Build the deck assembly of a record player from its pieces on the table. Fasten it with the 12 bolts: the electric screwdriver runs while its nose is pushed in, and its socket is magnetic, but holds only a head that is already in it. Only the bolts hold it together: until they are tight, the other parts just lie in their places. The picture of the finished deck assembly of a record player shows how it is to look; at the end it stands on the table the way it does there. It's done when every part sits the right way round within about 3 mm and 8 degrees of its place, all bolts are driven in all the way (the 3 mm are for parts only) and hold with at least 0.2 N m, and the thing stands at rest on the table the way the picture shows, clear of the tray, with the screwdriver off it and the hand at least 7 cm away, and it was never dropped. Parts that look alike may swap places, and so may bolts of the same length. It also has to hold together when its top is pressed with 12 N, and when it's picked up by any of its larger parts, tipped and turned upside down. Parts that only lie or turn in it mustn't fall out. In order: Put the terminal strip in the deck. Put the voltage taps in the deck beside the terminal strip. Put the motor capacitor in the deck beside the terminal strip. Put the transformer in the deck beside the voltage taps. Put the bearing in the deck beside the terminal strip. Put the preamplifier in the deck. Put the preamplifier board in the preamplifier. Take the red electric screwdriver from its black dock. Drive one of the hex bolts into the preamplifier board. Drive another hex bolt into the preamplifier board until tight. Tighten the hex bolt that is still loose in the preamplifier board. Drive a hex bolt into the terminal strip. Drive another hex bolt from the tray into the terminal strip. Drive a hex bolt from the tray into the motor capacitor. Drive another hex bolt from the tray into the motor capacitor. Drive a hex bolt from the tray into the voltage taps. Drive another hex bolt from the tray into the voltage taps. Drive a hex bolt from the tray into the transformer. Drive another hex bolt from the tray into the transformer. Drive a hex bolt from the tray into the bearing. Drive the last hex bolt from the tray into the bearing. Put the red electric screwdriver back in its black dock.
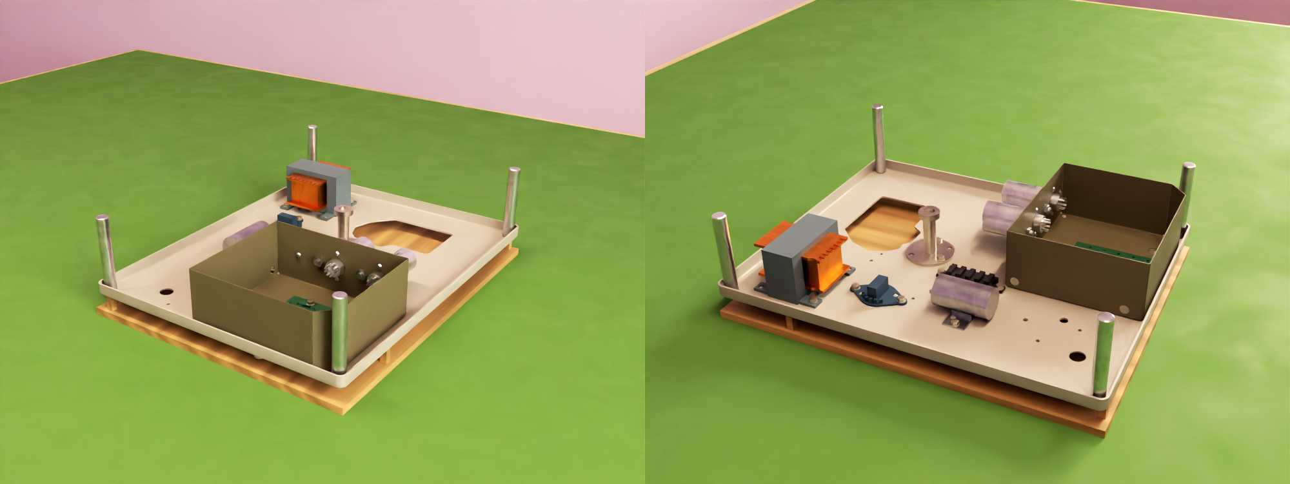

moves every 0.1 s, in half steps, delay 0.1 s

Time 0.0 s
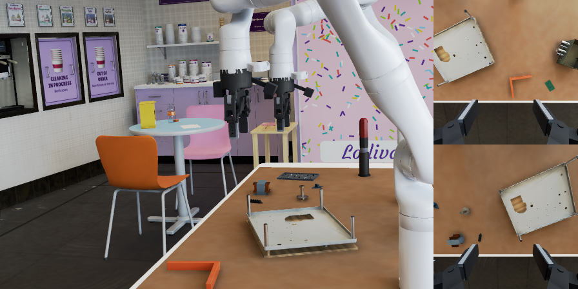C510 R548565681500600500471500404085e617466712 L511553584500600500471500404085e560470522

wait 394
R500500500500500500491
R498506506
R494516514500502500482
R487532528500504500500
R481544540500506500491
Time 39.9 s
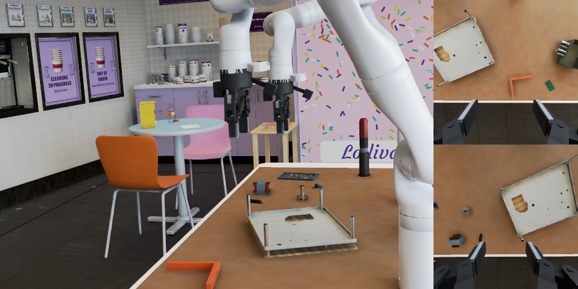C510 R547567683500600500470500405067e617466713 L511553584500600500471500404085e560470522

R475556556500508500500
R469566563500508500492
R467572567500510500500
R467572567500510502492
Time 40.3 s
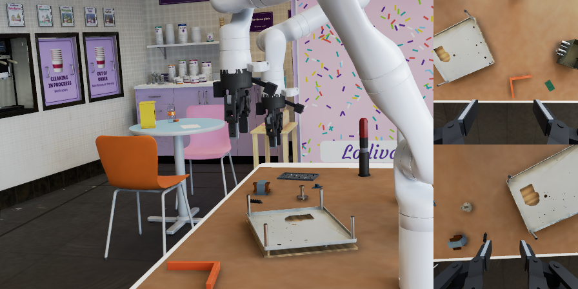C510 R541580695501600500465500406049e611469718 L511553584500600500471500404085e560470522

R467570565500510502500
R467572567500510500493
R467572565500510500500
R467568567500508502500
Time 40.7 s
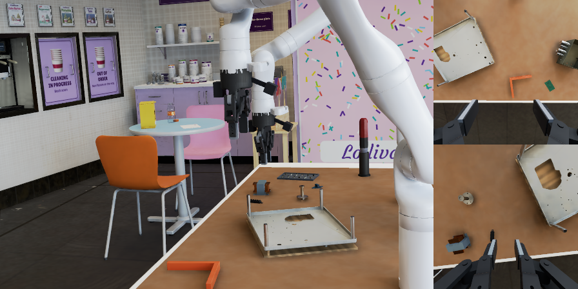C510 R534596709501600499458500409031e601476725 L511553584500600500471500404085e560470522

R469568563500508502497
R471572561500510502500
R477570548
R483560538502506502500
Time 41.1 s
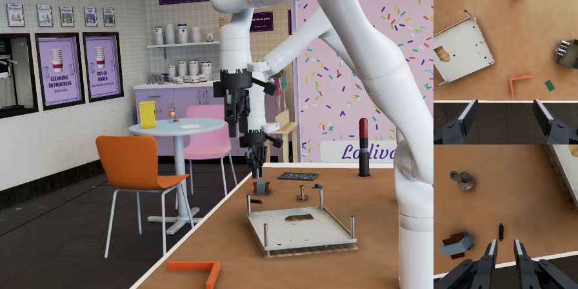C510 R528611722501600499452499412028e592485733 L511553584500600500471500404085e560470522

R490544520
R496534508
R498516500
R500506498500500500500
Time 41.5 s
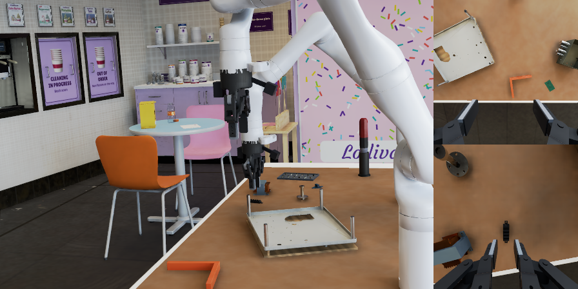C510 R526620726500600500450500413028e587490736 L511553584500600500471500404085e560470522

hold
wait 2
R500500502
hold
hold
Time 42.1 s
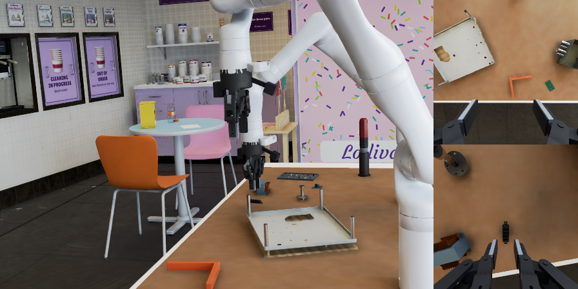C510 R526620726500600500450500413028e587491736 L511553584500600500471500404085e560470522

hold
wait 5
R500504500
R498512500
R498522500
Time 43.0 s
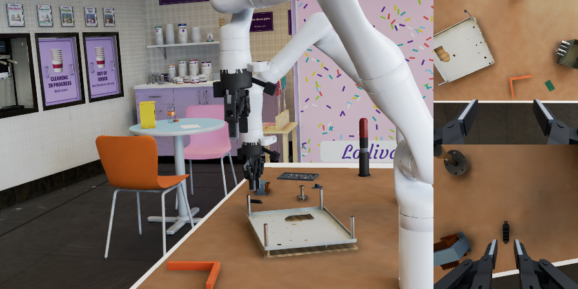C510 R526621726500600500450500413028e587491736 L511553584500600500471500404085e560470522

R500532500
R500536500
R500538498
R498528498
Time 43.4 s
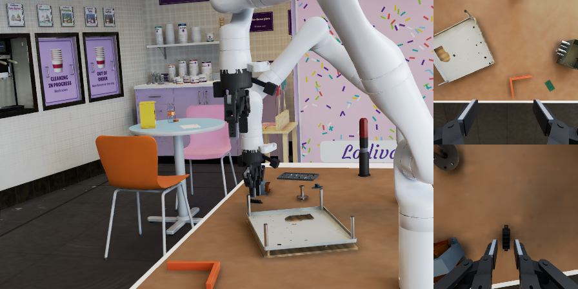C510 R526628726500600500450500413028e583494737 L511553584500600500471500404085e560470522

R500522498
R500512500
hold
hold
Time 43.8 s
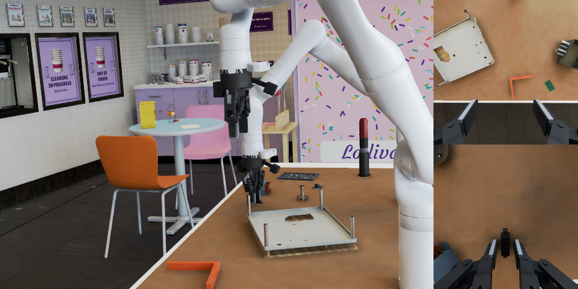C510 R526631726500600500450500413028e581497737 L511553584500600500471500404085e560470522

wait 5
R500500500500500500472
hold
hold
hold
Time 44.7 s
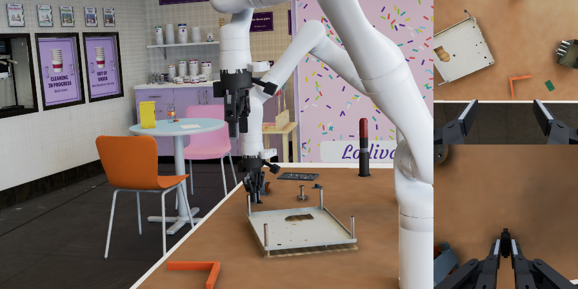C510 R526631726500600500450500413014e581497737 L511553584500600500471500404085e560470522

R500498500
R500490500
R500478502
R502460502
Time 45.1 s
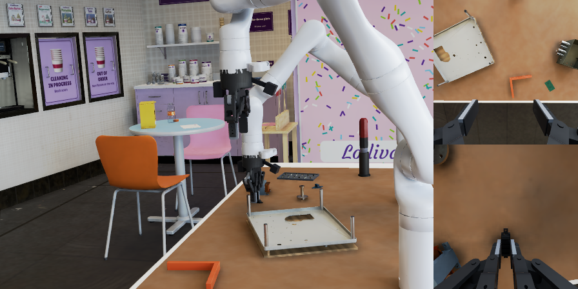C510 R526631726500600500450500413013e581496737 L511553584500600500471500404085e560470522

R502450500
R500450498
R502462498
R500480498
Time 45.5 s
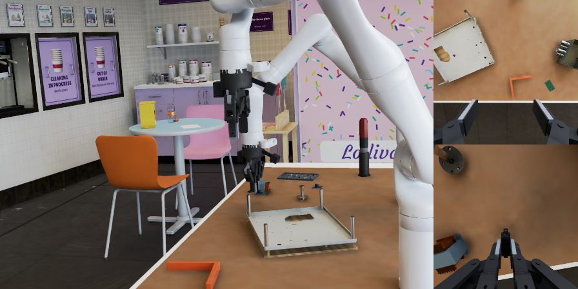C510 R526621726500600500451500413013e586491736 L511553584500600500471500404085e560470522

hold
hold
hold
hold
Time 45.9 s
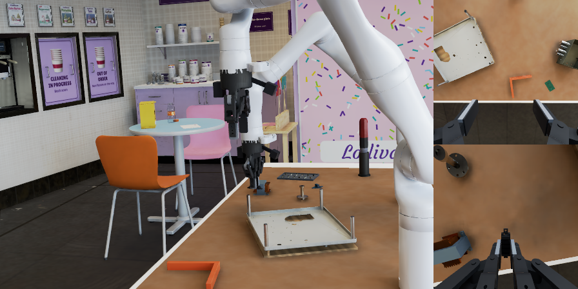C510 R526619726500600500450500413013e587490736 L511553584500600500471500404085e560470522

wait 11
R500500500500502500500
R500500496500508500500
R502500488500516500500e498492480
R504500476500528500500
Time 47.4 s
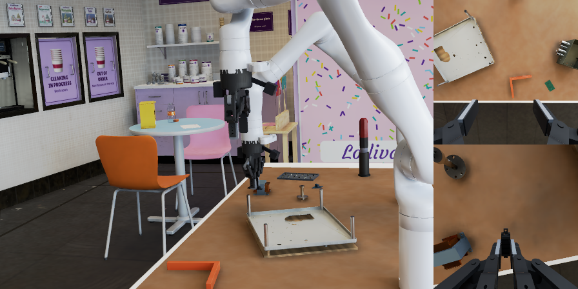C510 R526619725500600500447500415013e587490736 L511553584500600500471500404085e560470522

R505500468500540500500
R507500464500548500500e497484450
R509498460500550500500
R509498458500552500500
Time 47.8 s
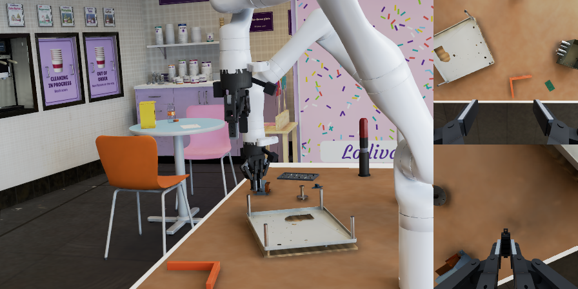C510 R527619718500600499424500435013e586488728 L511553584500600500471500404085e560470522

R509496458500552500500
R509496458500552500500
R509498458500552500500
R509498458500554500500
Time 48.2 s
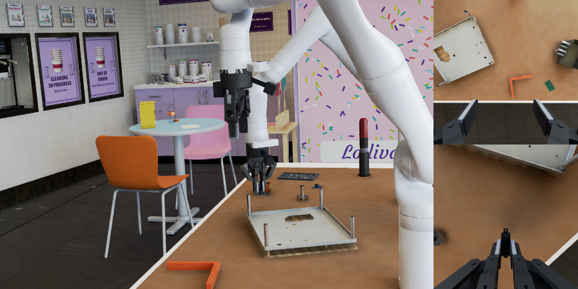C510 R529619709500600499405500469013e586485718 L511553584500600500471500404085e560470522

R511500458500554500500
R511500458500554500500
R509498458500554500500
R507496458500552500500
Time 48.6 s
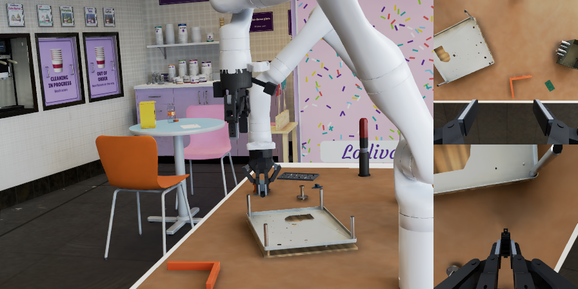C510 R531618700500600499400500509013e586483708 L511553584500600500471500404085e560470522

R507498456500552500500
R509498456500552500500
R509498458502552500500
R507496458502552500500
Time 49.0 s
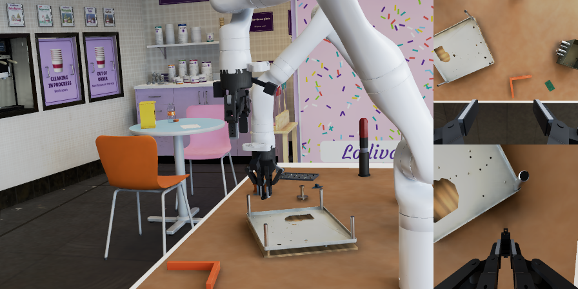C510 R533618691500600500412500547013e587482699 L511553584500600500471500404085e560470522

R509498458500552500500
R509498458500552500500
R509500460500554500500e509500450
R507500458500554500500
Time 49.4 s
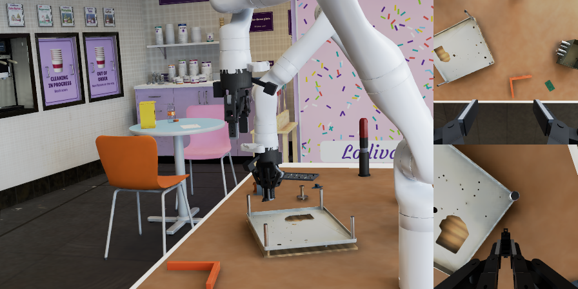C510 R535617682500600500436500577013e589481689 L511553584500600500471500404085e560470522

R509500460500552500500
R509500460500552500500
R509500460500552500500
R509498458500552500500
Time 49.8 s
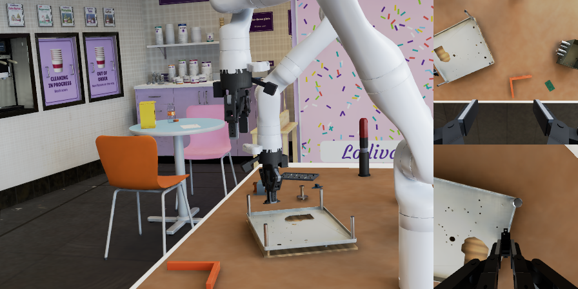C510 R537617673500600500476500597013e591481677 L511553584500600500471500404085e560470522

R509496458500552500500
R509496458502552500500
R507498458502552500500
R509500456500552500500
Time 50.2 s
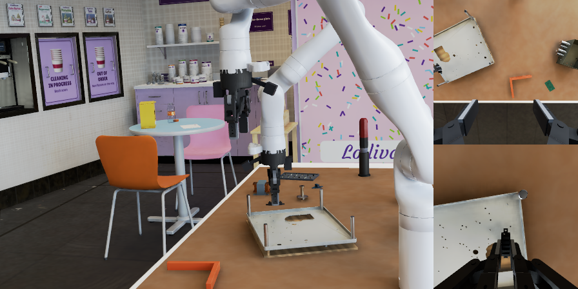C510 R539617664500600500515500599013e595482668 L511553584500600500471500404085e560470522

R509500458500552500500
R509500460500554500500
R509500460500552500500
R509498458500550500500e519510454
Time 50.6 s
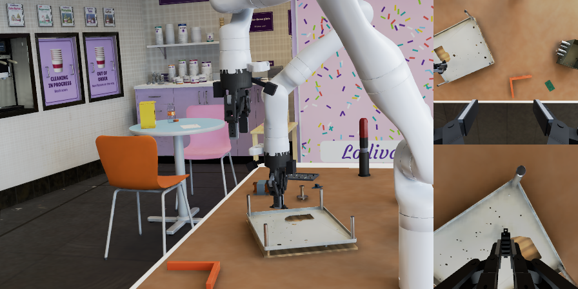C510 R540617656500600500548500588013e597483662 L511553584500600500471500404085e560470522

R509498456500550500500
R509500458500552500500
R509502460500552498500e523520444
R509500458500554498500e531530425
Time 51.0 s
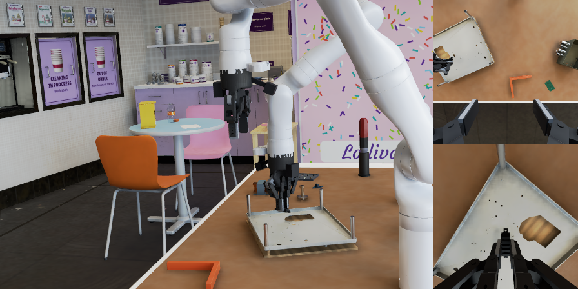C510 R542616647500600500578500563013e601485652 L511553584500600500471500404085e560470522

R509500454500558500500e540540413
R507506456500556500500e533542423
R505514462500548500500
R505522472500536500500
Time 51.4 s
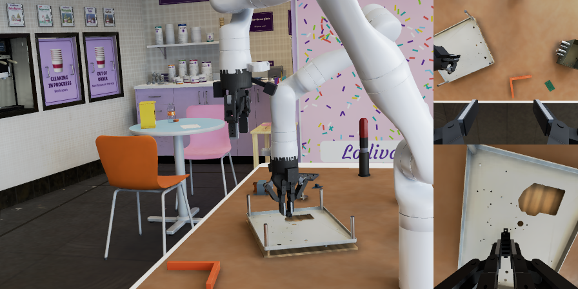C510 R544617638500600500596500527013e609493636 L511553584500600500471500404085e560471522

R504528480500526500500
R502526486500514500500
R500522496500506500500
R500514500
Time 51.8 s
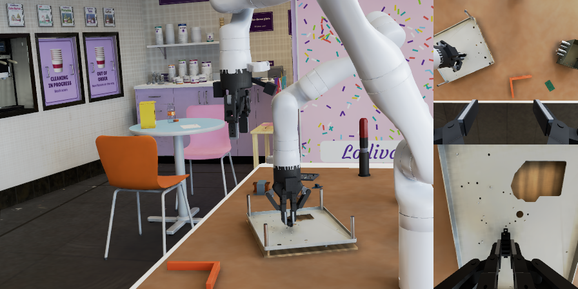C510 R544622634500600500599500511013e609498630 L511553584500600500471500404085e560470522

hold
hold
hold
hold
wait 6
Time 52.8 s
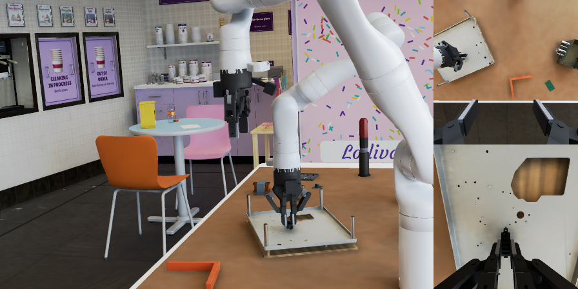C510 R544624634500600500599500510013e609499630 L511553584500600500471500404085e560470522

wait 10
R498502500
R498504500
R500508500
R502510500
R502512500
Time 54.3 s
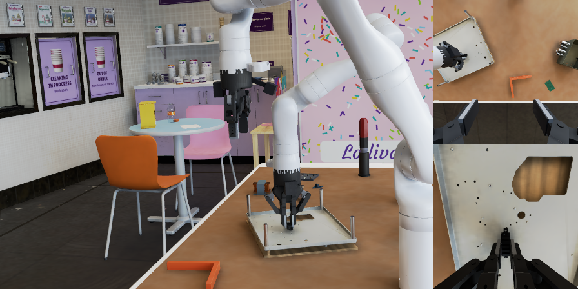C510 R544625634500600500599500510013e608499630 L511553584500600500471500404085e560470522

R500510500
R498506502
hold
R500504500
hold
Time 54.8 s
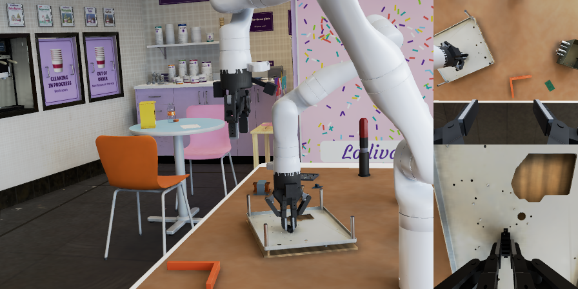C510 R544626634500600500599500510013e607500629 L511553584500600500471500404085e560470522

hold
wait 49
R498502500500500500514
R498502500500500500505
hold
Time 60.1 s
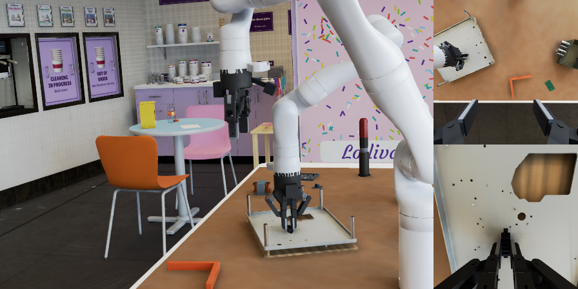C510 R544627634500600500599500510014e607500629 L511553584500600500471500404085e560470522

hold
R500496500
R500490500
R500476500
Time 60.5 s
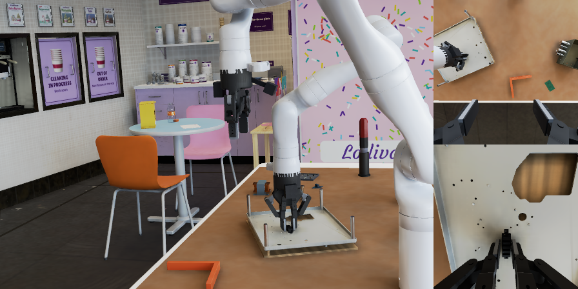C510 R544627634500600500599500510019e607500629 L511553584500600500471500404085e560470522

R500462500
R502450510
R508446524500498500500
R513454544500496500504e517464528
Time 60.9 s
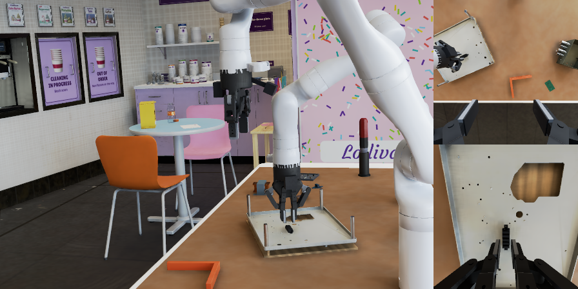C510 R545618635500600500599500510019e611494633 L511553584500600500471500404085e560470522

R523468562500494498500
R528484581500494498500
R528494595500494500496
R530500605500494500500
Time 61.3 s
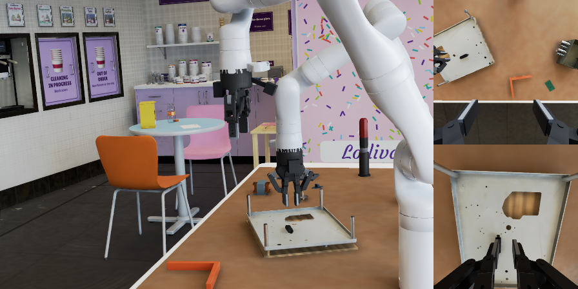C510 R549612647500600499599500514023e613488639 L511553584500600500471500404085e560470522

R532498607500494500500e495468550
R532498605502494500500
R534500605502492500500
R534500607500492500500
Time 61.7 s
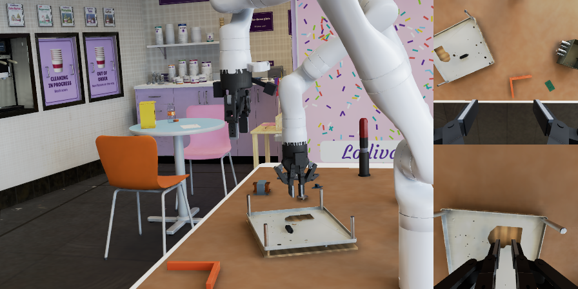C510 R556612672500600500598500519019e611479654 L511553584500600500471500404085e560470522

R534500607500494500500
R532500605502494500500
R534502603502494500504
R534502603502492500500e485488558
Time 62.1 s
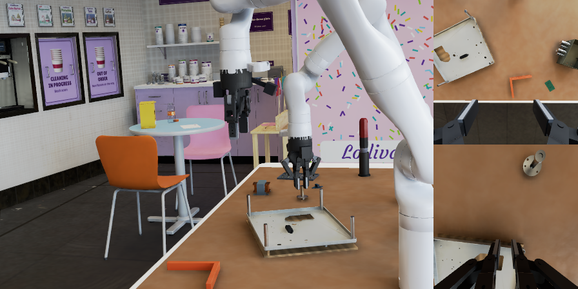C510 R562612692500600499597500524019e609475665 L511553584500600500471500404085e560470522

R532500605502492500500
R532498607500494500497
R532498609500494500500
R534500607500494500500
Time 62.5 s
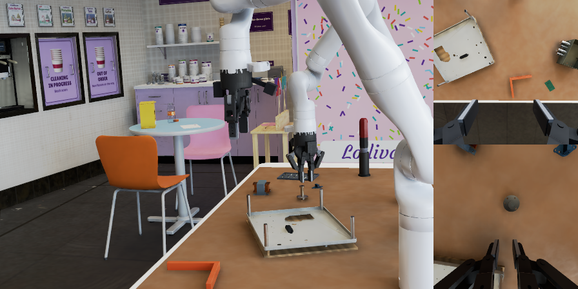C510 R570612718500600499595500530020e604472683 L511553584500600500471500404085e560470522

R532498605502494500500e483502560
R534498603502492500500
R532498603502492498500
R534500603500494500500
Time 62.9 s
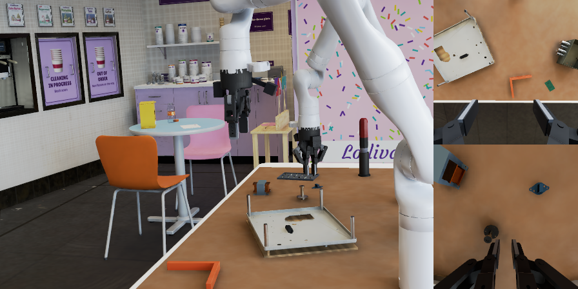C510 R577612737500600500594500535020e602472693 L511553584500600500471500404085e560470522

R532504599500494500504
R532512589502494500500
R525520570
R517526548500498500497
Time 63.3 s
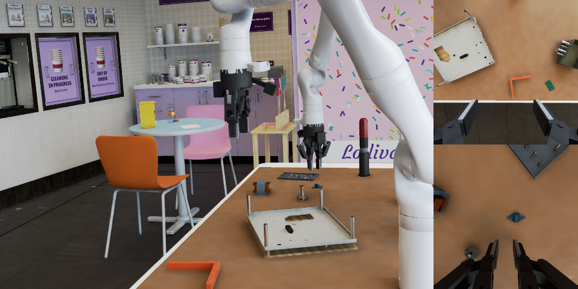C510 R584613758500600500592500539024e599474708 L511553584500600500471500404085e560470522

R508526526500498500500
R504520510
R502510502
hold
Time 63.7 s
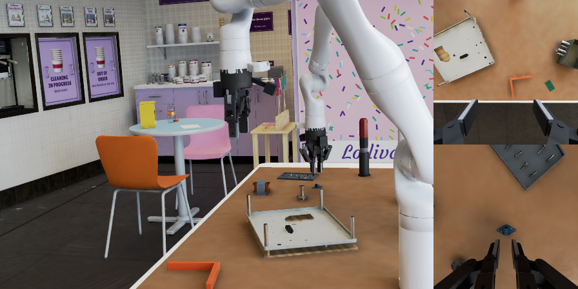C510 R586618765500600500591500541021e596477716 L511553584500600500471500404085e560470522

hold
hold
hold
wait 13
R500504500
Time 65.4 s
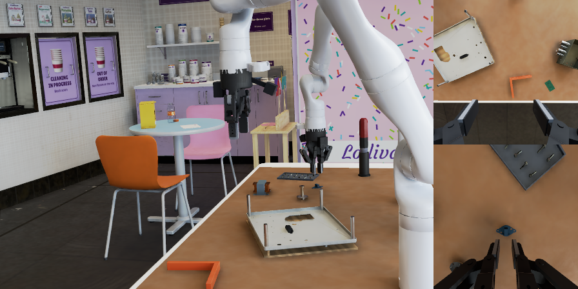C510 R586618765500600500591500541021e596477716 L511553584500600500471500404085e560470522

R500512500
R502522500e482514508
R500530500
R500536500
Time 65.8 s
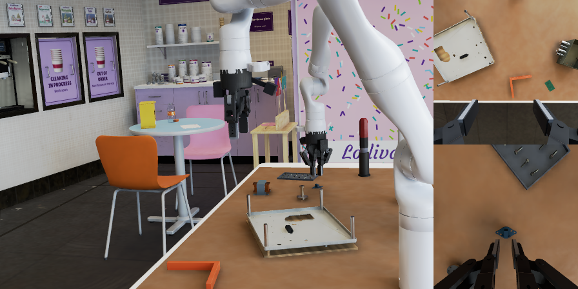C510 R586622765500600500591500541021e594479717 L511553584500600500471500404085e560470522

R500536500500500500500
R500532498
R500522500
R500512500500500500500
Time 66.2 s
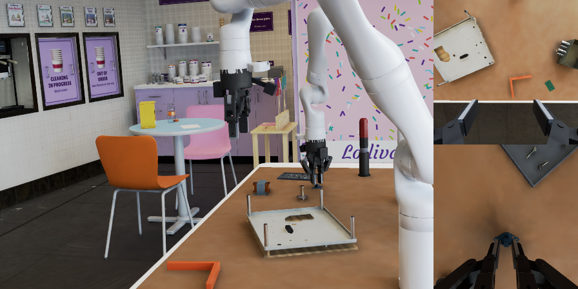C510 R586629765501600500591499541021e590483721 L511553584500600500471500404085e560470522

R500504500
hold
hold
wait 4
R500500500500500500479
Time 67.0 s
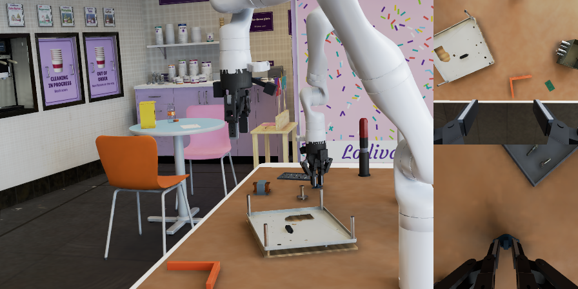C510 R586630765501600500591500541021e589484723 L511553584500600500471500404085e560470522

hold
hold
hold
R500500500
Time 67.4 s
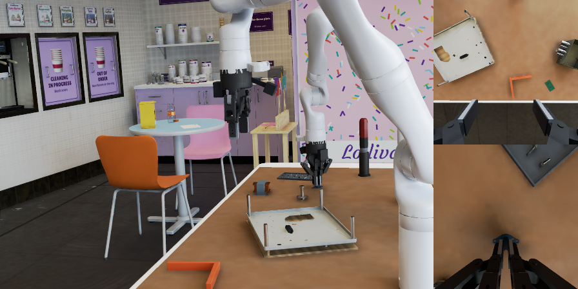C510 R586630765501600500591500541007e589484723 L511553584500600500471500404085e560470522

R500492502
R500482502
R498464500
R500452500
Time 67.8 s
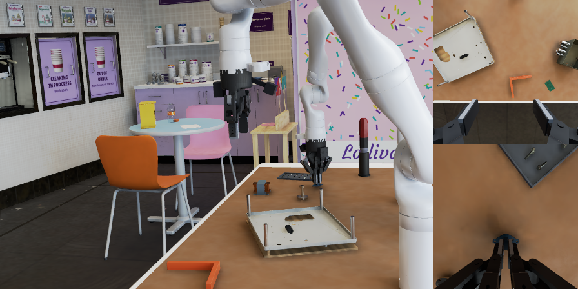C510 R586627765500600500591500541007e590483722 L511553584500600500471500404085e560470522

R500450500
R502460500
R500478500
R500492500
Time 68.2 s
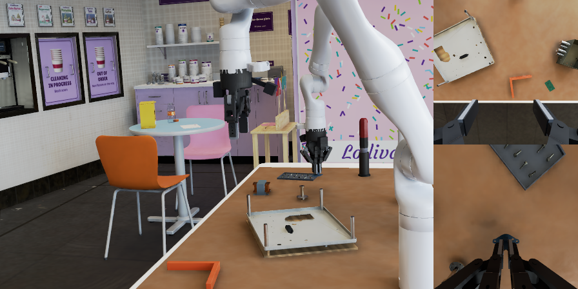C510 R587618765500600500591500541007e595477716 L511553584500600500471500404085e560470522

hold
hold
hold
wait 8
R496498494500504500500
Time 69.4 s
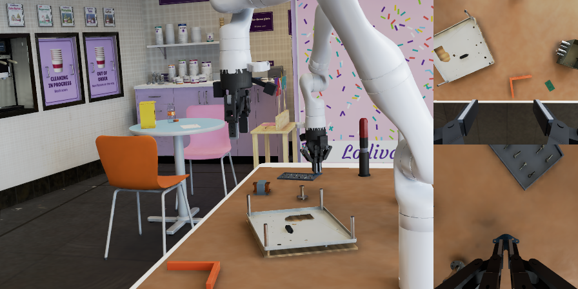C510 R586617765501600500591500541007e595477715 L511553584500600500471500404085e560470522

R490492482500508500500
R483486464500516500500
R475480450500524500500
R471476439502530498500e495496422
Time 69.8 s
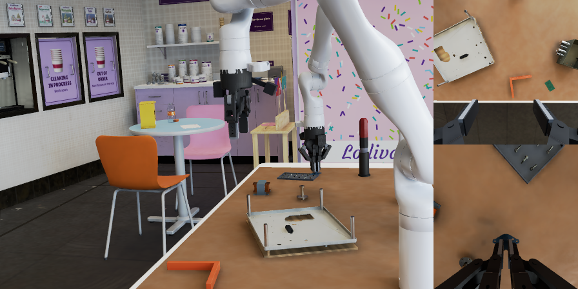C510 R584615759500600499595500532007e596476711 L511553584500600500471500404085e560470522

R469474435502532498500
R469476433500530498500
R469480435500530500500e509498432
R469482433500530500500
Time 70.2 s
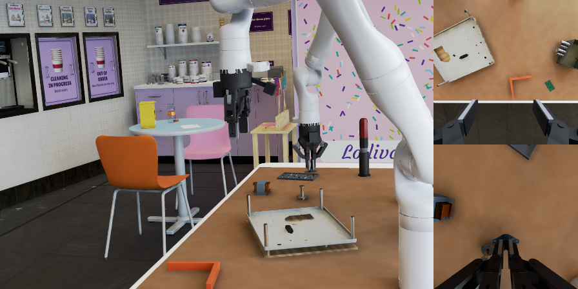C510 R577610746501600500600499510007e597475695 L511553584500600500471500404085e560471522

R469488431500532500500
R467492429500532500500
R467498425498534500500
R467500425500534500500e501516432
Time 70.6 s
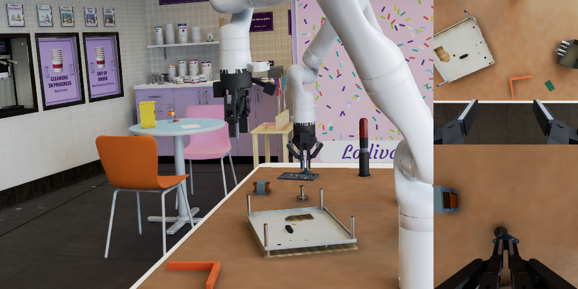C510 R571607731500600500599500486007e600475681 L511553584500600500471500404085e560471522

R467500427500534500500
R465500425500532500500
R465500425500532500500
R465500423500532500500
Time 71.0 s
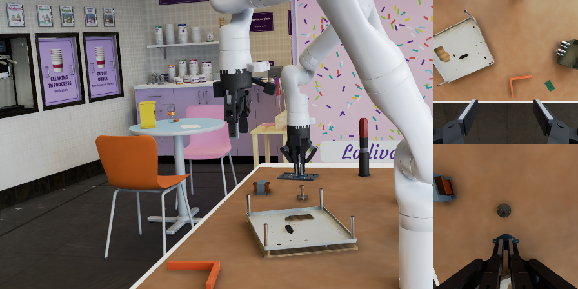C510 R563607715500600501592500462007e601478667 L511553584500600500471500404085e560471522

R465500425498532500500e505528436
R463502425498534500500
R463502423500534500500
R463500423500534500500
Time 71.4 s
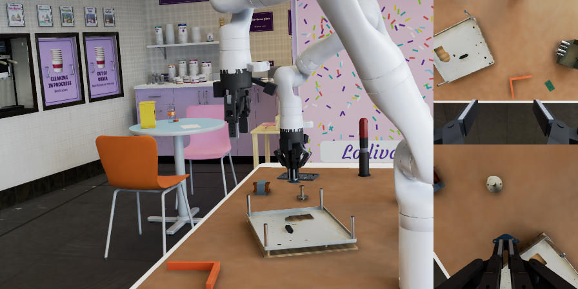C510 R556607699501600500580500440007e602484653 L511553584500600500471500404085e560470522

R465498423498534500500e507540440
R461500421498536500500e500566420
R458504415500538500500e498594402
R456510411500540500500e494612402
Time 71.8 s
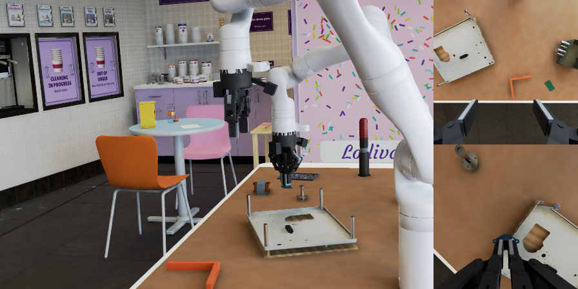C510 R548607682501600501561500421007e603494638 L511553584500600500471500404085e560470522

R458516413498540502500e494616414
R462520417498536502500e491614430
R463520421498534500500e491608446
R465520425498534500500e491600460
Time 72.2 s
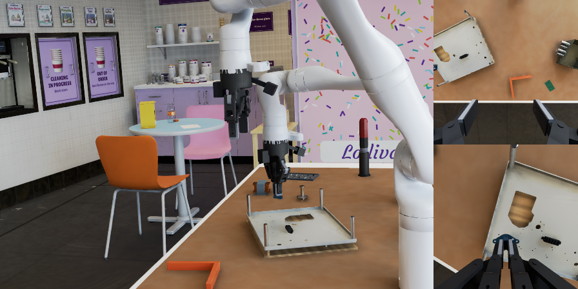C510 R539610664500600501536501407007e603519619 L511553584500600500471500404085e560470522

R465528431498532500500
R467536439498528502500
R475540458498522502500
R484538474498514502500
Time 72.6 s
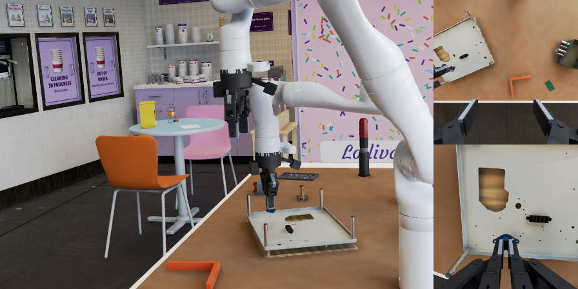C510 R532617648501600501513501401007e602536612 L511553584500600500471500404085e560470522

R492530488
R498522498
hold
hold
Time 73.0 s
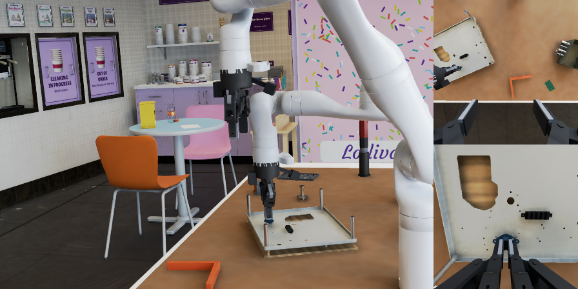C510 R531622647500600500511500401007e601539611 L511553584500600500471500404085e560470522

hold
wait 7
R500502500
hold
hold
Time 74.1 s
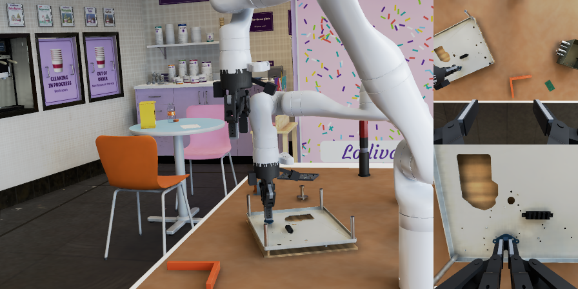C510 R531622647500600500511500401007e601539611 L511553584500600500471500404085e560470522

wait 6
R500502500
R500506500500502500500
R502510500
R502510500
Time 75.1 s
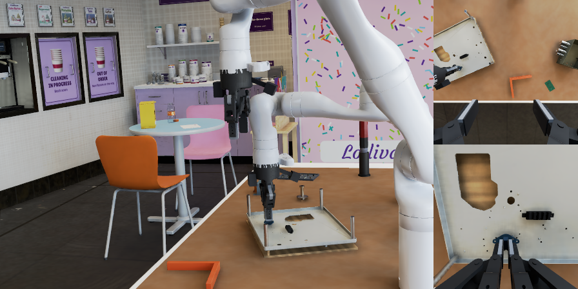C510 R531623647500600500510500400007e601539611 L511553584500600500471500404085e560470522

R500510500
R500508498
hold
R500502500
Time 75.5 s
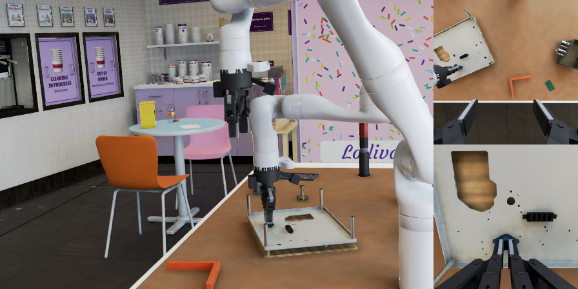C510 R531625647500600500510500400007e601540611 L511553584500600500471500404085e560470522

hold
hold
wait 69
R500500500500500500514
R500500500500500500508
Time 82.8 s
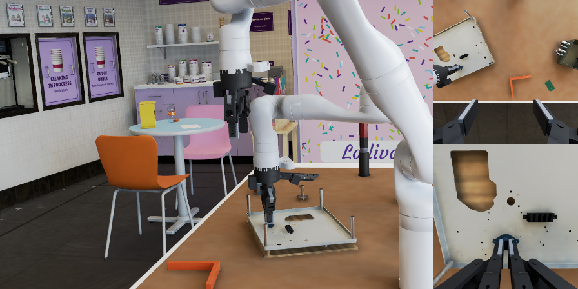C510 R531625647500600500510500400007e601540611 L511553584500600500471500404085e560470522

hold
hold
hold
hold
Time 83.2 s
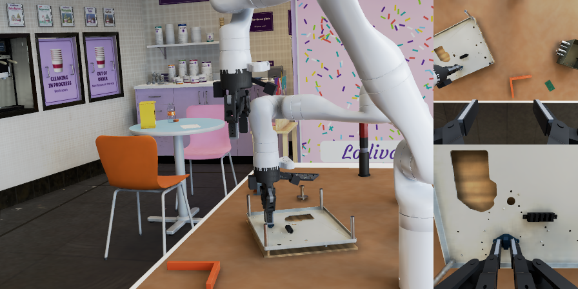C510 R531625647500600500510500400015e601540611 L511553584500600500471500404085e560470522

R500498500 L500502496500498500496
R500494500 L502506486500490500500
R498482500 L505514470500480500491
R500466500 L507522452500470500500
R502452504 L511530432500458500492
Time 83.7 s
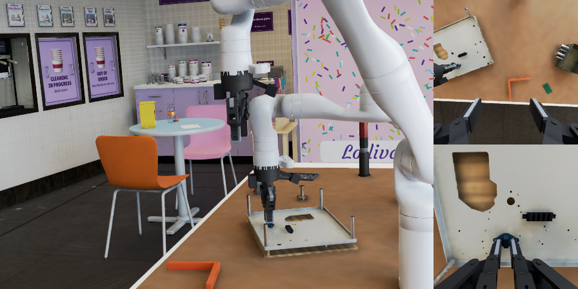C510 R531623647500600500510500400015e601539611 L512555581500600500478500402076e563470521

R504444514e504466508 L514536416502446500500
R507440530 L518540406502440500494
R515444550 L522542404500440500500
R519454570e492464520 L524544406500440500497
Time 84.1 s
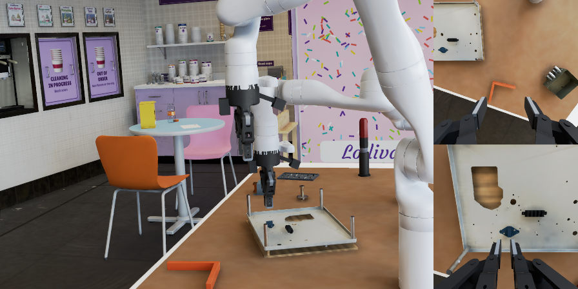C510 R532612650500600500510500400015e602532613 L514562564500600500515500401060e576466517

R522466586 L526544406500440500500
R524472594e477470528 L530542407500440500496
R526472599 L532540409500440502500
R524472598 L530540407500440502496
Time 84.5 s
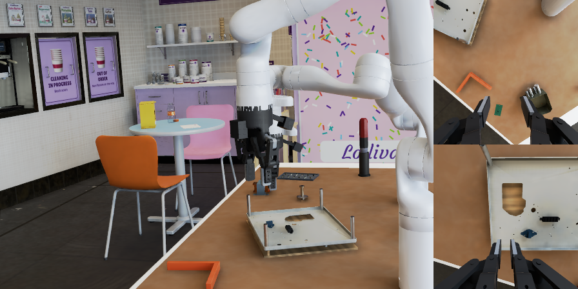C510 R537604667500600500510500400015e599524618 L520572544500600500556500417052e588462519

R522470600e467468543 L530538405500440500500
R522472600 L530538403500438500496
R522472600 L530540407500438500500
R522470596e467470553 L528542409500440500496
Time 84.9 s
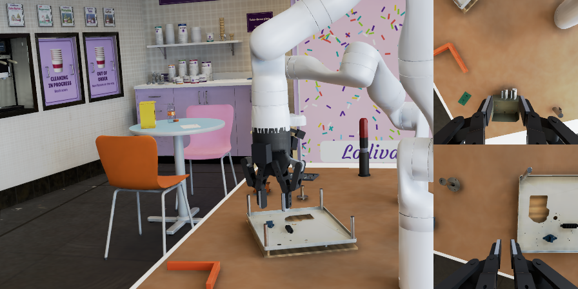C510 R542598689500600500510500400015e592516628 L526580524500600500587500451044e595461520

R524472594 L526542408500440500500
R524474596 L524540408500440500497
R524474598e467470565 L524538408498440500500
R524474594 L526538408498440500500
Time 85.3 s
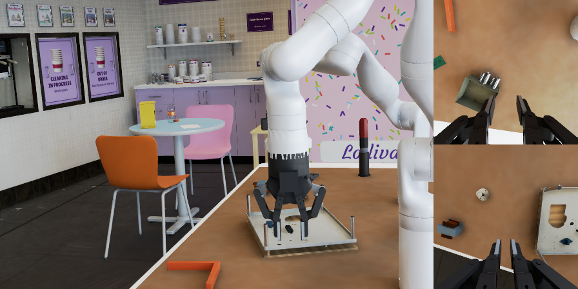C510 R547592709500600500510500400015e585509641 L532589504500600501600500494037e594463515

R520476582 L528538409498440500500
R517480564 L532538407498440500500
R511486544e487492530 L534538407498440500500
R506490526 L536538407498440502500
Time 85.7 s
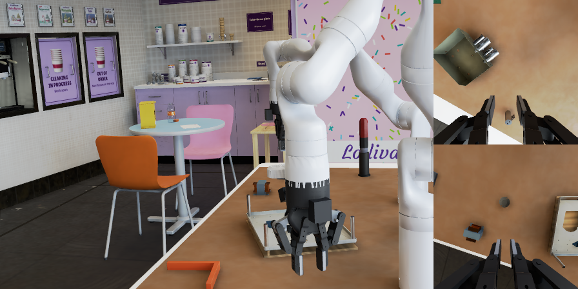C510 R551587727500600500510500400015e580503654 L538598484500600501592500538037e592465507

R502496512 L538538411498440502500
L540540413500440500500
L538542417500444500500
L535544427498450500500
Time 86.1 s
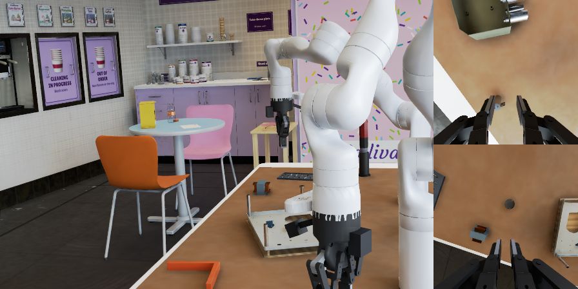C510 R552585730500600500510500400015e579503656 L546606465499600501567500575037e591470497

L527544443498462500500
L517540462498474500500
L508530476498486500500e496516474
L502518490
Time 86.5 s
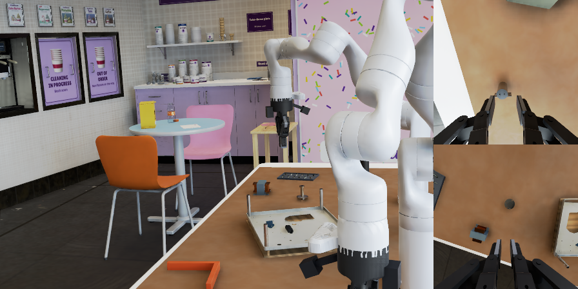C510 R552585730500600500510500400015e579503656 L552615452499600501541500591037e589475487

L500508496
hold
hold
hold
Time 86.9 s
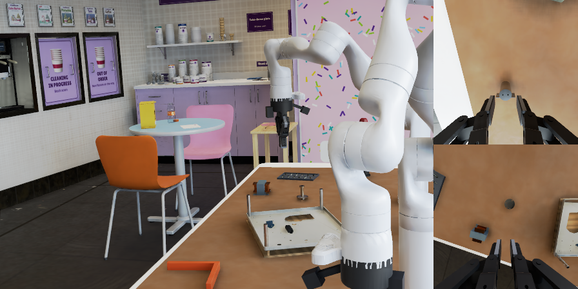C510 R552585730500600500510500400015e579503656 L552618450500600500540500592037e589477485

hold
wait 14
L500506500
L500516498
L502528500
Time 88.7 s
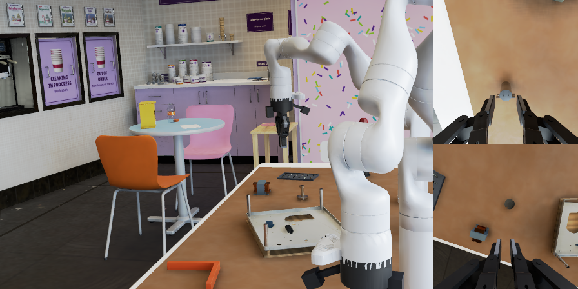C510 R552585730500600500510500400015e579503656 L552619450499600500540500592037e588477485

L502534502500498500500
L502536502
L500534500
L500526500
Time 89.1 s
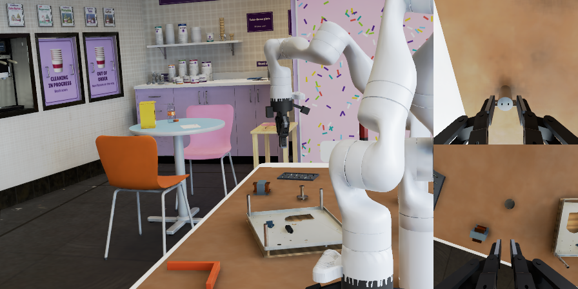C510 R552585730500600500510500400015e579503656 L553626450499600500539500592037e586480481

L500516502
L500506500
hold
hold
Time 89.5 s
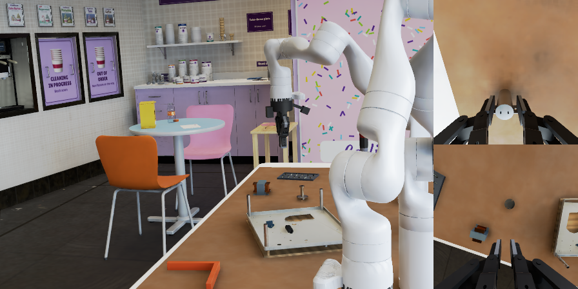C510 R552585730500600500510500400015e579503656 L553629451500600500539500592037e584482479

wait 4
L500500498500500500463
hold
hold
hold
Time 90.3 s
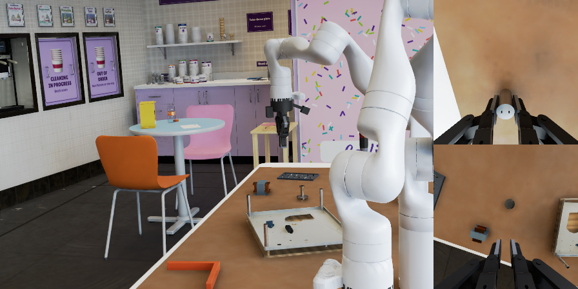C510 R552585730500600500510500400015e579503656 L552629450499600500539500592023e584482479

L500500502
L500494502
L500486502
L498466498
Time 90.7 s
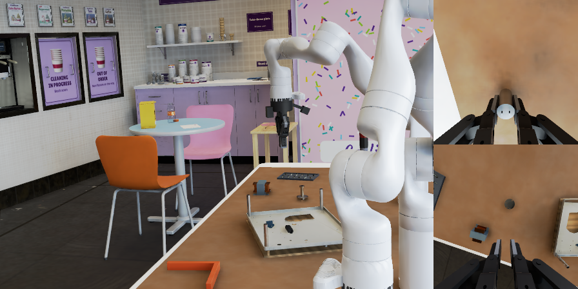C510 R552585730500600500510500400015e579503656 L553627450499600500539500592023e585481480

L498452498
L498446496
L500456500
L500472500
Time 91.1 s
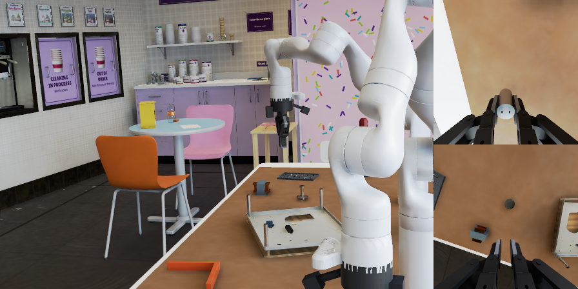C510 R552585730500600500510500400015e579503656 L552618450499600500539500592023e588477484

hold
hold
hold
hold
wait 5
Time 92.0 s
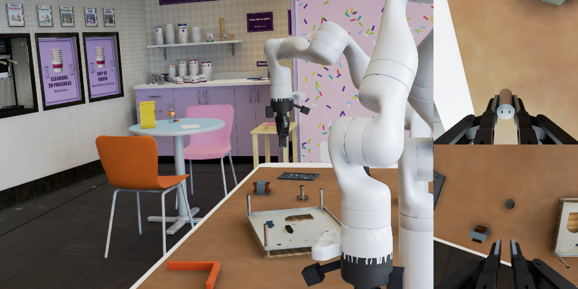C510 R552585730500600500510500400015e579503656 L552616450499600500539500592023e589476486

hold
R500500498500498500505 L498498504
R500498490500492502500 L494496514502506498500
R498496478500482502500 L489492530504512494500
R495494466500470504500 L483488550506520490500
R493492456500458504500 L479486570508528488500
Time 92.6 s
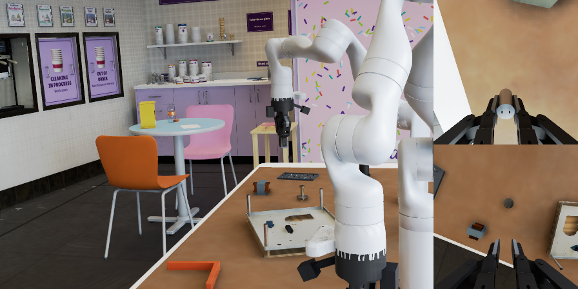C510 R552585727499600500519501402020e581501655 L551615455502600502544497590023e588475487

R491488446500448506500e549472471 L474484586508536484500
R491488438500442508504 L472482593510540484500
R491486434500440508500 L468480601514542482500
R493488432500440508500 L470480603516542482500
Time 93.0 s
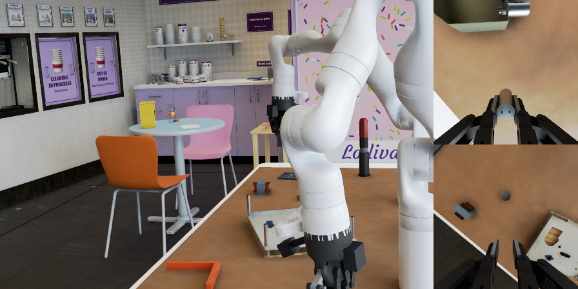C510 R550583715494600498555502417024e591495649 L545612473514599507566486574023e582474493

R493488434502442508500e562472477 L470480605518542484500
R493488434504442508504 L476480606518540486500
R493486432504440508500 L482480604520538486500
R493488432504440510500 L486478602522538486500
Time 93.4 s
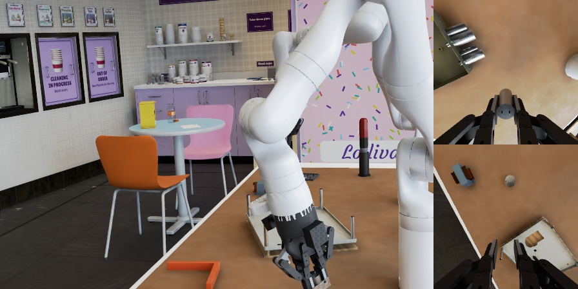C510 R549580699489599496588508453028e608487644 L539607498529595513584468545023e571475497

R491488432504440510500e560476489 L484478602524538486500
R491488434506442510505 L482478602526538486500
R491488434508442510500 L484480604526538486500e446530491
R493488434508442512500 L484480604526536488500
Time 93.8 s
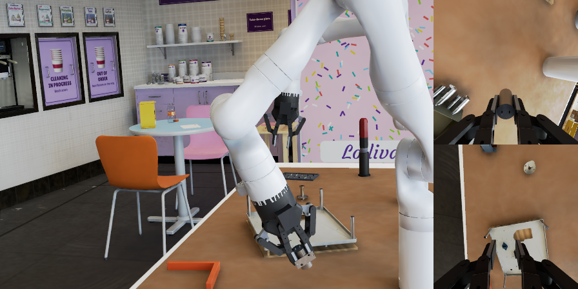C510 R547577687484599494598515490033e617483642 L536602518541589519588456517023e564477498

R491486432508440512500 L484480604528536491500
R491486434508442512503 L482478604530534491500
R491486432508442512500e544484505 L480480604532534491500
R491488434510442512500 L480480604532534491500
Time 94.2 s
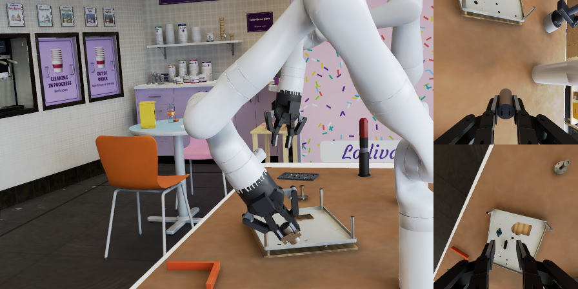C510 R545575673479597492591523534036e629478643 L533598540552582524585450484023e552484498

R491488434512442512500 L480482604532532491500
R489488436512442514500 L478482606534530491500
R491488434512442514500 L480480604536530491500
R491486432512444514504 L482478604536530493500
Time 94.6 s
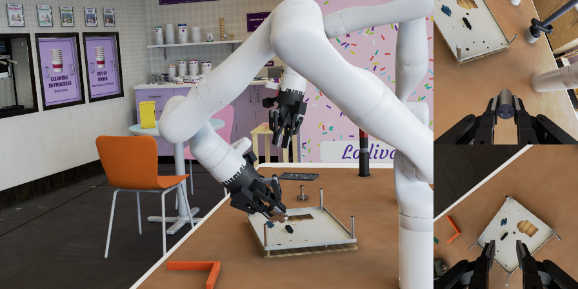C510 R543572659474596490566526571036e636475645 L529593562564572528574453453023e537495501

R493486430514444514500e524494504 L486480604536528495500
R491486434516444514500 L490480604538526495500
R491490434516444514497 L492478604540524495500
R489488434516444516500 L494476606540522495500
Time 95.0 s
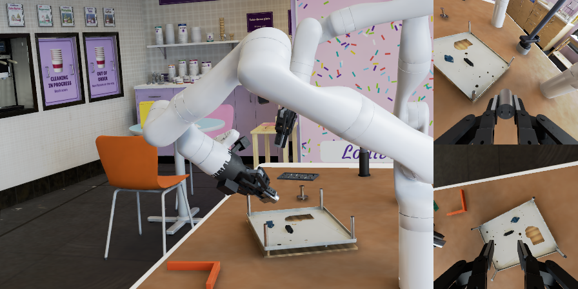C510 R541569644469594488528521594040e641474647 L526589584573561532560467427023e522507508

R493486434516444516500e514496504 L494476604540522495500
R495488434516446514500 L494478600540520495500
R491494440516450514500 L496482588536518495500
R487500444516454514500 L499484574530514497500
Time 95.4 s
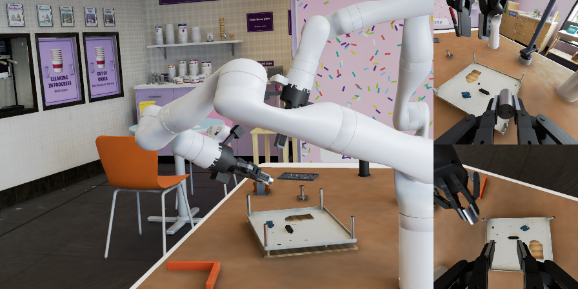C510 R540567630464592485486510599038e644473647 L525583606580548535546488412023e511521519

R487510454512464512500 L499488552520510496500
R487516464508474508500 L497492534512506498500
R488518480504486504500
R490516490 L500498504
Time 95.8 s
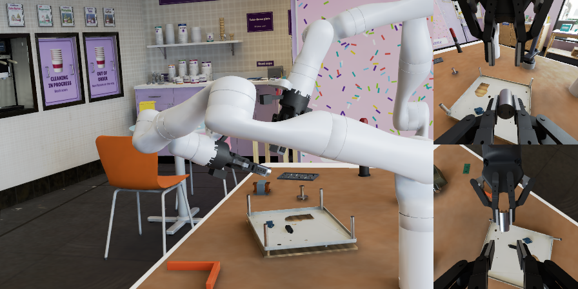C510 R537569621461591484462500592038e643474646 L524581616584542535539500408023e506529528

hold
hold
hold
hold
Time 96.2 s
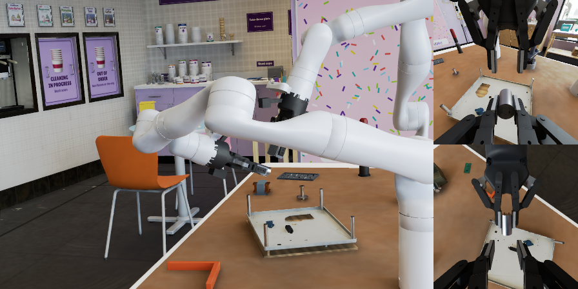C510 R536571620461591484461500592038e641475645 L525581616584542536539500408023e506529528

hold
L500500500502500500500
hold
L500500500
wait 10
R500502500
R496508500
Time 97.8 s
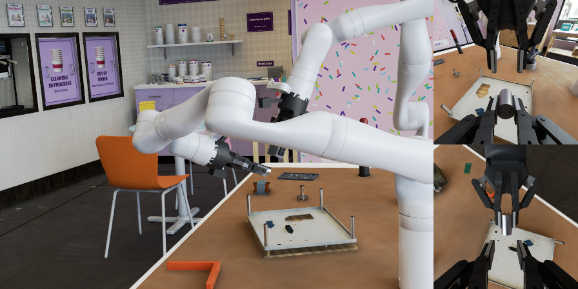C510 R536571620461591484461500592038e641475645 L525581616584541536539501408023e506529528

R492516500e492510486
R490524498502500500500
R488530494
R486532494
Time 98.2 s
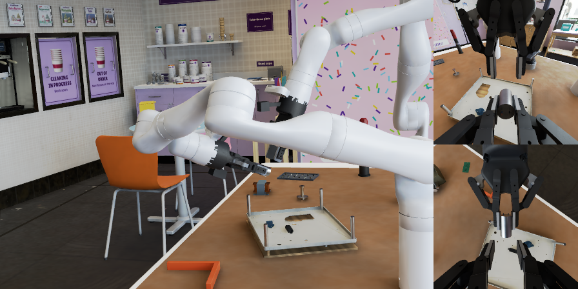C510 R535574620461591484461499592038e640476642 L525581616584542536539501408023e506529528

R486532496
R490524496500498500500
R492518498
hold
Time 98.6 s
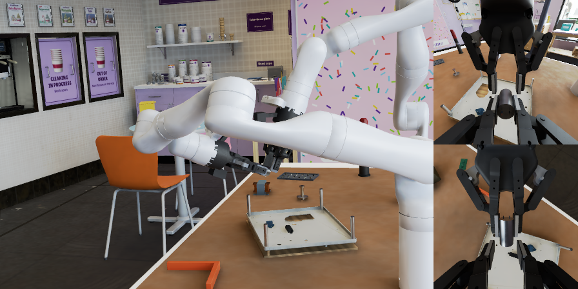C510 R532580619461591485461499592038e636479639 L525581616584542536539501408023e506529528

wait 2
R500500500
hold
R500500500500500500462
hold
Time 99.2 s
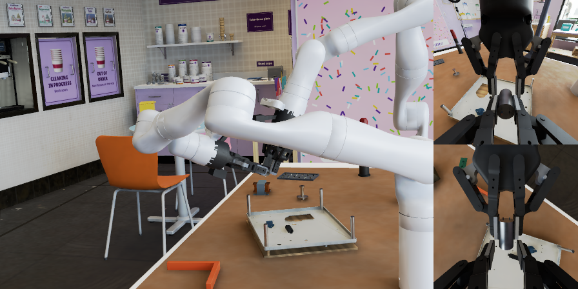C510 R531581619461591484461499592038e635479639 L525581616584541536539501408023e506529528

hold
hold
hold
hold
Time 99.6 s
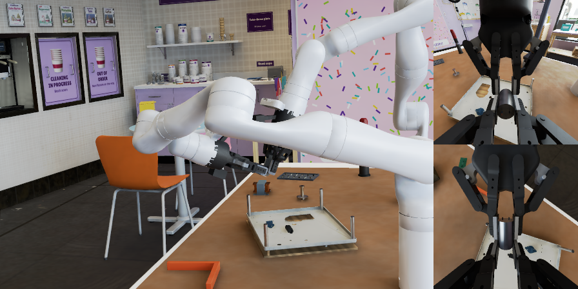C510 R531581619461591484461499592023e635479639 L525581616584542536539501408023e506529528

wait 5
L500500500500500500515
hold
hold
hold
hold
L500500500
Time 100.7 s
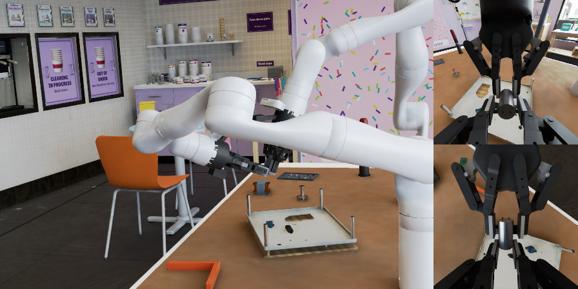C510 R531581619461591484461499592023e635479639 L525581616584542536539501408038e506529528

hold
L496496498
L488492494
L472486487
L460482483
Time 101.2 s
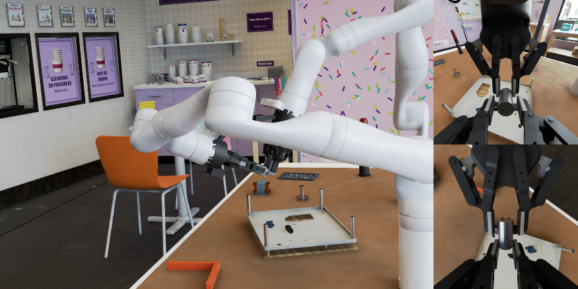C510 R531581619461591484461499592023e635479639 L523580615584542536539501408038e506529528

L454478481
L452476483
L458480483
L470486487
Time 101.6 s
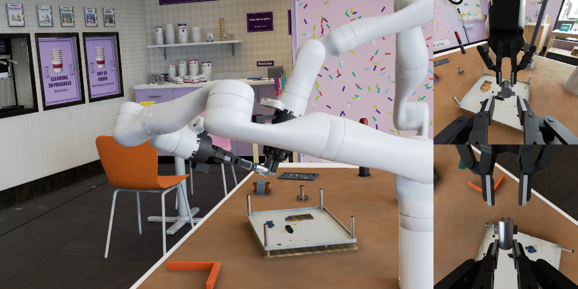C510 R531581619461591484461499592023e635479639 L513575611583542536540501408038e505531531

L486494494
hold
hold
hold
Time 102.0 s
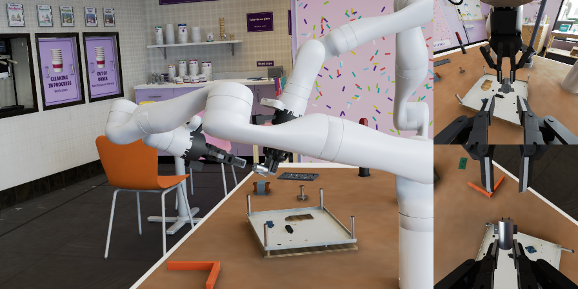C510 R531581619461591484461499592023e635479639 L510574610584542536539501408038e505532533

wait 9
R500502500500502500500 L500500496498500502500
R500504502498508498500 L504504486496500508500
R502510502496516494500 L511508472494500518500
R502516504492526490500 L515514452487498528500
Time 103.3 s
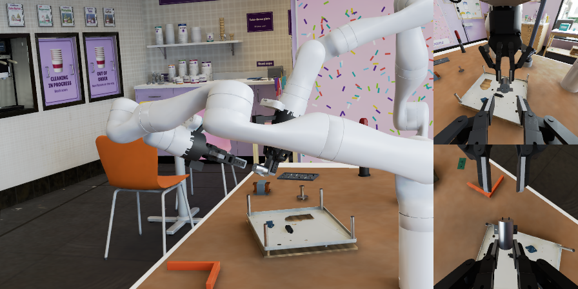C510 R531582619461591485463500593023e635480639 L511574609583544535539500408038e506530532

R504524504490534486500 L519518436483500538500
R504528506488542484500e487530468 L524522420479500548500
R504530504488546484500 L528524415479500552500
R506532504488548484500 L526522408477500556500e611378436
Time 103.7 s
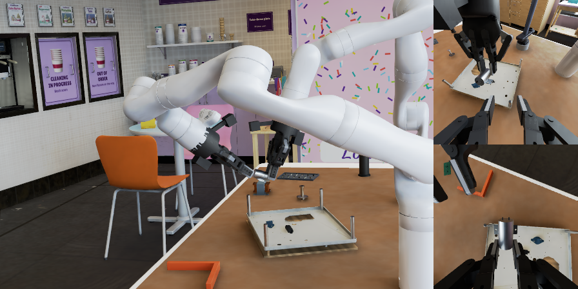C510 R532586620467593487487509599023e632484634 L515578596568567529539500408038e516511519

R504530506490550482500 L526522408477500556500
R504532506490552482500 L526516414477500552500
R504534506490554484500 L526516420479500548500
R506534508492554484500 L521512438483500538500
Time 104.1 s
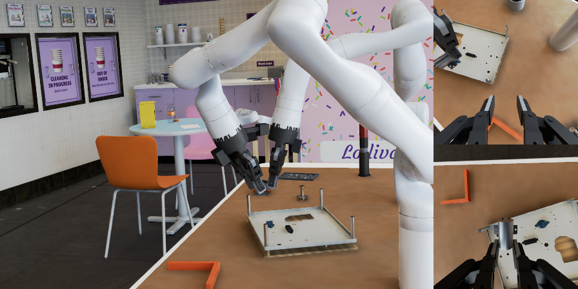C510 R533593621475596491525516595023e628492627 L520583577537592516539500408038e541487508

R506530508492554484500e476540474 L515508454489500528500
R504532508494554484500 L508504474494500516500
R504534504496552484500
R504534504498552486500e475550472
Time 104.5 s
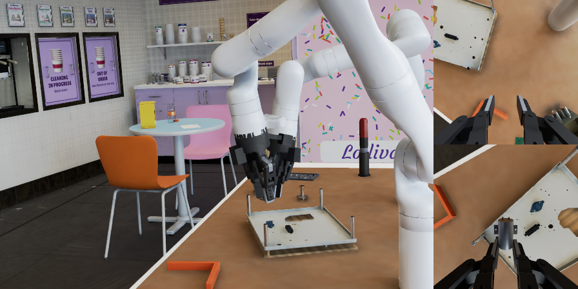C510 R534600622483598494563515576023e623500622 L524586567516598507539500408038e560475508

R504534504498552486500
R506534504498552486500
R504530506498554488500e474540484
R506534504500548488500
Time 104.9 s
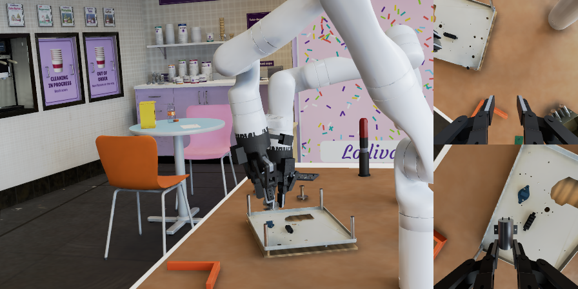C510 R535607623492600498588508546023e617509617 L524585567516598507539500408038e560475508

R504540504502542490500
R502542506502532492500
R504542502500522494500
R500534502500512498500
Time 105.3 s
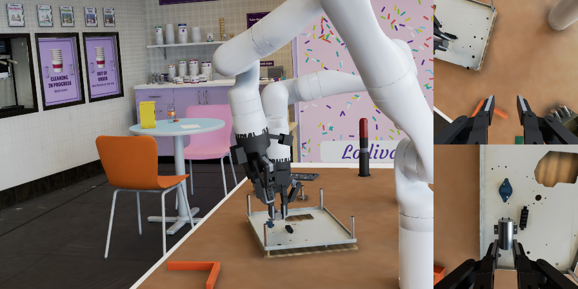C510 R536616624499600500599501516023e613518614 L524585567516598507539500408038e560475508

R500526500
R500514500500502500500
R500504500
hold
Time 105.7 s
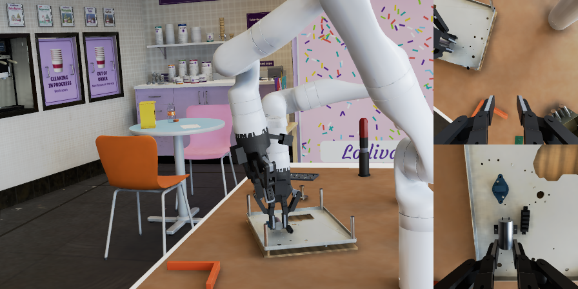C510 R536621624501600500599499510023e611521613 L524585567516598507539500408038e560475508

hold
hold
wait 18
R500502500
hold
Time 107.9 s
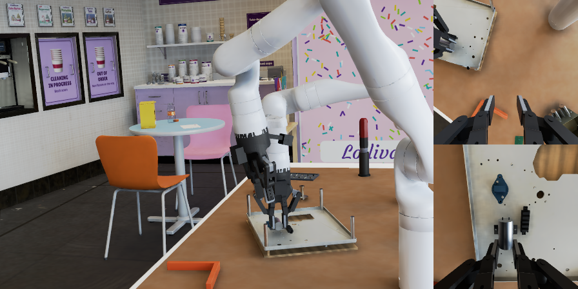C510 R536621624501600500599499510023e611521613 L524585567516598507539500408038e560475508

R500506500
R498508500
R500510500
R500510500e500512494
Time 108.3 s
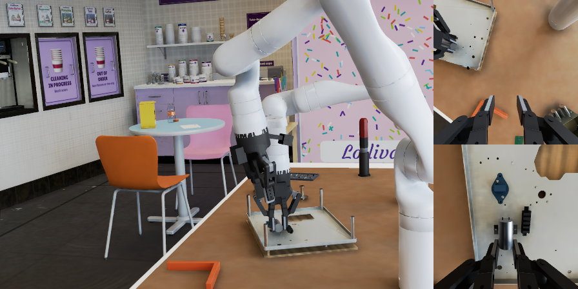C510 R536623624501600500599499510023e611522613 L524585567516598507539500408038e560475508

R500510500
R500508500
R500502500
hold
hold
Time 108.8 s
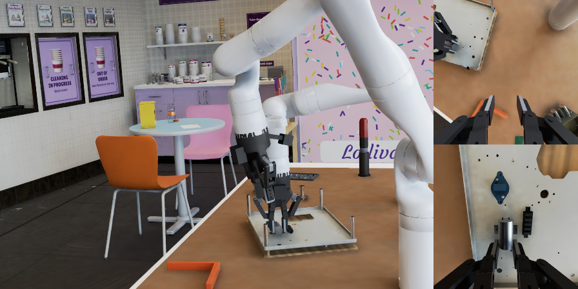C510 R536624624501600500599499510023e610523612 L524585567516598507539500408038e560475508

hold
hold
hold
hold
hold
hold
hold
hold
R500502500
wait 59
R500502500500500500514
R500502500500500500508
hold
hold
hold
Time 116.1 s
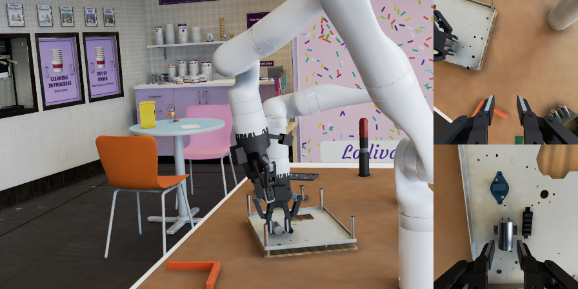C510 R536625624501600500599499510036e610524612 L524585567516598507539500408038e560475508

hold
hold
R500496500
R500490500
R498476500
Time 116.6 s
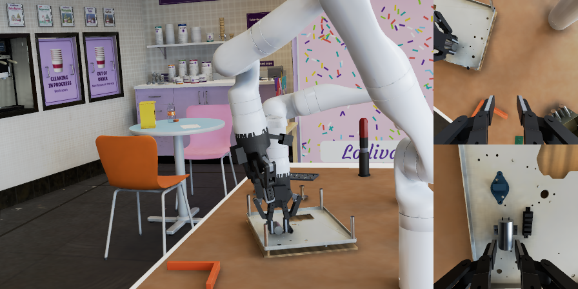C510 R536624624501600500599499510031e610523612 L524585567516598507539500408038e560475508

R498460500500500500504
R498450510
R500448524500500500508
R499458546502502500500e498476514
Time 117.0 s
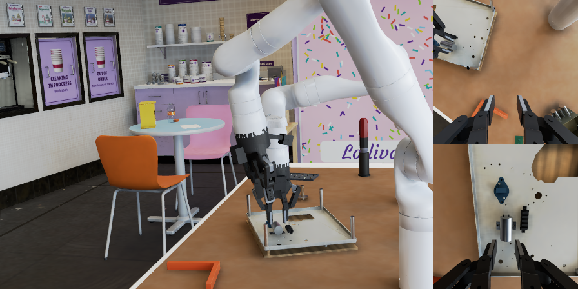C510 R536617625501600500599499510033e611519614 L524585567516598507539500408038e560475508

R499472566504506500504
R500488584504506498500
R496496596504508498504
R496502606504508500500e468492523
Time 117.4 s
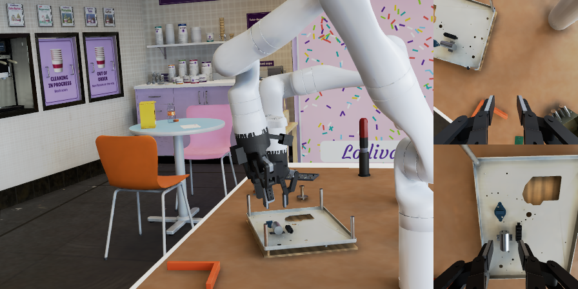C510 R536610641501600502600499507047e608513619 L524585567516598507539500408038e560475508

R498504606504508500504
R498502608504508500500
R498502608506508500503e461496529
R498502606506508500500
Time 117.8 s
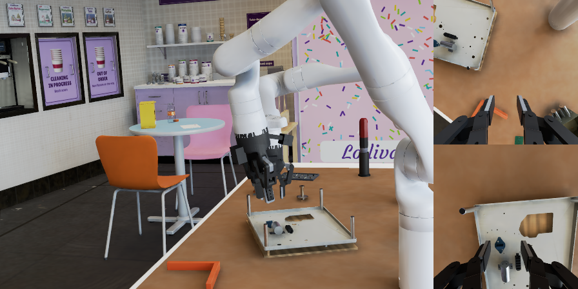C510 R535611660501600504600499501051e603511624 L524585567516598507539500408038e560475508

R496502604504508500504
R494502606504508500500e453500537
R498504606506508498503
R498506606506508498500
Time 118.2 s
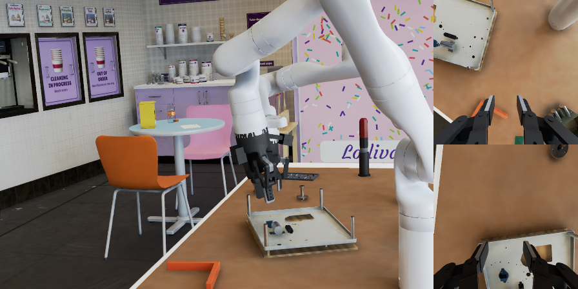C510 R534611683501600507600499496058e593510631 L524585567516598507539500408038e560475508

R496506606504508500504e451504547
R498506606504508500500
R498506606506508500504
R496504608506508502500e453510555
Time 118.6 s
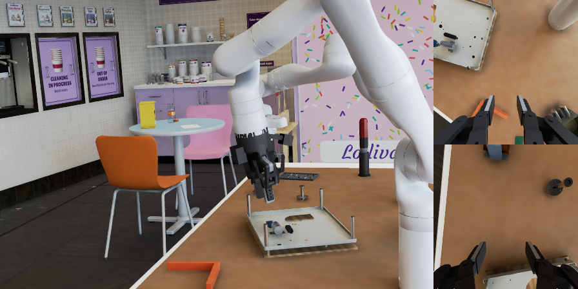C510 R534613706503599510599498490065e583511641 L524585567516598507539500408038e560475508

R496504606504506500503
R496502608504508500500
R496502606504508500500e457514563
R498504602506506500500
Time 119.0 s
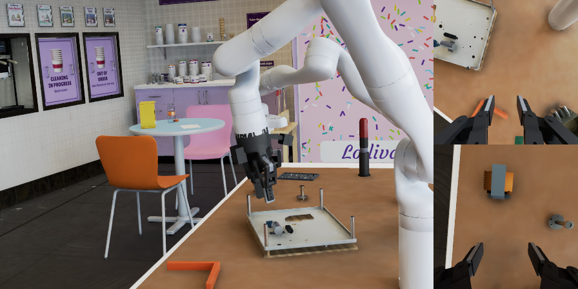C510 R533613729503599513599499484073e572513655 L524585567516598507539500408038e560475508

R498510596504506500500
R498516580504506500500
R499522564504506502504
R497524538502502502500e482520524
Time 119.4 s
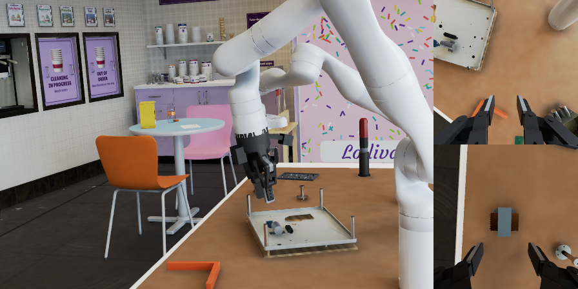C510 R533615749505599516598499479073e564517669 L524585567516598507539500408038e560475508

R502522520
R502514506500500500497
hold
hold
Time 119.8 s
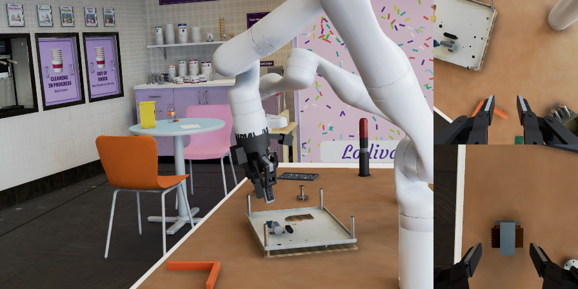C510 R533620754504599517598499478077e561520673 L524585567516598507539500408038e560475508

hold
hold
hold
hold
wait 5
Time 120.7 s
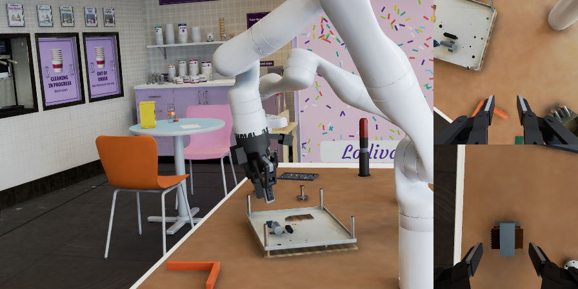C510 R533620755504599517598500478075e561520672 L524585567516598507539500408038e560475508

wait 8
R500506500
R502514502
R504524504
R504532508
R504536506
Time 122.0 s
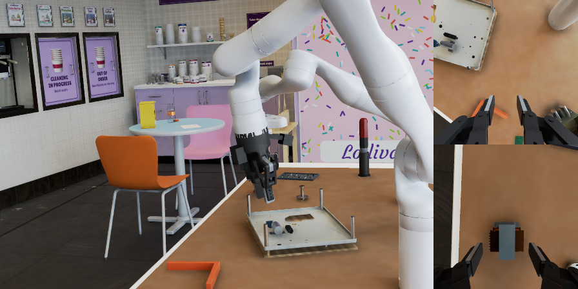C510 R533623755504598517598500478074e561521673 L524585567516598507539500408038e560475508

R504536506
R502526504
R502518502
R500508502
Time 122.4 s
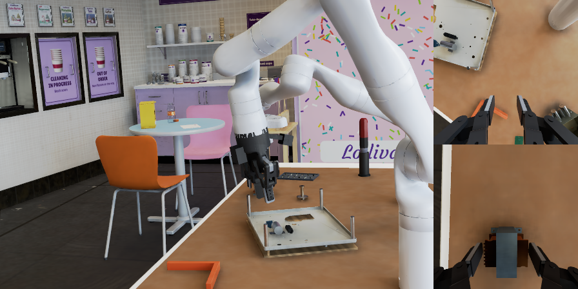C510 R534630756504599517598499478075e559524675 L524585567516598507539500408038e560475508

R500504500
hold
hold
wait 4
R500500500500500500460
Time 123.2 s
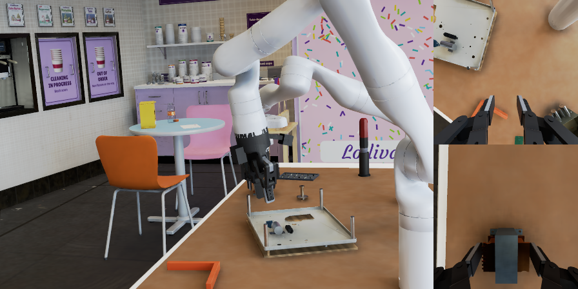C510 R534631756504598517598500478075e558525675 L524585567516598507539500408038e560475508

R500500500500500500460
R500500500500500500460
R500500500500500500460
R500498500500500502490
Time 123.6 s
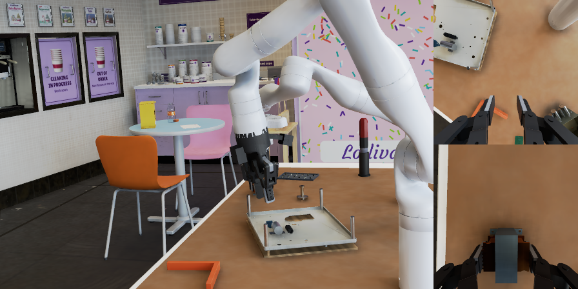C510 R534631756505598517598499478060e558525675 L524585567516598507539500408038e560475508

R500492500500500502490
R500482500500500500490e504496492
R500464500
R496446500
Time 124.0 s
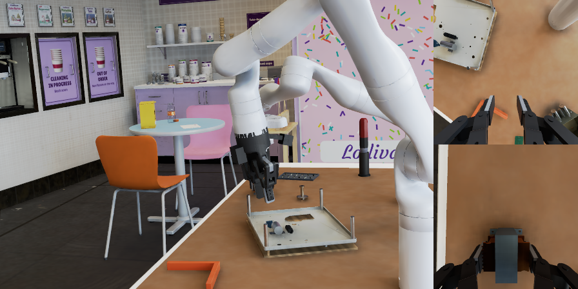C510 R534629756505598517598499478060e558525674 L524585567516598507539500408038e560475508

R498438500
R498446500
R500468502
hold
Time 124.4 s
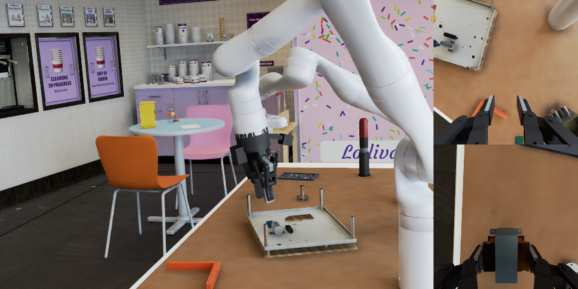C510 R534619756504599517598500478060e561519674 L524585567516598507539500408038e560475508

hold
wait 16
R500492498
R498484494500496500500
R498468488500490500500
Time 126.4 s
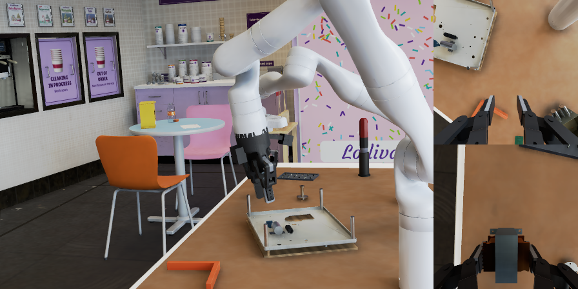C510 R534619756504599517598499478060e562518674 L524585567516598507539500408038e560475508

R498448480498482500500e522468484
R498430474498476500500
R497416466496470500500
R499404462496466498500
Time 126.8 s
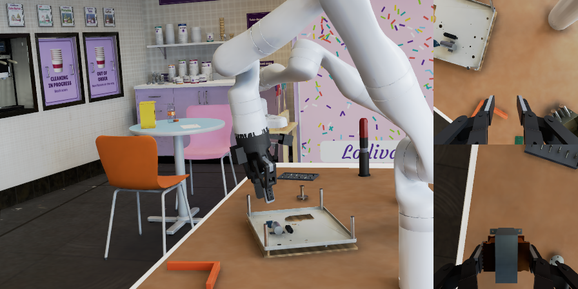C510 R534609752502599516600499490060e566512671 L524585567516598507539500408038e560475508

R497398460496464498500
R497396458496464498500e552440489
R497398458496464498500
R497400458498464500500
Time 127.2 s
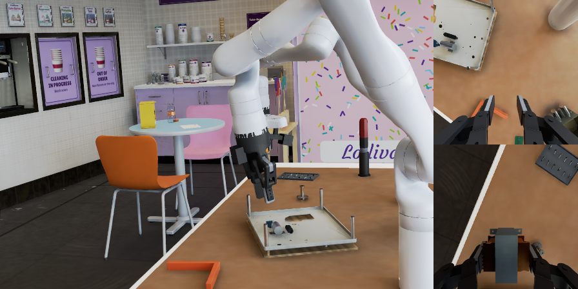C510 R533589744499599514599498516060e577498669 L524586567516598507539500408038e560475508

R497414450498464500500
R497432436496464500500
R496456420498464498500e547472473
R494472410498464500500
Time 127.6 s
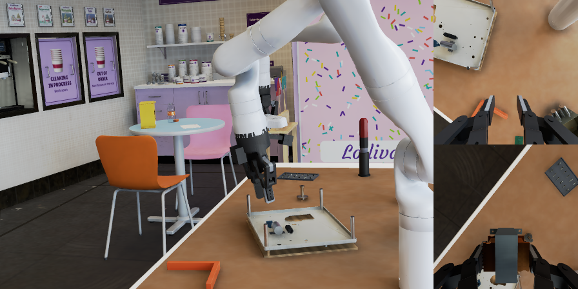C510 R533571733496599511591499542060e589487667 L524586567516598507539500408038e560475508

R492486398498462500500
R492492394498464500500e547488459
R490496388500464500500
R492498392500464502500
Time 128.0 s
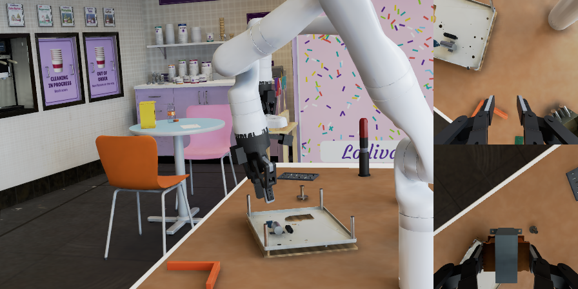C510 R531568709493599508574499568060e602483656 L524586567516598507539500408038e560475508

R494500398498464502500
R494508404498464502500e533498473
R494524412498464502500
R493544424500464502500
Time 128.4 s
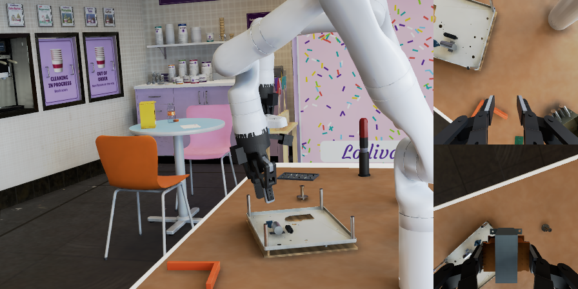C510 R530569690490599506556500583060e608482652 L524585567516598507539500408038e560475508

R495564440500464502500
R499580450500462502500
R501588458502464504500e496516480
R501590458502464504500
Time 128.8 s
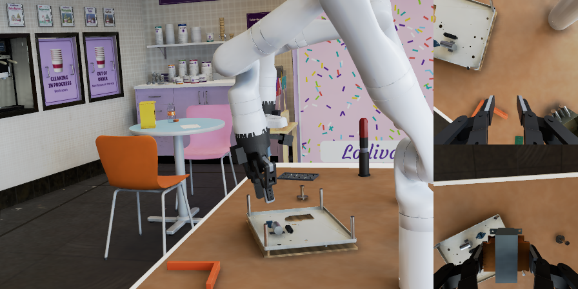C510 R529583677488599503531501595060e609484647 L524585567516598507539500408038e560475508

R501592456502464504500
R501592458500466504500e480524484
R499590464500470504500
R499584472500474504500
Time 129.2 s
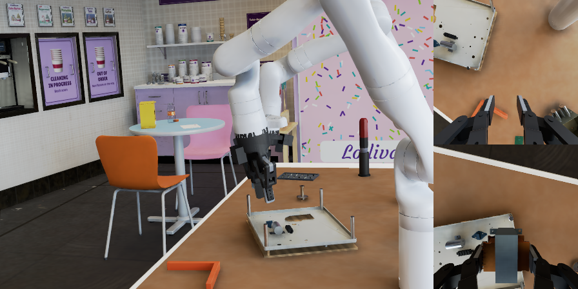C510 R529604667485599501505500600060e606488643 L524585567516598507539500408038e560475508

R498570482500482504500
R500552490500490502500
R500532496500496502500
R500518500
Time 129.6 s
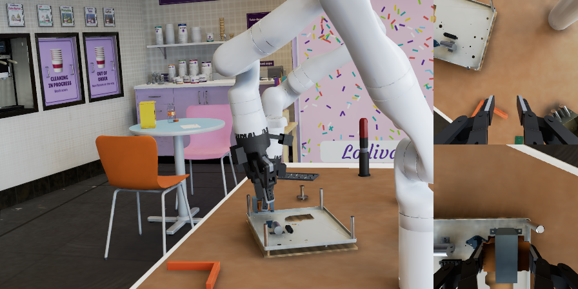C510 R528620662483599499490499600060e600494641 L524585567516598507539500408038e560475508

R500504500500500500500
hold
R498494502
hold
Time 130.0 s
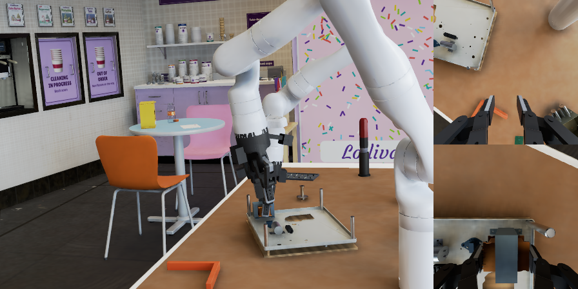C510 R529623662483599499490499599060e599495641 L524585567516598507539500408038e560475508

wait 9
R500496500
R500498500
R500502498
R502504500
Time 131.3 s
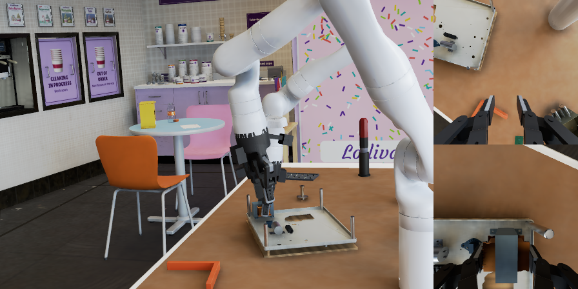C510 R528623662483599499490499599060e599495641 L524585567516598507539500408038e560475508

R502506500
R502506502
R502506500
R500502500
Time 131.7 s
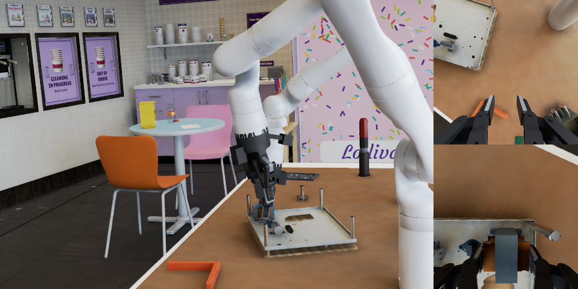C510 R529625662483599499490499599060e598496641 L524585567516598507539500408038e560475508

hold
hold
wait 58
R500502500500500500515
R500502500500498500508
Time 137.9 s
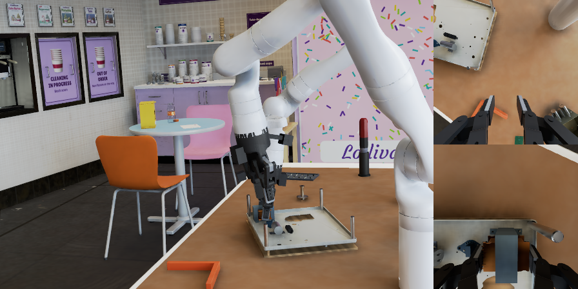C510 R529626662483599499490499599060e598496641 L524585567516598507539500408038e560475508

hold
R502502500500500500500
hold
R502498500
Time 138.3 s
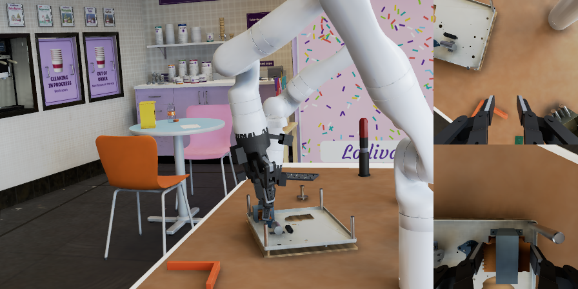C510 R528626662483598499489499599068e598496641 L524585567516598507539500408038e560475508

R504490500e508500492
R504474500
R508460502500502500490
R512450512500506498500
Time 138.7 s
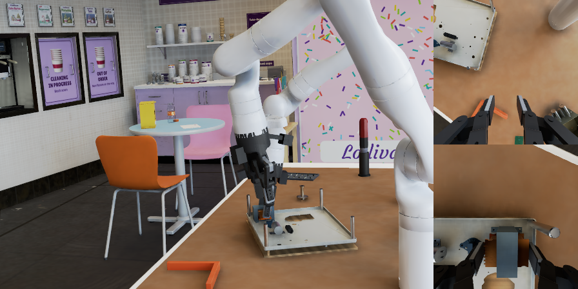C510 R529624662483598499489499599068e600495640 L524585567516598507539500408038e560475508

R520448524500512498482
R527454543498520496500
R537464559496530494492
R546478581494540494500e506478526
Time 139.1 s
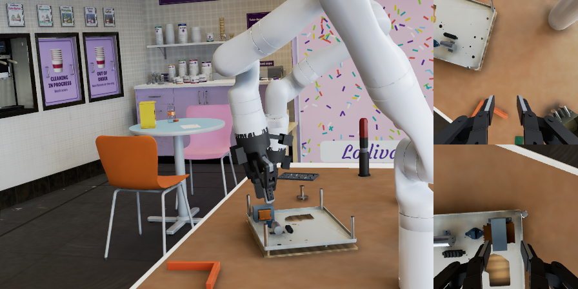C510 R534612669484599500501500600045e606487645 L524586567516598507539500408038e560475508

R548486589494544494493
R552494595494546492500
R550494595496548492500
R550492595496548492500e481494528
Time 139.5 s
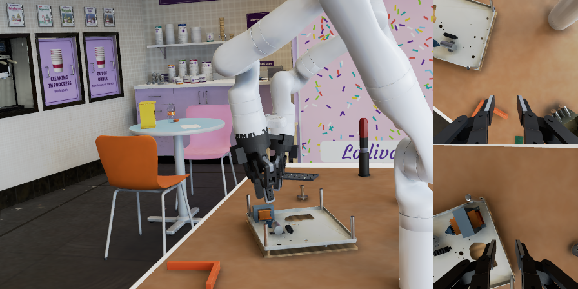C510 R543609685488599500529504596033e606484650 L524586567516598507539500408038e560475508

R550490595496548492500
R552490599498548492500
R556490597498548492503e473500534
R554494593498546492500
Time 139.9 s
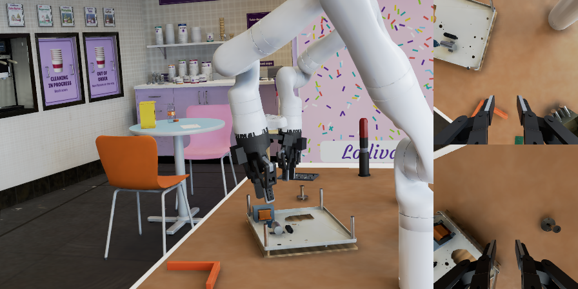C510 R555607706494600500561504579033e602482657 L524585567516598507539500408038e560475508

R550502587500542492500
R541510571500534494494
R529516553500528494500e462518523
R517520532500518496500
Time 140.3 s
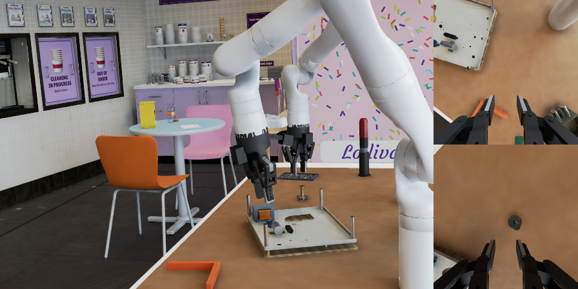C510 R565607724498600500582502557035e595483666 L524585567516598507539500408038e560475508

R508520516
R502514506502502500500
hold
hold
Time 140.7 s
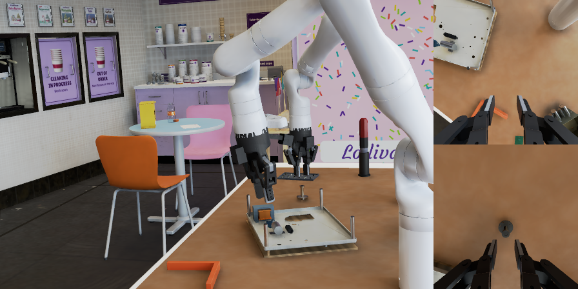C510 R567611728500600500587500550030e590486668 L524585567516598507539500408038e560475508

hold
R500500500
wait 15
R500504500
R500512500
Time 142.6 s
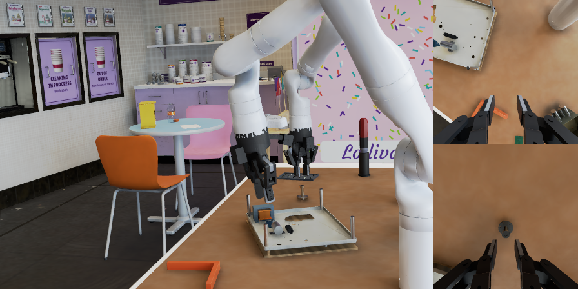C510 R567611728500600501587500550030e590486668 L524585567516598507539500408038e560475508

R502524502
R502532502
R500536500e472524505
R500534500498500500500
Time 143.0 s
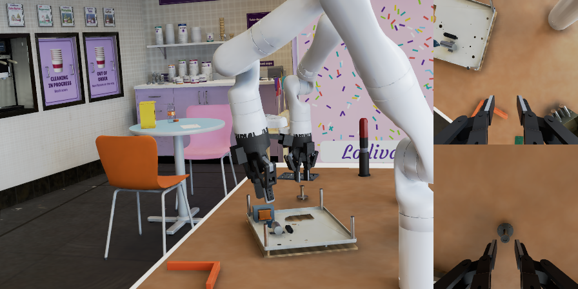C510 R567617728500600500587500550030e587488669 L524585567516598507539500408038e560475508

R500528502
R500520502
R500510500
hold
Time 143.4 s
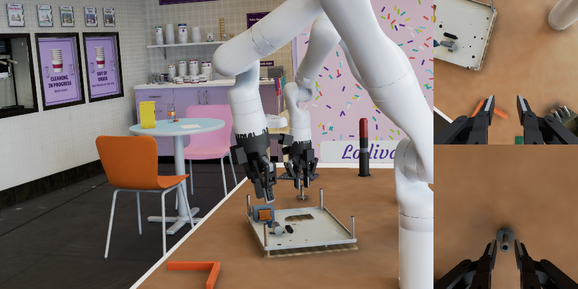C510 R567622729500600500587500550030e582492671 L524585567516598507539500408038e560475508

hold
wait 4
R500500500500500500470
hold
hold
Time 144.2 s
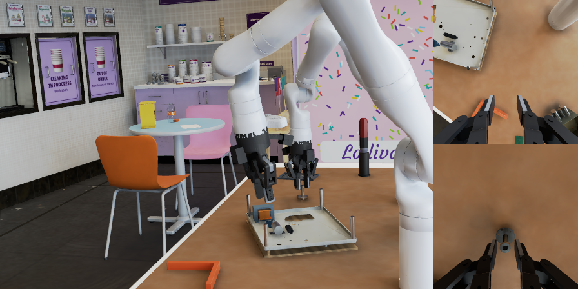C510 R567622729500600500587500550027e582492671 L524585567516598507539500408038e560475508

hold
hold
R500496500
R500488500
R498470500
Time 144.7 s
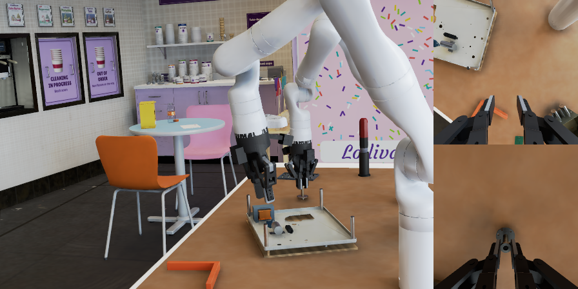C510 R567621729500600500587500550017e583491671 L524585567516598507539500408038e560475508

R500454500
R500448500
R500454500
R498470500e514494486
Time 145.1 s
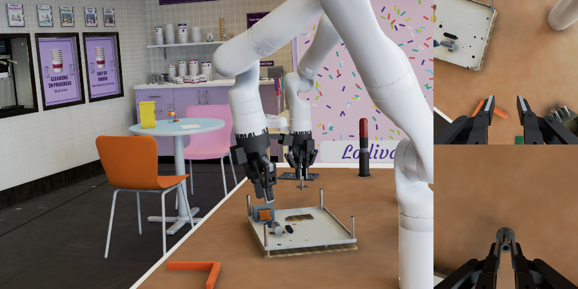C510 R567611729500600500587500550017e590485669 L524585567516598507539500408038e560475508

R500488498
R500500498500500498500
R500500500
hold
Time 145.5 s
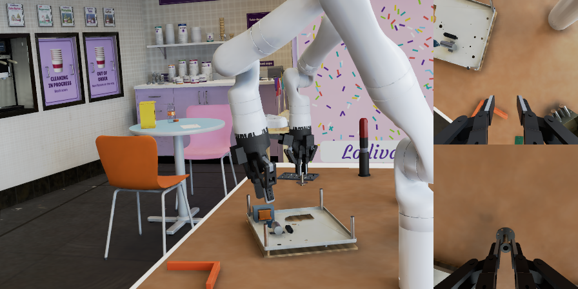C510 R567610728500600500587500549017e590486668 L524585567516598507539500408038e560475508

hold
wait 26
R498500496500494500500
R496498488500488500500
R492498476500476500500
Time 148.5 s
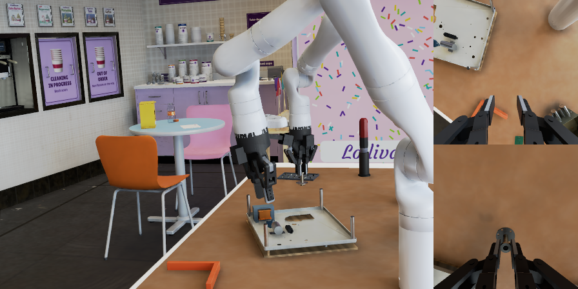C510 R567610728500600500585500552017e591485667 L524585567516598507539500408038e560475508

R491498464500464500500
R489498454502452500500
R487498446502444502500
R487498440500440502500e536482485
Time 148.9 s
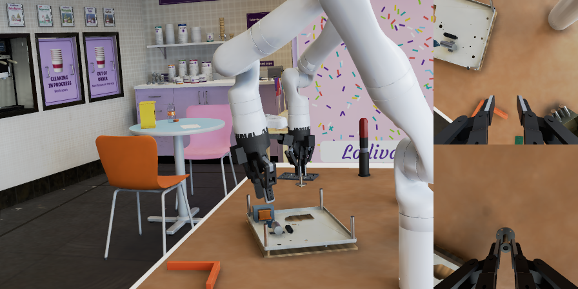C510 R565609721500600500571500571017e595483666 L524585567516598507539500408038e560475508

R489498440500438500500
R489498442500438500500
R489498440500438500500
R485496442498440502500
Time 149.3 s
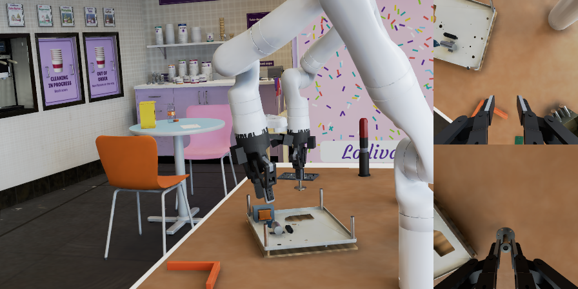C510 R563609708500600501532499595017e603479663 L524585567516598507539500408038e560475508

R485496442498440500500e524490494
R485494442500438500500
R487496440500438500500
R487496442500438502500
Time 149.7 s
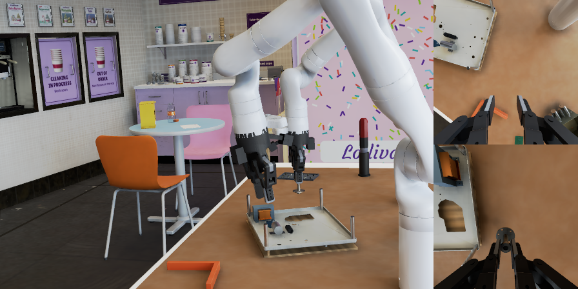C510 R560608694499600500481500598017e609476662 L524585567516598507539500408038e560475508

R489496442500440500500
R487496440500440500500e512496494
R485498440500438500500
R487498440500438500500
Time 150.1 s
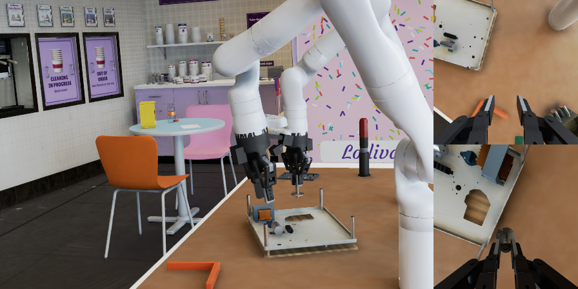C510 R557608683499600500444499583017e612475662 L524585567516598507539500408038e560475508

R487498440498440500500e504500494
R489498440498440502500
R491498440500438500500
R489496440500438502500
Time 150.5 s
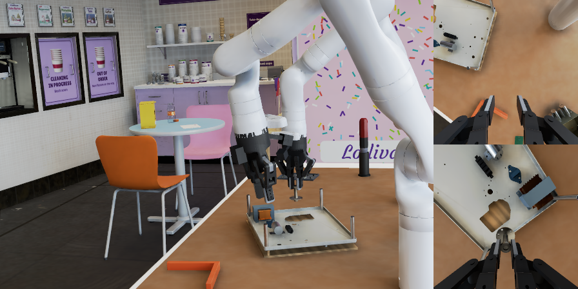C510 R554608670499600499413499550017e613475660 L524585567516598507539500408038e560475508

R489498442500438500500
R489500444500440500500
R489500444500440500500e494508490
R491504448500444500500
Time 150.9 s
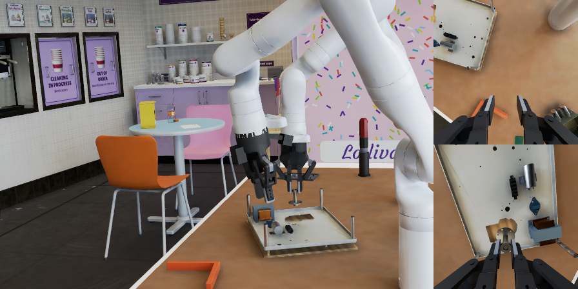C510 R552607658499600499400499506017e612475660 L524585567516598507539500408038e560475508

R491514454500452500500
R491522466500464502500
R494528478500474500500
R498526486498486500500
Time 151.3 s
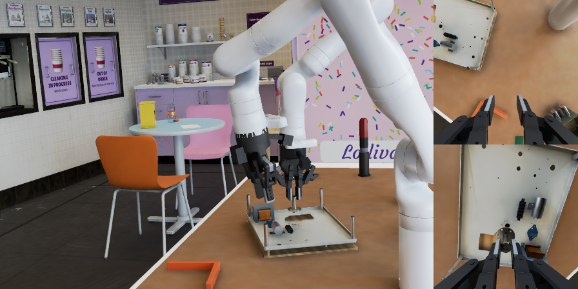C510 R550610648499600500405499470017e609478657 L524585567516598507539500408038e560475508

R500524496
R500514500
hold
hold
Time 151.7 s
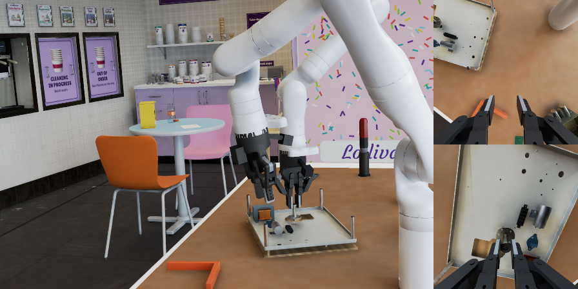C510 R550615646499600499407498464017e606480657 L524585567516598507539500408038e560475508

hold
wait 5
R498500500502498500500
hold
R500500500500500500500
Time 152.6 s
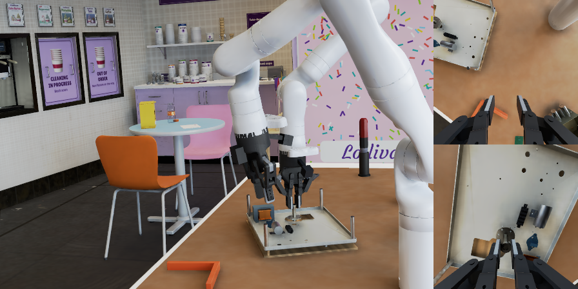C510 R550615646499600499407498463017e606480657 L524585567516598507539500408038e560475508

hold
hold
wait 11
R500502500
R500506500502502500500
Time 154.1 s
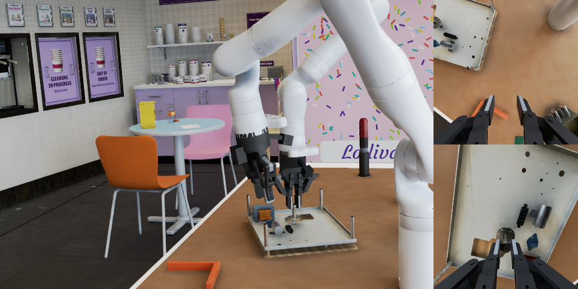C510 R550615646499600499407498464017e606480657 L524585567516598507539500408038e560475508

R500512500
R500512500500502500500
R500512500500502500500
R500512500
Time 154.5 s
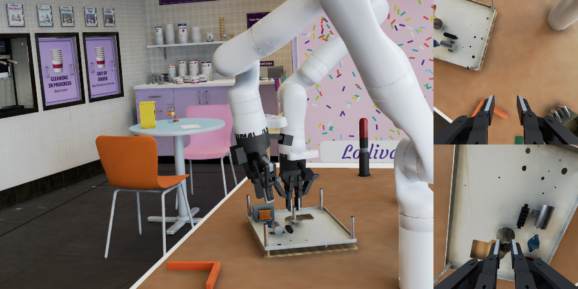C510 R550617646499600500406499465017e605481655 L524585567516598507539500408038e560475508

R500512500
R500512500
R502514500
R504516500
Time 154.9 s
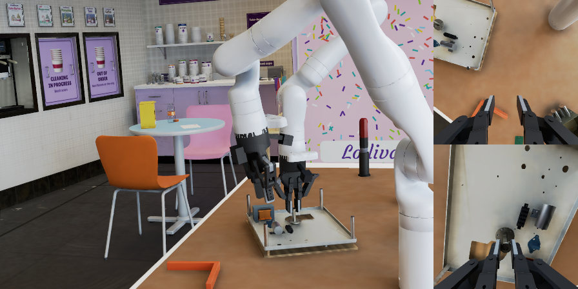C510 R549618646498600500406498466017e605481655 L524585567516598507539500408038e560475508

hold
R506516500
hold
hold
hold
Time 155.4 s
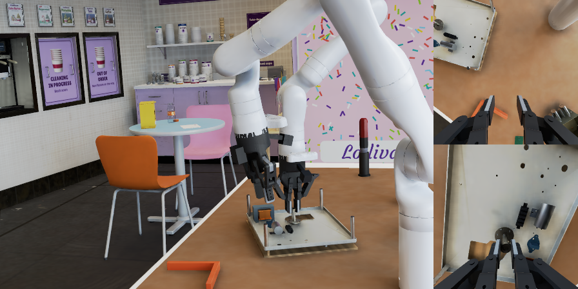C510 R549618647498600500406498466017e605481655 L524585567516598507539500408038e560475508

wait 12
R506514500
R506510500
R506504500
R506498500e504502492
R506490500
R500484500
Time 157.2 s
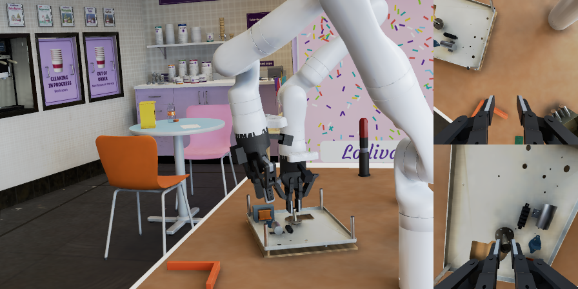C510 R550618647499600500406499465017e605482655 L524585567516598507539500408038e560475508

R498484500
R500490498
hold
hold
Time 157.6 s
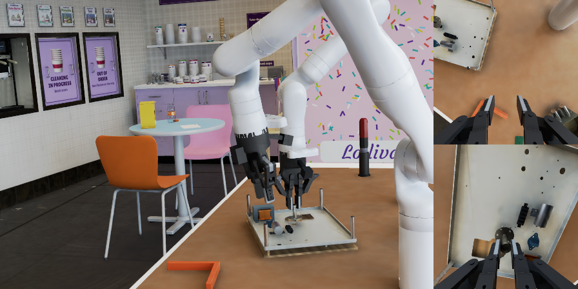C510 R550615646499600500406499466017e607480655 L524585567516598507539500408038e560475508

hold
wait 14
R500504500502500502500
R498508500502500506500
R500512500502500506500
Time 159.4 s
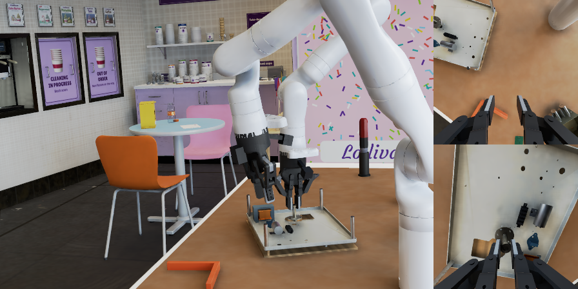C510 R550615646498600501406498466017e607480655 L524585567516598507539500408038e560475508

R500510500502500506500
R500512500502500506500
R498512500
R500508502500500502500
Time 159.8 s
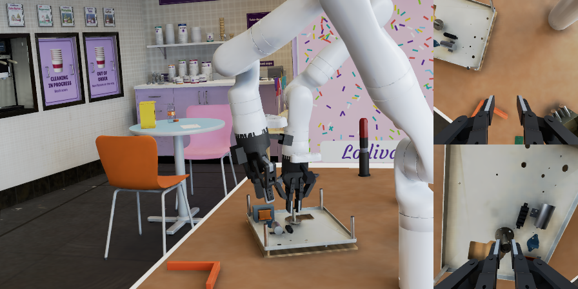C510 R549618647493600502406494465017e608481653 L524585567516598507539500408038e560475508

R502510500
R500506500
R500504498
R500504498
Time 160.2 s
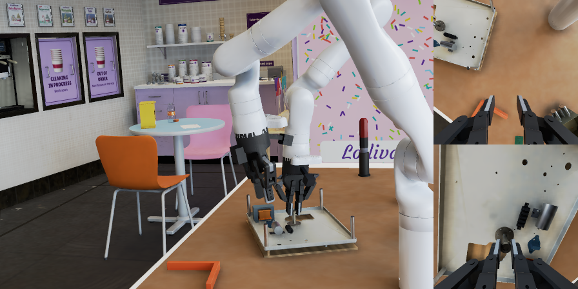C510 R549620647493600502406494465017e607481653 L524585567516598507539500408038e560475508

hold
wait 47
R500502500500500500515
R500502500500500500508
hold
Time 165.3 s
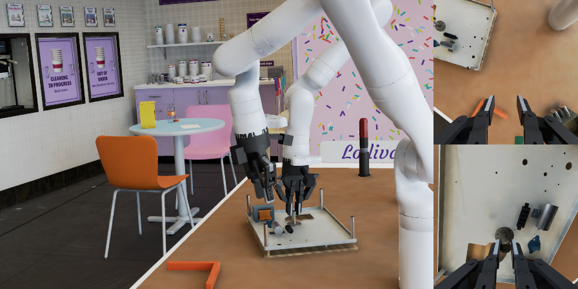C510 R549620646493600502406494465027e607482653 L524585567516598507539500408038e560475508

hold
L500500498500500500494
R500494500 L496504488500496500500
R502484500 L490510474498492502488
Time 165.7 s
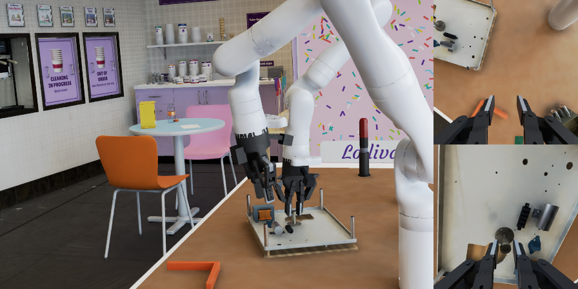C510 R549620647493600502406494465025e607482652 L524586567516598507539500408037e560475508

R502466500 L481518458498488502500
R504454502 L471524443496484504495
R506442512 L463530425496480504500
R509440530e535470529 L460532415496478506500
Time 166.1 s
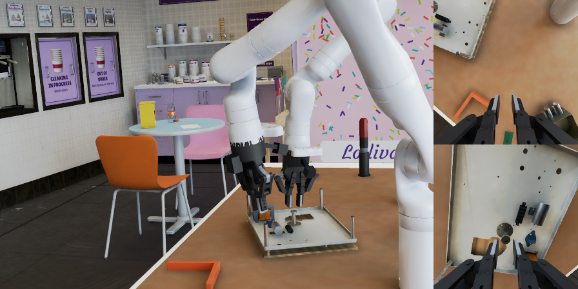C510 R550612647492600502406493465025e611478655 L519590557513599506548499412021e561475505

R515446552 L458534409494476506500
R523460574 L456534411494476506496
R526468593 L454536411494476508500
R528472603 L454536411494476508500
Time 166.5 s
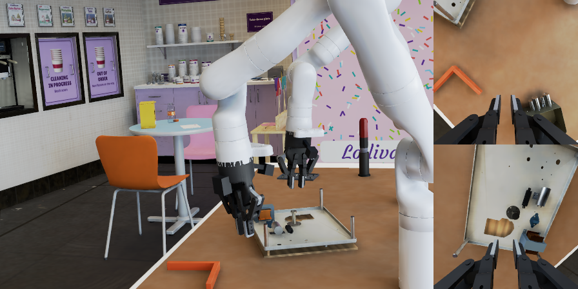C510 R554602659492600502406493465025e618471664 L509597538509599505563498422017e561478499

R530474605e531472559 L458534413494476508500
R528474605 L458532411496476506497
R528474603 L458536415496476506500
R526474603 L459540421496480506500
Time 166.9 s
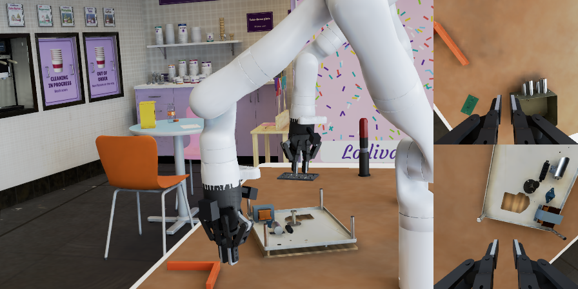C510 R560596682492600501406493465025e625465677 L500605519504600503576499435014e560482493

R526474603 L471542441496484506500
R526474603 L481538460496488506500
R530474603 L490532482498494504500
R532476601e525492528 L496522492
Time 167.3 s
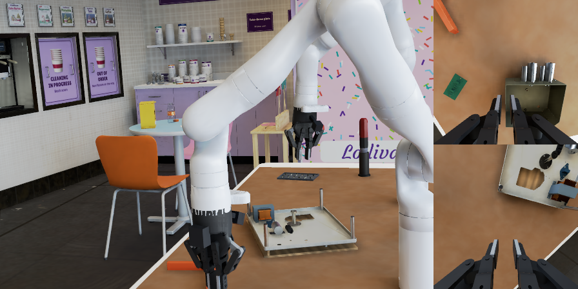C510 R566590704492600501406493465025e631461689 L494613507500600501583500444014e556487488

R528480593 L500512500
R521482576
R513488554
R505492534
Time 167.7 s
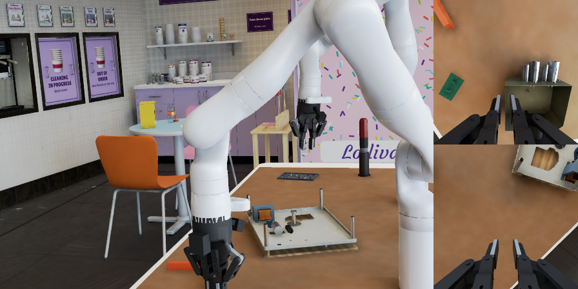C510 R572586723492600501406493465025e636460695 L494615507500600500583500444014e555489488

R502496514
hold
R500500500
hold
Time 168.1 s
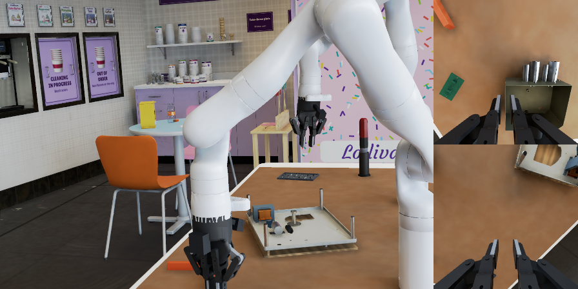C510 R572585725492600502406494465025e636460696 L494615507500600500583500444014e555489488

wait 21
L500504500
L500512502
L500522502
L500530502
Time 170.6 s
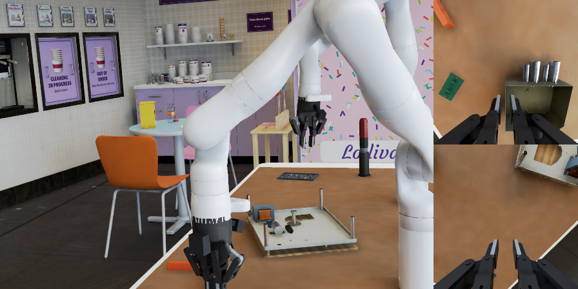C510 R572585725492600502406494465025e636460695 L494617507500600500583500444014e554490487

L502536500
L500536502
L498530500
L498520502
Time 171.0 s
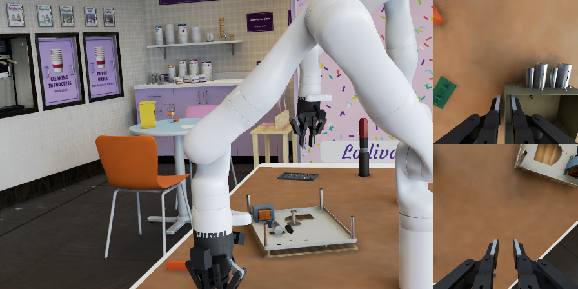C510 R572585725492600502406494465025e636460695 L494624507500600500583500444014e550493486

L502514500
hold
hold
hold
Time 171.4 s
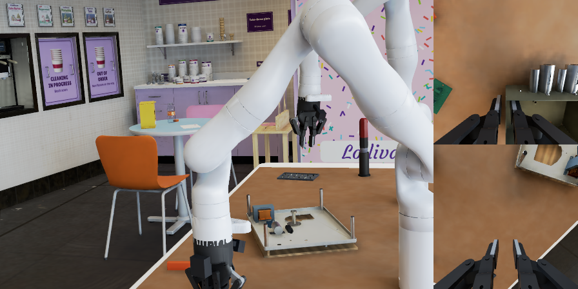C510 R572585725492600502406494465025e636460695 L494627507500600500583500444014e549494486

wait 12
L500500500500500500486
hold
hold
hold
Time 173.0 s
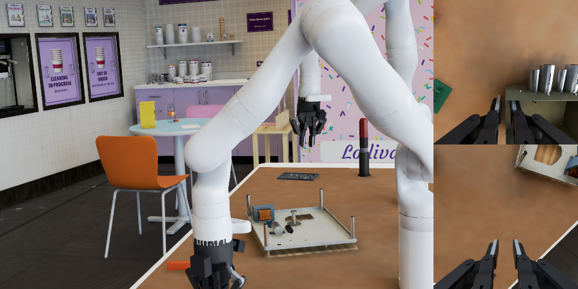C510 R572585725493600502406494465025e636460695 L494627507500600500583500444006e549494486

L500496500
L500490500
L500476500
L500458498
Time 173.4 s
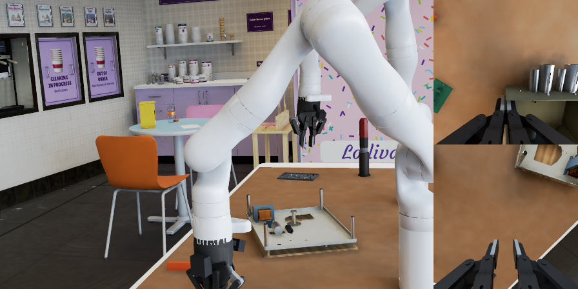C510 R572585725493600502406494465025e636460695 L494626507500600500582500443000e549493486

L498444498
L500446500
L500460500
L500480500
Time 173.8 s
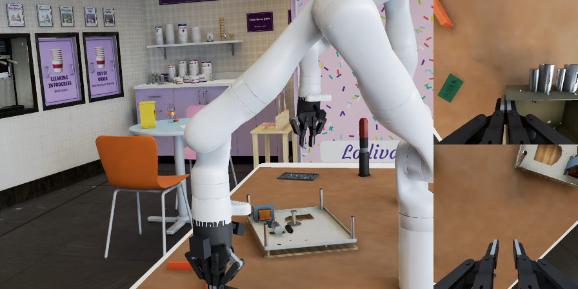C510 R572585725493600502406494465025e636460695 L494615507499600501583501444000e556488488

hold
hold
L500500500
L500500500498500498500
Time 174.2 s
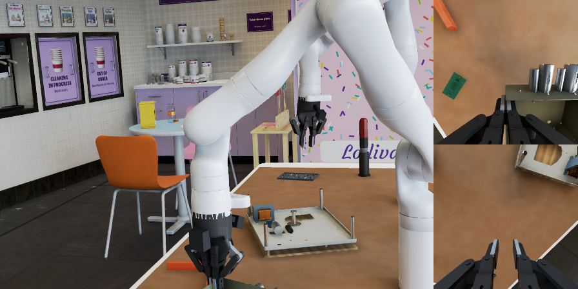C510 R572585725493600502406494465025e636460695 L494614507499600501583501444000e556488488

hold
hold
hold
L500496500500500498500
hold
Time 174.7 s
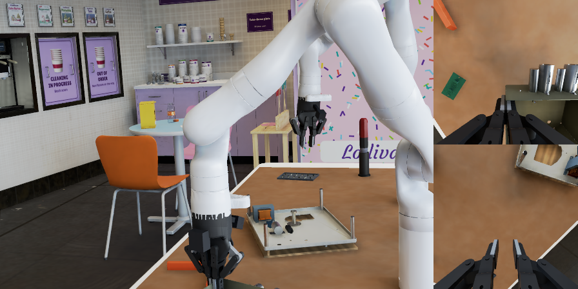C510 R572585725493600502406494465025e636460695 L494614507500600500583500444000e555488488

hold
hold
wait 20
L504494506498498498500
L510488518498496498500e504492506
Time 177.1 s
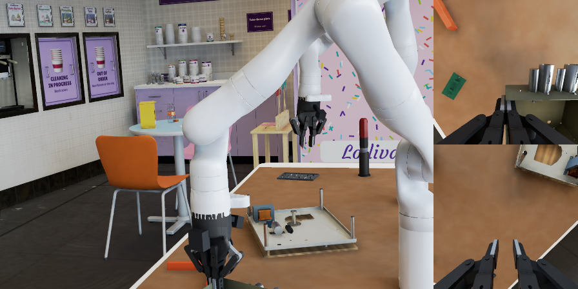C510 R572585725493600502406494465025e636460695 L494614507500600500583500444000e555488488

L517480536498494498500
L525474548500492498500
L531464567500488500500
L539460579498486498500
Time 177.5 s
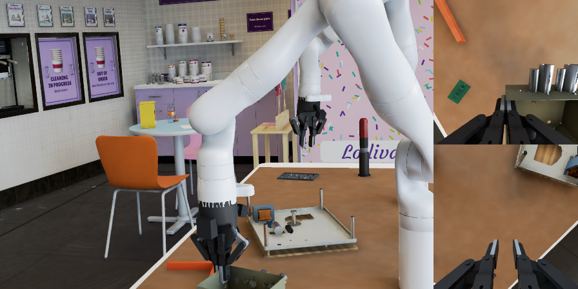C510 R572585725493600502406494465025e636460695 L499609518500600500587500450000e558482494

L540462591498486498500
L540468591500484498500
L540476593500484498500
L538482597500486498500
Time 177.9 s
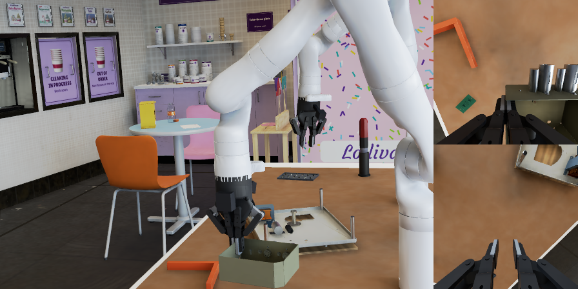C510 R572585725493600502406494465025e636460695 L507603534500600500591500459000e562475504

L540492599500486498500
L540498595500484498500
L540502595500484498500
L538500595500486498500
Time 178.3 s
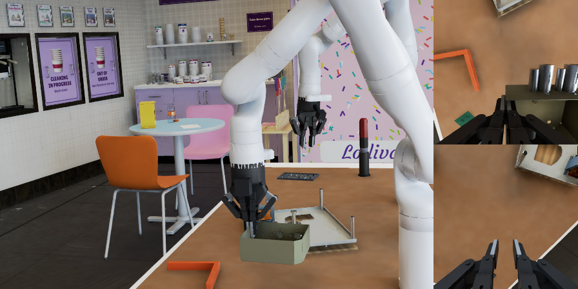C510 R572585725493600502406494465025e636460695 L515602555501600500596499470000e562471517

L540500595500486498500
L540498595500484498500
L542498597500484498500
L542498595500484498500
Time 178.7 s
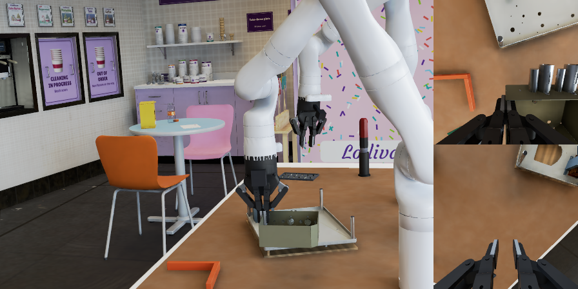C510 R572585725493600502406494465025e636460695 L524602576501600500598499482000e561469529

L544498593500486498500
L544500593500486498500
L544508593500484498500
L542514593500484500500e479514564
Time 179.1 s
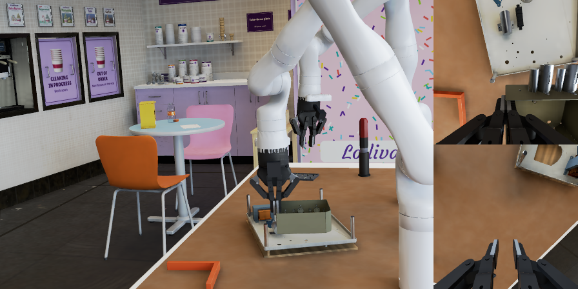C510 R572585725493600502406494465025e636460695 L533602595501600500600499494000e559469542

L540520593500486500500
L542522593502486498500
L539532579500488498500
L529538565500490500500
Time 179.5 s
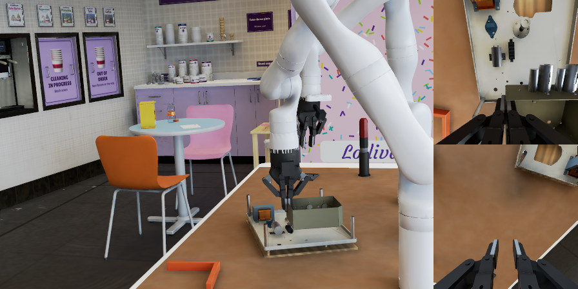C510 R572585725493600502406494465025e636460695 L543608617501600500600499506000e554474562

L519542542500492498500
L509540528
L504532512
L502522502502500498500
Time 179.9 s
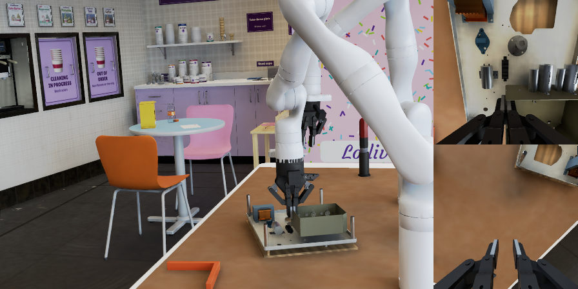C510 R572585725493600502406494465025e636460695 L546617623501600499599499510000e551478570

L500510498
hold
hold
hold
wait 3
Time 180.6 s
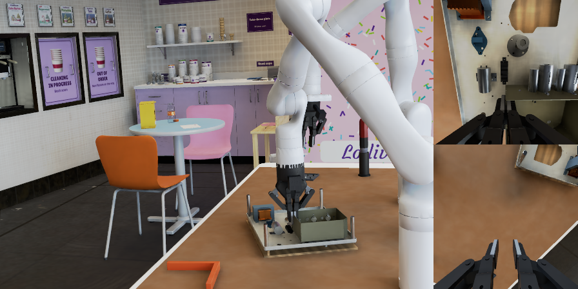C510 R572585725493600502406494465025e636460695 L546619623501600500599499510000e550479572

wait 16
L502500500
L504502500
L504506498
L504508498
L504510498
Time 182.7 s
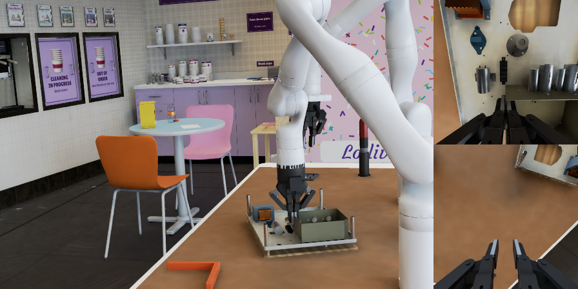C510 R572585725493600502406494465025e636460695 L546620623501600500599499510000e550479573

L506508498
L504506498
hold
L500502498
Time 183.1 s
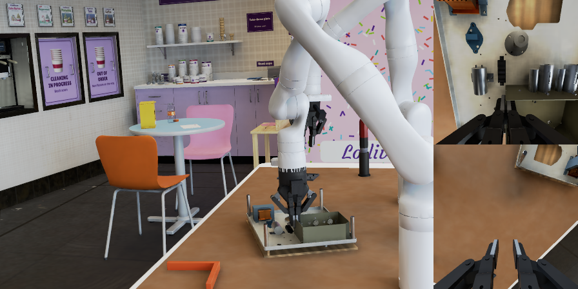C510 R572585725493600502406494465025e636460695 L547622623501600500599499510000e550480574

hold
hold
hold
L500502498502500498500
hold
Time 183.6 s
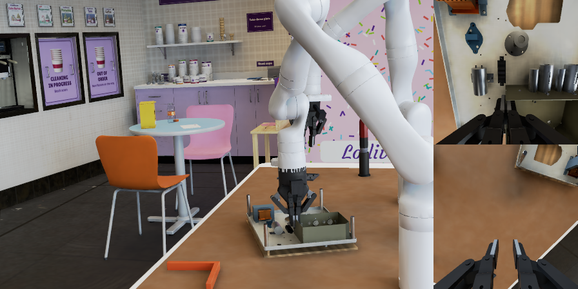C510 R572585725493600502406494465025e636460695 L547622623501600500599499510000e550480574

hold
hold
hold
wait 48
L502502498498500500514
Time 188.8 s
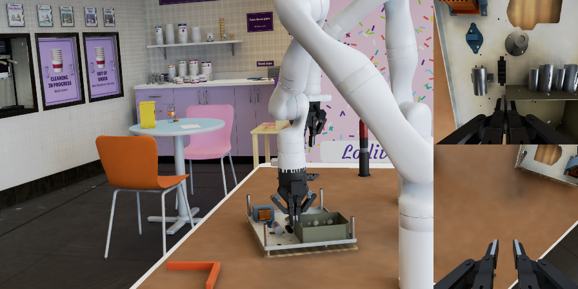C510 R572585725493600502406494465025e636460695 L547622623502600501599498510000e549480573

L502502498498500500503
L502500500
L500494502
L498480504
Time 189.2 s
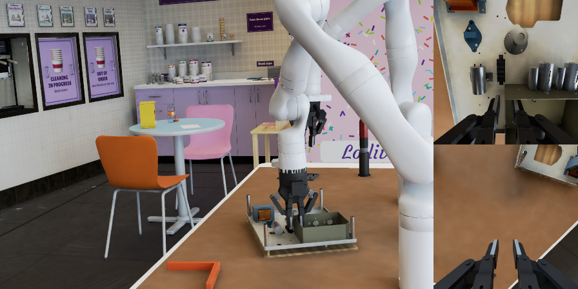C510 R572585725493600502406494465025e636460695 L547622623502600500599498510007e550480574

L496464500
L494448494500498500500
L486440484500492500500
L473440471500484500503
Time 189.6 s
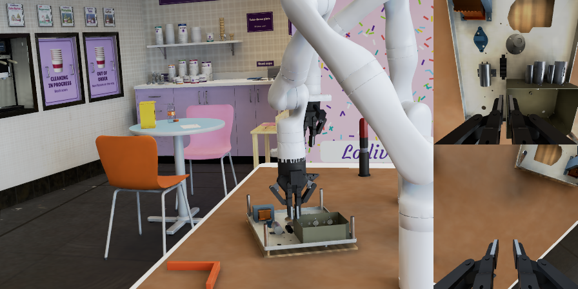C510 R572585725492600502406494465025e636460695 L546612621501600500599499513008e554475567

L459450453500476500500
L447460437500468500506
L439468425500462498500
L431474421500460498500
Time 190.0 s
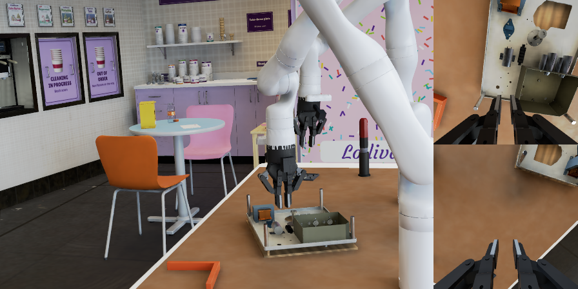C510 R572585725492600502406494465025e636460695 L537603611500600501595499530015e558471558

L428482419498458500500
L428488419498456500503
L426494419498456500500e491502462
L426498417500458500500
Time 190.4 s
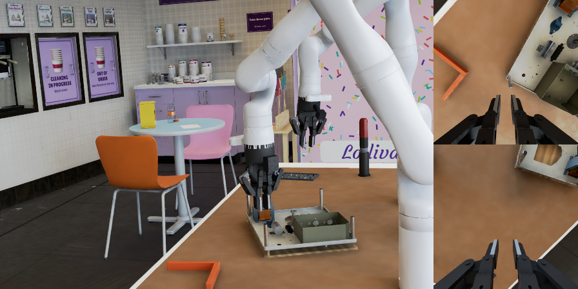C510 R572585725492600502406494465025e636460695 L520599591500600501578499562018e560469546

L430500417500460500500
L430500419498458500503
L429504421498458500500
L427506421500458502500
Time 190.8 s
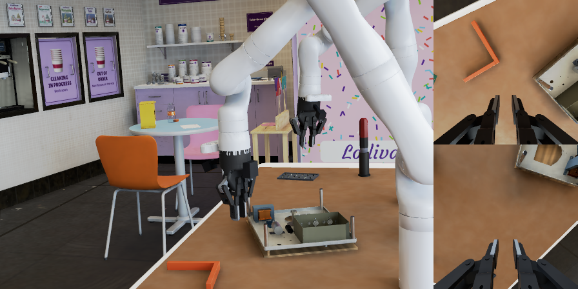C510 R572585725492600502406494465025e636460695 L506599576501600500559499581021e557470541

L428502417500458502500
L428498417500458502500
L428500417498458500500
L430506419498458500505
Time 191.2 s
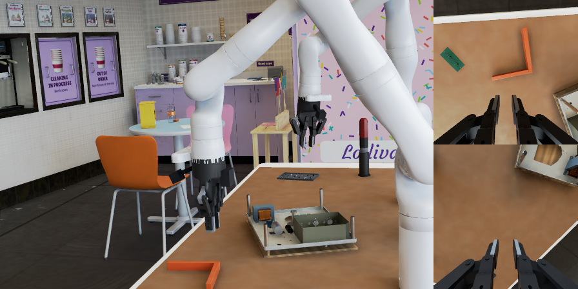C510 R572585725492600502406494465025e636460695 L491599558500600501531499595021e552473536

L429516423500458502500
L433526423500458502500
L435534425500458500497
L437540429500458500500
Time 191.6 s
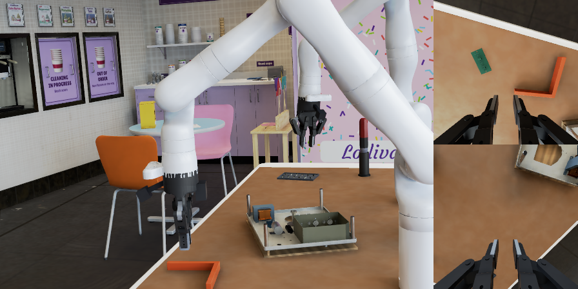C510 R572585725492600502406494465025e636460695 L476603542500600500500500600026e543479532

L441550431498460500500
L447556443498466502500
L459552455500474502500e460544477
L473544467500482502500
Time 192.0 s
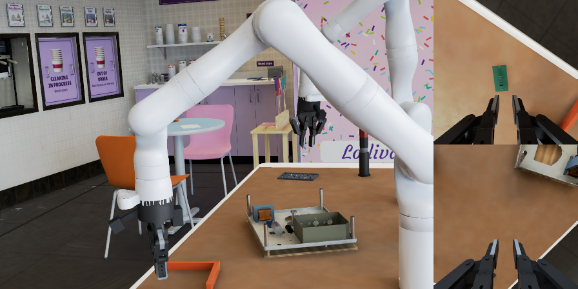C510 R572585725492600502406494465025e636460695 L464614528500600500473500596022e531490528

L484532480500490502500
L492522494
hold
hold
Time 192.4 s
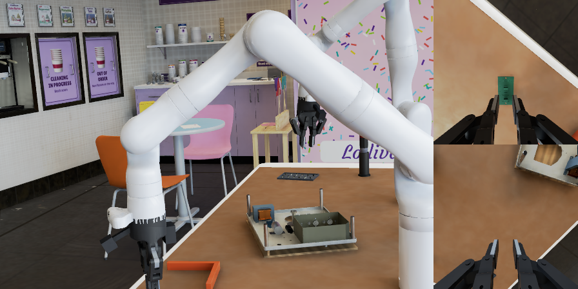C510 R572585725492600502406494465025e636460695 L461620524500600500467500594022e526496525

hold
hold
hold
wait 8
L500504500
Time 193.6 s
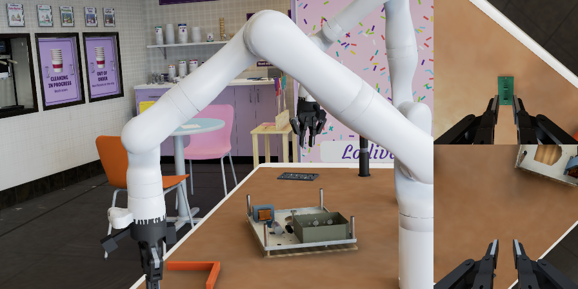C510 R572585725493600502406494465025e636460695 L461620524499600500467500594022e527495525

L500512500
L502522500
L502530500
L500532500
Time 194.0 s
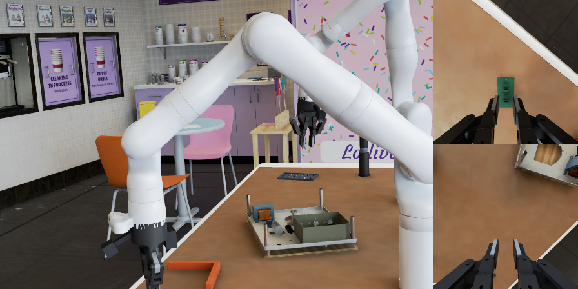C510 R572585725493600502406494465025e636460695 L462623524499600500467500594022e526497525

L500534500
L500530500
L500522500
L498510500
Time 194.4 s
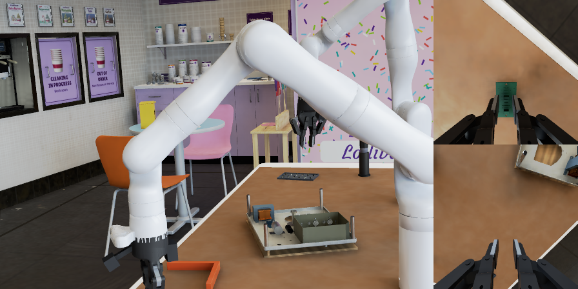C510 R572585725492600502406494465025e636460695 L462630524500600500467500594022e523500525

hold
hold
hold
L500500500
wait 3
L500500500500500500477
hold
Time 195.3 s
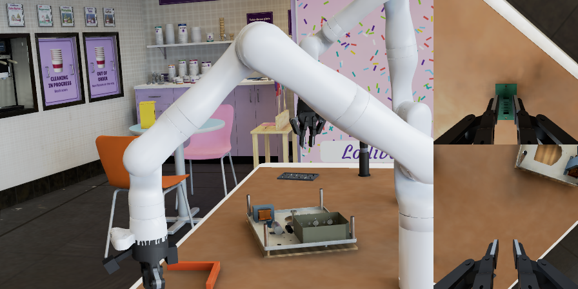C510 R572585725493600502406494465025e636460695 L462631524499600500467500594022e522501525

hold
hold
L500500500
L500494502
L498484502
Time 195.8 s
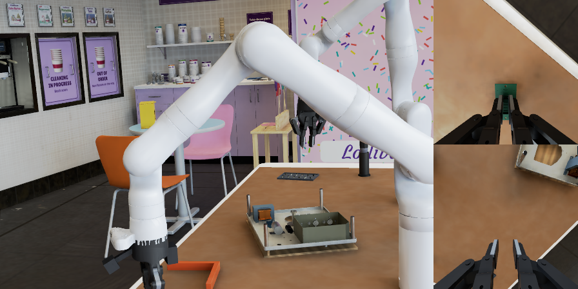C510 R572585725493600502406494465025e636460695 L462631524499600500467500594008e522501525

L498466500
L498454500
L500450500
L500456500
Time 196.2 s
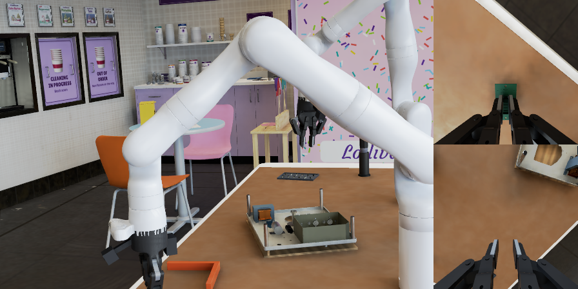C510 R572585725493600502406494465025e636460695 L461623524499600500467499594008e526496525

L500472500
hold
hold
hold
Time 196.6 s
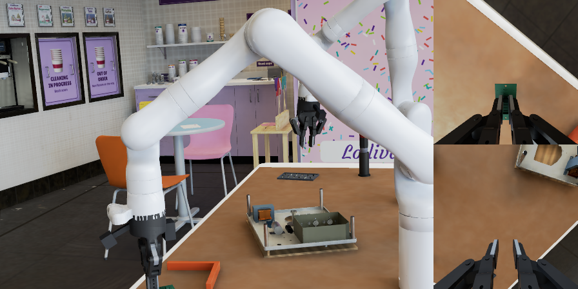C510 R572585725493600502406494465025e636460695 L461618524499600500467500594008e527495525

hold
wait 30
L504498504500502500500
L514498512500506500500
L528496525500514500500
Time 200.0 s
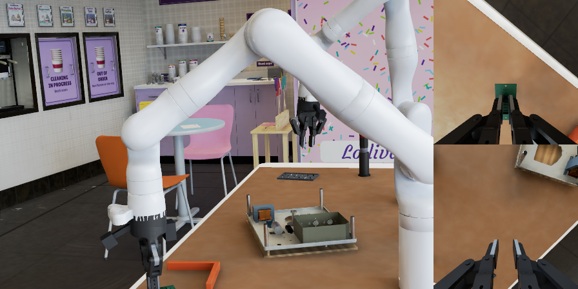C510 R572585725493600502406494465025e636460695 L462618525499600500468500595008e527495525

L543496539500522500500
L557494551500530500500
L573492561500536500500
L579490570500538500500
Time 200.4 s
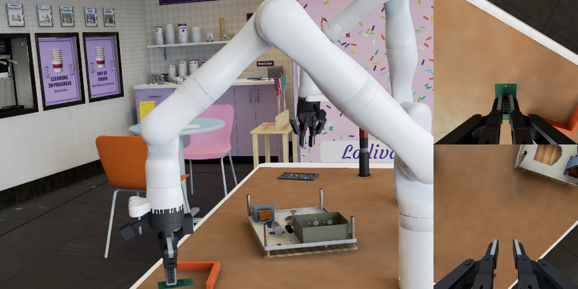C510 R572585725493600502406494465025e636460695 L472618534499600501486499599008e532489528

L579492572500540500500
L577492573500542498500
L579492574500540498500e536470517
L581490576500540498500
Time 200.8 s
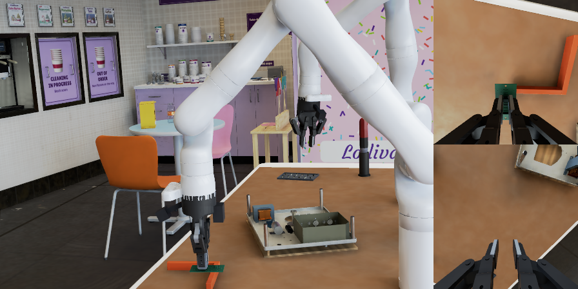C510 R572585725493600502406494465025e636460695 L489616549500600500516500599008e541481533

L583488574500540500500
L581488572500540500500
L579488572502540498500
L579488572502540498500
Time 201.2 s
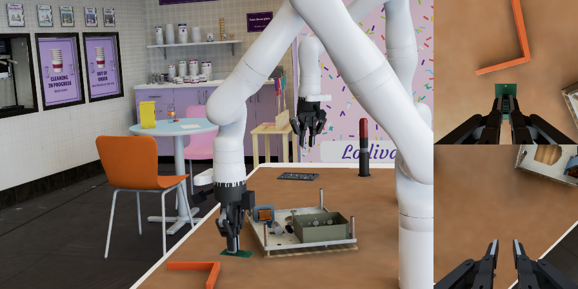C510 R572585725493600502406494465025e636460695 L506614565500600500544500590008e549474538

L577486573500540498500
L577488573500540498500
L579488572500542500500
L581492570502542500500
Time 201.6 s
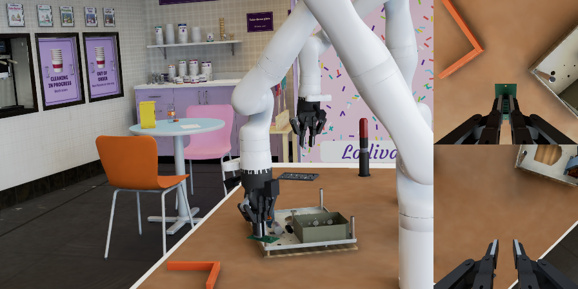C510 R572585725493600502406494465025e636460695 L523611581501600500569499573008e556470544

L579490570502540500500
L579492570502540498500
L579492572500540498500
L581492572500540498500
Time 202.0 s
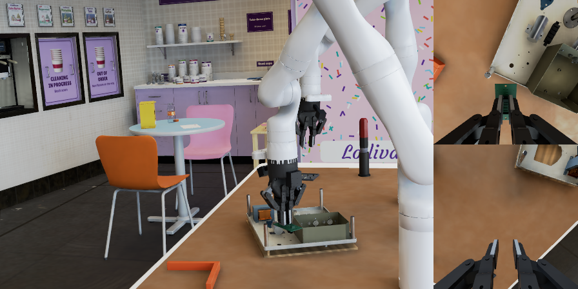C510 R572585725493600502406494465025e636460695 L540609596501600501587499548008e562468550

L581492572502540500500
L575496567502538500500
L565506557500532498500
L549518545500526498500e481516540
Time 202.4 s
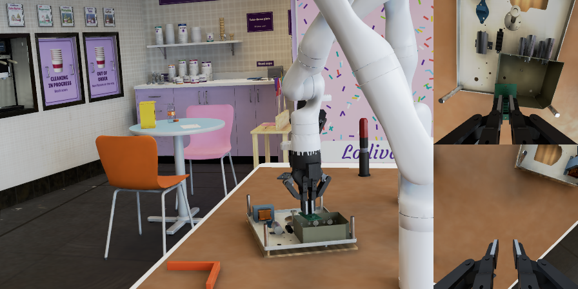C510 R572585725493600502406494465025e636460695 L556608610501600501598499522008e565468558

L535534531502518498500
L522544518502510500500
L510548506
L500540502
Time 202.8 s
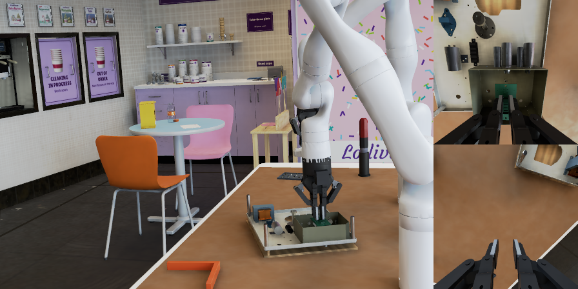C510 R572585725493600502406494465025e636460695 L563617616502600501599498510008e560473570

L498530500
L500518500
hold
hold
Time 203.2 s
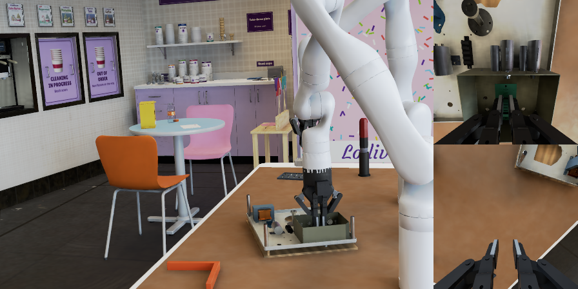C510 R572585725492600502406494465025e636460695 L563621616502600501599498511008e558475573

hold
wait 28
L500502498
hold
L500506496
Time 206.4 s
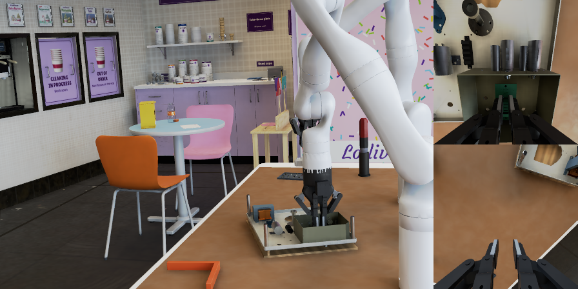C510 R572585725493600502406494465025e636460695 L563621616502600501599498511008e558475573

L500508494
L502510494
L500510494
L500512494
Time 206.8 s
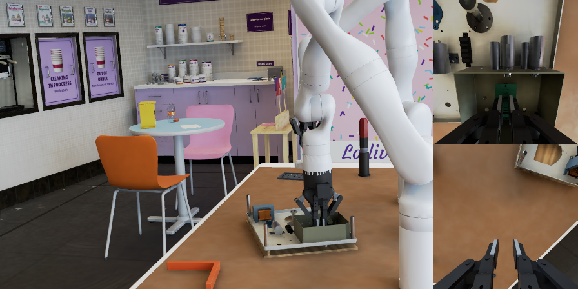C510 R572585725492600502406494465025e636460695 L563623615502600501599498511008e558475574

L502510496500502500500
L502506500
L500502500
L500502500
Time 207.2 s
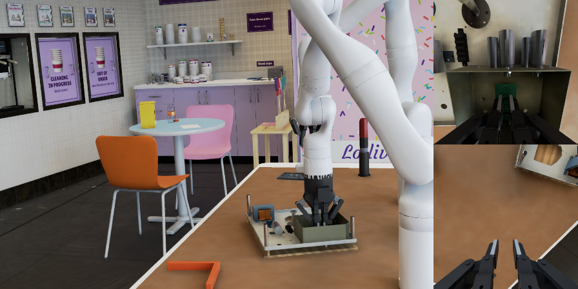C510 R572585725493600502406494465025e636460695 L563625614502600501600498510008e557476575

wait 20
L500498500
hold
hold
L500502498
hold
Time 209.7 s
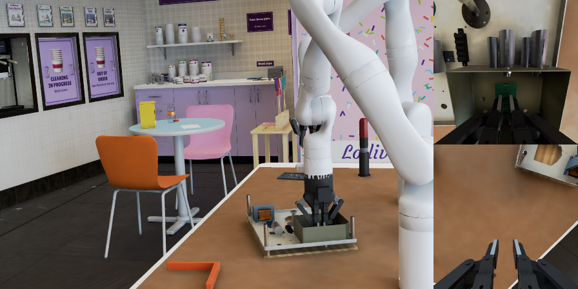C510 R572585725493600502406494465025e636460695 L563625614502600501599498510008e557476575

hold
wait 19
L500498500
L500496500
hold
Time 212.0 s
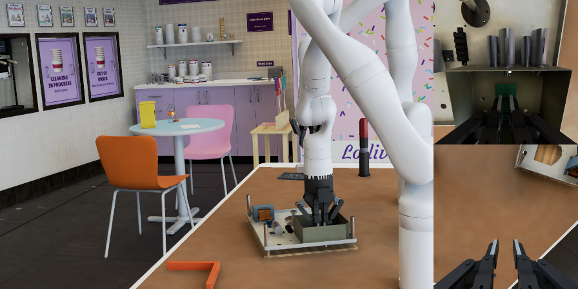C510 R572585725493600502406494465025e636460695 L563625614502600501600498510008e557476575

L500502500
L500504500
hold
hold
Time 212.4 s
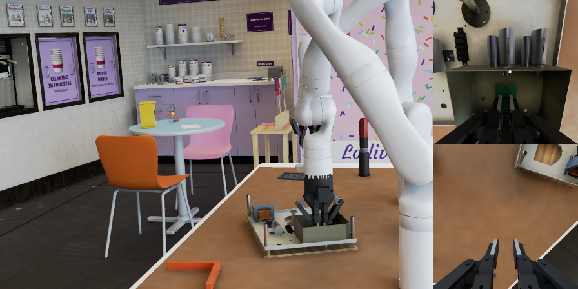C510 R572585725493600502406494465025e636460695 L563625614502600501599498510008e557476575

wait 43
L500500500500500500514
L500500500500500500508
hold
hold
R498494502500502502505 L500498500
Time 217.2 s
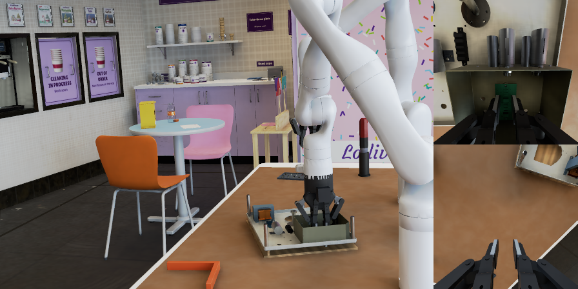C510 R572585725493600502406494465025e636460695 L563625614502600501600498510016e557476575

R498482506500506504500 L500492500
R496462510502512508503 L500478500
R498442516502518512500 L500462498
R498424522502522514500 L496450496
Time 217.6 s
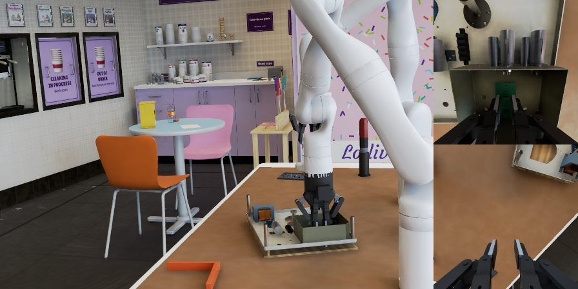C510 R572581726490599503405491470030e641459697 L563623614502600501599498510016e558475573

R499414528504526516500 L492442492
R501410528504528518504 L488440486
R503404528502530520500 L476442474
R503400528502532520505 L461446459
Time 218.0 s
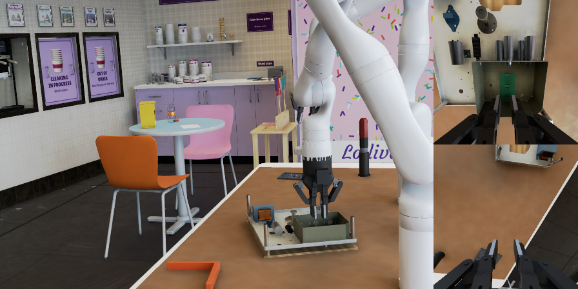C510 R572561732477597508403478490028e665459706 L561609612501600501600499510016e565468559

R501396532500532522500 L447454441
R501396532500530522505 L439460429
R501392532500530522500 L433464425
R505396532498530522503 L431466425
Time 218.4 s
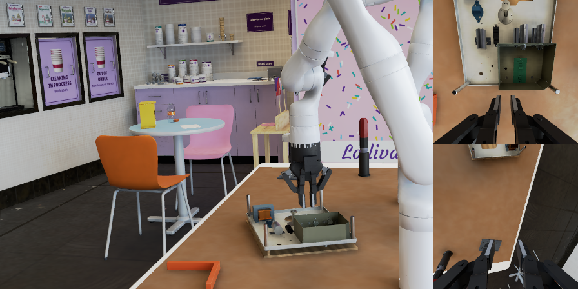C510 R572542738465593514407464510038e677462709 L551601601501600501600499510016e570465548

R513406536496530524500 L431466421498500500500
R525422542496530524500 L436468419
R539444549494530526500 L434466419e515498458
R555466555494528526503 L437470421
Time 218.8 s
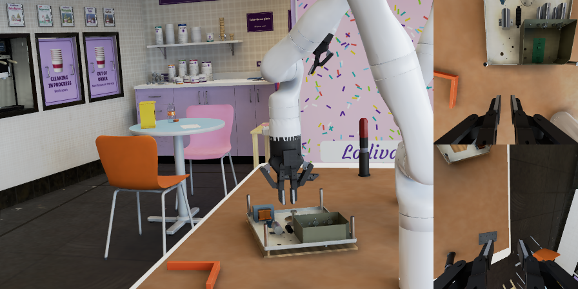C510 R577520747452585521422447533041e691466709 L536592583501600501600499509016e576463535

R571486561494526526500 L443472431
R579494564491526528500 L453478443
R583498568489526528500e590552478 L467486457
R581498568489524528504 L481492472
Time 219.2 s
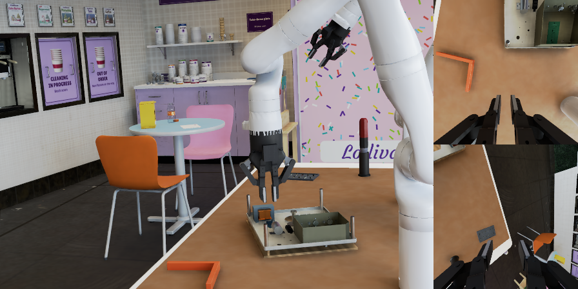C510 R590517758442577526439437549044e706473707 L525587570501600501600499509016e577463531

R585500568489524528500
R587502566487524530504
R585506562487522530500 L500500500
R579514554487522530500
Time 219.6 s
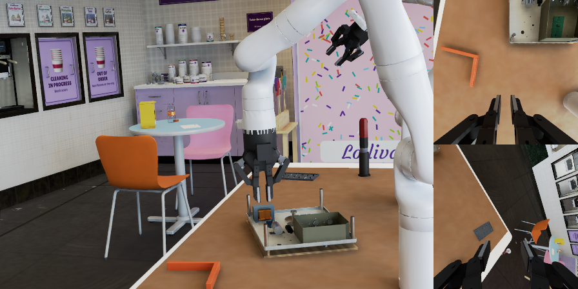C510 R608517772432566531463432563052e723486703 L523586566501600501600499510016e577463530

R571532545485522530500
R561550537485520530500
R553570527483518530500
R548584519483518530500
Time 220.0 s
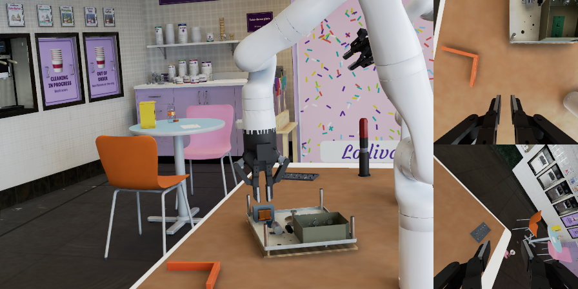C510 R623523783423554536488434574052e737501700 L523586566501600501600499510016e577463530

R544596513483516530500
R542600511483516532500
R542600511483514532500
R542598511481512532500e540622477
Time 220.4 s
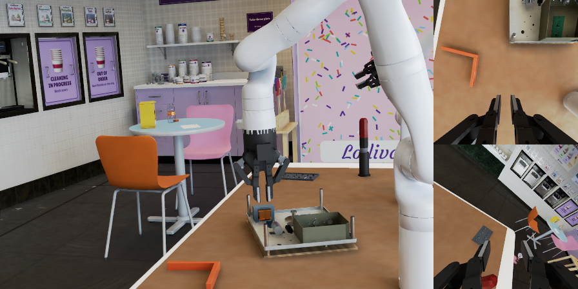C510 R633543786417540539512444582052e750522696 L523586566501600501600499510016e577463530

R544598511481512532500
R546600511479512530500
R544600511479510530500
R544598513479508530500
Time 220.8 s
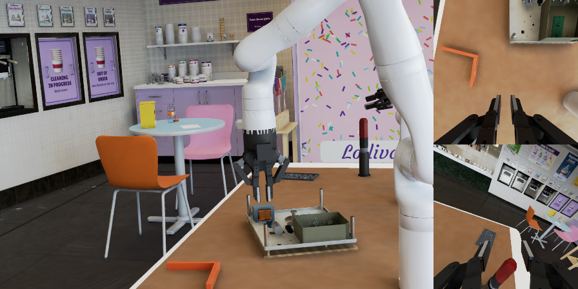C510 R642564789412525542531461587052e757552692 L523586566501600501600499510016e577463530

R542598511479506532500
R538596511479504530500
R530588515479504528500
R522578516482504524500
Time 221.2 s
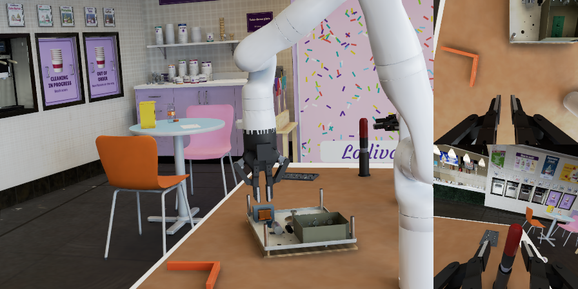C510 R651587791410507543542486590052e754590684 L523586566501600501600499510016e577463530

R508560516486502518500
R496540514490500512500
R488520514
R488508510498502502500
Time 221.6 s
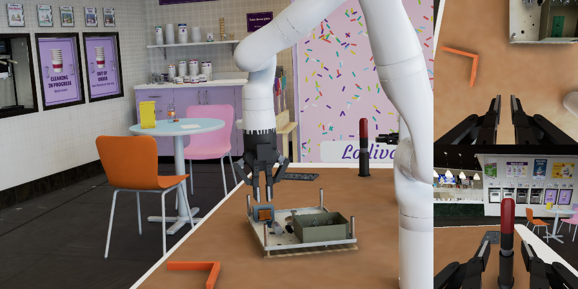C510 R653598794410500544544499590052e750601685 L523586566501600501600499510016e577463530

R492502506
hold
R500498500500500498500
hold
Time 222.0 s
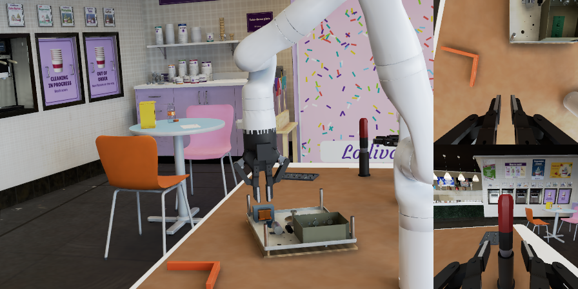C510 R651599796411499545545500589052e750602686 L523586566501600501600499510016e577463530

hold
hold
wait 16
R498500502
R492502504
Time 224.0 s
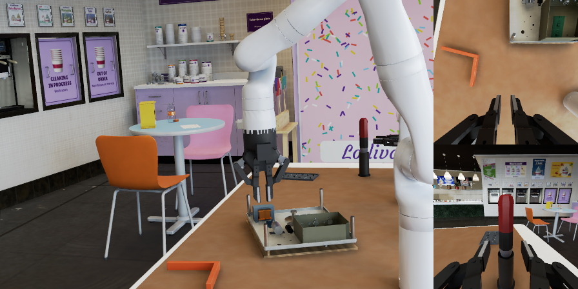C510 R651599796411500545545500589052e750602686 L523586566501600501600499510016e577463530

R480502510
R468500515
R460500517
R460500517500502498500
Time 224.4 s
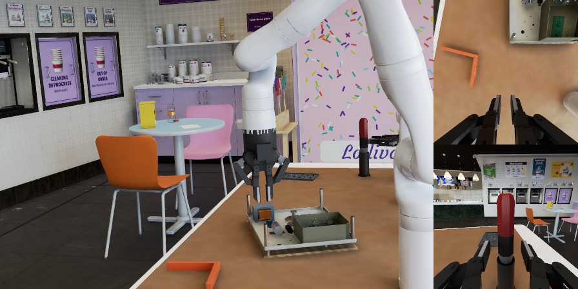C510 R646599798410500544544500590052e751602690 L523586566501600501600499510016e577463530

R466500515
R472498511
R482500510
R486500506
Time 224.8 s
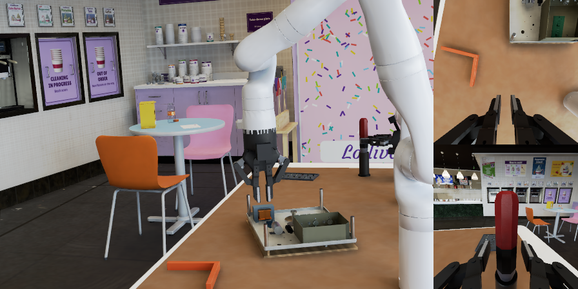C510 R639599801411500545545500589052e751602697 L523586566501600501600499510016e577463530

R494500506
hold
hold
R500500498500500500460
R500500498500500500460
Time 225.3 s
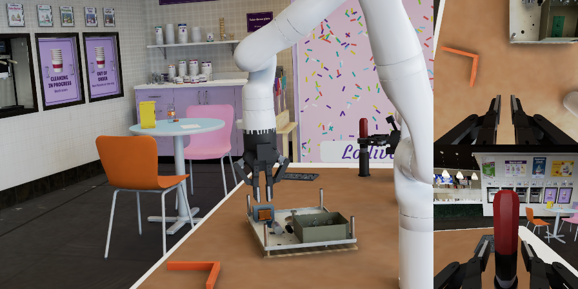C510 R638599802411501545545500589052e751602700 L523586566501600501600499510016e577463530

R500500500500500500460
R500500500500500500460
hold
hold
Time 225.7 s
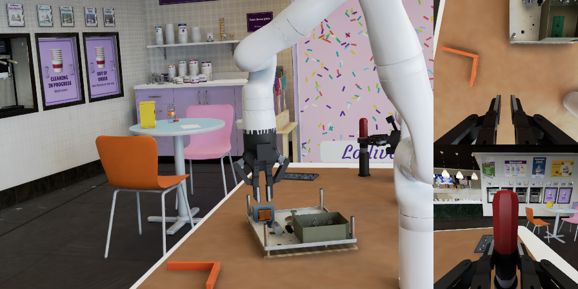C510 R638599802411501545545499589031e751602700 L523586566501600501600499510016e577463530

hold
R500496500
R500488500
R500470502
R500450504
R502428502
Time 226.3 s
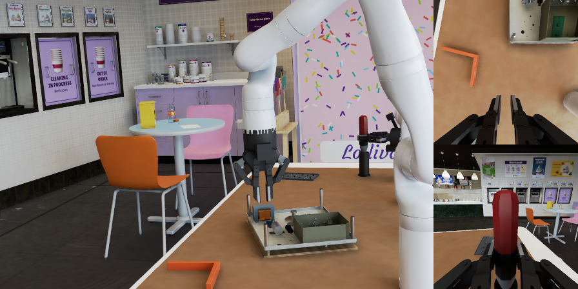C510 R638595802411501545545500589030e752600700 L523586566501600501600499510016e577463530

R502416502e520428514
R502412498
R500418498
R500434498
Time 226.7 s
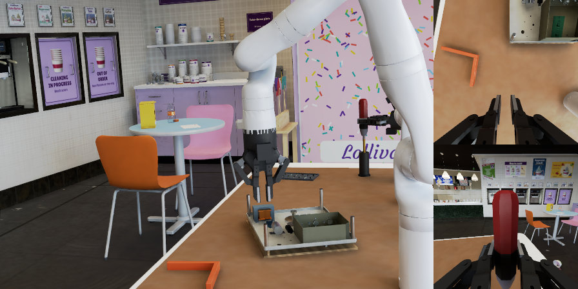C510 R638578802411501545545500589030e756585703 L523586566501600501600499510016e577463530

R498454500
R502474502
R500490502
hold
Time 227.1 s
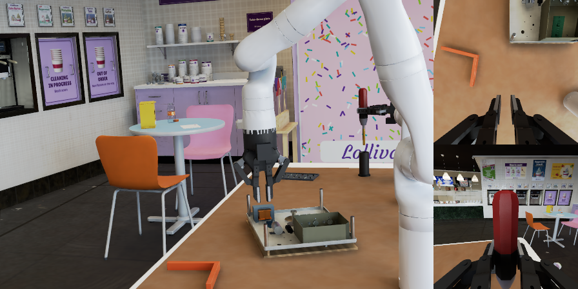C510 R638570802411501545545500589030e757577705 L523586566501600501600499510016e577463530

hold
hold
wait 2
R496500494500498500500 L502498506500498500504
R486502486500492500500 L508496516500492500500
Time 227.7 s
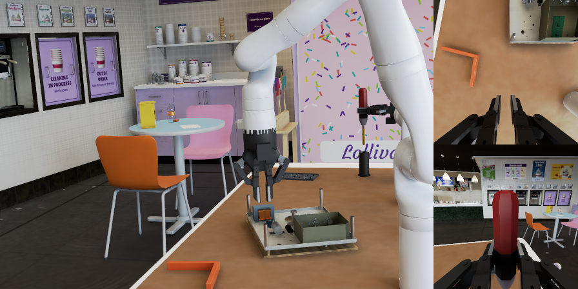C510 R638570802411501545545500589030e757578705 L523586566501600501600499510016e577463530

R471502471500484500500 L515490534500484500509
R455504457500476500500 L525484552500476500500
R441506447500472500500 L529478567500470500513
R433508443500468500500 L533476575500466500500e519492542
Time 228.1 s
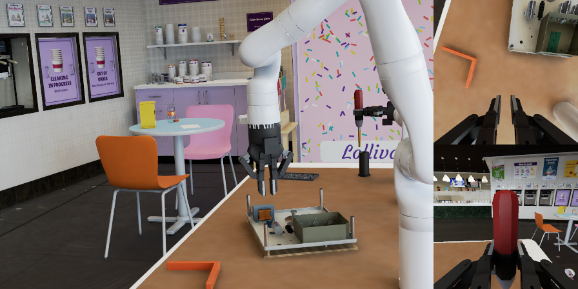C510 R630571795406501533533499594030e757579708 L527583575501600501597499523017e579462533

R429508439498466500500 L535476577498466500512e523492548
R433508437498464500500 L533474577500466500500e521494544
R437508437500466500500 L531474575500466500504e515496538
R445508435500466502500 L533476575500466500500e513498536
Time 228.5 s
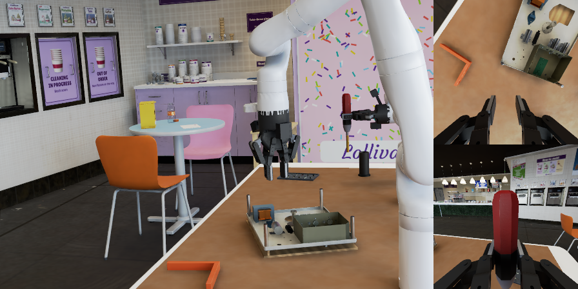C510 R614573781400501506506500600030e753582725 L535577593501600501586499550038e583461544

R449506427500466502500 L535478575500466500500e509500536
R453506425500468500500 L533480573500468500504e507500536
R455506421500468500500 L533478575500468500500e507502538
R458506419500468500500 L533478577500466500500e507502542
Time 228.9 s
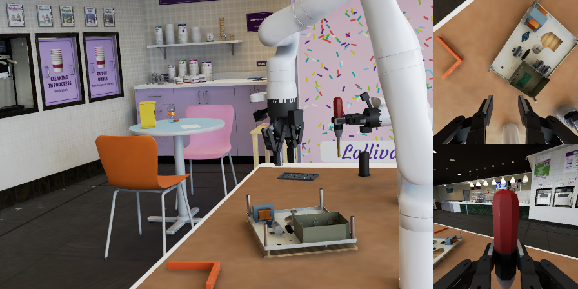C510 R605574767401501485485500599030e750584735 L541573607501600501573499568042e585461550

R458506417500466500500 L535478577500466500505e509504544
R458506417500466500500 L537480577500466500500e511506546
R456504417500464500500 L539480579500464500500e513506550
R452504413500462500500 L536478583498462500500e515510558
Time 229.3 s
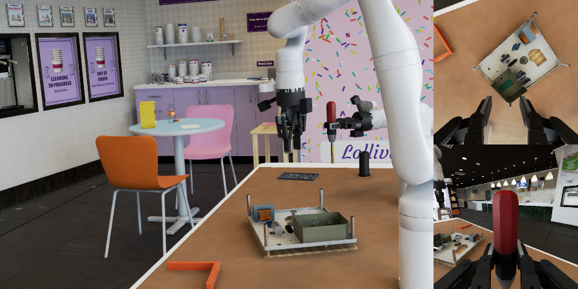C510 R596576749408501461461500592030e743585750 L548568623501600501553499585047e587462559

R448506411500462500500 L536476589500460500504e521512566
R450508407500460502500 L538474591500460502500e527516571
R454506403500460502500 L538474591500458502500e533520577
R460508403498460500500 L540474591500460500500e533524577
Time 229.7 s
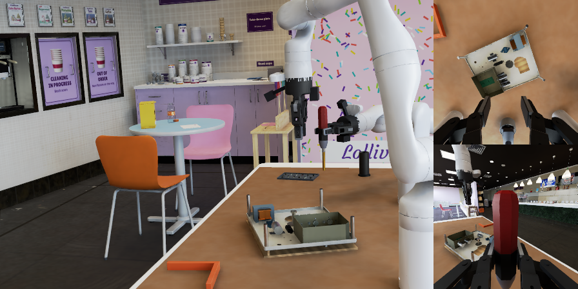C510 R585577730424500435435500576030e726587771 L556563642500600501526499597051e591464572

R466508401500462500500 L538474589500460500500
R474508403500462500500 L538472587500462500500
R480508402500462500500 L536474587500460500504
R484508406498464500500 L534476589500460500500
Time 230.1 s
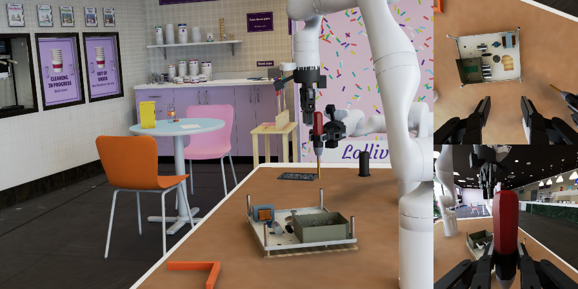C510 R578579709445500416416500555030e701588790 L565557661499600501496499600051e597469587

R490506412498466500500 L532476589500460500500
R493504426500472500500 L532480587500462498496
R497504442500478500500e418496520 L532488581500464498500
R499502462500486500500 L527500567500470500500
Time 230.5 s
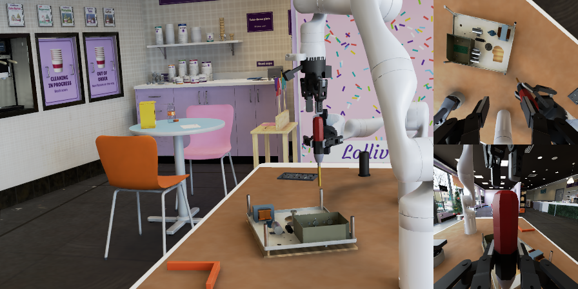C510 R576581691467500406406500533030e675590799 L572551679500600500467499594052e598479603

R498500484 L521508550500478500500
L511514532500486498500
L504518516500492498500
L500514506
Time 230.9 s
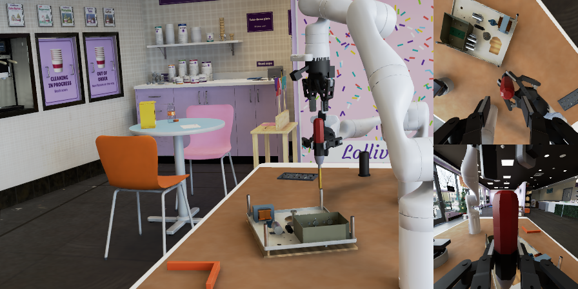C510 R576581687471500404404500529030e668590800 L577553688499600500454500589052e598488615

hold
hold
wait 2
R500500500
hold
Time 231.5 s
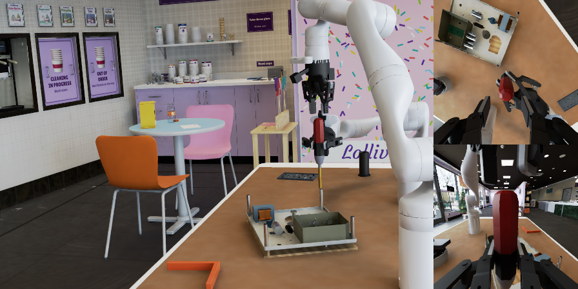C510 R576581688471500404404500529030e668590800 L577554689500600500453500588052e598489615

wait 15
L500502500
L500508500
L500518500
L500530502
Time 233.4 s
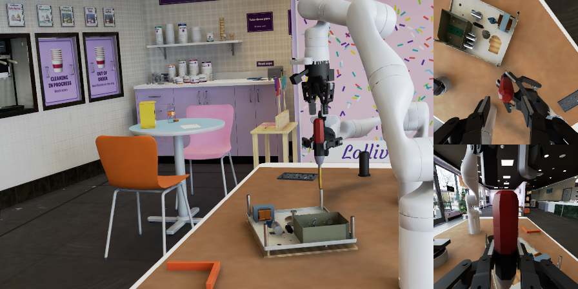C510 R576581688471500404404500529030e668590800 L577556689500600500453500588052e598488615

L500540502498500502500
L500544502
L502542500500500500500
L498534500
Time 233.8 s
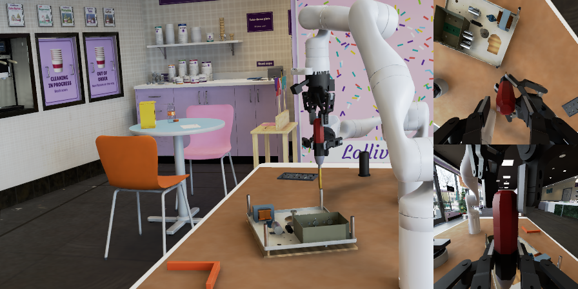C510 R576581688471500404404500529030e668590800 L577564689499600499453501588052e599489615

L500524500
L502516500
L502510500
L500502500
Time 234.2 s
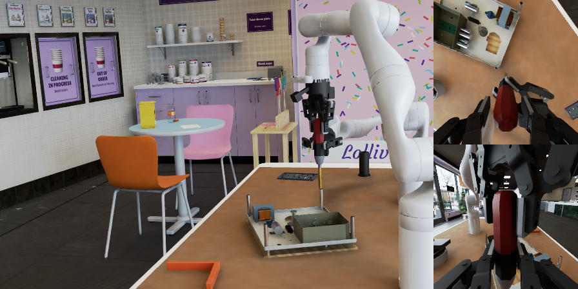C510 R576581688471500404404500529030e668590800 L577569689500600499453501588052e600489615

hold
L498500500500500500460
L500500500500500500460
L500500500500500500460
L500500500500500500460
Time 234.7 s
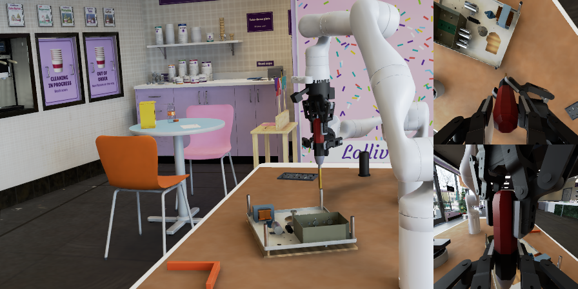C510 R576581688471500404404500529030e668590800 L577569689500600499453501588033e600489615

L500500500500500500490
L500500500500500500490
L500500500500500500490
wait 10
R500500500500500500522
hold
hold
hold
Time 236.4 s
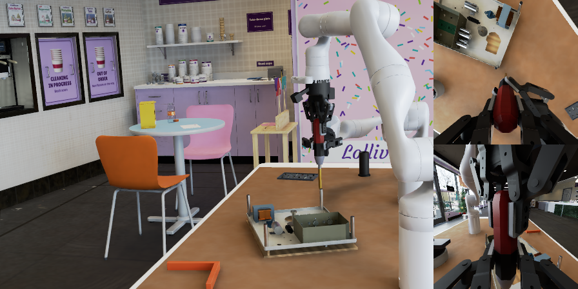C510 R576581688471500404404500529038e668590800 L577570689500600499453501588030e600489615

hold
hold
hold
R502500504
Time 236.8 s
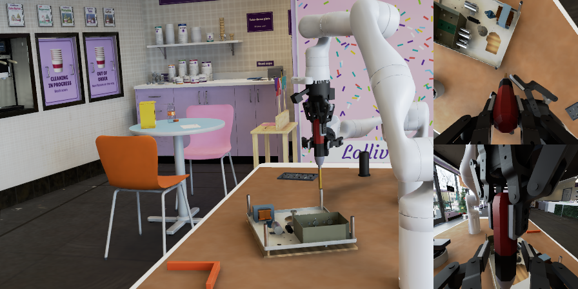C510 R576581688471500404404500529053e668590800 L577570689500600499453501588030e600489615

R504502512
R507502528
R513500544
R515498556
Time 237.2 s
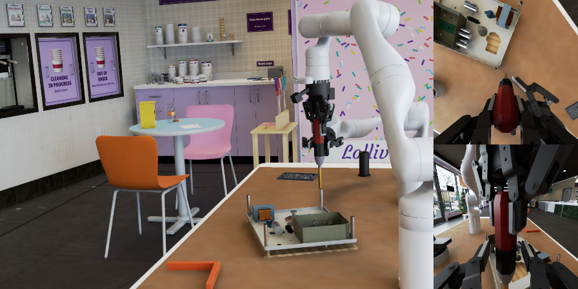C510 R577581692470500404404500530053e673590799 L577570689500600499453500588030e600489615

R517498560
R515500554
R513500542
R508500524
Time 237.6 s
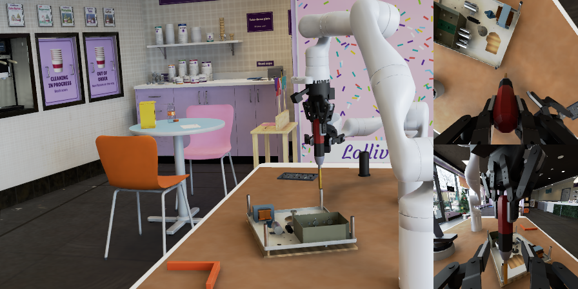C510 R580581703470500405405500530053e680590798 L577570689500600499453500588030e600488615

R502500510
hold
hold
hold
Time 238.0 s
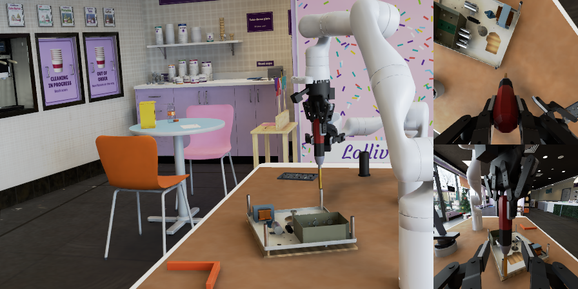C510 R581581706470500404404500530053e681590798 L577570689500600499453500588030e600489615

hold
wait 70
R500502504502500500492
R500506516506500498500
R499512532514500494488
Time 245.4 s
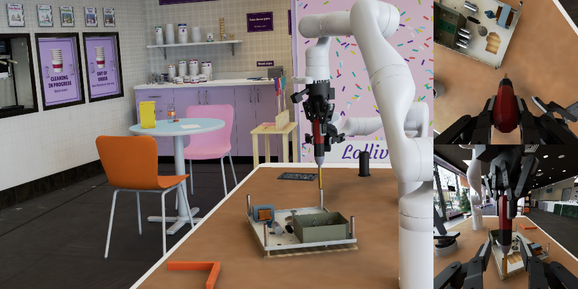C510 R581582706471501404404500529044e681589798 L577570689500600499453500588030e600489615

R497520550522500490500
R495528568530502487493
R494534586538502483500
R494536598542500481494e488380510
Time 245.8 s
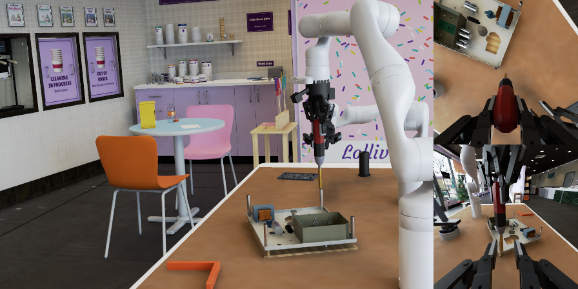C510 R581586718470520407405502531030e682577800 L577570689500600499453501588030e600489615

R494540602544500481500
R494540604544502481494
R494542604544502481500
R494542602544502481496
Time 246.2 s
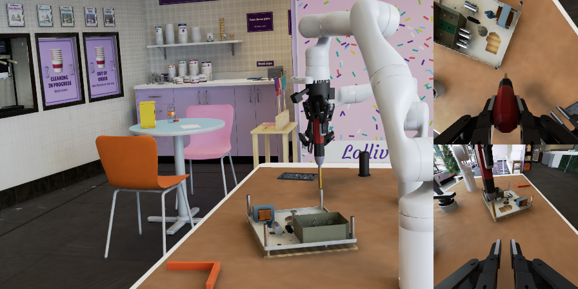C510 R580594740474551418406505533016e679554801 L577570689499600499453501588030e600489615

R494542602544502481500
R494540604546504483497e462414487
R494540604546504483500
R492538606546504483500
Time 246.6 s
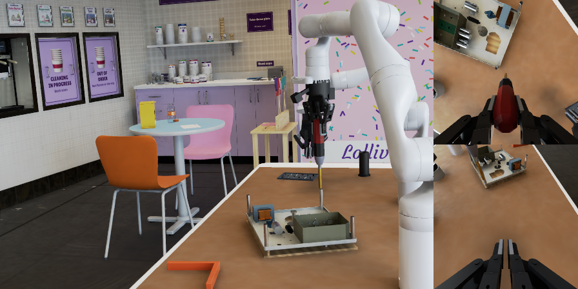C510 R578603762481577439407506537007e672537799 L577570689499600499453501588030e600489615

R490538604546504483500
R490538604546506483500
R492538604546506483500
R494540602546506485500
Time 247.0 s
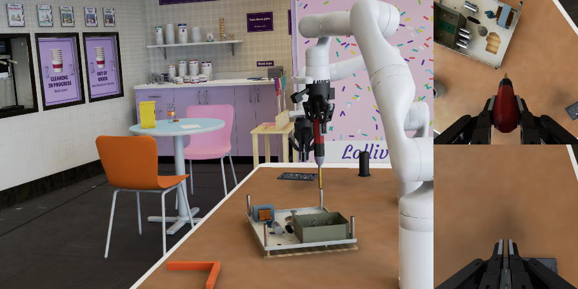C510 R577611784490594468410505543007e662525797 L577570689499600499453501588030e600489615

R494542592542504487500
R497544578534504491500
R497544556526502492500
R499540534518502496500
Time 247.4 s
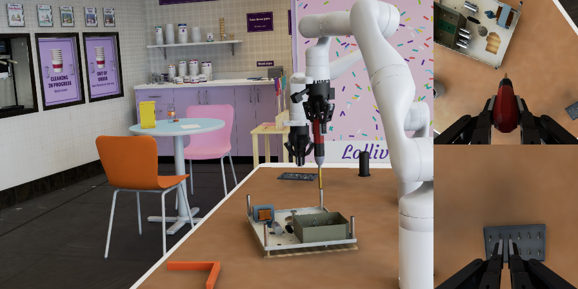C510 R576620802498600494411501546007e653520795 L577570689499600499453500588030e600489615

R498534512510500498500
R502524504
R500512498
R500504500
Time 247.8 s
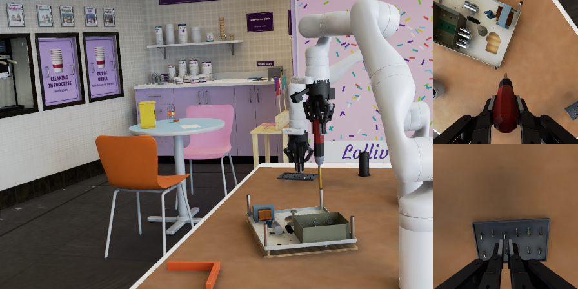C510 R576626805500600500411500546007e650521796 L577570689500600499453500588030e600489615

hold
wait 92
R500500500500500500503
R500502500
R502506502
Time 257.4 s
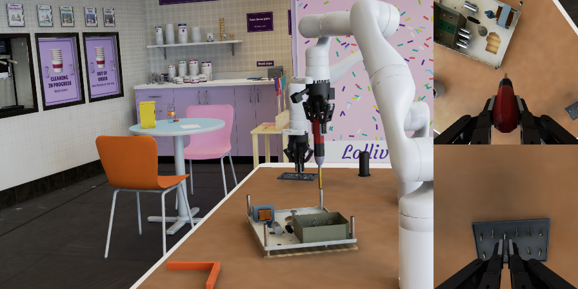C510 R576626805500600500411500546008e650521796 L577570689500600499453500588030e600489615

R502512502
R502516502
R500516500
R500516500
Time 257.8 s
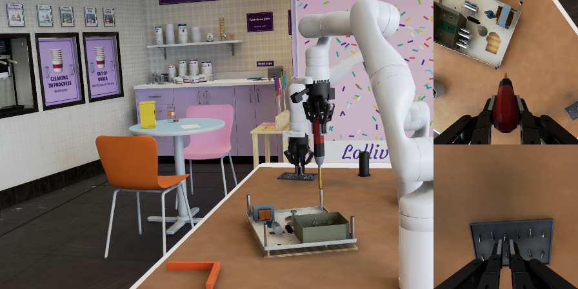C510 R576629806500600500411500546009e650523797 L577570689500600499453500588030e600489615

R500512502
R502508502
R500506500
hold
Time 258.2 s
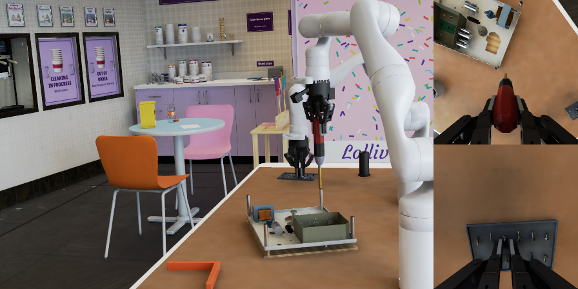C510 R576631806500600500411500546009e650524797 L577570689500600499453500588030e600489615

R500504498
hold
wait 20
R500504498500502500500
R500504498500502500495
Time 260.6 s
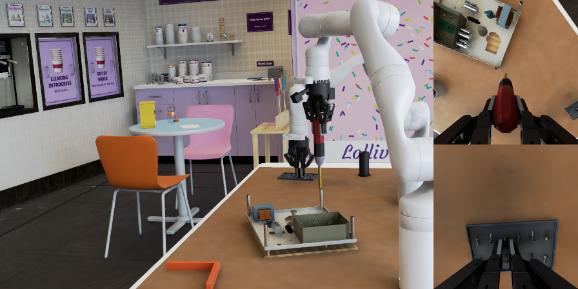C510 R576631806500600500411500547009e650524797 L577570689500600499453500588030e600489615

R500504498500502500495
R500504500500502500494
hold
hold
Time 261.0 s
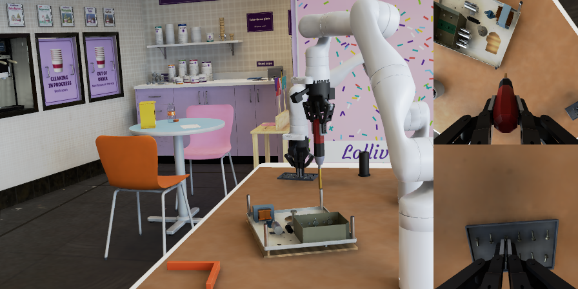C510 R576631806500600500412500548002e650524797 L577570689500600499453500588030e600489615

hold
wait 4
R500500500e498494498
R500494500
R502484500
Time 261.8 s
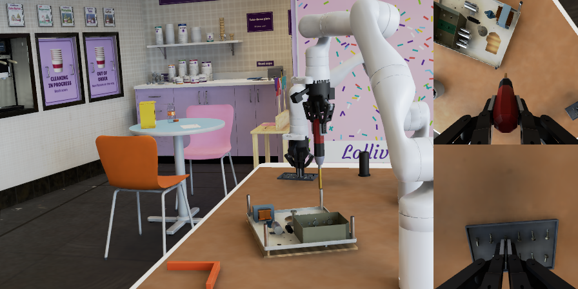C510 R576631806500600500412500548002e650524797 L577570689500600499453500588030e600489615

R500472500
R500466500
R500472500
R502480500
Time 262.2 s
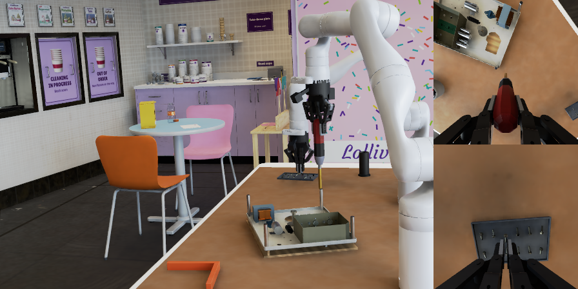C510 R576625806500600500412499548004e650520795 L577570689500600499453501588030e600489615

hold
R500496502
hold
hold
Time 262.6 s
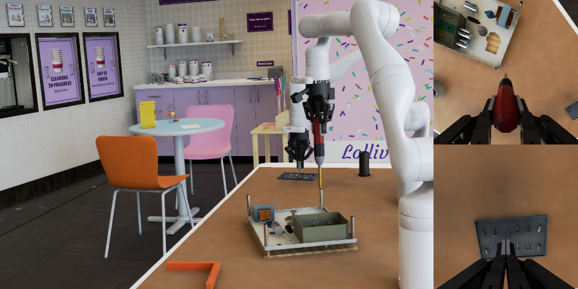C510 R576624806500600500412500548000e651519795 L577570689500600499453500588030e600489615

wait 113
R500500500500500500514
R500496502500504500509
R498492504500510500510
R500488506500516500500
R500492506498522500500
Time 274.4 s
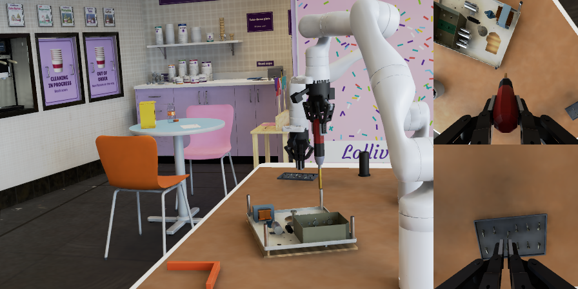C510 R576622806500600500415499552008e650518794 L577570689500600499453500588030e600489615

R500500508500522500500
R500514506500518500500
R498520504500510500500
R500524502
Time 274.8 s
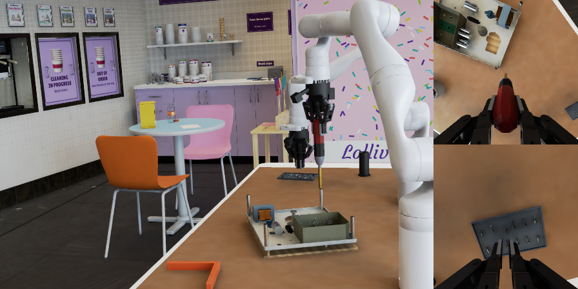C510 R576624808500600500423500564010e649519795 L577570689500600499453500588030e600489615

R500514500
R502506498500500500500
R500500500
hold
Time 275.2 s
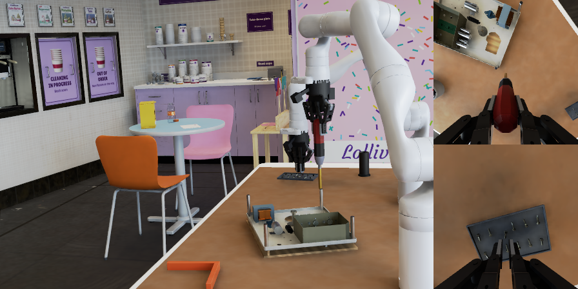C510 R576626808500600500423500564010e649520795 L577570689500600499453500588030e600489615

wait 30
R500504500500504500500
R500508500500506500500
R500514498500510500500
R500516498500510500500
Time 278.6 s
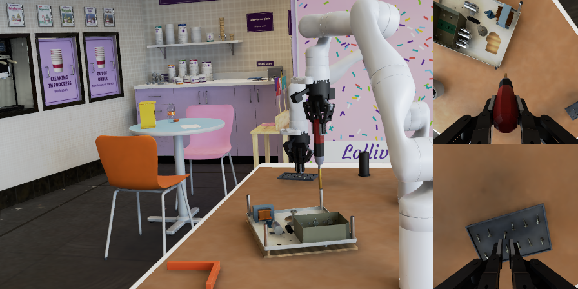C510 R576627808500600500425500566010e649520795 L577570689500600499453500588030e600489615

R500518498500508500500
R500514500
R500512500500502500500
R500508502
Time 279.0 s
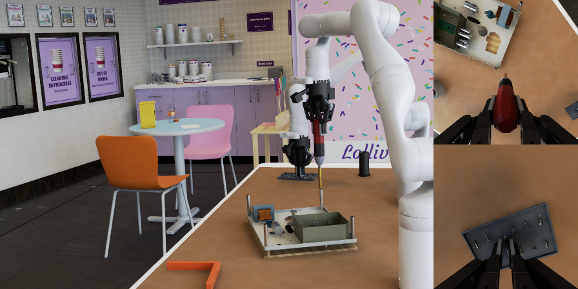C510 R576630807500600500429500570010e648522796 L577570689500600499453500588030e600489615

hold
R500504500500500500495
R500504500500500500495
R500504500500500500495
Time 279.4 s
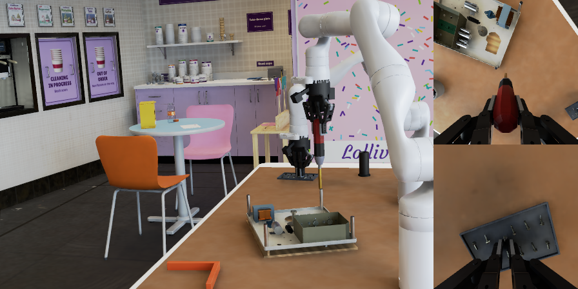C510 R576631808500600500429500571010e648522796 L577570689500600499453500588030e600489615

R500504500500500500493
hold
hold
hold
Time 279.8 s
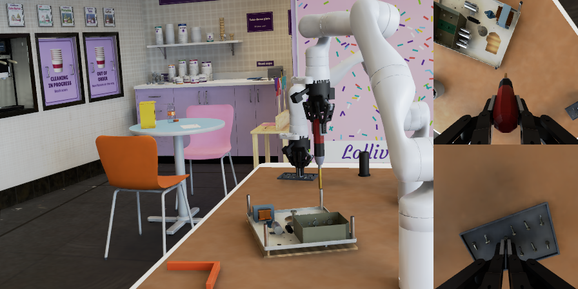C510 R576631808500600500429500571002e648522796 L577570689500600499453500588030e600489615

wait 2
R500496498
R500488498
R500474500
R502466502
R502470502
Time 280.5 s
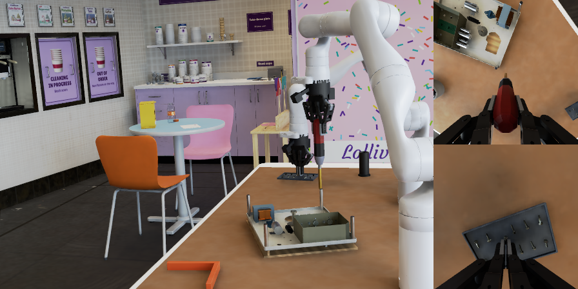C510 R576628808500600500429500571002e649519795 L577570689500600499453501588030e600489615

R500478500
R498488500
R500496500
hold
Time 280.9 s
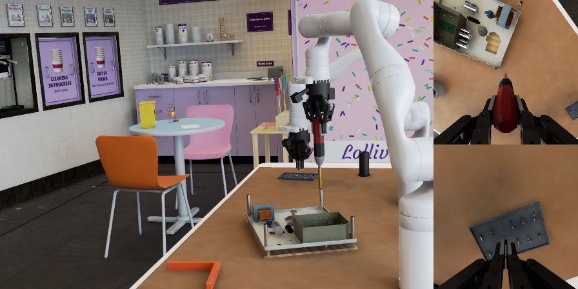C510 R576624808500600500429500571002e649518794 L577570689500600499453500588030e600489615

R500500500
Re498494498
hold
hold
hold
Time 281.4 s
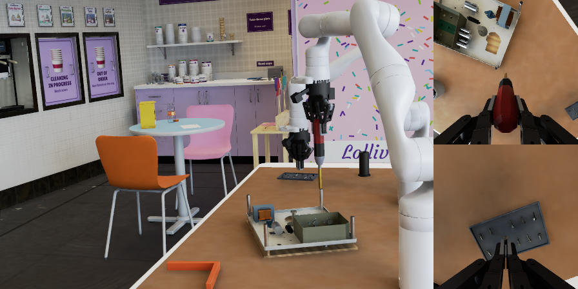C510 R576624808500600500429500571002e649517794 L577570689500600499453500588030e600489615

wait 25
R500500496498498500500 L500498500500502500500
R498500484494496500500 L498496500500508500500
R495500468490492500500 L496496500500518500500
R491496444482488498500 L492494500500530500500
R487494426476482496500 L490492498500540500500
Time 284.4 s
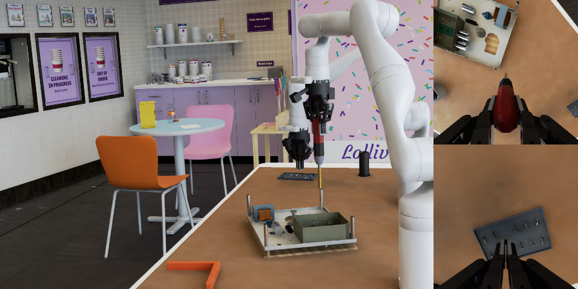C510 R576623804500600496427503568002e649518794 L576569689499600499459501591030e600489615

R484492412470478495500 L490490498500548500500
R482490406468478497500 L490490498500552500500
R482492400466478497500 L488486498500552498500
R478492398464478499500 L488486498500552498500
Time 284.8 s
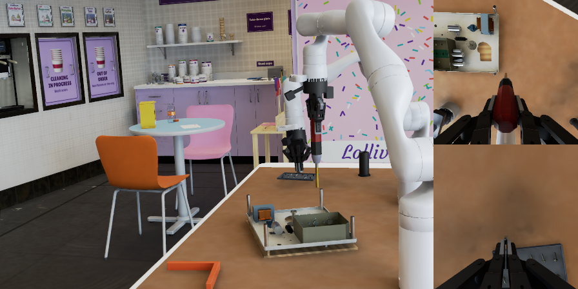C510 R573622786504597477418516555002e645524796 L574568689499600499492501600030e597488614

R480496398462478501500e464548513 L486488500500554500500
R480496400464478503500 L490492500500554500500
R480496400464478503500 L490492498500554500500
R480494400464478503500 L488490498502552498500
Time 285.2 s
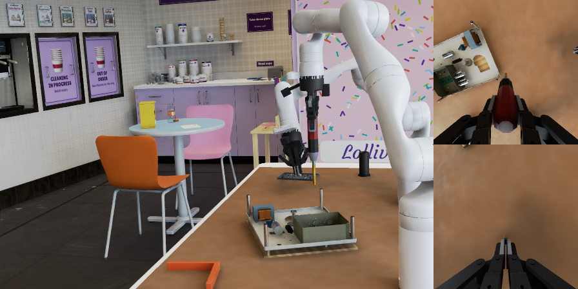C510 R568620765509588454410527535002e638533799 L572566688499600499531501595030e593488614

R480494404464480505500 L490488500502552498500
R482492402464482507500 L488488500500554500500
R482492402462484507500 L490490498500554500500
R482492402462484509500 L488492496500554500500
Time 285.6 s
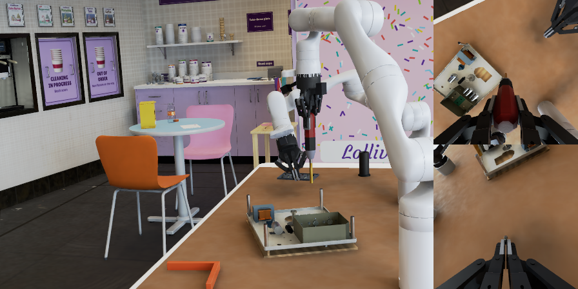C510 R564619744514574434405530514002e630546801 L569564688500600500566500575030e589488613

R482492402464484509500 L488490498500552500500
R482492404464486511500e466570493 L490488498500552500500
R480492404464488511500 L490490498500552498500
R480492406464490511500 L488492498500552498500
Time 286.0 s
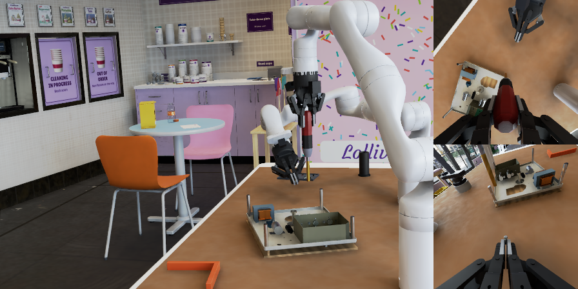C510 R560617723518556419403524495002e622561800 L567562688499600500590500544030e587488612

R480490406464490513500 L488490500500552500500
R482488410464492513500 L492490500500552500500
R486488418466494513500 L488490498500552500500
R485490426470496511500 L488492496500552498500
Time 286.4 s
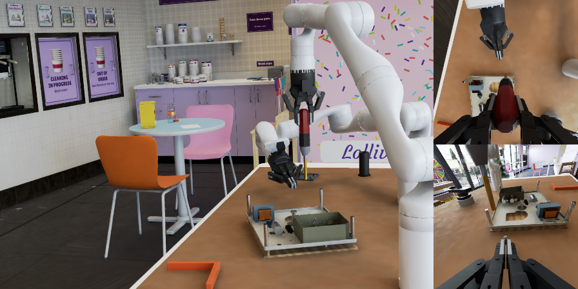C510 R556615703520534408402512483002e615579796 L564561688500600500600500506030e583489612

R489492440476496510500 L490490498500552500500
R491494454482496506500 L488490498500552500500
R494498474490498504500 L490490498500552500500
R498500488 L488492498500552500500
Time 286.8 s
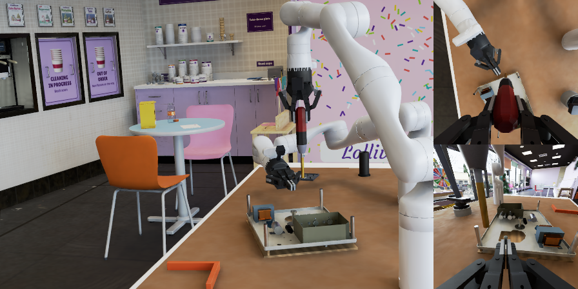C510 R553613690522519404402501478002e610592791 L562559687500600500595500467030e580489612

L490490500502552498500
L490488500500552498500
L488488498500552500500
R500500500 L490490498500552500500
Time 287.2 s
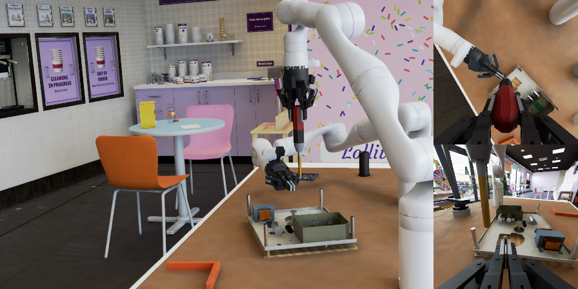C510 R553613688522517404403500478002e609594791 L560557687501600501575500434030e577490611

L488490498500552500500
L490492498500552500500
L490492498500552500500
L488490498500552500500
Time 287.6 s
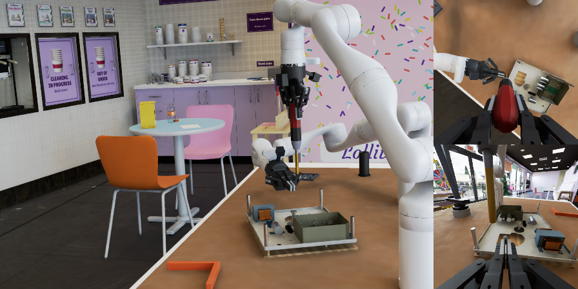C510 R553613688522517404403500478002e609594791 L558556687500600500544500410030e575491611

L488490498500552500500
L490494498500552500500
L490496498500552500500
L490500498500550500500
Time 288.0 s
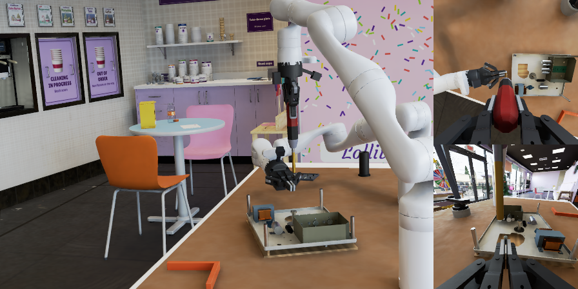C510 R553613688522517404403500478002e609594791 L555554686501600500506500400030e573492611

L490508498500540500500
L494514498500530500500
L498516500500518500500
L498512500500508500500
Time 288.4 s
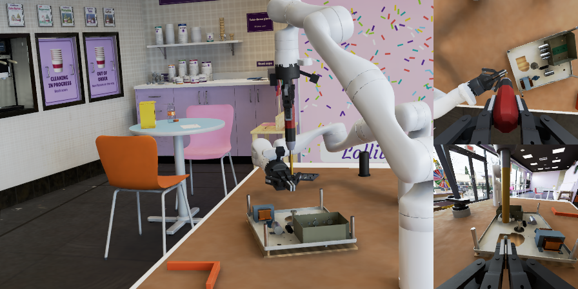C510 R553613688522517404403500478002e609594791 L553556686501600500476500403030e571492611

L500506498
L500502500
hold
hold
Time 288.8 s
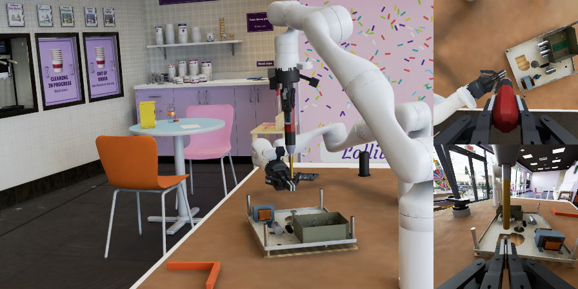C510 R553613688522517404403500478002e609594791 L553559686501600500472500404030e570492610

hold
hold
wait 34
L500500498
L500504498
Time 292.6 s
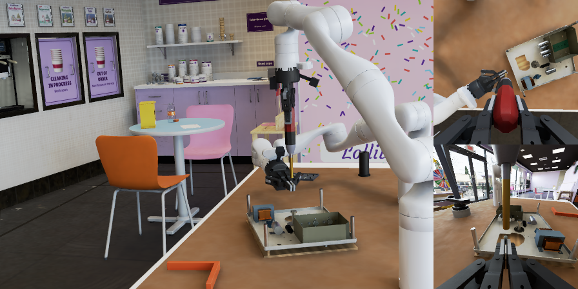C510 R553613688522517404403500478002e609594791 L553559686501600500472500404030e570492610

L500508498
L502512498
L502514498
R500498500 L500512500
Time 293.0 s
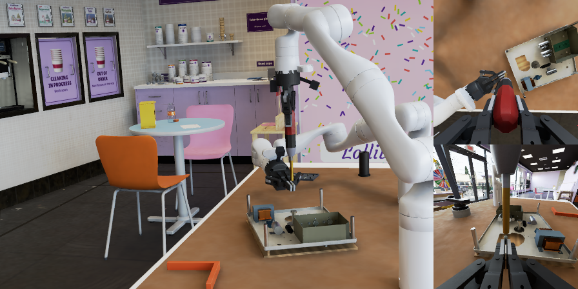C510 R553613688522517404403500478002e609594791 L554561686501600500472500404030e570491609

L498506498
L500504500
R500500500 L502502500500490500500
L502502500500472500500
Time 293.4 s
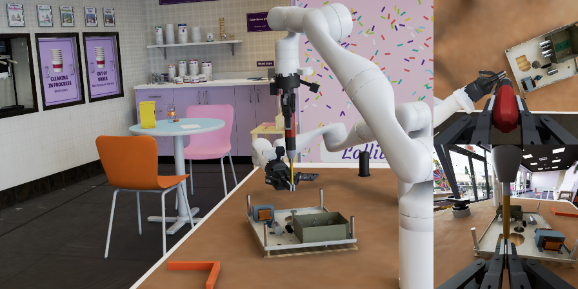C510 R553613688522518404403500478002e609593791 L553563685501600500473500404030e570491609

L500500500500458500500
R500498500498500500500 L500500500500454500500
L500500500500454500500
L500500500500454500500
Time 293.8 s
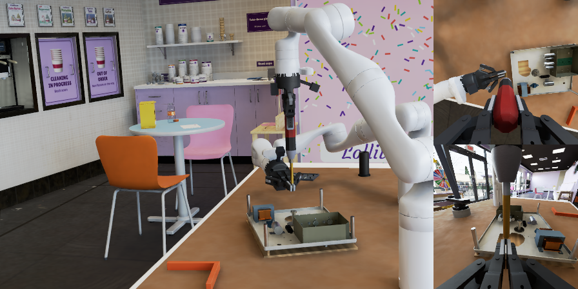C510 R553613688522517404403500477002e609594791 L553563685500600500503500400030e571490609

L500500500500454500500
L502502500502454500500
L502502500502454500500
L500500500500454500500
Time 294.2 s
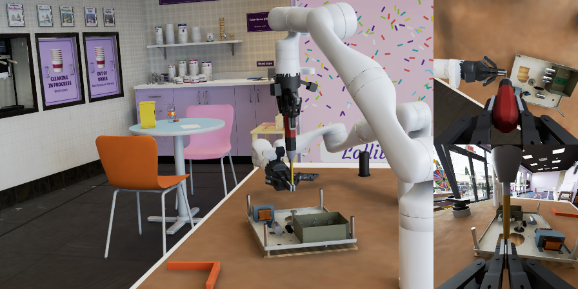C510 R553613688522517404403500477002e609594790 L553563685500600501537501407030e572490609

L500500500500454500500
L500500500500452500500
L500500500500452500500
L500500500500454500500
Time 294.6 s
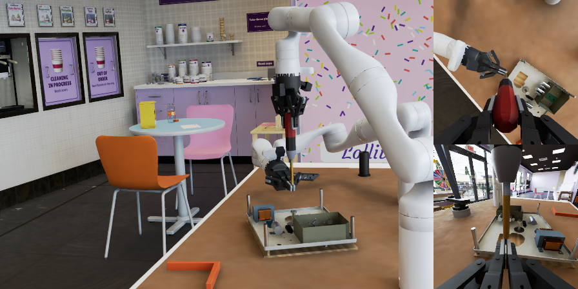C510 R553613688522517404403500477002e609594790 L553563685500600501567500426030e574489609

L502502500500454500500
L502502500500454500500
L502504500500464500500
hold
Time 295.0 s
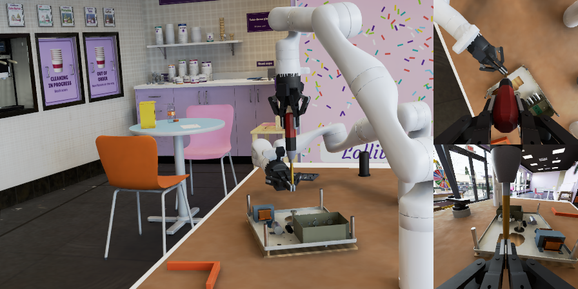C510 R553613688522517404403500477002e609594790 L553563685500600500588500452030e575489610

hold
L500502500500500500500
hold
hold
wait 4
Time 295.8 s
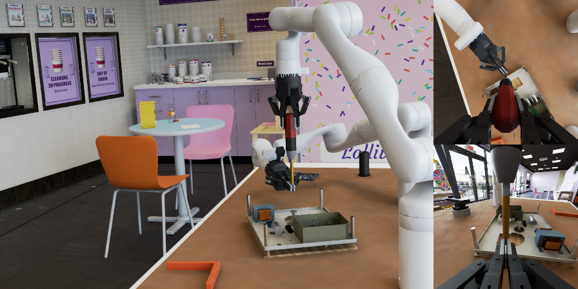C510 R553613688522517404403500477002e609594790 L553563685500600501590500456030e576489610

L500502500500504500500
L498500500500522500500
L498500500500538500500
L498500500500546500500
L498500502500548500500
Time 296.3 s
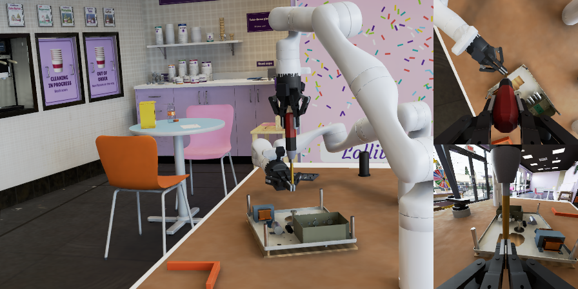C510 R553613688522517404403500478002e609594790 L553563685500600501582500443030e575489609

L498500502500548500500
L500500500500546500500
L500500500502546500500
L500502500500546500500
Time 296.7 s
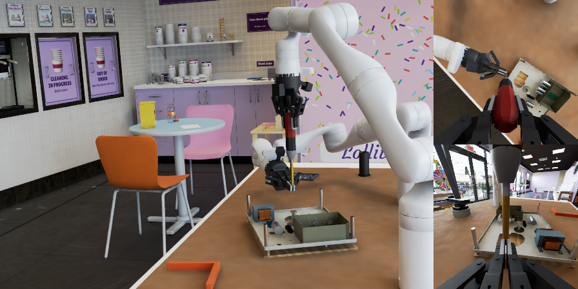C510 R553613688522517404403500477002e609594790 L553563685500600500558500418030e573490609

L500502500500546500500
L500502500500546500500
L500500500500546500500
L500500502500546500500
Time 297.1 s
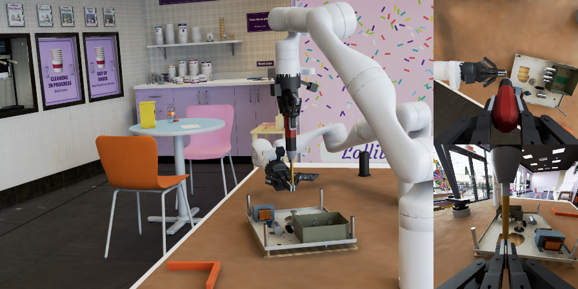C510 R553613688522517404403500477002e609594790 L553563685501600501526501403030e572490608

L500500500500546500500
L498502500500546500500
L498504500500546500500
L500504500500542500500
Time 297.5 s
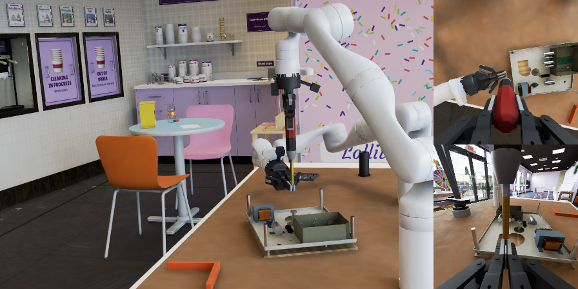C510 R553613688522517404403500478002e609594791 L553563685501600500487500401030e569491609

L500504500500526500500
hold
L500502500
hold
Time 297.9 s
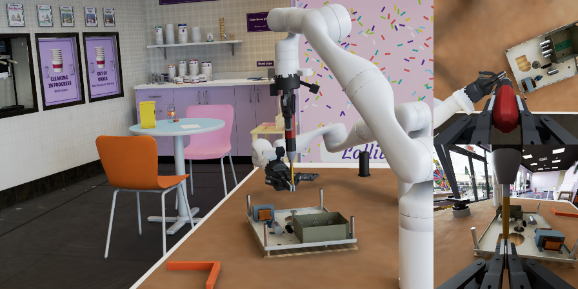C510 R553613688522517404403500478002e609594790 L553564685501600500472500404030e569491609

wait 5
L500498500
L500492500
L498484500
L496476500
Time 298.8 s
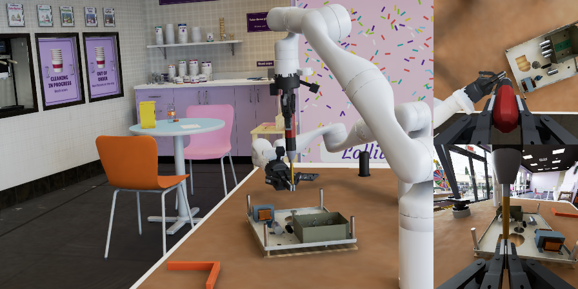C510 R553613688522517404403500477002e609594790 L553563685501600500472500404030e569491609

L496474502
L498480502
R500502500 L498490502
hold
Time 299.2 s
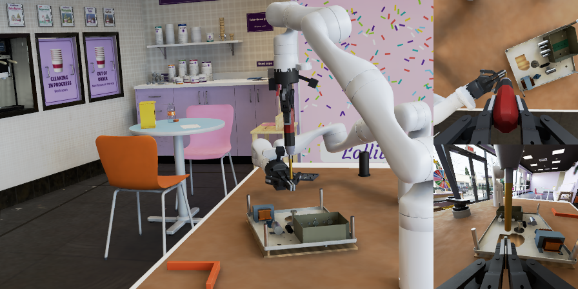C510 R553613688522517404403500477002e609594790 L552559685501600500472500404030e569492610

hold
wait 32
L502500500
L504504498
L506508498
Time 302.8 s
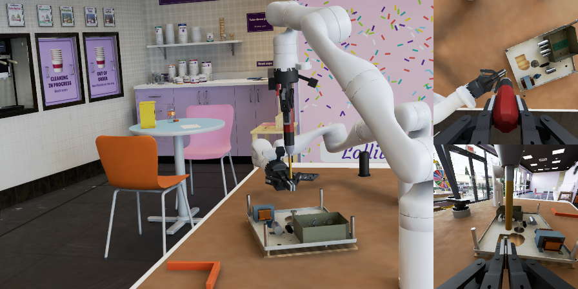C510 R553613688522517404403500477002e609594790 L552559686501600500472500404030e569492610

L504510498
L504512498
L502512498
L502508500
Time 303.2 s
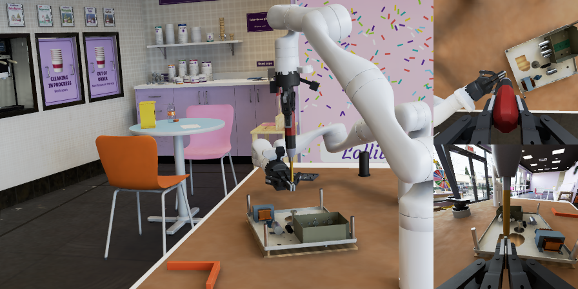C510 R553613688522517404403500477002e609594790 L553562685501600500472500404030e569491609

L500504502
L500502500500490500500
L500500500500472500500
L500498500500458500500
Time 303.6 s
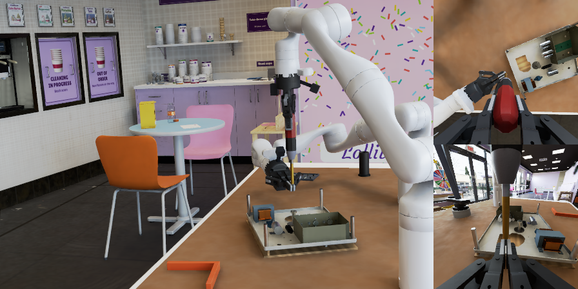C510 R553613688522517404403500478002e609594790 L554563685501600500475500403030e569491608

R500500500 L500496500500454500500
L500496500500454500500
L500496500500454500500
L500498500500454502500
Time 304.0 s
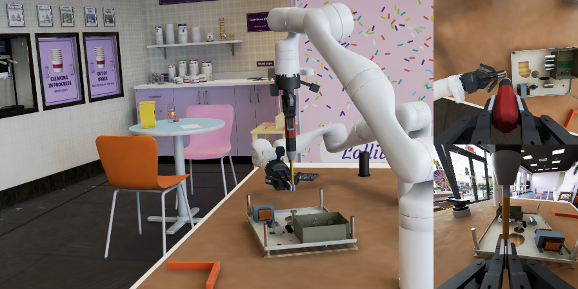C510 R553613688522517404403500477002e609594790 L553563685501600500511500401030e571490609

L500498500500452502500
L500496500500452500500
L498496500500454500500
L500498500500454502500
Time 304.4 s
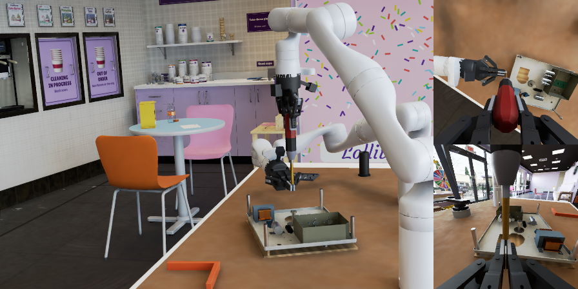C510 R553613688522517404403500478002e609594790 L553563685501600500541500409030e572490609

L502498500500454502500
L500498500500454502500e516494500
L498498498500454500500
L500498500500454500500
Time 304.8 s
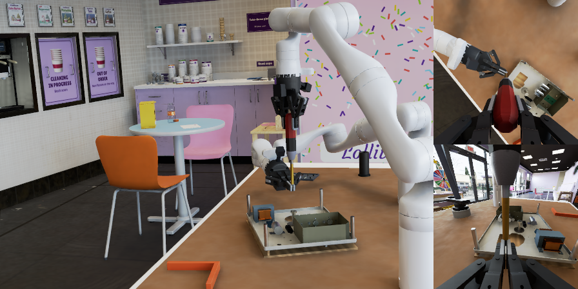C510 R553613688522517404403500478002e609594790 L553564685500600501570500428030e574489609

L500500500500454502500
L500500500500464502500
hold
hold
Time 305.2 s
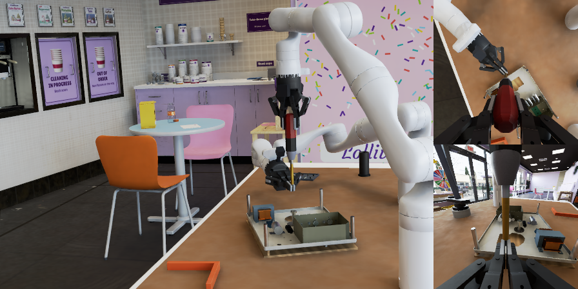C510 R553613688522517404403500478002e609594790 L553564685500600501589500454030e576489610

L500500500500500502500
hold
hold
hold
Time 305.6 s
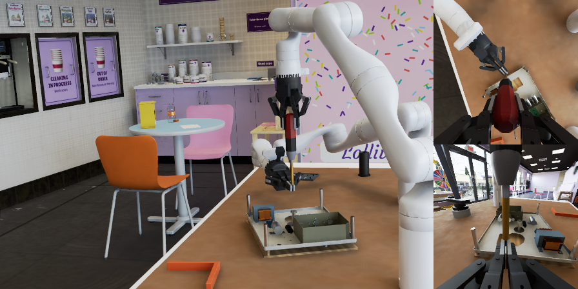C510 R553613688522517404403500478002e609594790 L554564685500600501590500455030e576489610

hold
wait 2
L498498500500514500500
L498498500500532500500
L498498500500544502500
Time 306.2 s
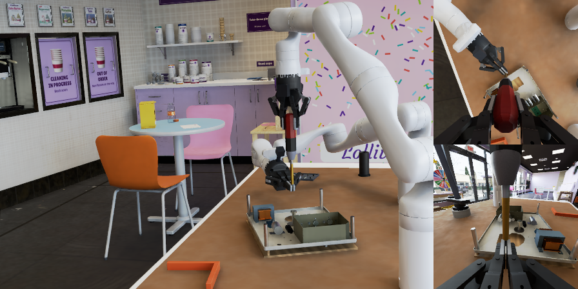C510 R553613688522517404403500478002e609594790 L553564685500600501586500449030e576489610

L500498500500546502500
L500498500500546502500
L498498500500546500500
L498498502500548502500
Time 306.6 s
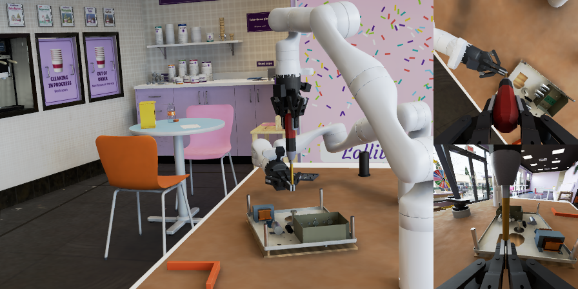C510 R553613688522517404403500478002e609594790 L553564685500600501564501423030e574489609

L498498502500546502500
L500498500500546502500
L498498500500546500500
L500498500500546500500
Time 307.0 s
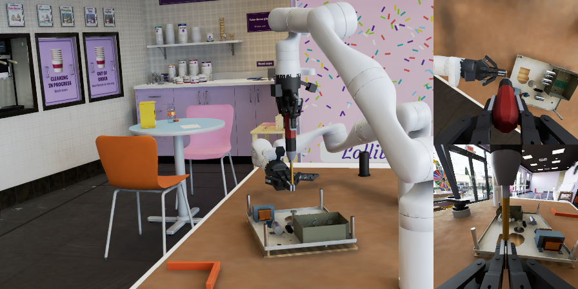C510 R553613688522517404403500478002e609594790 L553563686501600501529501404030e572490609

L500498500498546502500
L502498500500548502500
L500500500500546500500
L498500498500546500500
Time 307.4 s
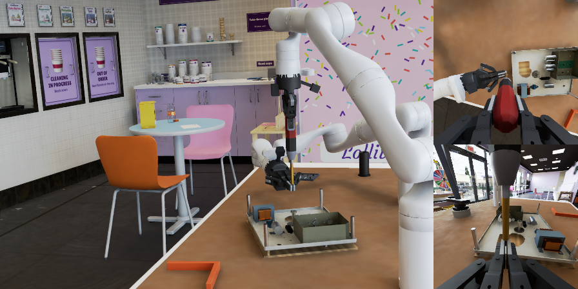C510 R553613688522517404403500477002e609594790 L554564686500600501499501400030e571490608

L500500500498546500500
L500500500498532502500
L500502500498514502500
hold
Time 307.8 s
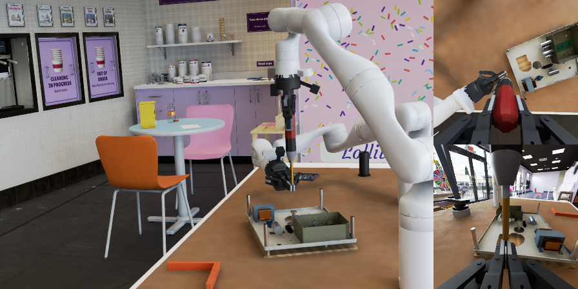C510 R553613688522517404403500478002e609594790 L554564686500600501472501404030e569491608

hold
L500500498
hold
hold
hold
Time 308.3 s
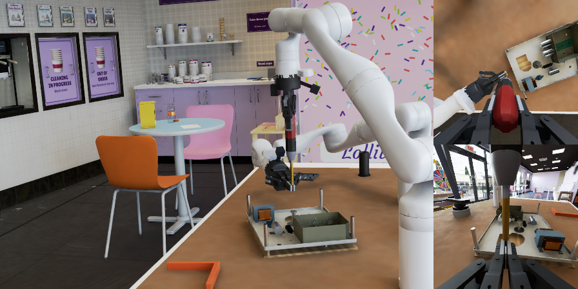C510 R553613688522517404403500478002e609594790 L554564686500600501472501404030e569490608

hold
L500498500
L500494500
L498488500
L498478498
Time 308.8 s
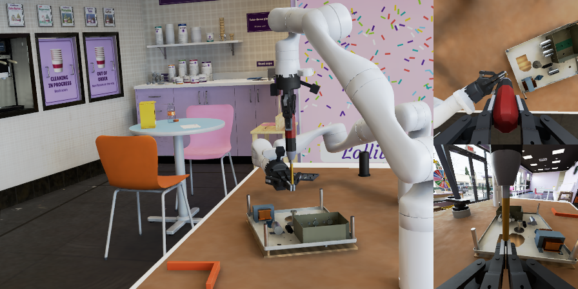C510 R553613688522517404403500478002e609594790 L554563686500600501472501404030e569491608

L498472498
L498470500
L502484500
hold
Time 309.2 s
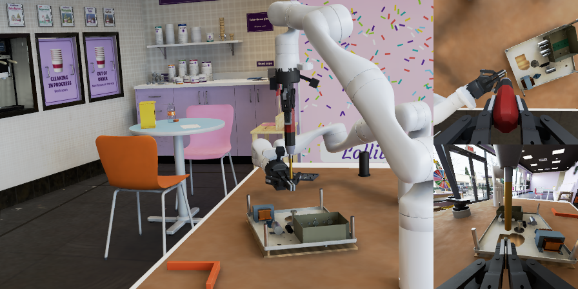C510 R553613688522517404403500477002e609594790 L553559685500600500472500404030e570491610

hold
hold
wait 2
L500498500500500498500
hold
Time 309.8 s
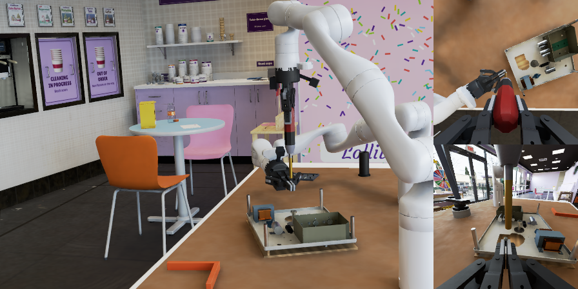C510 R553613688522517404403500477002e609594790 L553558685500600500472500404030e570491609

hold
hold
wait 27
L500502502
L502508504
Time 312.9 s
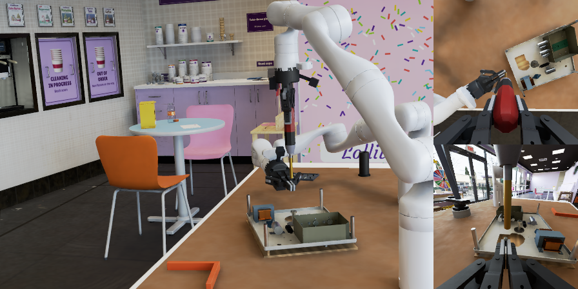C510 R553613688522517404403500477002e609594790 L553559685501600500472500404030e570492610

L502514504
L502514502
L500512500
L500508500
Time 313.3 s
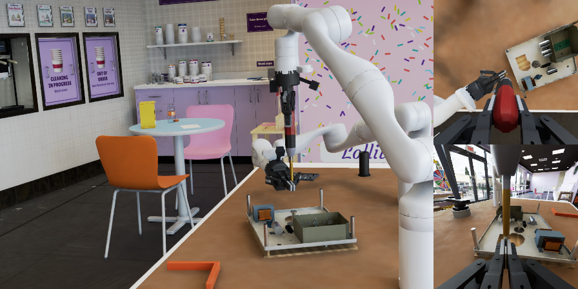C510 R553613688522517404403500477002e609594790 L553562686501600500472500404030e569492610

L500504500
L502500500502496500500
L500500500500480500500
L500498500500462500500
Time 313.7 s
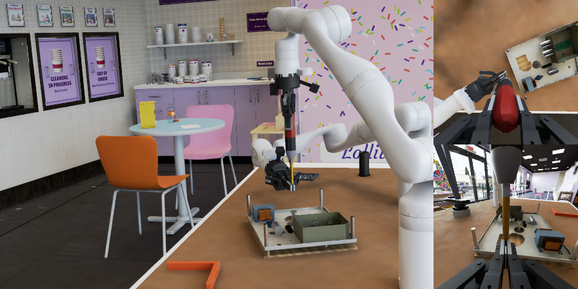C510 R553613688522517404403500477002e609594790 L553563686501600500473500404030e569491609

L500500500500454500500
L502498500502454500500
L500498502502454500500
L500498502500454500500
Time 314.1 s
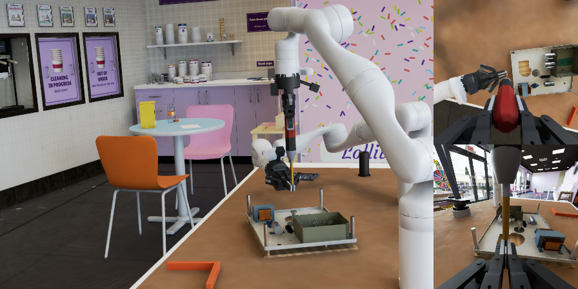C510 R553613688522517404403500477002e609594790 L553563686501600500508500400030e571491609

L500498502500454500500
L500498500502454500500
L500498500502454502500
L500498500502454502500
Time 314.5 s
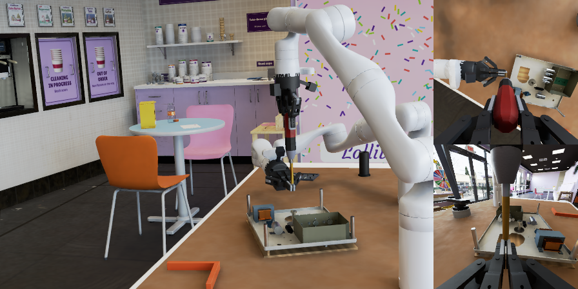C510 R553613688522517404403500477002e609594790 L553563686501600500537500407030e572491610

L500500500502454500500
L498498500502454500500
L500500500500454500500
L500500500500454502500
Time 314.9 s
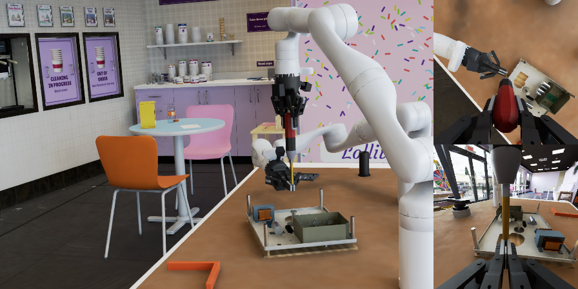C510 R553613688522517404403500478002e609594790 L553563686501600500566500425030e573490610

L500500500502454502500
L500498500502456502500
L500500502502472502500
hold
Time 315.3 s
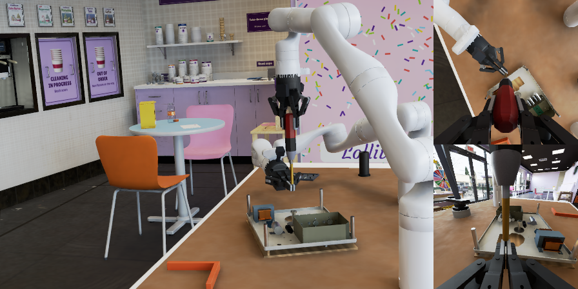C510 R553613688522517404403500478002e609594790 L553564686500600501588500452030e575489610

hold
hold
L498498500
hold
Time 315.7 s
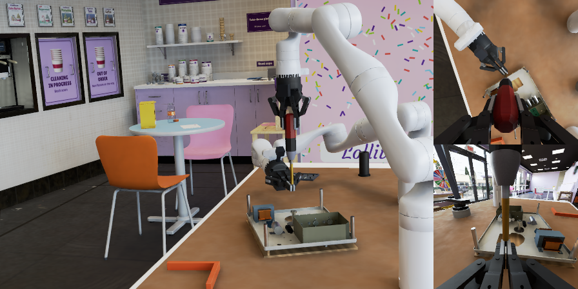C510 R553613688522517404403500478002e609594790 L553564686500600501590500456030e575490610

hold
L498498502500500500500
hold
hold
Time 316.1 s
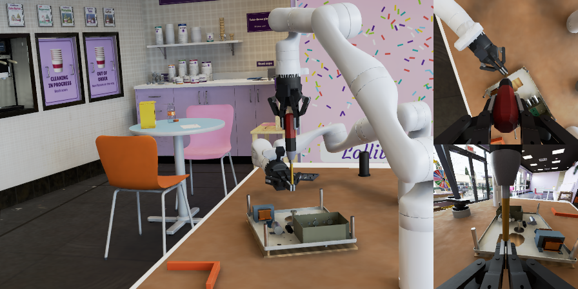C510 R553613688522517404403500478002e609594790 L553564686500600500590500456030e575490610

hold
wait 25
R500500500500500500514
R500500500500500500504
hold
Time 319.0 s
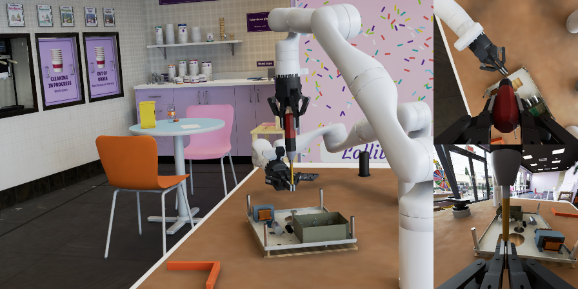C510 R553613688522517404403500477009e609594790 L553564686500600500590500456030e575490611

hold
R500500504 L502492500
R500498512 L500486498
R498498524504502494500 L502480490
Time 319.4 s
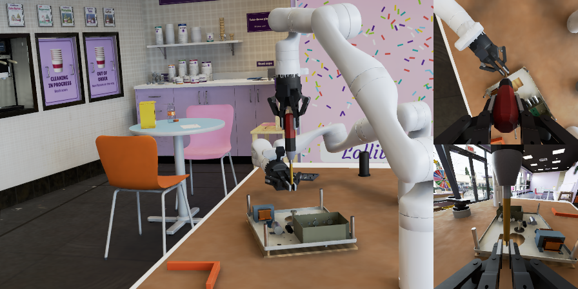C510 R553613689522517404403500477010e609594790 L553563686500600501590500456030e575490610

R499496538510504486500 L504476476
R501496550516506478500 L509478454
R501500560523510468500 L511482434e521442434
R503504564527514460500 L512488418
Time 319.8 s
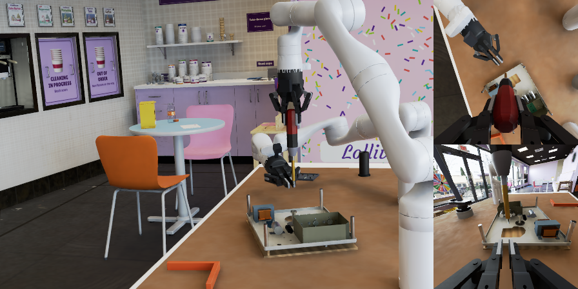C510 R553612697521523405403514482010e611588793 L554559679500600501590501456030e576485605

R507502566531516455500 L514494404
R509502564533518453500e512404514 L512500396
R507502564533520453500 L514500396
R507504566533522455500 L516500398
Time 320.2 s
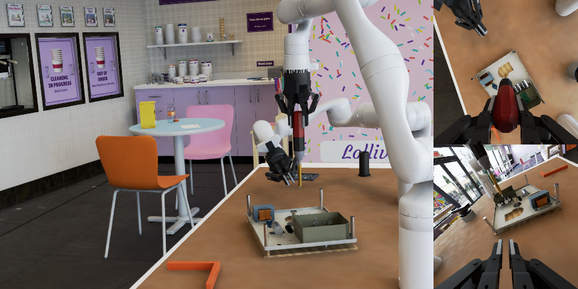C510 R555613713519539410414552504010e615566798 L557559656500600501590501456030e583469581

R507502566533524455500 L514500398
R509502564533526457500 L512502398
R509506562531528457500 L512502400
R509504564531530459500 L514508408
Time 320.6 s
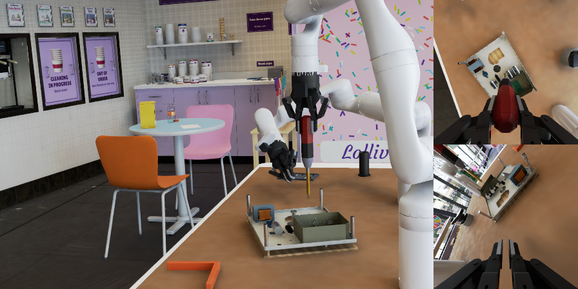C510 R556614727517553417439572533010e618549798 L560560634500600501590501456030e590462563

R509504564533532459500 L512516420
R509502566533534461500e506420482 L511530438
R511506566531534463500 L507542460
R509506566531536465500 L504550480
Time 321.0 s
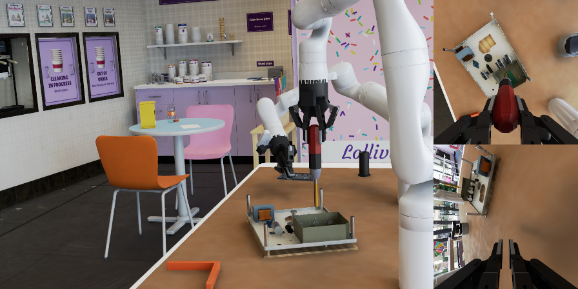C510 R558615739516564425469575558010e619537796 L562565622500600501590501456030e595460554

R509506564531540465500 L500548492
R509504564531542467500 L500540498
R509506564531542469500 L500528500
R507504564529544471500e498444474 L500516502
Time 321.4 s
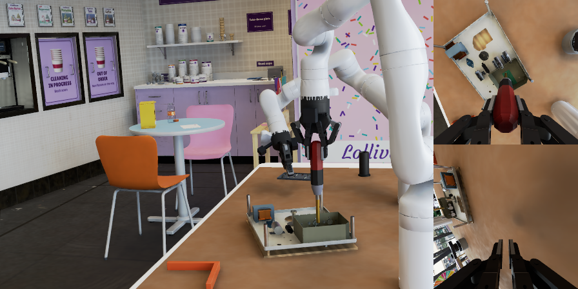C510 R560616753513576436508563577010e620525792 L562575620500600501590500456030e593460556

R509502564529544471500
R509500566529546473500
R507500564528548477500
R507502566528548479500
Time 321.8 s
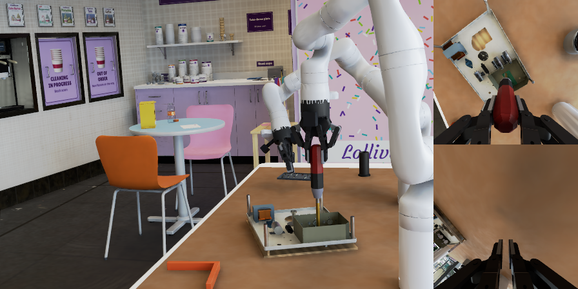C510 R562616767511585449547541578010e620514786 L562577620500600501590500456030e593460557

R507502566528550479500
R507502566526552480500
R509502566526552482500e495462472
R511504566526552484500
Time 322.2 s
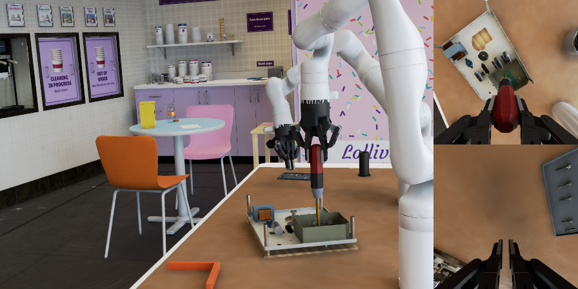C510 R564617781507592463578518560010e620507782 L562577620500600501590500456030e593460557

R507502564526552488500
R509502564526554490500
R507502564524554492500
R507504564524556494500e488478476
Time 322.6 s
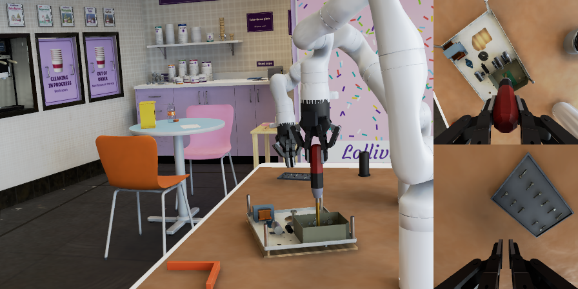C510 R566617795504597478597502526010e620500777 L562577620500600501590500456030e593460557

R507504566524556496500
R507506562522552498500
R507514556520548498500
R505522544516538500500
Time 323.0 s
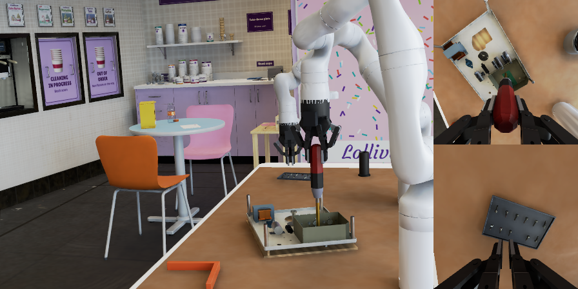C510 R567619808501600493599498486010e618497773 L562577620500600501590500456030e593460557

R503528532512528500500e494508504
R506532520508518500500
R500528506e504514516
R500518502
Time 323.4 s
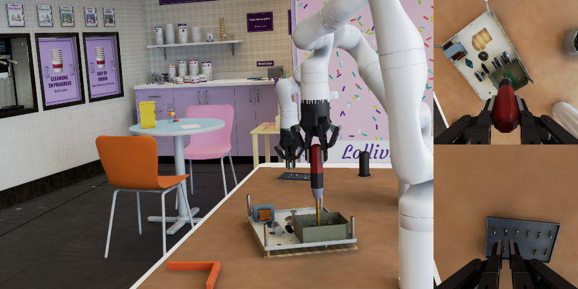C510 R568625815500600500595500467010e616498773 L562577620500600501590500456030e593460557

hold
hold
hold
R500500500
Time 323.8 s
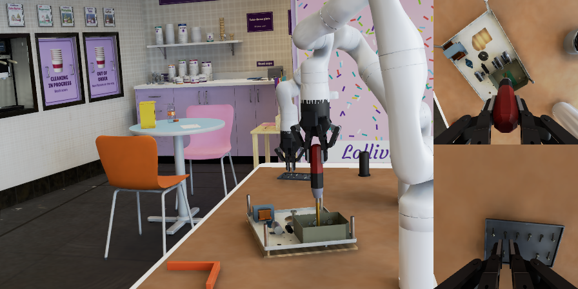C510 R568626815500600500595500468010e617500775 L562577620500600501590500456030e593460557

hold
hold
hold
hold
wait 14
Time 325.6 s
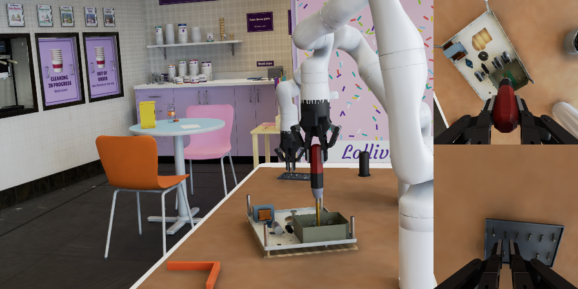C510 R568627815500600500595500468010e617499775 L562577620500600501590500456030e593460557

hold
hold
hold
hold
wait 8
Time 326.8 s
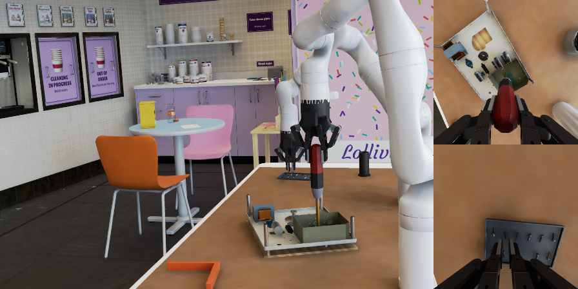C510 R568627815500600500595500468010e617499775 L562577620500600501590500456030e593460557

hold
hold
hold
hold
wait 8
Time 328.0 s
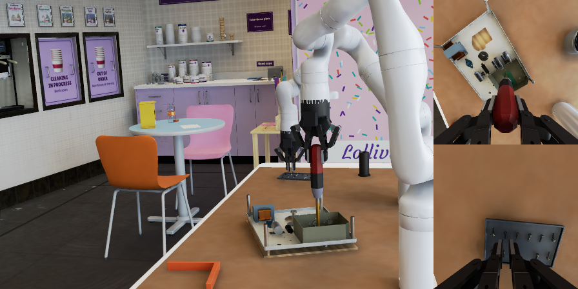C510 R568627815500600500595500468010e617499775 L562577620500600501590500456030e593460557

hold
hold
hold
hold
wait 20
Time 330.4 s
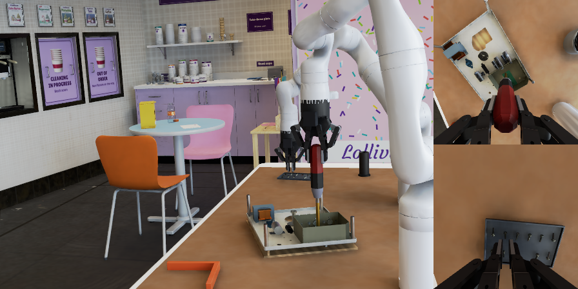C510 R568627815500600500595500468010e617499775 L562577620500600501590500456030e593460557

hold
hold
hold
hold
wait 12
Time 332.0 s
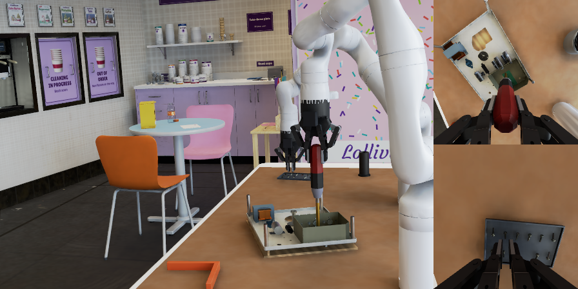C510 R568627815500600500595500468010e617499775 L562577620500600501590500456030e593460557

hold
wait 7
R500504500e506506508 L500500498
R500508500
R500516498500498500500e508514514 L500500498
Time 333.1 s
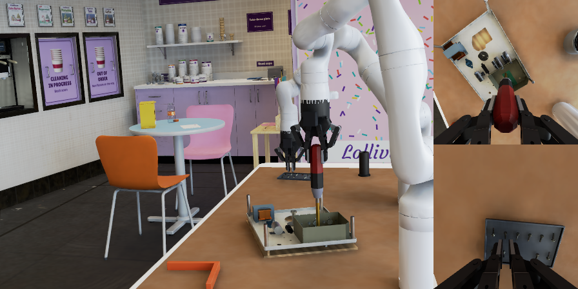C510 R568627815500600500595500468010e618500775 L562577620500600501590500456030e593460557

R498516500 L500500500
R500516500 L500504500
R500512500 L500506500
R502510498 L500506500
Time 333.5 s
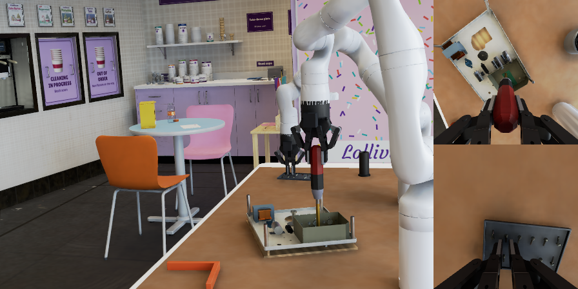C510 R568630815500600500595500469010e618502778 L562578620500600501590501456030e593460557

R500506500 L500506500
R500504500 L500506500
L500506500
R500504500500500500495
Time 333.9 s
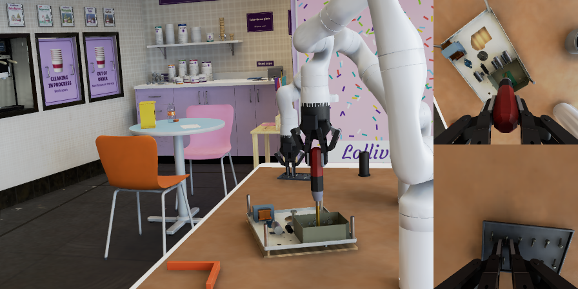C510 R568631814500600500595500469010e618503778 L562579620500600501590500456030e592461557

R500504500500500500495
R500504500500500500491
hold
hold
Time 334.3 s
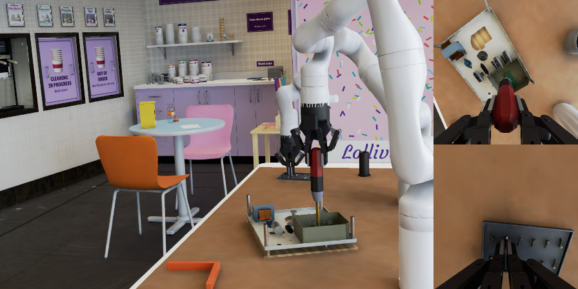C510 R568631814500600500595500469002e618503778 L562579620500600501590500456030e592461558

R500498500
R502490500
R502476500
R500464502
R498468500
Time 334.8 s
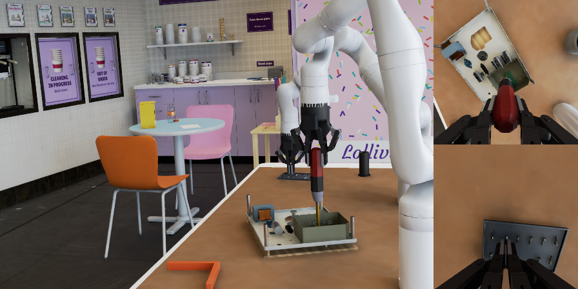C510 R568628815500600501595500469002e619501777 L562579620500600501590500456030e592461558

R500478500
R500488502
R500494502
hold
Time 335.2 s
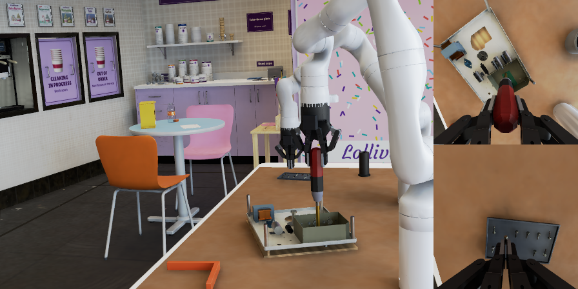C510 R568623815500600500595500469002e620499776 L562579620500600501590500456030e592461558

hold
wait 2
L500500498
L500496498
L500492498
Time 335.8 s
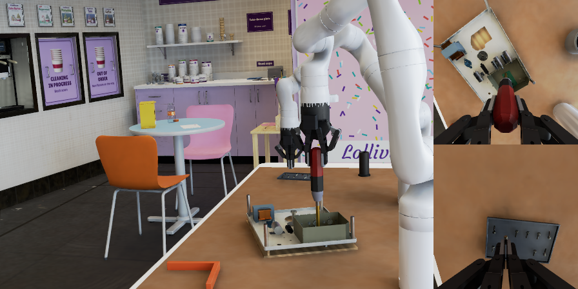C510 R568624815500600500595500469002e620499776 L562579620500600501590500456030e592461557

L500488500
L500488502
hold
hold
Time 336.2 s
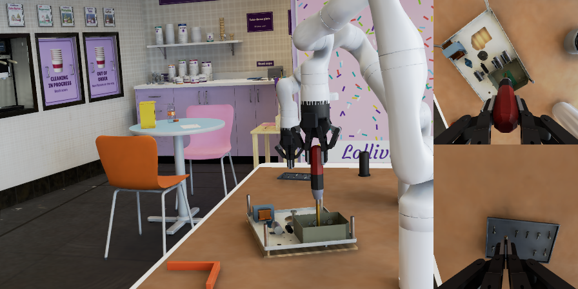C510 R568624815500600500595500469002e620499776 L562578620500600501590500456030e593460557

hold
hold
hold
hold
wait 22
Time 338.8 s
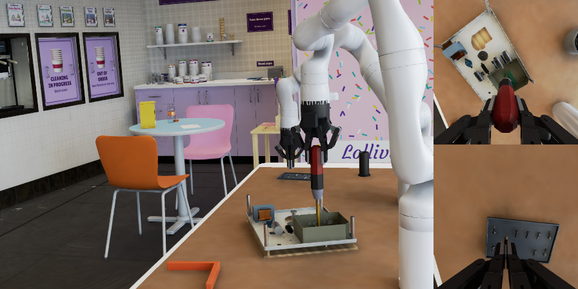C510 R568624815500600500595500469002e620499776 L562578620500600501590500456030e593460557

hold
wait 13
L500500500
L500502500
L500504500
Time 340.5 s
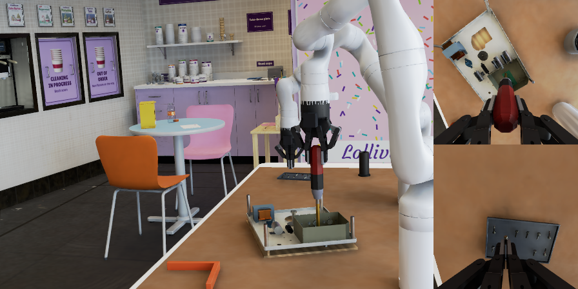C510 R568624815500600500595500469002e620499776 L562578620500600501590500456030e592460557

L500506500
L500506500
L500506500
L500506502
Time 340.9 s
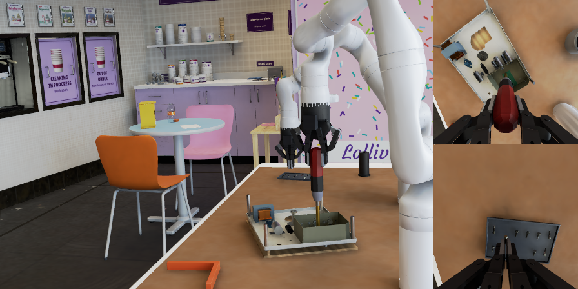C510 R568624815500600500595500469002e620499776 L562579620500600501590500456030e592461557

hold
hold
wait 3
L500500498
L500496498
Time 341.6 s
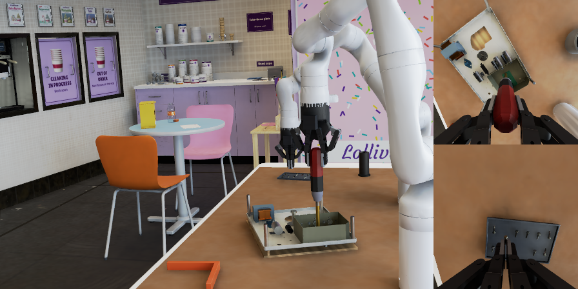C510 R568624815500600500595500469002e620499776 L562579620500600500590500456030e592461558

L500494498
L500490500
hold
L502492502
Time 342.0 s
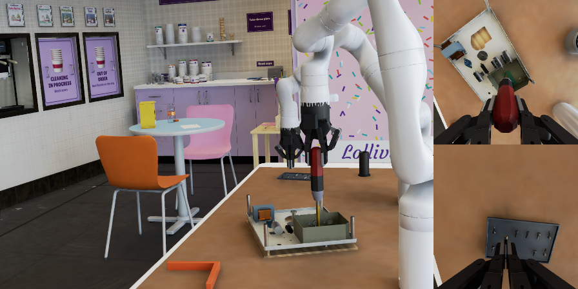C510 R568624815500600500595500469002e620499776 L562578620500600501590500456030e592460557

L502496500
hold
hold
hold
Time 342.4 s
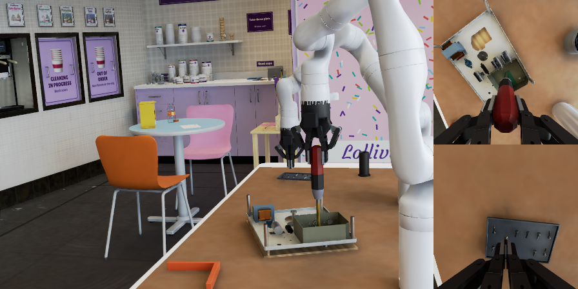C510 R568624815500600500595500469002e620499776 L563578620500600501590500456030e593460557

hold
hold
hold
hold
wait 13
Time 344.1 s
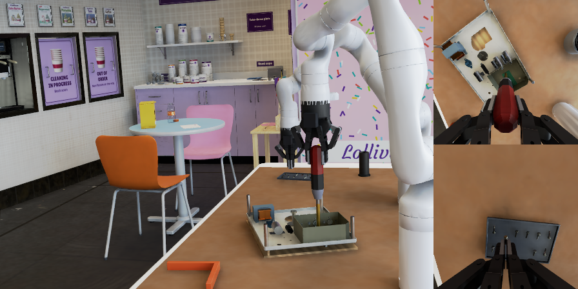C510 R568624815500600500595500469002e620499776 L563578620500600501590500456030e593460557

hold
hold
hold
hold
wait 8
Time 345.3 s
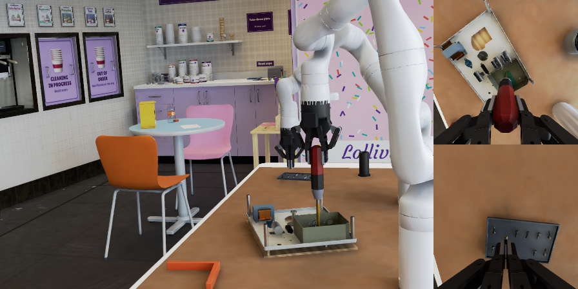C510 R568624815500600500595500469002e620499776 L563578620500600501590500456030e593460557

hold
hold
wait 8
L500500500
L500502500
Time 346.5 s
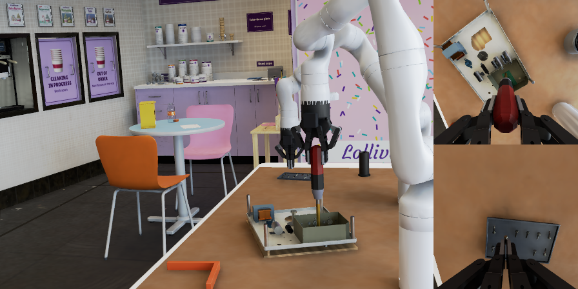C510 R568624815500600500595500469002e620499776 L563578620500600501590500456030e593460557

L498504498
L498504498
L498504500
L500504502
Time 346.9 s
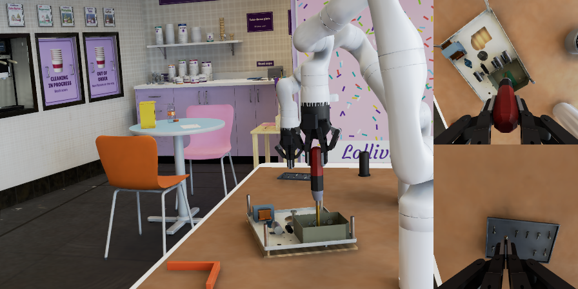C510 R568624815500600500595500469002e620499776 L562579620500600501590500456030e592461557

L500504502
hold
hold
hold
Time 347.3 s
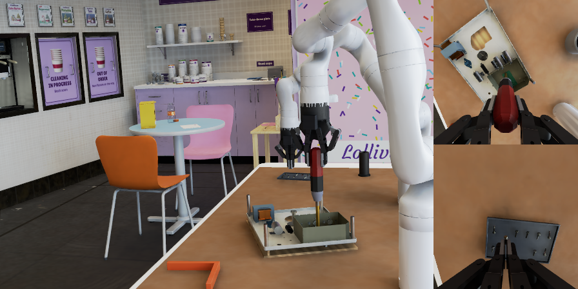C510 R568624815500600500595500469002e620499776 L562579620500600500590500456030e592461558

hold
hold
L500494500
L502490500
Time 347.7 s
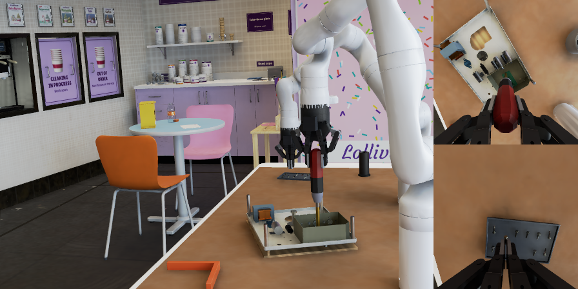C510 R568624815500600500595500469002e620499776 L562580620500600501590500456030e592461558

L500486500
L500486500
L500490500
hold
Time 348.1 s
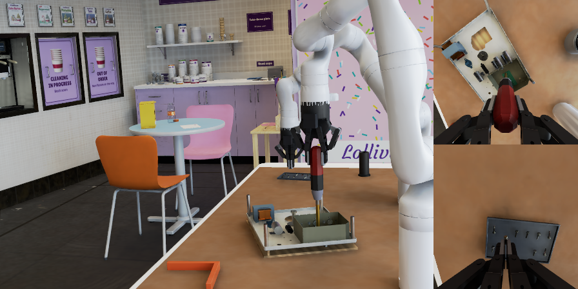C510 R568624815500600500595500469002e620499776 L562578620500600501590500456030e592460557

hold
hold
hold
hold
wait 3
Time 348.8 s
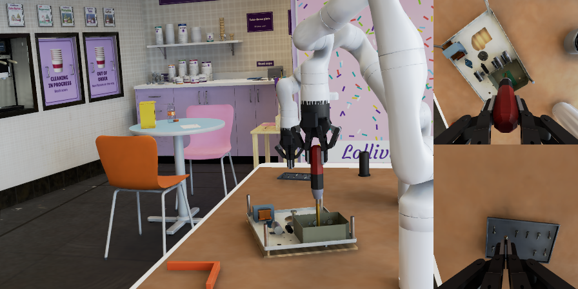C510 R568624815500600500595500469002e620499776 L562578620500600501590500456030e593460557

hold
hold
hold
hold
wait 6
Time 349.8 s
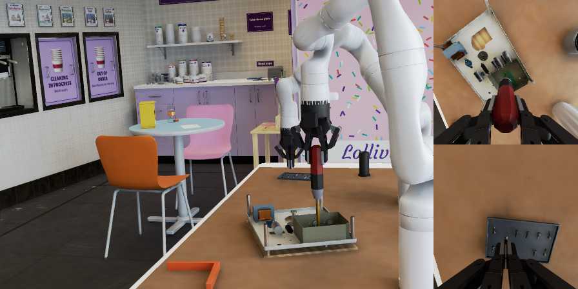C510 R568624815500600500595500469002e620499776 L562578620500600501590500456030e592460557

hold
hold
hold
hold
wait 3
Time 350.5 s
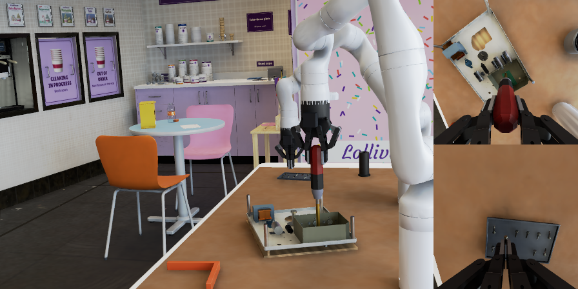C510 R568624815500600500595500469002e620499776 L562578620500600501590500456030e592460557

hold
hold
hold
hold
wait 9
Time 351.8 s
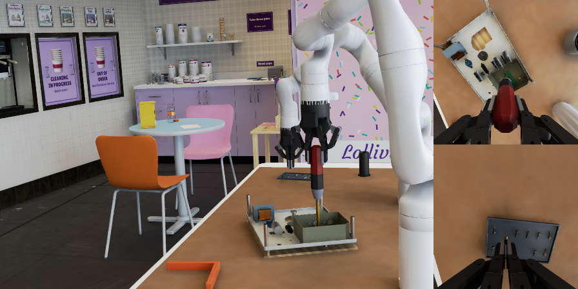C510 R568624815500600500595500469002e620499776 L562578620500600501590500456030e592460557

hold
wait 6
L500500500
L500502500
L500506500
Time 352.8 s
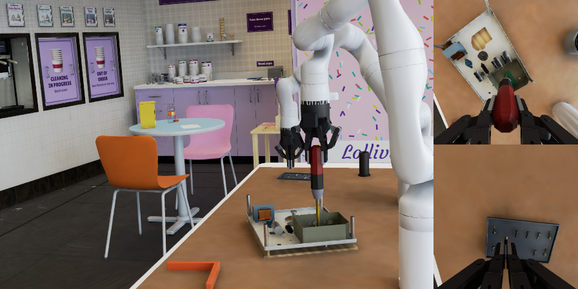C510 R568624815500600500595500469002e620499776 L562578620500600501590500456030e592460557

L500506500
L500506498
L498506498
hold
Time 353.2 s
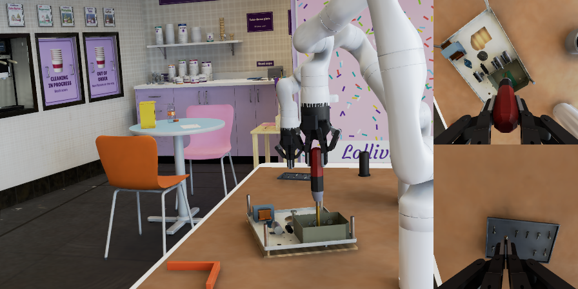C510 R568624815500600500595500469002e620499776 L562579620500600501590500456030e592461557

L500500500
hold
hold
hold
hold
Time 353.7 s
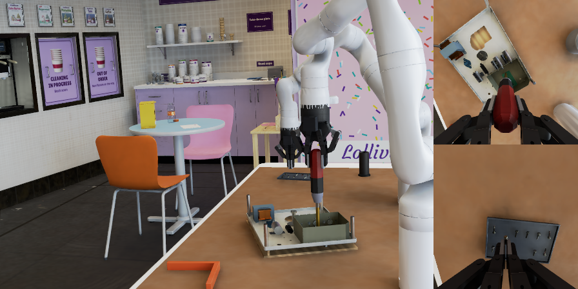C510 R568624815500600500595500469002e620499776 L562580620500600501590500456030e592461558

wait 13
R500500498498498500500
R498500490496492500500 L500500500
R498498480494484500500 L500504500
R497496466490472500500 L500508500
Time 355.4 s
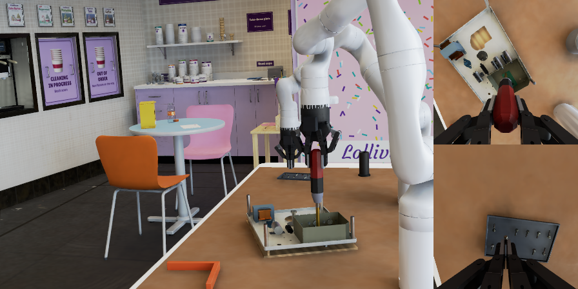C510 R568623813500600498596499473002e621499776 L562580620500600501590500456030e592461558

R495496454484460500500 L500510498
R491496440480450500500 L500510500
R491496432478446502500 L500510500
R491496428476444504500e504522518 L500508500
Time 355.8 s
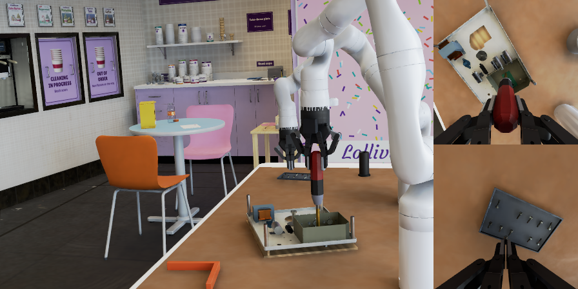C510 R566622800503599486600499509002e623502780 L562581620500600501590500456030e591461559

R495498428474444506500
R491498430474444510500
R491498432474446512500
R493496432474446512500e498536522
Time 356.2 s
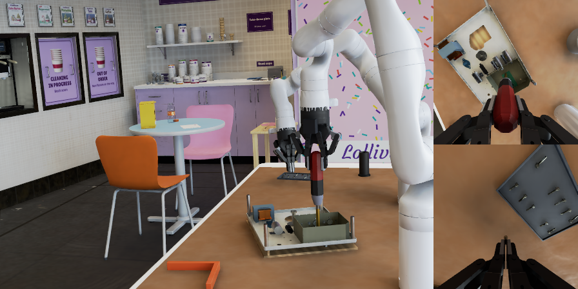C510 R565622787505596472589508544002e624506783 L562582620500600501590500456030e591461559

R493496432472446513500
R493496430472448517500
R495496432472450519500
R495496432472450521500e500540522
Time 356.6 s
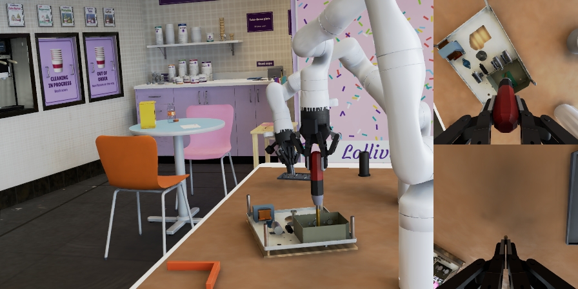C510 R564621773509590456564528571002e624514788 L562582620500600501590500456030e591461559

R493498430472450523500
R491496428470452525500
R493494428469454527500
R493494430469456529500
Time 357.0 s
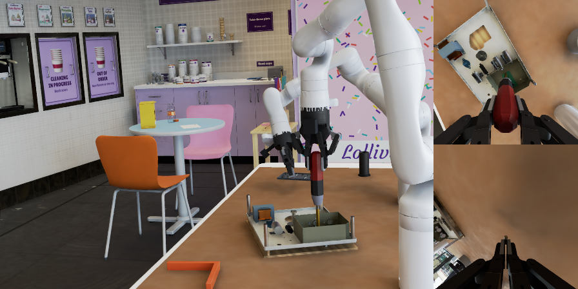C510 R562620758512581442528553580002e624524792 L562582620500600501590500456030e591461559

R493492432469456531500
R491494432469458531500
R491494432469460533500
R491494432467462535500e490564512
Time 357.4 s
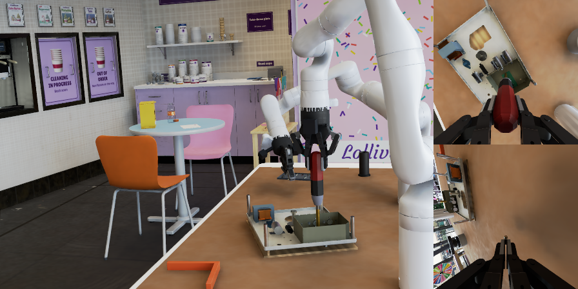C510 R560618743515570430488571569002e623536797 L562582620500600501590500456030e591461559

R493492434467464537500
R491492432467466539500
R491492432467468541500
R493494432467468541500
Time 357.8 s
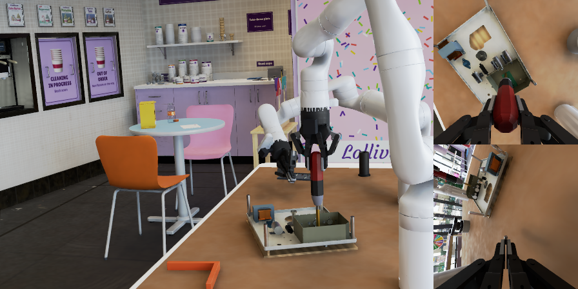C510 R558617729517557419451576543002e621550799 L562582620500600501590500456030e591461559

R493494430467470543500
R491492430465474543500
R491492432465476545500
R491494432465478547500
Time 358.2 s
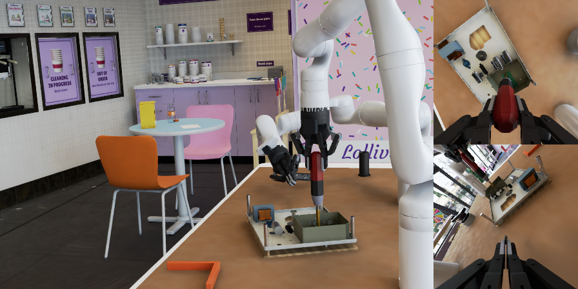C510 R557615714519542411422562512002e618568799 L562582620500600501590500456030e591461559

R491496430467480547500
R491496432467482547500
R491496434467484547500
R493496440467488543500
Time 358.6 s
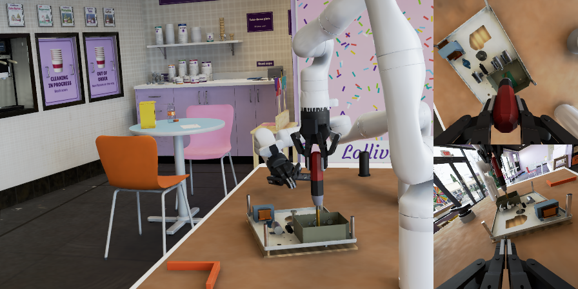C510 R555614700521527406405530488002e615587795 L562582620500600501590500456030e591461559

R495496448473490536500
R495498462479494528500
R499498472486496520500
hold
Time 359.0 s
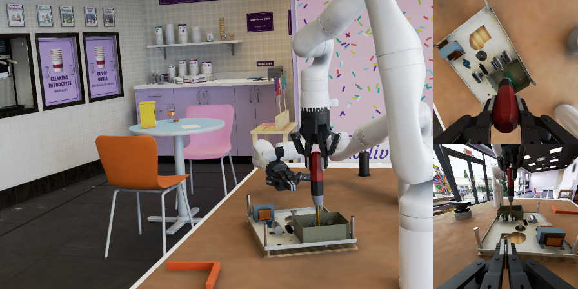C510 R554614689522515404402503478002e612602788 L562582620500600501590500456030e591461559

R500498496
R500500500500500500500
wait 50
L500500500
L500492500
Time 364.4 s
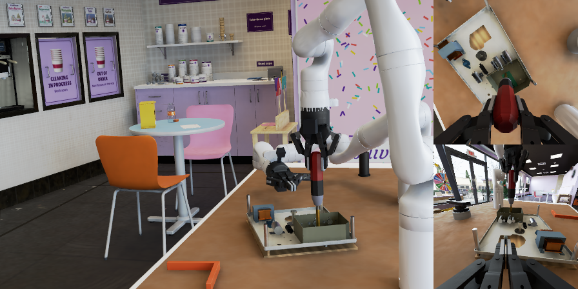C510 R554613688522513403402500478002e612604787 L562582620500600501590500456030e591461559

L500478500
L500460502
L500440508500502500500
L498434516500508500500
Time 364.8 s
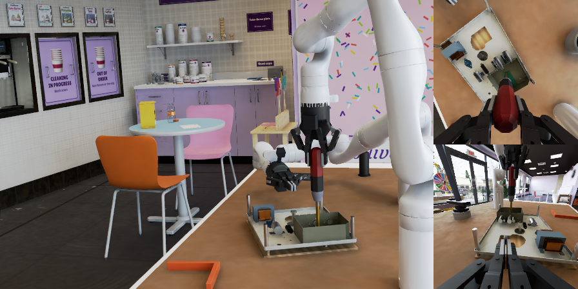C510 R554613688522513403402500478002e612604787 L562578620500600501590501456030e592460557

L495436534500520500500
L493446552500532500500
L493462574498546500500
L488474590500554500500e465518569
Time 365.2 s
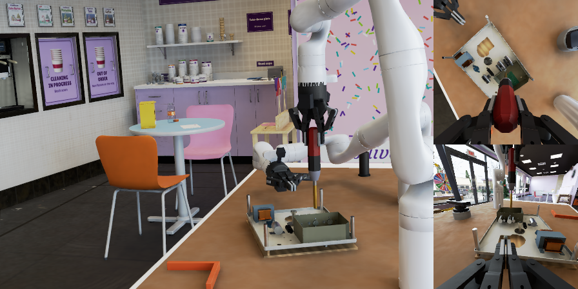C510 R554613688522513403402500478002e612604787 L561564628500600501580501440030e590461560

L486484598500558500500
L484484602500560500500
L484482604500562500500
L484482604502562500500
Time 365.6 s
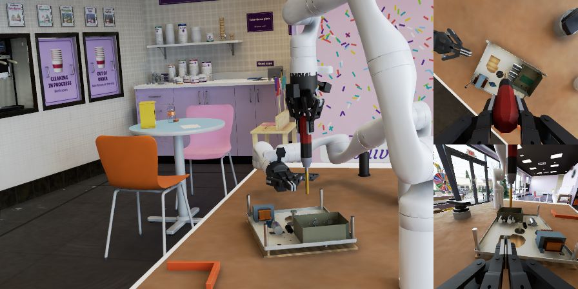C510 R554613688522513403402500478002e612604787 L559560647500600500552500415030e584466573

L484482602502560500500
L484482598502558500500
L484486590500554500500
L486488584502550500500
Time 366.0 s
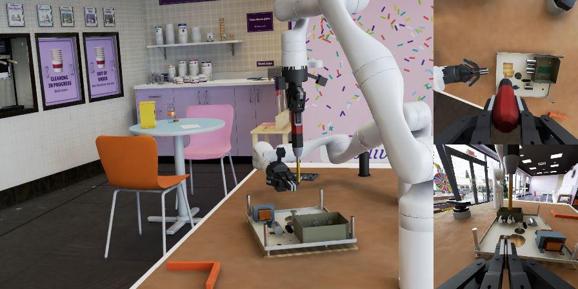C510 R554613688522513403402500478002e612604787 L556557668501600500510500400030e574476592

L489498570502542500500
L491504556502534502500
L493512538500522502500
L498516522500512500500
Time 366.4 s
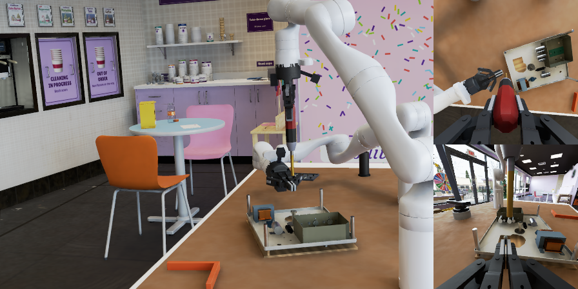C510 R554613688522513403402500478002e612604787 L553556683500600500477500403030e571489607

L498510510
hold
hold
hold
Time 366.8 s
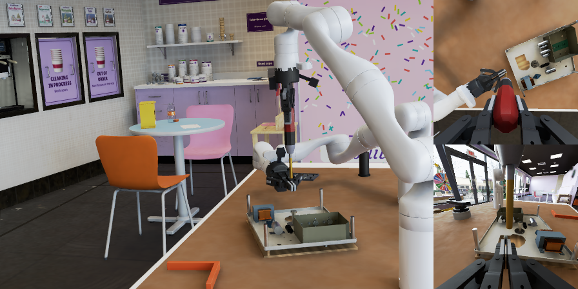C510 R554613688522513403402500478002e612604787 L553559686500600500472500404030e570492610

hold
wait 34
L502502500
L504506500
L506510500
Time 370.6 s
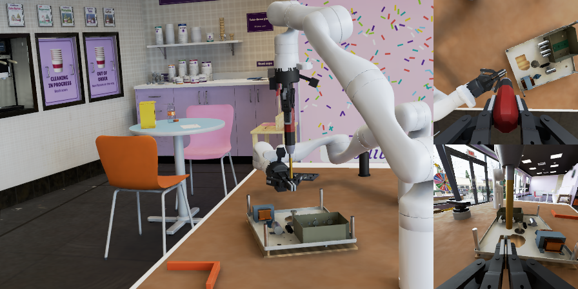C510 R554613688522513403402500478002e612604787 L553559686500600500472500404030e570492610

L508510500
L506512500
L502510500
L500506498
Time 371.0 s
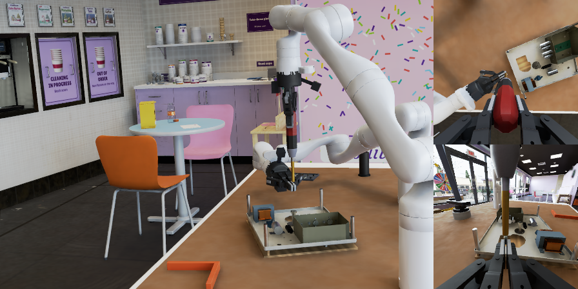C510 R554613688522513403402500478002e612604787 L554562686500600500472500404030e570491609

L500502498500498500500
L500500500502482500500
L500498500500464500500
L500498500500456500500
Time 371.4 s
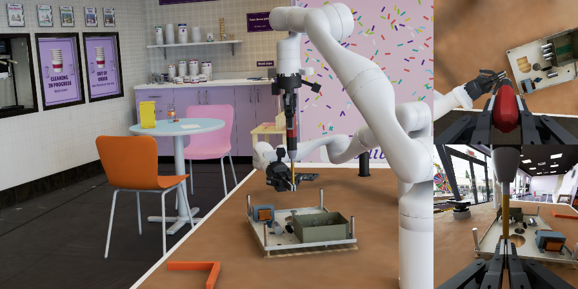C510 R554613688522513403402500478002e612604787 L554563686500600500481500402030e570490609

L500498500500454500500
L498498500500454500500
L500498500500454500500
L502498502500454500500
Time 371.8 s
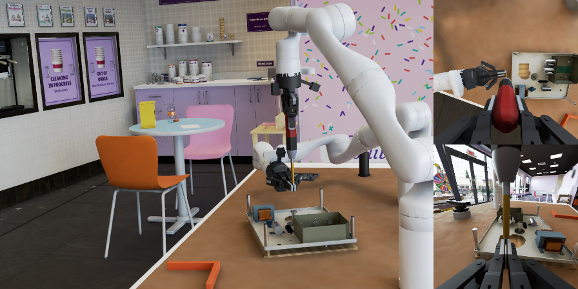C510 R554613688522513403402500478002e612604787 L554563686501600500516500401030e572490609

L502498502500454500500
L500498502502454500500
L498498500502454500500
L500498498500454500500
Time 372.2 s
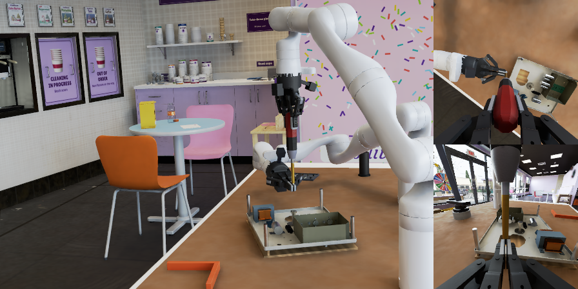C510 R554613688522513403402500478002e612604787 L554563686501600501548500412030e573490610

L500498498500454500500
L500498500500454500500
L500500500500454500500
L500500500500454500500
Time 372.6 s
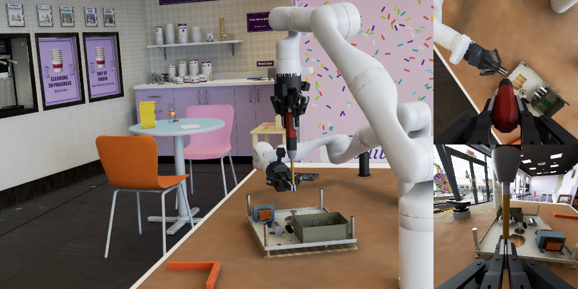C510 R554613688522513403402500478002e612604787 L554563686501600501575500434030e575489610

L502502500500456500500
L500502500500472502500
L500502500500490500500
L500500500500498500500
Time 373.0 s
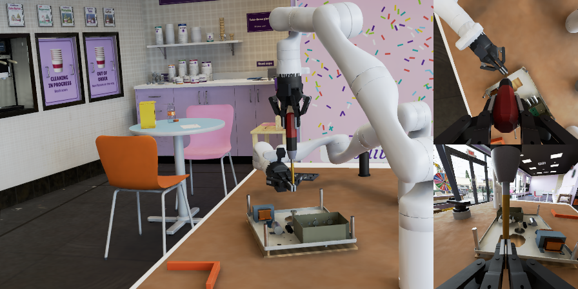C510 R554614688522514403402500478002e612604787 L554563686500600501589500455030e576489610

hold
hold
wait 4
L500502500500502500500
L500500500500516500500
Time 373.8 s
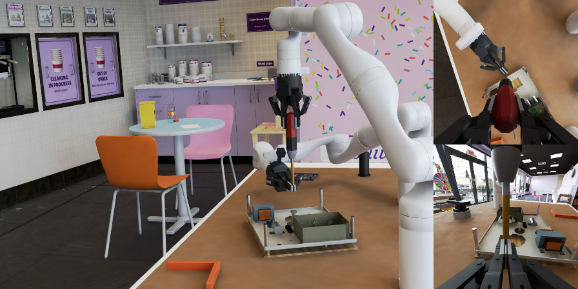C510 R554614688522514403402500478002e612604787 L554563686500600501590500456030e576489610

L500498500500534500500
L500498500500544500500
L498498500500546500500
L498498500500546500500
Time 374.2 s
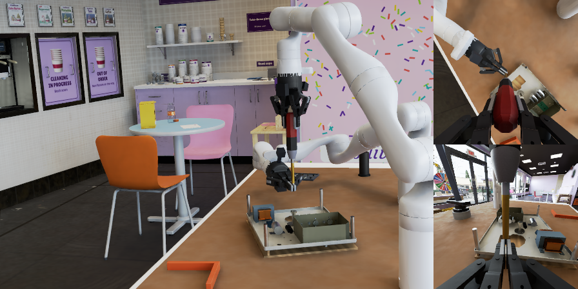C510 R554613688522514403402500478002e612604787 L554563686500600501573500431030e575489610

L500498500500546500500
L500498500500548500500
L500500500500548500500
L498500500500546500500
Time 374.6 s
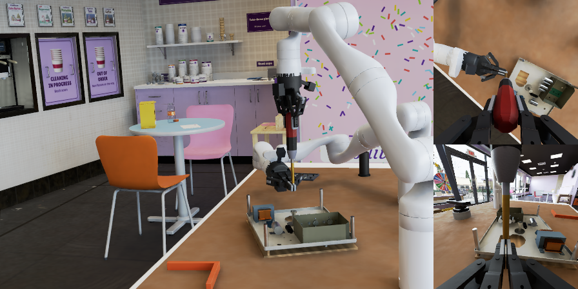C510 R554613688522513403402500478002e612604787 L554563686500600501548501412030e574490609

L500498500500546500500
R500498500 L500498500500546500500
L500498500500546500500
L500500500500546500500
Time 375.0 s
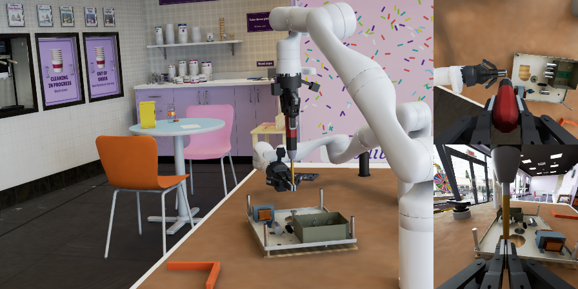C510 R554613688522513403402500478002e612604787 L554563686500600501516501401030e572490609

L500500498500546500500e500502502
L500502498498546500500
L500504500500544500500
L500504502500530500500
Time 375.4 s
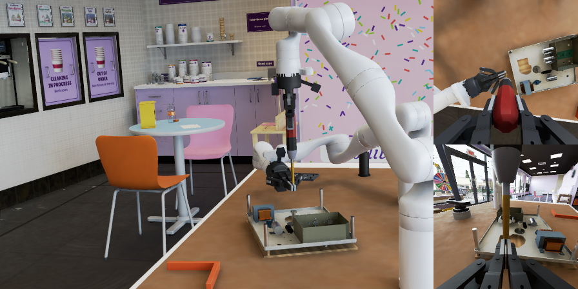C510 R554613688522514403402500478002e612604787 L554563686500600501481501402030e571490609

L500502500500512500500
hold
hold
hold
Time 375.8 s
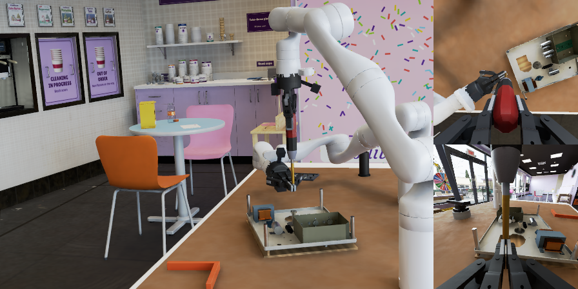C510 R554614688522514403402500478002e612604787 L554563686501600501472501404030e570490609

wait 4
L500500500
L500496500
L500490500
L498480500
L494474500
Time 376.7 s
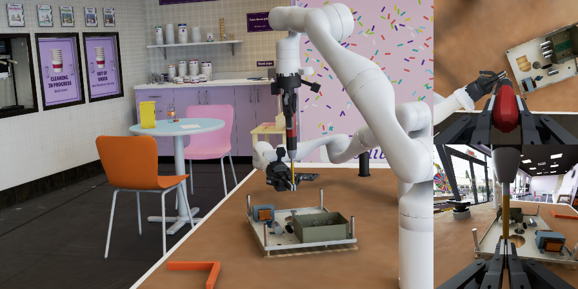C510 R554613688522513403402500478002e612604787 L554562686501600500472500404030e571491609

L492476500
L494486498
R500502500
hold
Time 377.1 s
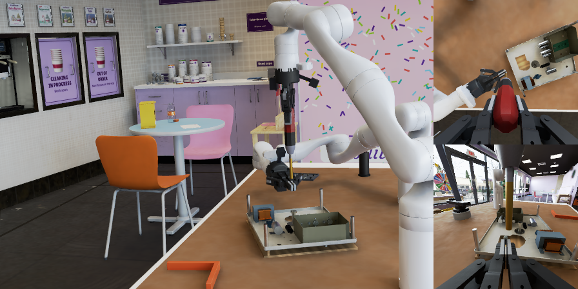C510 R554613688522513403402500478002e612604787 L553559686501600500472501404030e570491609

hold
hold
hold
hold
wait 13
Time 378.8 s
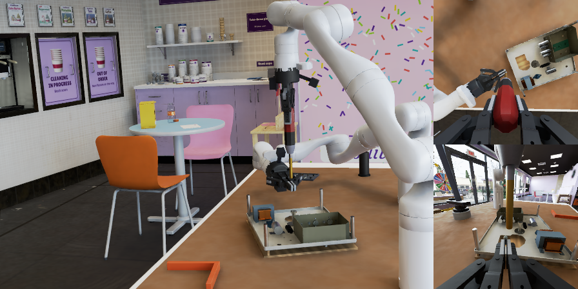C510 R554613688522513403402500478002e612604787 L553559686500600501472501404030e570491609

hold
hold
hold
hold
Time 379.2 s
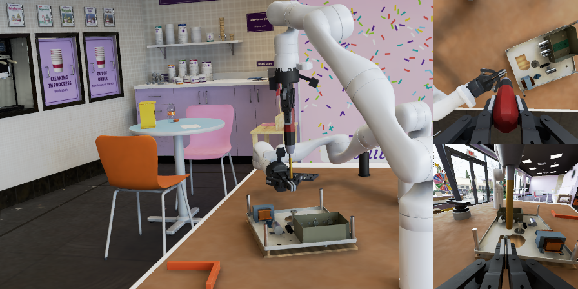C510 R554613688522513403402500478002e612604787 L553559686500600501472501404030e570491609

hold
hold
hold
hold
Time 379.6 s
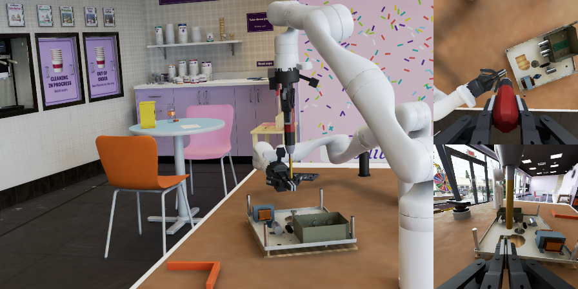C510 R554613688522513403402500478002e612604787 L553559686500600501472501404030e570491609

hold
hold
hold
hold
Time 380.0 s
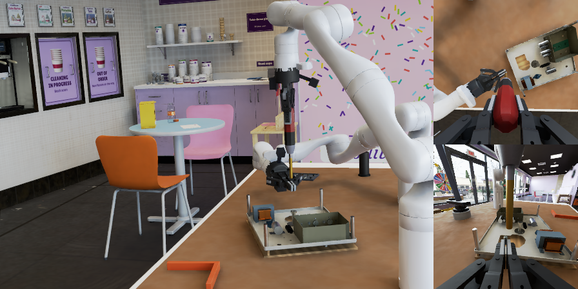C510 R554613688522513403402500478002e612604787 L553559686500600501472501404030e570491609

hold
hold
hold
hold
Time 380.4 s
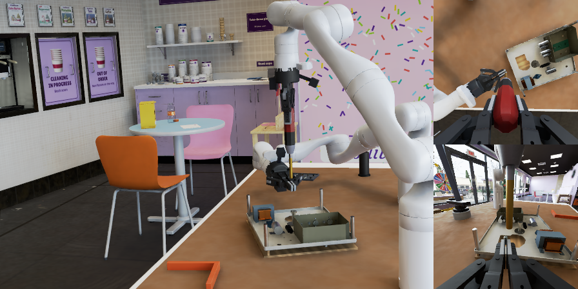C510 R554613688522513403402500478002e612604787 L553559686500600501472501404030e570491609

hold
hold
L502502500
L504508500
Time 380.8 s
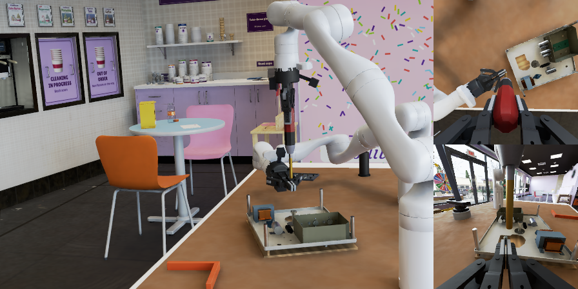C510 R554613688522513403402500478002e612604787 L553559686500600501472501404030e570491609

L506512500
L506512502
L504510500
L502510500
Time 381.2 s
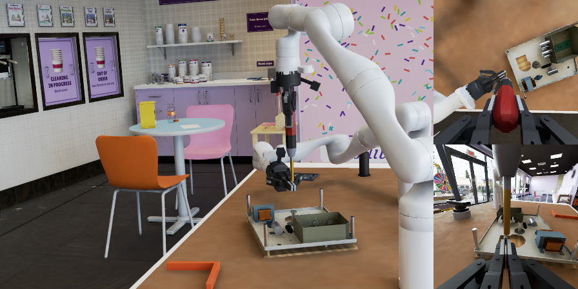C510 R554613688522513403402500478002e612604787 L554562686500600501472501404030e571490609

L500506500
L500502500500492500500
L500500500500474500500
L502498500500458500500
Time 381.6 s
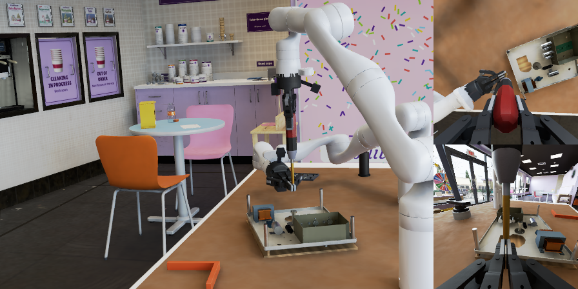C510 R554613688522513403402500478002e612604787 L554563686500600501477501403030e571490609

L502498500500452500500
L500498500500454500500
L498498500500454500500
L500498500500454500500
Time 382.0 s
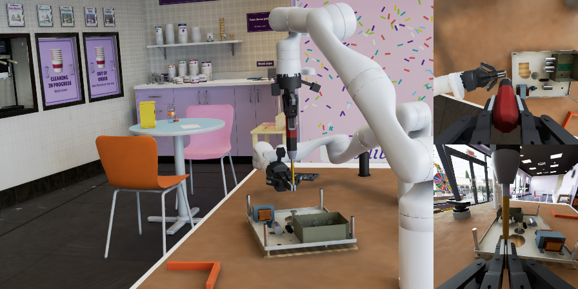C510 R554613688522513403402500478002e612604787 L554563686501600500511500401030e572490609

L500498500500454500500
L500498500500454502500
L500498500500454502500
L500498498502454500500
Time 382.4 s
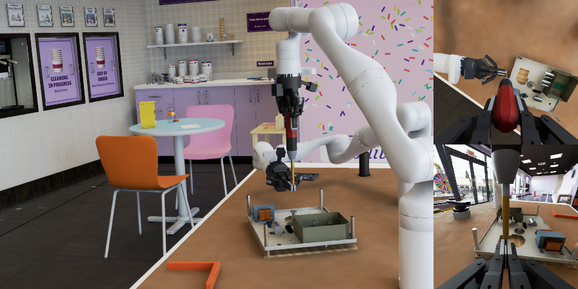C510 R554613688522513403402500478002e612604787 L554563686500600500544500410030e573490610

L498498498502454500500
L500498500500454502500
L502500502500454502500
L500500500500454502500
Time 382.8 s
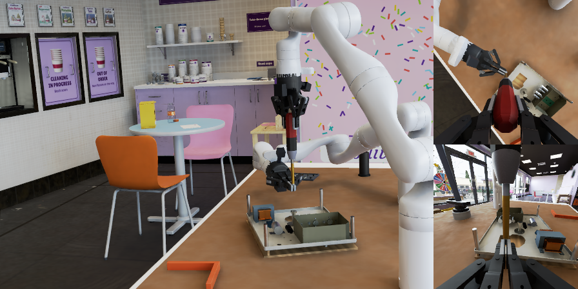C510 R554613688522513403402500478002e612604787 L554563686500600501572500431030e575489610

L498500500500454500500
L498502500500462500500
L500502500500480502500
hold
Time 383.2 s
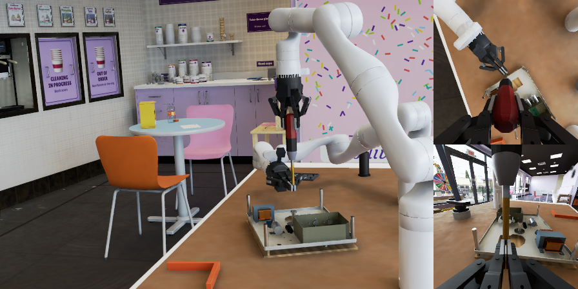C510 R554614688522513403402500478002e612604787 L554564685501600501590500455030e576489610

R500498500
L498498500
hold
hold
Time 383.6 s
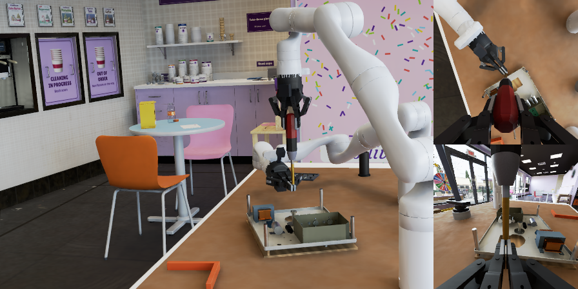C510 R554613688522513403402500478002e612604787 L554564685500600501590500456030e577489610

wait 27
R500500500500500500514
R500500500500500500504
hold
hold
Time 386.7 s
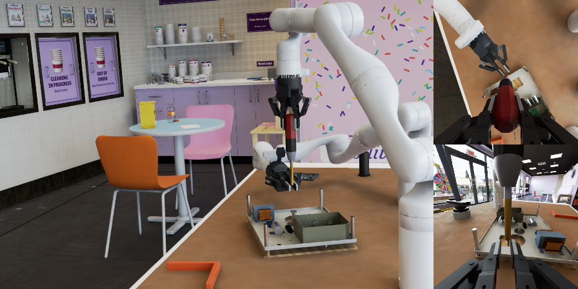C510 R554613688522514403402500478009e612604787 L554564685500600500590501456030e577489610

L500496500500500500500
R500500508 L500490500
R498500518502500500500 L500484496
R497498536506500500500 L502480484
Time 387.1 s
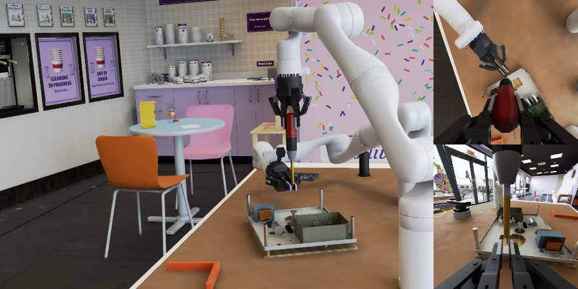C510 R554613689522514403402500478010e612604788 L554563685500600500590500456030e577489610

R499498552512500498500 L507478468
R501500574520502496500 L509480446
R504502588526504494500 L511484426
R506506600532506495500 L512490410
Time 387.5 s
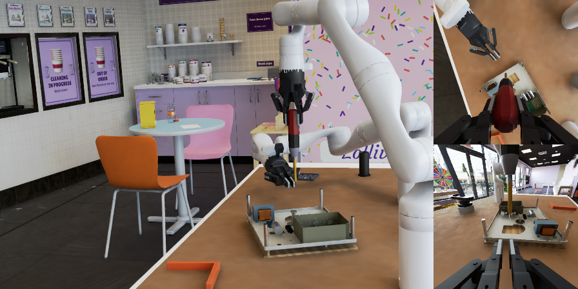C510 R554613702521523405402504479010e613597791 L555559677500600501590501456030e578483603

R506508604536506493500 L512496402
R508506606536504493500 L512500396
R512504606538504493503 L514498394
R512506606538506495503e522412518 L516496396
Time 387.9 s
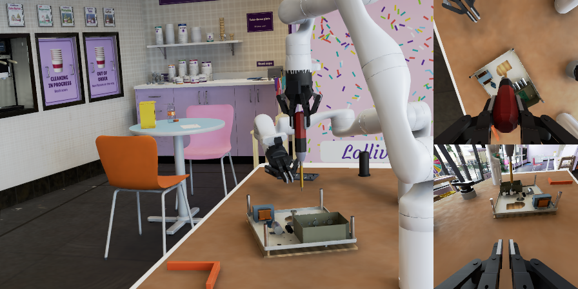C510 R556615727519548415402515487010e619577798 L558559653499600501590501456030e584468579

R512506606538508495503 L516498396
R512508606536510495496 L514500396
R510506606536510497496 L514500396
R510506606538510497500 L512500396
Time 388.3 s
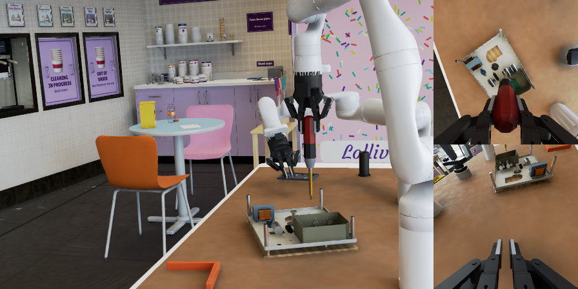C510 R558616747515566427402520497007e623564801 L561560634500600501590501456030e590462564

R510504604538510497500 L510502398
R510502606538512499500 L510510408
R510504606536512501500 L509520424
R510504606536514501500 L507536440
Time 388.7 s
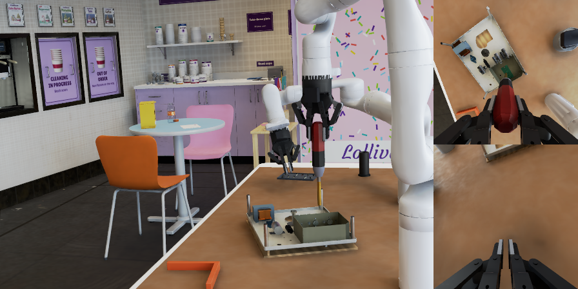C510 R561617773511585448403520513008e630549801 L564563611500600501590501456030e600459545

R510506606536514501500 L503546456
R508504606536514501500 L503552472
R510504608536516503500 L500546486
R508504606536516505500 L500536492
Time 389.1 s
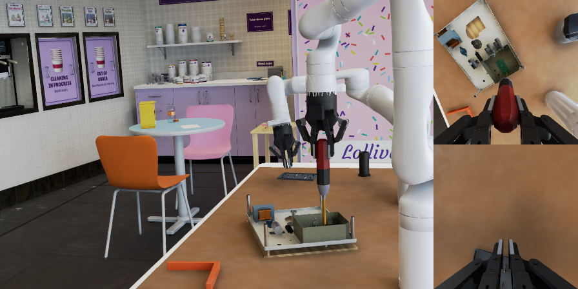C510 R563618793507594467405516526008e633543801 L564572605500600501590501456030e602459543

R508504604536514505500 L500522496
R506512592532514505500 L500510498
R508518580528512505500
R507528560522510504500
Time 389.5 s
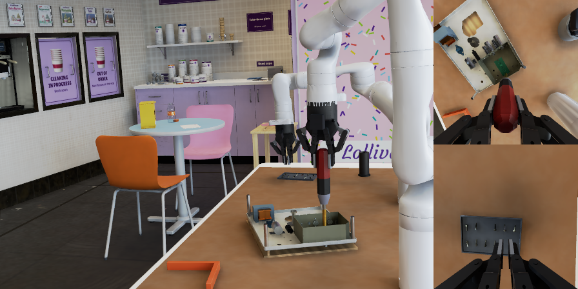C510 R565619814502599490408505539008e638538800 L564577604500600501590501456030e600459545

R503528542516506502500
R502528520508502502500 L500498500
R502524506
R500514500
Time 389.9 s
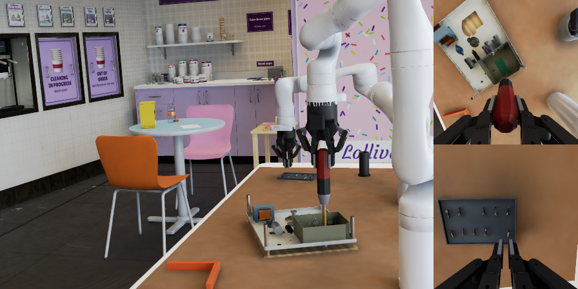C510 R566625822500600499409500542008e641539801 L564577604500600501590501456030e600459545

R498506498502500500500
hold
R500500498500500500500
hold
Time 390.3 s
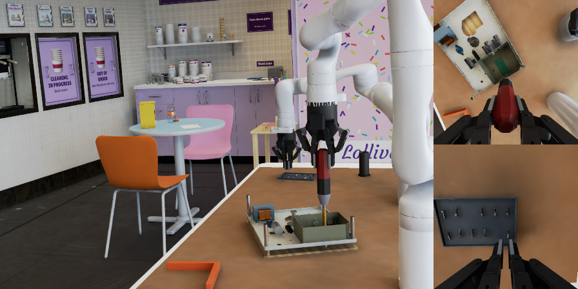C510 R566626822500600500409500542008e641540801 L564577604500600500590501456030e600459545

hold
hold
hold
hold
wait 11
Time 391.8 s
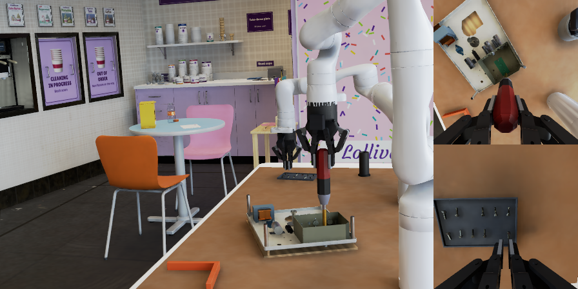C510 R566626821500600500409500542008e642540801 L564577604500600501590501456030e600459545

hold
hold
hold
hold
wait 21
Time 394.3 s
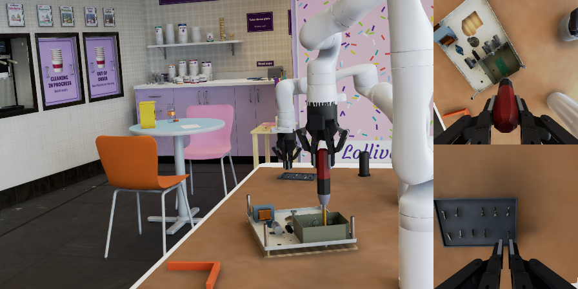C510 R566626821500600500409500542008e642540801 L564577604500600501590501456030e600459545

hold
hold
hold
hold
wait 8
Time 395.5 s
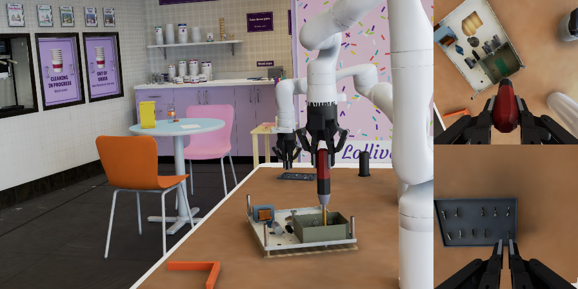C510 R566626821500600500409500542008e642540801 L564577604500600501590501456030e600459545

hold
hold
hold
hold
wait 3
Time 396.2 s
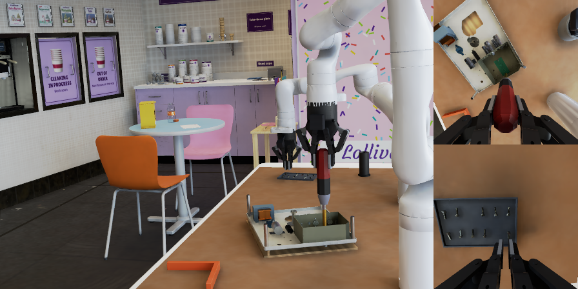C510 R566626821500600500409500542008e642540801 L564577604500600501590501456030e600459545

hold
hold
hold
hold
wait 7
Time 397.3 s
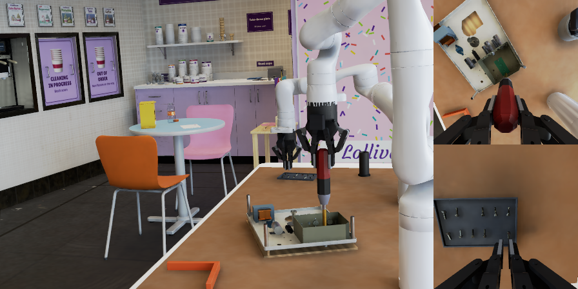C510 R566626821500600500409500542008e642540801 L564577604500600501590501456030e600459545

hold
hold
hold
hold
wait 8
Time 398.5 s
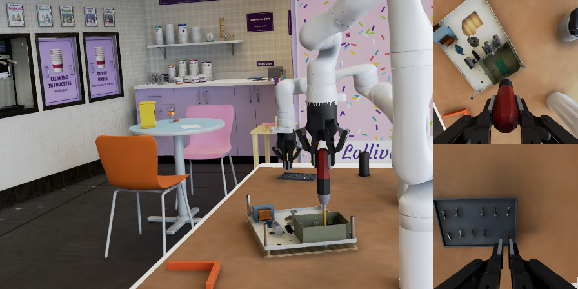C510 R566626821500600500409500542008e642540801 L564577604500600501590501456030e600459545

R498502500
R498506502 L500500498
R496512502500498500500 L500500496
R496516504500496500500 L500500496
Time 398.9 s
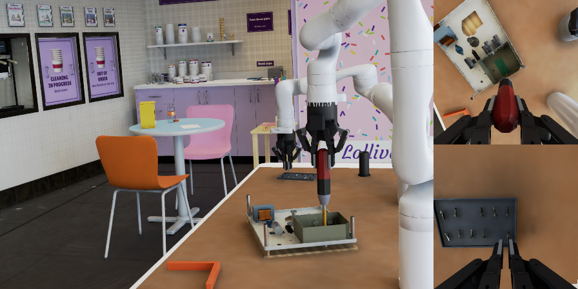C510 R565627822500600500409500542008e641540801 L564577604500600500590500456030e600459545

R496518502 L498500498
R500516504 L500504500
R500512502 L500506500
R500508502 L500506500
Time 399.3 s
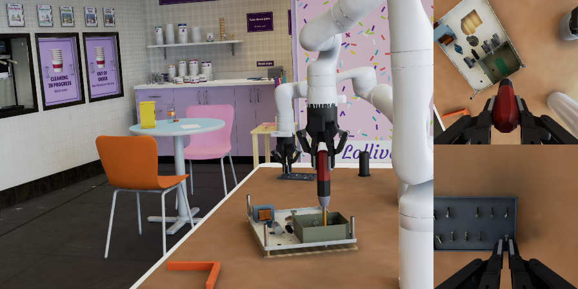C510 R565630822500600499409500541008e640542802 L564578603500600500590500456030e600459545

L500504500
R502506500 L500504500
R504504498 L502504500
hold
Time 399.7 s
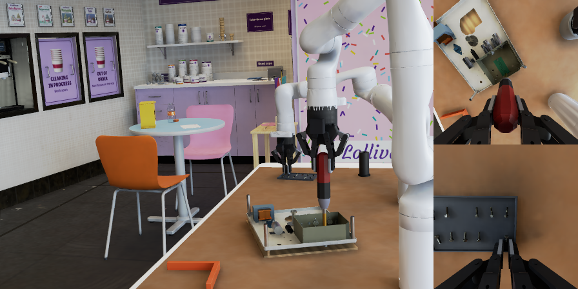C510 R565631822499600500409500541008e641543802 L564580603500600501590501456030e600459546

R504504498
hold
hold
hold
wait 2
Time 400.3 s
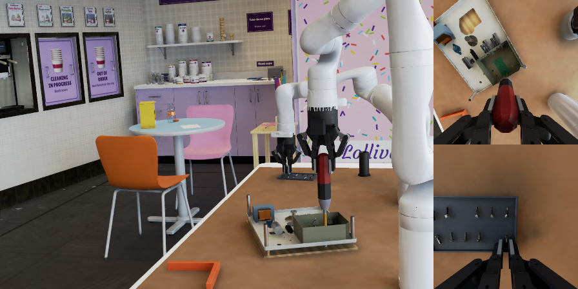C510 R565631822499600500409499541008e641542802 L564580603500600501590501456030e600459546

R504504498
R506504498
hold
hold
hold
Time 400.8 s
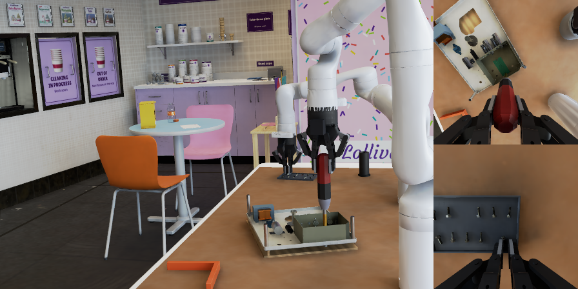C510 R566631822499600500409500541008e642543802 L564580603500600501590501456030e600459546

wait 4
R500502500
R500502500500500500495
hold
hold
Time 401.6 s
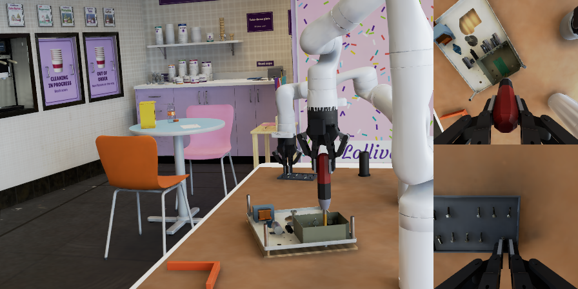C510 R566631822500600500409500541008e642543802 L564580603500600501590501456030e600459546

hold
hold
hold
R500500498
R500494500
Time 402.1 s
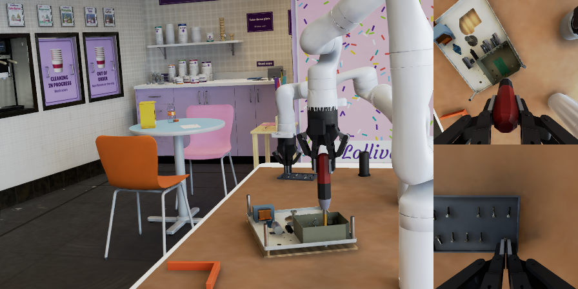C510 R566631822500600500409500541002e642543802 L564580603500600501590501456030e600459546

R500482500
R500468502
R500464502
R500472500
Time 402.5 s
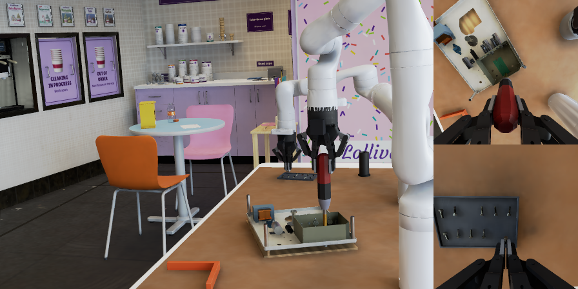C510 R566626822500600500409500541002e642540801 L564580603500600500590501456030e600459546

R498482500
hold
hold
hold
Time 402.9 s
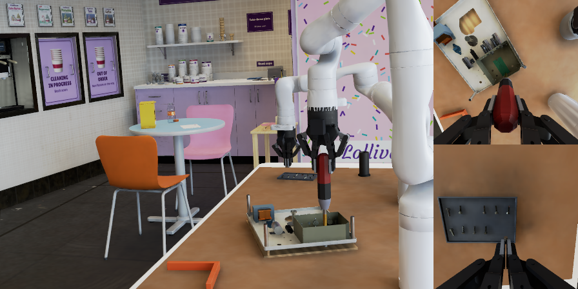C510 R566624822500600500409500541002e641538801 L564580603500600500590501456030e600459546

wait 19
R500500494498498500500 L500500500
R500500482496498500500 L498502502
R499498462490496498500 L498506500
R495496442484492498500 L498510500
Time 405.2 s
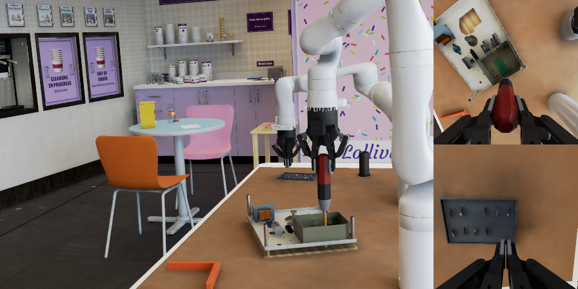C510 R566624819500600497408501540002e641539801 L564580604500600500590500456030e599459546

R492494420478488498500 L500512500
R490494400474486496500 L502512500
R488494388470484495500 L502510498
R488494386468484495500 L502508498
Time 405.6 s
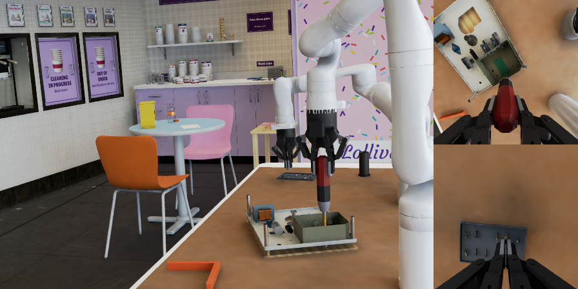C510 R564622804502599484406507532002e639540801 L564581604500600500590500456030e599459547

R490492390468486495500
R488488390468486497500
R488490388468484499500 L502508498
R492490388468486499500 L502510498
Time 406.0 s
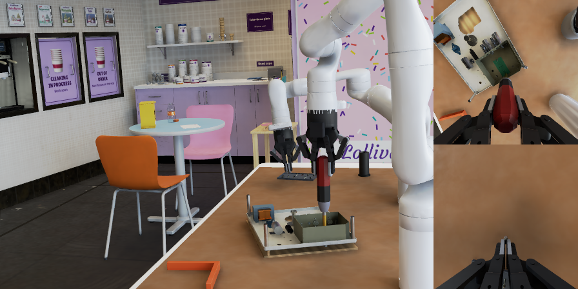C510 R562621780507593463403515519002e634544801 L564582604500600500590501456030e599459547

R494488386466486499500
R492490388466486499500
R490492390468488501500 L502510500
R488494388468488503500
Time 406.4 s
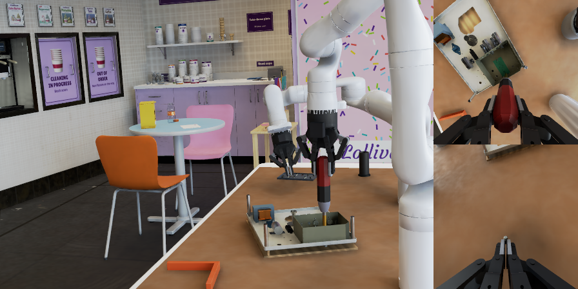C510 R560618757512582444402518505002e629552801 L564582604499600501590501456030e599459547

R488496390468490503500
R490494388466490503500 L502510500
R492492388466490505500
R490490388468490505500
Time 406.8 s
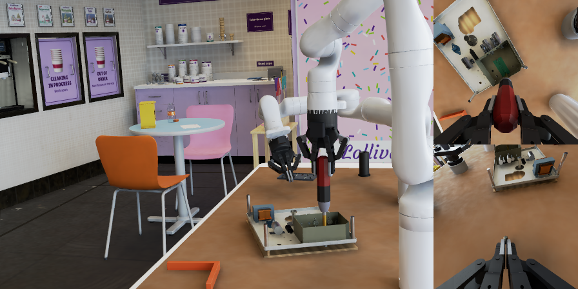C510 R558617733516567428402516492002e623564800 L564582604499600500590501456030e599459547

R488490386468492505500
R488488388466492505500
R492490392466494507500 L502512498
R492490402470496507500
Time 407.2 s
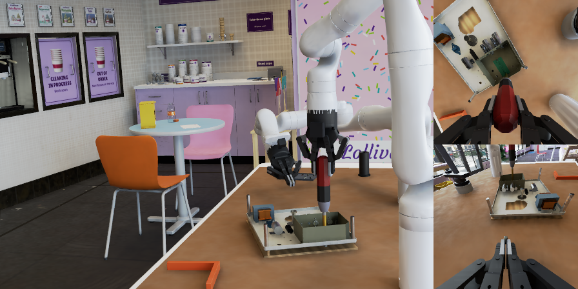C510 R555614706520547414402507481002e614582796 L564582604499600500590501456030e599459547

R494492418476496506500
R493492436480496504500
R495496458486498502500
R496500482
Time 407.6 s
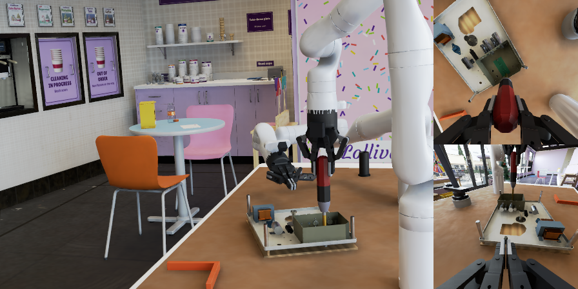C510 R554613690521534408403501478002e610591792 L564582604499600500590501456030e599459547

L502512496
R500500500
hold
hold
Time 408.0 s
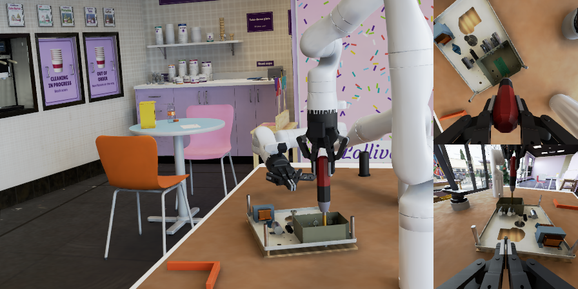C510 R554613688521531407403500478002e609593791 L564582604499600501590501456030e599459547

hold
hold
L502514498
hold
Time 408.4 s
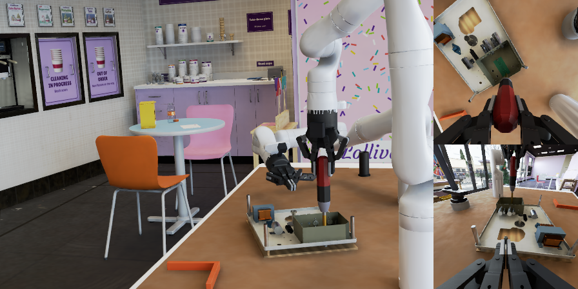C510 R554613688521531407403500478002e609593791 L564582604499600501590501456030e599459547

hold
L502514498
hold
hold
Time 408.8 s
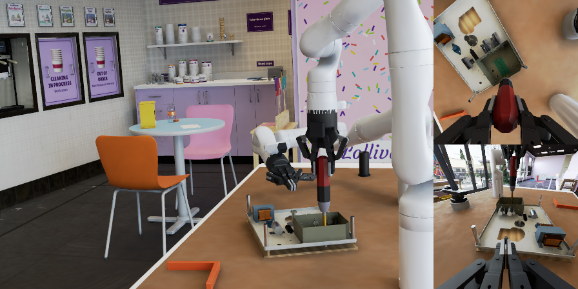C510 R554613688521531407403500478002e609593791 L564582604499600500590501456030e599459547

hold
L502516498
hold
hold
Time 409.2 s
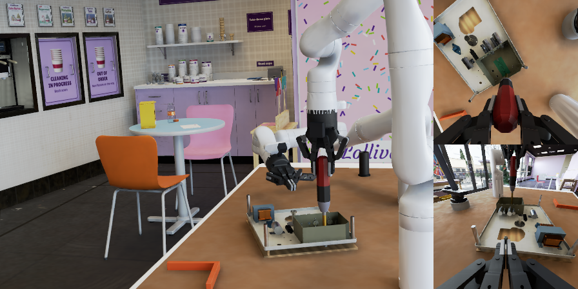C510 R554613688521531407403500478002e609593791 L564582604499600500590501456030e599459547

L504518498
hold
hold
hold
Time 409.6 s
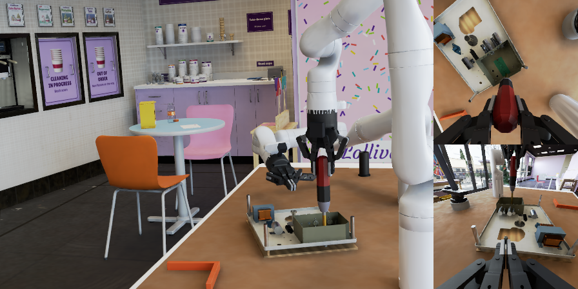C510 R554613688521531407403500478002e609593791 L564582604499600500590501456030e599459547

L502518496
hold
hold
hold
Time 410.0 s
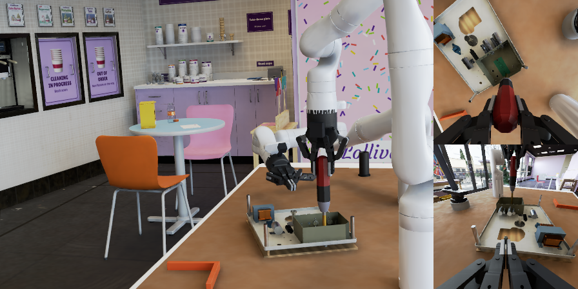C510 R554613688521531407403500478002e609593791 L564582604499600500590501456030e599459547

hold
hold
hold
L502520498
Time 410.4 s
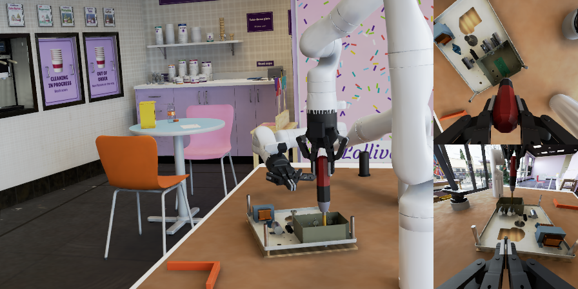C510 R554613688521531407403500478002e609593791 L564582604499600500590501456030e599459547

hold
hold
L504520496
hold
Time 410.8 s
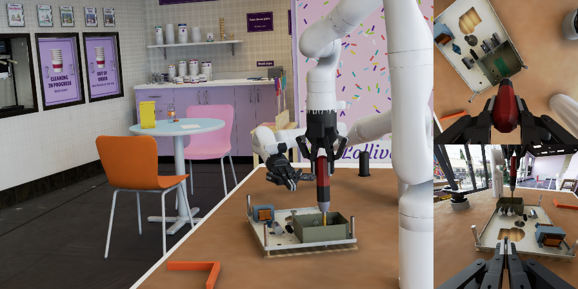C510 R554613688521531407403500478002e609593791 L564582604500600500590501456030e598459547

hold
hold
hold
hold
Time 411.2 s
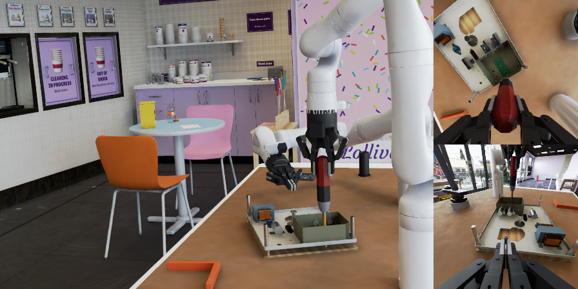C510 R554613688521531407403500478002e609593791 L564582604499600501590501456030e599459547

L502522496
L504522496
hold
hold
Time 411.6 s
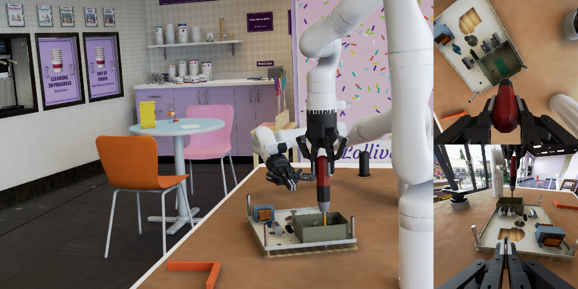C510 R554613688521531407403500478002e609593791 L564582604499600501590501456030e599459547

hold
hold
hold
hold
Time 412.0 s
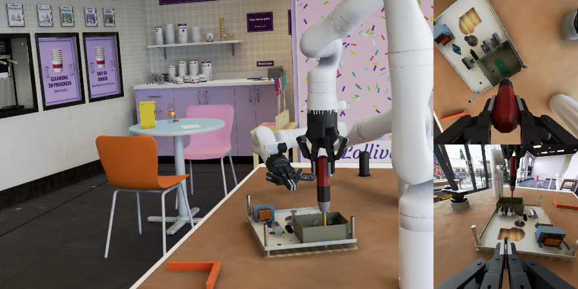C510 R554613688521531407403500478002e609593791 L564582604499600501590501456030e599459547

hold
hold
hold
hold
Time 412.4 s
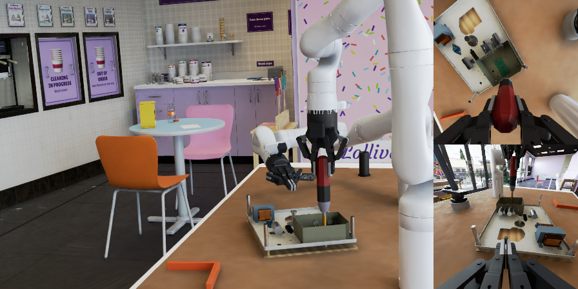C510 R554613688521531407403500478002e609593791 L564582604499600501590501456030e599459547

hold
hold
L502522496
hold
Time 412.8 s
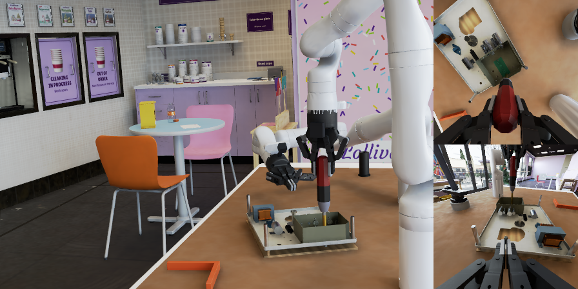C510 R554613688521531407403500478002e609593791 L564582604499600501590501456030e599459547

L502520496
L502516496
L502512496
L502506496
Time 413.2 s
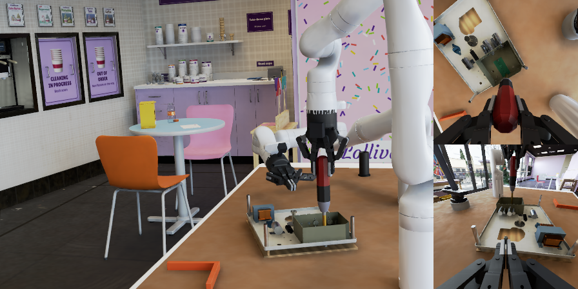C510 R554613688521531407403500478002e609593791 L564582604499600501590501456030e599459547

L502498496
L502494498
L500492498
L500492498
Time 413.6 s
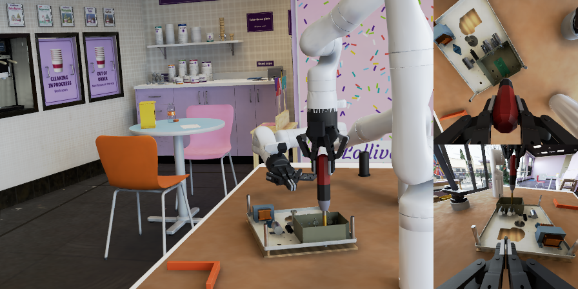C510 R554613688521531407403500478002e609593791 L564581604500600501590501456030e599459546

L500490500
L500492500
hold
hold
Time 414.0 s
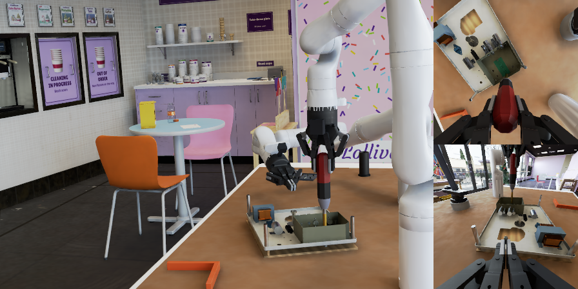C510 R554613688521531407403500478002e609593791 L564580604500600501590501456030e600459546

hold
hold
hold
hold
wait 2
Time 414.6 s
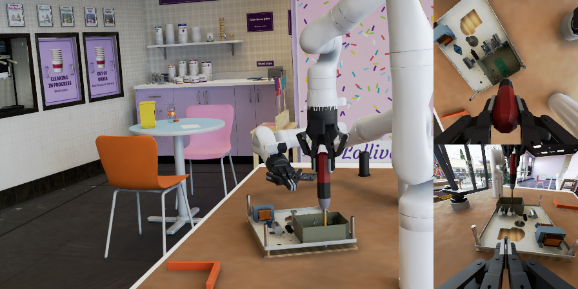C510 R554613688521531407403500478002e609593791 L564580604500600501590501456030e600459546

hold
hold
hold
hold
hold
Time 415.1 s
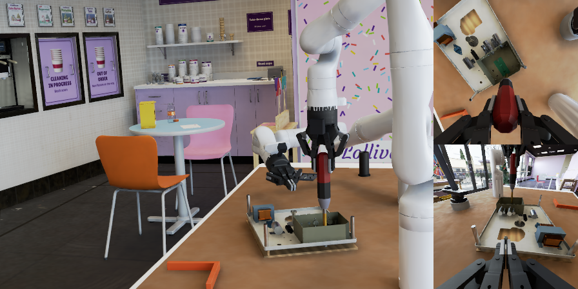C510 R554613688521531407403500478002e609593791 L564580604500600501590501456030e600459546

hold
hold
hold
hold
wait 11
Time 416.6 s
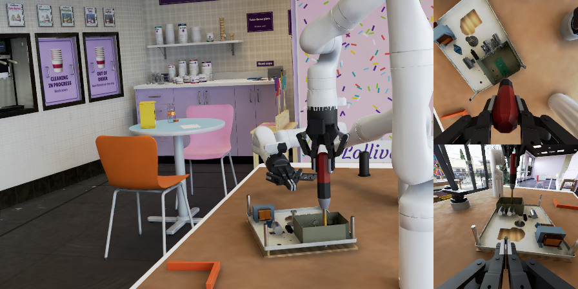C510 R554613688521531407403500478002e609593791 L564580604500600501590501456030e600459546

hold
hold
hold
hold
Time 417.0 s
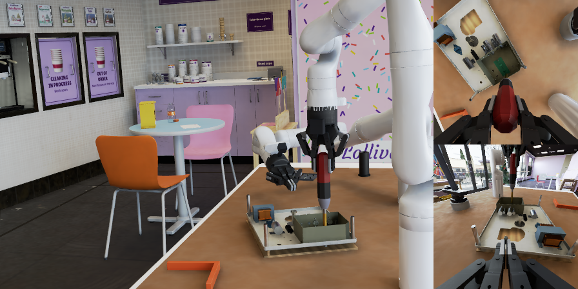C510 R554613688521531407403500478002e609593791 L564580604500600501590501456030e600459546

hold
hold
hold
hold
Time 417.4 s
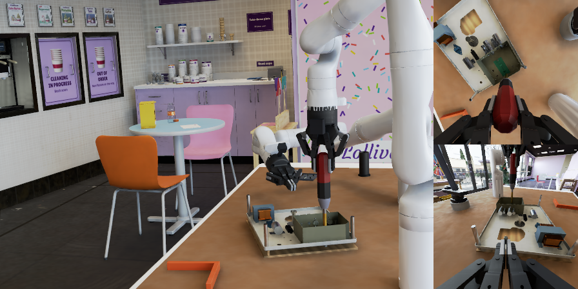C510 R554613688521531407403500478002e609593791 L564580604500600501590501456030e600459546

L500502500
L500504502
L500508502
L500510502
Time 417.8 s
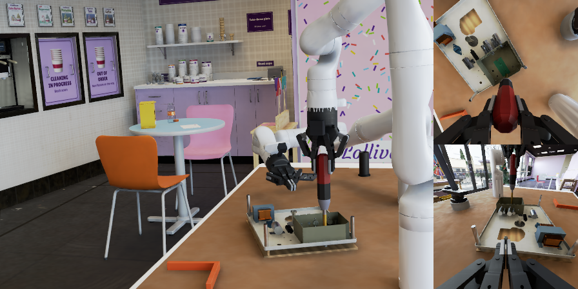C510 R554613688521531407403500478002e609593791 L564580604500600501590501456030e599459546

L500512500
L500514500
hold
hold
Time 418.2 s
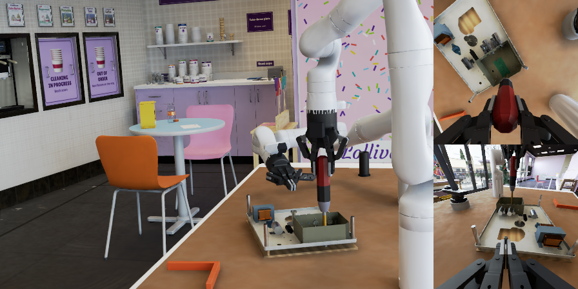C510 R554613688521531407403500478002e609593791 L564582604500600500590500456030e598459547

hold
hold
L502508500
hold
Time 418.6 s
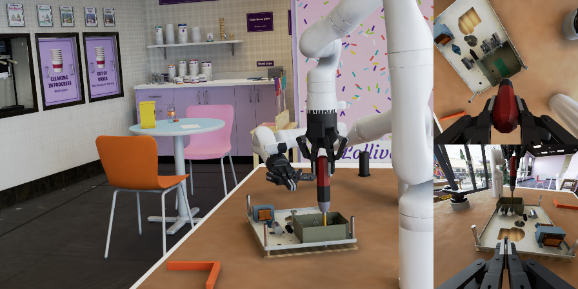C510 R554613688521531407403500478002e609593791 L564582604500600500590500456030e598459547

hold
hold
hold
hold
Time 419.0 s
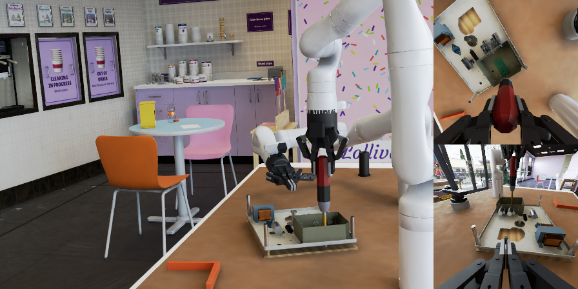C510 R554613688521531407403500478002e609593791 L564582604499600500590501456030e598459548

L502510498
hold
hold
hold
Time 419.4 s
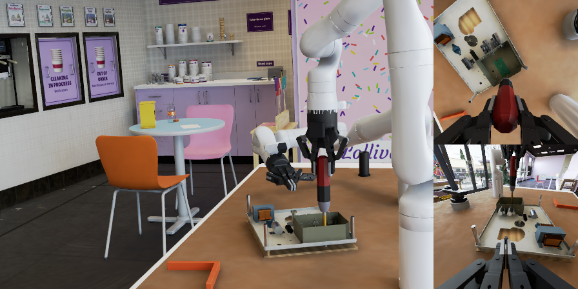C510 R554613688521531407403500478002e609593791 L564582604499600500590501456030e599459547

hold
hold
L500510498500498498500
hold
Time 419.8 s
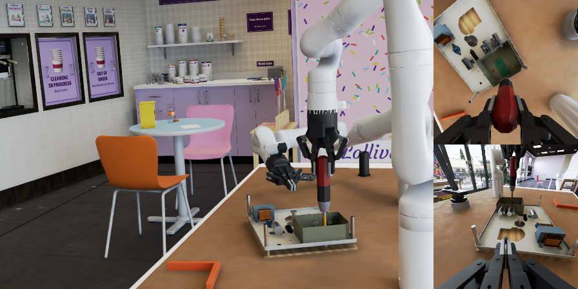C510 R554613688521531407403500478002e609593791 L564582604499600500590501456030e599459547

L500512498
hold
hold
hold
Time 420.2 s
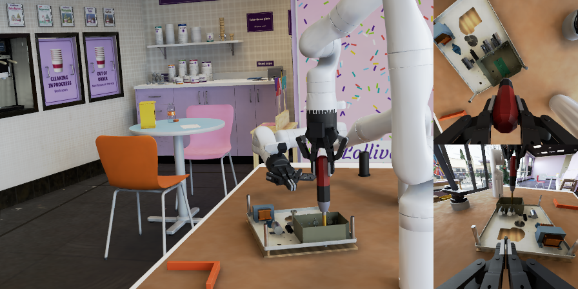C510 R554613688521531407403500478002e609593791 L564582604500600500590500456030e598459548

hold
hold
hold
hold
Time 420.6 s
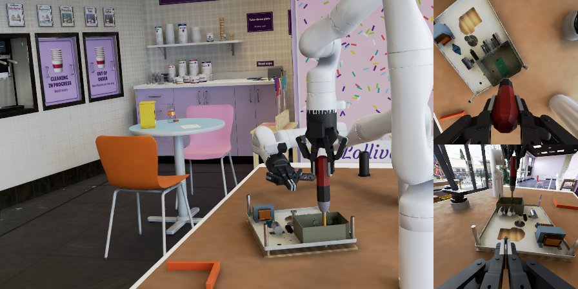C510 R554613688521531407403500478002e609593791 L564582604500600500590500456030e598459548

hold
hold
L502514498
hold
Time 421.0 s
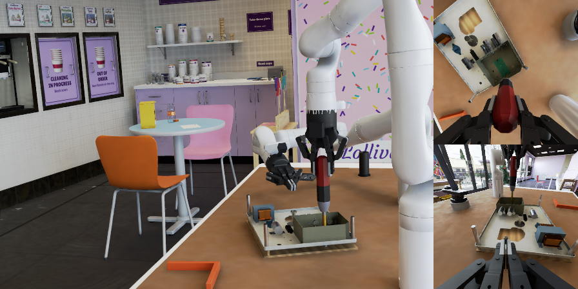C510 R554613688521531407403500478002e609593791 L564582604500600500590500456030e598459548

hold
hold
hold
hold
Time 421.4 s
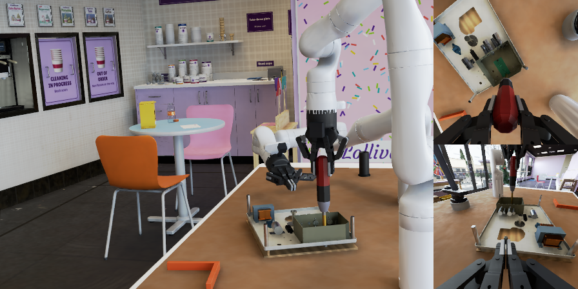C510 R554613688521531407403500478002e609593791 L564582604500600500590500456030e598459548

L502516496
hold
hold
hold
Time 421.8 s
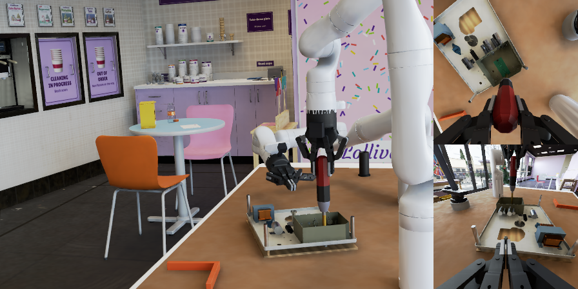C510 R554613688521531407403500478002e609593791 L564582604500600500590500456030e598459548

hold
hold
hold
L502518498
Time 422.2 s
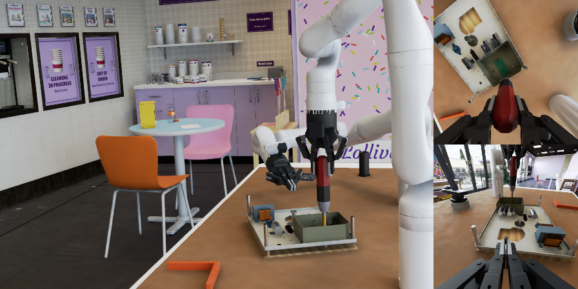C510 R554613688521531407403500478002e609593791 L564582604500600500590500456030e598459548

hold
hold
hold
L504518496
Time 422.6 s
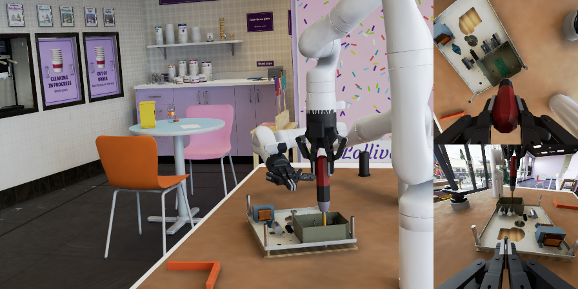C510 R554613688521531407403500478002e609593791 L564582604500600500590500456030e598459548

hold
hold
L502518496
hold
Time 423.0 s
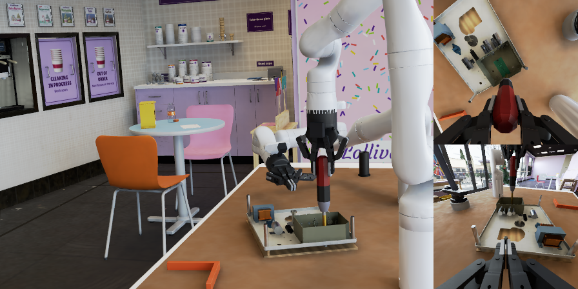C510 R554613688521531407403500478002e609593791 L564582604499600500590501456030e598459548

hold
L502520496
hold
hold
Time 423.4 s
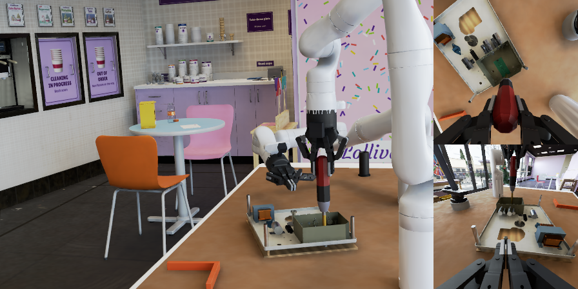C510 R554613688521531407403500478002e609593791 L564582604500600500590500456030e598459548

hold
L502522498
hold
hold
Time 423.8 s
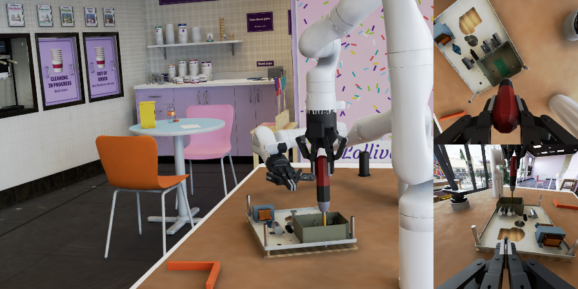C510 R554613688521531407403500478002e609593791 L564582605500600500590500456030e598459548

hold
hold
hold
L502522496
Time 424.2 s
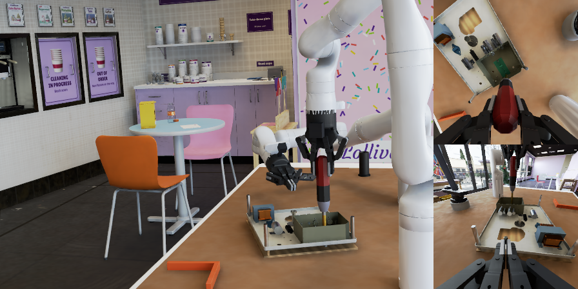C510 R554613688521531407403500478002e609593791 L564582605500600500590500456030e598459548

hold
hold
hold
hold
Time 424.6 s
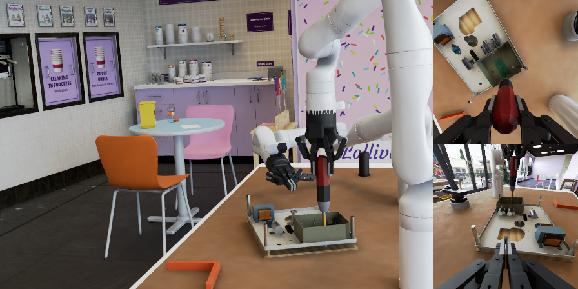C510 R554613688521531407403500478002e609593791 L564582605500600500590500456030e598459548

hold
hold
L502524494
L502520496
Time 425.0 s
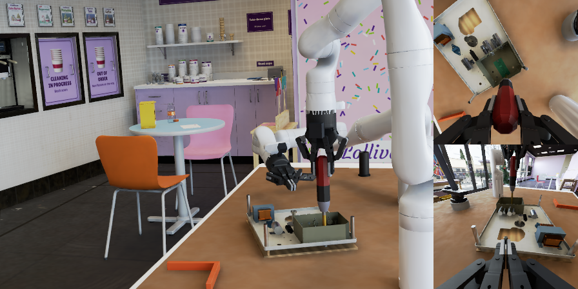C510 R554613688521531407403500478002e609593791 L564582605500600500590500456030e598459548

L502518494
L502516494
L500512494
L502506496
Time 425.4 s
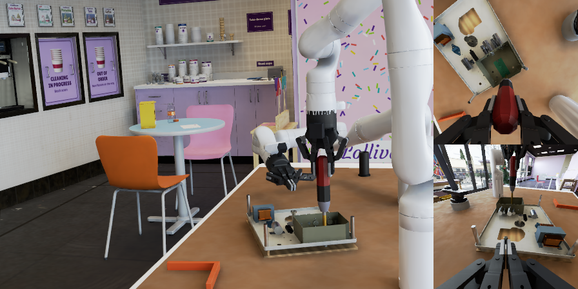C510 R554613688521531407403500478002e609593791 L564583604500600501590500456030e598459548

L500496498
L500490500
L498490498
L498488498
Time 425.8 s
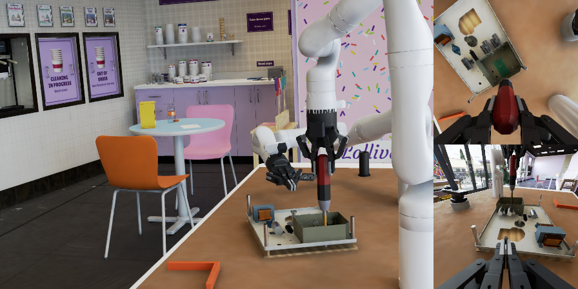C510 R554613688521531407403500478002e609593791 L564581604500600501590500456031e599459547

L498488500
L500492500
hold
L500496500
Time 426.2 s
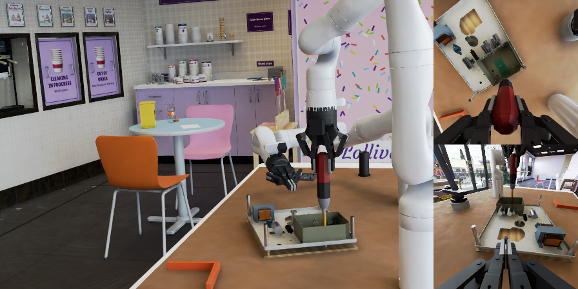C510 R554613688521531407403500478002e609593791 L564580604500600501590500456031e599459546

hold
hold
hold
hold
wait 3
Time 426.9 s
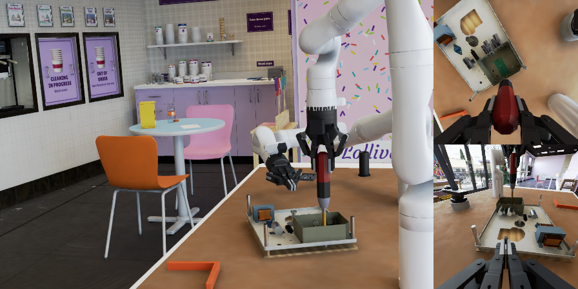C510 R554613688521531407403500478002e609593791 L564580604500600501590500456031e599459546

hold
hold
hold
hold
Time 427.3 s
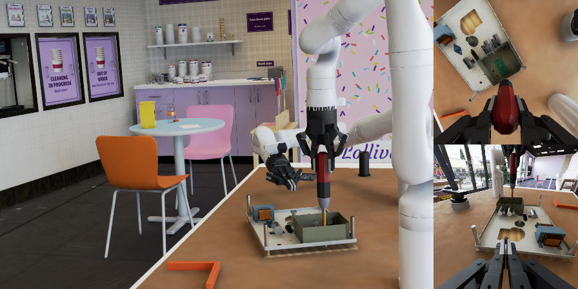C510 R554613688521531407403500478002e609593791 L564580604500600501590500456031e599459546

hold
hold
hold
hold
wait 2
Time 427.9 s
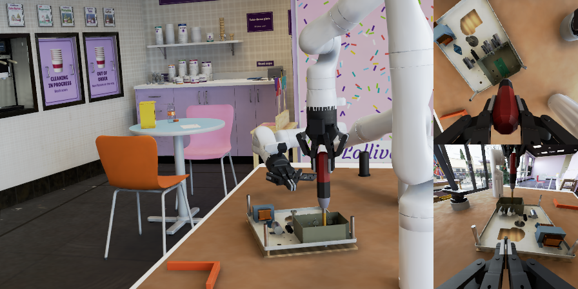C510 R554613688521531407403500478002e609593791 L564580604500600501590500456031e599459546

hold
hold
hold
hold
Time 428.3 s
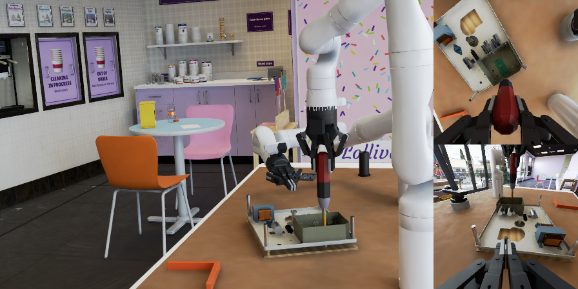C510 R554613688521531407403500478002e609593791 L564580604500600501590500456031e599459546

hold
hold
hold
hold
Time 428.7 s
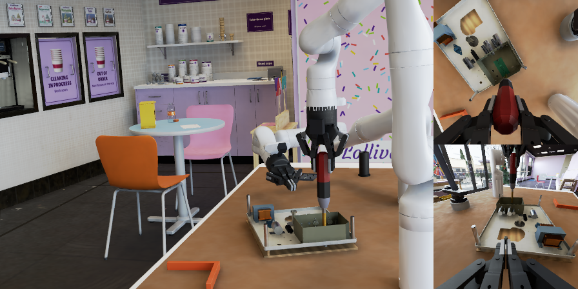C510 R554613688521531407403500478002e609593791 L564580604500600501590500456031e599459546

hold
hold
hold
hold
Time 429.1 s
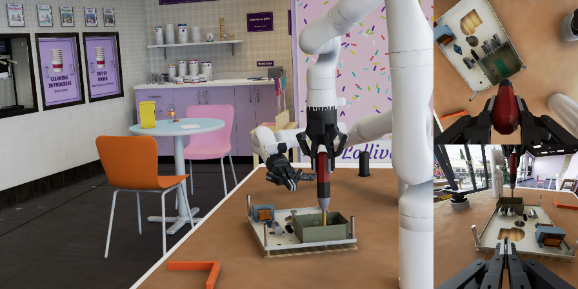C510 R554613688521531407403500478002e609593791 L564580604500600501590500456031e599459546

hold
hold
hold
hold
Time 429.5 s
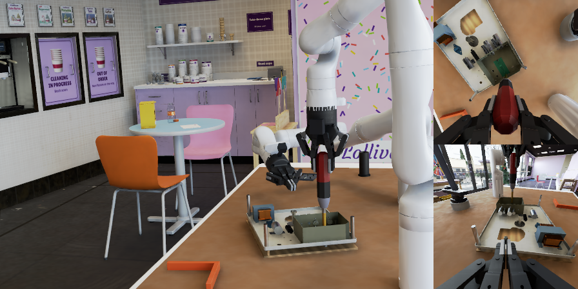C510 R554613688521531407403500478002e609593791 L564580604500600501590500456031e599459546

hold
hold
hold
hold
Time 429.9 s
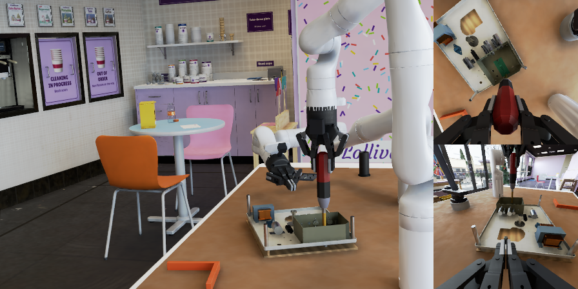C510 R554613688521531407403500478002e609593791 L564580604500600501590500456031e599459546

hold
hold
hold
hold
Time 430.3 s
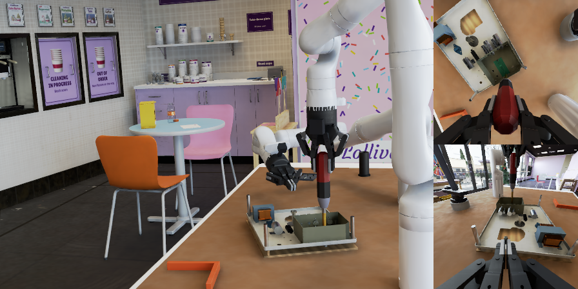C510 R554613688521531407403500478002e609593791 L564580604500600501590500456031e599459546

hold
hold
hold
hold
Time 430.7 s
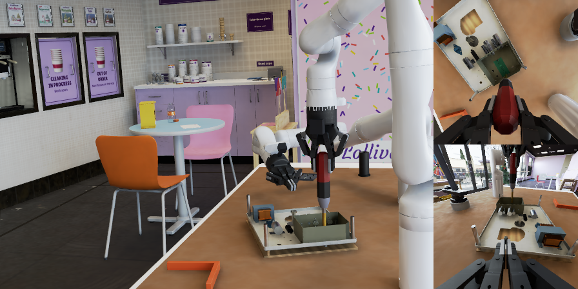C510 R554613688521531407403500478002e609593791 L564580604500600501590500456031e599459546

hold
hold
hold
hold
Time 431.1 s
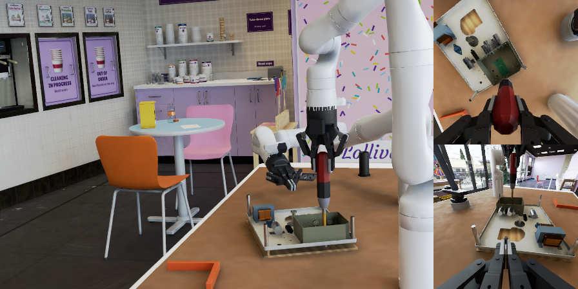C510 R554613688521531407403500478002e609593791 L564580604500600501590500456031e599459546

hold
hold
hold
hold
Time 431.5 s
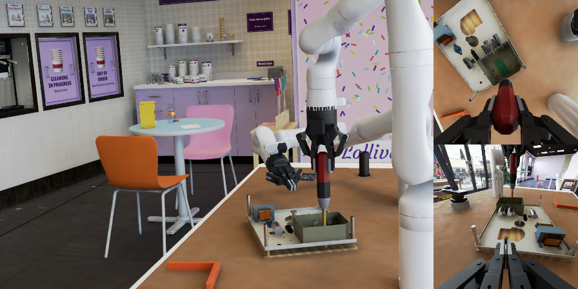C510 R554613688521531407403500478002e609593791 L564580604500600501590500456031e599459546

hold
hold
hold
hold
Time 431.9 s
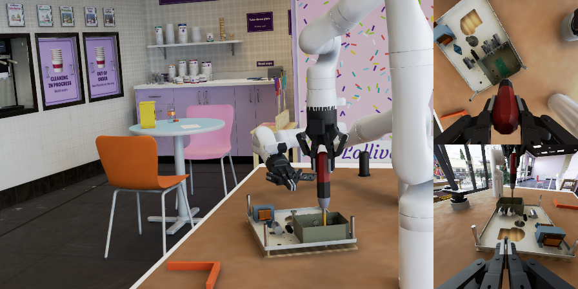C510 R554613688521531407403500478002e609593791 L564580604500600501590500456031e599459546

hold
hold
hold
hold
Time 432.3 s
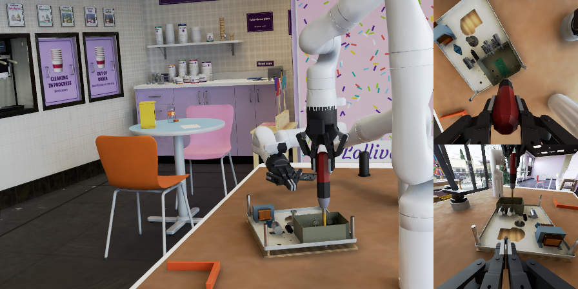C510 R554613688521531407403500478002e609593791 L564580604500600501590500456031e599459546

hold
hold
hold
hold
hold
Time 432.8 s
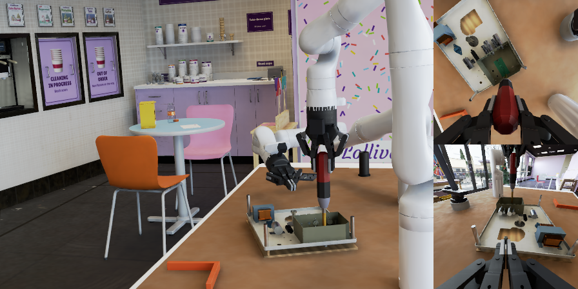C510 R554613688521531407403500478002e609593791 L564580604500600501590500456031e599459546

hold
hold
hold
hold
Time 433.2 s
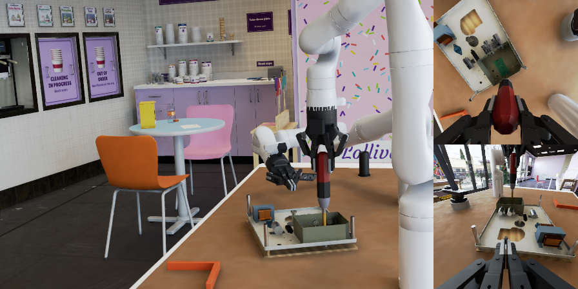C510 R554613688521531407403500478002e609593791 L564580604500600501590500456031e599459546

hold
hold
hold
hold
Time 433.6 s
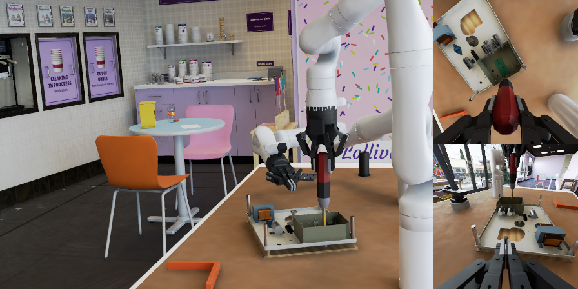C510 R554613688521531407403500478002e609593791 L564580604500600501590500456031e599459546

hold
hold
hold
hold
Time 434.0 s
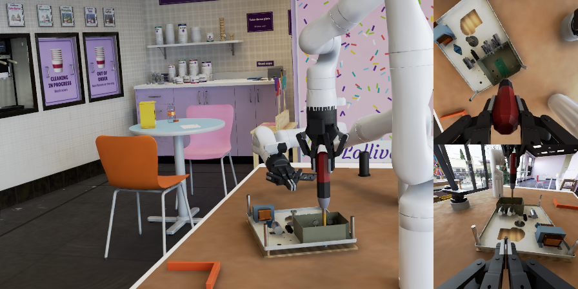C510 R554613688521531407403500478002e609593791 L564580604500600501590500456031e599459546

hold
hold
hold
hold
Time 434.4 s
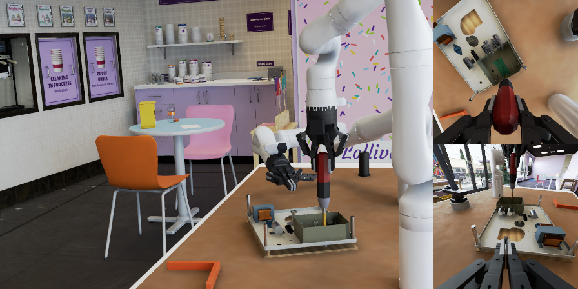C510 R554613688521531407403500478002e609593791 L564580604500600501590500456031e599459546

hold
hold
hold
hold
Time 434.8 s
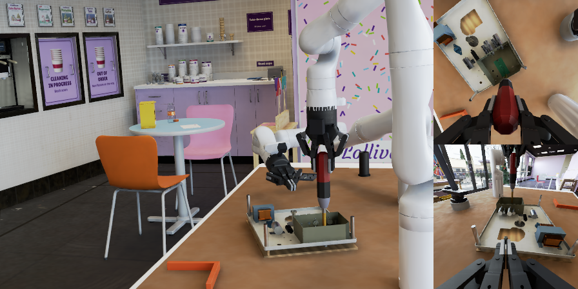C510 R554613688521531407403500478002e609593791 L564580604500600501590500456031e599459546

hold
hold
hold
hold
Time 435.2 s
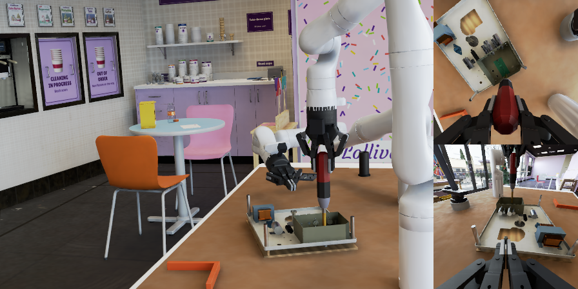C510 R554613688521531407403500478002e609593791 L564580604500600501590500456031e599459546

hold
hold
hold
hold
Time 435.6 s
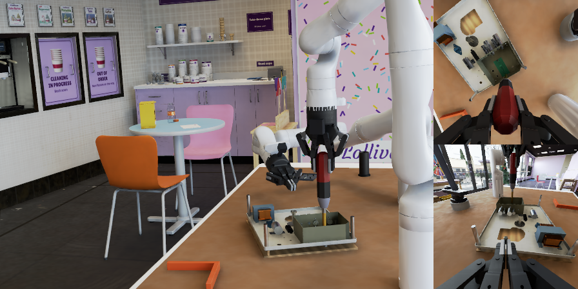C510 R554613688521531407403500478002e609593791 L564580604500600501590500456031e599459546

hold
hold
hold
hold
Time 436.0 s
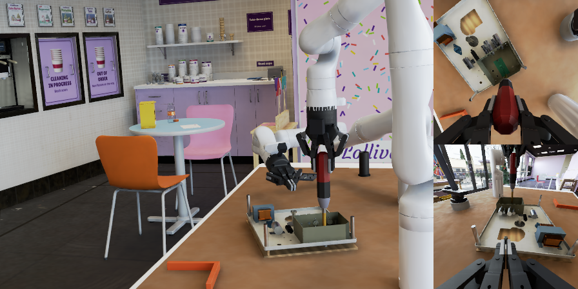C510 R554613688521531407403500478002e609593791 L564580604500600501590500456031e599459546

hold
hold
hold
hold
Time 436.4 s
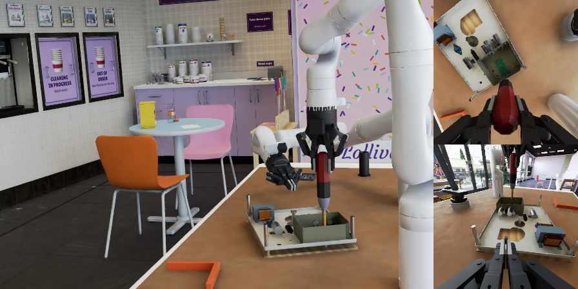C510 R554613688521531407403500478002e609593791 L564580604500600501590500456031e599459546

hold
hold
hold
hold
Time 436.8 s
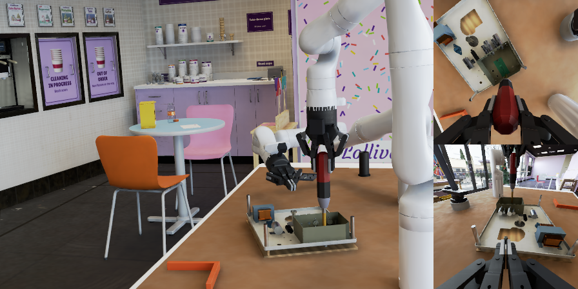C510 R554613688521531407403500478002e609593791 L564580604500600501590500456031e599459546

hold
hold
hold
hold
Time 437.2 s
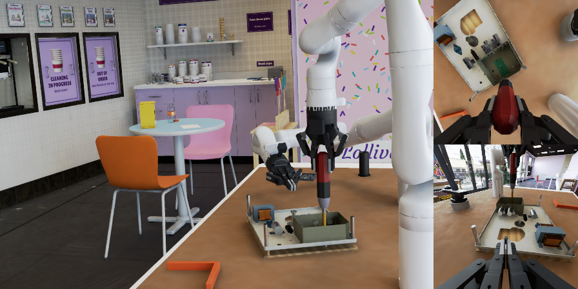C510 R554613688521531407403500478002e609593791 L564580604500600501590500456031e599459546

hold
hold
hold
hold
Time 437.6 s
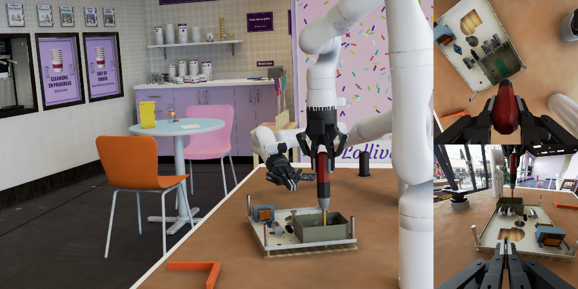C510 R554613688521531407403500478002e609593791 L564580604500600501590500456031e599459546

hold
hold
hold
hold
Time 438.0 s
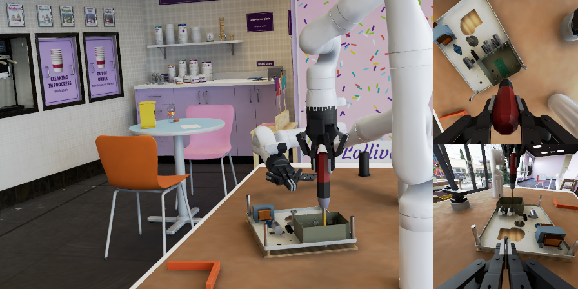C510 R554613688521531407403500478002e609593791 L564580604500600501590500456031e599459546

hold
hold
L502500500
L502500502
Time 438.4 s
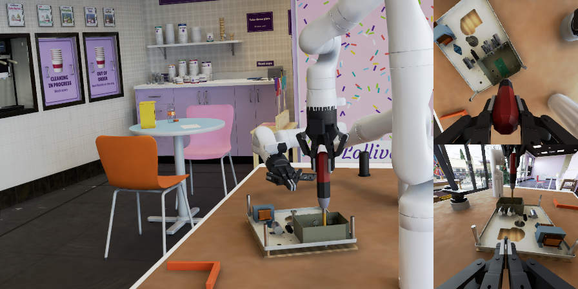C510 R554613688521531407403500478002e609593791 L564580604500600501590500456031e599459546

L502500502
hold
hold
hold
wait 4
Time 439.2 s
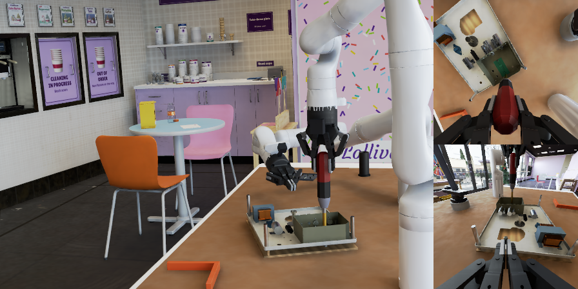C510 R554613688521531407403500478002e609593791 L564580604500600500590500456031e599459547

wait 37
L502500500
L502500502
hold
hold
hold
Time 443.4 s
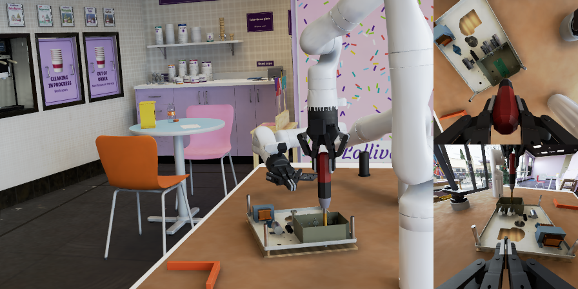C510 R554613688521531407403500478002e609593791 L565580605500600500590500456031e599459547

hold
L500498500
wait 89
L500500500
hold
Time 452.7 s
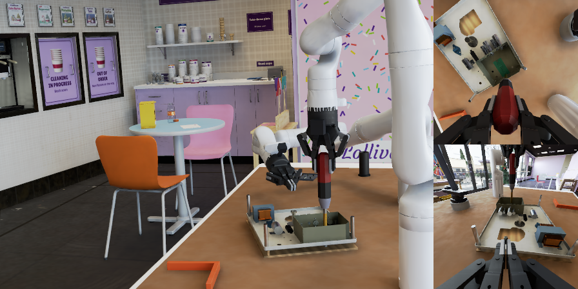C510 R554613688521531407403500478002e609593791 L564580605500600500590500456031e599459547

L498502500
L498502500
L498504500
L500506500
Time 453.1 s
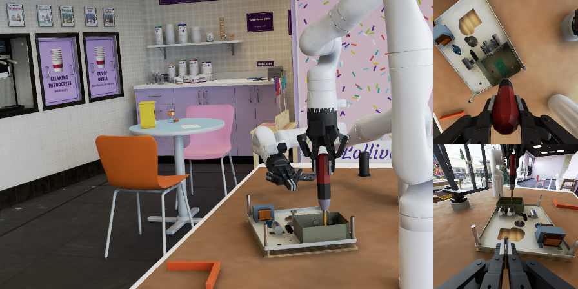C510 R554613688521531407403500478002e609593791 L564581605500600500590500456031e599459547

L500508500
L500510500
L500510500
hold
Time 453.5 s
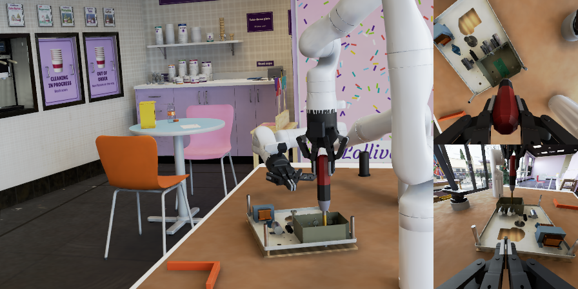C510 R554613688521531407403500478002e609593791 L564582605500600500590500456031e598459548

L502508498
hold
hold
hold
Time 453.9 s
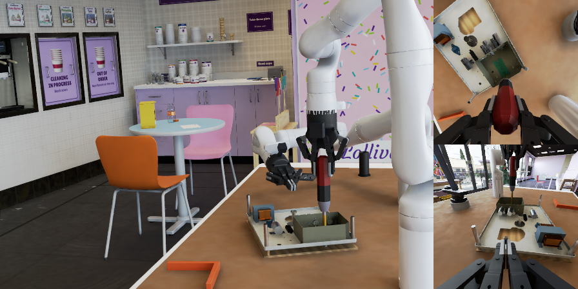C510 R554613688521531407403500478002e609593791 L564582605500600500590500456031e598459548

hold
hold
hold
hold
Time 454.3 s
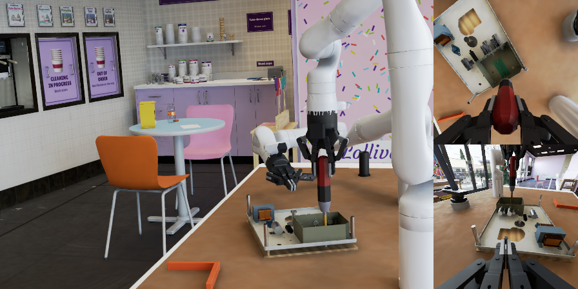C510 R554613688521531407403500478002e609593791 L564582604500600501590500457030e598459548

hold
hold
hold
hold
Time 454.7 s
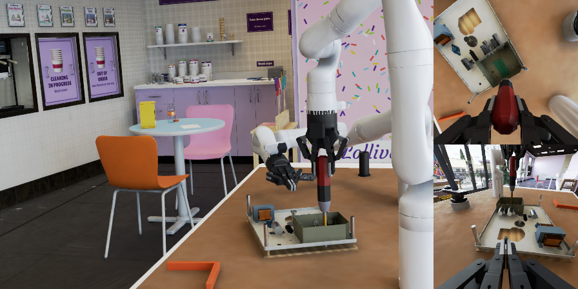C510 R554613688521531407403500478002e609593791 L564582605500600500590500456030e598459548

hold
hold
hold
hold
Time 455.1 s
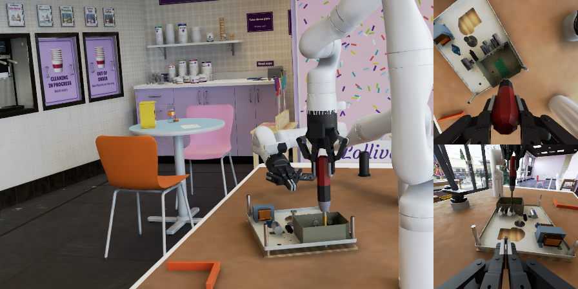C510 R554613688521531407403500478002e609593791 L564582605500600500590500456030e598459548

hold
hold
hold
hold
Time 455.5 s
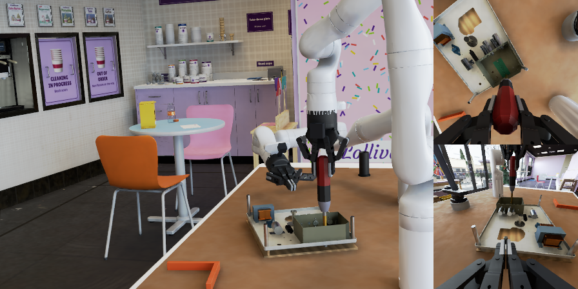C510 R554613688521531407403500478002e609593791 L564582605500600500590500456030e598459548

hold
hold
hold
hold
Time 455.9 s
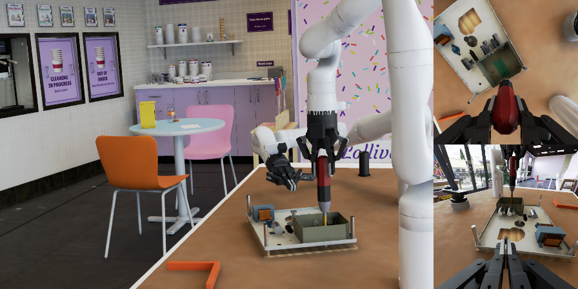C510 R554613688521531407403500478002e609593791 L564582605500600500590500456030e598459548

hold
hold
hold
hold
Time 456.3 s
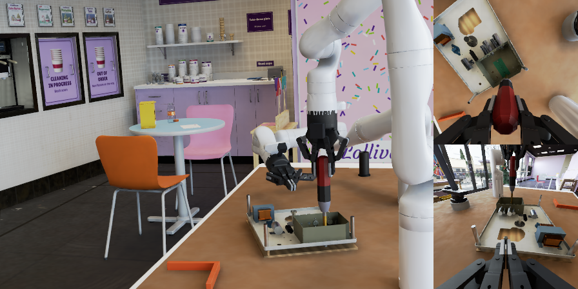C510 R554613688521531407403500478002e609593791 L564582605500600500590500456030e598459548

hold
L500504500
hold
hold
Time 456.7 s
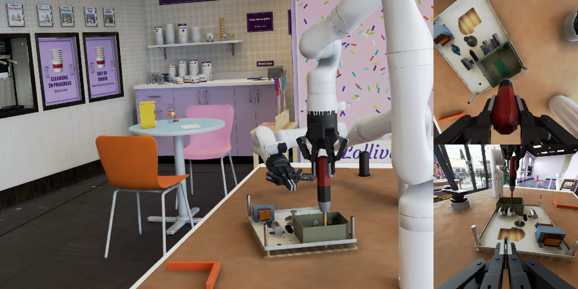C510 R554613688521531407403500478002e609593791 L564582605500600500590500456030e598459548

hold
hold
hold
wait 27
L502506498
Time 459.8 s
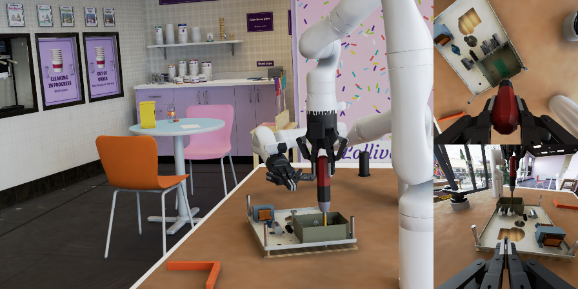C510 R554613688521531407403500478002e609593791 L564582605500600500590500456030e598459548

L502508498
L502508498
L500508498
hold
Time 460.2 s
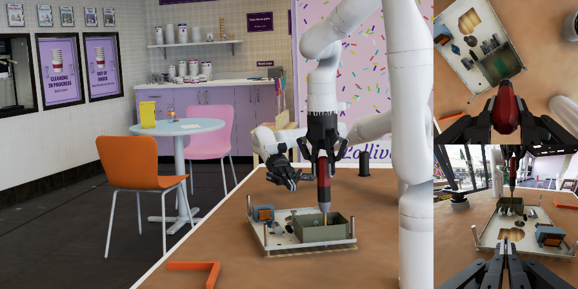C510 R554613688521531407403500478002e609593791 L564583605500600500590500456030e598459548

hold
hold
L502508498
hold
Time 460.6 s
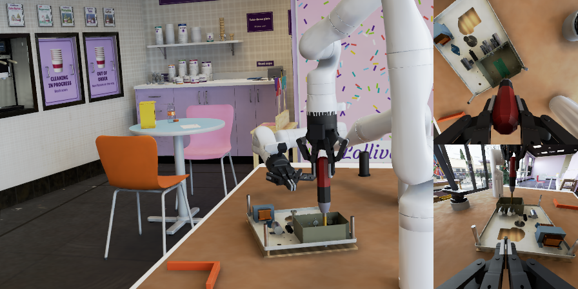C510 R554613688521531407403500478002e609593791 L564583605500600501590500456030e598459548

hold
hold
hold
hold
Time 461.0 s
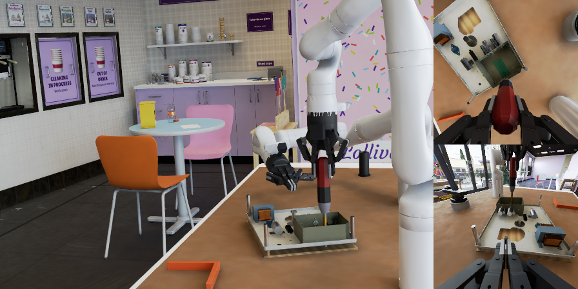C510 R554613688521531407403500478002e609593791 L564583605500600501590500456030e598459548

L502508500
hold
hold
L502506498
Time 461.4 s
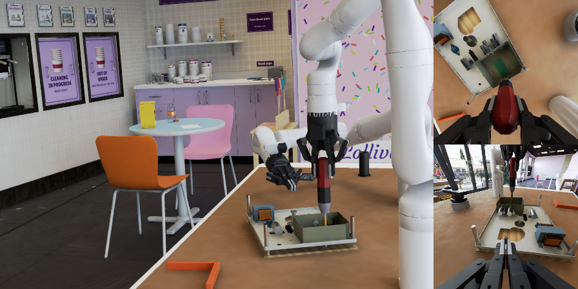C510 R554613688521531407403500478002e609593791 L564583605500600500590500456030e598459548

hold
hold
hold
hold
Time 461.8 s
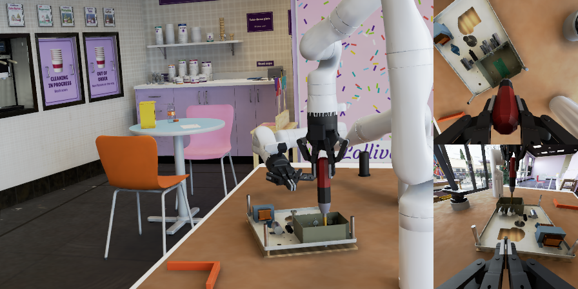C510 R554613688521531407403500478002e609593791 L564583605500600500590500456030e598459548

L502508500
hold
hold
hold
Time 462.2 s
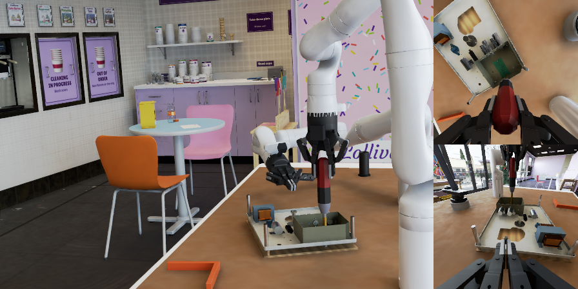C510 R554613688521531407403500478002e609593791 L564584605500600500590500457030e597459549

hold
hold
hold
hold
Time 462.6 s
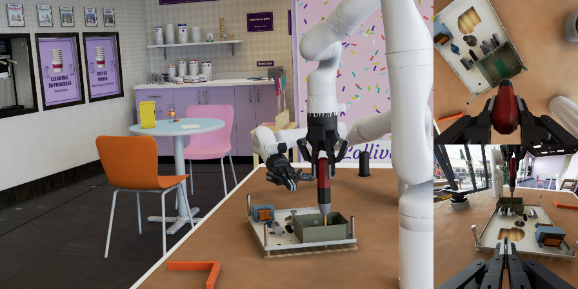C510 R554613688521531407403500478002e609593791 L564584605500600500590500457030e597459549

L502508498
hold
hold
L502506498500504500500
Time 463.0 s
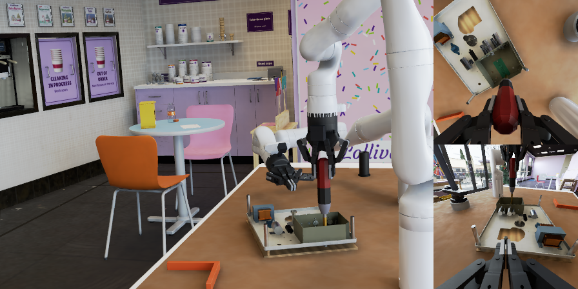C510 R554613688521531407403500478002e609593791 L564584605500600500590500457030e598459549

hold
hold
L500508500
hold
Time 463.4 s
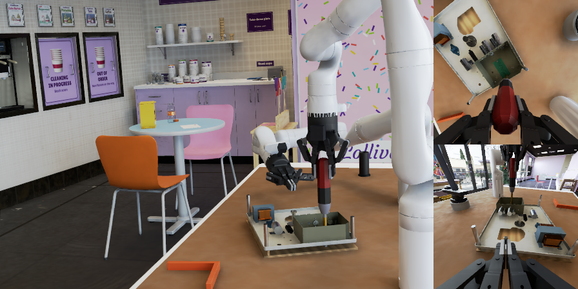C510 R554613688521531407403500478002e609593791 L564584605500600501590500456030e598459548

hold
L502508498
hold
hold
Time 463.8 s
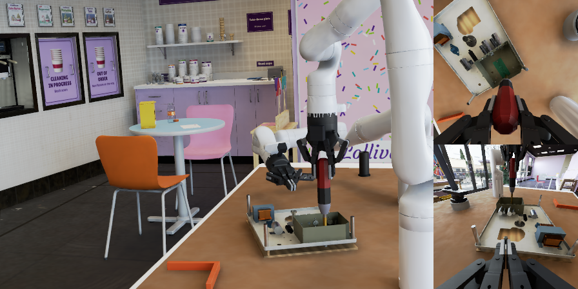C510 R554613688521531407403500478002e609593791 L564584605500600500590500456030e597459549

L500510498
hold
hold
hold
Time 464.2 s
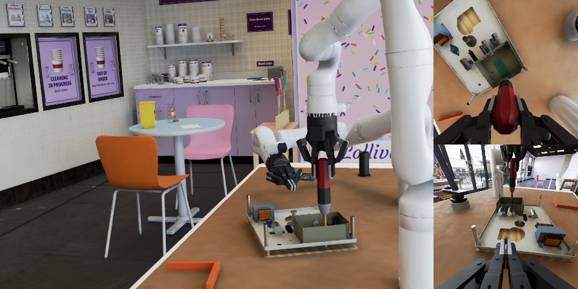C510 R554613688521531407403500478002e609593791 L564584605500600500590500456030e597459549

hold
hold
hold
hold
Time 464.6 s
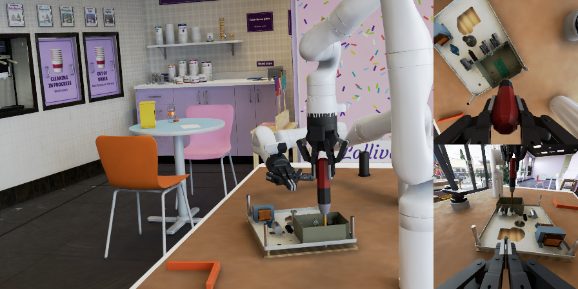C510 R554613688521531407403500478002e609593791 L564584605500600500590500456030e597459549

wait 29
L502506498
L502502498
L502494498
L500486498502500500500
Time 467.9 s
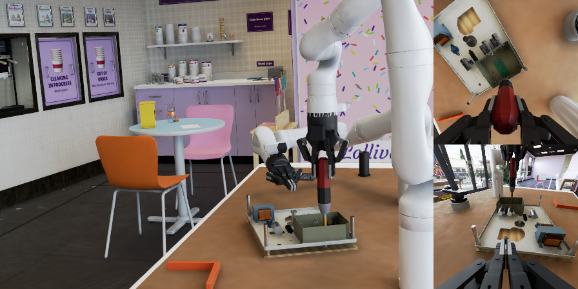C510 R554613688521531407403500478002e609593791 L564583605500600501590500456030e598459548

L498476502
L496462514502500498500
L491464532
L491474548
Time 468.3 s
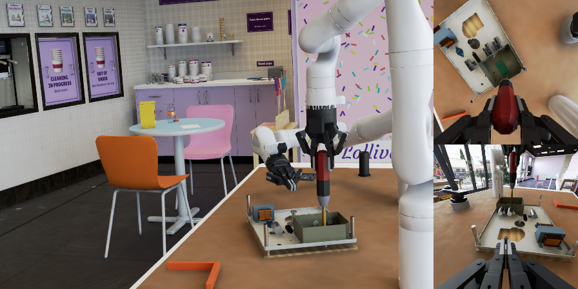C510 R554613688521531407403500478002e609593791 L564578606500600502590501456030e599459546

L493490558
L495504556
L497514542502500500500e485506538
L500514526
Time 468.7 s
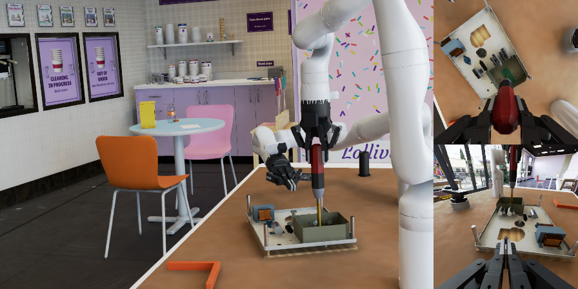C510 R554613688521531407403500478002e609593791 L562577618501600502590500456030e594460553

L500508510
hold
hold
hold
hold
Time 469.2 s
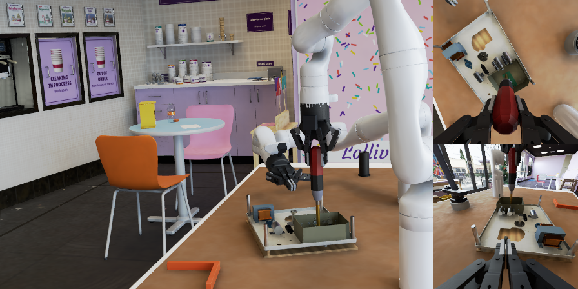C510 R554613688521531407403500478002e610593791 L562579620501600503590501456030e593460557

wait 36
L500500500
L500504500
L500508502
L500510502
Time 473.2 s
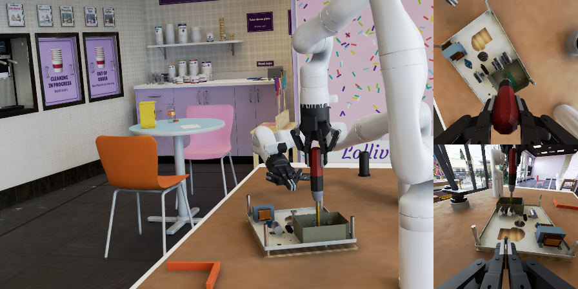C510 R554613688521531407403500478002e609593791 L562580620501600503590501456030e593460557

L500512502
L500510500
L500508500
L500512500
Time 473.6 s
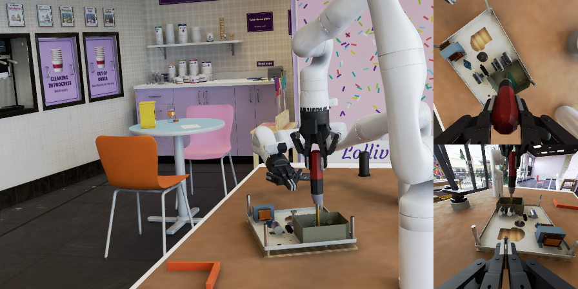C510 R554613688521531407403500478002e609593791 L562582620501600503590501456030e592461558

L500514500
L500514498
L500514498
L500510498
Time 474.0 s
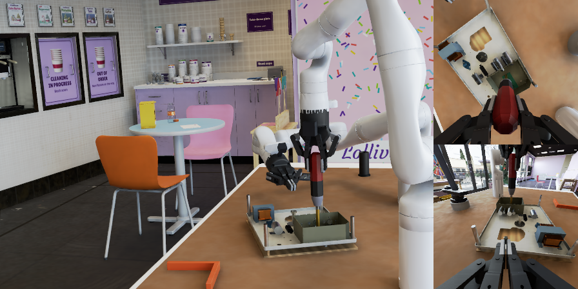C510 R554613688521531407403500478002e609593791 L562583620501600503590500456030e592461559

hold
L500508498
hold
hold
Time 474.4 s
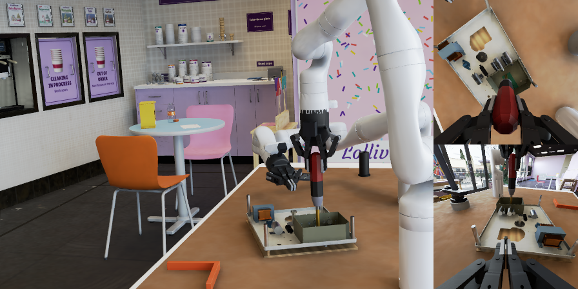C510 R554613688521531407403500478002e609593791 L562583620501600503590500456030e592461559

hold
hold
hold
hold
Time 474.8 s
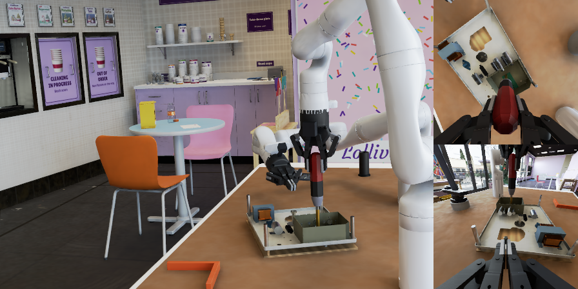C510 R554613688521531407403500478002e609593791 L562583620501600503590500456030e592461559

L500510498
hold
hold
hold
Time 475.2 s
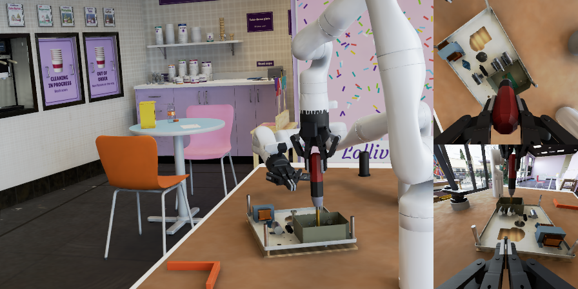C510 R554613688521531407403500478002e609593791 L562583620501600503590500456030e592461559

hold
hold
hold
hold
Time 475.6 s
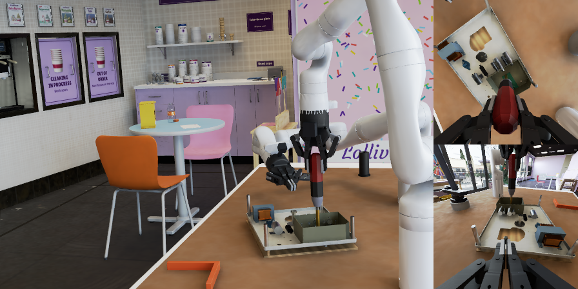C510 R554613688521531407403500478002e609593791 L562583620501600503590500456030e592461559

hold
hold
L500510498
hold
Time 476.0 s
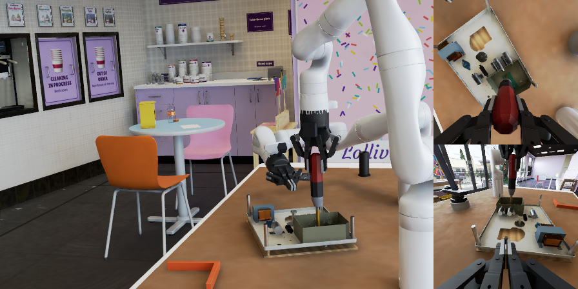C510 R554613688521531407403500478002e609593791 L562583620501600503590500456030e592461559

hold
hold
hold
hold
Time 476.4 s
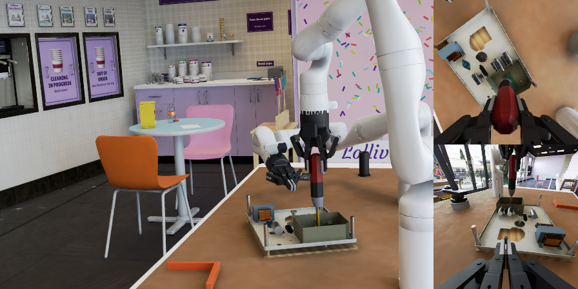C510 R554613688521531407403500478002e609593791 L562584620501600503590500456030e592461559

hold
hold
hold
L502510500
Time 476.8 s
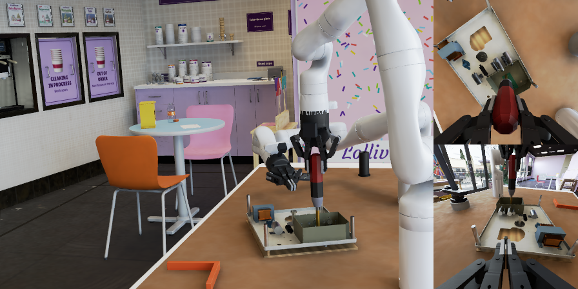C510 R554613688521531407403500478002e609593791 L562584620501600503590500457030e592461559

hold
hold
L500510498
hold
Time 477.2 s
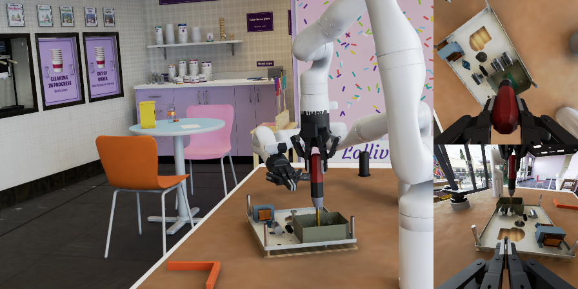C510 R554613688521531407403500478002e609593791 L562584620501600502590501456030e592461560

hold
hold
hold
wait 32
L500508498
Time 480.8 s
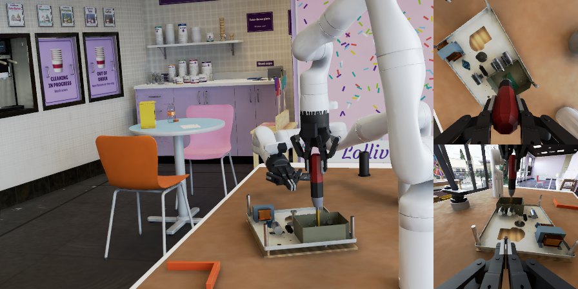C510 R554613688521531407403500478002e609593791 L562584620501600503590500456030e592461560

L500504498
L500494498
L500482498
L500466498
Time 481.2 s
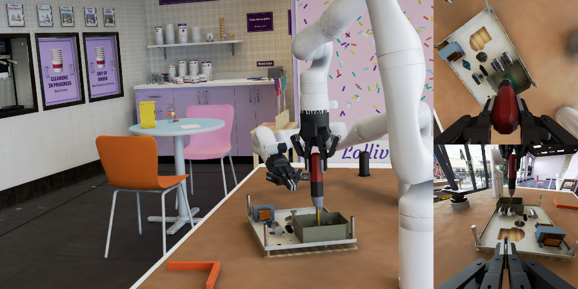C510 R554613688521531407403500478002e609593791 L562583620501600503590500456030e592461559

L500444500
L498436508500504500500
L498436518500512500500
L493442536500522500500
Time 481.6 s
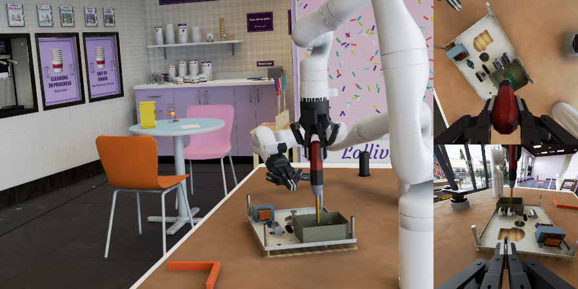C510 R554613688521531407403500478002e609593791 L562574621501600503589501455030e594460555

L491452556500534500500
L489466576498546500500
L488474592498554500500
L488480600500558500500
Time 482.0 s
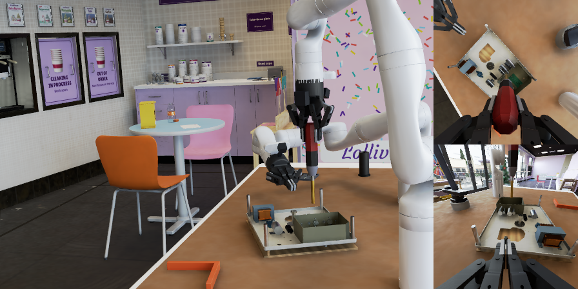C510 R554613688521531407403500478002e609593791 L560563631501600502576501435030e591461561

L488484602502560500500
L484484602502560500500
L484484600500560500500
L484482598500560500500
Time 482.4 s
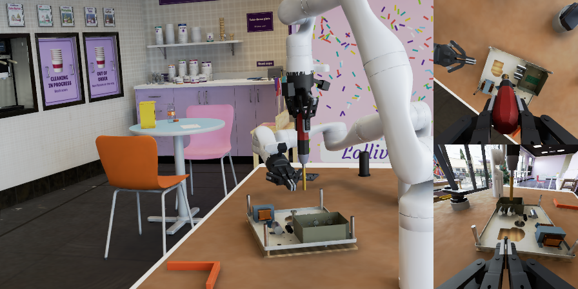C510 R554613688521531407403500478002e609592791 L558560653502600501541500409030e581468578

L488482596502558500500
L488486590502552500500
L490490584502550500500
L491498572502542500500
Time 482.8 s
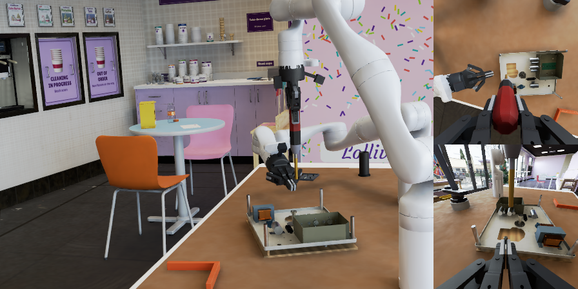C510 R554613688521531407403500478002e609593791 L555556673503600500499500400030e573480596

L493506556502532500500
L493512538502522500500
L496514520502512500500
L496510506
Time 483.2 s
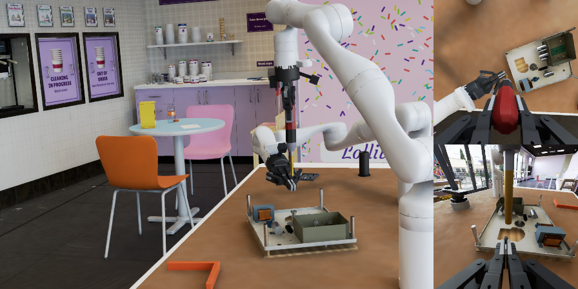C510 R554613688521531407403500478002e609593791 L554558685503600500474501403030e570492610

hold
hold
L500496500500500500500
hold
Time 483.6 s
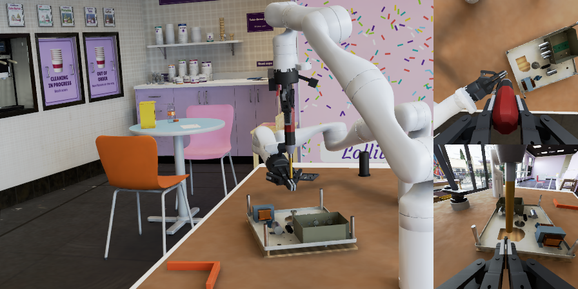C510 R554613688521531407403500478002e610593791 L553559686503600501472501404030e570492610

hold
hold
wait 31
L504502498
L506506498
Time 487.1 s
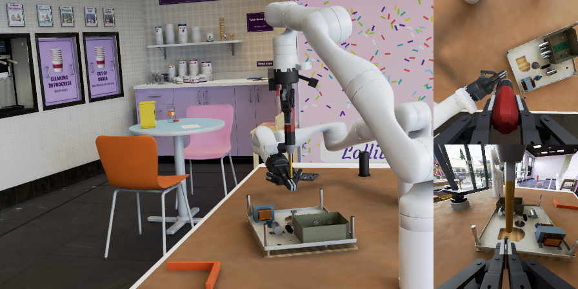C510 R554613688521531407403500478002e609593791 L553559686503600500472501404030e570492610

L508510498
L506510498
L504512500
R500498500 L500510500
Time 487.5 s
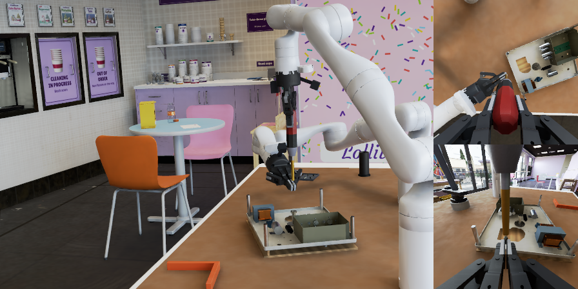C510 R554613688521531407403500478002e609593791 L555562685503600500472501404030e570491609

L498506500
L498504498500498500500
L500502498500482500500
L500502500500464500500
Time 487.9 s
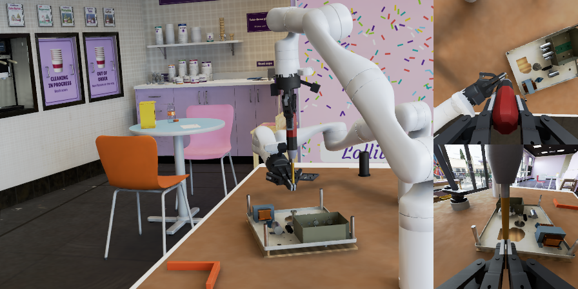C510 R554613688521531407403500478002e609592791 L554563685503600501474501403030e570490608

L500502500500456500500
L500502500500454500500
L500500500500454500500
L500500500500454500500
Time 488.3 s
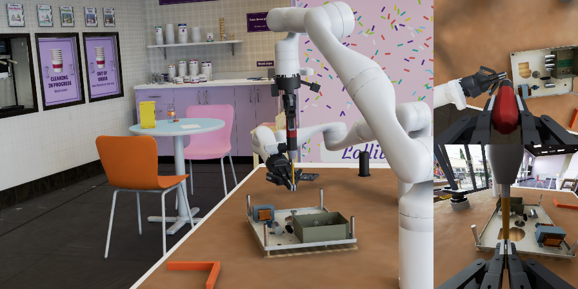C510 R554613688521531408403500478002e609592791 L554563685503600501502501400030e571489608

L500500500500454500500
L500496500500452500500e518492500
L500496502500452500500
L502496502500454502500
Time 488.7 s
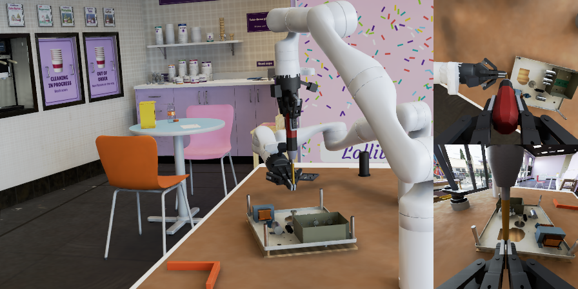C510 R554612688521531407403500478002e609592791 L554564685503600502541501409030e574488608

L502498500500454502500
L500498500500454500500
L498498500500454500500
L500498500500454500500
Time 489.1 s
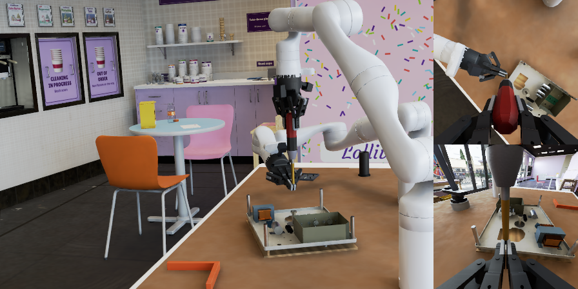C510 R554612688521531407403500478002e609593791 L554564685502600502570501428030e576488608

L500500500500454500500
L500500500500456502500
R500500500 L502500500500472502500
hold
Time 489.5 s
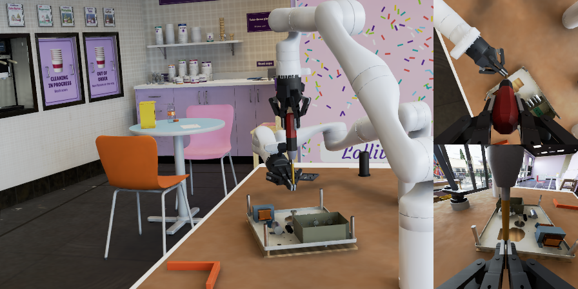C510 R554613688521531407403500478002e609593791 L554564685501600503588501452030e578487609

hold
L498500500
hold
hold
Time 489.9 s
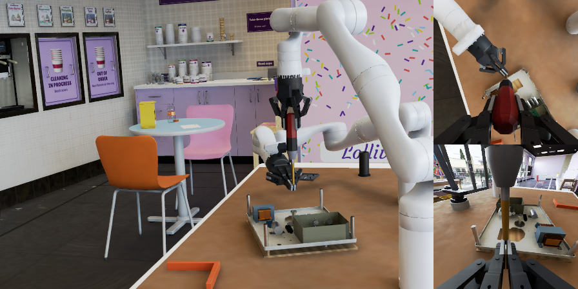C510 R554613688521531407403500478002e609593791 L554564685500600503590501456030e578487608

hold
hold
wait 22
R500500500500500500514
R500500500500500500504
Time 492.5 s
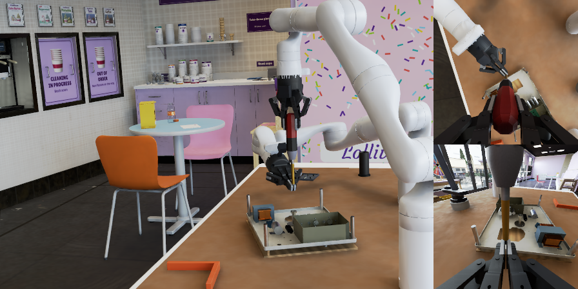C510 R554613688521531407403500478002e609593791 L554564685500600503590501455030e578487608

hold
hold
R500500502 L498494500
R498498508 L500488498
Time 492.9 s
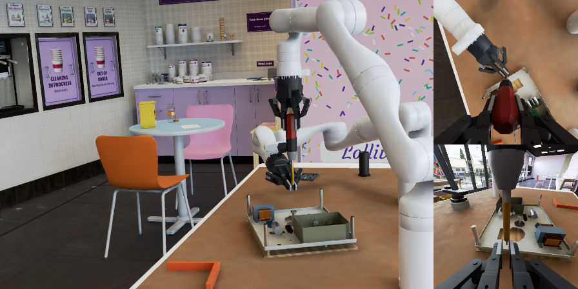C510 R554613688521531407403500478010e609592791 L554564685500600503590501455030e578487609

R496496520502502498500 L500482494
R497494532506504490500 L496476480
R499494542510508482500 L495476462
R499498552519514472500 L487480440
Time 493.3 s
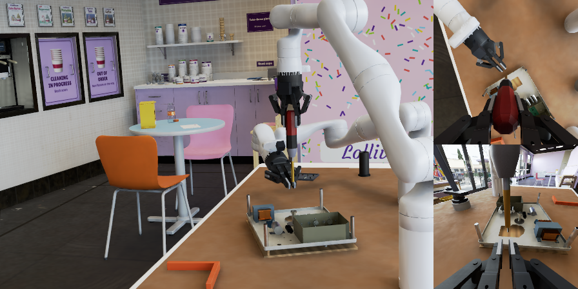C510 R553612693521533408402505480010e610590792 L554561682500600503590501455030e578486607

R501500560525518464500 L485486422
R505502560527520457500 L480492404500498498500
R509504558529524455500 L480496396
R509504558531528455500 L478500394500500500500
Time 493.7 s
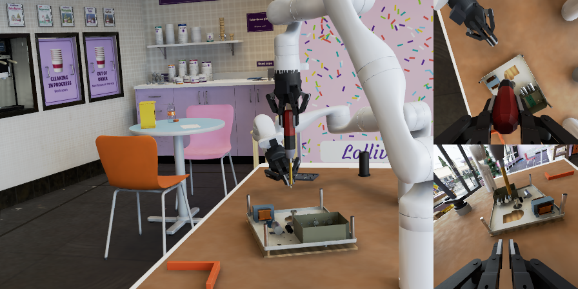C510 R554612705519543412406535497010e614577796 L550559665500600503590501456030e579475592

R511504558531528455500 L480502396
R509504558529530457500 L476504396
R507504558529532459500 L476506398
R507504558531534459500 L482514410
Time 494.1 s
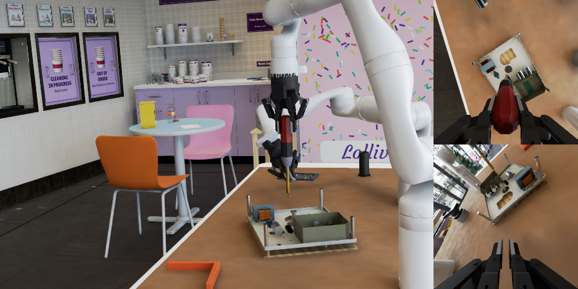C510 R556613718517556419425561526010e618560799 L545561642500600504590502456030e582466574

R509502560529534459500 L489524430
R509502560529536461500 L497542454
R509506560529538463500 L501552472
R509504558529540465500e512424484 L506554486
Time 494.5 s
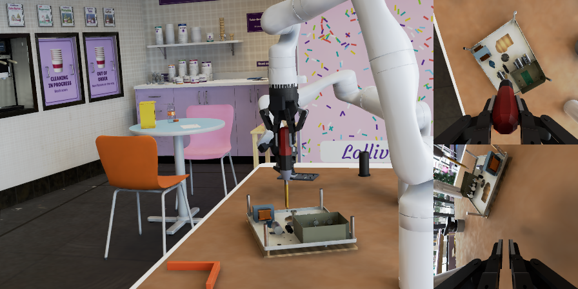C510 R558614731515567428457570556010e621544798 L543568629500600504590501456030e585463564

R511506558529542465500 L506548494
R509504560529542467500 L506538498
R509504560527544468500 L504524500
R509502558527546470500
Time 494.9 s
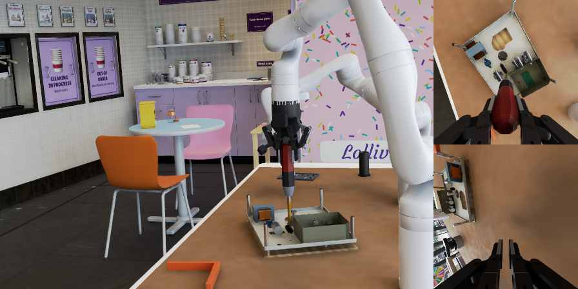C510 R560615743513577438496563578010e623530795 L544578628500600503590501456030e583464566

R509504558527546472500 L502500500
R509504556526546474500
R509504560526548474500
R509504560526550476500
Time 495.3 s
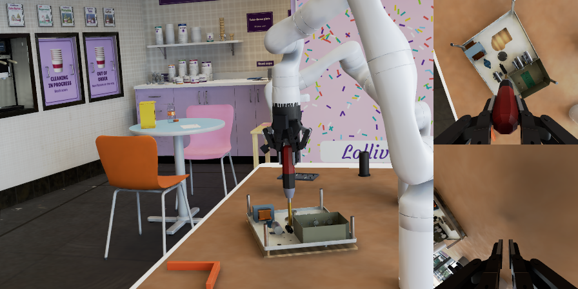C510 R562616756510586449536544582010e625518790 L545578628500600503590501456030e583464566

R509504562526552478500e501448468
R509504560524552480500
R507504560524552482500
R509504558524554484500
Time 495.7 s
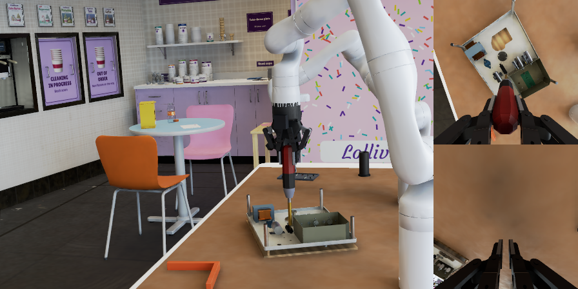C510 R564617769507592462571522567010e626508784 L544578628500600503590501456030e583464566

R509502556524554484500
R509504558522554486500
R507502558522556490500e493464468
R511502560522556492500
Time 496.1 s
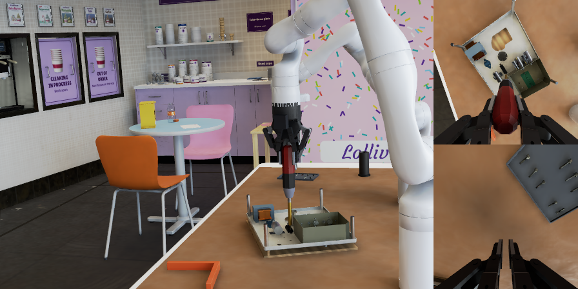C510 R566617781505597475594504535010e625501779 L544578628500600503590501456030e583464566

R509502556522556494500
R511504560522556494500
R509504558520556496500
R507510554518552498500
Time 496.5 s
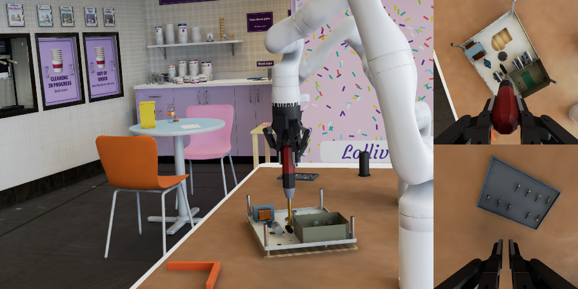C510 R568618794502599489600497493010e624495773 L544578628500600503590501456030e583464566

R507518546516544500500
R505526532512532500500
R504526522510520500500
R500526510506510500500
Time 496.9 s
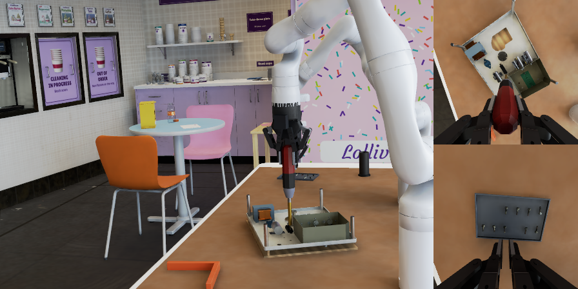C510 R569622802500600498593499464010e622493771 L544578628500600503590501456030e583464566

R500522504502504500500
R500512500
hold
hold
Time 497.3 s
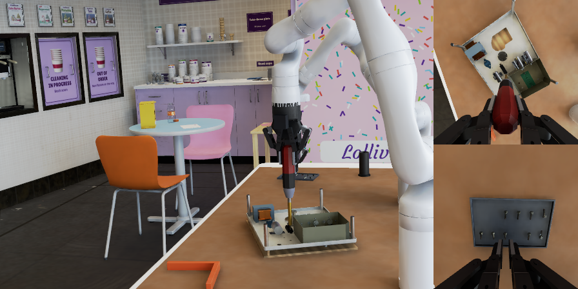C510 R569626803500600500592499461010e620495772 L544578628500600503590501456030e583464566

hold
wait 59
R500504500
R498508500 L502500498
R498514496 L502502498
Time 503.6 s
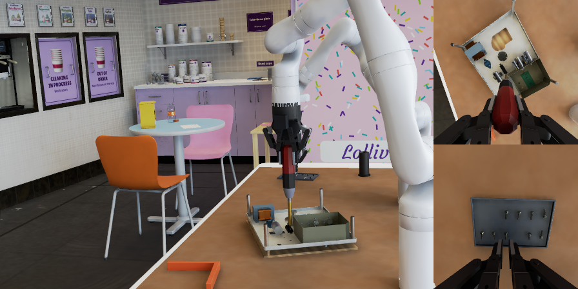C510 R569626803500600500592500461010e620495772 L544578628500600503590501456030e583464566

R498516496 L502502500
R500518496 L500502500
R500516498 L500504500
R498510498 L500506500
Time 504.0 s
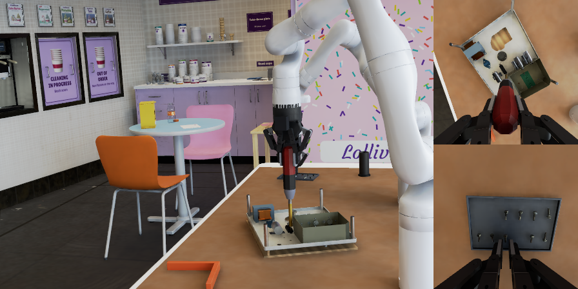C510 R569630803500600500592500461010e619497773 L545580627500600503590501456030e583464566

R500508500 L500504500
L500506500
R502504500 L500506500
hold
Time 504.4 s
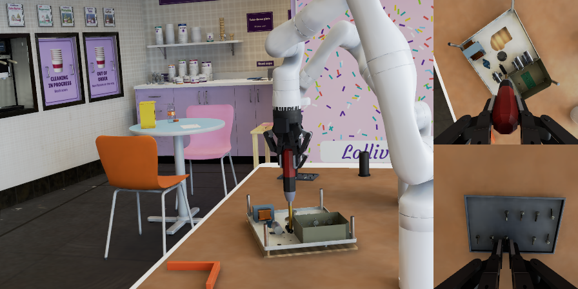C510 R569631803500600500592500461010e618498774 L545581628500600503590501456030e583464567

hold
hold
R500502500500500500495 L500498500
R500502500500500500495
R500502500500500500495
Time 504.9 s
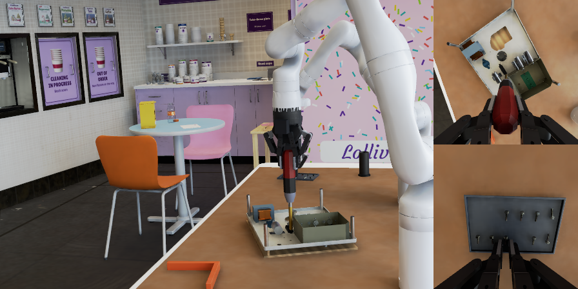C510 R569631803500600500592500461009e618498774 L545582628500600503590501456030e583464567

hold
hold
hold
hold
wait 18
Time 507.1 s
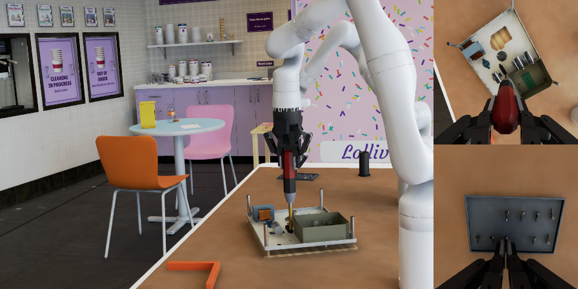C510 R569631803500600500592500461002e618498774 L545582628500600503590501456030e583464567

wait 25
R500500500
R500492500
R500482500
R500466502
R500464500
R500472500
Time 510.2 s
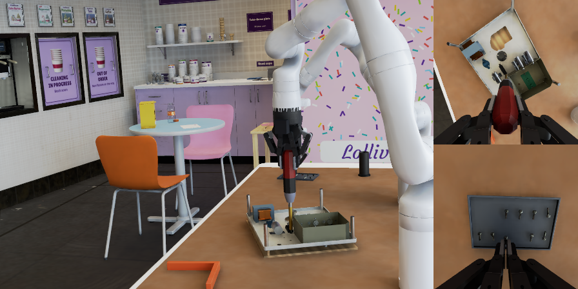C510 R569626802500600500592500461002e620495772 L545582628500600503590501456030e583464567

R500484500
hold
hold
hold
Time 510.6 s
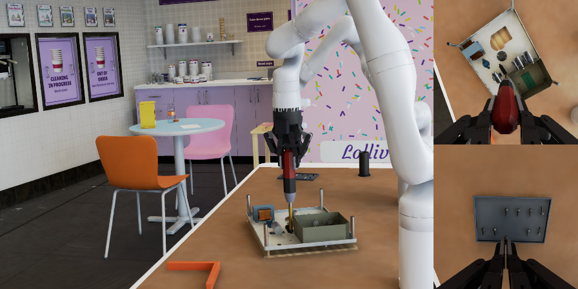C510 R569623802500600500592500461002e621494771 L545582628500600503590501456030e583464567

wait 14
R498500496498496500500 L500500500
R498498488496488500500 L502504500
R496498476490476500500 L502510500
R495496464486466500500 L502512500
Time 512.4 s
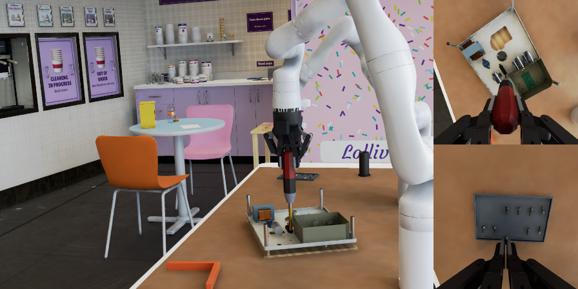C510 R568623801500600498594499467002e622494772 L545582628500600504590502456030e583464567

R493496452482456500500 L500512500
R493494446480448502500 L500512500
R493498442478446504500e506524524
R491496440476444506500
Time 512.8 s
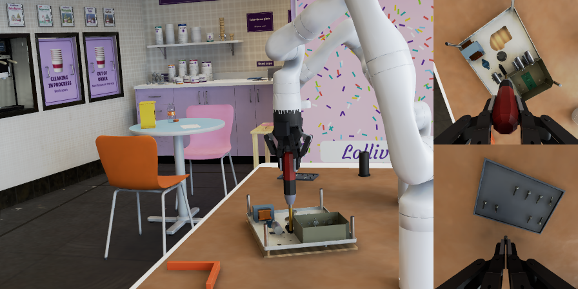C510 R567622790503599485600497501002e624499777 L545583628500600503590501456030e582464568

R491496438476444508500 L500510498
R495496440476446508500
R493496438476448512500
R493496438474448514500
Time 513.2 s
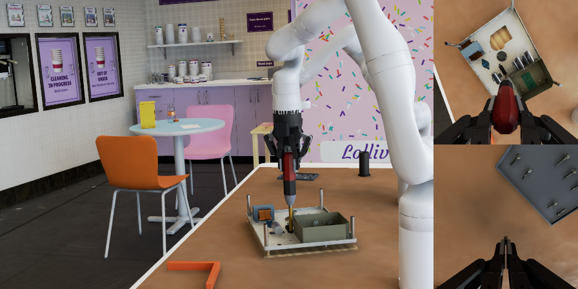C510 R566621779506596472593505536002e625504781 L545583628500600503590501456030e582465568

R495496438474448516500
R491496438474450518500
R491496440474450520500e494544524 L502510500
R493498440472450519500
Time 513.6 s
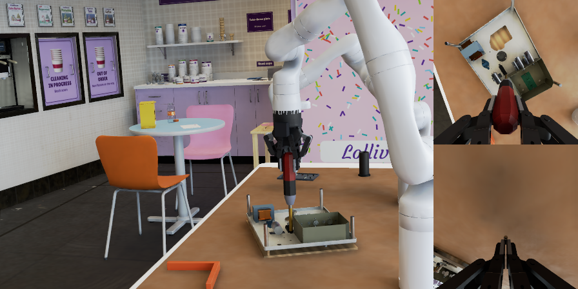C510 R564620766508590458571524566002e626512787 L545583628500600503590501456030e582464568

R493496440472452521500
R493496442472454523500 L500510498
R493494442471456527500
R491494440471456529500
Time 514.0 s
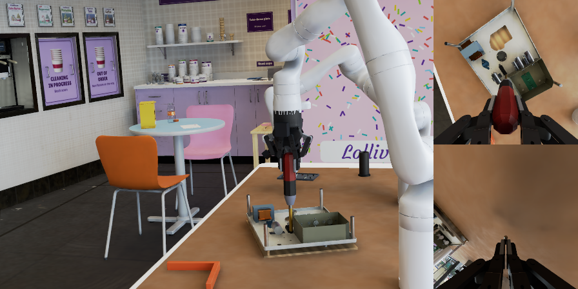C510 R562619753512582444538548579002e625523792 L545584628500600503590501456030e582465568

R493494440471458529500
R493496440469458531500 L500510498
R493496442469460533500
R491496440469462535500
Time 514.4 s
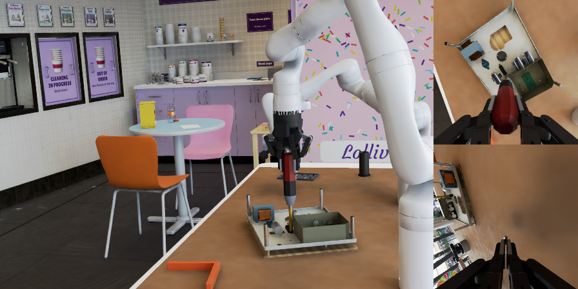C510 R561618741515572432500569573002e624536797 L545584628500600503590501456030e582465568

R493494440469464535500
R493496438469466535500 L500510500
R491494440469468537500
R493494440467468539500e486572502
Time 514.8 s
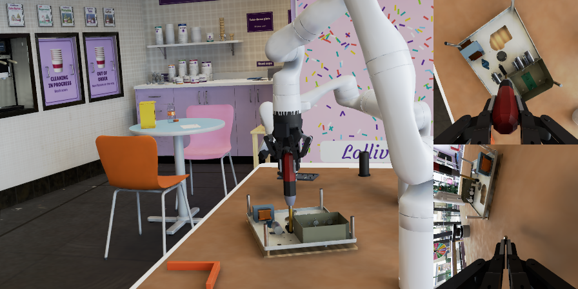C510 R559617728517560422462577551002e622552799 L545584628500600503590501456030e582465568

R493494442467470541500
R491494440467472543500 L500510498
R491494440469476543500
R491496442467478543500
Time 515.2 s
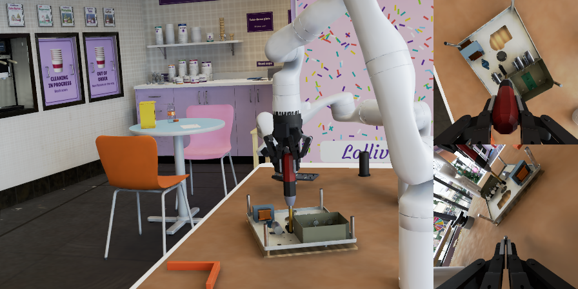C510 R557616714519545413427566518002e618572798 L545584628500600503590501456030e582465568

R493496442467478545500
R493496442467480545500 L500510500
R493492442467484547500
R493494444467486547500 L500510498
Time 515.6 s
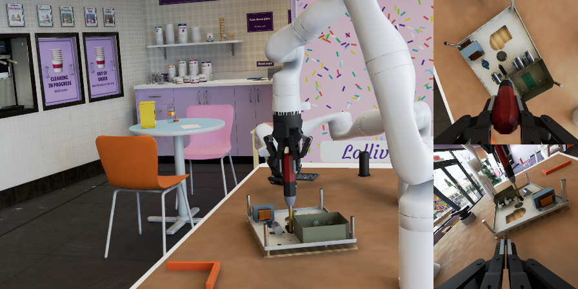C510 R555614701521530407408539492002e615590794 L545584628500600503590501456030e582465568

R493494446469488543500 L500510498
R495496452473490536500
R495496466479494528500 L502510500
R496498478488496518500
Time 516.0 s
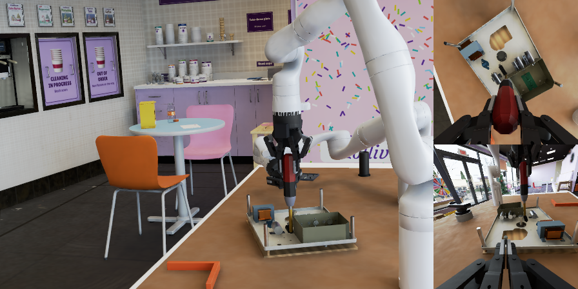C510 R554613691522518404403510480002e613602789 L545584628500600503590501456030e582465568

R498500490494500510500
R500502494 L500510498
hold
hold
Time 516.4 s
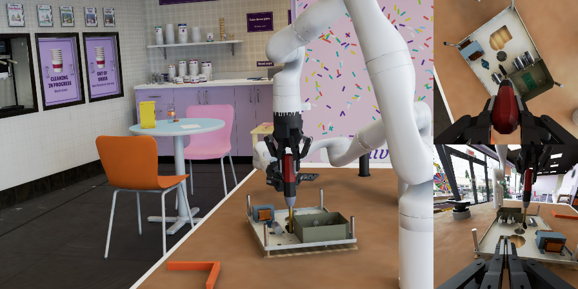C510 R554613688522514403402500478002e612607786 L545584628500600503590501456030e582465568

L500510500
hold
hold
R500500500500498500500 L500510498
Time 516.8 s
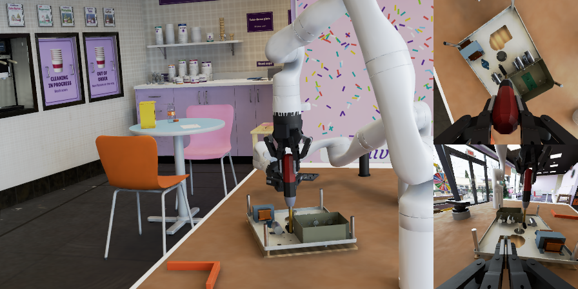C510 R554613688521514403402500478002e612607786 L545585628500600503590501456030e582465568

hold
hold
Le504502510
L500510500
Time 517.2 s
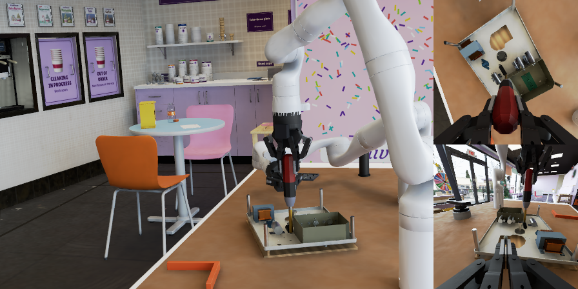C510 R554613688522514403403500478002e611607786 L545585628500600503590501457030e582465568

hold
hold
hold
hold
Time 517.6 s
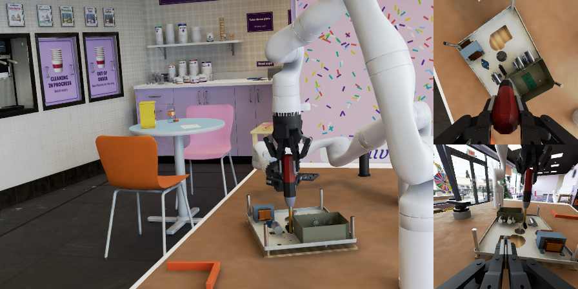C510 R554613688522514403403500478002e611607786 L545585628500600503590501456030e582465569

L500512498
hold
hold
hold
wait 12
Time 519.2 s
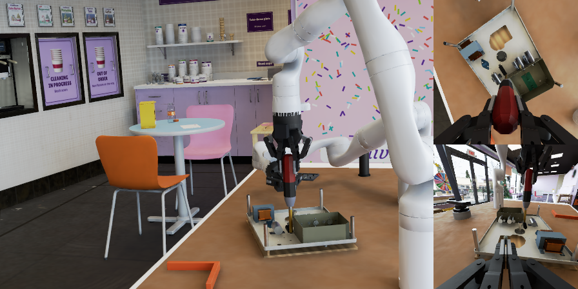C510 R554613688522514403403500478002e611607786 L545585628500600503590501456030e582465569

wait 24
L500508498
L500500500
L500488500
L498476500
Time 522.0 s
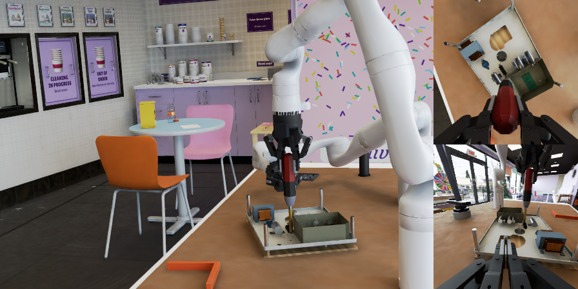C510 R554613688522514403403500478002e611607786 L545584628500600503590501456030e582465568

L494456500
L490436506500502500500
L494434512498506500500
L498438526498516500500
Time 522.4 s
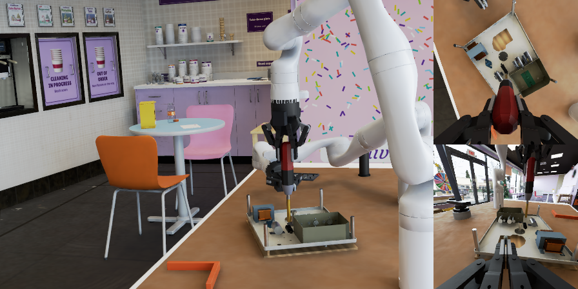C510 R554613688522514403403500478002e611607786 L544575628500600503589501455030e584464566

L503444542500528500500
L509458558500540500500
L513470574500550500500
L514478586498558500500
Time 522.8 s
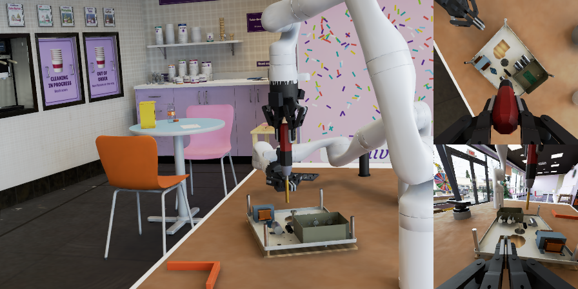C510 R554613688522514403403500477002e611607786 L545564638501600503576502435030e582464568

L514478588500560500500e473530565
L514478586500560498500
L512482586500560500500
L512484586500560500500
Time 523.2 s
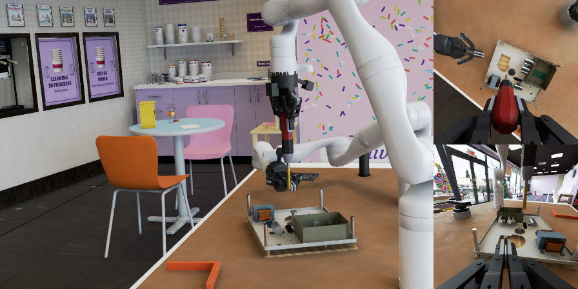C510 R554613688522514403403500477002e611607786 L548559657502600501541500409030e576471581

L516482588502560498500
L512484584502560500500
L512490582502556500500
L513498572502548500500
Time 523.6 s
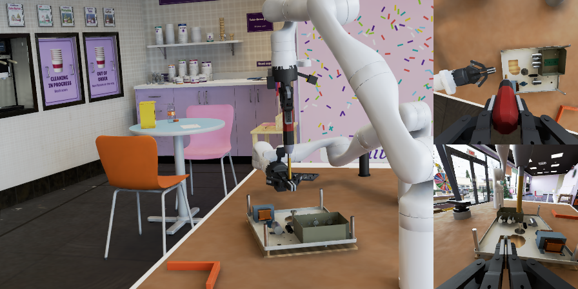C510 R554613688522514403403500477002e611606786 L551556675503600500497500400030e571481597

L511506554500536500500
L505512536502524500500
L502514520502512500500
L502512508
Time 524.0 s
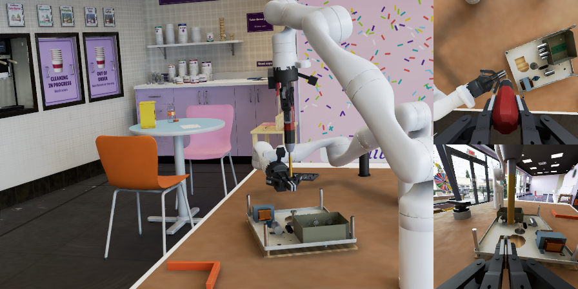C510 R554613688522514403403500477002e611607786 L553558685503600500473501404030e570492610

hold
hold
hold
hold
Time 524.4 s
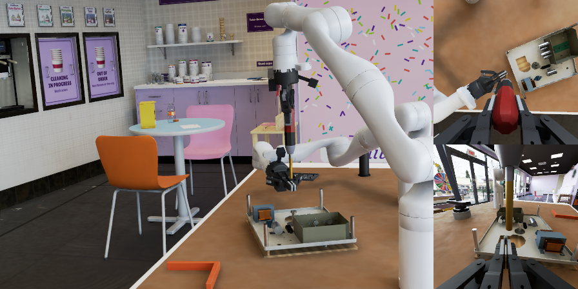C510 R554613688522514403403500478002e611607786 L553559686503600500473501404030e570492610

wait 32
L500498500
L502500500
L506504500
L508510498
L508512498500502500500
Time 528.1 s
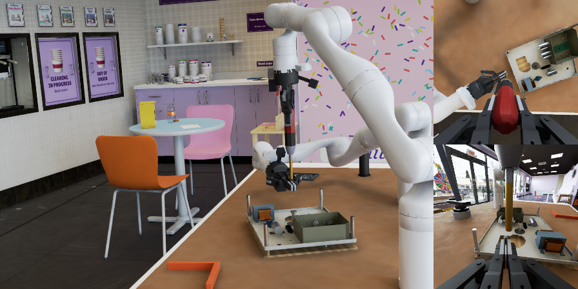C510 R554613688522514403403500478002e611607786 L553560686503600500473501404030e570492610

R500498500 L504510498
L502508498
L500506500
L500502500500496500500
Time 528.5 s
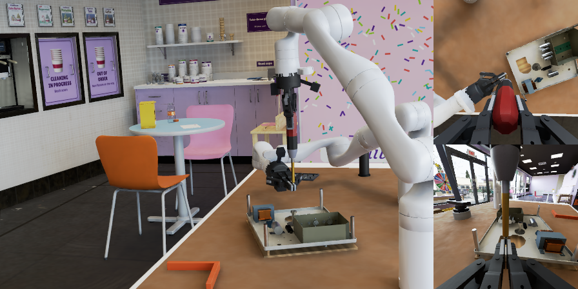C510 R554613688522514403403500478002e611607786 L555563685503600500472501404030e570491609

L500500500500478500500
L500500500500462500500
L500500500500454500500
L500500500502454500500
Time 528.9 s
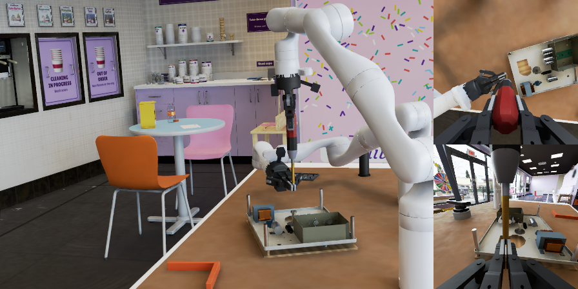C510 R554613688522514403403500478002e611606786 L554563685503600500491501400030e571490609

L500498500502454500500
L500498502500454500500
L500500500500452500500
L500500500500452500500
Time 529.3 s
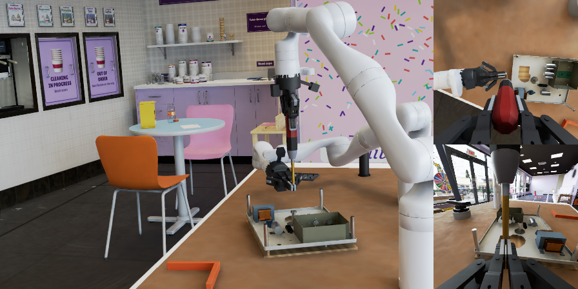C510 R554613688522514403403500478002e611606786 L554563685503600502521501402030e572489608

L500496500502454500500
L500498500500456500500
L500498500500454500500
L500498500500454500500
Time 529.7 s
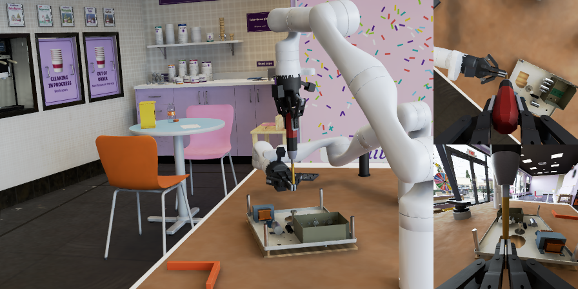C510 R554613688522514403403500477002e611606786 L554564685502600503553501415030e574488608

L500498500502454500500
L500498502500454500500
L500500502500454500500
L500500502500458502500
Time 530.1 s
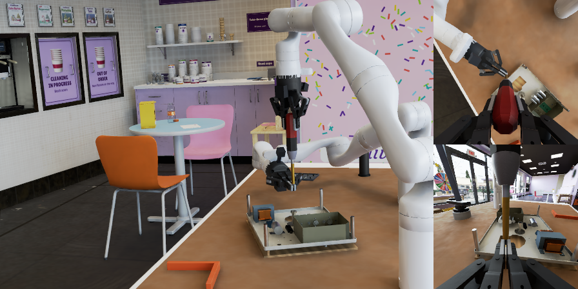C510 R554613688522514403403500478002e611607786 L554564685502600503579501439030e576487608

L500500500502474500500
hold
hold
hold
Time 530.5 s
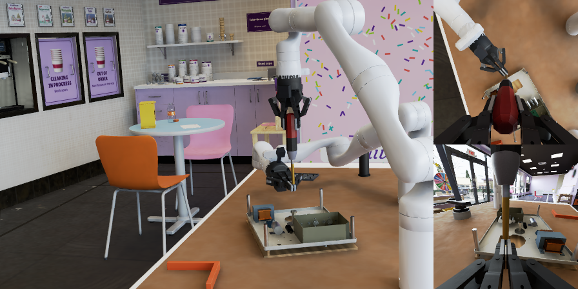C510 R554613688522514403403500478002e611606786 L554564685501600503590501456030e577487608

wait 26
R500498500498500500505
R500500500500500500504
hold
hold
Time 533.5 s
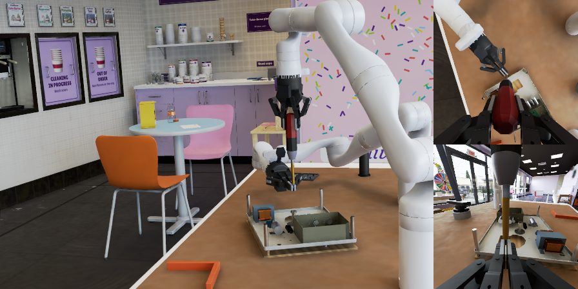C510 R554613688522514403403500477012e611606786 L554564685501600503590501456030e577487608

hold
R498500504 L500490500
R498498512500500498500 L500486498
R498498526504502494500 L496480488
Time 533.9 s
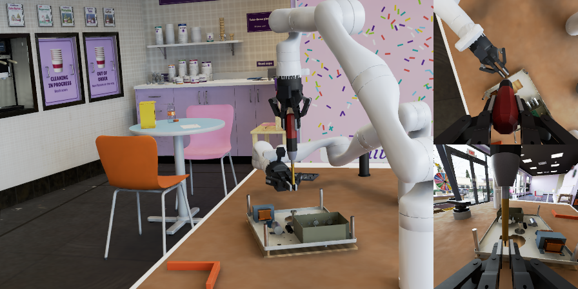C510 R553613689522514403403500478010e611606786 L554564685501600504590501456030e577487608

R499500538510504486500 L494480474e510478478
R503502548516506474500 L487488452
R511502556523508464500 L483500432
R515502562529512459500 L478510416
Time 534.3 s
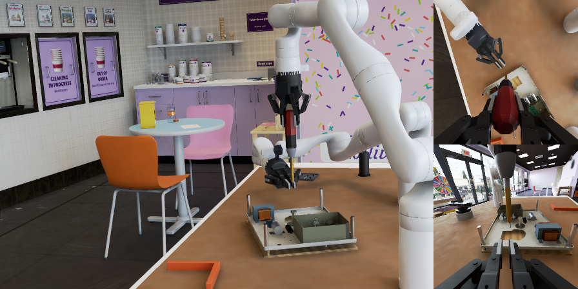C510 R554613695522518404403512480010e613601790 L553561680501600504590501456030e578483603

R517504562533514455500 L476516408
R517504560533516453500 L476522400
R517504562533520453500 L476524396
R517504560535522453500 L478526404
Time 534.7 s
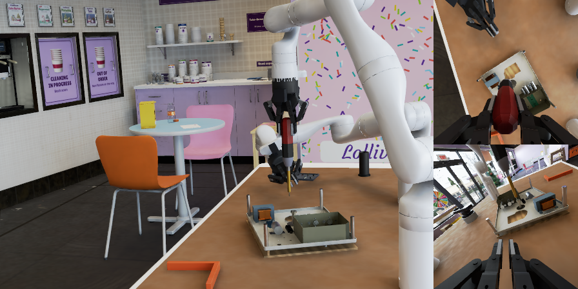C510 R558614710520534408413550500010e620580798 L547566658501600504590501456030e579470583

R515504560535522453500 L482530418
R513502560533524455500 L485536438
R513502562533528457500 L491536456
R515502560533530459500 L496532476
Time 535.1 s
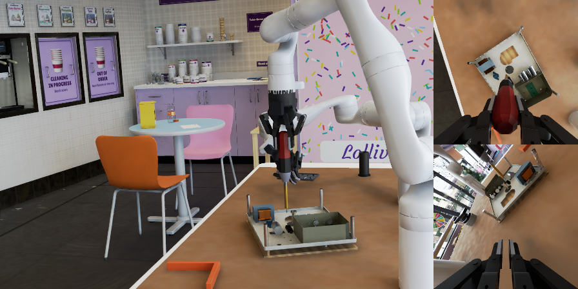C510 R560615722519547414434571525010e623566800 L543572643501600504590501456030e580467575

R517502558533530459500 L498522490
R517504562533534459500 L502514498
R515504560531536461500
R517504560531538463500
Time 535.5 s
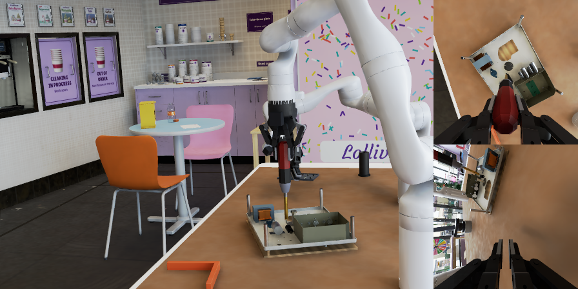C510 R564615735516561423467577554010e627549800 L543578640501600504590501456030e579467575

R517502560531538465500
R517502562531540467500
R517504558531542469500e512422476
R519502560531544469500
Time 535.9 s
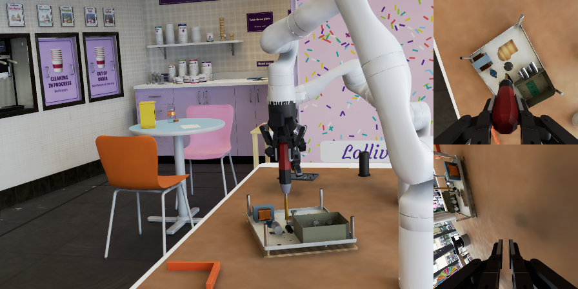C510 R567616748514573433506567574010e631533798 L543578640501600504590501456030e579467575

R517500560531544471500
R519502564531546473500
R517502562528548475500
R517504564528550477500
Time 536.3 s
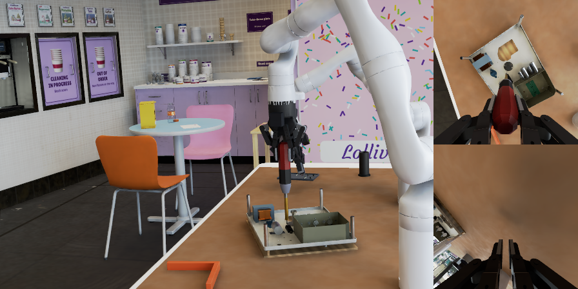C510 R571616761511584446545544578010e633518792 L543578640501600504590501456030e579467575

R515504562528550479500
R515504562528550481500
R515504562526552482500
R515502562526554484500
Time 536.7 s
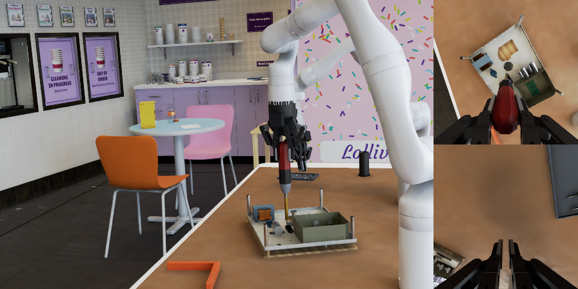C510 R575617774508591460577519561010e635508787 L543578640501600504590501456030e579467575

R517502562526554486500e501452466
R517500562526554490500
R517500560524554492500
R517500562524556494500
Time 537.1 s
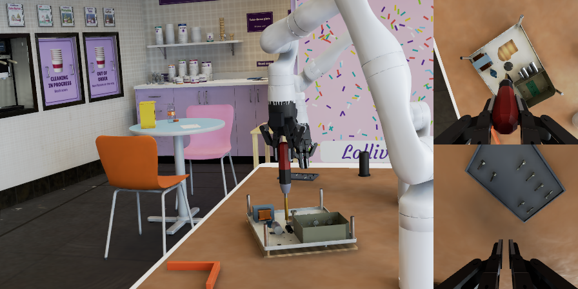C510 R578618787505597475596502527010e636499781 L543578640501600504590501456030e579467575

R515502560524556494500
R515508558522554496500
R515514552520548500500e486478476
R515522544518540500500
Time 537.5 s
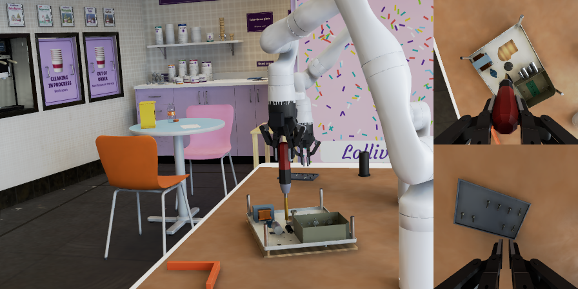C510 R581619800502600490599497485010e635493775 L543578640501600504590501456030e579467575

R507524528514528500500
R504526516508516500500
R502526508
R498520500
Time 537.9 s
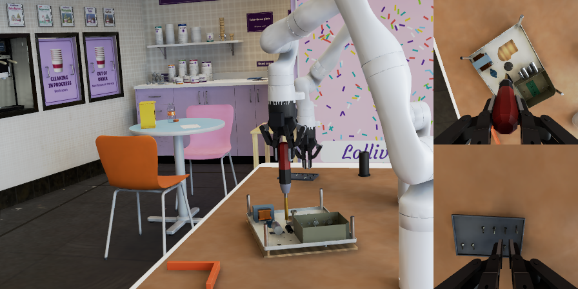C510 R584624807500600500593500463010e632492773 L543578640501600504590501456030e579467575

hold
hold
hold
hold
hold
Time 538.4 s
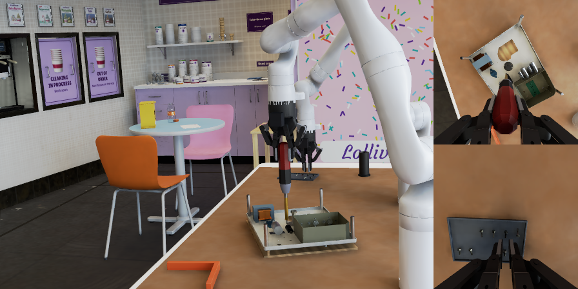C510 R584626807500600500593500463010e631493774 L543578640501600504590501456030e579467575

hold
hold
hold
hold
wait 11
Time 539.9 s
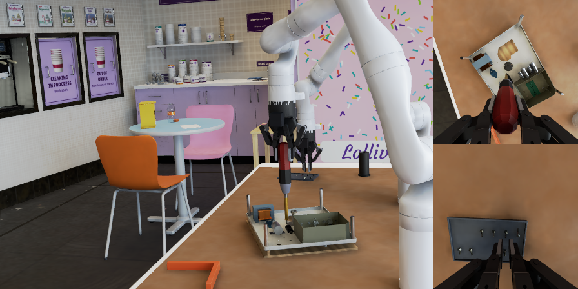C510 R584626807500600500593500463010e631493774 L543578640501600504590501456030e579467575

hold
hold
hold
hold
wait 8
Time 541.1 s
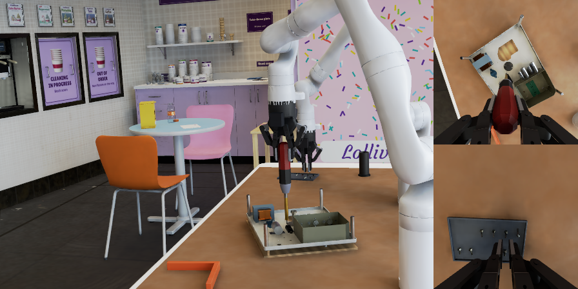C510 R584626807500600500593500463010e631493774 L543578640501600504590501456030e579467575

hold
hold
hold
hold
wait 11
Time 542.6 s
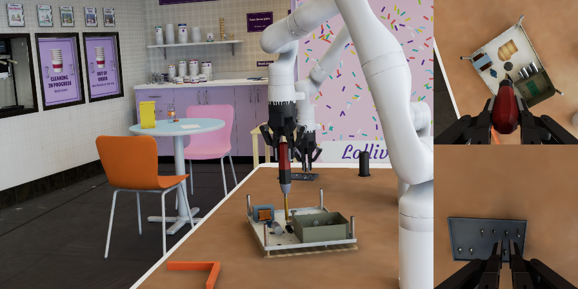C510 R584626807500600500593500463010e631493774 L543578640501600504590501456030e579467575

hold
hold
hold
hold
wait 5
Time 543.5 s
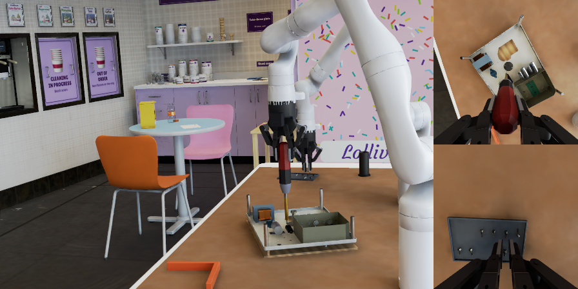C510 R584626807500600500593500463010e631493774 L543578640501600504590501456030e579467575

hold
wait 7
R500502500500502500500
R500506502 L500500500
R500510500500502500500 L498502500
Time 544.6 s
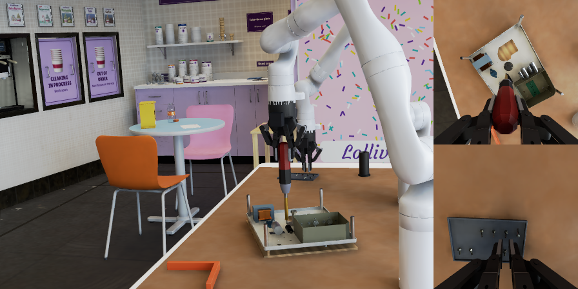C510 R584626807500600500593500462010e631493775 L543578640501600504590501456030e579467575

R500514500500502500500 L500504500
R500516498500502500500 L500502500
R500516500500502500500 L500502500
R500512500 L500504500
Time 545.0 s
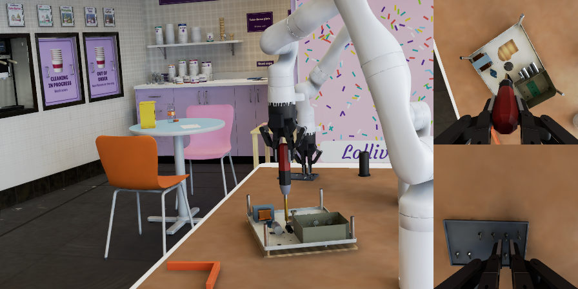C510 R584629807500600500592500461010e630494775 L543579640501600504590501456030e579467575

R500508500 L502506498
R500506500 L502506500
L500506500
R500504500 L500508500
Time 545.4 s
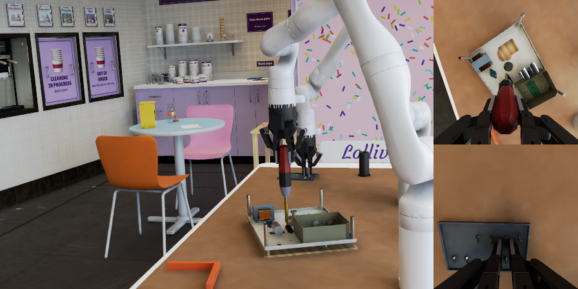C510 R583631807500600500592500461010e630496776 L543580640501600504590501456030e579468575

hold
hold
R500504500500500500495
R500504500500500500495
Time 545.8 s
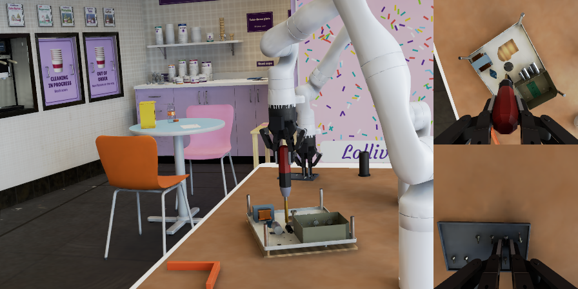C510 R583631807500600500592500461010e630496776 L543581640501600504590501456030e579468576

R500502500500500500495
hold
R500502500
hold
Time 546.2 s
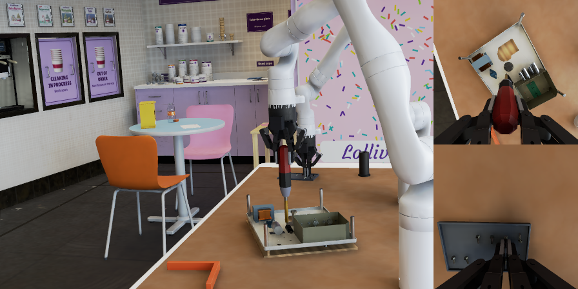C510 R583631807500600500592500461002e630496776 L543581640501600504590501456030e579468576

hold
hold
hold
hold
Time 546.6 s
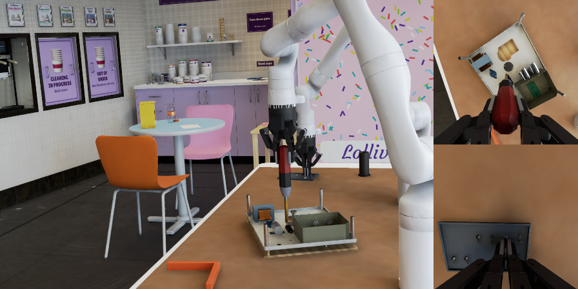C510 R583631807500600500592500461002e630496776 L543581640501600504590501456030e579468576

hold
hold
hold
hold
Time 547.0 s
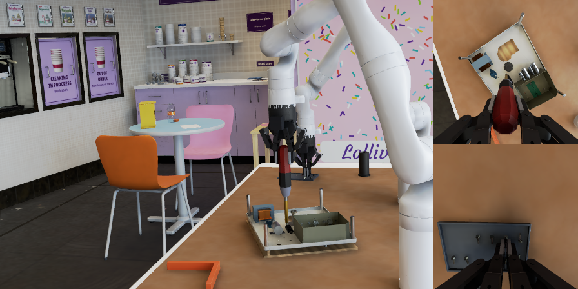C510 R583631807500600500592500461002e630496776 L543581640501600504590501456030e579468576

hold
hold
hold
hold
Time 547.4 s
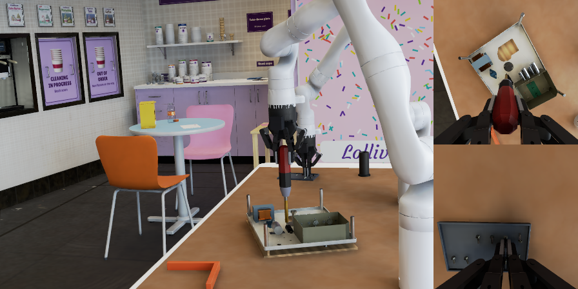C510 R583631807500600500592500461002e630496776 L543581640501600504590501456030e579468576

hold
hold
hold
hold
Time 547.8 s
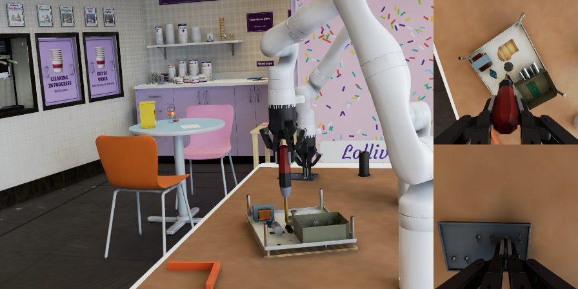C510 R583631807500600500592500461002e630496776 L543581640501600504590501456030e579468576

hold
hold
hold
hold
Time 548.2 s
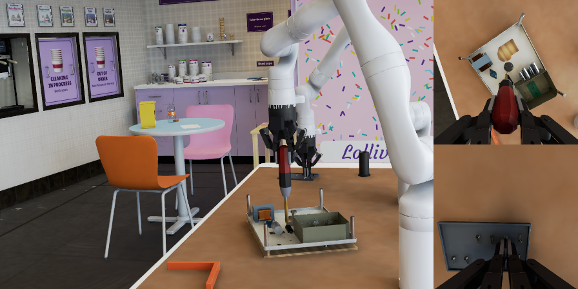C510 R583631807500600500592500461002e630496776 L543581640501600504590501456030e579468576

hold
hold
hold
hold
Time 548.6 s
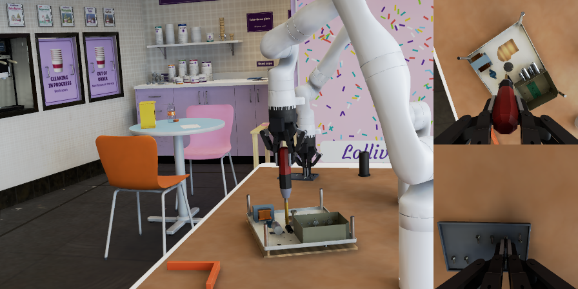C510 R583631807500600500592500461002e630496776 L543582640501600504590501456030e579468576

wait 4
L500498500498500502500
hold
hold
hold
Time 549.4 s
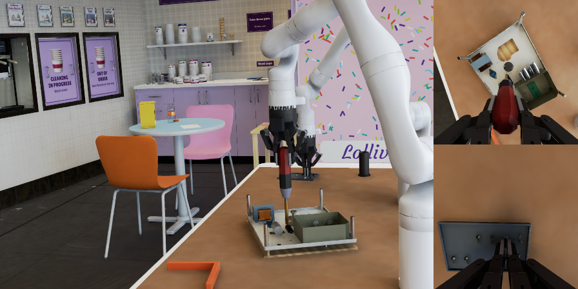C510 R583631807500600500592500461002e630496776 L543582640501600503590501456030e579468576

hold
hold
hold
hold
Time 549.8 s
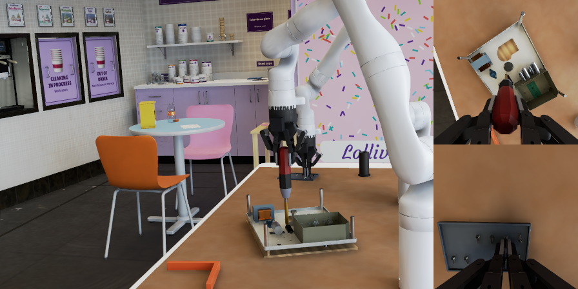C510 R583631807500600500592500461002e630496776 L543582640501600503590501456030e579468576

hold
hold
hold
hold
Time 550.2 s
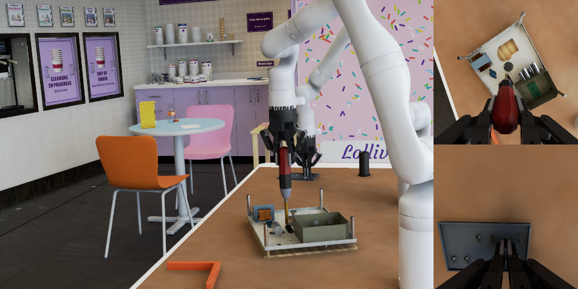C510 R583631807500600500592500461002e630496776 L543582640501600503590501456030e579468576

hold
hold
hold
hold
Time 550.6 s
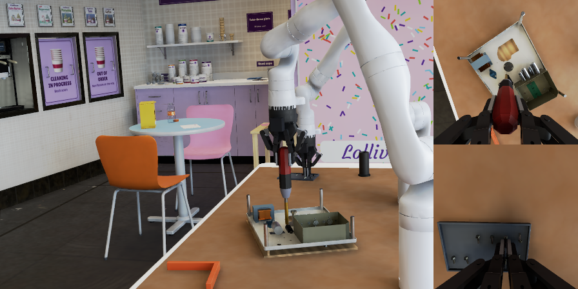C510 R583631807500600500592500461002e630496776 L543582640501600504590501456030e579468576

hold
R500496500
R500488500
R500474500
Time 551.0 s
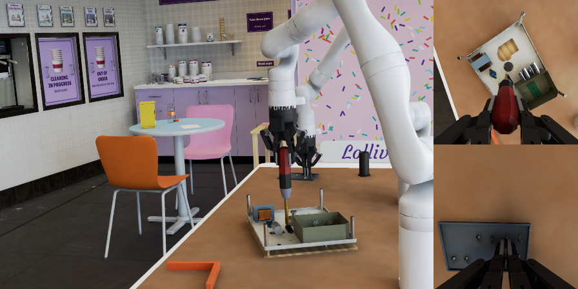C510 R583631807500600500592500461002e630495776 L543582640501600503590501456030e579468576

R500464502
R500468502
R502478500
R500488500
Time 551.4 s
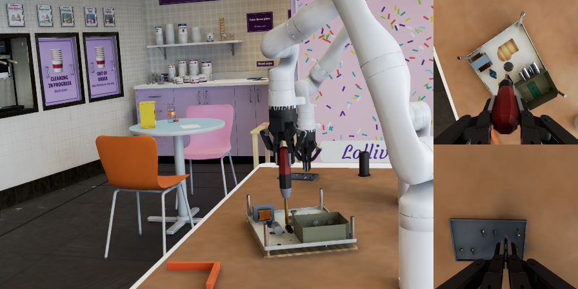C510 R584625807500600500592500461002e632492774 L543582640501600503590501456030e579468576

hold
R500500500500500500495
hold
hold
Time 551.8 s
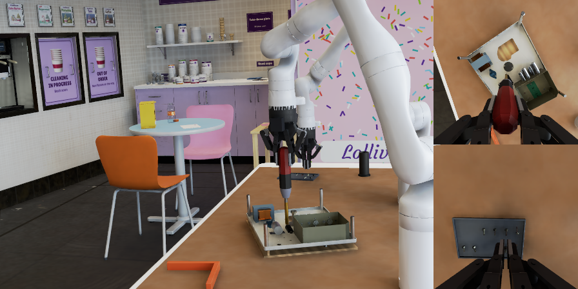C510 R583623808500600500592500461004e632492773 L543582640501600503590501456030e579468576

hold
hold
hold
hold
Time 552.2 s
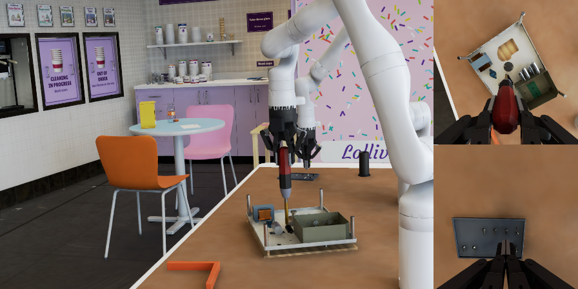C510 R583623807500600500592500461000e632492773 L543582640501600503590501456030e579468576

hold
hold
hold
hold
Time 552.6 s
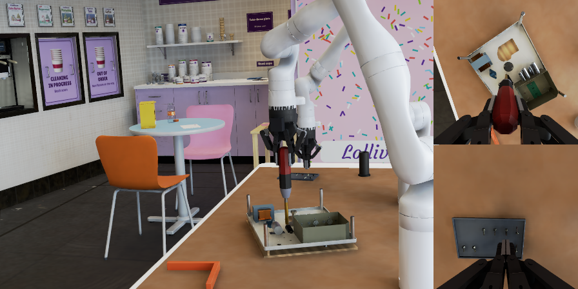C510 R583623807500600500592500461000e632492773 L543582640501600503590501456030e579468576

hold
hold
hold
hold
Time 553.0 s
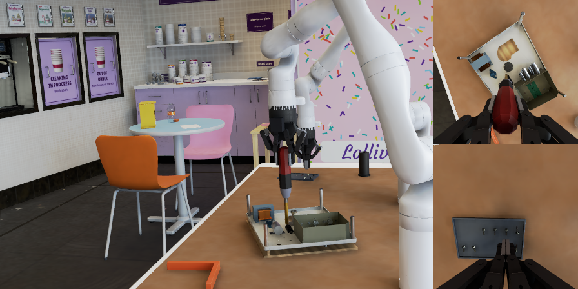C510 R583623807500600500592500461000e632492773 L543582640501600503590501456030e579468576

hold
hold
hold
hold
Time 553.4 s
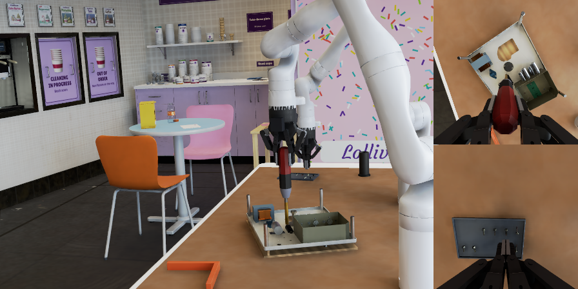C510 R583623807500600500592500461000e632492773 L543582640501600503590501456030e579468576

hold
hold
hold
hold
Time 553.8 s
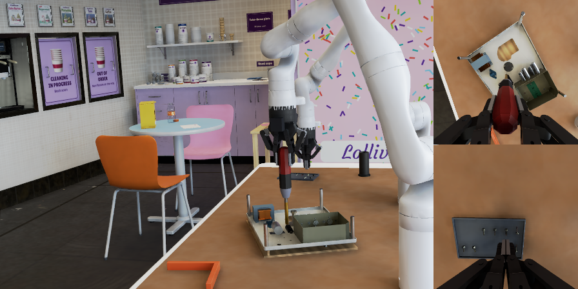C510 R583623807500600500592500461000e632492773 L543582640501600504590501456030e579468576

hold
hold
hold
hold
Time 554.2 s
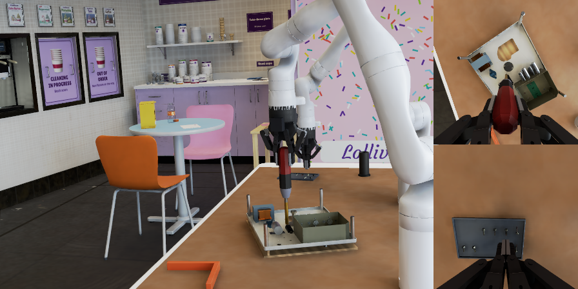C510 R583623807500600500592500461000e632492773 L543582640501600503590501456030e579468576

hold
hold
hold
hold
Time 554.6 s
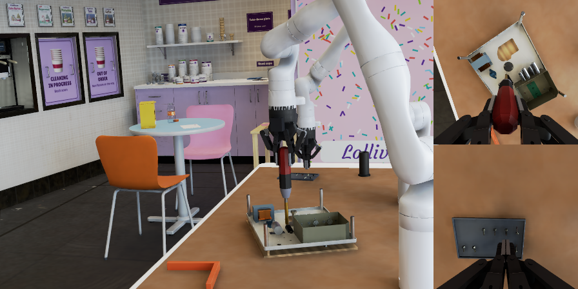C510 R583623807500600500592500461000e632492773 L543582640501600503590501456030e579468576

R500500500500500500514
R500494500500500500510 L500500500
R500488500 L500504500
R500492500 L500508500
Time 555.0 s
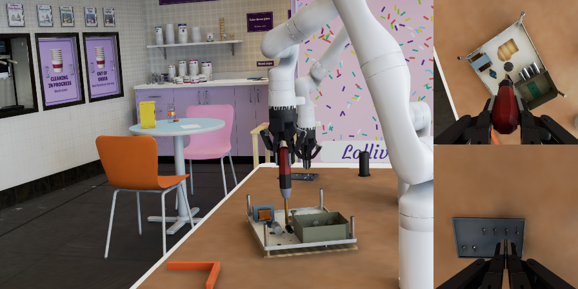C510 R584623807500600500592500461013e632491773 L543582640501600503590501456030e579468576

R502508500 L498512500
R502520500 L498514500
R500524500 L498514498
R498518498
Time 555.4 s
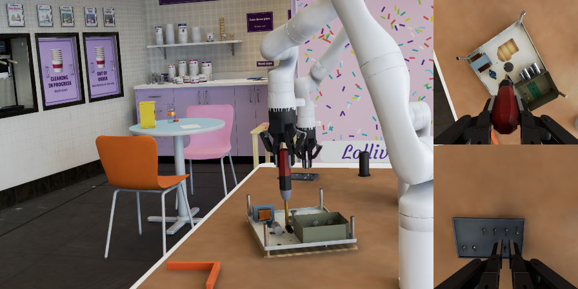C510 R584624808500600500592500461010e632492774 L543583640501600503590500456030e578468577

hold
R498500500500500500500
hold
hold
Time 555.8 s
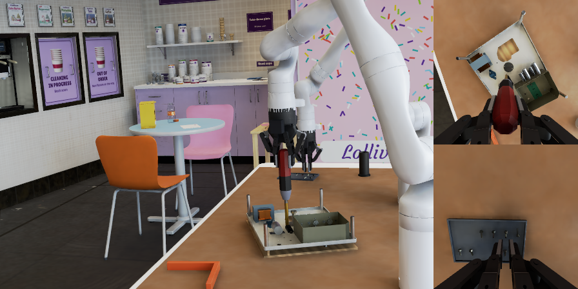C510 R584626807500600500592500461010e632493774 L543583640501600503590501456030e578468577

hold
L500510498
hold
L500510500
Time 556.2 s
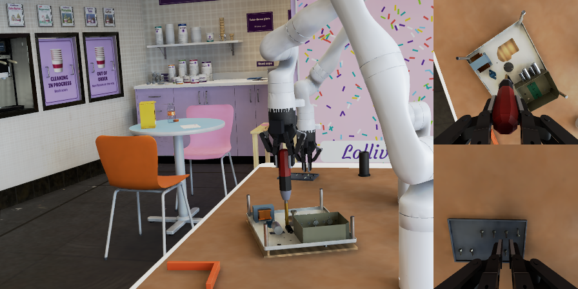C510 R583626807500600500592500461010e631493775 L543583640501600503590501456030e578468577

hold
L500510498
hold
L500510498
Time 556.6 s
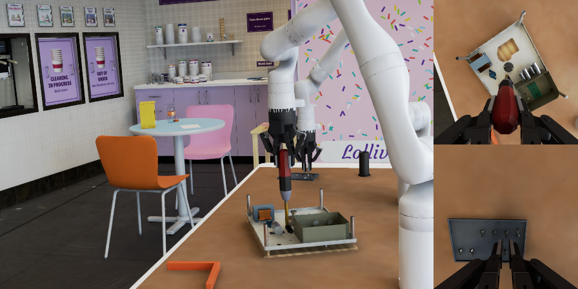C510 R583626807500600500592500461010e631493774 L543584640501600503590501456030e578468577

hold
L500512498
hold
hold
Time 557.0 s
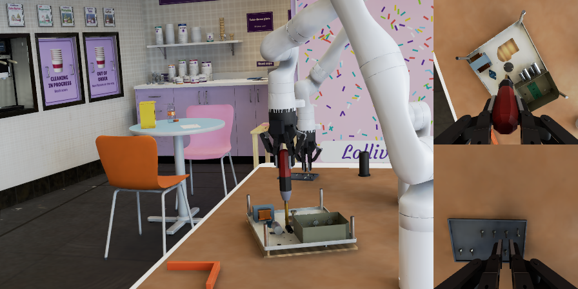C510 R583626807500600500592500461010e631493774 L543584640501600503590501456030e578468577

hold
hold
hold
hold
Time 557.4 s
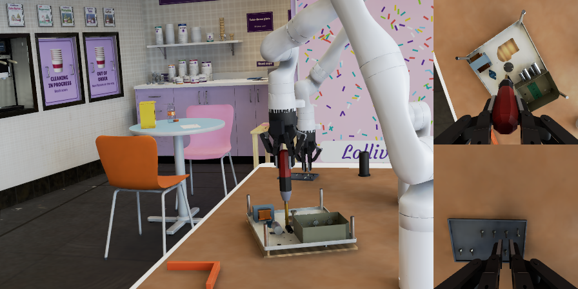C510 R583626807500600500592500461010e631493774 L543584640501600503590501456030e578468577

hold
L500512498
hold
hold
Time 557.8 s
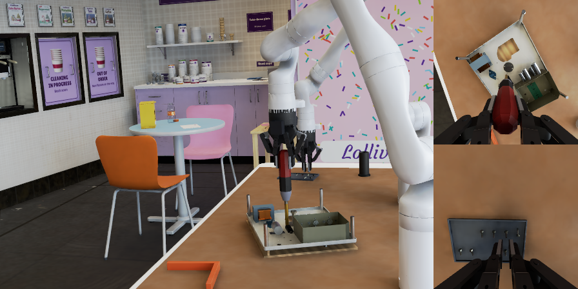C510 R583626807500600500592500461010e631493774 L543584640501600503590501456030e578468577

hold
hold
hold
hold
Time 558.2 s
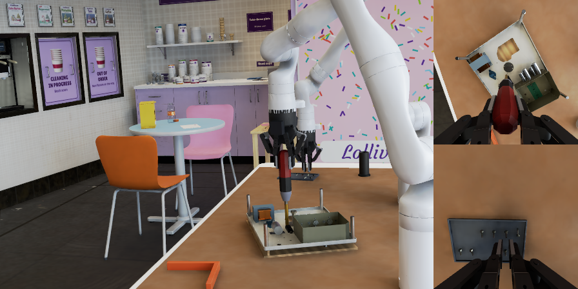C510 R583626807500600500592500461010e631493774 L543584640501600503590501456030e578468577

hold
hold
hold
L500512498
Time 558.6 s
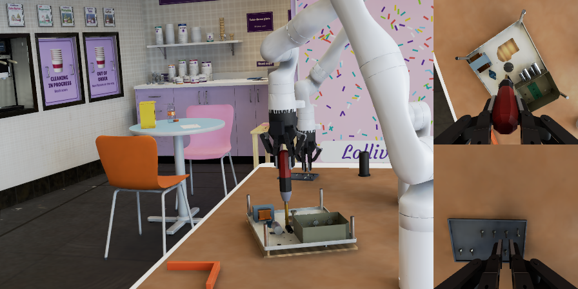C510 R583626807500600500592500461010e631493774 L543584640501600503590501456030e578468577

hold
hold
hold
hold
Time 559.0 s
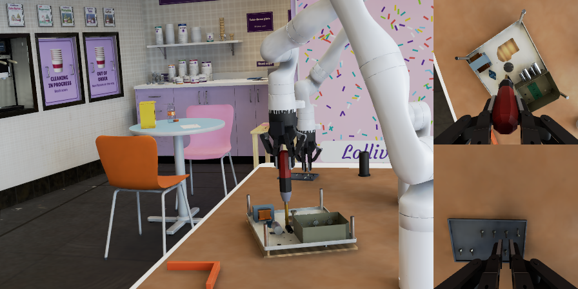C510 R583626807500600500592500461010e631493774 L543584640501600503590501456030e578468577

hold
hold
hold
L500512498
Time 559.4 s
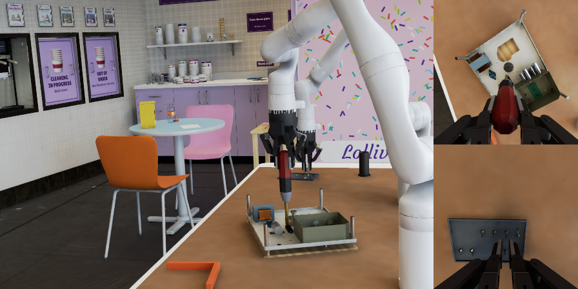C510 R583626807500600500592500461010e631493774 L543584640501600503590501456030e578468577

hold
hold
hold
hold
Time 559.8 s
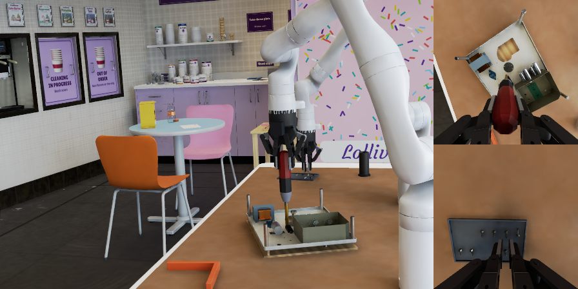C510 R583626807500600500592500461010e631493774 L543585640501600503590501456030e578469577

hold
hold
hold
L500512498
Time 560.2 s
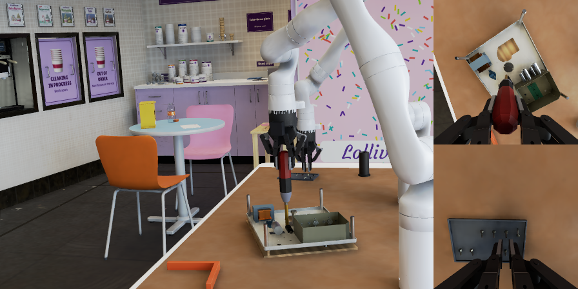C510 R583626807500600500592500461010e631493774 L543585640501600503590501456030e578468577

hold
hold
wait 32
R500502500
R502506500 L500508498
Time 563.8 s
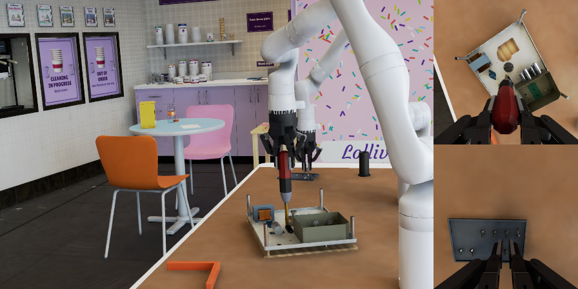C510 R583626807500600500592500461010e631493775 L543585640501600503590501456030e578469577

R502510500 L500502498
R502514500 L500490498
R500516500 L500480498
R500516498 L500468500
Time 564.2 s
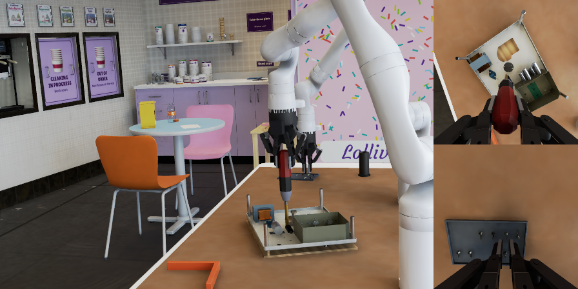C510 R584628807500600500592500461010e631494775 L543584640501600503590501456030e578468577

R500512500 L498454502
R500510500 L502460502
R500508500 L502470500
R500504500
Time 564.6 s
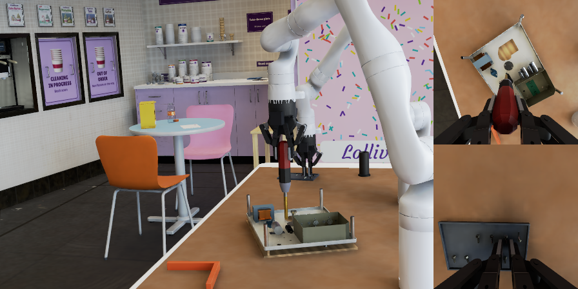C510 R584631807500600500592500461010e630496776 L543577640500600503590501456030e580467575

L500494502
hold
hold
R502504500500500500495
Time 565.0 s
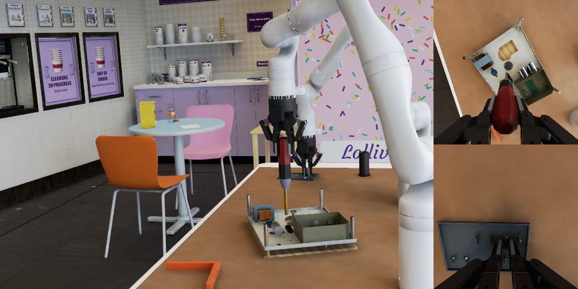C510 R584631807500600500592500461010e630496777 L543575640500600503590501456030e580467574

R502504500500500500495
R502504500500500500491
hold
hold
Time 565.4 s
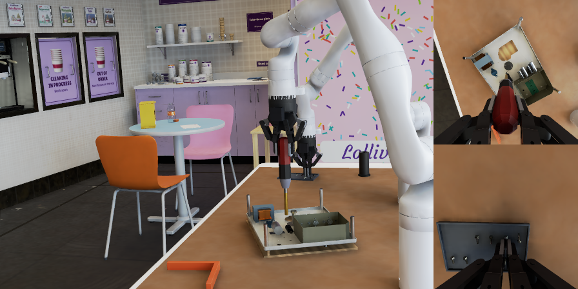C510 R584631807500600500592500461002e630496777 L543575640500600503590501456030e580467574

hold
R500502500
R500498500
R500490500
R500476500
R500464502e504480482
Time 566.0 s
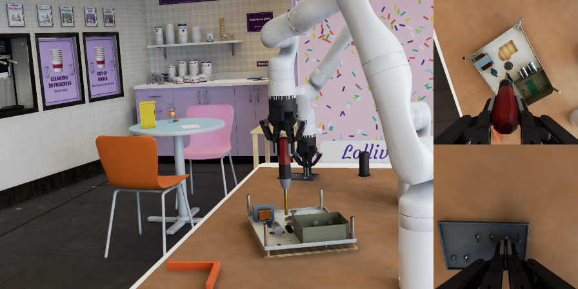C510 R584630807500600500592500461002e631495776 L543575640500600503590501456030e580467574

R500466502
R500476500 L500498500502500500500
R500488500
hold
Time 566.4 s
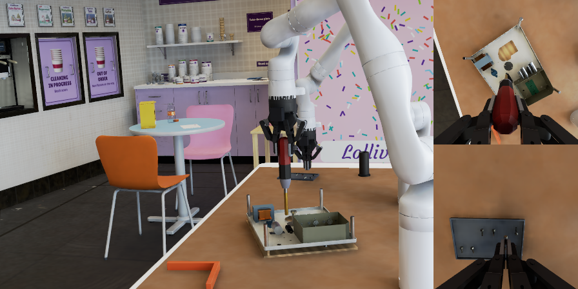C510 R584624807500600500592500461002e632492773 L543575640500600504590501456030e580467574

hold
hold
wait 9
L500496500
R498500492498494500500 L502488504500506500500
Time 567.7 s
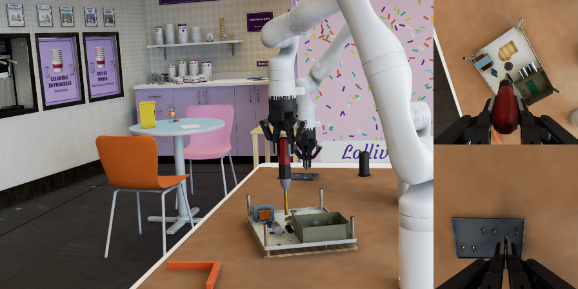C510 R584624807500600500592500461002e632492773 L543575640500600504590501456030e580467574

R496498484494486500500 L502476510500516500500
R495498470490474500500 L504460518498528500500
R493498462486464500500 L504448524498538500500
R489498448482454500500 L507438534500548500500
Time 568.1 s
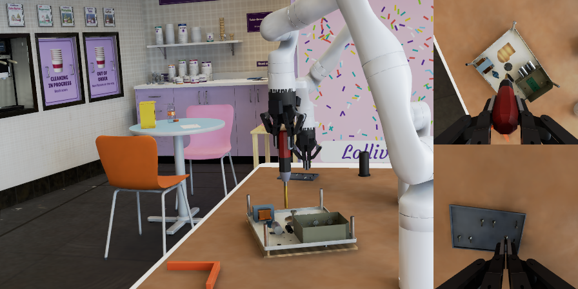C510 R583623803501600495597498474002e633492774 L544569643501600503582501443030e580467574

R485496442478448502500 L505434540500554500500
R485496436476446504500 L509442550500558500500e485516534
R485494438476444506500 L511456558500560498500
R483496438476444508500e498532524 L517474570500560500500
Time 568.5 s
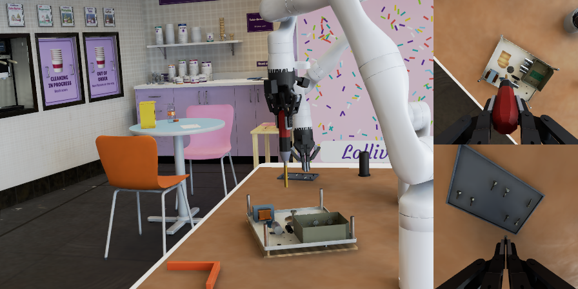C510 R580622790503598481599499513002e635497779 L546556652502600502553501415030e577469578

R483496440476446510500 L517488578500558500500
R481498438474448512500 L520498584500558500500
R481498438474448514500 L516500584500558500500
R483498436474448516500 L516504582502556500500
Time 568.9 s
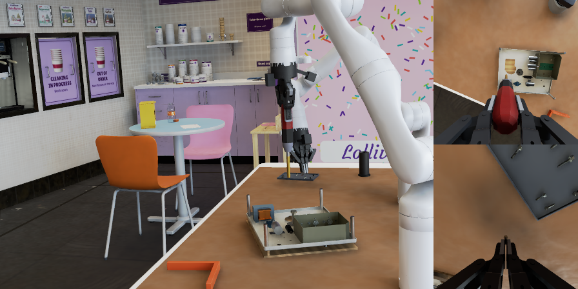C510 R576621777507594466586512550002e635504785 L549554669503600501511501401030e572477591

R485496438474450518500 L515512576500550500500
R485496438474450520500 L511516560500540500500
R485496438472452521500 L509516542502528500500
R485494436472452523500 L504514524502516500500
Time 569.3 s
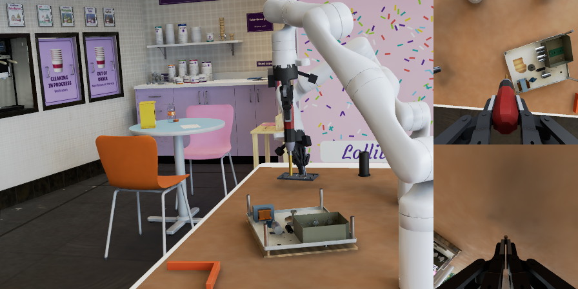C510 R573620764510587452558534574002e635515791 L552557683503600500477500403030e570490608

R483492438472454525500e488552522 L506514510
R483492438471454527500 L500510502500502500500
R483492438471456527500 L498500500502500500500
R485496440471458529500
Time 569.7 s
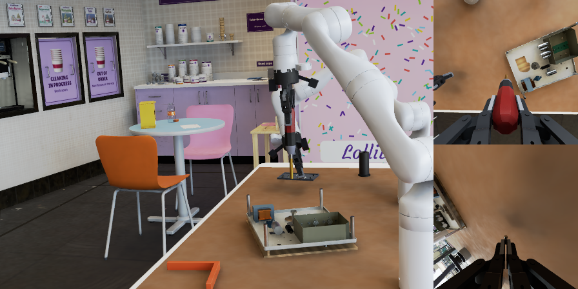C510 R570619751513578439522558579002e632526796 L553560686503600500472501404030e570492610

R485496442469460531500
R487496440469462533500
R487496438469462535500
R485496436469464537500
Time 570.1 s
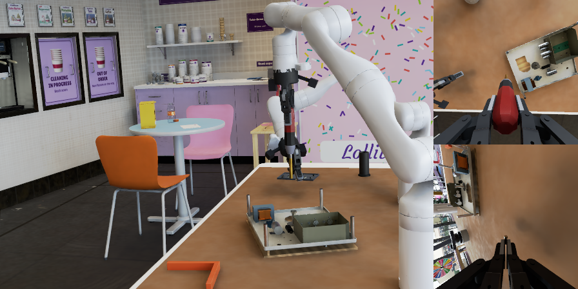C510 R566618736516566426479575562002e629545800 L553559685503600501472501404030e569492609

R483496438469466537500
R485494438469468539500
R485494436469468539500
R485496436469472541500
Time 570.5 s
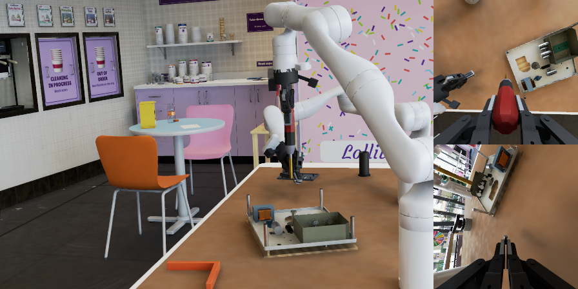C510 R563617724517555418448576539002e626557801 L553559685503600501472501404030e569492610

R485496438467474541500
R487494440467476543500
R485492438467476545500
R485494438467478545500
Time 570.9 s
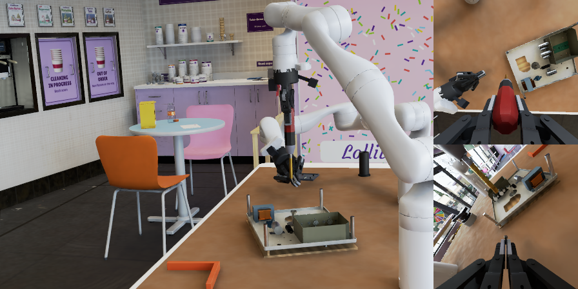C510 R560615711519540411421560510002e621575799 L553559685503600501472501404030e569492610

R483494438467482545500
R483494440467484547500
R483494442467486547500
R487496446471488541500
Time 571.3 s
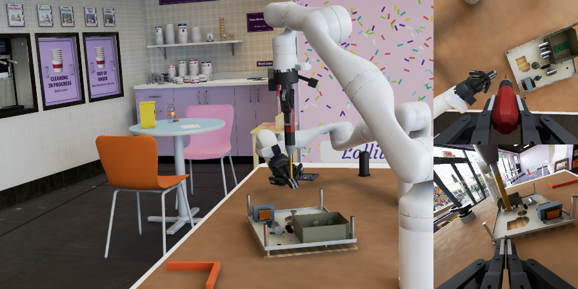C510 R556614698521525405405528487002e616593794 L553559685503600501472501404030e569492610

R489496454475492536500
R491496468482494526500e486532480
R494498480488496518500
R496498490e496500498
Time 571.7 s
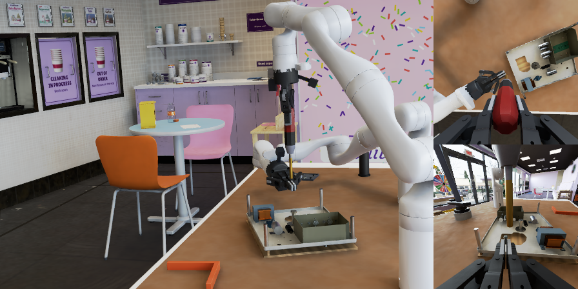C510 R554613689522514404402503478002e612605787 L553559685503600500472501404030e569492610

R498500496498500502500
R500500500
hold
hold
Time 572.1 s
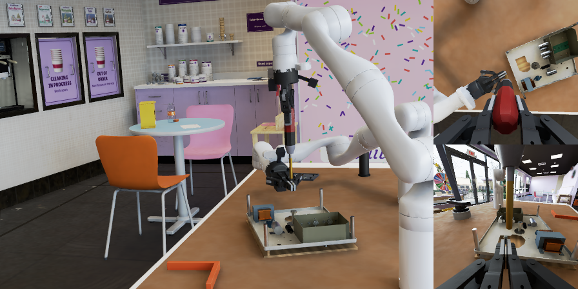C510 R554613688522513403402500478002e612606787 L553559685503600500472501404030e569492610

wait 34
L502500500
L504502500
L506508502
L506512502
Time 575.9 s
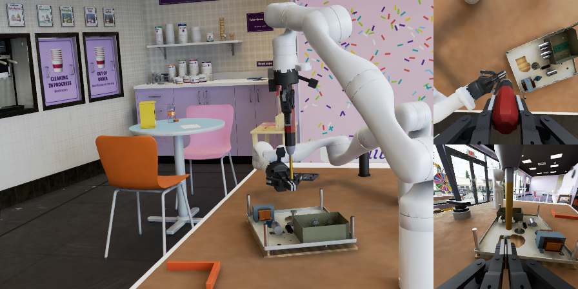C510 R554613688522513403402500478002e612606787 L553560685503600500472501404030e570492609

L506514500
L502510500
L500504500
L500502500
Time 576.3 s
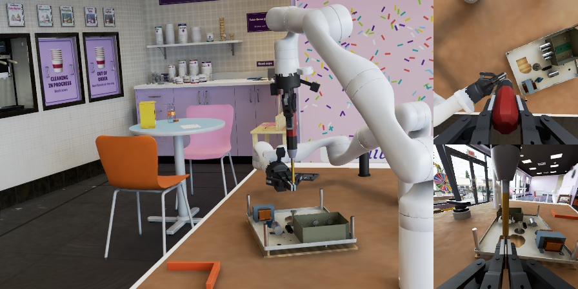C510 R554613688522513403402500478002e612606787 L554563686503600500472501404030e570491609

L500502500500490500500
L500500500500472500500
R500498500 L500498500500458500500
L502498500500454500500
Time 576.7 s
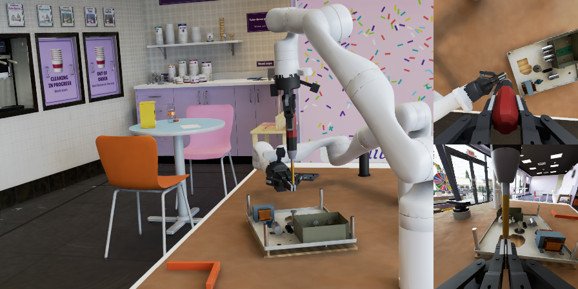C510 R554613688522513403402500478002e612606787 L554563686504600501482501402030e570491609

L502498500500454500500
L500500500500454500500
L500500500500452500500
L500498500502452500500
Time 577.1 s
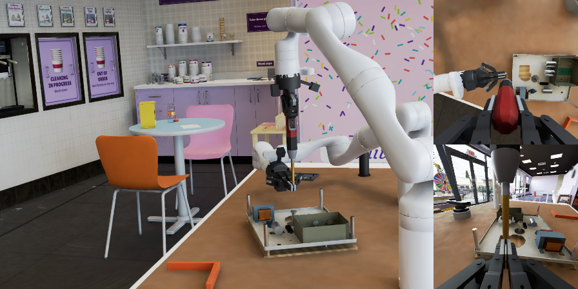C510 R554613688522514403402500478002e612606787 L554563686503600502520501402030e572489608

L500496500502454500500
L500494500500454500500
L500496502500454500500
L500496500500454500500
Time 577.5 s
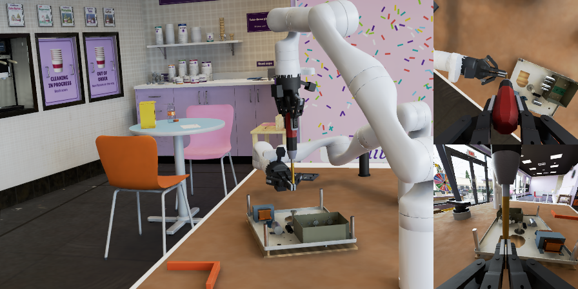C510 R554613689522513403402500478002e612606787 L554564686502600503549501413030e573488608

L500496500502454500500
L500498500502454500500
L500498500500454500500
L500500502500454500500
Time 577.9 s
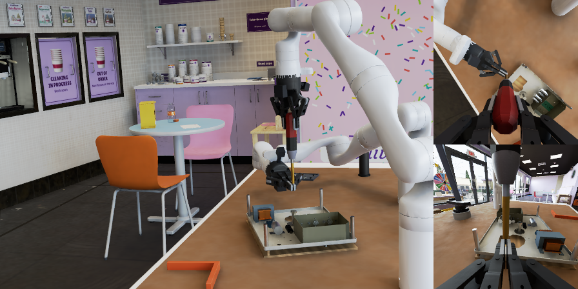C510 R554613689522513403402500478002e612606787 L554564686502600504576501435030e575487607

L500500500500464500500
L500500500502482500500
hold
hold
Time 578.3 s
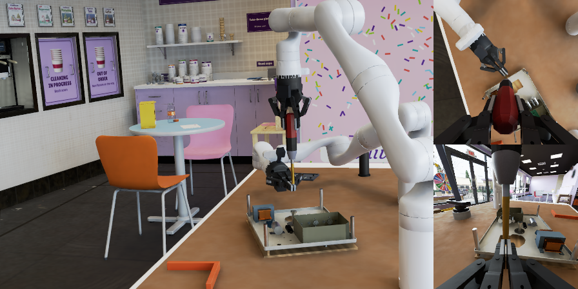C510 R554613689522513403402500478002e612606787 L554564685501600504590501456030e577487608

hold
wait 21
R500500500500500500514
R500500500500500500504
hold
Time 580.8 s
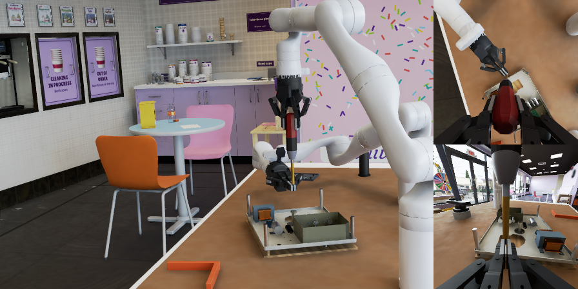C510 R554613689522514403402500478003e612606787 L554564685501600504590501456030e577487608

hold
hold
hold
L500496500
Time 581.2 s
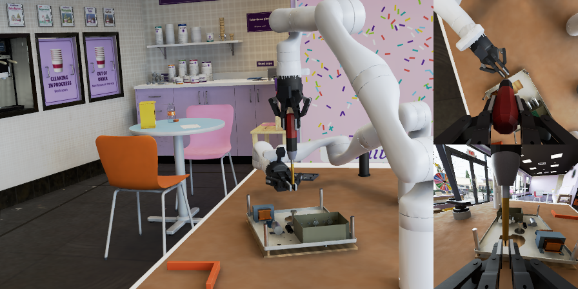C510 R554613689522514403402500478010e612606787 L554564686501600504590501456030e577486607

R500500508 L500488498
R500498520502500500500 L498482494
R503498540508500500500 L496480482
R509498558516502498500 L491480464
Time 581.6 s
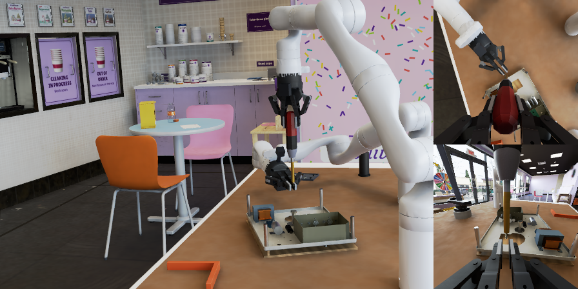C510 R554613691522515404402500478010e612605787 L554562685501600504590501456030e577486607

R516500580524504496500 L487486440e511458450
R524500594530502495500 L484494420
R526502601536504495500 L484504404
R530506601538504497503 L482510394498500500500
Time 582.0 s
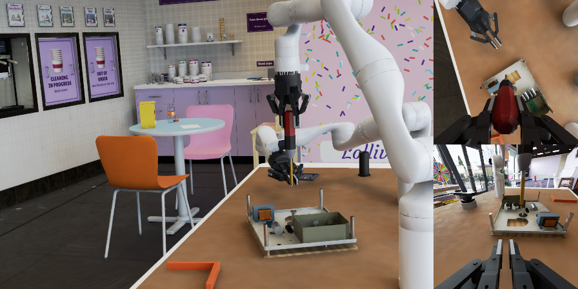C510 R558613709520531407402507481010e618593794 L551561671501600505590502456030e579478596

R534506605540506497500 L480510392
R536508607540506495500 L478512394
R534508609540506497500 L480516396
R534510607540508497496 L482522402
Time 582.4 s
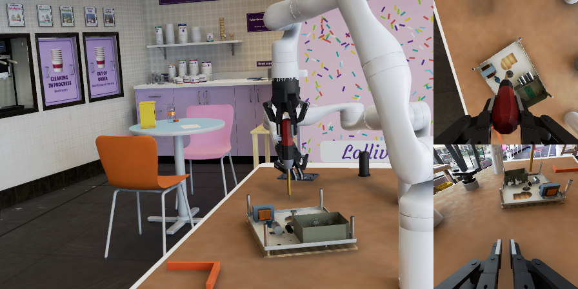C510 R565615731517556419402514489013e628576801 L546564648500600504590502456030e581468578

R532508607540510497500 L482528416
R532506605540510497500 L481534436
R532506605538510499505 L483542460
R534504603538510501500 L484544478
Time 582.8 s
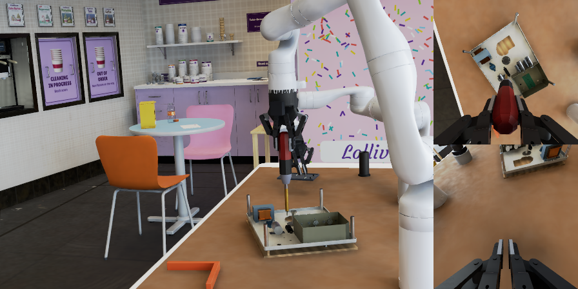C510 R572616754513576437402518501007e638561804 L543571632501600504590501456030e583464567

R532502603540510501500 L488536490
R530502605540512501500 L494526496
R530504607538514503500 L498512498
R530506609538514503500
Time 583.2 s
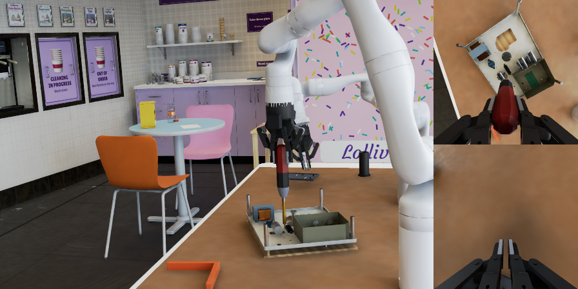C510 R580617779507592462402514516007e652546803 L541579630501600504590501456030e581465569

R530506607538512505500
R530508605538512505500
R532512597536514505500
R525518578530512505500
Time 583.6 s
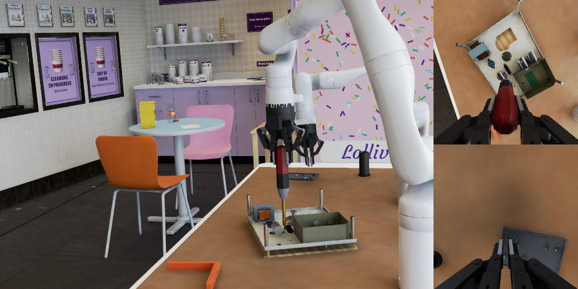C510 R585618799503599485404507526007e660541802 L540579630501600504590501456030e581465568

R521526560522508504500
R511530538514504504500
R506528518508502502500
R500522504
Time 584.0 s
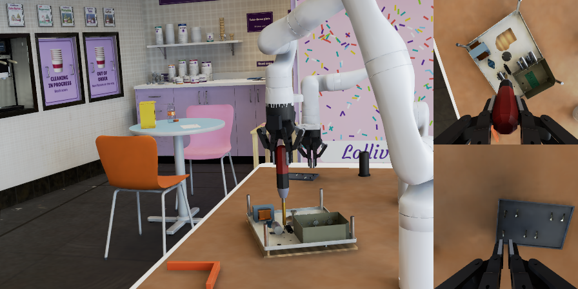C510 R589624811500600498405501532007e667540801 L540579630501600504590501456030e581465568

R498512500
hold
R500500500
hold
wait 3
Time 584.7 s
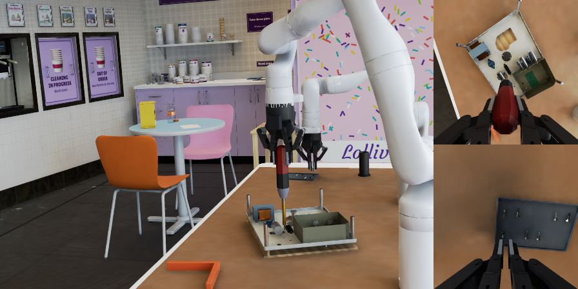C510 R589626811500600499405500532007e667542801 L540579630501600504590501456030e581465568

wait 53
L498498502
R502504500500502500500 L498500502
R504510500 L496502502
R506518500 L496504500
R506520500 L496504500
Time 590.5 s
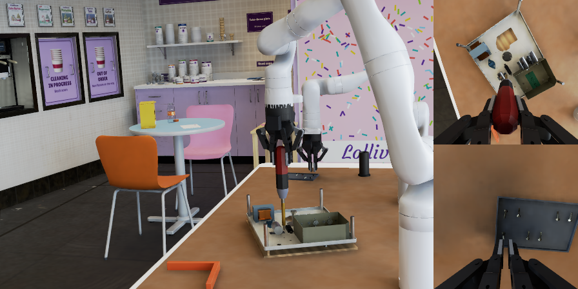C510 R590627811500600499406500533007e668542801 L540579630501600504590501456030e580465569

R504518500 L498504500
R502512500 L500504500
R500508500 L500504500
L500504502
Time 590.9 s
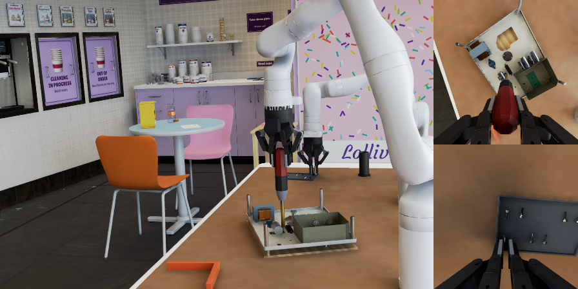C510 R591630811500600500406500533007e668544802 L540581630501600504590501456030e580465569

L500506502
R498506502
R496506502 L500502500
hold
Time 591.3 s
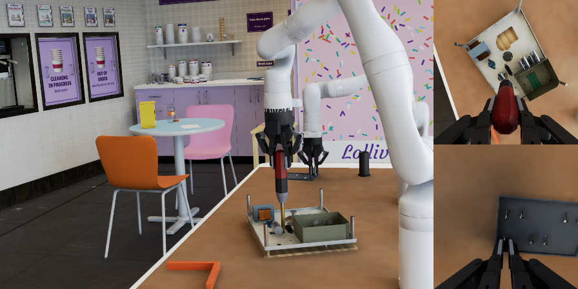C510 R590631811500600499406500533008e668544802 L540582630501600504590501456030e579466570

hold
hold
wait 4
R496502502
hold
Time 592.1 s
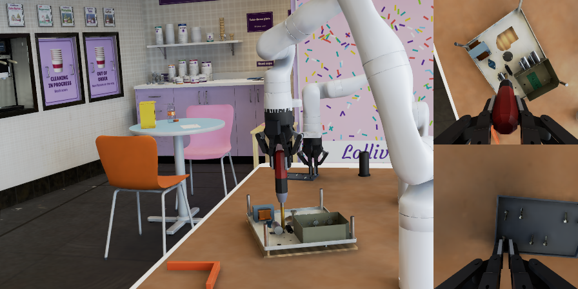C510 R590631811500600499406500533008e668544802 L539582630501600504590501456030e579466570

hold
hold
hold
hold
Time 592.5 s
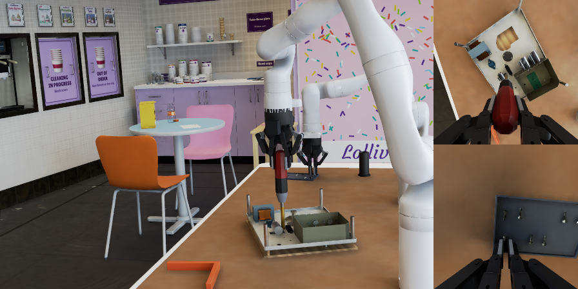C510 R590631811500600499406500533007e667544802 L539582630501600504590501456030e579466570

hold
R500502500
R498504500
R498504500500500500495
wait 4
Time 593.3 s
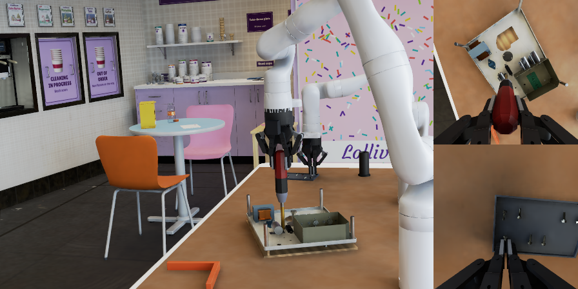C510 R589631811500600500406500533002e667544802 L539582630501600504590501456030e579466570

hold
R500502500
R500494500
R500482500
R500468502
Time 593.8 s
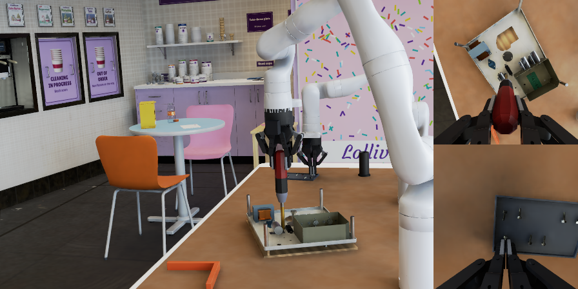C510 R589630811500600499406500533002e667544802 L539582630501600504590501456030e579466570

R500464502
R500472502
R500482500
hold
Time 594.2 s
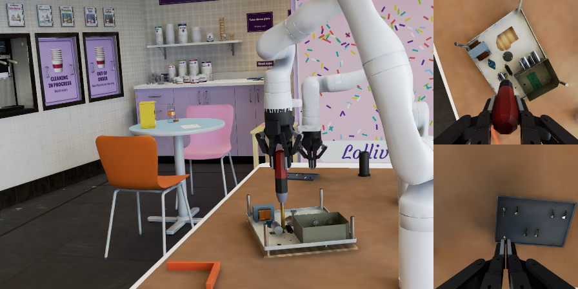C510 R590624811500600500406500533002e667540801 L539582630501600504590501456030e579466570

hold
hold
hold
hold
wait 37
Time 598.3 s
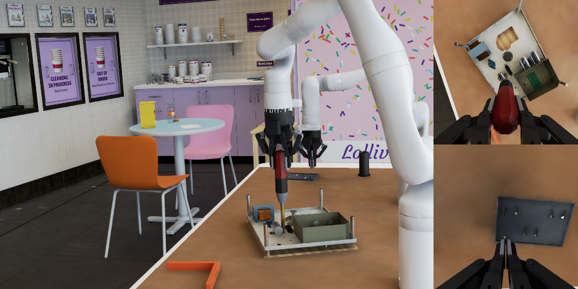C510 R590624811500600499406500533002e667540801 L539582630501600504590501456030e579466570

hold
R500500494498500500500
R496498482494498500500 L500502500
R491498464490496498500e488512504 L500506500
R481498442482494498500 L500510500
R475496422474490496500 L500514500
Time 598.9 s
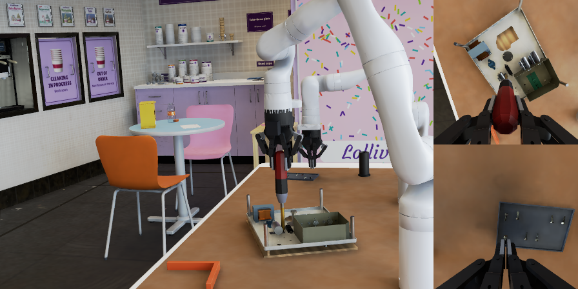C510 R589623807500600496405502532002e666541801 L539583630501600504590501456030e579466570

R474494407468488495500 L500514498
R472494397466486493500
R470494393464486495500 L500512498
R468492391464486495500 L500510500
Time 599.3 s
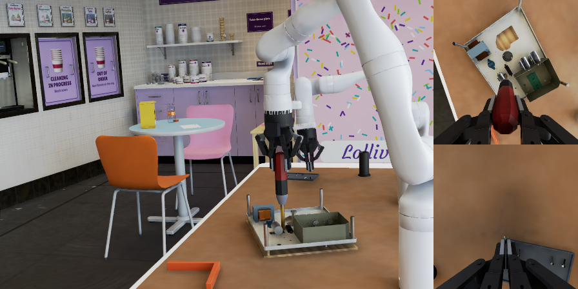C510 R583622789505597475403510523002e658544803 L539583630501600504590501456030e579466571

R468494393464488497500
R466492393464488497500
R470492395462488499500
R470492393462488499500
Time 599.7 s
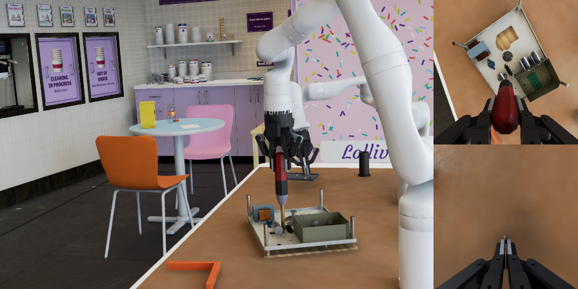C510 R576620766510587452402517510002e647552804 L539584630501600503590501456030e579466571

R468492393464490499500 L500510498
R466490391464490501500
R468490393462490503500
R470490395462490503500
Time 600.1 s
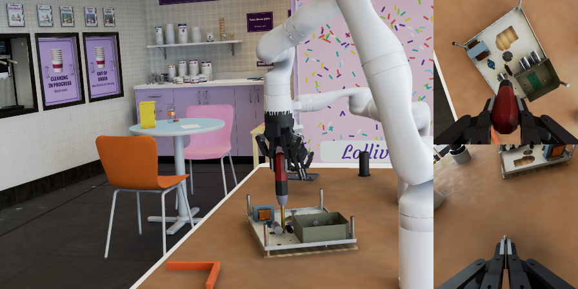C510 R570618743515572432402517497002e636563803 L539584630501600504590501456030e579466571

R472490397462492503500
R472492397464494503500
R470494397462494503500 L500510500
R470492397462494503500
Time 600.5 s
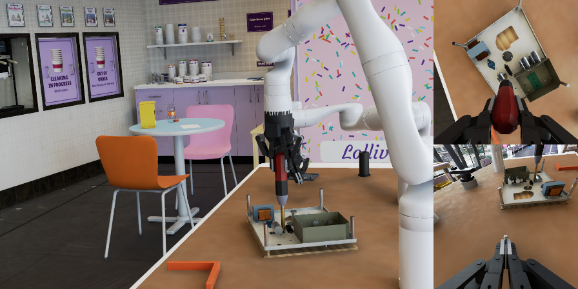C510 R563616721518552417402513486002e626578800 L539584630501600504590501456030e579466571

R470492399462496505500
R474492405466496505500 L498510500
R478492414470498503500
R481492432474498504500 L500510500
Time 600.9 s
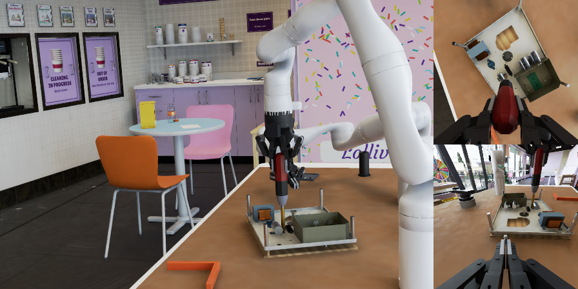C510 R557615699521529407402505479002e616595793 L539584630501600504590501456030e579466571

R485496452482500504500
R490498474490500502500 L500512500
hold
R500500498498500500500
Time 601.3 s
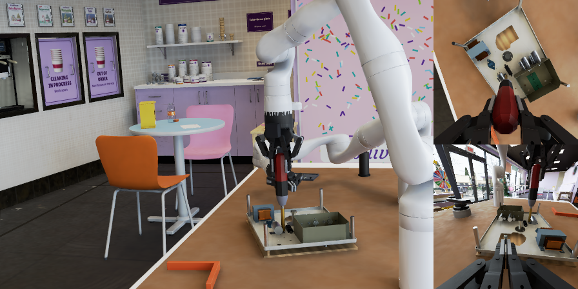C510 R554614689522516404403500478002e612604787 L540584630501600503590501456030e578466571

hold
hold
hold
hold
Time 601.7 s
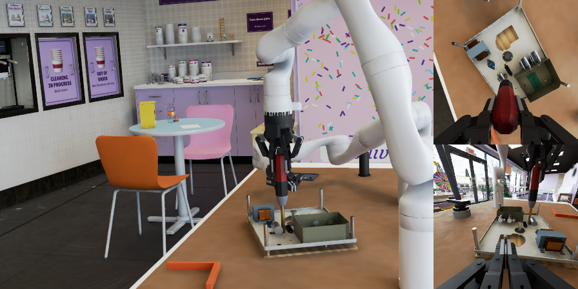C510 R554614688522515404403500478002e612605787 L539584630501600503590501456030e578466571

hold
hold
hold
L500510500
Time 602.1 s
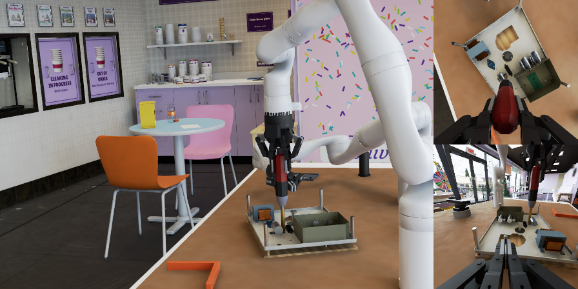C510 R554614688522515404403500478002e612605787 L539584630501600503590501456030e578466571

hold
hold
L500512498
hold
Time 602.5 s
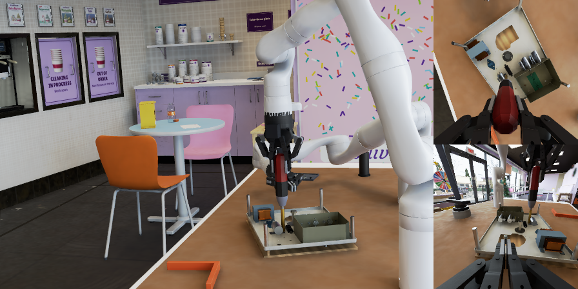C510 R554614688522515404403500478002e612605787 L539584630501600503590501456030e578466571

hold
hold
L500512500
hold
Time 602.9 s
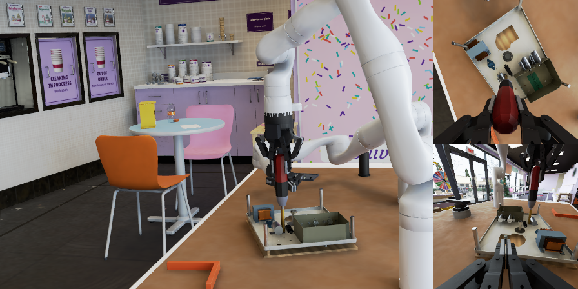C510 R554614688522515404403500478002e612605787 L539585630501600504590501456030e578466571

hold
L500512498
hold
hold
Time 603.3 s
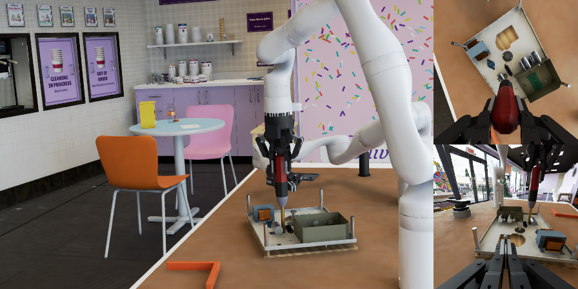C510 R554614688522515404403500478002e612605787 L539585630501600504590501456030e578466571

hold
hold
hold
hold
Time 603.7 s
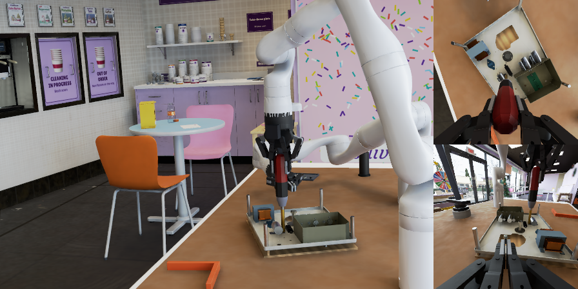C510 R554614688522515404403500478002e612605787 L539585630501600504590501456030e578466571

L500512500
hold
hold
L500512498
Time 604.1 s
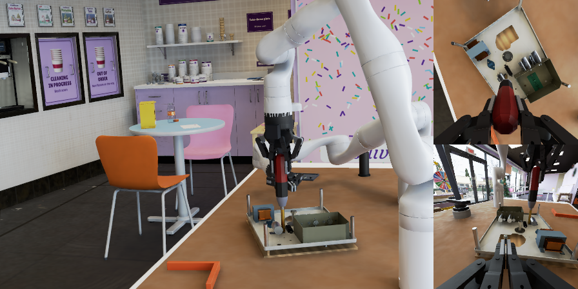C510 R554614688522515404403500478002e612605787 L539585630501600504590501456031e578466571

hold
hold
L500512498
hold
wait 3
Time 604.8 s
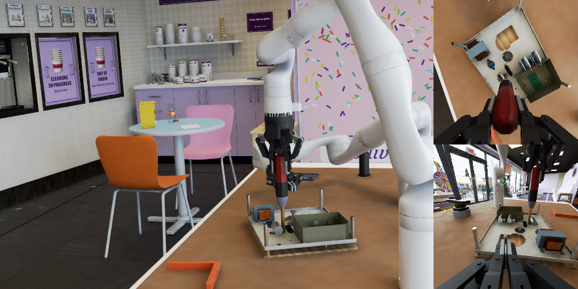C510 R554614688522515404403500478002e612605787 L539585630501600504590501456031e578466571

hold
hold
hold
hold
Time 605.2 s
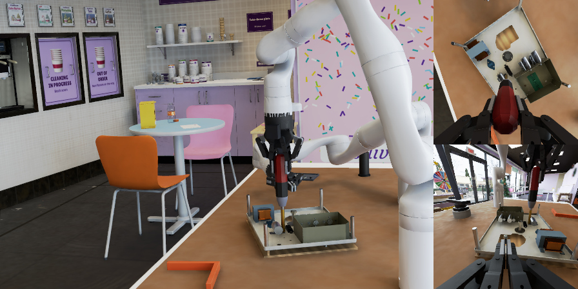C510 R554614688522515404403500478002e612605787 L540585630501600504590501456031e578466571

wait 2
L500510498
L500506498
L500498498
L500488498
L502476498
L504456502500502500500
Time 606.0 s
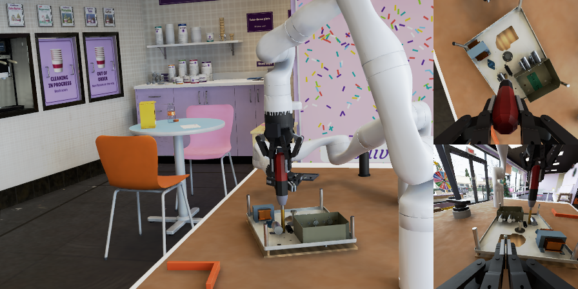C510 R554614688522515404403500478002e612605787 L540584630501600504590501456031e579466570

L508442514500510500500
L511442528498520500500
L513444544498532500500
L513452560498544500500
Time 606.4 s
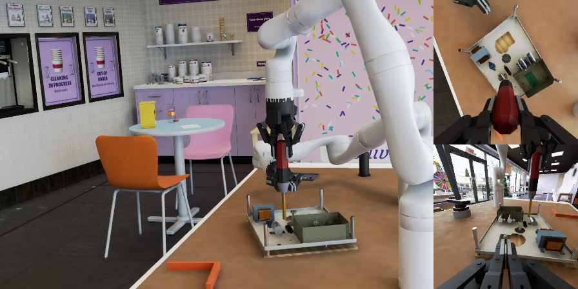C510 R554614688522515404403500478002e612605787 L541574633501600504586501449031e581465568

L515462574500554500500e485518544
L518470582500560500500
L518470586500560502500
L518472588500560500500
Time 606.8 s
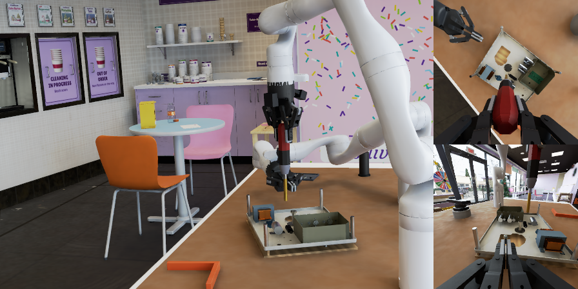C510 R554614688522515404403500478002e612605787 L544565647502600503561501421031e578468577

L518470588502562500500
L516472586502562500500
L520472586500560498500
L518476582500558500500
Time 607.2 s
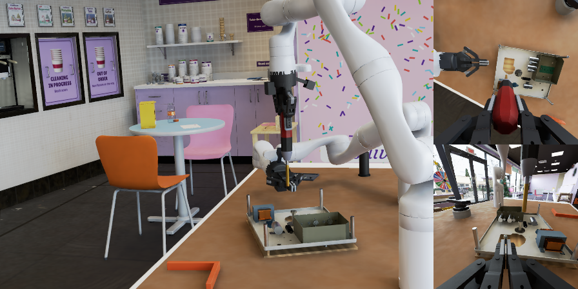C510 R554614688522515404403500478002e612605787 L549559666502600502520501402031e572476590

L515486574502554500500
L513498562502544500500
L507510544500530500500
L505516528500518500500
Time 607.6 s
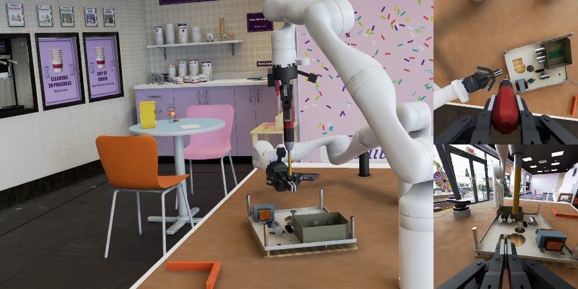C510 R554614688522515404403500478002e612605787 L552556681503600500481501402031e570488606

L502512514502508500500
L502506506
hold
hold
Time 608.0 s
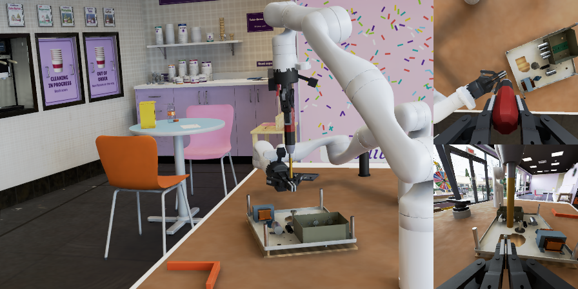C510 R554614688522515404403500478002e612605787 L553559685504600500472501404031e569492610

hold
hold
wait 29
L502500500
L504504500
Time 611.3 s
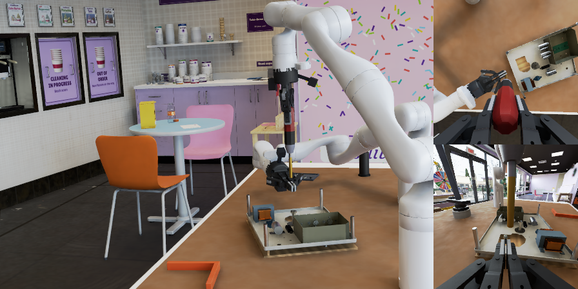C510 R554614688522515404403500478002e612605787 L553559685503600501473501404031e569492610

L506508498500502500500
L508510498
L506510498
L504510500
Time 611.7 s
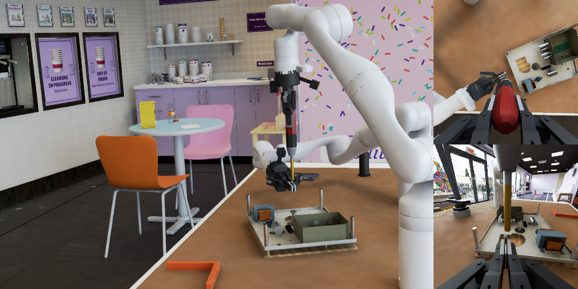C510 R554614688522515404403500478002e612605787 L554561685503600501472501404031e570491609

L502508500
L502506500
L500506500
L500504500
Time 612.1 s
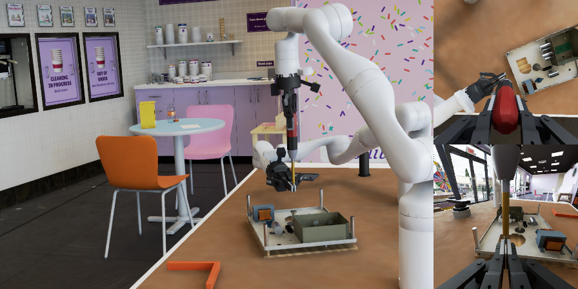C510 R554614688522515404403500478002e612605787 L555564685503600500472501404031e570490608

L500500500500488500500
L502498500500470500500
L502498500500458500500
L500498502500454500500
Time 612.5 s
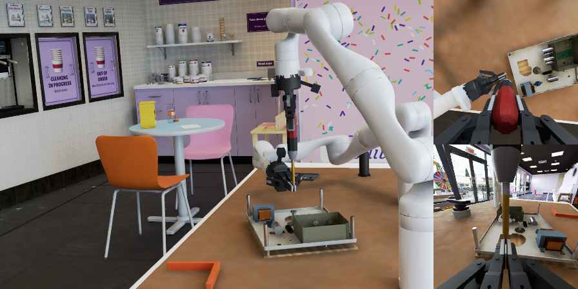C510 R554614688522515404403500478002e612605787 L555564685503600501486501401031e570490608

L500498500500454500500
L500498500500454500500
L500496500500454500500
L500498500500454500500
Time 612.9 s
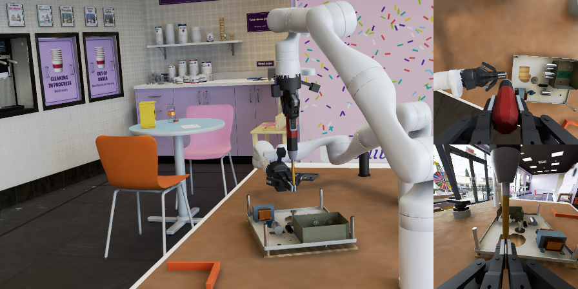C510 R554614688522515404403500478002e612605787 L555564685503600502520501402031e572489608

L500498500502454500500
L500498500500454500500
L500498502500454500500
L500498500500454500500
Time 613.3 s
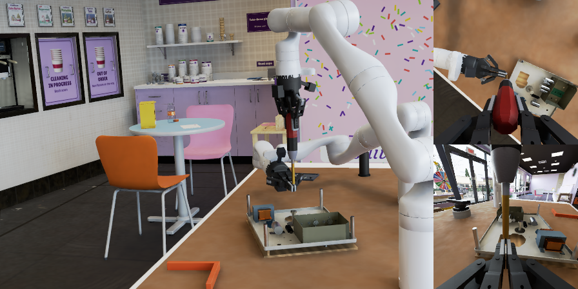C510 R554614688522515404403500478002e612605787 L554564685503600503553501415031e574488608

L500496500502454500500
L500498500502454500500
L500498500500454500500
L500500502500454502500
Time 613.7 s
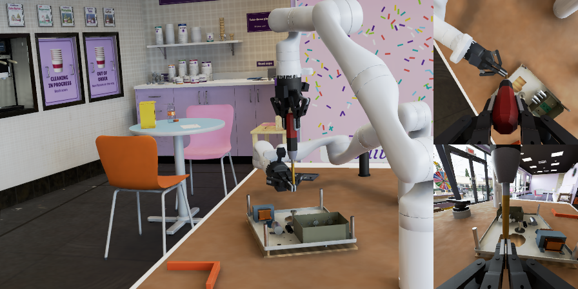C510 R554614688522515404402500478002e612605787 L554564685502600504578501438031e575487607

L500500500502464500500
L500498500502482500500
hold
hold
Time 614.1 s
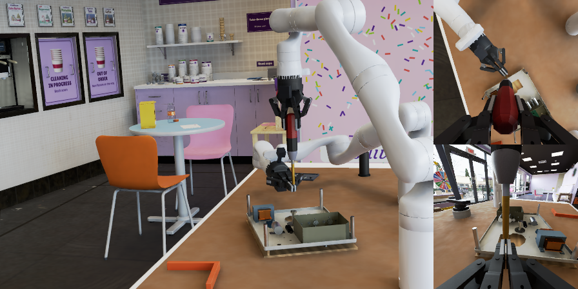C510 R554614688522515404403500478002e612605787 L554564685501600504590501456031e577486607

hold
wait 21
R500500498500500500514
R500500498500500500504
R500500500
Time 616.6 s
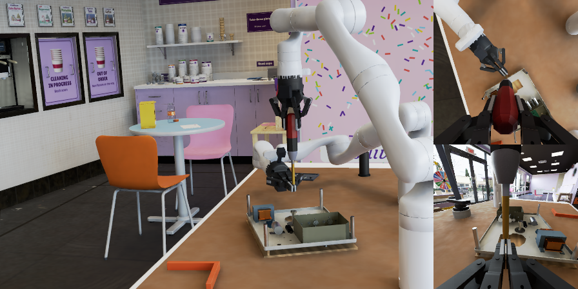C510 R554614688522515404403500478002e612605787 L555564685500600504590501456031e577486607

hold
R498500504 L498492500
R498498510 L498488498
R498498522504502494500 L494482492
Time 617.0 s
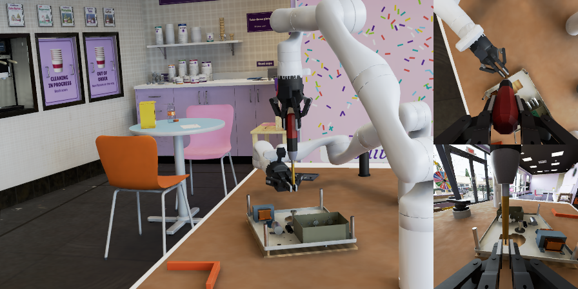C510 R554614688522515404403500478010e612605787 L554564685500600504590502456031e577486607

R497498534510504486500 L488480482
R501498544514506478500 L481482464500498500500
R505498552521508468500 L473488441
R509502556527512460500 L467494425e503458440
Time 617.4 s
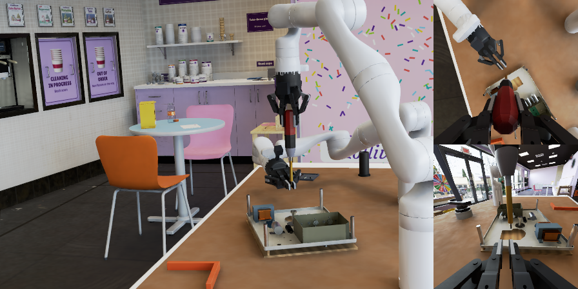C510 R554613695521519404402510480010e613600790 L552561681500600504590502456031e577483604

R511502556531514455500 L462502413
R515504556533518451500 L460508407
R513504554535520451500 L454510405
R515504556535520453500 L456508405
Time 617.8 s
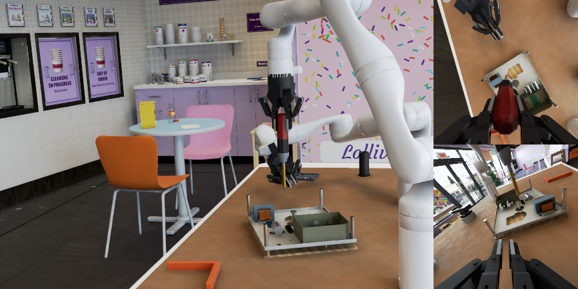C510 R556614707520532407410544496010e617584796 L544562664500600505590502456031e577474589

R515502552533522455500 L454512403
R515502554533526457500 L454514407
R513502554533528457500 L458516411498500500500
R513502556533530457500 L465520421
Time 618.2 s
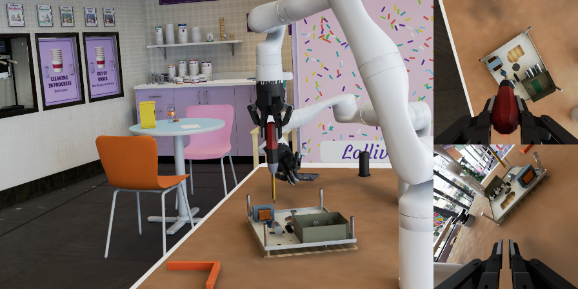C510 R559614718518548414432569524010e621565800 L534565644500600505590502456031e576468576

R515504556533532459500 L479532438
R515504556531534461500 L491540458
R513504556531536461500 L500542478
R513504558531538463500 L504536492
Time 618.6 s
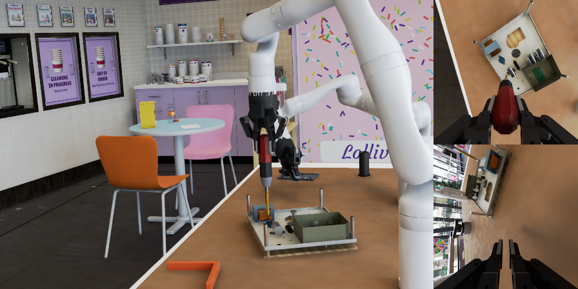C510 R562615730516562423465577554010e625547800 L529572630501600504590501456031e576466569

R513504556531538465500 L506528498
R515504558531540465500 L506518500
R513502556531542467500
R513502556531544469500
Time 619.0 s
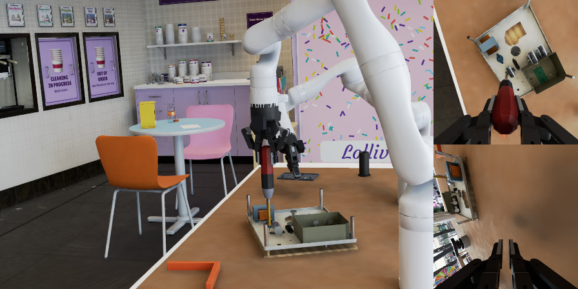C510 R565616743514573433505567574010e628532797 L530578629500600504590501456031e576467570

R515504556529544471500
R515504556529546473500
R513502556528548475500
R513500556528550477500e505432464 L500498500
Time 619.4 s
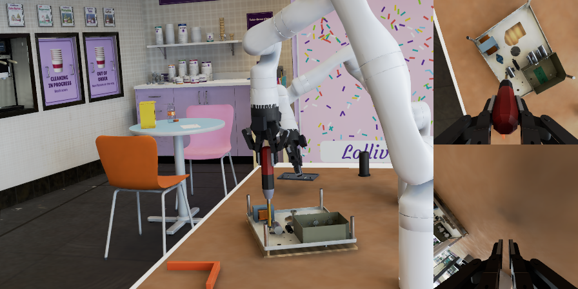C510 R568617755512583446544545578010e630518792 L530579629500600504590501456031e576467570

R515502558528550479500
R515502558528550481500
R515502556526552482500
R515502556526554484500
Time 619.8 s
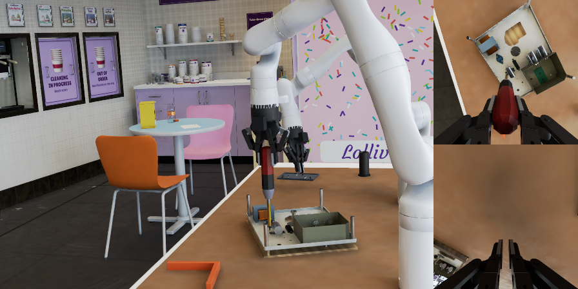C510 R571617767508591460576520562010e631506784 L530579629500600504590501456031e576467570

R515502558526554486500
R513502558526554488500
R515502558524554490500
R515502558524556494500e495460462
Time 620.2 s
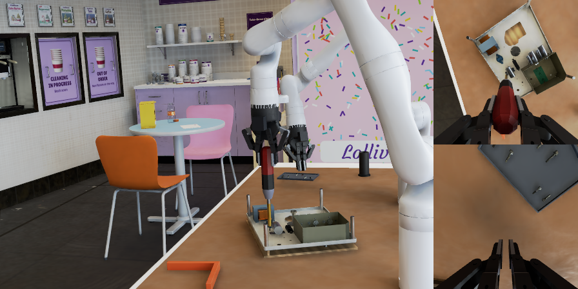C510 R574618779505597475596502528010e632497778 L530579629500600504590501456031e576467570

R513502558524556496500
R511504550522554498500
R511510548520550498500
R511518540518542500500
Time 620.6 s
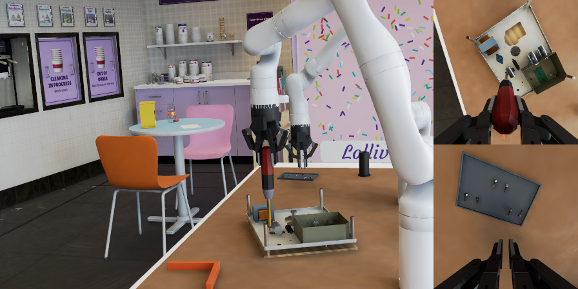C510 R577619791501599490599497487010e630490771 L530579629500600504590501456031e576467570

R507524528514530500500
R506526518508520500500
R502526508504508500500
R502522502
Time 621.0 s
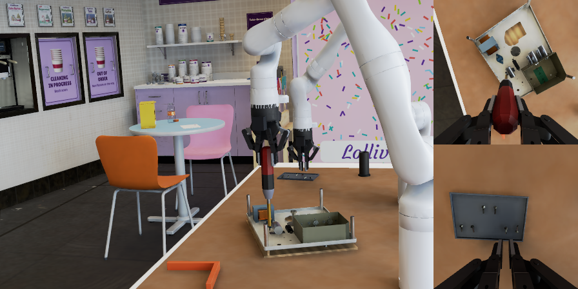C510 R579623798500600499593500463010e628489769 L530579629500600504590501456031e576467570

hold
hold
hold
hold
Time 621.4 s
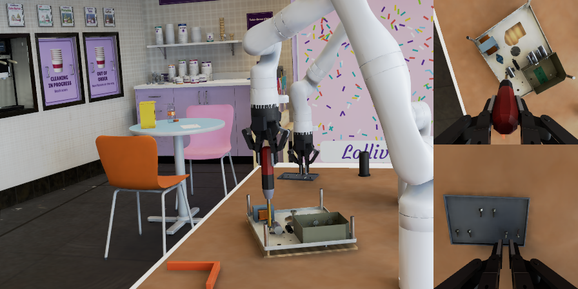C510 R579626798500600500593500462010e627490770 L530579629500600504590501456031e576467570

hold
hold
hold
hold
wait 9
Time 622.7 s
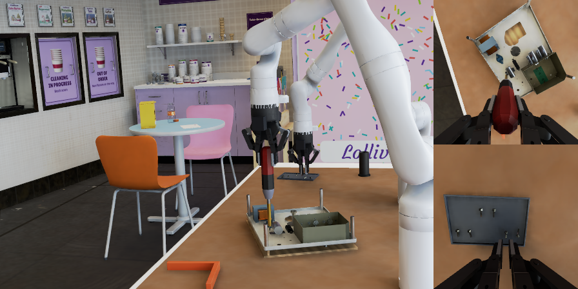C510 R579626798500600500593500462010e627490770 L530579629500600504590501456031e576467570

hold
hold
hold
hold
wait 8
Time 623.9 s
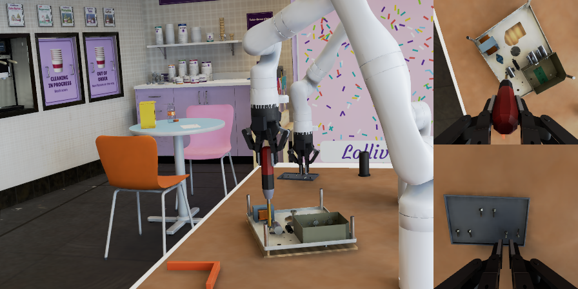C510 R579626798500600500593500462010e627490770 L530579629500600504590501456031e576467570

hold
hold
hold
hold
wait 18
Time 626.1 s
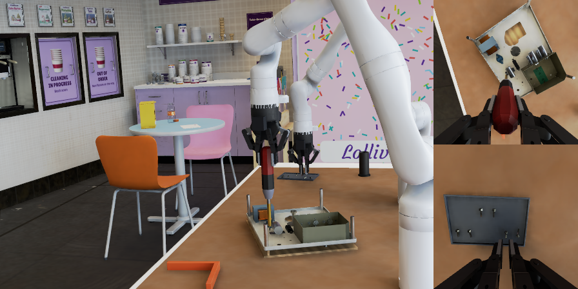C510 R579626798500600500593500462010e627490770 L530579629500600504590501456031e576467570

hold
hold
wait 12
R500502500
R500506500500502500500 L500500502
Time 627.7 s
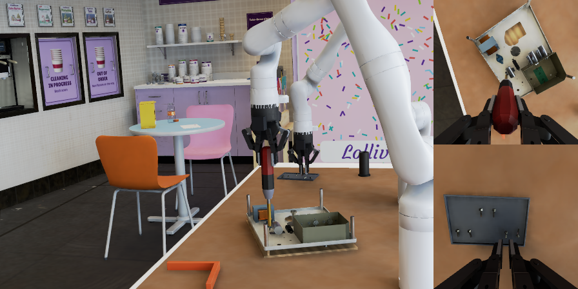C510 R579626798500600500593500462010e627490770 L530579629500600504590501456031e576467570

R500510500 L502502502
R500514500500502500500 L504502502
R500516500 L504502500
R502518498 L502502500
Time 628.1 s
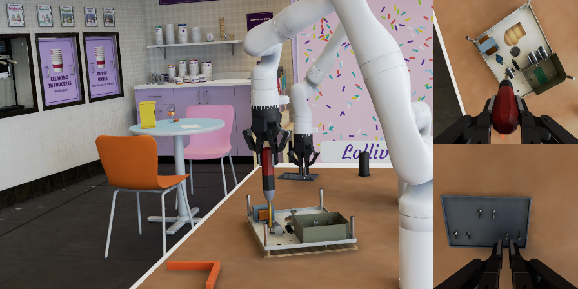C510 R579628798500600500592500461010e626491771 L531579629500600504590501456031e575467570

R502514498 L500504500
R500510500 L500504500
R498506502 L500506500
L500506500
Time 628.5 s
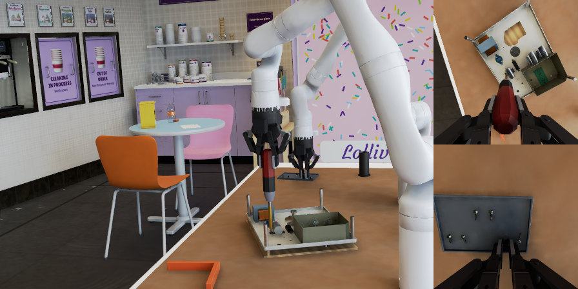C510 R579631798500600500592500461010e625493772 L531581629500600504590501456031e575467571

R500504500 L500506500
L500502500
L500498500
R500504500500500500495
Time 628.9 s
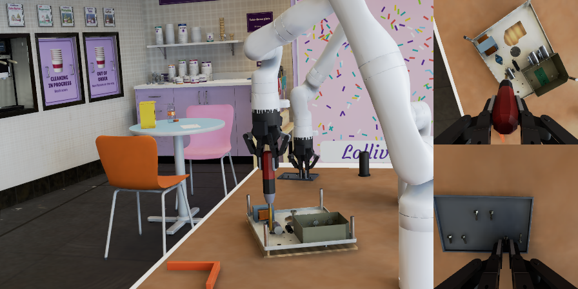C510 R579631798500600500592500461010e625493772 L531582629500600504590501456031e575467571

R500504500500500500495
hold
R500498500
hold
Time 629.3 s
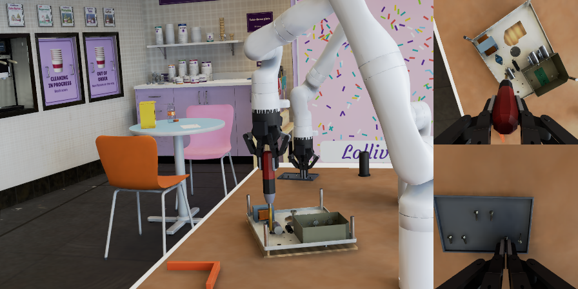C510 R579631798500600500592500461002e625493772 L531582629500600504590501456031e575467571

hold
R500506500
hold
R500504498
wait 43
R500502498
R500496498
R500486496
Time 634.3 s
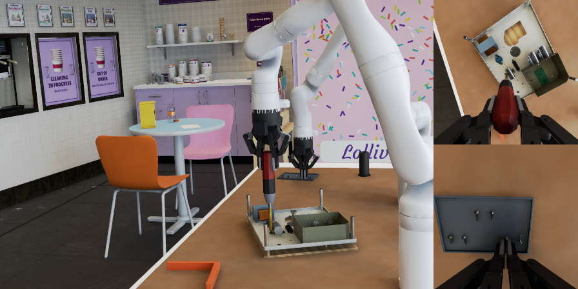C510 R579631798500600500592500461002e625493772 L531582629500600504590501456031e575467571

R500472498e504482484
R500464500
R500472500
R500480500
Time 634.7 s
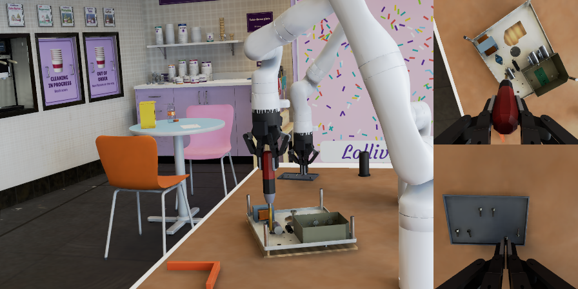C510 R579625797500600500592500461002e626490769 L531582629500600504590501456031e575467571

hold
hold
hold
hold
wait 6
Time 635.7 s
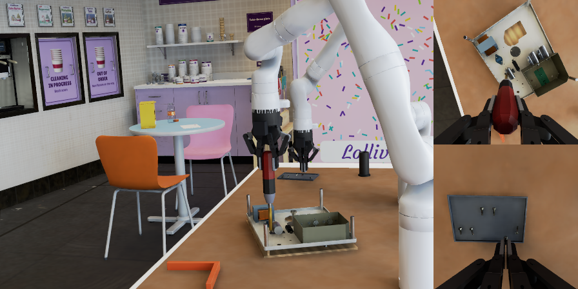C510 R579624798500600500592500461002e627489768 L531582629500600504590501456031e575467571

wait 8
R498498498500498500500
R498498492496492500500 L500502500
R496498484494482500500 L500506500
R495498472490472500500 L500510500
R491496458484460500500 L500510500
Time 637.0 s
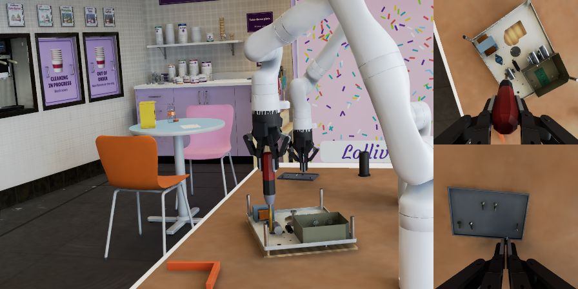C510 R579623795500600497595499470002e628489769 L531583629500600504590501456031e575467571

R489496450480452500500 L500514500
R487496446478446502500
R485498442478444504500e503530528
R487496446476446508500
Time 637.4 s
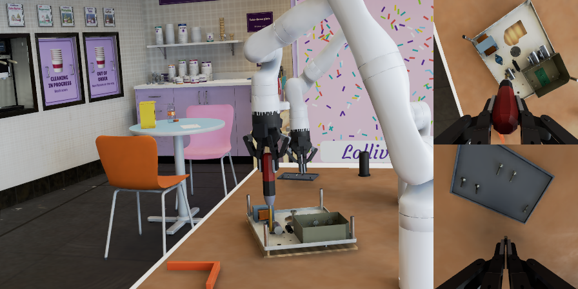C510 R576622784503599484600498506002e630493774 L531583629500600504590501456031e574468572

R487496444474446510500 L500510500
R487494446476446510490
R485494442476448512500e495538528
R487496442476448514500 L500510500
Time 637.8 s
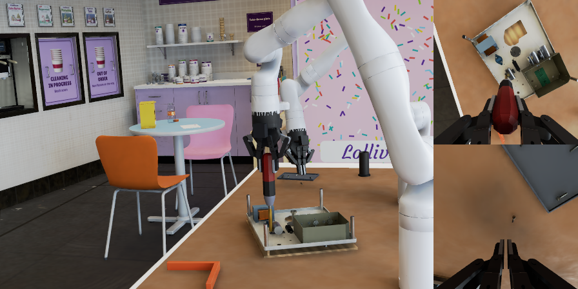C510 R573621772506595469589509545005e632501781 L531583629501600504590501456031e574468572

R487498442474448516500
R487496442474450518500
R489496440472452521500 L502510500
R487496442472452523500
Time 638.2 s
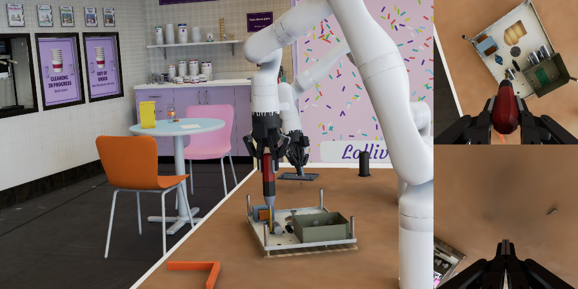C510 R570620760510589455564529571000e631510787 L531584629501600504590501456030e574468572

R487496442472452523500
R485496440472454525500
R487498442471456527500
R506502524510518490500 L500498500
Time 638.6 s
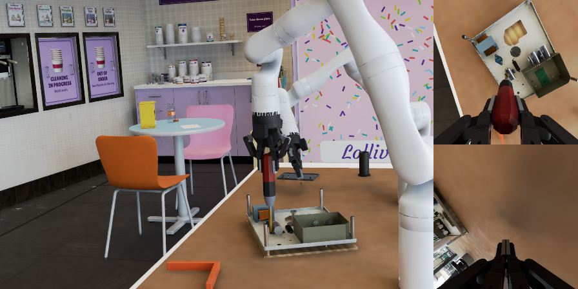C510 R568619747512580441529554579000e630523794 L531584629500600504590501456030e574468572

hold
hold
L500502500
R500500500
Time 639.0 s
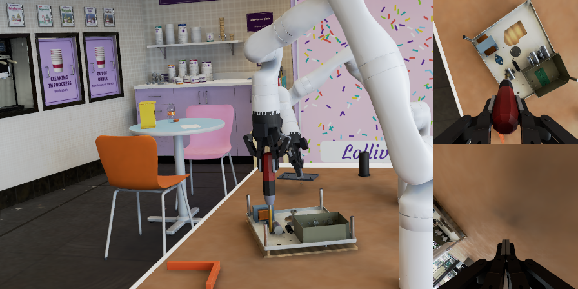C510 R569619752511583445542546578000e631520793 L531583629500600504590501456030e574468571

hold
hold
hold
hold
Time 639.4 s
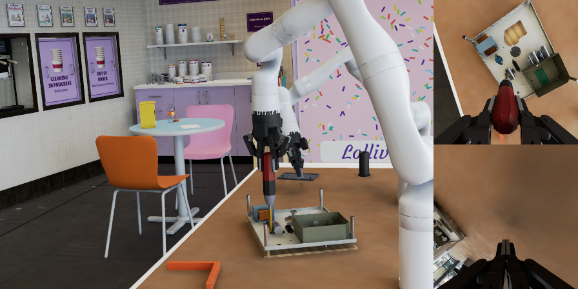C510 R569619752511583445542546578000e631520793 L531583630500600504590501456030e574468572

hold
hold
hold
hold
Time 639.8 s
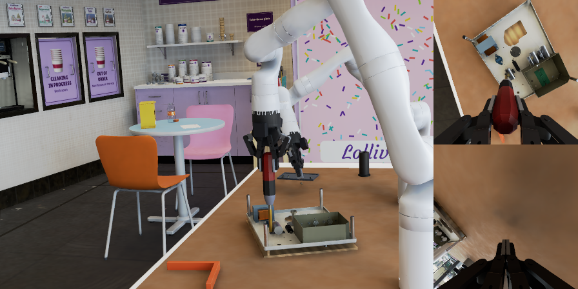C510 R569619752511583445542546578000e631520793 L531583630500600504590501456030e574468572

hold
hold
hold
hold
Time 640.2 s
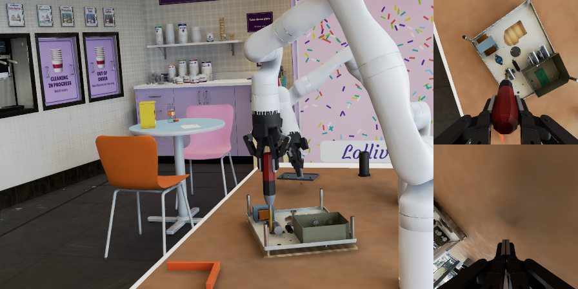C510 R569619752511583446542546578000e631520793 L531583630500600504590501456030e574468572

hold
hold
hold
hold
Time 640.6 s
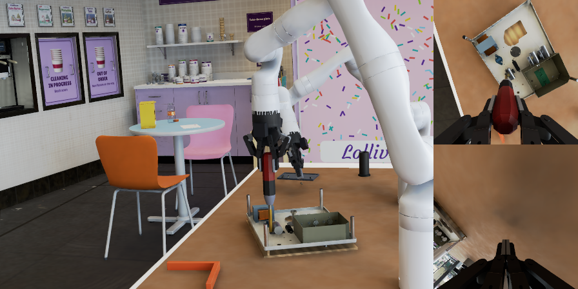C510 R569619752511583446542546578000e631520793 L531583630500600504590501456030e574468572

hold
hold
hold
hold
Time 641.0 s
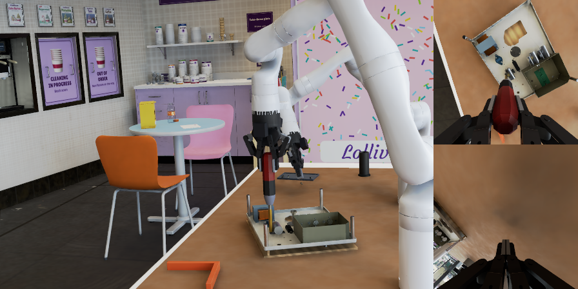C510 R569619752511583445542546578000e631520793 L531583630500600504590501456030e574468572

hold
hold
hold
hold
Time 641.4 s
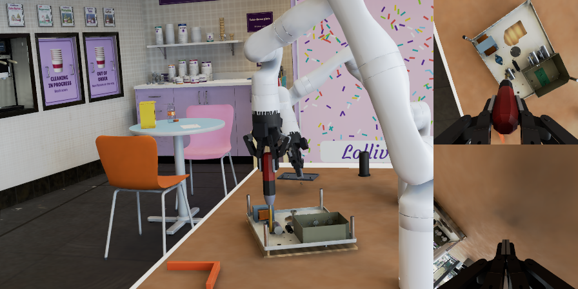C510 R569619752511583445542546578000e631520793 L531583630500600504590501456030e574468572

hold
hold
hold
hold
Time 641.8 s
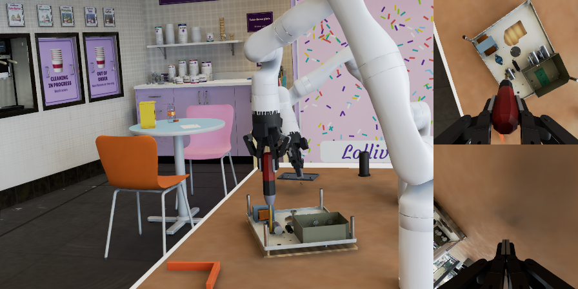C510 R569619752511583445542546578000e631520793 L531583630500600504590501456030e574468572

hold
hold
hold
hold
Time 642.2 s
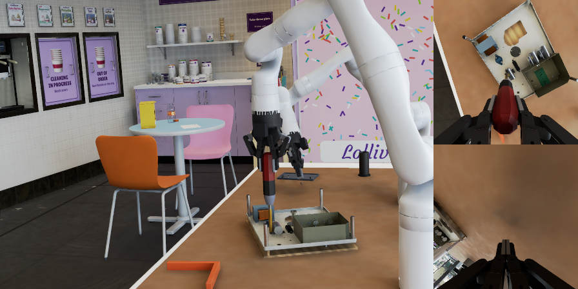C510 R569619752511583445542546578000e631520793 L531583630500600504590501456030e574468572

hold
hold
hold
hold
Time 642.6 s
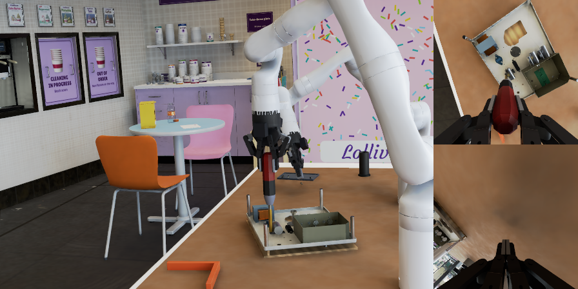C510 R569619752511583445542546578000e631520793 L531583630500600504590501456030e574468572

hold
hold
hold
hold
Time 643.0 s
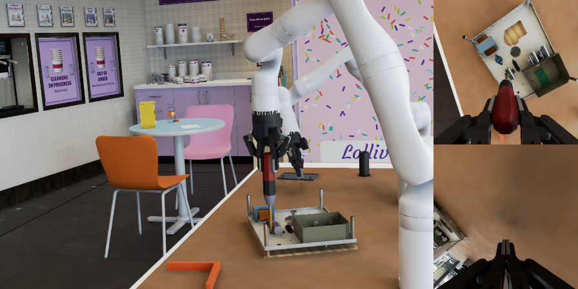C510 R569619752511583445542546578000e631520793 L531583630500600504590501456030e574468572

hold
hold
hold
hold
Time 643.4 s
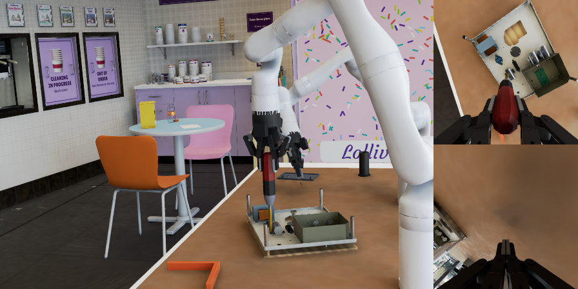C510 R569619752511583445542546578000e631520793 L531583630500600504590501456030e574468572

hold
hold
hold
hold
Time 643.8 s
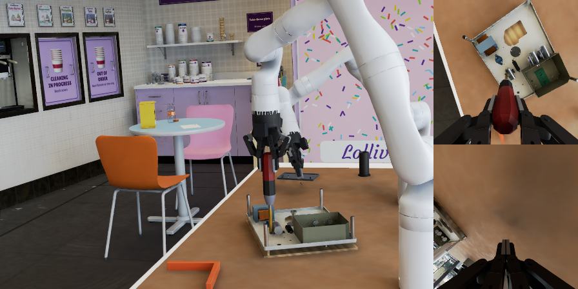C510 R569619752511583445542546578000e631520793 L531583630500600504590501456030e574468572

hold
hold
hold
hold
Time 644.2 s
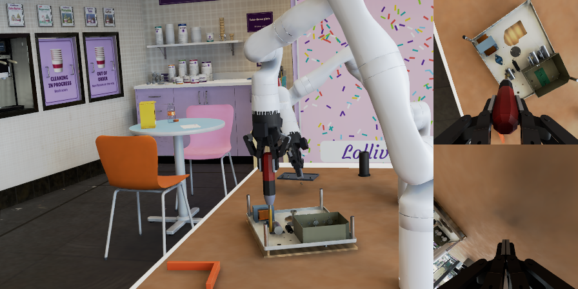C510 R569619752511583445542546578000e631520793 L531583630500600504590501456030e574468572

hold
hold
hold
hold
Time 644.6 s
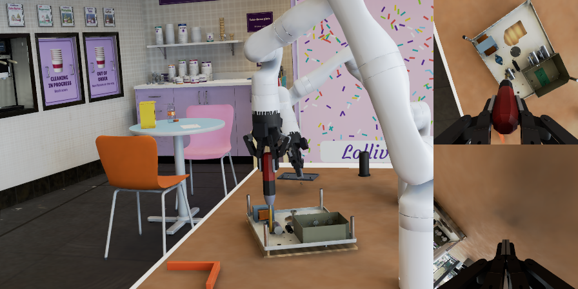C510 R569619752511583445542546578000e631520793 L531583630500600504590501456030e574468572

R500500502502502498514
R502500508506506498506
R504500514510512496508
R508500526518520492500
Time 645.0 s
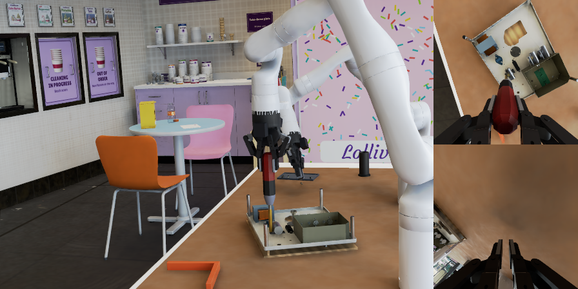C510 R569619753510585448545543578002e631519792 L531583630500600504590501456030e574468572

R507500534524530488508
R509498542530536489500
R511500546534542489500
R511498550536544491500e501422444
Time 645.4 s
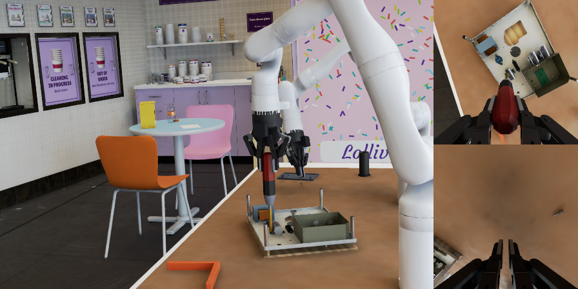C510 R571620762507593465569521570009e633505784 L531583630500600504590501456030e574468572

R509498550534544495500
R509498550534544497500
R511502546532544499500
R509508540528538501500
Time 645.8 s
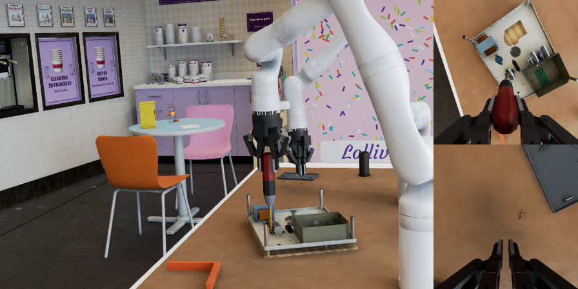C510 R573620772502599487589504546009e632491773 L531583630500600504590501456030e574468572

R507516534524532500500
R504524522516522500500
R504526514510514500500
R504524508506506500500e478500494
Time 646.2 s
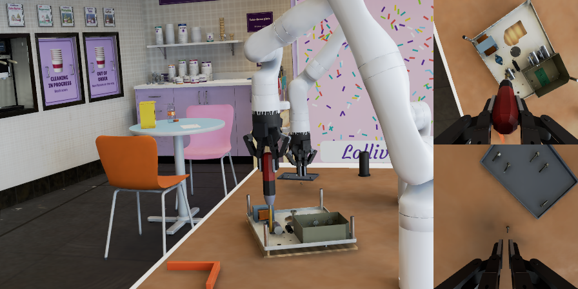C510 R574624777501600498595500531009e629488768 L531583630500600504590501456030e574468572

R502516502
R502508500
hold
hold
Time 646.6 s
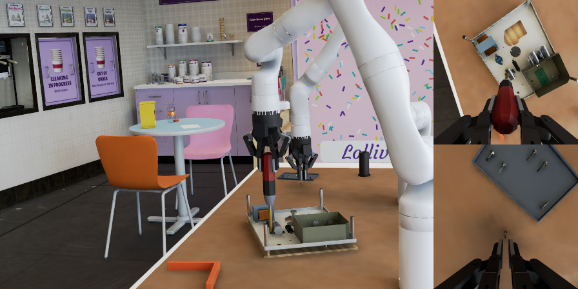C510 R575627778501600500596499529009e626488768 L531583630500600504590501456030e574468572

hold
hold
hold
hold
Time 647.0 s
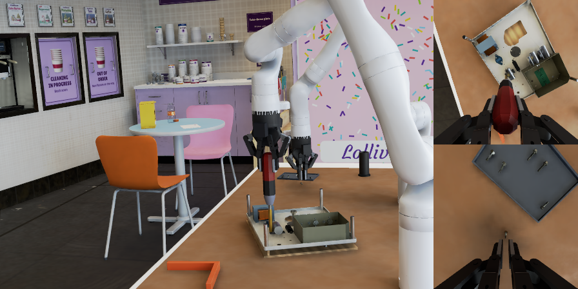C510 R575627778501600500596499529009e626488768 L531583630500600504590501456030e574468572

hold
hold
hold
hold
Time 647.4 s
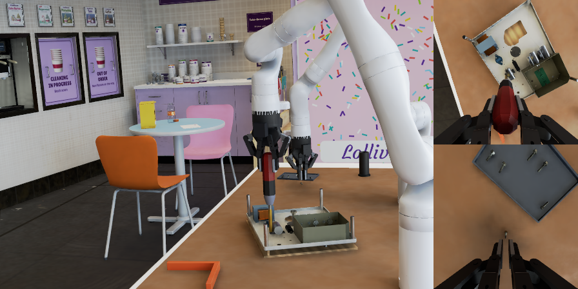C510 R575627778501600500596499529009e626488768 L531583630500600504590501456030e574468572

hold
hold
R500502500
R498506500500502500500
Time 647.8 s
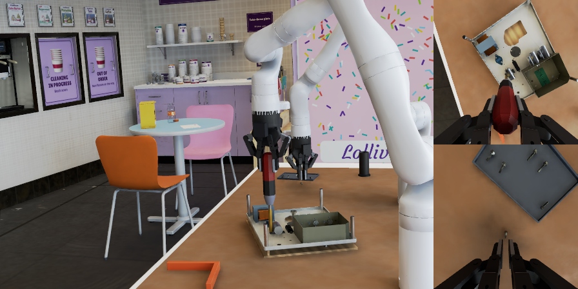C510 R575627778501600500596499529009e626488768 L531583630500600504590501456030e574468572

R498510498
R500514500500502500500
R502516500
R502516500500502500500
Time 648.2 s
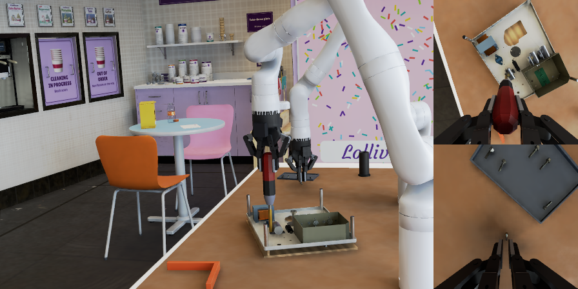C510 R574629778501600500596499528009e625489768 L531583630500600504590501456030e574468572

R500514498
R502512500
R500508498
R500504500
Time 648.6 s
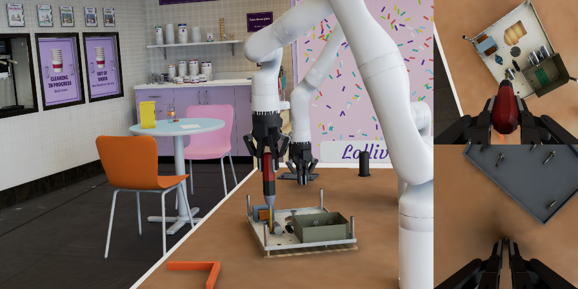C510 R575632778501600500596499527009e623491769 L531583630500600504590501456030e574468572

hold
hold
hold
hold
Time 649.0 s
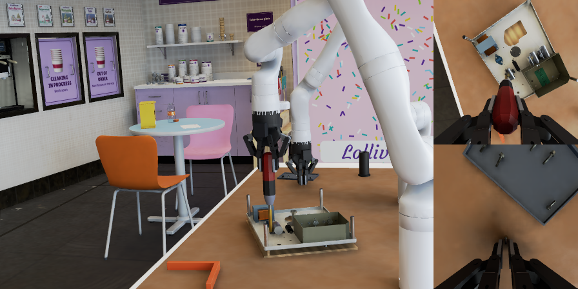C510 R575632778500600500596499527009e623491769 L531583630500600504590501456030e574468572

hold
hold
hold
hold
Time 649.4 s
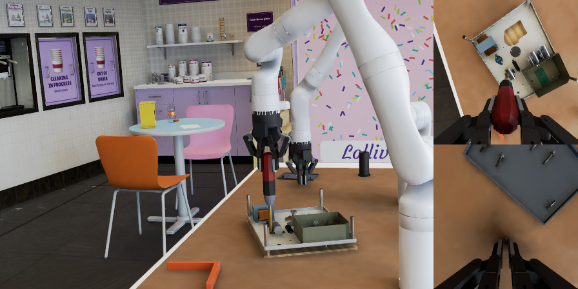C510 R575632778500600500596499527009e623491769 L531583630500600504590501456030e574468572

hold
hold
R500504500500502500500
R500504500500504500491
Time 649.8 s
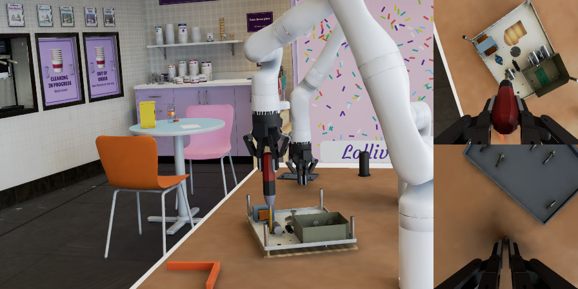C510 R575632778500600500596500527009e623491769 L531583630500600504590501456030e574468572

hold
hold
hold
hold
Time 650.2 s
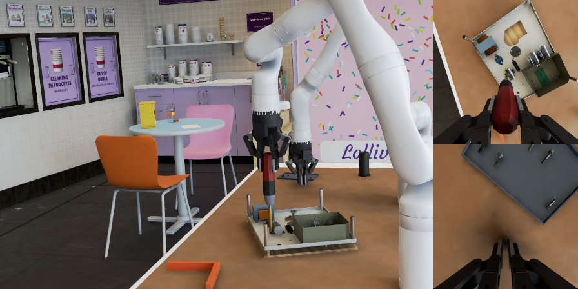C510 R575632778500600500597500526009e623491769 L531583630500600504590501456030e574468572

hold
hold
hold
R502500500
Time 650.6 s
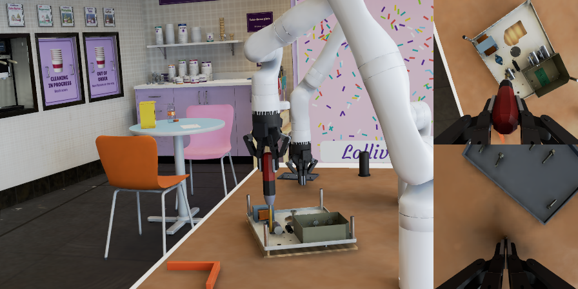C510 R574632778500600500597500526002e623491769 L531583630500600504590501456030e574468572

R502492500
R502482500
R500468502
R500468502
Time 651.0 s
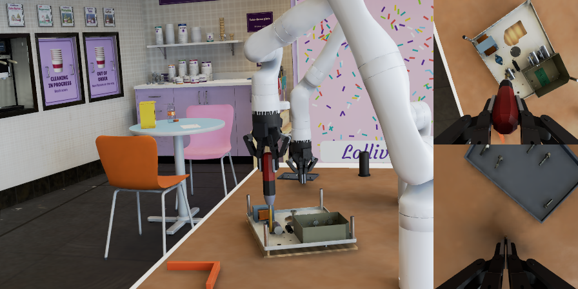C510 R575629778500600500597500526002e624490769 L531583630500600504590501456030e574468572

R500474502
R500484498
hold
hold
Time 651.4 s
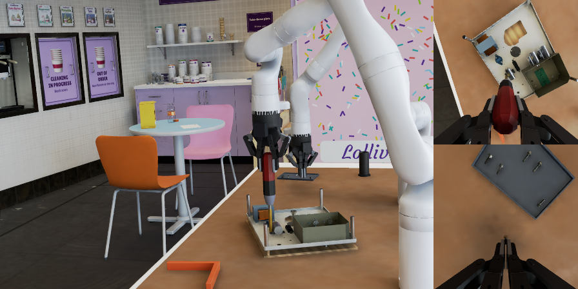C510 R575624778500600500597500526002e627487767 L531583630500600504590501456030e574468572

hold
hold
hold
R500500500
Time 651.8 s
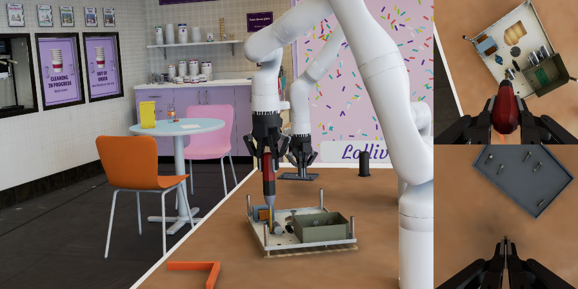C510 R575624778500600500597500525002e627487767 L531583630500600504590501456030e574468572

hold
hold
hold
hold
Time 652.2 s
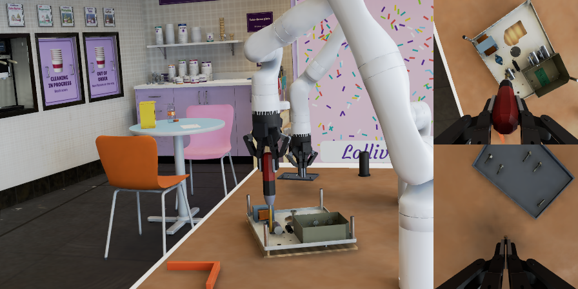C510 R575624778500600500597500525002e627487767 L531583630500600504590501456030e574468572

hold
hold
hold
hold
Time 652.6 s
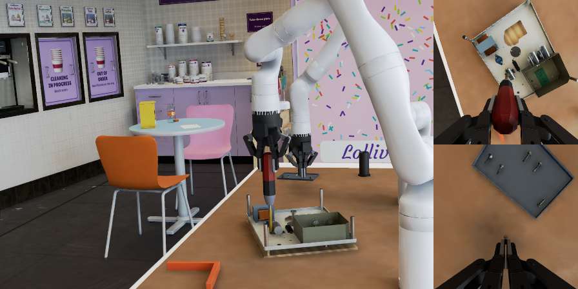C510 R575624778500600500597500525002e627487767 L531583630500600504590501456030e574468572

hold
hold
hold
R500500498500498500500 L500504500
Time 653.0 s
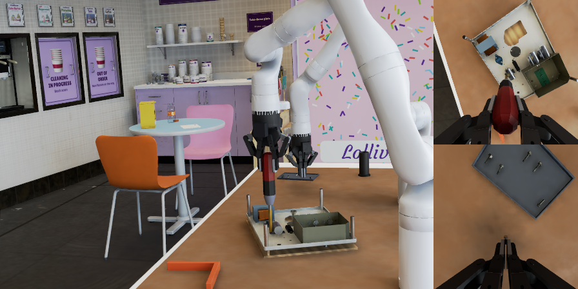C510 R575624778500600500597500525002e627487767 L531583630500600504590501456030e574468572

R498498492496492500500 L500506500
R496498484492484500500 L500510500
R492498474486474500500 L500512502
R489498462482462500500 L500514502
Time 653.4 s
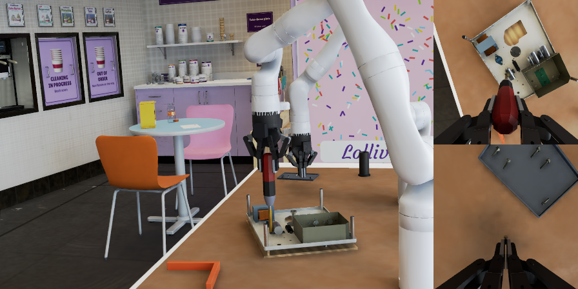C510 R574624775501600497594501534002e628488768 L531584630500600504590501456030e574468572

R489496450478452500500
R489496446474448502500e505540540
R489496444472446503500 L502510498
R487494444472446507500
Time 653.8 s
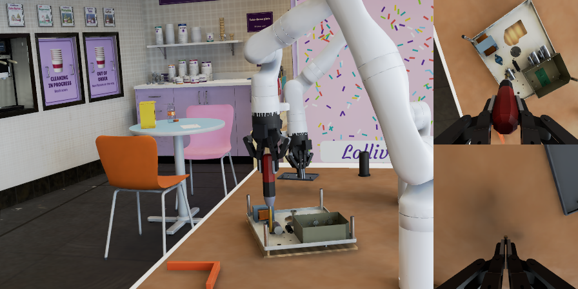C510 R572623765504598481577509564002e630495776 L531584630501600503590501456030e574468572

R487494442470446509500
R485494442470448511500 L500512500
R487496444470450513500
R487494444470450515500
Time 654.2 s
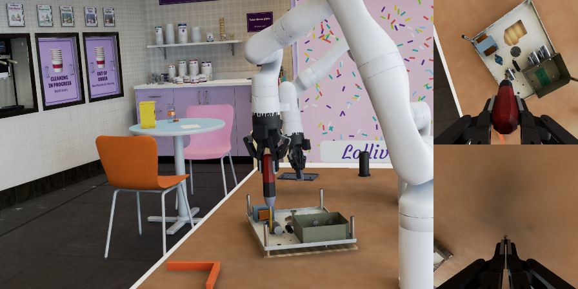C510 R568621751508592461541533585002e631510787 L531584630500600504590501456030e574468572

R487494442468450519500
R487494440468452521500
R489496442468454523500
R487494442468456525500
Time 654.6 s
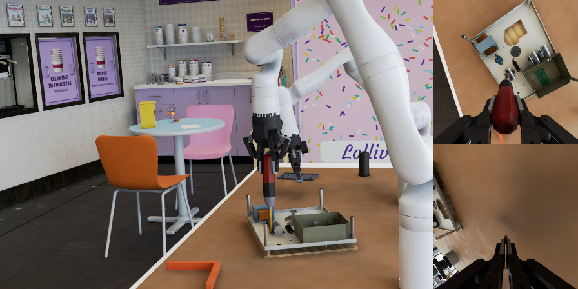C510 R566620741511584446507553584002e630521793 L531584630500600504590501456030e574468572

R487494442467456527500
R487494442465458529500
R487496444465460531500
R487496444465462531500
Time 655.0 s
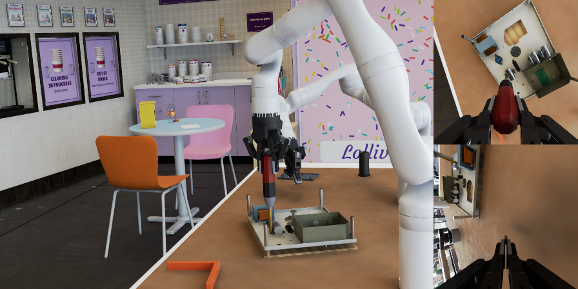C510 R563619729514571431469569566002e627539798 L531584630500600504590501456030e574468572

R485494442465464533500 L502512500
R485494444465466535500
R487494444465468539500
R487494444463470539500
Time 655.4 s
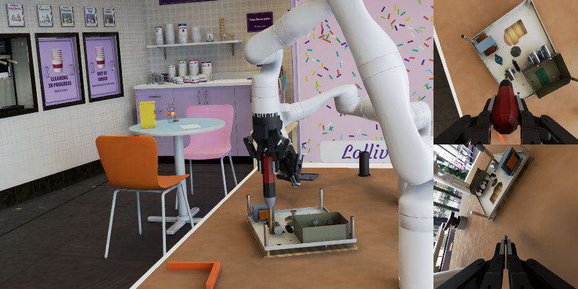C510 R560617717517557419437569535002e622558800 L531585630500600503590501456030e574468572

R487494444463474541500
R489494444463476541500
R489494446463478543500
R489494446463480543500
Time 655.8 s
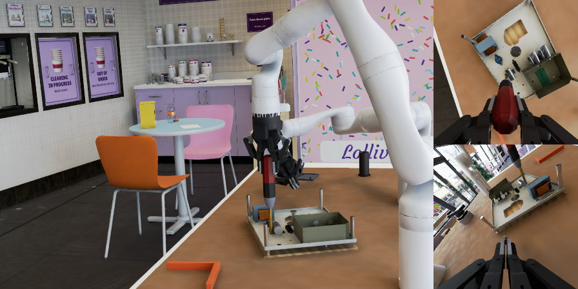C510 R558616705519540410414551504002e619579798 L531585630500600504590501456030e574468572

R487492446463482545500 L502512500
R487492446465484543500
R487494454469488539500
R489496462473492534500e487554470 L500512500
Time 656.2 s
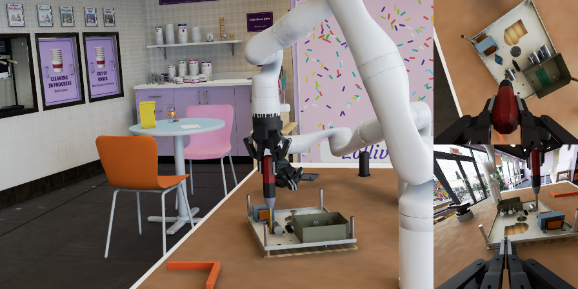C510 R555614693521522405403518483002e615598791 L531585630500600504590501456030e574468572

R492496474480496524500
R496496484488496514500e494514490
R500498492494498506500
R500500498
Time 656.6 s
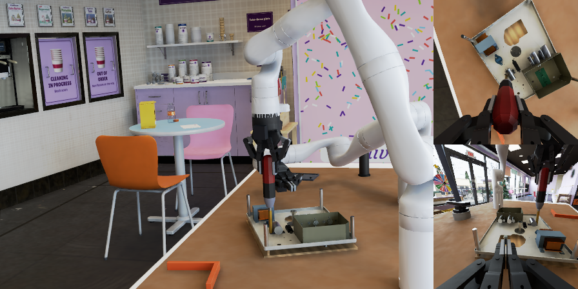C510 R554613688522513403402500478002e612607787 L531585630500600504590501457031e574468572

hold
hold
hold
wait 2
L502512498
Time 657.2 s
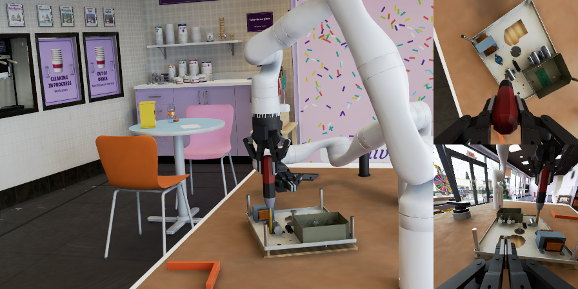C510 R554614688522512403402500478002e612607786 L531585630500600504590501456031e574468572

hold
L500514500
L500514500
hold
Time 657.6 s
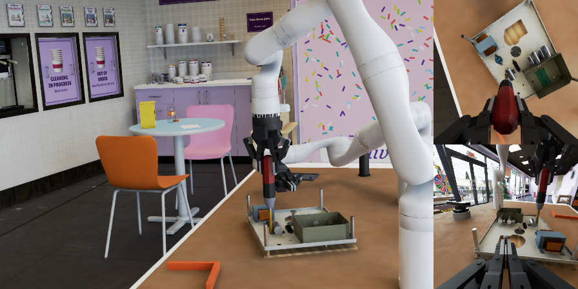C510 R554614688522512403402500478002e612607786 L531585630501600503590501456031e574468572

L502514498
hold
hold
hold
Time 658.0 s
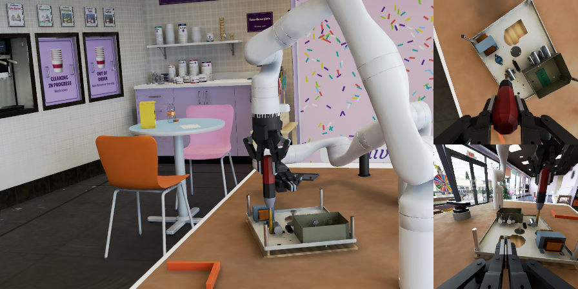C510 R554614688522512403402500478002e612607786 L531585630500600504590501456031e574468572

L502516500
hold
L502516498
hold
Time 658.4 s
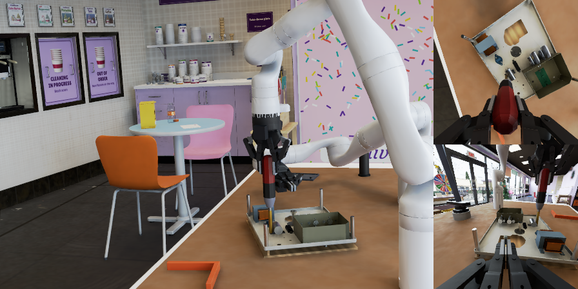C510 R554614688522512403402500478002e612607786 L531585630500600503590501456031e574468572

hold
hold
L500518500
hold
hold
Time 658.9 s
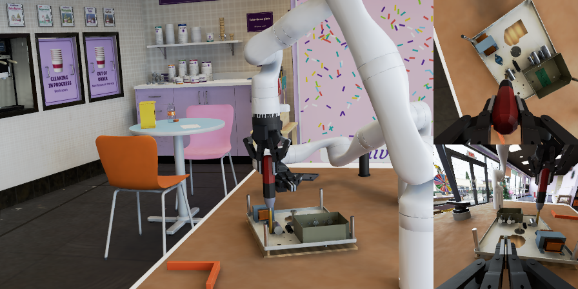C510 R554614688522512403402500478002e612607786 L531585630501600503590501456031e574468572

hold
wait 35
L502514500
L502510500
L500500500
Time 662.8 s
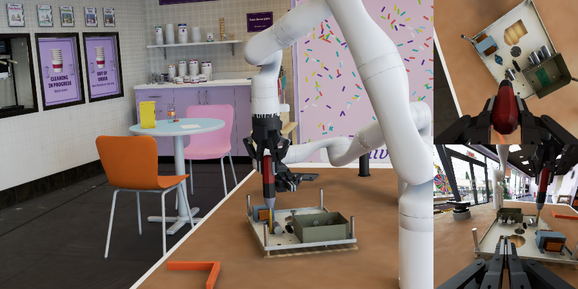C510 R554614688522512403402500478002e612607786 L531585630501600503590501456031e574468572

L498488500
L498470502500502500500
L498452506500506500500
L498436522500514502500
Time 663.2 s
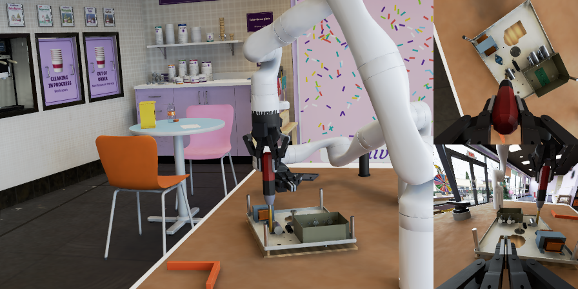C510 R554614688522512403402500478002e612607786 L531581630501600504589501455031e574468572

L503442536500524500500
L515450556500538500500
L525456572498550500500
L534464583498556500500
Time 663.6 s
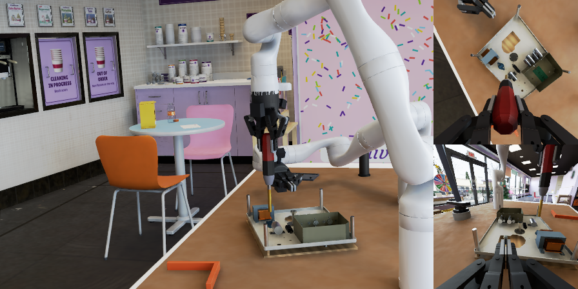C510 R554614688522512403402500478002e612607786 L532570639501600503577501437031e574468572

L538470587500560500500
L538474587500562500500
L538474587500562500500
L540472587500562500500
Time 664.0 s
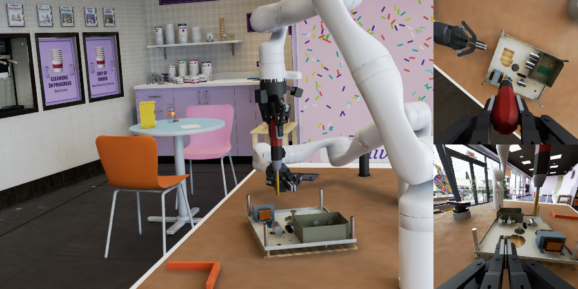C510 R554614688522512403402500478002e612607786 L541563657502600501542500409031e571473583

L538470587502562498500
L536474585502558498500
L530480583500554500500
L529490573500548500500
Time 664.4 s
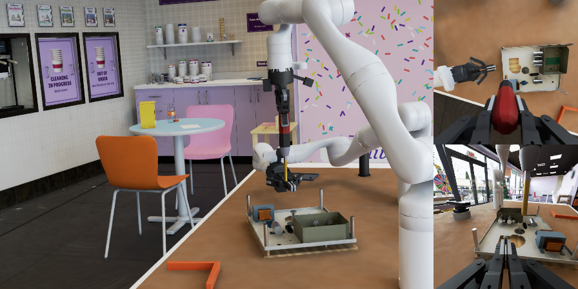C510 R554614688522512403402500478002e612607786 L549558675503600501499501400031e568482597

L525500556502540500500
L513508536502526500500
L508514522502514500500
L502512510
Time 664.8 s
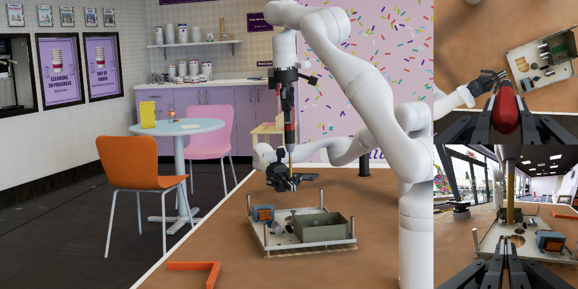C510 R554614688522512403402500478002e612607786 L553559686503600500473501404031e569493610

hold
L500498500500500500500
hold
hold
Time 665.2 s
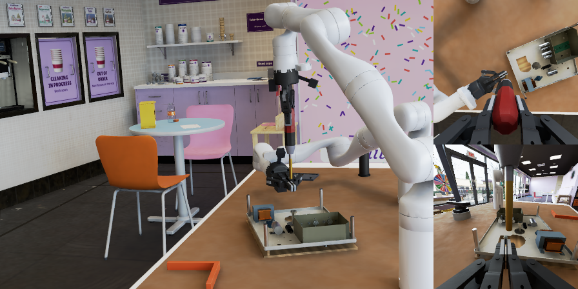C510 R554614688522512403402500478002e612607786 L553560686503600500472501404031e569493611

hold
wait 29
L504500498
L506504498
L506508498
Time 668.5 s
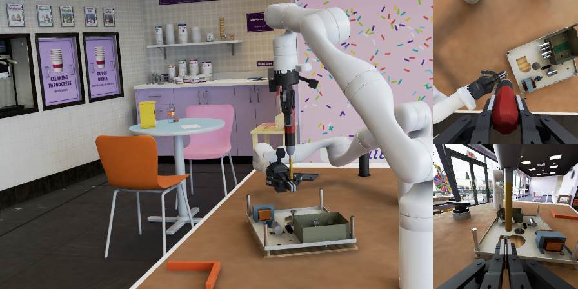C510 R554614688522512403402500478002e612607786 L554560686503600500472501404031e569493611

L506512496
R500498500 L504510496
L502508498
L500506498
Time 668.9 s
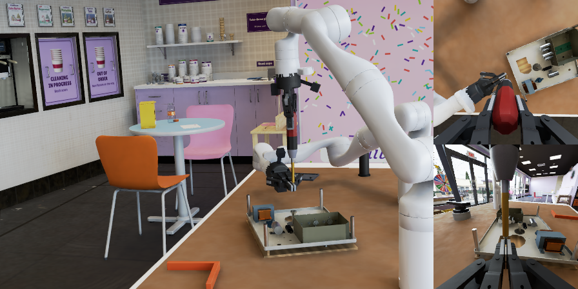C510 R554613688522512403402500478002e612607786 L555563686503600500472501404031e569492609

L500504500500498500500
L498502500500482500500
L498502500500464500500
L500502500500456500500
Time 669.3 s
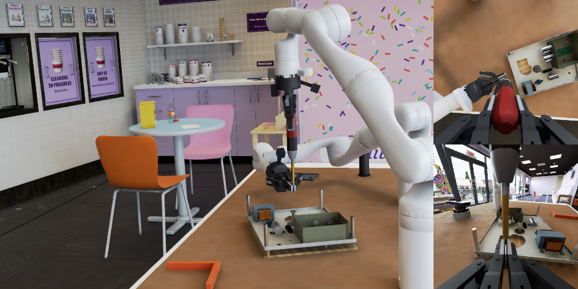C510 R554614688522513403402500478002e612606787 L555564686504600500481501402031e569491609

L500502500500454500500
L500502500500454500500
L500502500500454500500
L500502500500454500500
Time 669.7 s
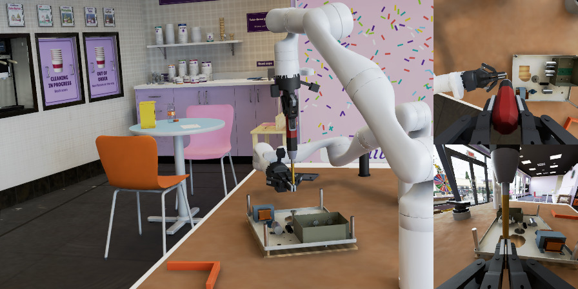C510 R554614688522513403402500478002e612607786 L554564686504600502515501401031e570490608

L500502500500452500500
L500500500500452500500
L502500500500454502500e520492500
L500502500500454500500
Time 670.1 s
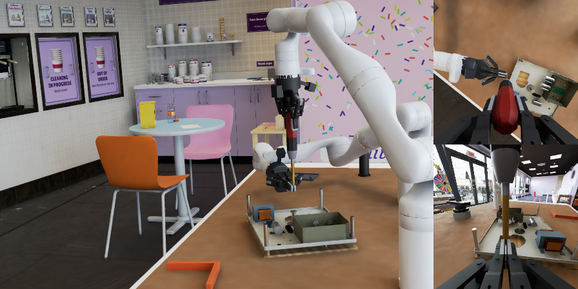C510 R554614688522513403402500478002e612606787 L554564686503600503549501413031e572489608

L500502500500454500500
L500502500500454500500
L500502500500454500500
L500504500500454500500
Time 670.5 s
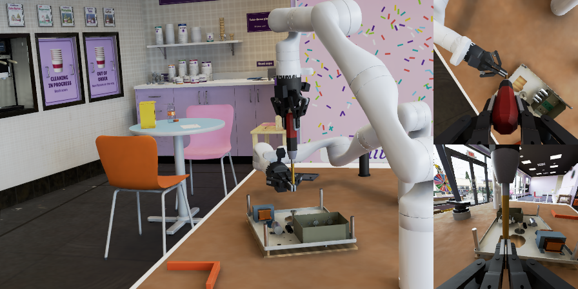C510 R554614688522513403402500478002e612606787 L554564686502600504576501434031e575487607

L500504500500456500500
L502504502500472500500
L500502500500490500500
L500502500
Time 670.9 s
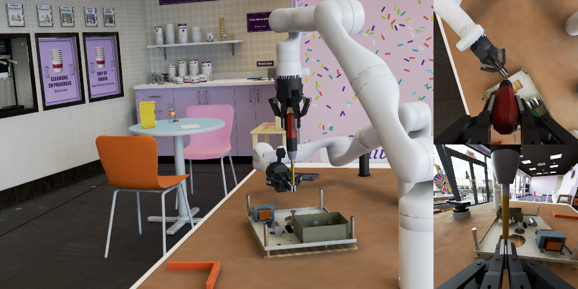C510 R554614688522513403402500478002e612606787 L554564686501600504590501456031e577487608

L500502500500500500500
hold
hold
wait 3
L500504500500506500500
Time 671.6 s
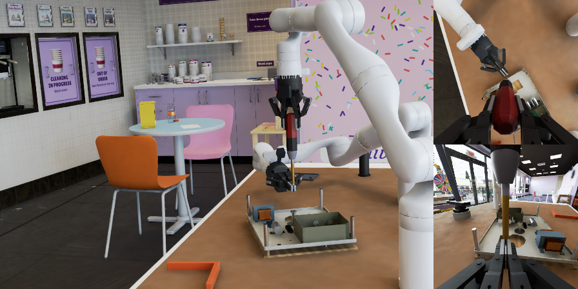C510 R554614688522513403402500478002e612606787 L554564686501600504590501457031e577487608

L500502500500522500500
L500502500500540500500
L500502500500548500500
L498502500500548498500
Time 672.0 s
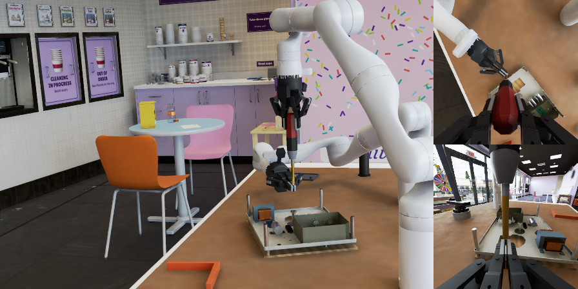C510 R554614688522513403402500478002e612606787 L555564686501600504580502440031e576487607

L500502500500548498500
L500502500500548500500
L502502500500550500500
L498502500500548498500
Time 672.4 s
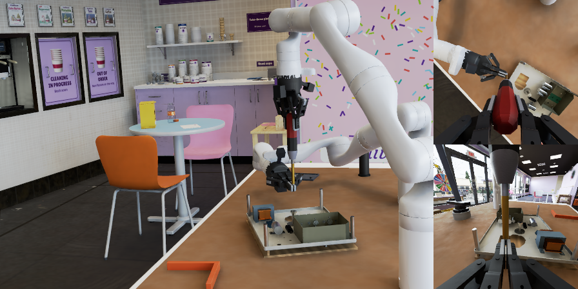C510 R554614688522513403402500478002e612606787 L555564686502600503555502416031e574488607

L498502500500546498500
L500502500500546500500
L502502500500548500500
L500502500500548500500
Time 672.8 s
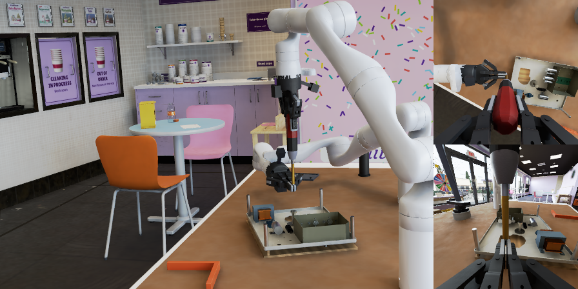C510 R554614688522513403402500478002e612606787 L555564686502600502523502403031e572489608

L500502500500546498500
L500502500500546500500
L500504498500546500500
L500504498500542498500
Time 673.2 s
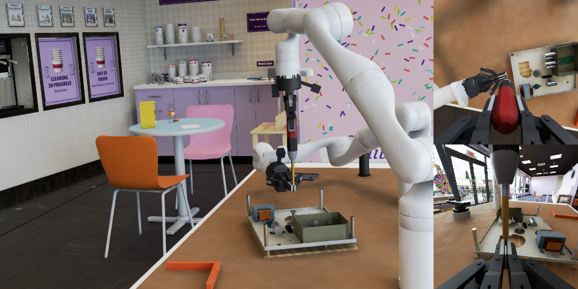C510 R554614688522513403402500478002e612606787 L555564686503600501484502401031e570490608

L500504500498526498500
L500504500
hold
hold
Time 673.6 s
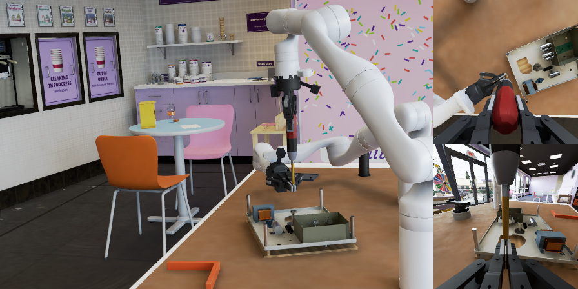C510 R554614688522513403402500478002e612606787 L555564686503600500472501404031e569491609

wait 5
L502500498
L502494498
L498486498
L496478498
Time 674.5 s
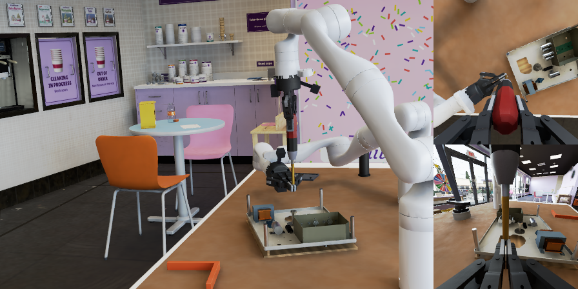C510 R554613688522512403402500478002e612606787 L555564686503600500472501404031e569491609

L494474500500500500500
R500504500 L494474500
L496484502
L498494500
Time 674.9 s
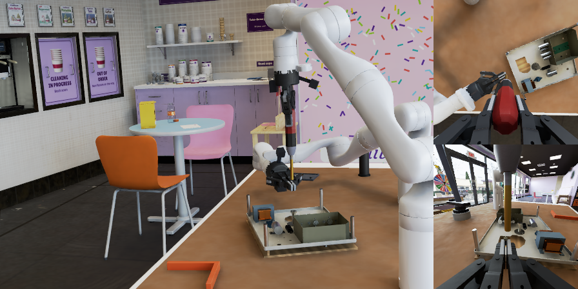C510 R554613688522512403402500478002e612606787 L554560685504600500472501404031e569492610

hold
hold
hold
hold
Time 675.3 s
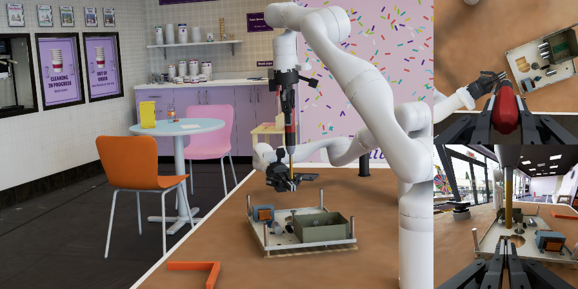C510 R554614688522512403402500478002e612607786 L553560685504600500472501404031e569492610

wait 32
L504502500
L506508502
L506514502
L504514502
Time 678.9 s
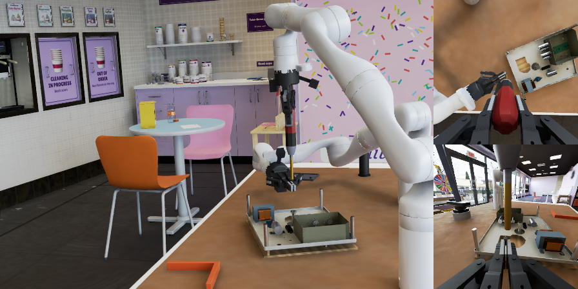C510 R554614688522512403402500478002e612607786 L554561686504600500472501404031e569492610

L502512500
L500506500
L500504500
L500500502500490500500
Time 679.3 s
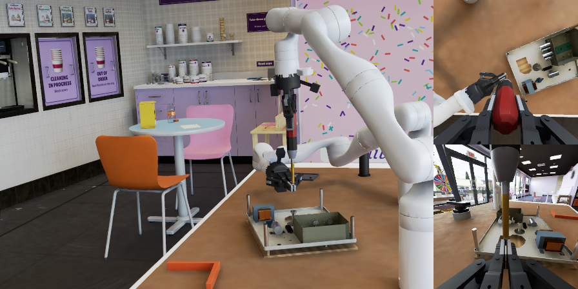C510 R554614688522512403402500478002e612607786 L554564686504600500472501404031e569492609

L500500502500472500500
L500498502500460500500
L498498500500454500500
R500498500 L498498500500454500500
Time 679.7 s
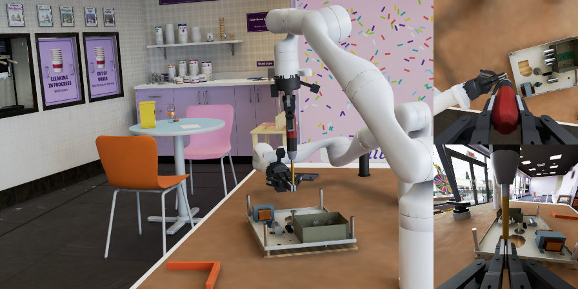C510 R554614688522512403402500478002e612607786 L554564686504600500489501401031e569492609

L500498498500454500500
L500498498500454502500
R500500500 L500498500500454502500
L498498500500454500500
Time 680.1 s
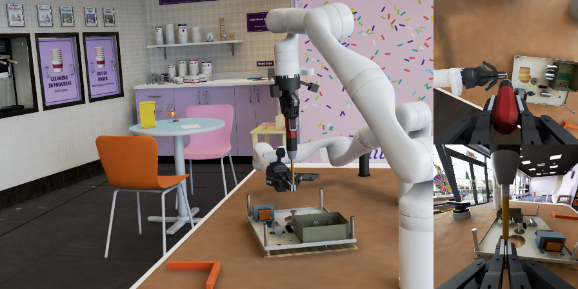C510 R554613688522512403402500478002e612606787 L554564686503600502524501403031e571490608

L498496500500454500500
L500496500500454502500
L502496500500454502500
L500496498500454502500
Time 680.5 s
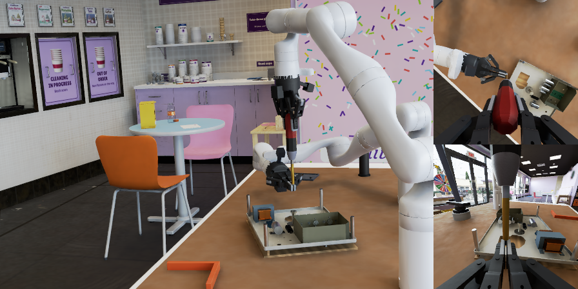C510 R554613688522512403402500478002e612607786 L554564686503600503556501417031e572489608

L498496500500452500500
L498498500500452500500
L500498500500454502500
L500500500500464502500
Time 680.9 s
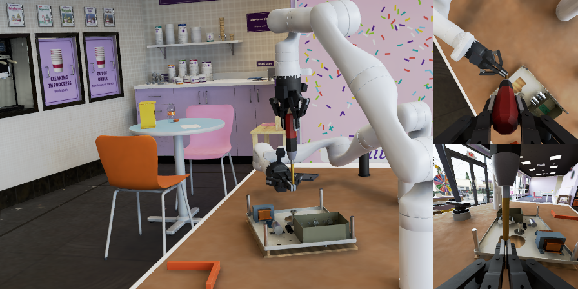C510 R554613688522512403402500478002e612607786 L554564686502600503581500441031e574488608

L500498500500482502500
hold
hold
hold
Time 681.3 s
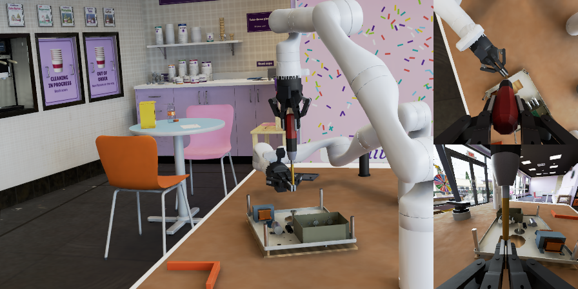C510 R554613688522512403402500478002e612607786 L554564686501600504590501456031e576487608

hold
L498498500500498502500
hold
hold
L500498500500510502500
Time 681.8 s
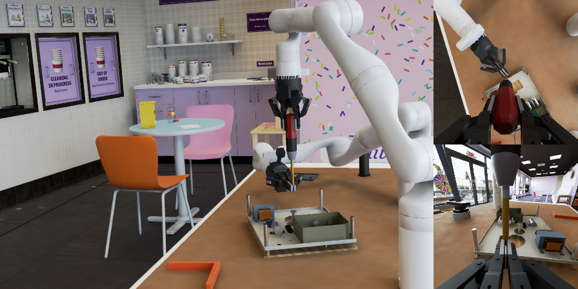C510 R554613688522512403402500478002e612607786 L554564686501600504590501456031e576487608

L500496500500528502500
L500494500500542502500
L498494500500546500500
L498496500500546500500
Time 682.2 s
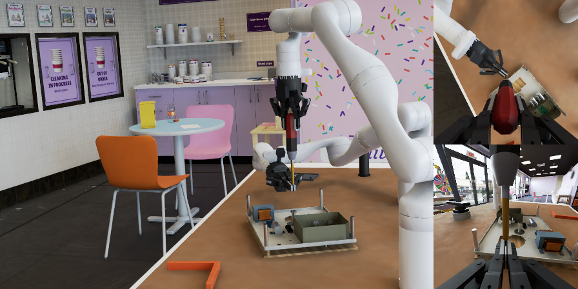C510 R554613688522512403402500478002e612606786 L554564686501600504578501437031e575488608

L498496500500546502500e496504504
L500496500500546502500
L500496500500546502500
L500496500500546502500
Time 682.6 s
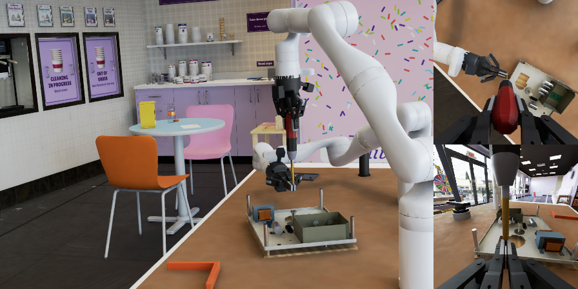C510 R554613688522512403402500478002e612607786 L554564686503600503552501415031e573489608

L500496500500546502500
L500498500500546502500
L500496500500546500500
L500498500500546500500
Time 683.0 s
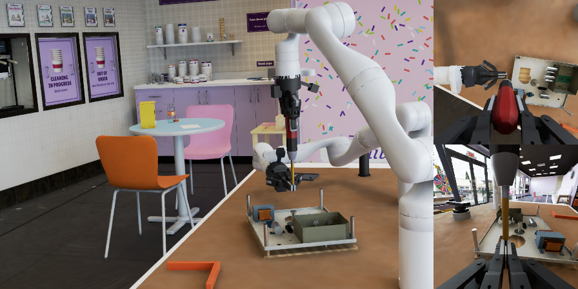C510 R554613688522512403402500478002e612607786 L554564686503600502516501401031e571490609

L500498500500548502500
L502498500500548502500
L500500500500546500500
L498500498500536500500
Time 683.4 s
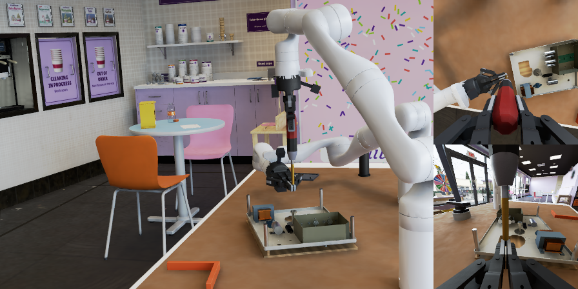C510 R554613688522512403402500478002e612607786 L555564686503600501485501401031e569491609

L500500500500518500500
L502498498500506502500
hold
L500500500
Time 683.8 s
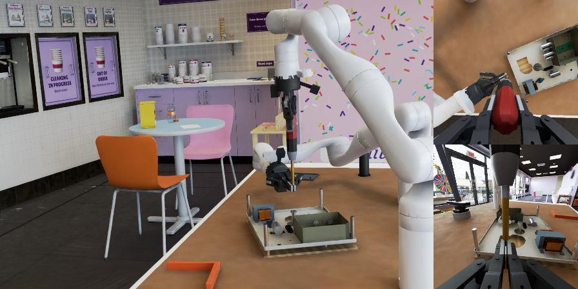C510 R554614688522512403402500478002e612607786 L555565686503600501472502404031e568491609

hold
hold
hold
hold
hold
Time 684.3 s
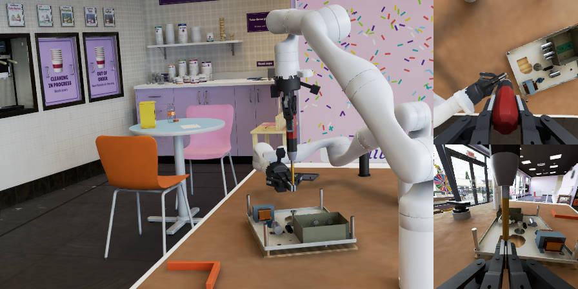C510 R554614688522513403402500478002e612607786 L555565686503600500472501404031e569491609

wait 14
R500500500500500500514
R500500500500500500504
L500498500
hold
R500500502 L500494500500500500500
R498500508 L500490500
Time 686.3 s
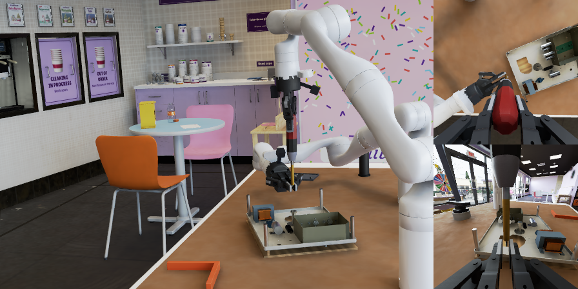C510 R554613688522513403402500478010e612606787 L554565686503600500472501404031e569491609

R498498518502500500500 L500484498500496500500
R501498536510500498500 L496480490500490500500
R507500556516502496500 L490478480500480500500
R515502578526504496500 L481486464500468500500
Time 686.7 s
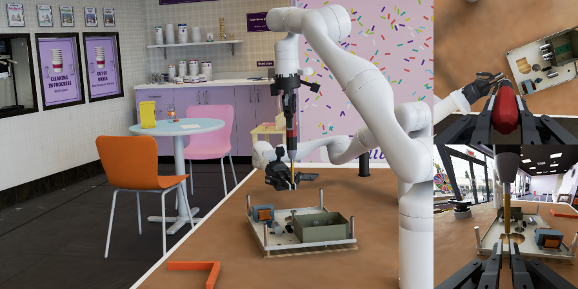C510 R554613692522515404402501478010e612604788 L554563685503600500475501403031e569491609

R522504594534504495500 L475498452500456500500
R526504605540506493500 L467506441500448500500
R532508609542506493503 L463508435502442500500
R534508607544508493503 L461514431500440500500e511458442
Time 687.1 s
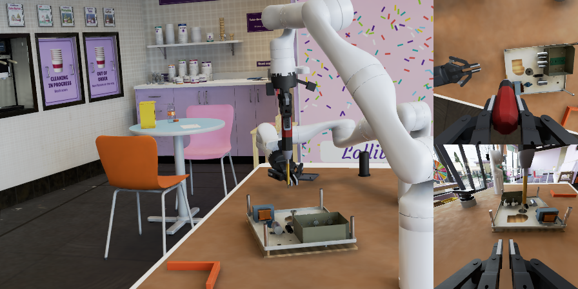C510 R558614711519536409402510483010e620588796 L549562676503600501506501400031e568483599

R534510605544508493503 L463516431500438500500
R534510607544510495496 L467516433500440500500
R534506609544512495500 L469514433500440500500
R532504607544512495500 L467514431500440500500
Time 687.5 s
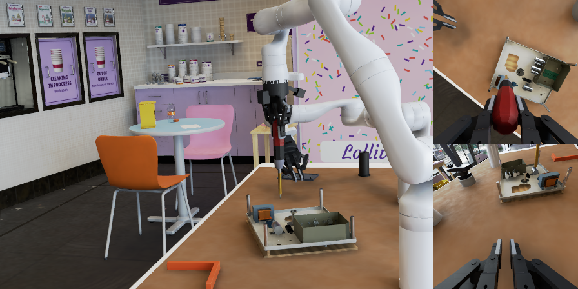C510 R565616734516562423402518494009e631570802 L541566661502600503549501413031e570475587

R528504603544512497500 L467516433500440500500
R530506607544514499500 L469522439502448500500
R532506609544516499500 L477528450502456498500
R534506607544516501500 L483532462500468500500
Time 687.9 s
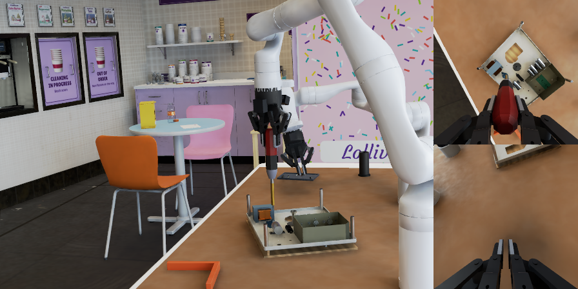C510 R572617757511583445403520511008e642553804 L534570647501600504581502441031e573471579

R536504607544516503500 L490532476498480500500
R534504609542518503500 L496526490498490500500
R530506609542518505500 L498522496
R528510599538516505500 L502510498
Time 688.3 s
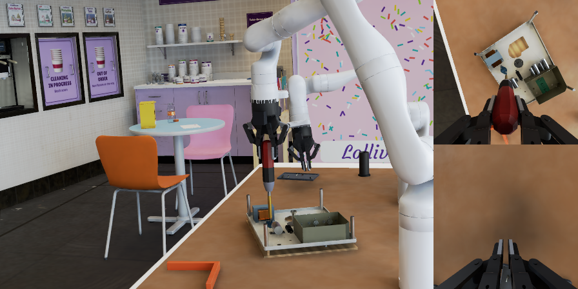C510 R579618780505596472405513528008e654540802 L532577641501600504590501456031e573470577

R526516585534514505500
R521524562526510504500
R513528544518508504500
R506528522510504502500
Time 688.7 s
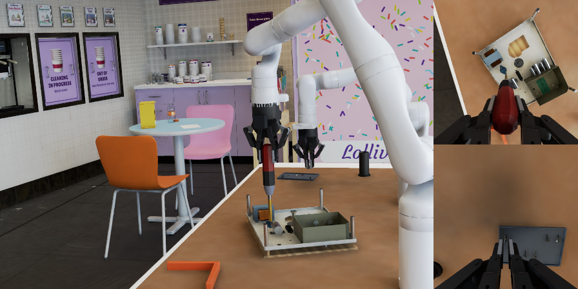C510 R585622798500600496408502540008e663535800 L532579641501600504590501456031e573470577

R502524506
hold
R498504498
hold
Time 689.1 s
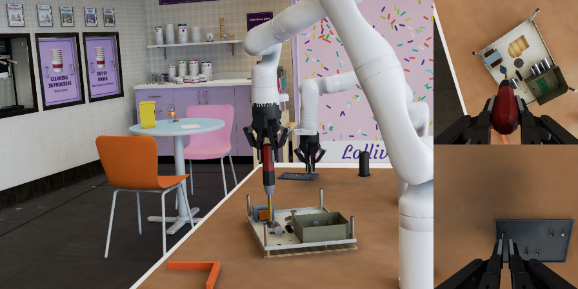C510 R586626801499600500409499542008e664537801 L532579641501600504590501456031e573470577

R500500500
hold
hold
hold
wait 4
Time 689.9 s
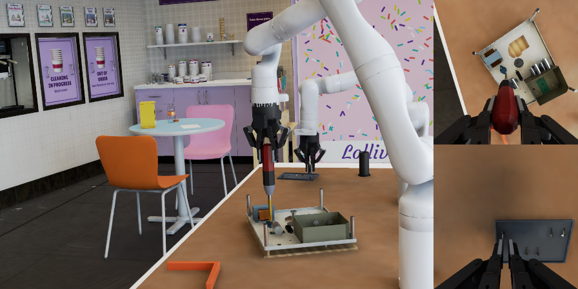C510 R586626801499600500409499542008e664537801 L532579641501600504590501456031e572470577

hold
hold
hold
hold
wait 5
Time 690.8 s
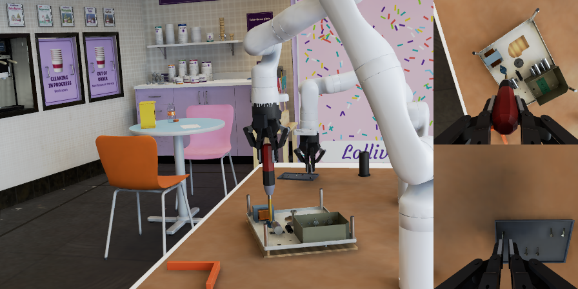C510 R586626801499600500409499542008e664537801 L532579641501600504590501456031e572470577

hold
hold
hold
hold
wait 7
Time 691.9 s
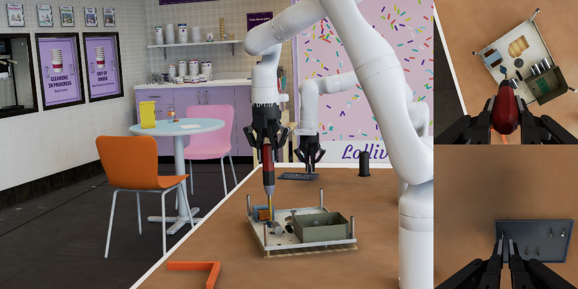C510 R586626801499600500409499542008e664537801 L532579641501600504590501456031e572470577

hold
hold
hold
hold
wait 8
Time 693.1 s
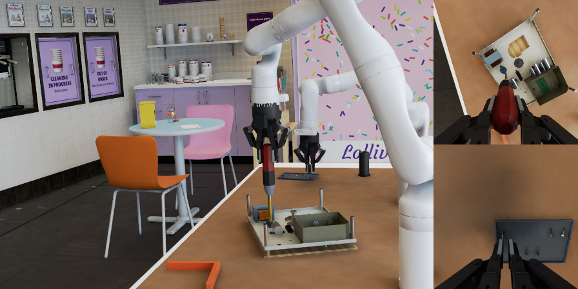C510 R586626801499600500409499542008e664537801 L532579641501600504590501456031e572470577

hold
hold
hold
hold
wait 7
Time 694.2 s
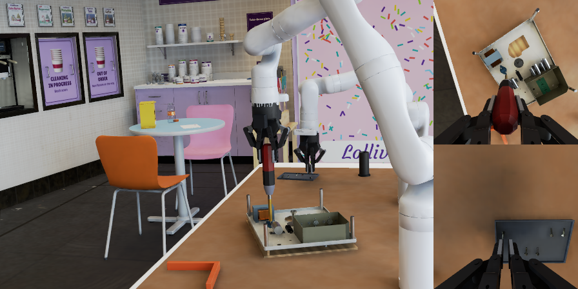C510 R586626801499600500409499542008e664537801 L532579641501600504590501456031e572470577

hold
hold
hold
hold
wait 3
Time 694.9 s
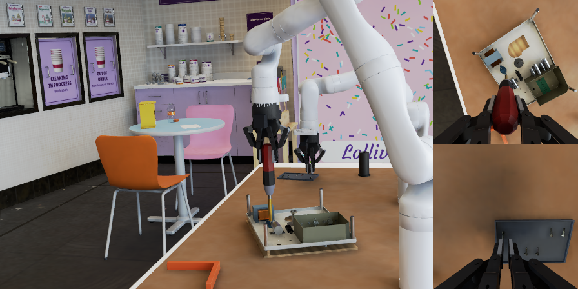C510 R586626801499600500409499542008e664537801 L532579641501600504590501456031e572470577

hold
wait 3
R500502500 L498498502
R502506500 L498500502
R504512498 L500502502
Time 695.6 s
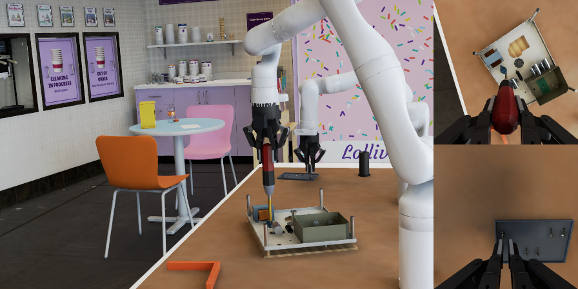C510 R586626801499600500409499542008e664537801 L532579641501600504590501456031e572470577

R504516498 L500502502
R502518498 L500502502
R502516498 L500502502
R500512500 L500504500
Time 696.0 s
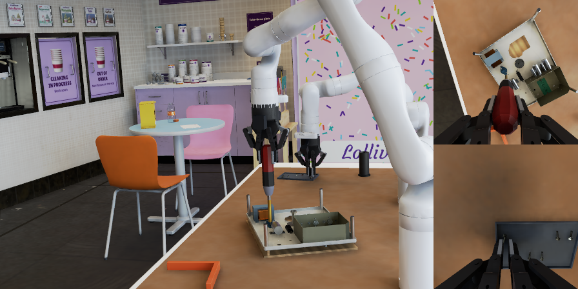C510 R586630801499600500409499542008e665539801 L532580642501600504590501456031e572471578

L500506500
R500506502 L500506500
L500506500
R498506502 L500504500
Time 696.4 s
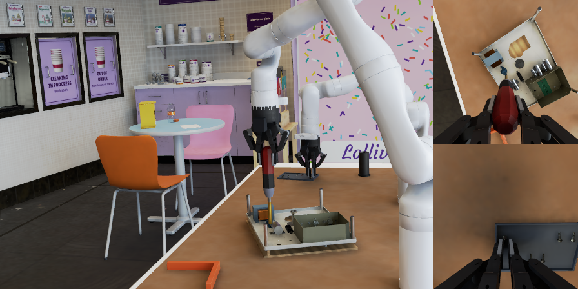C510 R586630801499600500409499542008e664540801 L532581642501600504590501456031e572471578

R496506502
R494504502
hold
hold
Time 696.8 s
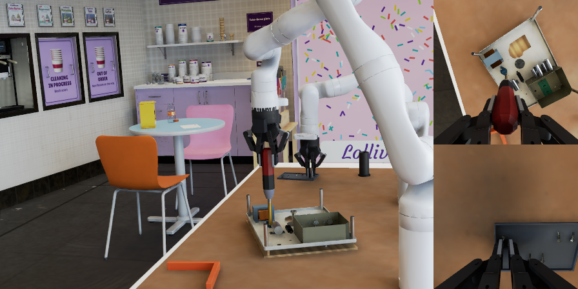C510 R586631801500600500409500542008e664540801 L532582642501600504590501456031e571471579

hold
R500500502
hold
hold
R502502500
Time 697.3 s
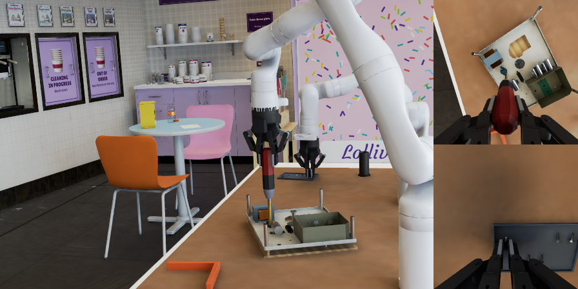C510 R585631801499600500409499542008e664540801 L532582642501600504590501456031e571471579

R502504500500500500492
hold
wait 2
R500500500
R500494500
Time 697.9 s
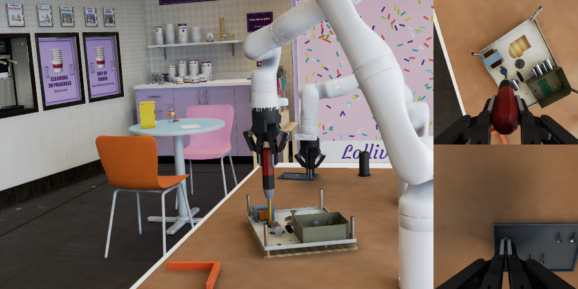C510 R586631801499600500409499542002e664540801 L532582642501600504590501456031e571471579

R500484500
R500470500
R500466498
R498470498
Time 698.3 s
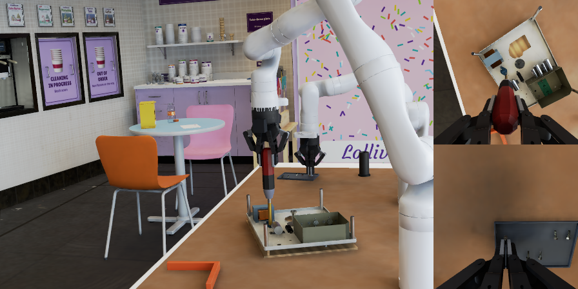C510 R586628801499600500409499542002e664538801 L532582642501600504590501456031e571471579

R500482500
R500492500
hold
hold
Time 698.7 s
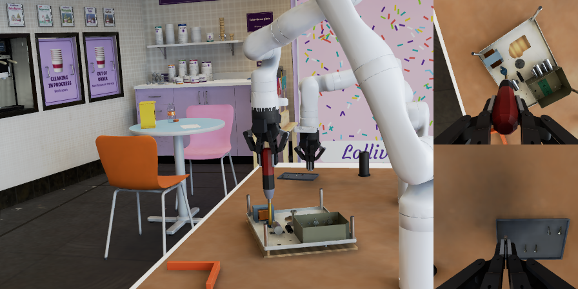C510 R586624801499600500409499542002e664535800 L532582642501600504590501456031e571471579

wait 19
R498500498
R496498488494498500500 L500502500
R491498472490494498500 L500506500
R485496450482492496500 L500510500
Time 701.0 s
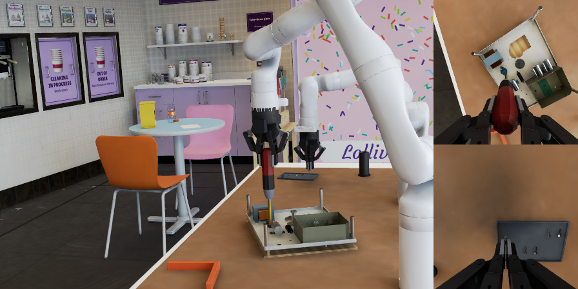C510 R585623799499600497409501541002e664535800 L532583642501600504590501456031e571471579

R479496428476488496500 L500512500
R476494410468486495500 L500514500
R472494397464484495500 L500514500
R472492393462482495500
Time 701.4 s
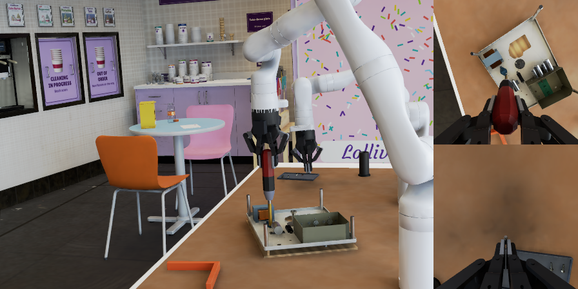C510 R581622783503598479405510531002e658538802 L532583642501600504590501456031e571472579

R472492391460482497500
R470492393460484497500
R470492391460484497500e446562505
R470492391460486499500
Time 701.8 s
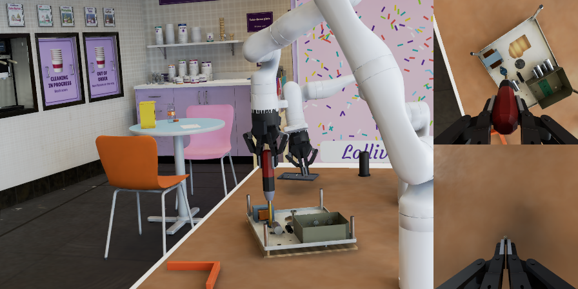C510 R574620760509588454403518515002e647547803 L532584642501600504590501456031e571472579

R470492393460486501500
R468490393460486503500 L500512500
R470490393460488503500
R470490395460490503500
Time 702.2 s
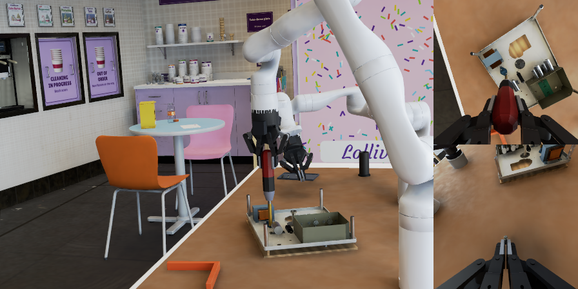C510 R568618737515572432402519499002e635561803 L532584642501600504590500456031e571472579

R470490397458490505500
R468490395458490507500 L500512498
R468490395460492507500
R470490395460492505500
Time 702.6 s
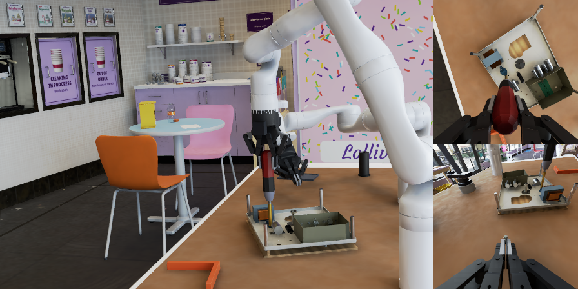C510 R561616715519549415402513486002e624577800 L532584642501600504590500456031e571472580

R470490397460494507500
R476492408464496507500
R481492426470496505500
R485492448478498504500
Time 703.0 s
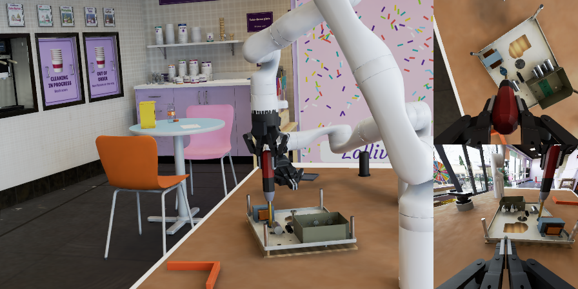C510 R556614694521526406402503479002e615596792 L532584642501600504590500456031e571472579

R489494464486500504500 L500512500
R494498484
R500500494498500500500
hold
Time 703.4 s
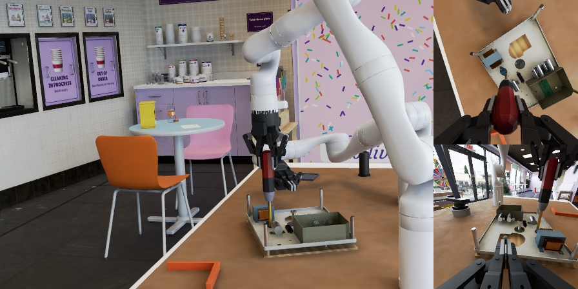C510 R554613688522518404402500478002e611603788 L531584642501600504590500456031e570472580

L500512498502500502500
hold
hold
L500512500
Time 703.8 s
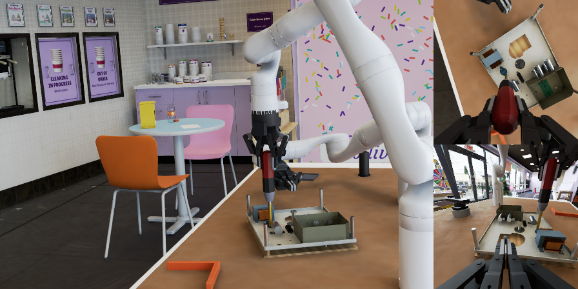C510 R554613688522518404402500478002e611603788 L532584642501600504590501456031e571472579

hold
hold
hold
hold
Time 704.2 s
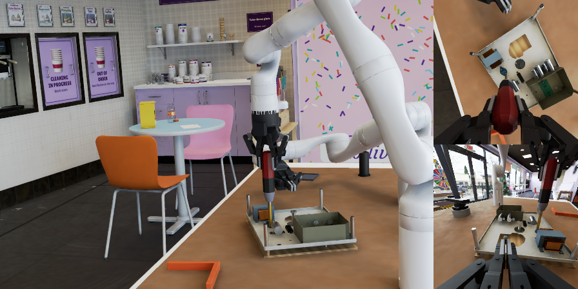C510 R554613688522518404402500478002e611603788 L532584642501600504590501456031e571472579

L500512500
hold
hold
L500512500
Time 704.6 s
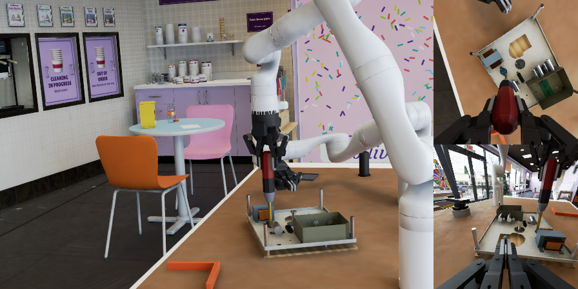C510 R554613688522518404402500478002e611603788 L532584642501600504590501456031e571472580

hold
hold
hold
L500512500
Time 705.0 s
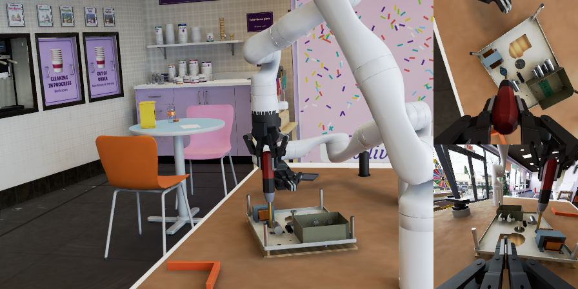C510 R554613688522518404402500478002e611603788 L532585642501600504590501456031e571472580

hold
hold
hold
L500512498
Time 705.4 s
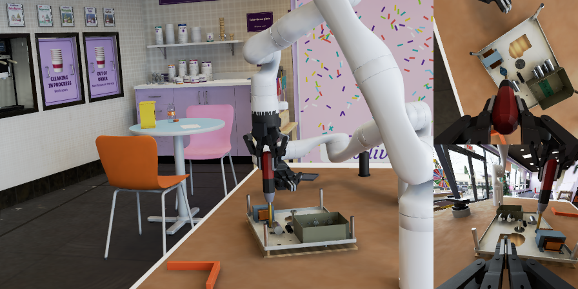C510 R554613688522518404402500478002e611603788 L532585642501600504590501456031e571472580

hold
hold
L500512500
hold
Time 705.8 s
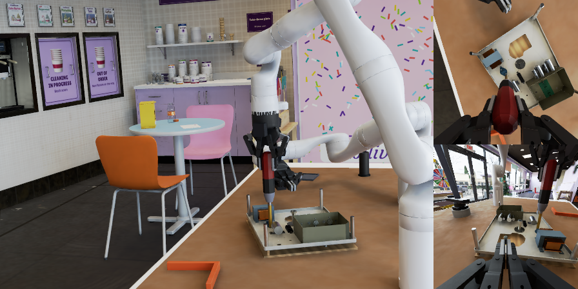C510 R554613688522518404402500478002e611603788 L532585642501600504590501456031e571472579

hold
L502514500
hold
L500514500
hold
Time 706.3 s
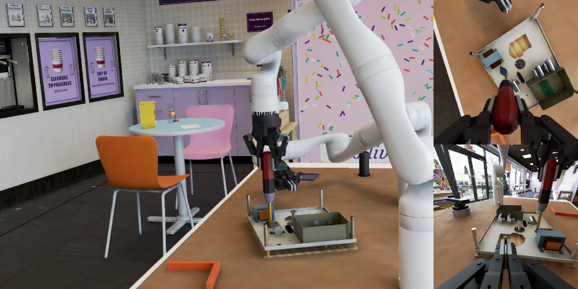C510 R554613688522518404402500478002e611603788 L532585642501600504590501456031e571472579

hold
hold
hold
hold
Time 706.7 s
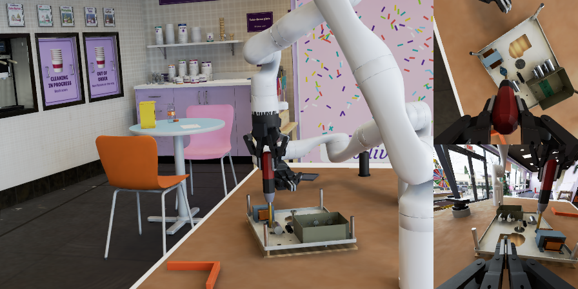C510 R554613688522518404402500478002e611603788 L532585642501600504590501456031e571472579

hold
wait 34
L500512500
L500508500
L500498500
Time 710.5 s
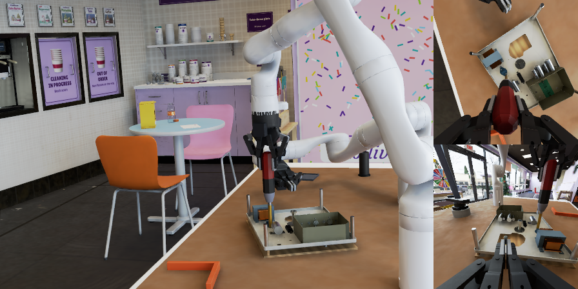C510 R554613688522518404402500478002e611603788 L532585642501600504590501456031e571472579

L500486500
L502474502500504500500
L504458508500508502500
L508446520500518500500
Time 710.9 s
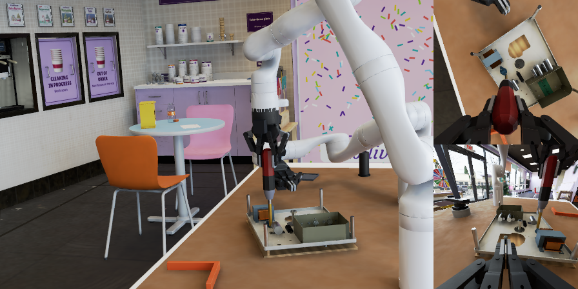C510 R554613688522518404402500478002e611603788 L532581642501600504589501455031e571471579

L515448532500530500500
L521454544500542500500
L529460559500552500500
L531466565498558500500
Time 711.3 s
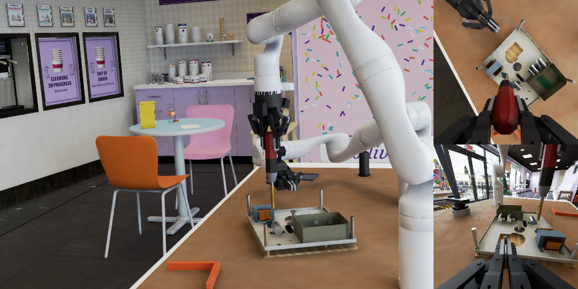C510 R554613688522518404402500478002e611603788 L535571650501600504575502434031e572471579

L533464567500560500500
L531464567500560500500
L531468569500562500500
L533468569500562500500
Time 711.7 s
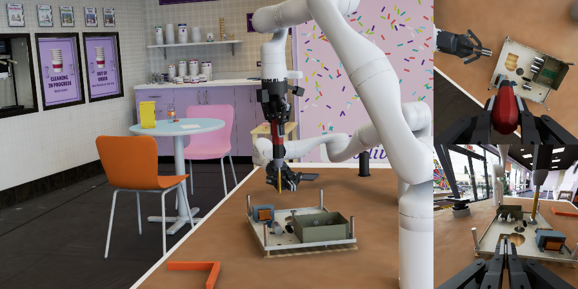C510 R554613688522518404402500478002e611603788 L542564664503600502539501408031e569476588

L533468569500560500500
L531472567502558498500
L529482561502554498500
L523490550500546500500
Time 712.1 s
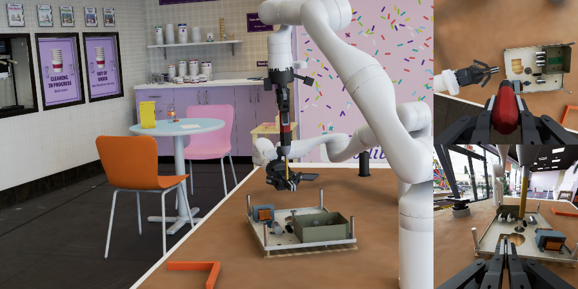C510 R554613688522518404402500478002e611603788 L549558678504600501495501400031e567485600

L519498540500534500500
L512508526500522500500
L504512512502510500500
L500510504502504500500
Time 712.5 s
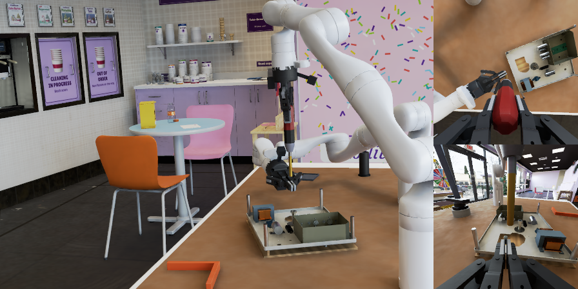C510 R554613688522518404402500478002e611603788 L553558685504600500473501404031e568493610

hold
hold
hold
hold
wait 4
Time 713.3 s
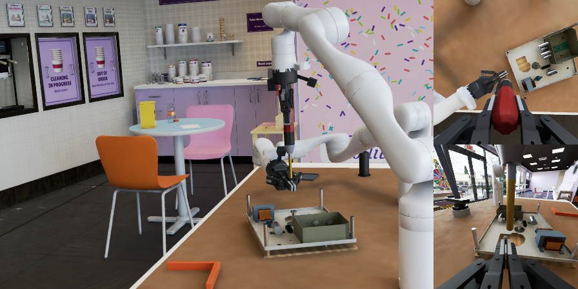C510 R554613688522518404402500478002e611603788 L553559686504600501472502404031e568493610

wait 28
L502500500
L504504498
L506508498
L506510496
L504512496
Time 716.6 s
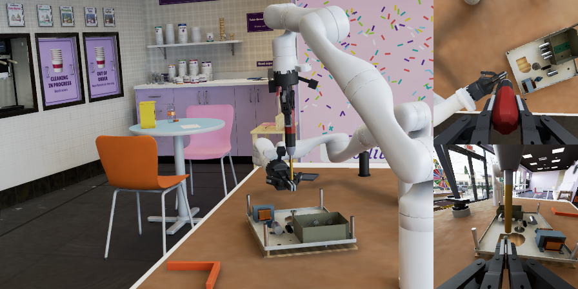C510 R554613688522518404402500478002e611603788 L554561686504600501472502404031e568492609

L502510498
L502506500
L502504500
L502502500500492500500
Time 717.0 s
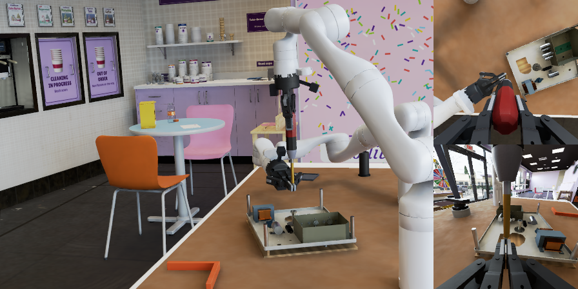C510 R554613688522518404402500478002e611603788 L554563685504600501472502404031e568491608

R500498500 L502500500500474500500
L502500502500458500500
L502500502500454500500
L500500500500454500500
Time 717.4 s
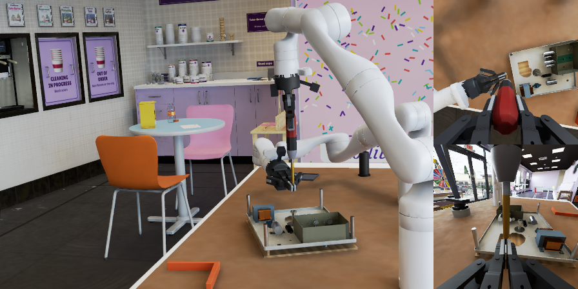C510 R554613688522518404402500478002e611603788 L554563685504600501494502400031e569490608

L498502498500452498500e512492496
L500502500500452498500
L500502500500454500500
L502500500500454502500
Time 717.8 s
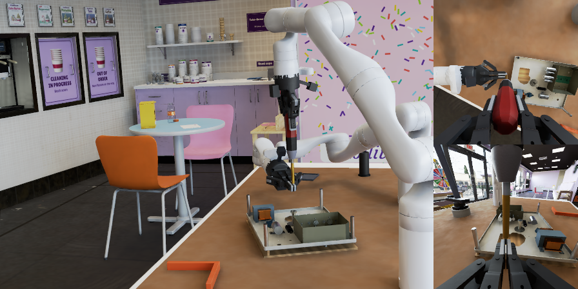C510 R554613688522518404402500478002e611603788 L554564685504600503529501404031e571489607

L500500500500454500500
L500500500500454500500
L500500500500454500500
L502500500500454500500
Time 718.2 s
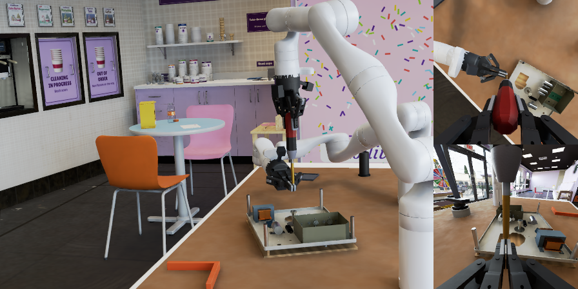C510 R554613688522518404402500478002e611603788 L554563685503600504559501420031e573488607

L500502500500454500500
L500502500500454500500
L500504502500454500500
L502504500500462500500
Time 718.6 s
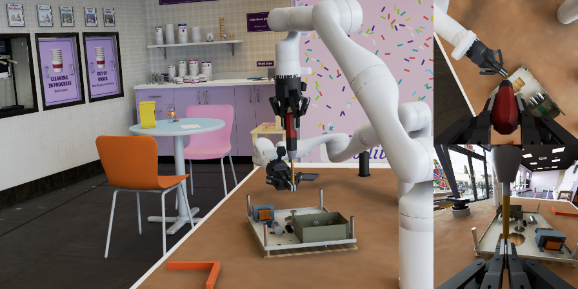C510 R554613688522518404402500478002e611603788 L554564685502600504583501445031e575487607

hold
L500502500502496500500
hold
hold
L500502502500500500500
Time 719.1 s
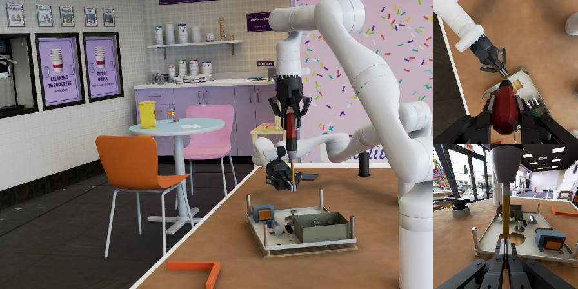C510 R554613688522518404402500478002e611603788 L554564685501600505590501456031e577486607

hold
L500504500
hold
L500502500502506500500
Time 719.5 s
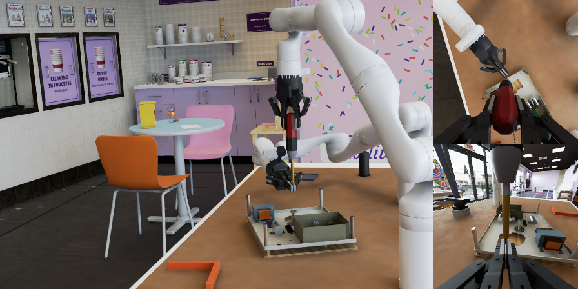C510 R554613688522518404402500478002e611603788 L554564685501600504590501456031e577486607

L500500500500524500500
L500500502500540500500
L498500500500546500500
L498502500500548498500
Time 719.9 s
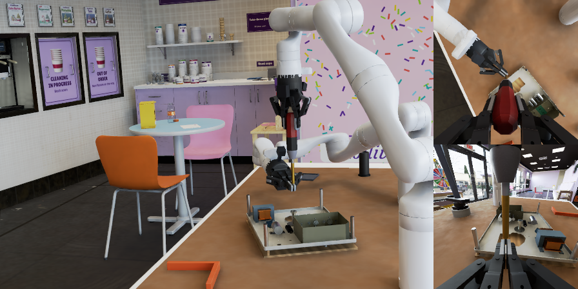C510 R554613688522518404402500478002e611603788 L554564685501600504579501439031e576486607

L498502500500548498500
L500502500500548500500
L500500500502548500500
L500500500500546500500
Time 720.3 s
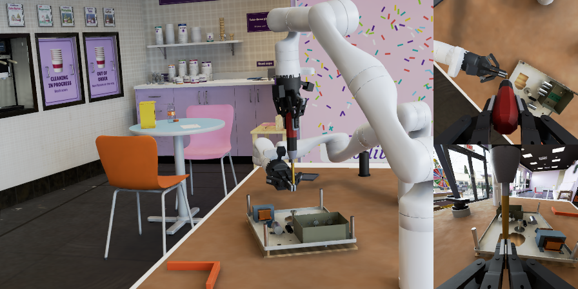C510 R554613688522518404402500478002e611603788 L554564685503600503549501413031e573488607

L498500500500546500500
L498502500500546500500
L498502500500546500500
L500500500500546500500
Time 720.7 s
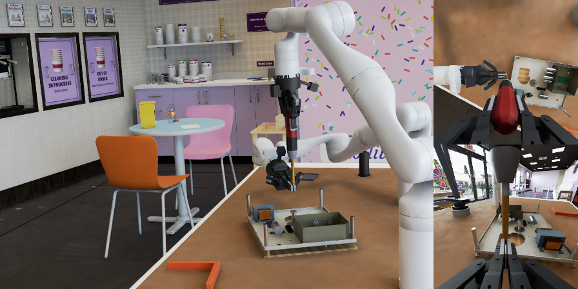C510 R554613688522518404402500478002e611603788 L554564685504600502521501402031e571489607

L500500500500546500500
L500500502500546500500
L498502502500546500500
L500504500500540500500
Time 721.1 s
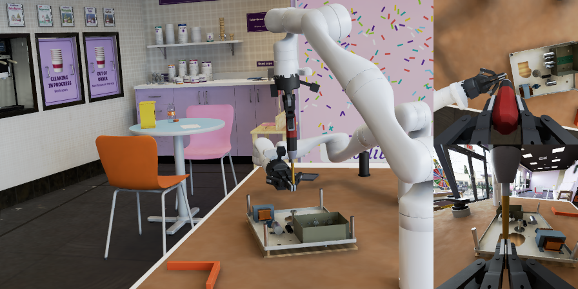C510 R554613688522518404402500478002e611603788 L554564685504600501487501401031e569491608

L500504500500524500500
L500502500
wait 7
L500498500
L500494500
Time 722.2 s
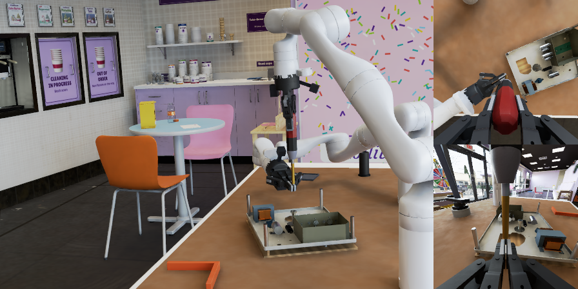C510 R554613688522518404402500478002e611603788 L554564685505600500472501404031e568492609

L496486502
L494478502
L494474502
L494480502
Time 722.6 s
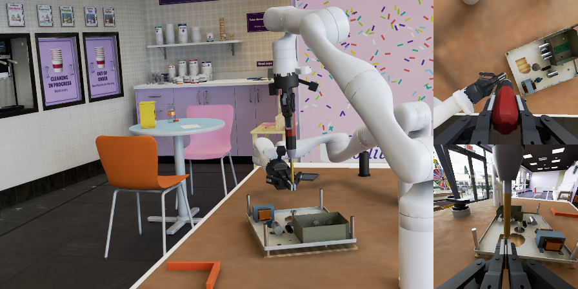C510 R554613688522518404402500478002e611603788 L553562685505600500472501404031e568493610

R500502500 L496490502
R500502500 L498496502
hold
hold
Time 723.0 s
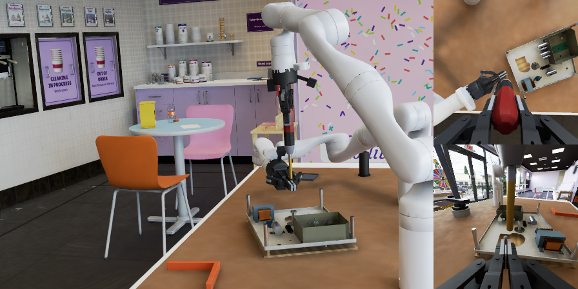C510 R554613688522518404402500478002e611603788 L553559686505600500472501404031e568494611

hold
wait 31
L502502498
L506506498
L508510496
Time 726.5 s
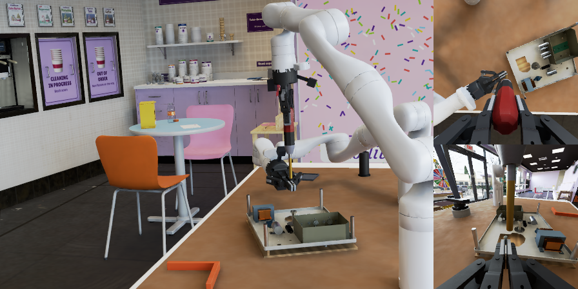C510 R554613688522518404402500478002e611603788 L553560686504600500472501404031e568493610

L508512496
L504514498
L502510500
L500506500
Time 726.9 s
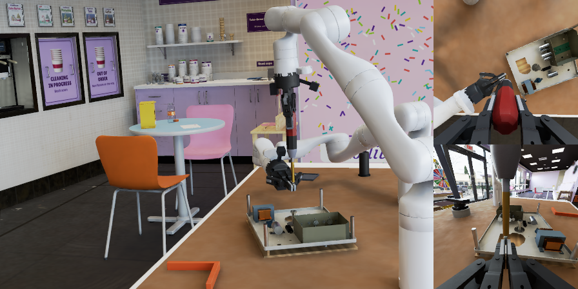C510 R554613688522518404402500478002e611603788 L554563685504600500472501404031e568492609

L500504498500496500500
R500498500 L500500500500480500500
L498500500500464500500
L500500500500456500500
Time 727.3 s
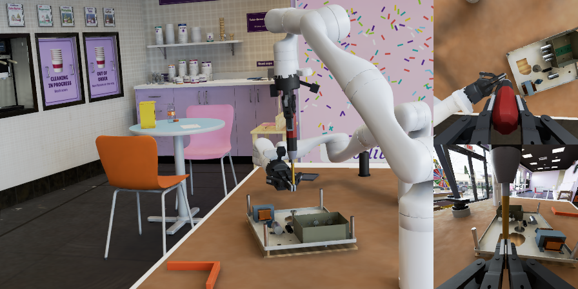C510 R554613688522518404402500478002e611603788 L554564685505600500478501402031e568491609

L500500500500454500500
L500500500500452500500
L500500500500452500500
L500500500500454500500
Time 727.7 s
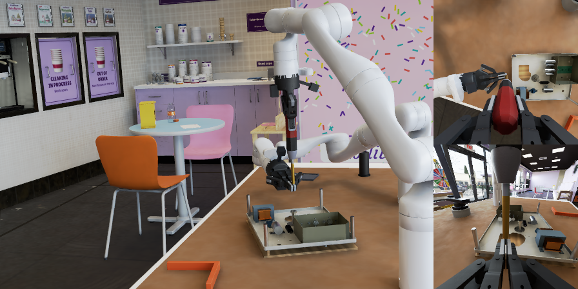C510 R554613688522518404402500478002e611603788 L554564685504600502512501401031e570490608

L500500500500454502500
L502500500502454502500
L500500498502454500500
L498500500500454500500
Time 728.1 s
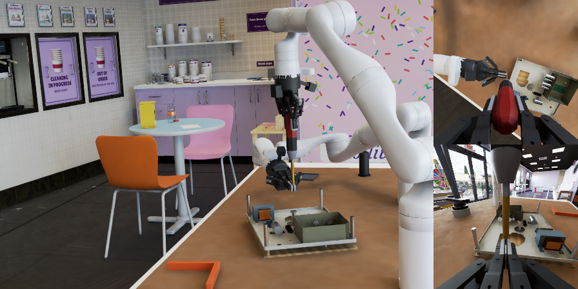C510 R554613688522518404402500478002e611603788 L554564685503600503545501411031e572488607

L500502500500454500500
L500502500500454500500
L500502500500454500500
L500504500500454500500
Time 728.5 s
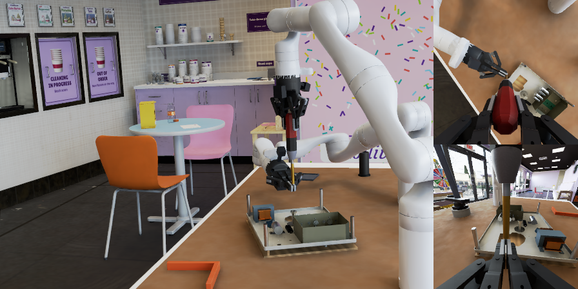C510 R554613688522518404402500478002e611603788 L554564685502600504576501435031e574487606

L502504500500456502500
L500504500500474502500
L500504502500492500500
hold
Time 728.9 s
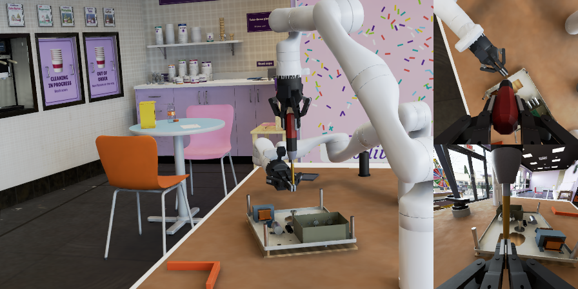C510 R554613688522518404402500478002e611603788 L554564685501600504590501456031e576486606

hold
hold
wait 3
L500502500502504500500
L500496500502516500500
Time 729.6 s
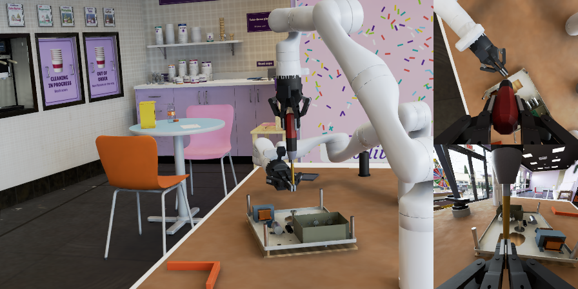C510 R554613688522518404402500478002e611603788 L554564685501600504590501456031e576486607

L500490498500532500500
L500492500500550500500
L500494500500560500500e466510493
L500494500500564500500e452514493
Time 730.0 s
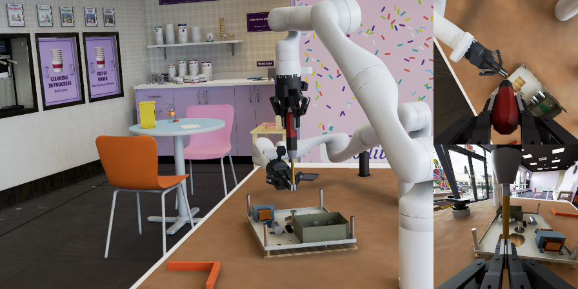C510 R554613688522518404402500478002e611603788 L554563685502600504574501433031e574487606

L498494500500560500500e456516495
L498496500500556498500
L500498500500554498500
L500498500500554500500
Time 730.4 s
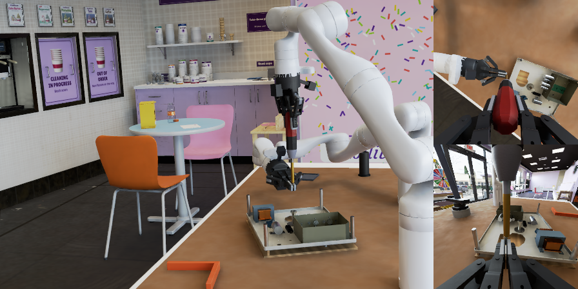C510 R554613688522518404402500478002e611603788 L554563685504600503538501408031e566490606

L502496502500554500500
L500498500500554500500
L500498500500554500500
L500498500500550500500
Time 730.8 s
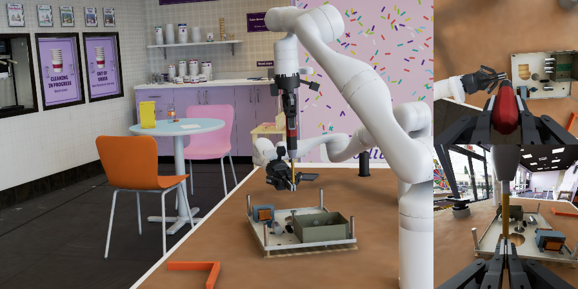C510 R554613688522518404402500478002e611603788 L554563685504600501498501400031e564492607

L500502500500542500500
L500504500500528500500
L498502500
L500504500
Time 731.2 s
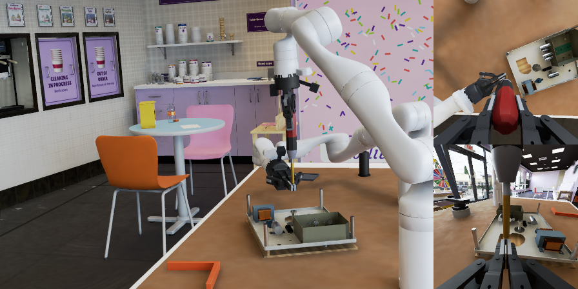C510 R554613688522518404402500478002e611603788 L554563685504600500472502404031e563493608

hold
L502502500500486500500
L500500500500468500500
L500502500500456500500
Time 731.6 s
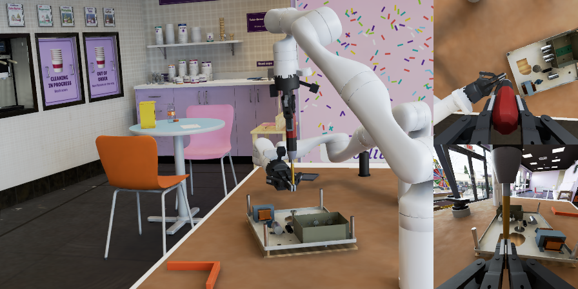C510 R554613688522518404402500478002e611603788 L554564685505600501479501402031e563493608

L500502500500452500500
L502502500500452500500
L502500500500454500500
L500498502502454500500
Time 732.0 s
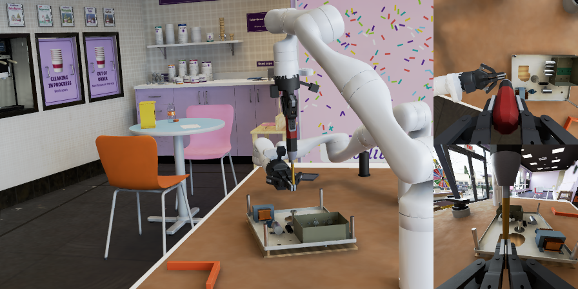C510 R554613688522518404402500478002e611603788 L554564685504600501514500401031e564492607

L498496502502454500500
L500498502502454502500
L500498500502454502500
L500498500502454502500
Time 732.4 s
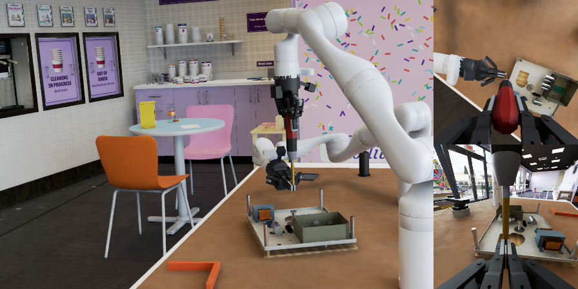C510 R554613688522518404402500478002e611603788 L554564685504600503547501412031e566490606

L498498500502454500500
L498498502502454500500
L500498502500454502500
L500498502500454502500
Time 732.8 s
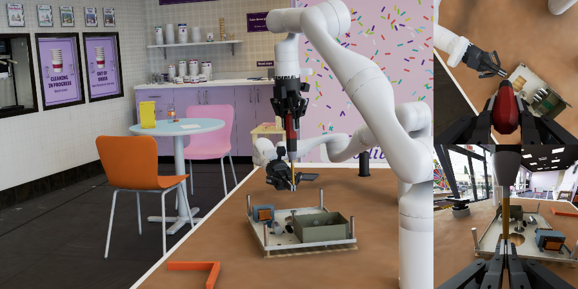C510 R554613688522518404402500478002e611603788 L554564685503600504574500433031e568489605

L500500500502454502500
L498502500502466502500
hold
hold
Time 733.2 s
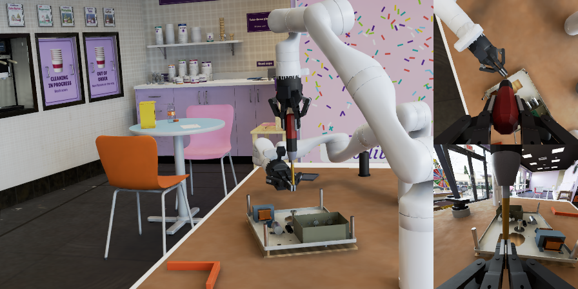C510 R554613688522518404402500478002e611603788 L554564685502600504590500456031e570487605

hold
hold
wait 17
R500498500500500500514
R500500500500500500504
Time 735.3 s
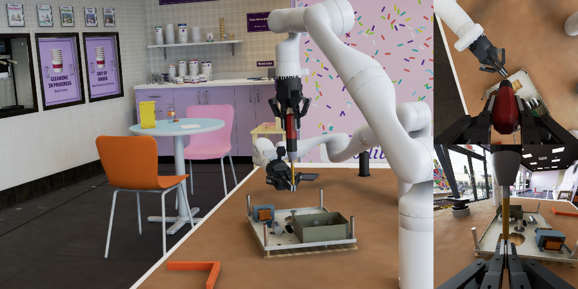C510 R554613688522518404402500478002e611603788 L554564685502600504590500456031e570487605

hold
hold
hold
R500500504 L496488500
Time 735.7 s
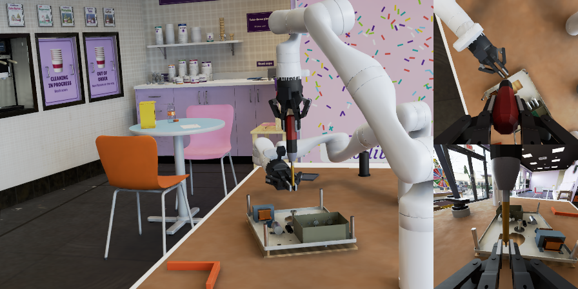C510 R554613688521518404402500478010e611603788 L554565685501600504590501456031e570487605

R500498512 L498482500
R500498524504502494500 L496466496
R499498538508504486500 L494450488
R501498548514506476500 L486430480
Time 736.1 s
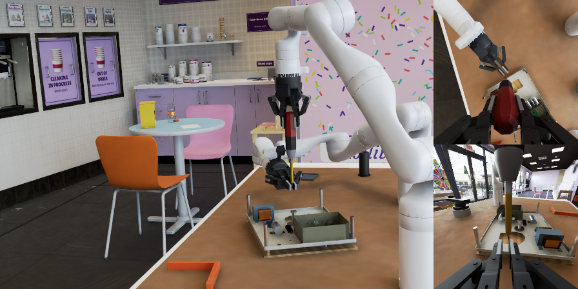C510 R554613691521519404402502479010e612602789 L553562685501600504590501456031e570487605

R505500556523510468500 L479420470
R509500560527512460500 L469426455
R511502560529516455500 L461440443
R511502558531518453500 L455462433
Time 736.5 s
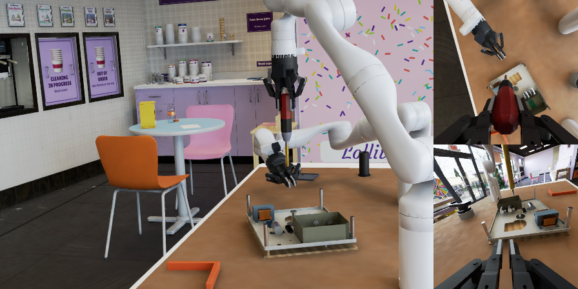C510 R555613704520529406405531489010e616586796 L548545677501600505590502456031e569483599

R513502558533520455500 L453486427
R513504560533522455500 L451516429
R513504560531522455500 L455540437
R511504560531524457500 L465564447
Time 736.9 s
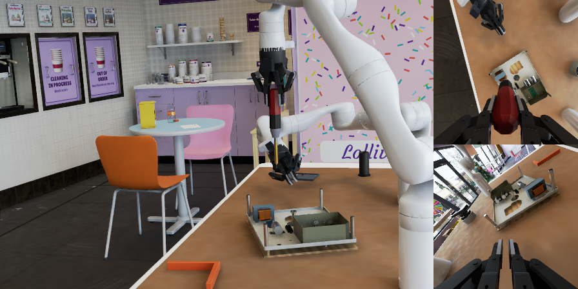C510 R558614716518544412422561514010e620568799 L538545662501600505590502456031e567476585

R511502558531528457500 L473582459
R513504558531530459500 L481590470
R513506558531530461500 L482590478
R513504558531532461500 L486582484
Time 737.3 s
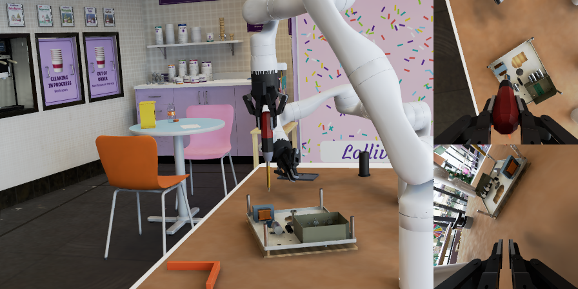C510 R560614727517555418446575539010e623556800 L533560655501600505590501456031e565474580

R513502558529534461500 L490570488
R513502558529536463500 L494552494
R511504560531538465500 L498534498
R511504560531540467500 L500518500
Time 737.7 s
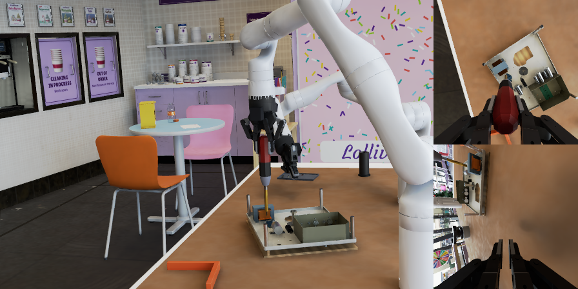C510 R563615740516567427482574565010e626541799 L530576652501600505590501456031e562475580

R511504560529540469500
R515504560527542470500e510434478
R515504562529544471500
R515504562529544473500
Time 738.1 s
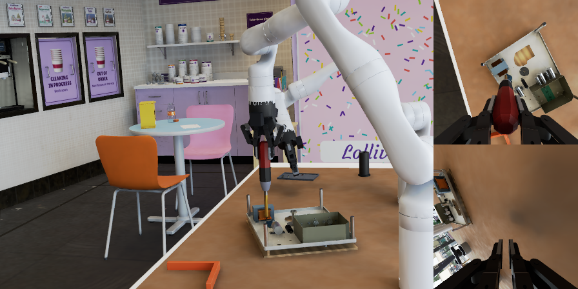C510 R565616753513578438521559578010e628527795 L530579652501600504590501456031e562476580

R513504562526544474500
R515504562526546476500
R513502560526548476500
R513502556526550478500
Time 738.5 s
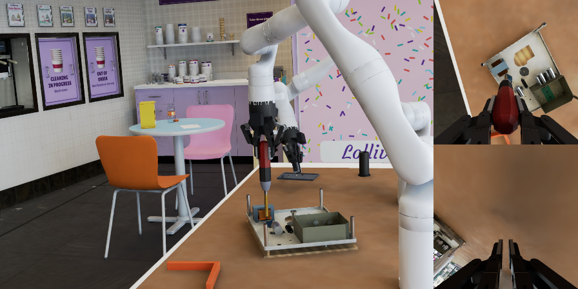C510 R568617766510586450557536574010e630516790 L530579652501600505590501456031e562476580

R511504556526550480500
R511502558526550482500
R511502560524552484500
R513502560524552488500e501458470
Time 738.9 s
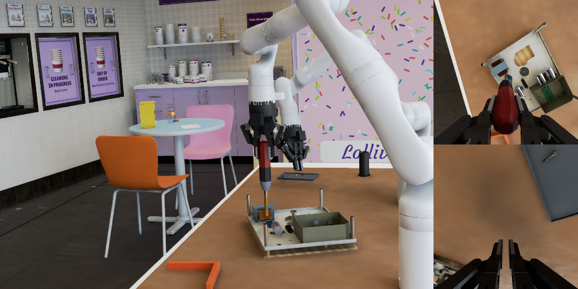C510 R571618778508593464585513552010e631507785 L530579652501600505590501456031e562476580

R515502560524554488500
R513500558524554490500
R515502556522554492500
R513502558522554494500
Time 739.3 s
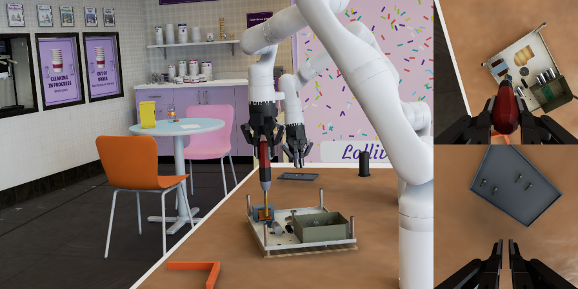C510 R574618791505597478599499515010e630499779 L530579652501600505590501456031e562476580

R511502558522554496500
R511506556522552498500
R513516550518546500500e486484482
R509522540514536500500
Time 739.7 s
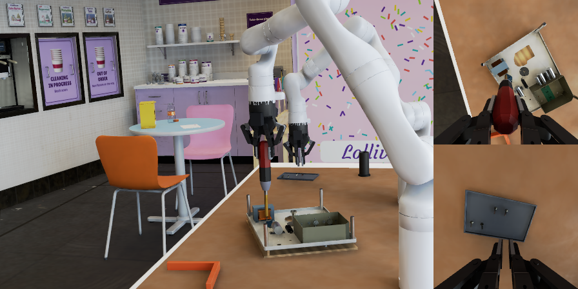C510 R577619804501600493595497470010e629494774 L530579652501600505590501456031e562476580

R505526528510526500500
R502526514508514500500
R504524508504506500500
R500516502
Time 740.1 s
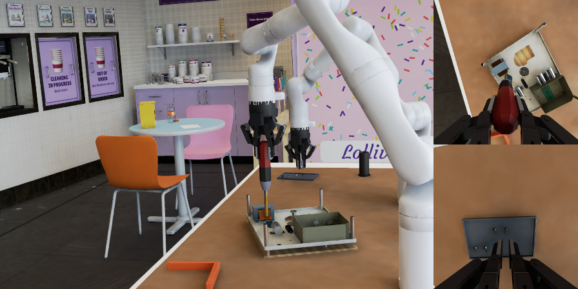C510 R578624810500600499589499455010e627494774 L530579652501600505590501456031e562476580

hold
hold
hold
hold
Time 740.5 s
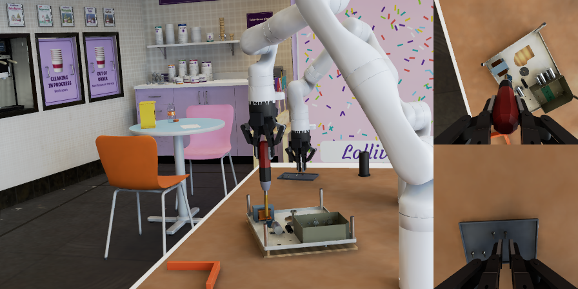C510 R578626810500600500589500454010e626495775 L530579652501600505590501456031e562476580

hold
hold
hold
hold
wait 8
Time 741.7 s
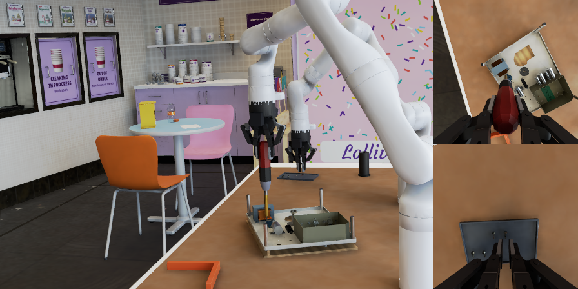C510 R578626810500600500589500455010e626495775 L530579652501600505590501456031e562476580

hold
hold
hold
hold
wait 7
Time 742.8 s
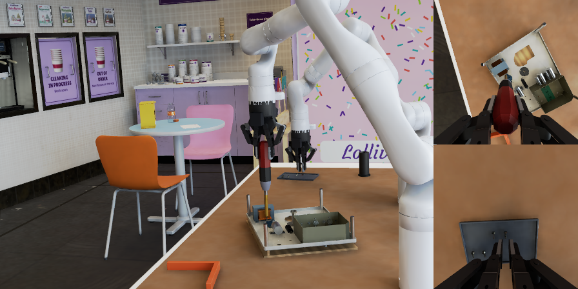C510 R578626810500600500589500455010e626495775 L530579652501600505590501456031e562476580

hold
hold
hold
hold
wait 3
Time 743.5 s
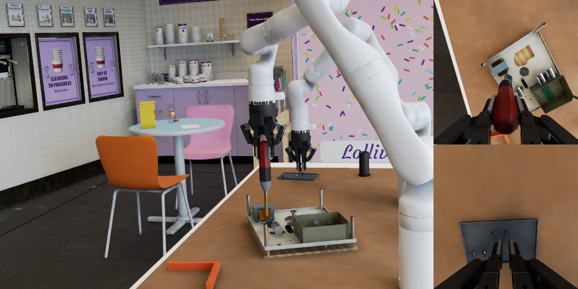C510 R578626810500600500589500455010e626495775 L530579652501600505590501456031e562476580

hold
hold
hold
hold
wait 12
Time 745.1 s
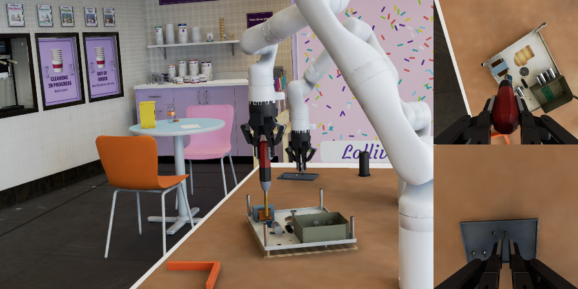C510 R578626810500600500589500455010e626495775 L530579652501600505590501456031e562476580

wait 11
R500502500 L502500500
R500506500 L502502498
R500512498 L502502498
R500518498 L502500498
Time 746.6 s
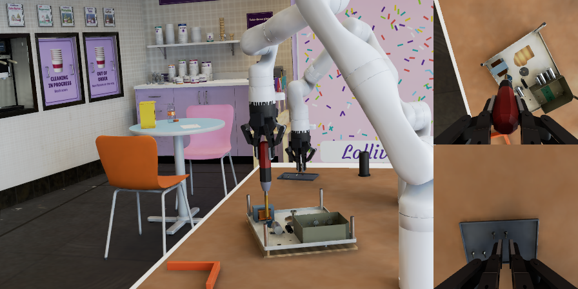C510 R578627810500600500589500454010e626495775 L531579652501600505590501456031e562476580

R498518500 L504502498
R500516500 L502504500
R500512502 L500504500
R500508500 L500506500
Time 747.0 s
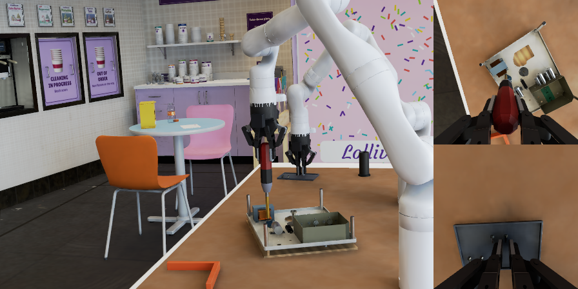C510 R578630810500600500589500454010e625497776 L531580652501600505590501456031e562476580

R500506500 L500506500
L500506500
L500504500
R500504498500500500495
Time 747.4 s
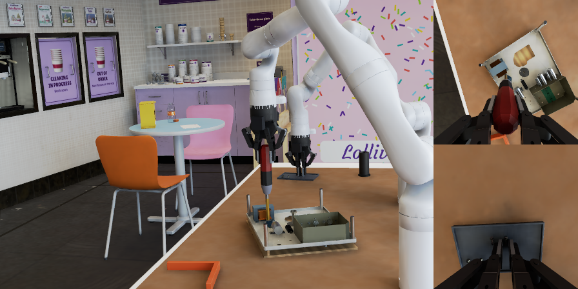C510 R578631810500600500589500455010e625498777 L531582652501600505590501456031e562476580

R500504498500500500495
R500504498500500500495
R500504500500500500494
hold
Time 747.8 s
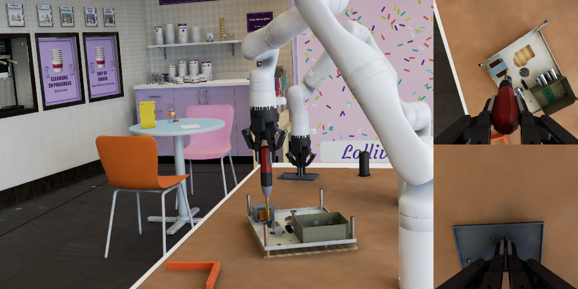C510 R578631810500600500589500454002e625498776 L531582652501600505590501456031e561476581

hold
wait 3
R500498498
R500488498
R500472498
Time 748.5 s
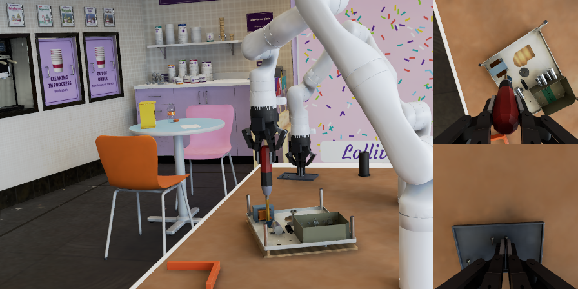C510 R578631810500600500589500455002e625498776 L531582652501600505590501456031e562476580

R500462502
R500470502
R502480500
hold
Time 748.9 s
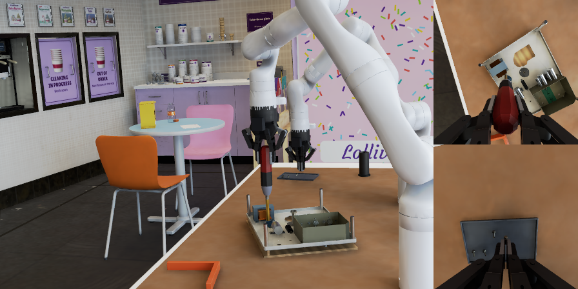C510 R578625810500600500589500455002e627494774 L531582652501600505590501456031e562476581

R500496502
R500500500
hold
hold
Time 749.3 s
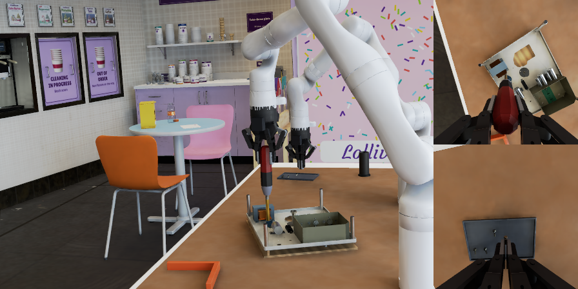C510 R578624810500600500589500454002e627494774 L531582652501600505590501456031e562476581

hold
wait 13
R500500496498496500500 L500500500
R498500488496490500500 L500502500
R496500478492480500500 L500508500
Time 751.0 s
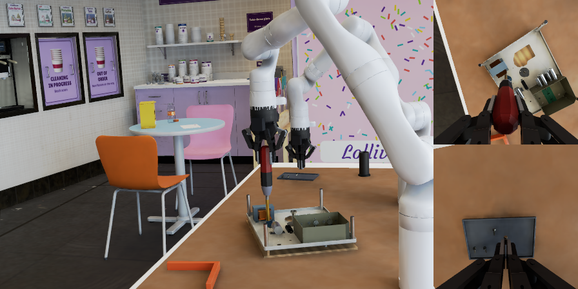C510 R578623809500600499591499458002e628494774 L531583652501600505590501456031e561476581

R493500464488468500500 L500512500
R491498452484456500500 L500516500
R489496440480448502500e506518516
R489496438478444502500 L500512500
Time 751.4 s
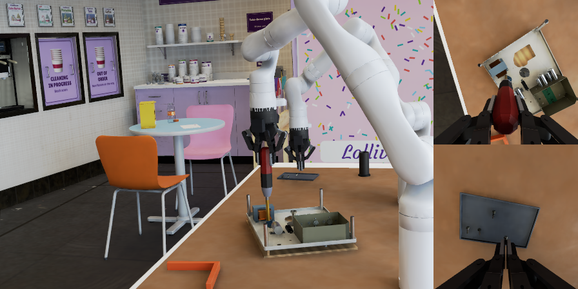C510 R576623801502600490598497482002e629496776 L531583652501600504590501456031e561477581

R489496436476444504500
R487496436476444506500
R485496436476446510500
R483496436474446512500
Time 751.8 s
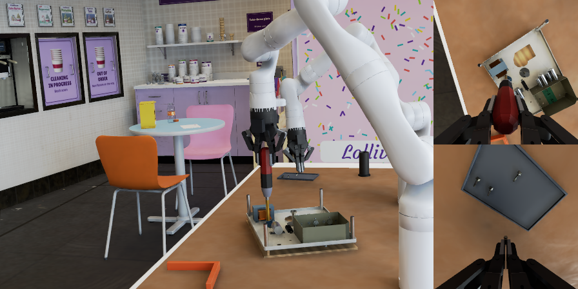C510 R574622787505597475597501524002e630501781 L531583652501600504590501456031e561477581

R487496438474446514500e498536526 L500512498
R487498436474448516500
R485496434474448518500
R487496436474448518500 L500510500
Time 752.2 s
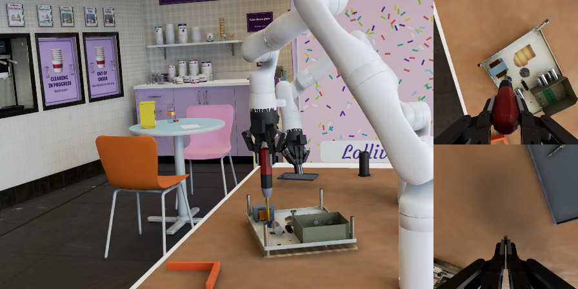C510 R570621772508591459576521562002e630511788 L531584652501600504590501456031e561477581

R487494436474450522500
R489494434474452524500
R491494436472452523500
R489496438472452525500 L500512498
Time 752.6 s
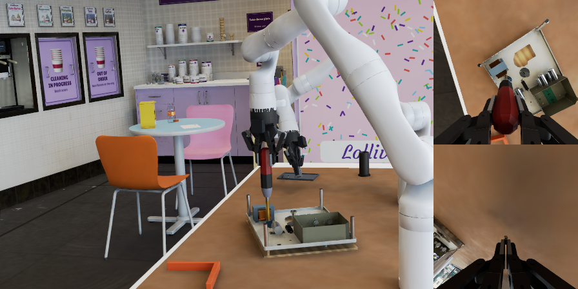C510 R568620760511584448549541577002e630518792 L531584652501600504590501456031e561477581

R487496438471454527500
R485496438471456529500
R485496438469458531500e488562518
R487494436469460533500
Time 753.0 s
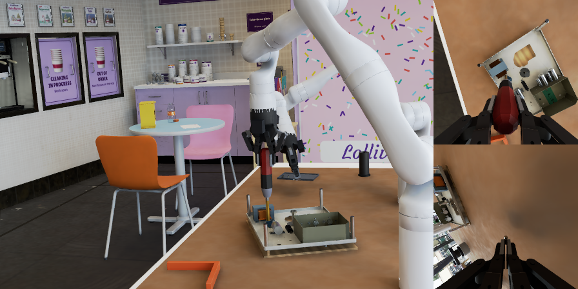C510 R565619746514575435510564576002e628531796 L531584652501600505590501456031e561477581

R487494434469460535500
R487494434469462537500
R487494438469464537500 L500512500
R489494440469466537500
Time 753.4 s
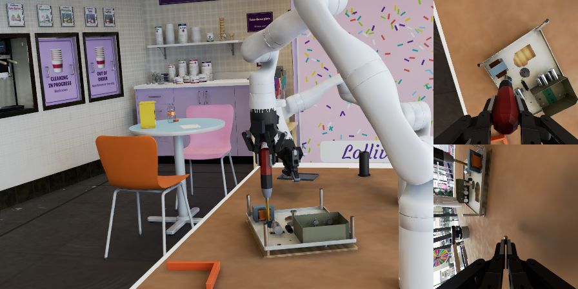C510 R562617731516562423466577554002e625549800 L531584652501600504590501456031e561477581

R489496440469468539500
R489496438467470541500
R487494436467472543500
R487494434469472543500 L502512500
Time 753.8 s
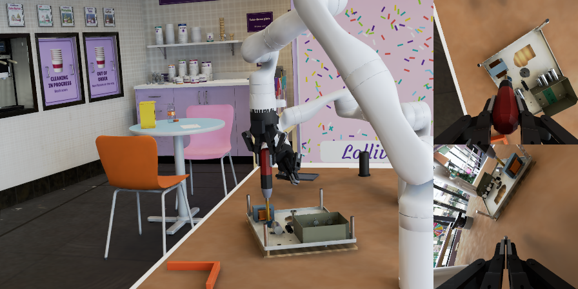C510 R560616720518550415437572529002e622562800 L531584652501600504590501456031e561477581

R487494438469474545500
R489494436467478545500
R489494438467480545500
R489492436467482547500
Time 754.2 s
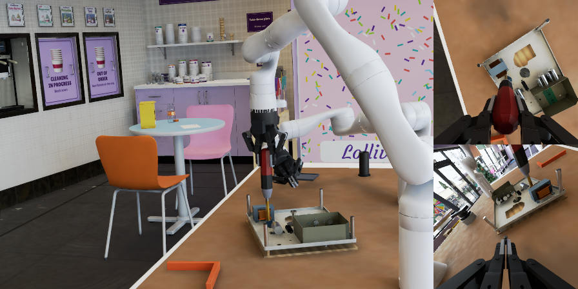C510 R557615706520536409413550501002e618580798 L531584652501600504590501456031e561477581

R489492436467484547500
R489494442469486545500 L500510500
R489496450473488540500
R491496462479492530500 L500512498
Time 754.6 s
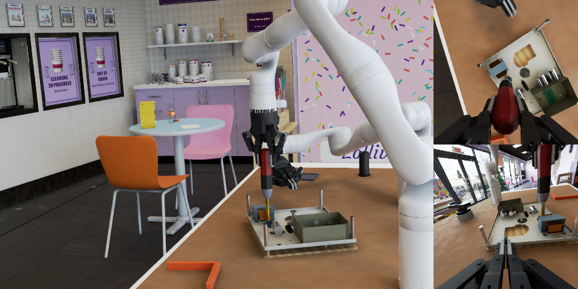C510 R555613693521522405403515482002e614597791 L531584652501600504590501456031e561477581

R494498474486496520500 L500512498
R496500486492498512500
hold
R500500498
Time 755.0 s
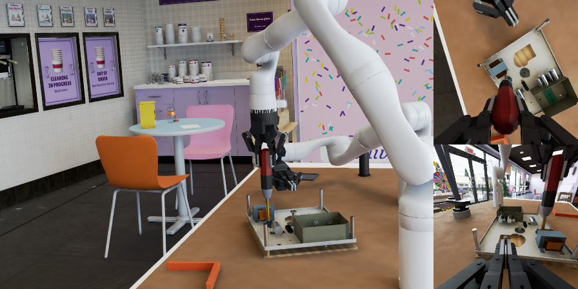C510 R554613688522515404402500478002e612606787 L531584652501600504590501456031e561477581

L500512500
R500500500500500500500
hold
hold
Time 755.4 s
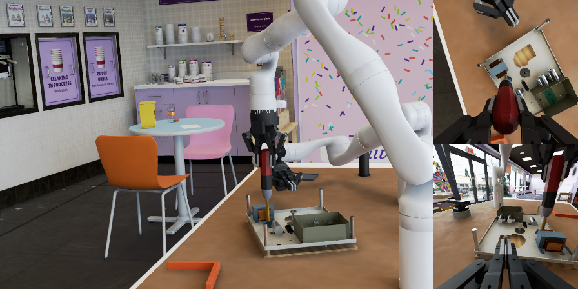C510 R554613688522515404402500478002e612606787 L531585652501600504590501456031e561477581

hold
hold
hold
hold
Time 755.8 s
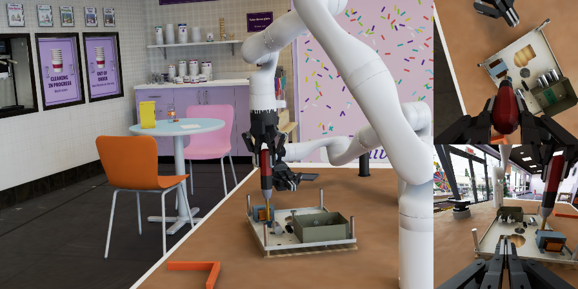C510 R554613688522515404402500478002e612606787 L531585652501600504590501456031e561477581

L500512498
hold
L500512500
L500512500
hold
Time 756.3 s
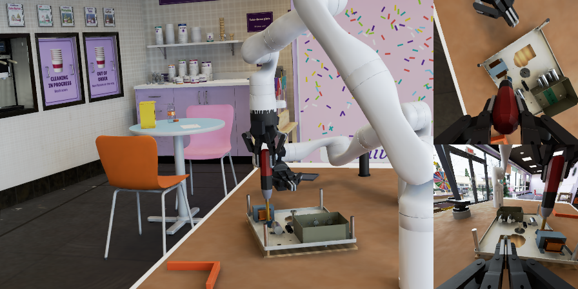C510 R554613688522515404402500478002e612606787 L531585652501600504590501456031e561477581

L500514498
hold
hold
hold
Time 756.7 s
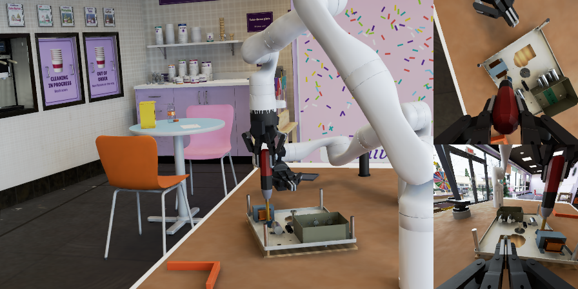C510 R554613688522515404402500478002e612606787 L531585652501600504590501456031e561477581

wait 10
L500512498
L500508498
L500498498
L500488498
L500474500500504500500
L502454502500508500500
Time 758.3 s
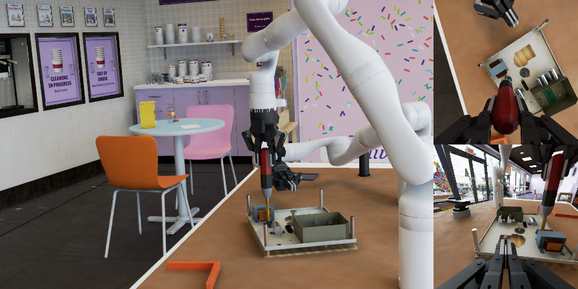C510 R554613688522515404402500478002e612606787 L531584651501600505590501456031e561476581

L504432510498518500500
L508426514498530500500
L512422520500542500500
L514422524500552502500
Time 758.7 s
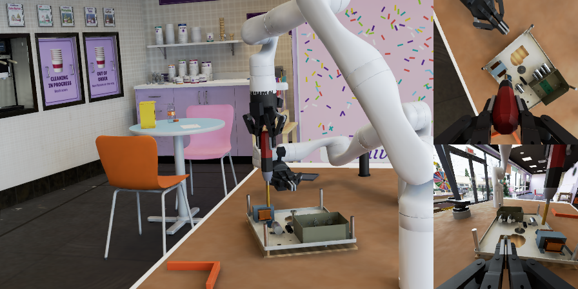C510 R554613688522515404402500478002e612606787 L533568654502600504578501438031e562475580

L517432532498558502500
L525444540498560500500
L531460547498560498500
L537470555500560500500
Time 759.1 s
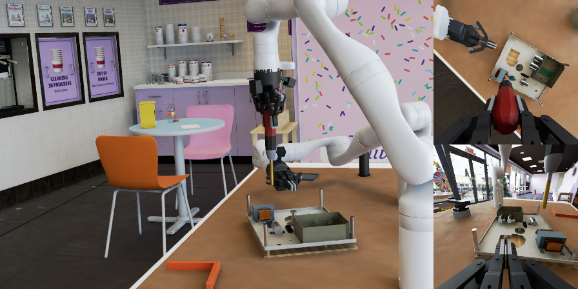C510 R554613688522515404402500478002e612606787 L537556661502600502549501413031e561478584

L543484565500562500500
L545494571500562500500
L541504569500558498500
L541510565500554498500
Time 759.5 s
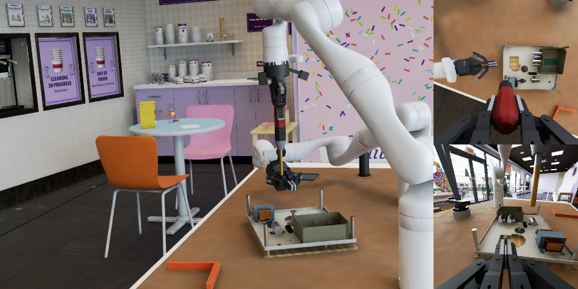C510 R554613688522515404402500478002e611606787 L547554676504600501500501400031e562488600

L535514553500546500500
L527518541500534500500
L514520526502520500500
L508520514502510500500
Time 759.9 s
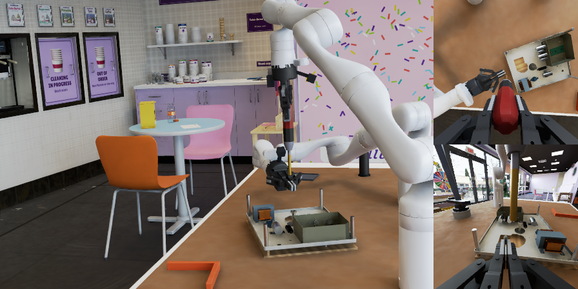C510 R554613688522515404402500478002e612606787 L552557685504600499475500403031e564495609

L504512506500504500500
L500502500
hold
hold
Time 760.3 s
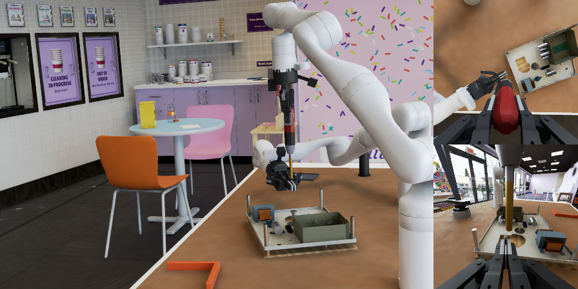C510 R554613688522515404402500478002e612606787 L553560686504600499472500404031e564496611

L500496500
hold
hold
hold
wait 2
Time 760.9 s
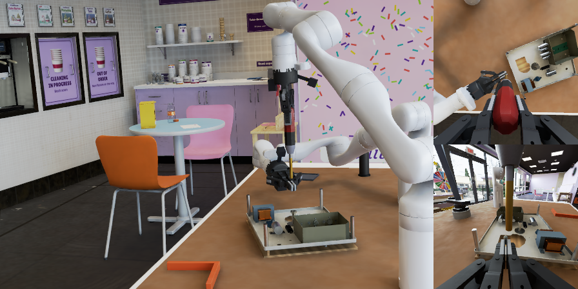C510 R554613688522515404402500478002e612606787 L553559686504600499473501404031e564496611

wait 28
L502500498
L504504496
L506508496
L506512498
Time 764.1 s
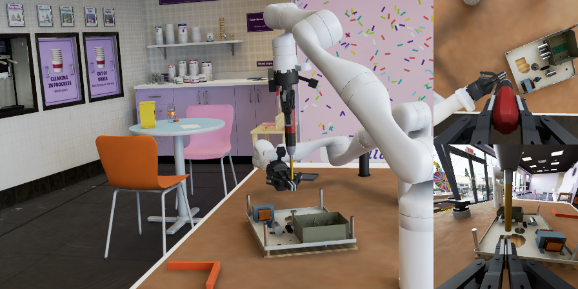C510 R554613688522515404402500478002e612606787 L554560685504600499473500404031e564495610

L506514498
L504510500
L500506500
hold
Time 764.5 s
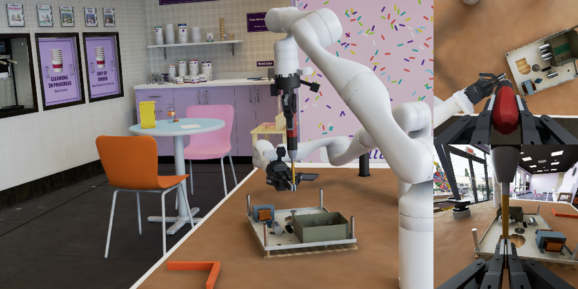C510 R554613688522515404402500478002e612606787 L555563685504600499473501404031e563494609

R500498500 L498502500500486500500
L500500500500466500500
L500500500500454500500
L502500500500454500500
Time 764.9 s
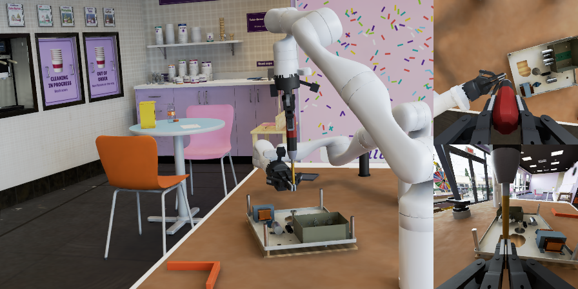C510 R554613688522516404402500478002e612606787 L554564685505600500488501401031e563494608

L500500500500454500500
L502500500500454500500
L500502500500454500500
L502502500502454500500
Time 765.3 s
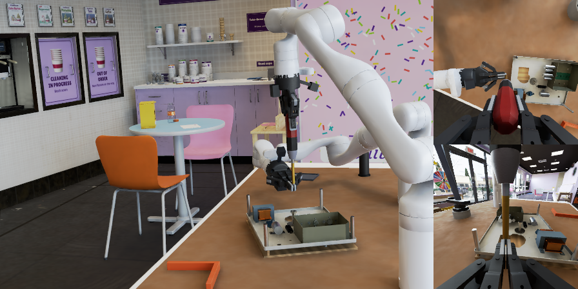C510 R554613688522516404402500478002e612606787 L554564685504600501523500403031e565492607

L500500500502454500500
L500500502500454500500
L500500502500452500500
L502500502500454500500
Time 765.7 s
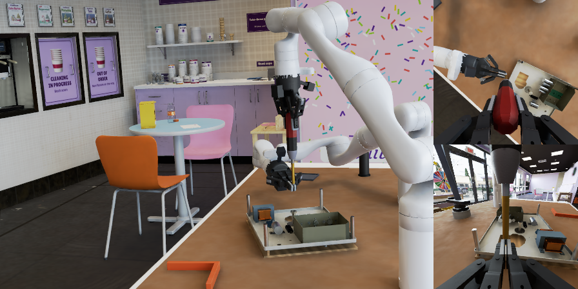C510 R554613688522516404402500478002e612606787 L554564685504600503555500416031e566490606

R500498500 L500500500502454500500
L500502500502454500500
L500502500502454500500
L500504500500454500500
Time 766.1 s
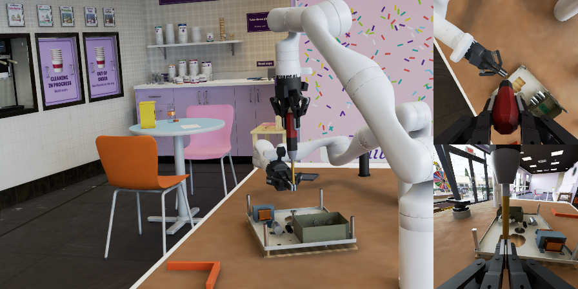C510 R554613688522516404402500478002e612606787 L554564685502600504583500444031e569488605

L500504500500470500500
L500504500500488500500
L500502500
hold
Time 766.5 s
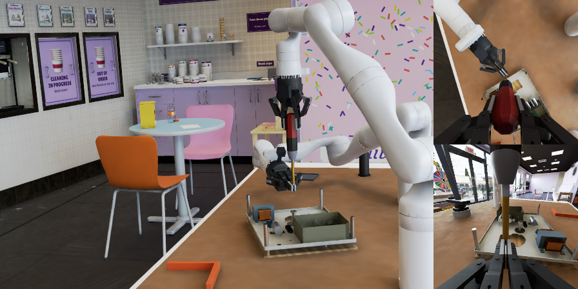C510 R554613688522516404402500478002e612606787 L554564685502600504590500456031e570487605

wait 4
L500502500500502500500
L500502500500516500500
R500498500498500500500 L500500500500534500500
L498500500500544500500
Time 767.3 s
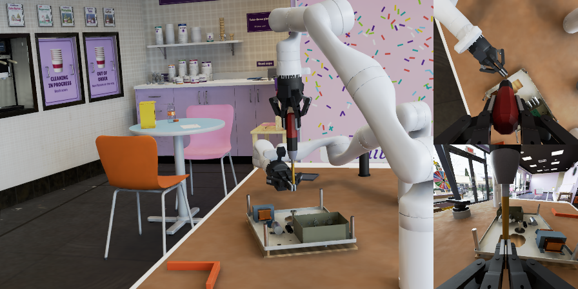C510 R554613688522516404402500478002e612606787 L555564685502600504586501449031e570488605

L498500500500546500500
L498500500500546500500
L500500500500548500500
L498500500500548500500
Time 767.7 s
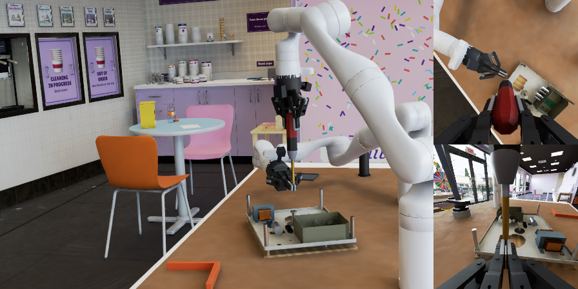C510 R554613688522515404402500478002e612606787 L554564685503600503564501423031e568489606

L498500500500546500500
L498500500500546500500
L500500500500546500500
L500500500500546500500
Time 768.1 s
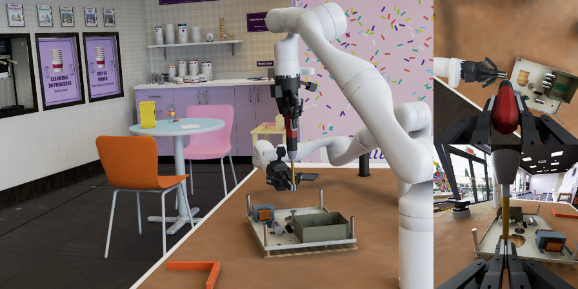C510 R554613688522515404402500478002e612606787 L554564685504600503534501406031e566490606

L500500500500546500500
L500500500500546500500
L500502500500546500500
L500502500500546500500
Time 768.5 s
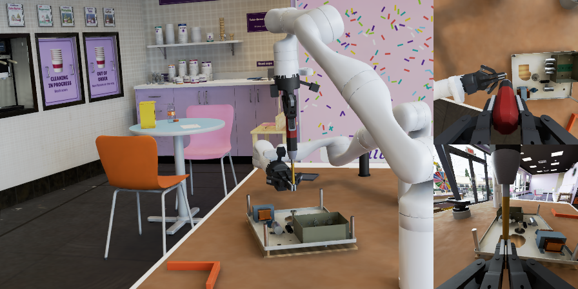C510 R554613688522515404402500478002e612606787 L554564685505600501500501400031e564492607

L500504500500546500500
L500504500500532500500
L500504502500514500500
hold
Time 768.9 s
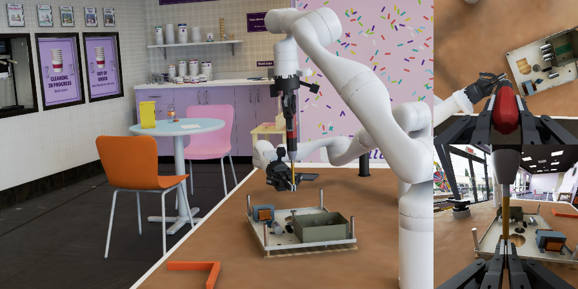C510 R554613688522515404402500478002e612606787 L554564685505600500472501404031e563494608

L502502500
L502502500
hold
hold
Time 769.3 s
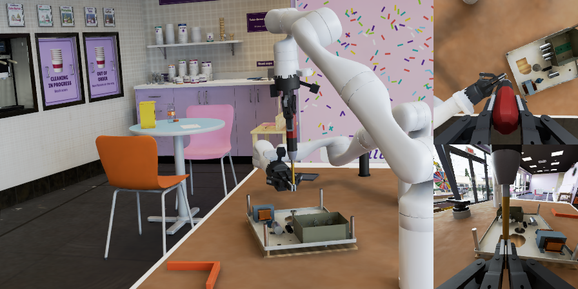C510 R554613688522515404402500478002e612606787 L554564685505600500472501404031e563494608

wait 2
L500500500
L500498500
L498490500
L496482502
L494476502
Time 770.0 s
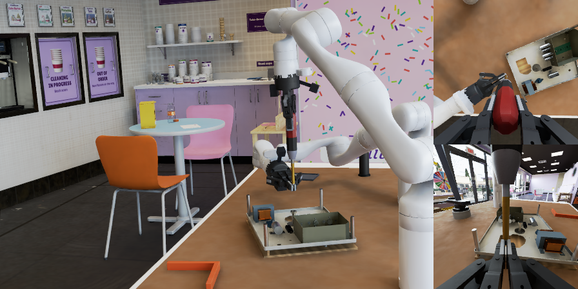C510 R554613688522515404402500478002e612606787 L554563685505600500472501404031e563494608

L494476502
L494486502
R500502500 L498494500
R500502500
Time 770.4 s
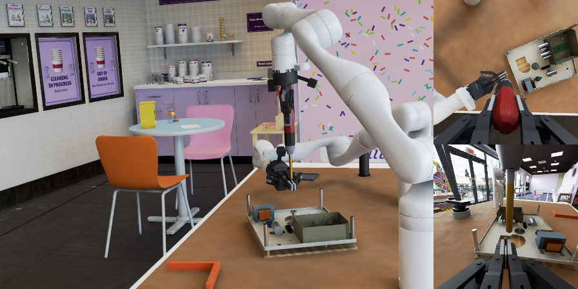C510 R554613688522515404402500478002e612606787 L553560686505600500472501404031e563495610

L500496500
hold
hold
hold
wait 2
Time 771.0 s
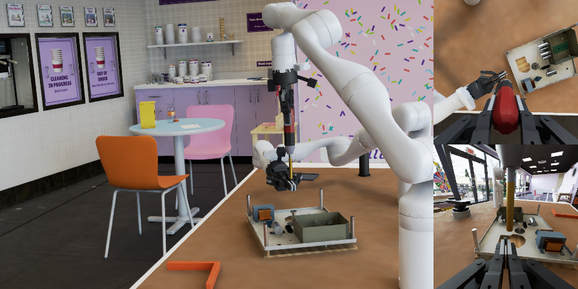C510 R554613688522515404402500478002e612606786 L553560686505600500472501404031e563495610

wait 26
R500500500506500502500
R500498500512500504500
R500496500516500504500
R500496500516500502500
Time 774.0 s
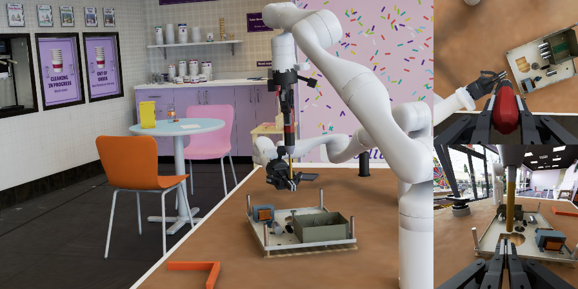C510 R554613688522521405402500478002e611604787 L553560686505600500472501404031e563495610

R500498500512500502500
hold
hold
hold
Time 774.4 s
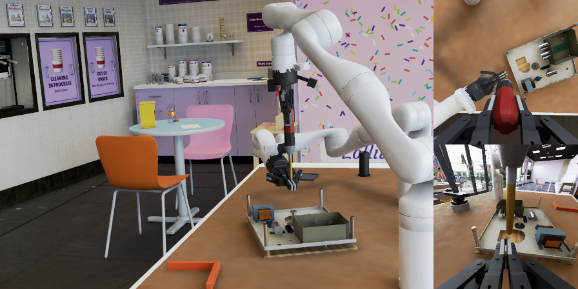C510 R554613688521527406402500478002e610598789 L553560686505600500472501404031e563495610

hold
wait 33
L504502498
L506506496
L508510496
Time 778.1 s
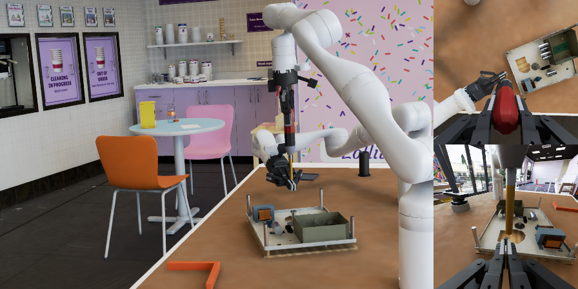C510 R554613688521527406402500478002e610598789 L553560685505600500472501404031e563495609

L506510496
R500498500 L504510498
L500508498
L500506500
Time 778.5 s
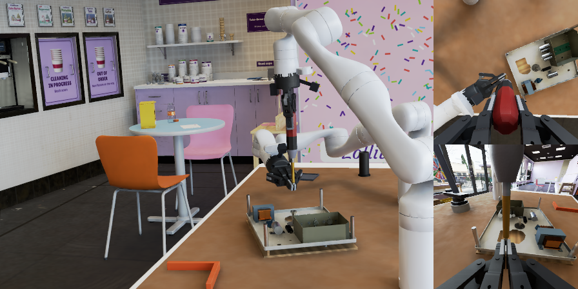C510 R554612688521527406402500478002e610598789 L554563685504600500472501404031e563493608

L500502500500494500500
L500502500498478500500
L500502500498462500500
L500500500500454500500e500494494
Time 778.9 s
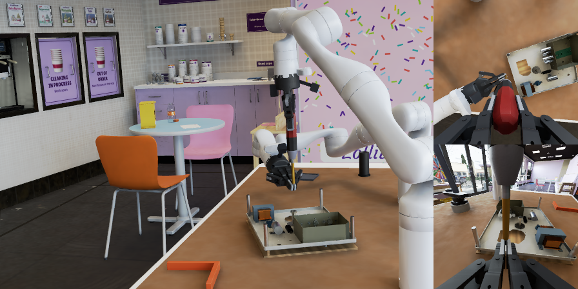C510 R554613688521528406402500478002e610598789 L554564685505600500487501401031e563493608

L500500500500452500500
L500500500500452500500
L500500500500454500500
L500500500500454502500
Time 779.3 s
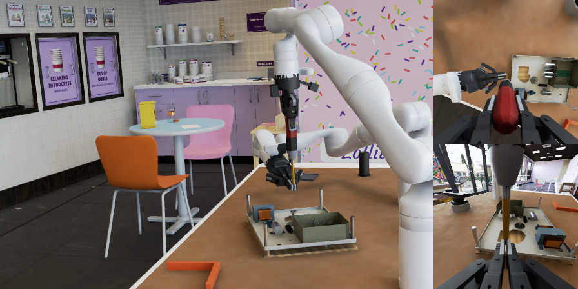C510 R554613688521528406402500478002e610598789 L554564685505600502518501402031e564492607

L500500500500454502500
L498500498500454500500
L498498498500454500500
L500498500500454500500
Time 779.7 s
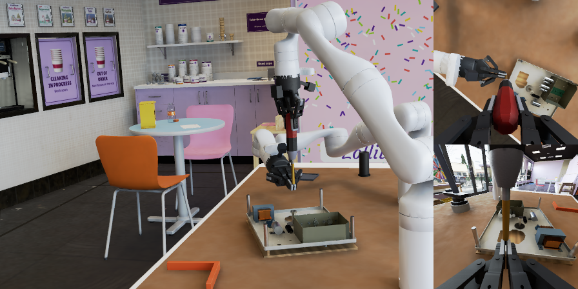C510 R554612688521527406402500478002e610598789 L554564685504600503551501414031e565490605

L500498502500454502500
L502498500500454502500
L500500500500454502500
L500500500500454500500
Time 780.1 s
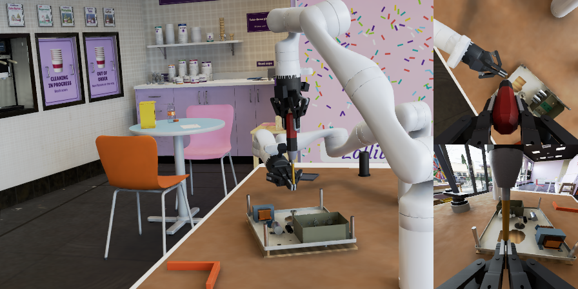C510 R554612688521527406402500478002e610598789 L554564685503600504577501436031e568488605

L500502502500458500500
L500502500500476502500
hold
L500500500
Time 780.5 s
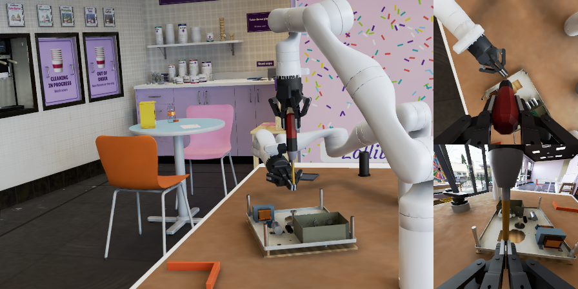C510 R554613688521527406403500478002e610598789 L554564685502600504590501456031e569487605

hold
hold
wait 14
R500500500500500500514
R500500500500500500504
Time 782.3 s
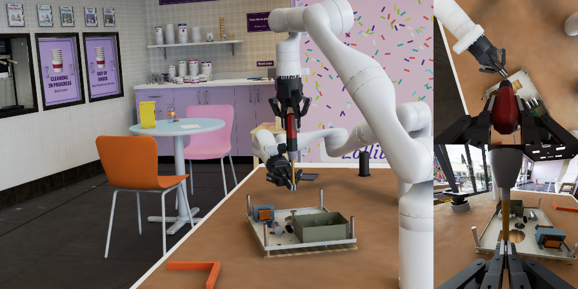C510 R554613688521528406402500478002e610598789 L554564685502600504590500456031e570487605

hold
hold
R500500502
R500498508 L500488500
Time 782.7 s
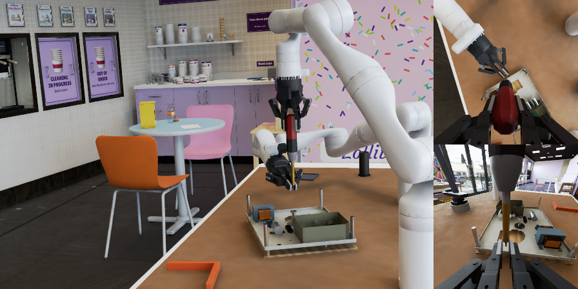C510 R554612688521528406402500478010e610598789 L554565685502600504590501456031e569487605

R498496518502502496500 L496482498
R497496532506504490500 L486478490
R499498542510506482500 L474480480
R503500554517512472500 L457484463
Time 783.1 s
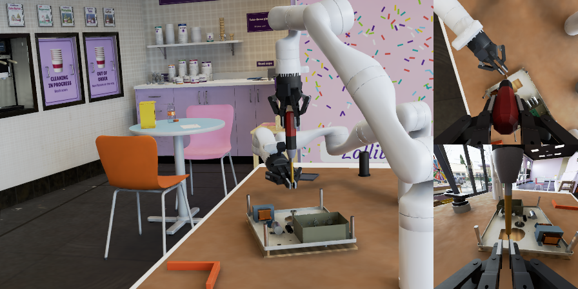C510 R554612692521529406402504479010e611596791 L553562684501600504590501456031e570487604

R507500560523516462500 L445490451
R505500562529520457500 L433502439
R507504562531522455500 L427508433
R509504562531524453500 L423508431
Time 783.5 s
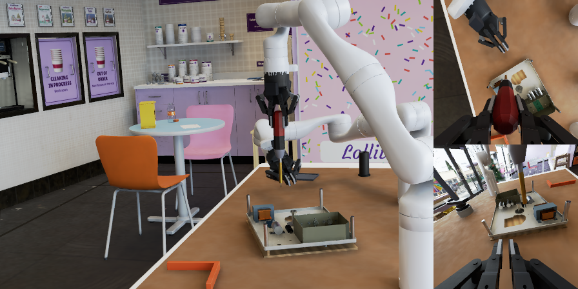C510 R555612704519538409405531493010e615583796 L542561674501600505590501456031e565483596

R509504564531526453500 L423508435
R509504562531528455500 L433514441
R511504566531530457500 L449522449
R513504564531532459500 L469532465
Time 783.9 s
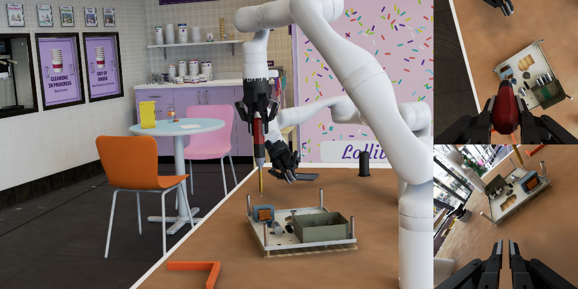C510 R557613717518551416423560520010e619566799 L526564660501600505590501456031e559480586

R513502562531532459500 L482544478
R513504560529534459500e514418494 L496550490
R511504562529536461500 L502546496
R509506564529538463500 L508532502
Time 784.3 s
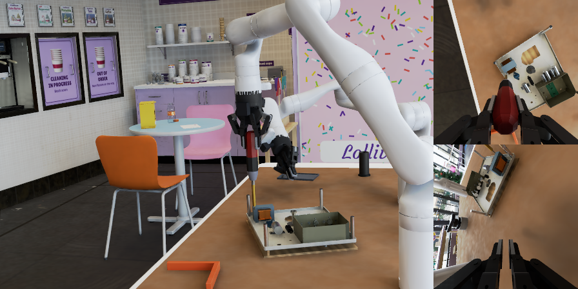C510 R559613731516563424453572550010e623549799 L521573655501600505590501456031e556480583

R507506564529540465500 L506522502
R509504564529542467500 L504510502
R511504562529544467500 L502502500
R511504562529546467500
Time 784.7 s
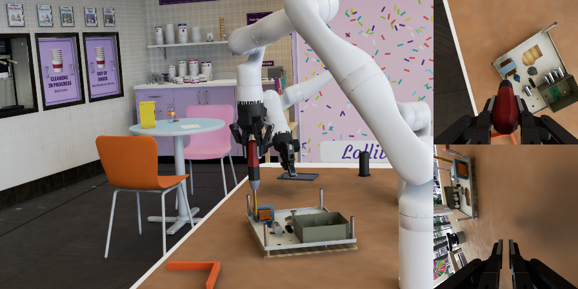C510 R561615744514574434491567573010e626535797 L522579655501600504590501456031e556480583

R509504560529546469500
R511504562529546473500
R513504564526548474500
R515504566526550474500
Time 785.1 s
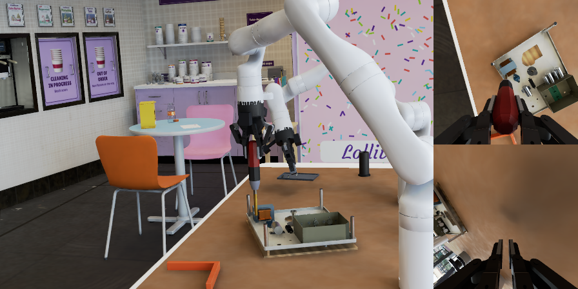C510 R563616757511583446532548581010e628522793 L523579655501600504590501456031e556480583

R511504566526550476500
R509504564524550478500e501450472
R509504562524552480500
R509500562524554482500
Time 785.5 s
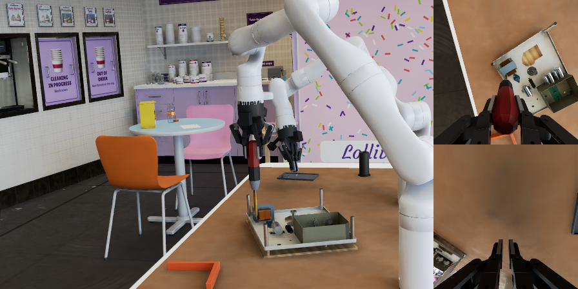C510 R566617771509590458568525569010e629512788 L523578655501600504590501456031e556480583

R511500562524554484500
R511502564524554486500
R509504562524554488500
R509504562524556490500
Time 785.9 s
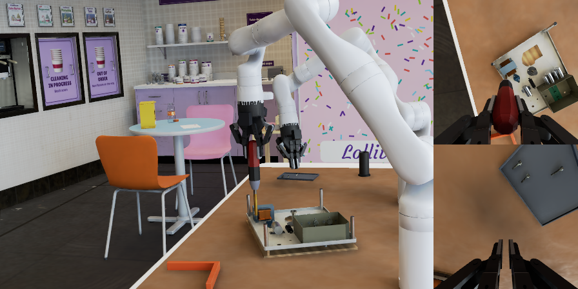C510 R568617785506595471592506538010e629505783 L523578655501600504590501456031e556480583

R511504564524558492500
R511502566522558494500e494470474
R511502564520556496500
R509504560520552498500
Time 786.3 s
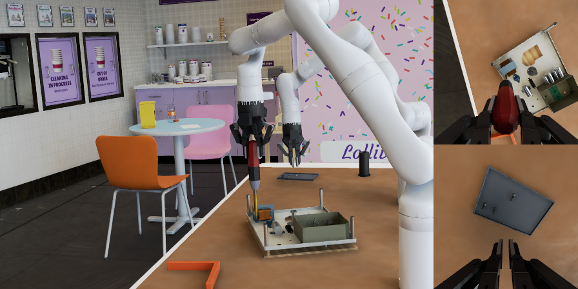C510 R571618798503599485600497496010e628499778 L523578655501600504590501456031e556480583

R507512554518548498500
R505522542514538500500
R505530530510528500500
R504532514506516500500
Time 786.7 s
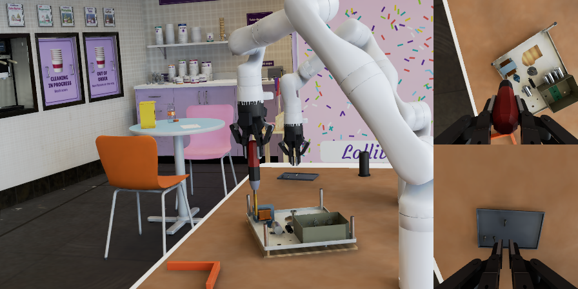C510 R572621811501600498591499459010e626497776 L523578655501600504590501456031e556480583

R498526504
R500516502
R500508500502500500500
R500500500
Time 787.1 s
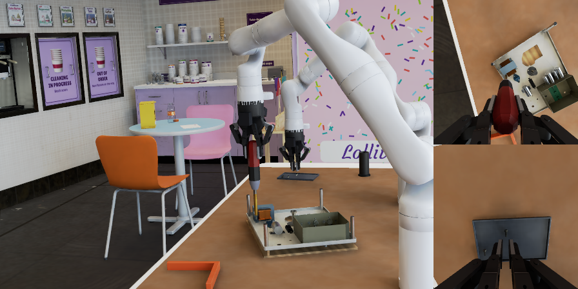C510 R573626812500600499589499455010e624499777 L523578655501600504590501456031e556480583

hold
hold
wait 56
R500504500 L500500500
R500510500 L502500502
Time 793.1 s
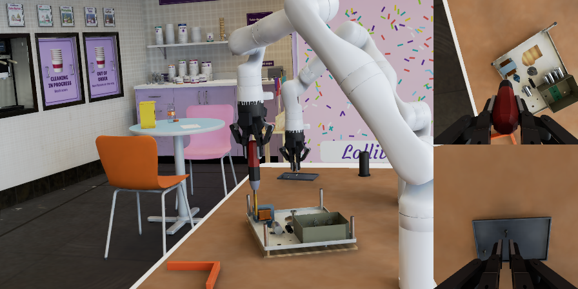C510 R573626812500600500589500455010e624498777 L523578655501600504590501456031e556480583

R502516500 L504502500
R502518500 L504502500
R500516502 L502502500
R500514502 L500502500
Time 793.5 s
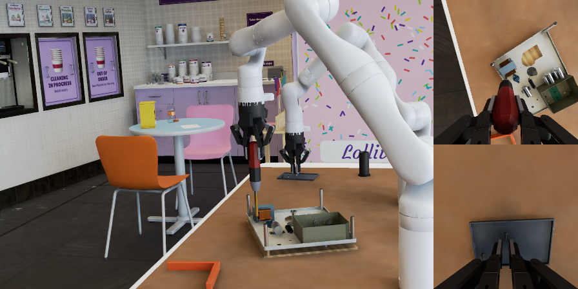C510 R573629812500600500589500455010e624500778 L523579655501600505590501456031e556480583

R500510502 L500506500
R502508500 L500508500
L500506500
R500504500 L500506500
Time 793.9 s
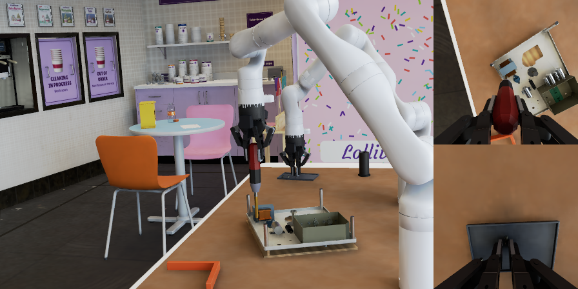C510 R573631812500600500589500455010e623501779 L523581656501600505590501456031e556481584

hold
hold
hold
R500504500500500500495
R500504500500500500495 L500498500
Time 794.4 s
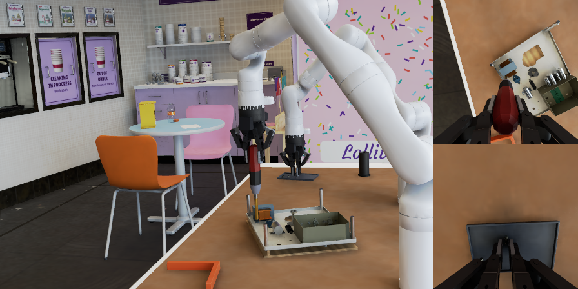C510 R573631812500600500589500455010e623501779 L523582656501600505590501456031e556481584

R500504500500500500495
R500504500500500500494
hold
hold
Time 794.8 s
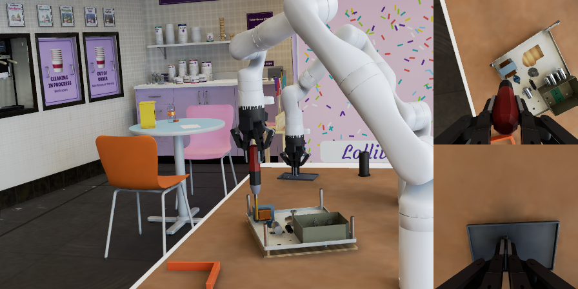C510 R573631812500600500589500455002e623501779 L523582656501600505590501456031e556481584

hold
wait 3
R500500498
R500494498
R500482500
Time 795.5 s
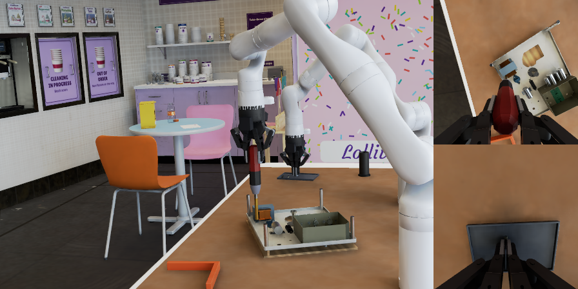C510 R573631812500600500589500455002e623501779 L523582656501600505590501456031e556481584

R500466504e502482486
R500464504
R498472500
R500484498
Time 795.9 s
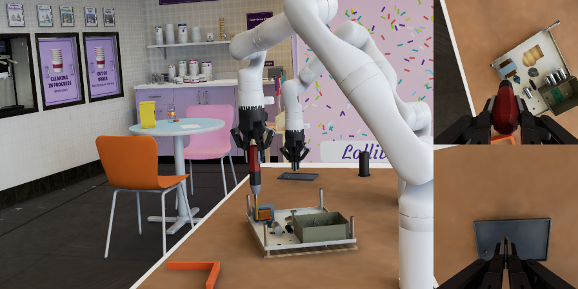C510 R573625812500600500589500455002e624498776 L523582656501600505590501456031e556481584

hold
hold
hold
hold
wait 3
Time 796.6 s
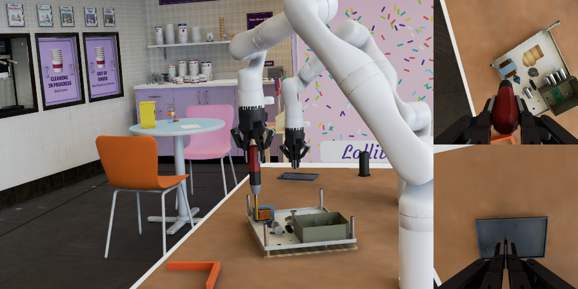C510 R573624812500600500589500455002e625497776 L523582656501600505590501456031e556481584

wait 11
R500500496498496500500 L500500500
R500498488496490500500 L500502500
R496498476492478500500 L500508500
R493498462488466500500 L500512500
R491498450482458500500 L500514500
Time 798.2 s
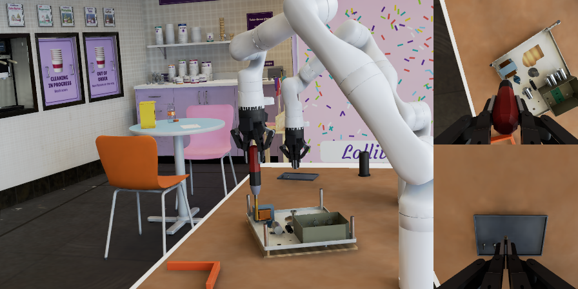C510 R572623810500600497593499463002e626498777 L523582656501600505590501456031e556481584

R491496442480450500500 L500514500
R491496438478444502500
R489496436476444506500e504526520 L500514498
R491496436474444508500
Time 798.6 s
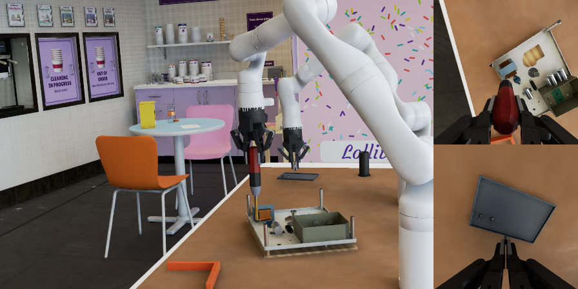C510 R570622798503599485600497498002e628502781 L523583656501600504590501456031e555481584

R493496434474444510500
R491496434476446512500
R489496434476448514500
R489496434474448514500
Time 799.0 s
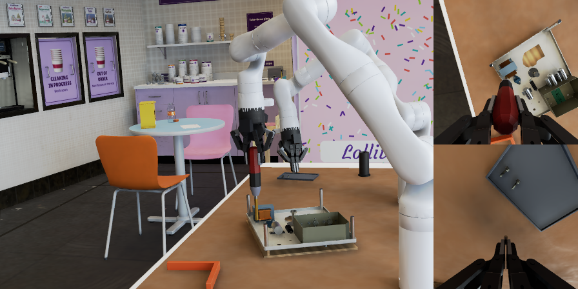C510 R569621784506595469592507539002e629508785 L523583656501600505590501456031e555481584

R491498434474448516500
R491498434472448519500
R489498434472450521500e496546522 L500512500
R489498436472452523500
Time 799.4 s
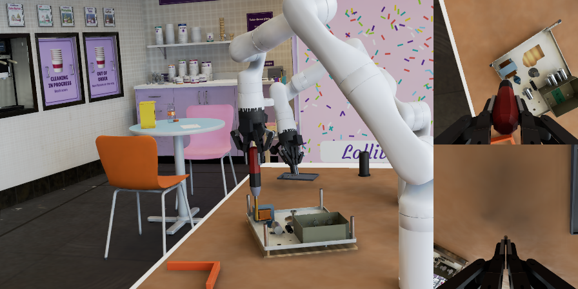C510 R567620770510589455569527568002e628517790 L523583656501600505590501456031e555481584

R487496434472452525500
R491496434471454527500
R491494434471456529500 L500512498
R491494434469456529500
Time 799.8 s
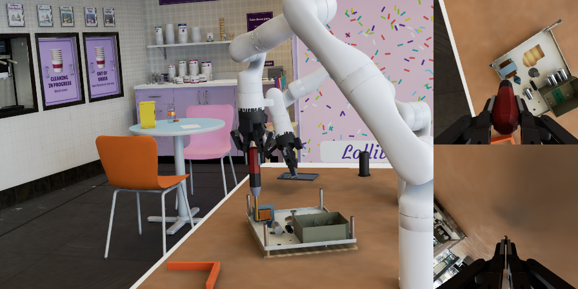C510 R564620756512580442534552578002e627527795 L523583656501600504590501456031e555482585

R489494436469458531500 L500512500
R489496436469460533500 L500512500
R491496436469462535500
R491496434469462537500
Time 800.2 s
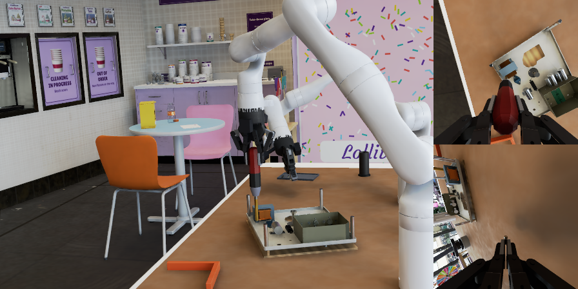C510 R562618742515570430495572570002e625541798 L523584656501600504590501456031e555482585

R491496436469464537500e486568506 L500512500
R493496436469466539500
R493494438467470541500 L500514500
R491494436467470541500
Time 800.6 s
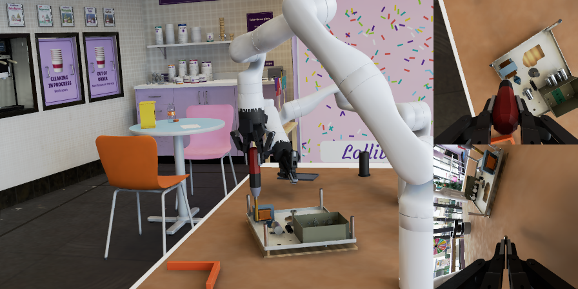C510 R560617727517556419453577543002e622560800 L523584656501600504590501456031e555482585

R489494436467472541500
R489494434467474543500 L500512498
R489494436467478545500
R487494434467478547500
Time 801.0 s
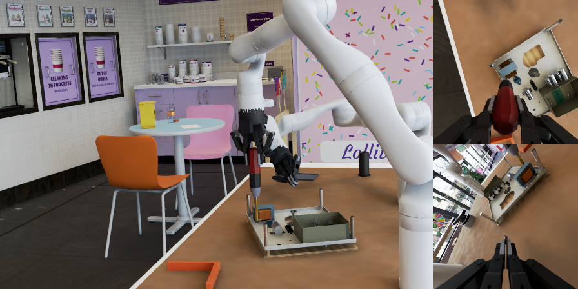C510 R558616715519543412427566516002e619573799 L523584656501600504590501456031e555482585

R487494438467480547500
R491494438467482547500
R493494438467486547500
R493494442469488545500
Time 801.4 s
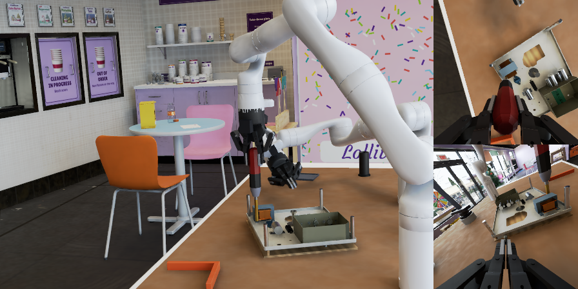C510 R556615701521528406408537491002e616591794 L523584656501600504590501456031e555482585

R493494448473490540500
R495496460477494530500e486544476 L502512500
R495498472484496520500
R496500486492498512500
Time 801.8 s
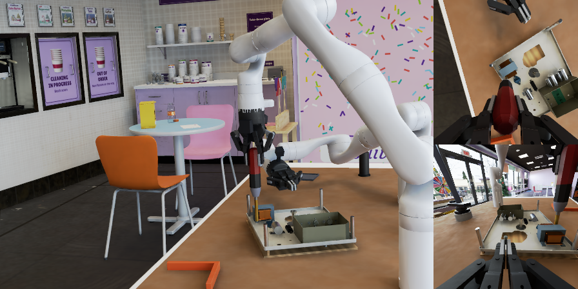C510 R554614690522515404402506479002e613605787 L523584656501600504590501456031e555482585

L500512498
hold
L500512498
hold
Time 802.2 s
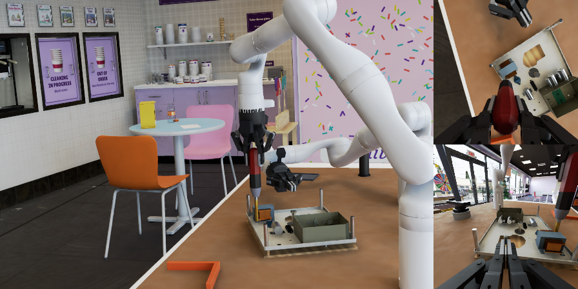C510 R554613688522513403402500478002e612607786 L523584656501600504590501456031e555482585

hold
hold
hold
L500512498
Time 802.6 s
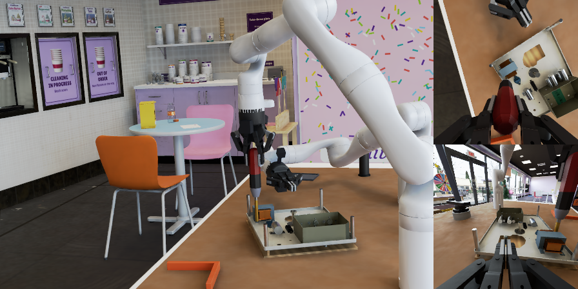C510 R554614688522513403402500478002e612607786 L523584656501600504590501456031e555482585

hold
hold
L500512498
L500514498
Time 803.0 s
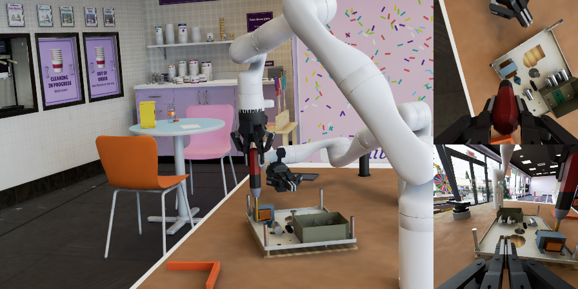C510 R554614688522513403402500478002e612607786 L523584656501600504590501457031e555482585

hold
hold
L500514498
hold
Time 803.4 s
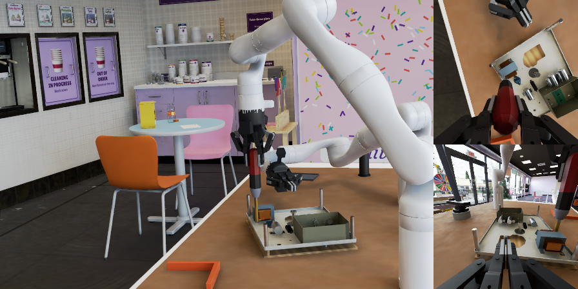C510 R554614688522513403402500478002e612607786 L523584656501600504590501456031e555482585

L500514500
hold
hold
L500514498
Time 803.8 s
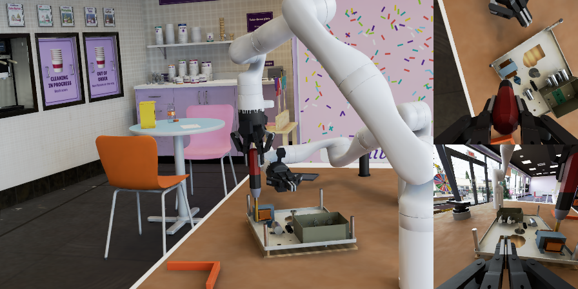C510 R554614688522513403402500478002e612607786 L523585656501600504590501456031e555482585

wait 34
L500512498
L500510498
L500502498
L500490498
L498476498
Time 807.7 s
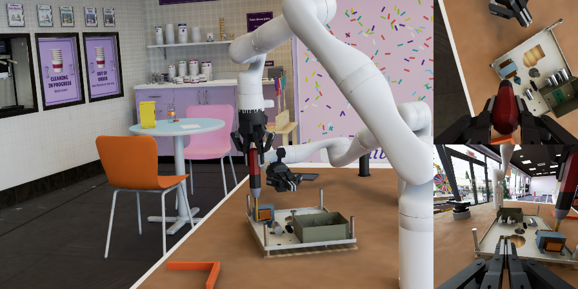C510 R554614688522513403402500478002e612607786 L523584656501600504590501456031e555482584

L496456500
L496438502500502500500
L502436508500510500500
L510442514498520500500
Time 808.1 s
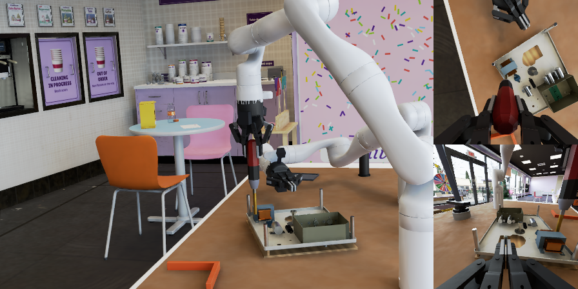C510 R554614688522513403402500478002e612607786 L522576656501600505589501455031e556480583

L520448524498532500500
L531460533498542500500
L539470539500552500500
L547476543500558500500
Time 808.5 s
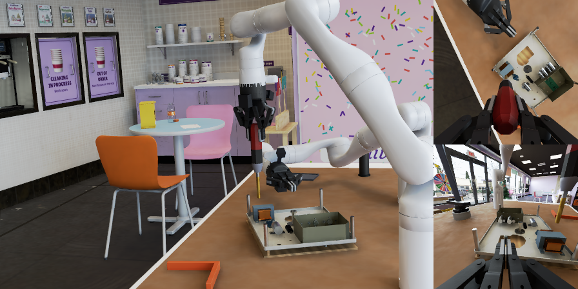C510 R554614688522513403402500478002e612607786 L527565661502600503574501433031e557482587

L547480543500558500500
L547478545500558500500
L545478545500558500500
L547480545500558500500
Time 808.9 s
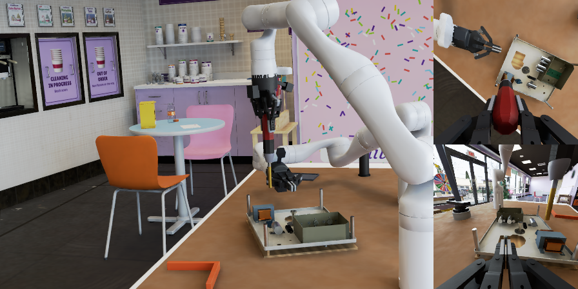C510 R554614688522513403402500478002e612607786 L536561670503600502544501410031e558485593

L547480545500560500500
L547480543500558500500
L541488541500554498500
L533496537500546498500
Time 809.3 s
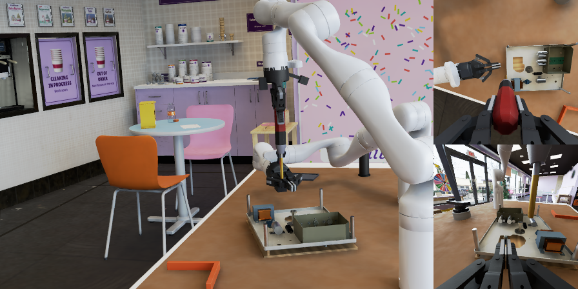C510 R554614688522513403402500478002e612607786 L546557679504600501501501400031e561490603

L525506528500534500500
L522510518500524500500
L512512510500512500500
L504512504500504500500
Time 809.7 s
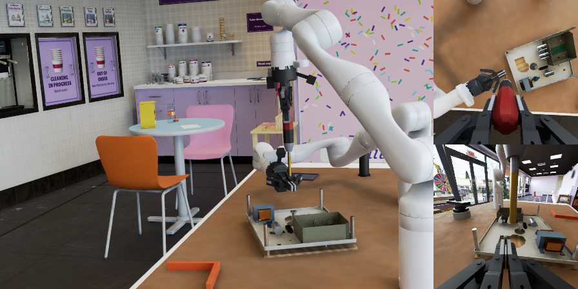C510 R554614688522513403402500478002e612607786 L552558685504600499474501403031e564496610

hold
hold
hold
hold
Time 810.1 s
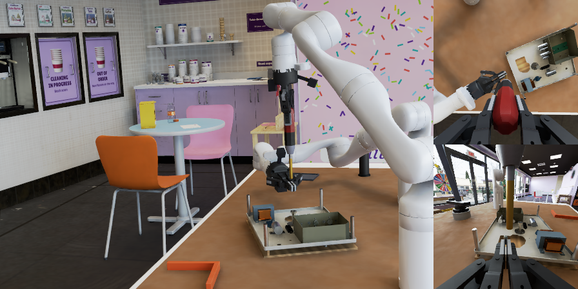C510 R554614688522513403402500478002e612607786 L553559686504600499472501404031e564496611

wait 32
L502500500
L504504500
L506508500
L508512500
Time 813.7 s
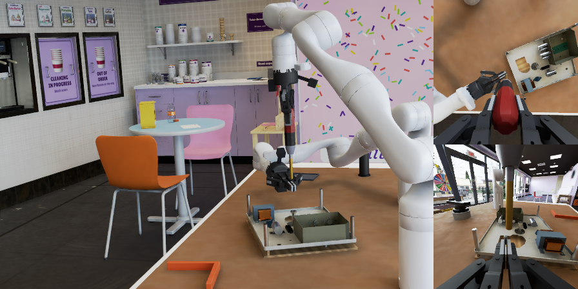C510 R554614688522513403402500478002e612607786 L553560686504600499472500404031e564496610

L506512500
R500498500 L504510500
L500506500
L500506500
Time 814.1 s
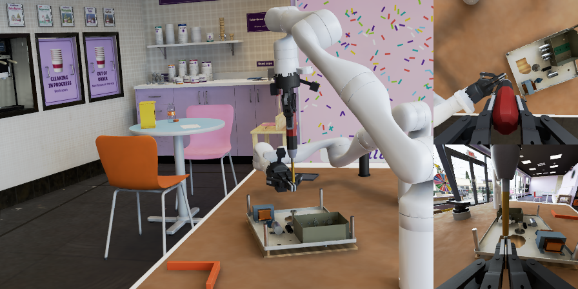C510 R554613688522513403402500478002e612607786 L555563686504600499472501404031e563495609

L500504500500492500500
L500502500500474500500
L500500500500458500500
L500500500500454500500
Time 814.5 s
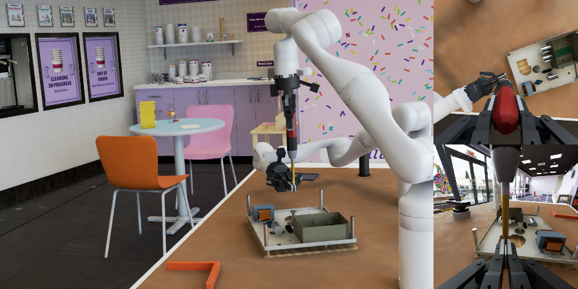C510 R554614688522513403402500478002e612607786 L555564686504600500481501402031e563494609

L500500500502454500500
L500500500502454500500
L500500500500452500500
L500500500500452500500
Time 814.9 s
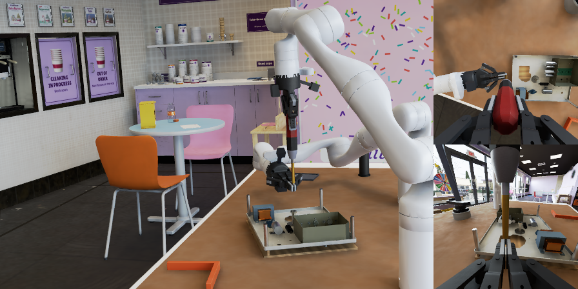C510 R554613688522513403402500478002e612607786 L554563686504600502515501401031e564492607

L502500500500454500500
L500500500500454500500
L500500500500454500500
L500500500500454500500
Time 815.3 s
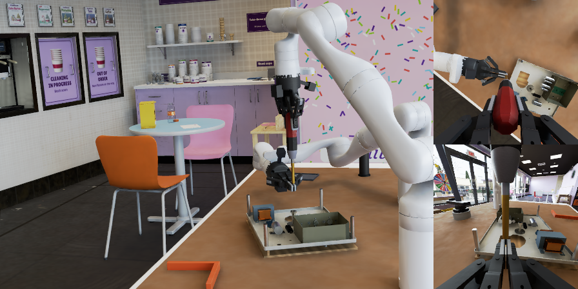C510 R554613688522513403402500478002e612607786 L554564686503600503549501413031e566491607

L500500500500454500500
L500500500500454500500
L500502500500454500500
L502504500500454500500
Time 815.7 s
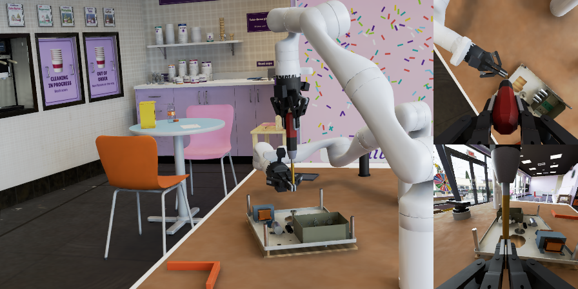C510 R554613688522513403402500478002e612607786 L554564686503600504576501434031e568489606

L502504500500462500500
hold
L500502500500496500500
hold
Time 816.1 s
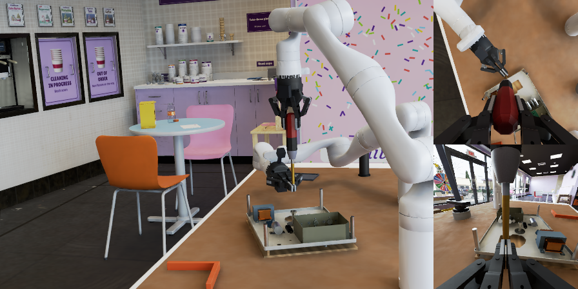C510 R554614688522513403402500478002e612607786 L554564686501600504590501456031e570488606

hold
hold
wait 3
L500502500500504500500
L500496500500518500500
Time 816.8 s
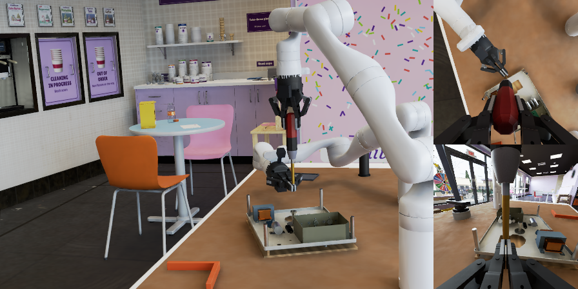C510 R554614688522513403402500478002e612607786 L554564686501600504590501456031e570488606

L498490500500534500500e482508500
L498492500500546498500
L498494500500552498500
L500494500500554500500
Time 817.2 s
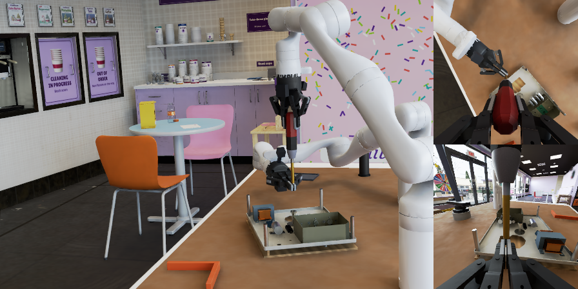C510 R554613688522513403402500478002e612607786 L554563686502600504578501437031e567489606

L500494500500554500500
L500498500500554500500
L500498500500554500500
L502496500500554500500
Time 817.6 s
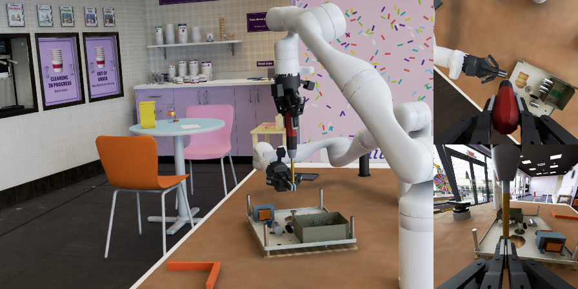C510 R554613688522513403402500478002e612607786 L554563686504600503547501411031e565491607

L500496500500554500500
L500500500500554500500
L500500500500554500500
L500498500500552500500e486514506
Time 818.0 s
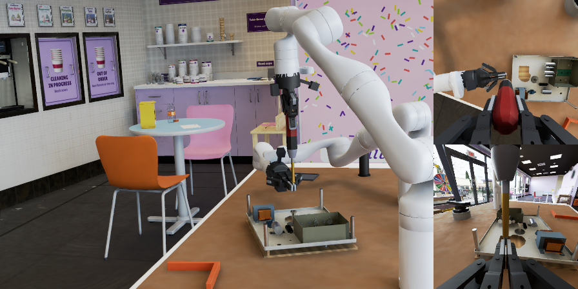C510 R554613688522513403402500478002e612607786 L554563686504600501503501400031e563494608

L500500500500546500500
L500502500500534500500
L502502500
L502502500500504500500
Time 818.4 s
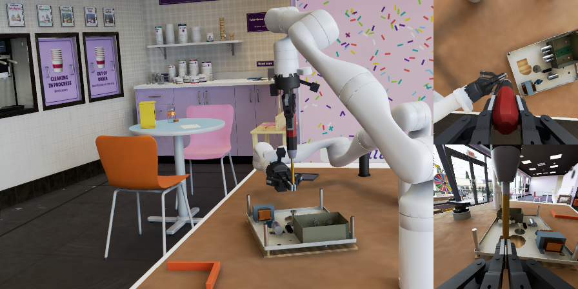C510 R554613688522513403402500478002e612607786 L554563686504600500474501403031e561495609

hold
L500502500500494500500
L500502500500476500500
L500502500500460500500
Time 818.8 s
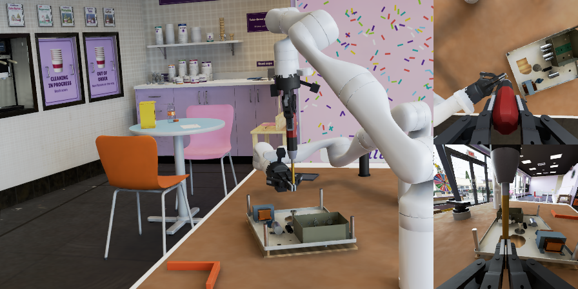C510 R554614688522513403402500478002e612607786 L555564686504600500474501403031e561495609

L500500500500454500500
L500500500500452498500
L500500500500452500500
L500502500500454500500
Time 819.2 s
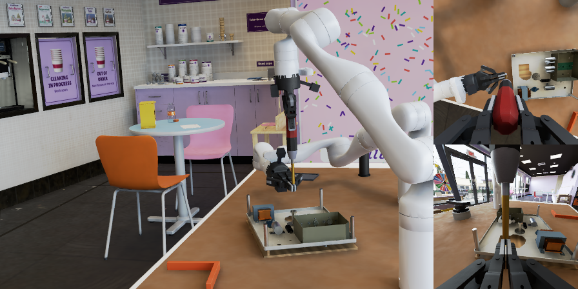C510 R554614688522513403402500478002e612607786 L554564686504600501506501400031e562494608

L500502500500454500500
L500502500500454500500
L500500500500454500500
L500500500500454500500
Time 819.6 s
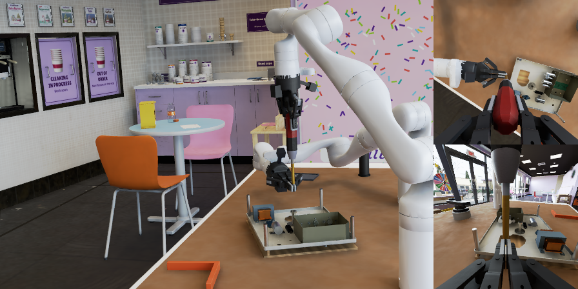C510 R554614688522513403402500478002e612607786 L554564686504600502540501408031e564492607

L500502500500454500500
L502502500500454500500
L502502500500454500500
L500502500502454500500
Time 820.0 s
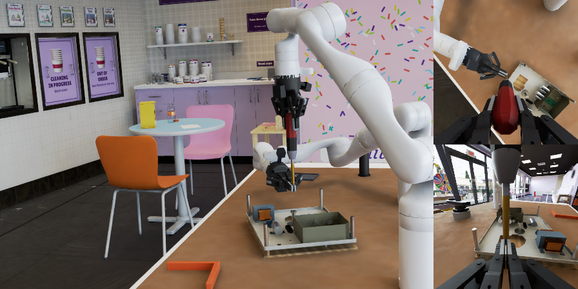C510 R554614688522513403402500478002e612607786 L554564686503600503572500431031e566490606

L500504502502454500500
L500504502500460500500
L502504500500478500500
L500504500
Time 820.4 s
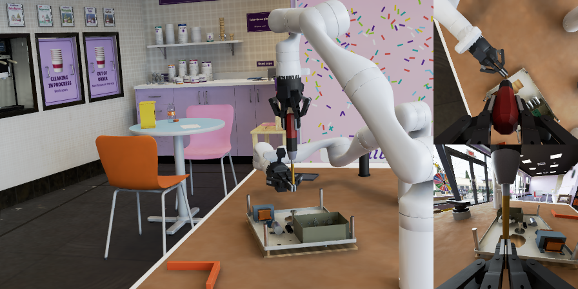C510 R554614688522513403402500478002e612607786 L554564686501600504589501454031e568489606

hold
hold
hold
hold
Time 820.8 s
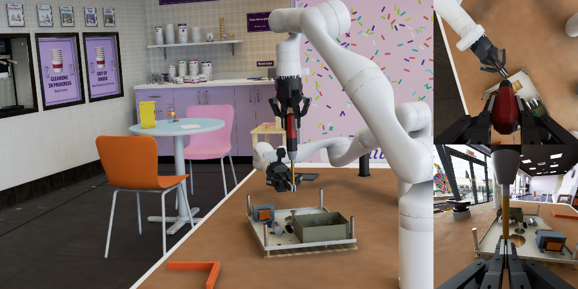C510 R554614688522513403402500478002e612607786 L554564686501600504590501457031e568489606

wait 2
L500502500
L500500500
L500496500
L500492500500506500500
L500490500500512500500
L500486500500520500500
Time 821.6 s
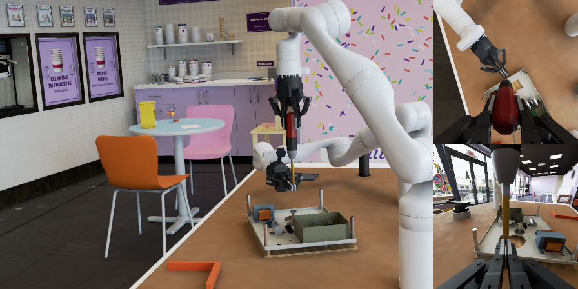C510 R554613688522513403402500478002e612607786 L554563686501600504589501455031e568489606

L498484500502528500500
L496486500502534500500
L496492500500538500500
L498494500500540500500
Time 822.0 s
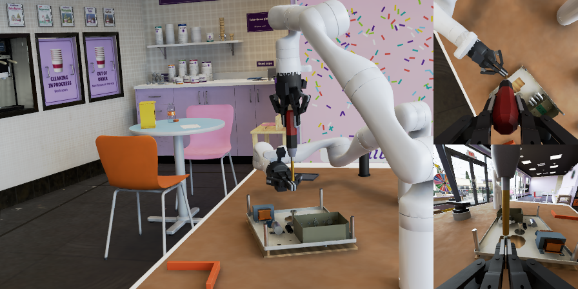C510 R554613688522513403402500478002e612607786 L554562686502600504579501439031e567489605

L498496500500542500500
L498494500500542500500
L500496500500542498500
L498496500500542500500
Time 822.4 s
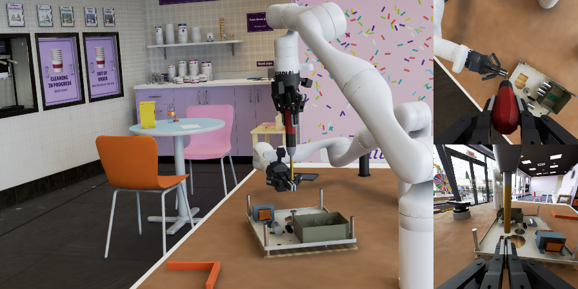C510 R554613688522513403402500478002e612607786 L554561686503600503553501415031e565491606

L496494500500542500500
L498494500500542500500
L500498500500540500500
L498498500500540500500
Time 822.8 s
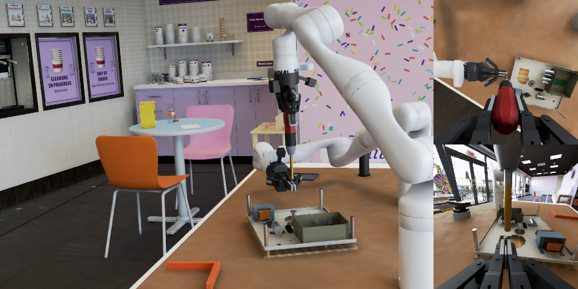C510 R554613688522513403402500478002e612607786 L553560686504600502528501404031e564493607

L498496500498542500500
L498494500500542500500
L500494502500540500500
L500496498500536500500
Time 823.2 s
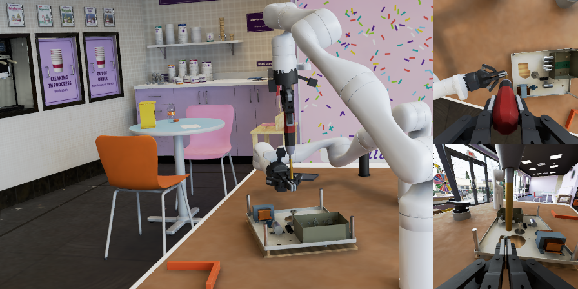C510 R554613688522513403402500478002e612607786 L553560686505600501497501400031e563495609

L502498498500530500500
L498496500500522500500
L498494500500514500500
L500498500
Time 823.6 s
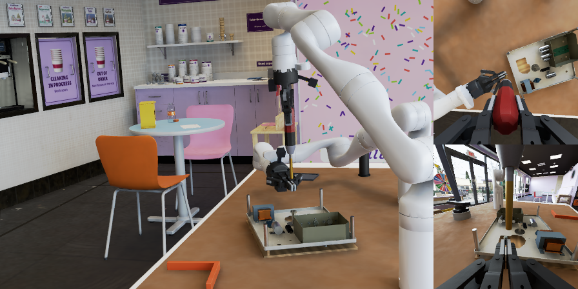C510 R554613688522513403402500478002e612607786 L553559686504600500475501403031e563496610

hold
hold
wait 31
L502500500
L504504498
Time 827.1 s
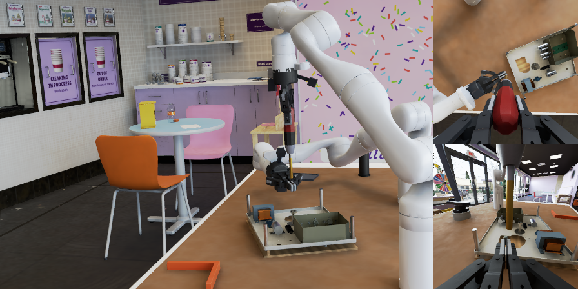C510 R554613688522513403402500478002e612607786 L553559686505600500473501404031e563496610

L506508498
L506510498
L504512496
L502512498
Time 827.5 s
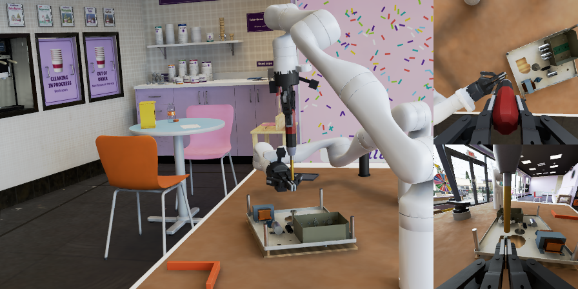C510 R554613688522513403402500478002e612607786 L554561685504600500473501404031e562495609

L500508500
L502504500
L500502500500494500500
L500500500500476500500
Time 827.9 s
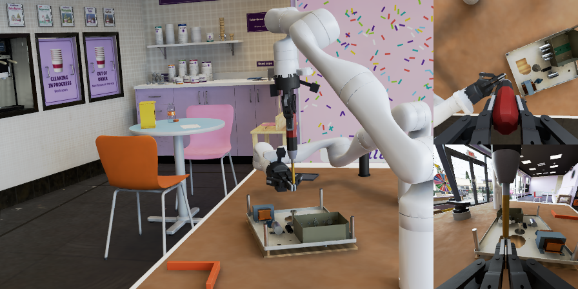C510 R554613688522513403402500478002e612607786 L555564685505600500473501404031e562495608

L500500500500460500500
L500500500500454500500
L500498500500454500500
L500500500500454500500
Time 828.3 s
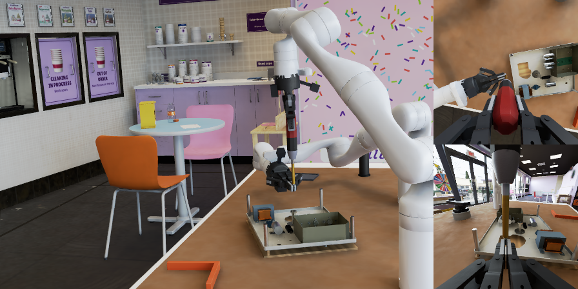C510 R554613688522513403402500478002e612607786 L554564685505600501497501400031e562493607

L500500500500454500500
L500500500500452500500
L500500500500452500500
L500498500500454500500
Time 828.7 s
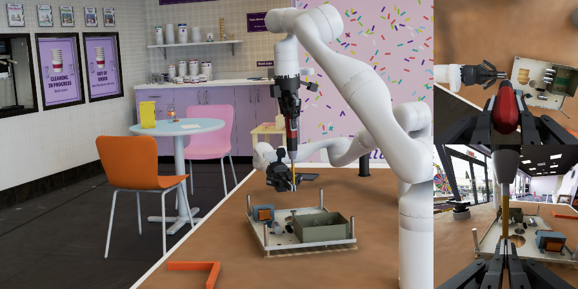C510 R554613688522513403402500478002e612607786 L554564685504600502532501405031e564491606

L500498500500454500500
L500498500500454502500
L500496502500454502500
L500496502500454500500
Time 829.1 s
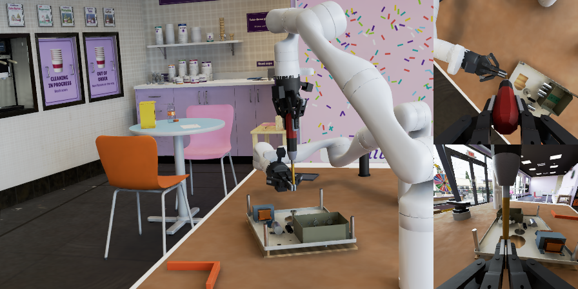C510 R554613688522513403402500478002e612607786 L554564685503600504562501422031e566490605

L500498500500454500500
L500500500502454502500
L500500500500462502500
L500500500500480500500
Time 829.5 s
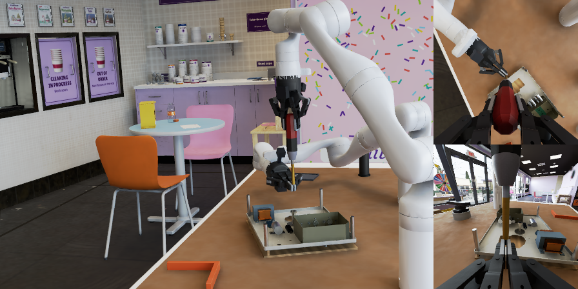C510 R554613688522513403402500478002e612607786 L554564685502600504585501448031e568488605

hold
hold
hold
hold
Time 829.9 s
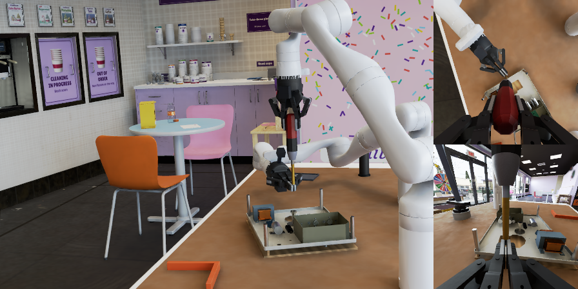C510 R554613688522513403402500478002e612607786 L554564685502600505589501455031e569488605

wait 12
R500500500500500500514
R500500500500500500504
hold
hold
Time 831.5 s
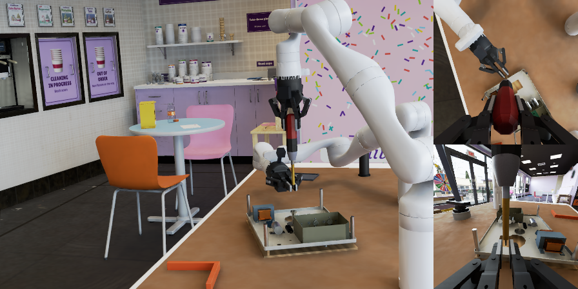C510 R554613688522513403402500478021e612607786 L554565685502600504589501455031e568488605

hold
L500494500500498500500
hold
L500498500
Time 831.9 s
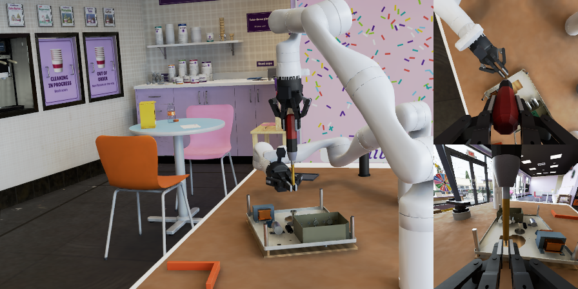C510 R554613688522513403402500478010e612607786 L554564685501600504590501456031e569488605

R498500502 L500496500
R498498510 L498490498
R496498520502500496500 L494482494
R495498532506502488500 L486480486
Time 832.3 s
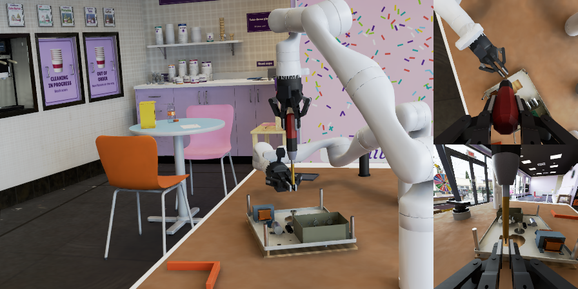C510 R554613689522513403402500478010e612607786 L554564685502600504590500456031e569488605

R497500542514504480500 L470484473
R499500550521508470500 L455492457
R503500554527510462500e511424534 L443502447
R507502556531512457500 L441516447
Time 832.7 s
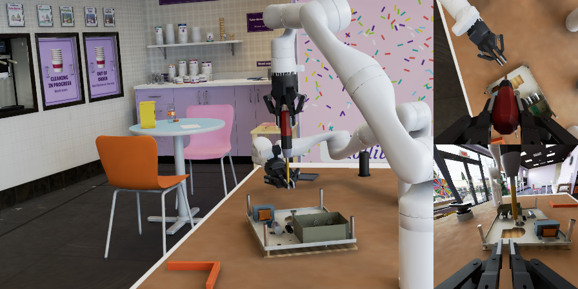C510 R553613697521519404403516482010e613599790 L548561679501600504590501456031e566485600

R507502558531514453500 L449530451
R505504558531518453500 L459544465
R503502556533518453500 L470550479
R503504556533520455500 L482552490
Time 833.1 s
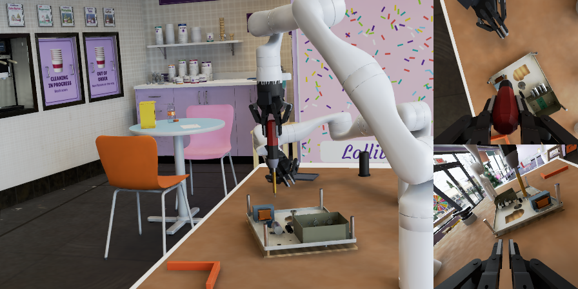C510 R554614711519535408416553503010e616577797 L536569669502600505590501456031e560483592

R503504556533522457500 L490546496
R505504560533526457500 L494530500
R505502558531526457500 L496516500
R507504558531528459500 L498506500
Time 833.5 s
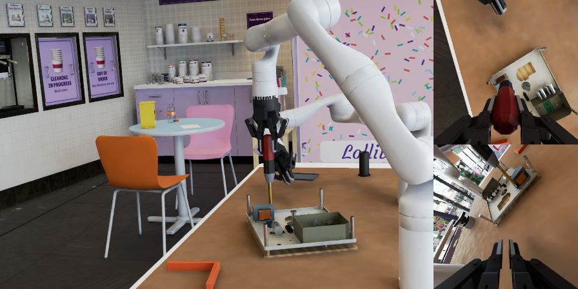C510 R555614722518548414437573527010e618564799 L534577669501600504590501456031e559484592

R507504556531530461500
R505504556531532461500
R505504556531534463500
R505502556531536465500
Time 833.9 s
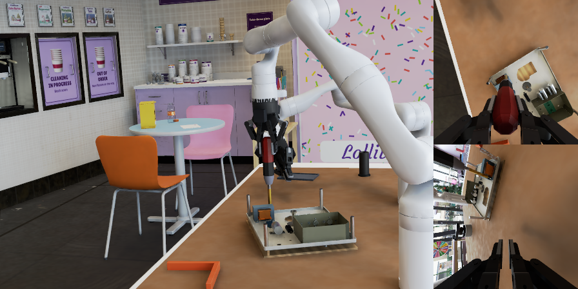C510 R557615734517561422470578554010e620549798 L534579668501600504590501456031e558484592

R505502558531538465500
R505504556531538467500e502430482
R507504558529540469500
R507504558529542471500
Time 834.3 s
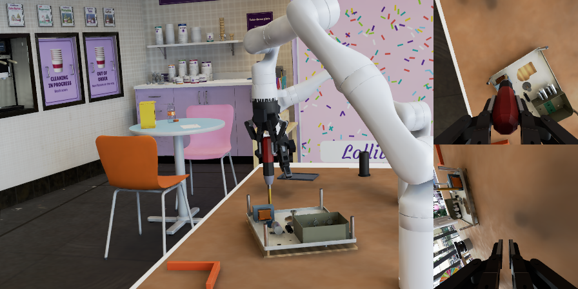C510 R558616746514573433508567574010e621535795 L534579669501600504590501456031e558484592

R505504560529542471500
R503502558529544473500
R505502558528546475500
R505502558528546477500
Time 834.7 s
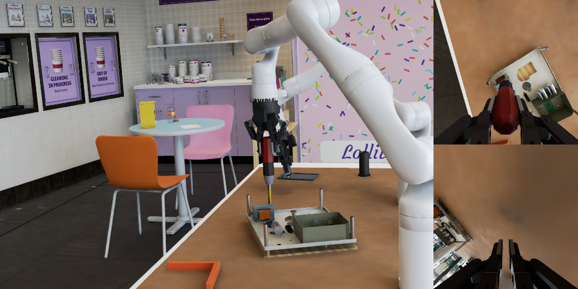C510 R559617759512582444545545577010e622523791 L534578669501600504590501456031e558484592

R505502556526548478500e499446472
R505502556526550480500
R505502558526550482500
R505502556526550482500
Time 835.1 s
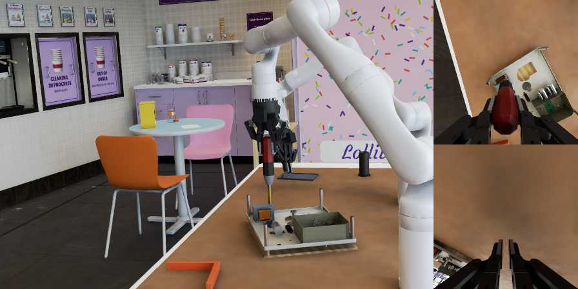C510 R560617771508590458576521561010e622512786 L534578669501600504590501456031e558484592

R505502556526552484500
R505502556524552488500
R507502556524552490500
R505502556524554492500
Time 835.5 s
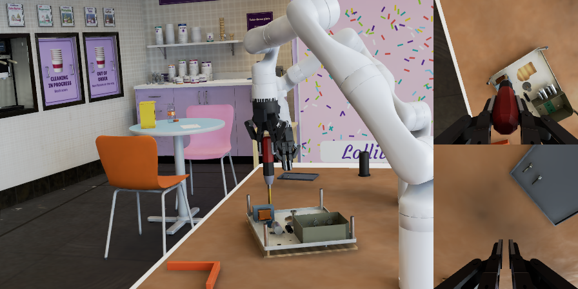C510 R562618785505596474597502525010e622503780 L534578669501600504590501456031e558484592

R503502556524554494500e491466470
R507502558522554496500
R505504552522552498500
R503508550520548498500
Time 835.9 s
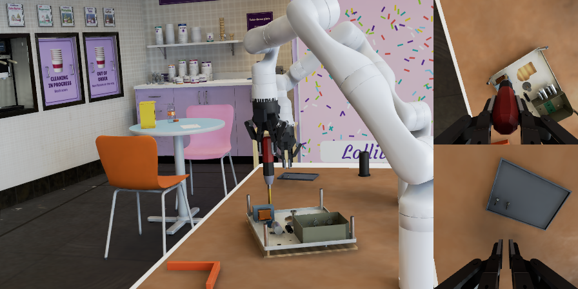C510 R563619797502599489599497484010e620497774 L534578669501600504590501456031e558484592

R503518538516540498500
R503524530512530500500
R502528516508518500500
R502526508
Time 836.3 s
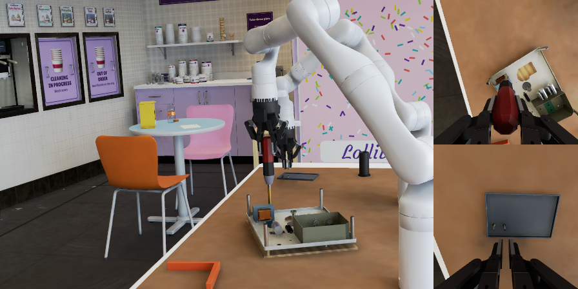C510 R563622804500600498591499460010e618497773 L534578669501600504590501456031e558484592

R502520504502502500500
hold
hold
hold
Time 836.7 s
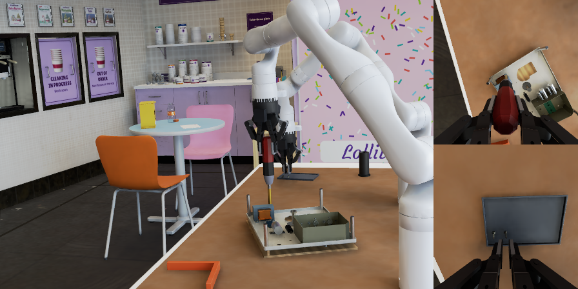C510 R563626805500600500590500456010e617498773 L534578669501600504590501456031e558484592

hold
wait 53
R500504500e494498496 L500500500
R500508500 L498500500
R500512500 L498502500
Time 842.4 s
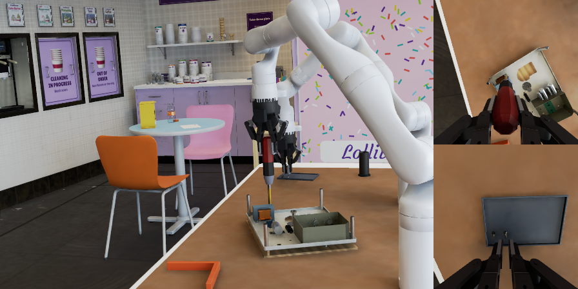C510 R563627805501600500590500456010e616498773 L534579669501600504590501456031e558484592

R500516498
R500518498 L498502500
R498514498 L498502500
R500510500 L500504500
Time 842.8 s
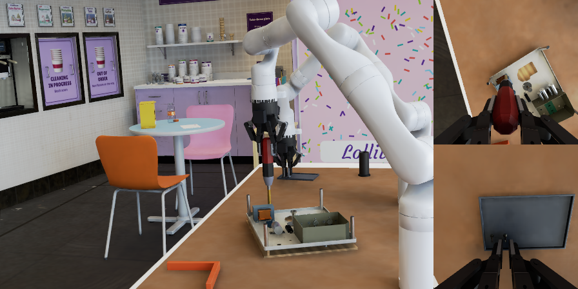C510 R563630805501600500590500456010e615499774 L534579669501600504590501456031e558484592

R500508500 L500506500
L500506500
R500502500 L500506500
hold
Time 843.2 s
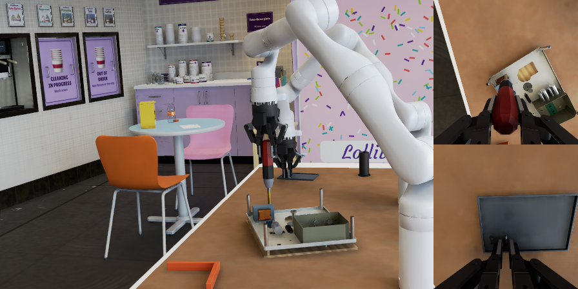C510 R563631805500600500590500456010e615500774 L534581669502600504590501456031e558485593

hold
R500502500500500500495
R500502500500500500495
R500502500500500500495
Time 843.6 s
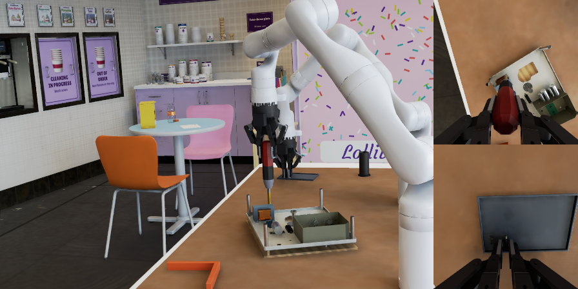C510 R563631805500600500590500456007e615500774 L534582669502600504590501456031e558485593

hold
hold
hold
hold
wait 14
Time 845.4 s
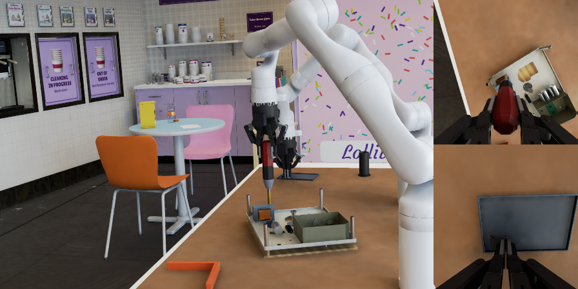C510 R563631805500600500590500456002e615500774 L534581669502600504590501456031e558485593

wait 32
R500498500
R500490500
R500478500
R498466502
R500468502
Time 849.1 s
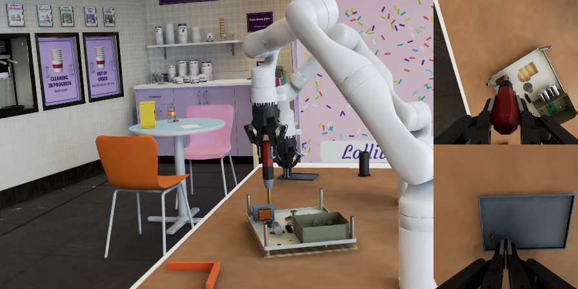C510 R563629805500600500590500456002e615499774 L534581669502600504590501456031e558485593

R500476502
R500486502
hold
hold
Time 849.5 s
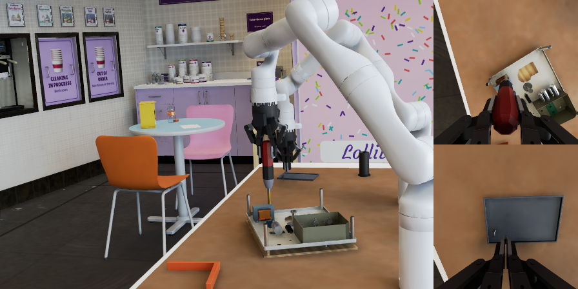C510 R563624805500600500590500456002e617497772 L534581669502600504590501456031e558485593

hold
hold
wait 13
R500500496500498500500 L500500500
R498498490496492500500 L500504500
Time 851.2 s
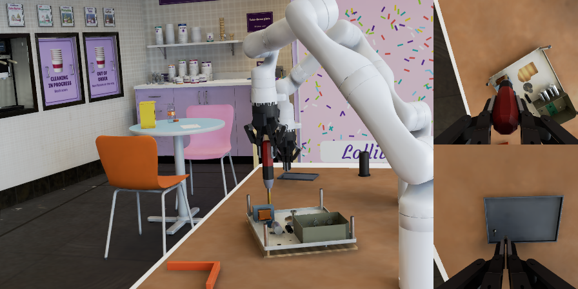C510 R563624805500600500590500456002e617497772 L534581669502600504590501456031e558485593

R498498480494482500500 L500508500
R499498468490472500500 L498510500
R499498454484460500500 L498512500
R497496446480450502500e510516518 L498514500
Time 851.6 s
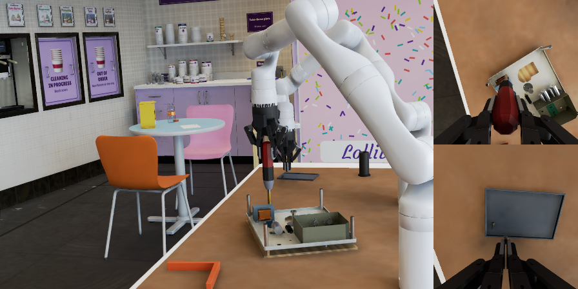C510 R563623801501600496595498468002e618498774 L534582669502600504590501456031e558485593

R495498440478446502500 L500514500
R495496438478444504500
R495494440478444506500
R495494440476446508500
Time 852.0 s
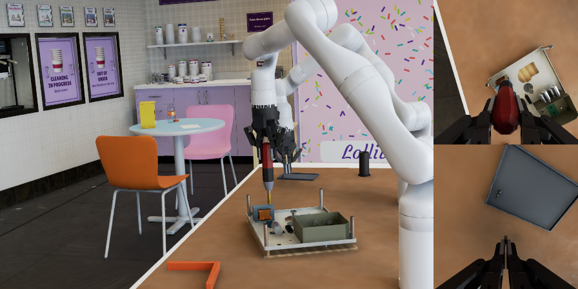C510 R562623788504598482600498507002e620501778 L533583669502600504590500456031e557485593

R495498438476446510500
R497498440476446514500
R495496440474446516500
R495496440474448516500e500540524 L500512498
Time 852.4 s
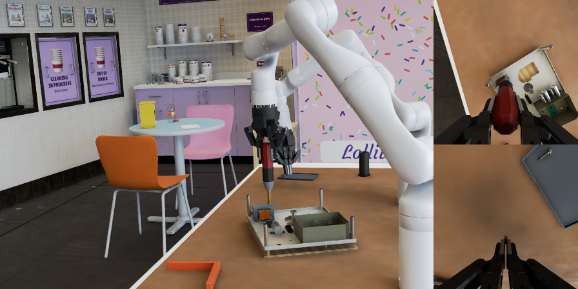C510 R561621776506594468588509546002e622508783 L534583669502600504590500456031e557485593

R493494440474450518500
R493494438474450520500
R495498438474450522500
R495496438472452523500 L500512500
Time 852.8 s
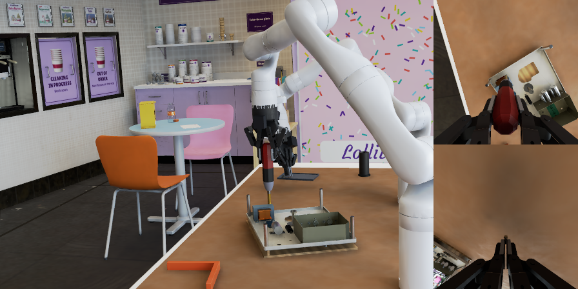C510 R560620763510588454563531572002e622517788 L534583669502600504590501456031e557485593

R495496438472454525500
R495496440471454527500
R495496440471454529500
R495496440471456531500e494556516
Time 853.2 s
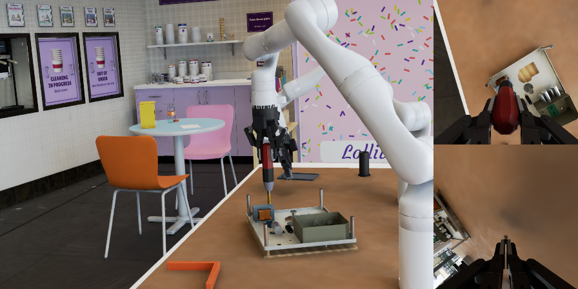C510 R559619750513580441527555579002e622528794 L534583669502600504590501456031e557485593

R495494440471458531500 L500512498
R495496438469460533500
R495496438469462535500 L500512498
R497496440469464535500
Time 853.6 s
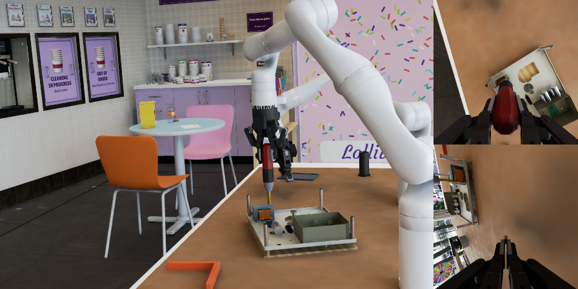C510 R558618737515569430487572568002e620540797 L534584669501600505590501456031e557485593

R497494438469466537500
R497494438469466539500
R495492438469468541500
R495494438469470541500 L500512498
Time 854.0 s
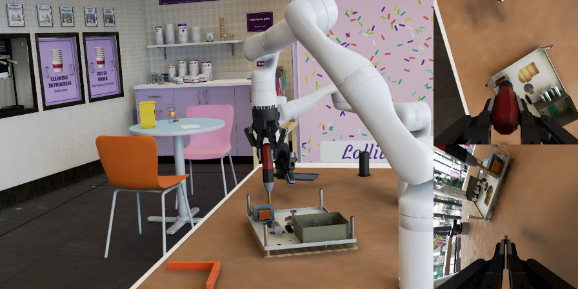C510 R557617724517557420451575543002e619556799 L534584669502600505590501456031e557485593

R495494440467472543500
R495494440467474543500
R495494440467476545500
R495494438467478545500
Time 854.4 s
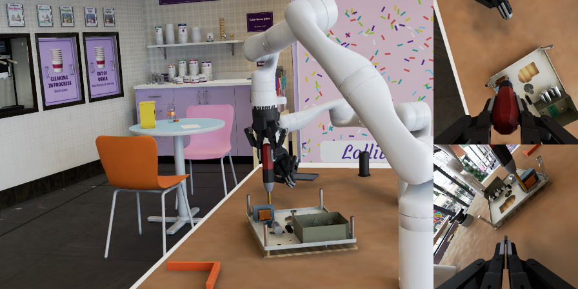C510 R556616711519544412422561513002e617573798 L534584669502600505590501456031e557485593

R495494440467480545500 L502512500
R495494440467482547500
R495494442469486545500
R495494450473488542500 L500512498
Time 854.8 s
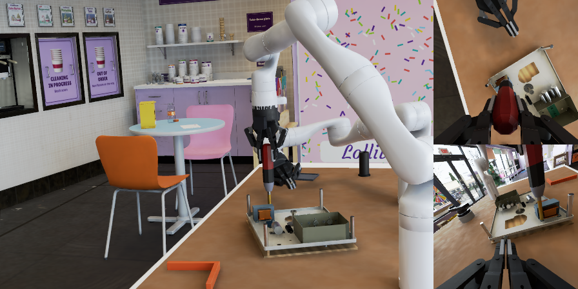C510 R555614698521529407405530488002e614591793 L534584669501600504590501456031e558485593

R497494460477490534500
R499496472484494524500
R496498486490498514500
R498500494 L500512498
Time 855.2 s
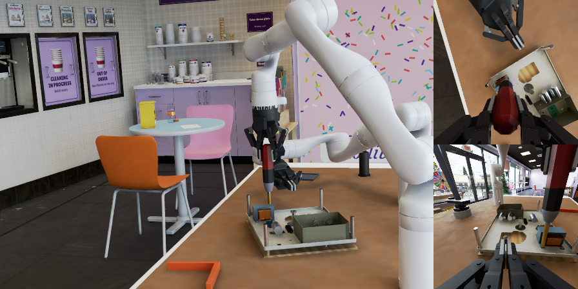C510 R554613689522518404402503479002e612604788 L534584669501600504590501456031e557485593

hold
R500500500500500500500
hold
hold
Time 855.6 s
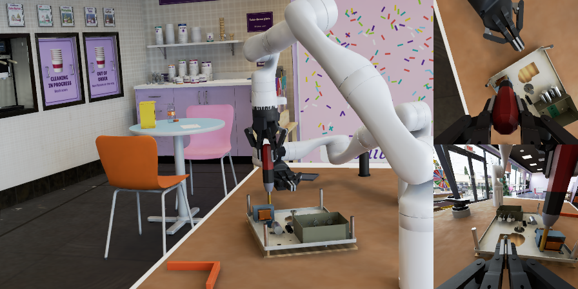C510 R554613688522517404402500478002e611605787 L534584669501600505590501456031e557485593

hold
hold
L500512500
hold
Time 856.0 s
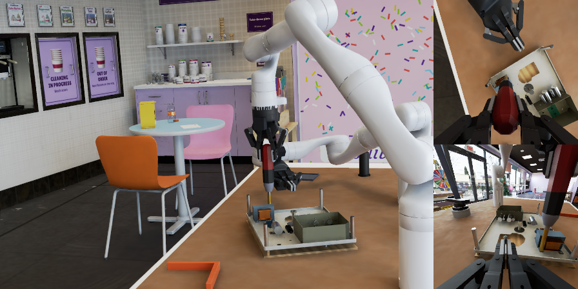C510 R554613688522517404402500478002e611605787 L534584669501600505590501456031e557485593

hold
hold
L500514500
hold
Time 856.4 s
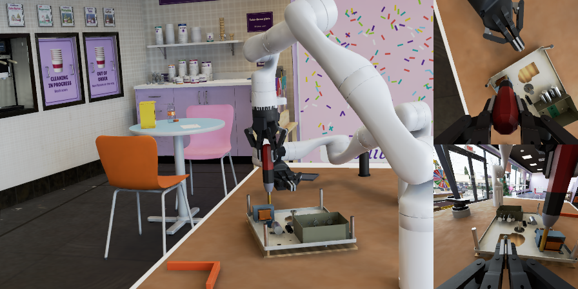C510 R554613688522517404402500478002e611605787 L534584669501600504590501456031e557485593

hold
hold
hold
hold
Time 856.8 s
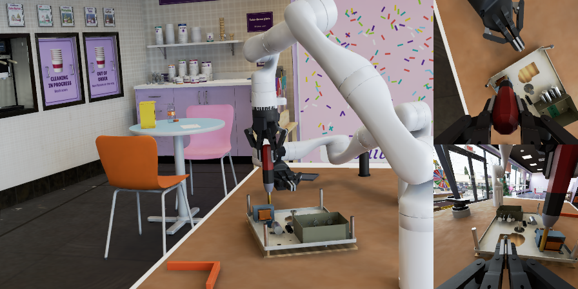C510 R554613688522517404402500478002e611605787 L534584669501600504590500456031e557486593

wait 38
L500508498
L500502498
L500492498
L502480498
L506460498
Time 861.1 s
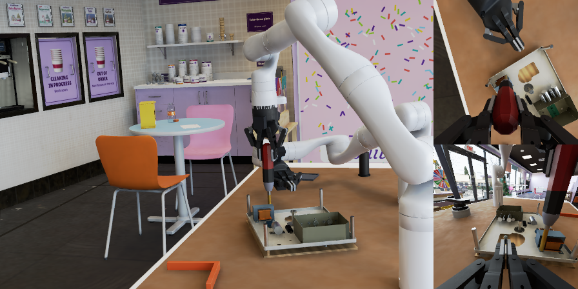C510 R554613688522517404402500478002e611605787 L534584669501600504590501456031e557485593

L508440500500504500500
L512436506500510500500
L514444508500518500500
L518448516500530500500
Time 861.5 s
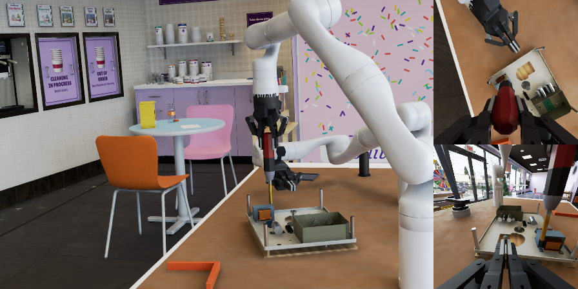C510 R554613688522517404402500478002e611605787 L535574669501600505588501453031e559483591

L522458520498542500500
L526470522498552500500
L526476524500556502500
L526478524500558502500
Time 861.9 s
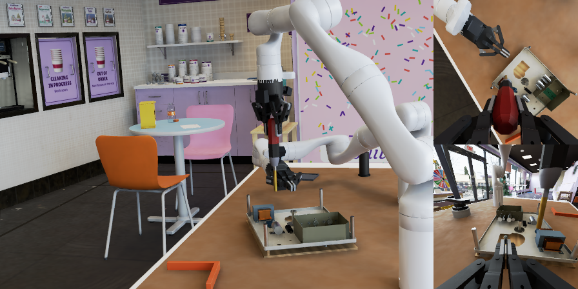C510 R554613688522517404402500478002e611605787 L540565673502600503571501430031e560485595

L526476526500558500500
L524478526500558500500
L526478526500558500500
L526478524500556500500e499530536
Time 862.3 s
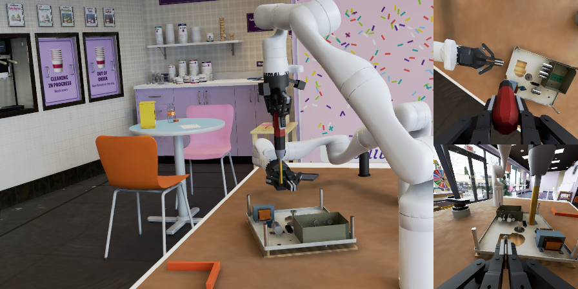C510 R554613688522517404402500478002e611605787 L545560678503600502535501406031e561488600

L524480522500554498500
L520486520500552498500
L522492520500548500500
L520504516500538500500
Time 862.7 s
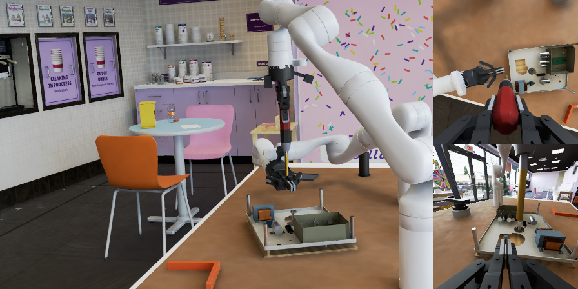C510 R554613688522517404402500478002e611605787 L550556683504600501494501400031e561494607

L512508512500528500500
L504514506500516500500
L504514502
hold
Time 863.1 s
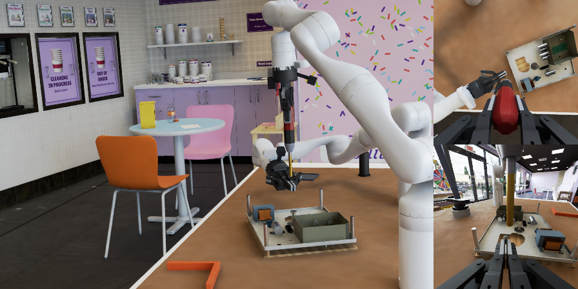C510 R554613688522517404402500478002e611605787 L553558686504600500472501404031e562496610

hold
hold
hold
hold
hold
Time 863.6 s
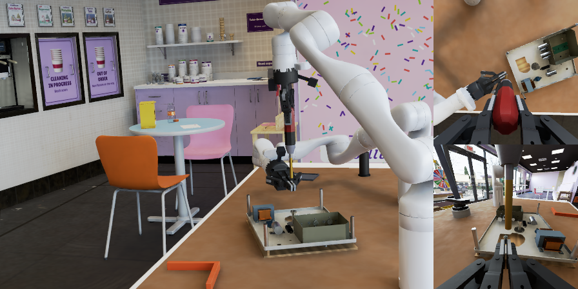C510 R554613688522517404402500478002e611605787 L553559686504600500472501404031e562496610

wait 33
L500500500
L502502500
L504506498
L506510496
L506512496
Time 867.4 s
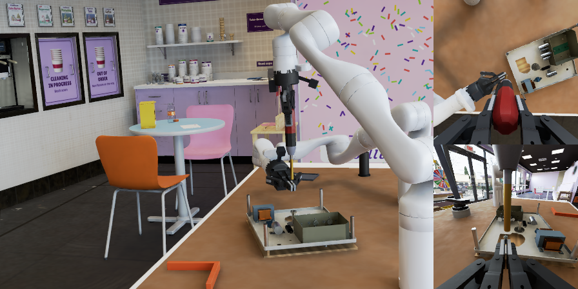C510 R554613688522517404402500478002e611605787 L554561685504600500472501404031e562496609

R500498500 L504512498
L500508500
L498506500
L498504500500496500500
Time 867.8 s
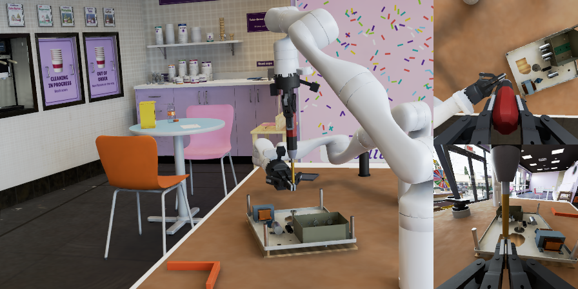C510 R554613688522517404402500478002e611605787 L554563685504600500472501404031e561495608

L500504502500480500500
L500502502500462500500
L500502502500454500500
L500502500500454500500
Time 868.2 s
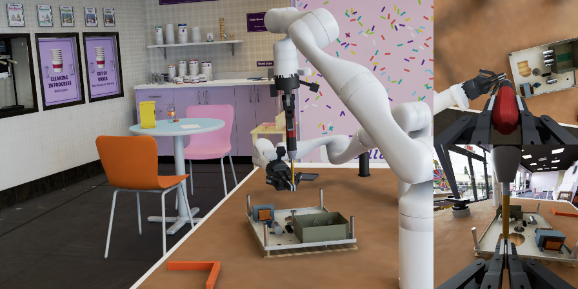C510 R554613688522517404402500478002e611605787 L554563685505600501491501400031e561494607

L500502498500454500500
L500498498500454500500
L500496500500454500500
L500498500500454500500
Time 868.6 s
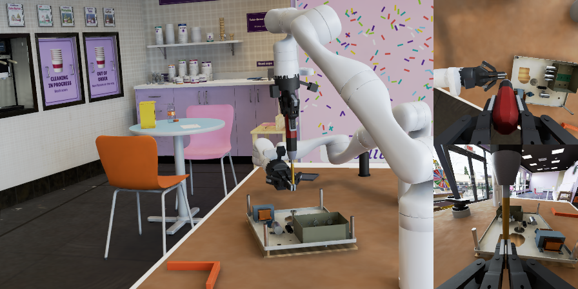C510 R554613688522517404402500478002e611605787 L554564685505600502525501403031e562492606

L502498500500452500500
L502498500500454500500
L502496500500454500500
L502496500500454500500
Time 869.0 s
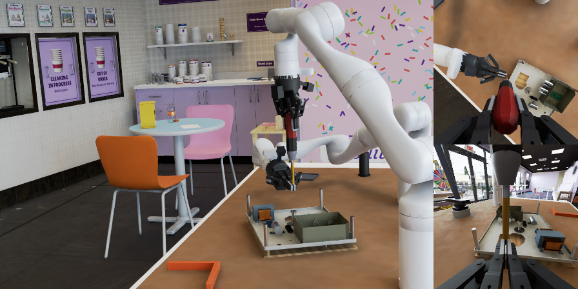C510 R554613688522517404402500478002e611605787 L554564685503600504557501418031e564490605

L500498500500454500500
L500498500500454500500
L500498502500454500500
L502498502500458500500
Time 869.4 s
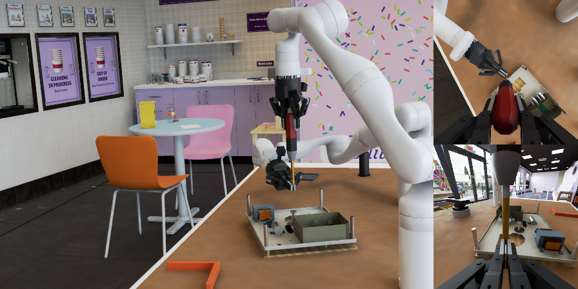C510 R554613688522517404402500478002e611605787 L554564685502600504582501442031e566489605

L502498502500476500500
L500498500502492500500
hold
hold
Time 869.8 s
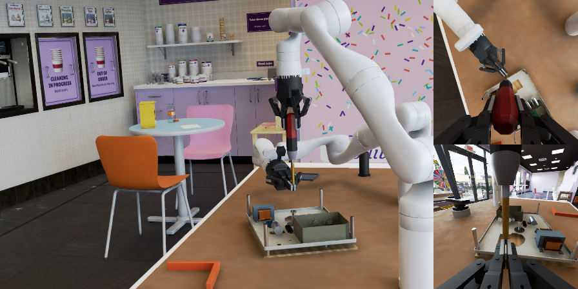C510 R554613688522517404402500478002e611605787 L554564685501600505590501456031e568488605

hold
hold
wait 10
R500500498500500500504
hold
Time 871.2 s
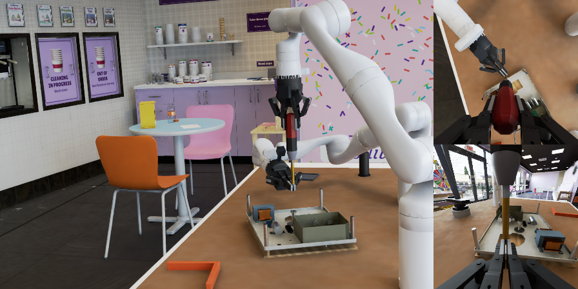C510 R554613688522517404402500478002e611605787 L554564685501600504590501456031e568488605

hold
hold
R500502502
R500500508 L500492498
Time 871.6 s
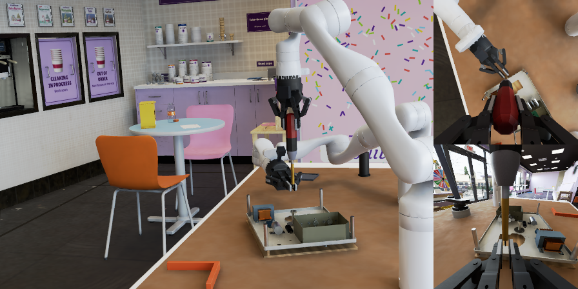C510 R554613688522517404402500478010e611605787 L554564685502600505590501456031e568488604

R498498516500500498500 L500486496
R496496526504502492500 L498480486
R497498534508504484500 L497478472
R499500542514506474500 L491482450
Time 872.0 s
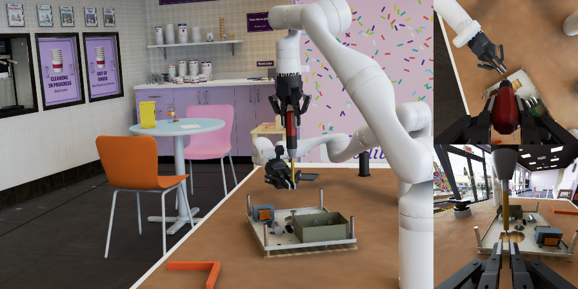C510 R553613692521518404402504479010e612603788 L554562683501600505590501456031e568487603

R499500548521510462500 L489488432
R499500550525512454500 L486496414
R503502548527514453500 L486502402
R503504546527516451500 L484508398
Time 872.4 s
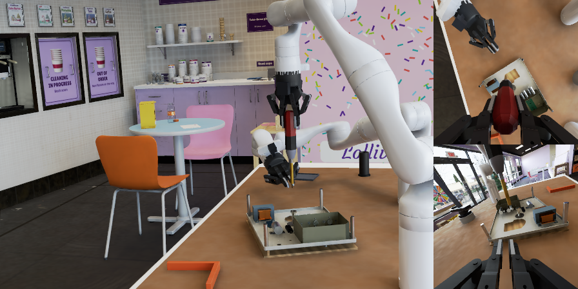C510 R553613703521528406408539491010e614589794 L551560665501600506590501456031e568475584

R501504548529518451500 L484512400
R501502546529520451500 L484516410
R501498546529522451500 L485522422
R503502550527524453500 L491534446
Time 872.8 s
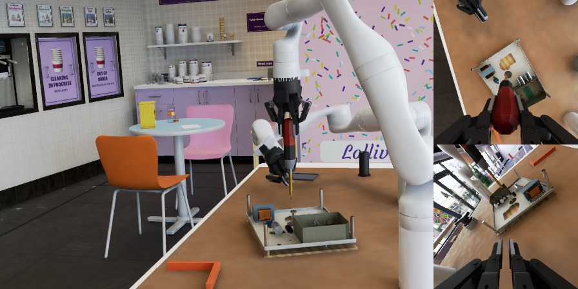C510 R554613712520538410426566512010e615577797 L548564648501600506590501456031e571469571

R503502548527524455500 L495544466
R503504548527526455500e504422502 L500548488
R503502546527526455500 L502546500
R503504546527530455500 L504536506
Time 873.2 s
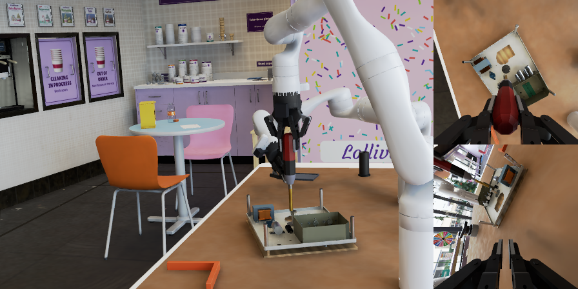C510 R554614722518549415457582538010e616561798 L547574642501600505590501456031e571467567

R501504546527530457500 L502526504
R501504548527532457500 L500510502
R501502548527532458500 L500502502
R503502546527534460500
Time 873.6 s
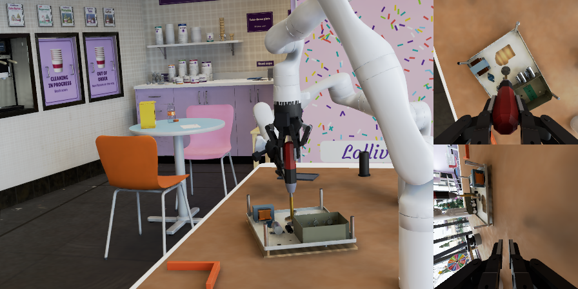C510 R555615732517559421496580559010e616547797 L547579642502600505590501456031e570469570

R503502546527536460500
R503502548525538460500
R501500548525538462500
R501502546525540464500
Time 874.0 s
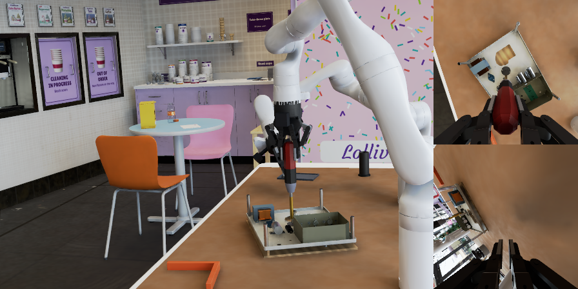C510 R555615743515568428536564568010e617535794 L547579642501600505590501456031e569469570

R499502544525542464500
R501504548525542464500
R501500548525542466500
R501500548525544468500e494450474
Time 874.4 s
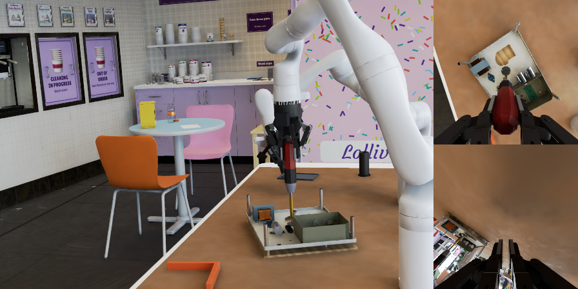C510 R556616753514576437570537561010e616525790 L547579642501600505590501456031e569469570

R501500548525546470500
R501502548525546472500
R503502550525548472500
R501502546522548474500
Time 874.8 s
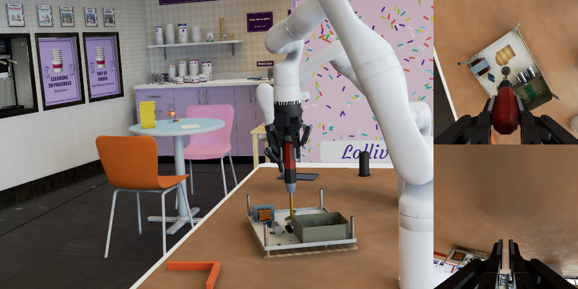C510 R556616763512584447593510536010e615516785 L547579642501600505590501456031e569469570

R503500548522550474500
R503500548522550476500
R501500548522550478500e490468474
R503502550520552480500
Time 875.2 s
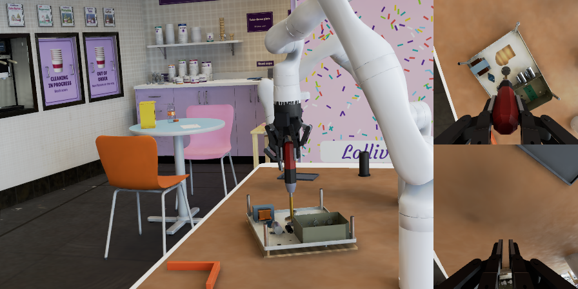C510 R557616773509590457599489500010e614509781 L547579642501600505590501456031e570469570

R505502548520552480500
R505502548520554482500
R501502544520554484500e488474474
R501502550520554486500
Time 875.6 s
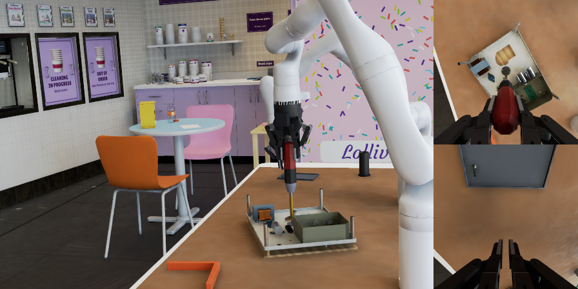C510 R557616783507594467589479459010e612504776 L547579642501600505590501456031e570469570

R497502548520554488500
R501500550520556488500
R503500548518556490500
R503502548518556492500e488482476
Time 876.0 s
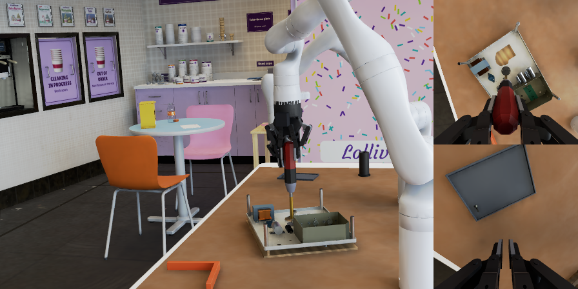C510 R557617794505597478562480424010e610500772 L547579642501600505590501456031e570469570

R505500548518556494500
R503500546518556496500
R505502548518558496500
R501506546516554498500
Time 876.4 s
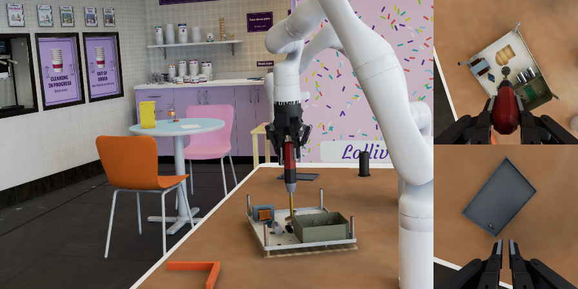C510 R558617804502599490524490404010e608498768 L547579642501600505590501456031e570469570

R501514540514546500500e498502500
R501524532510534500500e504508510
R502530522508524500500e506512516
R500528510504514500500
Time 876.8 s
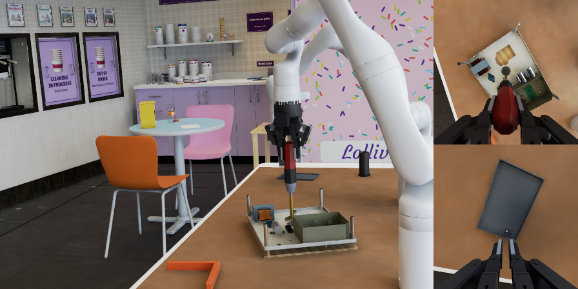C510 R559621812500600498493498400010e607498767 L547579642501600505590501456031e570469570

R498522502e506510512
R500514500
R500506500
hold
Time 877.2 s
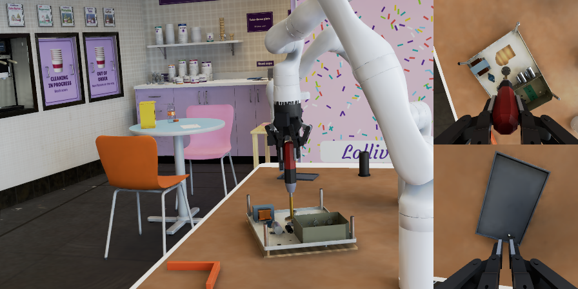C510 R558625812500600499489499401010e608501770 L547579642501600505590501456031e570469570

hold
hold
hold
hold
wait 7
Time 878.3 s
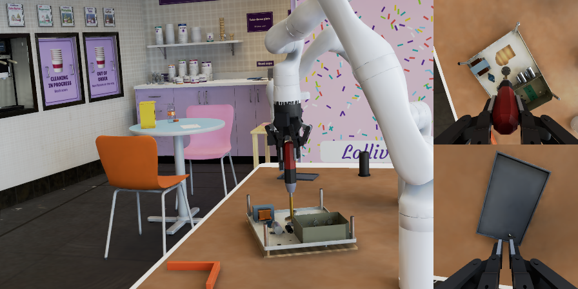C510 R558625813500600499489499401010e608501770 L547579642501600505590501456031e570469570

hold
hold
hold
hold
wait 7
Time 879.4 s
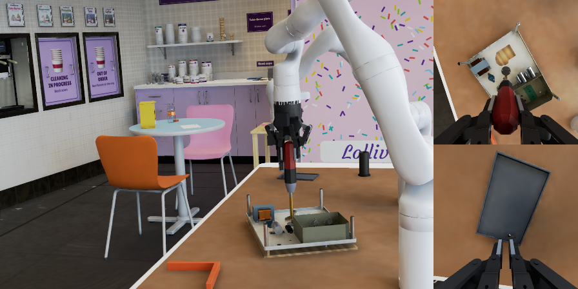C510 R558625813500600499489499401010e608501770 L547579642501600505590501456031e570469570

hold
hold
hold
hold
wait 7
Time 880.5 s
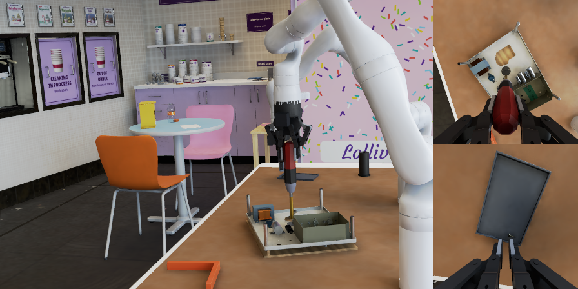C510 R558625813500600499489499401010e608501770 L547579642501600505590501456031e570469570

hold
hold
hold
hold
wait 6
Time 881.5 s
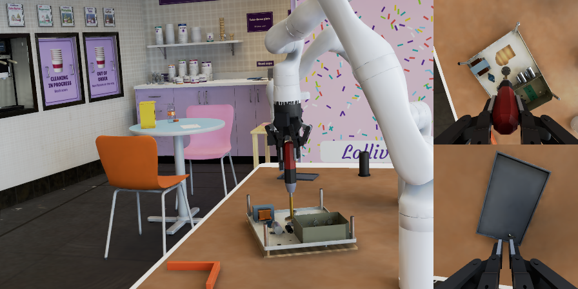C510 R558625813500600499489499401010e608501770 L547579642501600505590501456031e570469570

hold
hold
hold
hold
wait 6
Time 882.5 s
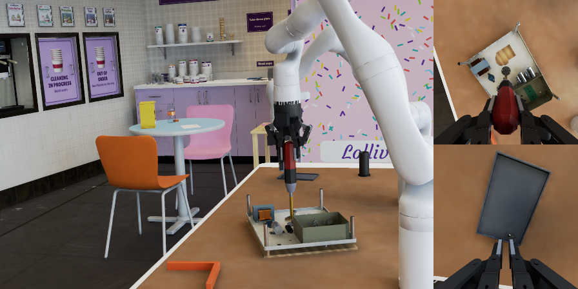C510 R558625813500600499489499401010e608501770 L547579642501600505590501456031e570469570

hold
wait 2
R500504500
R500510500500502500500e506506510 L500500502
R500516500 L502502502
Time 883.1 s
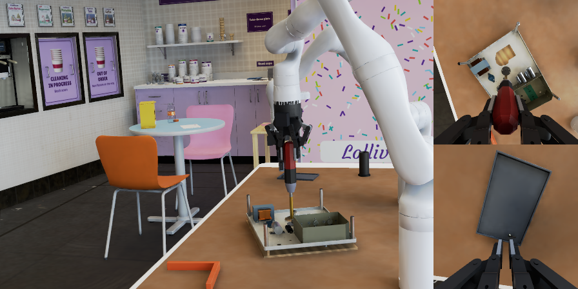C510 R558626813500600499489499401010e608501771 L547579643501600505590501456031e569469570

R500518500500502500500e506512514 L502504502
R498518500 L502504500
R502516500 L500504500
R500508500 L500504498
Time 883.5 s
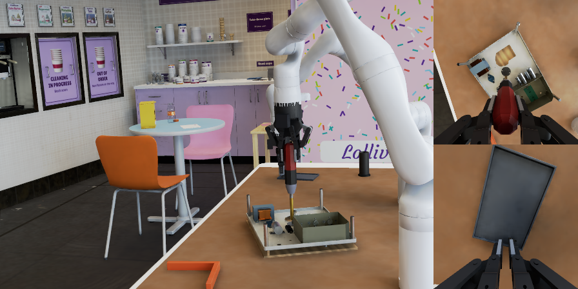C510 R558629813500600499488499401010e608503773 L548580643501600505590501456031e569469570

R500504500 L500504498
R502504500 L500506498
R506502498 L500506498
R508502498
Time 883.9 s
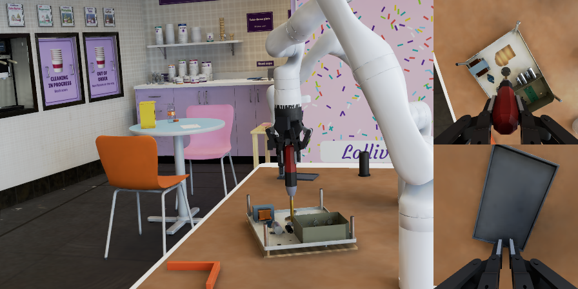C510 R559629813500600499488499401010e609503773 L548582643501600505590501456031e569469570

R510504498 L498500500498500500500
R512504496
R514502496 L500498500
R514502498
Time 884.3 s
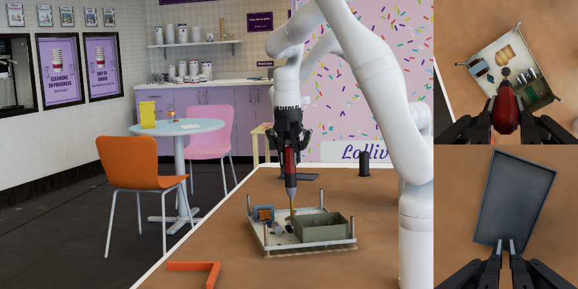C510 R561629812500600499488499401010e610503773 L547582643502600505590501456031e568469571

R512502498
R512502498
R512504496
R512504498
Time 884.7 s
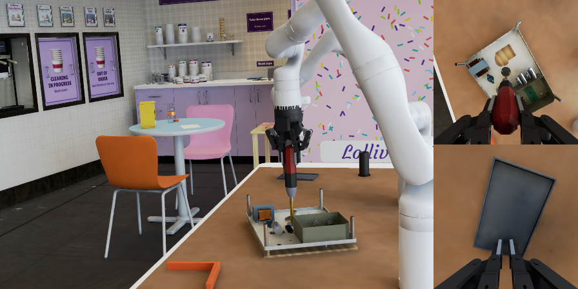C510 R563629812500600499488499401010e612501773 L548582643501600505590501456031e569469571

hold
R504502498
hold
R500498498
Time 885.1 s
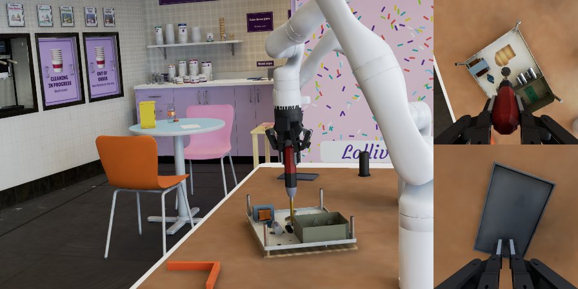C510 R564629812500600499488499401010e612501773 L548582643501600505590501456031e569469571

R498492500
R498482500
R498472502
R500476502
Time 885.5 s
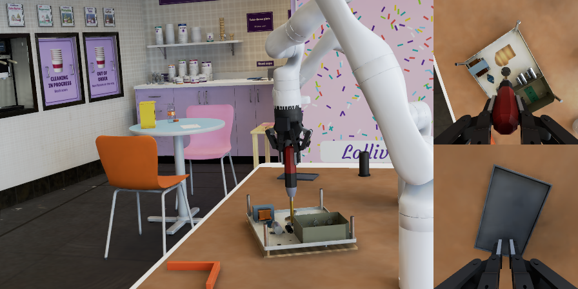C510 R564627812500600499488499401010e613500773 L548582643501600505590501456031e569469571

R500486502
hold
R500498500
hold
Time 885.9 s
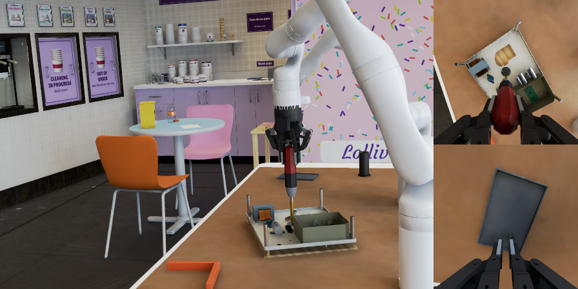C510 R564624812500600499488499401010e614498772 L548582643501600505590501456031e569469571

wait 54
R500498500500498500500
R500498498500492500500 L500502500
R498496498500482500500e516502510 L500506500
R498494496500470500500 L500510500
R498494494500458500500 L500512498
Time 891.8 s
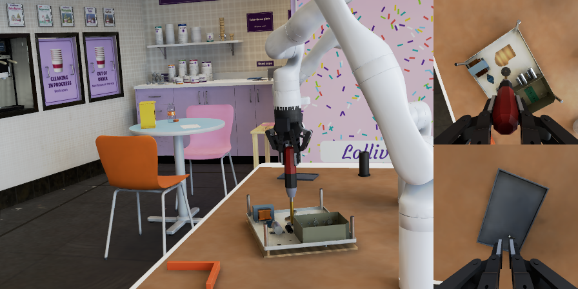C510 R564624812500600499494499400010e615498773 L548582643502600505590501456031e568470571

R496492492500448500500 L500514500
R498490492500442500500
R498490492500438500500 L500510500
R496490490500438500500
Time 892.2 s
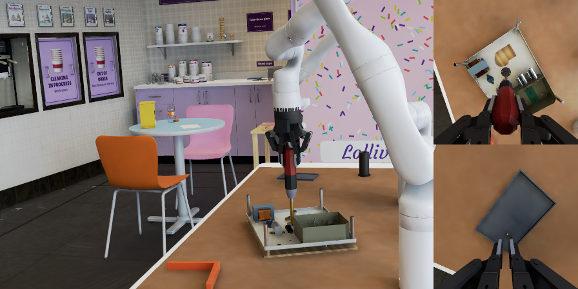C510 R564622810500600499536499407010e620499775 L547583643502600505590501456031e568470572

R496492490500438500500
R498494492500442500500 L500510498
R498502492500446500500
R498508492500454500500
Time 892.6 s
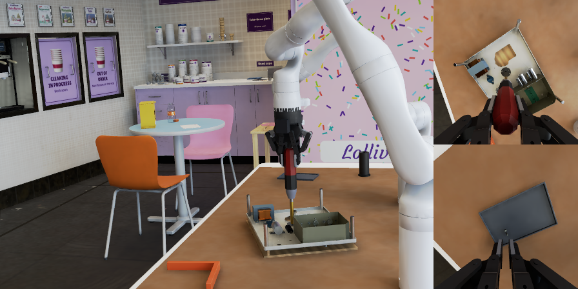C510 R563620808501600500569499428010e622499777 L547583643502600505590501456031e568470572

R498518494500466500500
R498524496500478500500
R498526496 L500510498
R500518498
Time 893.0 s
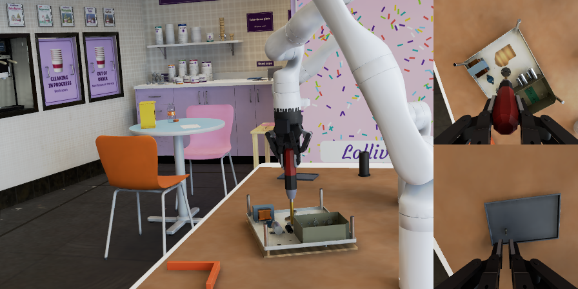C510 R563623807501600500586499449010e623502780 L547583643502600505590501456031e568470572

R500508500 L500512498
R502504500500500500500
hold
R500500500 L500510500
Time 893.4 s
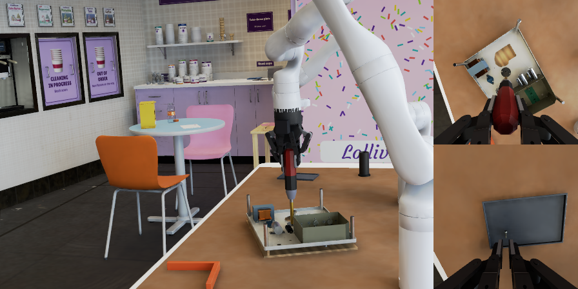C510 R563626807501600500587499450010e623504780 L547584643502600505590501456031e568470572

hold
hold
L500510498
hold
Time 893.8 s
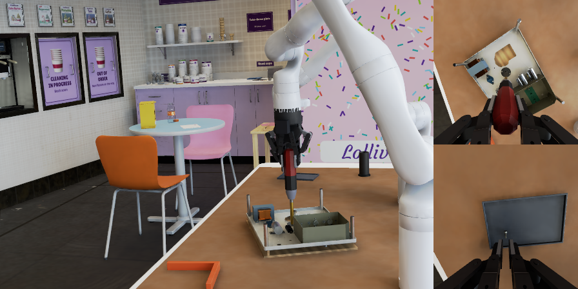C510 R563626807501600500587499450010e623504780 L547584643502600504590500456031e568470572

L500510498
hold
hold
hold
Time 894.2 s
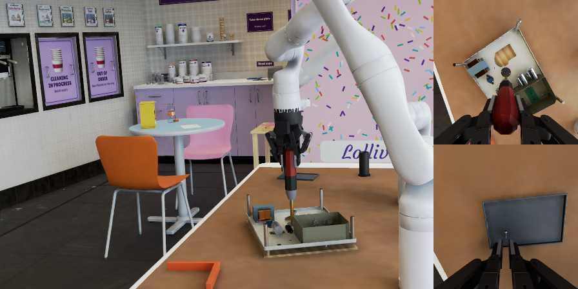C510 R563626807501600500587499450010e623504780 L547584643502600505590501456031e568470572

hold
hold
L500510498
hold
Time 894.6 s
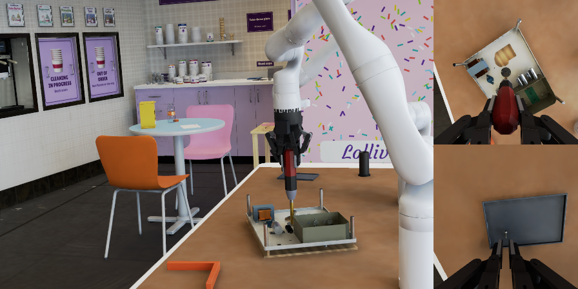C510 R563626807501600500587499450010e623503780 L547584643502600505590501456031e568470572

hold
hold
hold
L500510498
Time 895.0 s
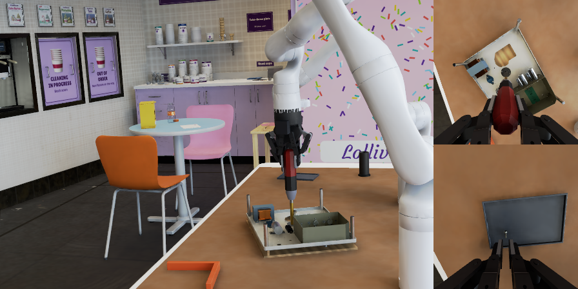C510 R563626807501600500587499450010e623503780 L547584643502600505590501456031e568470572

hold
hold
L500510498
hold
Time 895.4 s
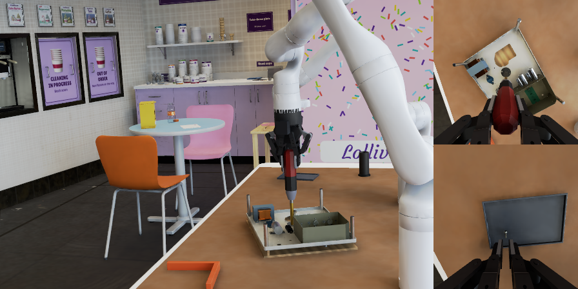C510 R563626807501600500587499450010e623503780 L547584643502600505590501456031e568470572

hold
L500512498
hold
hold
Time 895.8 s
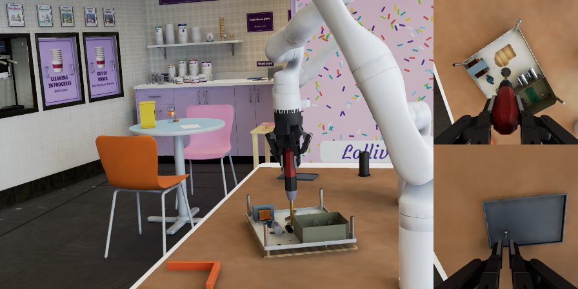C510 R563626807501600500587499450010e623503780 L547584643502600505590501456031e568470572

hold
L502510498
hold
L500512498
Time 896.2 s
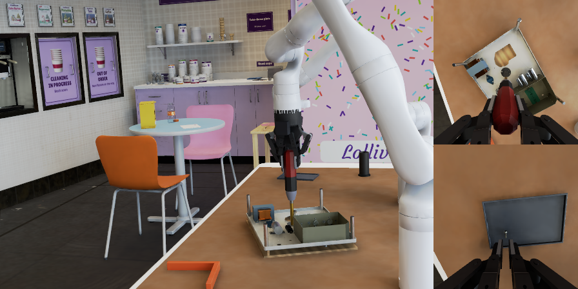C510 R563626807501600500587499450010e623503780 L547585643502600505590501456031e568470572

L500512498
hold
hold
hold
hold
hold
hold
L500514498
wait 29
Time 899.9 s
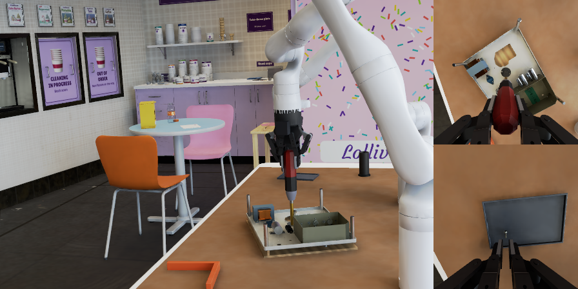C510 R563626807501600500587499450010e623503780 L547585643502600505590501456030e568470572

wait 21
R500502500
R500506500500498500500 L500510498
R500510500500496500500 L500504498
R500516498500494500500 L500494498
R500518500500494500500 L500482496
R500516500 L498466494
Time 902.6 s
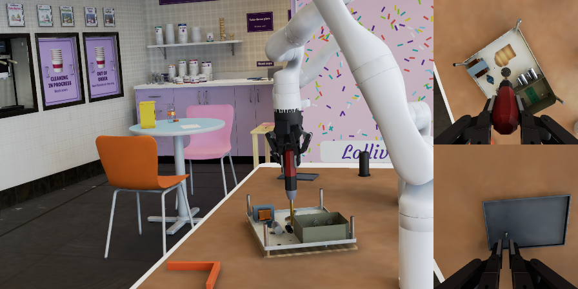C510 R563629806501600500588499453010e623505782 L547584643502600505590501456030e568470571

R500510502 L496446494
R500508500 L496442496
R500510500 L496448494
R500506500 L496456496
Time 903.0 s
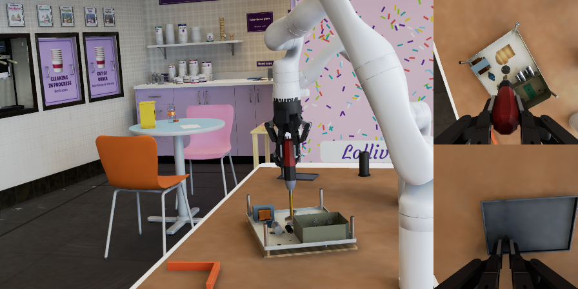C510 R563631807501600500589499454010e622506782 L547575642501600504590501456030e570468569

L498468500
L500484500
L500492500
hold
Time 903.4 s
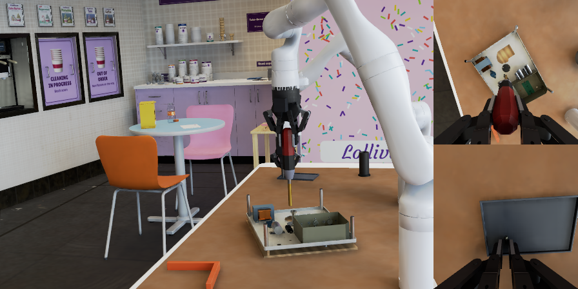C510 R563631807501600500589499454010e622506782 L546568641501600505590501456030e572467567

R500504500500500500495
R500504500500500500495
R500504500500500500495
R500504500500500500494
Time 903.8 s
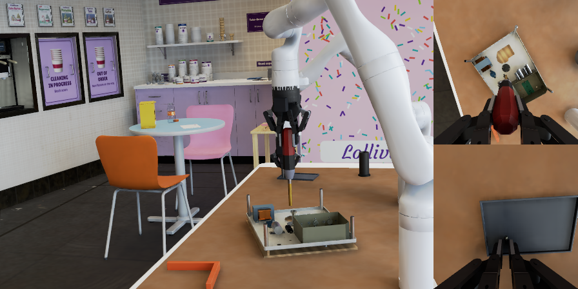C510 R563631807500600500589500454003e622506782 L546568641501600504590501456030e572467567

hold
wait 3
R500502500
R500496500
R500486500
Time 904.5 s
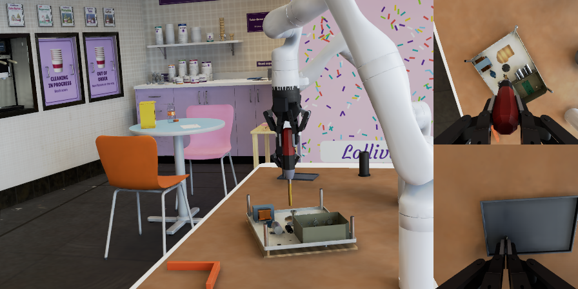C510 R563631807500600500589500454002e622506782 L546568641501600504590501456030e572467567

R502470502
R502462502
R502470502
R498482498
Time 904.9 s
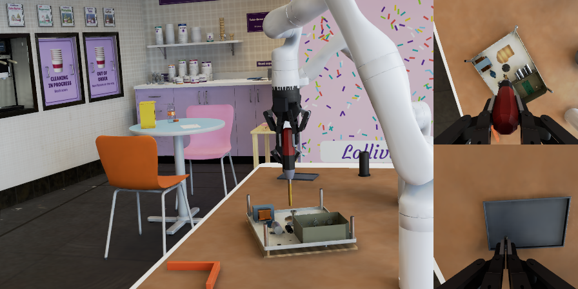C510 R563626807500600500589500454002e624504781 L546568641501600504590501456030e572467567

hold
hold
R500500498
hold
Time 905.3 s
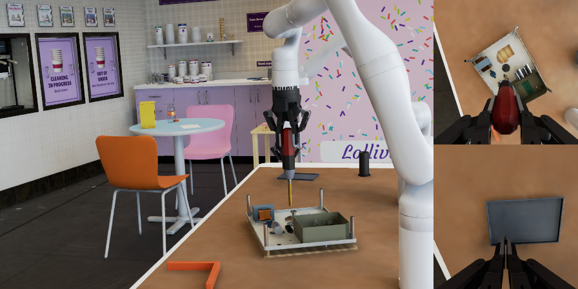C510 R563624807500600500589500454002e624503780 L546568641501600504590501456030e572467567

hold
hold
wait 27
R500500494498494500500 L500496506500506500500
R498498486496486500500 L502494516500512500500
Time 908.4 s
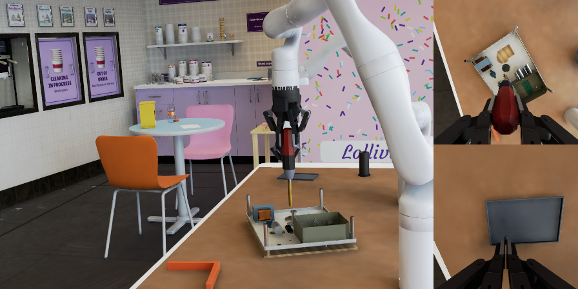C510 R563624807500600500589500454002e624503780 L546568641501600504590501456030e572467567

R498498474490476500500 L503488528500524500500
R499498464486466500500e506512512 L505484540500536500500
R497500452482456500500 L509480552500548500500
R495498442480448502500 L511478560500554500500
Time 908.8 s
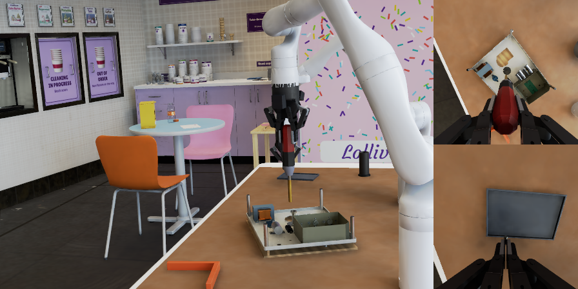C510 R563623802501600494595497470002e626504782 L547566646502600504581501441030e569469570

R497496438478444504500 L511478564500558500500
R497494438476444506500 L509478566500560502500
R497496436476444506500 L507478566500560502500
R495496438476444510500 L509476568500558500500
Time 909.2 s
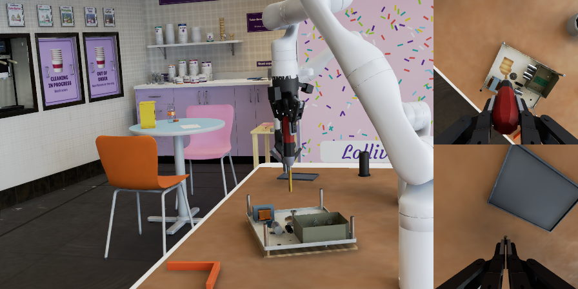C510 R561622787504597478599499515002e627512787 L549561662503600503544501410030e562478584

R495496440476446512500 L507478566500556500500
R497498444476450512500 L509480564500554500500e483556572
R495496444476452514500 L509484560500552500500
R495496442476454516500 L509490556500548498500
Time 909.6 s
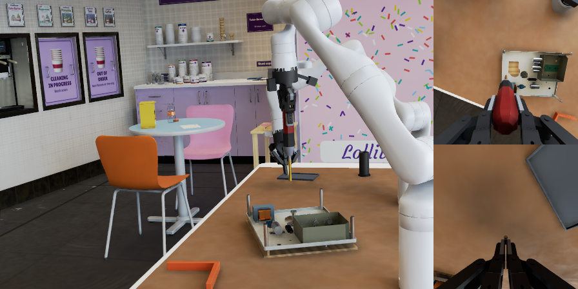C510 R561621776507594466587511547002e627518791 L551557674504600501509501400030e559486596

R495496442476452518500 L507496548500542498500
R495496438474452520500 L505504538500532500500
R495496436472452521500 L504510526502522500500
R495496436472452523500 L502514514502512500500
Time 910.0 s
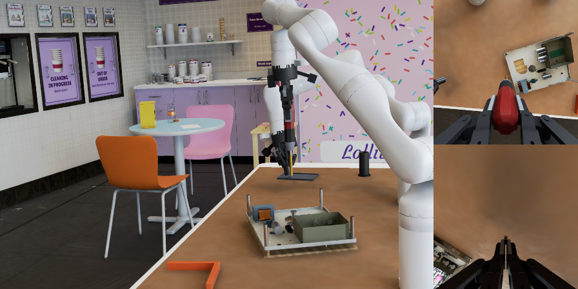C510 R560620763510587452563531571002e626527795 L553557684505600499478500403030e561496609

R495494438471452527500e492550514 L500510506
R495492440471454529500 L500506500
R495492440471456529500 L498500498500500500500
R497494440471458531500
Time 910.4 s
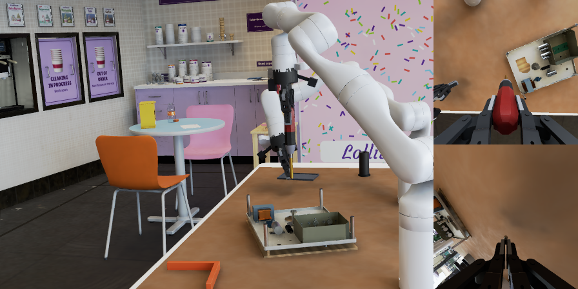C510 R559619749513577438522559578002e624541798 L553560686505600500472501404030e561497610

R497496438469458533500
R497496438469460533500
R495498436469462535500
R495494438469464537500
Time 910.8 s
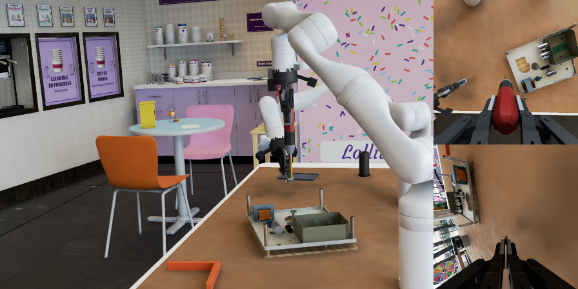C510 R558618737515568428487574567002e623552800 L553559686505600500472501404030e561497610

R495494440469466539500
R495494440469468539500
R495496438467470541500
R495494438467470543500
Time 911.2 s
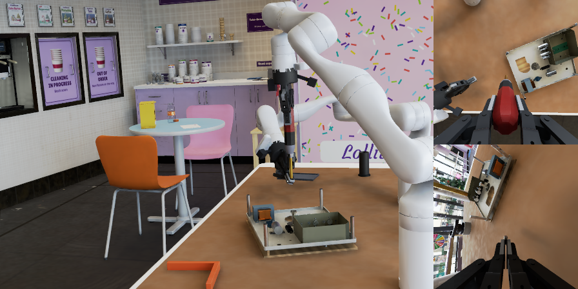C510 R557617722518554418447576538002e620572799 L553559686505600500472501404030e561497610

R495494438467472543500
R493494438467476543500
R493494438467478545500
R495492440467480547500
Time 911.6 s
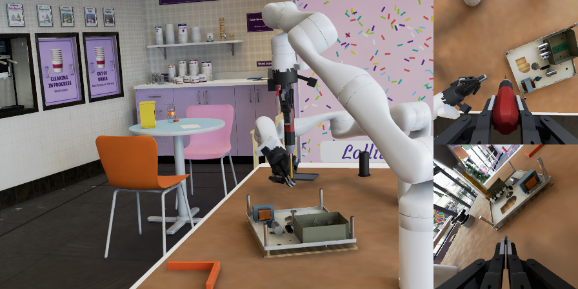C510 R555616711519541411422562511002e617585796 L553559686505600500472501404030e561497610

R495492442467482547500
R495494440467484547500
R495494442469486545500e485566466
R495494450473488542500e486538478
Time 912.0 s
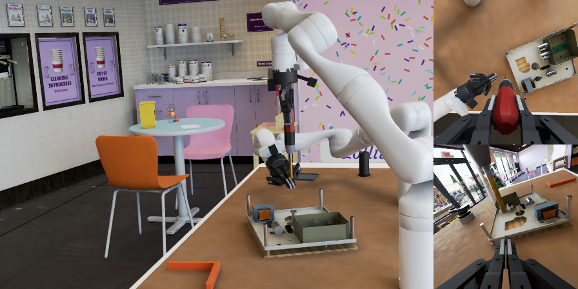C510 R554614698521526406405530488002e614602790 L553559686505600500472501404030e561497610

R497496460477492534500e488514488
R499498472484494524500e492506494
R498500484490498514500
hold
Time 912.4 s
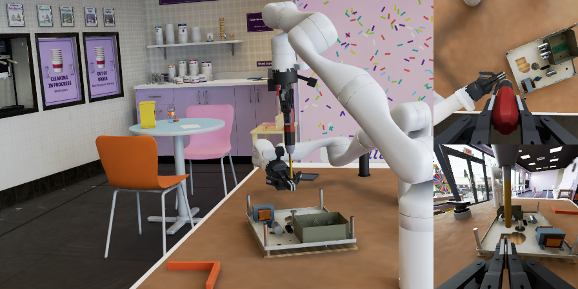C510 R554613689522515404402502478002e612607786 L553559686505600500472501404030e561497610

hold
hold
hold
hold
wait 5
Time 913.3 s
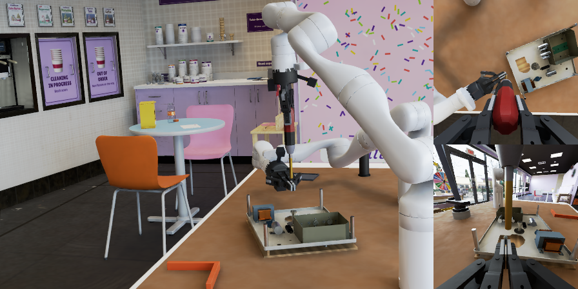C510 R553613688522514403402500478002e612608786 L553559686505600500472501404030e561497610

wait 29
L502500500
L504504500
L504508500
L504512500
L502512500
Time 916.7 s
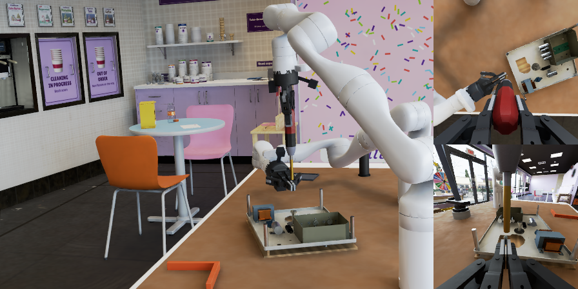C510 R553613688522514403402500478002e612608786 L554561686505600500472501404030e560497610

L502510500
L500506500
L502504498
R500498500 L502500498500488500500
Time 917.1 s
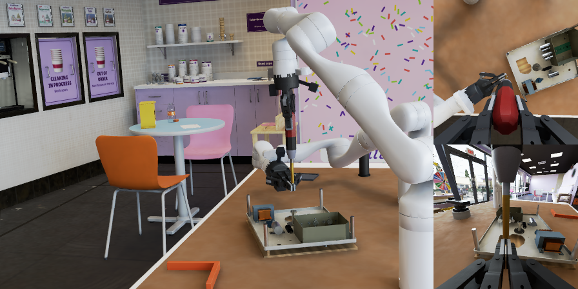C510 R553613688522514403402500478002e612608786 L554563686505600500472501404030e560497609

L500500498500470500500
L500498500500456500500
L500500500500452500500
L500500500500454500500
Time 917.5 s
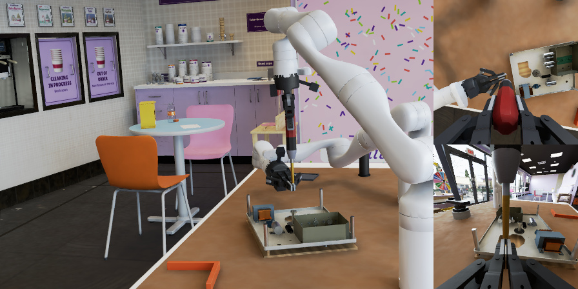C510 R553613688522514403402500478002e612608786 L554563686505600501496501400030e560495608

L500500500500454500500
L500500500500454500500
L500500500500454500500
L500500500500454500500
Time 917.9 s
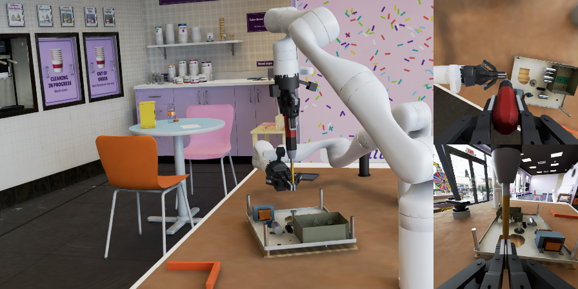C510 R553613688522515403402500478002e612608786 L554563686505600502534501406030e561493607

L500500500500454500500
L500500500500454500500
L500500500500454500500
L500500500500454500500
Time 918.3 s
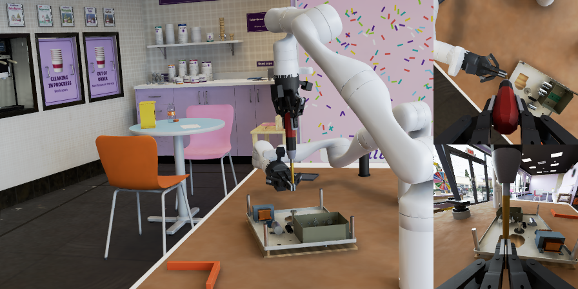C510 R553613688522514403402500478002e612608786 L554563685504600503561500421030e563492606

L500500500500454502500
L500502500500454500500
L500504500500454500500
L500504500500466500500
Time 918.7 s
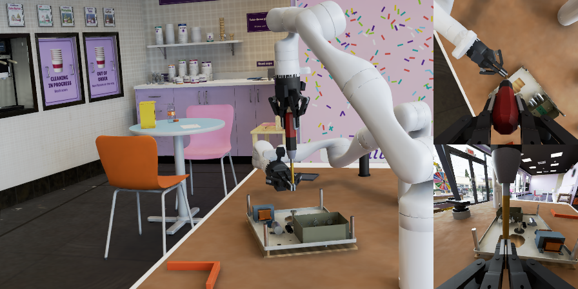C510 R553613688522515403402500478002e612608786 L554563685503600504584500446030e565490605

L500502500500484502500
L500502500
hold
hold
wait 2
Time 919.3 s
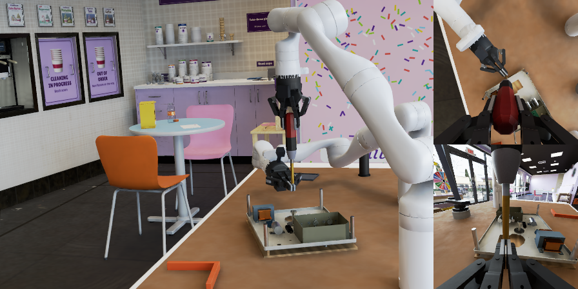C510 R553613688522515403402500478002e612608786 L554564685502600505590501456030e566489605

hold
L498502500500500500500
L498502500500510500500
L498502500500530500500
L500500500500544500500
L500500500500548500500
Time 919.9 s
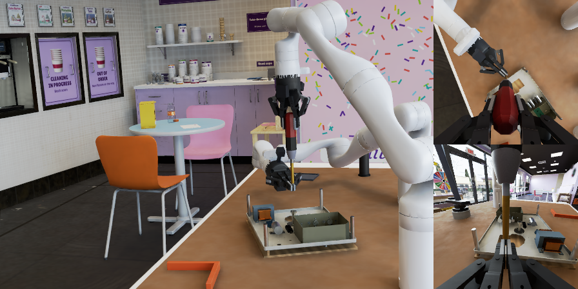C510 R553613688522515403402500478002e612607786 L554563685502600504583501444030e565489605

L498502498500548500500
L498502498500546500500
L498502498500546500500
L500502500500546500500
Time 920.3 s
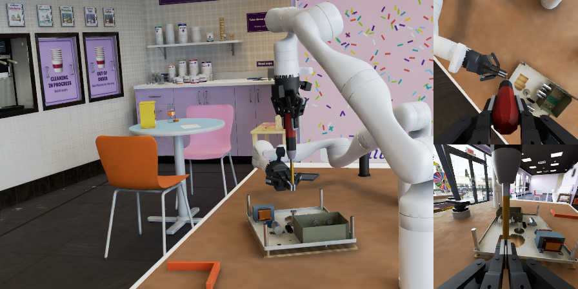C510 R553613688522515403402500478002e612608786 L554563685504600504559501419030e563491605

L500500500498546500500
L500500500498546500500e488516510
L500502500500548500500
L500502500500546500500
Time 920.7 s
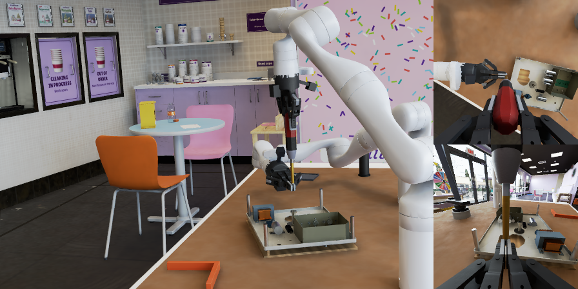C510 R553613688522515404402500478002e612608786 L554563686504600503527501404030e561493606

L498502500498546500500
L500502500498546500500
L502502500498546500500
L502504500500546500500
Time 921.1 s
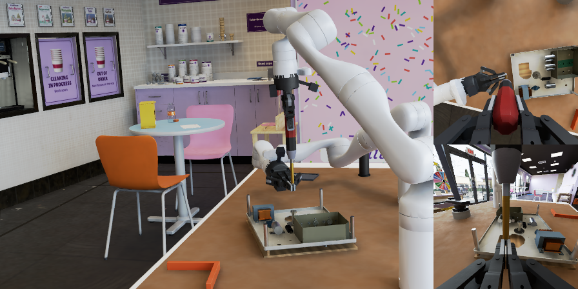C510 R553613688522515403402500478002e612608786 L554564686505600501493501400030e560495607

L502504498500536500500
L500502498498518500500
L500502498498504500500
hold
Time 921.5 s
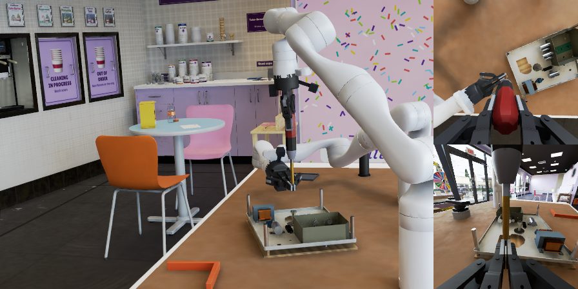C510 R553613688522515403402500478002e612608786 L554564686505600500472502404030e559496608

hold
L500502500
hold
hold
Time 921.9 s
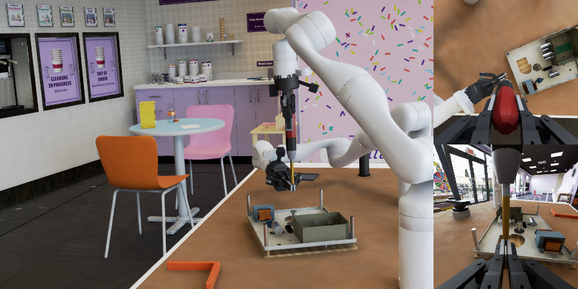C510 R553613688522515403402500478002e612608786 L554564686505600500472501404030e559496608

hold
L500500498
L500496498
L498488498
L496480500
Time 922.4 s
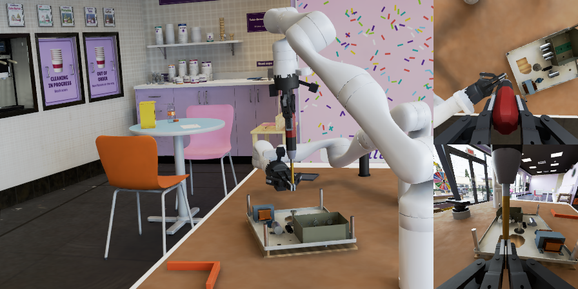C510 R553613688522514403402500478002e612608786 L554563686505600500472502404030e559496608

L496478500
L496478500
hold
L498492500
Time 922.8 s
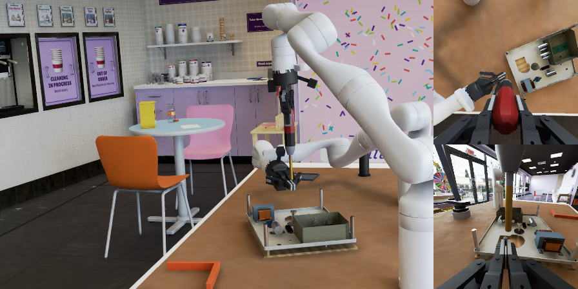C510 R553613688522514403402500478002e612608786 L553559685505600499472501404030e560497610

hold
R500502500
hold
hold
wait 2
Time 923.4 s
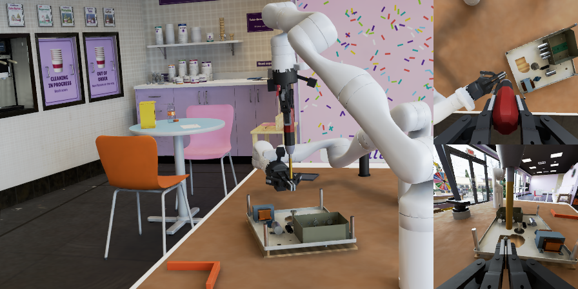C510 R553613688522514403402500478002e612608786 L553559685505600500472501404030e561497610

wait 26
L502500500
L504504502
L504508504
L504510504
L504512502
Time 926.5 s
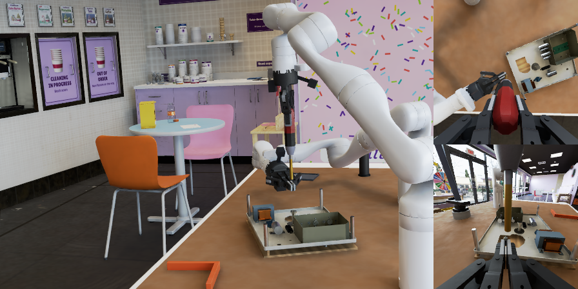C510 R553613688522514403402500478002e612608786 L553560686505600500472501404030e561497610

L502512500
R500498500 L500508500
L500504500
L502502500500494500500
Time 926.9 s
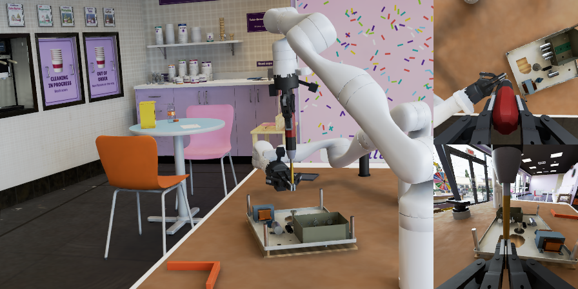C510 R553613688522514403402500478002e612608786 L554563686505600499472501404030e560497610

L502502498500476500500
L500502498500460500500
L500500498500454500500
L498500500500452500500
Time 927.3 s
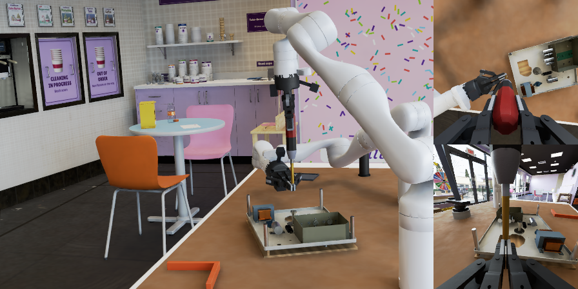C510 R553613688522515403402500478002e612608786 L554564686505600501493501400030e560495608

R500498500 L500500500500452500500
L500500500500454500500
L500500500500454500500
L500500500500454500500
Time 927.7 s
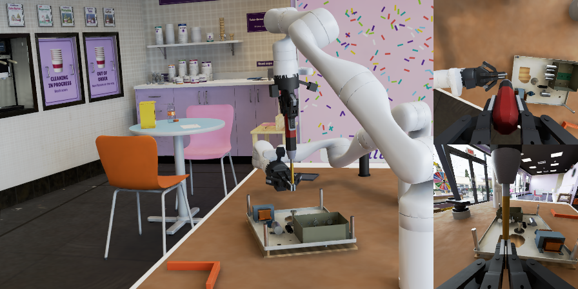C510 R553613688522514403402500478002e612608786 L554564686504600502523501403030e561494607

L500500500500454500500
L500500500500454500500
L500500500500454500500
L500500500500454500500
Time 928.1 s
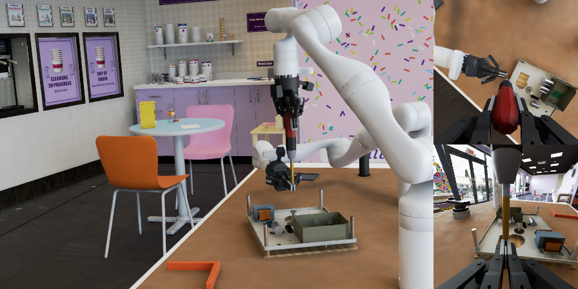C510 R553613688522514403402500478002e612608786 L554564686504600503555501417030e563492606

L502500500500454502500
L500502500500454502500
L500502500500454500500
L498504500500460500500
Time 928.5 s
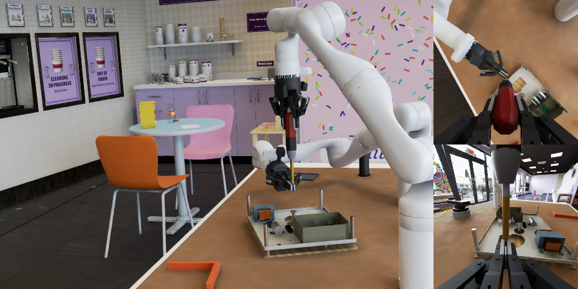C510 R553613688522514403402500478002e612608786 L554564686502600504580501440030e565490605

L500502500500478500500
hold
hold
hold
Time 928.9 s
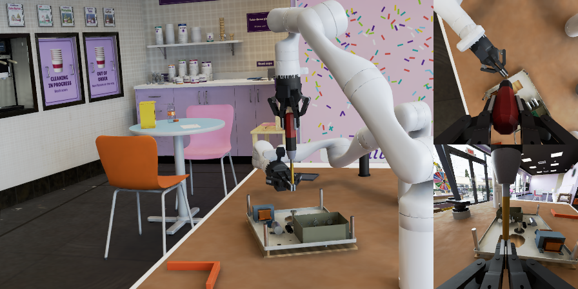C510 R553613688522515403402500478002e612608786 L554564686502600505590500456030e566489605

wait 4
L500502500500504500500
L500502500500522500500e488504498
L500500500500538500500
L498500500500546500500
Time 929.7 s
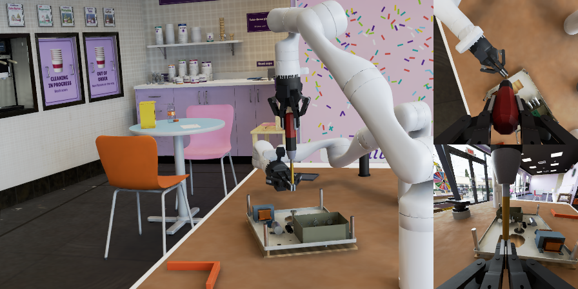C510 R553613688522515403402500478002e612608786 L554564686502600505585501447030e564490605

L498502500500548500500
L500502500500546500500
L500502500500546500500
L500500500500548500500
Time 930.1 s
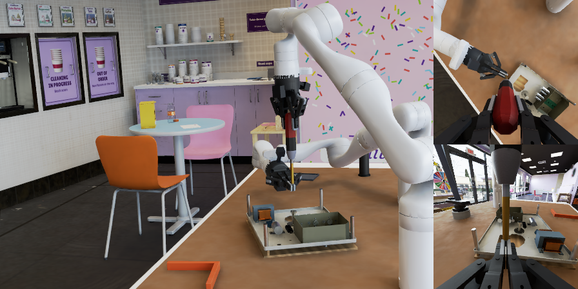C510 R553613688522515403402500478002e612607786 L554564686503600504565501424030e563491606

L500502500500548500500
L500502502500546500500
L500502502500546500500
L500502502500546500500
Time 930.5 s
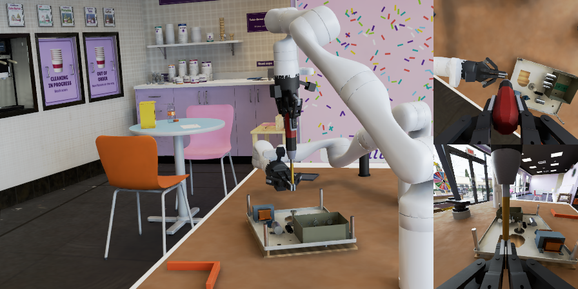C510 R553613688522515403402500478002e612607786 L554564686504600502530501405030e561494607

L500500500500546500500
L500502500500546500500
L502502500500546500500
L500504500500546500500
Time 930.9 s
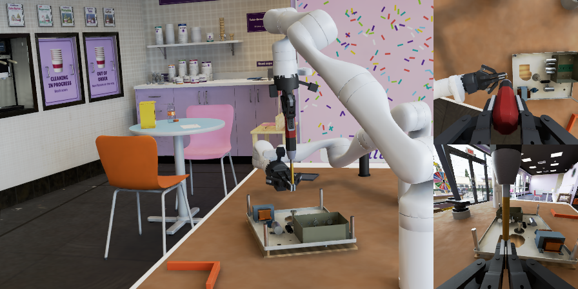C510 R553613688522515403402500478002e612608786 L554564686505600501500501400030e560495608

L500504500500542500500
L500502500500526500500
hold
hold
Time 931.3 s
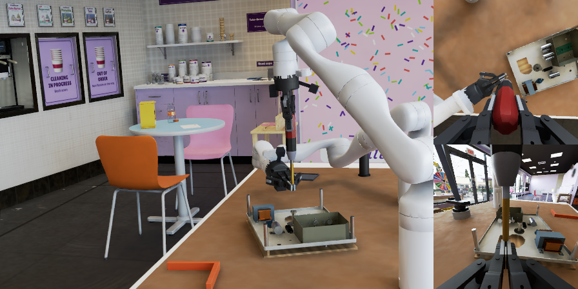C510 R553613688522514403402500478002e612608786 L554564686505600500472501404030e560497609

hold
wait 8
R500498500500500500514
R500500500500500500504
hold
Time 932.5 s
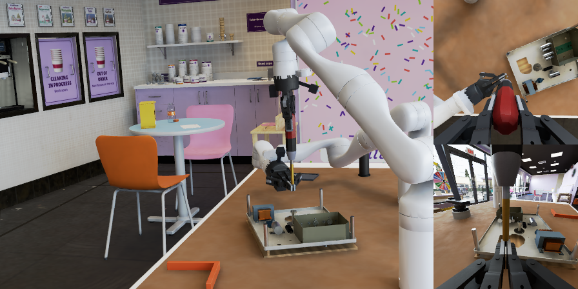C510 R553613688522515403402500478006e612607786 L554564686505600500472501404030e560497609

hold
R500502500500500500504
R500500504 L500490500
R498496512500500500517 L500484500
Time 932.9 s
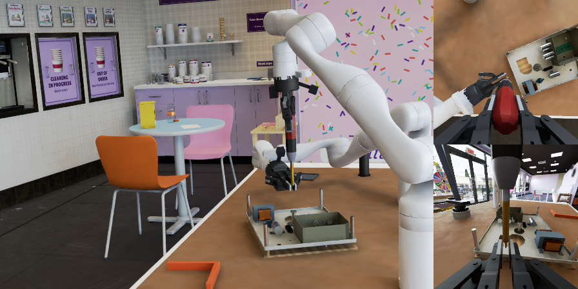C510 R553613688522515403402500478010e612607786 L554565686505600500472501404030e559497609

R493488528 L502478494500494500500
R489478544500500500512 L502476486500484502500
R485466560 L503480472500472502500
R483454576 L501484462500462500500
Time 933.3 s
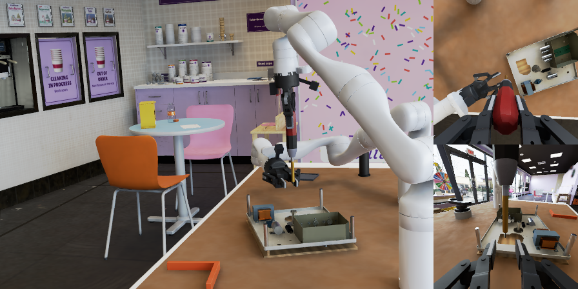C510 R552611694522514403402500478041e612605787 L554562685505600500477501403030e560495608

R483450578 L503492452500452500500
R485452572 L505500446500446500500e523440438
R487462554 L505504442500442500500e549432439
R491472538 L501506440500440500500
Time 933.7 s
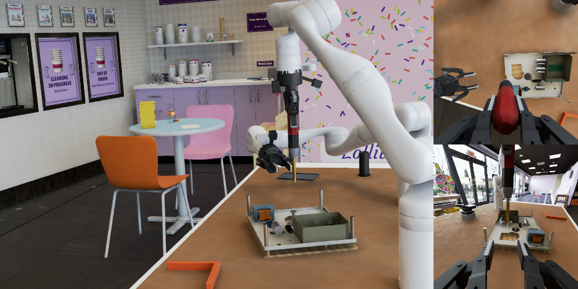C510 R549601710521515403402500478040e610596790 L555560675504600501511501401030e562485596

R494484518 L501504440500440500500
R498494506 L503504440500440500500e535458447
L503504442500440500500
R500500500 L505502444500442500500
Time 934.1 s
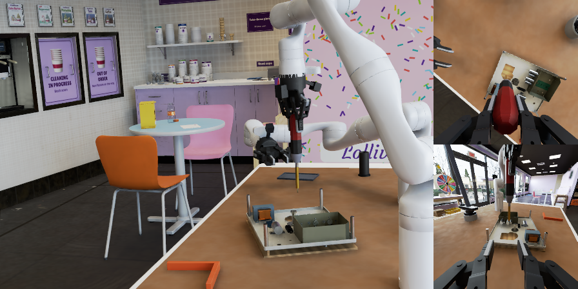C510 R547597715522515403402500478040e608592791 L555562662503600503553501415030e570474584

L503506448500446500500
R500500500 L501516452500450500500
L499528460500460500500
L495538470500472500500
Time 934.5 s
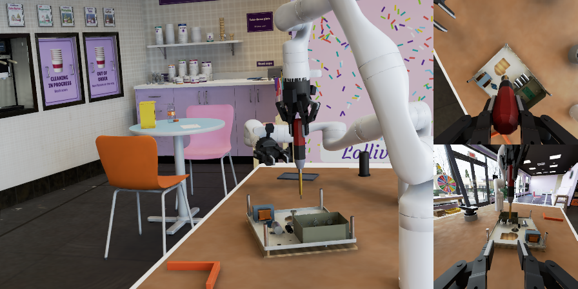C510 R547597715522514403402500478040e608592790 L556565651502600505583501444030e577468574

L492546482500484500500
L492548492
L492540496
L494526498
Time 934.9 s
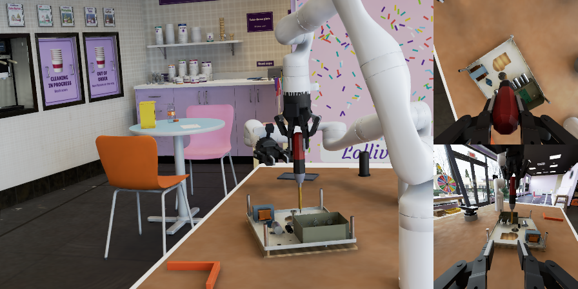C510 R547597715522514403402500478040e608592790 L554575647501600505590501456030e577467573

L496512498
hold
hold
hold
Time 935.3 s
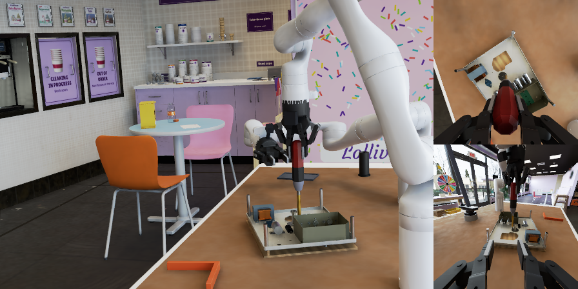C510 R547597715522514403402500478040e608592790 L553579646501600505590501456030e576468574

hold
hold
hold
hold
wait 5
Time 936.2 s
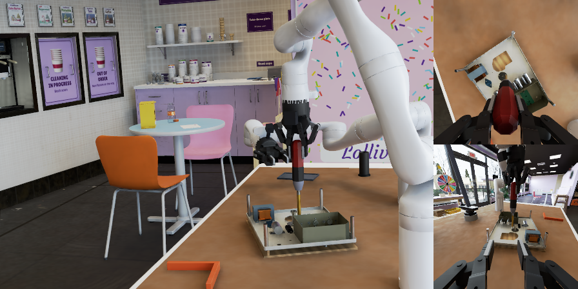C510 R547597715522514403402500478040e608592790 L553578646501600505590501456030e576468574

hold
hold
hold
hold
hold
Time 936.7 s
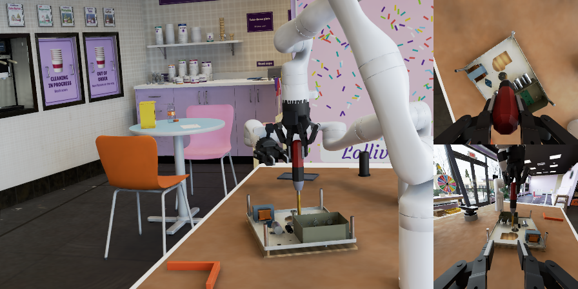C510 R547597715522514403402500478040e608592790 L553579646501600505590501456030e576468574

hold
hold
hold
hold
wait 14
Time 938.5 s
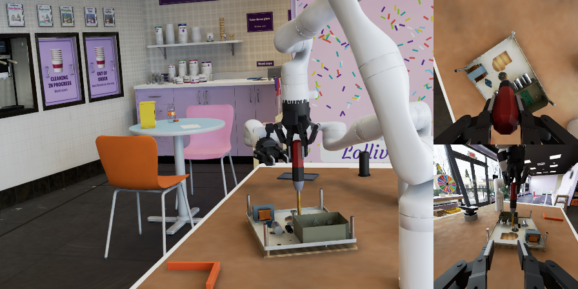C510 R547597715522514403402500478040e608592790 L553579646501600505590501456030e576468574

hold
hold
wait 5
L500500502
L498502502
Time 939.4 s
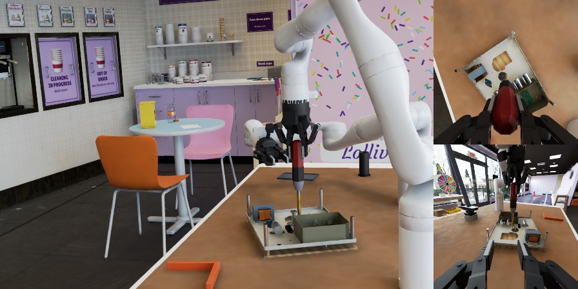C510 R547597715522514403402500478040e608592790 L553579646501600505590501456030e576468574

hold
L498500500
L498502500
L500506498
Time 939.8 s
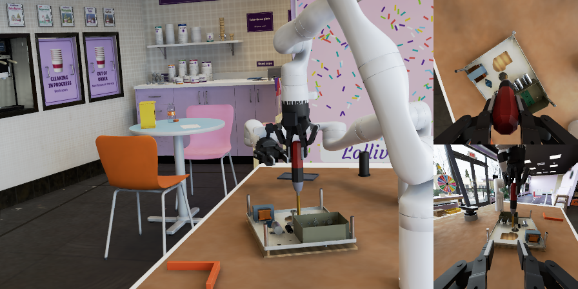C510 R547597715522514403402500478040e608592790 L553579647501600505590501456030e576468574

L500506500
L500506500
L500506500
L500510500
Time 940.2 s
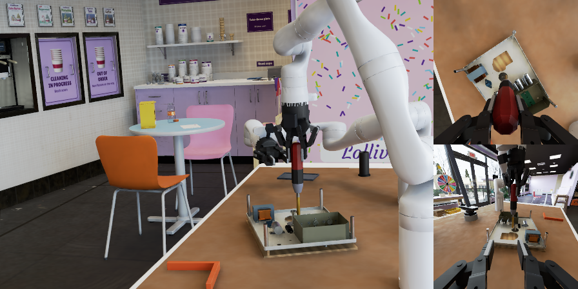C510 R547597715522514403402500478040e608592790 L553580647501600505590501456030e575468575

hold
hold
hold
L502506498500500500500
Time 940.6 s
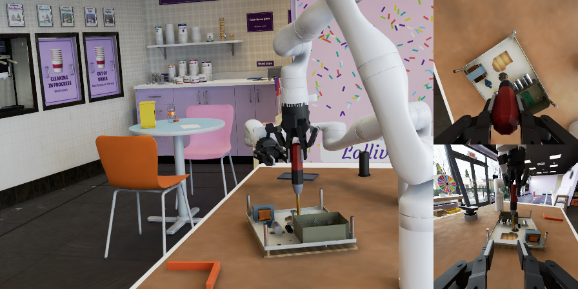C510 R547597715522514403402500478040e608592790 L553581647501600505590501456030e575469575

L500500498
hold
hold
hold
hold
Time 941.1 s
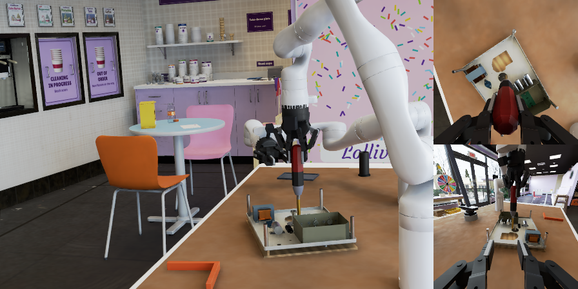C510 R547597715522514403402500478040e608592790 L553582647501600505590501456030e575469575

hold
L500498500
L500500500
L500504500
L500510500
L500514500
L500514500
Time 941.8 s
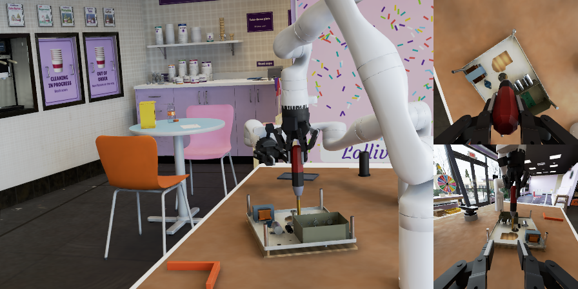C510 R547597715522514403402500478040e608592790 L553582647501600505590501456030e575469576

L500512498
L500512498
hold
hold
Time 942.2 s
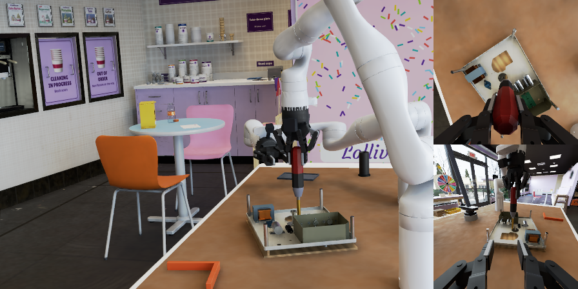C510 R547597715522514403402500478040e608592790 L553583647501600505590501456030e575469576

L500512500
hold
hold
hold
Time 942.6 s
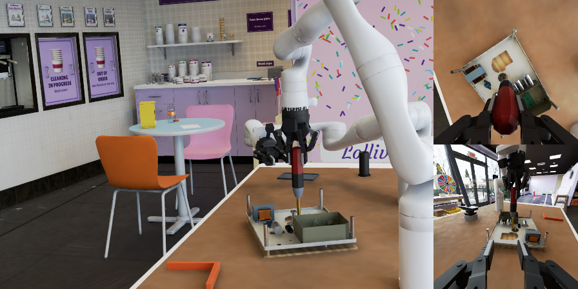C510 R547597715522514403402500478040e608592790 L553583647501600505590501456030e574469576

hold
hold
hold
hold
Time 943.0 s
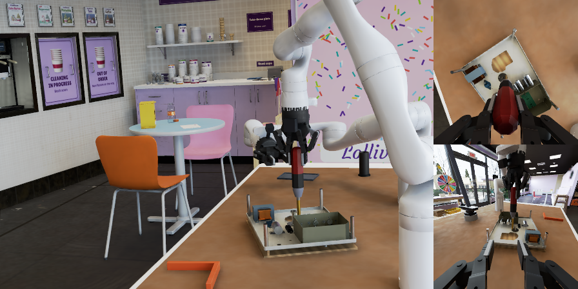C510 R547597715522514403402500478040e608592790 L553584647501600505590501456030e574469576

L502512498
hold
hold
hold
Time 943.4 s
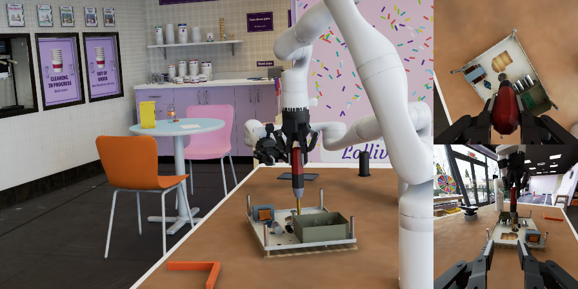C510 R547597715522514403402500478040e608592790 L553584647501600505590501456030e575469576

hold
hold
hold
hold
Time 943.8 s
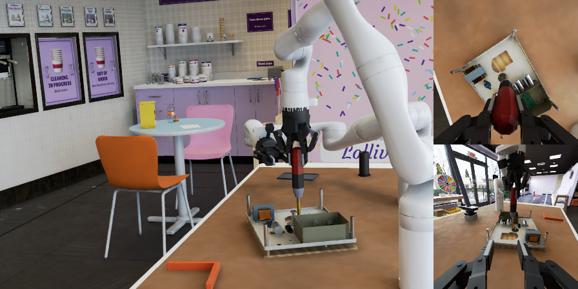C510 R547597715522514403402500478040e608592790 L553584647501600505590501456030e575469576

L500512498
hold
hold
hold
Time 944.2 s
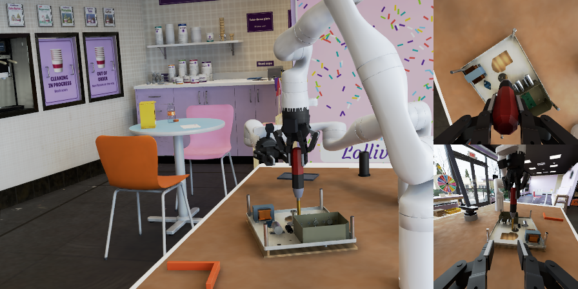C510 R547597715522514403402500478040e608592790 L553584647501600505590501456030e574469576

hold
hold
hold
hold
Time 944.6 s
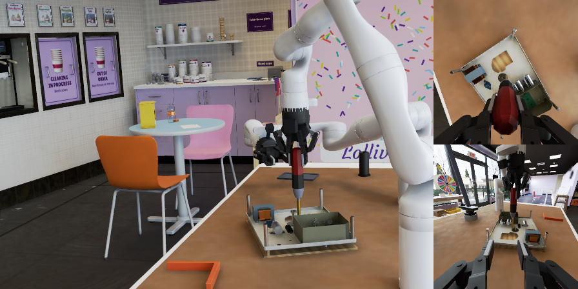C510 R547597715522514403402500478040e608592790 L553584647501600505590501456030e574469576

L500512498
hold
hold
L500510500
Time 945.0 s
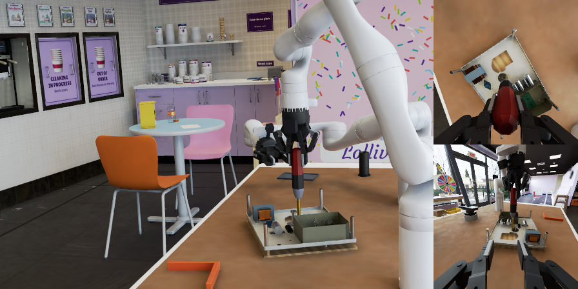C510 R547597715522514403402500478040e608592790 L553584647501600505590501456030e574469576

hold
L500512500
hold
hold
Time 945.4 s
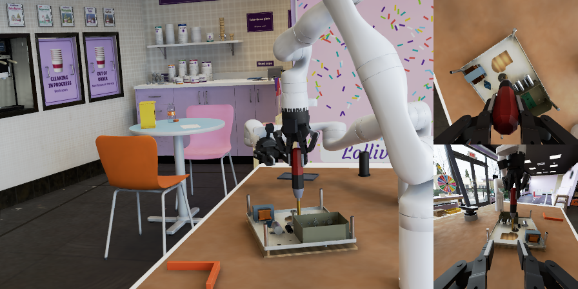C510 R547597715522514403402500478040e608592790 L553584647501600505590501456030e574469576

hold
hold
hold
hold
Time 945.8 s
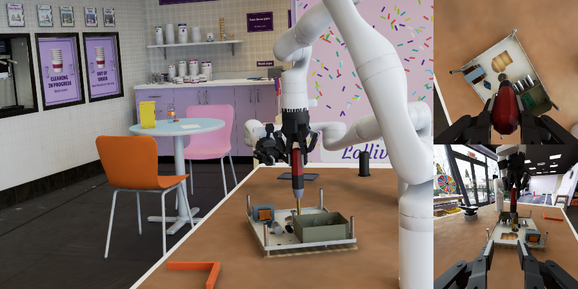C510 R547597715522514403402500478040e608592790 L553584647501600505590501456030e574469577

hold
L502512498
hold
hold
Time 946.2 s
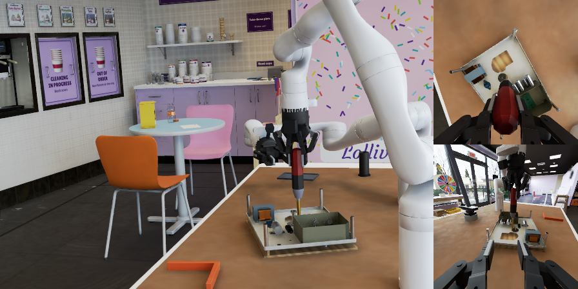C510 R547597715522514403402500478040e608592790 L553585647501600505590501457030e574469576

hold
L500512498
hold
L500514498
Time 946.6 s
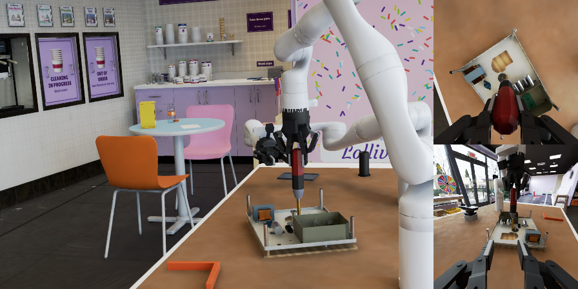C510 R547597715522514403402500478040e608592790 L553585647501600505590501456030e574469576

hold
hold
L500514500
hold
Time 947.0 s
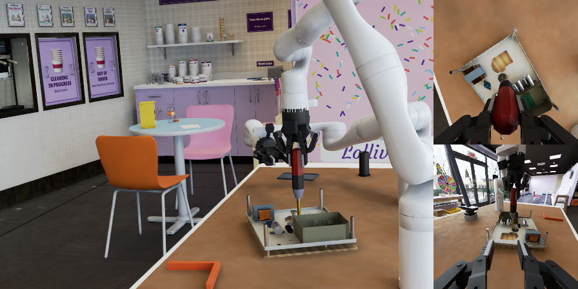C510 R547597715522514403402500478040e608592790 L553585647501600505590501456030e574469576

hold
L500514498500500500500
hold
hold
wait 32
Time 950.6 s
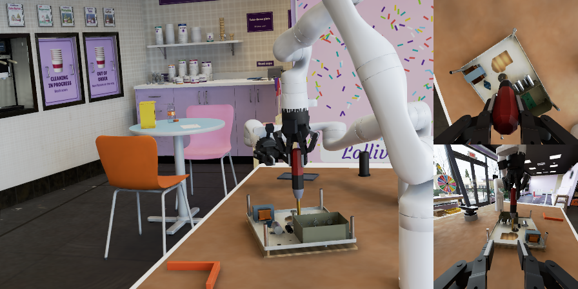C510 R547597715522514403402500478040e608592790 L553585647501600504590501456030e574470577

hold
hold
hold
hold
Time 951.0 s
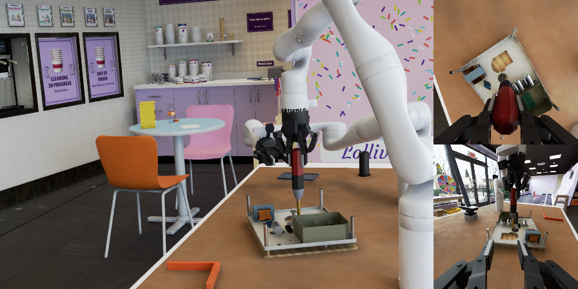C510 R547597715522514403402500478040e608592790 L553585647501600504590501456030e574470577

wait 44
R500500500500500500506
R508496498498502500500 L502510498
R520490494498508500510 L502506498
R538484493496516500500 L502498498
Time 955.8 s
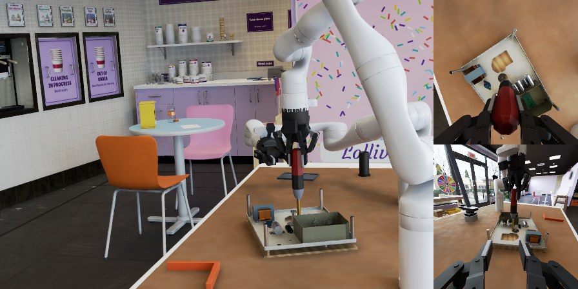C510 R549596715521514403402500479051e609592791 L553584647501600504590501456030e574470577

R554476491494524500500 L502488498
R566470489492530500500 L504476498
R574466489490534500500 L506458500
R500500500500500500500 L500498500
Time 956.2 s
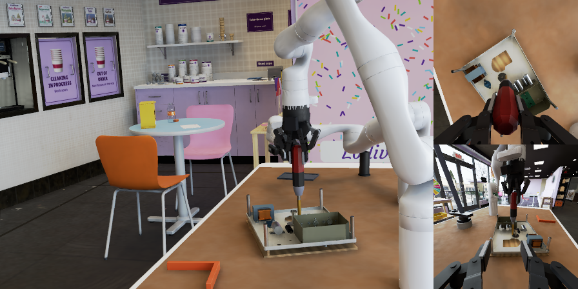C510 R558591712507511401400499493050e629597796 L554581646501600505590501456030e575469575

R504500502500500500505 L498520498500500500500
hold
R500502504 L498490504
hold
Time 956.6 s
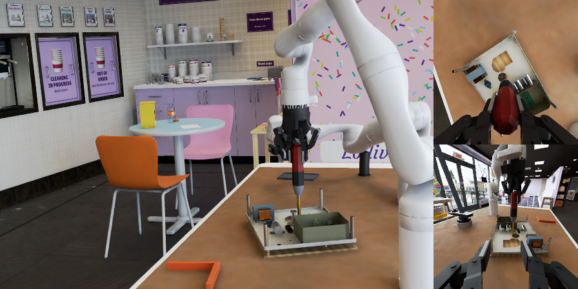C510 R558592712508512401400499492054e629597796 L553582647501600505590501456030e575469575

R500502502500500500497 L500500500
hold
hold
hold
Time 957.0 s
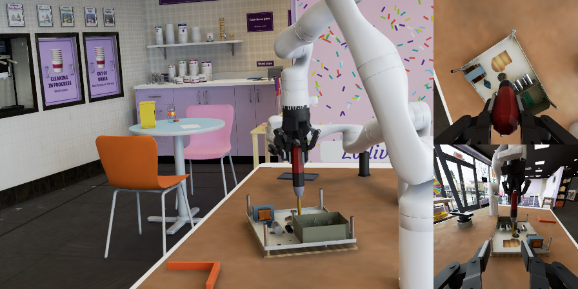C510 R558592712508512401400499492052e629597796 L553583647501600505590501456030e575469575

hold
hold
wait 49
Re506492504
Re510470512
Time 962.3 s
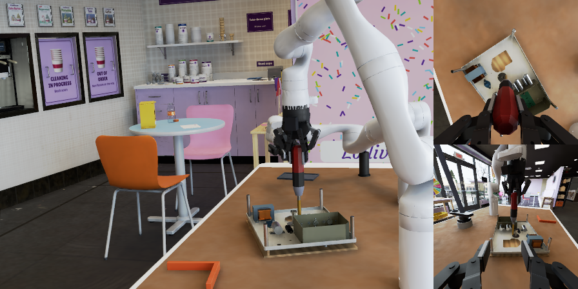C510 R558592712508512401400499492052e629597796 L553582647501600505590501456030e575469575

Re508448518
Re506440518
Re504440516
Re502440512
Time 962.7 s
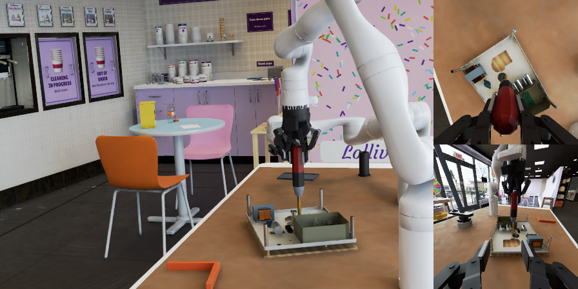C510 R558592712508512401400499492052e630588799 L553582647501600505590501456030e575469575

Re500440510
Re498438508
Re494438506
Re492438502
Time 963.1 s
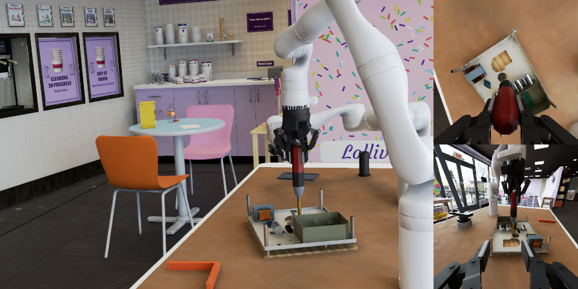C510 R558592712507512401400499492052e630575802 L553582647501600505590501456030e575469575

Re490440500
Re488440498
Re492458498
hold
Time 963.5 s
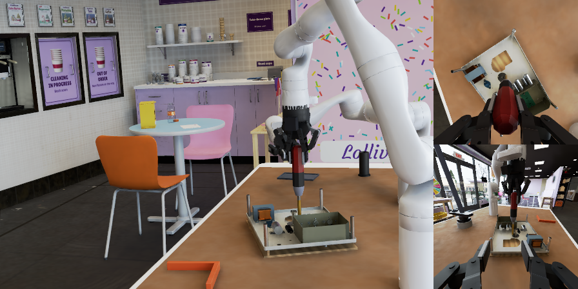C510 R558592712507512401400499492052e628562802 L553582647501600505590501456030e575469575

hold
hold
hold
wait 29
R504498500498502500500 L500494500
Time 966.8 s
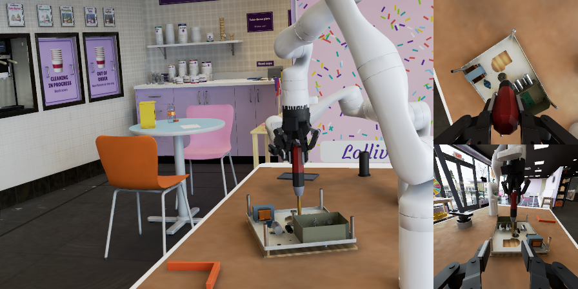C510 R558592712507512401400499492052e627560801 L553582647501600505590501456030e575469575

R514494498498506500500 L502488500
R528488495496514500500 L502476502
R548478491494522500500 L504460504
R564472489490530500500e640494515 L508446506500496500500
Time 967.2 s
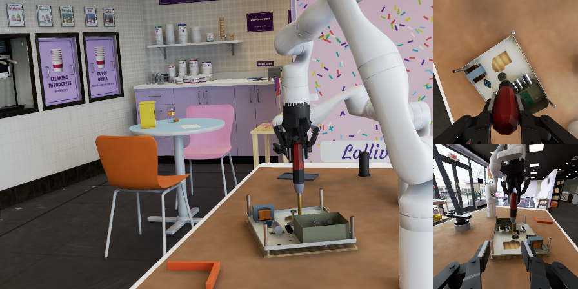C510 R562590711501510400400499499052e634561803 L554579647501600505590501456030e576468575

R574464483488534500500 L510436508500486500500
R574464477488534500500 L512434510500474500500
R559472473490528502500 L512438516500462500500
R541482473494520502500 L512446520498454500500
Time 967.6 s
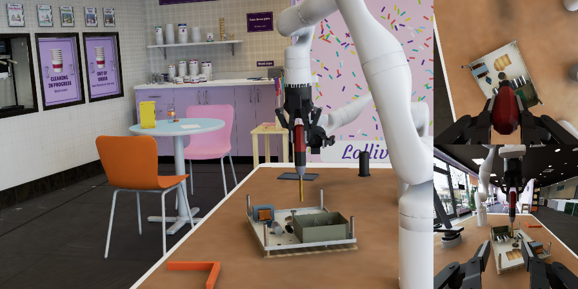C510 R577583707478502402402500522052e664560804 L556566649501600505595501469030e579467573

R520490474496512500500 L510450522498448498500e530502527
R506496480 L512452526498444498500e543502533
R500498490 L513456530498442500500e547504539
L517464534498440500500e547510545
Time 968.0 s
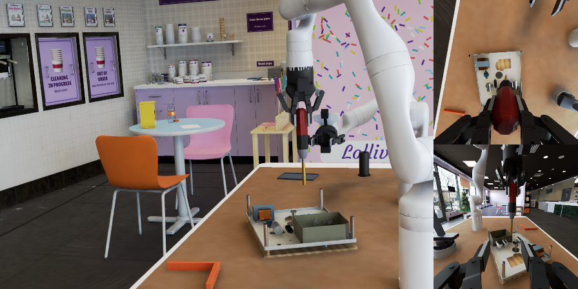C510 R581582702471499404404500529052e676562802 L559555654500600503599499514030e588467579

R500500500500502500500 L519472538498440500500e547514549
L521480540500442502500e547518553
L521492542498448502500e541520551
L521498542498452502500
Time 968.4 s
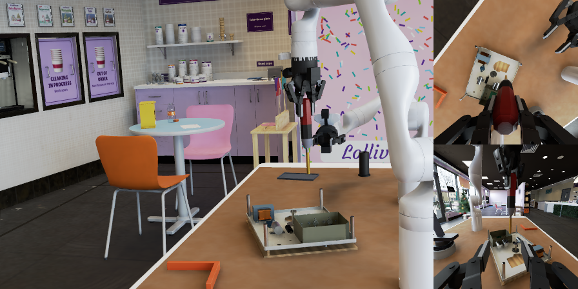C510 R581582702470499405405500530052e677562802 L563551662499600502587500550030e595470587

L519500542500452500500
L521500540500452500500
L517500540500452500500
L521502540500454500500
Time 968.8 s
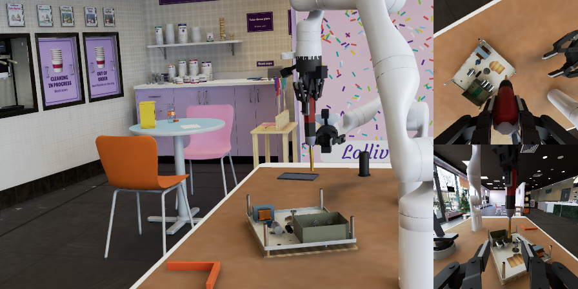C510 R581582702470499405405500530052e677562802 L567551670498600501564500577030e599474597

L519502536500454502500
L519508534500452502500
L519516532500452502500
L515526530500450500500
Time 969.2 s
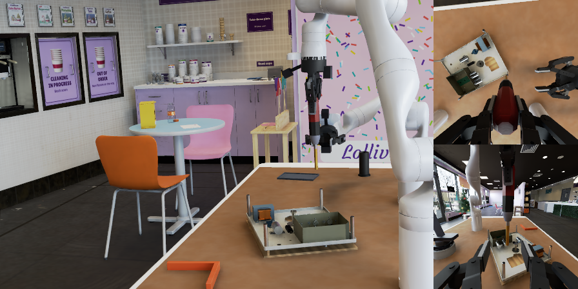C510 R581582702470499405405500530052e677562802 L571552678497600500533501595030e601480605

L516532526500450500500
L512536524500450502500
L510540522500448502500
L510542522500448502500e521526528
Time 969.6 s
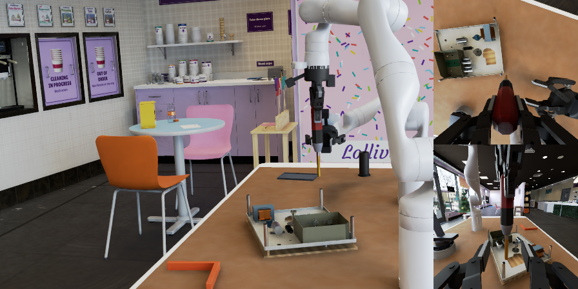C510 R581582702470499405405500530052e677562802 L575561684497600499491501600030e605486613

L508540520500450502500
L510536518500454502500
L508526514502464502500
L506518508500476500500
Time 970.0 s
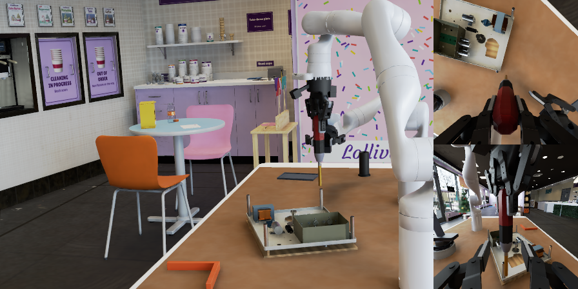C510 R581582702470499405405500530052e677562802 L576568688496600498461501592030e608490617

L502508504500488500500
L500502502
hold
hold
hold
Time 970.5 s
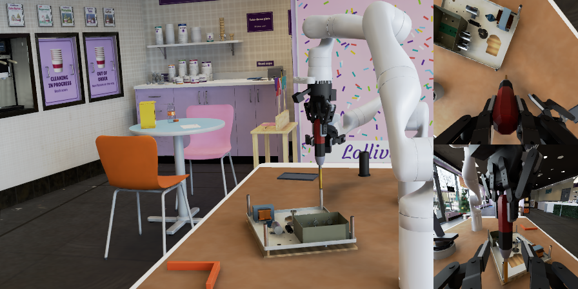C510 R581582702470499405405500530052e677562802 L577570689496600497454500589030e609492618

hold
hold
hold
hold
hold
hold
L500498500500498500500
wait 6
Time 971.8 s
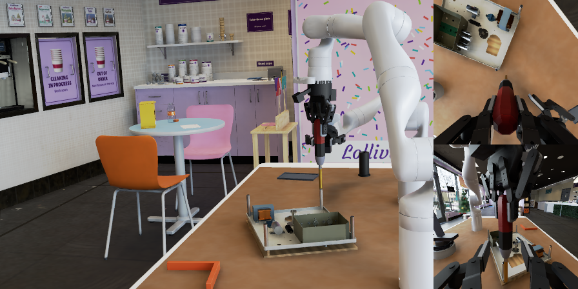C510 R581582702470499405405500530052e677562802 L577570689496600497453501588030e609492618

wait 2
R500500498
R498500490
R494500480
R493500468500498500500e474500506
R489500460
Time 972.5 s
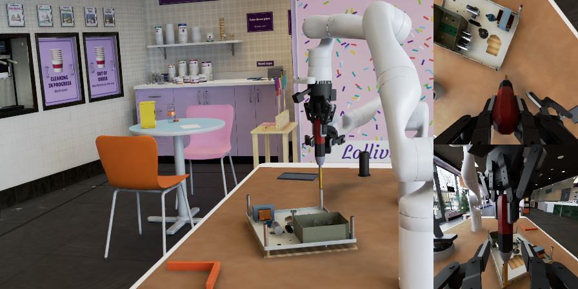C510 R580582699470499405405500530052e676563802 L577570689496600497453501588030e609492618

R489500458
R489500462
R491500470500500502500
R492500478
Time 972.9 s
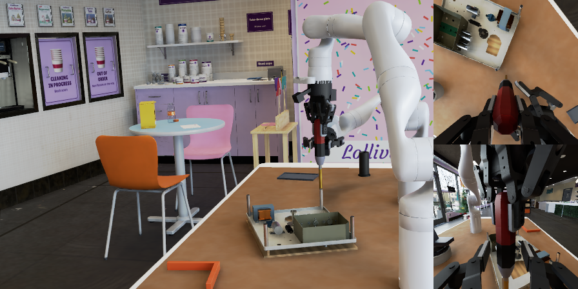C510 R577582690471499404404500529052e667565804 L577570689496600497453501588030e609492618

R496500484
R498500490
R500500494
hold
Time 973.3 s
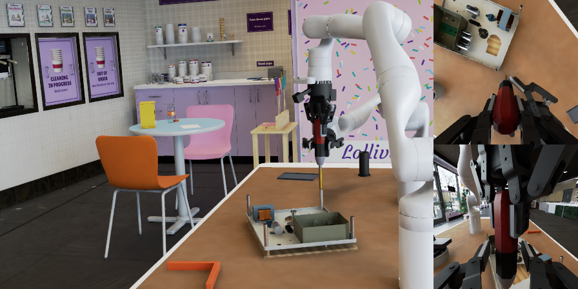C510 R576582688471499404404499529052e665566804 L577570689496600497453501588030e609492618

hold
R500500500500500500460
R500500500500500500460
R500500500500500500460
hold
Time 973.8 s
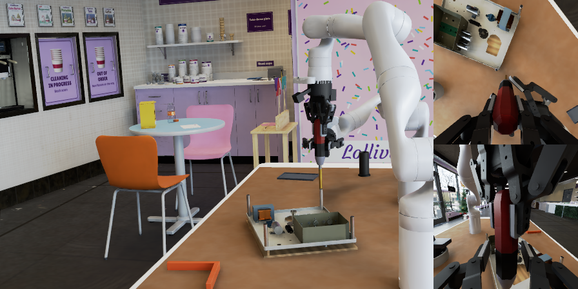C510 R577582688471499404404499529045e665566804 L577570689496600497453501588030e609492618

R500500502500500500466
R500500500
hold
hold
L500498500
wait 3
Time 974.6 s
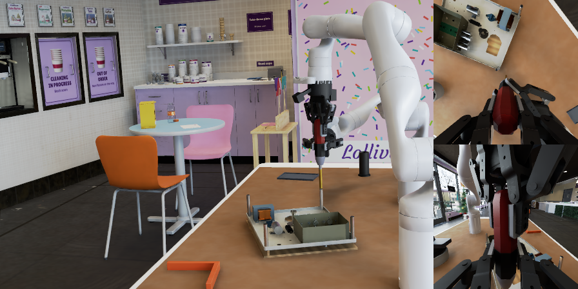C510 R576582688471499404404500529030e665566804 L577570689496600497453501588030e609492618

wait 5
L500500500500500500521
hold
hold
hold
L500500500
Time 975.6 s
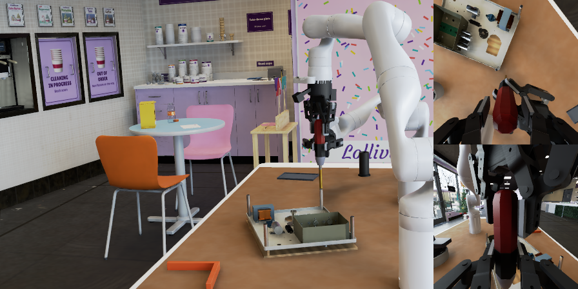C510 R576582688471499404404499529030e665566804 L577570689496600497453500588052e609492618

L500494500
L500486500
L502470500
L502454498
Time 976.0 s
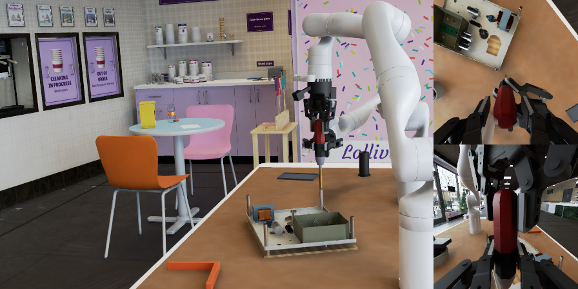C510 R576582688471499404404499529030e665566804 L577568689496600497453501588052e608492618

L502442500
L500438502
L500446502
L500460500
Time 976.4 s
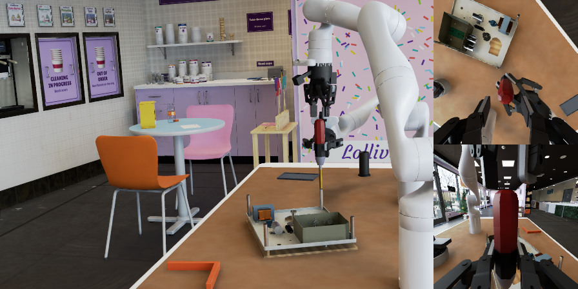C510 R576582688471499404404499529030e665566804 L577555689496600498453500588052e605492618

L500480500
hold
hold
hold
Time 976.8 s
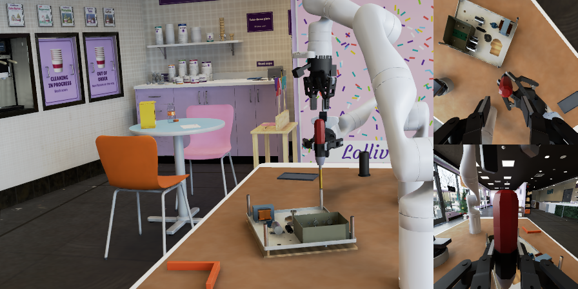C510 R576582688471499404404499529030e665566804 L577552689496600497453501588052e603493619

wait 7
R500498502
R500496512504504496500
R502496526508508492500
R503492546516514486500e552404487
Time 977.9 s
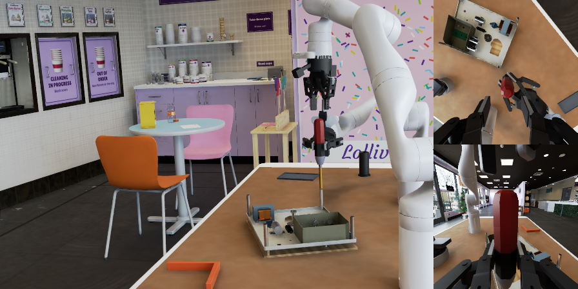C510 R576582689469501405405501531030e666565804 L577552689496600497453501588052e603493619

R505490564522520480500
R508488586528526477500
R512486600531530473500e591328426
R518482604533534473500
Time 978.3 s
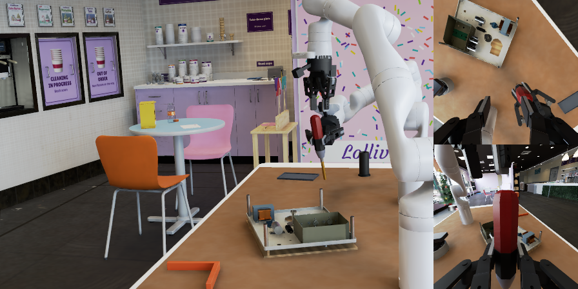C510 R578580705456523413412508546030e681539798 L577552689496600497453501588052e603493620

R526482601533534473500e576332381
R536486599531538473500
R542488599530540475500e555368355
R548490597530540477500
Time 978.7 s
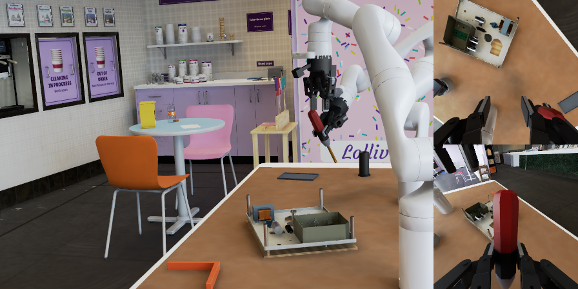C510 R585576726444552436430511570030e698504773 L577552689496600497453501588052e603493620

R550488597528540481500e527402348
R550486597526542486500
R550484597522542494500
R550484595516542506500
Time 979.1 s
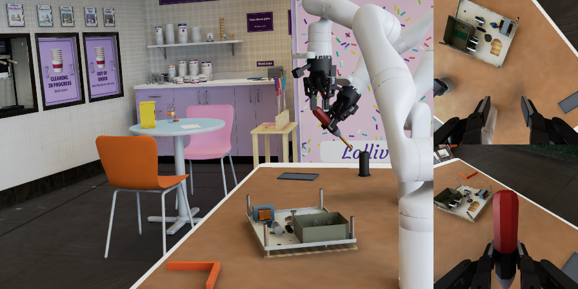C510 R597573749435570470459501591030e707481735 L577552689496600497453501588052e603493620

R548482595512542518500
R548480595507542528500
R550478595505542534500e601576456
R554478593503542538500
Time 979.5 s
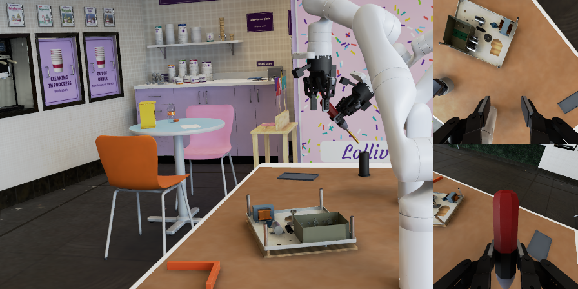C510 R606570767421561494485491599030e720487726 L577552689496600497453501588052e603493619

R558480587503540540500
R564480583503538542500
R571480575501536542500
R575480571501534542500
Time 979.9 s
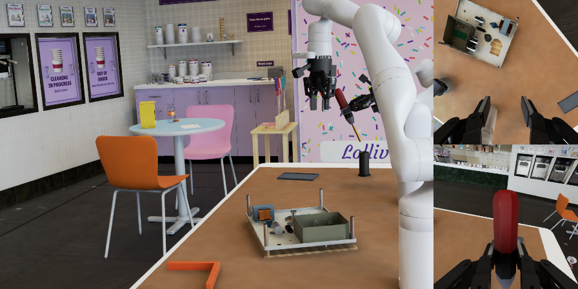C510 R621565787408531523521490597030e747519715 L577552689496600497453501588052e603493619

R577484565501532542500e561652449
R569496557501528538500
R553510545501522530500
R533524529502514520500
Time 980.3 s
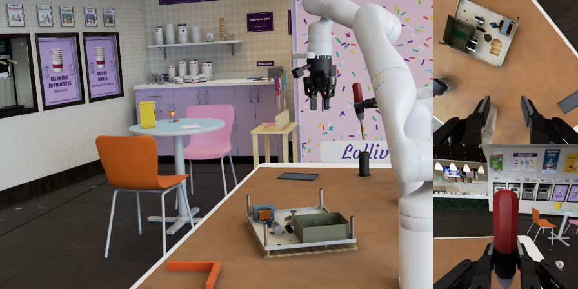C510 R635565800409506542542498591030e757550706 L577552689496600497453501588052e603493619

R518532516500508512500
R508530508500504506500
R504524504
R500514500
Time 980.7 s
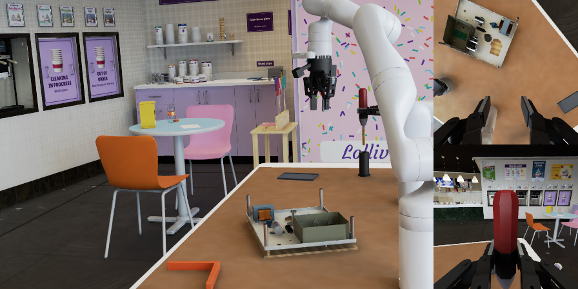C510 R638571802411500545545500589030e758562705 L577552689496600497453501588052e603493619

hold
hold
R500498500
hold
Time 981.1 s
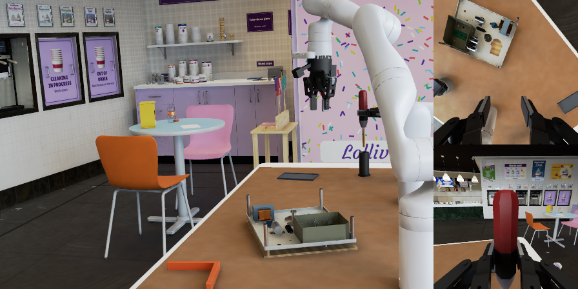C510 R638572802411500545545500589030e758563705 L577552689496600497453501588052e603493619

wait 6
R500502500
R500510500
R500522500
R502538500
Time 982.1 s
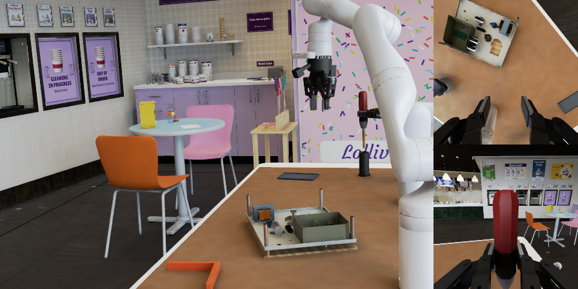C510 R638574802411500545545500589030e758565705 L577552689496600497453501588052e603493619

R502554500e498536502
R502568500
R500570500
R498562500
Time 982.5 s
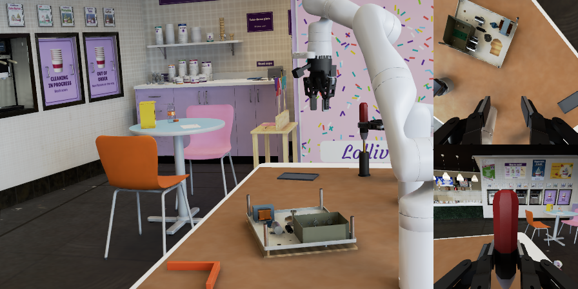C510 R638588802411500545545500589030e757576705 L577552689496600497453501588052e603493619

R498550500
R496538500
R498528500
R500520502
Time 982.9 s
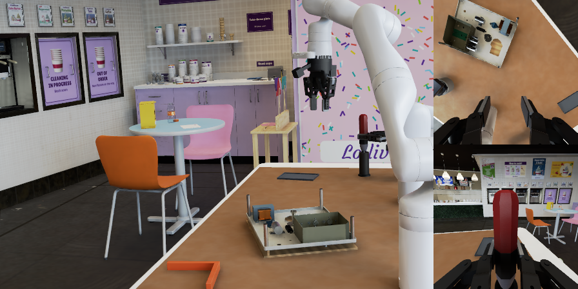C510 R638596802411500545545500589030e757582705 L577552689496600497453501588052e603493619

R500512500
R500508500
R500506500
hold
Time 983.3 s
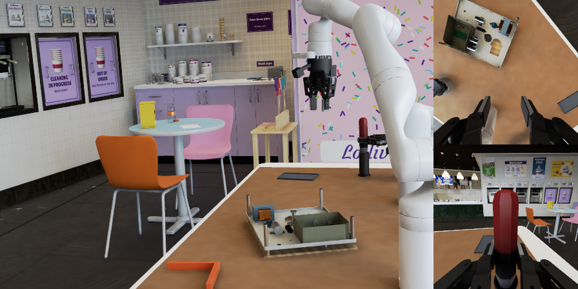C510 R638599802411500545545500589030e756584705 L577552689496600497453501588052e603493619

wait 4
R498502500500500500522
hold
hold
hold
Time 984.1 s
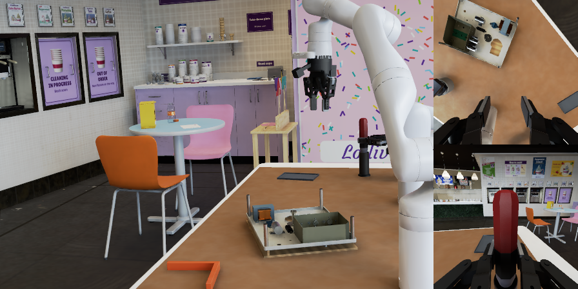C510 R638599802411500545545500589034e756584705 L577552689496600497453501588052e603493619

hold
hold
R502500500
R508500498
R516496494
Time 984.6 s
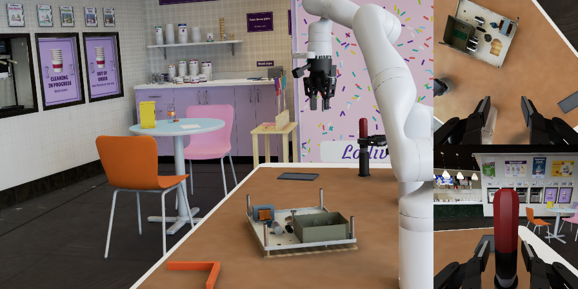C510 R638599802411500545545500589053e756584705 L577552689496600497453501588052e603493619

R526488486
R532476483
R536458481e509446464
R534438481
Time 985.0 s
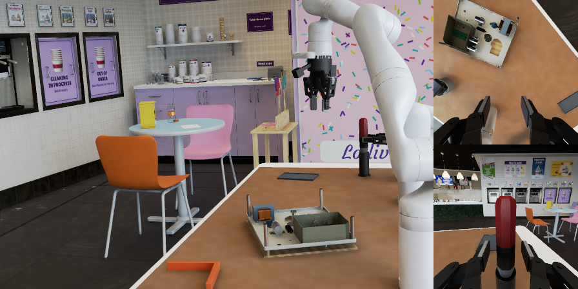C510 R643597800411500545545500589053e757581699 L577552689496600497453501588052e603493619

R530422485
R520416488
R512418494
R506430498
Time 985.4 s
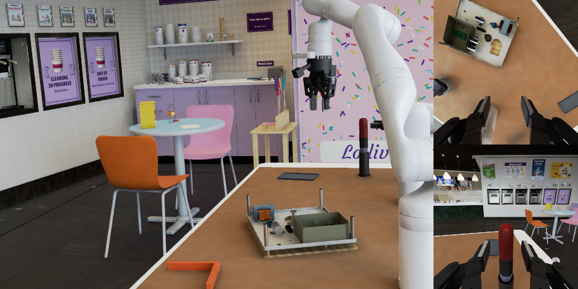C510 R649582796411501545545500589053e758566693 L577552689496600497453501588052e603493619

R502448500
R502466500
R502484500
hold
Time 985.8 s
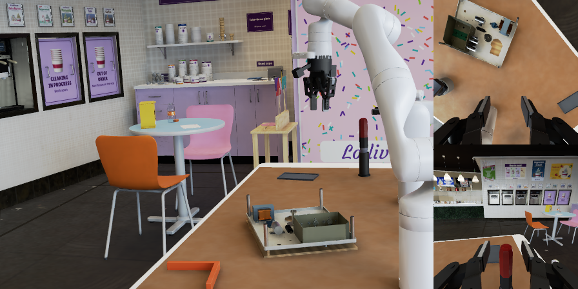C510 R650570796411501545545500589053e758557691 L577552689496600497453501588052e603493620

hold
hold
hold
hold
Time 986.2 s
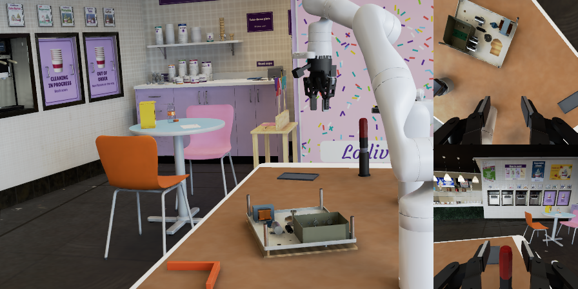C510 R650569796411500545545500589053e758557691 L577552689496600497453501588052e603493619

hold
hold
hold
hold
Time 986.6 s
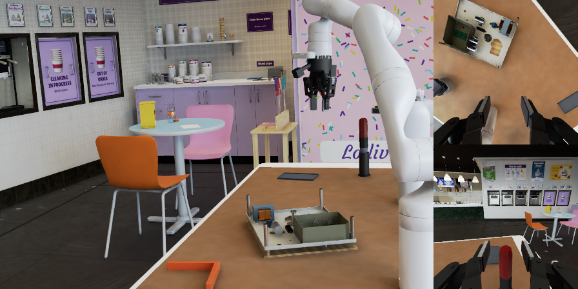C510 R650569796411500545545500589053e758557691 L577552689496600497453501588052e603493619

hold
hold
hold
hold
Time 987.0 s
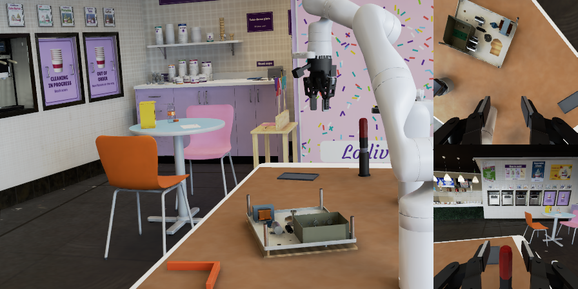C510 R650569796411500545545500589053e758557691 L577552689496600497453501588052e603493619

done
